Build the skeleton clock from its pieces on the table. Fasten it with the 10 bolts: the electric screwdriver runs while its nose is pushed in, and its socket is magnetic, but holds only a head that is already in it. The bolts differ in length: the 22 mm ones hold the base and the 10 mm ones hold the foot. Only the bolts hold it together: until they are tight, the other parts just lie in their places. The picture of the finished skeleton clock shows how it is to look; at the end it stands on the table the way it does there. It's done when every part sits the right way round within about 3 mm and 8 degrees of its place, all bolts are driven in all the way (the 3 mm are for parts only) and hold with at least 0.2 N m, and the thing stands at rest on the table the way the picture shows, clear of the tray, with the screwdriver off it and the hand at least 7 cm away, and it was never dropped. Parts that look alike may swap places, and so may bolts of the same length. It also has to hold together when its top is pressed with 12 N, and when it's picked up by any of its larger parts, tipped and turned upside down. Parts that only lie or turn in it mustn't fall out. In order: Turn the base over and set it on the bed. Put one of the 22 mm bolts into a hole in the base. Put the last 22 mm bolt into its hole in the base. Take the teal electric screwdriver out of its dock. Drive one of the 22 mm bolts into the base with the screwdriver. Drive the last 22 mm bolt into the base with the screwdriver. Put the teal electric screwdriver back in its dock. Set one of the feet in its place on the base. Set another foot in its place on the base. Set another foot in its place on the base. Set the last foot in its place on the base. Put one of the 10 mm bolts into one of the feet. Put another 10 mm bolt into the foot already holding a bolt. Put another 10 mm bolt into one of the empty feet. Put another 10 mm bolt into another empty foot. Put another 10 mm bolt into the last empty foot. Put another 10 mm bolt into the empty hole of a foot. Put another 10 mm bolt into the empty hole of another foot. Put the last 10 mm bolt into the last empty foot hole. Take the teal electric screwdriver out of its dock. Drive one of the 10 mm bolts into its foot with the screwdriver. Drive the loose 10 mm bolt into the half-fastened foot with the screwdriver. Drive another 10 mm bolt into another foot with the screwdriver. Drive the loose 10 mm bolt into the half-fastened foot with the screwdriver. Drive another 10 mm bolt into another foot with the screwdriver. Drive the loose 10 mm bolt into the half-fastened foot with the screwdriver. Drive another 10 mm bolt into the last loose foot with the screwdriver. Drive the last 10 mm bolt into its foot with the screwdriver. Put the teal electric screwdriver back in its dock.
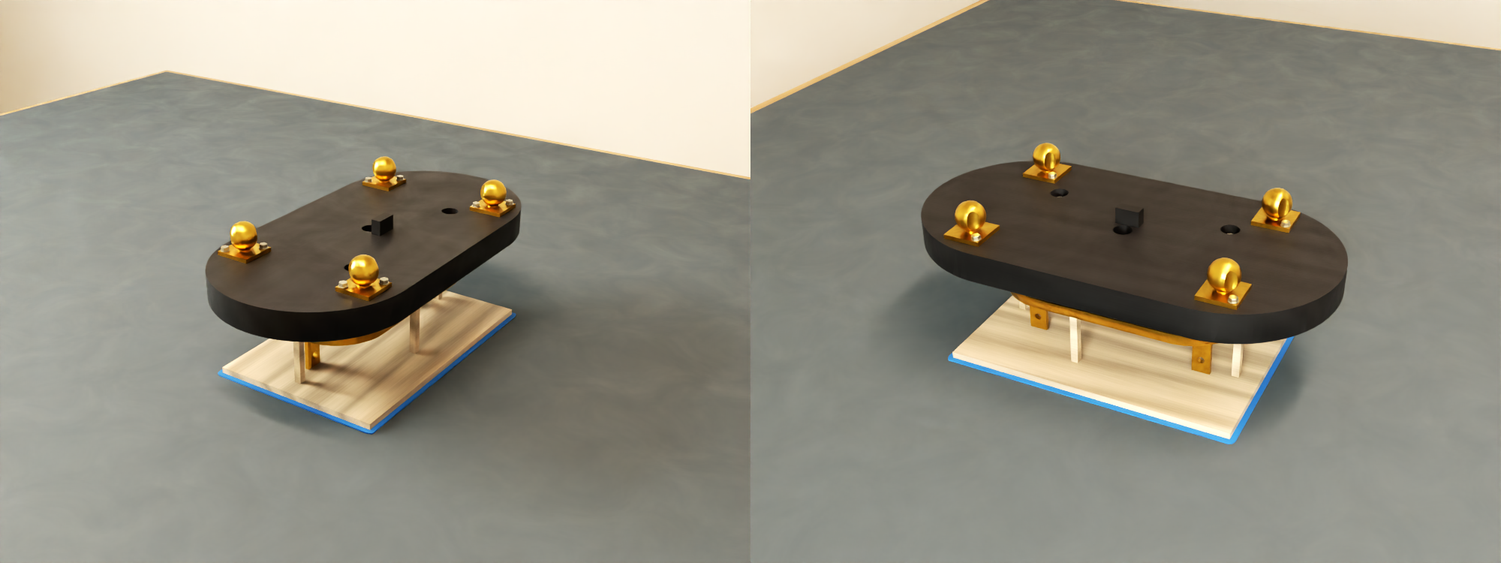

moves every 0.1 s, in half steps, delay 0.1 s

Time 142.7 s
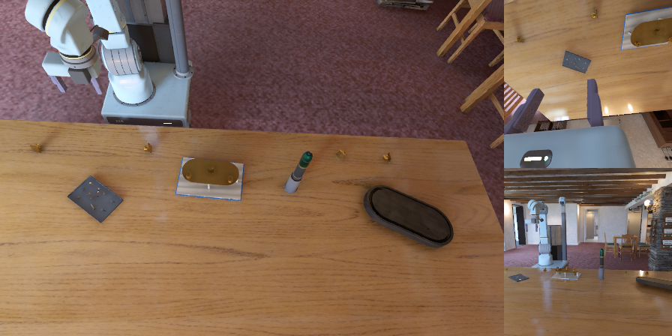C562 R423646370500600500600500501072e407595450

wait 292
B500503500
B500508500
B500515500
B500522500
B500528500
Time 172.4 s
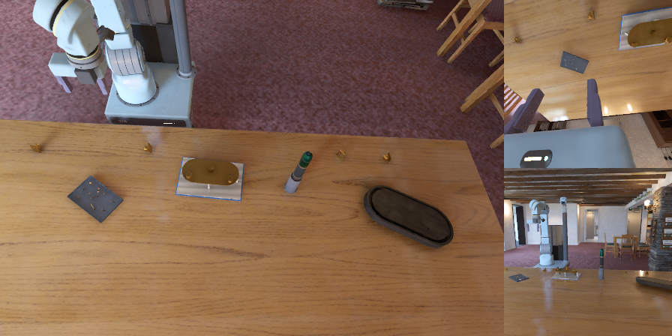C562 R429646370500600500600500501072e413595450

B500534500
B500540500
B500546500
B500550500
B500554500
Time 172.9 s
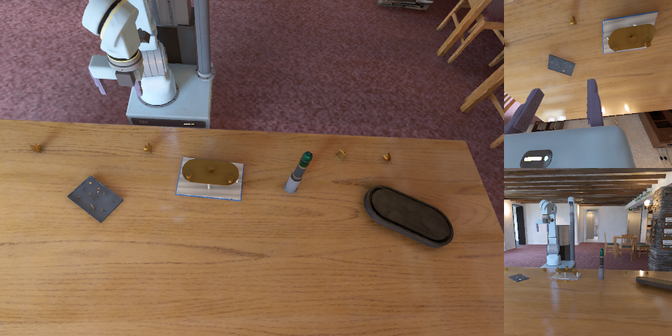C562 R452646370500600500600500501072e436595450

B500558500
B501562500
B501566500
B500567501
B500568501
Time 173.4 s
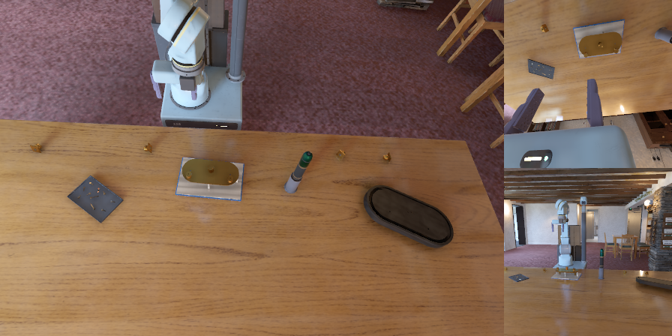C562 R487646370500600499600500501072e471595450

B500568500
B500570500
B500569500
B500568500
B501565500
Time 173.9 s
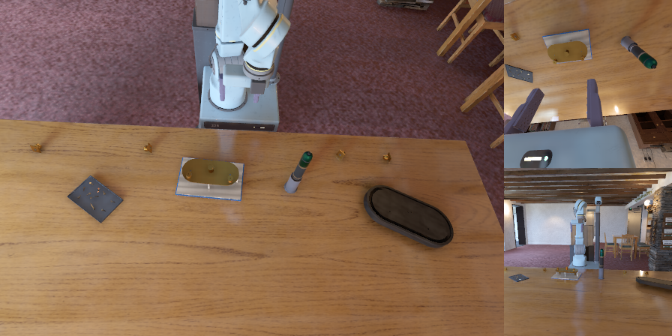C562 R525646371500600500600500501072e509595451

B501563500
B500561500
B500557500
B500553500
B500548500
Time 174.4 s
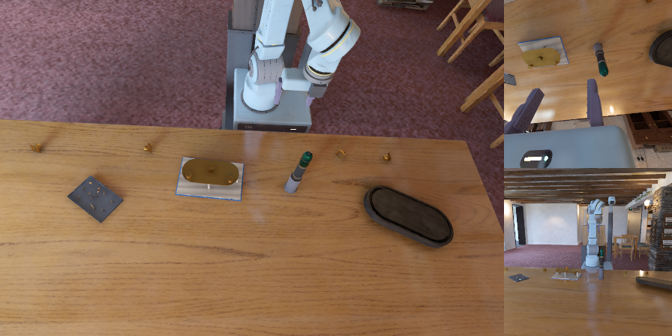C562 R557646371500600500600500501072e542595451

B500543500
B500537500
B500531500
B500525500
B500519500
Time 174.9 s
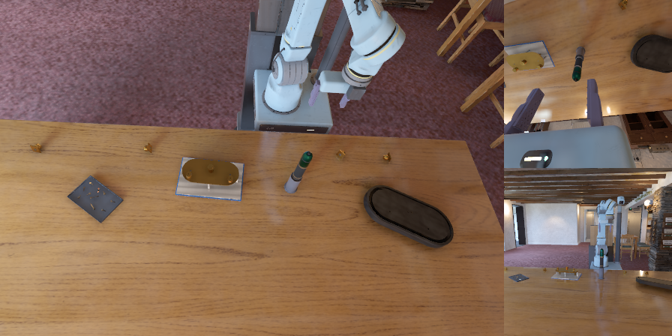C562 R577646371500600499600500501072e561595451

B500512500
B500505500
hold
hold
hold
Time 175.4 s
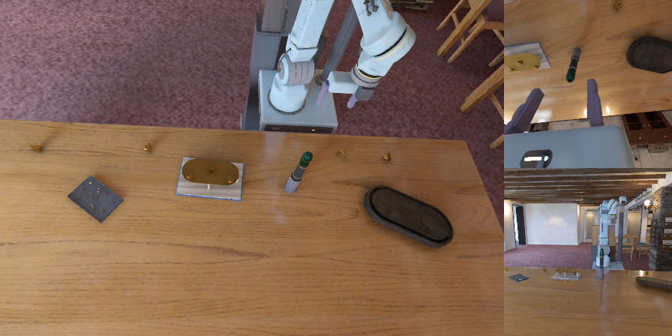C562 R580646371500600500600500501072e564595451

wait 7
R501502498
R508506496
R518514491500502500500
R533526483500506500500
R546538473500508500500
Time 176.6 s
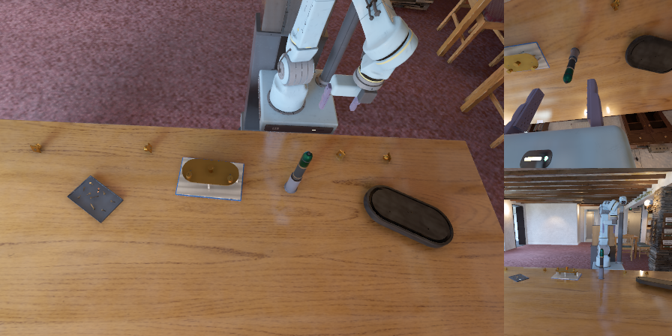C562 R584650369500600499600500499072e565595448

R560548466500508500500
R566554462500510500500
R570554460500510500500
R573554459500510500500
R572556461498510499500
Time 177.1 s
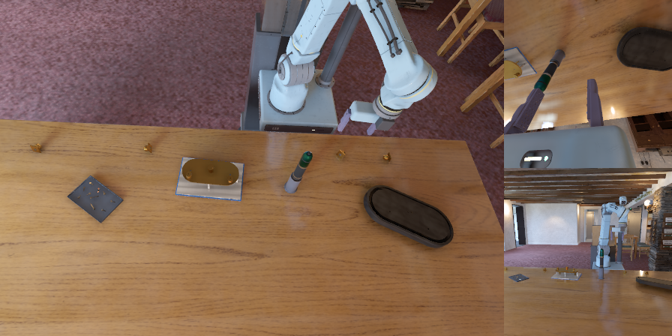C562 R602664359499600500600501490072e572597433

R569556461498510499500
R569554461500510500500
R573556459500512500500
R572556461498512499500
R571556463498510499500
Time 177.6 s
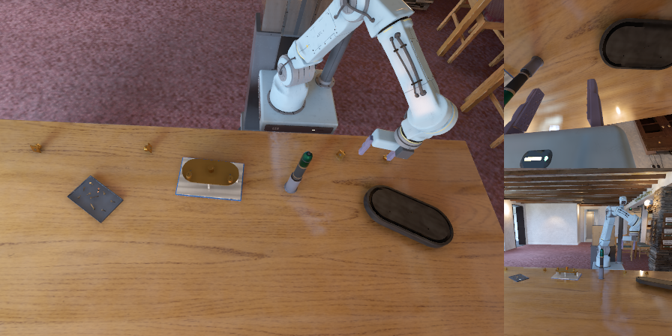C562 R622679348500600500598500480072e583604416

R569556461500510500500
R569556458500510500500
R567556460498510499500
R569556458498510499500
R572556458500510500500
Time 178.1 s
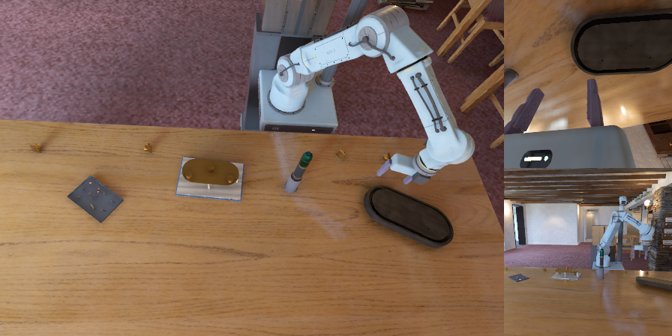C562 R641695337500600500596500470072e597617401

R569556458500510500500
R572556458498510499500
R569556458498510499500
R563556462500510500500
R557556467500510500500
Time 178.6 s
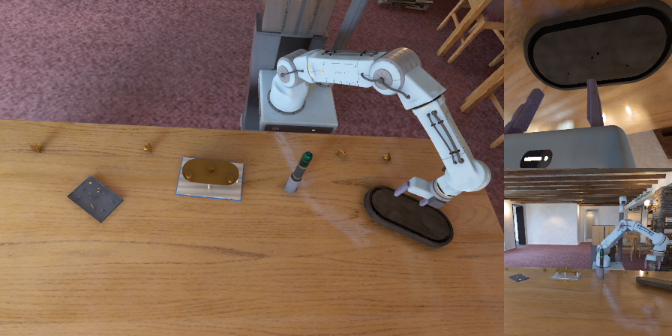C562 R661710326500600500592500461072e613637388

R542550475498506499500
R527540483498504499500
R513528490
R505518497
hold
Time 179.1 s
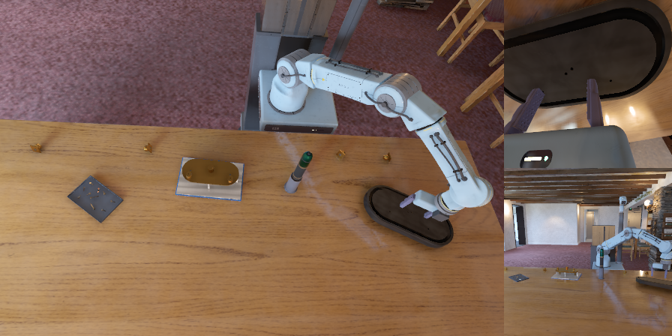C562 R668720322500600500591500458072e618648384

hold
hold
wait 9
R500502500
R500510500
R503522500
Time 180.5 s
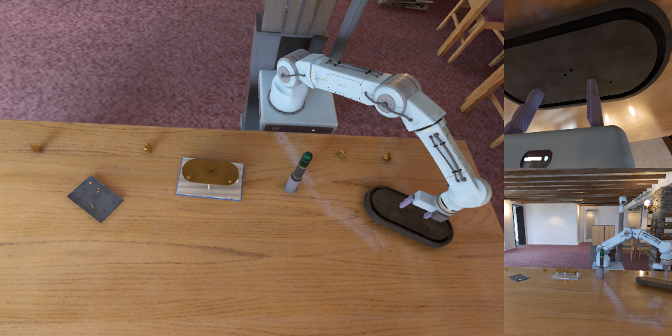C562 R668721323500600500591500458072e619648384

R503528500
R503530500
R503522500500502500500
R501514498500506500500
R498508496500520500500
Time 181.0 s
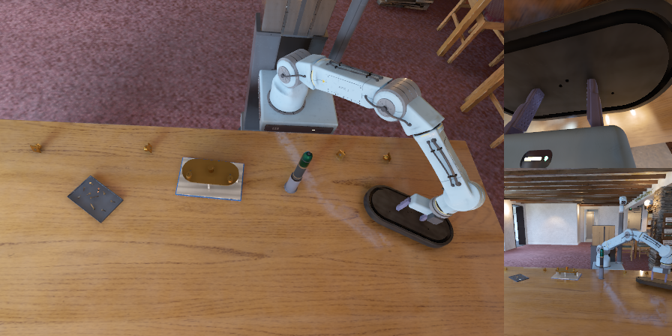C562 R668727322500600499590500456072e620651383

R495508491500536500500
R495510488500544500500
R493510486500548500500
R495510488501550498500
R492508488500552497500
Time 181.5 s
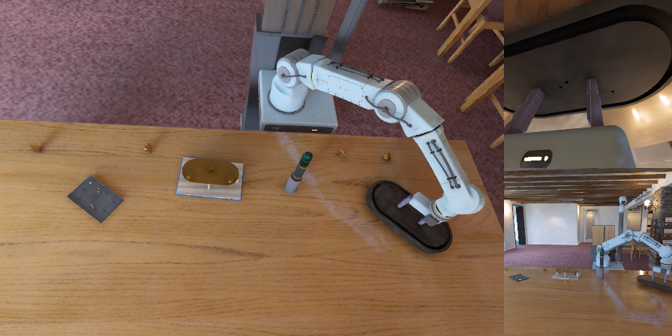C562 R666727319499600500565500424072e621653383

R492508488498550499500
R489508488498550499500
R489508488498550499500
R488508490498550499500
R486508491498550499500
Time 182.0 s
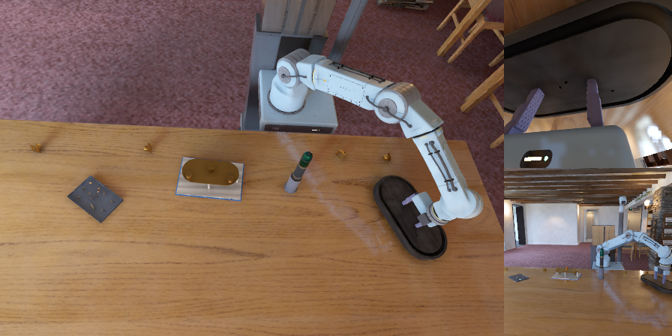C562 R663727317500600500523500403072e622654383

R485508490497548500500
R484510492497548500500
R484510494497550500500
R483510496499550502500
R481510497499550502500
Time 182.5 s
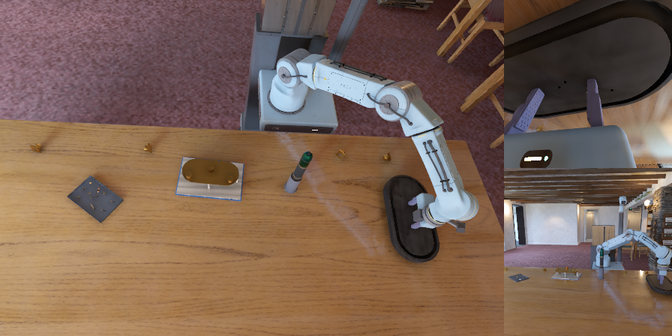C562 R660727316501600501476501403072e622653384

R480510499499550502500
R482508500497546503500
R483508501497538503500
R486508501499528502500
R490508499499514502500
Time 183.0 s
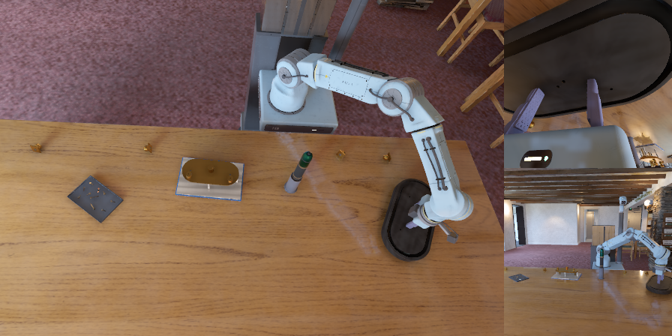C562 R656727316501600500440501420072e623650386

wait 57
R496506499
R496502499
R496500499
R498496499
R498488499499500502500
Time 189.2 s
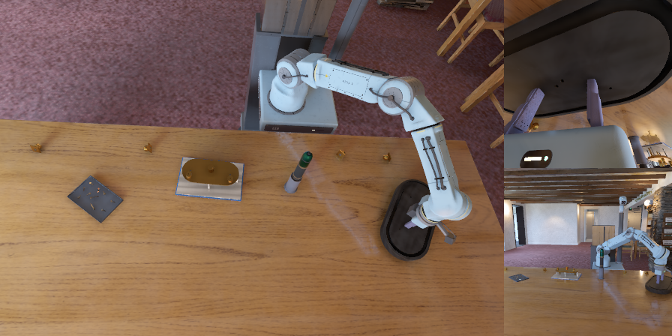C562 R656727316501600500439500420072e623650387

R500478500499498502500
R497468503495494503500
R493460505489488507500
R491454508485478511500
R488450508478470513500
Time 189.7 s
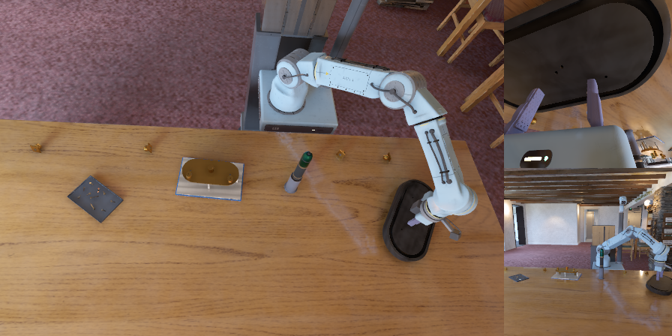C562 R655719317497600494445493417072e623643392

R487448510472464515500
R485452511470460514500
R485464511468460513500
R487472513467462509500
R490480512466460506500
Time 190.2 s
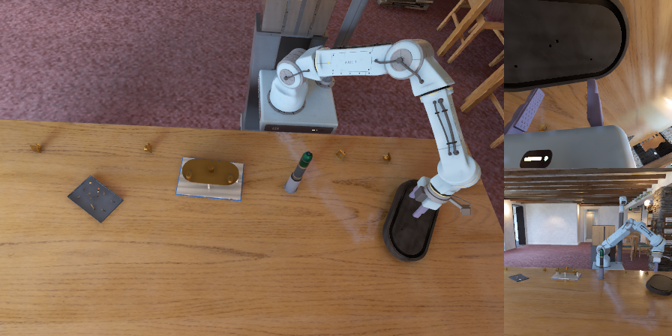C562 R651707320492593465479464409072e622628408

R488486511465460505500
R490490512465462502500
R491490514466460497500
R491488514467460496500
R490488515467460493500
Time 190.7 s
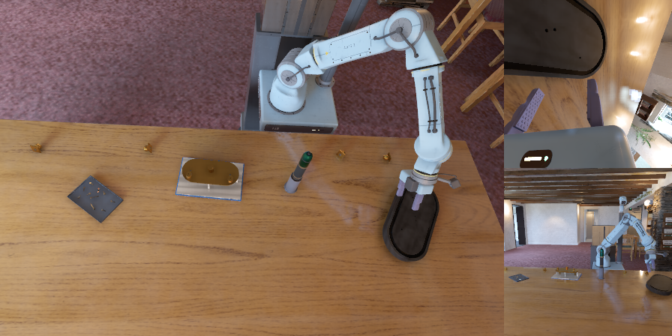C562 R648703323511577437512436424072e617617419

R494488516466460490500
R493490515466460487500e479486503
R496490517468458486500
R496492517470458483500
R493500518473460480500e462500452
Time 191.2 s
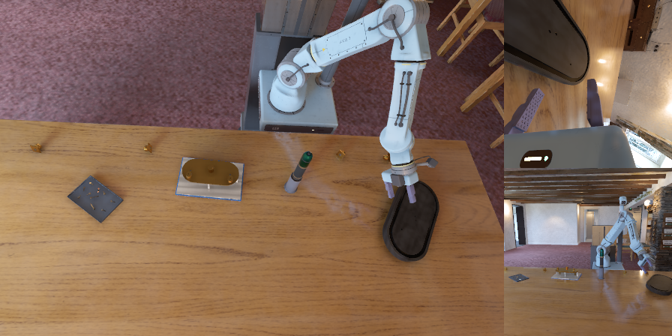C562 R646700328545552427527414456072e610614418

R493508520473458480500e456510434
R493514520474458478500e449520418
R495522519478462476500e451532412
R494528516482468477500
R496534515487474481500
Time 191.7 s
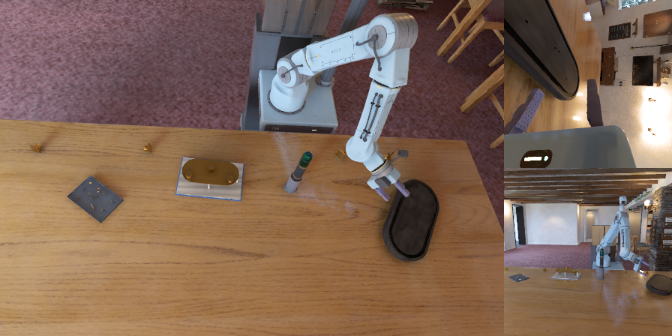C562 R644704334577523441518403486072e599620398

R497536510492484488500
R497532503497492495500
R499524502498496499500
R498516499
hold
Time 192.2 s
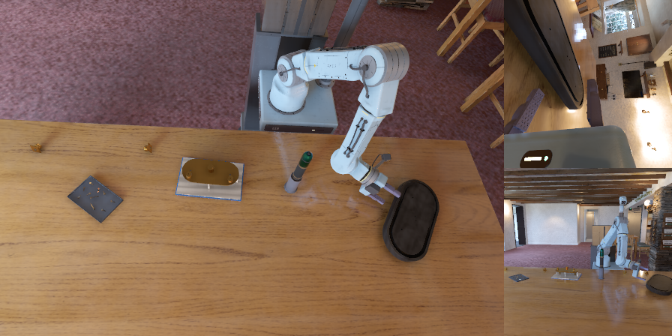C562 R643712336584514448512401492072e598628388

R500502500
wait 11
R501502498
R505504497
R511506493
R517508489
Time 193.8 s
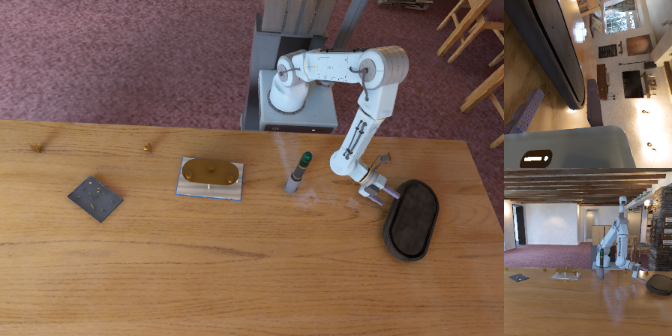C562 R644713335584515448512401492072e599629388

R520508485
R523506485
R523504485e521512500
R524502484
R526500485
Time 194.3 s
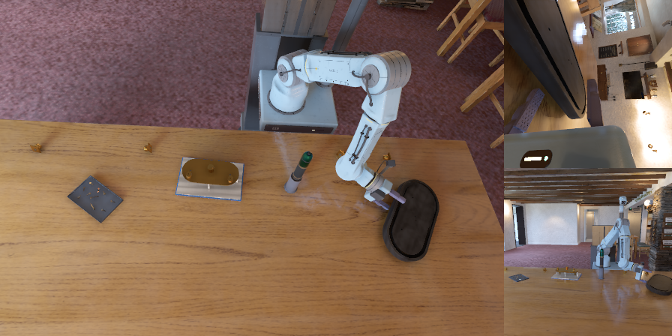C562 R650715331585515449512401492072e603632387

R524500484
R526500485
R524500484
R523500485
R517500489
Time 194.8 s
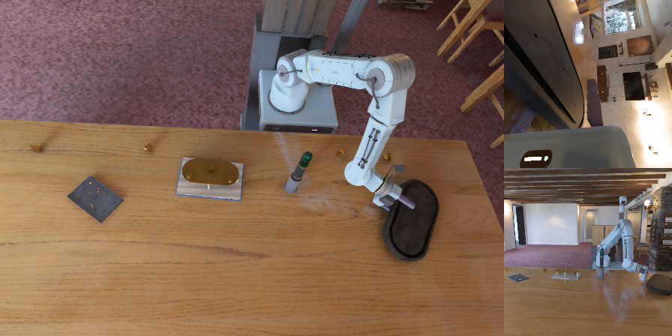C562 R657715327584515449512401492072e606634387

R512500495500500500460
R505502497500500503460
R503506497504500508460
R503504497505500509460
R503504500508502512460
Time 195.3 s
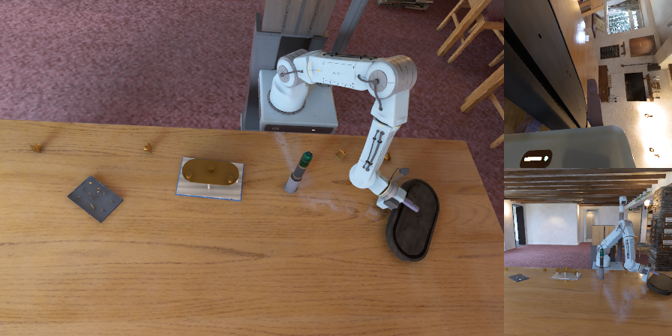C562 R660716325584519449516402491040e607634388

R501506498508502515467
R504504498508500515500e515490520
R501506498510500513500
R503504500510500513500
R501504498507500514500
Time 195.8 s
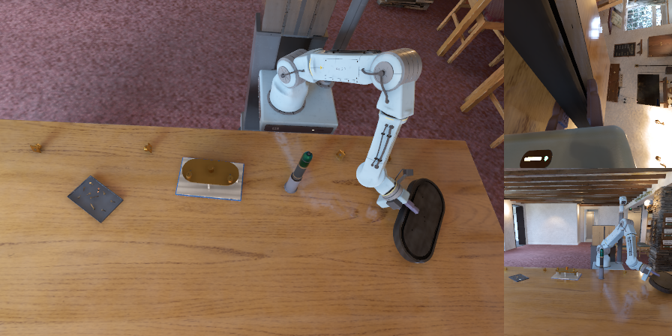C562 R660718325580535451530406481023e610631392

R503504500505500509500
hold
R500502500502500501500
hold
hold
hold
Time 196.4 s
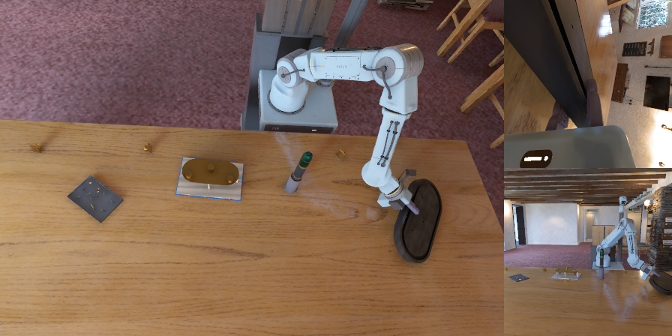C562 R661719325577541452535409479023e611630394

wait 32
R500498500
R500492500
R500480500
R497464503
R489448509502506501500
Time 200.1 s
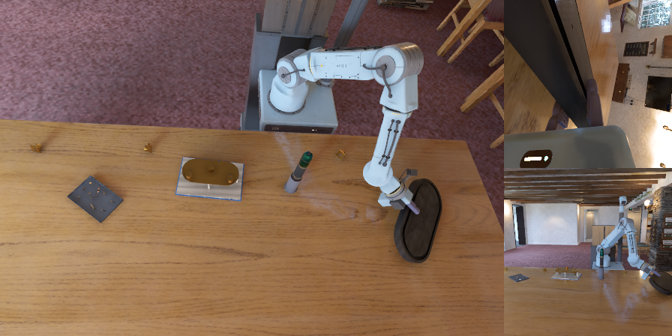C562 R661717325577543453537410477023e609627396

R480440517503514505500e488450555
R468434528507520511500
R456430536511526515500
R447426542514532514500
R447428547517534514500
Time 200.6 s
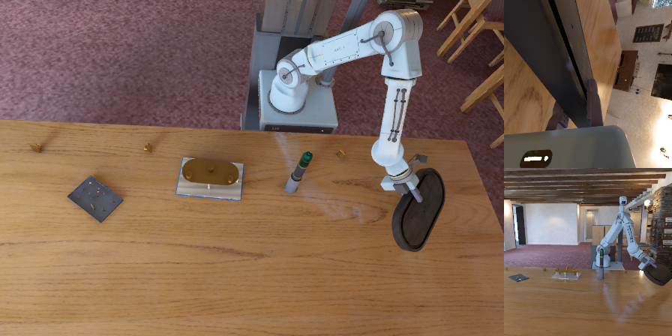C562 R652700331562555443541416463023e601610415

R458440541515528513500
R470458527509518508500
R479472516507514504500
R482474516507512504500
R482470516506512505500
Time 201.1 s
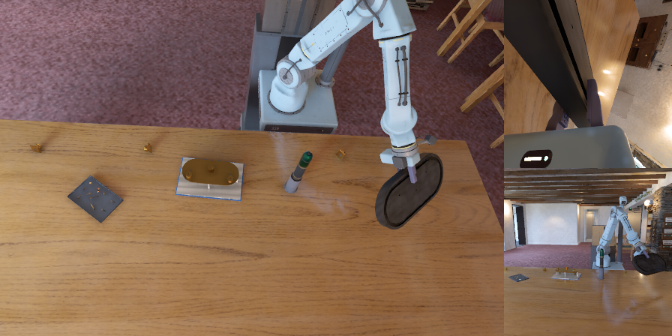C562 R642688340543567440538426445023e588602426

R479470516506512505500
R476464519507514504500
R469458524510518503500
R470456530512518505500
R467454533513520506500
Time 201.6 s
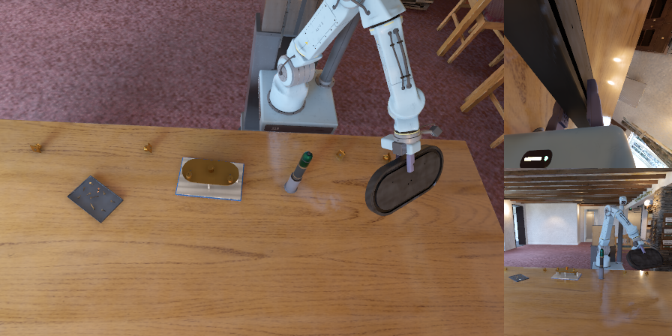C562 R635680345530575441533434433023e576598431

R457444539518528507500
R447442544522534508500
R444450542526536506500
R442464535529538503500
R439476530530542502500
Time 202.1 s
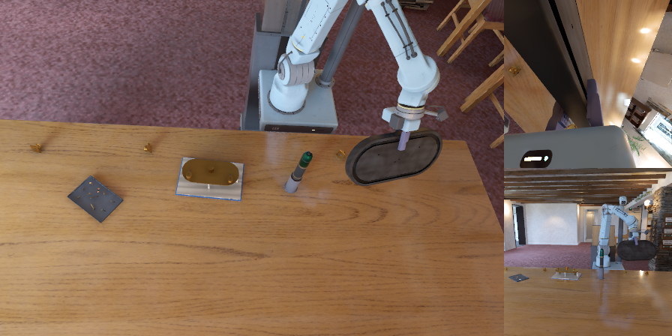C562 R622667356508588453514452413023e571596442

R438486524531544500500
R438492521531544497500
R435492521531544494500
R437492523532544493500
R438494521533544489500
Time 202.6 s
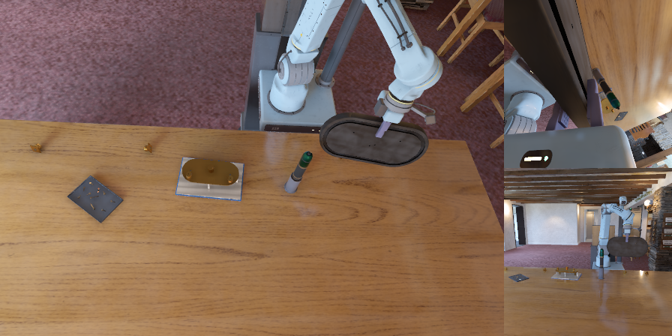C562 R604664363495598482475481405023e569595442

R439494520530544486500
R438492521528544485500
R441490521528544482500
R441490521528544479500
R441492521525546477500
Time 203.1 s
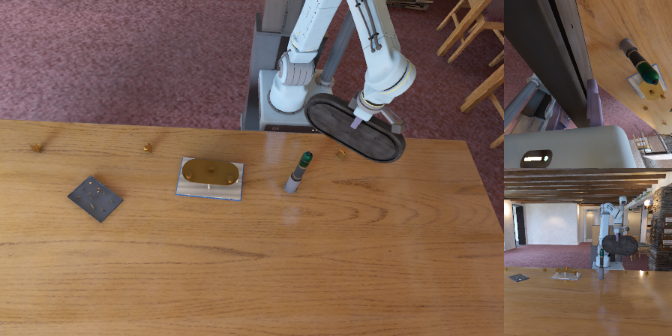C562 R588662369509599510438513423023e566595442

R442492519522546477500
R442488519520544473500
R443488518519542471500
R443488518516544472500
R443490518513544469500
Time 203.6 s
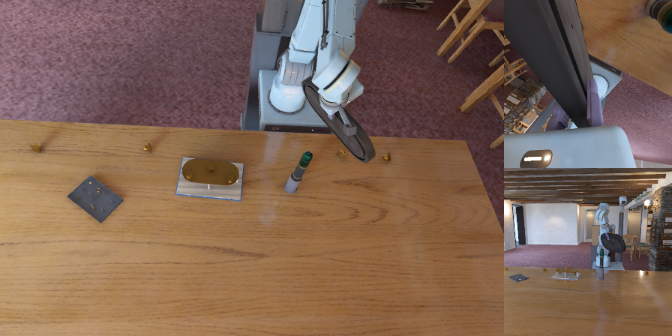C562 R572660375539590519420544459023e562595444

R445488516511544468500
R444488513509544468500
R443488512504542467500
R442486514503542466500
R441486508500544466500
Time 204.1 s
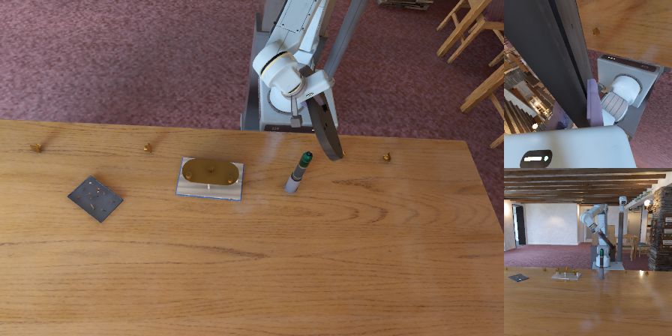C562 R557657379570572502428570497023e558595445

R442486501497544466500
R440486494494542466500
R439486485491542467500
R438488474489544467500
R438488469486544470500
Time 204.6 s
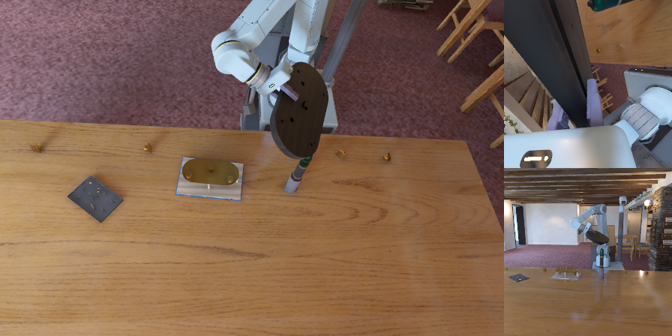C562 R540654377582546466457589517023e553596442

R436488467482542472500
R436486467479542472500
R435486466478544474500
R438486469478542476500
R444488474478536479500
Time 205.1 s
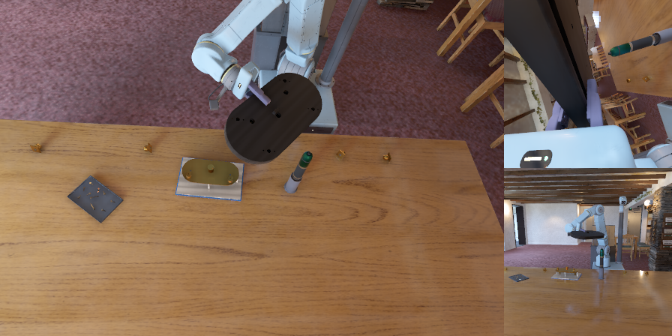C562 R522651367568517428488599512023e547598436

R453488479480530483500
R470492486486520491500
R485494490491510495500
R495496496494504498500
hold
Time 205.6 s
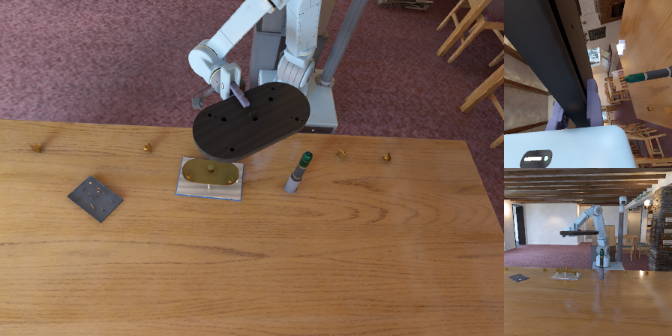C562 R513649363552500415500600501023e545599433

hold
hold
R501498498 B500498500
B500488500
B500474500
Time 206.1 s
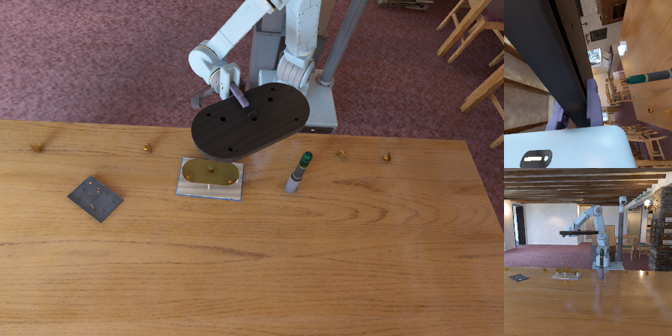C562 R512649363552501414499600500023e543599433

B500460500
B500452500
B500452501
B500459501
B500473500
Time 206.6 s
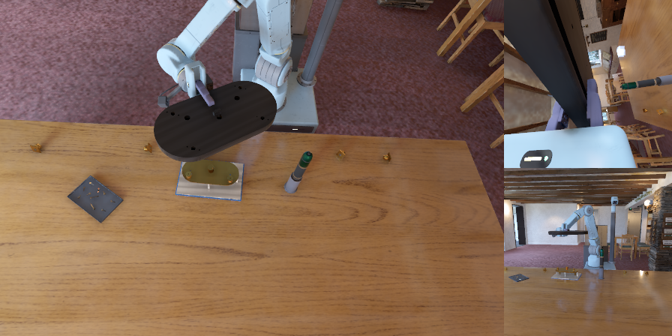C562 R487649362552500415500600500023e519599433

B500489500
hold
hold
hold
hold
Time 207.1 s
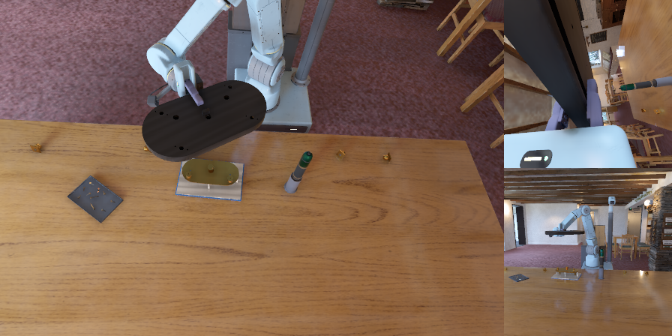C562 R485649362552500415500600500023e517599433

hold
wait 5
R500502500
R500512500
R500528500
R502548501
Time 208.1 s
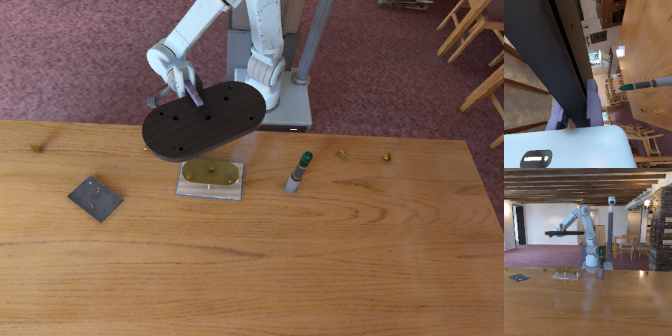C562 R485651362552500415500600500023e515599431

R500568500
R498582499
R500588500
R500590500
R500590503
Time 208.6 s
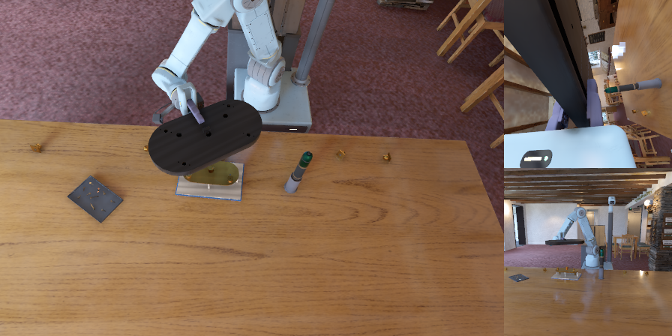C562 R485672362552500415499600500023e502607418

R500592503
R502590501
R500590500
R500586500
R500580500
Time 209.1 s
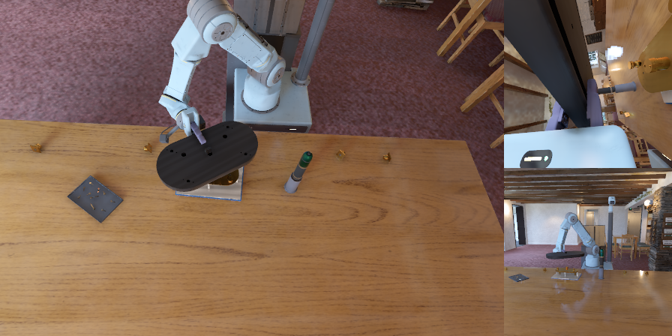C562 R485698363552500415500600500023e485623406

R500566500
R500550500
R500532500
R502520501
R502508501
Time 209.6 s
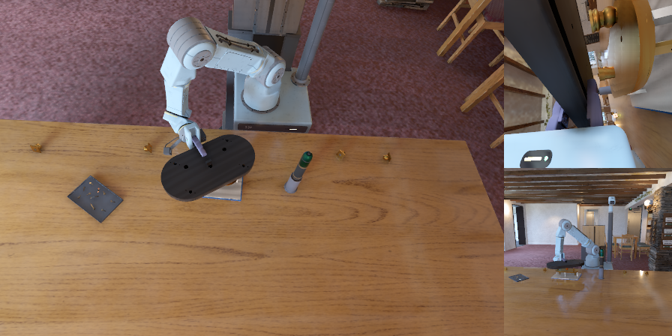C562 R485713362552500415500600500023e476634401

R500500500
R500498500
hold
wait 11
R501500498497500497500
R503502497
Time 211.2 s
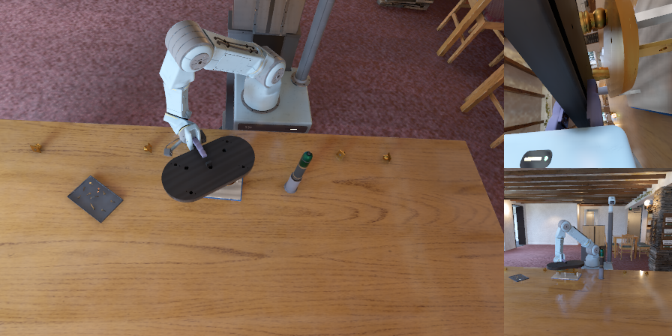C562 R485714362552500415500600500023e476635401

R501504498
R500504500
R500502500
R500502500
hold
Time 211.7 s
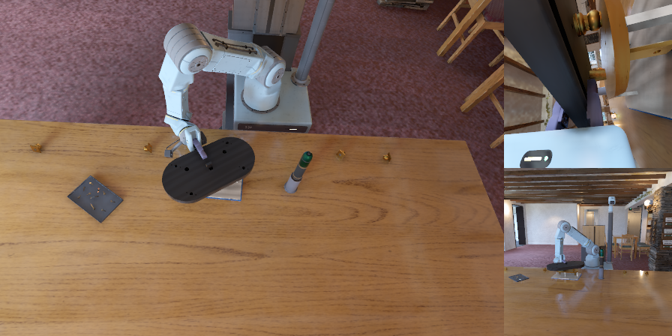C562 R485716362552499415500600500023e475636400

hold
hold
hold
R500500500500500500515
hold
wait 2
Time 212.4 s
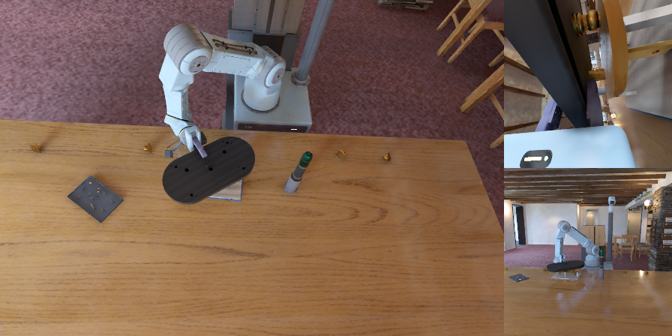C562 R485716362552499415500600500038e475636400

hold
hold
R500502500
R500506500
R500510500500500500505
R500508500
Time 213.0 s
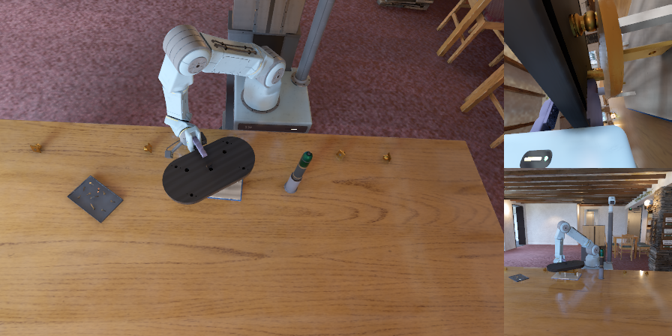C562 R485717362552499415500600499038e474637400

R500504500
hold
R500500500501500498497
hold
hold
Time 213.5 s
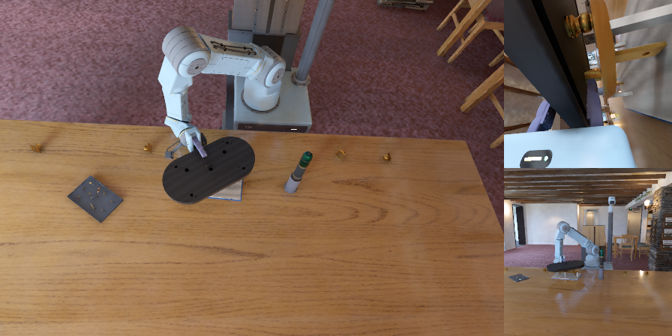C562 R485717362552499415501600500040e474638399

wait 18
R498500506
R494500510
R486500522
R482500534
R476498545
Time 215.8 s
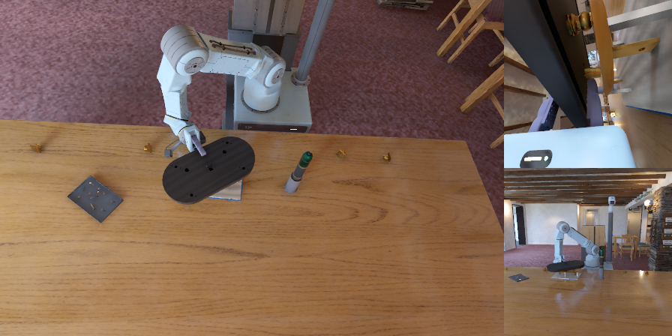C562 R483717366552499415501600500040e470638403

R469496550502500501503
R471486547503500503503
R477476540505500504489
R486466522512500507500
R496458505524498512486
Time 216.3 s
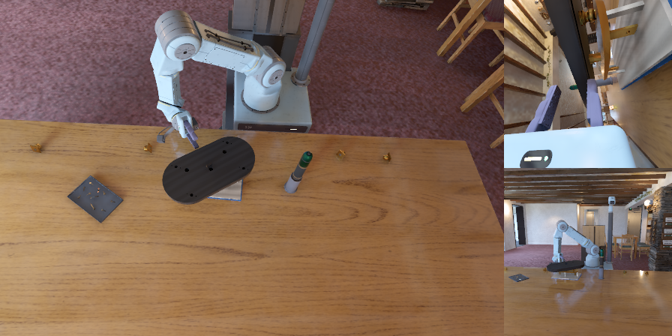C562 R476714378552503414498600503032e470631412

R509456486534498518500e603418490
R515460476540500523500e618414502
R516468472543500526497e619422514
R516474472545500527500
R515480473548500527500
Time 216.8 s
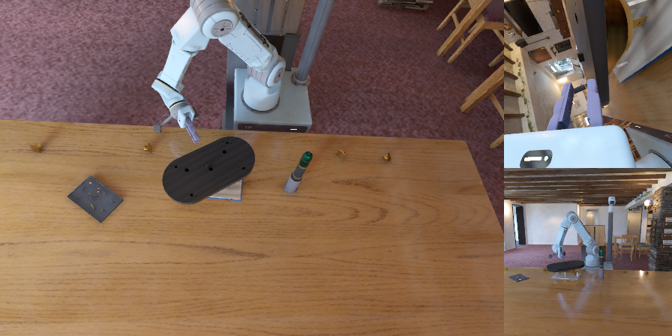C562 R479703373548543423478590537022e501611413

R516484474548500527500
R515484476546500526500
R515484476546500526500
R512486476545498527500
R513484475547498529500
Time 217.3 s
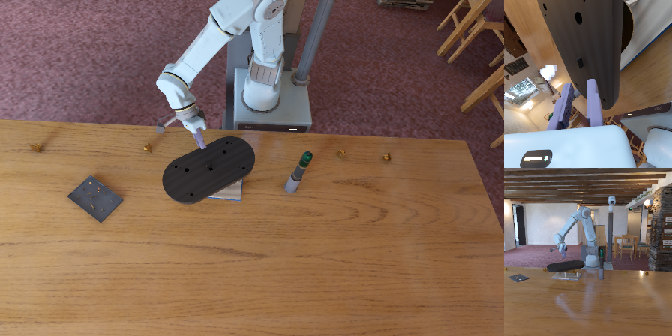C562 R483699366532581451459558570022e524603416

R512488476546500526500
R512494476546500526500
R512504476543500526500
R512514479542500525500e564536433
R510522485533500520500e563544428
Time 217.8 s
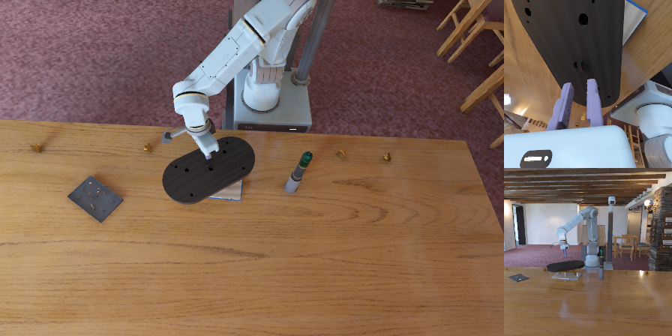C562 R486697360509599490449513585022e540608405

R509526489522498514500e553542437
R504522495513498506500e536534454
R503518497
R500510500e509512486
hold
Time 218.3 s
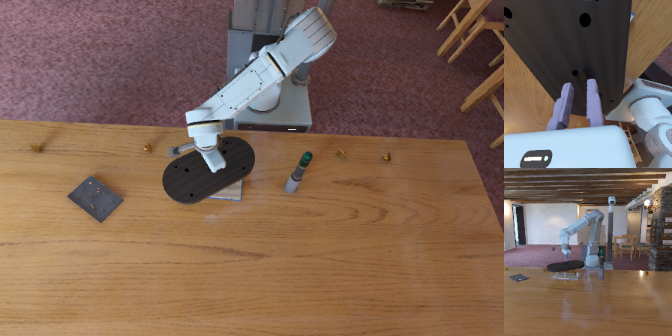C562 R488703358500600505448495585022e549615395

hold
hold
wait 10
R500502500
R501508498e508508491
R503514497
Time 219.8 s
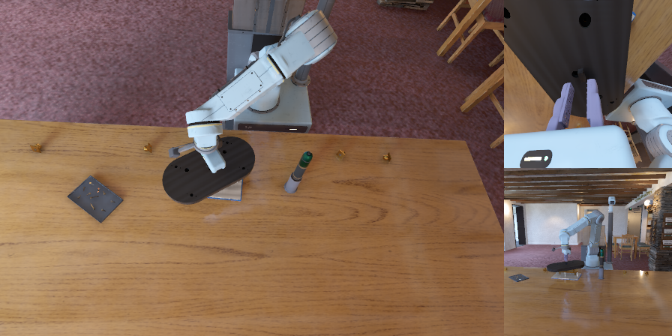C562 R488704357500600505448496585022e550616394

R503520497e512518479
R501520498502502501500
R503520497
R501514498500500500500
R500510500
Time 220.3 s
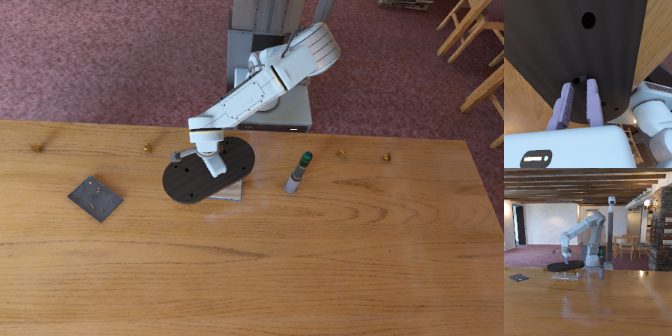C562 R488709357500600506448495585022e552620389

R500508500
R500504500
hold
R500498500500500500478
hold
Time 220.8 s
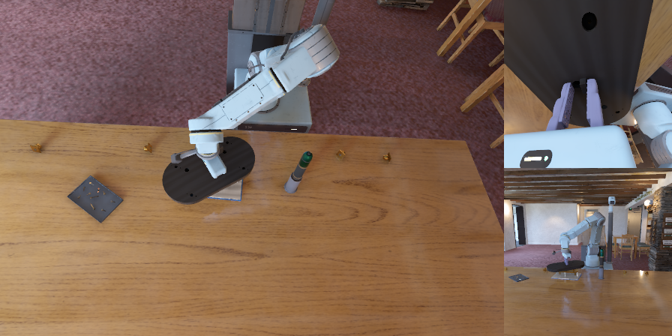C562 R488710357500600506448495585018e551620389

hold
R500500500
hold
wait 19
R500498500500496500500
R500496500500492500500
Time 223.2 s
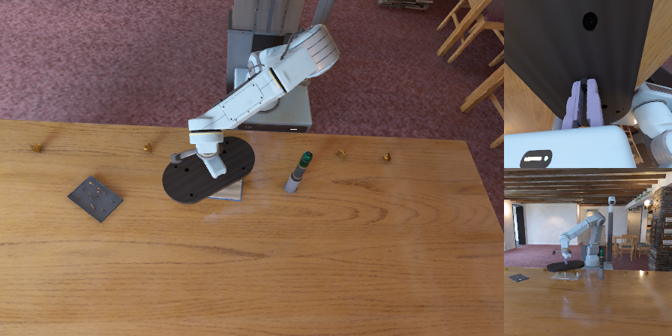C562 R488709357500600506448495585008e551620389

R500492500500484500500
R500490500500472500500
R500490497498458499500
R500490497498450499500
R500492497497448500500
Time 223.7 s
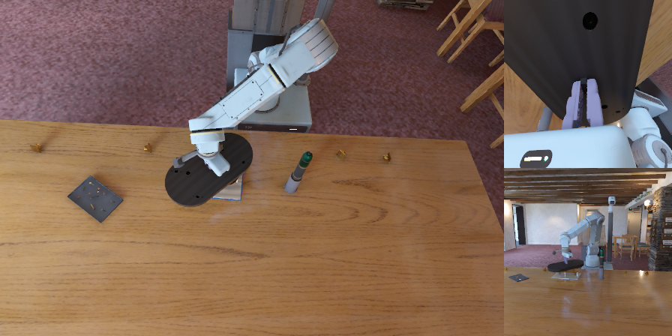C562 R488708356499600505427495568008e548617393

R501496498498446499500
R501496498498446499500
R500496497498446499500
R501496498498446499500
R501496498500446497500
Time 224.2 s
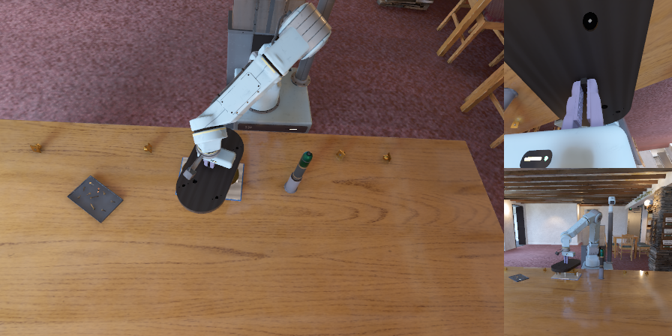C562 R488708356497600503402496521008e543612398

R501496498500446497500
R500496497498446499500
R501498498500446500500
R501496498500446500500
R501496498500444497500
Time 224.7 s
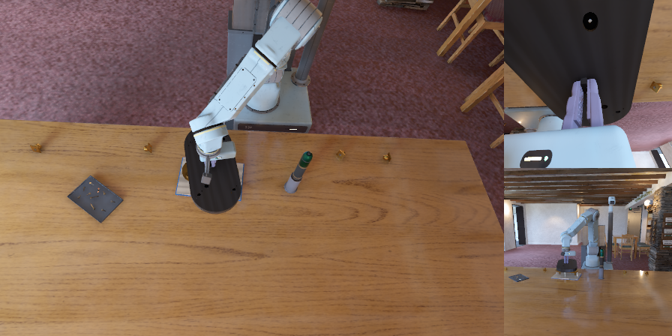C562 R489708355497600501405497469008e538609402

R501496498500444497500
R501496498501446498500
R501496498501446498500
R501496498498446499500
R501496498498446499500
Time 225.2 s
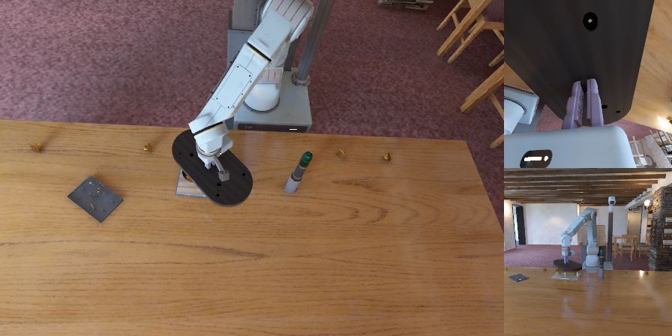C562 R489708355498600499435498424008e532608405

R503498500501444498500
R501498498503446500500
R500496500501450498500
R501496498501458498500
R500496500500470500500
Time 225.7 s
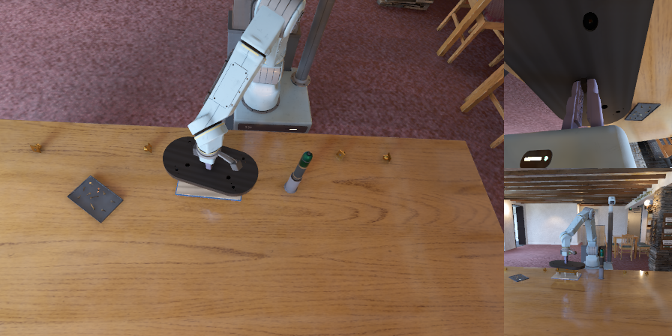C562 R489708354500600499480499402008e528607406

R500496500500482500500
R500496500500492500500
hold
hold
hold
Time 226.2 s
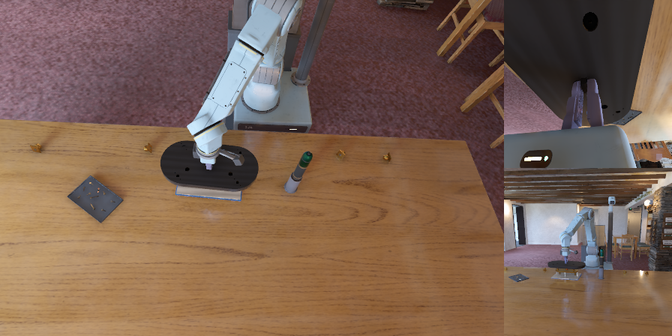C562 R489708354500600499492499400008e527607407

hold
hold
R500496500500498500500
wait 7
R500500500
R502504501503500500500
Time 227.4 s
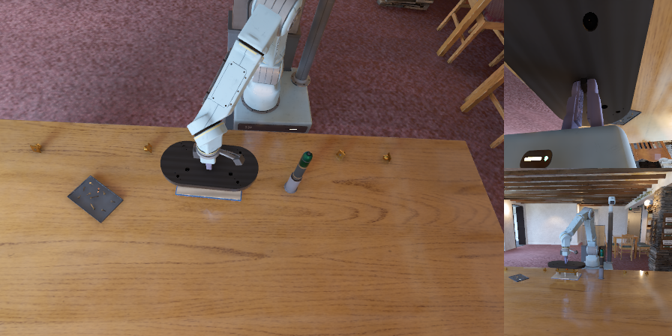C562 R489708354500600499493499400008e527607407

R502506501
R500504500
R500504500
R500502500
R500500500
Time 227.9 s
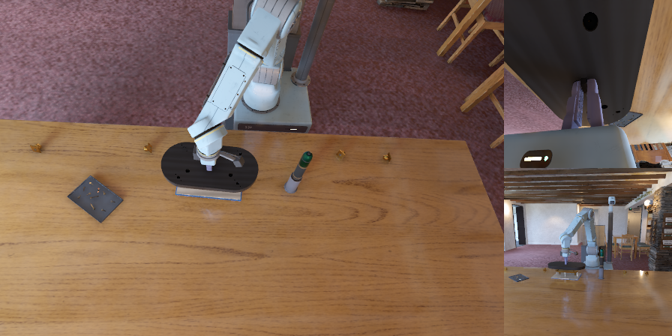C562 R489710354500600500493500400008e527608405

hold
hold
hold
R500498500
hold
hold
hold
hold
hold
hold
hold
hold
R500500500
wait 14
R502502501500500500514
R502504501500500500508
R500504500500500500504
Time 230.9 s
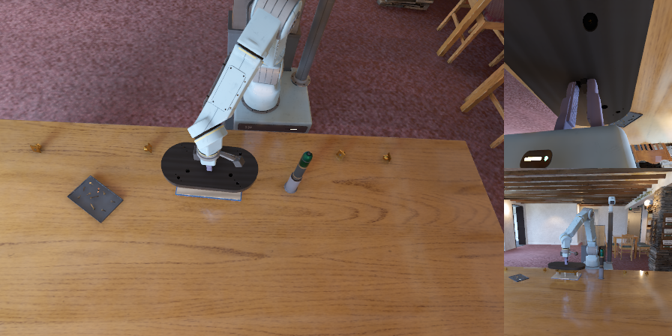C562 R489710354500600500493500400020e527608405

R500502500
R500498497
R500496494
hold
hold
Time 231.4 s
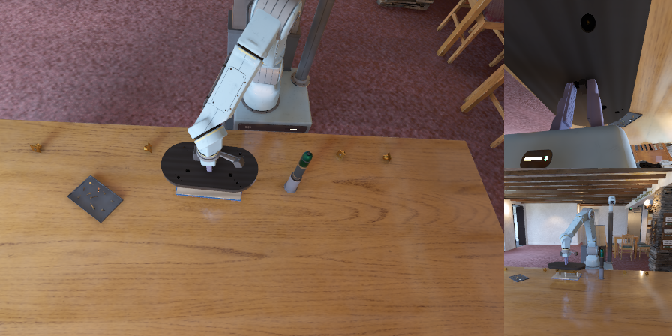C562 R489710353500600500493500400019e527608405

hold
R500500500
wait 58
R500494500
R500488500
R498480499501496498500
R498476496502490494503
R498480490502478491500
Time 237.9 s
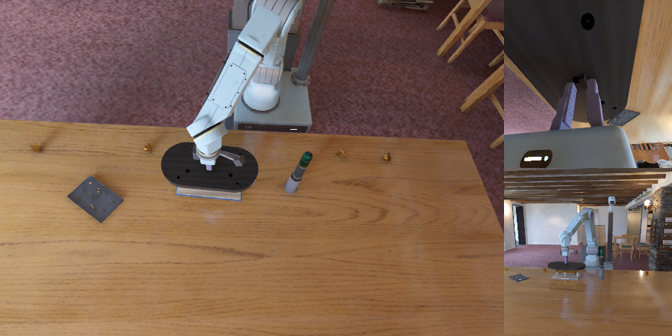C562 R489706353502600501497501400019e527607406

R497486487503468487497
R497492485506462484500
R494496482507456482493
R494498482508454481500
R496498483510454482500
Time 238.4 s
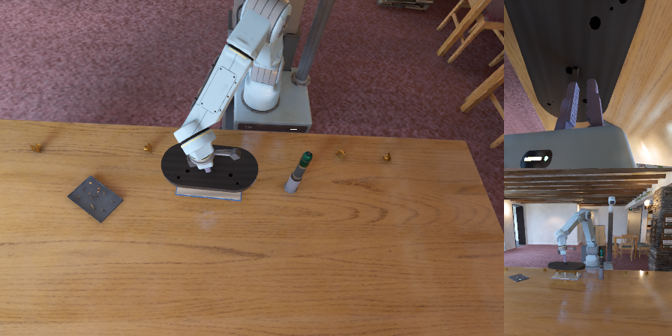C562 R488704349515598510534504406014e519611402

R496498483511454483500
R494498482513452485500
R491498482513452487500
R492498485515454489497
R492498485516458490500
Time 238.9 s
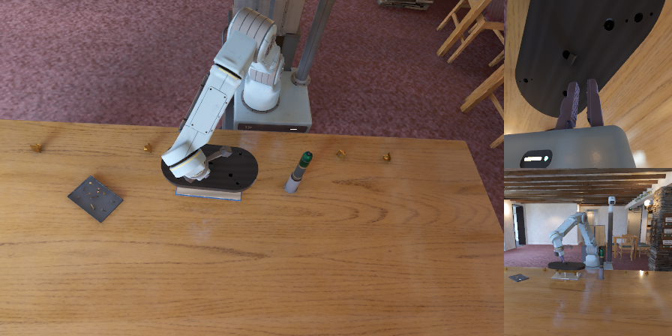C562 R486703344519594530572508431014e513619393

R493500486512464492500
R496500492509476495500
R497500497505484497500
R500500497
hold
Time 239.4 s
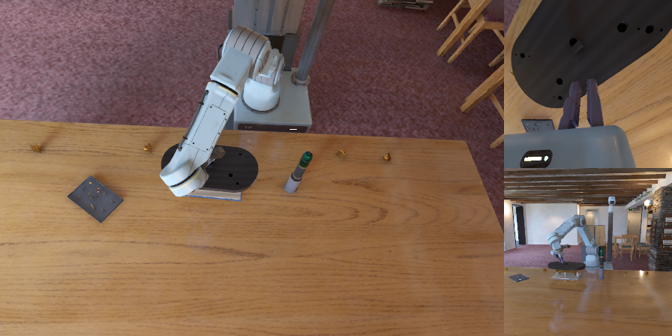C562 R485702342515590541585509449011e511624388

R500500500
hold
hold
B500496500
B500487500
B500475500
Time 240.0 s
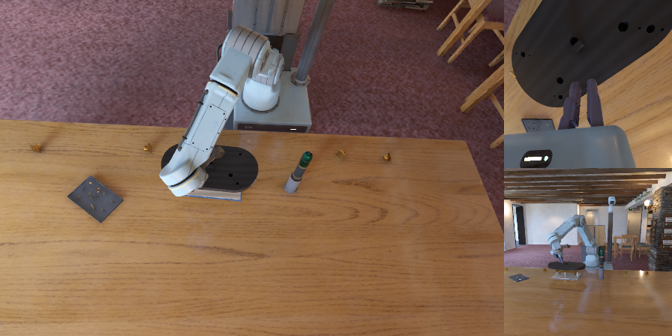C562 R483702342515590541585509448011e509624388

B499464500
B499455500
B500447500
B500442500
B500439500
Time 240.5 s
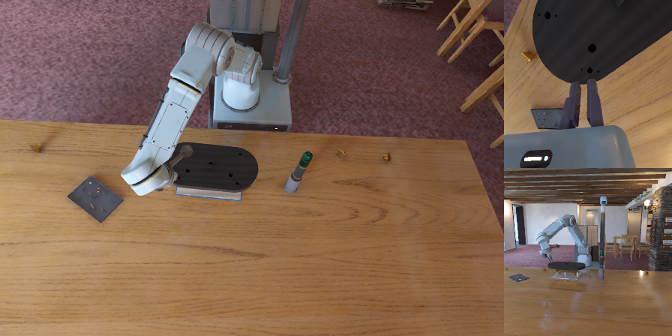C562 R457702342515590541585509448011e483624388

B500437500
B499438500
B499441500
B500446500
B500451500
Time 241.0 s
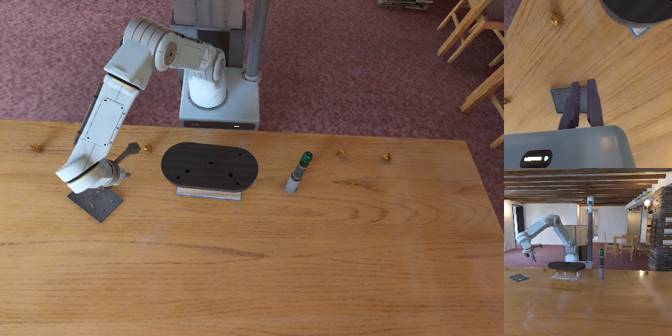C562 R424702342515590541585509448011e450624387

B500459500
B500470500
B500480500
B500491500
hold
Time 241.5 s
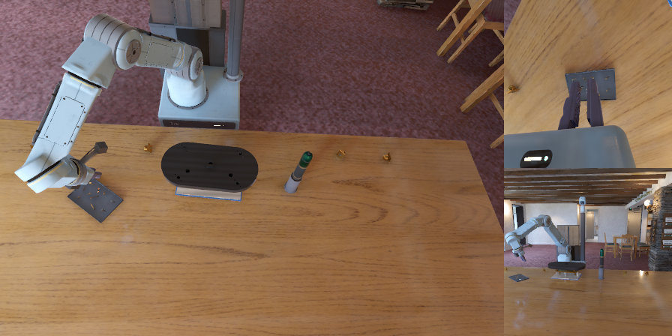C562 R409703341515590541585509448011e435624387

hold
hold
hold
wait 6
R500502500500498500500
R498504499503494500500
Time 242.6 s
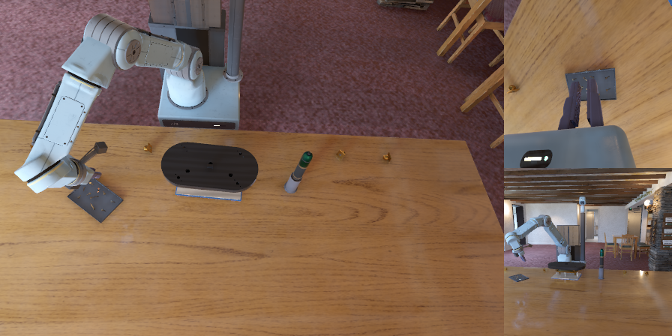C562 R409702341515590541585509449011e435624387

R497510495507486498500
R495518491511474496500
R492526488514464496500
R490532484517458496500
R489534483518454497500
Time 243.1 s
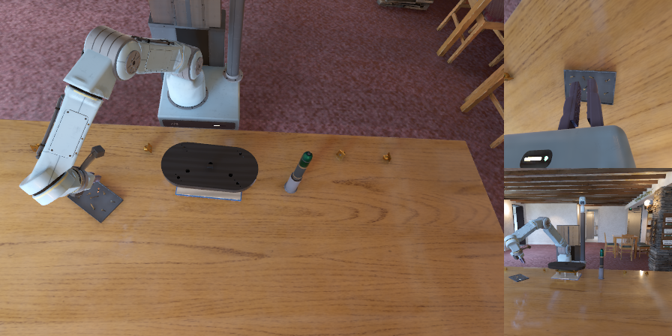C562 R408707339507585552595510470011e435632380

R486534483518452500500
R486532483520452501500
R485534480520452504500
R485536480519452505500
R484534482519452505500
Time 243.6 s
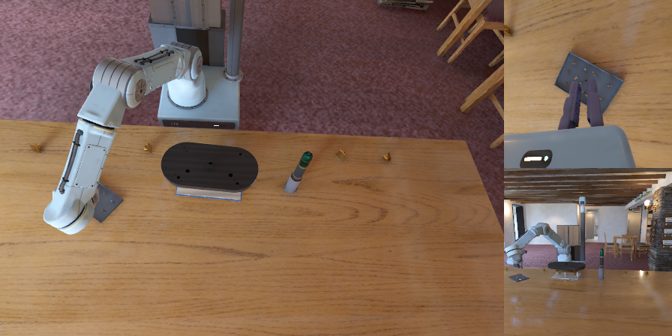C562 R404716334479574564598512517011e439644370

R484534482518454507500
R485534480515456507500
R489534483510464506500
R493536489507476504500
R497530495505486504500
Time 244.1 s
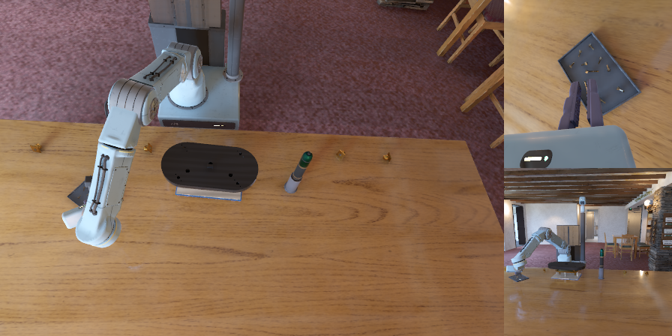C562 R400726329451563560583512555011e445651364

R497520497
R498512499
R500506500
hold
hold
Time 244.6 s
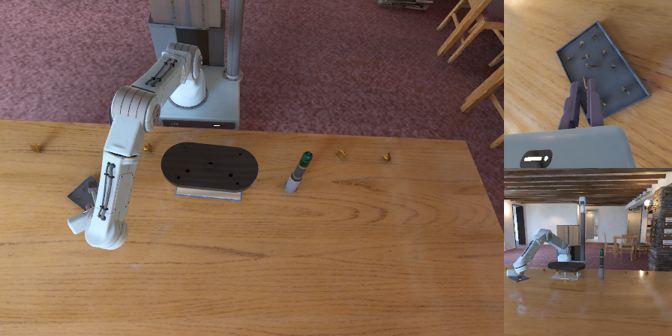C562 R400730328448562559580513558011e445653363

hold
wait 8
R498504499
R495508496500498500500
R497510495
R498508496
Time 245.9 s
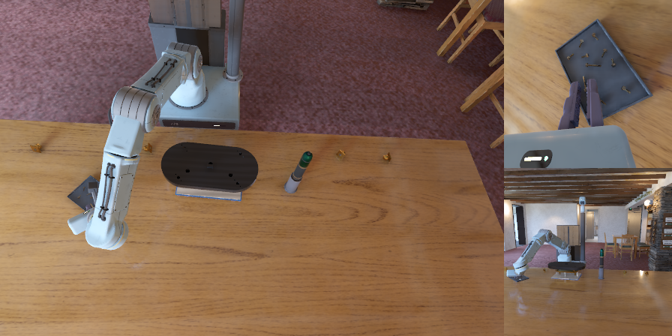C562 R400731328447562558580513559011e445654363

R498510499
R500510500
R500508500
R500506500
R500506500
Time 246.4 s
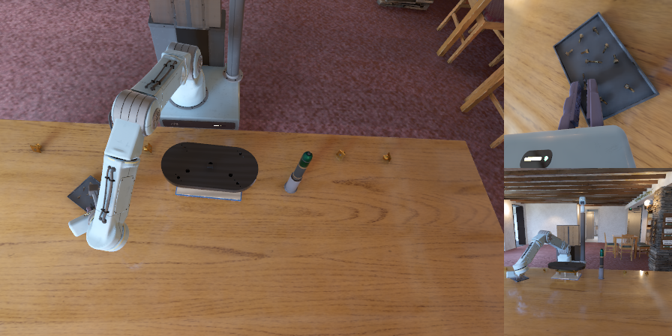C562 R399733327447562558580513559011e445656362

R500500500
hold
hold
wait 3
R500500500500500500489
hold
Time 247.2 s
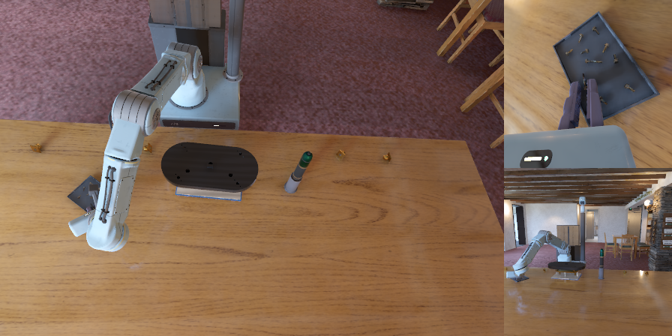C562 R399733327447562558580513559011e445656362

hold
hold
hold
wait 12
R500496500
R500490500
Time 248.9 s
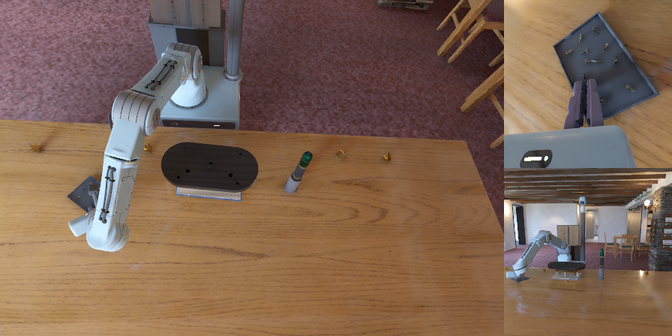C562 R399733327447562558580513559006e445655362

R507478504497500497500
R516468506492500494500
R532456511483500489500
R547452516477500484500
R563448521470502477500
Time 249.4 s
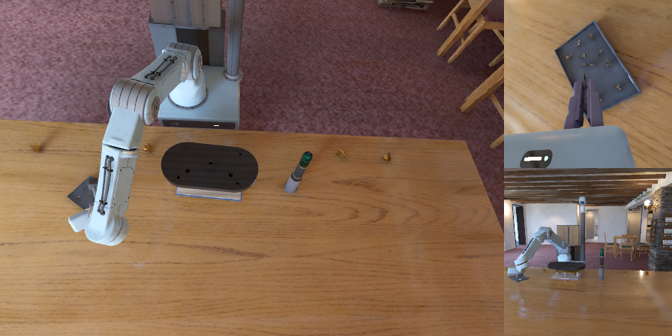C562 R405725329451570552581513558006e445641370

R572452524468502473500
R579454527466500469500
R581460528464500468500
R585462529461500465500
R586464528463498464500
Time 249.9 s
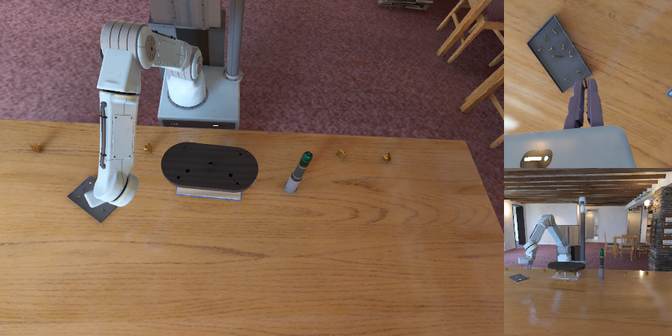C562 R425713337474593526583508554006e444617393

R588466526463498464500
R589464528464496462500
R588466529466494463500
R586468528466494463500
R585474527466492463500
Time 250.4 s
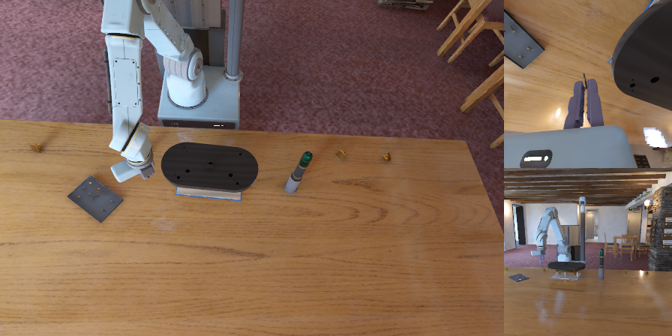C562 R450703345507599493582498557006e445603416

R579482524468492463500
R570494522471492466500
R563502521475492471500
R548510517481494479500
R528518508487496487500
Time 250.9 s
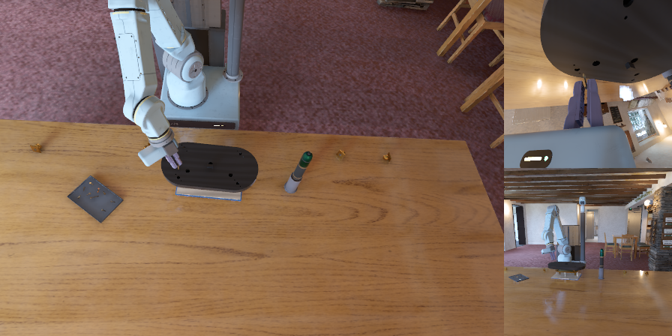C562 R469701352537588469576491564006e441600426

R513520503494498492500
R504514501
R500508500
hold
hold
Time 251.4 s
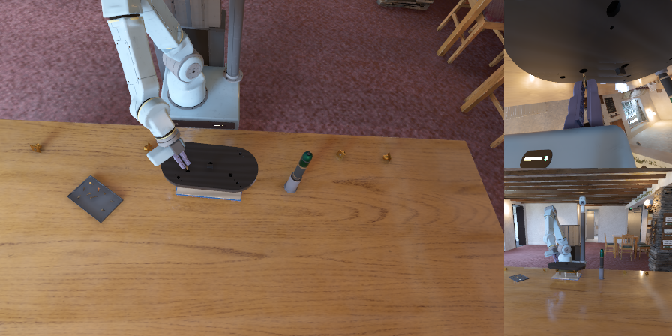C562 R472705353541585466575490566006e436602424

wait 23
R501502498
R503506500
R504508498
R504510498
R501512498
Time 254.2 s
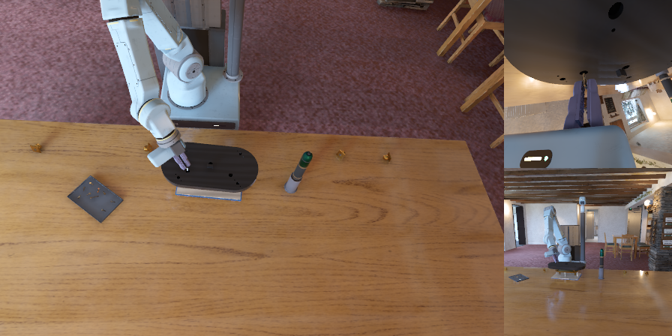C562 R472706352541585466575490566006e435603422

R500510500499500502500
R500508500
R500508500
R500500500
hold
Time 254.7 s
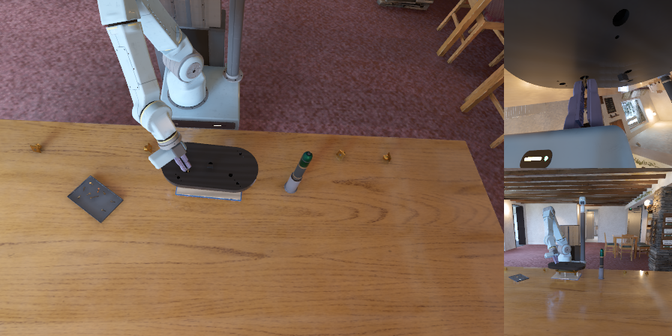C562 R472708352541584466575491566006e434604421

hold
hold
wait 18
R497502500
R497504500
hold
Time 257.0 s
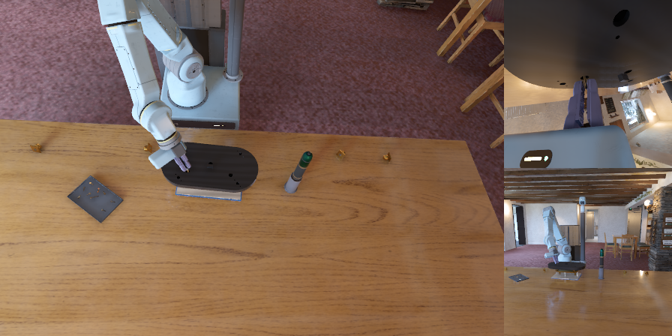C562 R472708352541585466575490566006e434604421

hold
R502500501
R502502501
R501502498
R501502498
R500502500
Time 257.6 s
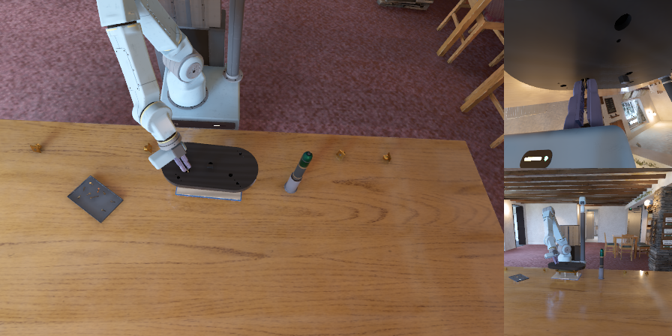C562 R472708352541585466575491566006e434604421

R500504500
hold
R500502500
R500502500
hold
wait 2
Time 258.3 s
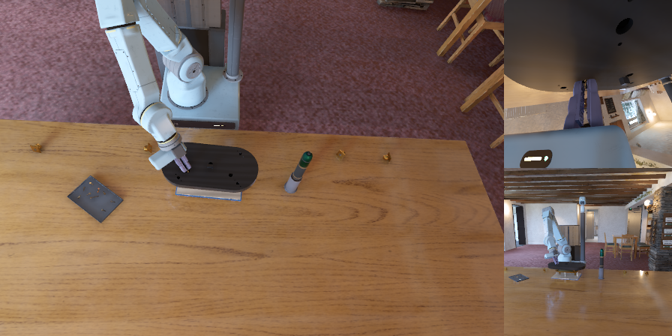C562 R472709352541585466575490566006e433604420

hold
Re480506499
hold
hold
hold
hold
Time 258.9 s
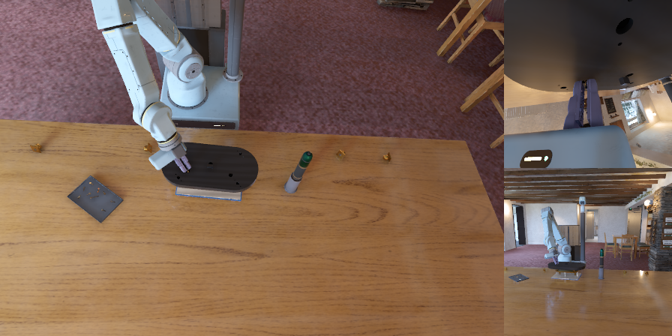C562 R472709352541585466575491566006e431605420

hold
R500500500500500500514
R500500500500500500505
hold
hold
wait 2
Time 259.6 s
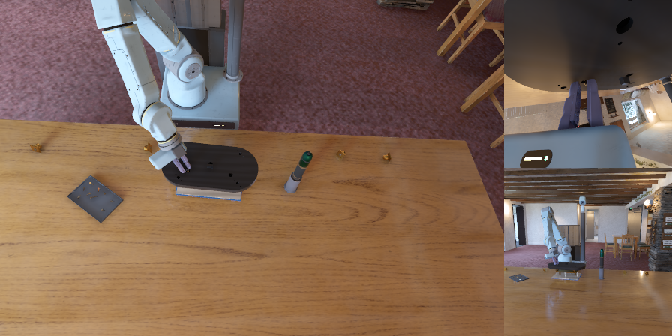C562 R472709352541585466575491566011e431605420

R502500501
R502498501
hold
hold
hold
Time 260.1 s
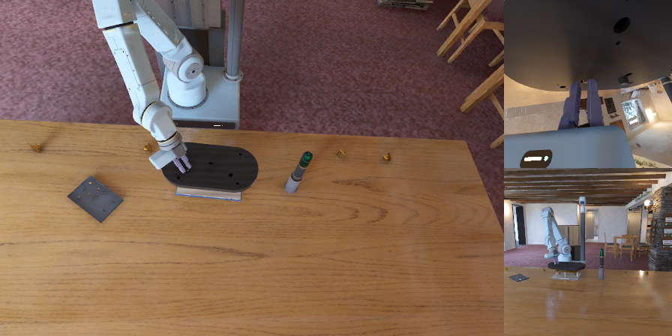C562 R472709352541585466575491566011e431605420

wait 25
R499496502
R496488505
R492478506500502500500
R486470504503506503500
R474468499509512505500
R463474495514522509500
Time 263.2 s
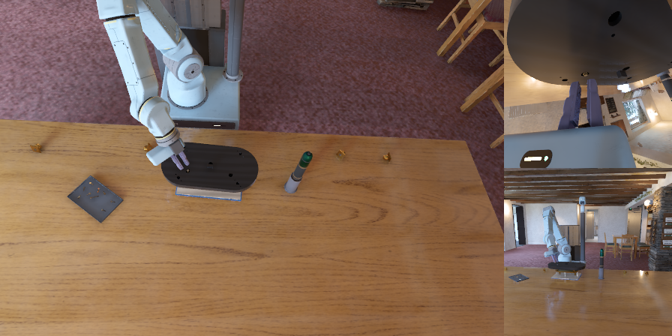C562 R470703353538586466577490563011e437601427

R448484490518532513500
R442494488522538514500
R438502484527542515500
R438506484528544513500
R438512484529546512500
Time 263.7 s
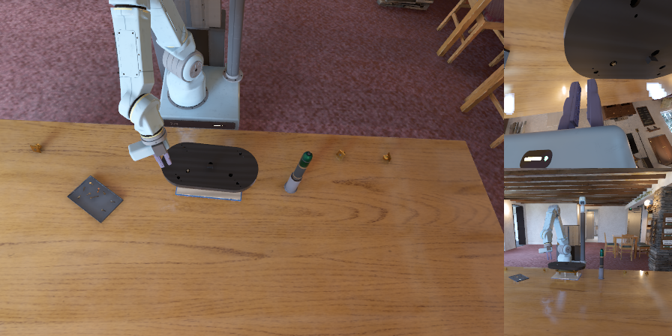C562 R455701350518595475594491532011e446600425

R438516487532544509500
R439520485532544506500
R441522487531544503500
R442522488531542500500
R443520487531542497500
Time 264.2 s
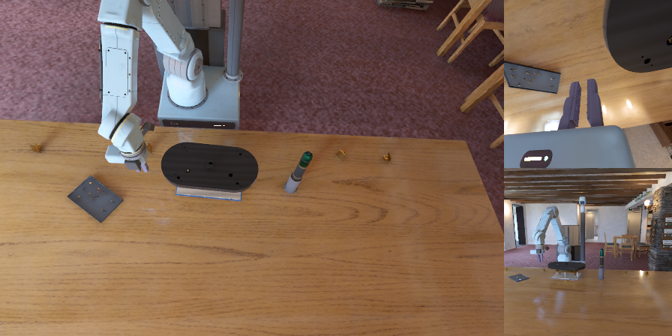C562 R438705346507600499599493488011e443606410

R443520487531544494500
R443520487530542492500
R443520487529542490500
R445520485529542488500
R448520485526542485500
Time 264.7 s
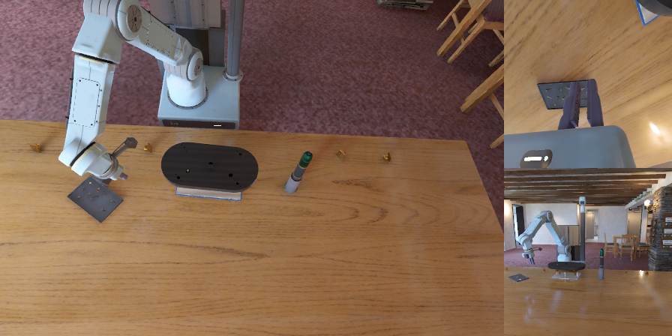C562 R423710342518596522585496447011e432619395

R446520483525542482500
R446524483522542480500
R444530482522542477500
R447534482521542475500
R449538480518542476500
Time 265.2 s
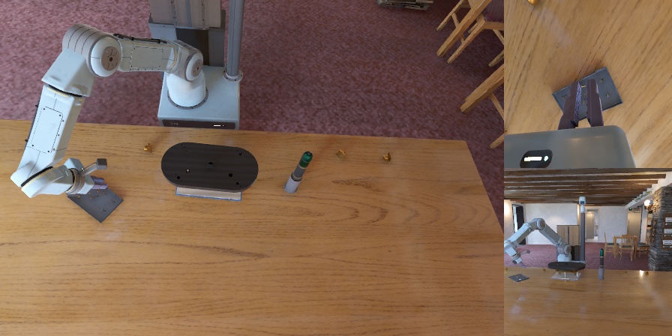C562 R408717338546583531557499418011e416637384

R452540483513538475500
R459540484511532478500
R472536490506522484500
R484532494502514491500
R493522496
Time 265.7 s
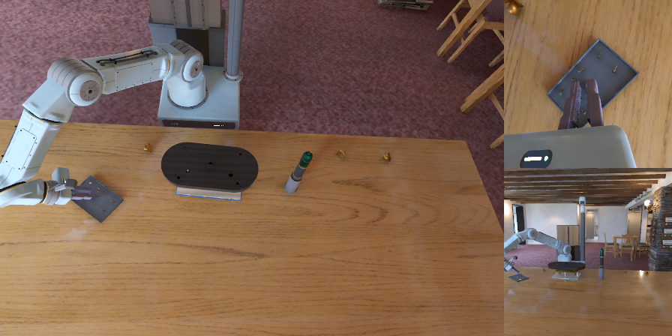C562 R397727334569569522530500405011e403654381

R498514499
R500506500500500500500
hold
hold
hold
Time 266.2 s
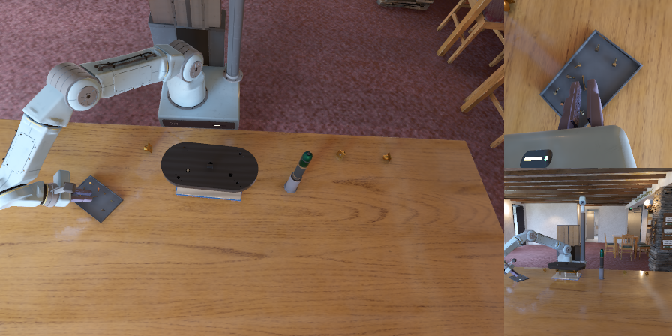C562 R397730333569569521529500404011e403656381

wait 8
R500502500
R499506502500502500500
R497510503500504500500
R498510506500504500500
R499510504500504500500
R499508502
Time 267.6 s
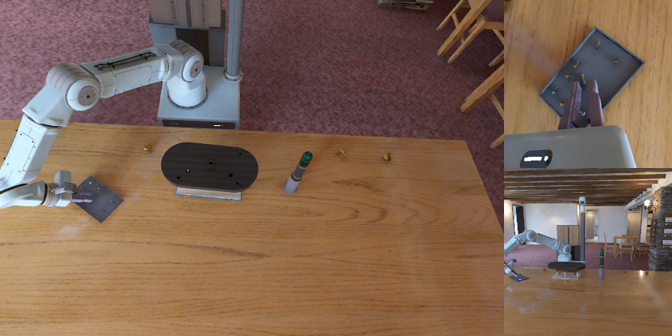C562 R396732334570569519527500404011e402656381

R499508502
R500508500
R500508500
R500508500
R500500500
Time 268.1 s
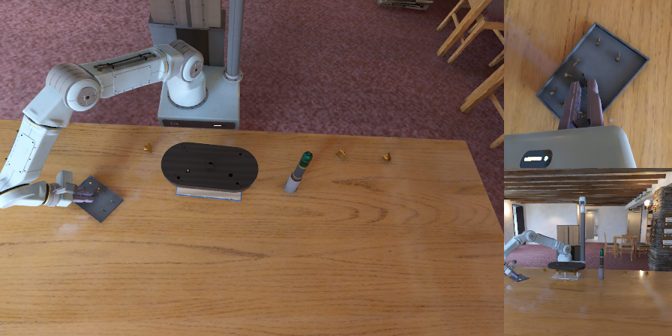C562 R396733334570569519526500403011e402657381

hold
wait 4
R500500500500500500489
hold
hold
hold
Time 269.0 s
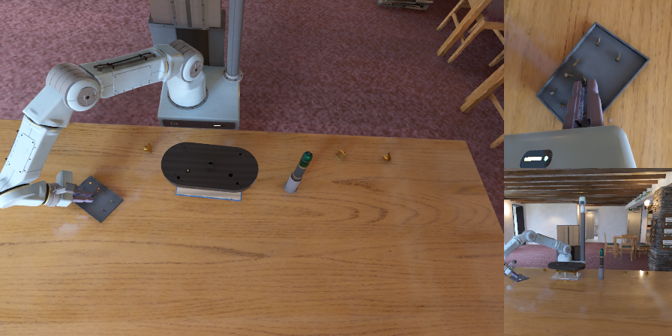C562 R396733334570569519526500403006e402656381

hold
hold
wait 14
R500494500
R503488500
R510476501499502502500
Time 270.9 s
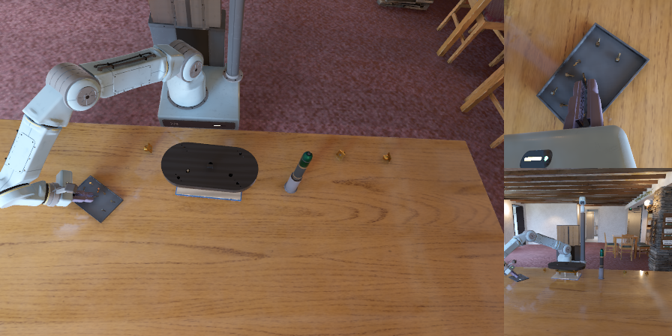C562 R396732334570569519526500403006e402656381

R521468500498506506500
R538458501496514515500
R553454502495518522500
R566450503495522525500
R572452501495524527500
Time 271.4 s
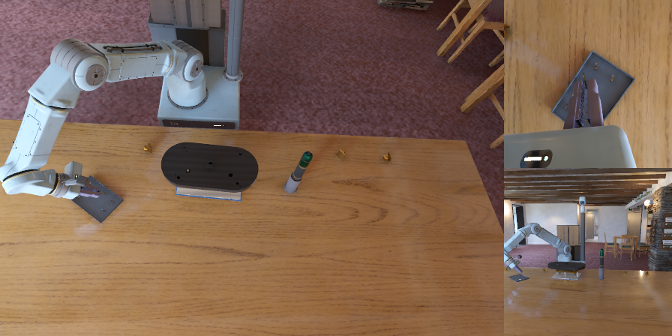C562 R408721335561579507513499401006e416635386

R578456503496526530500
R577460505498526530500
R579466506498526530500
R581472506499526533500
R583474507501528533500
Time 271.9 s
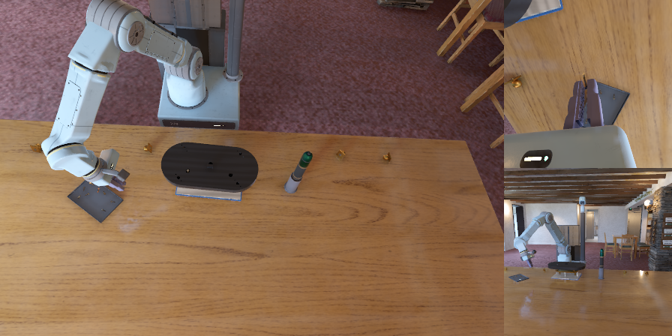C562 R430711336535593491488495401006e443614397

R583476507504528532500
R579478509504526532500
R574480508506524531500
R576480509507524529500
R574482508508524528500
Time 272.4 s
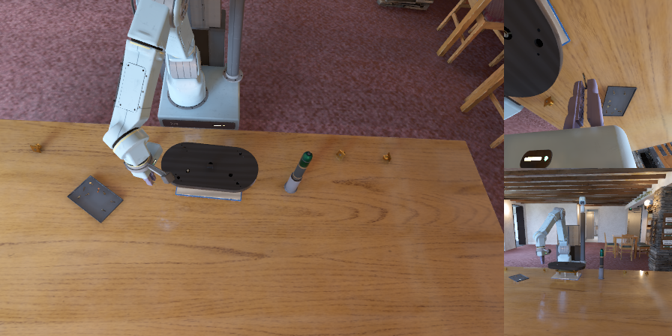C562 R452705338505599490466492406006e467606407

R576480509510526529500e570498519
R580476510511526530500
R586476512514526530500
R588480514517528530500
R586484512517528530500
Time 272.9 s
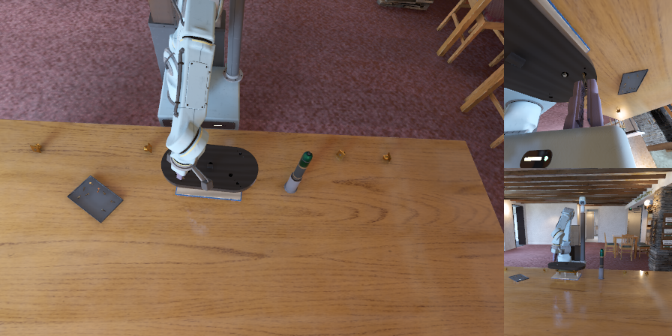C562 R474699342476597504447490416006e488609410

R585490514518526528500
R588500514521526528500
R589506512522526526500
R583512513522524524500
R571518512519522518500
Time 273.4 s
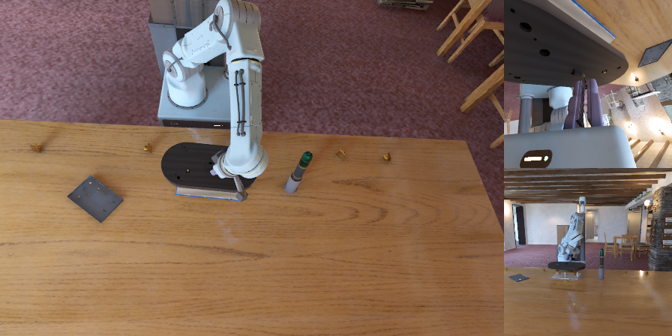C562 R498698346456585529430488429006e508622404

R552524510515516513500
R532526506510508506500
R516522503506504502500
R504516501502502501500
R500510500
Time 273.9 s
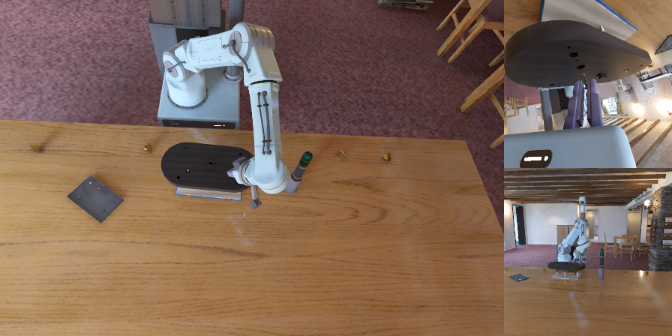C562 R506704347453579539425488434006e515630400

hold
hold
R500500500
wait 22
R500506500
R500510503501500498500
R500512503
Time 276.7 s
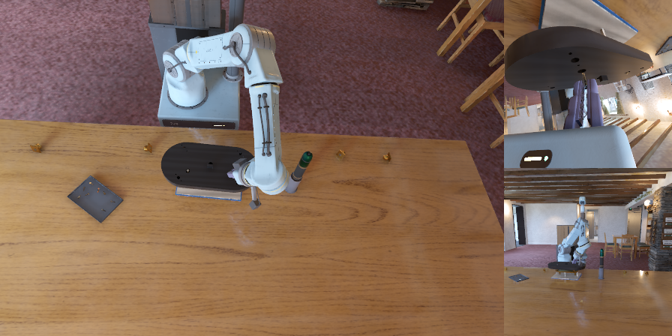C562 R506706347453579539426489434006e515630399

R500510503
R500510500
R500510500
R500510500
R500508500
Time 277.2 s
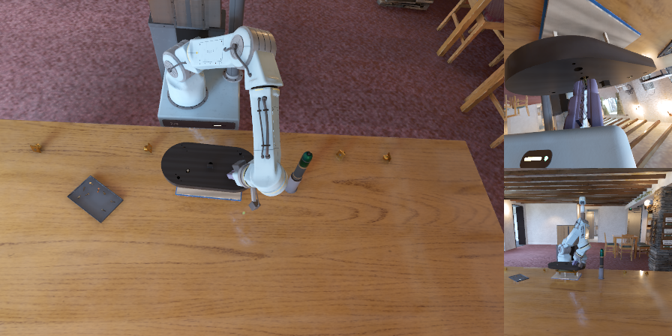C562 R506708348454579540425489434006e516631399

R500506500
R500506500
R500500500
hold
hold
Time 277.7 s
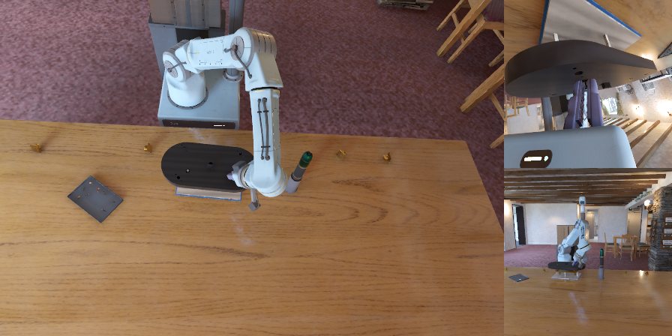C562 R506709348454579540425489434006e516632399

hold
hold
hold
hold
hold
hold
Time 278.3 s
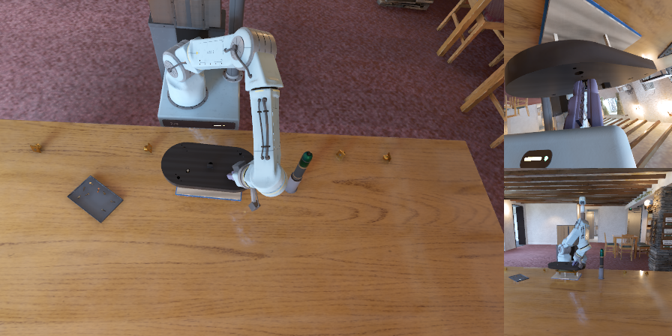C562 R506709348454579540425489434006e516632399

hold
hold
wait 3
R500500500500500500514
R500500500500500500506
hold
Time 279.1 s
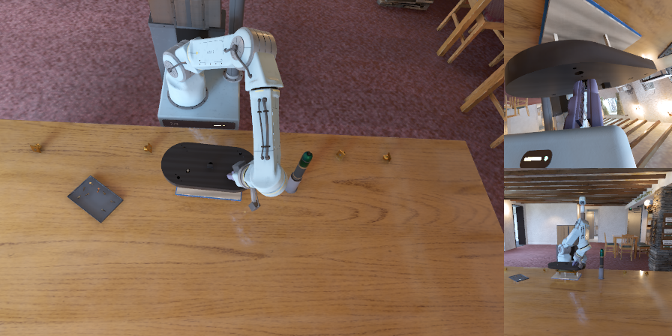C562 R506709347454579540425489434011e516632399

hold
hold
R500500497
R500498497
hold
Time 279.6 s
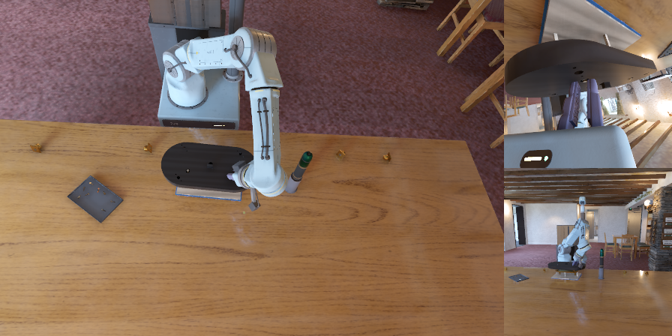C562 R506709347454579540425489434012e516632398

hold
hold
hold
hold
hold
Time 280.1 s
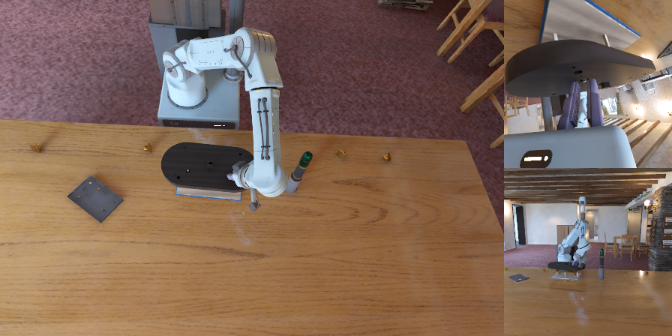C562 R506709347454579540425489434012e516632399

hold
hold
hold
hold
hold
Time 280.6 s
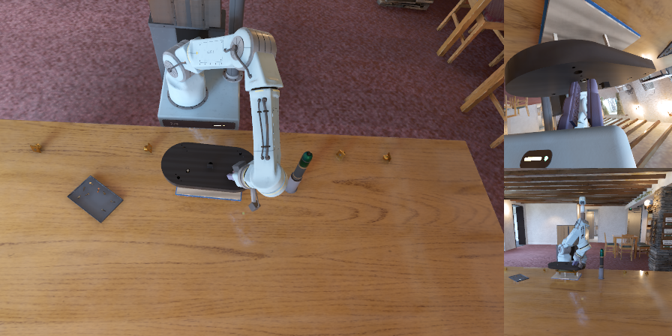C562 R506709347454579540425489434012e516632399

hold
hold
hold
hold
hold
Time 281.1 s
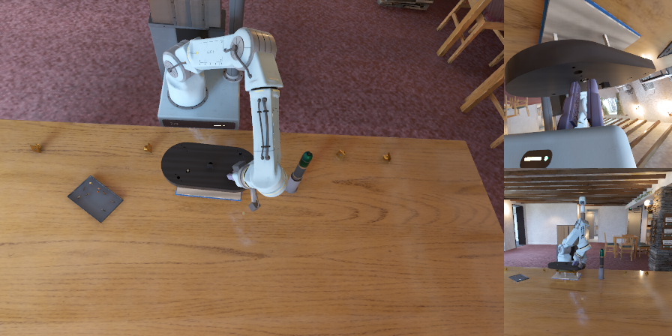C562 R506709347454579540425489434012e516632399

hold
hold
hold
hold
hold
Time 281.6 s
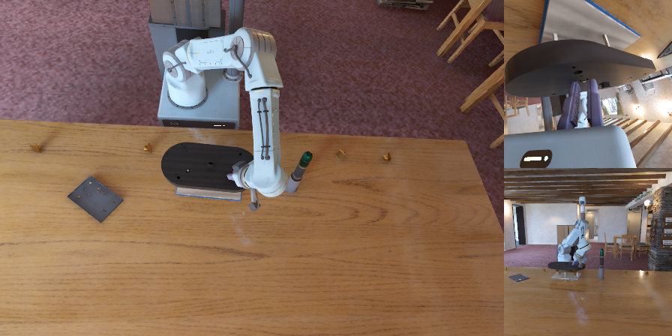C562 R506709347454579540425489434012e516632399

hold
hold
hold
hold
hold
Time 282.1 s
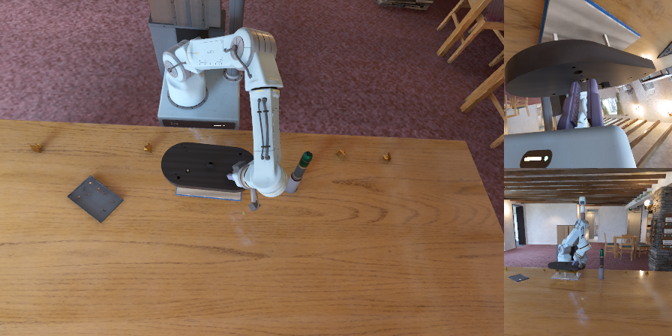C562 R506709347454579540425489434012e516632399

hold
hold
hold
hold
hold
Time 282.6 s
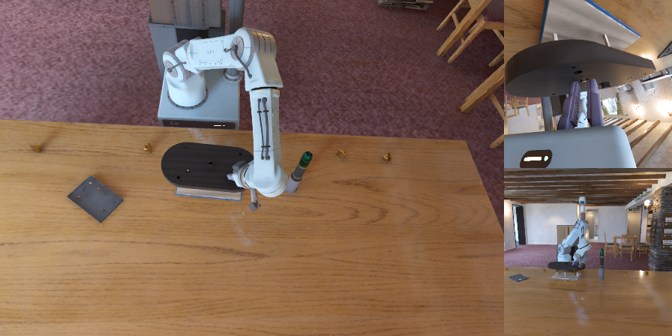C562 R506709347454579540425489434012e516632399

hold
hold
R500498500
R501494498
R505486497498500499504
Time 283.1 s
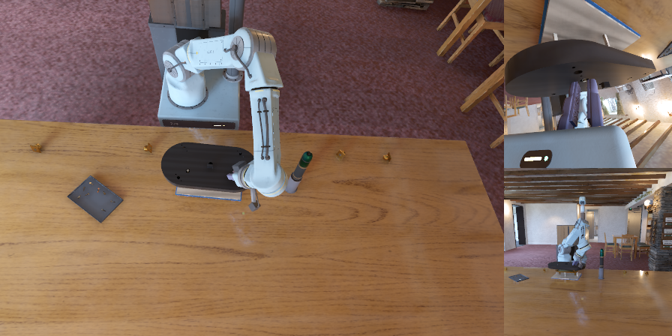C562 R506708347454579540425489434012e516632399

R511472493
R519456493497494497508
R529444493495488493500
R541434495491482489514
R552434497489478485500
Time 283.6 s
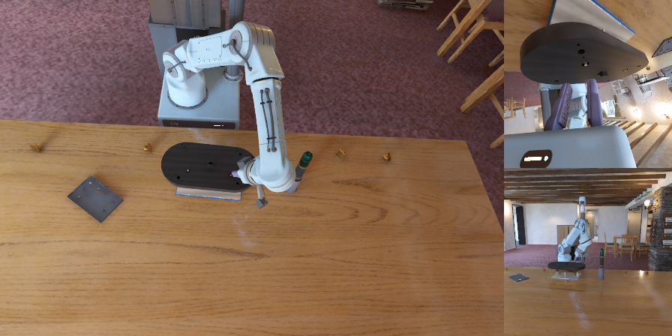C562 R511697346455582534429490430029e514627403

R565432497487472481510
R574438496485466477500
R578442497488464474500
R582444498489462473500
R585448498490462471500
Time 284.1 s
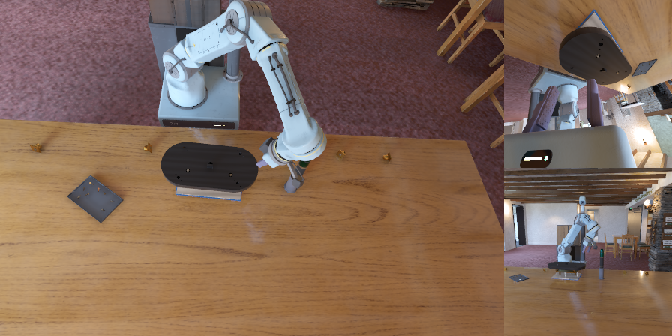C562 R530680345466593512451493413047e511619412

R585452501493462471500
R584460503496462471500
R581472503497462469500
R571488502499466473500
R551504501501476480500
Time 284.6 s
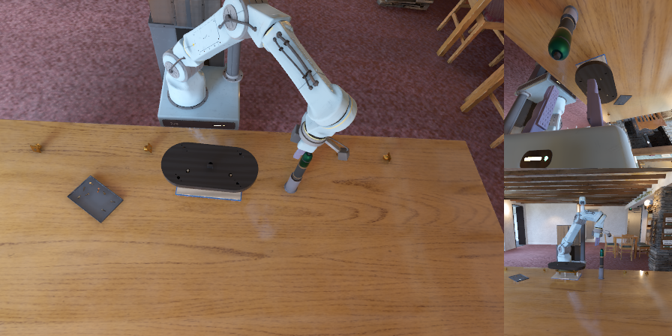C562 R553669346492600499484498401047e511618412

R531512500502486488500
R516512500501492493500
R504510501
hold
hold
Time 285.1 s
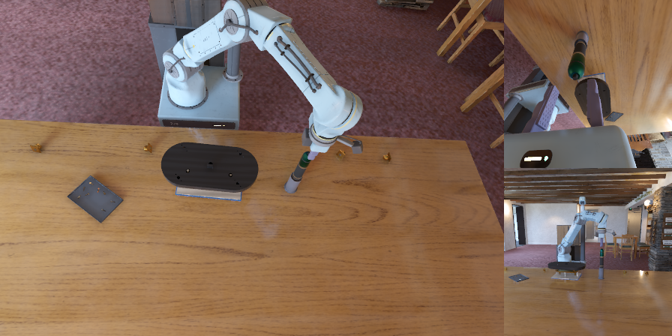C562 R559671346500600500494500400047e511619412

hold
hold
hold
hold
hold
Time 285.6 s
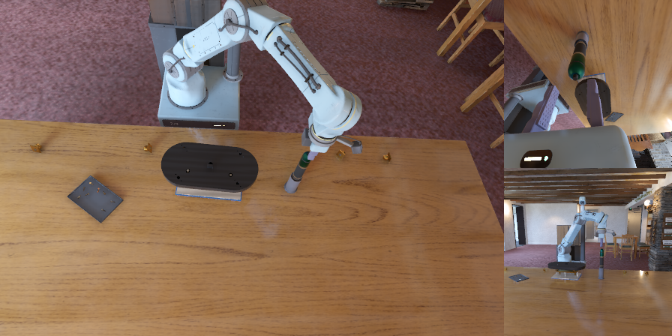C562 R559671346500600500494500400047e511619412

hold
hold
hold
hold
hold
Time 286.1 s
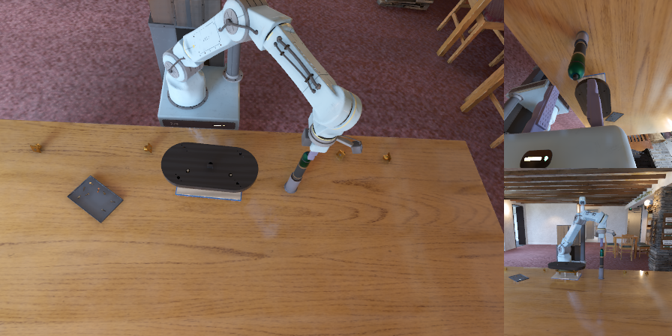C562 R559671346500600500494500400047e511619412

hold
hold
hold
hold
hold
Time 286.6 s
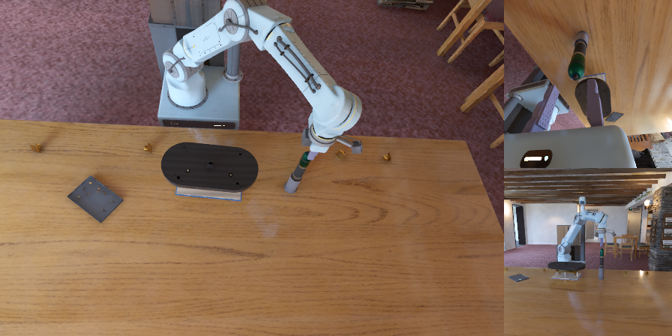C562 R559671346500600500494500400047e511619412

R501504498
R501514498
R501528498500500500503
R502542501
R502550501500500500495
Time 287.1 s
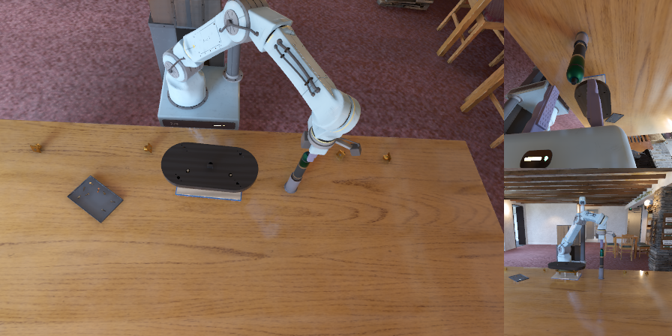C562 R560676346500600500494500400049e512620411

R502552501
R502550501500500500493
R502544504
R502532504500500500495
R500516503
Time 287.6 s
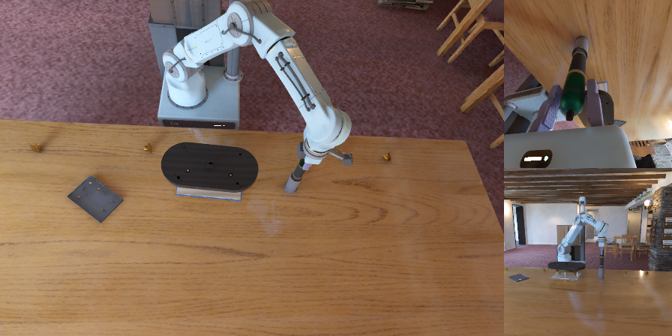C562 R560689346500600500494500400036e514621411

R500504503
hold
hold
R500500500500500500465
hold
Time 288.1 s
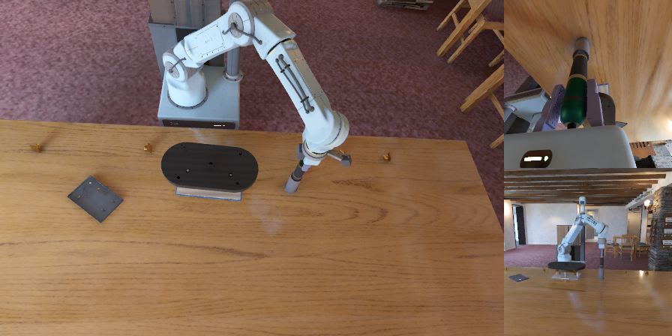C562 R560690347500600500494500400032e514621411

hold
hold
hold
hold
hold
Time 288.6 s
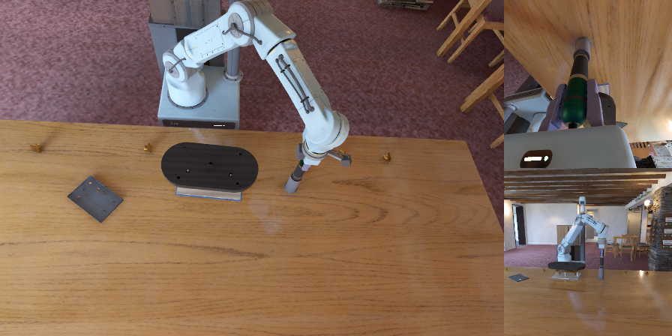C562 R560690347500600500494500400030e514621411

hold
hold
hold
R498498499
R498490499
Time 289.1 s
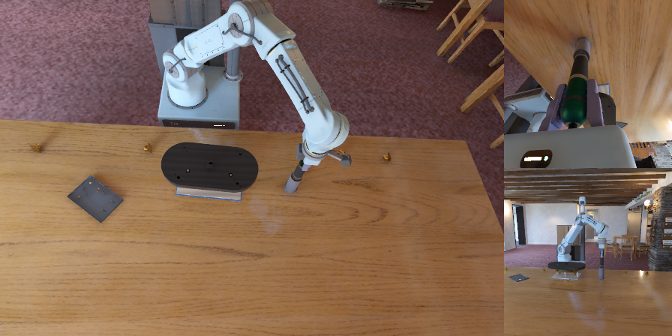C562 R560690347500600500494500400030e514621411

R498478499
R500460500
R503446500
R502436501
R497432500500498500500
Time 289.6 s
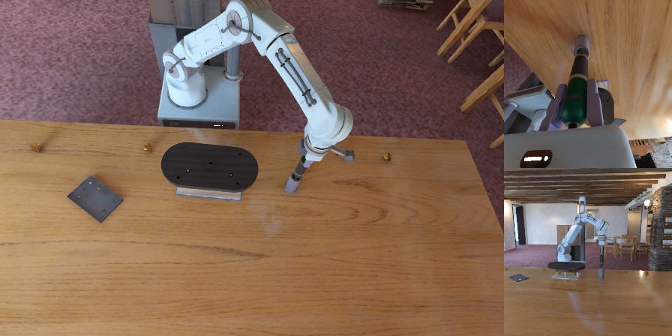C562 R560681347500600500494500400030e512619412

R492434501500496500500
R480442499500490500500
R460452501500482500500
R440460500500474500500
R425470500500464500500
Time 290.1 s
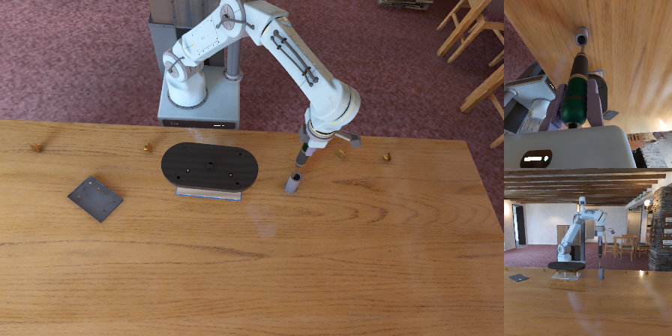C562 R554666347500600499505499400030e505614414

R415476499500460500500
R411478501500458500500
R412478499500458500500
R412478499502458501500
R413476501502460501500
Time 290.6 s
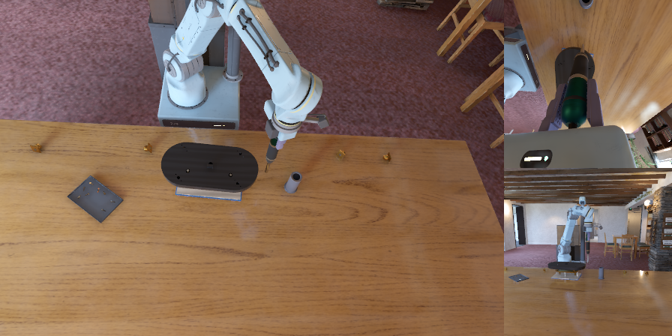C562 R530659346500600499543499410030e489605418

R416480500500462500500
R422486500500464500500
R438494500500470500500
R456500500502480501500
R477504499500490503500
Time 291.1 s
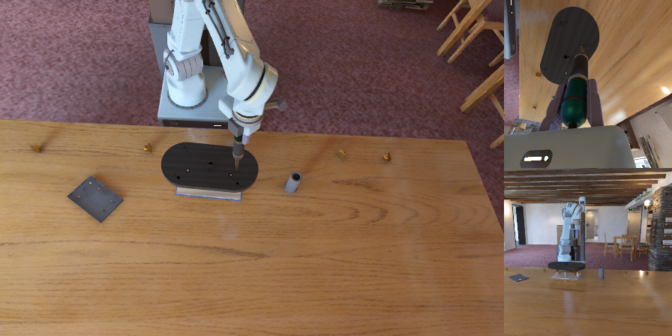C562 R510656346501600499569499428030e479602422

R493506499
hold
hold
hold
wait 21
R500502500
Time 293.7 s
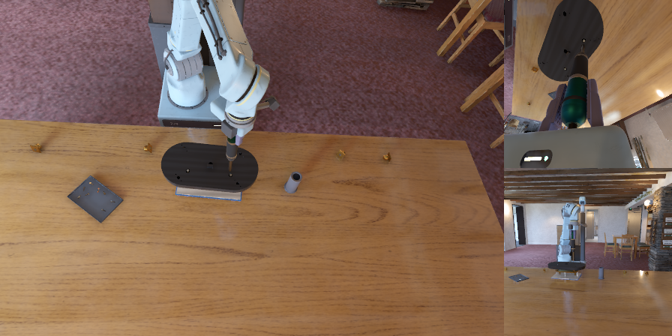C562 R508657346499600499571500430030e479601422

R500510500501500498500
R500520500
R502528501
R502530501
R502524501
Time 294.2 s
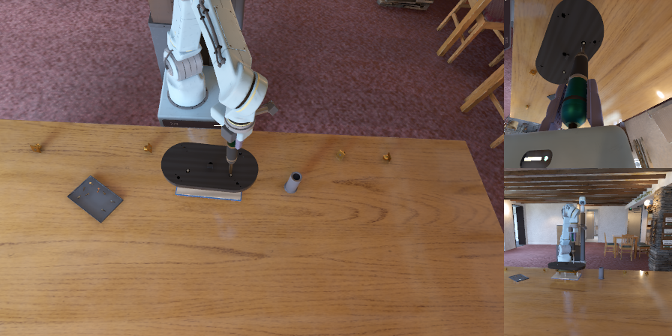C562 R509663346500600500571500430030e480602422

R500516500500498500500
R499512502
R499510502
R500512500
R500516500
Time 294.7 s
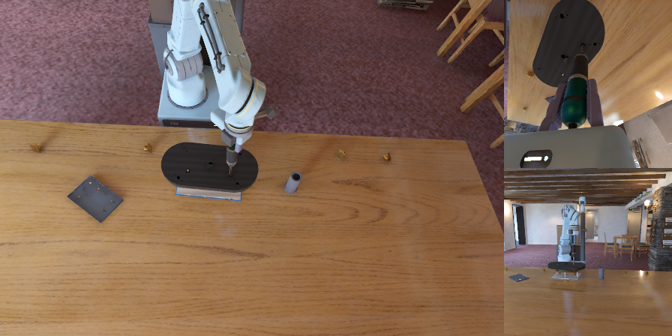C562 R509667346501600499572499431030e480602421

R500516500
R500512500
hold
hold
hold
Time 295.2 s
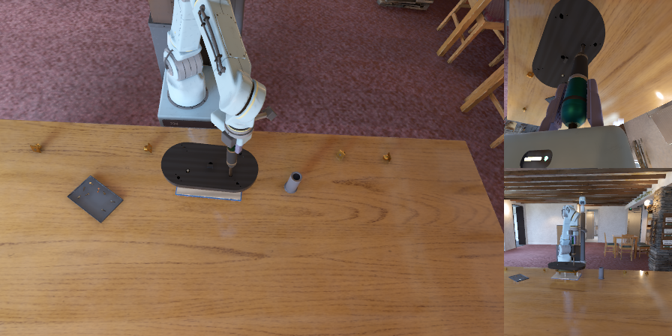C562 R509668346500600499572499431030e480602421

hold
R500510500
hold
R500512500
hold
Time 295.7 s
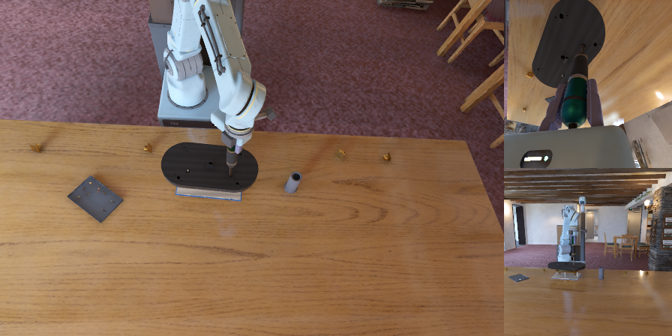C562 R509668346500600499572499431030e480602421

hold
hold
hold
hold
hold
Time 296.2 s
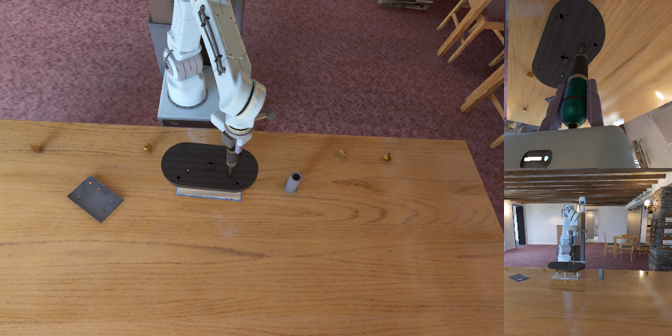C562 R509668346500600499572499431030e480602421

hold
R500512500
hold
hold
hold
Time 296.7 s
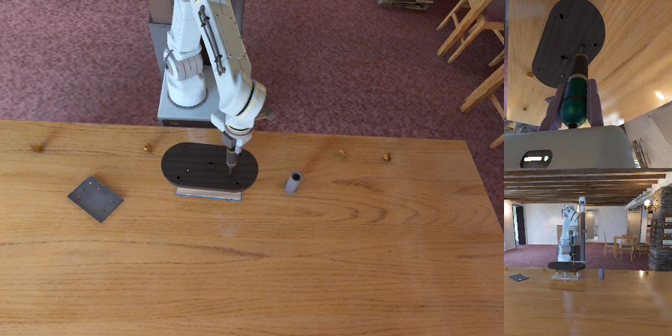C562 R509668346500600499572499431030e480602421

hold
hold
hold
R500512500
hold
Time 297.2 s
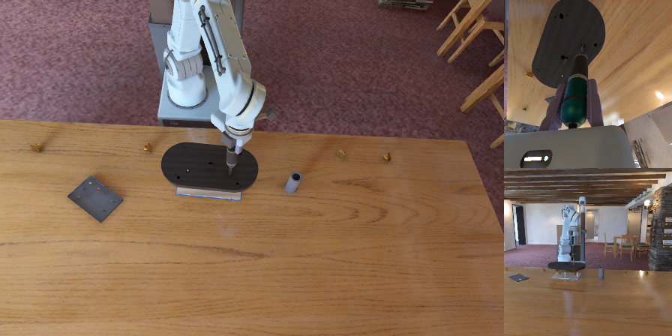C562 R509668346500600499572499431030e480602421

hold
hold
hold
hold
hold
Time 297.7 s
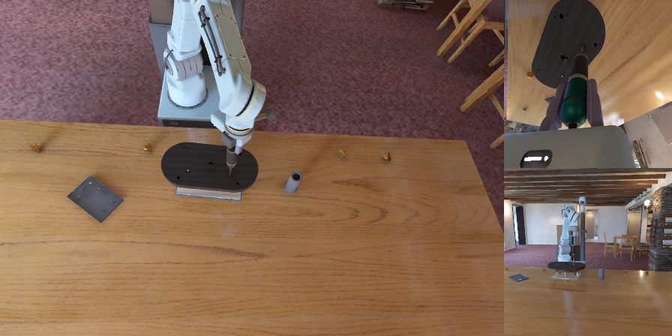C562 R509668346500600499572499431030e480602421

R501512498
hold
hold
hold
hold
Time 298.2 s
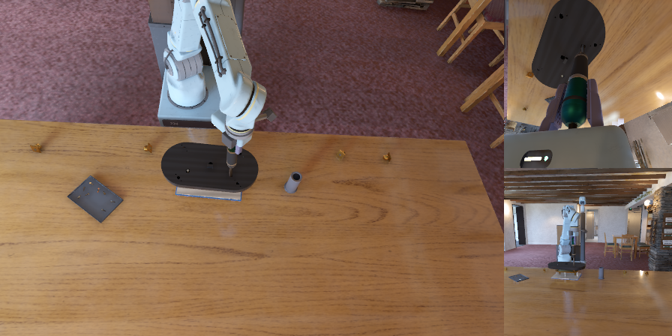C562 R509668346500600500572500431030e480602421

hold
R500512500
hold
hold
hold
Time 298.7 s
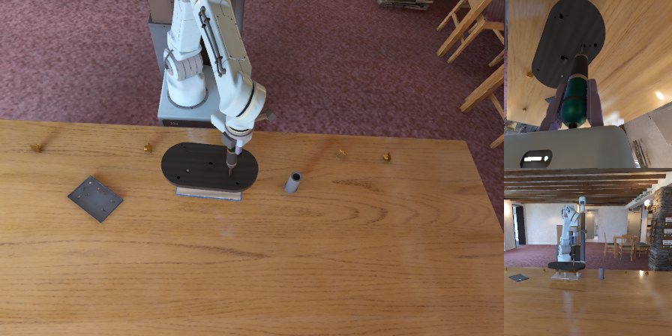C562 R509669346500600500572500431030e480602421

hold
hold
hold
R500512500
hold
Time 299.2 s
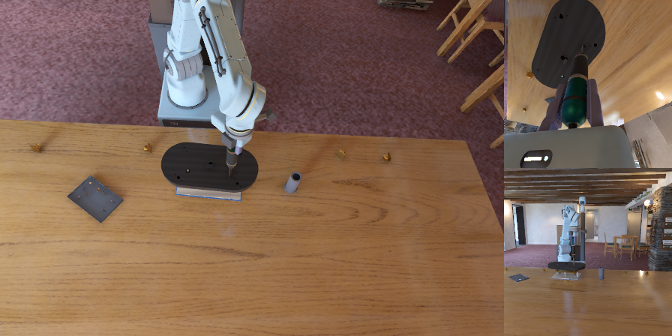C562 R509669346500600499572499431030e480602421

hold
hold
hold
hold
hold
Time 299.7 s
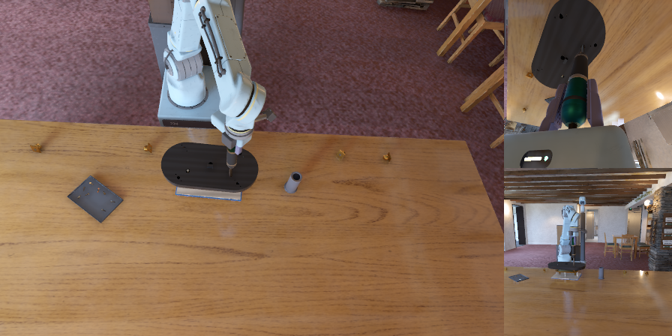C562 R509669346500600499572499430030e480602421

R500512500
hold
hold
hold
hold
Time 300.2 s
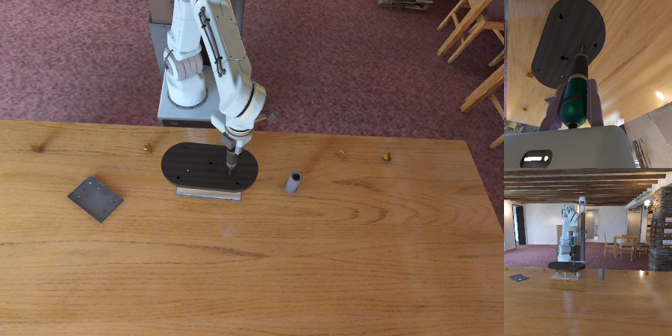C562 R509669346500600499572499430030e480602421

hold
hold
R498512499
hold
hold
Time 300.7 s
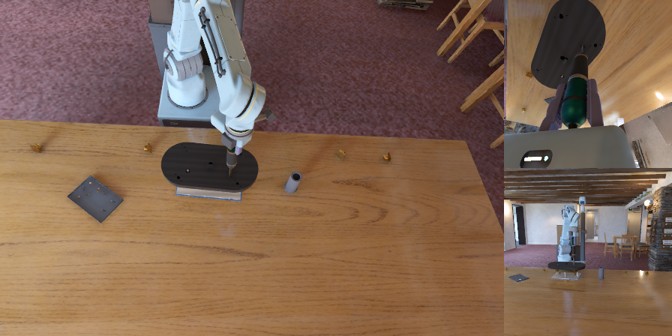C562 R509669346500600499572499431030e480602421

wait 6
R500510500
R500508500
R500500500
R500490500
R500478500
R497464500
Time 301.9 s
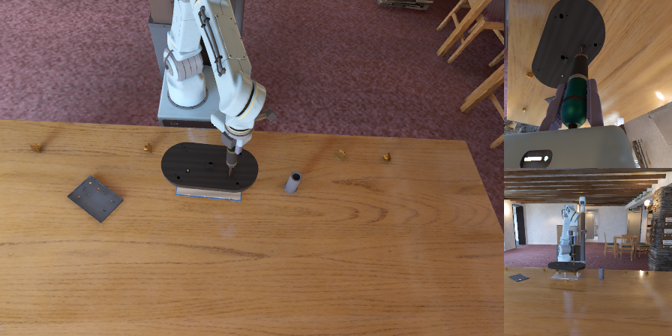C562 R509667346500600500572500431030e480602421

R487456503
R475462502
R453470503
R432482506
R417492506
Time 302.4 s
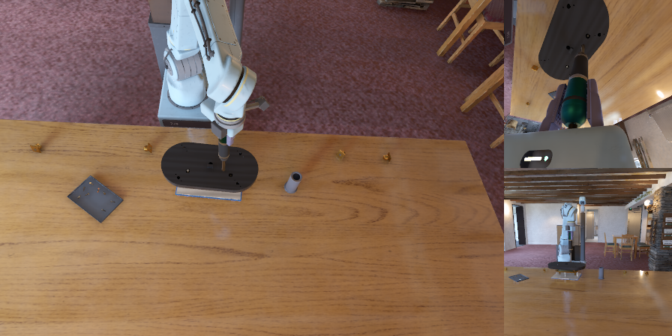C562 R499659347500600500572499430030e475600425

R408496507
R414498506
R422498505
R442498504
R462496502
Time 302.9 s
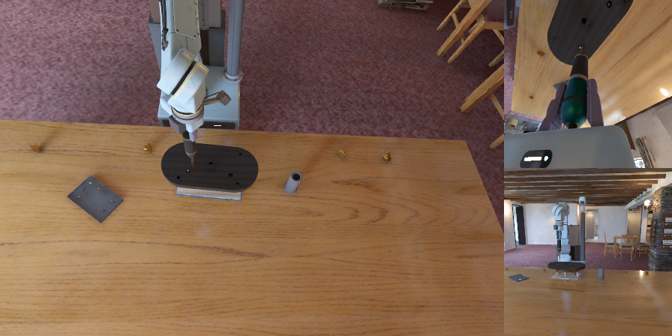C562 R477658348500600500572499431030e468598429

R482498500
hold
hold
R502498501
hold
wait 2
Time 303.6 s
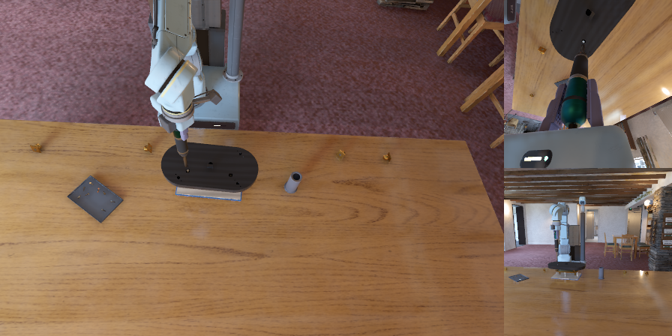C562 R475658348500600500572500430030e468598429

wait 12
R500504500
R500512500
R502522501
R500526503500502500500
R500526503
R500520500
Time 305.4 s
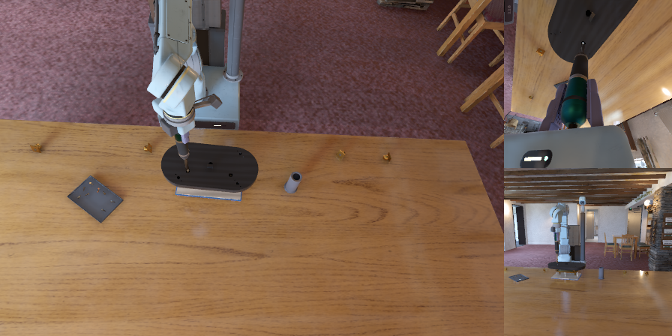C562 R475663349500600500571499430030e468598428

R501514498
R501510498
R500510500
R500514500
R500516500
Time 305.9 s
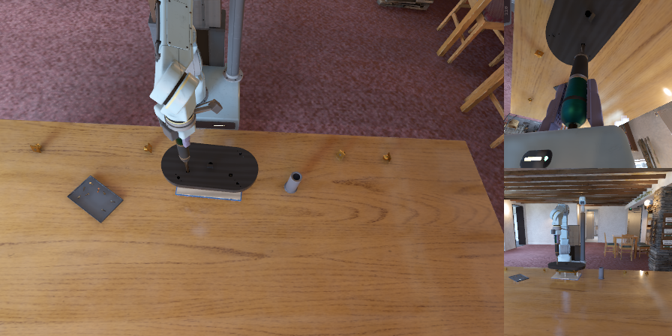C562 R475667348500600500571500430030e468598428

R500516500
R500514500
hold
hold
R500510500500500500500
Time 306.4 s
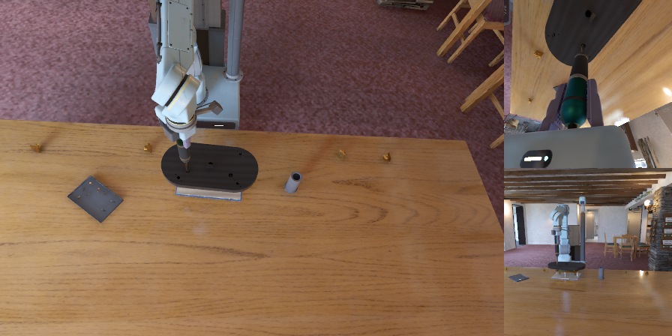C562 R475668348500600500571500430030e468598427

hold
hold
hold
R498510499
hold
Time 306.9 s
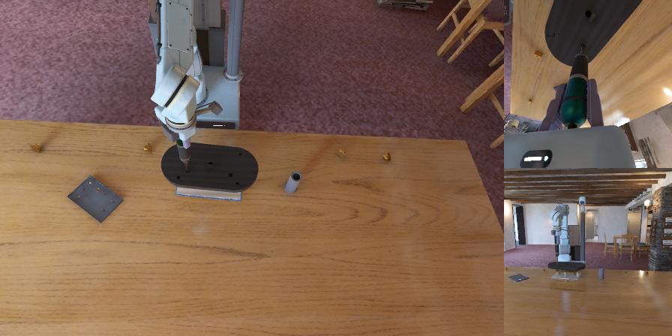C562 R475668348500600500571500430030e468598427

R500510500
R500510500
hold
hold
R500512500
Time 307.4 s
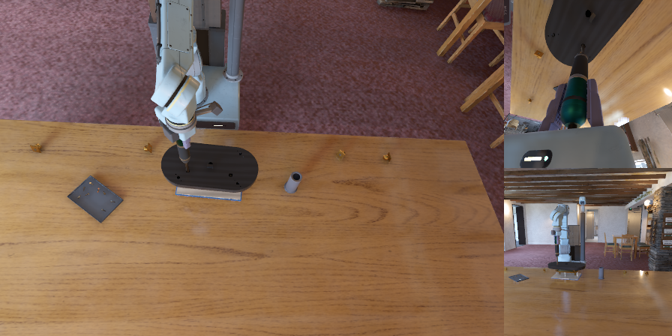C562 R475668348500600500571500430030e468598427

hold
R500510500
hold
hold
hold
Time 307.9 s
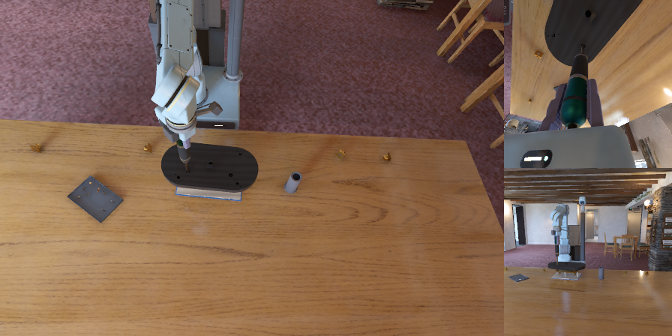C562 R475668348500600500571500430030e468598427

R498510499
hold
hold
R500510500
hold
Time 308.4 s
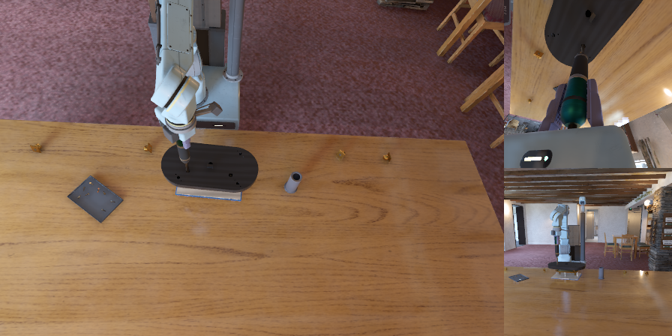C562 R475668348500600500571500430030e468598427

R500512500
hold
R500510500
hold
hold
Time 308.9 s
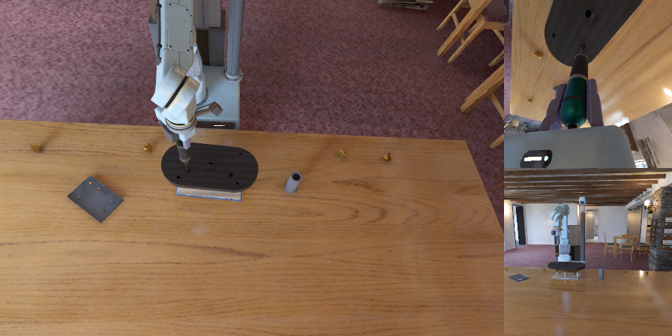C562 R475668348500600500571500430030e468598427

hold
R498510499
hold
R500510500
R500510500
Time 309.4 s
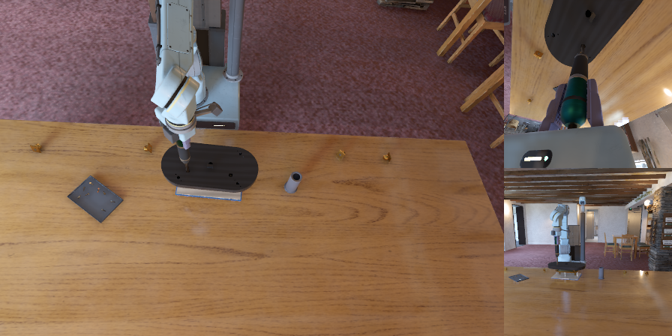C562 R475669348500600500571500430030e468598427

hold
hold
R500512500
hold
R500510500
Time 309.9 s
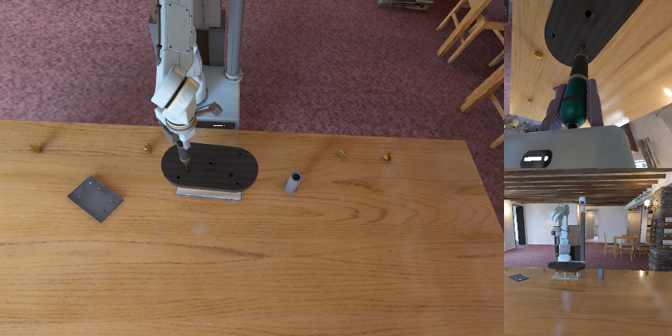C562 R475669348500600500571500430030e468598427

hold
hold
hold
R498510499
hold
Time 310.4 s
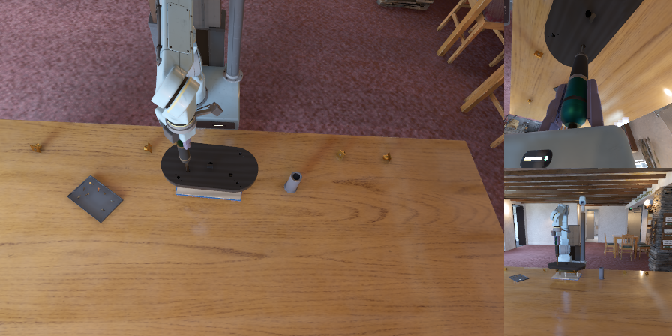C562 R475669348500600500571500430030e468598427

R500510500
R500510500
hold
hold
R500512500
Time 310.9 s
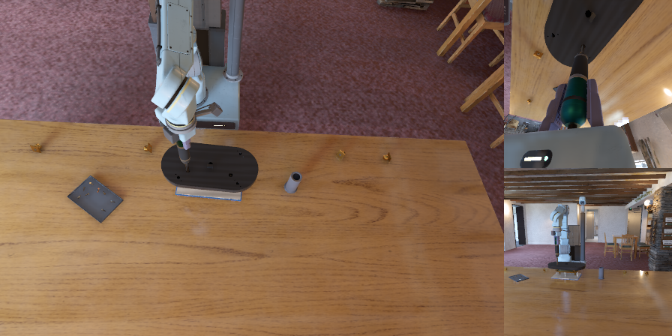C562 R475669348500600500571500430030e468598427

hold
R500510500
hold
hold
hold
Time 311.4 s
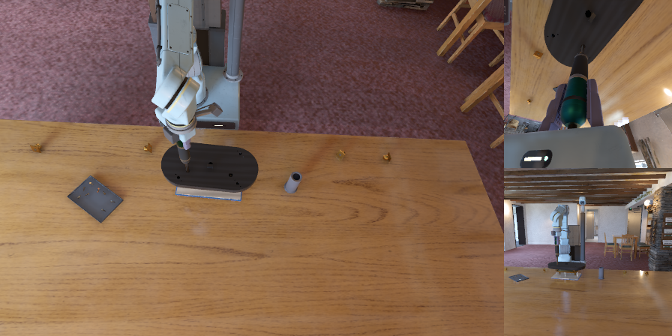C562 R475669348500600500571500430030e468598427

R500510500
hold
hold
R500510500
hold
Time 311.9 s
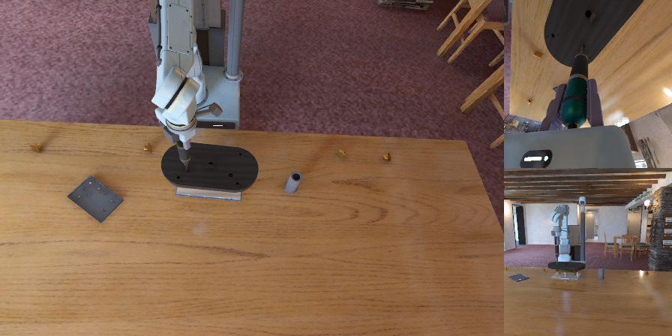C562 R475669349500600500572500431030e468598427

hold
hold
hold
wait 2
Re481500495
hold
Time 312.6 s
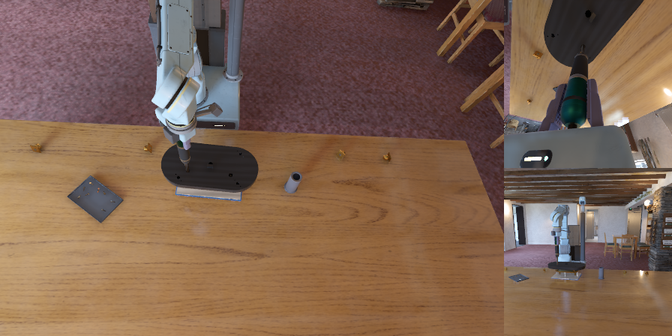C562 R475669348500600500571500430030e467598427

R498508499
R500504500
R500494500
R500484500
R500472500
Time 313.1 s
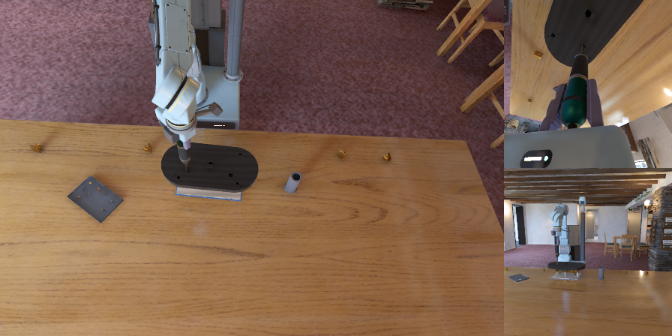C562 R475668348500600500571500430030e466598427

R504454501500498500500
R520456501500494500500
R538468501500490500500
R561482502500484500500
R581492500500480500500
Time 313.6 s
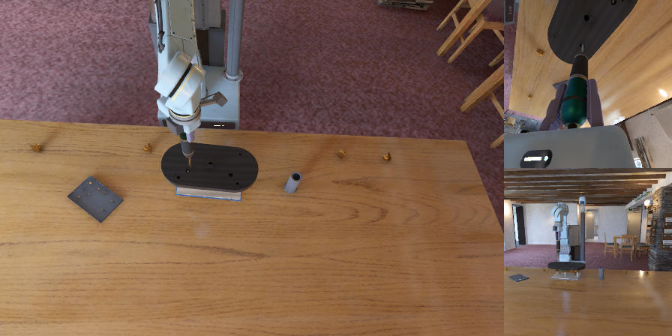C562 R481659349500600500575500434030e467598428

R594500500500478500500
R597502503500476500500
R600502503500474500500
R598502501500474500500
R598504501500474500500
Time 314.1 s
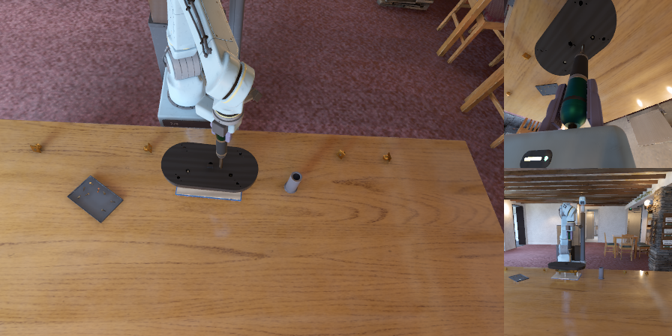C562 R507659349500600500588500453030e475601422

R597504503500474500500
R598502501500474500500
R597502503500476500500
R600502503498476499500
R600504503498474499500
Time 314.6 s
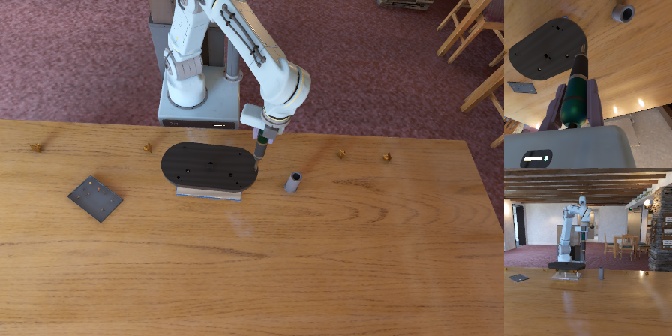C562 R534660350499600500597501475030e487607414

R597504503500474500500
R592506502500476500500
R580508502501480498500
R563508503501484498500
R540508502500490500500
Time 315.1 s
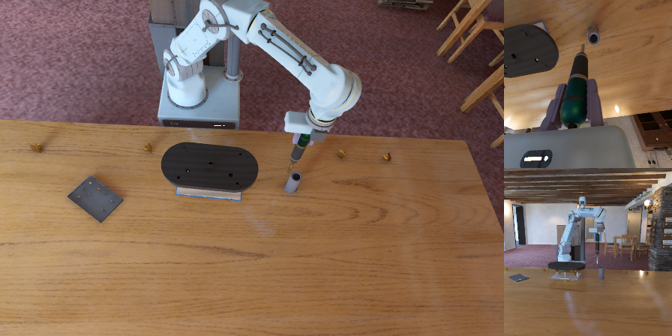C562 R559662351500600500600500497030e501616407

R522506502
R507504501500498500500
hold
hold
hold
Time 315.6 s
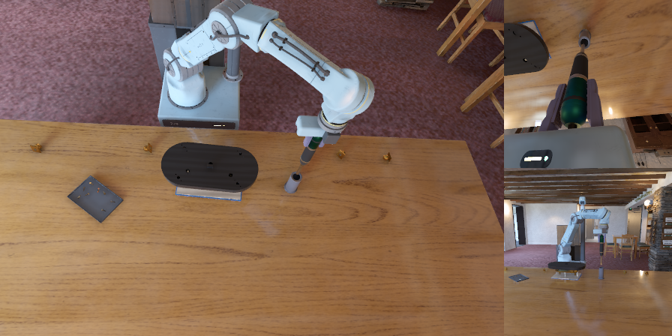C562 R563664351500600500600500501030e503618406

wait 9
R500500500
R502510501
R503524503
R506542502
R506556502
R503566503
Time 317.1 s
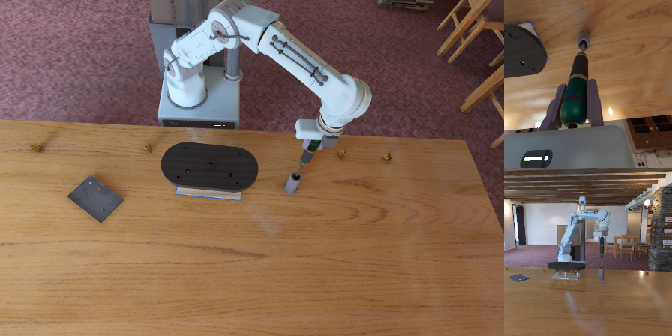C562 R564671351500600500600500501030e503618405

R499564502
R497560500
R499554502
R500538500
R500522500
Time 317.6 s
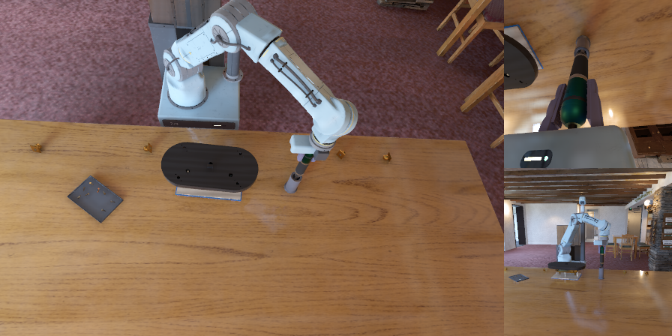C562 R564688352500600500600500501030e504620404

R498510499
R500506500
R502504501500500500500
hold
hold
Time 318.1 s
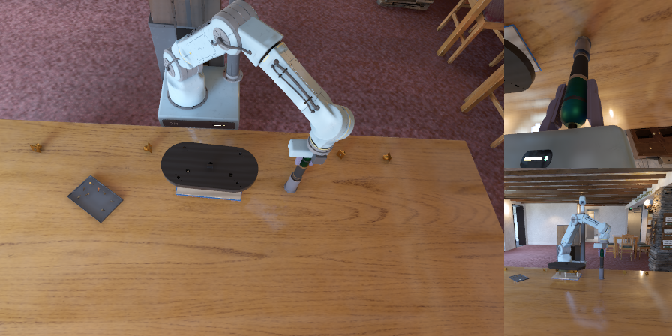C562 R564690351499600499600501501030e505620403

hold
R502502501501500498515
R502502501501500498514
hold
hold
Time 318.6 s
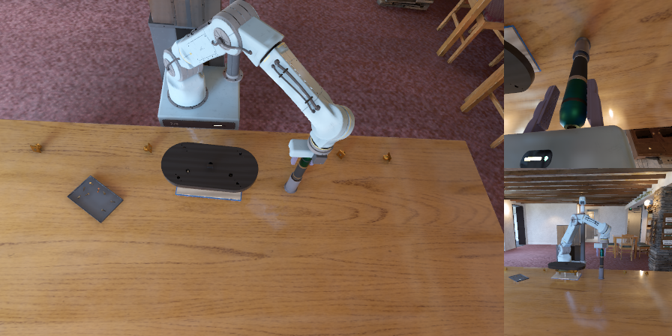C562 R564691351500600500600500501045e505620403

hold
R501500498
R506500500
hold
hold
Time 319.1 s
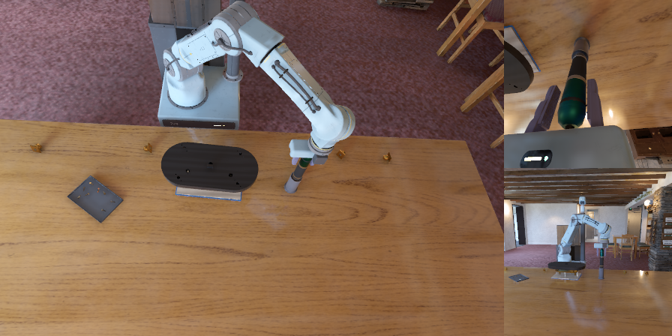C562 R565691351500600500600500501044e505620403

R500500500
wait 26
R500496500
R500488500
R500474500
R500454500
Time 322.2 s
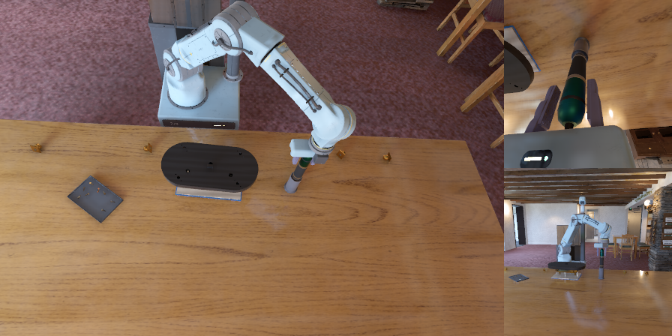C562 R565689351500600500600500501044e505620404

R500436500500500500503
R501422498500500500503
R501418498500500500491
R500424500
R500436500
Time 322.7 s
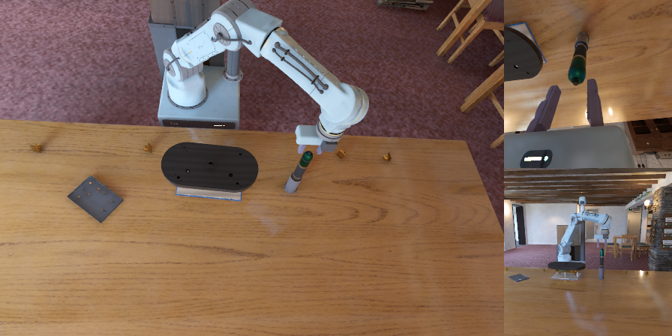C562 R565669351500600499600500501037e505618406

R501456498500500500497
R501476498
R500492500
hold
hold
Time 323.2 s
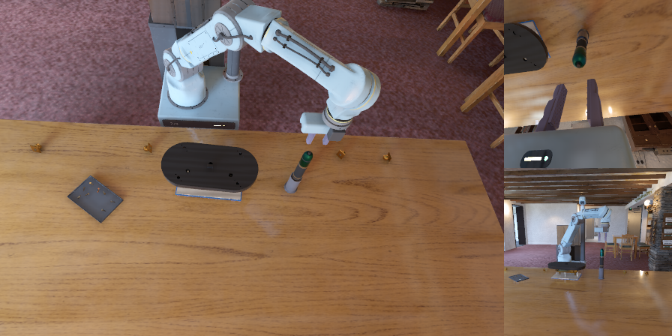C562 R565661351500600499600500501033e505619406

R500500500
B500501500
B500510500
B500525500
B500539500
B500548500
B500550500
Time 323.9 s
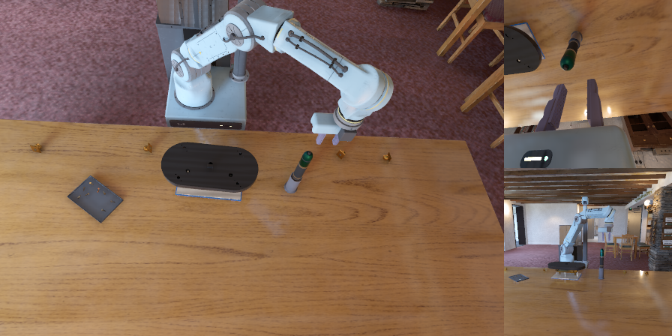C562 R577661352500600499600500501033e520619406

B501545500
B501534500
B499519500
hold
hold
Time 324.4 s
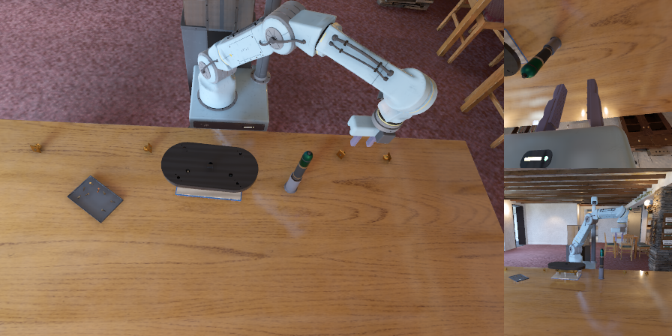C562 R597661352500600499600500501033e536619406

hold
hold
hold
hold
hold
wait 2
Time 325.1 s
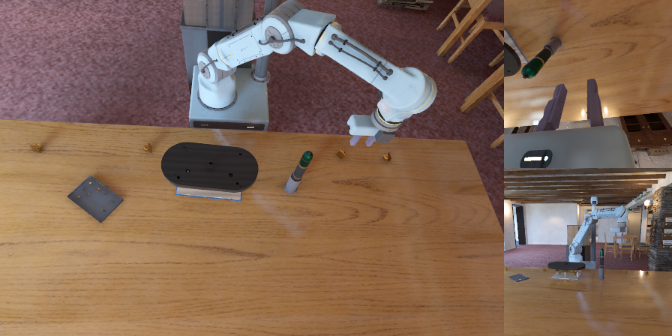C562 R596661352500600499600500501033e536619406

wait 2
R502508504497504500500
R508518509494508500500
R515534520489514501500
R518552528483522501500
R523564535479528503500
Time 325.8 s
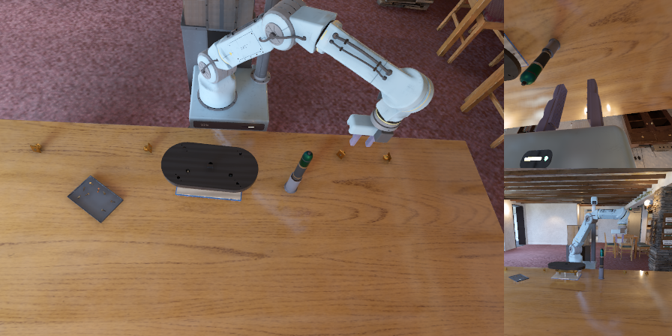C562 R598667355499600493600500493033e536616411

R526574537476532504500
R526578540475532505500
R523576541475534508500
R525578542475534511500
R525576542475534511500
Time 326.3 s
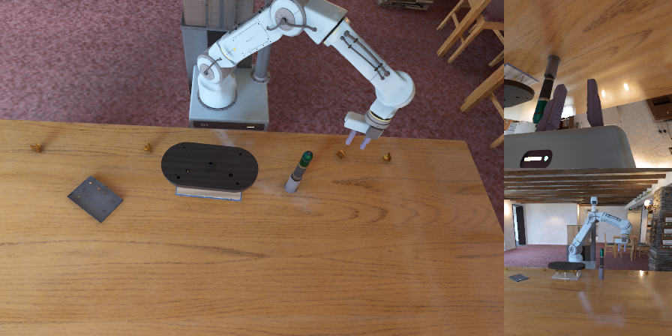C562 R605687365489596473593500463033e546617422

R525576542477534512500
R525578542478534513500
R525578545480534515500
R522578545480534515500
R521576544482530516500
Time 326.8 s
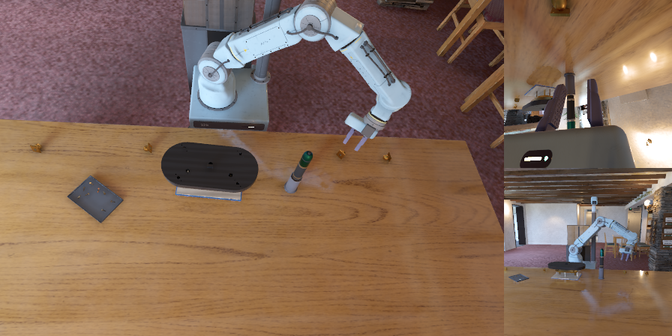C562 R611709377467586461577500436033e565631431

R519570537484526516500
R514560527490520512500
R510552516494514508500
R504534508497508503500
R502520504
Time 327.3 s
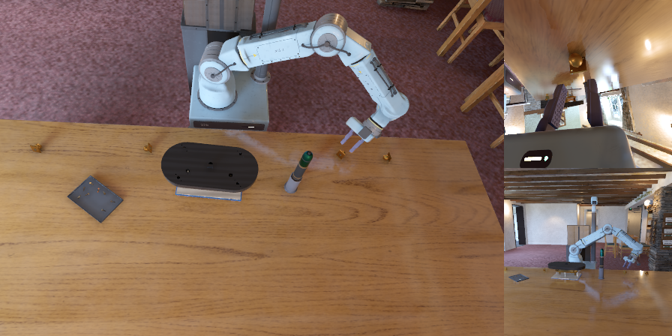C562 R615725385450577460562499422033e577646435

R500508500
hold
hold
hold
hold
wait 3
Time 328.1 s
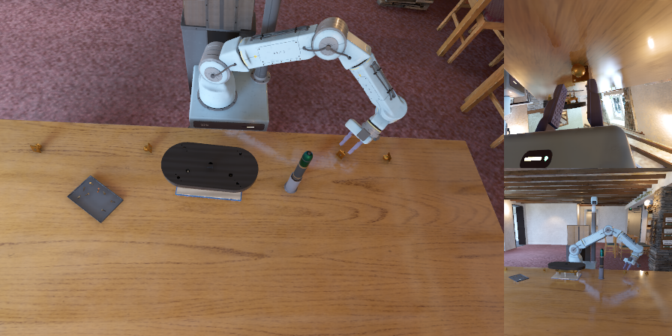C562 R615727385450577460562499422033e577646435

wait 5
R500506500
R498514499
R497520497
R496522499499498502500
R496520499
R496514499
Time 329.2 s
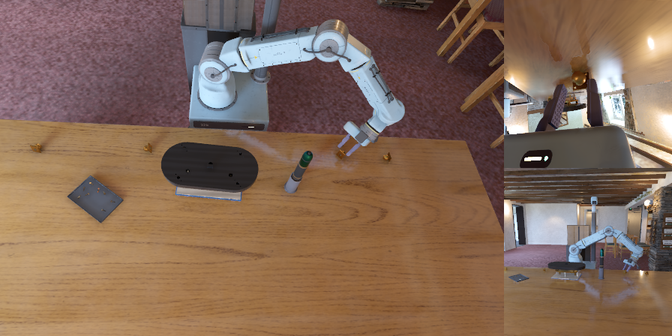C562 R615731385450576459563499422033e578648435

R495510496
R497508497
hold
hold
R500500500500500500467
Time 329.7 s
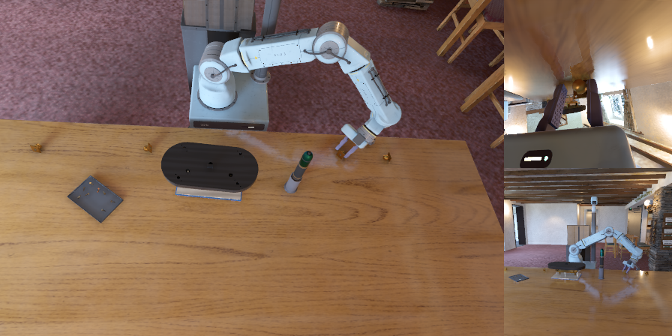C562 R614734384450576459563499422033e579649435

hold
hold
hold
hold
hold
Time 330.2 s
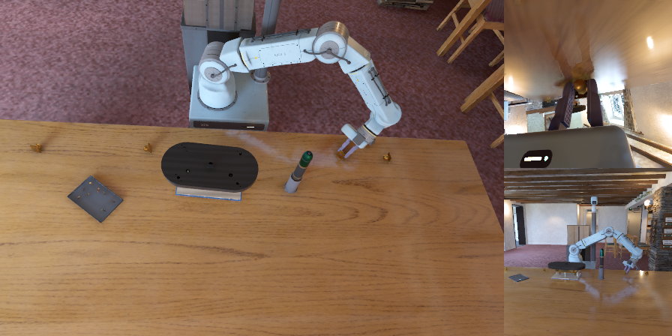C562 R614734384450576459563499422020e579649435

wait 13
R500496500
R500490500
R493478499503502497500
R483470496504502495500
R464464490508504491500
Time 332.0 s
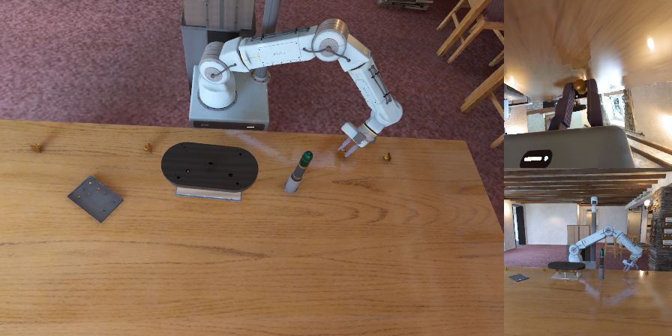C562 R612729384451578461562499422020e576645434

R447462489510506485500
R430458483512508479500
R420460480515508476500
R414462478516510474500e405418464
R416462482516510474500
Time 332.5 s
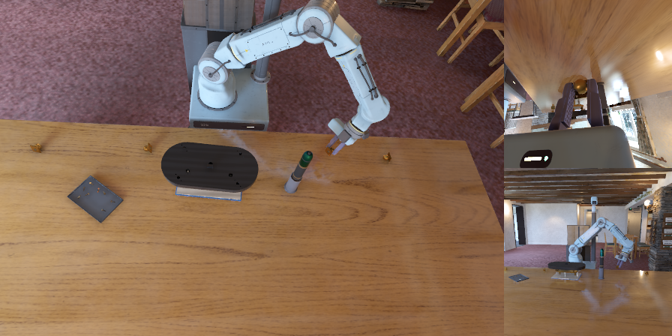C562 R593719379465590474556498417020e556623427

R413464479515510473500
R411470478514510470500
R410474477514510470500
R411478475513512472500
R411482475513512472500
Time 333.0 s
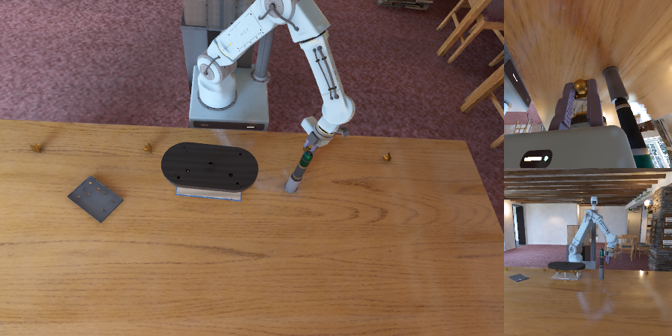C562 R569711373490599489547495412020e529608422

R410482477513510469500
R411482478510510469500
R413484476510512472500
R411484475512512471500
R410482477509512468500
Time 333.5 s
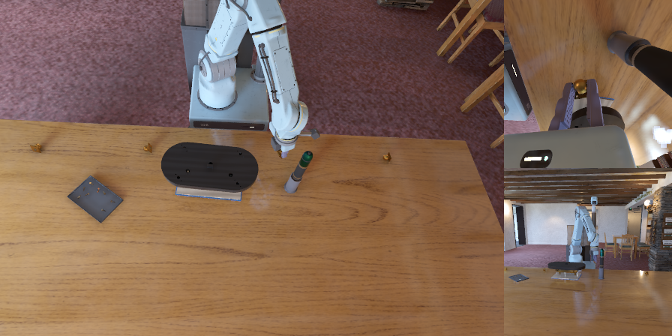C562 R544707366517599500535493407020e507602420

R410480477509512468500
R410482474509512468500
R411482472507510467500
R410482474506512468500
R408482473506512468500
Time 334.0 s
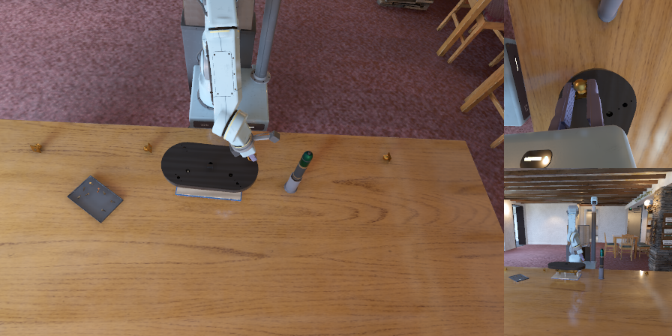C562 R519701359546589503522492403020e490601418

R409482471506512468500
R407484471504512467500
R409488471503512469500
R407494471503514469500
R407500471504514467500
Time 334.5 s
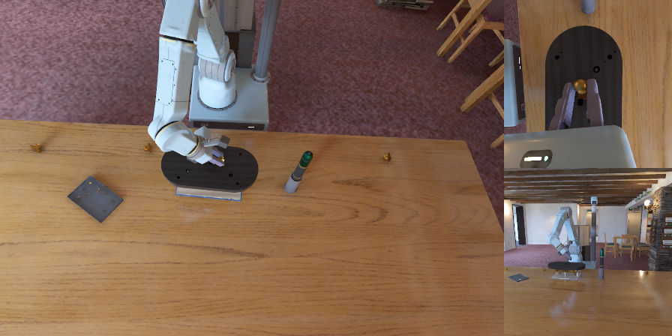C562 R494698351571571499507492401020e474606409

R405504473503514466500
R408506473501512467500
R417510475500512472500
R430516478501510474500
R449520486500508482500
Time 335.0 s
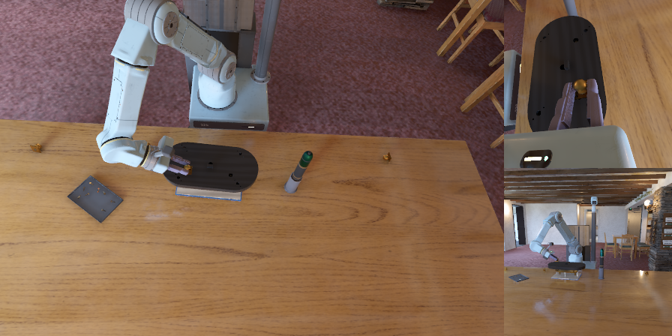C562 R470700344587548492494494400020e453619400

R468524491499506489500
R485520496
R497514497
R500508500500500500500
hold
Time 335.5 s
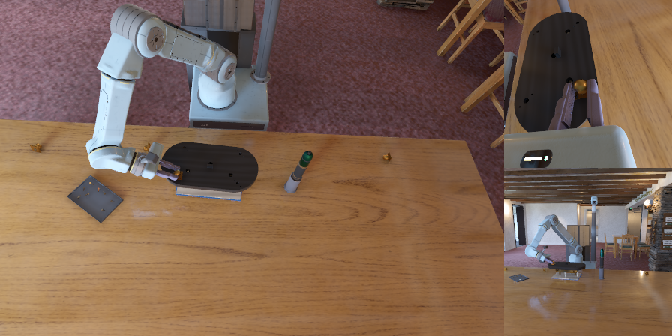C562 R466705342590543489491494401020e447624398

hold
hold
R500500500
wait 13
R500502500
R501506498
R501510498501502498500
R500510500
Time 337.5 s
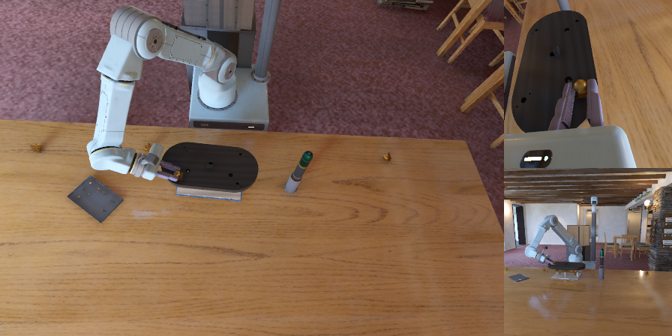C562 R466706342590543489490494401020e447625397

R500508500
R500506500
R500506500
hold
hold
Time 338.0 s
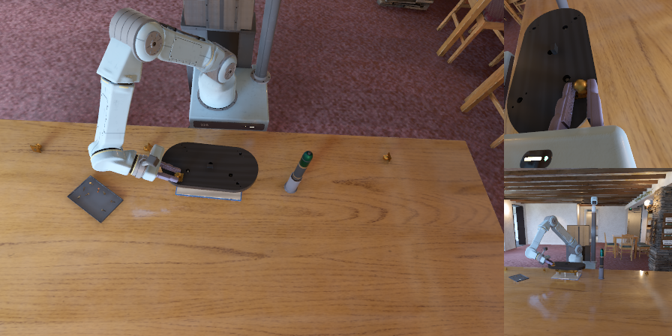C562 R466707342590542489490494401020e446625396

hold
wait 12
R500502500499500502514
R500502500499500502508
hold
hold
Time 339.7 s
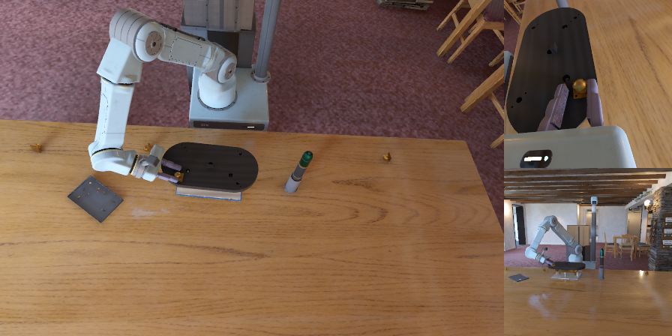C562 R466708342590543488490494401028e446625396

hold
R500500497
R500498497
hold
hold
hold
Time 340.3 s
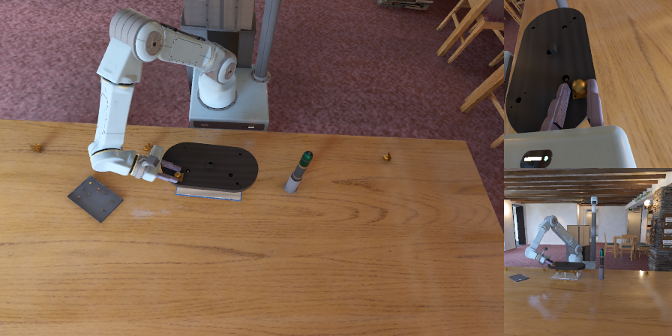C562 R466707342590543488490494401028e447625396

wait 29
R498500499
R496496499
R492492501
R486482504
R479476509500498500505
R471472522500496503500
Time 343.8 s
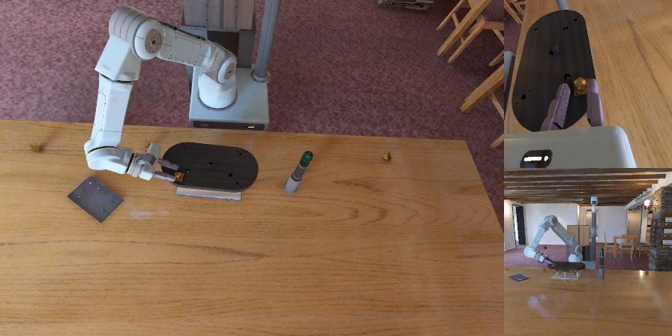C562 R463704343590543489490494401028e446624398

R462476536502496504500
R453490550503494505500
R448508558503490505500
R446522562502490507500
R443532565504490508500
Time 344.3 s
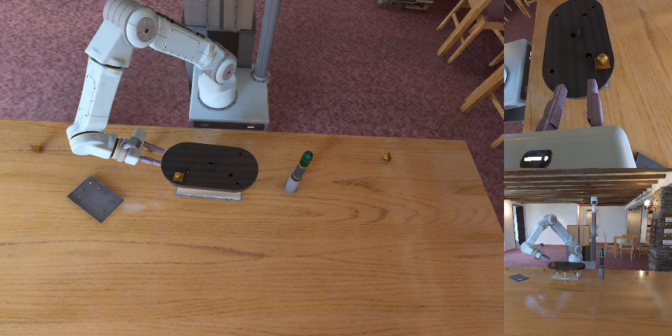C562 R450703356588548495497496400033e441622405

R445536563504490508500
R446538562504492508500
R447544560502492507500
R452552557502492507500e461524512
R458558551503492505500
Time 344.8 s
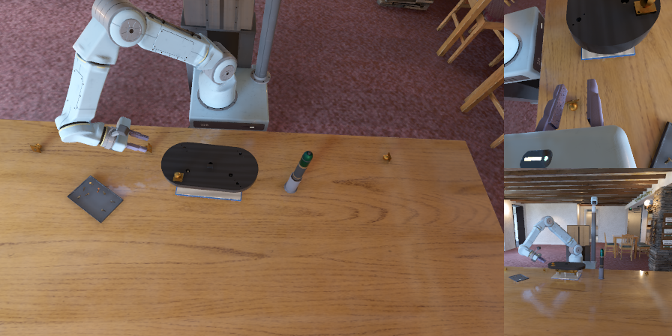C562 R435715373584554504505498400033e431627409

R467556540503494505500
R475552526502496504500
R486542517
R494526508
R499514502502500501500
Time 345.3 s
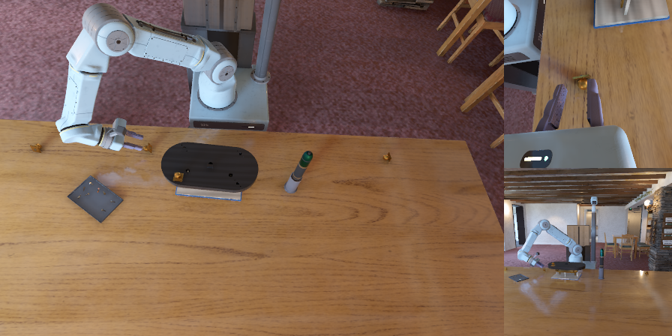C562 R429727380583556507509499400033e425634408

R498506499
hold
hold
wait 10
R503506500
R506512500
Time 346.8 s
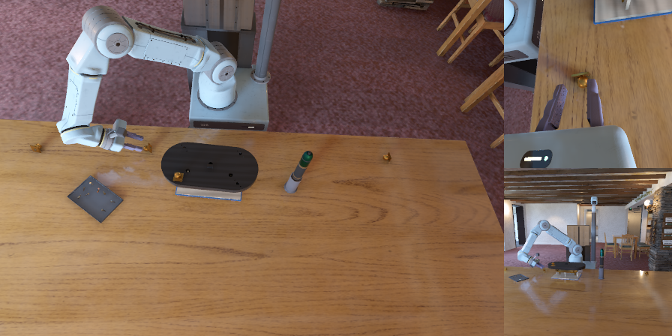C562 R429728380582556507509500400033e425634408

R507516501
R510520501
R510518501
R510514501499498502500
R507510501
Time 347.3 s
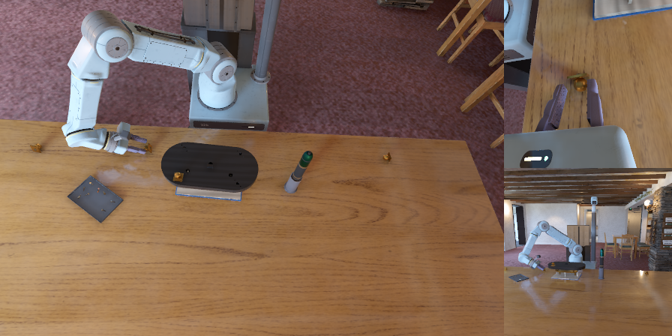C562 R431732380582556507509500400033e424636406

R503506500500500500500
R502502501
hold
R501500498
R498500499500500500467
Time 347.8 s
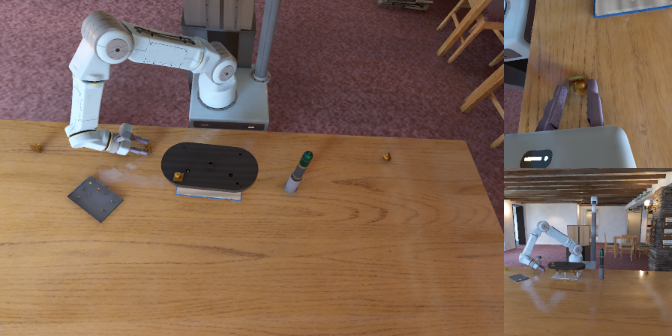C562 R432734380582556508509500400033e424637405

R500500500
hold
hold
hold
hold
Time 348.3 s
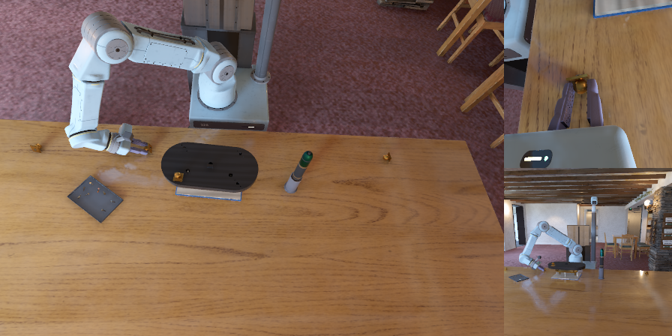C562 R432734380582556508509500400020e424637405

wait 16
R500496500
R500488500
R504474495500502503500
R509462492499506507500
R520446488500512513500
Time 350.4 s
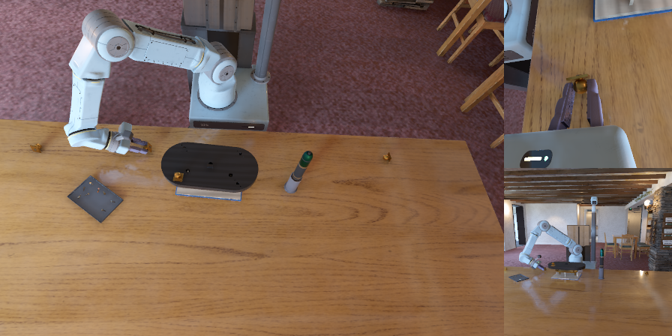C562 R433730379581558506508500400020e428632407

R528434482500518518500
R535426477501524524500
R539422475502528528500
R542420475503530531500
R543424473503530531500
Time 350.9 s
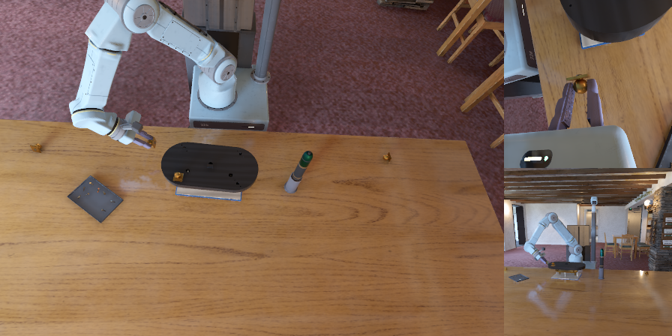C562 R442711374567574491487500401020e452610416

R543438473506530531500
R544454472510532532500
R546474470514534533500
R547488472514534533500
R544496472514532530500
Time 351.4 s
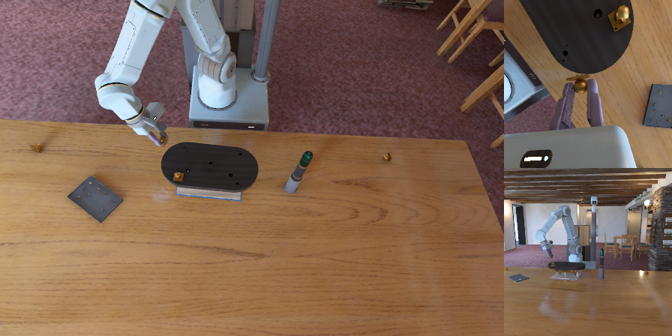C562 R454698366536592482458499409020e476599427

R542498475514530527500
R542502478517530527500
R541502479519532524500
R542500478522532524500
R545500478523532525500
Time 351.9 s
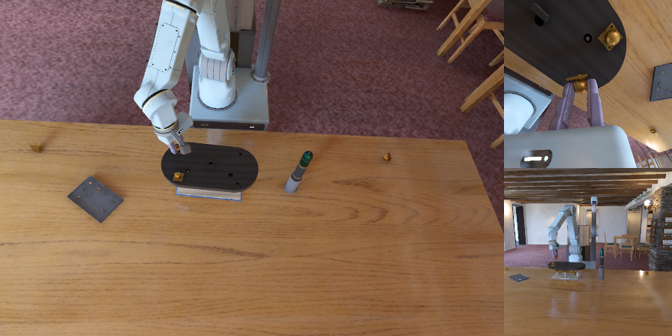C562 R466698360507599491434498425020e486599425

R552500476526536525500
R557498475531538526500
R559498476533538525500
R558500478535538521500
R559502476536538517500e534542422
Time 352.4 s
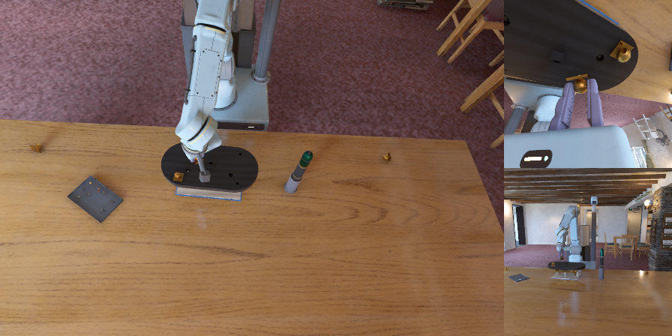C562 R481697353485597520413497451020e498605409

R560502475537538515500
R563502475539538512500
R565506476539538509500
R565510476539538507500
R560514478537534502500
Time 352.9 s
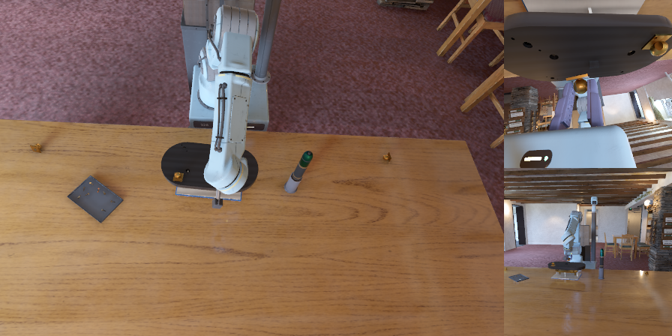C562 R498698347488581557401496484020e506621388

R552516481533530501500
R536520488524522499500
R522524492515514497500
R511522496
R504516498501502498500
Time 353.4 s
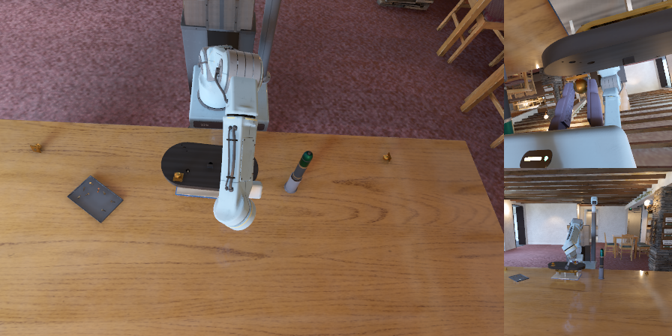C562 R509703343501566575400497504020e508633377

hold
hold
R500500500
hold
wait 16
R500504500
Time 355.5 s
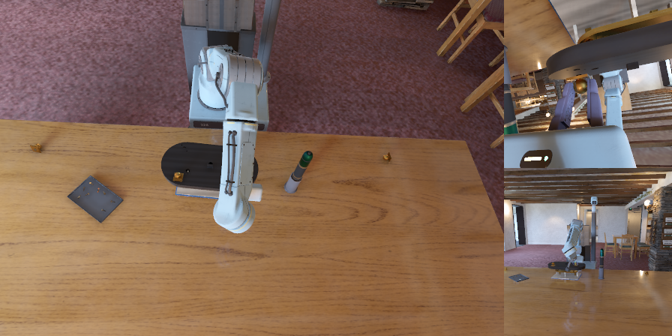C562 R509705343502566575400497504020e508634376

R502508501502502501500
R503510500
R501508498
R500506500
R500506500
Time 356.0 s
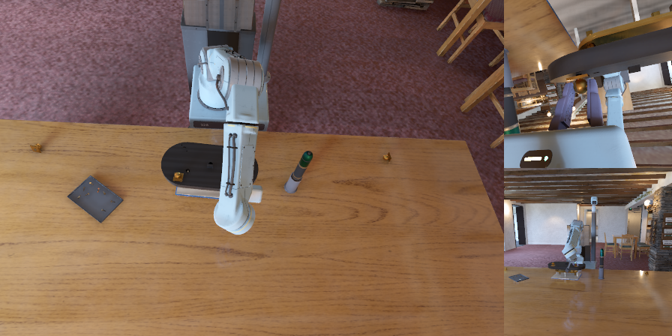C562 R509707343502565576400497505020e509635376

hold
R500502500
hold
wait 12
R500500500500500500515
R500500500500500500508
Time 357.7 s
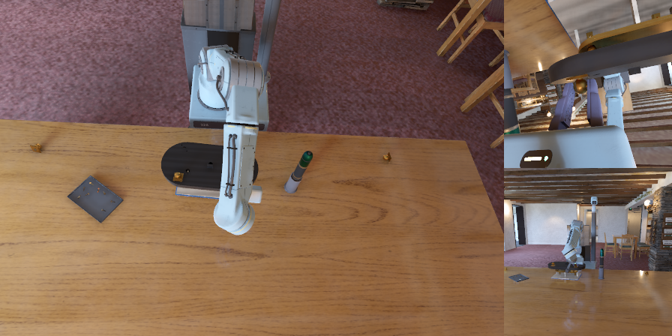C562 R509707343502565576400497505026e509635375

hold
R499500502
R497500500
R497498500
hold
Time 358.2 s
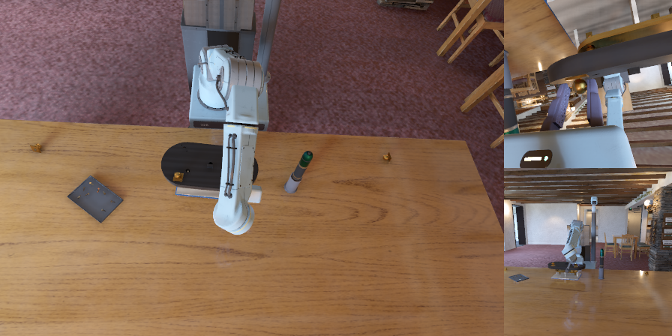C562 R509707343502565576400497505028e509635375

hold
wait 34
R500496497
R498488493
R496476489
R486470491494500500500
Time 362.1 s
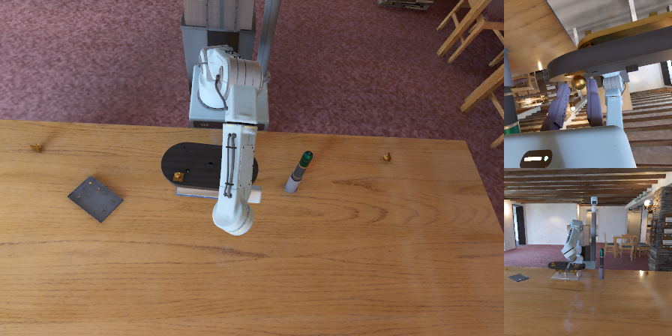C562 R508704341502565576400497505028e508635375

R469468497489500501500
R449470504485502503505
R430480515480502502500e471452538
R418488523475502502500
R409490525470502501500
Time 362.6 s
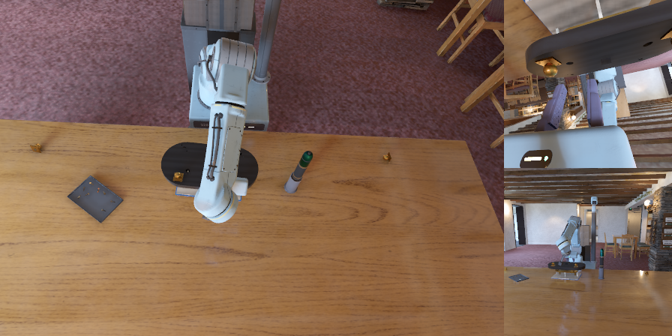C562 R493698344502577564400496507033e502624384

R410492524470502501500
R405494523471504504500
R407496524471502504500
R408502522471502504500
R407508524471502504500
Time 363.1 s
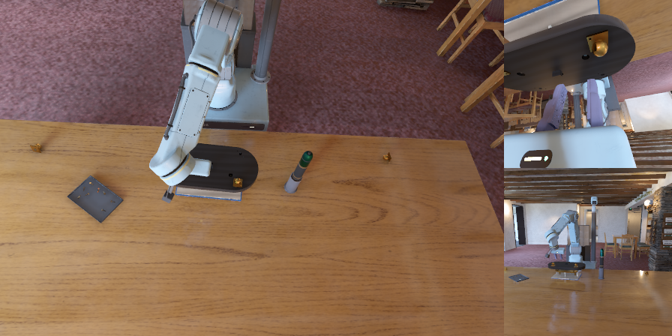C562 R467697350501592540401497511033e493612397

R408512522471502504500
R407514524471502504500e458480538
R409514525471502504500
R406512525471502504500
R407510524471502504500
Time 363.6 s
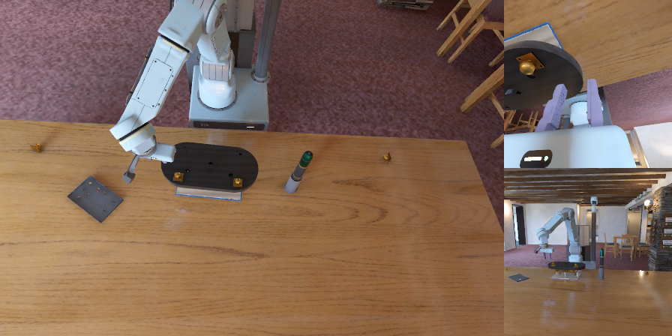C562 R442701356499599513401497514033e482607406

R404512524472502502500
R407512524471502504500
R404512524471502504500
R407512524472502505500
R404514524472502505500
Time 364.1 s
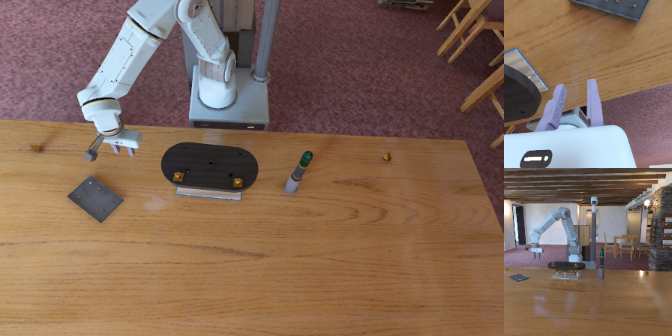C562 R415704363495599486401498517033e469606412

R406512525471502504500
R409512525471500504500
R407510527469500506500
R410510524469502506500e423514542
R407510524469502506500
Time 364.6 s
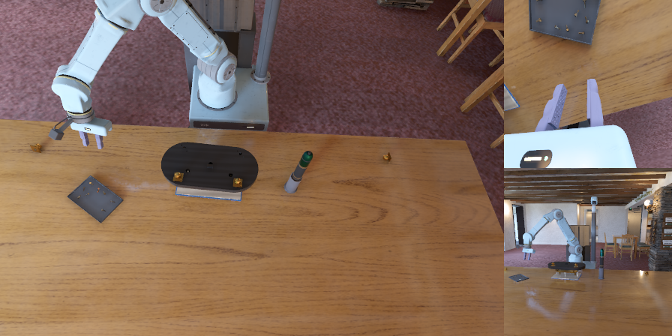C562 R390707369491591460402498519033e450609420

R407514524472502505500
R408520522472502505500
R408526522472500505500
R410530524472500505500e413552555
R411532522471502504500
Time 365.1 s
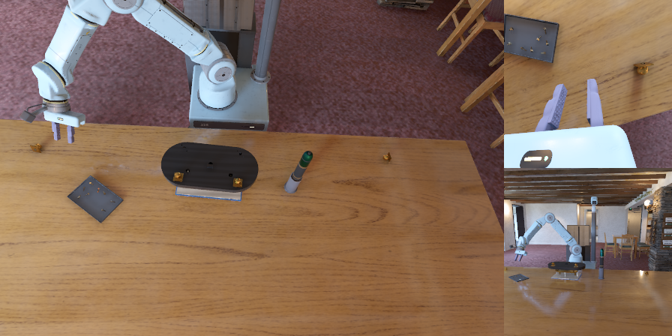C562 R364713376486577438402499520033e427620432

R412532520469502506500
R414534519472500505500
R422536518475500505500
R436536517478500505500
R454534514483502504500
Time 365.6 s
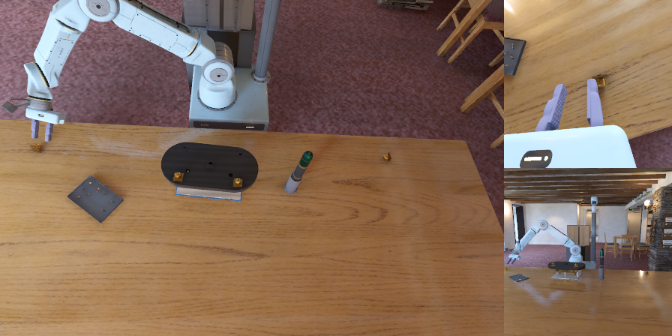C562 R342723382483560422402500522033e408638444

R472528505490500502500
R489522501
R497514500
hold
hold
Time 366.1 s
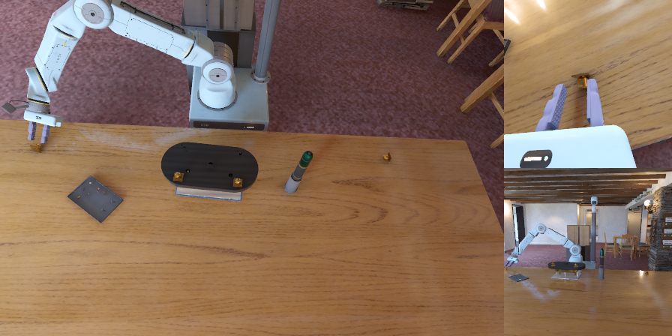C562 R339728382482556419402500522033e404644446

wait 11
R500504500
R500508497500502500500
R500514494
R498518493
R496520492
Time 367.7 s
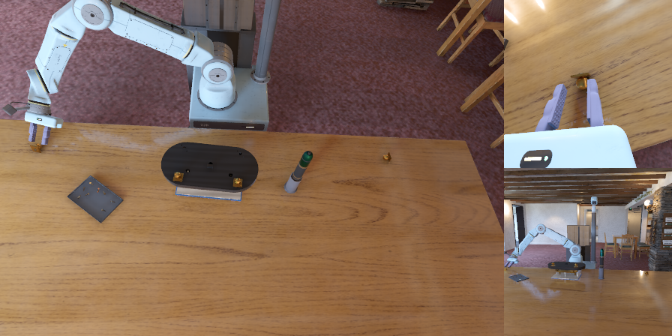C562 R339730382481556419403500522033e403646445

R498516493500502500500
R498510493
R498504496
R500504497
hold
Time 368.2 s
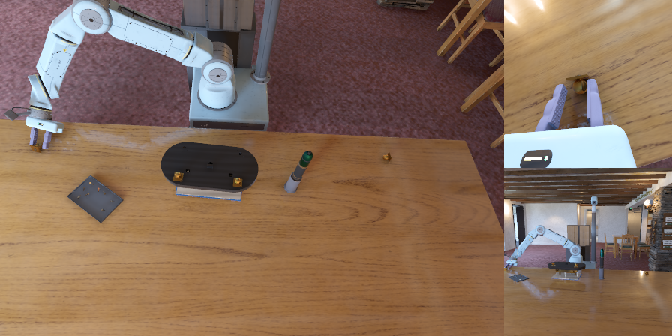C562 R338733380481556420403500523033e402648444

hold
R500500500500500500467
hold
hold
hold
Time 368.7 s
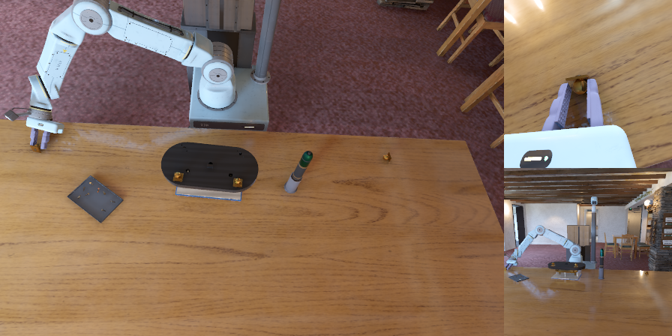C562 R338733380481556420403500523021e402648444

hold
hold
hold
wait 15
R500494500
R502488501
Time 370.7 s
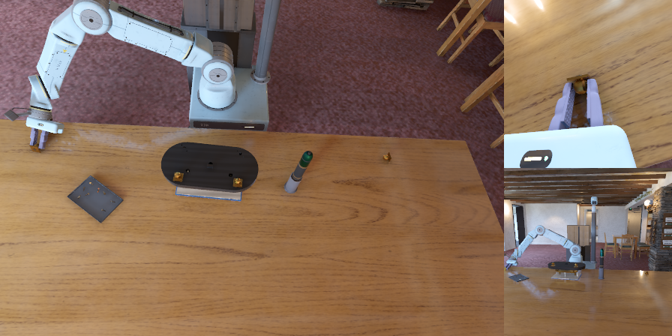C562 R338733380481556420403500523020e402647444

R508476499503502500500
R520468498510508498500
R542462496518514494500
R561462499525520492500
R577462499530526489500
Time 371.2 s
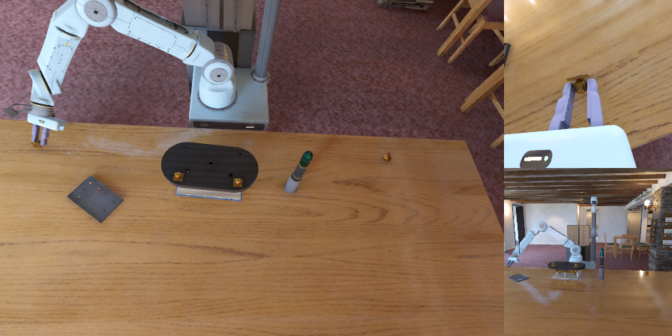C562 R347724380475566429405499533020e412633439

R582464498533528486500
R575470498530526486500
R568476500527524486500
R567480498526522485500
R564484499524522484500e576472441
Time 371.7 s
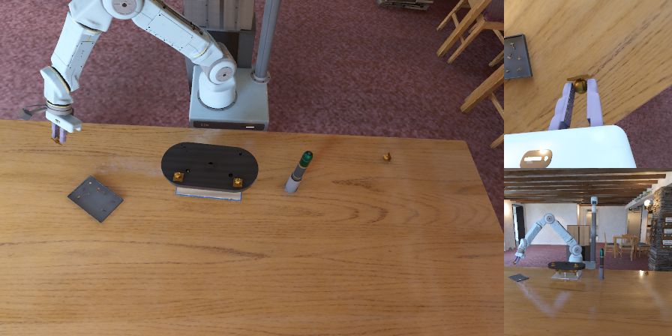C562 R367717380471585456416499554020e437616422

R564486499524522484500
R565486500523522485500
R569488498523522482500
R572486498522522480500
R581486497525526477500
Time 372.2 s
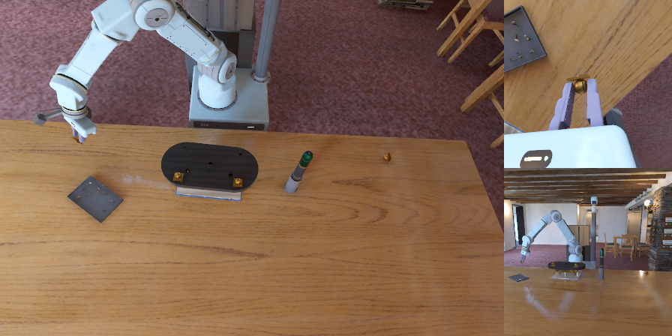C562 R385713379479596480428499570020e457612408

R592482499527530471500
R601480498527532468500
R599478497525532467500e549500479
R600478495525532464500
R602478494524532462500
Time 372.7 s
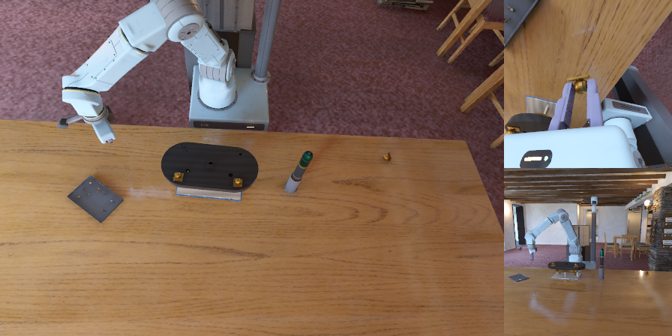C562 R412707379506600505451499587020e473612401

R606476492519532461500
R606476492516532462500
R607480493513532459500
R607484491512532458500e527504486
R608488489509532458500e536512473
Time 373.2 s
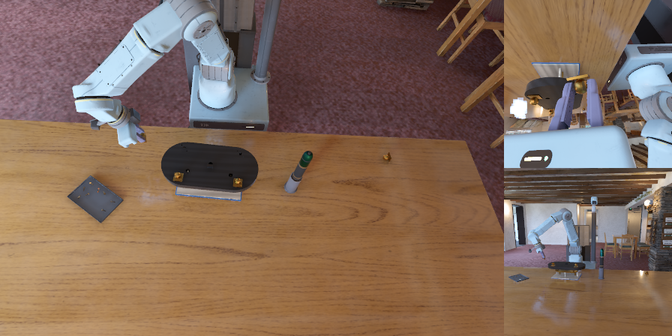C562 R441701378544589512479498598020e480611400

R608492483508532457500
R598496486503530459500
R583504488501526464500
R562512492499520473500
R539520494499512483500
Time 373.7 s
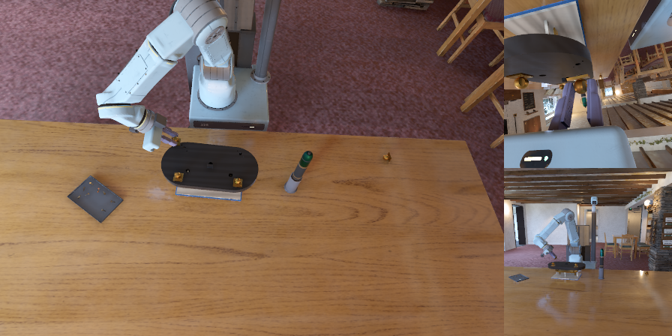C562 R465702375572569500503498600020e484612398

R518520497499506492500
R507516498
hold
R500504500
hold
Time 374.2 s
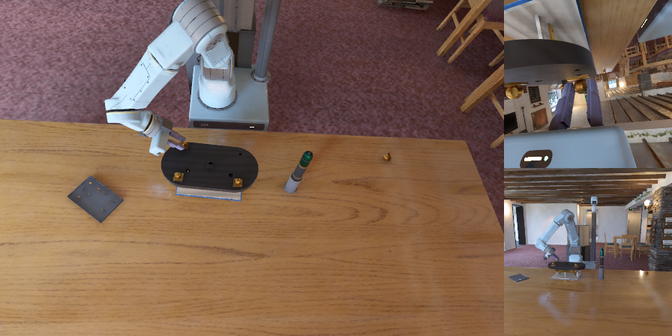C562 R468705374575566497505498600020e484614395

R500500500
hold
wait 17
R501506498501500498500
R504510498
R503510497
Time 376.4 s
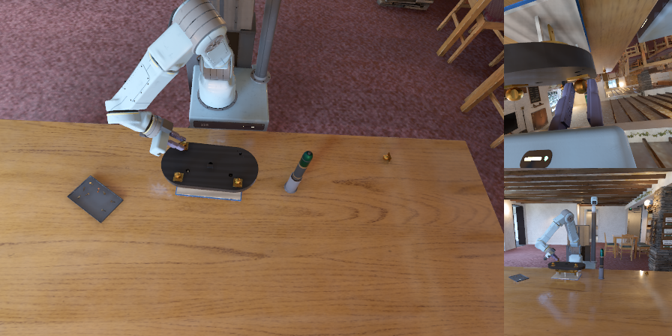C562 R468706374575566498505497600020e484615394

R500506500
R500506500
R500504500
R500502500
hold
hold
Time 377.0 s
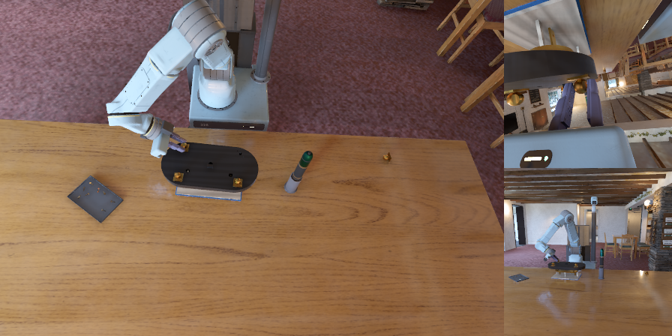C562 R468708374575566498505497600020e484615393

hold
R500502500500500500500
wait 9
R500502500500500500514
R500502500500500500508
hold
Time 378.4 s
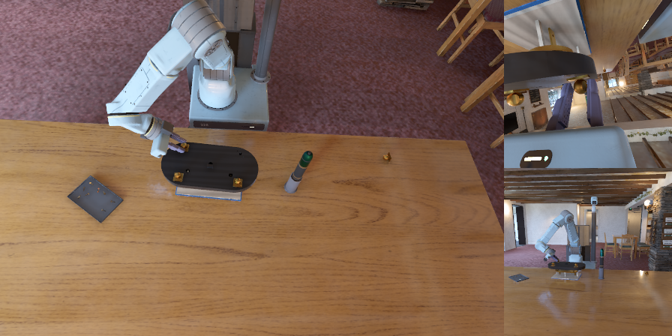C562 R468708374576566498505497600035e483616393

hold
hold
R502498501
R500498503
R500498503
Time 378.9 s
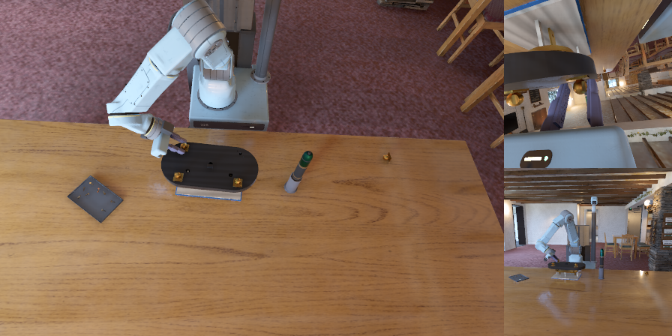C562 R468708374575566498505497600028e484615393

hold
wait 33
R499498502
R496494502
R493488502
R492476501500498500500
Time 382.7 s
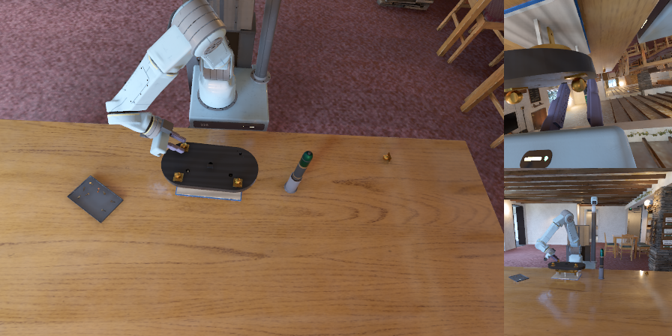C562 R468706375575566498505497600028e483614394

R495464506500492500500
R507460516500480500500
R523458525500468500504
R540460533499456502500
R552464538499448502500
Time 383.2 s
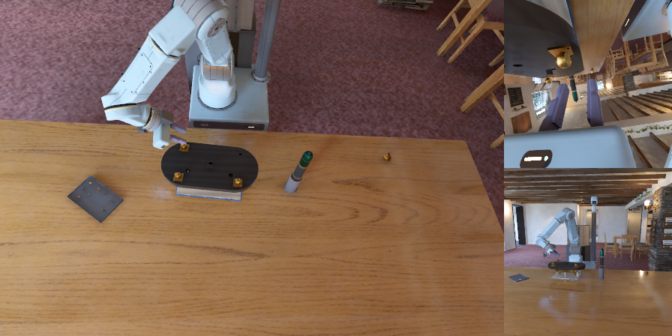C562 R472695380573566515482498598032e486607405

R553466539502446501500
R553466539502444501500
R553466542500444500500
R553466542500442500500
R552466541500444500500
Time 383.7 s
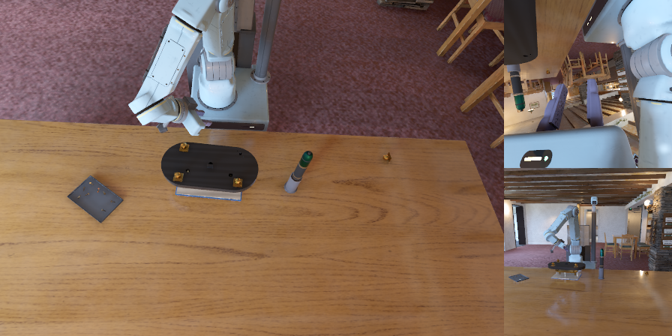C562 R486686392555567550434498575032e493601419

R552464538500444500500
R552464538500444500500
R552466538499444502500
R550472534498444499500
R551476527498444499500
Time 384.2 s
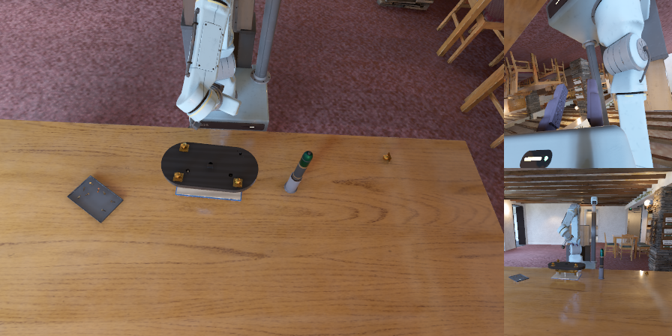C562 R500677402521569570405498531032e495597434

R551484517500444500500
R548492511500444500500
R550498506500444500500
R550502503500444500500
R550502500498444499500
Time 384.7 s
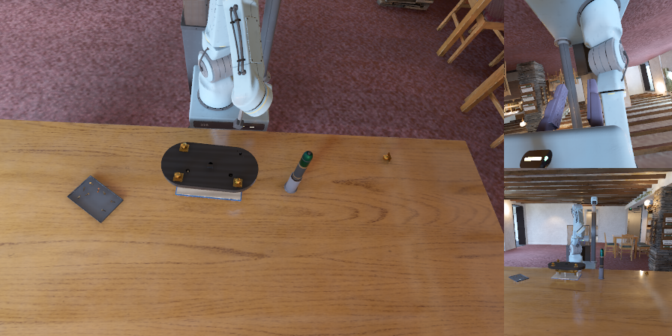C562 R514675405482569570403498477032e501597435

R550500500498446499500
R551500501498446499500
R552500500498444499500
R551500498498444499500
R551500498500444500500
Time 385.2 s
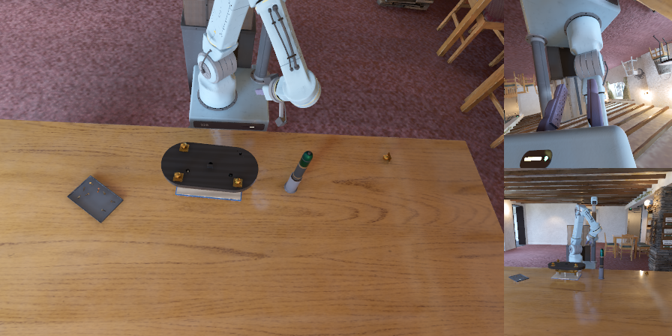C562 R528675405450570550428498431032e509598434

R552500497500444500500
R552500497500444497500
R555500497500444497500
R555500497500444500500
R554500495500444500500
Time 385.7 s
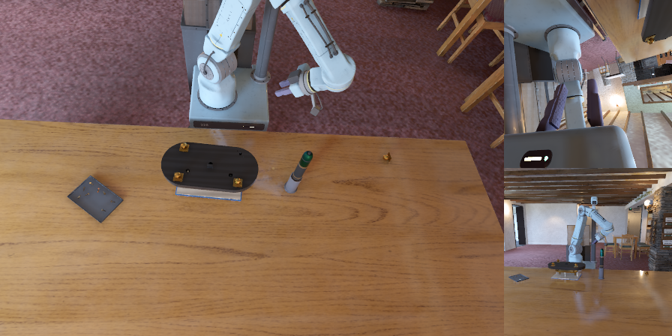C562 R542675404432571517474498404032e518600435

R556500495500444497500
R556500495500446497500
R558500496500444500500
R558502496500444500500
R558500496500444497500
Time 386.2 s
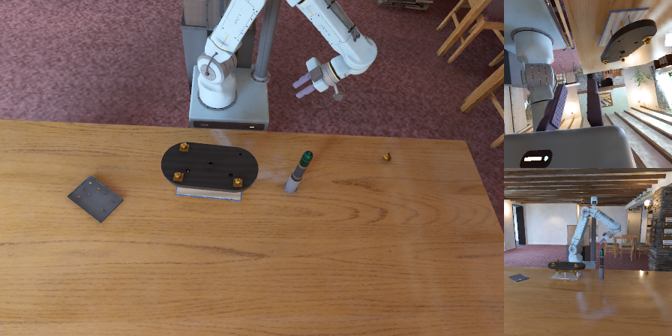C562 R558675403433571480527499404032e524602437

R561500496500444497500
R561500496501444498500
R562500497501444498500
R562500497501444498500
R564500499500444500500
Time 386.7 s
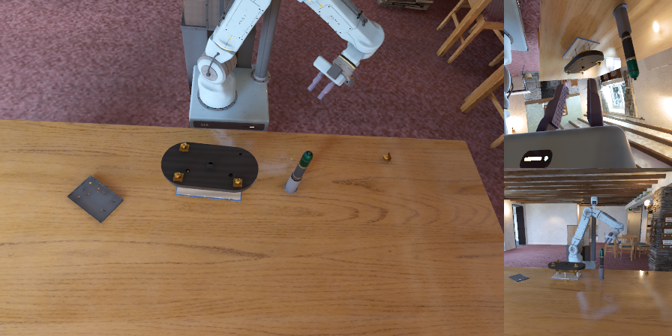C562 R576674402453573450573499431032e527602440

R564500499500444500500
R562500500501444498500
R562500500501444498500
R564500501501444498500
R564500501501442498500
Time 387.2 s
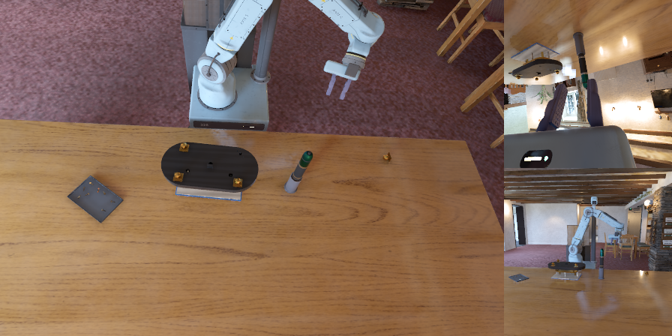C562 R593675402485573434597499477032e527602441

R564502501501442498500
R564506499501444498500
R565518494502444501500
R566532490502444501500
R564548483503444500500
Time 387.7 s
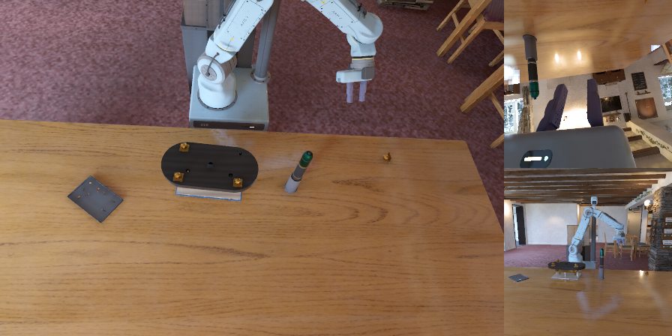C562 R612678402521574436595500531032e528603438

R562558479503444500500
R562562476501444498500
R562566476500444500500
R560568475502444501500
R560570475502444501500
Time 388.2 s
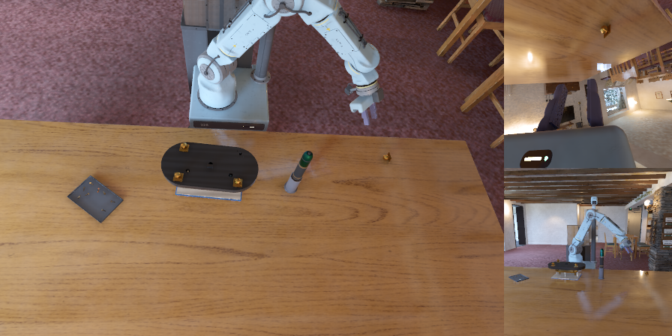C562 R629695397549575456566500575032e537610425

R560568475502444501500
R558564478503446500500
R551558477501452498500
R544550479500458500500e508576400
R541548482500460500500
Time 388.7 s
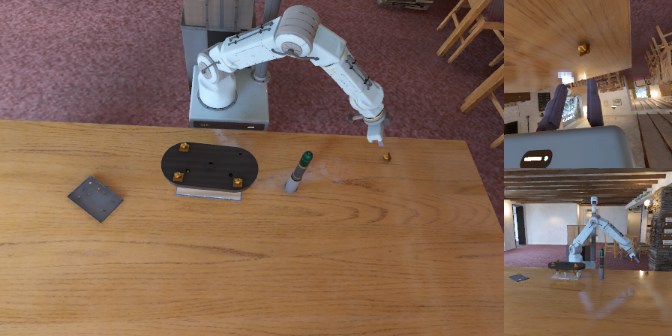C562 R644712392563576484523501597032e544627402

R538552480500462500500
R537552484500464500500
R527550486502472501500
R517544489502480501500
R509532495501488498500
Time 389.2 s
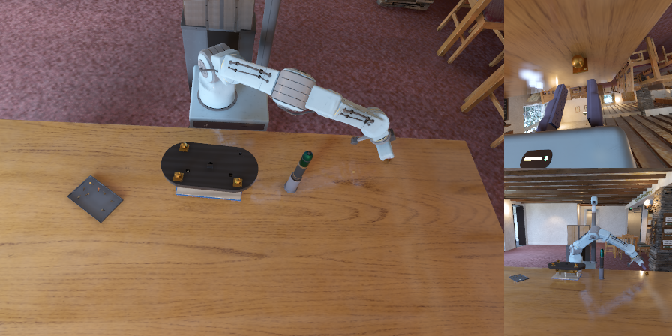C562 R653725388564577503494501600032e546652382

R504518498
R500506500500500500500
hold
hold
hold
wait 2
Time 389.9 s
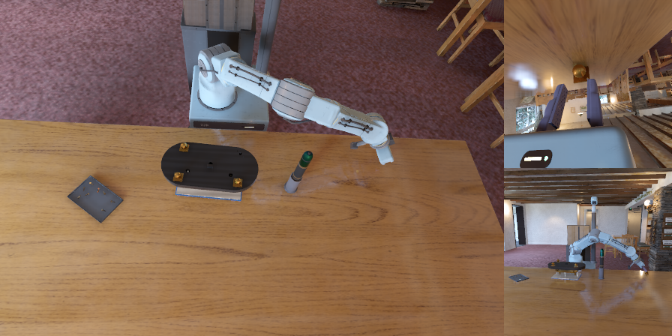C562 R653727388564576505492500600032e546654380

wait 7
R503504500
R506510500
R507518501
R509522502
R509520502
R507516501
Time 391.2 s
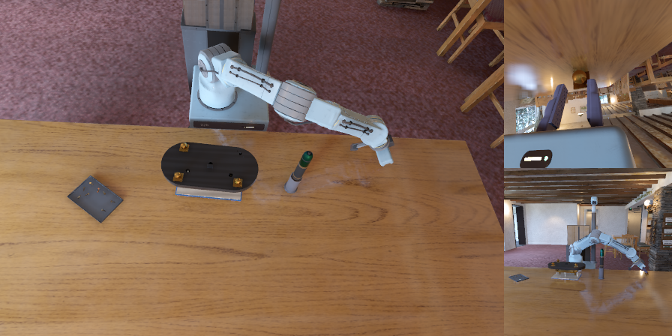C562 R655731388564576505492500600032e549657381

R506510500
R504508498
hold
hold
R500500500500500500468
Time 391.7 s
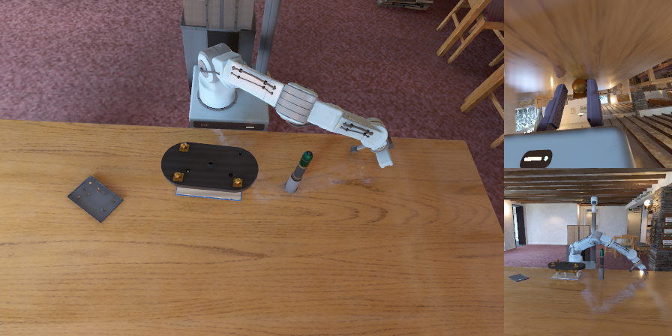C562 R656733388564576505492500600032e550659381

hold
hold
hold
hold
hold
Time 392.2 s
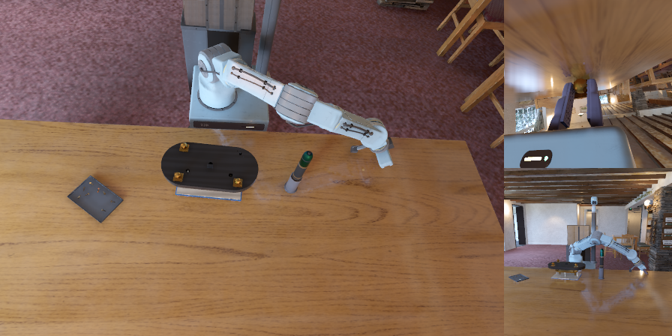C562 R656733388564576505492500600020e550659381

hold
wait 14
R500496500
R500490500
R494482500499496502500
R487474500498494506500
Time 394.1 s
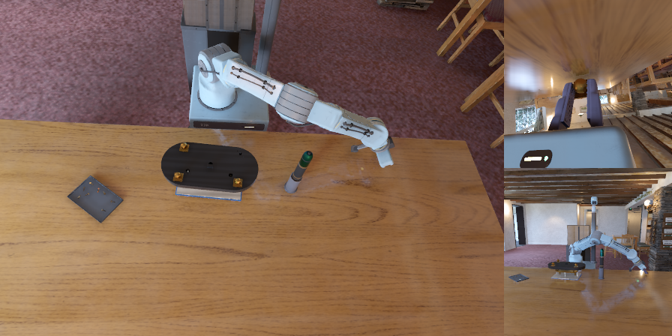C562 R656731388564577505491501600020e549658381

R471466497498490514500
R454462496499482523500
R438464493496476530500
R427464494492470538500
R421462494491466539500e481466505
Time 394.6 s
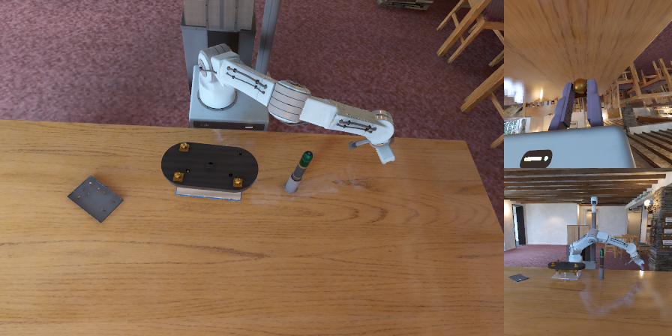C562 R642722386543590511474501596020e542652379

R418462492488466539500
R418462489485468540500
R417460490482468540500
R418462486481468539500e487452531
R418460486478468536500
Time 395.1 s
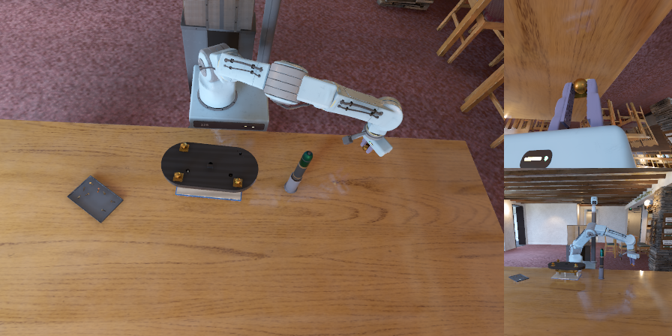C562 R620711383506600504445500584020e538639385

R423464485479470532500
R434466489478472529500
R451476490482480521500
R470484493488488514500
R484492494495494506500
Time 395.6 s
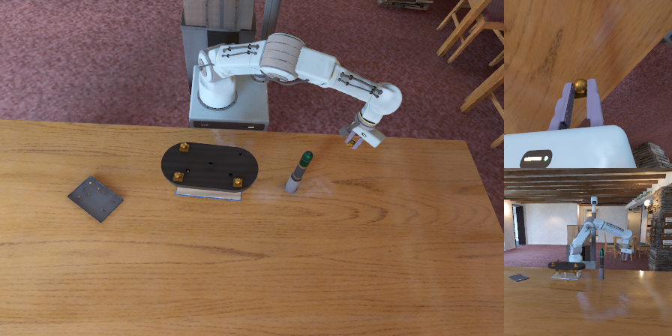C562 R604704380485598486429499570020e535629393

hold
hold
hold
hold
B500496500
B500485500
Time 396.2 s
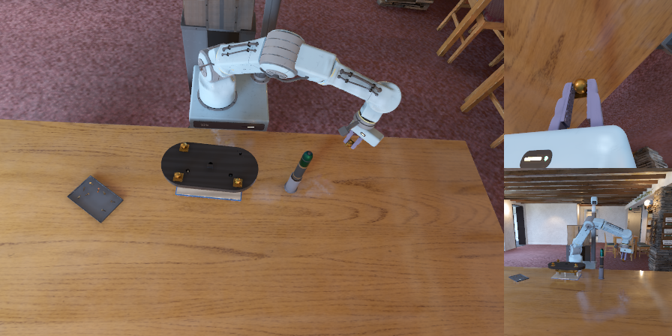C562 R603704380485598485428499570020e534628393

B500471500
B500458500
B500449500
B500444500
B500442500
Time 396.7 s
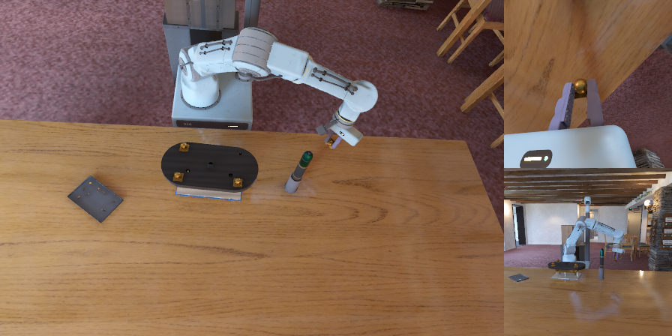C562 R580703380485598485429499570020e511628393

B499447500
B499455500
B500465500
R501500498499500502500 B500479500
B500492500
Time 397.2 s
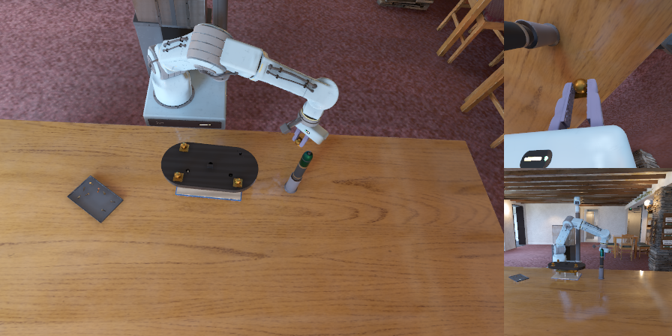C562 R557703379485598485429500570020e488628393

hold
hold
hold
R500500500
hold
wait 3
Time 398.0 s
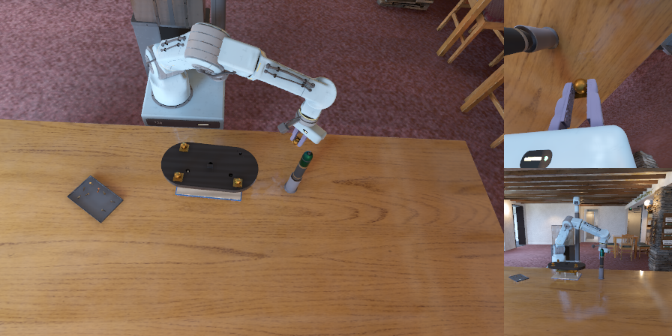C562 R557703379484598485429499570020e488628393

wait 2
R496500499499498502500
R487500497496494505500
R471498494489488509500
R455496491482482516500
R441494487475476521500
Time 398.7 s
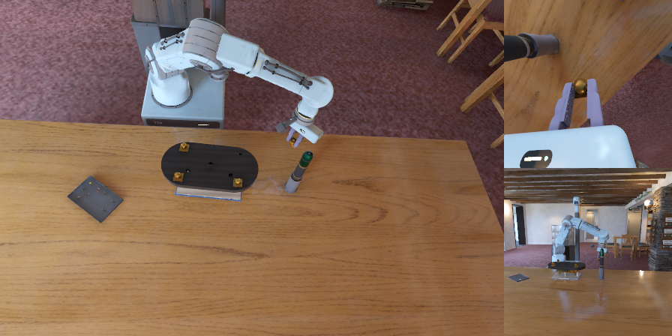C562 R551703378479595475423500564020e486624396

R430496483471472522500
R426494482466470521500
R426492482464468522500e472462537
R426492482463468519500
R429494482463468516500
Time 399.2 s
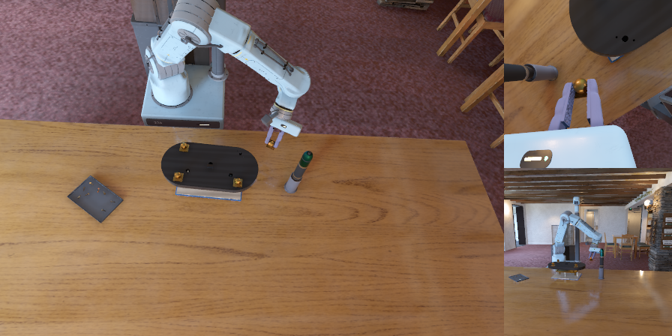C562 R532702373474576441408499539020e479614406

R428492484462468515500
R429492485458470512500
R436496486462472508500
R448502490469474506500
R461512491478482505500
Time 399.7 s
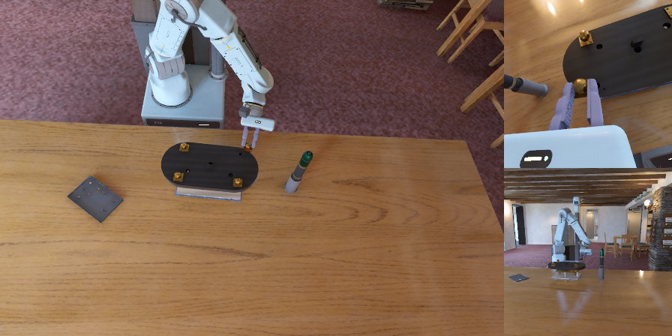C562 R514701369489549413401499512020e474608414

R477518496485490503500
R490520499492494501500
R497516500
R500510500500500500500
hold
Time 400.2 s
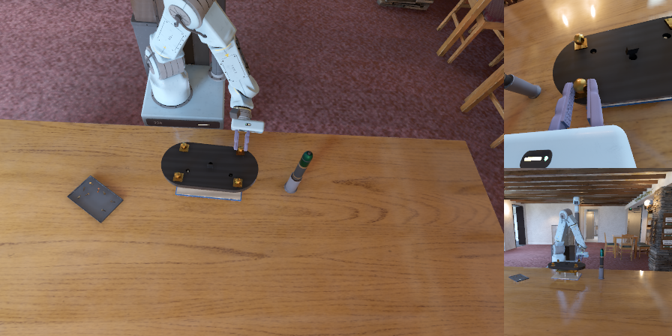C562 R511705368494542410400499507020e478610411

hold
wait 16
R501506498
R500510497
R500510497502500501500
R500508500
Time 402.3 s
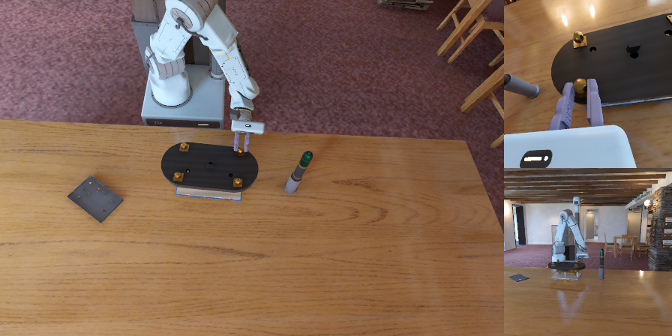C562 R511706368493542410400499507020e479611410

R500508500
R500506500
hold
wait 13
R500502500500500500514
R500502500500500500508
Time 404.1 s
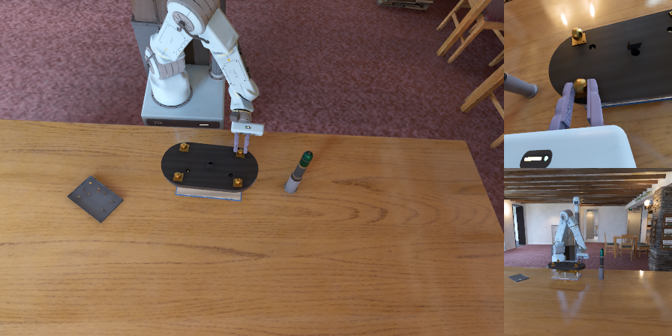C562 R511708368493543410400499507020e480612409

hold
hold
hold
R499500502
R497498500
hold
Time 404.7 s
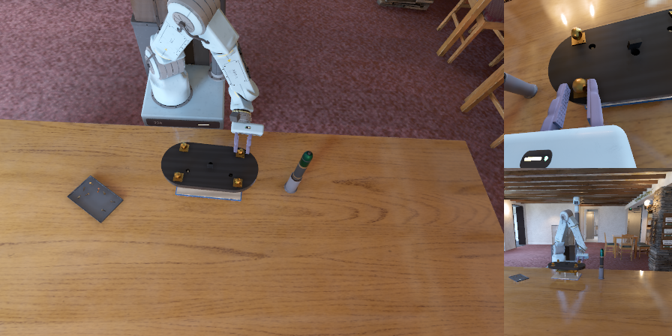C562 R511708368493543410400499507028e479612409

hold
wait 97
R500498503
R499494507
R498484512500502500500
R494474513500506500496
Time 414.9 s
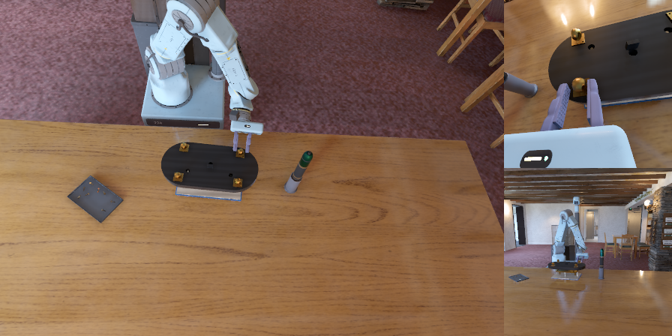C562 R510706369493543410400499507028e478611411

R478468508501516498500e475480521
R460468498503526500489
R441474487503536500500
R426478482503546500484
R418484476503552500500
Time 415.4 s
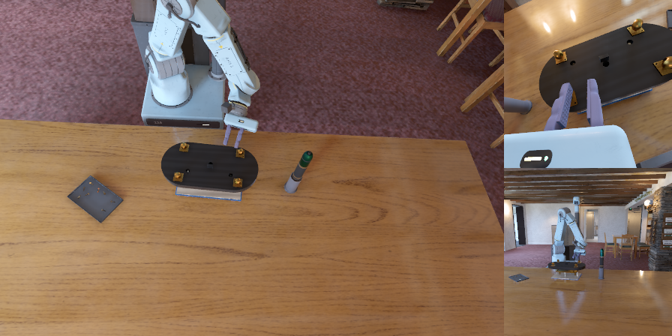C562 R498698368469545416406499535011e471606416

R417488475501552498500
R416494476501552498500
R413500476503554497500
R416504476503554497500
R419506479501552498500e478514464
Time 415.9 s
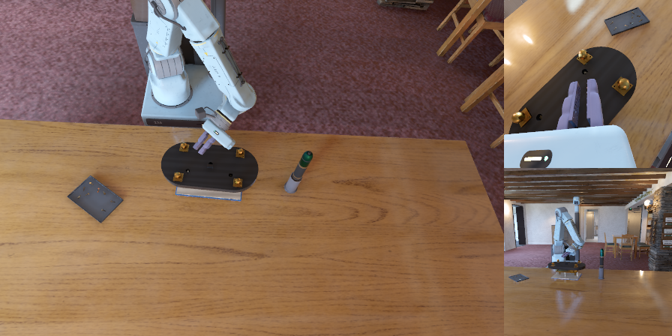C562 R474697361433547443435499576012e466606411

R420508480501554498503
R419508479503554497500
R421506479500552497497
R422508481500552497500
R423510480500552497500
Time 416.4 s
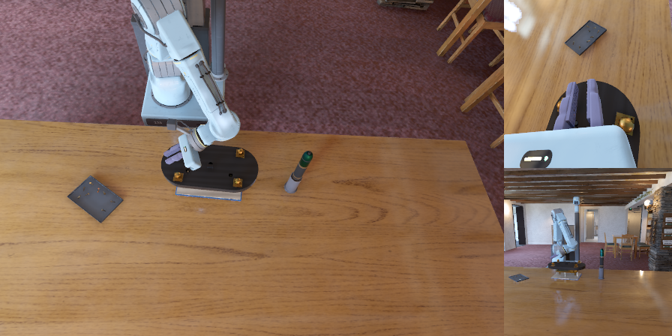C562 R452699355415550483480500598011e459611401

R423508480500552497500
R427506481500552497500
R427508481500554497500e459528458
R429514479500552497500
R427522478500550497500
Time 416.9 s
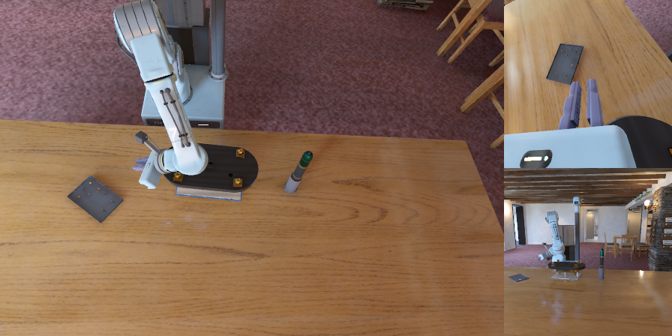C562 R432702349419553526530500595011e449618389

R433536480498548499500
R434548482497548497500
R437558481497546497500
R439562483498544499500
R446566483498540499500
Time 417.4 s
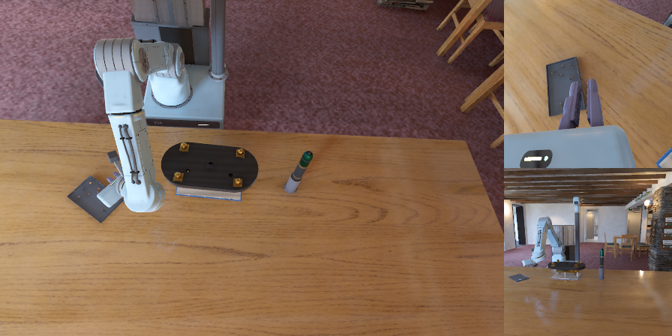C562 R414715344439555558569500573011e438633375

R453562484498536499500e451564459
R466552487498526499500
R478544492498516499500
R490528497
R498516499
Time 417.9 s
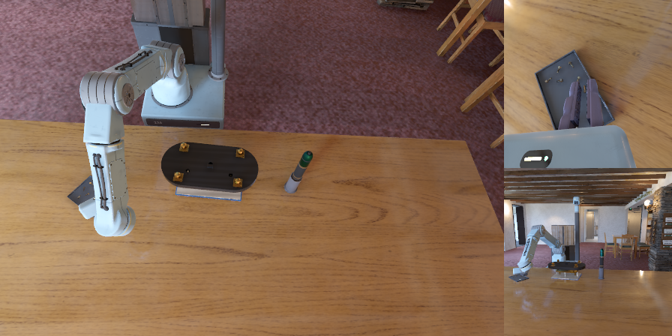C562 R405729341453556569583500556011e429646367

R503508500
hold
R500500500
hold
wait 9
R498504499
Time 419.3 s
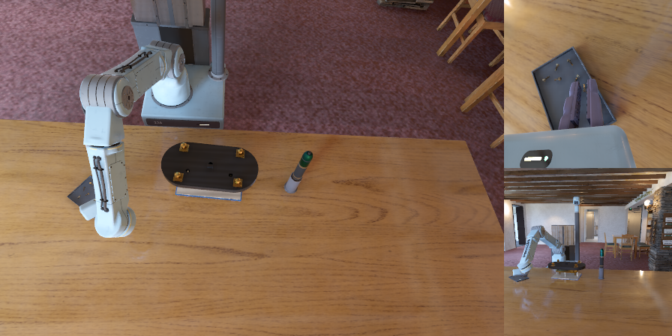C562 R406730341453556568582500557011e429646367

R497508497499498502500
R495510496
R495508496500496500500
R497510497
R500510500
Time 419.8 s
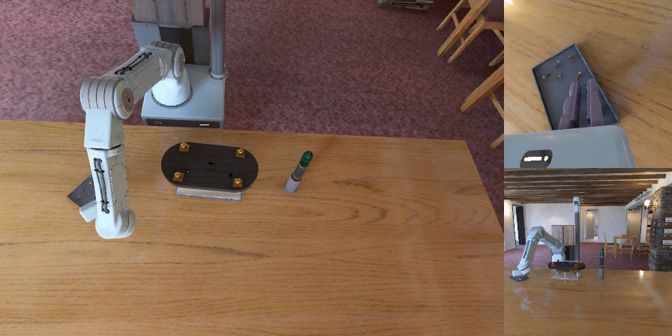C562 R405732340451556567581501558011e429648366

R500508500
R500506500
R500506500
R500506500
R500500500
hold
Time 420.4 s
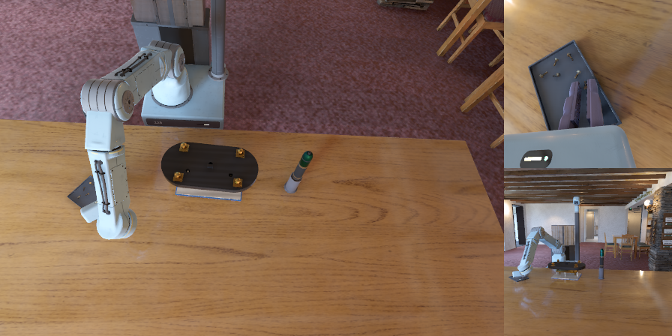C562 R405733340451556567581501558011e429649365

hold
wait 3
R500500500500500500489
hold
hold
hold
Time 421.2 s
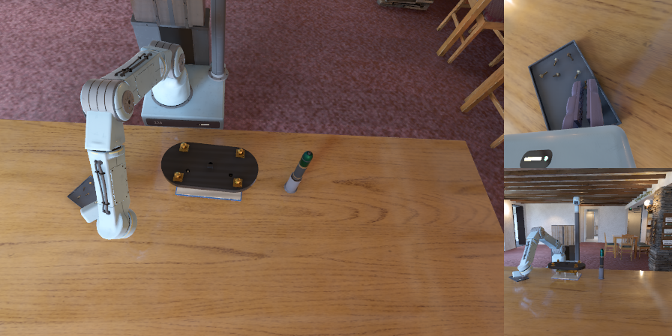C562 R405733340451556567581501558007e429649365

hold
hold
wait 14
R500496500
R500492500
R504482501497500497500
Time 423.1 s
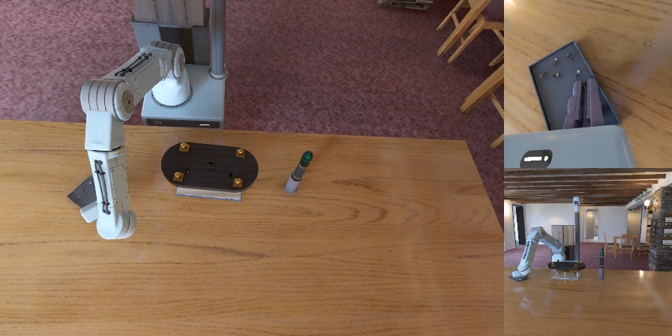C562 R405733340451556567581501558006e429648366

R513470503494500495500
R526456506485500490500
R539448507477500484500
R553442508470500477500
R566446508465498473500
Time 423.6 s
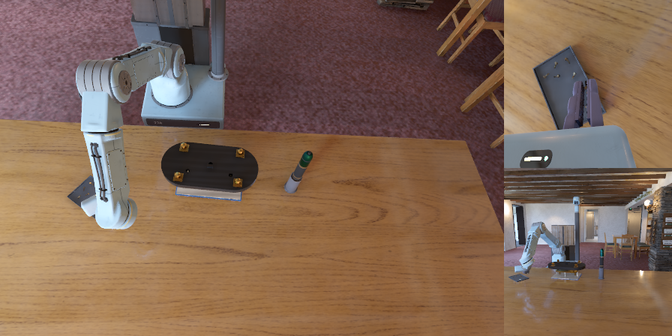C562 R412722342458569558581500559006e428632377

R575450510460498469500
R578456510460498467500
R579458511460498467500
R579462511459498465500
R579462511459498465500e492446584
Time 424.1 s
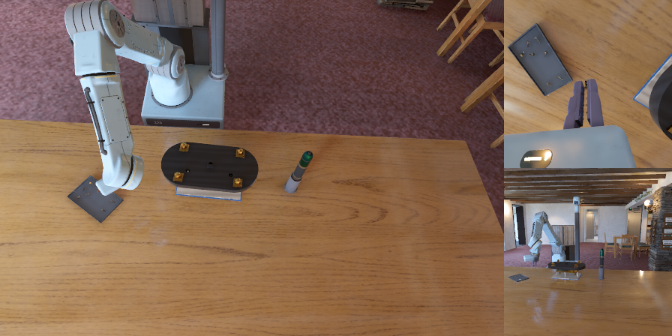C562 R433709345481595526579499561006e427613399

R578462510460498464500
R579466509460498464500
R580474510460498464500
R574486508463498466500
R563500509468496470500
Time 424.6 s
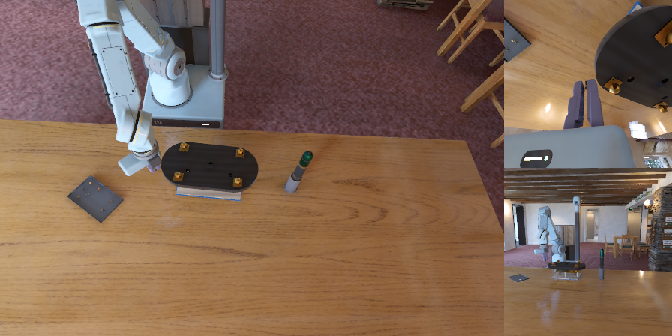C562 R454701348514599489577496564006e427603418

R546512504477498478500
R526518503485500487500
R513520500
R503514500
R500510500
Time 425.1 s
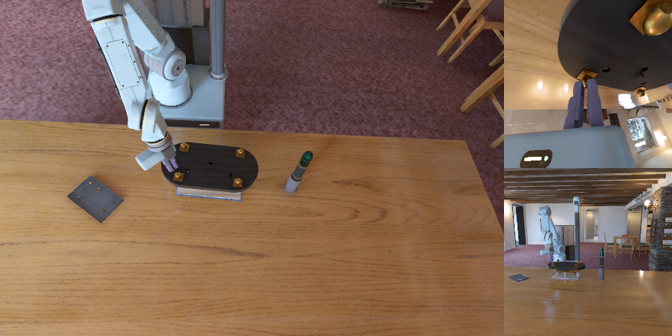C562 R463704349527593475575496566006e425603418

hold
hold
hold
R500500500498500499500
hold
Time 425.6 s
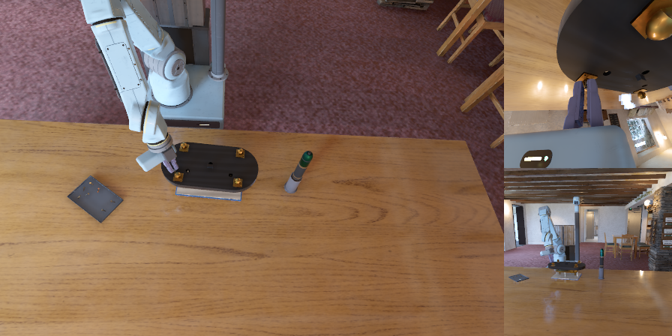C562 R463705349527593475575496566006e425603418

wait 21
R500502500
R500506497
R500510497
R501510498500498500500
R500510500
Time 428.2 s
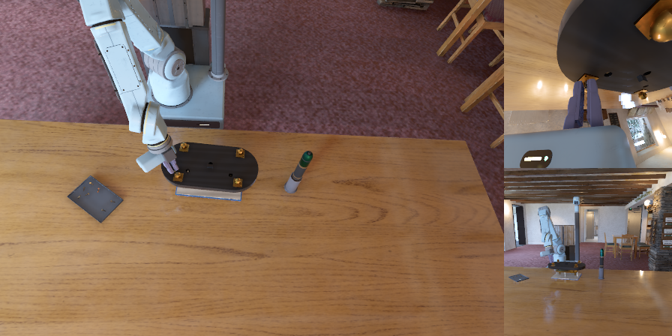C562 R463706349528593474575496566006e424604416

R498510499
R500508500
R500508500
R500500500
hold
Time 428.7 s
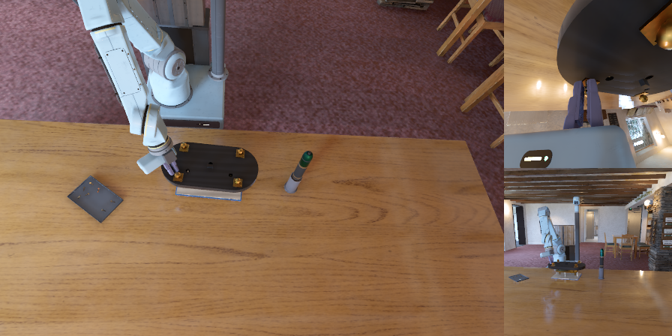C562 R463708349528593474575496566006e424604415

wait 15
R500502500
R502502501
R502504501
hold
hold
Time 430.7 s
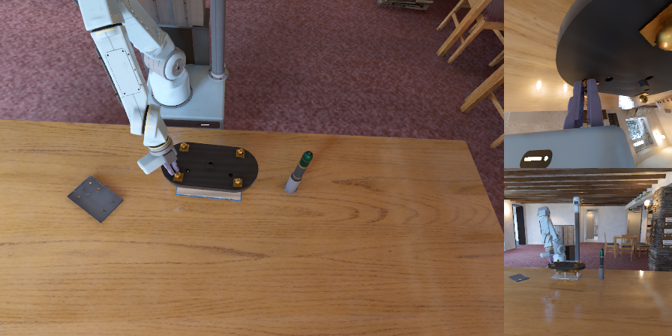C562 R463708349528593475575496566006e424604415

R502500501
R500502500
hold
R500502500
R500502500
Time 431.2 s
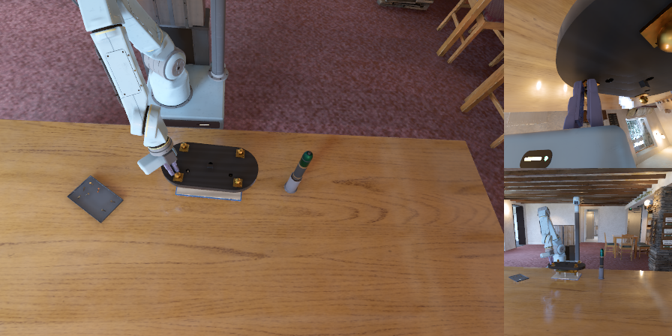C562 R463709349528593475575496566006e424604415

hold
hold
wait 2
R500500500501500498514
R500500500501500498505
hold
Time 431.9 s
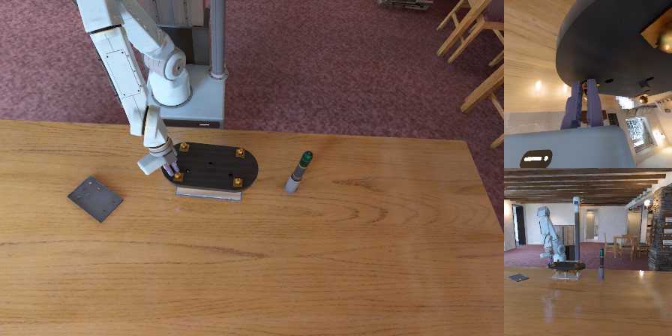C562 R463709349528593475575495566021e424605414

hold
hold
hold
hold
R502498501
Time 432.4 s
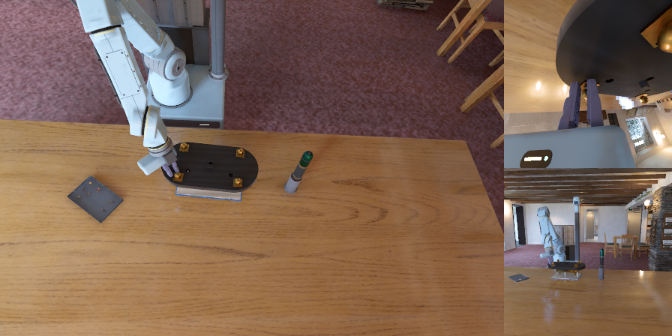C562 R463709349528593475575495566011e424605414

R502498504
hold
R500500500
hold
hold
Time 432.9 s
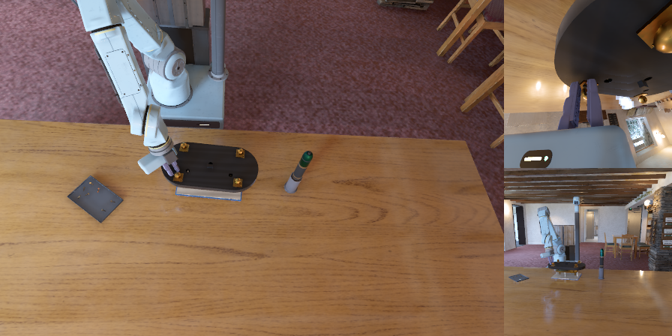C562 R464709349528593475575495566011e424604415

hold
hold
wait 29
R500496500
R499490502
R495480503500502503500
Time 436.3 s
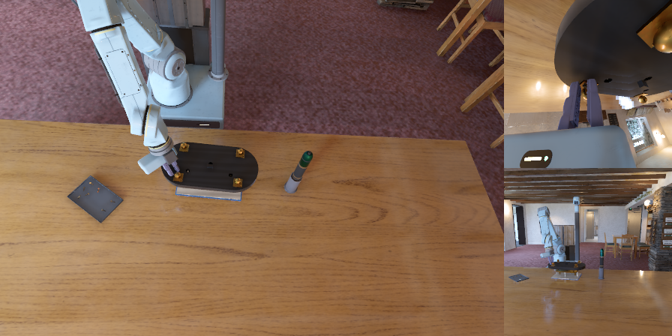C562 R464708349528593475575495566011e424604416

R490472502500504503500
R484472500505512504500
R475480495510522506500
R469494490515534510500
R462508486519542511500
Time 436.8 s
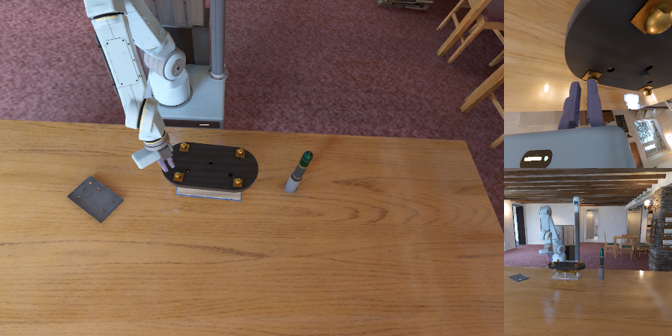C562 R459702349521595477583495556011e429601420

R458516485522546511500
R458518485524548509500
R458518485526548509500
R458518485526548506500
R460518485526550503500
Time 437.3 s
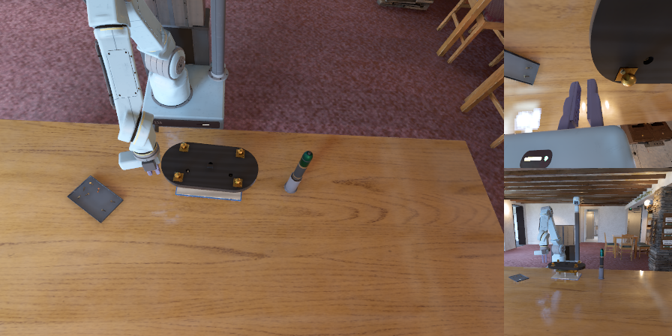C562 R448706345505600493599496513011e432605410

R461518488526548501500
R462518486525548498500
R462518486527548496500
R465518486525546492500
R465518486525548489500
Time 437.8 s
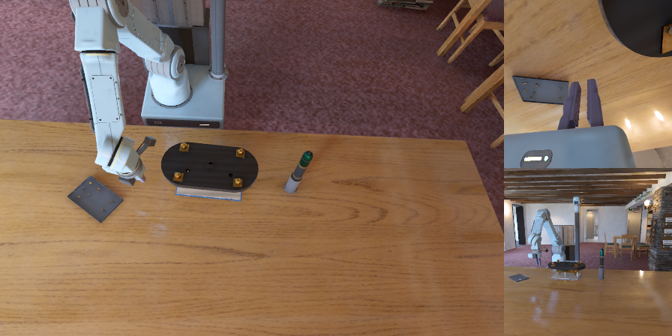C562 R437711341509598515594497466011e427613398

R466516485523548488500
R464518483523548485500
R464516483521548484500
R466516482520548483500
R469516481517548480500
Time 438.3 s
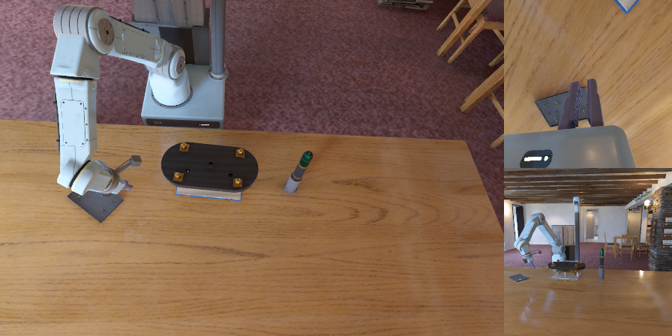C562 R427715337531591527569498427011e417623389

R466516482515548479500
R465514479514548478500
R467514477511548475500
R464516478508548475500
R464514478505548475500
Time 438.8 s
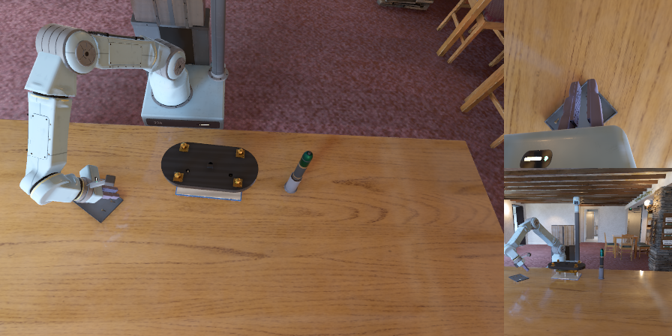C562 R418720331560578517529499404011e404633386

R465516476503548474500
R464516478502548476500
R465518476499544476500
R471518478497538479500
R477524484497528485500
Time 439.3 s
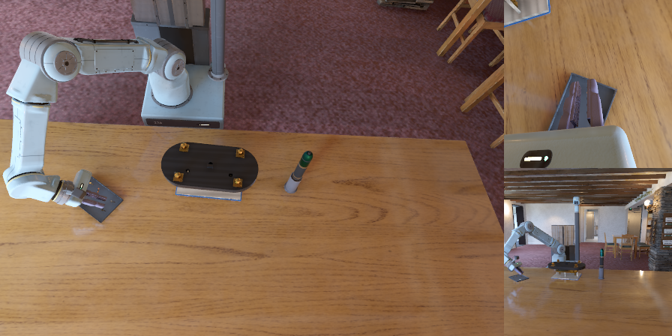C562 R409724324578562488485499401011e392640387

R486524491498518490500
R494520495498510496500
R498514499
R500508500500500500500
hold
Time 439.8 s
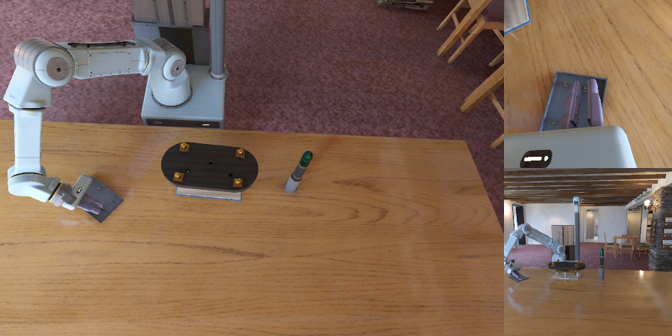C562 R406729322579556478473500404011e389643387

R500500500
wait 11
R502504501
R500508503500502500500e491504505
R500510503
R500508506500502500500
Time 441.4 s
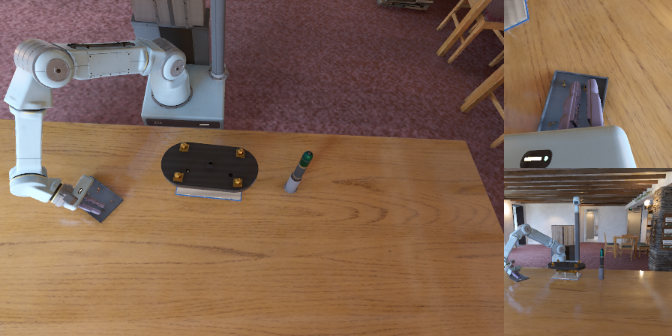C562 R406731323579556477473500404011e388644388

R502508504
R500508503
R502510501
R500508500
R500506500
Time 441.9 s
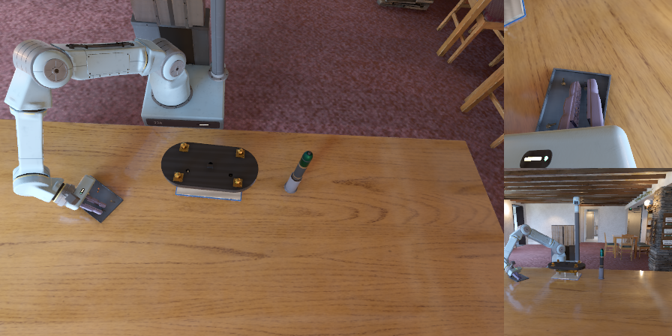C562 R407733324579556477472500404011e387645387

R500506500
R500500500
hold
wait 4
R500500500500500500489
hold
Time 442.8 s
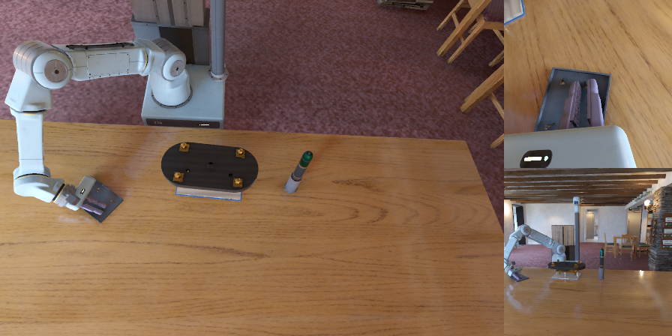C562 R407733323579556477472500404011e387645387

hold
hold
hold
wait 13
R500496500
R500490500500502500500
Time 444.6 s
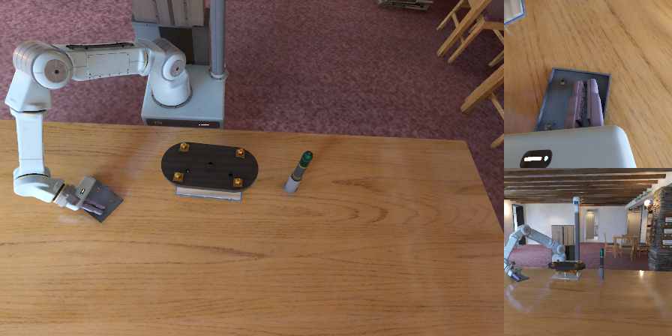C562 R407733323579556477472500404006e387645387

R509480502502504504500
R520472504504506511500
R539466507508510522500
R556464511511516533500
R568464515513520540500
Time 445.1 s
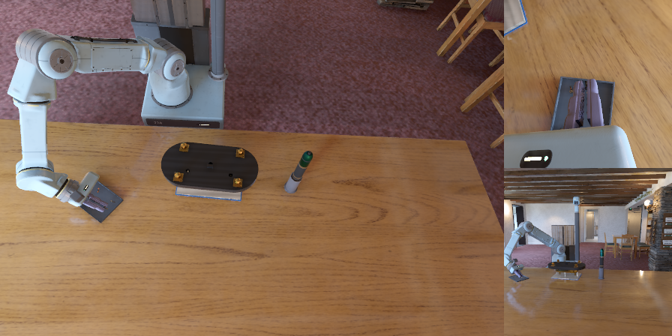C562 R413726325570566474466500406006e401630390

R571466518515522544500
R571468518519520542500e619428529
R565470516520518538500e598448530
R561472515517518535500e588460529
R560472516519518534500e586468525
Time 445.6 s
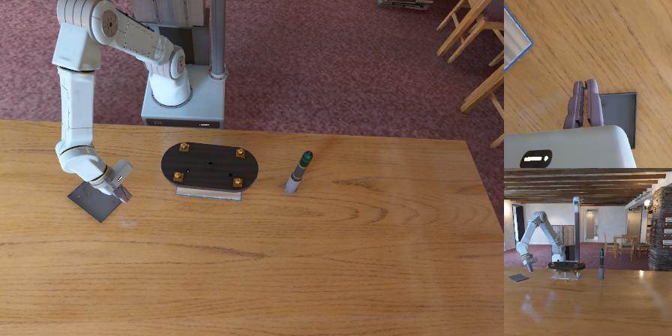C562 R431718329535591476449497414006e430613398

R560472516520518532500e586476522
R560472516520518532500e580484517
R566468518523518535500e577490515
R567468520526520535500e569498508
R571466521529522537500
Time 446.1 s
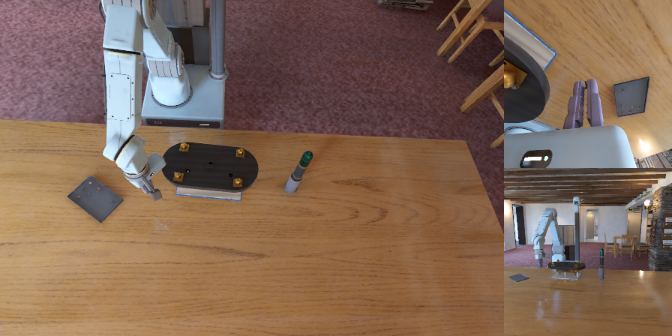C562 R449709334502600491437494422006e451608403

R574464523532522537500
R573470522531520534500
R560484519527516527500
R541500513520512520500
R523510506512508510500
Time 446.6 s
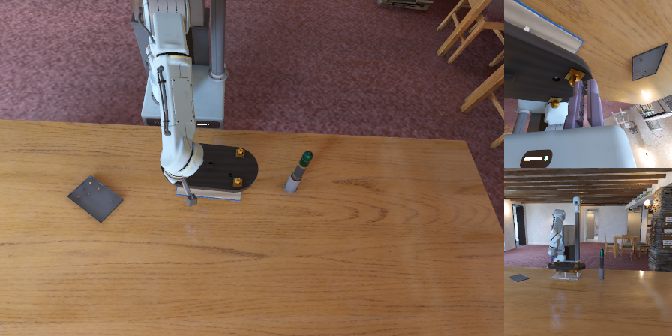C562 R467702340473595518427492433006e468614400

R510514503
R503512503503500500500
hold
hold
R500500500
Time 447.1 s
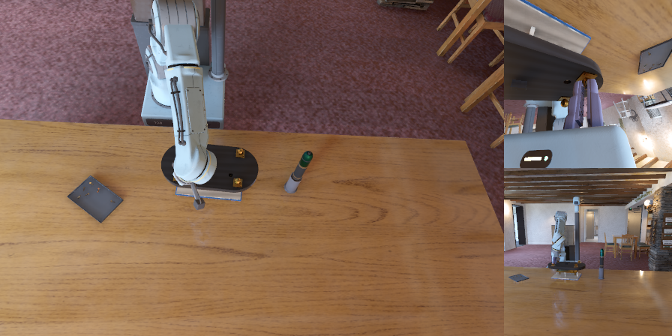C562 R468704341471593523425492434006e470616398

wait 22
R500502500
R499506502
R499508502
R499508502
R500508503
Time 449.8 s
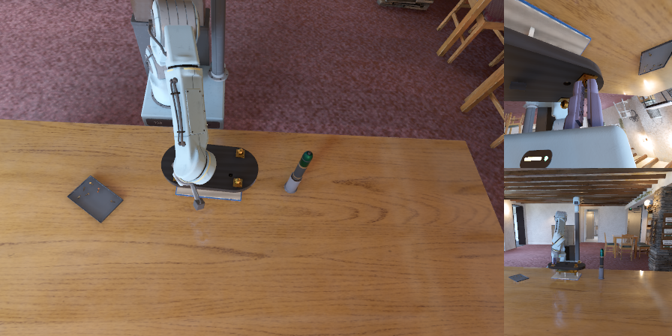C562 R468706341471593523425492434006e470616397

R500510500
R500510500
R500508500
R500506500
R500506500
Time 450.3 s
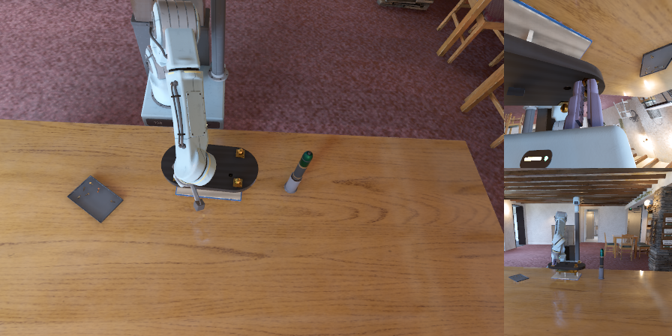C562 R468708341471593523425492434006e470617397

R500508500
R500506500
R500504500
R500502500
hold
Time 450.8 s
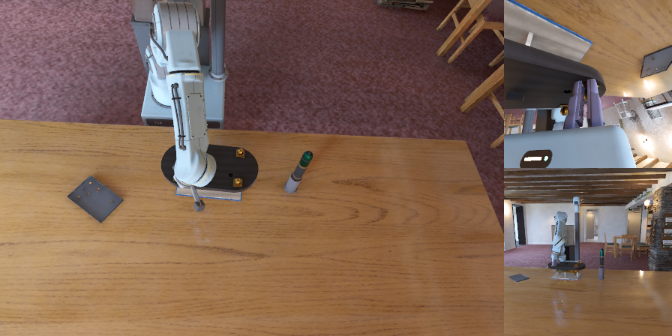C562 R468709341471593523425492434006e471617396

hold
hold
R500502500500500500515
R500502500500500500505
hold
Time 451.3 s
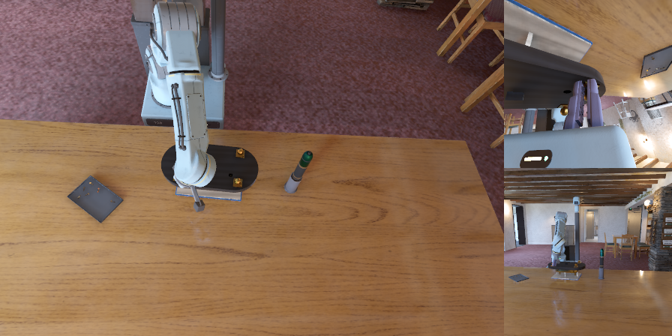C562 R468709341471593523425492434008e471617396

hold
hold
R500500500
R498500499
hold
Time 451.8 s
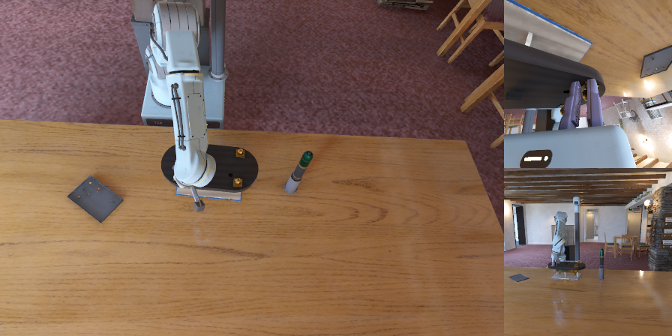C562 R468709341471593523425493434011e470617396

hold
hold
hold
hold
hold
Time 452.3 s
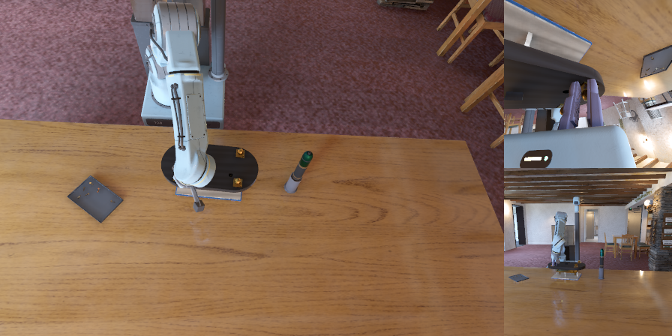C562 R468709341471593523425493434011e470617396

hold
hold
hold
hold
hold
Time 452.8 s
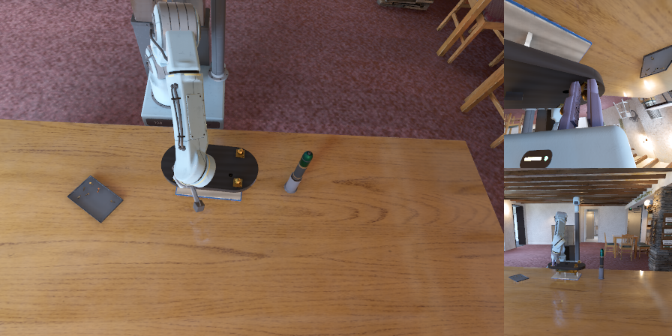C562 R468709341471593523425492434011e470617396

hold
hold
hold
hold
hold
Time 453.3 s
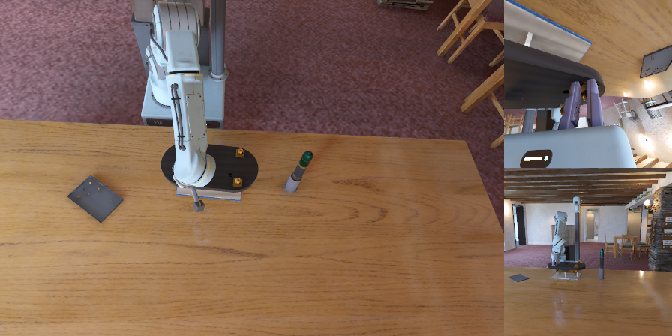C562 R468709341471593523425492434011e470617396

hold
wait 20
R500498500
R501494498
R503488497
R501476496498500499500
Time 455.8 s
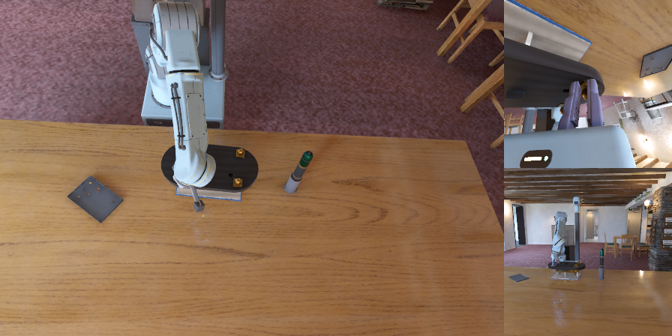C562 R468708340471593523425492434011e470617396

R497468495495498496500
R484468492489494491500
R468474489483488483500
R449486489477482475500
R438500487472478468500
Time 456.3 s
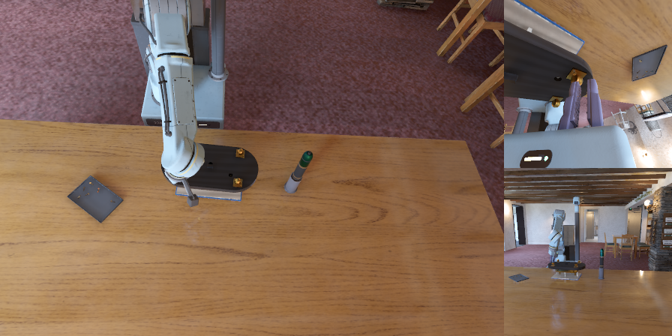C562 R461701338481598509430493428011e462610403

R433512486473476464500
R432518485474476463500e430484515
R438522487476478464500
R442524491479480466500e439500495
R444524492480480468500e441508487
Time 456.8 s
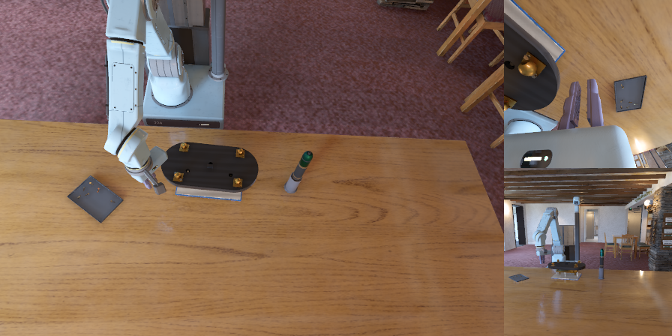C562 R444706334516598485445496416011e443607406

R448522490483480467500
R444522492483478465500e417522477
R444524492484478463500
R442526491485478462500
R437534491485476459500
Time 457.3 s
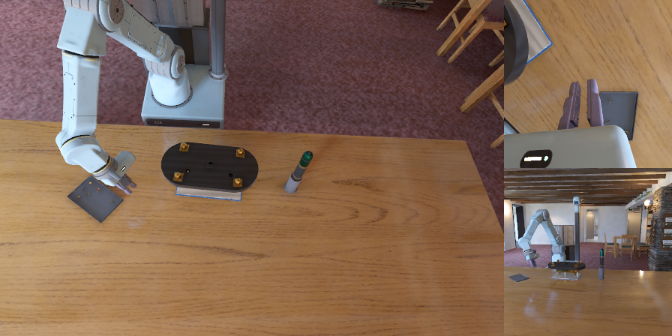C562 R429713332550584478462498408011e421614399

R435540493485474456500
R440546494488476458500
R444550495491478464500
R461548496495484472500
R476542498497490482500
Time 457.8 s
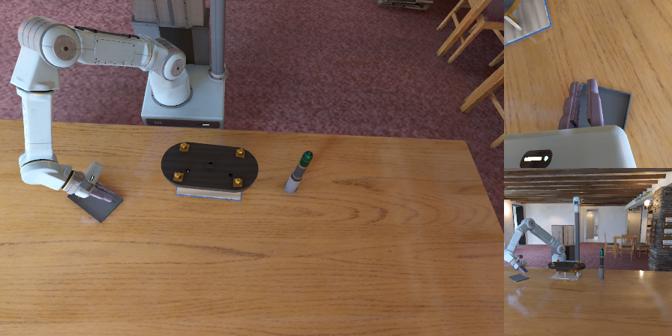C562 R414725330579559485481500402011e392636391

R490528499
R496518499
R498508499500500500500
hold
hold
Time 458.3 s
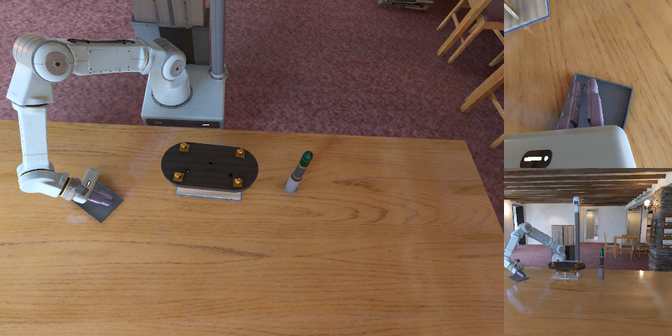C562 R412730330582556486483499401011e389641389

hold
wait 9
R500502503
R499506504500504500500
R499508504
R500510506500504500500
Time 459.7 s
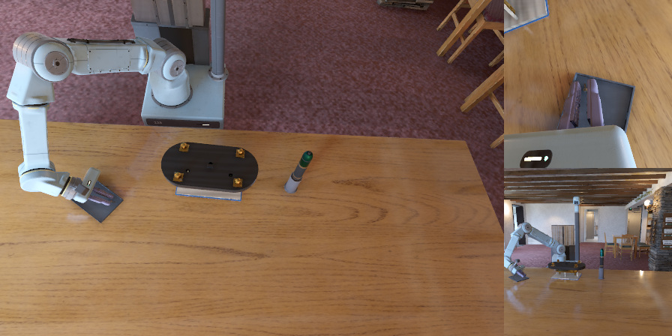C562 R412730331581556484482499402011e389641389

R502512504
R499510502500502500500
R498508499
R500508500
R500508500
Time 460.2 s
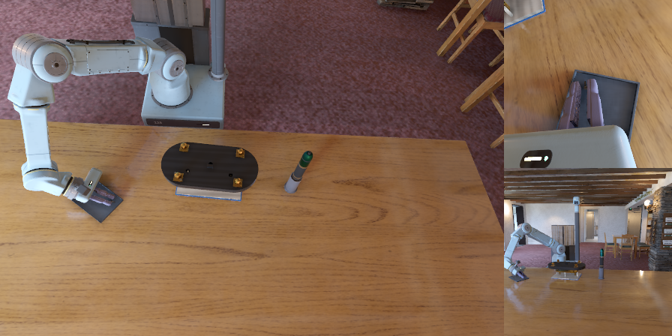C562 R412733331581556483480500402011e388642389

R500506500
R500500500
hold
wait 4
R500500500500500500489
hold
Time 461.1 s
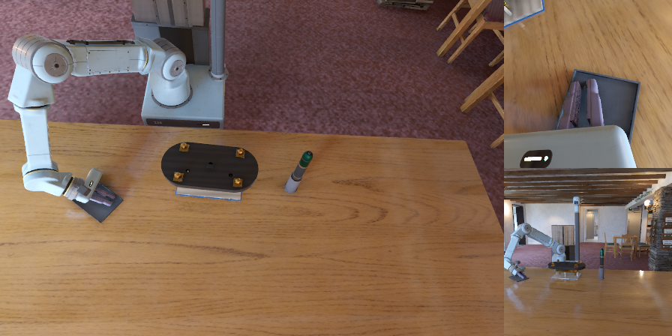C562 R412733331581556483480500402007e388642389

hold
hold
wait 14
R500498500
R500492500
R503482503500502503500
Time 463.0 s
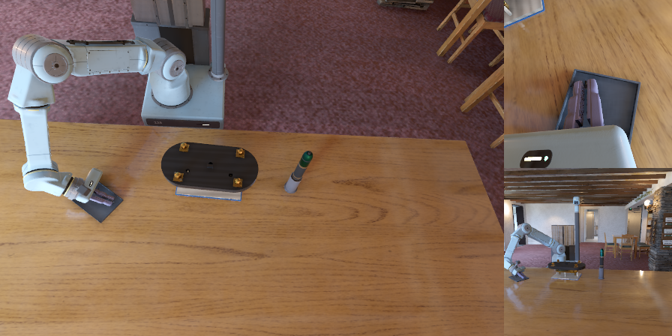C562 R412733331581556483480500402006e388641389

R510470506502504507500
R524460512503508515500
R537452518506512524500
R551448527508516530500
R557450532510520537500
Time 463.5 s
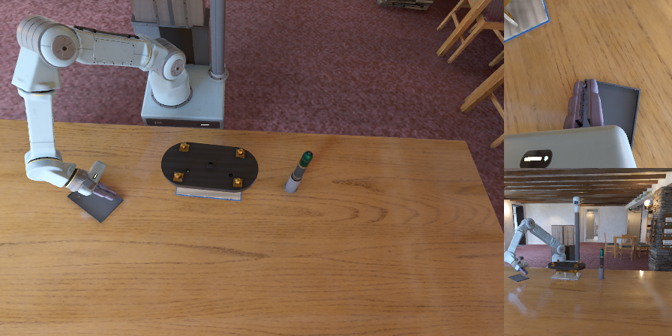C562 R418723334571567479473499404006e403624396

R561454536513522540500
R564458538515524541500
R560466537516522540500
R555472533516518534500
R552476531516518531500
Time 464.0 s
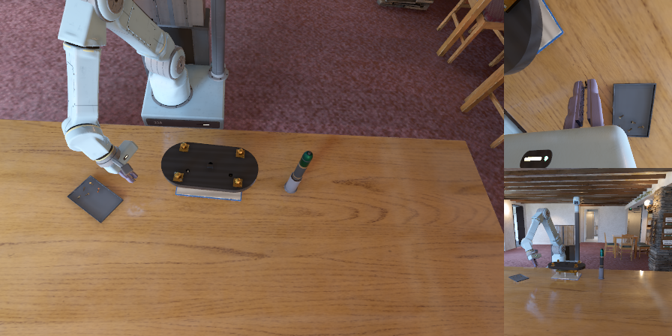C562 R435712344537590478454497411006e434605410

R548476530515518528500
R548476530517516527500
R548474530518516528500
R551476532520518530500
R554476535521520531500
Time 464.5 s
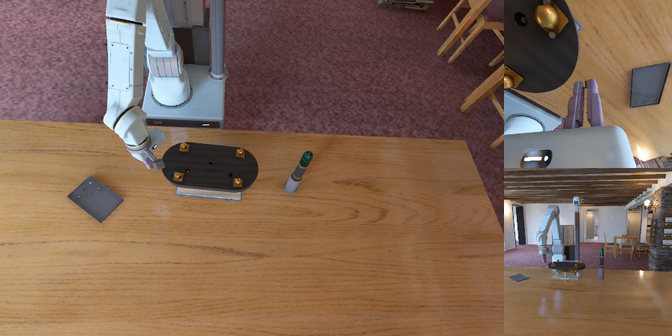C562 R448705353508599488442495419006e451600421

R559478539524522533500
R565480541529522534500
R565488541528522532500
R559502539527520527500
R545512530522514521500
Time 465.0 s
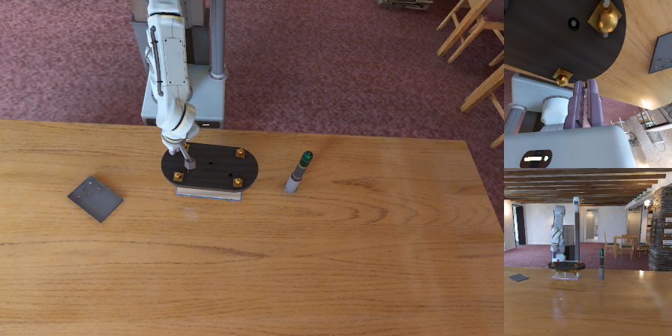C562 R465700364478597512429493430006e464602421

R529520519514508514500
R514520509506504505500
R505516504
R502510501
R500504500500500500500
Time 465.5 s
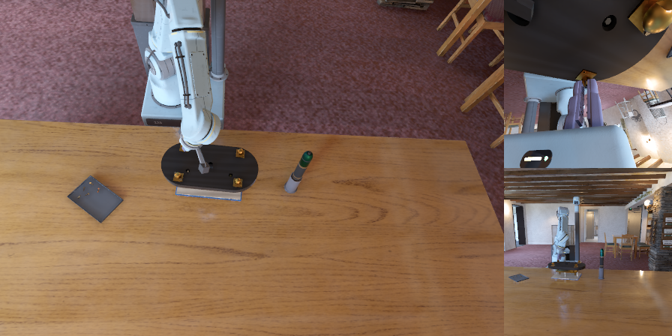C562 R470704368471593522425493434006e470605417

hold
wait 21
R500502500
R500506500503500500500
R500510500
R500510500
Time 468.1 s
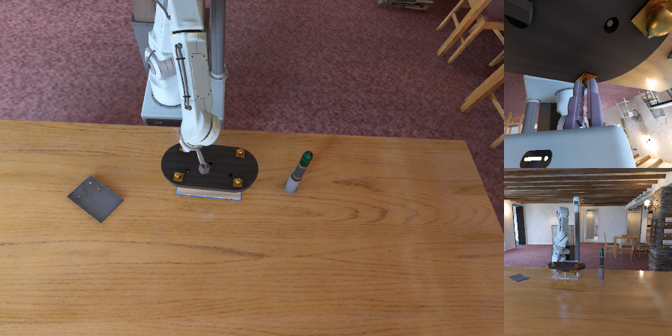C562 R470705368471593523425493434006e470605416

R500510500501500498500
R498510499
R498508499
R499506502
R502506501
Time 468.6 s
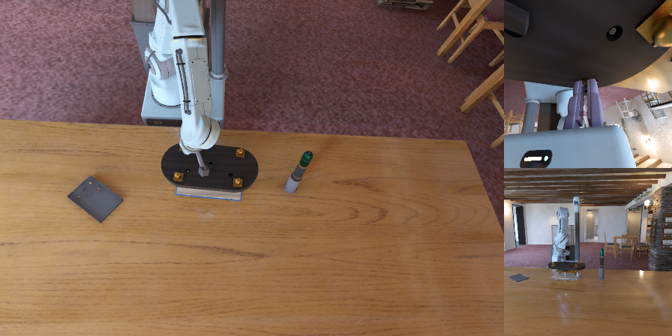C562 R470708367472593524425494434006e471606414

R500506500
R500506500
R500506500
R500506500
R500500500
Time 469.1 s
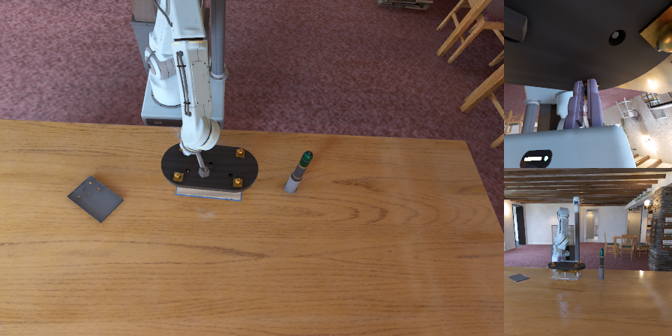C562 R470709367471593524425494434006e471607414

hold
hold
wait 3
R500500500500500500514
R500500500500500500505
hold
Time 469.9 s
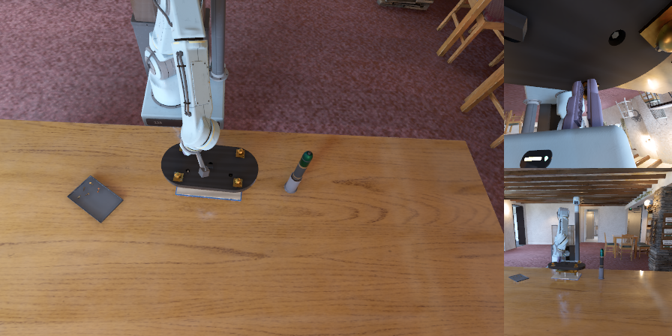C562 R470709367472593524425494434021e471607414

hold
hold
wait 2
R500498500
R498498499
R498498499
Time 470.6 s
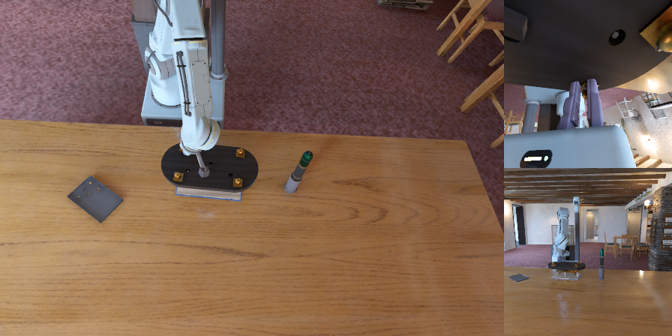C562 R470709367472593524425494434011e471607414

hold
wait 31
R501498498
R501494498
R501484498
R498474496498500499500
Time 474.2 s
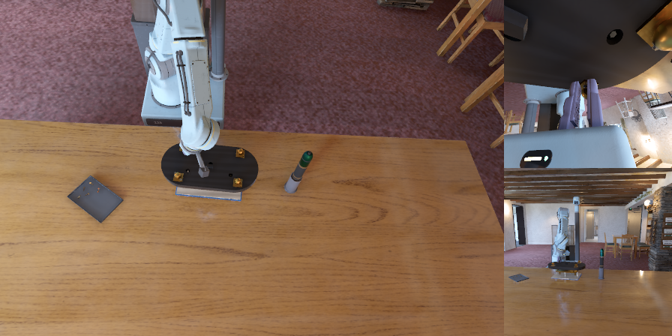C562 R470708367472593524425494434011e471606415

R489468491494498495500
R472470487488496490500
R449478483483494483500
R430490478475490477500
R418502476472488471500
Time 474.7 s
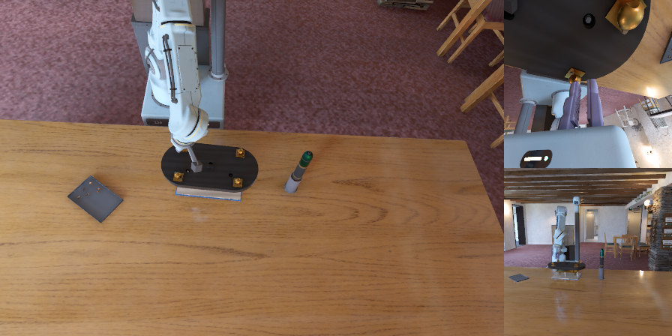C562 R462701364481597513427495432011e460601422

R416510476470488470500
R420518477473488470500
R426520480476488472500
R433520480479490475500
R436520483479490475500
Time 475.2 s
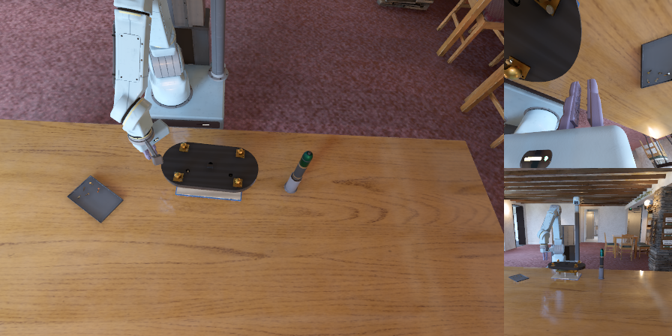C562 R440705357508599488434496425011e446599422

R436520483479490475500
R436520483481490476500
R433520483481488473500
R429520482479488469500
R425522481479486469500
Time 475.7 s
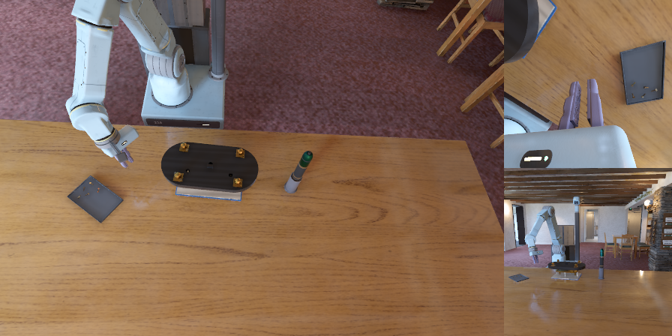C562 R422710352534590473441498419011e428604413

R420526480479486466500
R419534482479486466500
R420540483479486466500
R430544483482488469500
R436546486486490473500
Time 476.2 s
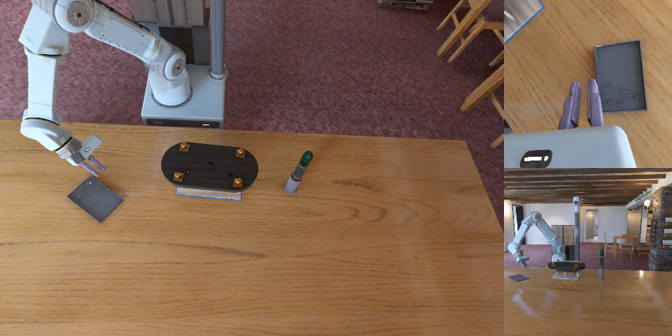C562 R401719347563569464451499413011e398622402

R454544490491492479500
R471538494493496486500
R485528496495498493500
R494518498
R500508500
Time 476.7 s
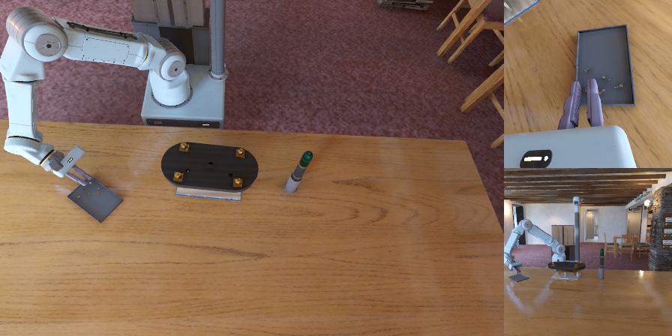C562 R391729345574556463456500410011e385634399

hold
hold
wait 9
R500502500
R500504503
R502508504
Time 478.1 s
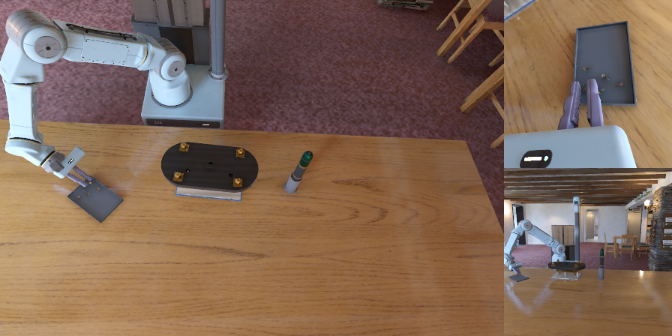C562 R392730345574556463456500410011e385635399

R502510504500502500500
R502510504
R502508504
R500510503
R500508500
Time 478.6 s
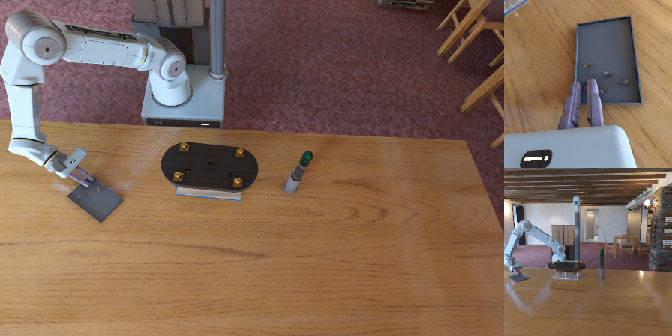C562 R392732346574556463455499411011e384636399

R500506500
R500506500
R500500500
hold
hold
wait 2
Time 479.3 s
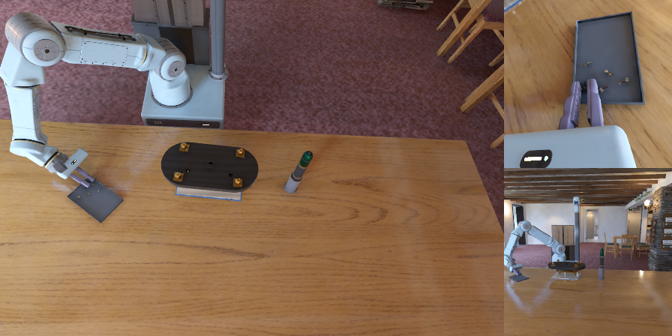C562 R392733346574556463455500411011e384636398

hold
R500500500500500500489
hold
hold
hold
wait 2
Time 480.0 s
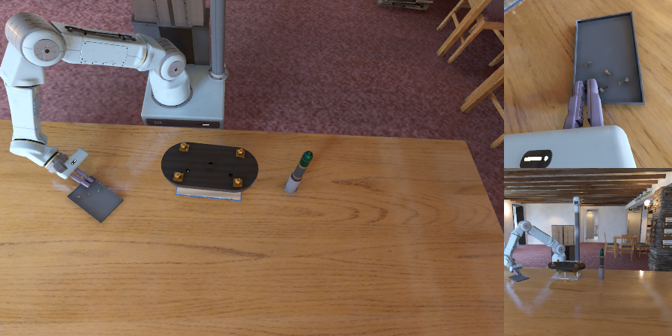C562 R392733346574556463455500411006e384636398

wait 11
R500498500
R500494500
R503488500
R510476501502502501500
R520464501503504505500
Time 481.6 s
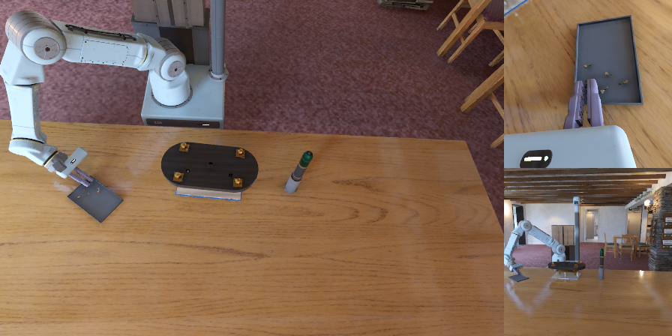C562 R393730346573557462454500411006e386634399

R537454505507504511500
R555448507508504515500
R565444507509506518500
R572444508510508519500
R576444509512508520500
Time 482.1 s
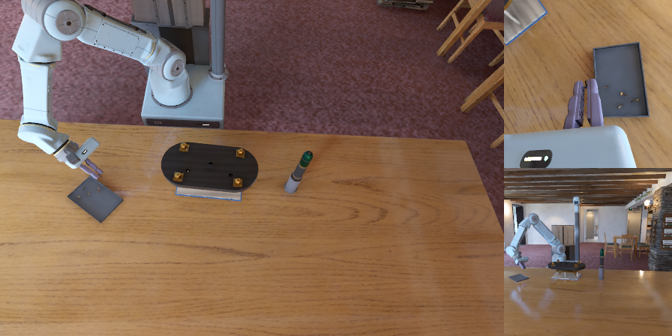C562 R408716348562569463449499414006e406615405

R576448509513508522500
R578458510513506522500
R585468511513508522500
R589478512515508523500
R589484512516508524500
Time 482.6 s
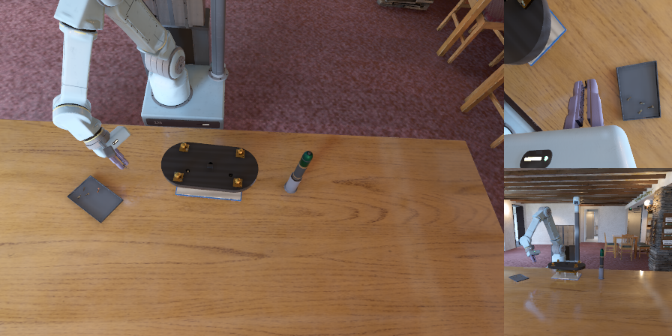C562 R430706351543585469443498418006e431602417

R588488511515508523500
R585488511513510522500
R582488511516510521500
R582488511516508521500
R582488511516508521500
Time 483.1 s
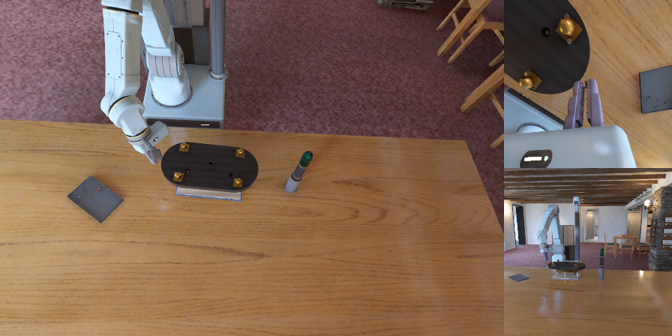C562 R453702354522595479438497422006e446598425

R585486514516510521500
R589486512516510521500
R589486515519510521500
R591486513520510522500
R591488513520508522500
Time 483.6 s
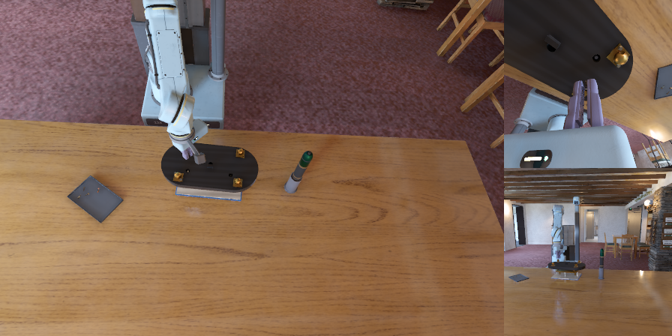C562 R478698358500600494432495427006e460600425

R591494513519508521500
R592498515519508521500
R592502515520508520500
R592506512520508520500
R586512512520508520500
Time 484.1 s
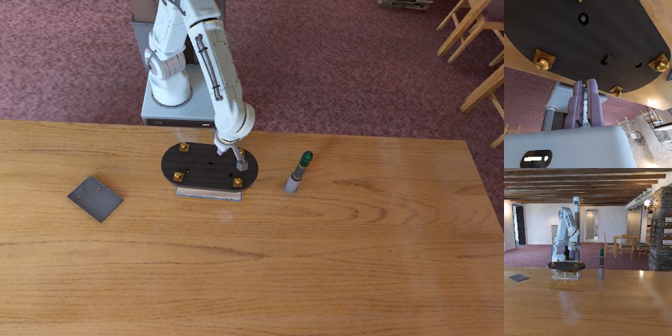C562 R503698362481597513427494432006e478607417

R576518512517508517500
R555522509512504510500
R533524504508502506500e525526477
R516522503
R504516501
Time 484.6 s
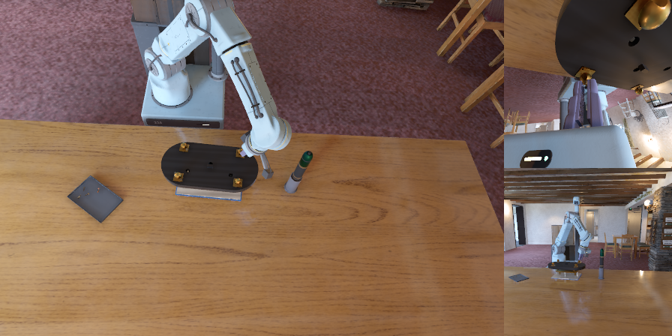C562 R516703364472593523425494434006e489616410

R500508500
hold
hold
hold
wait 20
R500502500503502500500
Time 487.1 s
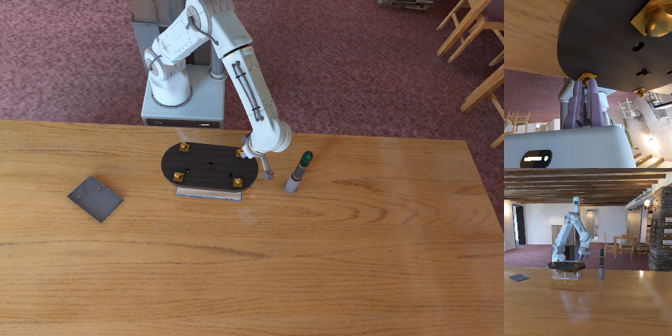C562 R516704364472593523425494434006e489616410

R499506502507502498500
R499510502508500496500
R499510502507500495500
R500508500507500495500
R500510500
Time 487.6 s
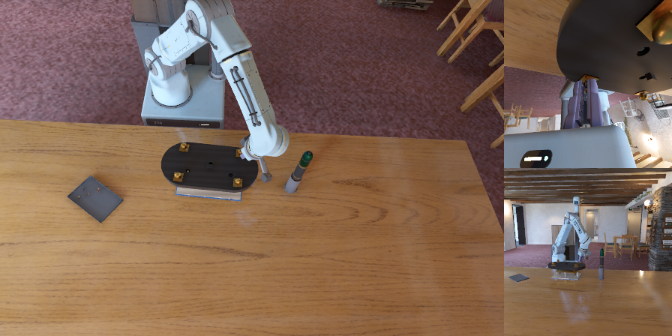C562 R516707364475592529425500434006e489618407

R500510500
R500508500
R500506500
R500506500
R500506500
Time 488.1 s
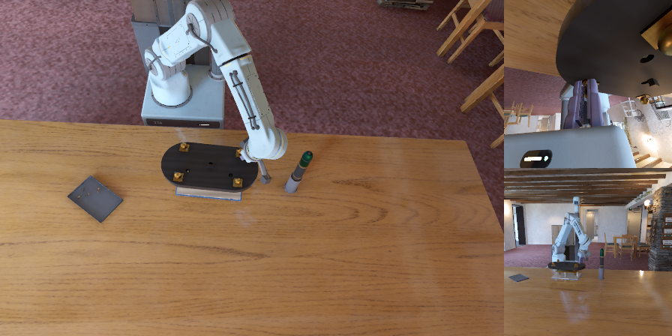C562 R516709364475592530425501434006e489619406

R500508500
hold
R500500500
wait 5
R500500500500500500514
R500500500500500500505
hold
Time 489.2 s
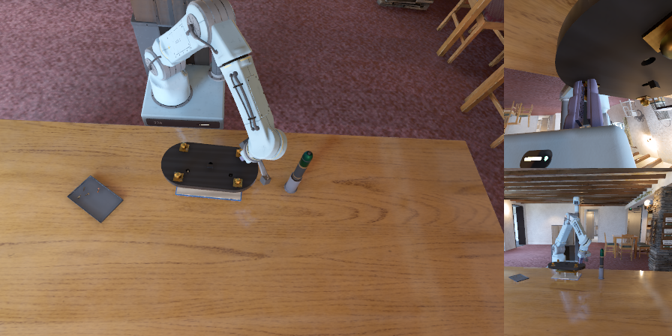C562 R516709364475592530425501434013e489619406

hold
hold
R500498500
R498496499
hold
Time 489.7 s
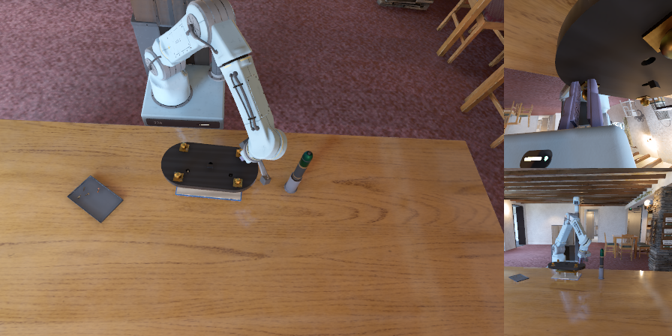C562 R516709364475592530425501434011e489619406

hold
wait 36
R501498498
R501494498
R500486497
R500474494498498499500
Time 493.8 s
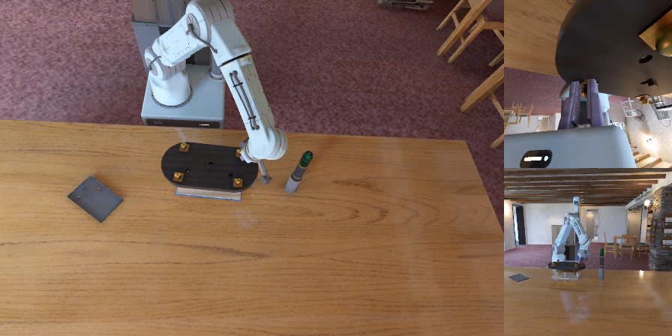C562 R516707364475592530425501434011e489618406

R492466491497494497500
R475464487494486495500
R452468483491478492500
R431476479487470487500
R417482477486462483500
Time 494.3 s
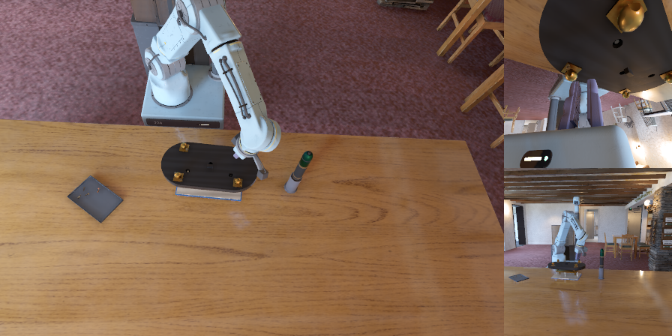C562 R506699360478596519437501423011e480611411

R413486476487458481500
R413490476488460480500
R411496475490460478500
R410500477491458477500
R413504479492458478500
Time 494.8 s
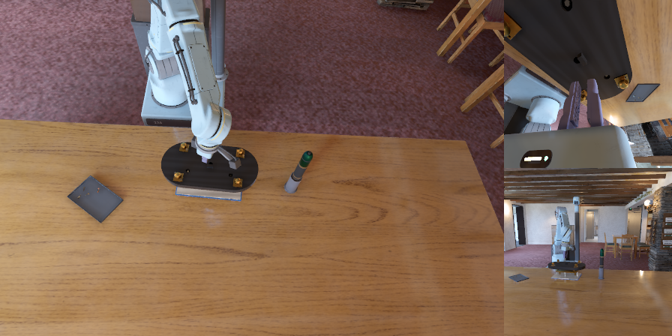C562 R482697353493600503472501404011e462603417

R410508480495458478500
R412510481496460476500
R410510480499458476500
R410508480501458477500
R412510481502458476500
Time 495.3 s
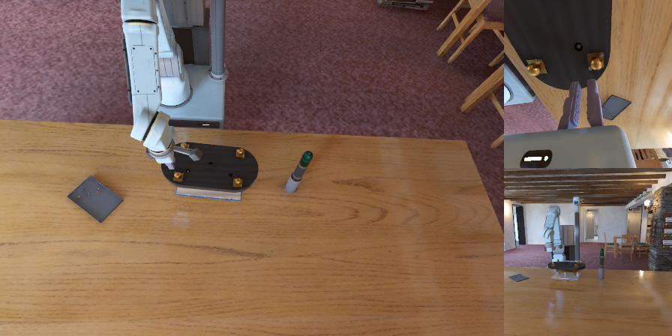C562 R457699347515599502511501401011e447603413

R410510482505456475500
R410510482506458477500
R412510481508458478500
R410510482510458479500
R411510485512458479500
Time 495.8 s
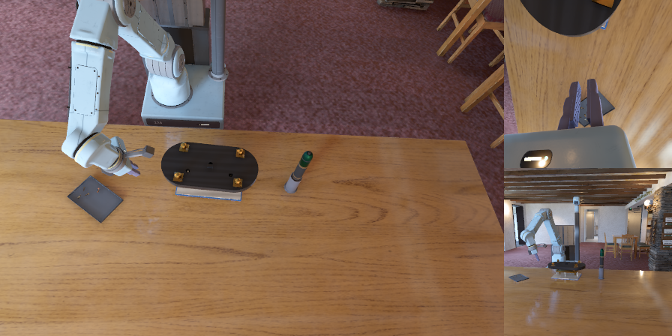C562 R433702342532593519549501413011e430611400

R408514485512458479500
R415524486513462482500e429562448
R418536489516462484500
R421546489514464486500
R425552487515466489500
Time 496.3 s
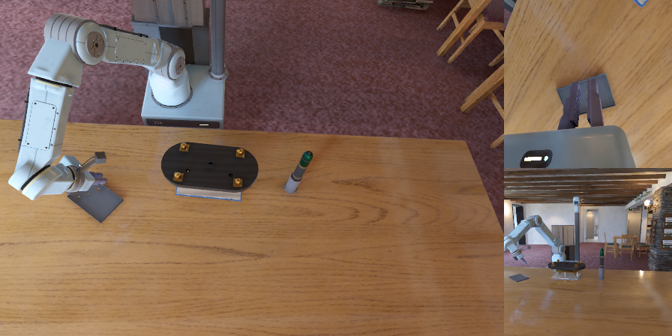C562 R409709338535583543577500437011e412629385

R424556488516466490500
R428556489516468490500
R434556492515472492500
R447552492511476493500
R465544495507484498500
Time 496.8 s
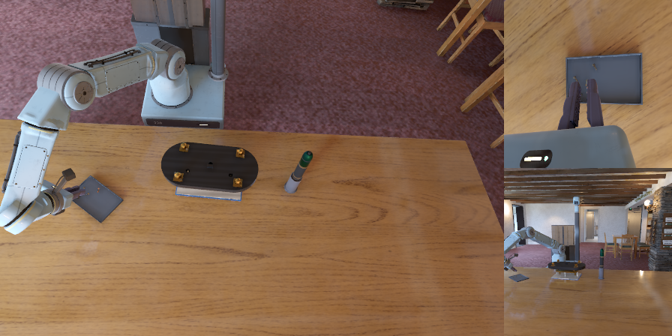C562 R390724335527573563592500460011e402653372

R481534497506490500500
R494522498
R500512500
hold
R500500500
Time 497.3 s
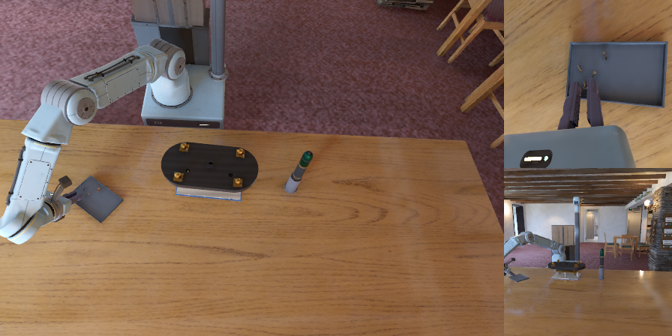C562 R388730335525571566593501464011e401659370

hold
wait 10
R499504502500498500500
R496508502498496499500
R495510503498496499500
R495510503500496500500
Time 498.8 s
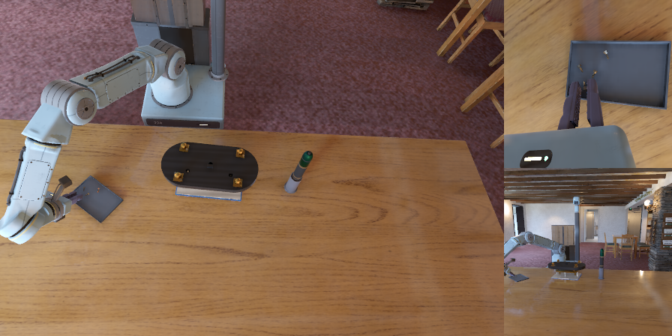C562 R387731335524571566594500466011e401659370

R499510502
R501510498
R500508500
R500508500
R500508500
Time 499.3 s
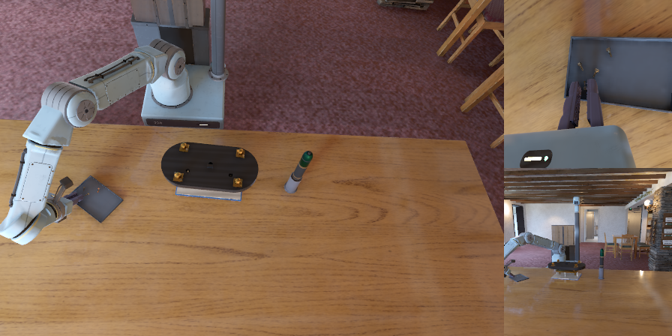C562 R387733336523571567594500467011e401660369

R500506500
R500500500
hold
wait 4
R500500500500500500489
hold
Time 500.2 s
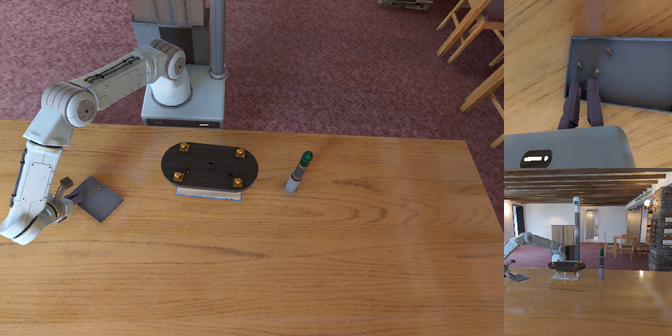C562 R387733336523571567594500467011e401660369

hold
hold
hold
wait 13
R500494500
R503486500499502502500
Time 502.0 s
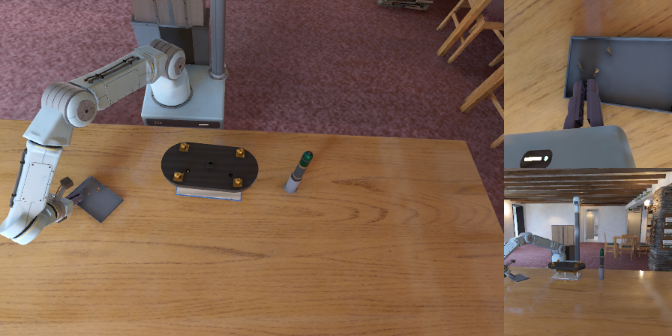C562 R387733336523571567594500467006e401660370

R513478500496506502500
R527470499493512502500
R547464497488520505500
R565462497484528507500
R578464497481536510500
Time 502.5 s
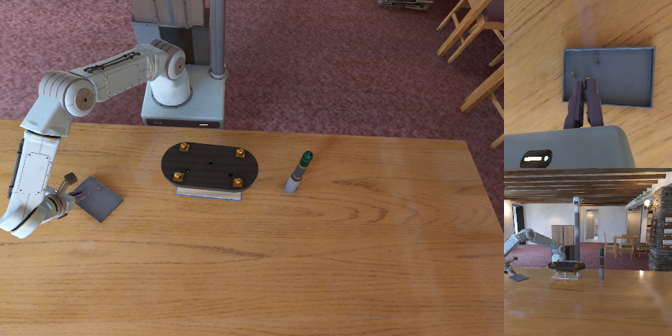C562 R395726335528577558590500456006e404646375

R585466495478540513500
R588466495479542516500
R590466495479542519500
R590470495480542520500
R588476495482542519500
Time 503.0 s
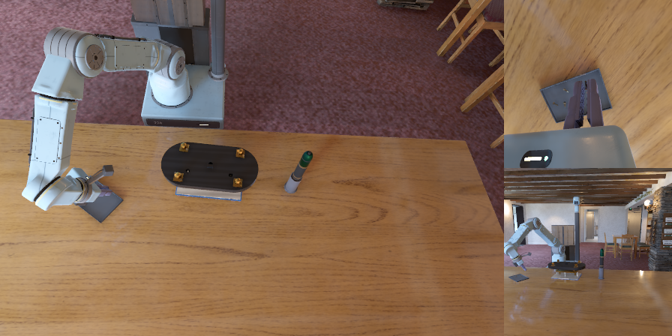C562 R419717334532590529567500426006e419624387

R588480495483544520500
R589480496485544524500
R588480498488542527500
R588478498491542526500
R585478498494544526500
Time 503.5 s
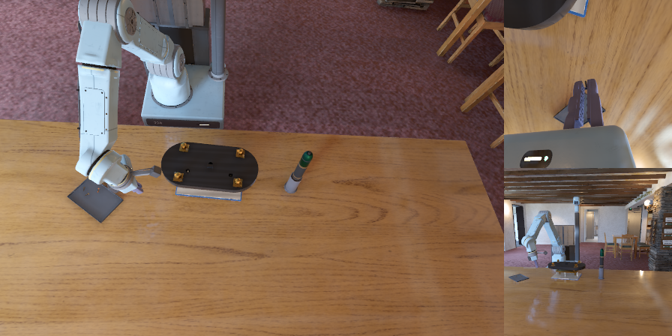C562 R443711334519598504532498405006e441612398

R588478498495544527500
R587480499495542527500
R588480501497544529500
R588478504501544530500
R588480504505544528500
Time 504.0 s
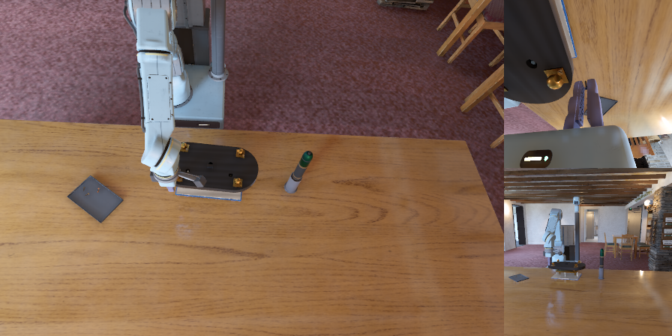C562 R467705334493600498491497400006e465611403

R586480504507544526500e573526494
R586484504507542526500
R590488505509544526500
R593492507512544526500
R592496509516544524500
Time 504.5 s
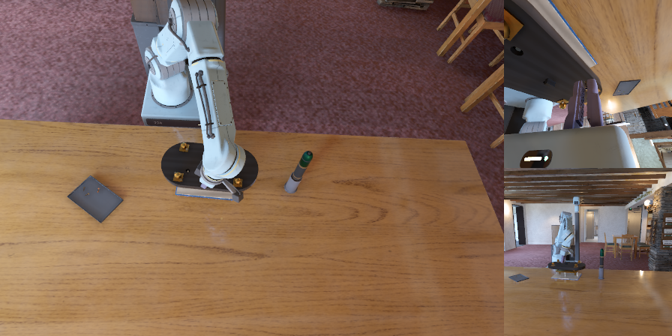C562 R492700336470594513452496412006e486621399

R590502508518542523500
R574508505516536518500
R560514506513528513500
R537520502509518508500
R518522500506510502500
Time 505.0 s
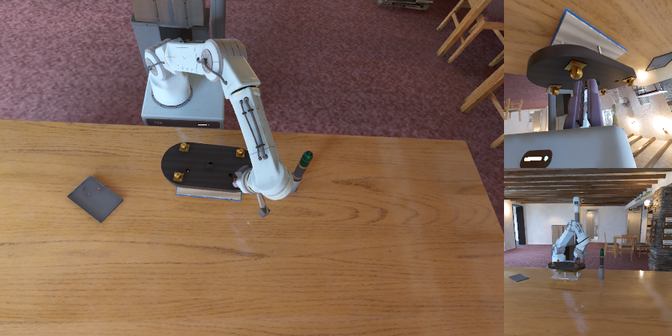C562 R512702338462585536427495432006e500639391

R506518500
R502512501
hold
hold
hold
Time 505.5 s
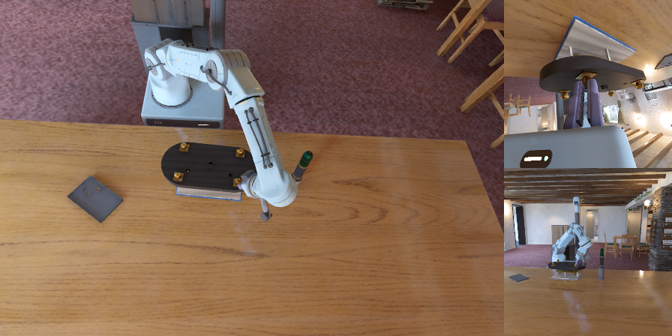C562 R514705338462584538425496434006e500641390

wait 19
R500502500
R500506500
R500510500
R500510500
R500510500
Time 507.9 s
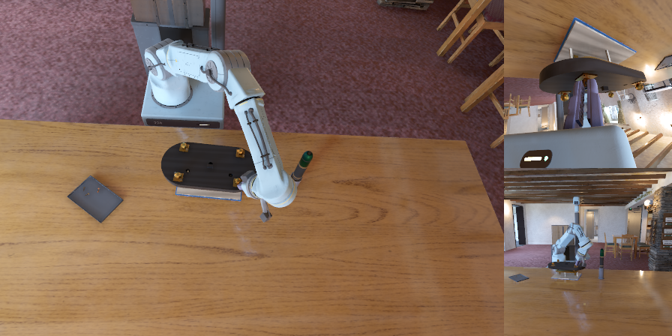C562 R514707338462584538425496434006e501642389

R500510500
R500510500
R500508500
R500500500
hold
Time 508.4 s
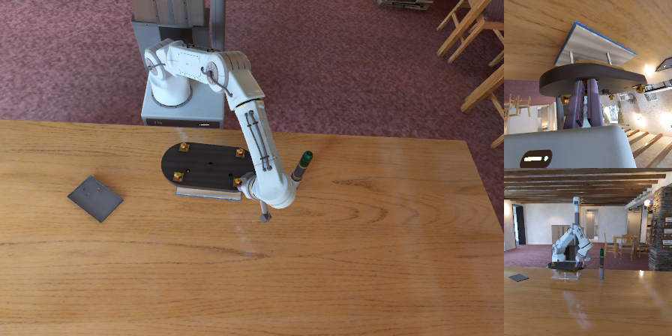C562 R514708338462584538425496434006e501642389

hold
hold
hold
hold
hold
hold
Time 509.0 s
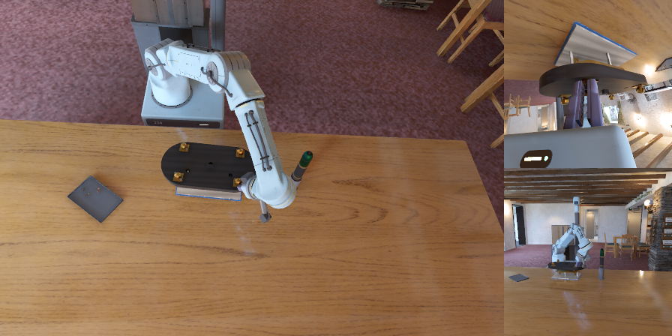C562 R514708338462584538425496434006e501642389

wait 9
R500502500
R502504501
R500504503
hold
hold
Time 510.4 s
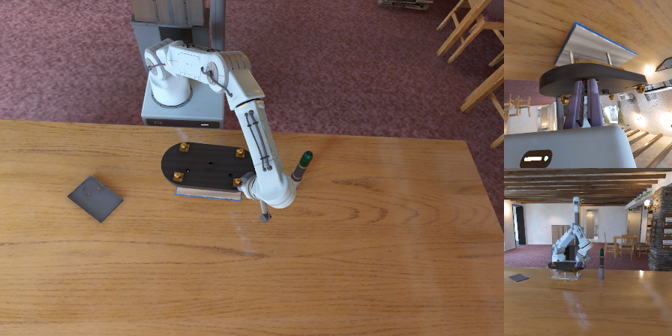C562 R514709338462584538425496434006e501642389

R500500500
R500502500
hold
R500504500
hold
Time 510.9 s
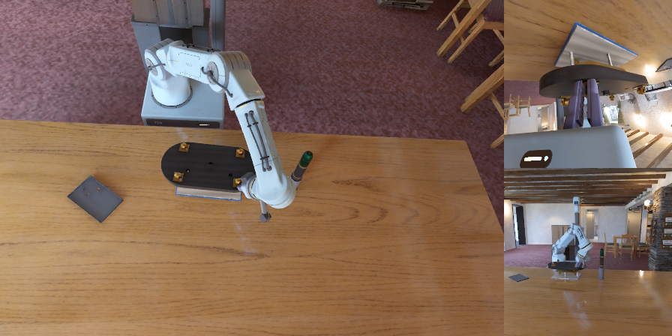C562 R514709338462584538425496434006e501642389

hold
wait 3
R500502500500500500514e512504507
R500502500498500499506
hold
R502502501500500500500
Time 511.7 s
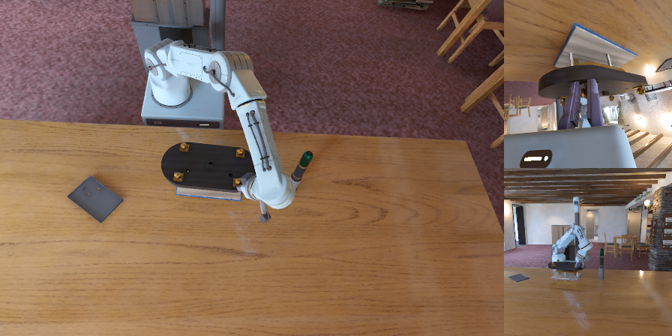C562 R514709338463585538425496434011e503642390

R500502500
R500500497
hold
hold
hold
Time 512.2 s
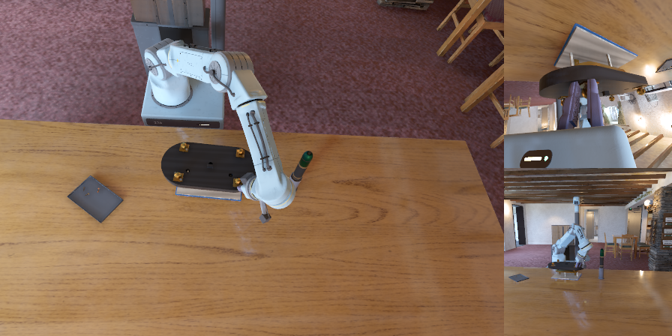C562 R514709338463585538425496434012e503643390

hold
hold
hold
hold
hold
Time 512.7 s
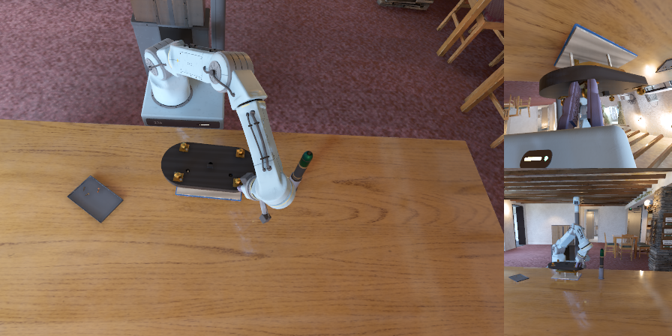C562 R514709338463585538425496434012e503643390

hold
hold
hold
hold
hold
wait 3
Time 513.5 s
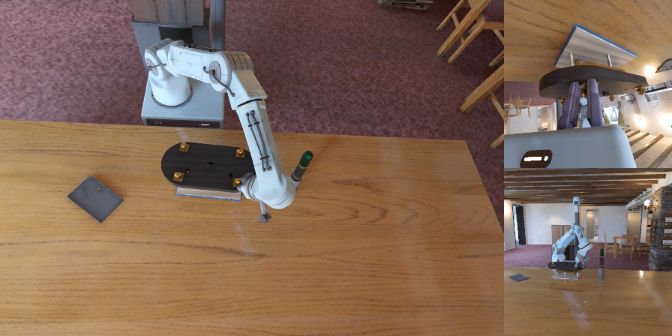C562 R514709338463585538425496434012e503643390

hold
hold
hold
hold
hold
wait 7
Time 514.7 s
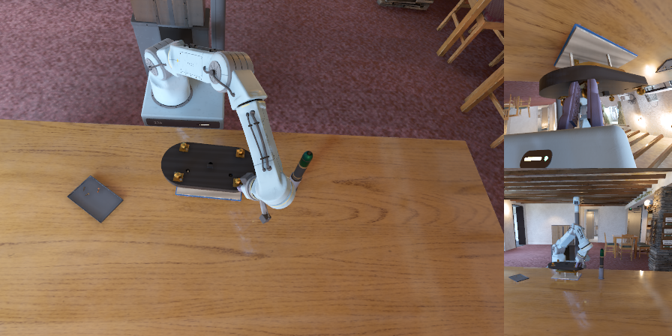C562 R514709338463585538425496434012e503643390

hold
hold
hold
hold
hold
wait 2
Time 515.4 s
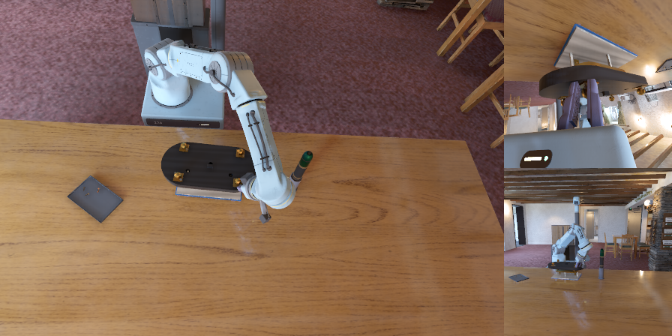C562 R514709338463585538425496434012e503643390

hold
hold
hold
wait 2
R500496500
R501492498
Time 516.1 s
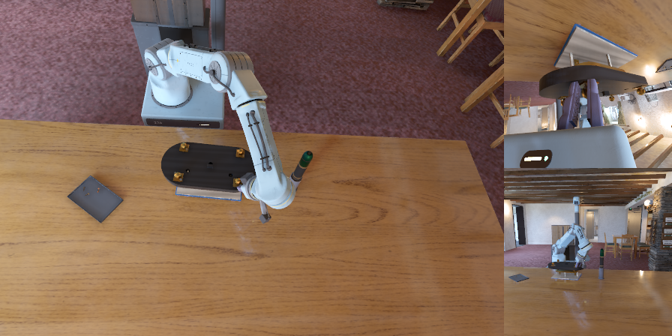C562 R514709338463585538425496434012e503643390

R501486496
R502478491500498500500
R499472486498490499500
R488474480495480496500
R475484471494470492500
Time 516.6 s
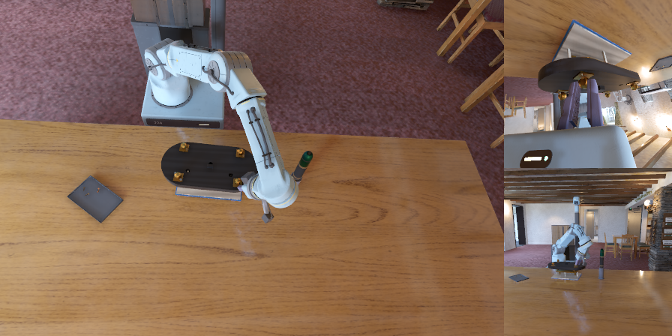C562 R513703335461586534430496429012e501641390

R461496462491460489500
R455506460490452487500
R452510460490448484500
R452510457493448484503
R454510459494448482500
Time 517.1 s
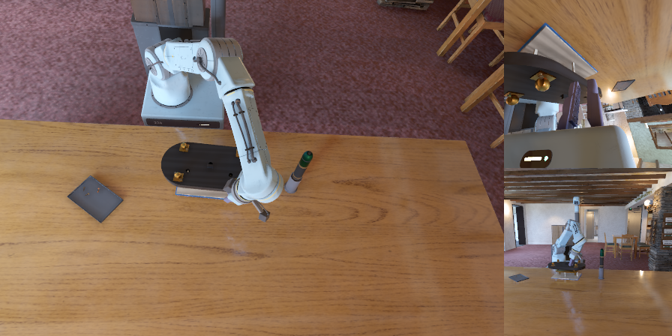C562 R501704324463593510467497406014e493633391

R452510460494448482497
R451510462497446482500
R453510466500446482500
R455510476501448483500
R455508486504448483500
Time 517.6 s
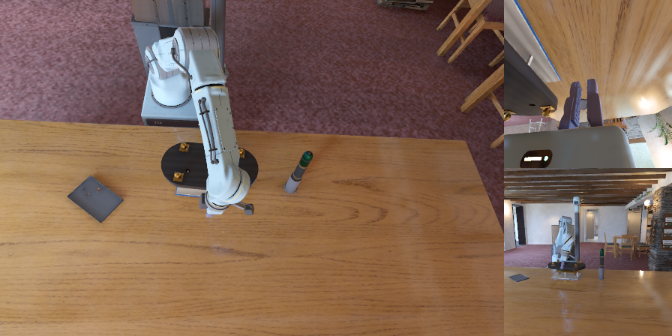C562 R488707314479598493517497402011e478625389

R455510494504450483500
R455512501506450484500
R456510505508448484500
R455510504510448485500
R452510504512448486500
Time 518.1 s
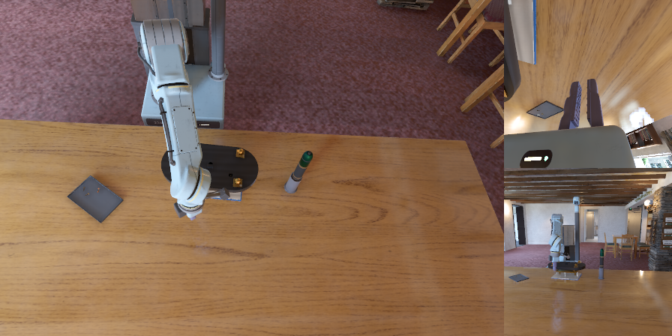C562 R476710314498600495561497421011e460622387

R452510507513448487500
R452510507515448489500
R452510507516448490500
R451510509515448492500
R448510509516446493500
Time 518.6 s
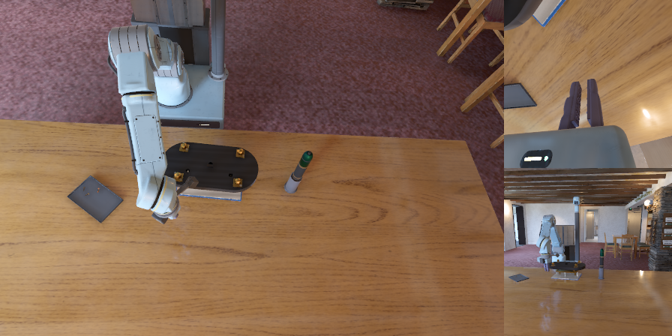C562 R463713316507599510592498460011e446625382

R451510509517448496500
R449512504518448497500
R450510507517448499500
R450510507518448500500
R448510509519448503500
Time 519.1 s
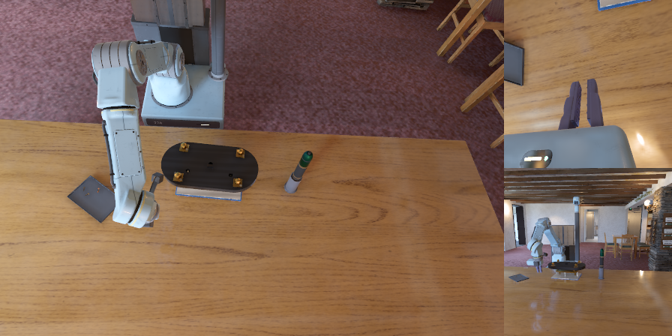C562 R449716318499596528600498509011e438632376

R445510506517448504500
R445510506516446506500
R448510503516446508500
R445508503515446510500e498514490
R445508503514448512500
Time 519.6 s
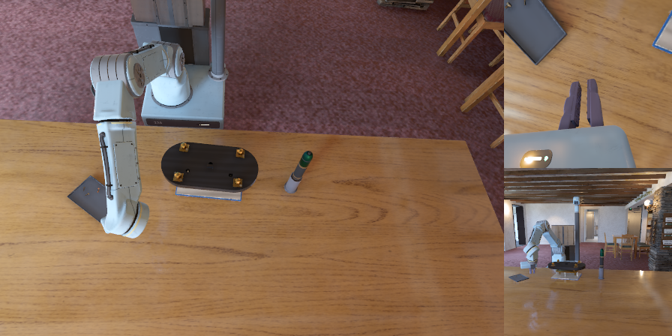C562 R434718319476590537583499556011e437636372

R445506503514448512500
R446508505513448513500
R444508508510448516500
R444506513507448516500
R448506522507448516500
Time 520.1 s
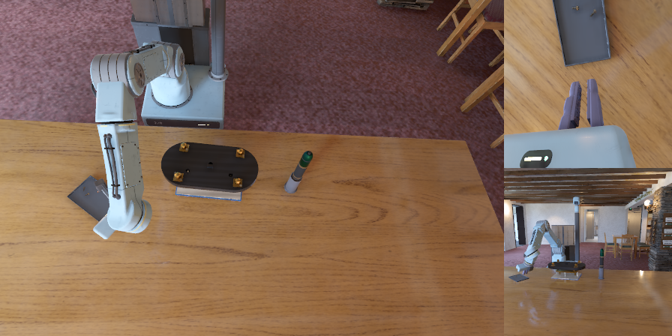C562 R418720320447581527546500589011e437634374

R446506530507448516500
R446508536504448517500e490462534
R448508537501448517500
R450508534500448518500
R449508536499446520500
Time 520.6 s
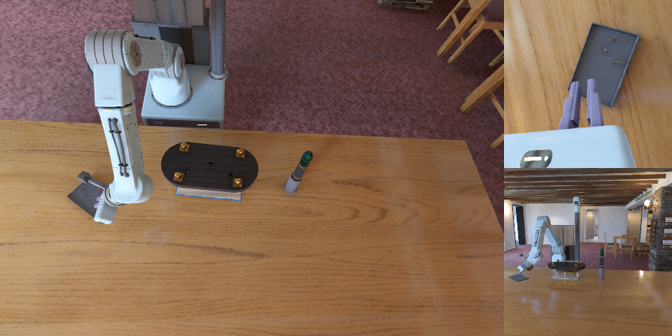C562 R404722329428569498497500600011e436625383

R449506536496448517500
R455508532496452515500
R461512528497458513500e499490510
R468516523495466512500
R477518518495474509500
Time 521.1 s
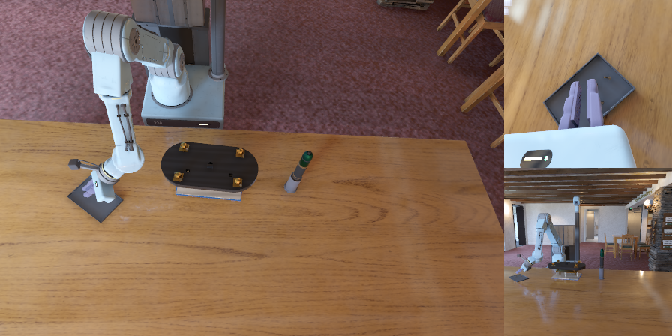C562 R392725338427558465457500590011e435620387

R484522513496482505500
R492518506499490502500
R497512500
R500506497
hold
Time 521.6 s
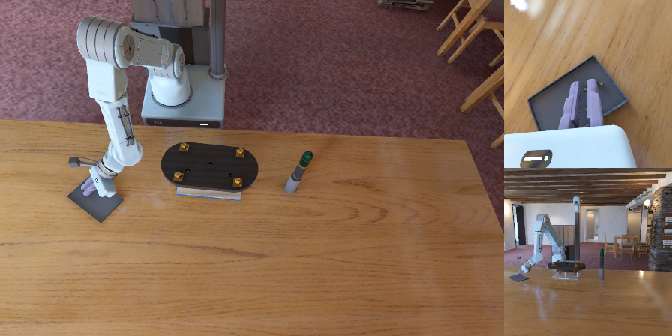C562 R390730339429556458449500586011e432623385

hold
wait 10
R500504500
R501508498
R501510498
R501510496499500502500
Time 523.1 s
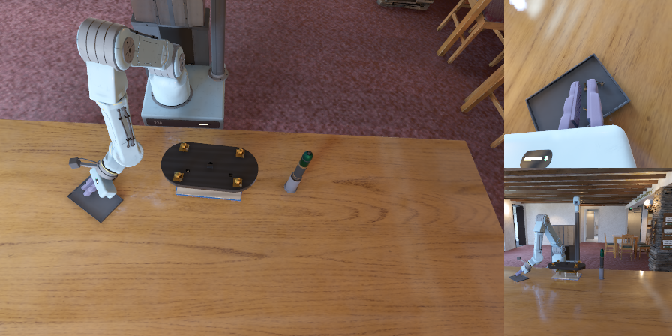C562 R390731339429556458449500586011e432624383

R500508497
R500508500
R502508501
R500508500
R500506500
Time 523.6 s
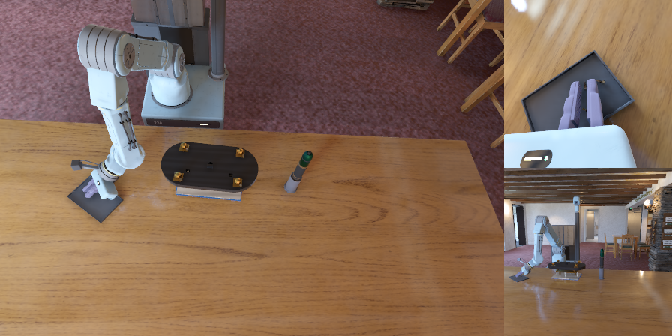C562 R390733339429556457449500586011e432626381

R500500500
hold
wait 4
R500500500500500500490
hold
hold
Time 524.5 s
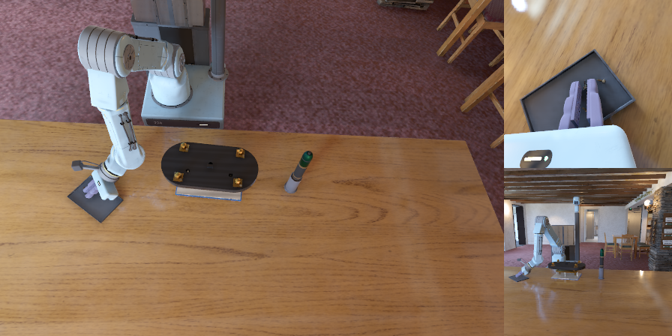C562 R390733339429556457449501586007e432626381

hold
hold
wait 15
R500494500
R501488498
R508478494503502497500
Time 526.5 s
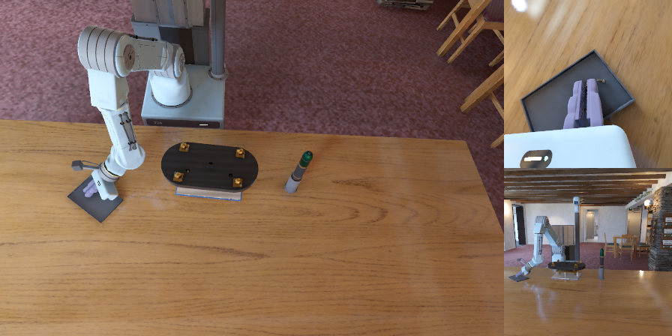C562 R390732339429556457449501586006e433625382

R517468486504506495500
R531460476505512491500e519472527
R542460465507518488500
R550462459508520484500e520484517
R557466457507520482500
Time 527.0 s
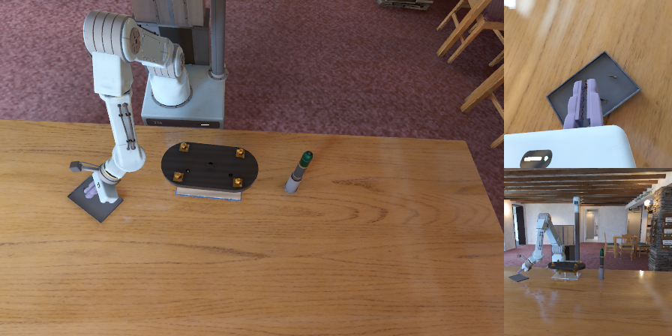C562 R398723332429563468458500591006e438619388

R559466458508522481500
R567464454510524479500
R575464461508526475500
R581466472506528474500
R587470487506530471500
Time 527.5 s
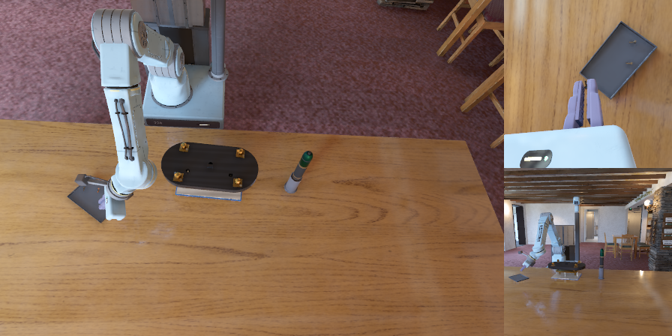C562 R416713321438578488479499598006e441619388

R594476500507532470500e501504496
R596478507504534470500
R594478509500536469500
R599476507499536467500
R597476506499534467500
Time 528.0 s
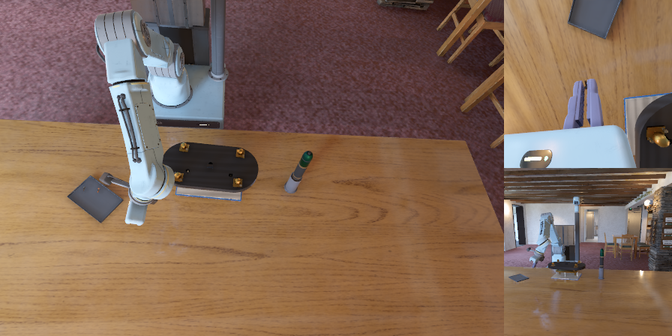C562 R442706322463593506510498599006e443619388

R598478504496534468500
R600478503493536468500
R600476503492536470500
R598478504489534470500
R593482513488532471500
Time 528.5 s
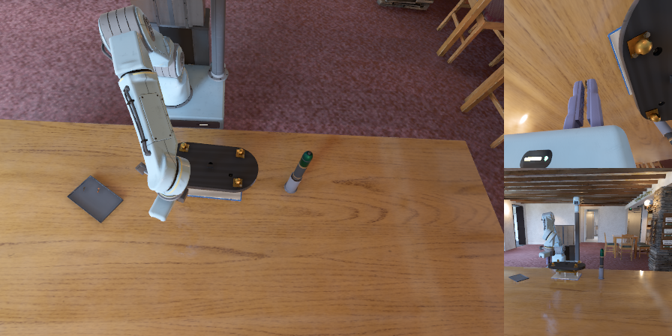C562 R470699323495600507540495591006e445617390

R589486522488532474500
R584494534486530476500
R578500547485526477500
R575504557485526480500
R574508562484526482500
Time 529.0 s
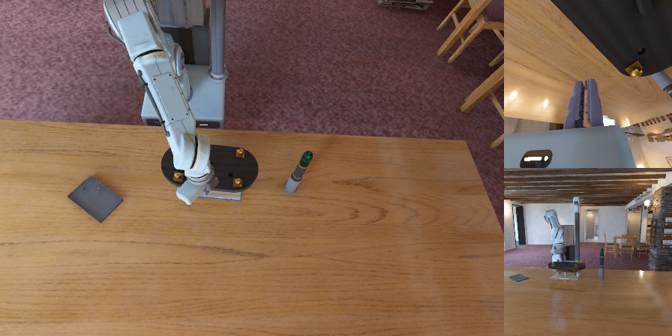C562 R494697332519598493562494578006e448610401

R565512557484522484500
R555514549487518487500
R539520535491514489500
R522524521495508493500
R511522509497504497500
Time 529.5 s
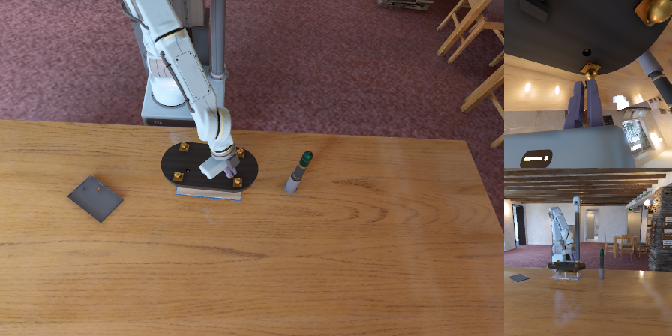C562 R508701345529593477574493566006e454606409

R503516503
R500508500
hold
hold
R500500500
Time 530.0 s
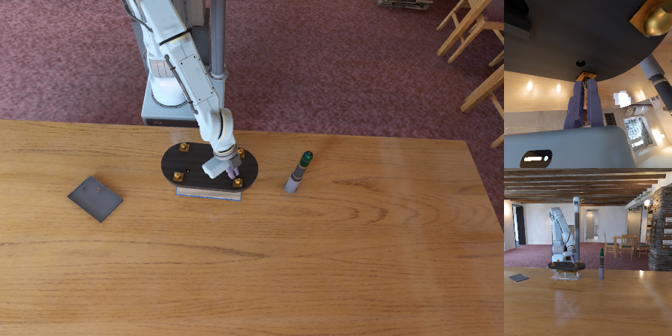C562 R509704346529593476575493566006e455606408

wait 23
R500504500
R500508500
R500510500
R500508500
R500508500
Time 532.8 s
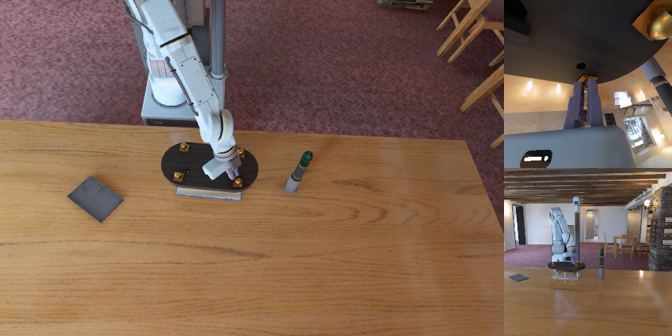C562 R509706346529593476575493566006e455607407

R500510500
R500510500
R500508500
R500506500
R500506500
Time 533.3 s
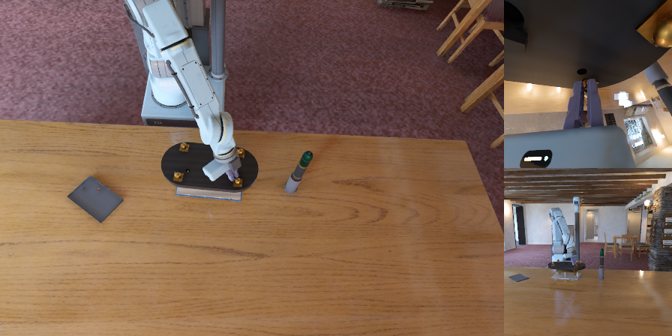C562 R509708346529593476575493566006e456607406

R500506500
R500506500
hold
hold
R500500500
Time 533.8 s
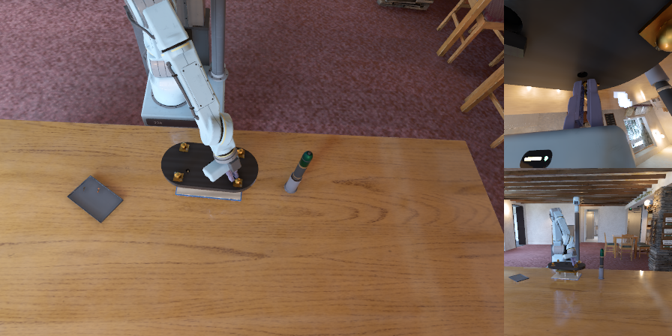C562 R509709346529593476575493566006e456608405

hold
hold
hold
hold
hold
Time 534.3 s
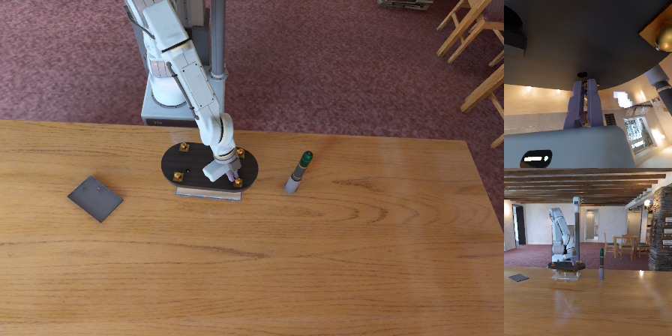C562 R509709346529593476575493566006e456608405

R500500500500500500514
R500500500500500500505
hold
hold
hold
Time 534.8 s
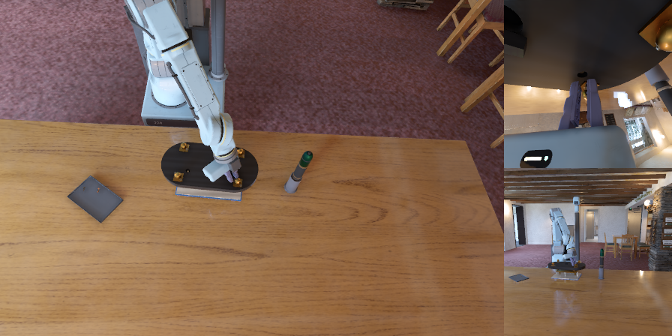C562 R509709346529593476575493566011e456608405

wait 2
R502498501
hold
R500498503
hold
R500500500
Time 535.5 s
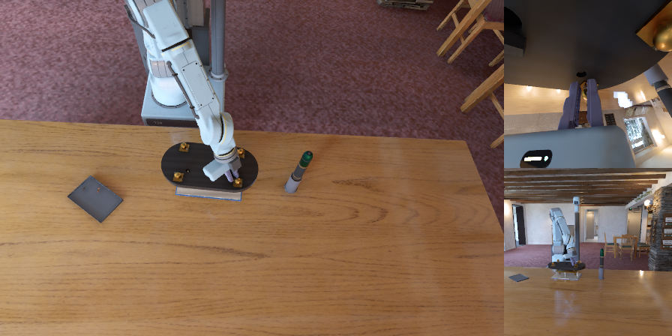C562 R509709346529593476575493566011e456608406

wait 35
R500498500
R499494502
R495486503
R489474504500502500500
R479466503503508503500
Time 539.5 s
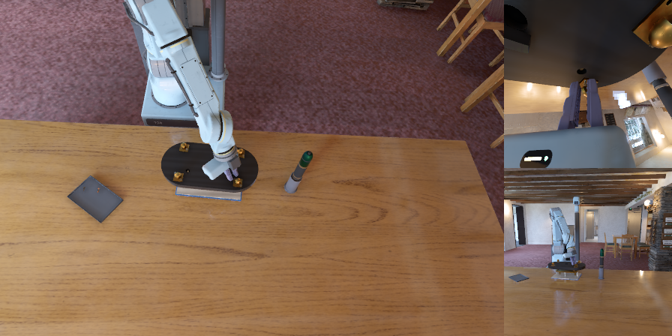C562 R508706347529593476575493565011e454606408

R461466503506518505500
R438474503509528505500
R418482502515540504500
R405490501517548504500
R402494502519550505500
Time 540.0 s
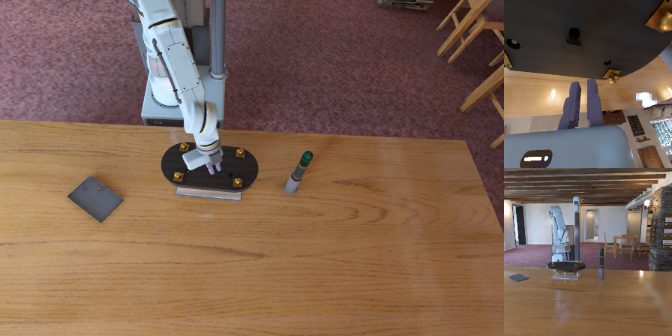C562 R490699347518596479592491539011e451602416

R401496503520552504500
R399496502520552501500
R399496502520552501500
R399500502520552498500
R401504503519552495500
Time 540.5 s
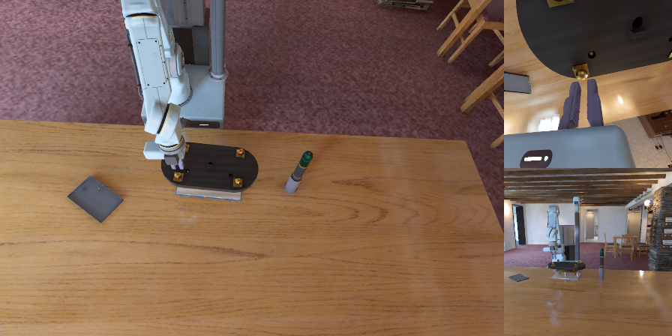C562 R463698348510599491599489488011e446601418

R404504503518550494500
R407506503518550491500
R408508501516550490500
R406508500516550490500
R406508500515550489500
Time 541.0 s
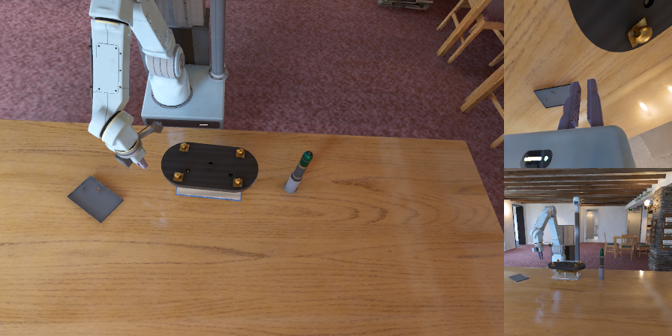C562 R437700348516599501581487442011e438603414

R405508501513552485500
R408508501511552483500
R405506498510552485500
R408506498508550484500
R408508498507550482500
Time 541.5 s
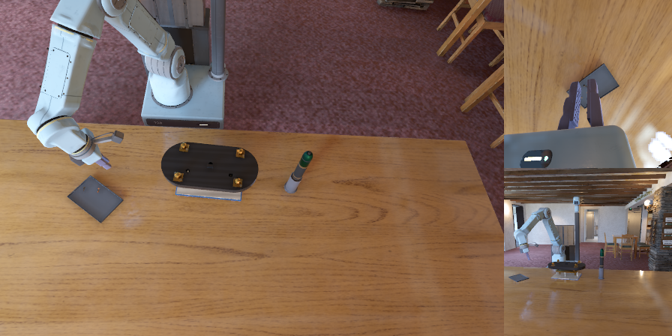C562 R411702348531595500541486410011e425608408

R406508497504552483500
R406506497501552483500
R407506495500550482500
R407508495498550480500
R406508497497552482500
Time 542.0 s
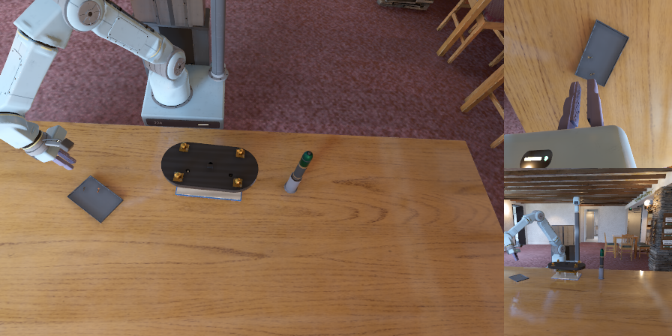C562 R385704346544588483491485402011e410614404

R406508497494552482500
R404508493494552482500
R404506493491552482500
R404508493490552484500
R401510493489552485500
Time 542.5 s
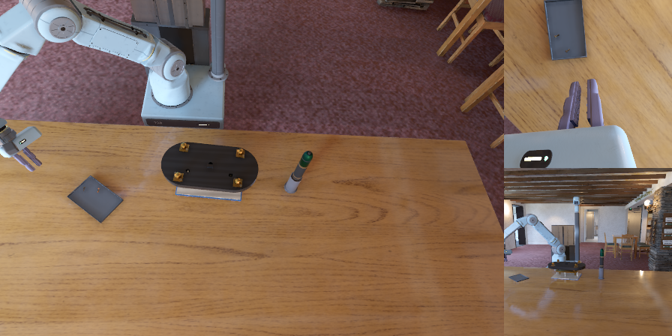C562 R358706345543579455442486420011e395623404

R401514493487552487500
R402516496486552488500
R400518495483552489500
R401520493482552490500
R397520495482554493500
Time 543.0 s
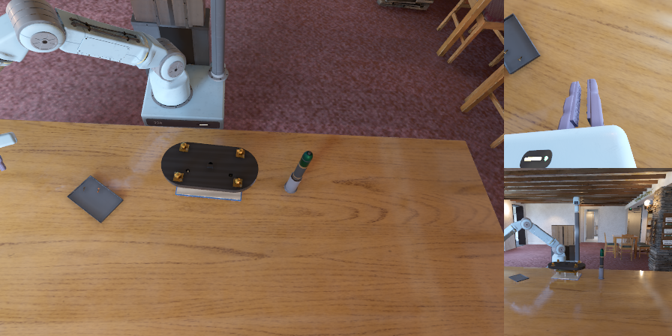C562 R331710343523566429410487459011e383632404

R402518496483552496500
R414514496484546497500
R433512496488536498500
R454508498493524499500
R476504501494514500500
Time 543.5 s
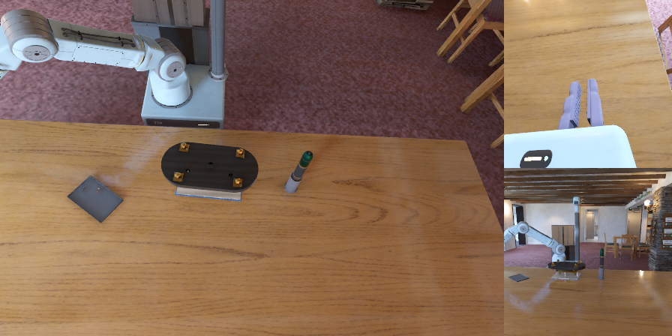C562 R310714342496556418401488496011e377639404

R490500499
hold
hold
hold
B500502500
B500508500
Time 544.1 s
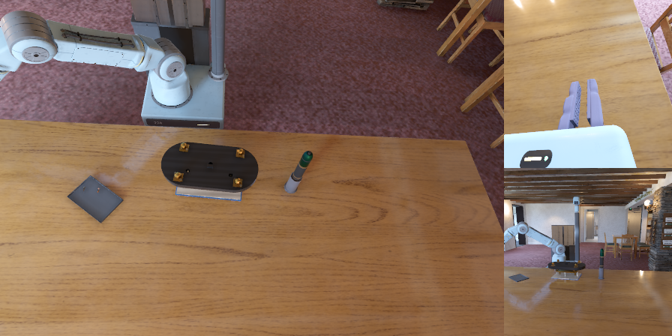C562 R309714342494555417401487499011e377640404

B500519500
B501530500
B501541500
B500549500
B500556500
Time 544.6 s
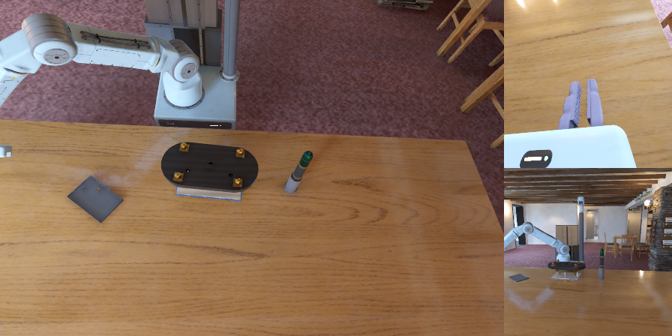C562 R327714342494555417401487499011e394640404

B500560500
B500562500
B501563500
B501562500
B500558500
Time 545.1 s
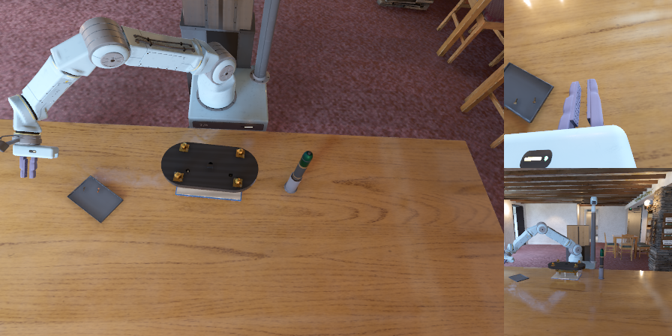C562 R361714342494555417401487499011e429640404

B500552500
B500544500
B500536500
B500527500
B500516500
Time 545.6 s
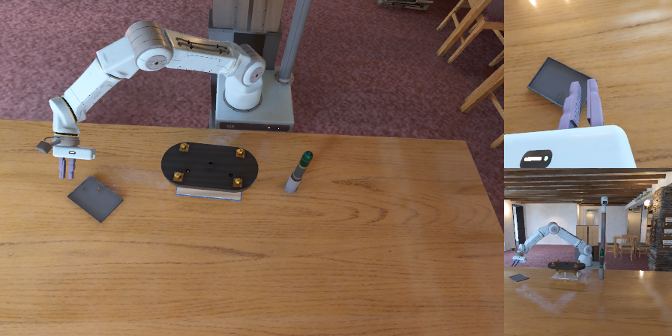C562 R384714342493555417401487499011e452640404

hold
hold
hold
hold
hold
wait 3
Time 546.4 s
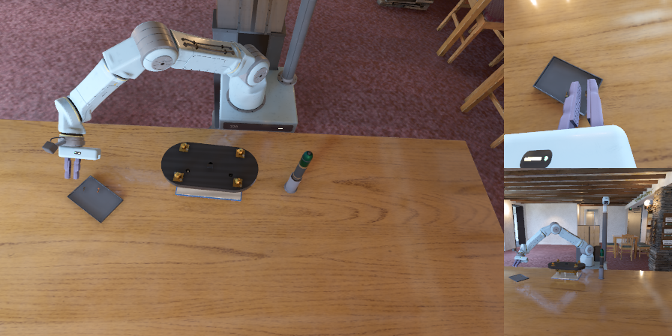C562 R385714342494555417401487499011e453640404

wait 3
R500508500
R500520500
R500538503
R502550501
R500550500
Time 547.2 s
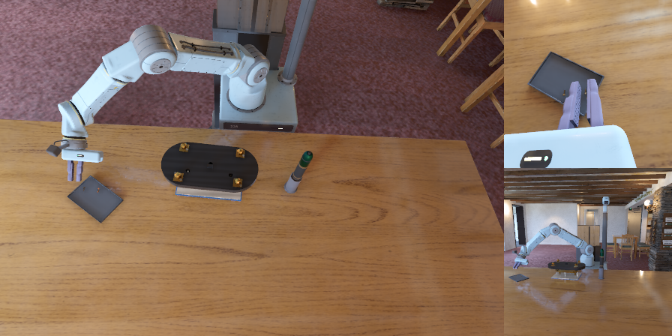C562 R385721343494555417401487499011e450643403

R500546500
R499530502
R502518501
R502506501
hold
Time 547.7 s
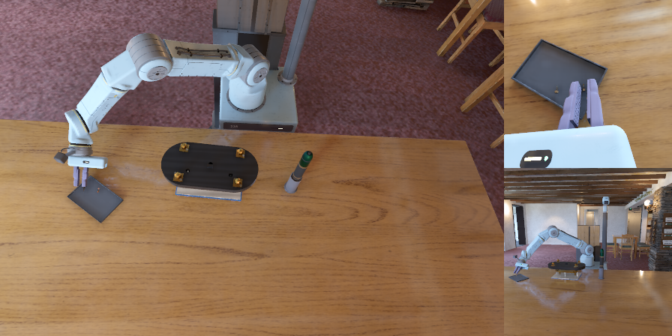C562 R385729343494555417401487499011e448648403

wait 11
R500504500500502500500
R501508498500504500500
R504510498500504500500
R506510500500504500500
R504510498500504500500
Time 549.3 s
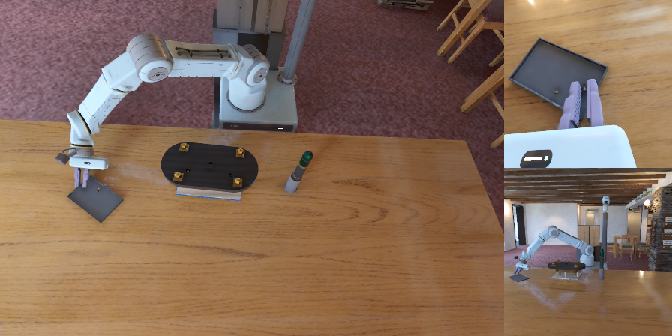C562 R386730343491555417401487502011e448648402

R503510500
R500510500
R500508500
R500506500
R500506500
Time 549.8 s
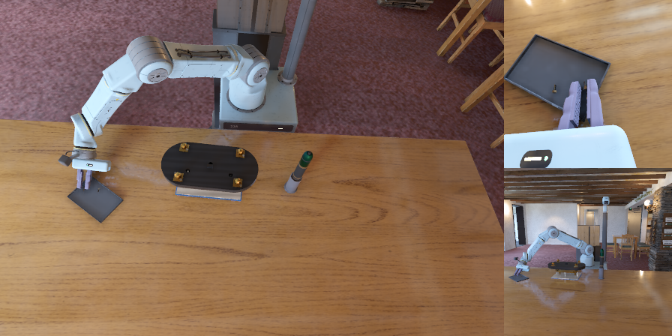C562 R386733342490555417401487503011e448649401

R500506500
R500500500
hold
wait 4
R500500500500500500489
hold
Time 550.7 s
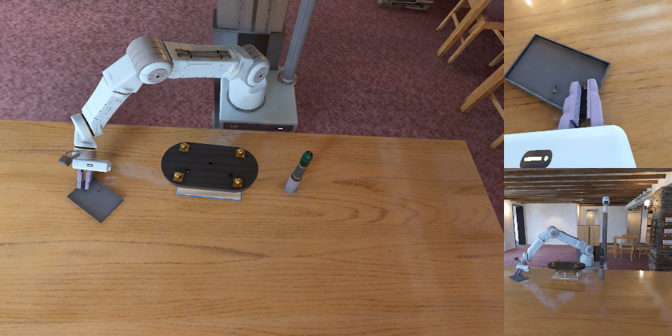C562 R386733342490555417401487503009e448649401

hold
hold
hold
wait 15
R500494500
R502488501
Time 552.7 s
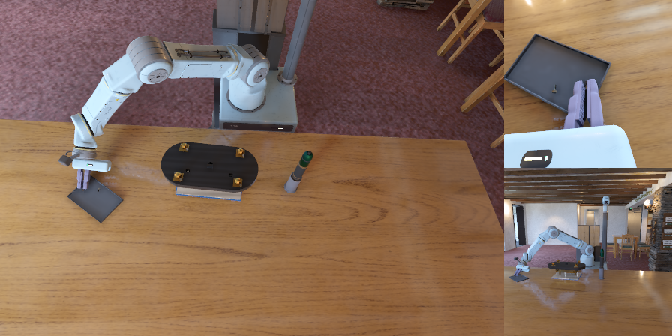C562 R386732342490555417401487503006e448648402

R506482502503494500500
R513478503506484500500
R522476508510472501500
R529480512514462502500
R535484514516454503500
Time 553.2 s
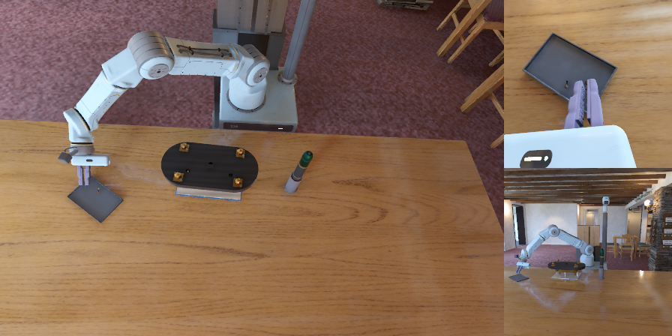C562 R391727344506561421402487483006e449645403

R540488518517448504500
R540490521516446506500
R540490521516446506500
R541490519516448508500
R541490519515448510500
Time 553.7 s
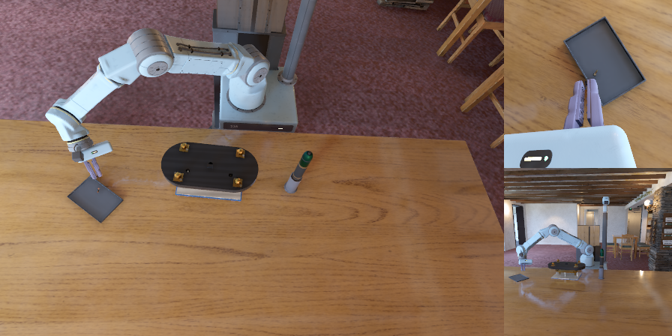C562 R402724350536573442423488437006e449645404

R540488521514446512500
R537488521514446512500
R539488519513448513500
R539490519511448515500
R537488518510446516500
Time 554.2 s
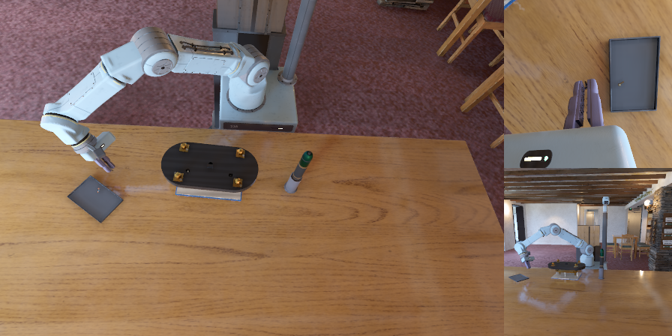C562 R412720355547584473464490407006e453641402

R534488518509448518500
R536490520506446518500
R534488518506446518500
R533488517504448517500
R533488517503448518500
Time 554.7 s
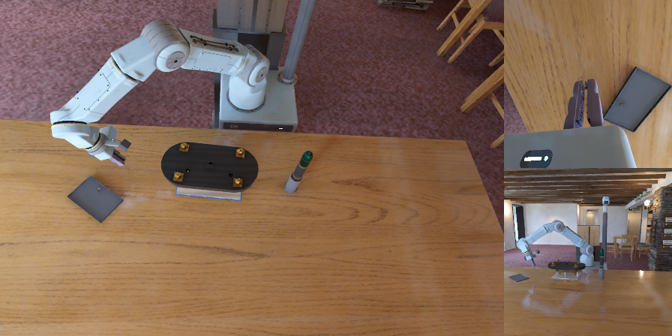C562 R421717360539592499514493401006e462633400

R531488519500450518500
R531488516497450519500
R531486516496450517500
R532486514496450517500
R531486513493450518500
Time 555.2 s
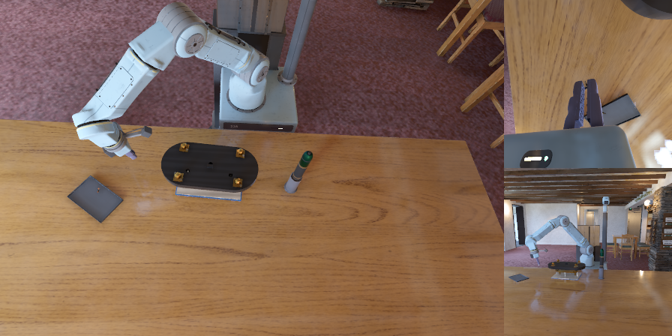C562 R430714365519598511560498420006e474622403

R531486513492450516500
R532486514490450515500
R531488513488452514500
R532486511486452514500
R532486511487452513500
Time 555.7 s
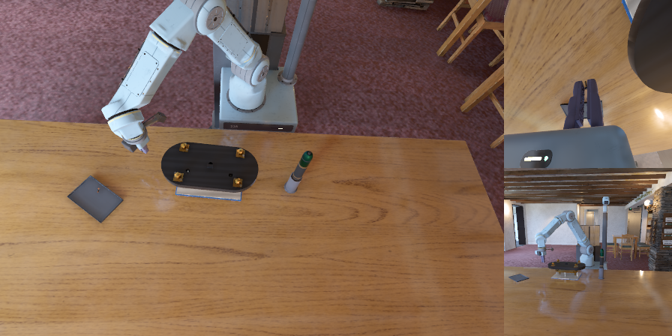C562 R438710368500600505590502456006e485611412

R532484511485450511500
R532486511484452510500
R534484510484452507500
R535484508483452504500
R535486508482452503500
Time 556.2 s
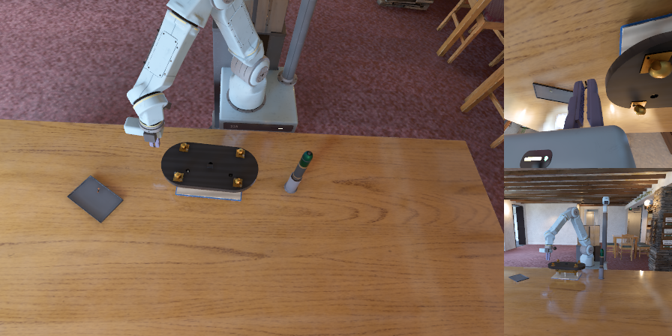C562 R448706371494599488600507501006e491603425

R536486510480452502500
R536484510482452500500
R538484511481452497500
R538486511481452497500
R537488512483454496500
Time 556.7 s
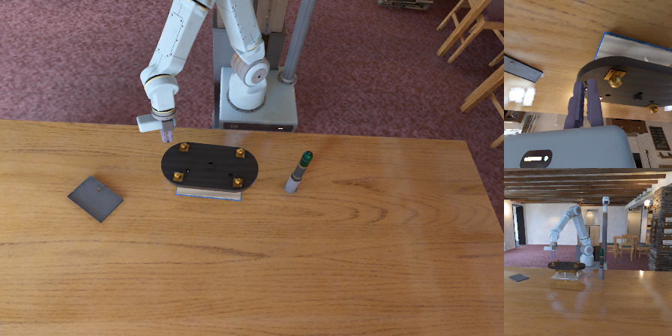C562 R458702374503595470589511544006e495599437

R534494510485460493500
R528500508487466494500
R517512504491476495500
R510518503495488496500
R504516501498496499500
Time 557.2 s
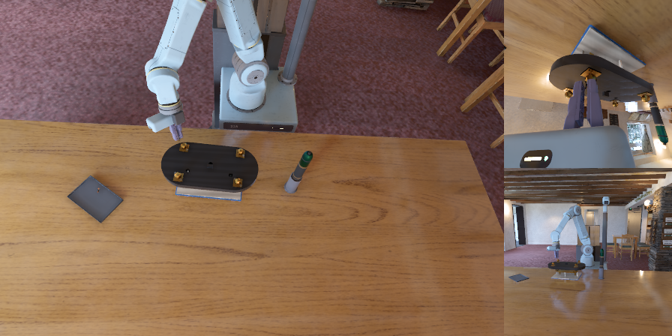C562 R464703376516592463575513565006e492600441

R502512501
R500508500
hold
hold
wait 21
R501502498499498502500
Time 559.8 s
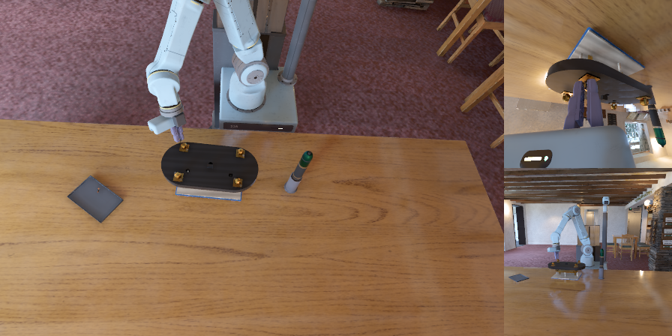C562 R465705376516592463575513565006e491600440

R501506496493498505500
R501510496492500506500
R501510498
R503510500497500503500
R500508500
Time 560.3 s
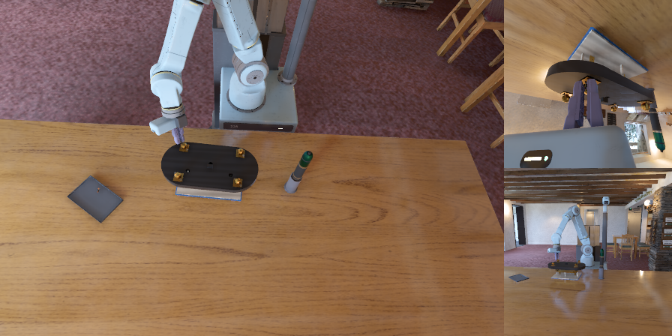C562 R465708376513590459574518565006e489600441

R500508500
R500508500
R500500500
hold
hold
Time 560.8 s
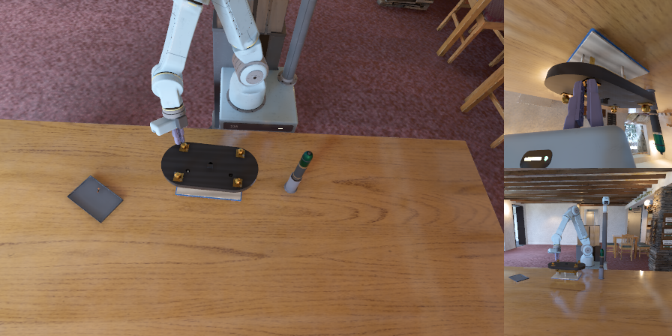C562 R465708376513590459574519565006e489601441

hold
hold
hold
hold
hold
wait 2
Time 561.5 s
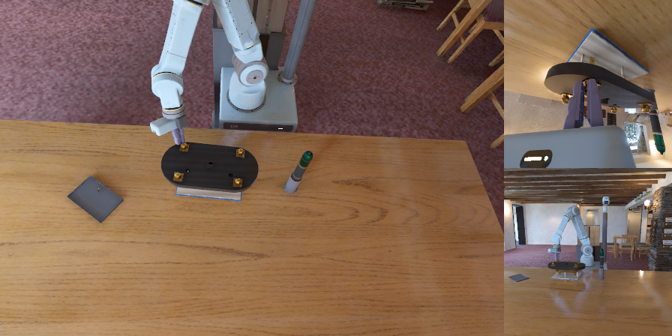C562 R465708376513590459574519565006e489601441

hold
hold
hold
hold
hold
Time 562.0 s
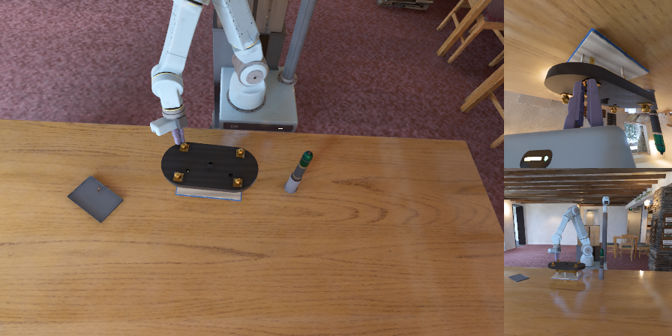C562 R465708376513590459574519565006e489601441

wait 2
R500502500
R498502499
R498504499
hold
R500502497
hold
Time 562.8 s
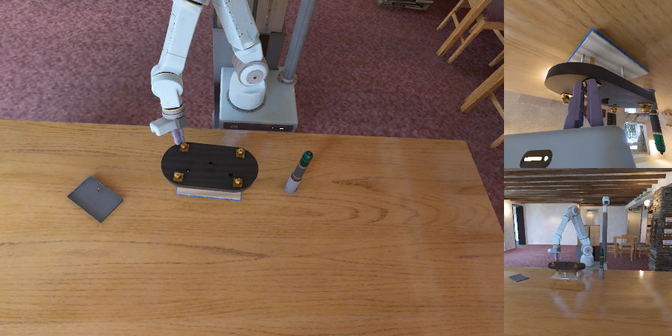C562 R465708375513590459574519565006e489601441

hold
R500502500
hold
R500504500
hold
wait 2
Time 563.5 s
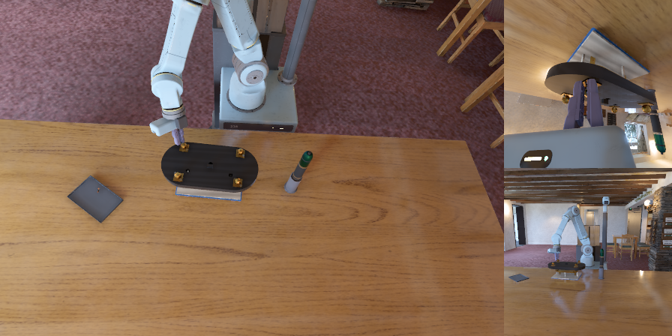C562 R465708375513590459574519565006e488601441

hold
hold
hold
hold
hold
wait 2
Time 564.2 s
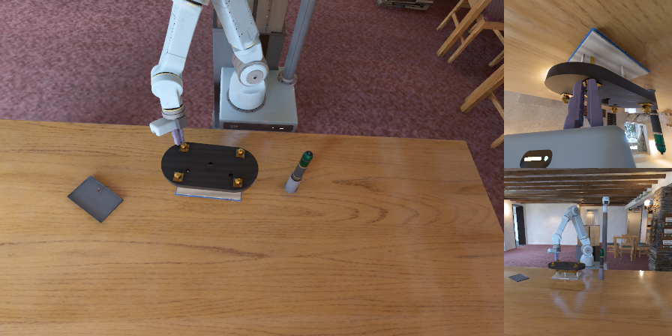C562 R465708375513590459574519565006e489601441

hold
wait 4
R500502500
hold
R497502500
hold
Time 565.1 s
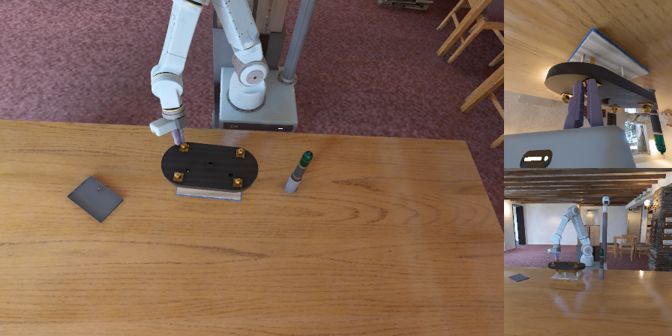C562 R465708375513590459574519565006e488601441

hold
hold
R500504500
hold
R500502500
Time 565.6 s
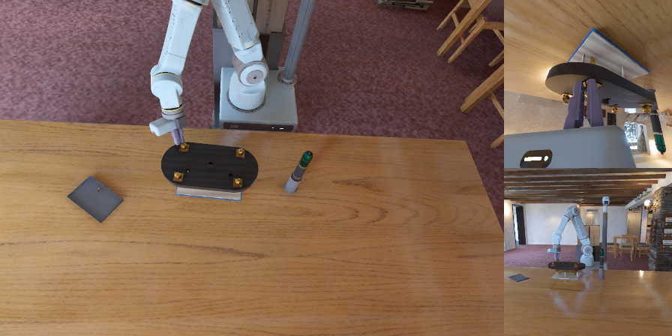C562 R464708375513590459574519565006e488601441

hold
hold
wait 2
R500504500
hold
hold
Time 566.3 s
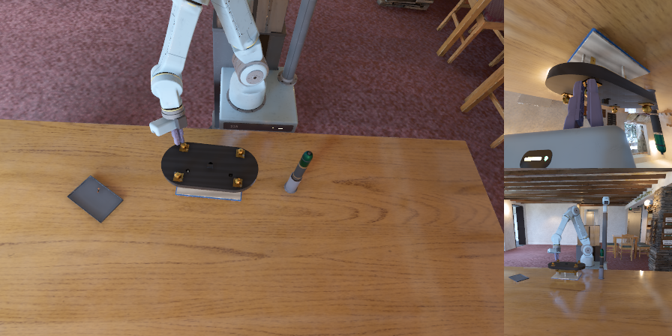C562 R464708375513590459574519565006e488601441

hold
hold
hold
hold
hold
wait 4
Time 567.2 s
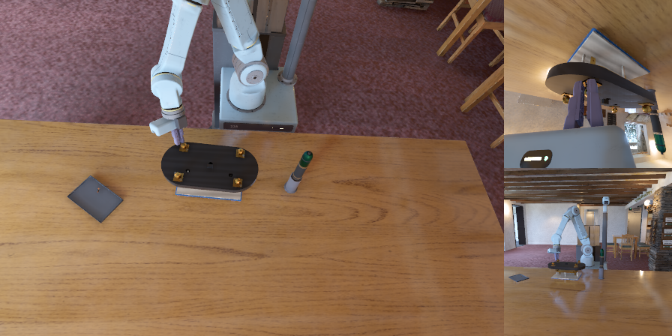C562 R464708375513590459574519565006e488601441

hold
hold
hold
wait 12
R500502500
R500498500
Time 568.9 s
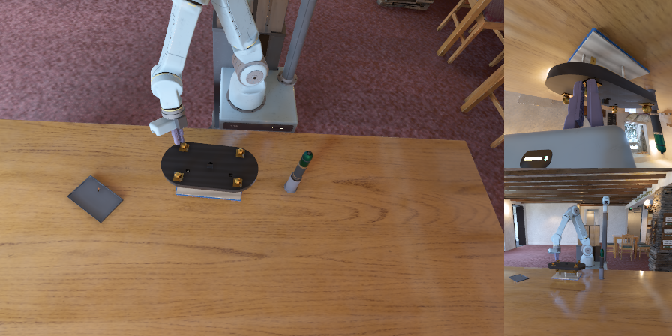C562 R464708375513590459574519565006e488601441

R498494499
R496490499502506501500
R491486495503514503500
R484488492507524504500
R475492489512534507500
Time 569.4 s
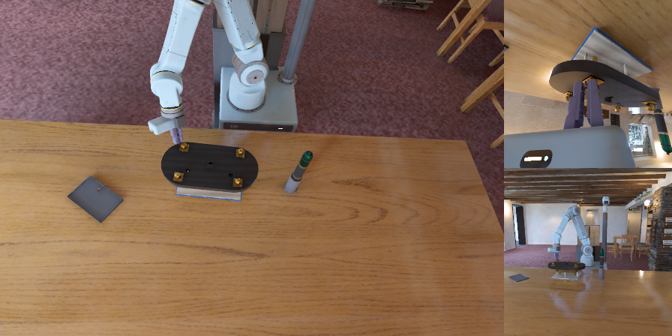C562 R463706374509591460578519560006e492600440

R472494487515542507500
R470496486515544507500
R469498484516546506500
R468500486517548504500
R468500486519552503500
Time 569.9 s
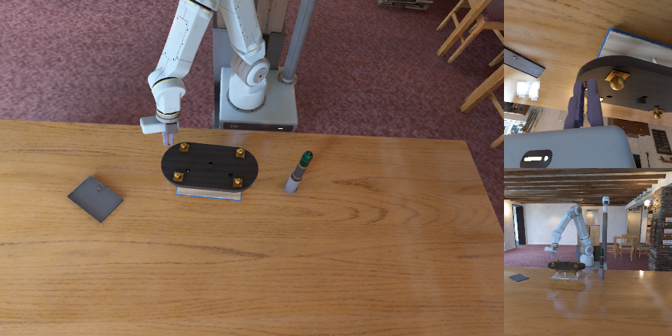C562 R455704371490596473595517526006e497600430

R469498487518552500500
R470500486520552498500
R470504486518552497500
R472508484518552494500
R473510485516552493500
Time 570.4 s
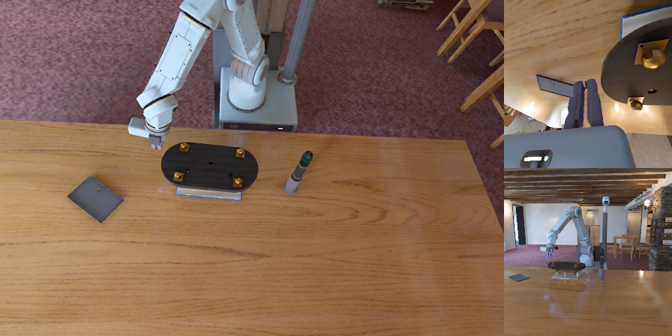C562 R447705367484599497597515481006e497605416

R473512485516550490500
R475510487516552490500
R474510484515552489500
R476510482512550486500
R474510484510552485500
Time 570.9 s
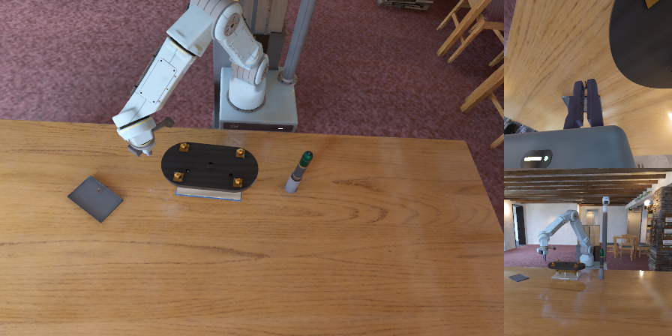C562 R440707362497599517578513438006e489615401

R474512484510550485500
R474510481508550484500
R474512481507552482500
R475510479504552483500
R475510479503552481500
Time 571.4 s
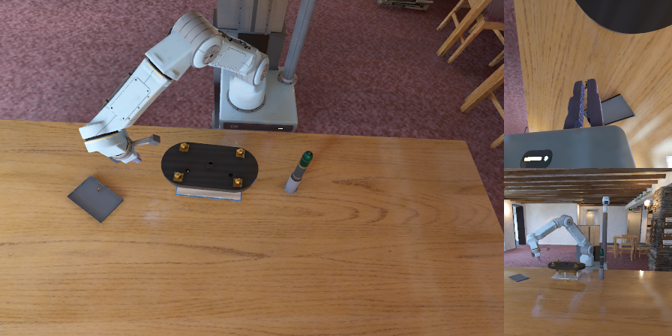C562 R433710358522595520541510409006e478628393

R475510479500552482500
R474510478500552482500
R475508477497552482500
R474510475496552483500
R474508475494554482500
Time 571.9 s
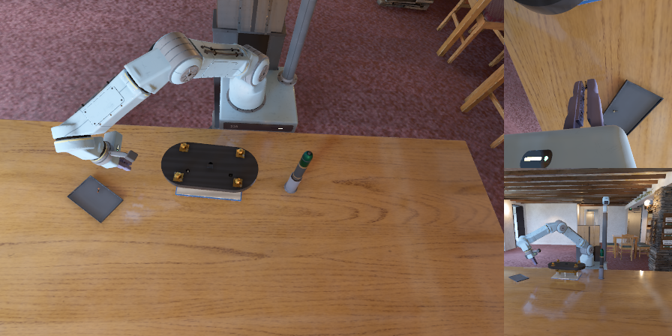C562 R426712351544590504494507400006e466638391

R472510474491554482500
R471508476490552484500
R471508476490552487500
R469510474487552487500
R469512474486552488500
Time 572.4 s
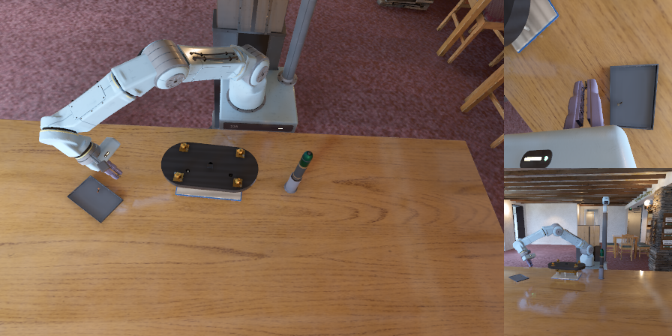C562 R418715344552581472447504415006e459644393

R469516474485554490500
R469520474485554490500
R467520475484552492500
R465520476484554494500
R467520477484554497500
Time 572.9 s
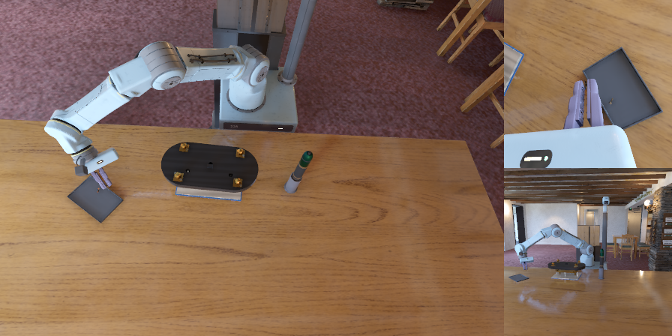C562 R409719337537570438413502450006e458645393

R465520479483554499500
R467524480483550499500
R470526483484544500500
R478528486489534501500
R486528491493524502500
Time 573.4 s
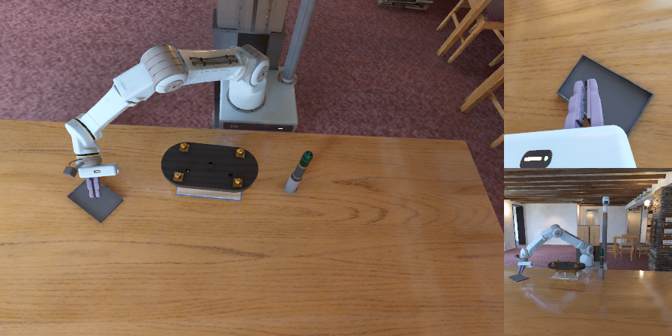C562 R400726331505558419400500494006e460647390

R494524495496514502500
R497518497
R500510500
hold
hold
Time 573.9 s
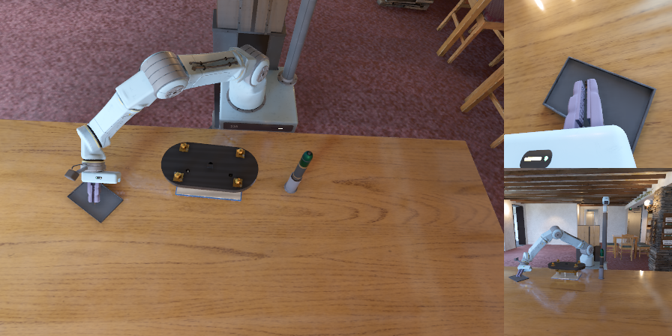C562 R399730330498556417400499502006e460648389

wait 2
R500502500
R500506500
R500510500
R500510500
R500510500
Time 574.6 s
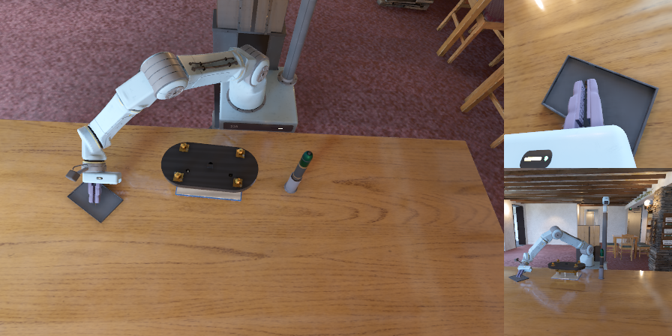C562 R399732330498556417400499502006e459649389

R499510502
R499508502
R500500500
hold
hold
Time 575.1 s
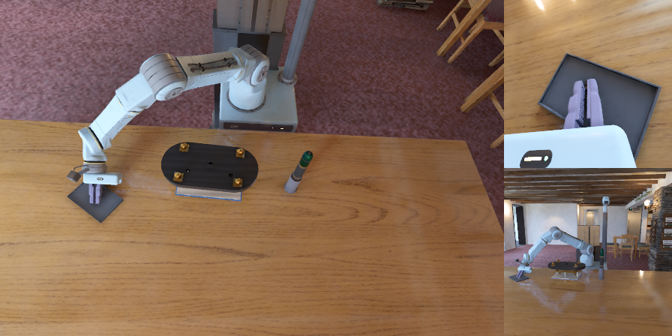C562 R399733330498556417400499502006e459650388

hold
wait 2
R500500500500500500514
R500500500500500500506
hold
hold
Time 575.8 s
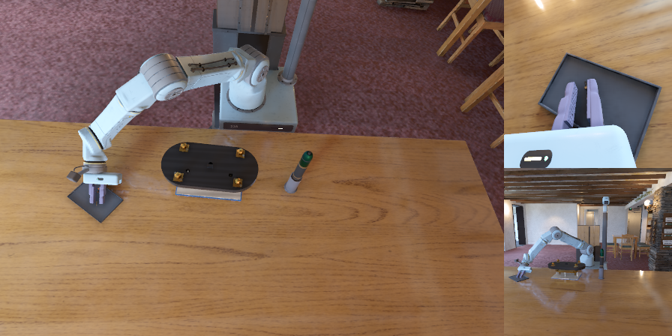C562 R399733330498556417400499502013e459650388

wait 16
R500498500
R500494500
R499488502
R497480500
R496476499500500500503
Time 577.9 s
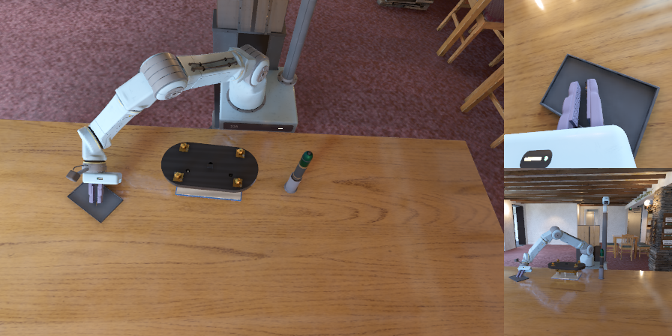C562 R399731330498556417400499502012e459648389

R496480499
R496490499500500500496
R496502499
R497510500
R498512499
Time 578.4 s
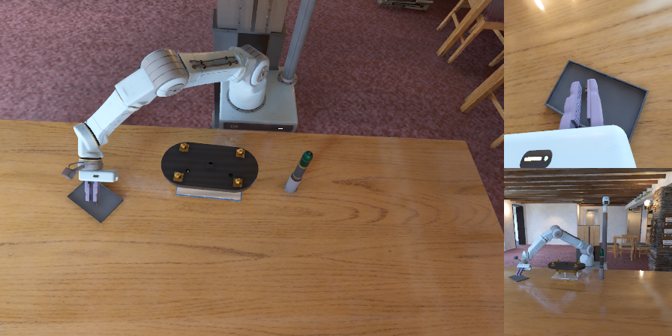C562 R398728330498556417400499502011e459648389

R500508500
R500504500
hold
hold
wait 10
R503504500500496500500
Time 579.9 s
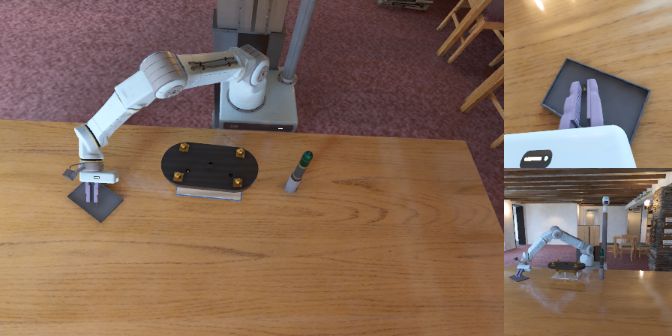C562 R398730330498556417400499502011e459649389

R506508500501494498500
R506510500501494498500
R506510500500494500500
R503510500500496500500
R500510500500498500500
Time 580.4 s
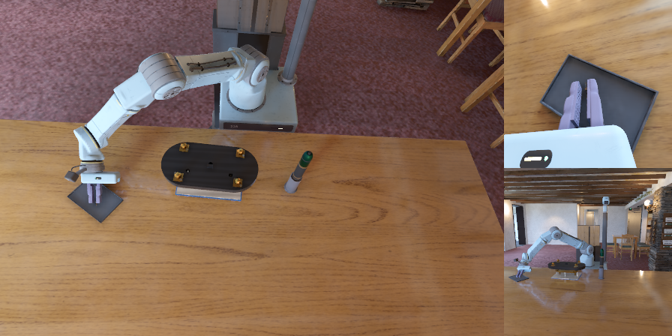C562 R399732330502556417400500497011e458651389

R500510500
R500508500
R500506500
R500508500
R500500500
hold
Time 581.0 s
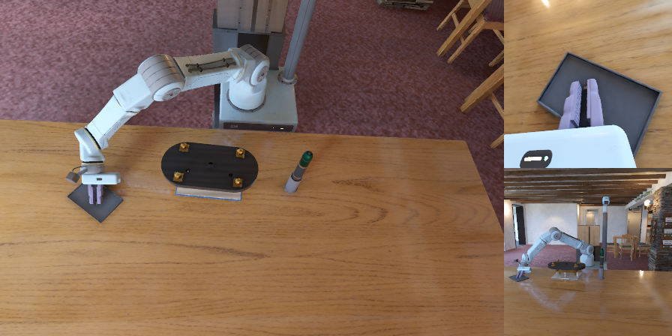C562 R399733330503556417400500497011e457652389

hold
hold
hold
hold
R500500500500500500490
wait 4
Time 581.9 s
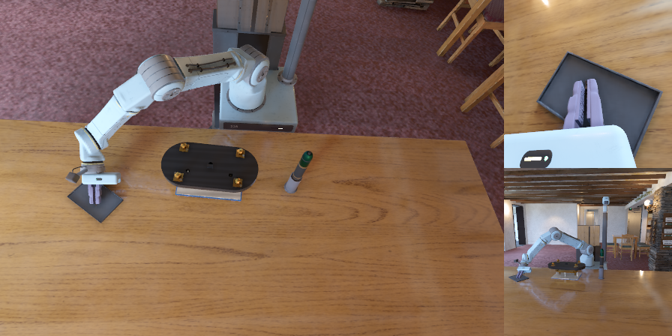C562 R399733330503556417400500497006e457651389

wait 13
R500496500
R500492500
R503482503503494500500
R509476505504488501500
R517470511507478501500
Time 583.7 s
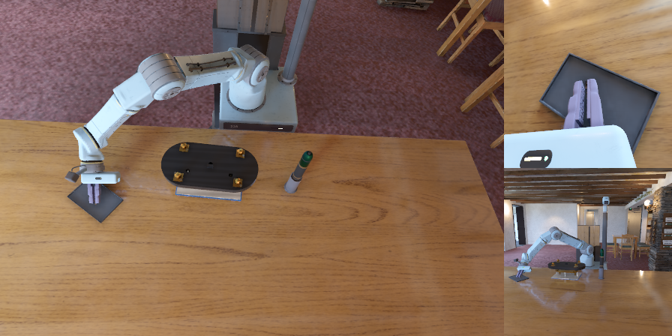C562 R399730330505557418400500494006e458649390

R526468516512466502500
R532470521516458503500
R536472522517450504500
R538474524518446507500
R536476525518446510500
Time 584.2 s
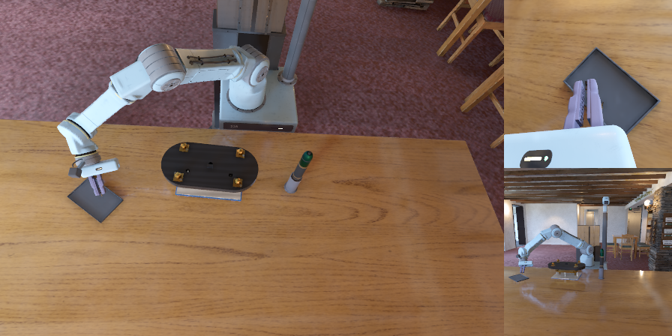C562 R407722336530567433409499458006e457645393

R536476525517448511500
R535476527514448512500
R535478527513446513500
R535482527511446515500
R533486525510448516500
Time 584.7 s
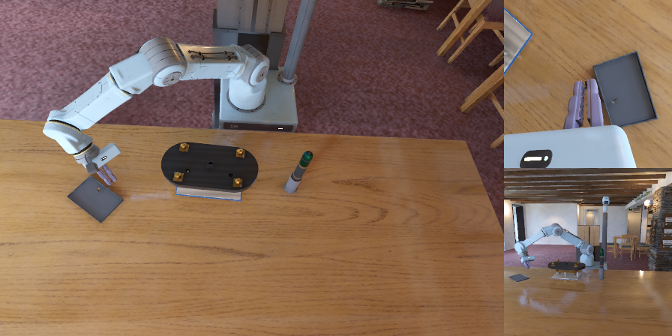C562 R417716343547580463440498420006e460642394

R533486525509446518500
R532486524509446518500
R531488526506448518500
R529488524503448518500
R529486524500446518500
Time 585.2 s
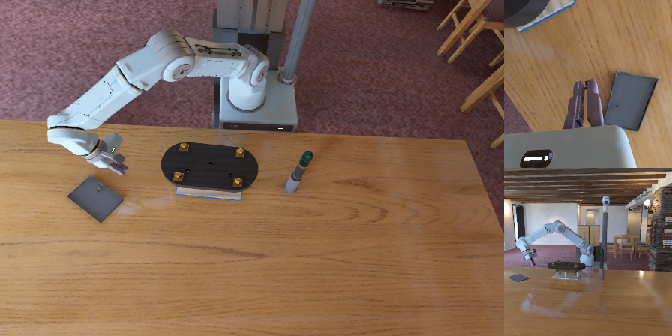C562 R425713350544589491486497401006e467634394

R529486522500446518500
R529486522497448519500
R528486523496450517500
R528484523493450518500
R527486520492448516500
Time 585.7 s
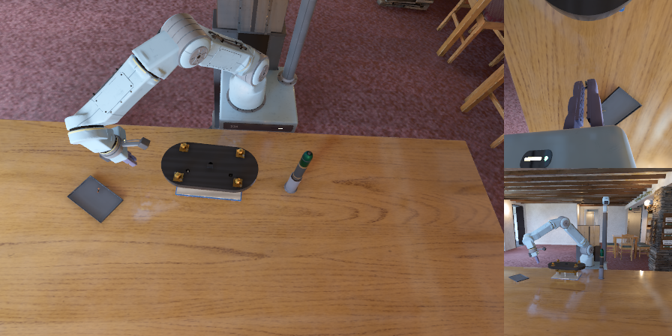C562 R433709357528596507536497407006e478623398

R527486520492448516500
R527486520490448515500
R529484519486448514500
R529484519485448511500
R529484519485448511500
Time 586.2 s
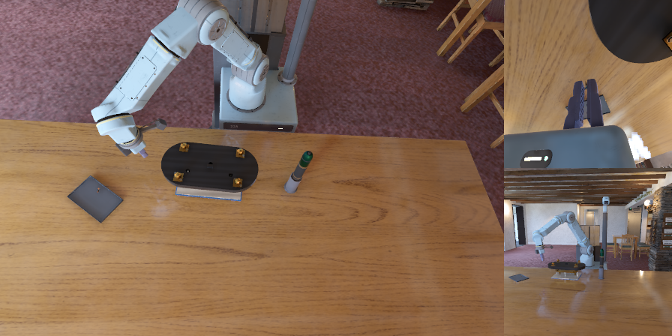C562 R440705362510599506577496436006e487612408

R528484516484450510500
R530484517484448507500
R530486517483448504500
R530488517482448503500
R531492519480450502500
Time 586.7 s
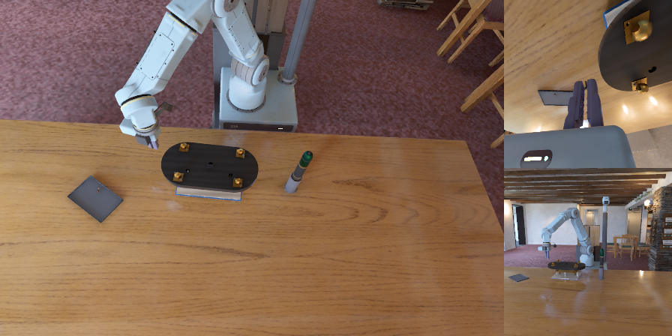C562 R448701367503600493598495482006e493604422

R533496517480448499500
R533498517481448497500
R533498517483448496500
R534498518482448493500
R536498517484448492500
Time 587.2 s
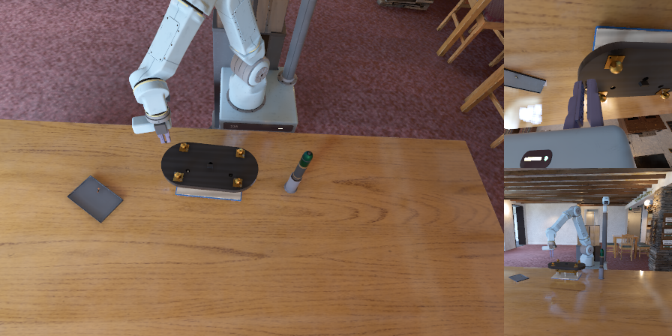C562 R457700372512597479595495531006e494601432

R531502516484452492500
R527508515486460491500
R519514511492472494500
R512520507495482496500
R506520502
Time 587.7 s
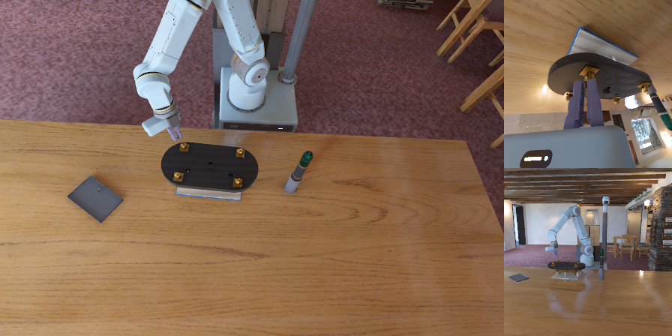C562 R465702376527593476577495564006e491601434

R502516501498498499500
R500508500
hold
hold
hold
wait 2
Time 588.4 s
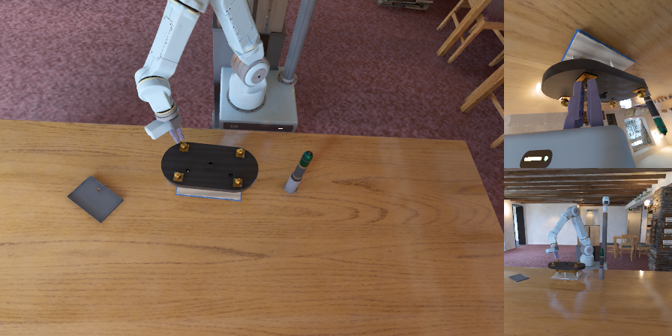C562 R465705376528593475575495566006e490602433

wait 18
R500502500
R501506498499500502500
R501510498496500502500
R501510498496500502500
R500510500
R501508498499500502500
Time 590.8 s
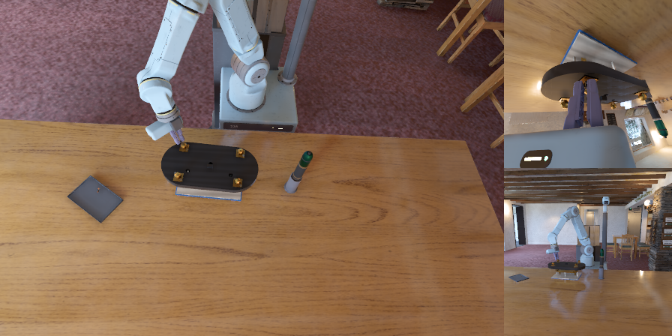C562 R465707376527593473575497566006e489602433

R500508500
R500508500
R500508500
R500506500
R500506500
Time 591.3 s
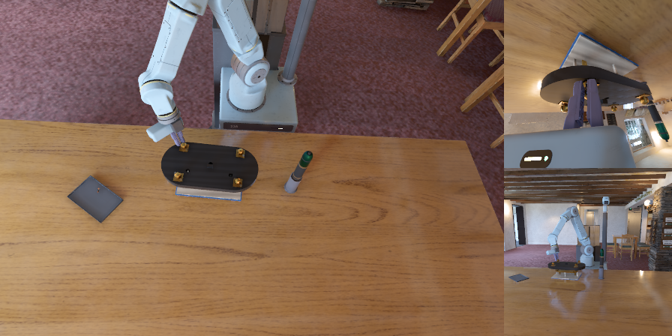C562 R465709375526593473575498566006e488603432

R500506500
R501506498
R500500500
hold
hold
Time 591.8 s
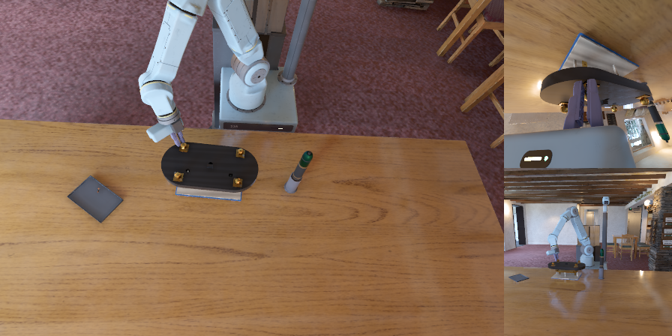C562 R465709375526593473575498566006e487603432

hold
hold
hold
R500500500500500500514
R500500500500500500506
hold
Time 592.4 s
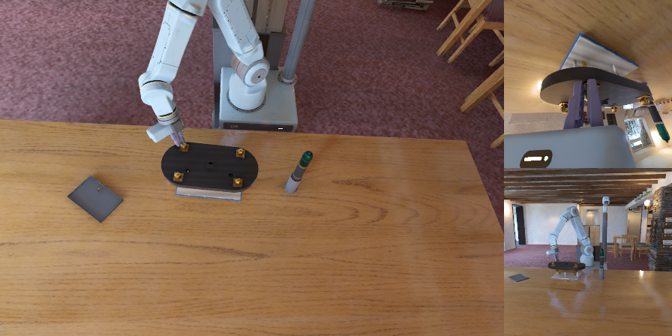C562 R465709375526593473575498566012e487603432

hold
hold
R502498501
R503496503
hold
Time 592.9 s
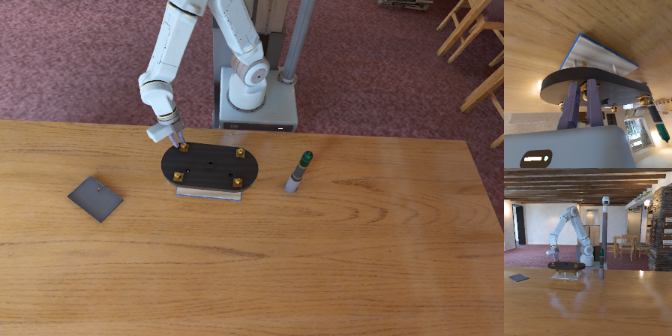C562 R465709376526593473575498566012e488602432

hold
hold
hold
hold
hold
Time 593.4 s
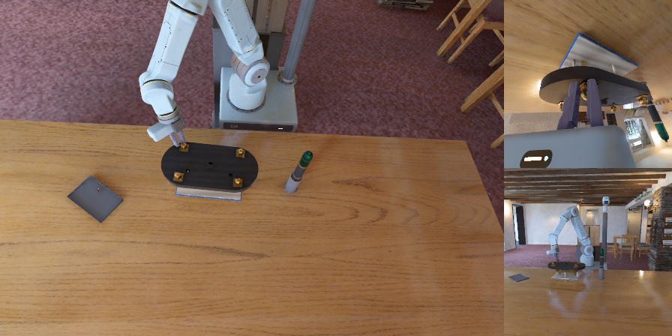C562 R465709376526593473575498566012e488602433

hold
hold
hold
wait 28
R500498500
R499494502
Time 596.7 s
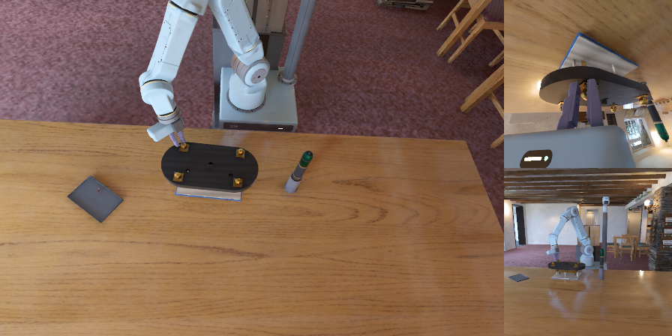C562 R465709376527593473575498566012e488602433

R496484502
R492474504500502500500
R487470503503510503500
R483474499506520505500
R478486495509532505500
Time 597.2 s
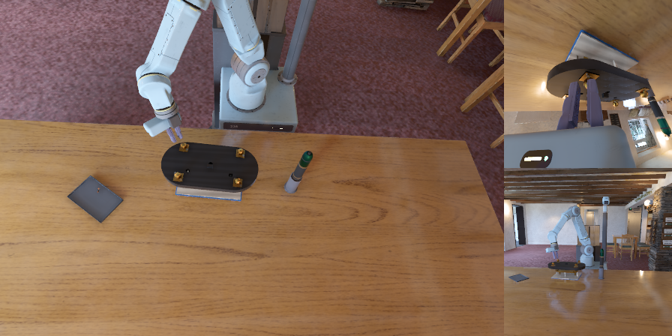C562 R463703376523594473580498560012e492600435

R469500490512544507500
R466508487516550508500
R466512487518552507500
R466514487517552504500
R468514486517552504500
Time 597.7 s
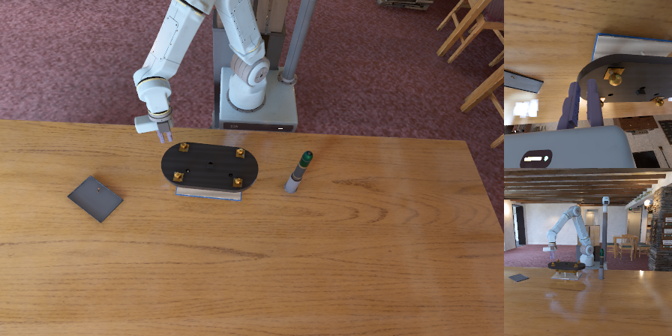C562 R454704373506598480598497517012e493602429

R469512487519554503500
R469512490518554500500
R469514490518552497500
R471514488518552494500
R471512488518552494500
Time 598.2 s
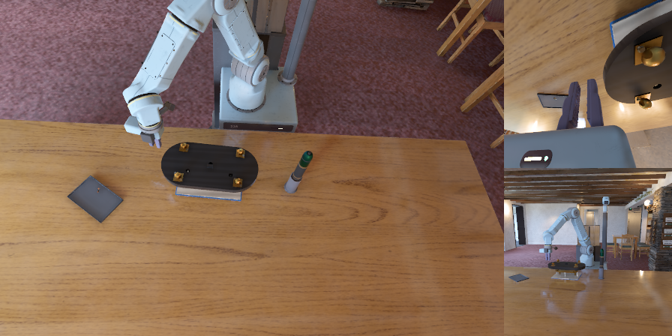C562 R445708370501600496594497467012e491607416

R471512488516552493500
R471512488515552492500
R471512488515552489500
R473512488513552487500
R472512487512554486500
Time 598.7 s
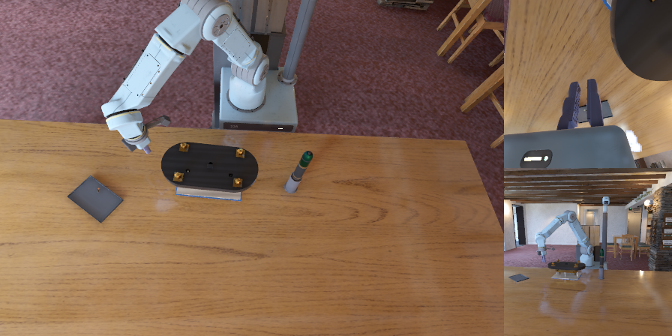C562 R438711367512599508566498425012e485615404

R473512485510552485500
R472514487508552484500
R473514485507552482500
R474512484507552482500
R474512484504552483500
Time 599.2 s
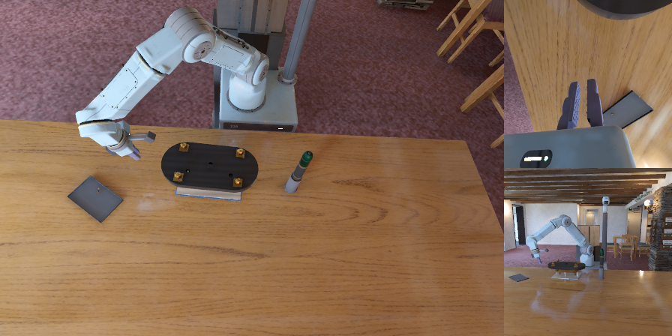C562 R430714362530595505521499402012e475626397

R473512483501552483500
R472510484500552482500
R471510481497552482503
R471510481494552482503
R473510480494552482503
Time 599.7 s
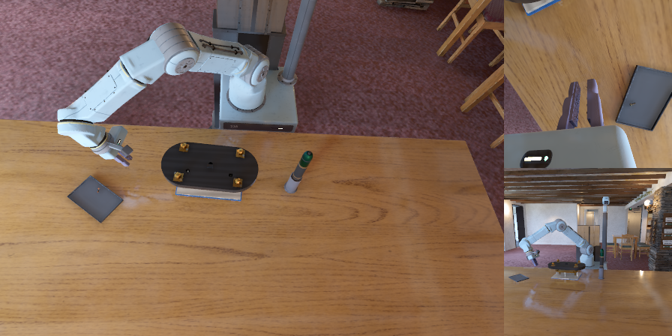C562 R423717357545588485471499404015e465634396

R471510478493552484496
R468512479490552484500
R467510480489552485500
R467510480487552487500
R467510480486554488500
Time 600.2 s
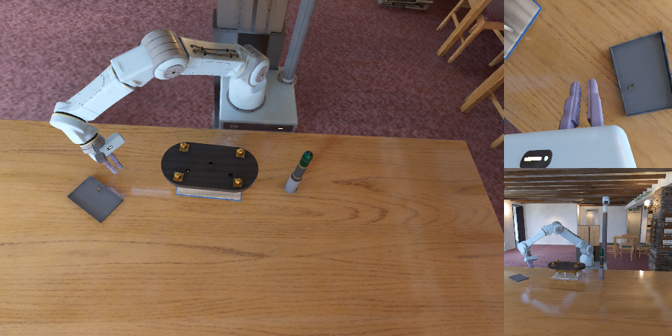C562 R414720351543579456428499430011e459639397

R464510480485552490500
R465510479484552492500
R466510482484552492500
R466510482482552493500
R463510482481554497500
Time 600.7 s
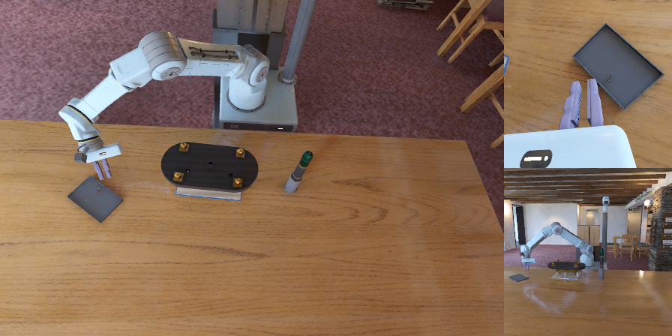C562 R405723346520567428404500473011e459640397

R464512483483550499500
R468516486484544500500
R475520489489536501500e508512481
R485522493492524501500
R493522496496514502500
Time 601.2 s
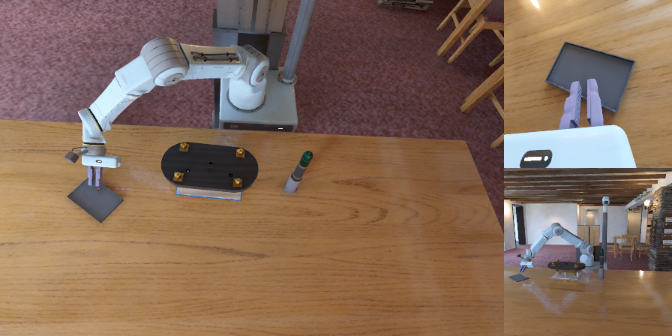C562 R397727342492557418400500510011e460643393

R497518500
R501508498
hold
hold
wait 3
R500502500
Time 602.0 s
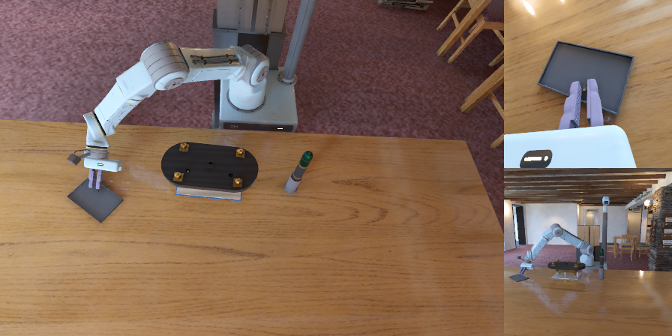C562 R397730342490556418401500512011e460644392

hold
R500500500
hold
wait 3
R501504498
R504506498
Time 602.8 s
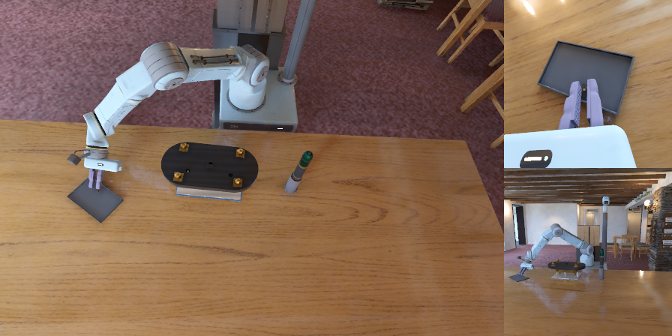C562 R397730342490556418401500512011e460644392

R506508500
R506508500500498500500
R504510498
R501510498
R500508500
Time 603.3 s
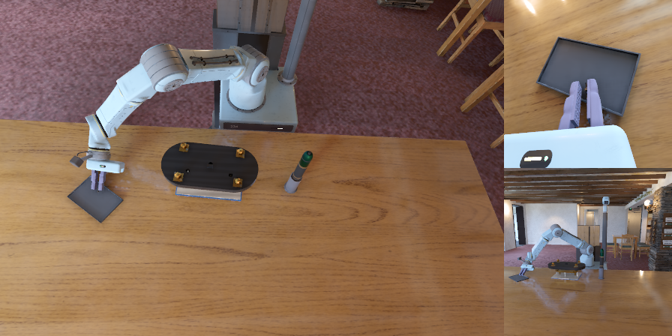C562 R398732341490556418401500511011e459645391

R500506500
R500506500
R500506500
R500500500
R500500500500500500500
hold
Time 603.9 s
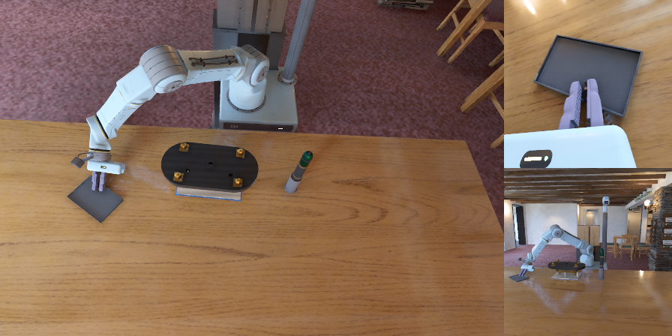C562 R398733341490556418401500511011e459646391

hold
hold
hold
R500500500500500500489
hold
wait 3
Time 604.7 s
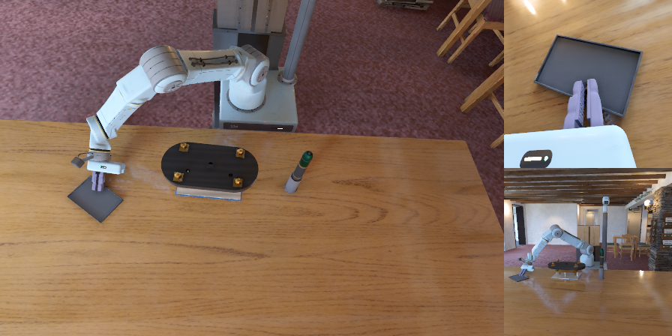C562 R398733341490556418401500511006e459646391

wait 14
R500496500
R502490501
R506480502502494501500
R513472503503488500500
R526464506508478499500
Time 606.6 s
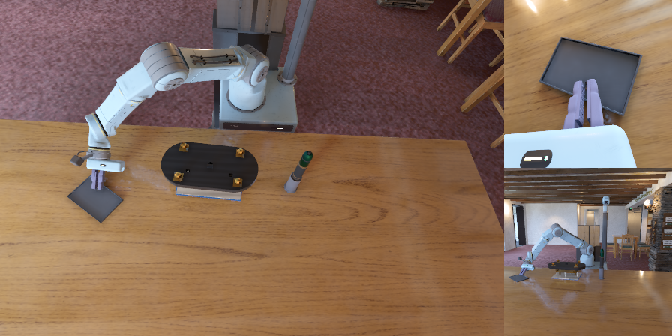C562 R399729342494557418400499507006e460643393

R539458509513466500500
R551456511514456502500
R555456515517450501500
R557454516517448504500
R558452518518448507500
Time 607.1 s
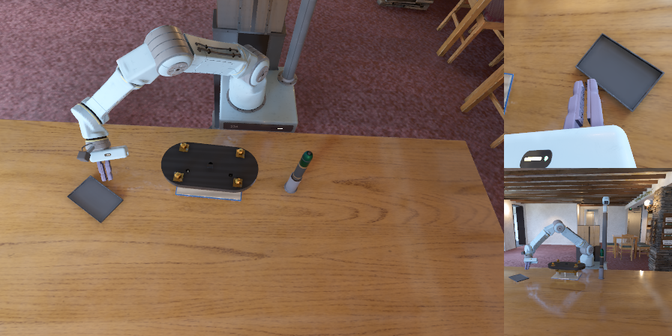C562 R412717346523568430405498467006e464634398

R560456519518448507500
R557460519516448508500
R556468518515446510500
R554474517514446512500
R552482515513448513500
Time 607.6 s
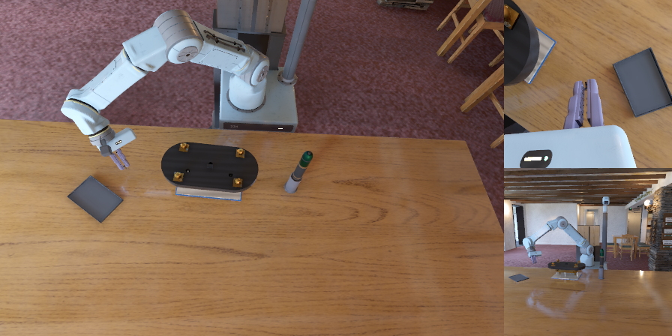C562 R428707351543580458432498426006e471626400

R553488518511448515500
R554490517508446515500
R552492515507446516500
R551492517506448518500
R550494516504448517500
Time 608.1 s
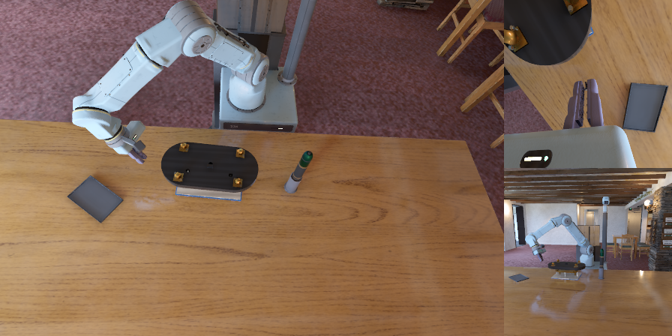C562 R442704356544589486476497403006e480620401

R548494517501448517500
R547492516500448518500
R548490514500450518500
R548492514499448517500
R548492514494448516500
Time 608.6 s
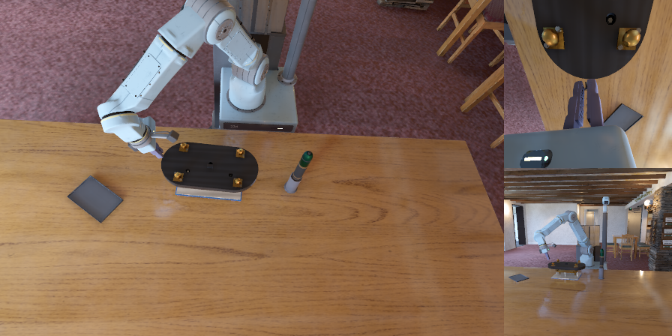C562 R455702360530595505525497403006e491612405

R549492513492450516500
R548492511492450516500
R548490511492448516500
R547490513490448512500
R548492511488448511500
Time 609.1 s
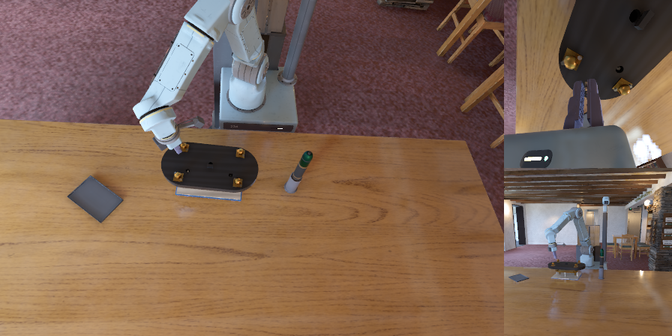C562 R468700364513599507569496428006e502605415

R548492511485450511500
R548490509484450510500
R549490510485448508500
R549492510485450506500
R550494508483450504500
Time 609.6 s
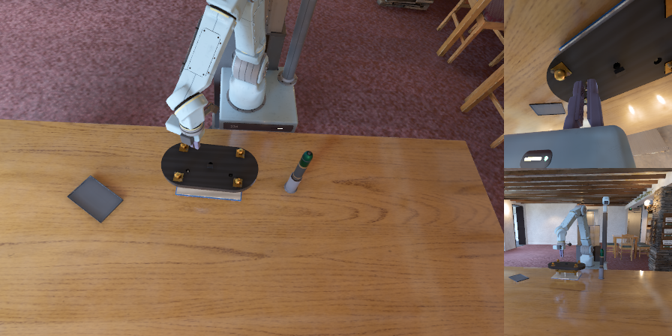C562 R481698367503600496595496470006e510599428

R549496507482450503500
R550500508482450500500
R549502510483450499500
R552504510483450499500
R553506511483448496500
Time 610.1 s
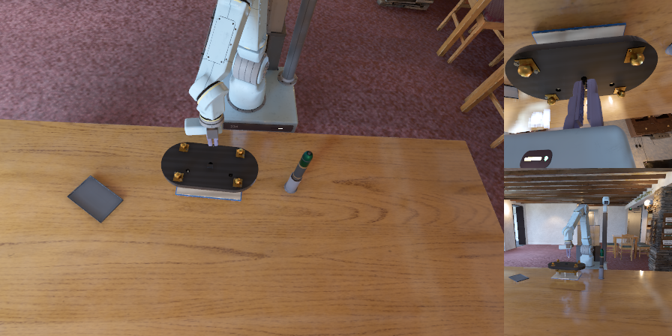C562 R495698369508598481598495519006e514596437

R553506511482450493500
R552506510484450492500
R548510509486454491500
R539514509488460493500
R528518508492472494500
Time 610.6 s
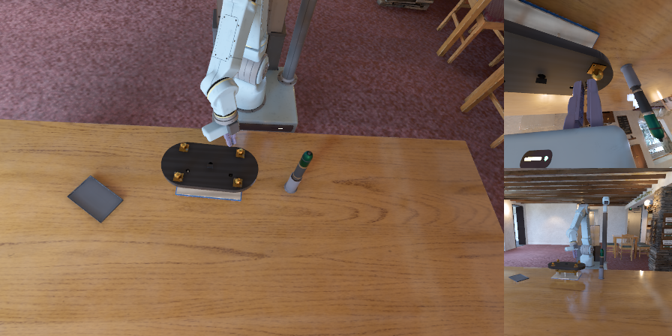C562 R509701372525594475580495560006e515596440

R517522504497484497500
R507522501498494499500
R503516500
hold
hold
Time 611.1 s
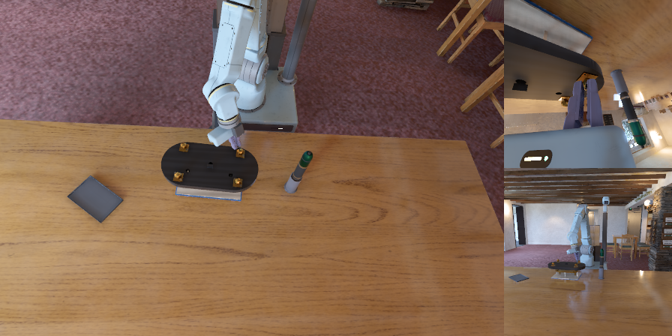C562 R511705372528593476575495566006e513596436

hold
hold
hold
R500500500500498500500
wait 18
R500504500
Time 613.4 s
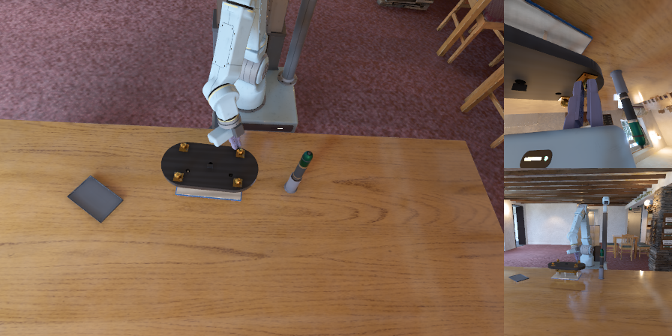C562 R511705372528593476575495566006e513596436

R500508500
R500510500
R500510500
R501510498
R500510500
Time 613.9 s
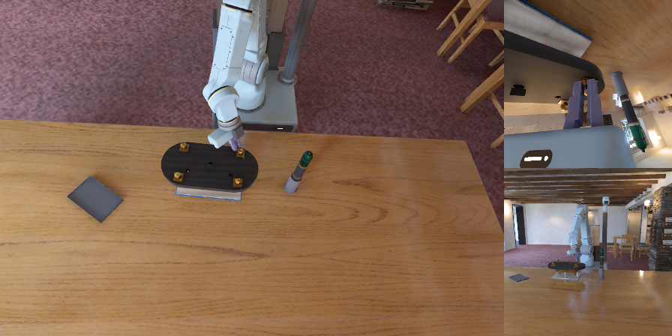C562 R511708372528593476575495566006e512597434

R500510500
R500508500
R500508500
R500508500
hold
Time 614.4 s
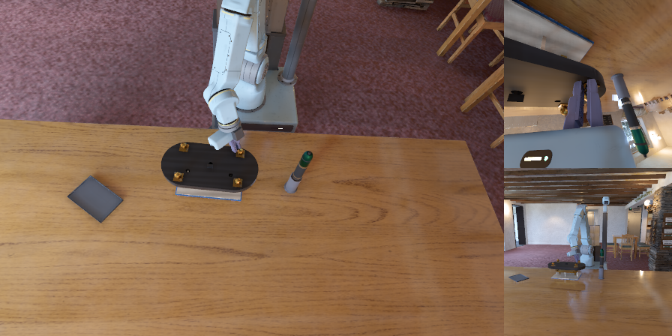C562 R511710372528593476575495566006e511597432

R500500500
hold
hold
hold
hold
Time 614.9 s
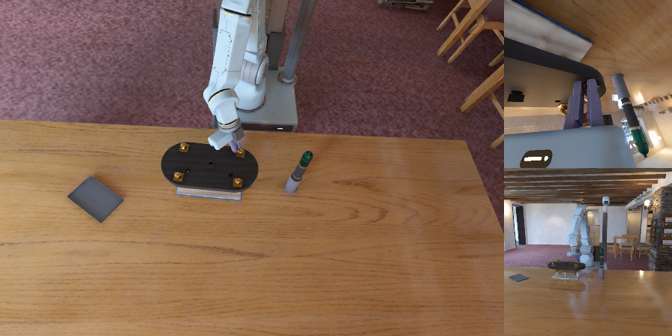C562 R511710372528593476575495566006e511597432

hold
R500500500500500500514
R500500500500500500505
hold
hold
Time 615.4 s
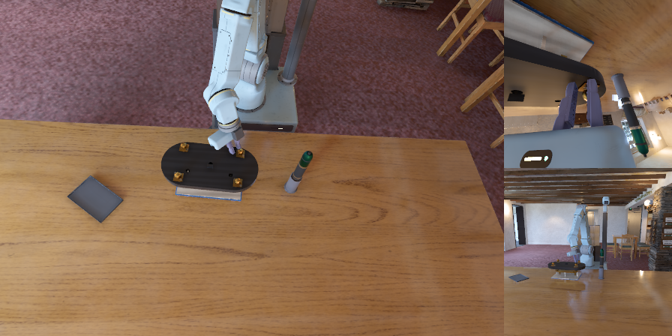C562 R511709372528593476575495566011e511597432

hold
R502498501
hold
hold
hold
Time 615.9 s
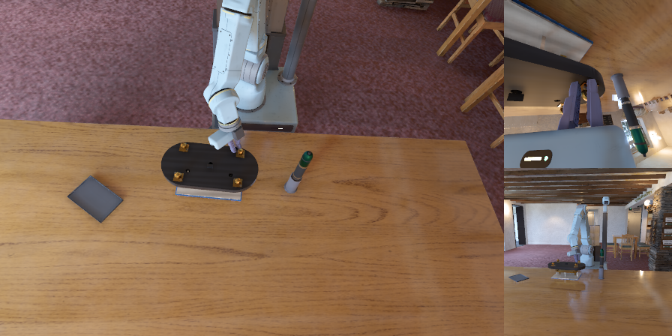C562 R511709373528593476575495566011e512597433

hold
hold
hold
hold
hold
hold
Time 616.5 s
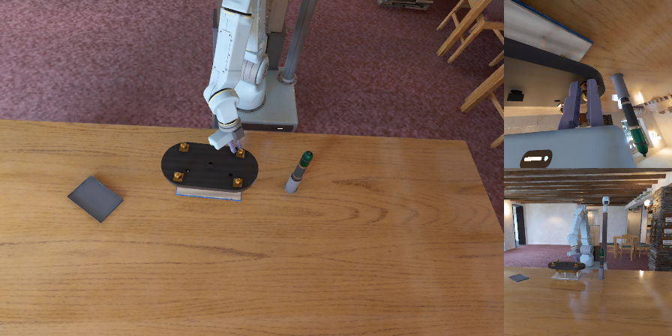C562 R511709373528593476575495566011e512597433

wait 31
R500498503
R500494503
R499486502500500500504
R496474502
R502462501502502501510
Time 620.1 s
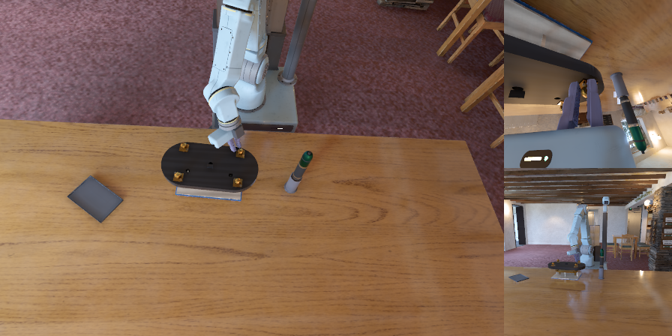C562 R511706373528593476575495566015e513597436

R514450496502506504500
R529442488503510505516
R542438481508514506500
R555438475509518508512
R564440473509520508500
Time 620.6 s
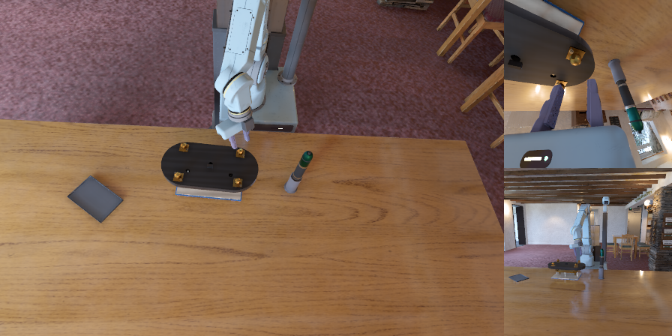C562 R520690369520595478582496557046e520595447

R567446473511522509500
R571452468512524507500
R574456468512524507500
R574458468512522507500
R575458469513522506500
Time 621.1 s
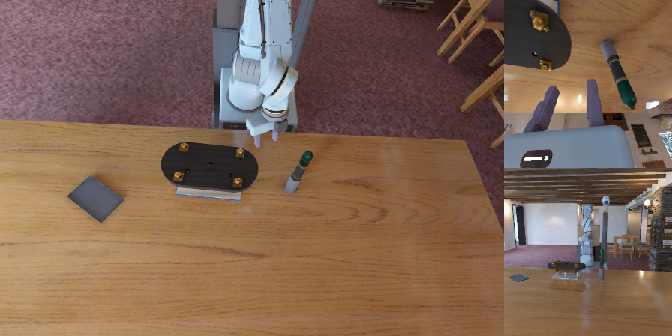C562 R540677361508598485592498538046e522595443

R577462468513524506500
R577470468513524506500
R575480469515524504500
R567492473515520504500
R551504480510516503500
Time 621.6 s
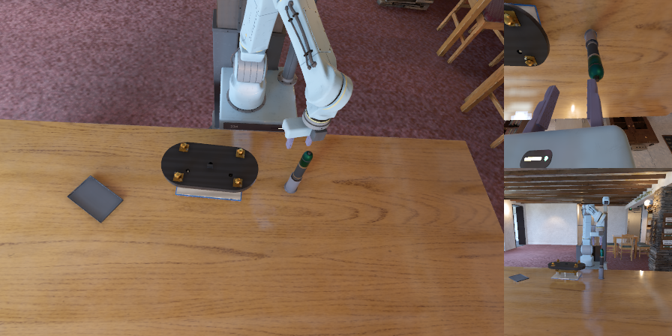C562 R560669353501600497599500517046e525599426

R534512487506510502500
R518512494503504500500
R505510497501502498500
hold
R500502500
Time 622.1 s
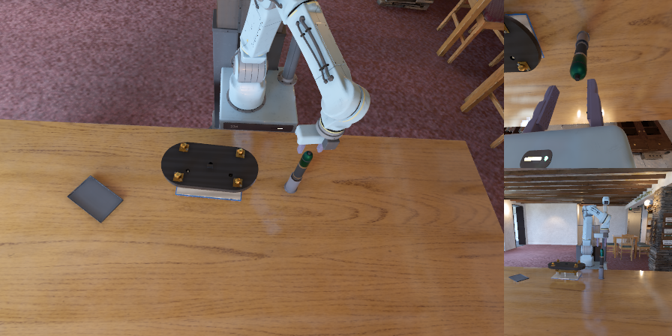C562 R565672351500600500599500512046e527601421

hold
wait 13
R500508500
R500518500
R502532501
R502544501500500500503
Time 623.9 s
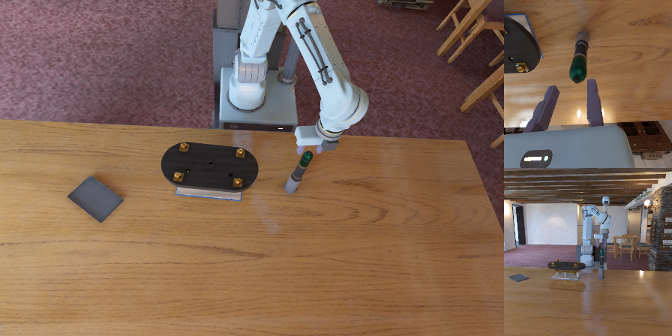C562 R565674351500600499599500512046e527601420

R502552501
R502552501500500500492
R500546503
R499540502500500500486
R497528500
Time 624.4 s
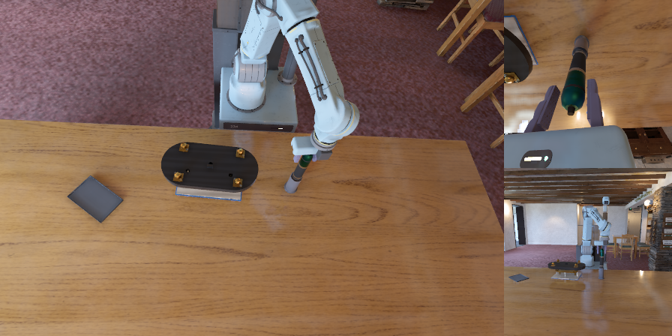C562 R565688352500600500599500512035e528603416

R496512499
R494502500
hold
hold
R500500500500500500465
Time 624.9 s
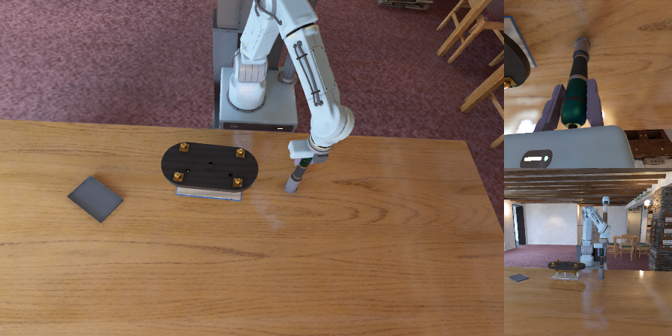C562 R564690352500600500599500512035e528603415

hold
hold
hold
hold
hold
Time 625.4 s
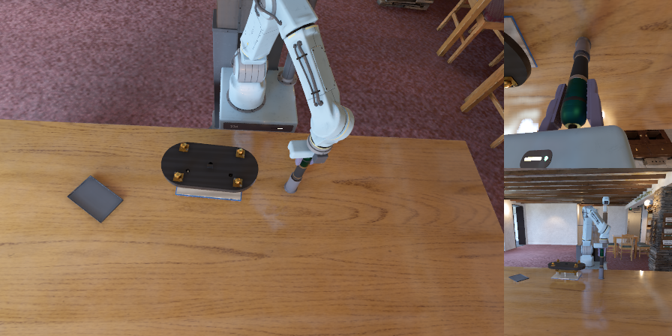C562 R564690352499600500599501512030e528603415

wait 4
R501496498
R501488498
R503474500
R500454500
R498440499
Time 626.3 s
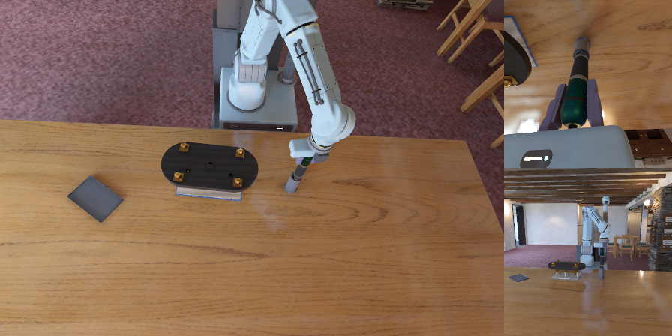C562 R565687352500600500599500512030e527602417

R498432499
R494430500499502502500
R484432507499506502500
R467442511500512500500
R446452515500518500500
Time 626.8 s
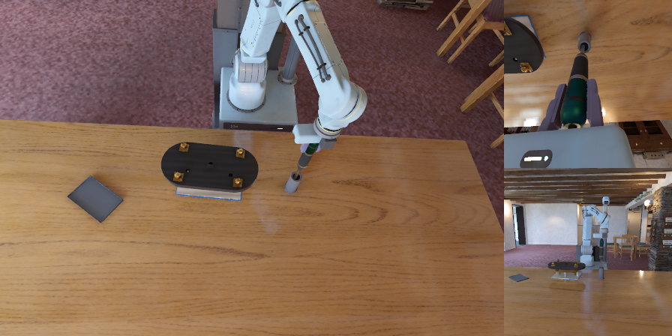C562 R562669353500600499600500508030e526599425

R428462521500524500500
R417466524500530500500
R413468523500532500500
R410470524502534501500
R410472524502532501500
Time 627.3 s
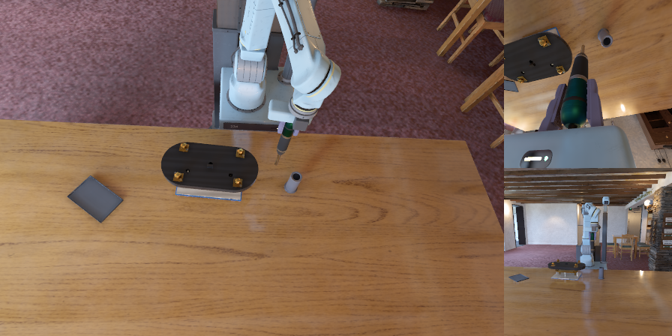C562 R541659358500600499598500482030e522596438

R415474523500532500500
R425480521499528502500
R439490517500522500500
R458498512500514500500
R479504506502508501500
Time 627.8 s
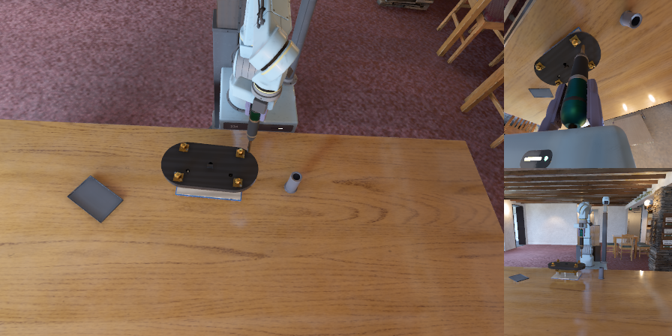C562 R520654364500600500591499458030e521595445

R493504502
hold
hold
hold
hold
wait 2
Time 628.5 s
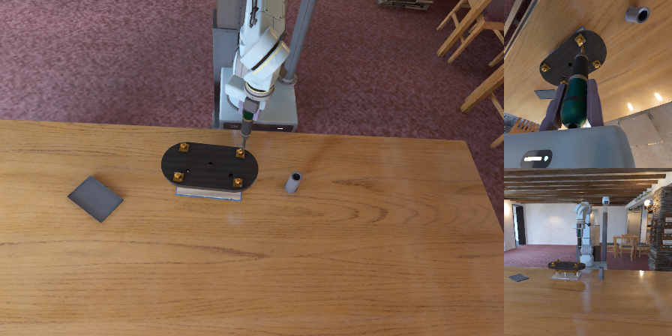C562 R519655364500600500590500456030e520595445

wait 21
R502502501
R502510501499500502500
R503520503
R503526503
R502528501
R502524501
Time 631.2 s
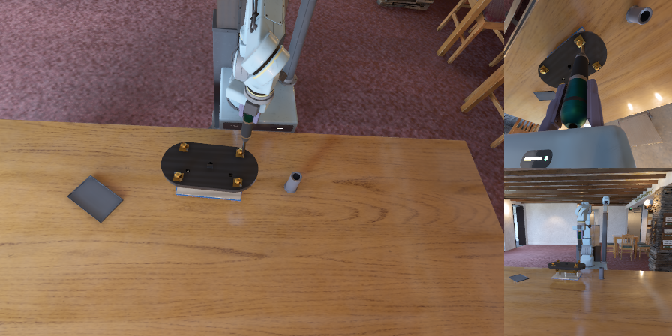C562 R519660365499600499590500456030e521595445

R502516501
R502510501
R502510501
R500510500
R498510499
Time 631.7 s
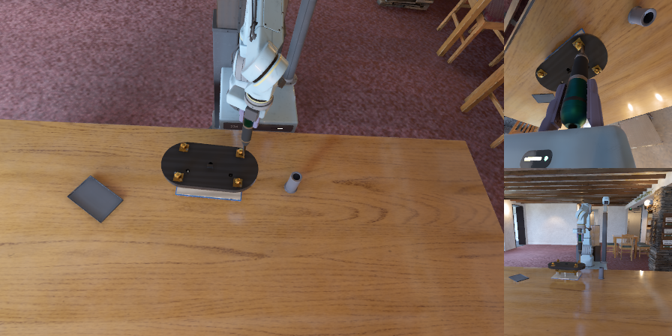C562 R520665365499600500590500456030e520595444

R498512499
R498510499
hold
hold
hold
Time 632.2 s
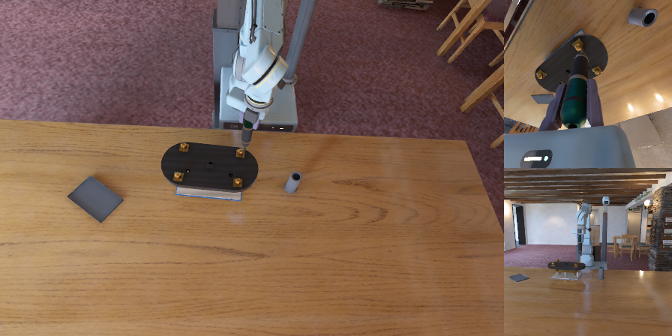C562 R520666365499600500590500456030e520595444

hold
hold
hold
hold
hold
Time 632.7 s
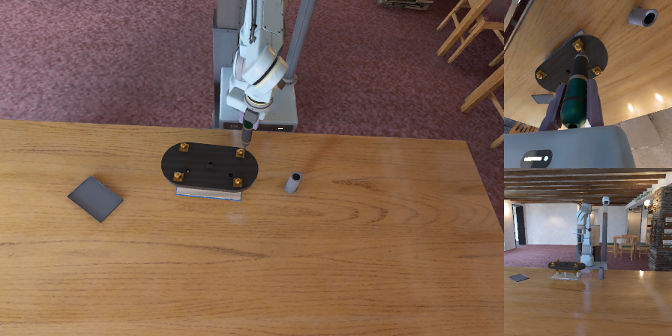C562 R520666365499600500590500456030e520595444

hold
hold
hold
hold
hold
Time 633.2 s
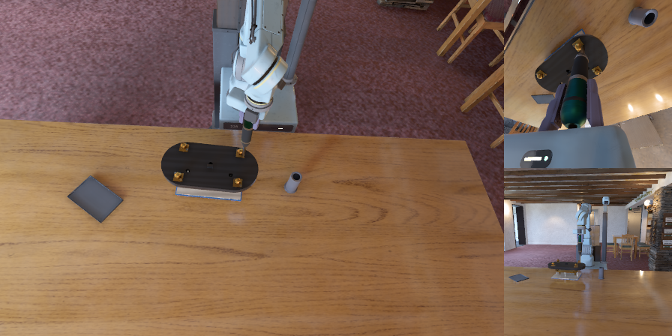C562 R520666365499600500590500456030e520595444

hold
hold
hold
hold
hold
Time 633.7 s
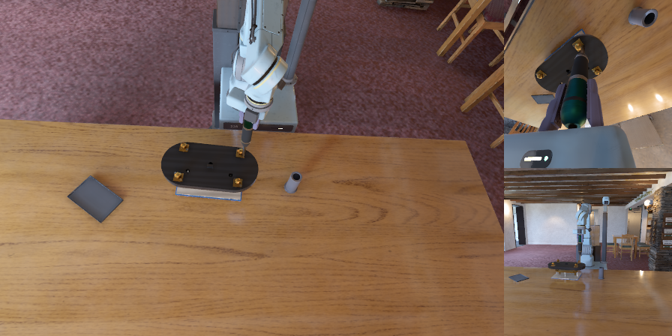C562 R520666365499600500590500456030e520595444

R500508500
hold
R498508499
hold
R497510500
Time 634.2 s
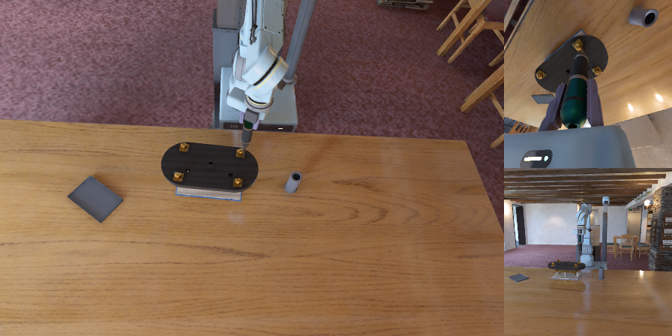C562 R520666365499600500590501456030e520595444

hold
hold
R498510499
hold
hold
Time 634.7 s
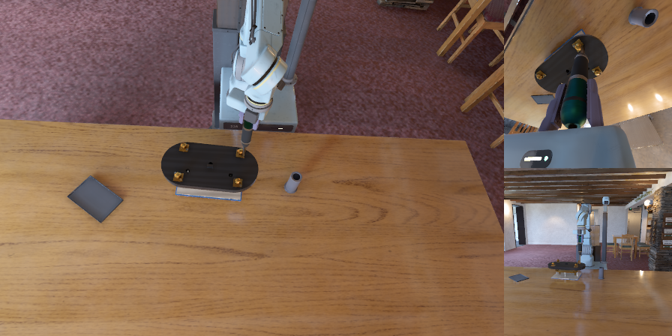C562 R520667365499600500590500456030e520595444

hold
R498510499
hold
hold
hold
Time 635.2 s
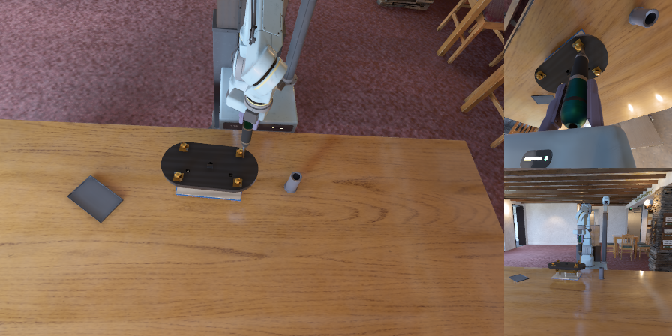C562 R520667365499600500590500456030e520595443

R498510499
hold
hold
R499510502
hold
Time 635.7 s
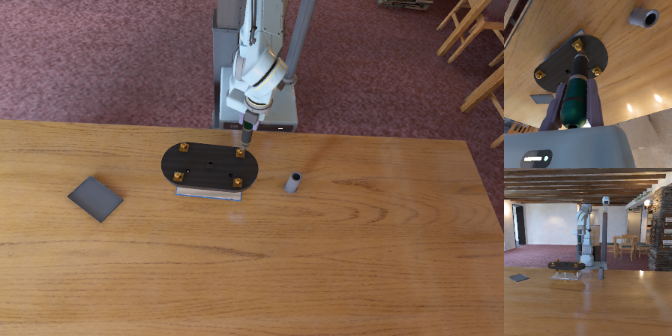C562 R520667365499600500590501456030e520595444

hold
hold
hold
R498512499
hold
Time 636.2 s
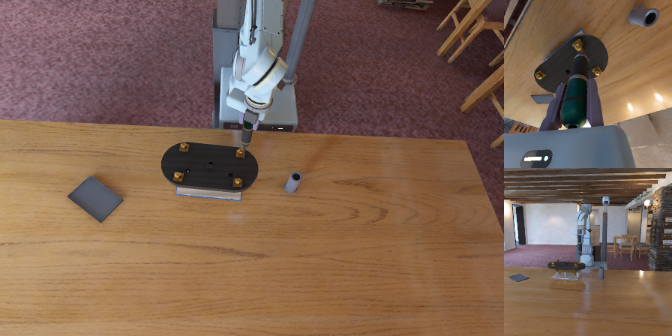C562 R520667365499600499590500456030e520595444

R498510499
hold
hold
hold
hold
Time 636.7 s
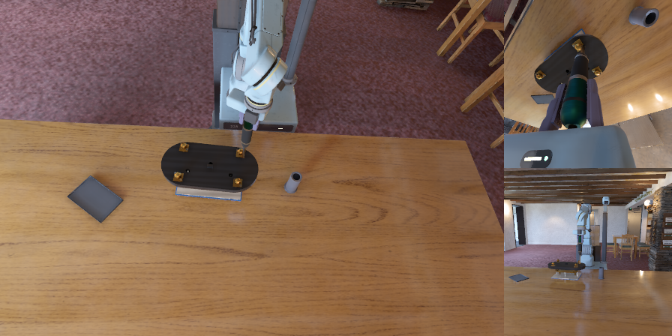C562 R520667365499600500590500456030e520595443

hold
hold
hold
hold
hold
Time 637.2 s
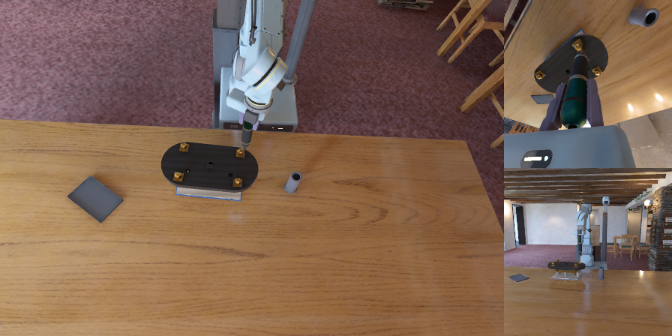C562 R520667365499600500590500456030e520595443

R500512500
hold
hold
hold
hold
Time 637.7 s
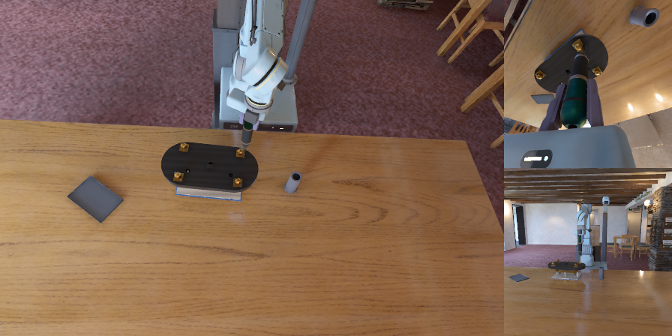C562 R520667365499600499590501456030e520595444

hold
hold
R497510500
R498508499
R498502499
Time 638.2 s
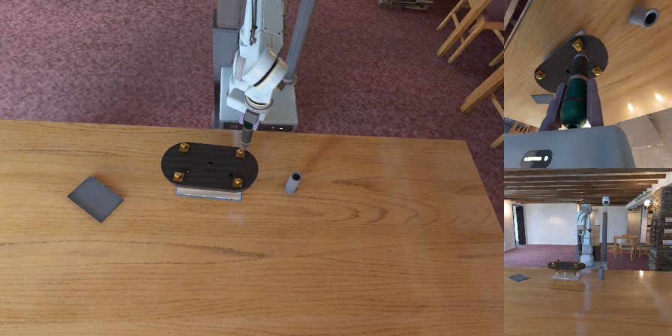C562 R520667365499600499590500456030e520595444

R500492500
R500482500
R500472500
R497460503
R494460508
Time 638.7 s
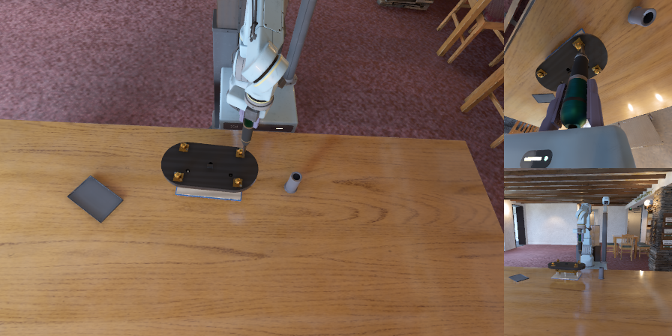C562 R520662365499600500590501456030e521595445

R486468514
R480478520
R480486520
R483492517
R489498509
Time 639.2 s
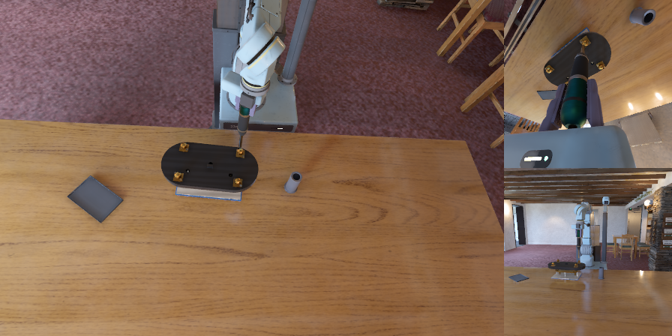C562 R515656369499600499590500456030e521595450

R496500505
R500500500502500501500
R500498500
hold
hold
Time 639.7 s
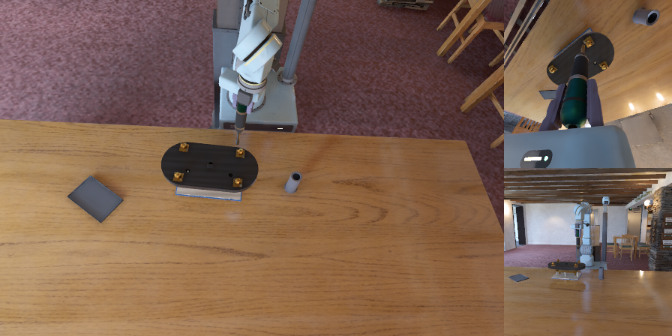C562 R515656370499600500590501456030e521595450

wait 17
R500506500
R500514500
R502522501
R502528501498500499500
R502526501
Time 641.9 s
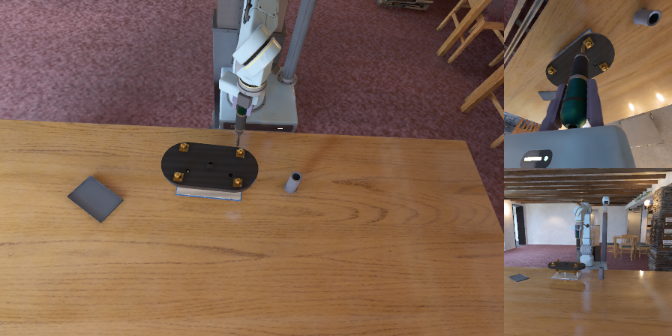C562 R515660370499600500590501456030e521595450

R500518500
R502512501
R503510503
R502508501
R502510501
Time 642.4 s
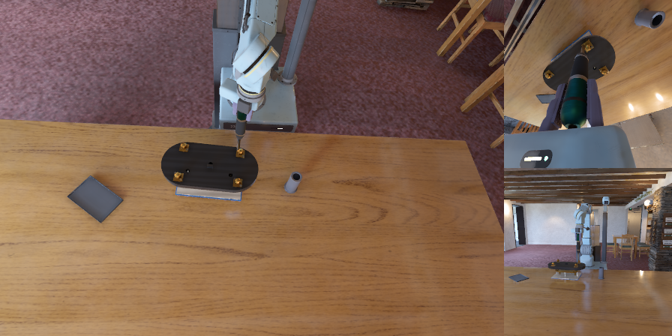C562 R515664370499600499590500456030e521595450

R500514500
R500512500
R500510500
hold
hold
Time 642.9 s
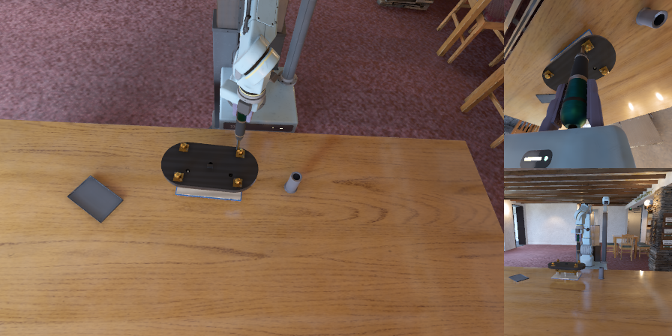C562 R515666370499600499590501456030e521595449

hold
hold
hold
hold
hold
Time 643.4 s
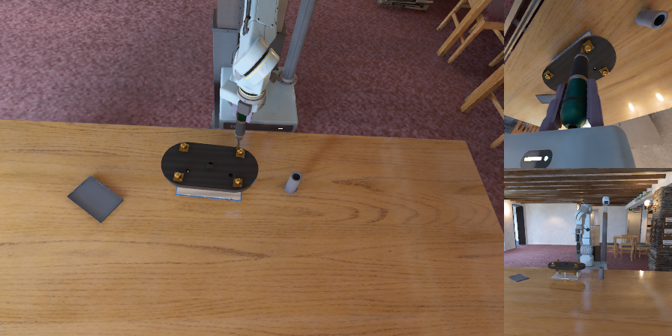C562 R515666370499600499590501456030e521595449

hold
hold
hold
hold
R500506500500500500500
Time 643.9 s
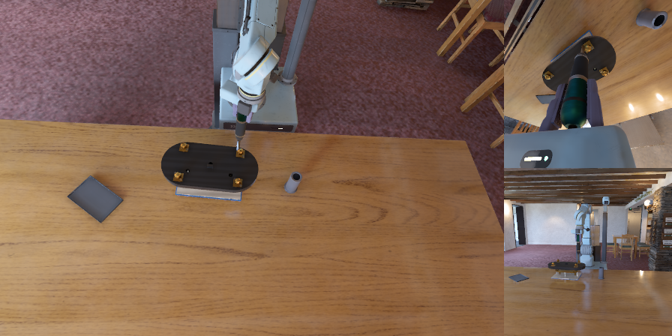C562 R515666370499600499590501456030e521595449

hold
hold
hold
hold
hold
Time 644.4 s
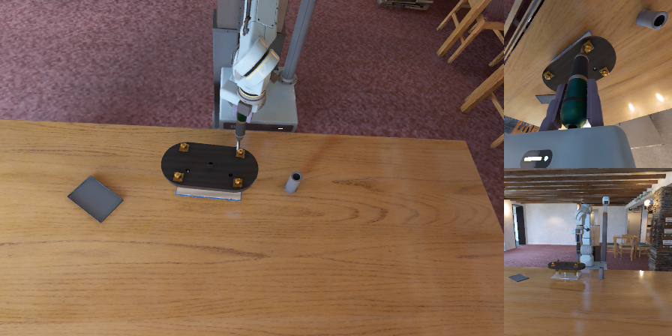C562 R515666370499600499590501456030e521595449

R500504500
R500500500
R502498501
R502498501
R503500503
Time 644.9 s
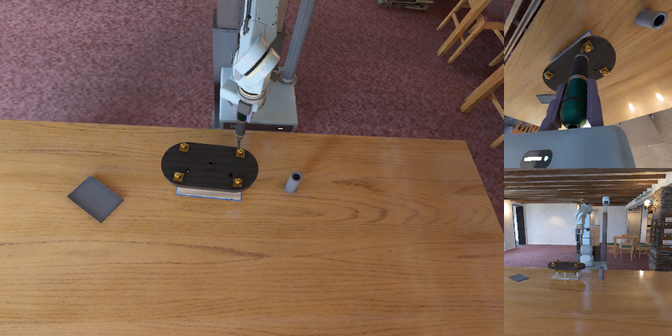C562 R515665370499600499590501456030e521595450

hold
R502502501
R502506501
R502508501
R500508500
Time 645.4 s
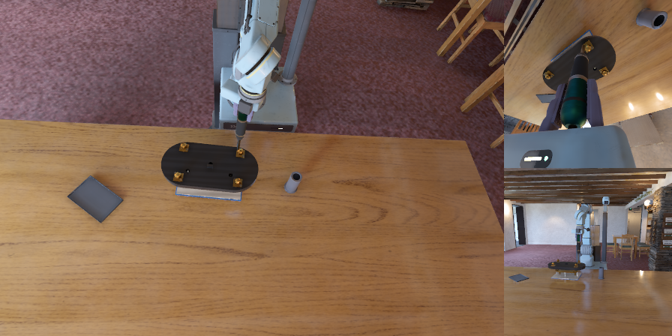C562 R516666371498600498590501456030e521595450

hold
hold
hold
hold
hold
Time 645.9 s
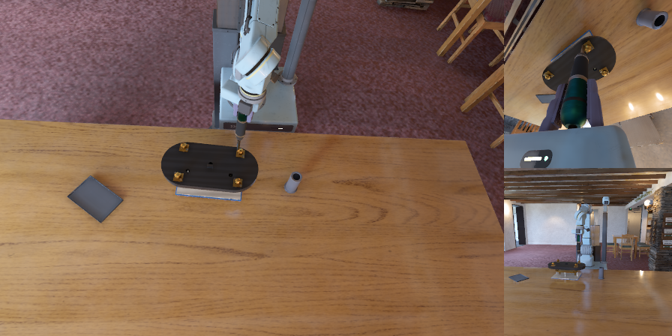C562 R515666370498600499590501456030e521595450

hold
hold
hold
hold
hold
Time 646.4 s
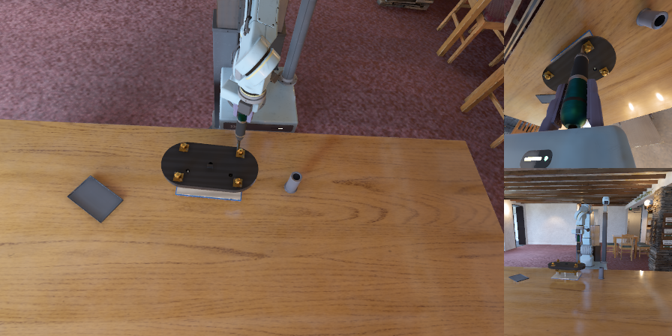C562 R515666370498600499590501456030e521595450

hold
hold
hold
hold
hold
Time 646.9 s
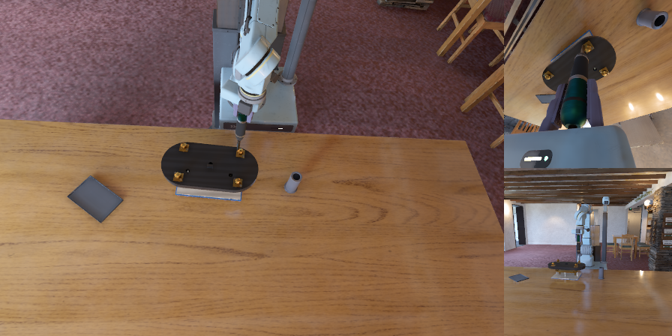C562 R515666370498600499590501456030e521595450

hold
hold
R502506501
R502508501
R502508501
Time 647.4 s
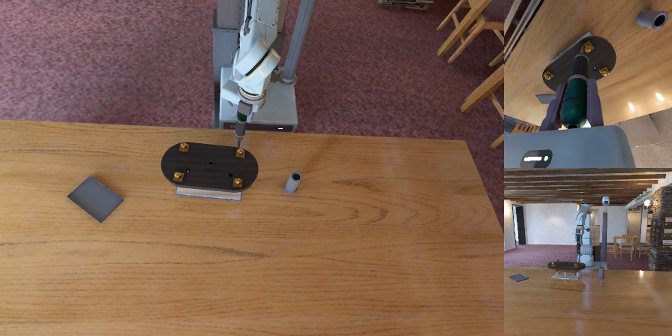C562 R515666371498600499590501456030e521595450

R502508501
R500508500
R500510500
hold
hold
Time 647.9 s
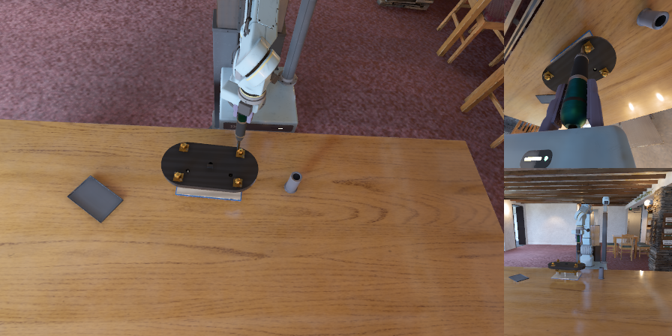C562 R515667370498600499590501456030e521595449

hold
R502510501
hold
hold
R500510500
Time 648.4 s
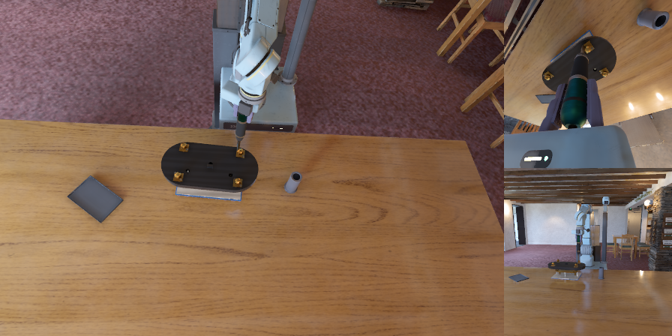C562 R516667371498600498590501456030e521595450

hold
hold
hold
hold
hold
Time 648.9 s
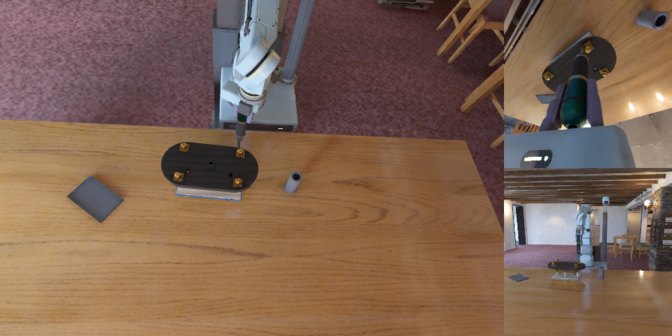C562 R516667371498600499590501456030e521595450

hold
hold
hold
hold
hold
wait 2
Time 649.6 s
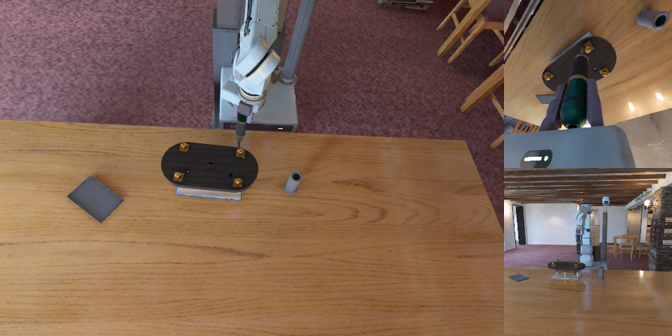C562 R516667371498600499590501456030e521595450

hold
hold
hold
hold
hold
hold
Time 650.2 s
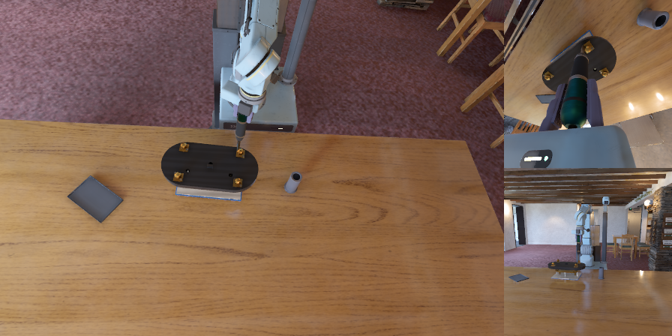C562 R516667371498600499590501456030e521595450

hold
hold
hold
hold
hold
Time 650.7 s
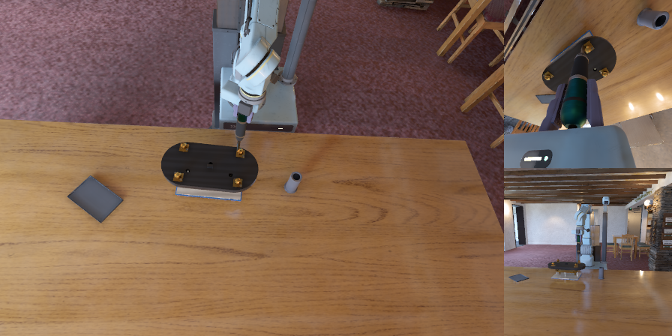C562 R516667371498600499590501456030e521595450

hold
hold
hold
hold
hold
hold
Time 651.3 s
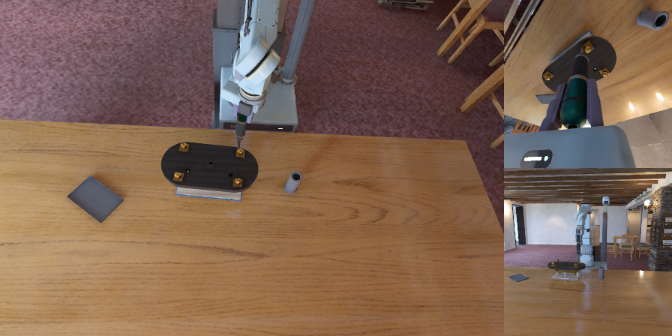C562 R516667371498600499590501456030e521595450

R500506500
R500502500
R500492500
R502482501
R500470503
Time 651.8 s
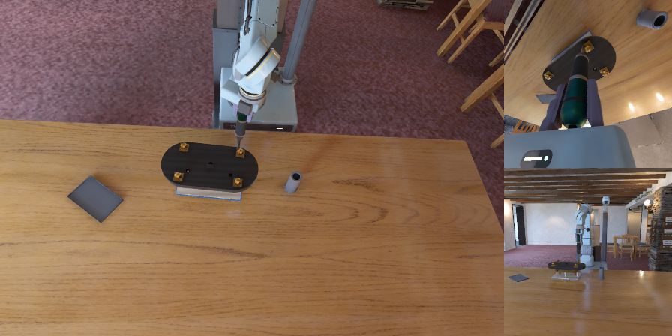C562 R516665371499600499590501456030e521595450

R496458502
R483460499
R466468497
R444478498
R427488496
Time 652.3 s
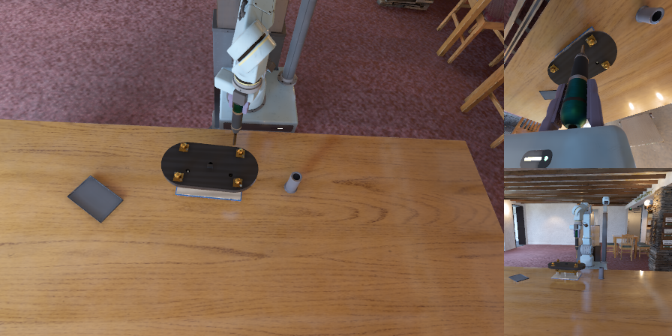C562 R508656370499600499590500456030e521595451

R417496493
R410498492
R409498494
R412498496
R422498497
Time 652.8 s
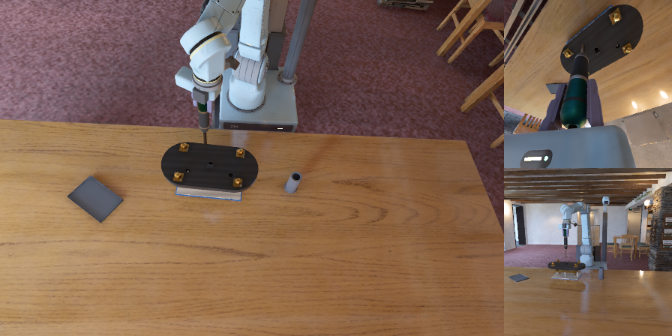C562 R484656369499600500590500456030e516595443

R436498496502500501500
R457498498
R474498499
hold
R497498500
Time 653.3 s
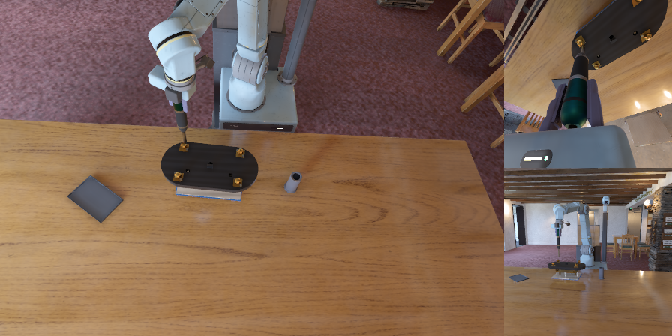C562 R473655368499600500590501456030e513596439

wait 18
R500500500
R501508498
R503518500
R503526500
R502528501499502502500
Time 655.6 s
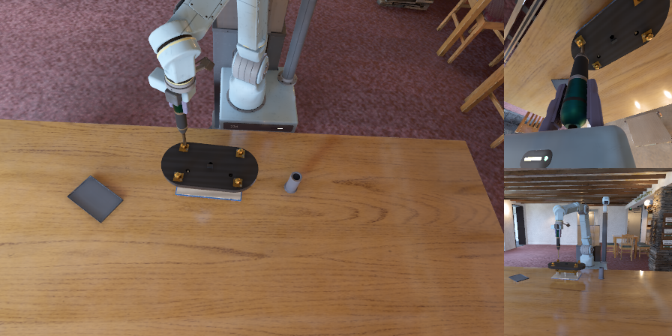C562 R474658368499600500590501456030e513596438

R500524500
R502518501
R500512500
R498508499
R497508500
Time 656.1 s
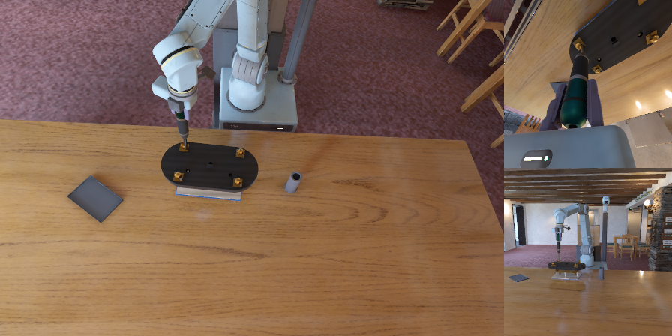C562 R474664368498600500590501456030e513596438

R499512502
R500514500
R500510500
R500510500
hold
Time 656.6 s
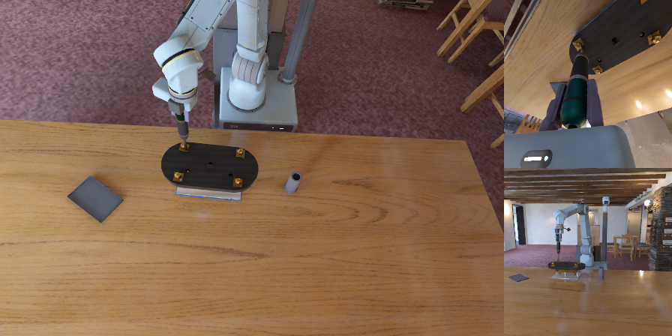C562 R474666368498600500590502456030e513596438

hold
hold
hold
hold
hold
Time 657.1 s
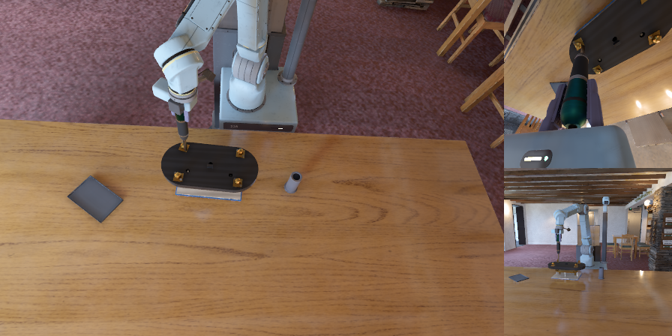C562 R474666368498600499590502455030e513596438

R500508500
hold
hold
hold
hold
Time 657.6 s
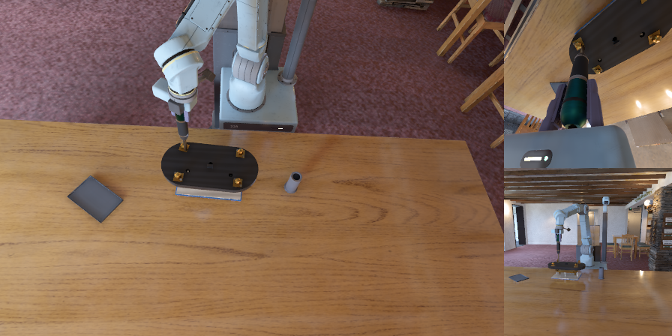C562 R474666368498600499590502455030e513596438

hold
hold
hold
hold
hold
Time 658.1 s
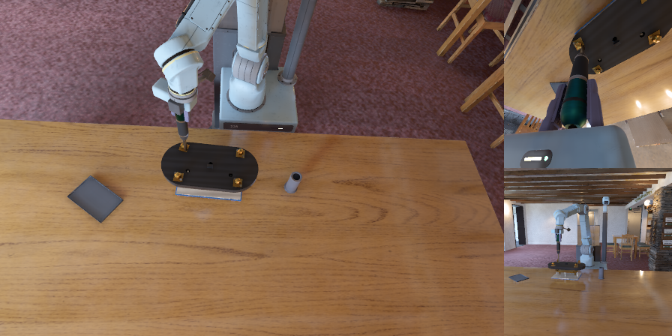C562 R474666368498600499590502455030e513596438

R502504501
R503502503
R506500502
R506500502
R506502502
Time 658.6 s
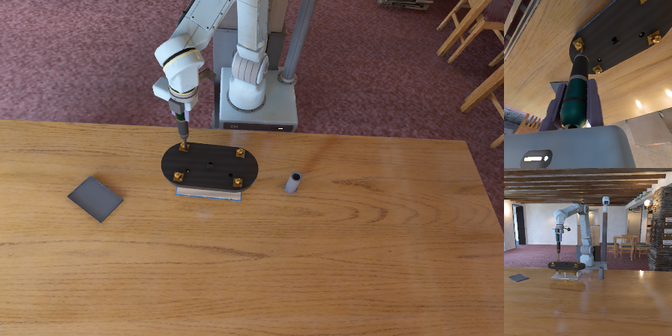C562 R474665368497600499590502455030e513596439

hold
R502506501
R502510501
R500510503
R499508502
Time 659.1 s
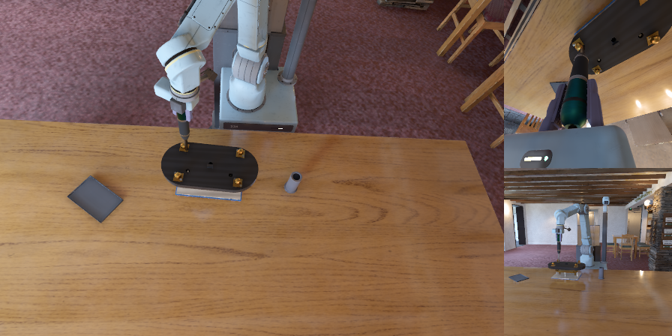C562 R475666368497600499590502456030e513596439

R500508500
R500508500503500497500
hold
hold
hold
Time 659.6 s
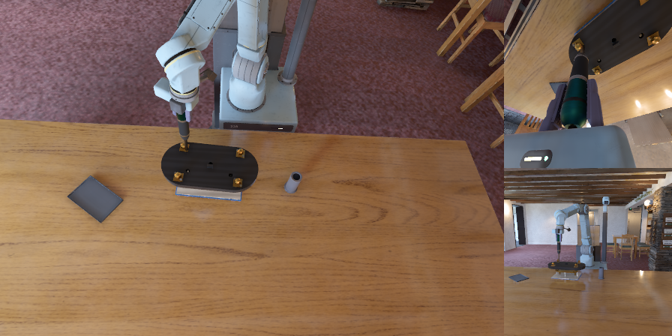C562 R474666368498600499590502456030e513596439

hold
R502506501
hold
hold
hold
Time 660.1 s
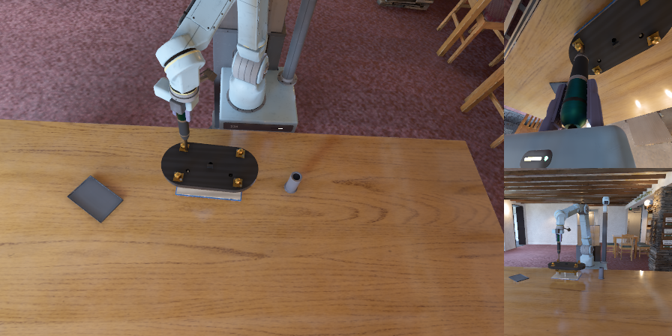C562 R475666368497600499590502456030e513596439

hold
hold
hold
hold
hold
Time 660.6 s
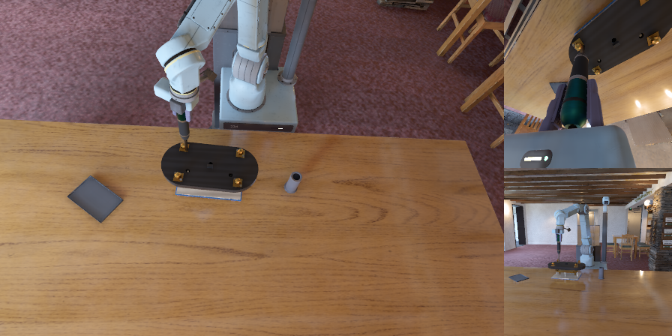C562 R475666368497600499590502456030e513596439

R502508501
R502510501
hold
R502510501
hold
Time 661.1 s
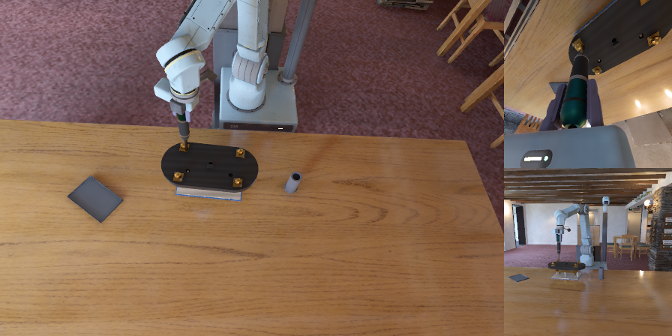C562 R475667368497600498590502456030e513596439

hold
R502510501
hold
hold
R502510501
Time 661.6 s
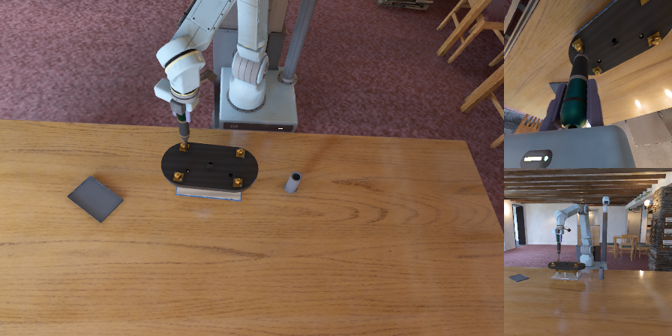C562 R475667368497600498590502456030e513596439

R502512501
hold
hold
R500510500
hold
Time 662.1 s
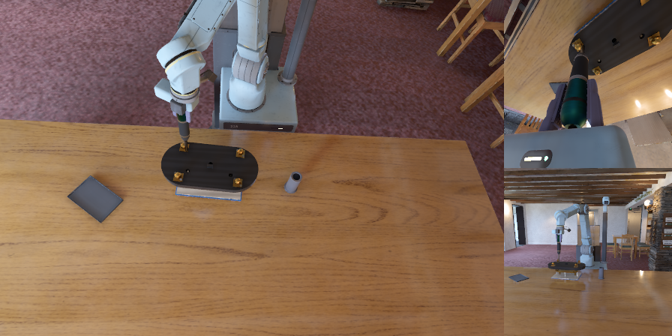C562 R475667368497600498590502456030e513596439

R502510501
hold
R502510501
hold
R502512501
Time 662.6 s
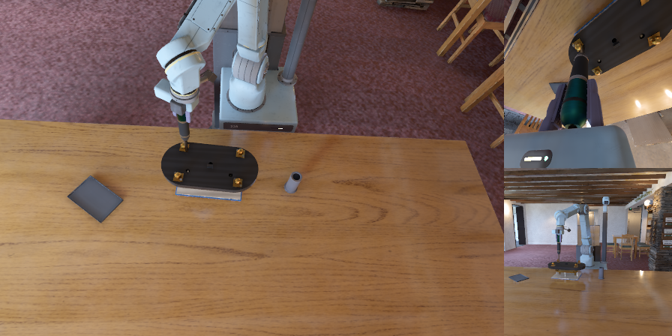C562 R475667368497600498590502456030e513596439

hold
R502510501
hold
hold
R502512501
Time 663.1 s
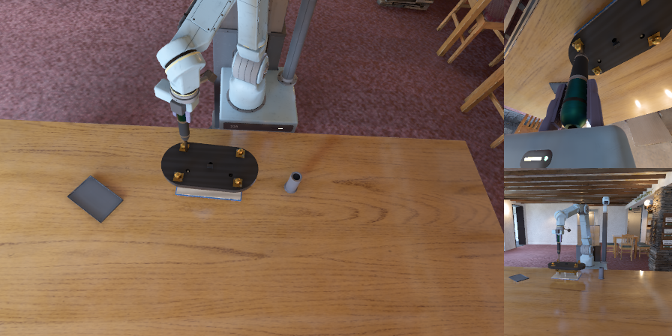C562 R475667368497600498590502456030e513596439

hold
hold
hold
R502510501
hold
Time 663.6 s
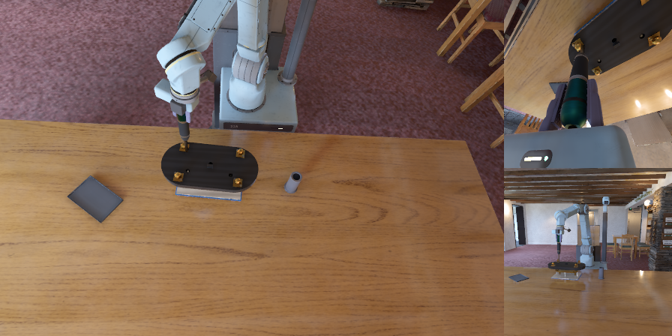C562 R475667368497600498590502456030e513596439

R502512501
hold
hold
R502510501
hold
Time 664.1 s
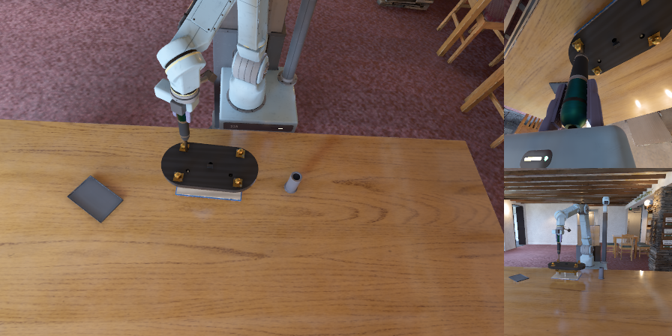C562 R475667368497600498590502456030e513596439

hold
hold
hold
hold
hold
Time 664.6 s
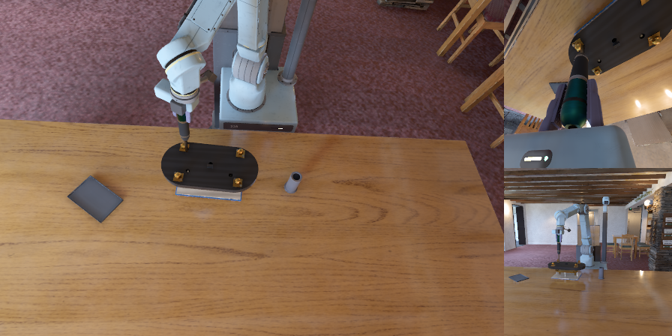C562 R475667368497600498590502456030e513596439

hold
hold
R502506501
R502500501
R502492501
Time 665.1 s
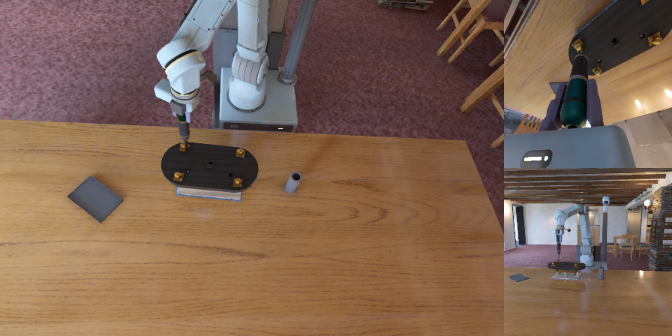C562 R475667368497600498590502456030e513596439

R502482501
R500470503
R498458506
R491460508
R485468511
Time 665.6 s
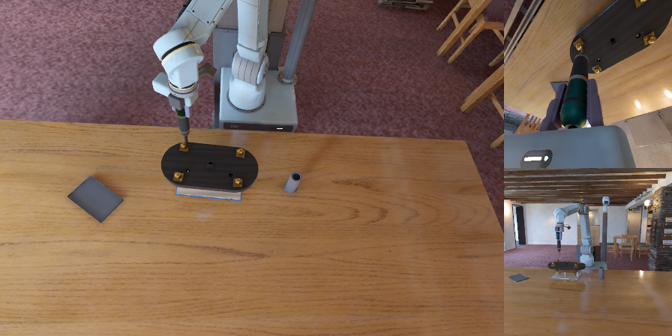C562 R474660369499600500590501456030e513596440

R477476518
R476486519
R482494516
R489498509
R496498505502500501500
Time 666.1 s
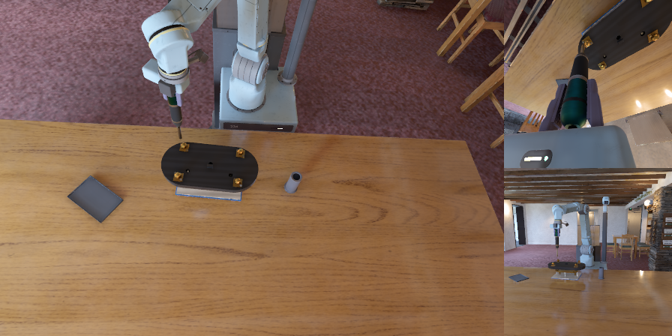C562 R469656373499600500590501456030e513596442

hold
hold
hold
hold
hold
hold
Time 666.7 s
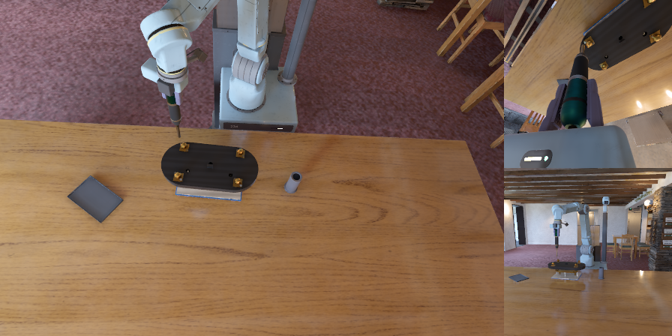C562 R469656373498600500590502456030e513596442

hold
hold
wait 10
R500506500
R501516498498500499500
R501524498
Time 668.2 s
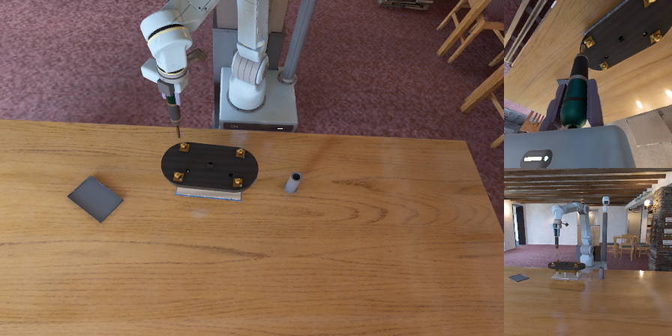C562 R469657373498600500590501456030e513596441

R501528498
R501524498
R501520498
R502514501
R502510501
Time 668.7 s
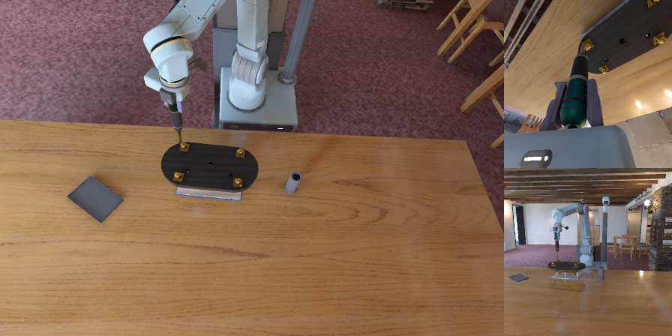C562 R469664373499600499590501456030e513596440

R502508501
R502510501
R500510500
R498512499
R498510499501500498500
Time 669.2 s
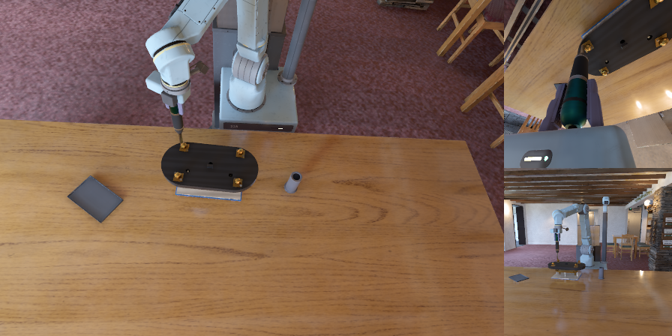C562 R469666373499600499590501456030e513596440

hold
hold
hold
hold
hold
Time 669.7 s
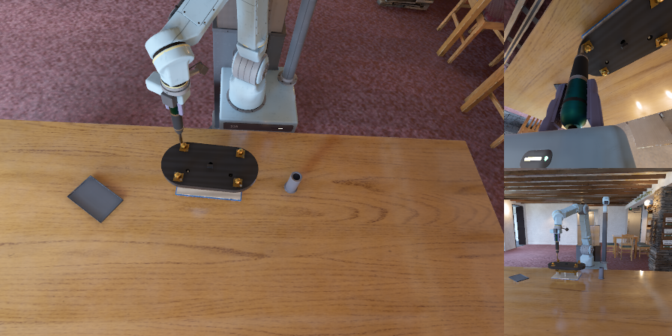C562 R469666373499600500590501456030e512596440

hold
hold
hold
hold
hold
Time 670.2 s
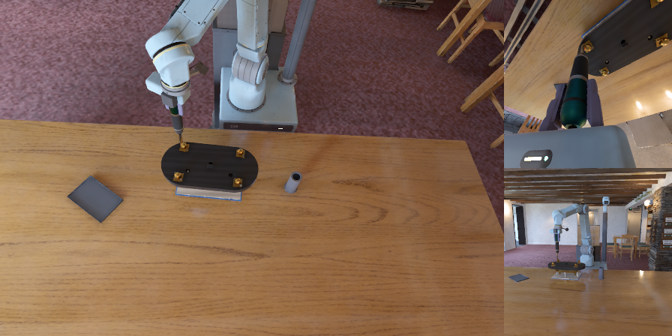C562 R469666373499600500590501456030e512596440

hold
hold
hold
hold
hold
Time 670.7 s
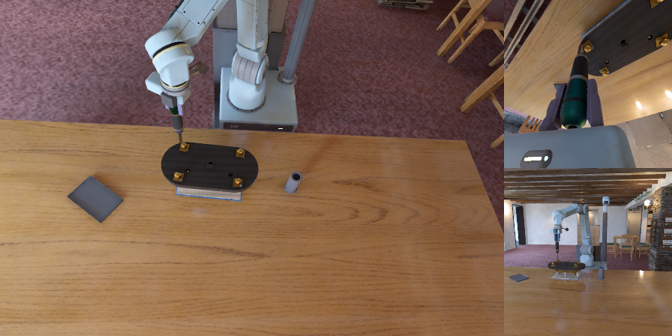C562 R469666373499600500590501456030e512596440

hold
R500508500
R500510500
R500510500
hold
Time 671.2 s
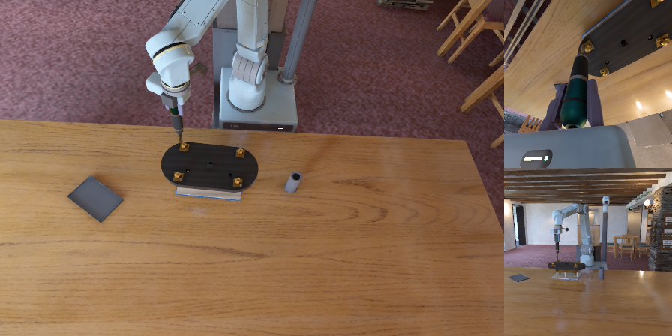C562 R469666373499600500590501456030e512596440

hold
R500510500
hold
R500510500
hold
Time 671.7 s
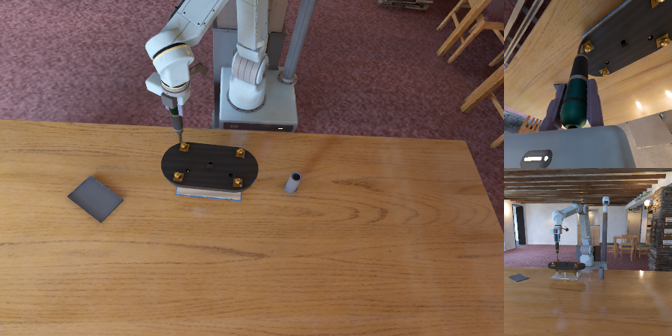C562 R469667373499600500590501456030e512596440

R500510500
hold
R500512500
hold
hold
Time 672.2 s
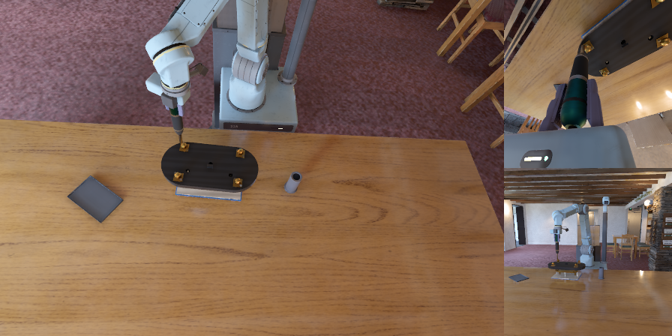C562 R469667373499600500590501456030e512596440

hold
hold
hold
hold
hold
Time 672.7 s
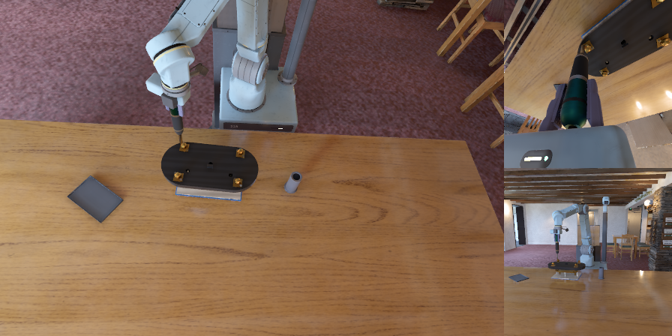C562 R469667373499600499590501456030e512596440

hold
hold
R500512500
hold
hold
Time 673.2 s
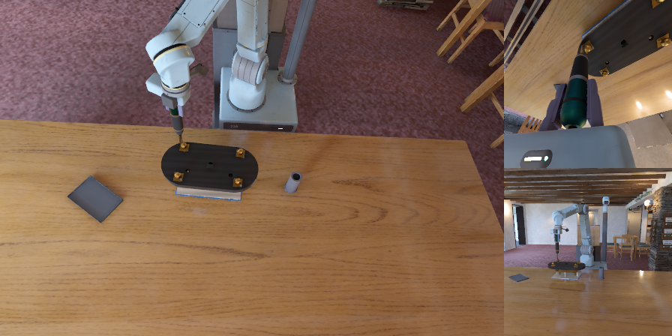C562 R469667373499600499590501456030e512596440

hold
hold
hold
hold
hold
hold
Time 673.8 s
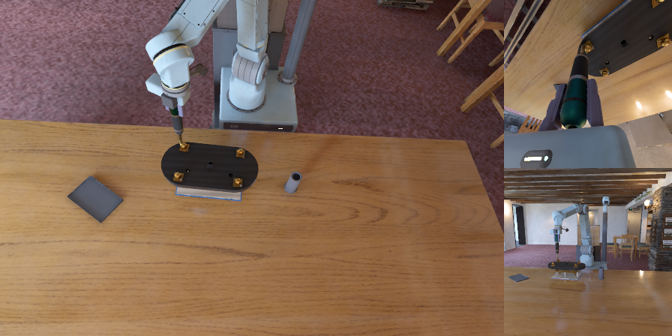C562 R469667373499600499590501456030e512596440

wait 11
R500508500
R500506500
R500498503
R500486503
R500474500
R500458497
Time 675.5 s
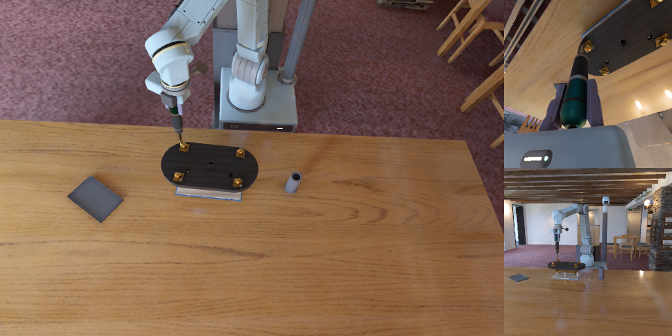C562 R469664373499600500590500456030e513596440

R500456484
R497464466
R494476442
R490486421
R491494414e480522424
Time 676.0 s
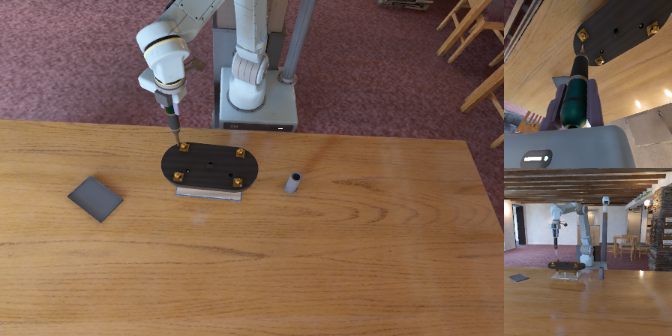C562 R468656361500600500590500456030e509598431

R493498418
R496498436
R497500461
R500500482
R500500494
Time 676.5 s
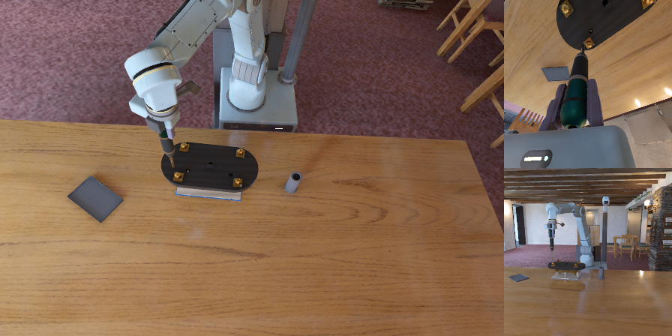C562 R467656346500600500590500456030e506603418

hold
hold
R500498500
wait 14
R500502500
R502512501
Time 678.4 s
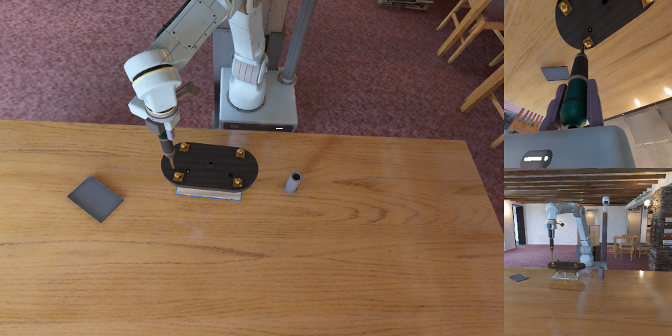C562 R467656346500600500590500456030e506603418

R502520501
R503524500
R503524500
R502522501
R499514502
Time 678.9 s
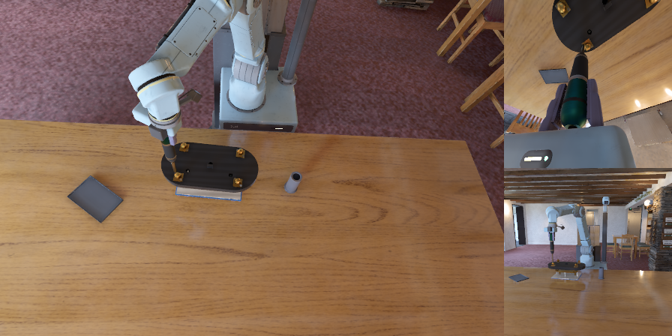C562 R467663346500600500590500456030e506603418

R500510500
R500508500
R500510500
R500510500
R500512500
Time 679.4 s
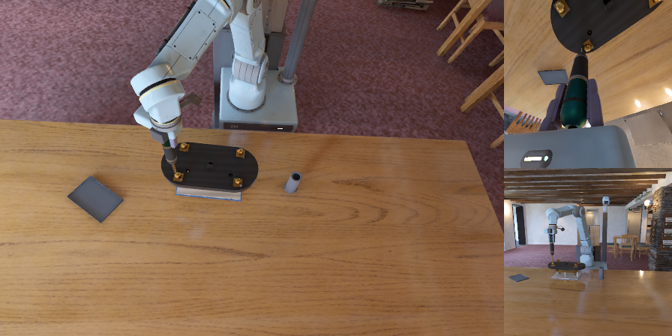C562 R467665346499600499590501456030e506603417

hold
R502508501501500498500
hold
hold
hold
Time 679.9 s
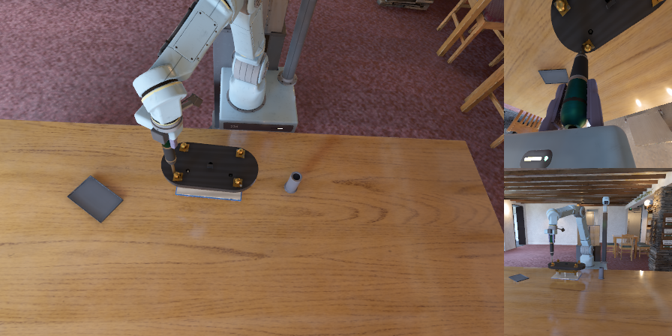C562 R467665346498600499590502456030e507603418

hold
hold
hold
hold
hold
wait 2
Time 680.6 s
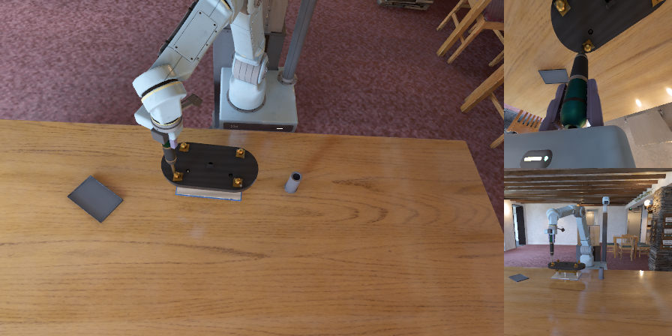C562 R467665346498600499590502456030e507603418

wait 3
R503504500
R504502501
R507502501
R507500501
R507502501
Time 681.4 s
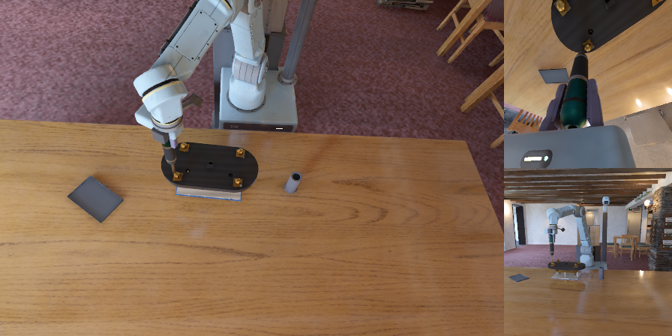C562 R468665346497600499590502456030e507603418

hold
R504506501
R504510501
R503510500
R503510500
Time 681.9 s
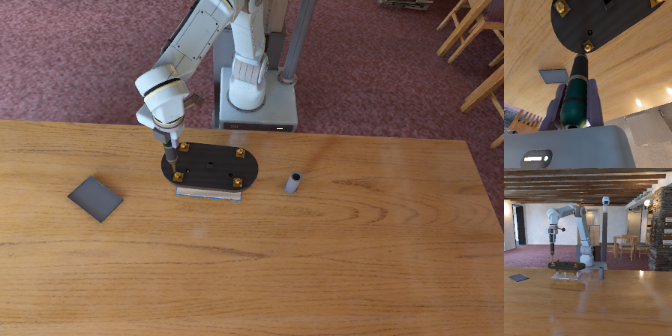C562 R468665347497600499590503456030e507603418

hold
hold
hold
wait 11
R503506500
R503504500
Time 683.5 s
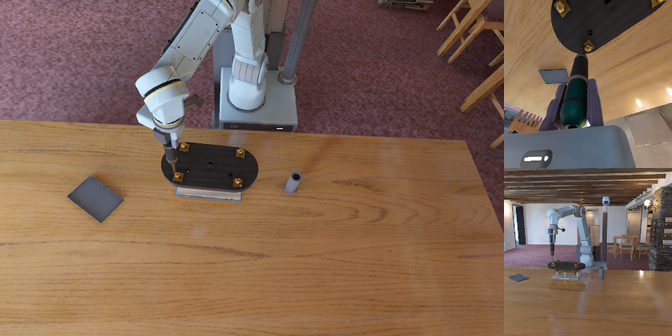C562 R468665347497600499590503456030e507603418

R504502498
R503500497
R505502497
hold
R506506500
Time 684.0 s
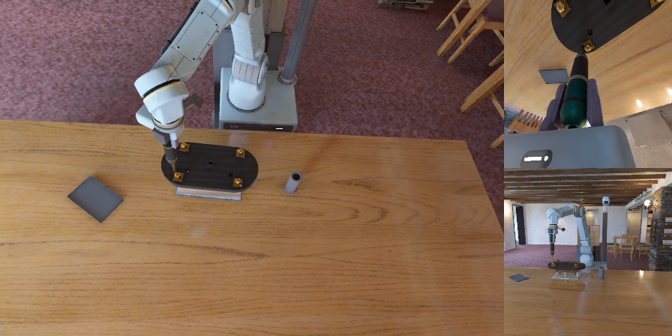C562 R468665346497600500590503456030e507603417

R504508498
R501510498
R501510498
hold
hold
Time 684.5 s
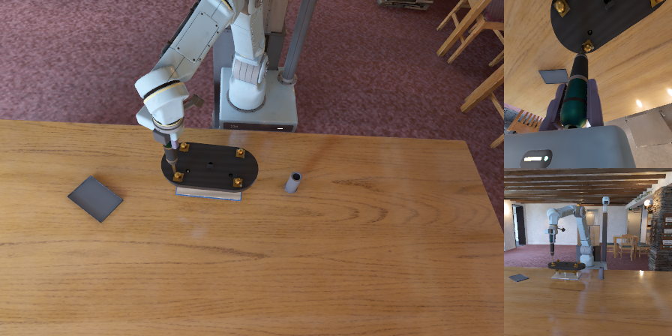C562 R468665346497600500590502456030e507603417

hold
R503506500
hold
hold
hold
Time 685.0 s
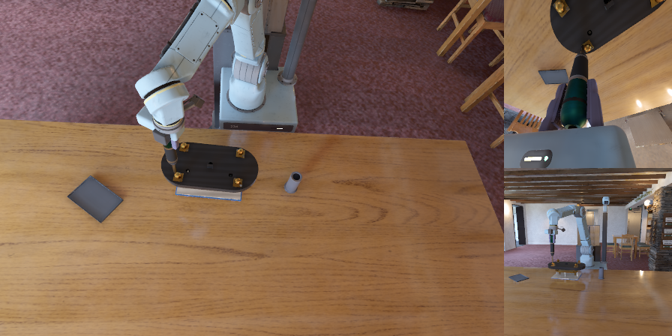C562 R468666346497600500590502456030e507603417

hold
hold
hold
hold
hold
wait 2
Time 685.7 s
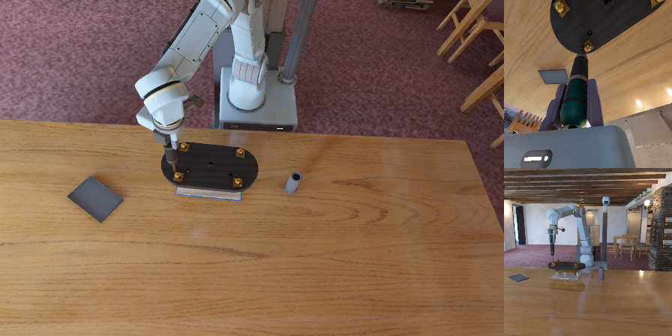C562 R468666346497600500590502456030e507603417

R503506500
R503510500
hold
R504510498
hold
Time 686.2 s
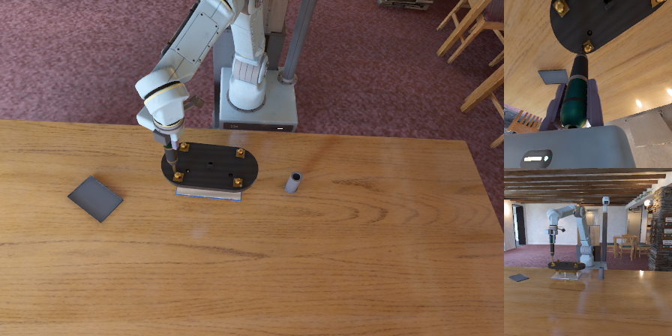C562 R468666346497600500590502456030e507603417

R503510500
R503510500
R503510500
R504512498
hold
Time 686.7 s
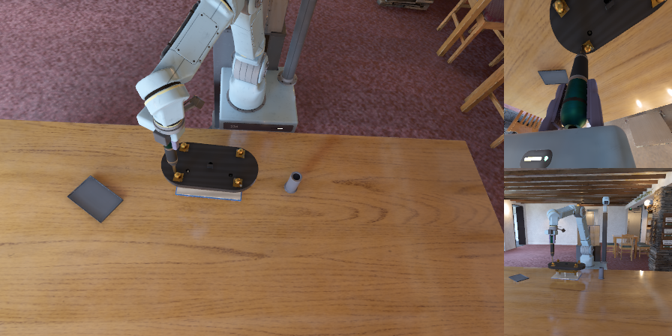C562 R468667346497600500590503456030e507603417

hold
hold
R503512500
hold
hold
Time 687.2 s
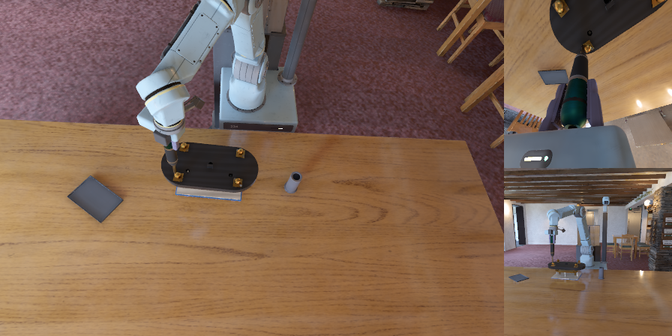C562 R468667346497600500590503456030e507603417

hold
hold
R503512500
hold
hold
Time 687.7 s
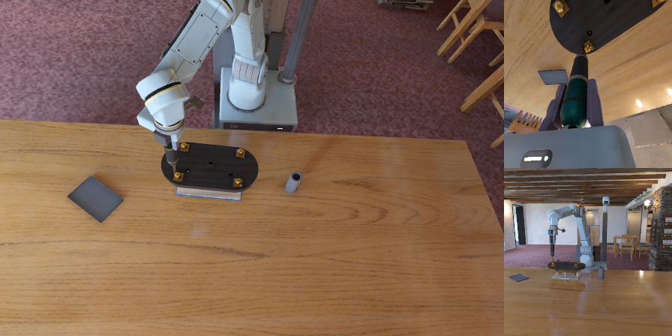C562 R468667346497600500590502456030e507603417

hold
R504512498
hold
hold
R503512500
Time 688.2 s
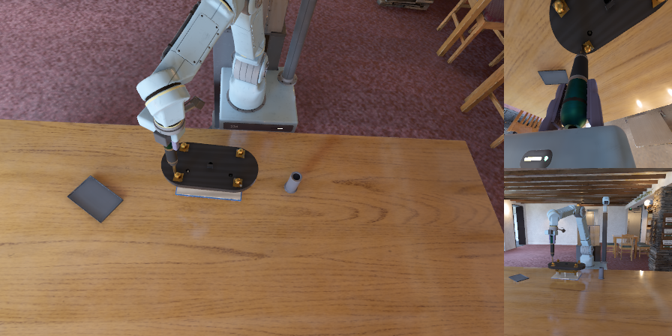C562 R468667346497600500590503456030e507603417

hold
hold
hold
R503512500
hold
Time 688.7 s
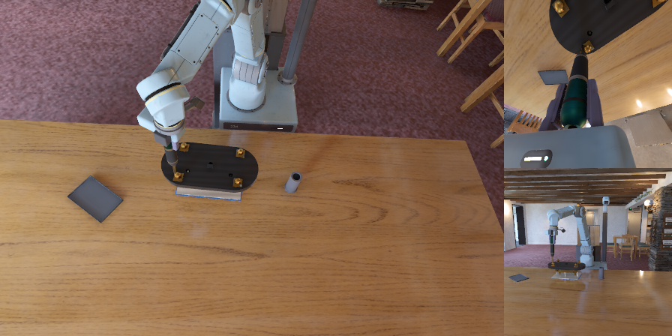C562 R468667346497600500590503456030e507603417

hold
R503514497
hold
R504512498
R503512500
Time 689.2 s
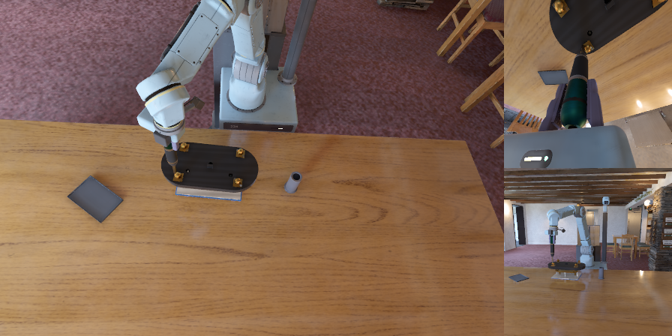C562 R468667346497600500590503456030e507603417

hold
hold
hold
hold
hold
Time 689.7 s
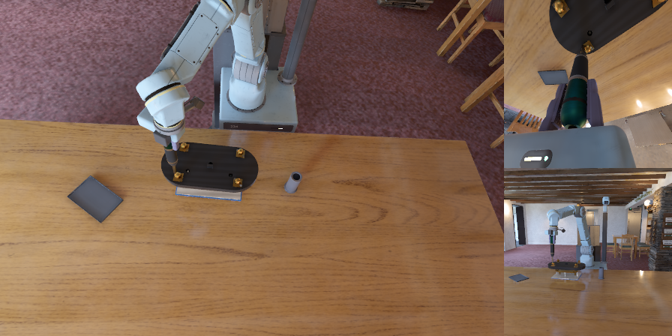C562 R468667346497600500590503456030e507603417

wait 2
R504510498
R504504498
R503498500
R503488500
R501478498
R504464498
R505458497
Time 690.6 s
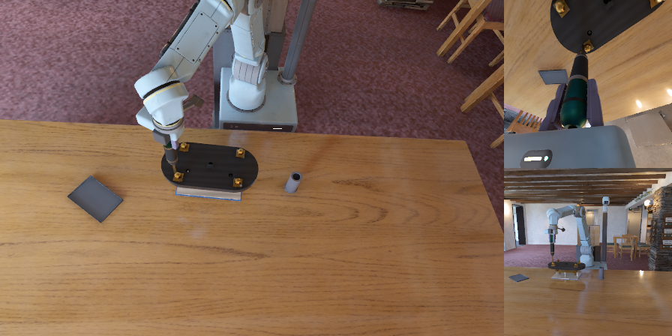C562 R468663346498600501590502456030e507603417

R508462491
R508470484
R512480479
R511492481
R507496488
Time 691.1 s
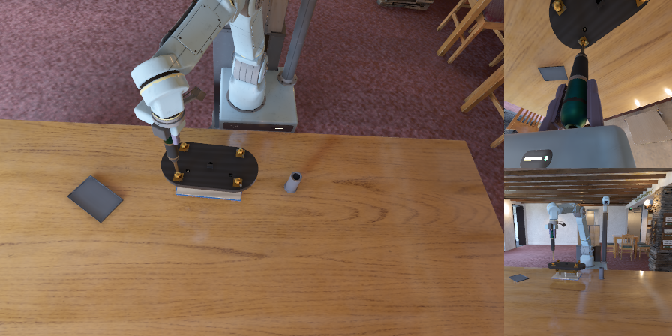C562 R471656342499600500590501456030e507604415

R502498494
hold
hold
hold
R500498500
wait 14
R500506500
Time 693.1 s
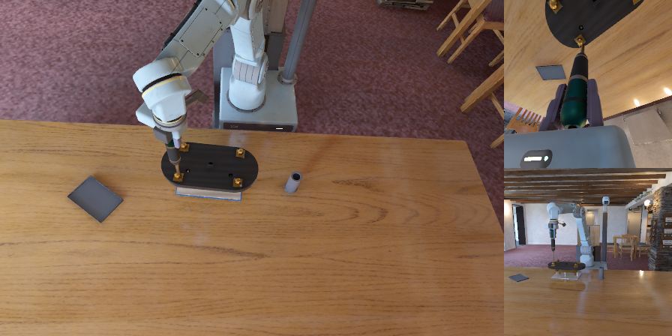C562 R471656341499600500590501456030e507604414

R502516501
R503524500
R503526500
R502524501
R502518501
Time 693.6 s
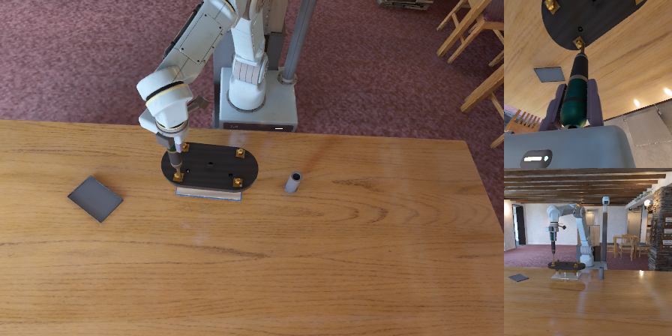C562 R472662341499600500590501456030e507604414

R500512500
R500510500
R502510501
R502510501
R500512500
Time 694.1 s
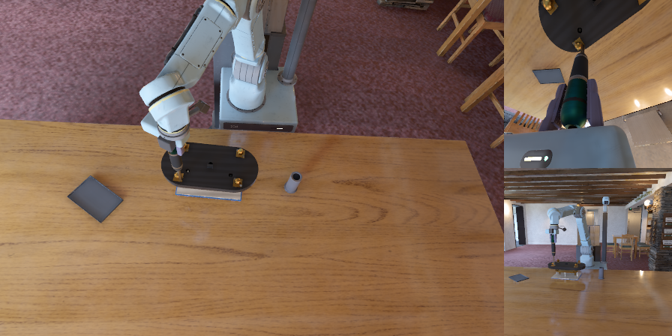C562 R472665341499600499590501456030e507604414

R500512500
R500510500
hold
R500508500
hold
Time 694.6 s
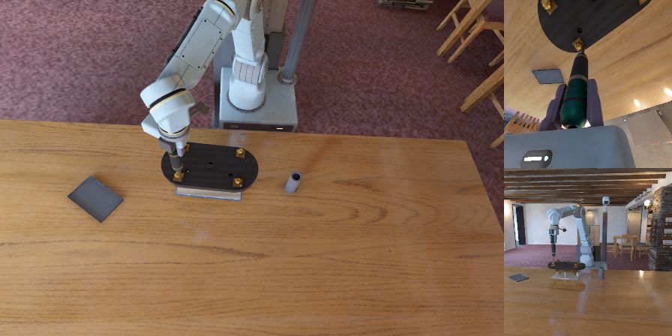C562 R472666341499600499590501456030e507604414

hold
hold
hold
hold
hold
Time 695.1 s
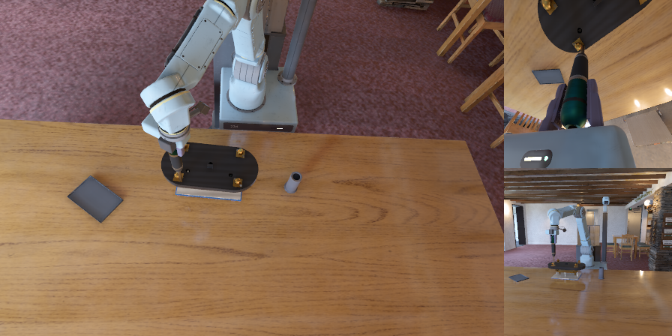C562 R472666341499600499590501456030e507604414

hold
hold
hold
hold
hold
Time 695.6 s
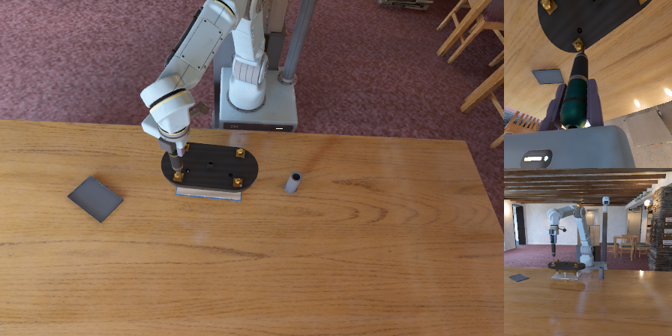C562 R472666341499600499590501456030e507604414

R500508500
R500510500
R500510500
R500510500
R500510500
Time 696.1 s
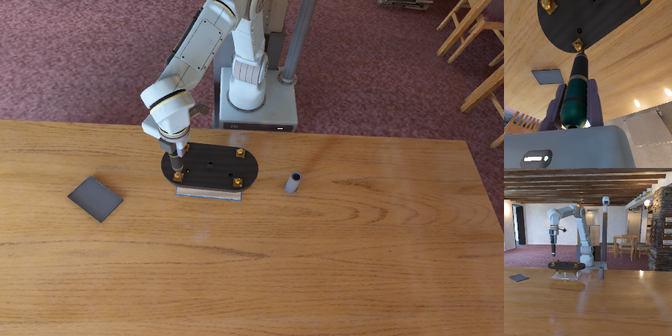C562 R472666341499600499590501456030e507604414

R500510500
R500510500
R500512500
hold
hold
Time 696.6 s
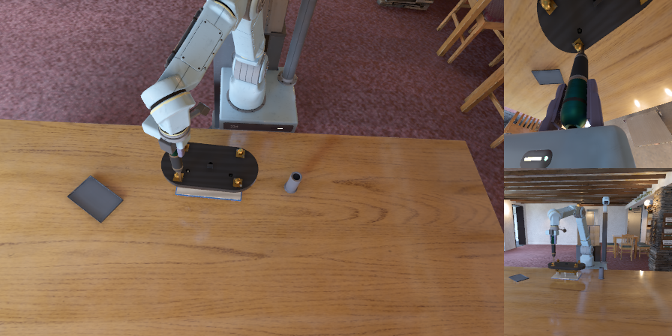C562 R472667341499600499590501456030e507604414

hold
hold
hold
R500512500
hold
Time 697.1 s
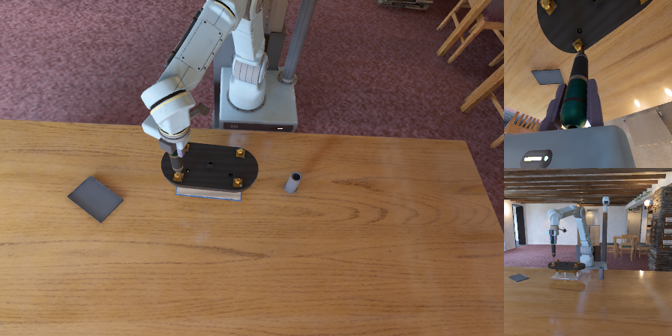C562 R472667341498600499590501456030e507604414

hold
hold
hold
hold
R500512500
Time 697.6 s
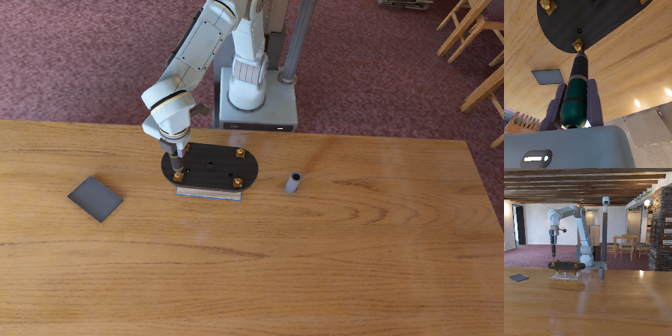C562 R472667341499600499590501456030e507604414

hold
R500512500
hold
hold
hold
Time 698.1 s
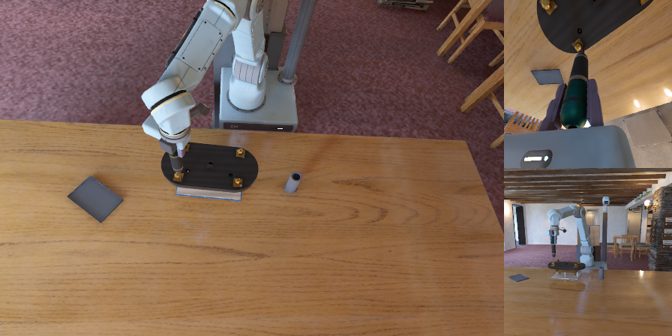C562 R472667341499600499590501457030e507604414

hold
hold
hold
hold
hold
hold
hold
R500514500
R500512500
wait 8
R500508500
R500504500
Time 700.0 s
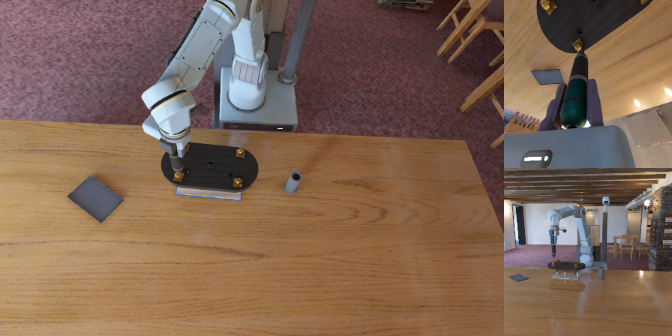C562 R472667341499600499590501456030e507604414

R500494500
R500482500
R500470500
R506456502
R516458503
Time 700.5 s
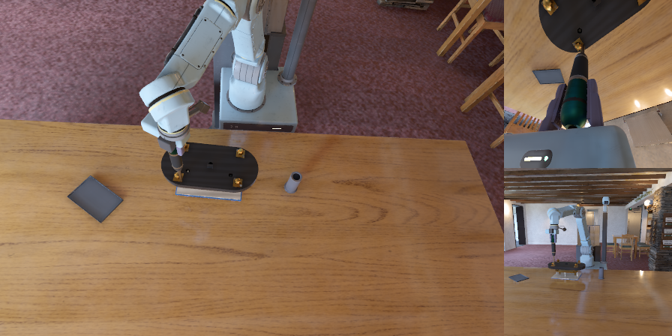C562 R472662341499600500590501456030e507604415

R536468501
R556480502
R573488504
R583494504
R588496504
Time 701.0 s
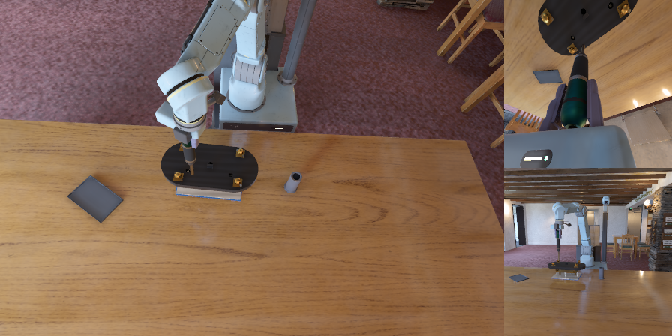C562 R486656342499600500590501456030e513601420

R587498505
R584498505
R576498503
R561500502
R540498502
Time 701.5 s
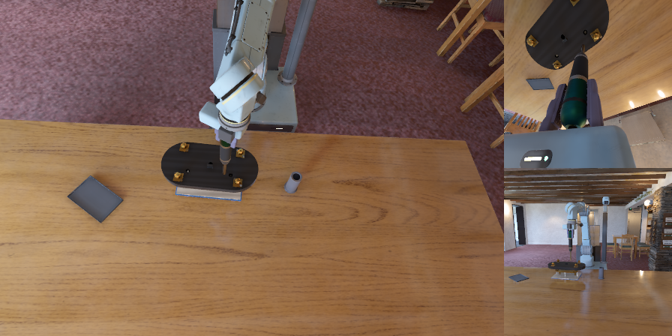C562 R508656343499600500590501456030e519599424

R522498502
hold
hold
hold
hold
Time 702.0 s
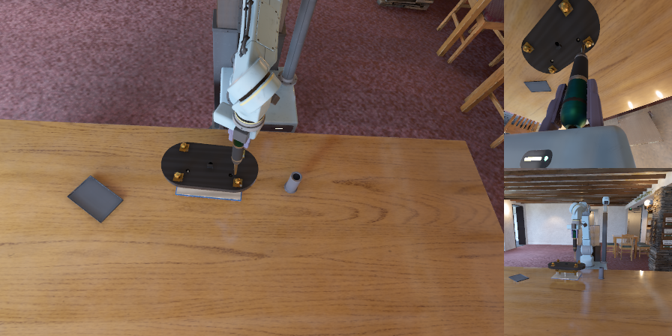C562 R513656343499600500590501456030e520599425

hold
R500498500
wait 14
R500500500
R501508498
R501518498
R501524498
R501524498
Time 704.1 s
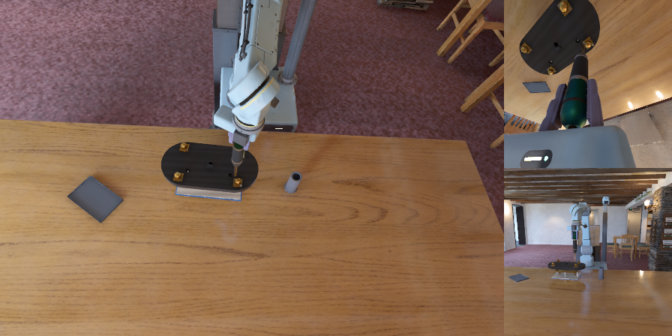C562 R513660343499600500590501456030e520599424

R501522498
R500516500
R500512503
R500508503
R500508503
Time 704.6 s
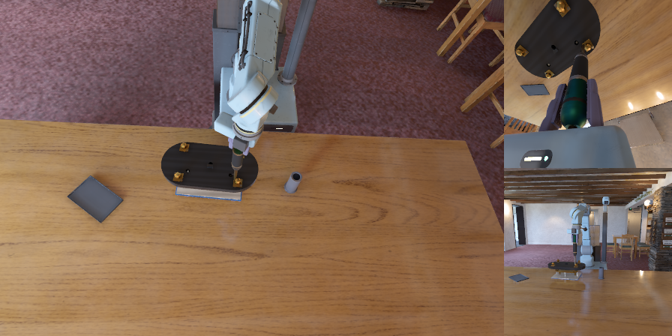C562 R513664343499600500590501456030e520600423

R499510502
R500512500
R498512499
R500510500
hold
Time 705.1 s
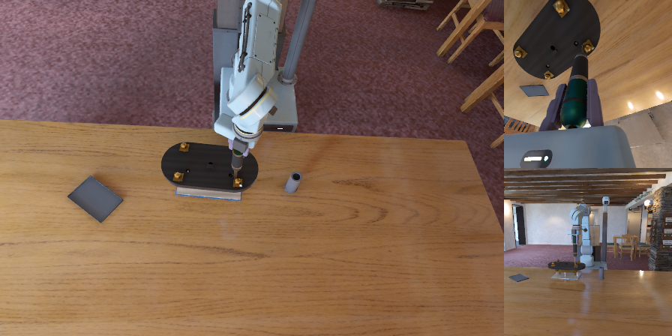C562 R513666343499600499590500456030e520600423

hold
hold
R498506499501500498500
hold
hold
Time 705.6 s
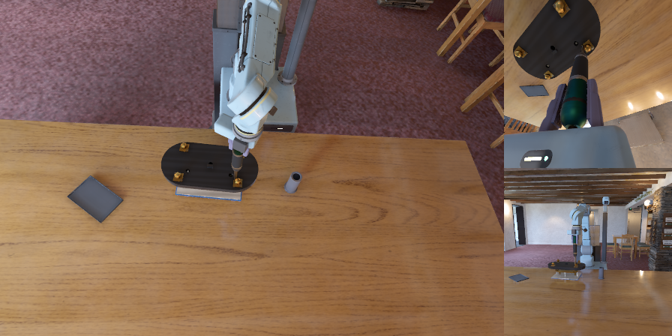C562 R513666343500600500590500456030e520600423

hold
hold
hold
hold
hold
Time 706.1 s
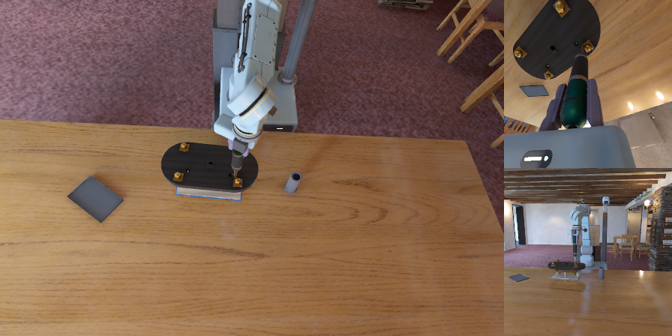C562 R513666343500600500590500456030e520600423

hold
hold
hold
hold
R500506500
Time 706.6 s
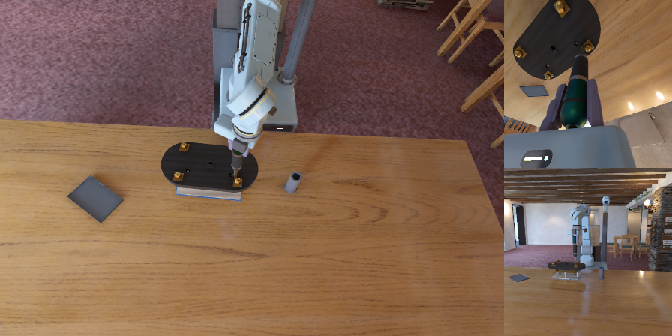C562 R513666343500600500590500456030e520600423

R500508500
R500510500
R500510500
hold
R500510500
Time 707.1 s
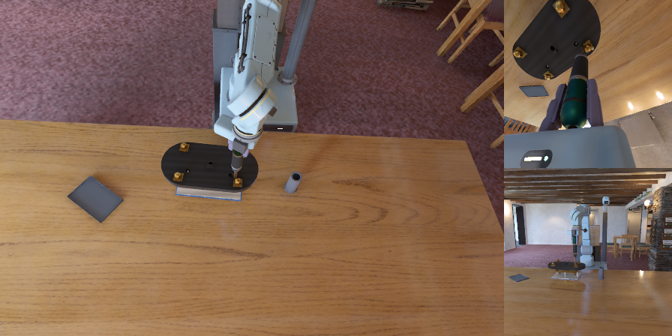C562 R513666343500600499590500456030e520600423

hold
R500510500
hold
R500510500
R500512500
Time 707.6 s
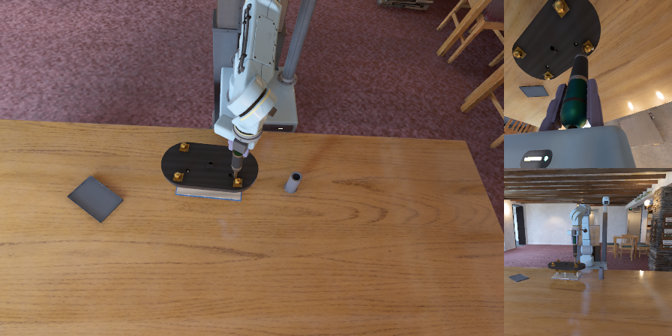C562 R513667343499600499590500456030e520600423

hold
hold
hold
hold
hold
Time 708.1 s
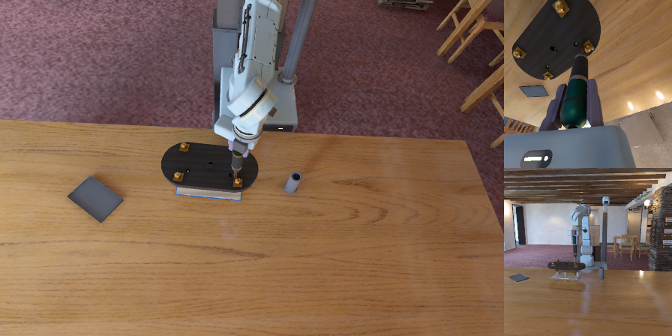C562 R513667343499600499590500456030e520600423

hold
hold
R500512500
hold
hold
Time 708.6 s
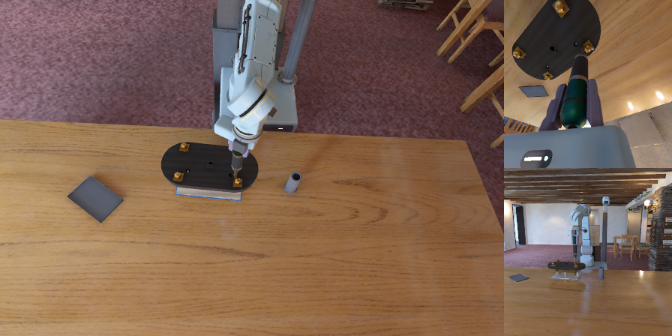C562 R513667343499600499590500456030e520600423

hold
hold
hold
R500512500
hold
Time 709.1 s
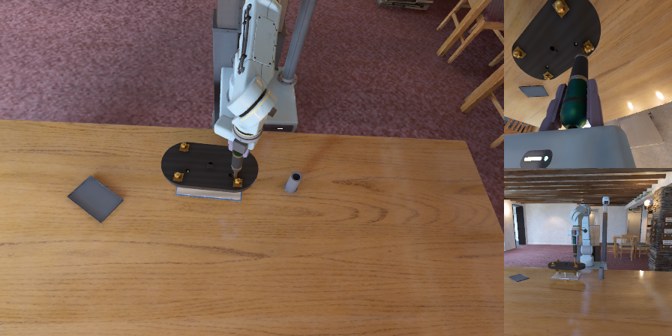C562 R513667343499600499590500456030e520600423

hold
hold
hold
hold
hold
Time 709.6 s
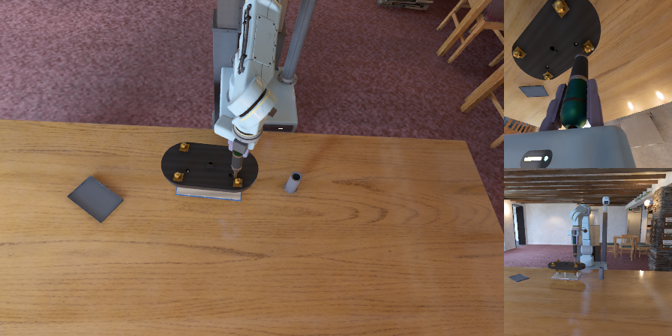C562 R513667343499600499590500456030e520600423

hold
hold
hold
hold
hold
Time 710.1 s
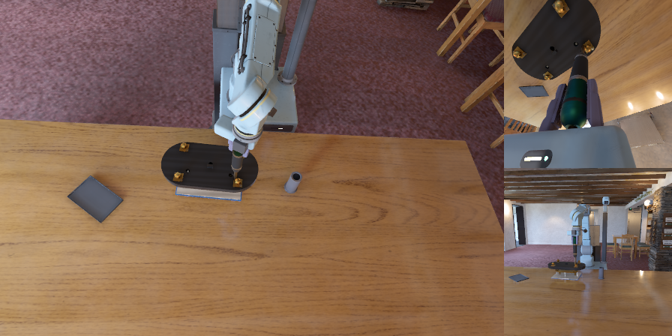C562 R513667343499600499590500456030e520600423

hold
hold
hold
hold
hold
hold
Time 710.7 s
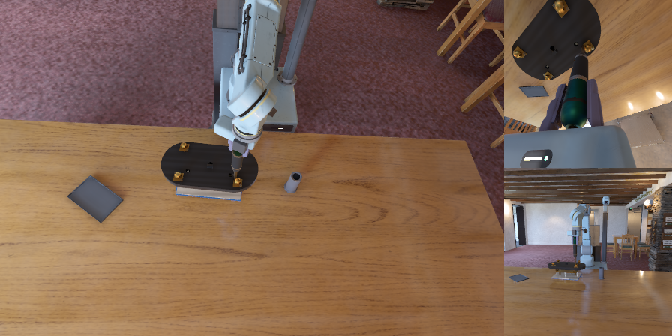C562 R513667343499600499590500456030e520600423

R500510500
R500506500
R500500500
R500490500
R500480500
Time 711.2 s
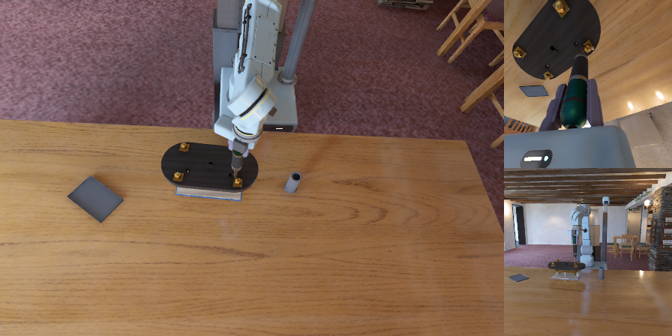C562 R513666343499600500590500456030e520600423

R502468501
R501460498
R505460491
R511470483
R518478479
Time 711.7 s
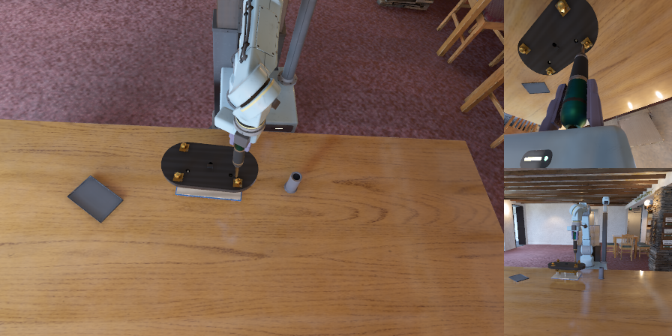C562 R514657341500600500590500456030e520600422

R517488480
R513496485500500503500
R508498491
hold
hold
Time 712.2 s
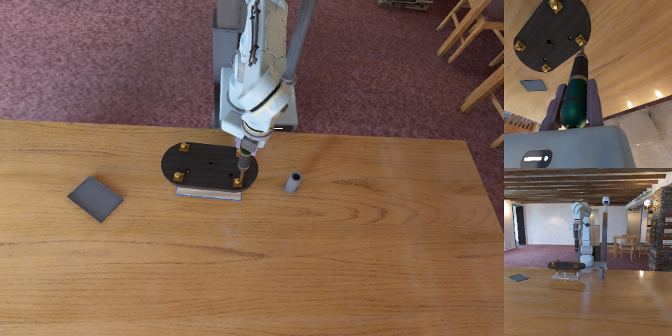C562 R517656338499600500590501456030e521601419

hold
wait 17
R500506500
R500516500
R501522498500500497500
R501526498
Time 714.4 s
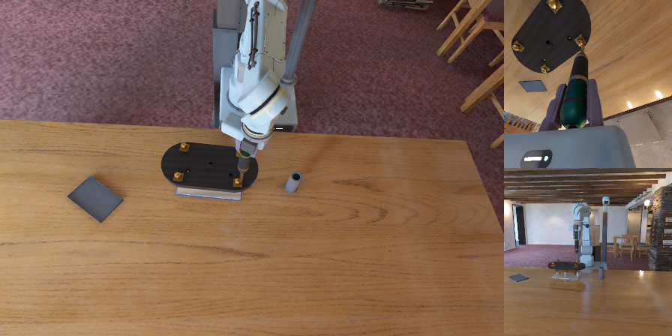C562 R517659338500600500590500456030e521601419

R500524500
R502520501
R500512503
R500510503
R502508501
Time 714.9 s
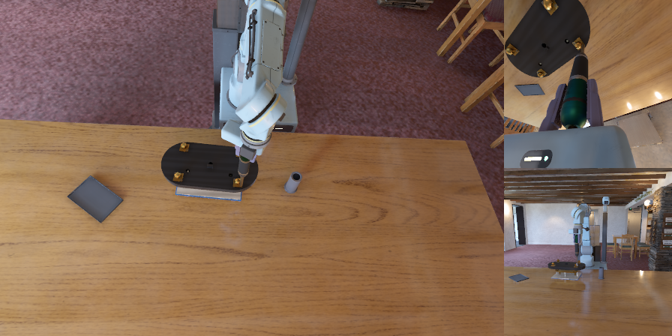C562 R517664338500600500590500456030e521601418

R502508501
R500512500
R500512500
R500512500
hold
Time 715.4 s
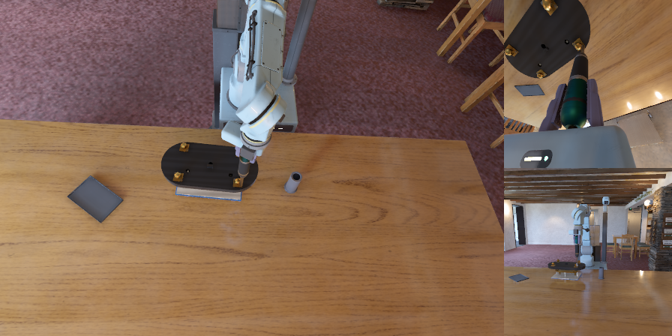C562 R518665338500600499590500456030e521601418

hold
hold
hold
hold
hold
hold
hold
hold
hold
hold
hold
hold
hold
hold
R500510500
R500512500
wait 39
R498510499
R498506499
R500498500
R500488500
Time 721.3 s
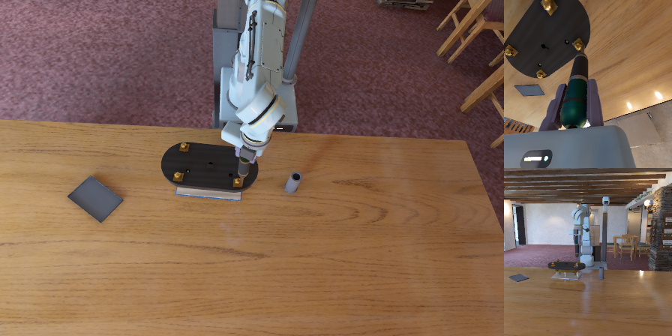C562 R518665338500600500590500456030e521601419

R500478500
R500468500
R499462502
R500468500
R500478500
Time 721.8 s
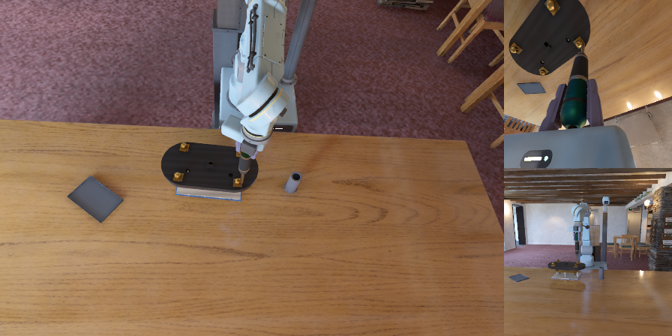C562 R518658338500600500590500456030e521601419

R500486500
hold
hold
hold
hold
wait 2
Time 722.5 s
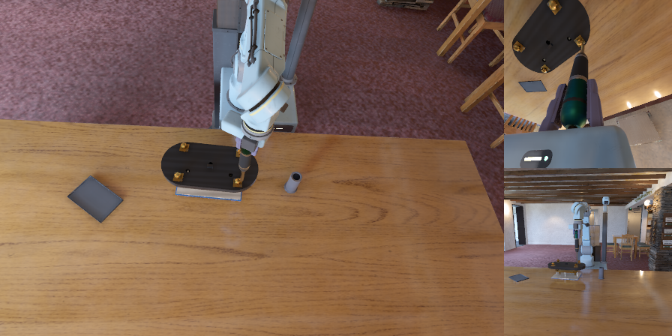C562 R518656338500600500590500456030e521601419

hold
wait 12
R500506500
R500514500
R501522498
R501526498
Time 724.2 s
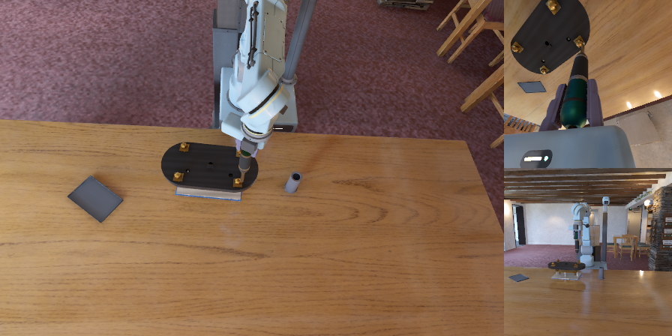C562 R518659338500600500590500456030e521601419

R500524500
R500518500
R500512500
R502510501
R500508503
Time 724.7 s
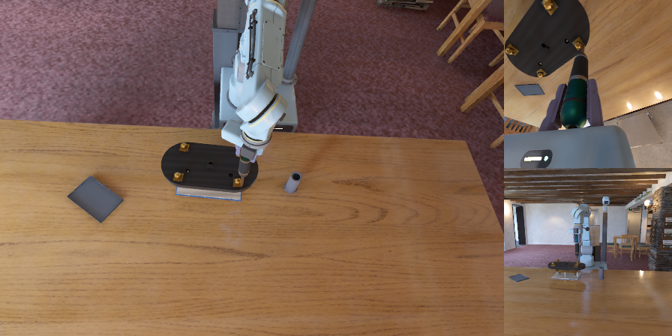C562 R518664338500600500590500456030e521601418

R502508501
R502512501
R500512500
R500510500
hold
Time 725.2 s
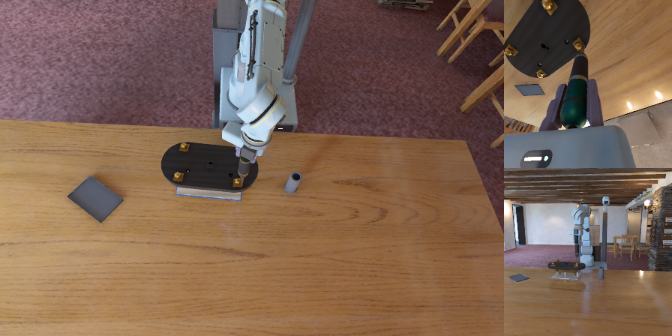C562 R518665338499600499590500456030e521601418

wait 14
R500510500
hold
hold
R501510498
hold
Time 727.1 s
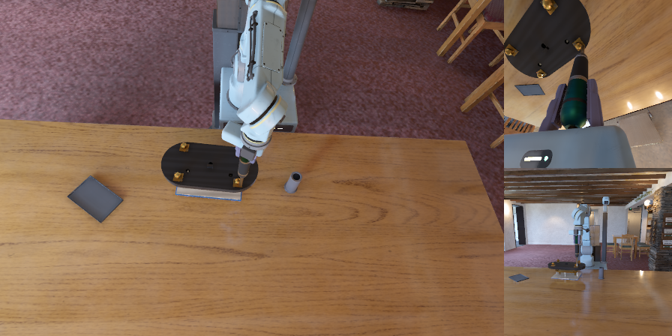C562 R518666338499600499590501456030e521601418

R500512500
hold
hold
hold
hold
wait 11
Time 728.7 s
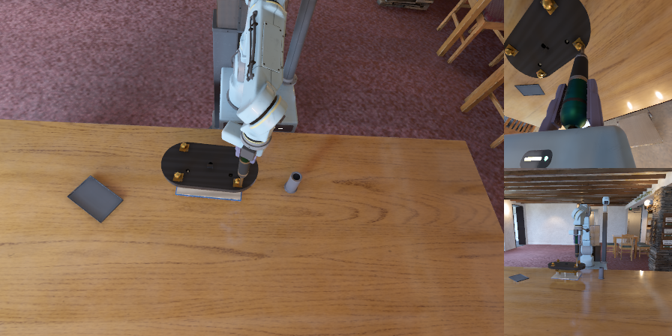C562 R518666338499600499590501456030e521601418

hold
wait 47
R501508498
R501504498
R502496501
R502486501
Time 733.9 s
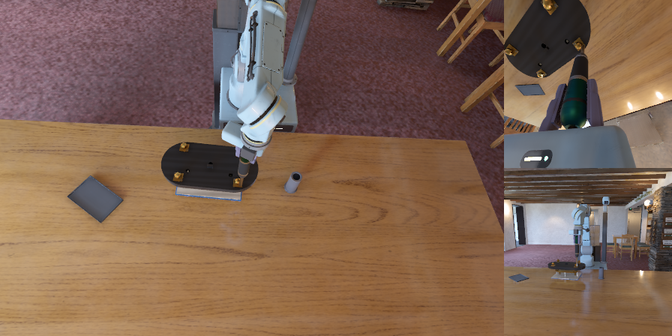C562 R518665338499600500590501456030e521601418

R502476501
R498466499500500500500
R500462500
R500468500
R500478500
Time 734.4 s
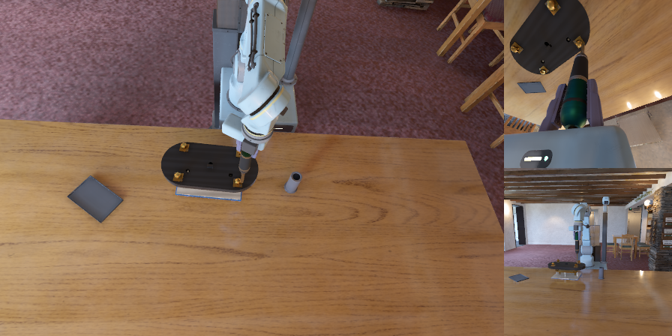C562 R518657338500600500590500456030e521601419

R498486499
hold
hold
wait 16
R500500500
R500508500
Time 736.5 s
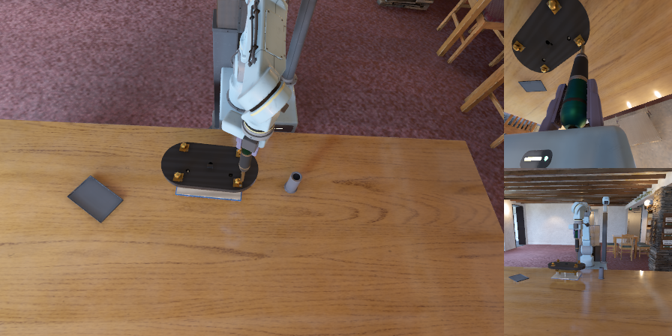C562 R518656338500600500590500456030e521601419

R499516502
R499524502
R499528502
R500524500
R500518500
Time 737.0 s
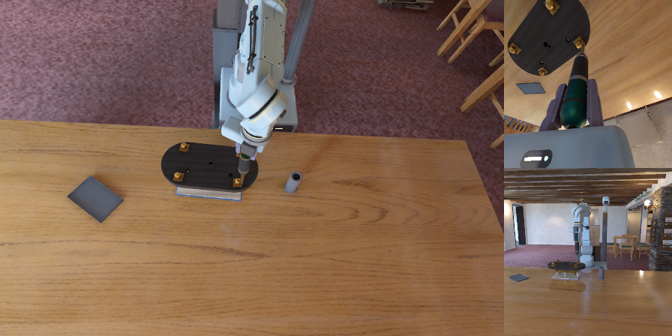C562 R518662338500600500590500456030e521601419

R502512501
R502508501
R502508501
R502510501
R502512501
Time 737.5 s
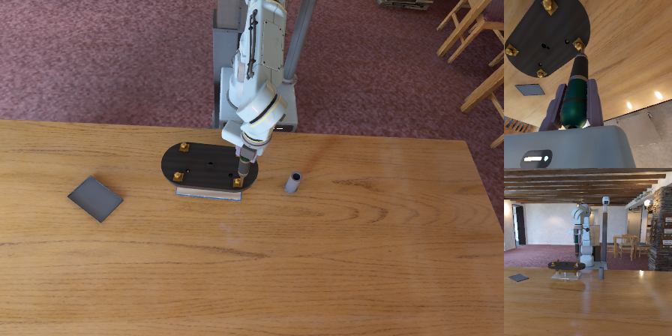C562 R518665338499600499590500456030e521601419

R500508500
hold
R500506500
hold
hold
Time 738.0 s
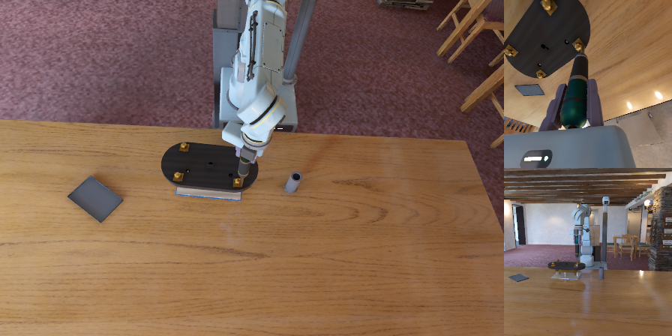C562 R518666338499600499590500456030e521601419

hold
hold
hold
hold
hold
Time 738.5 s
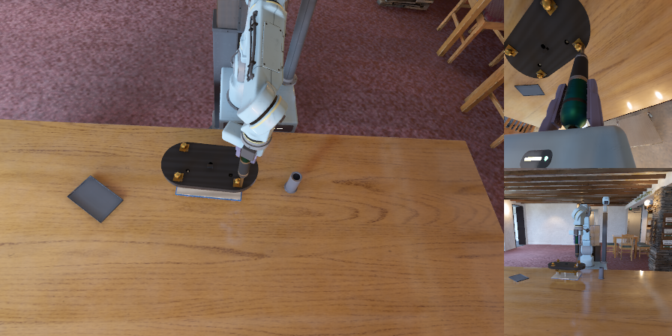C562 R518666338499600499590500456030e521601419

hold
hold
hold
hold
hold
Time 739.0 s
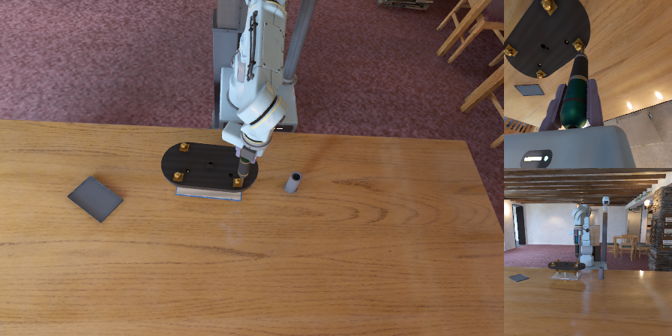C562 R518666338499600499590500456030e521601419

hold
hold
hold
R500508500
hold
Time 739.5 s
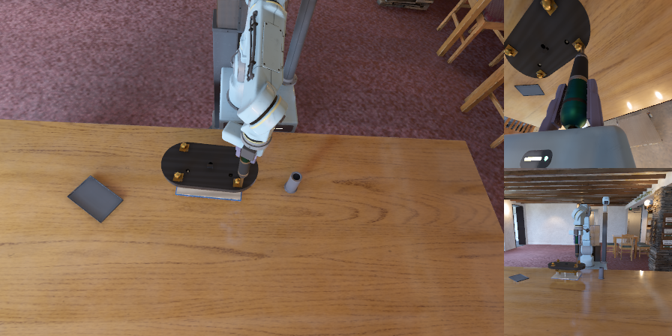C562 R518666338499600499590500456030e521601419

R500508500
R500510500
R500510500
hold
R500510500
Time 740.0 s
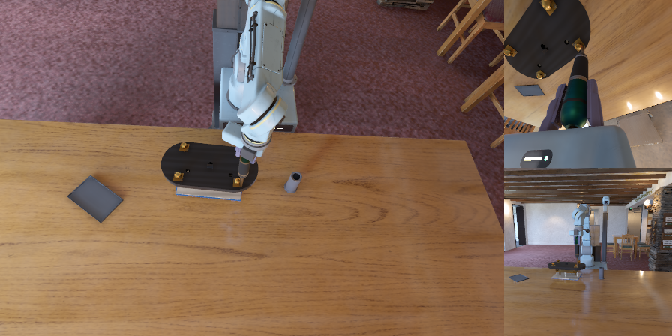C562 R518666338499600499590500456030e521601418

hold
R500510500
hold
R500510500
R500512500
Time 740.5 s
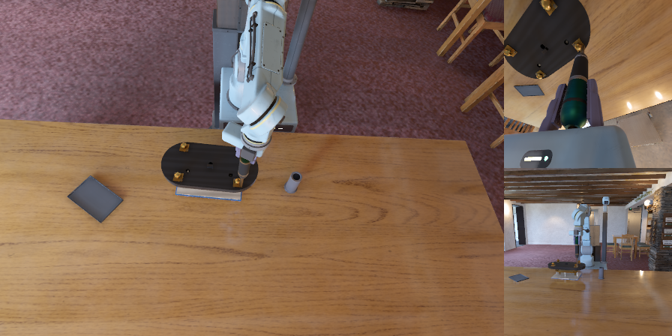C562 R518667338499600499590500456030e521601418

hold
hold
hold
hold
hold
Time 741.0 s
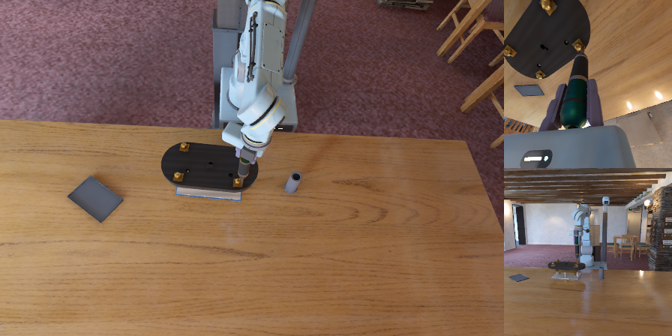C562 R518667338499600499590500456030e521601419

hold
hold
hold
hold
R500512500
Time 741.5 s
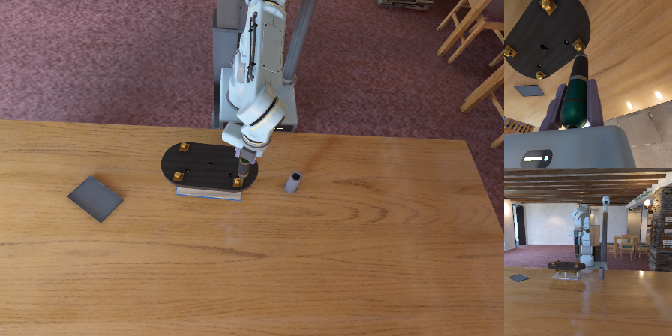C562 R518667338499600499590500456030e521601418

hold
hold
hold
hold
hold
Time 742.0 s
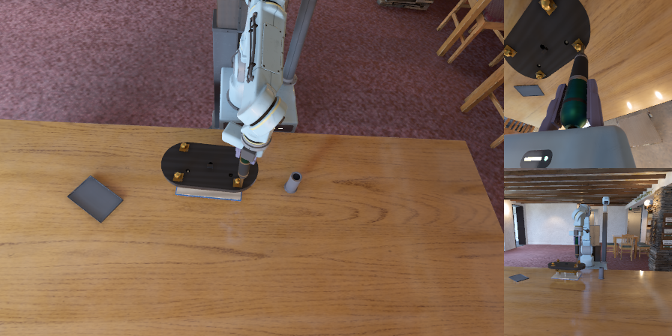C562 R518667338499600499590500456030e521601418

hold
hold
hold
hold
R500512500
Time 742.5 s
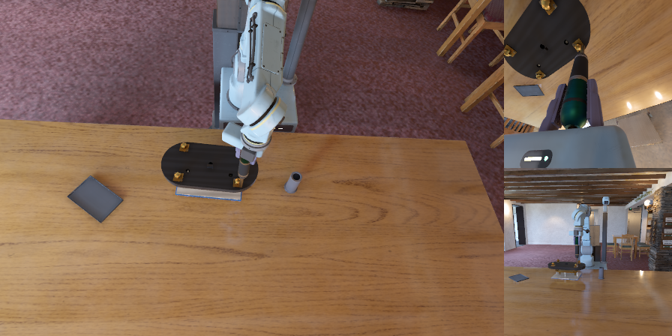C562 R518667338499600499590500456030e521601418

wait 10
R500510500
R500506500
R500498500
R500488500
R500478500
R502462501
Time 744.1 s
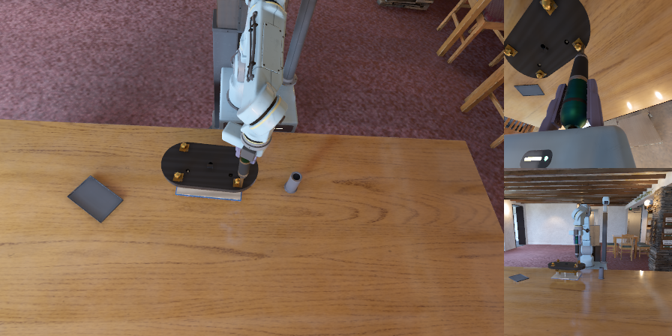C562 R518666338499600500590500456030e521601418

R507458504
R519464505
R538476508
R557488513
R574498518
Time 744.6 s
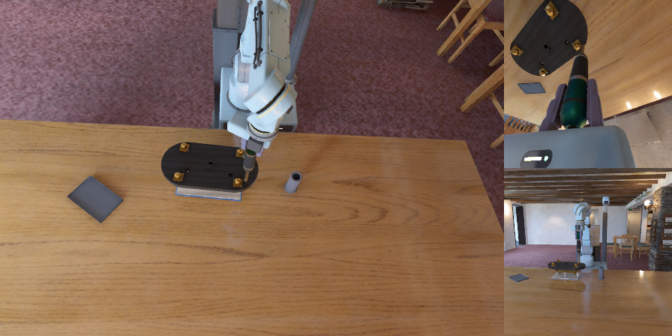C562 R524657340500600500590500456030e523600421

R581506521
R587510521
R589510522
R586510522502500501500
R583510523
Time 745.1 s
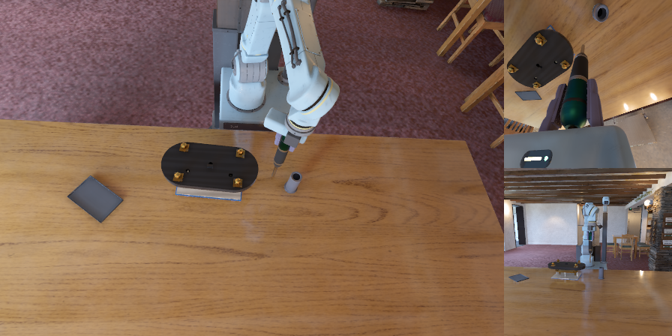C562 R547659345500600500590500456030e528600424

R574512518
R561514515
R539514509
R522510505
hold
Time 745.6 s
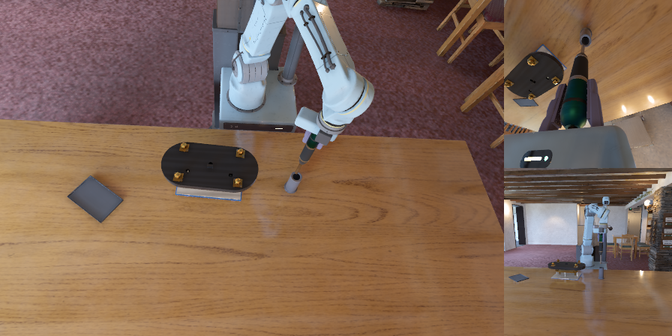C562 R563663349499600500590501456030e532600424

R503500503
hold
R500498500
hold
hold
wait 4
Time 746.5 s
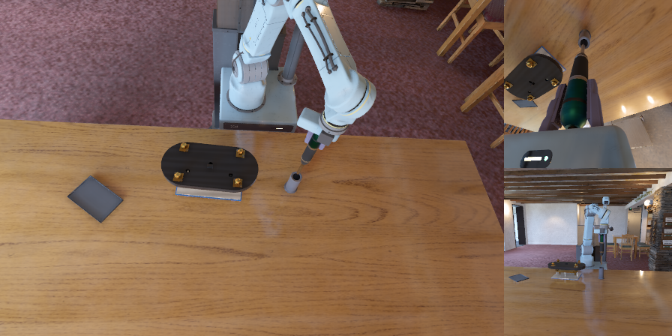C562 R564664350499600500590501456030e532600423

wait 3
R500500500
R502508501
R503522503
R503540503
R503554503
R502562501
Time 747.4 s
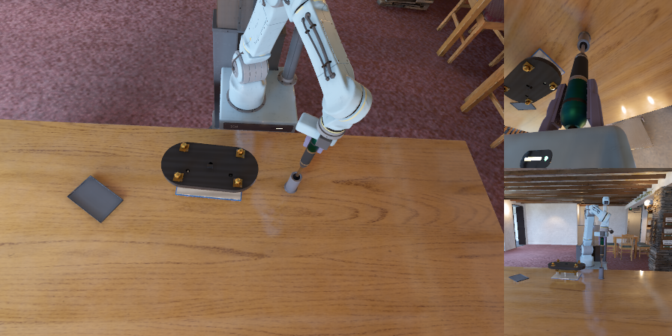C562 R564672350500600500590500456030e533601422

R500566500
R500562500
R499554502
R499538502
R499524502
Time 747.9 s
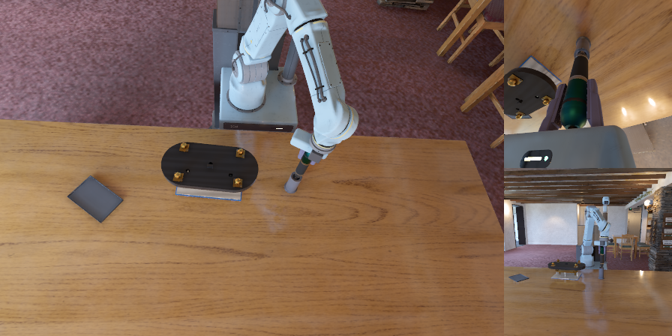C562 R564688350500600500590500456030e534603417

R500512500
R502508501
hold
hold
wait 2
R500502503501500498514
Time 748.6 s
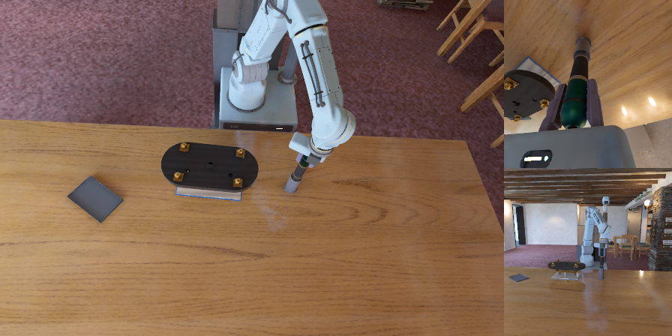C562 R564690350499600499590501456030e535603417

hold
hold
R500498500501500498500
hold
R503500497
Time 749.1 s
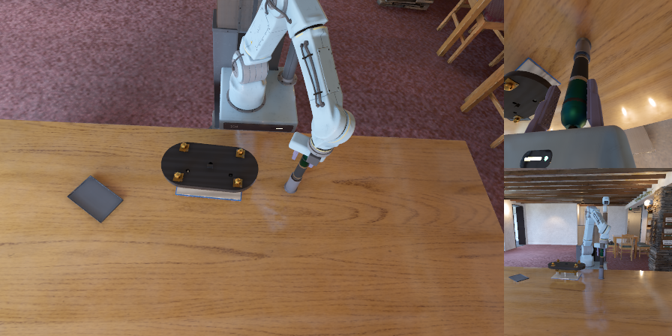C562 R564691350499600500590500456044e535603417

R505500497
R507500498
R503500500
hold
hold
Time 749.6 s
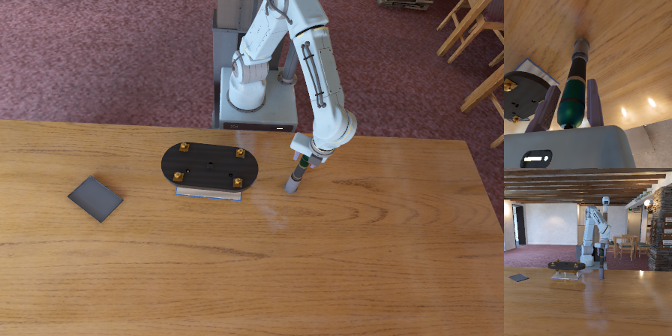C562 R565691350500600500590500456044e535603416

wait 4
R500494500
R500484500
R500464500
R501446498
R501436498
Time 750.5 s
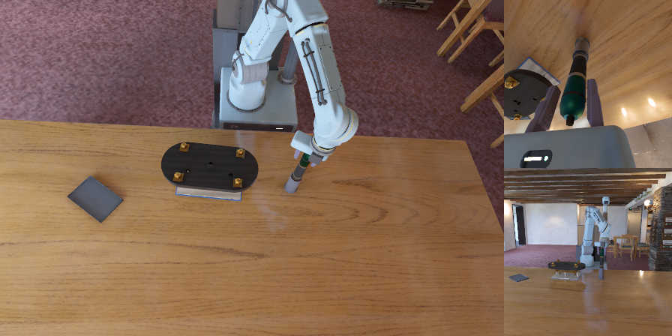C562 R565685350500600500590500456044e534602419

R501436498
R500448500
R499466502
R500484500
hold
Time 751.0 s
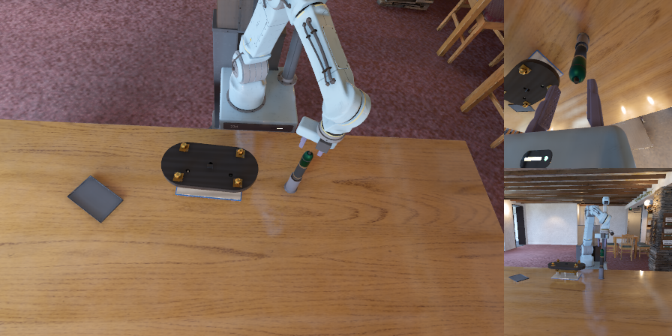C562 R565671350500600500590500456044e533601422

R500500500
hold
hold
hold
hold
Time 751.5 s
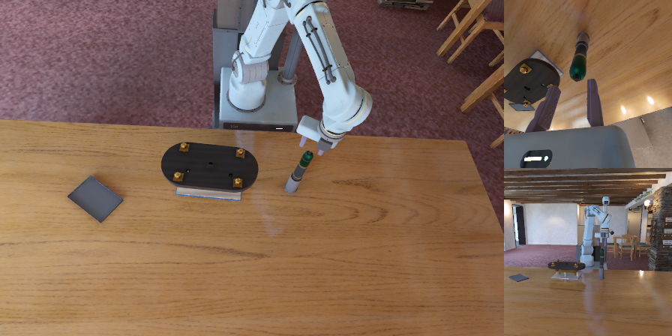C562 R565671350500600500590500456044e533601422

hold
hold
hold
hold
hold
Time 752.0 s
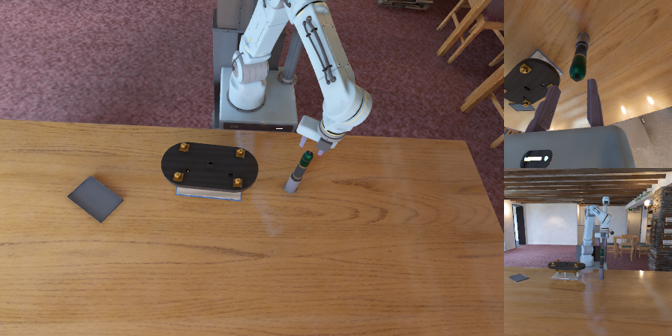C562 R565671350500600500590500456044e533601422

done
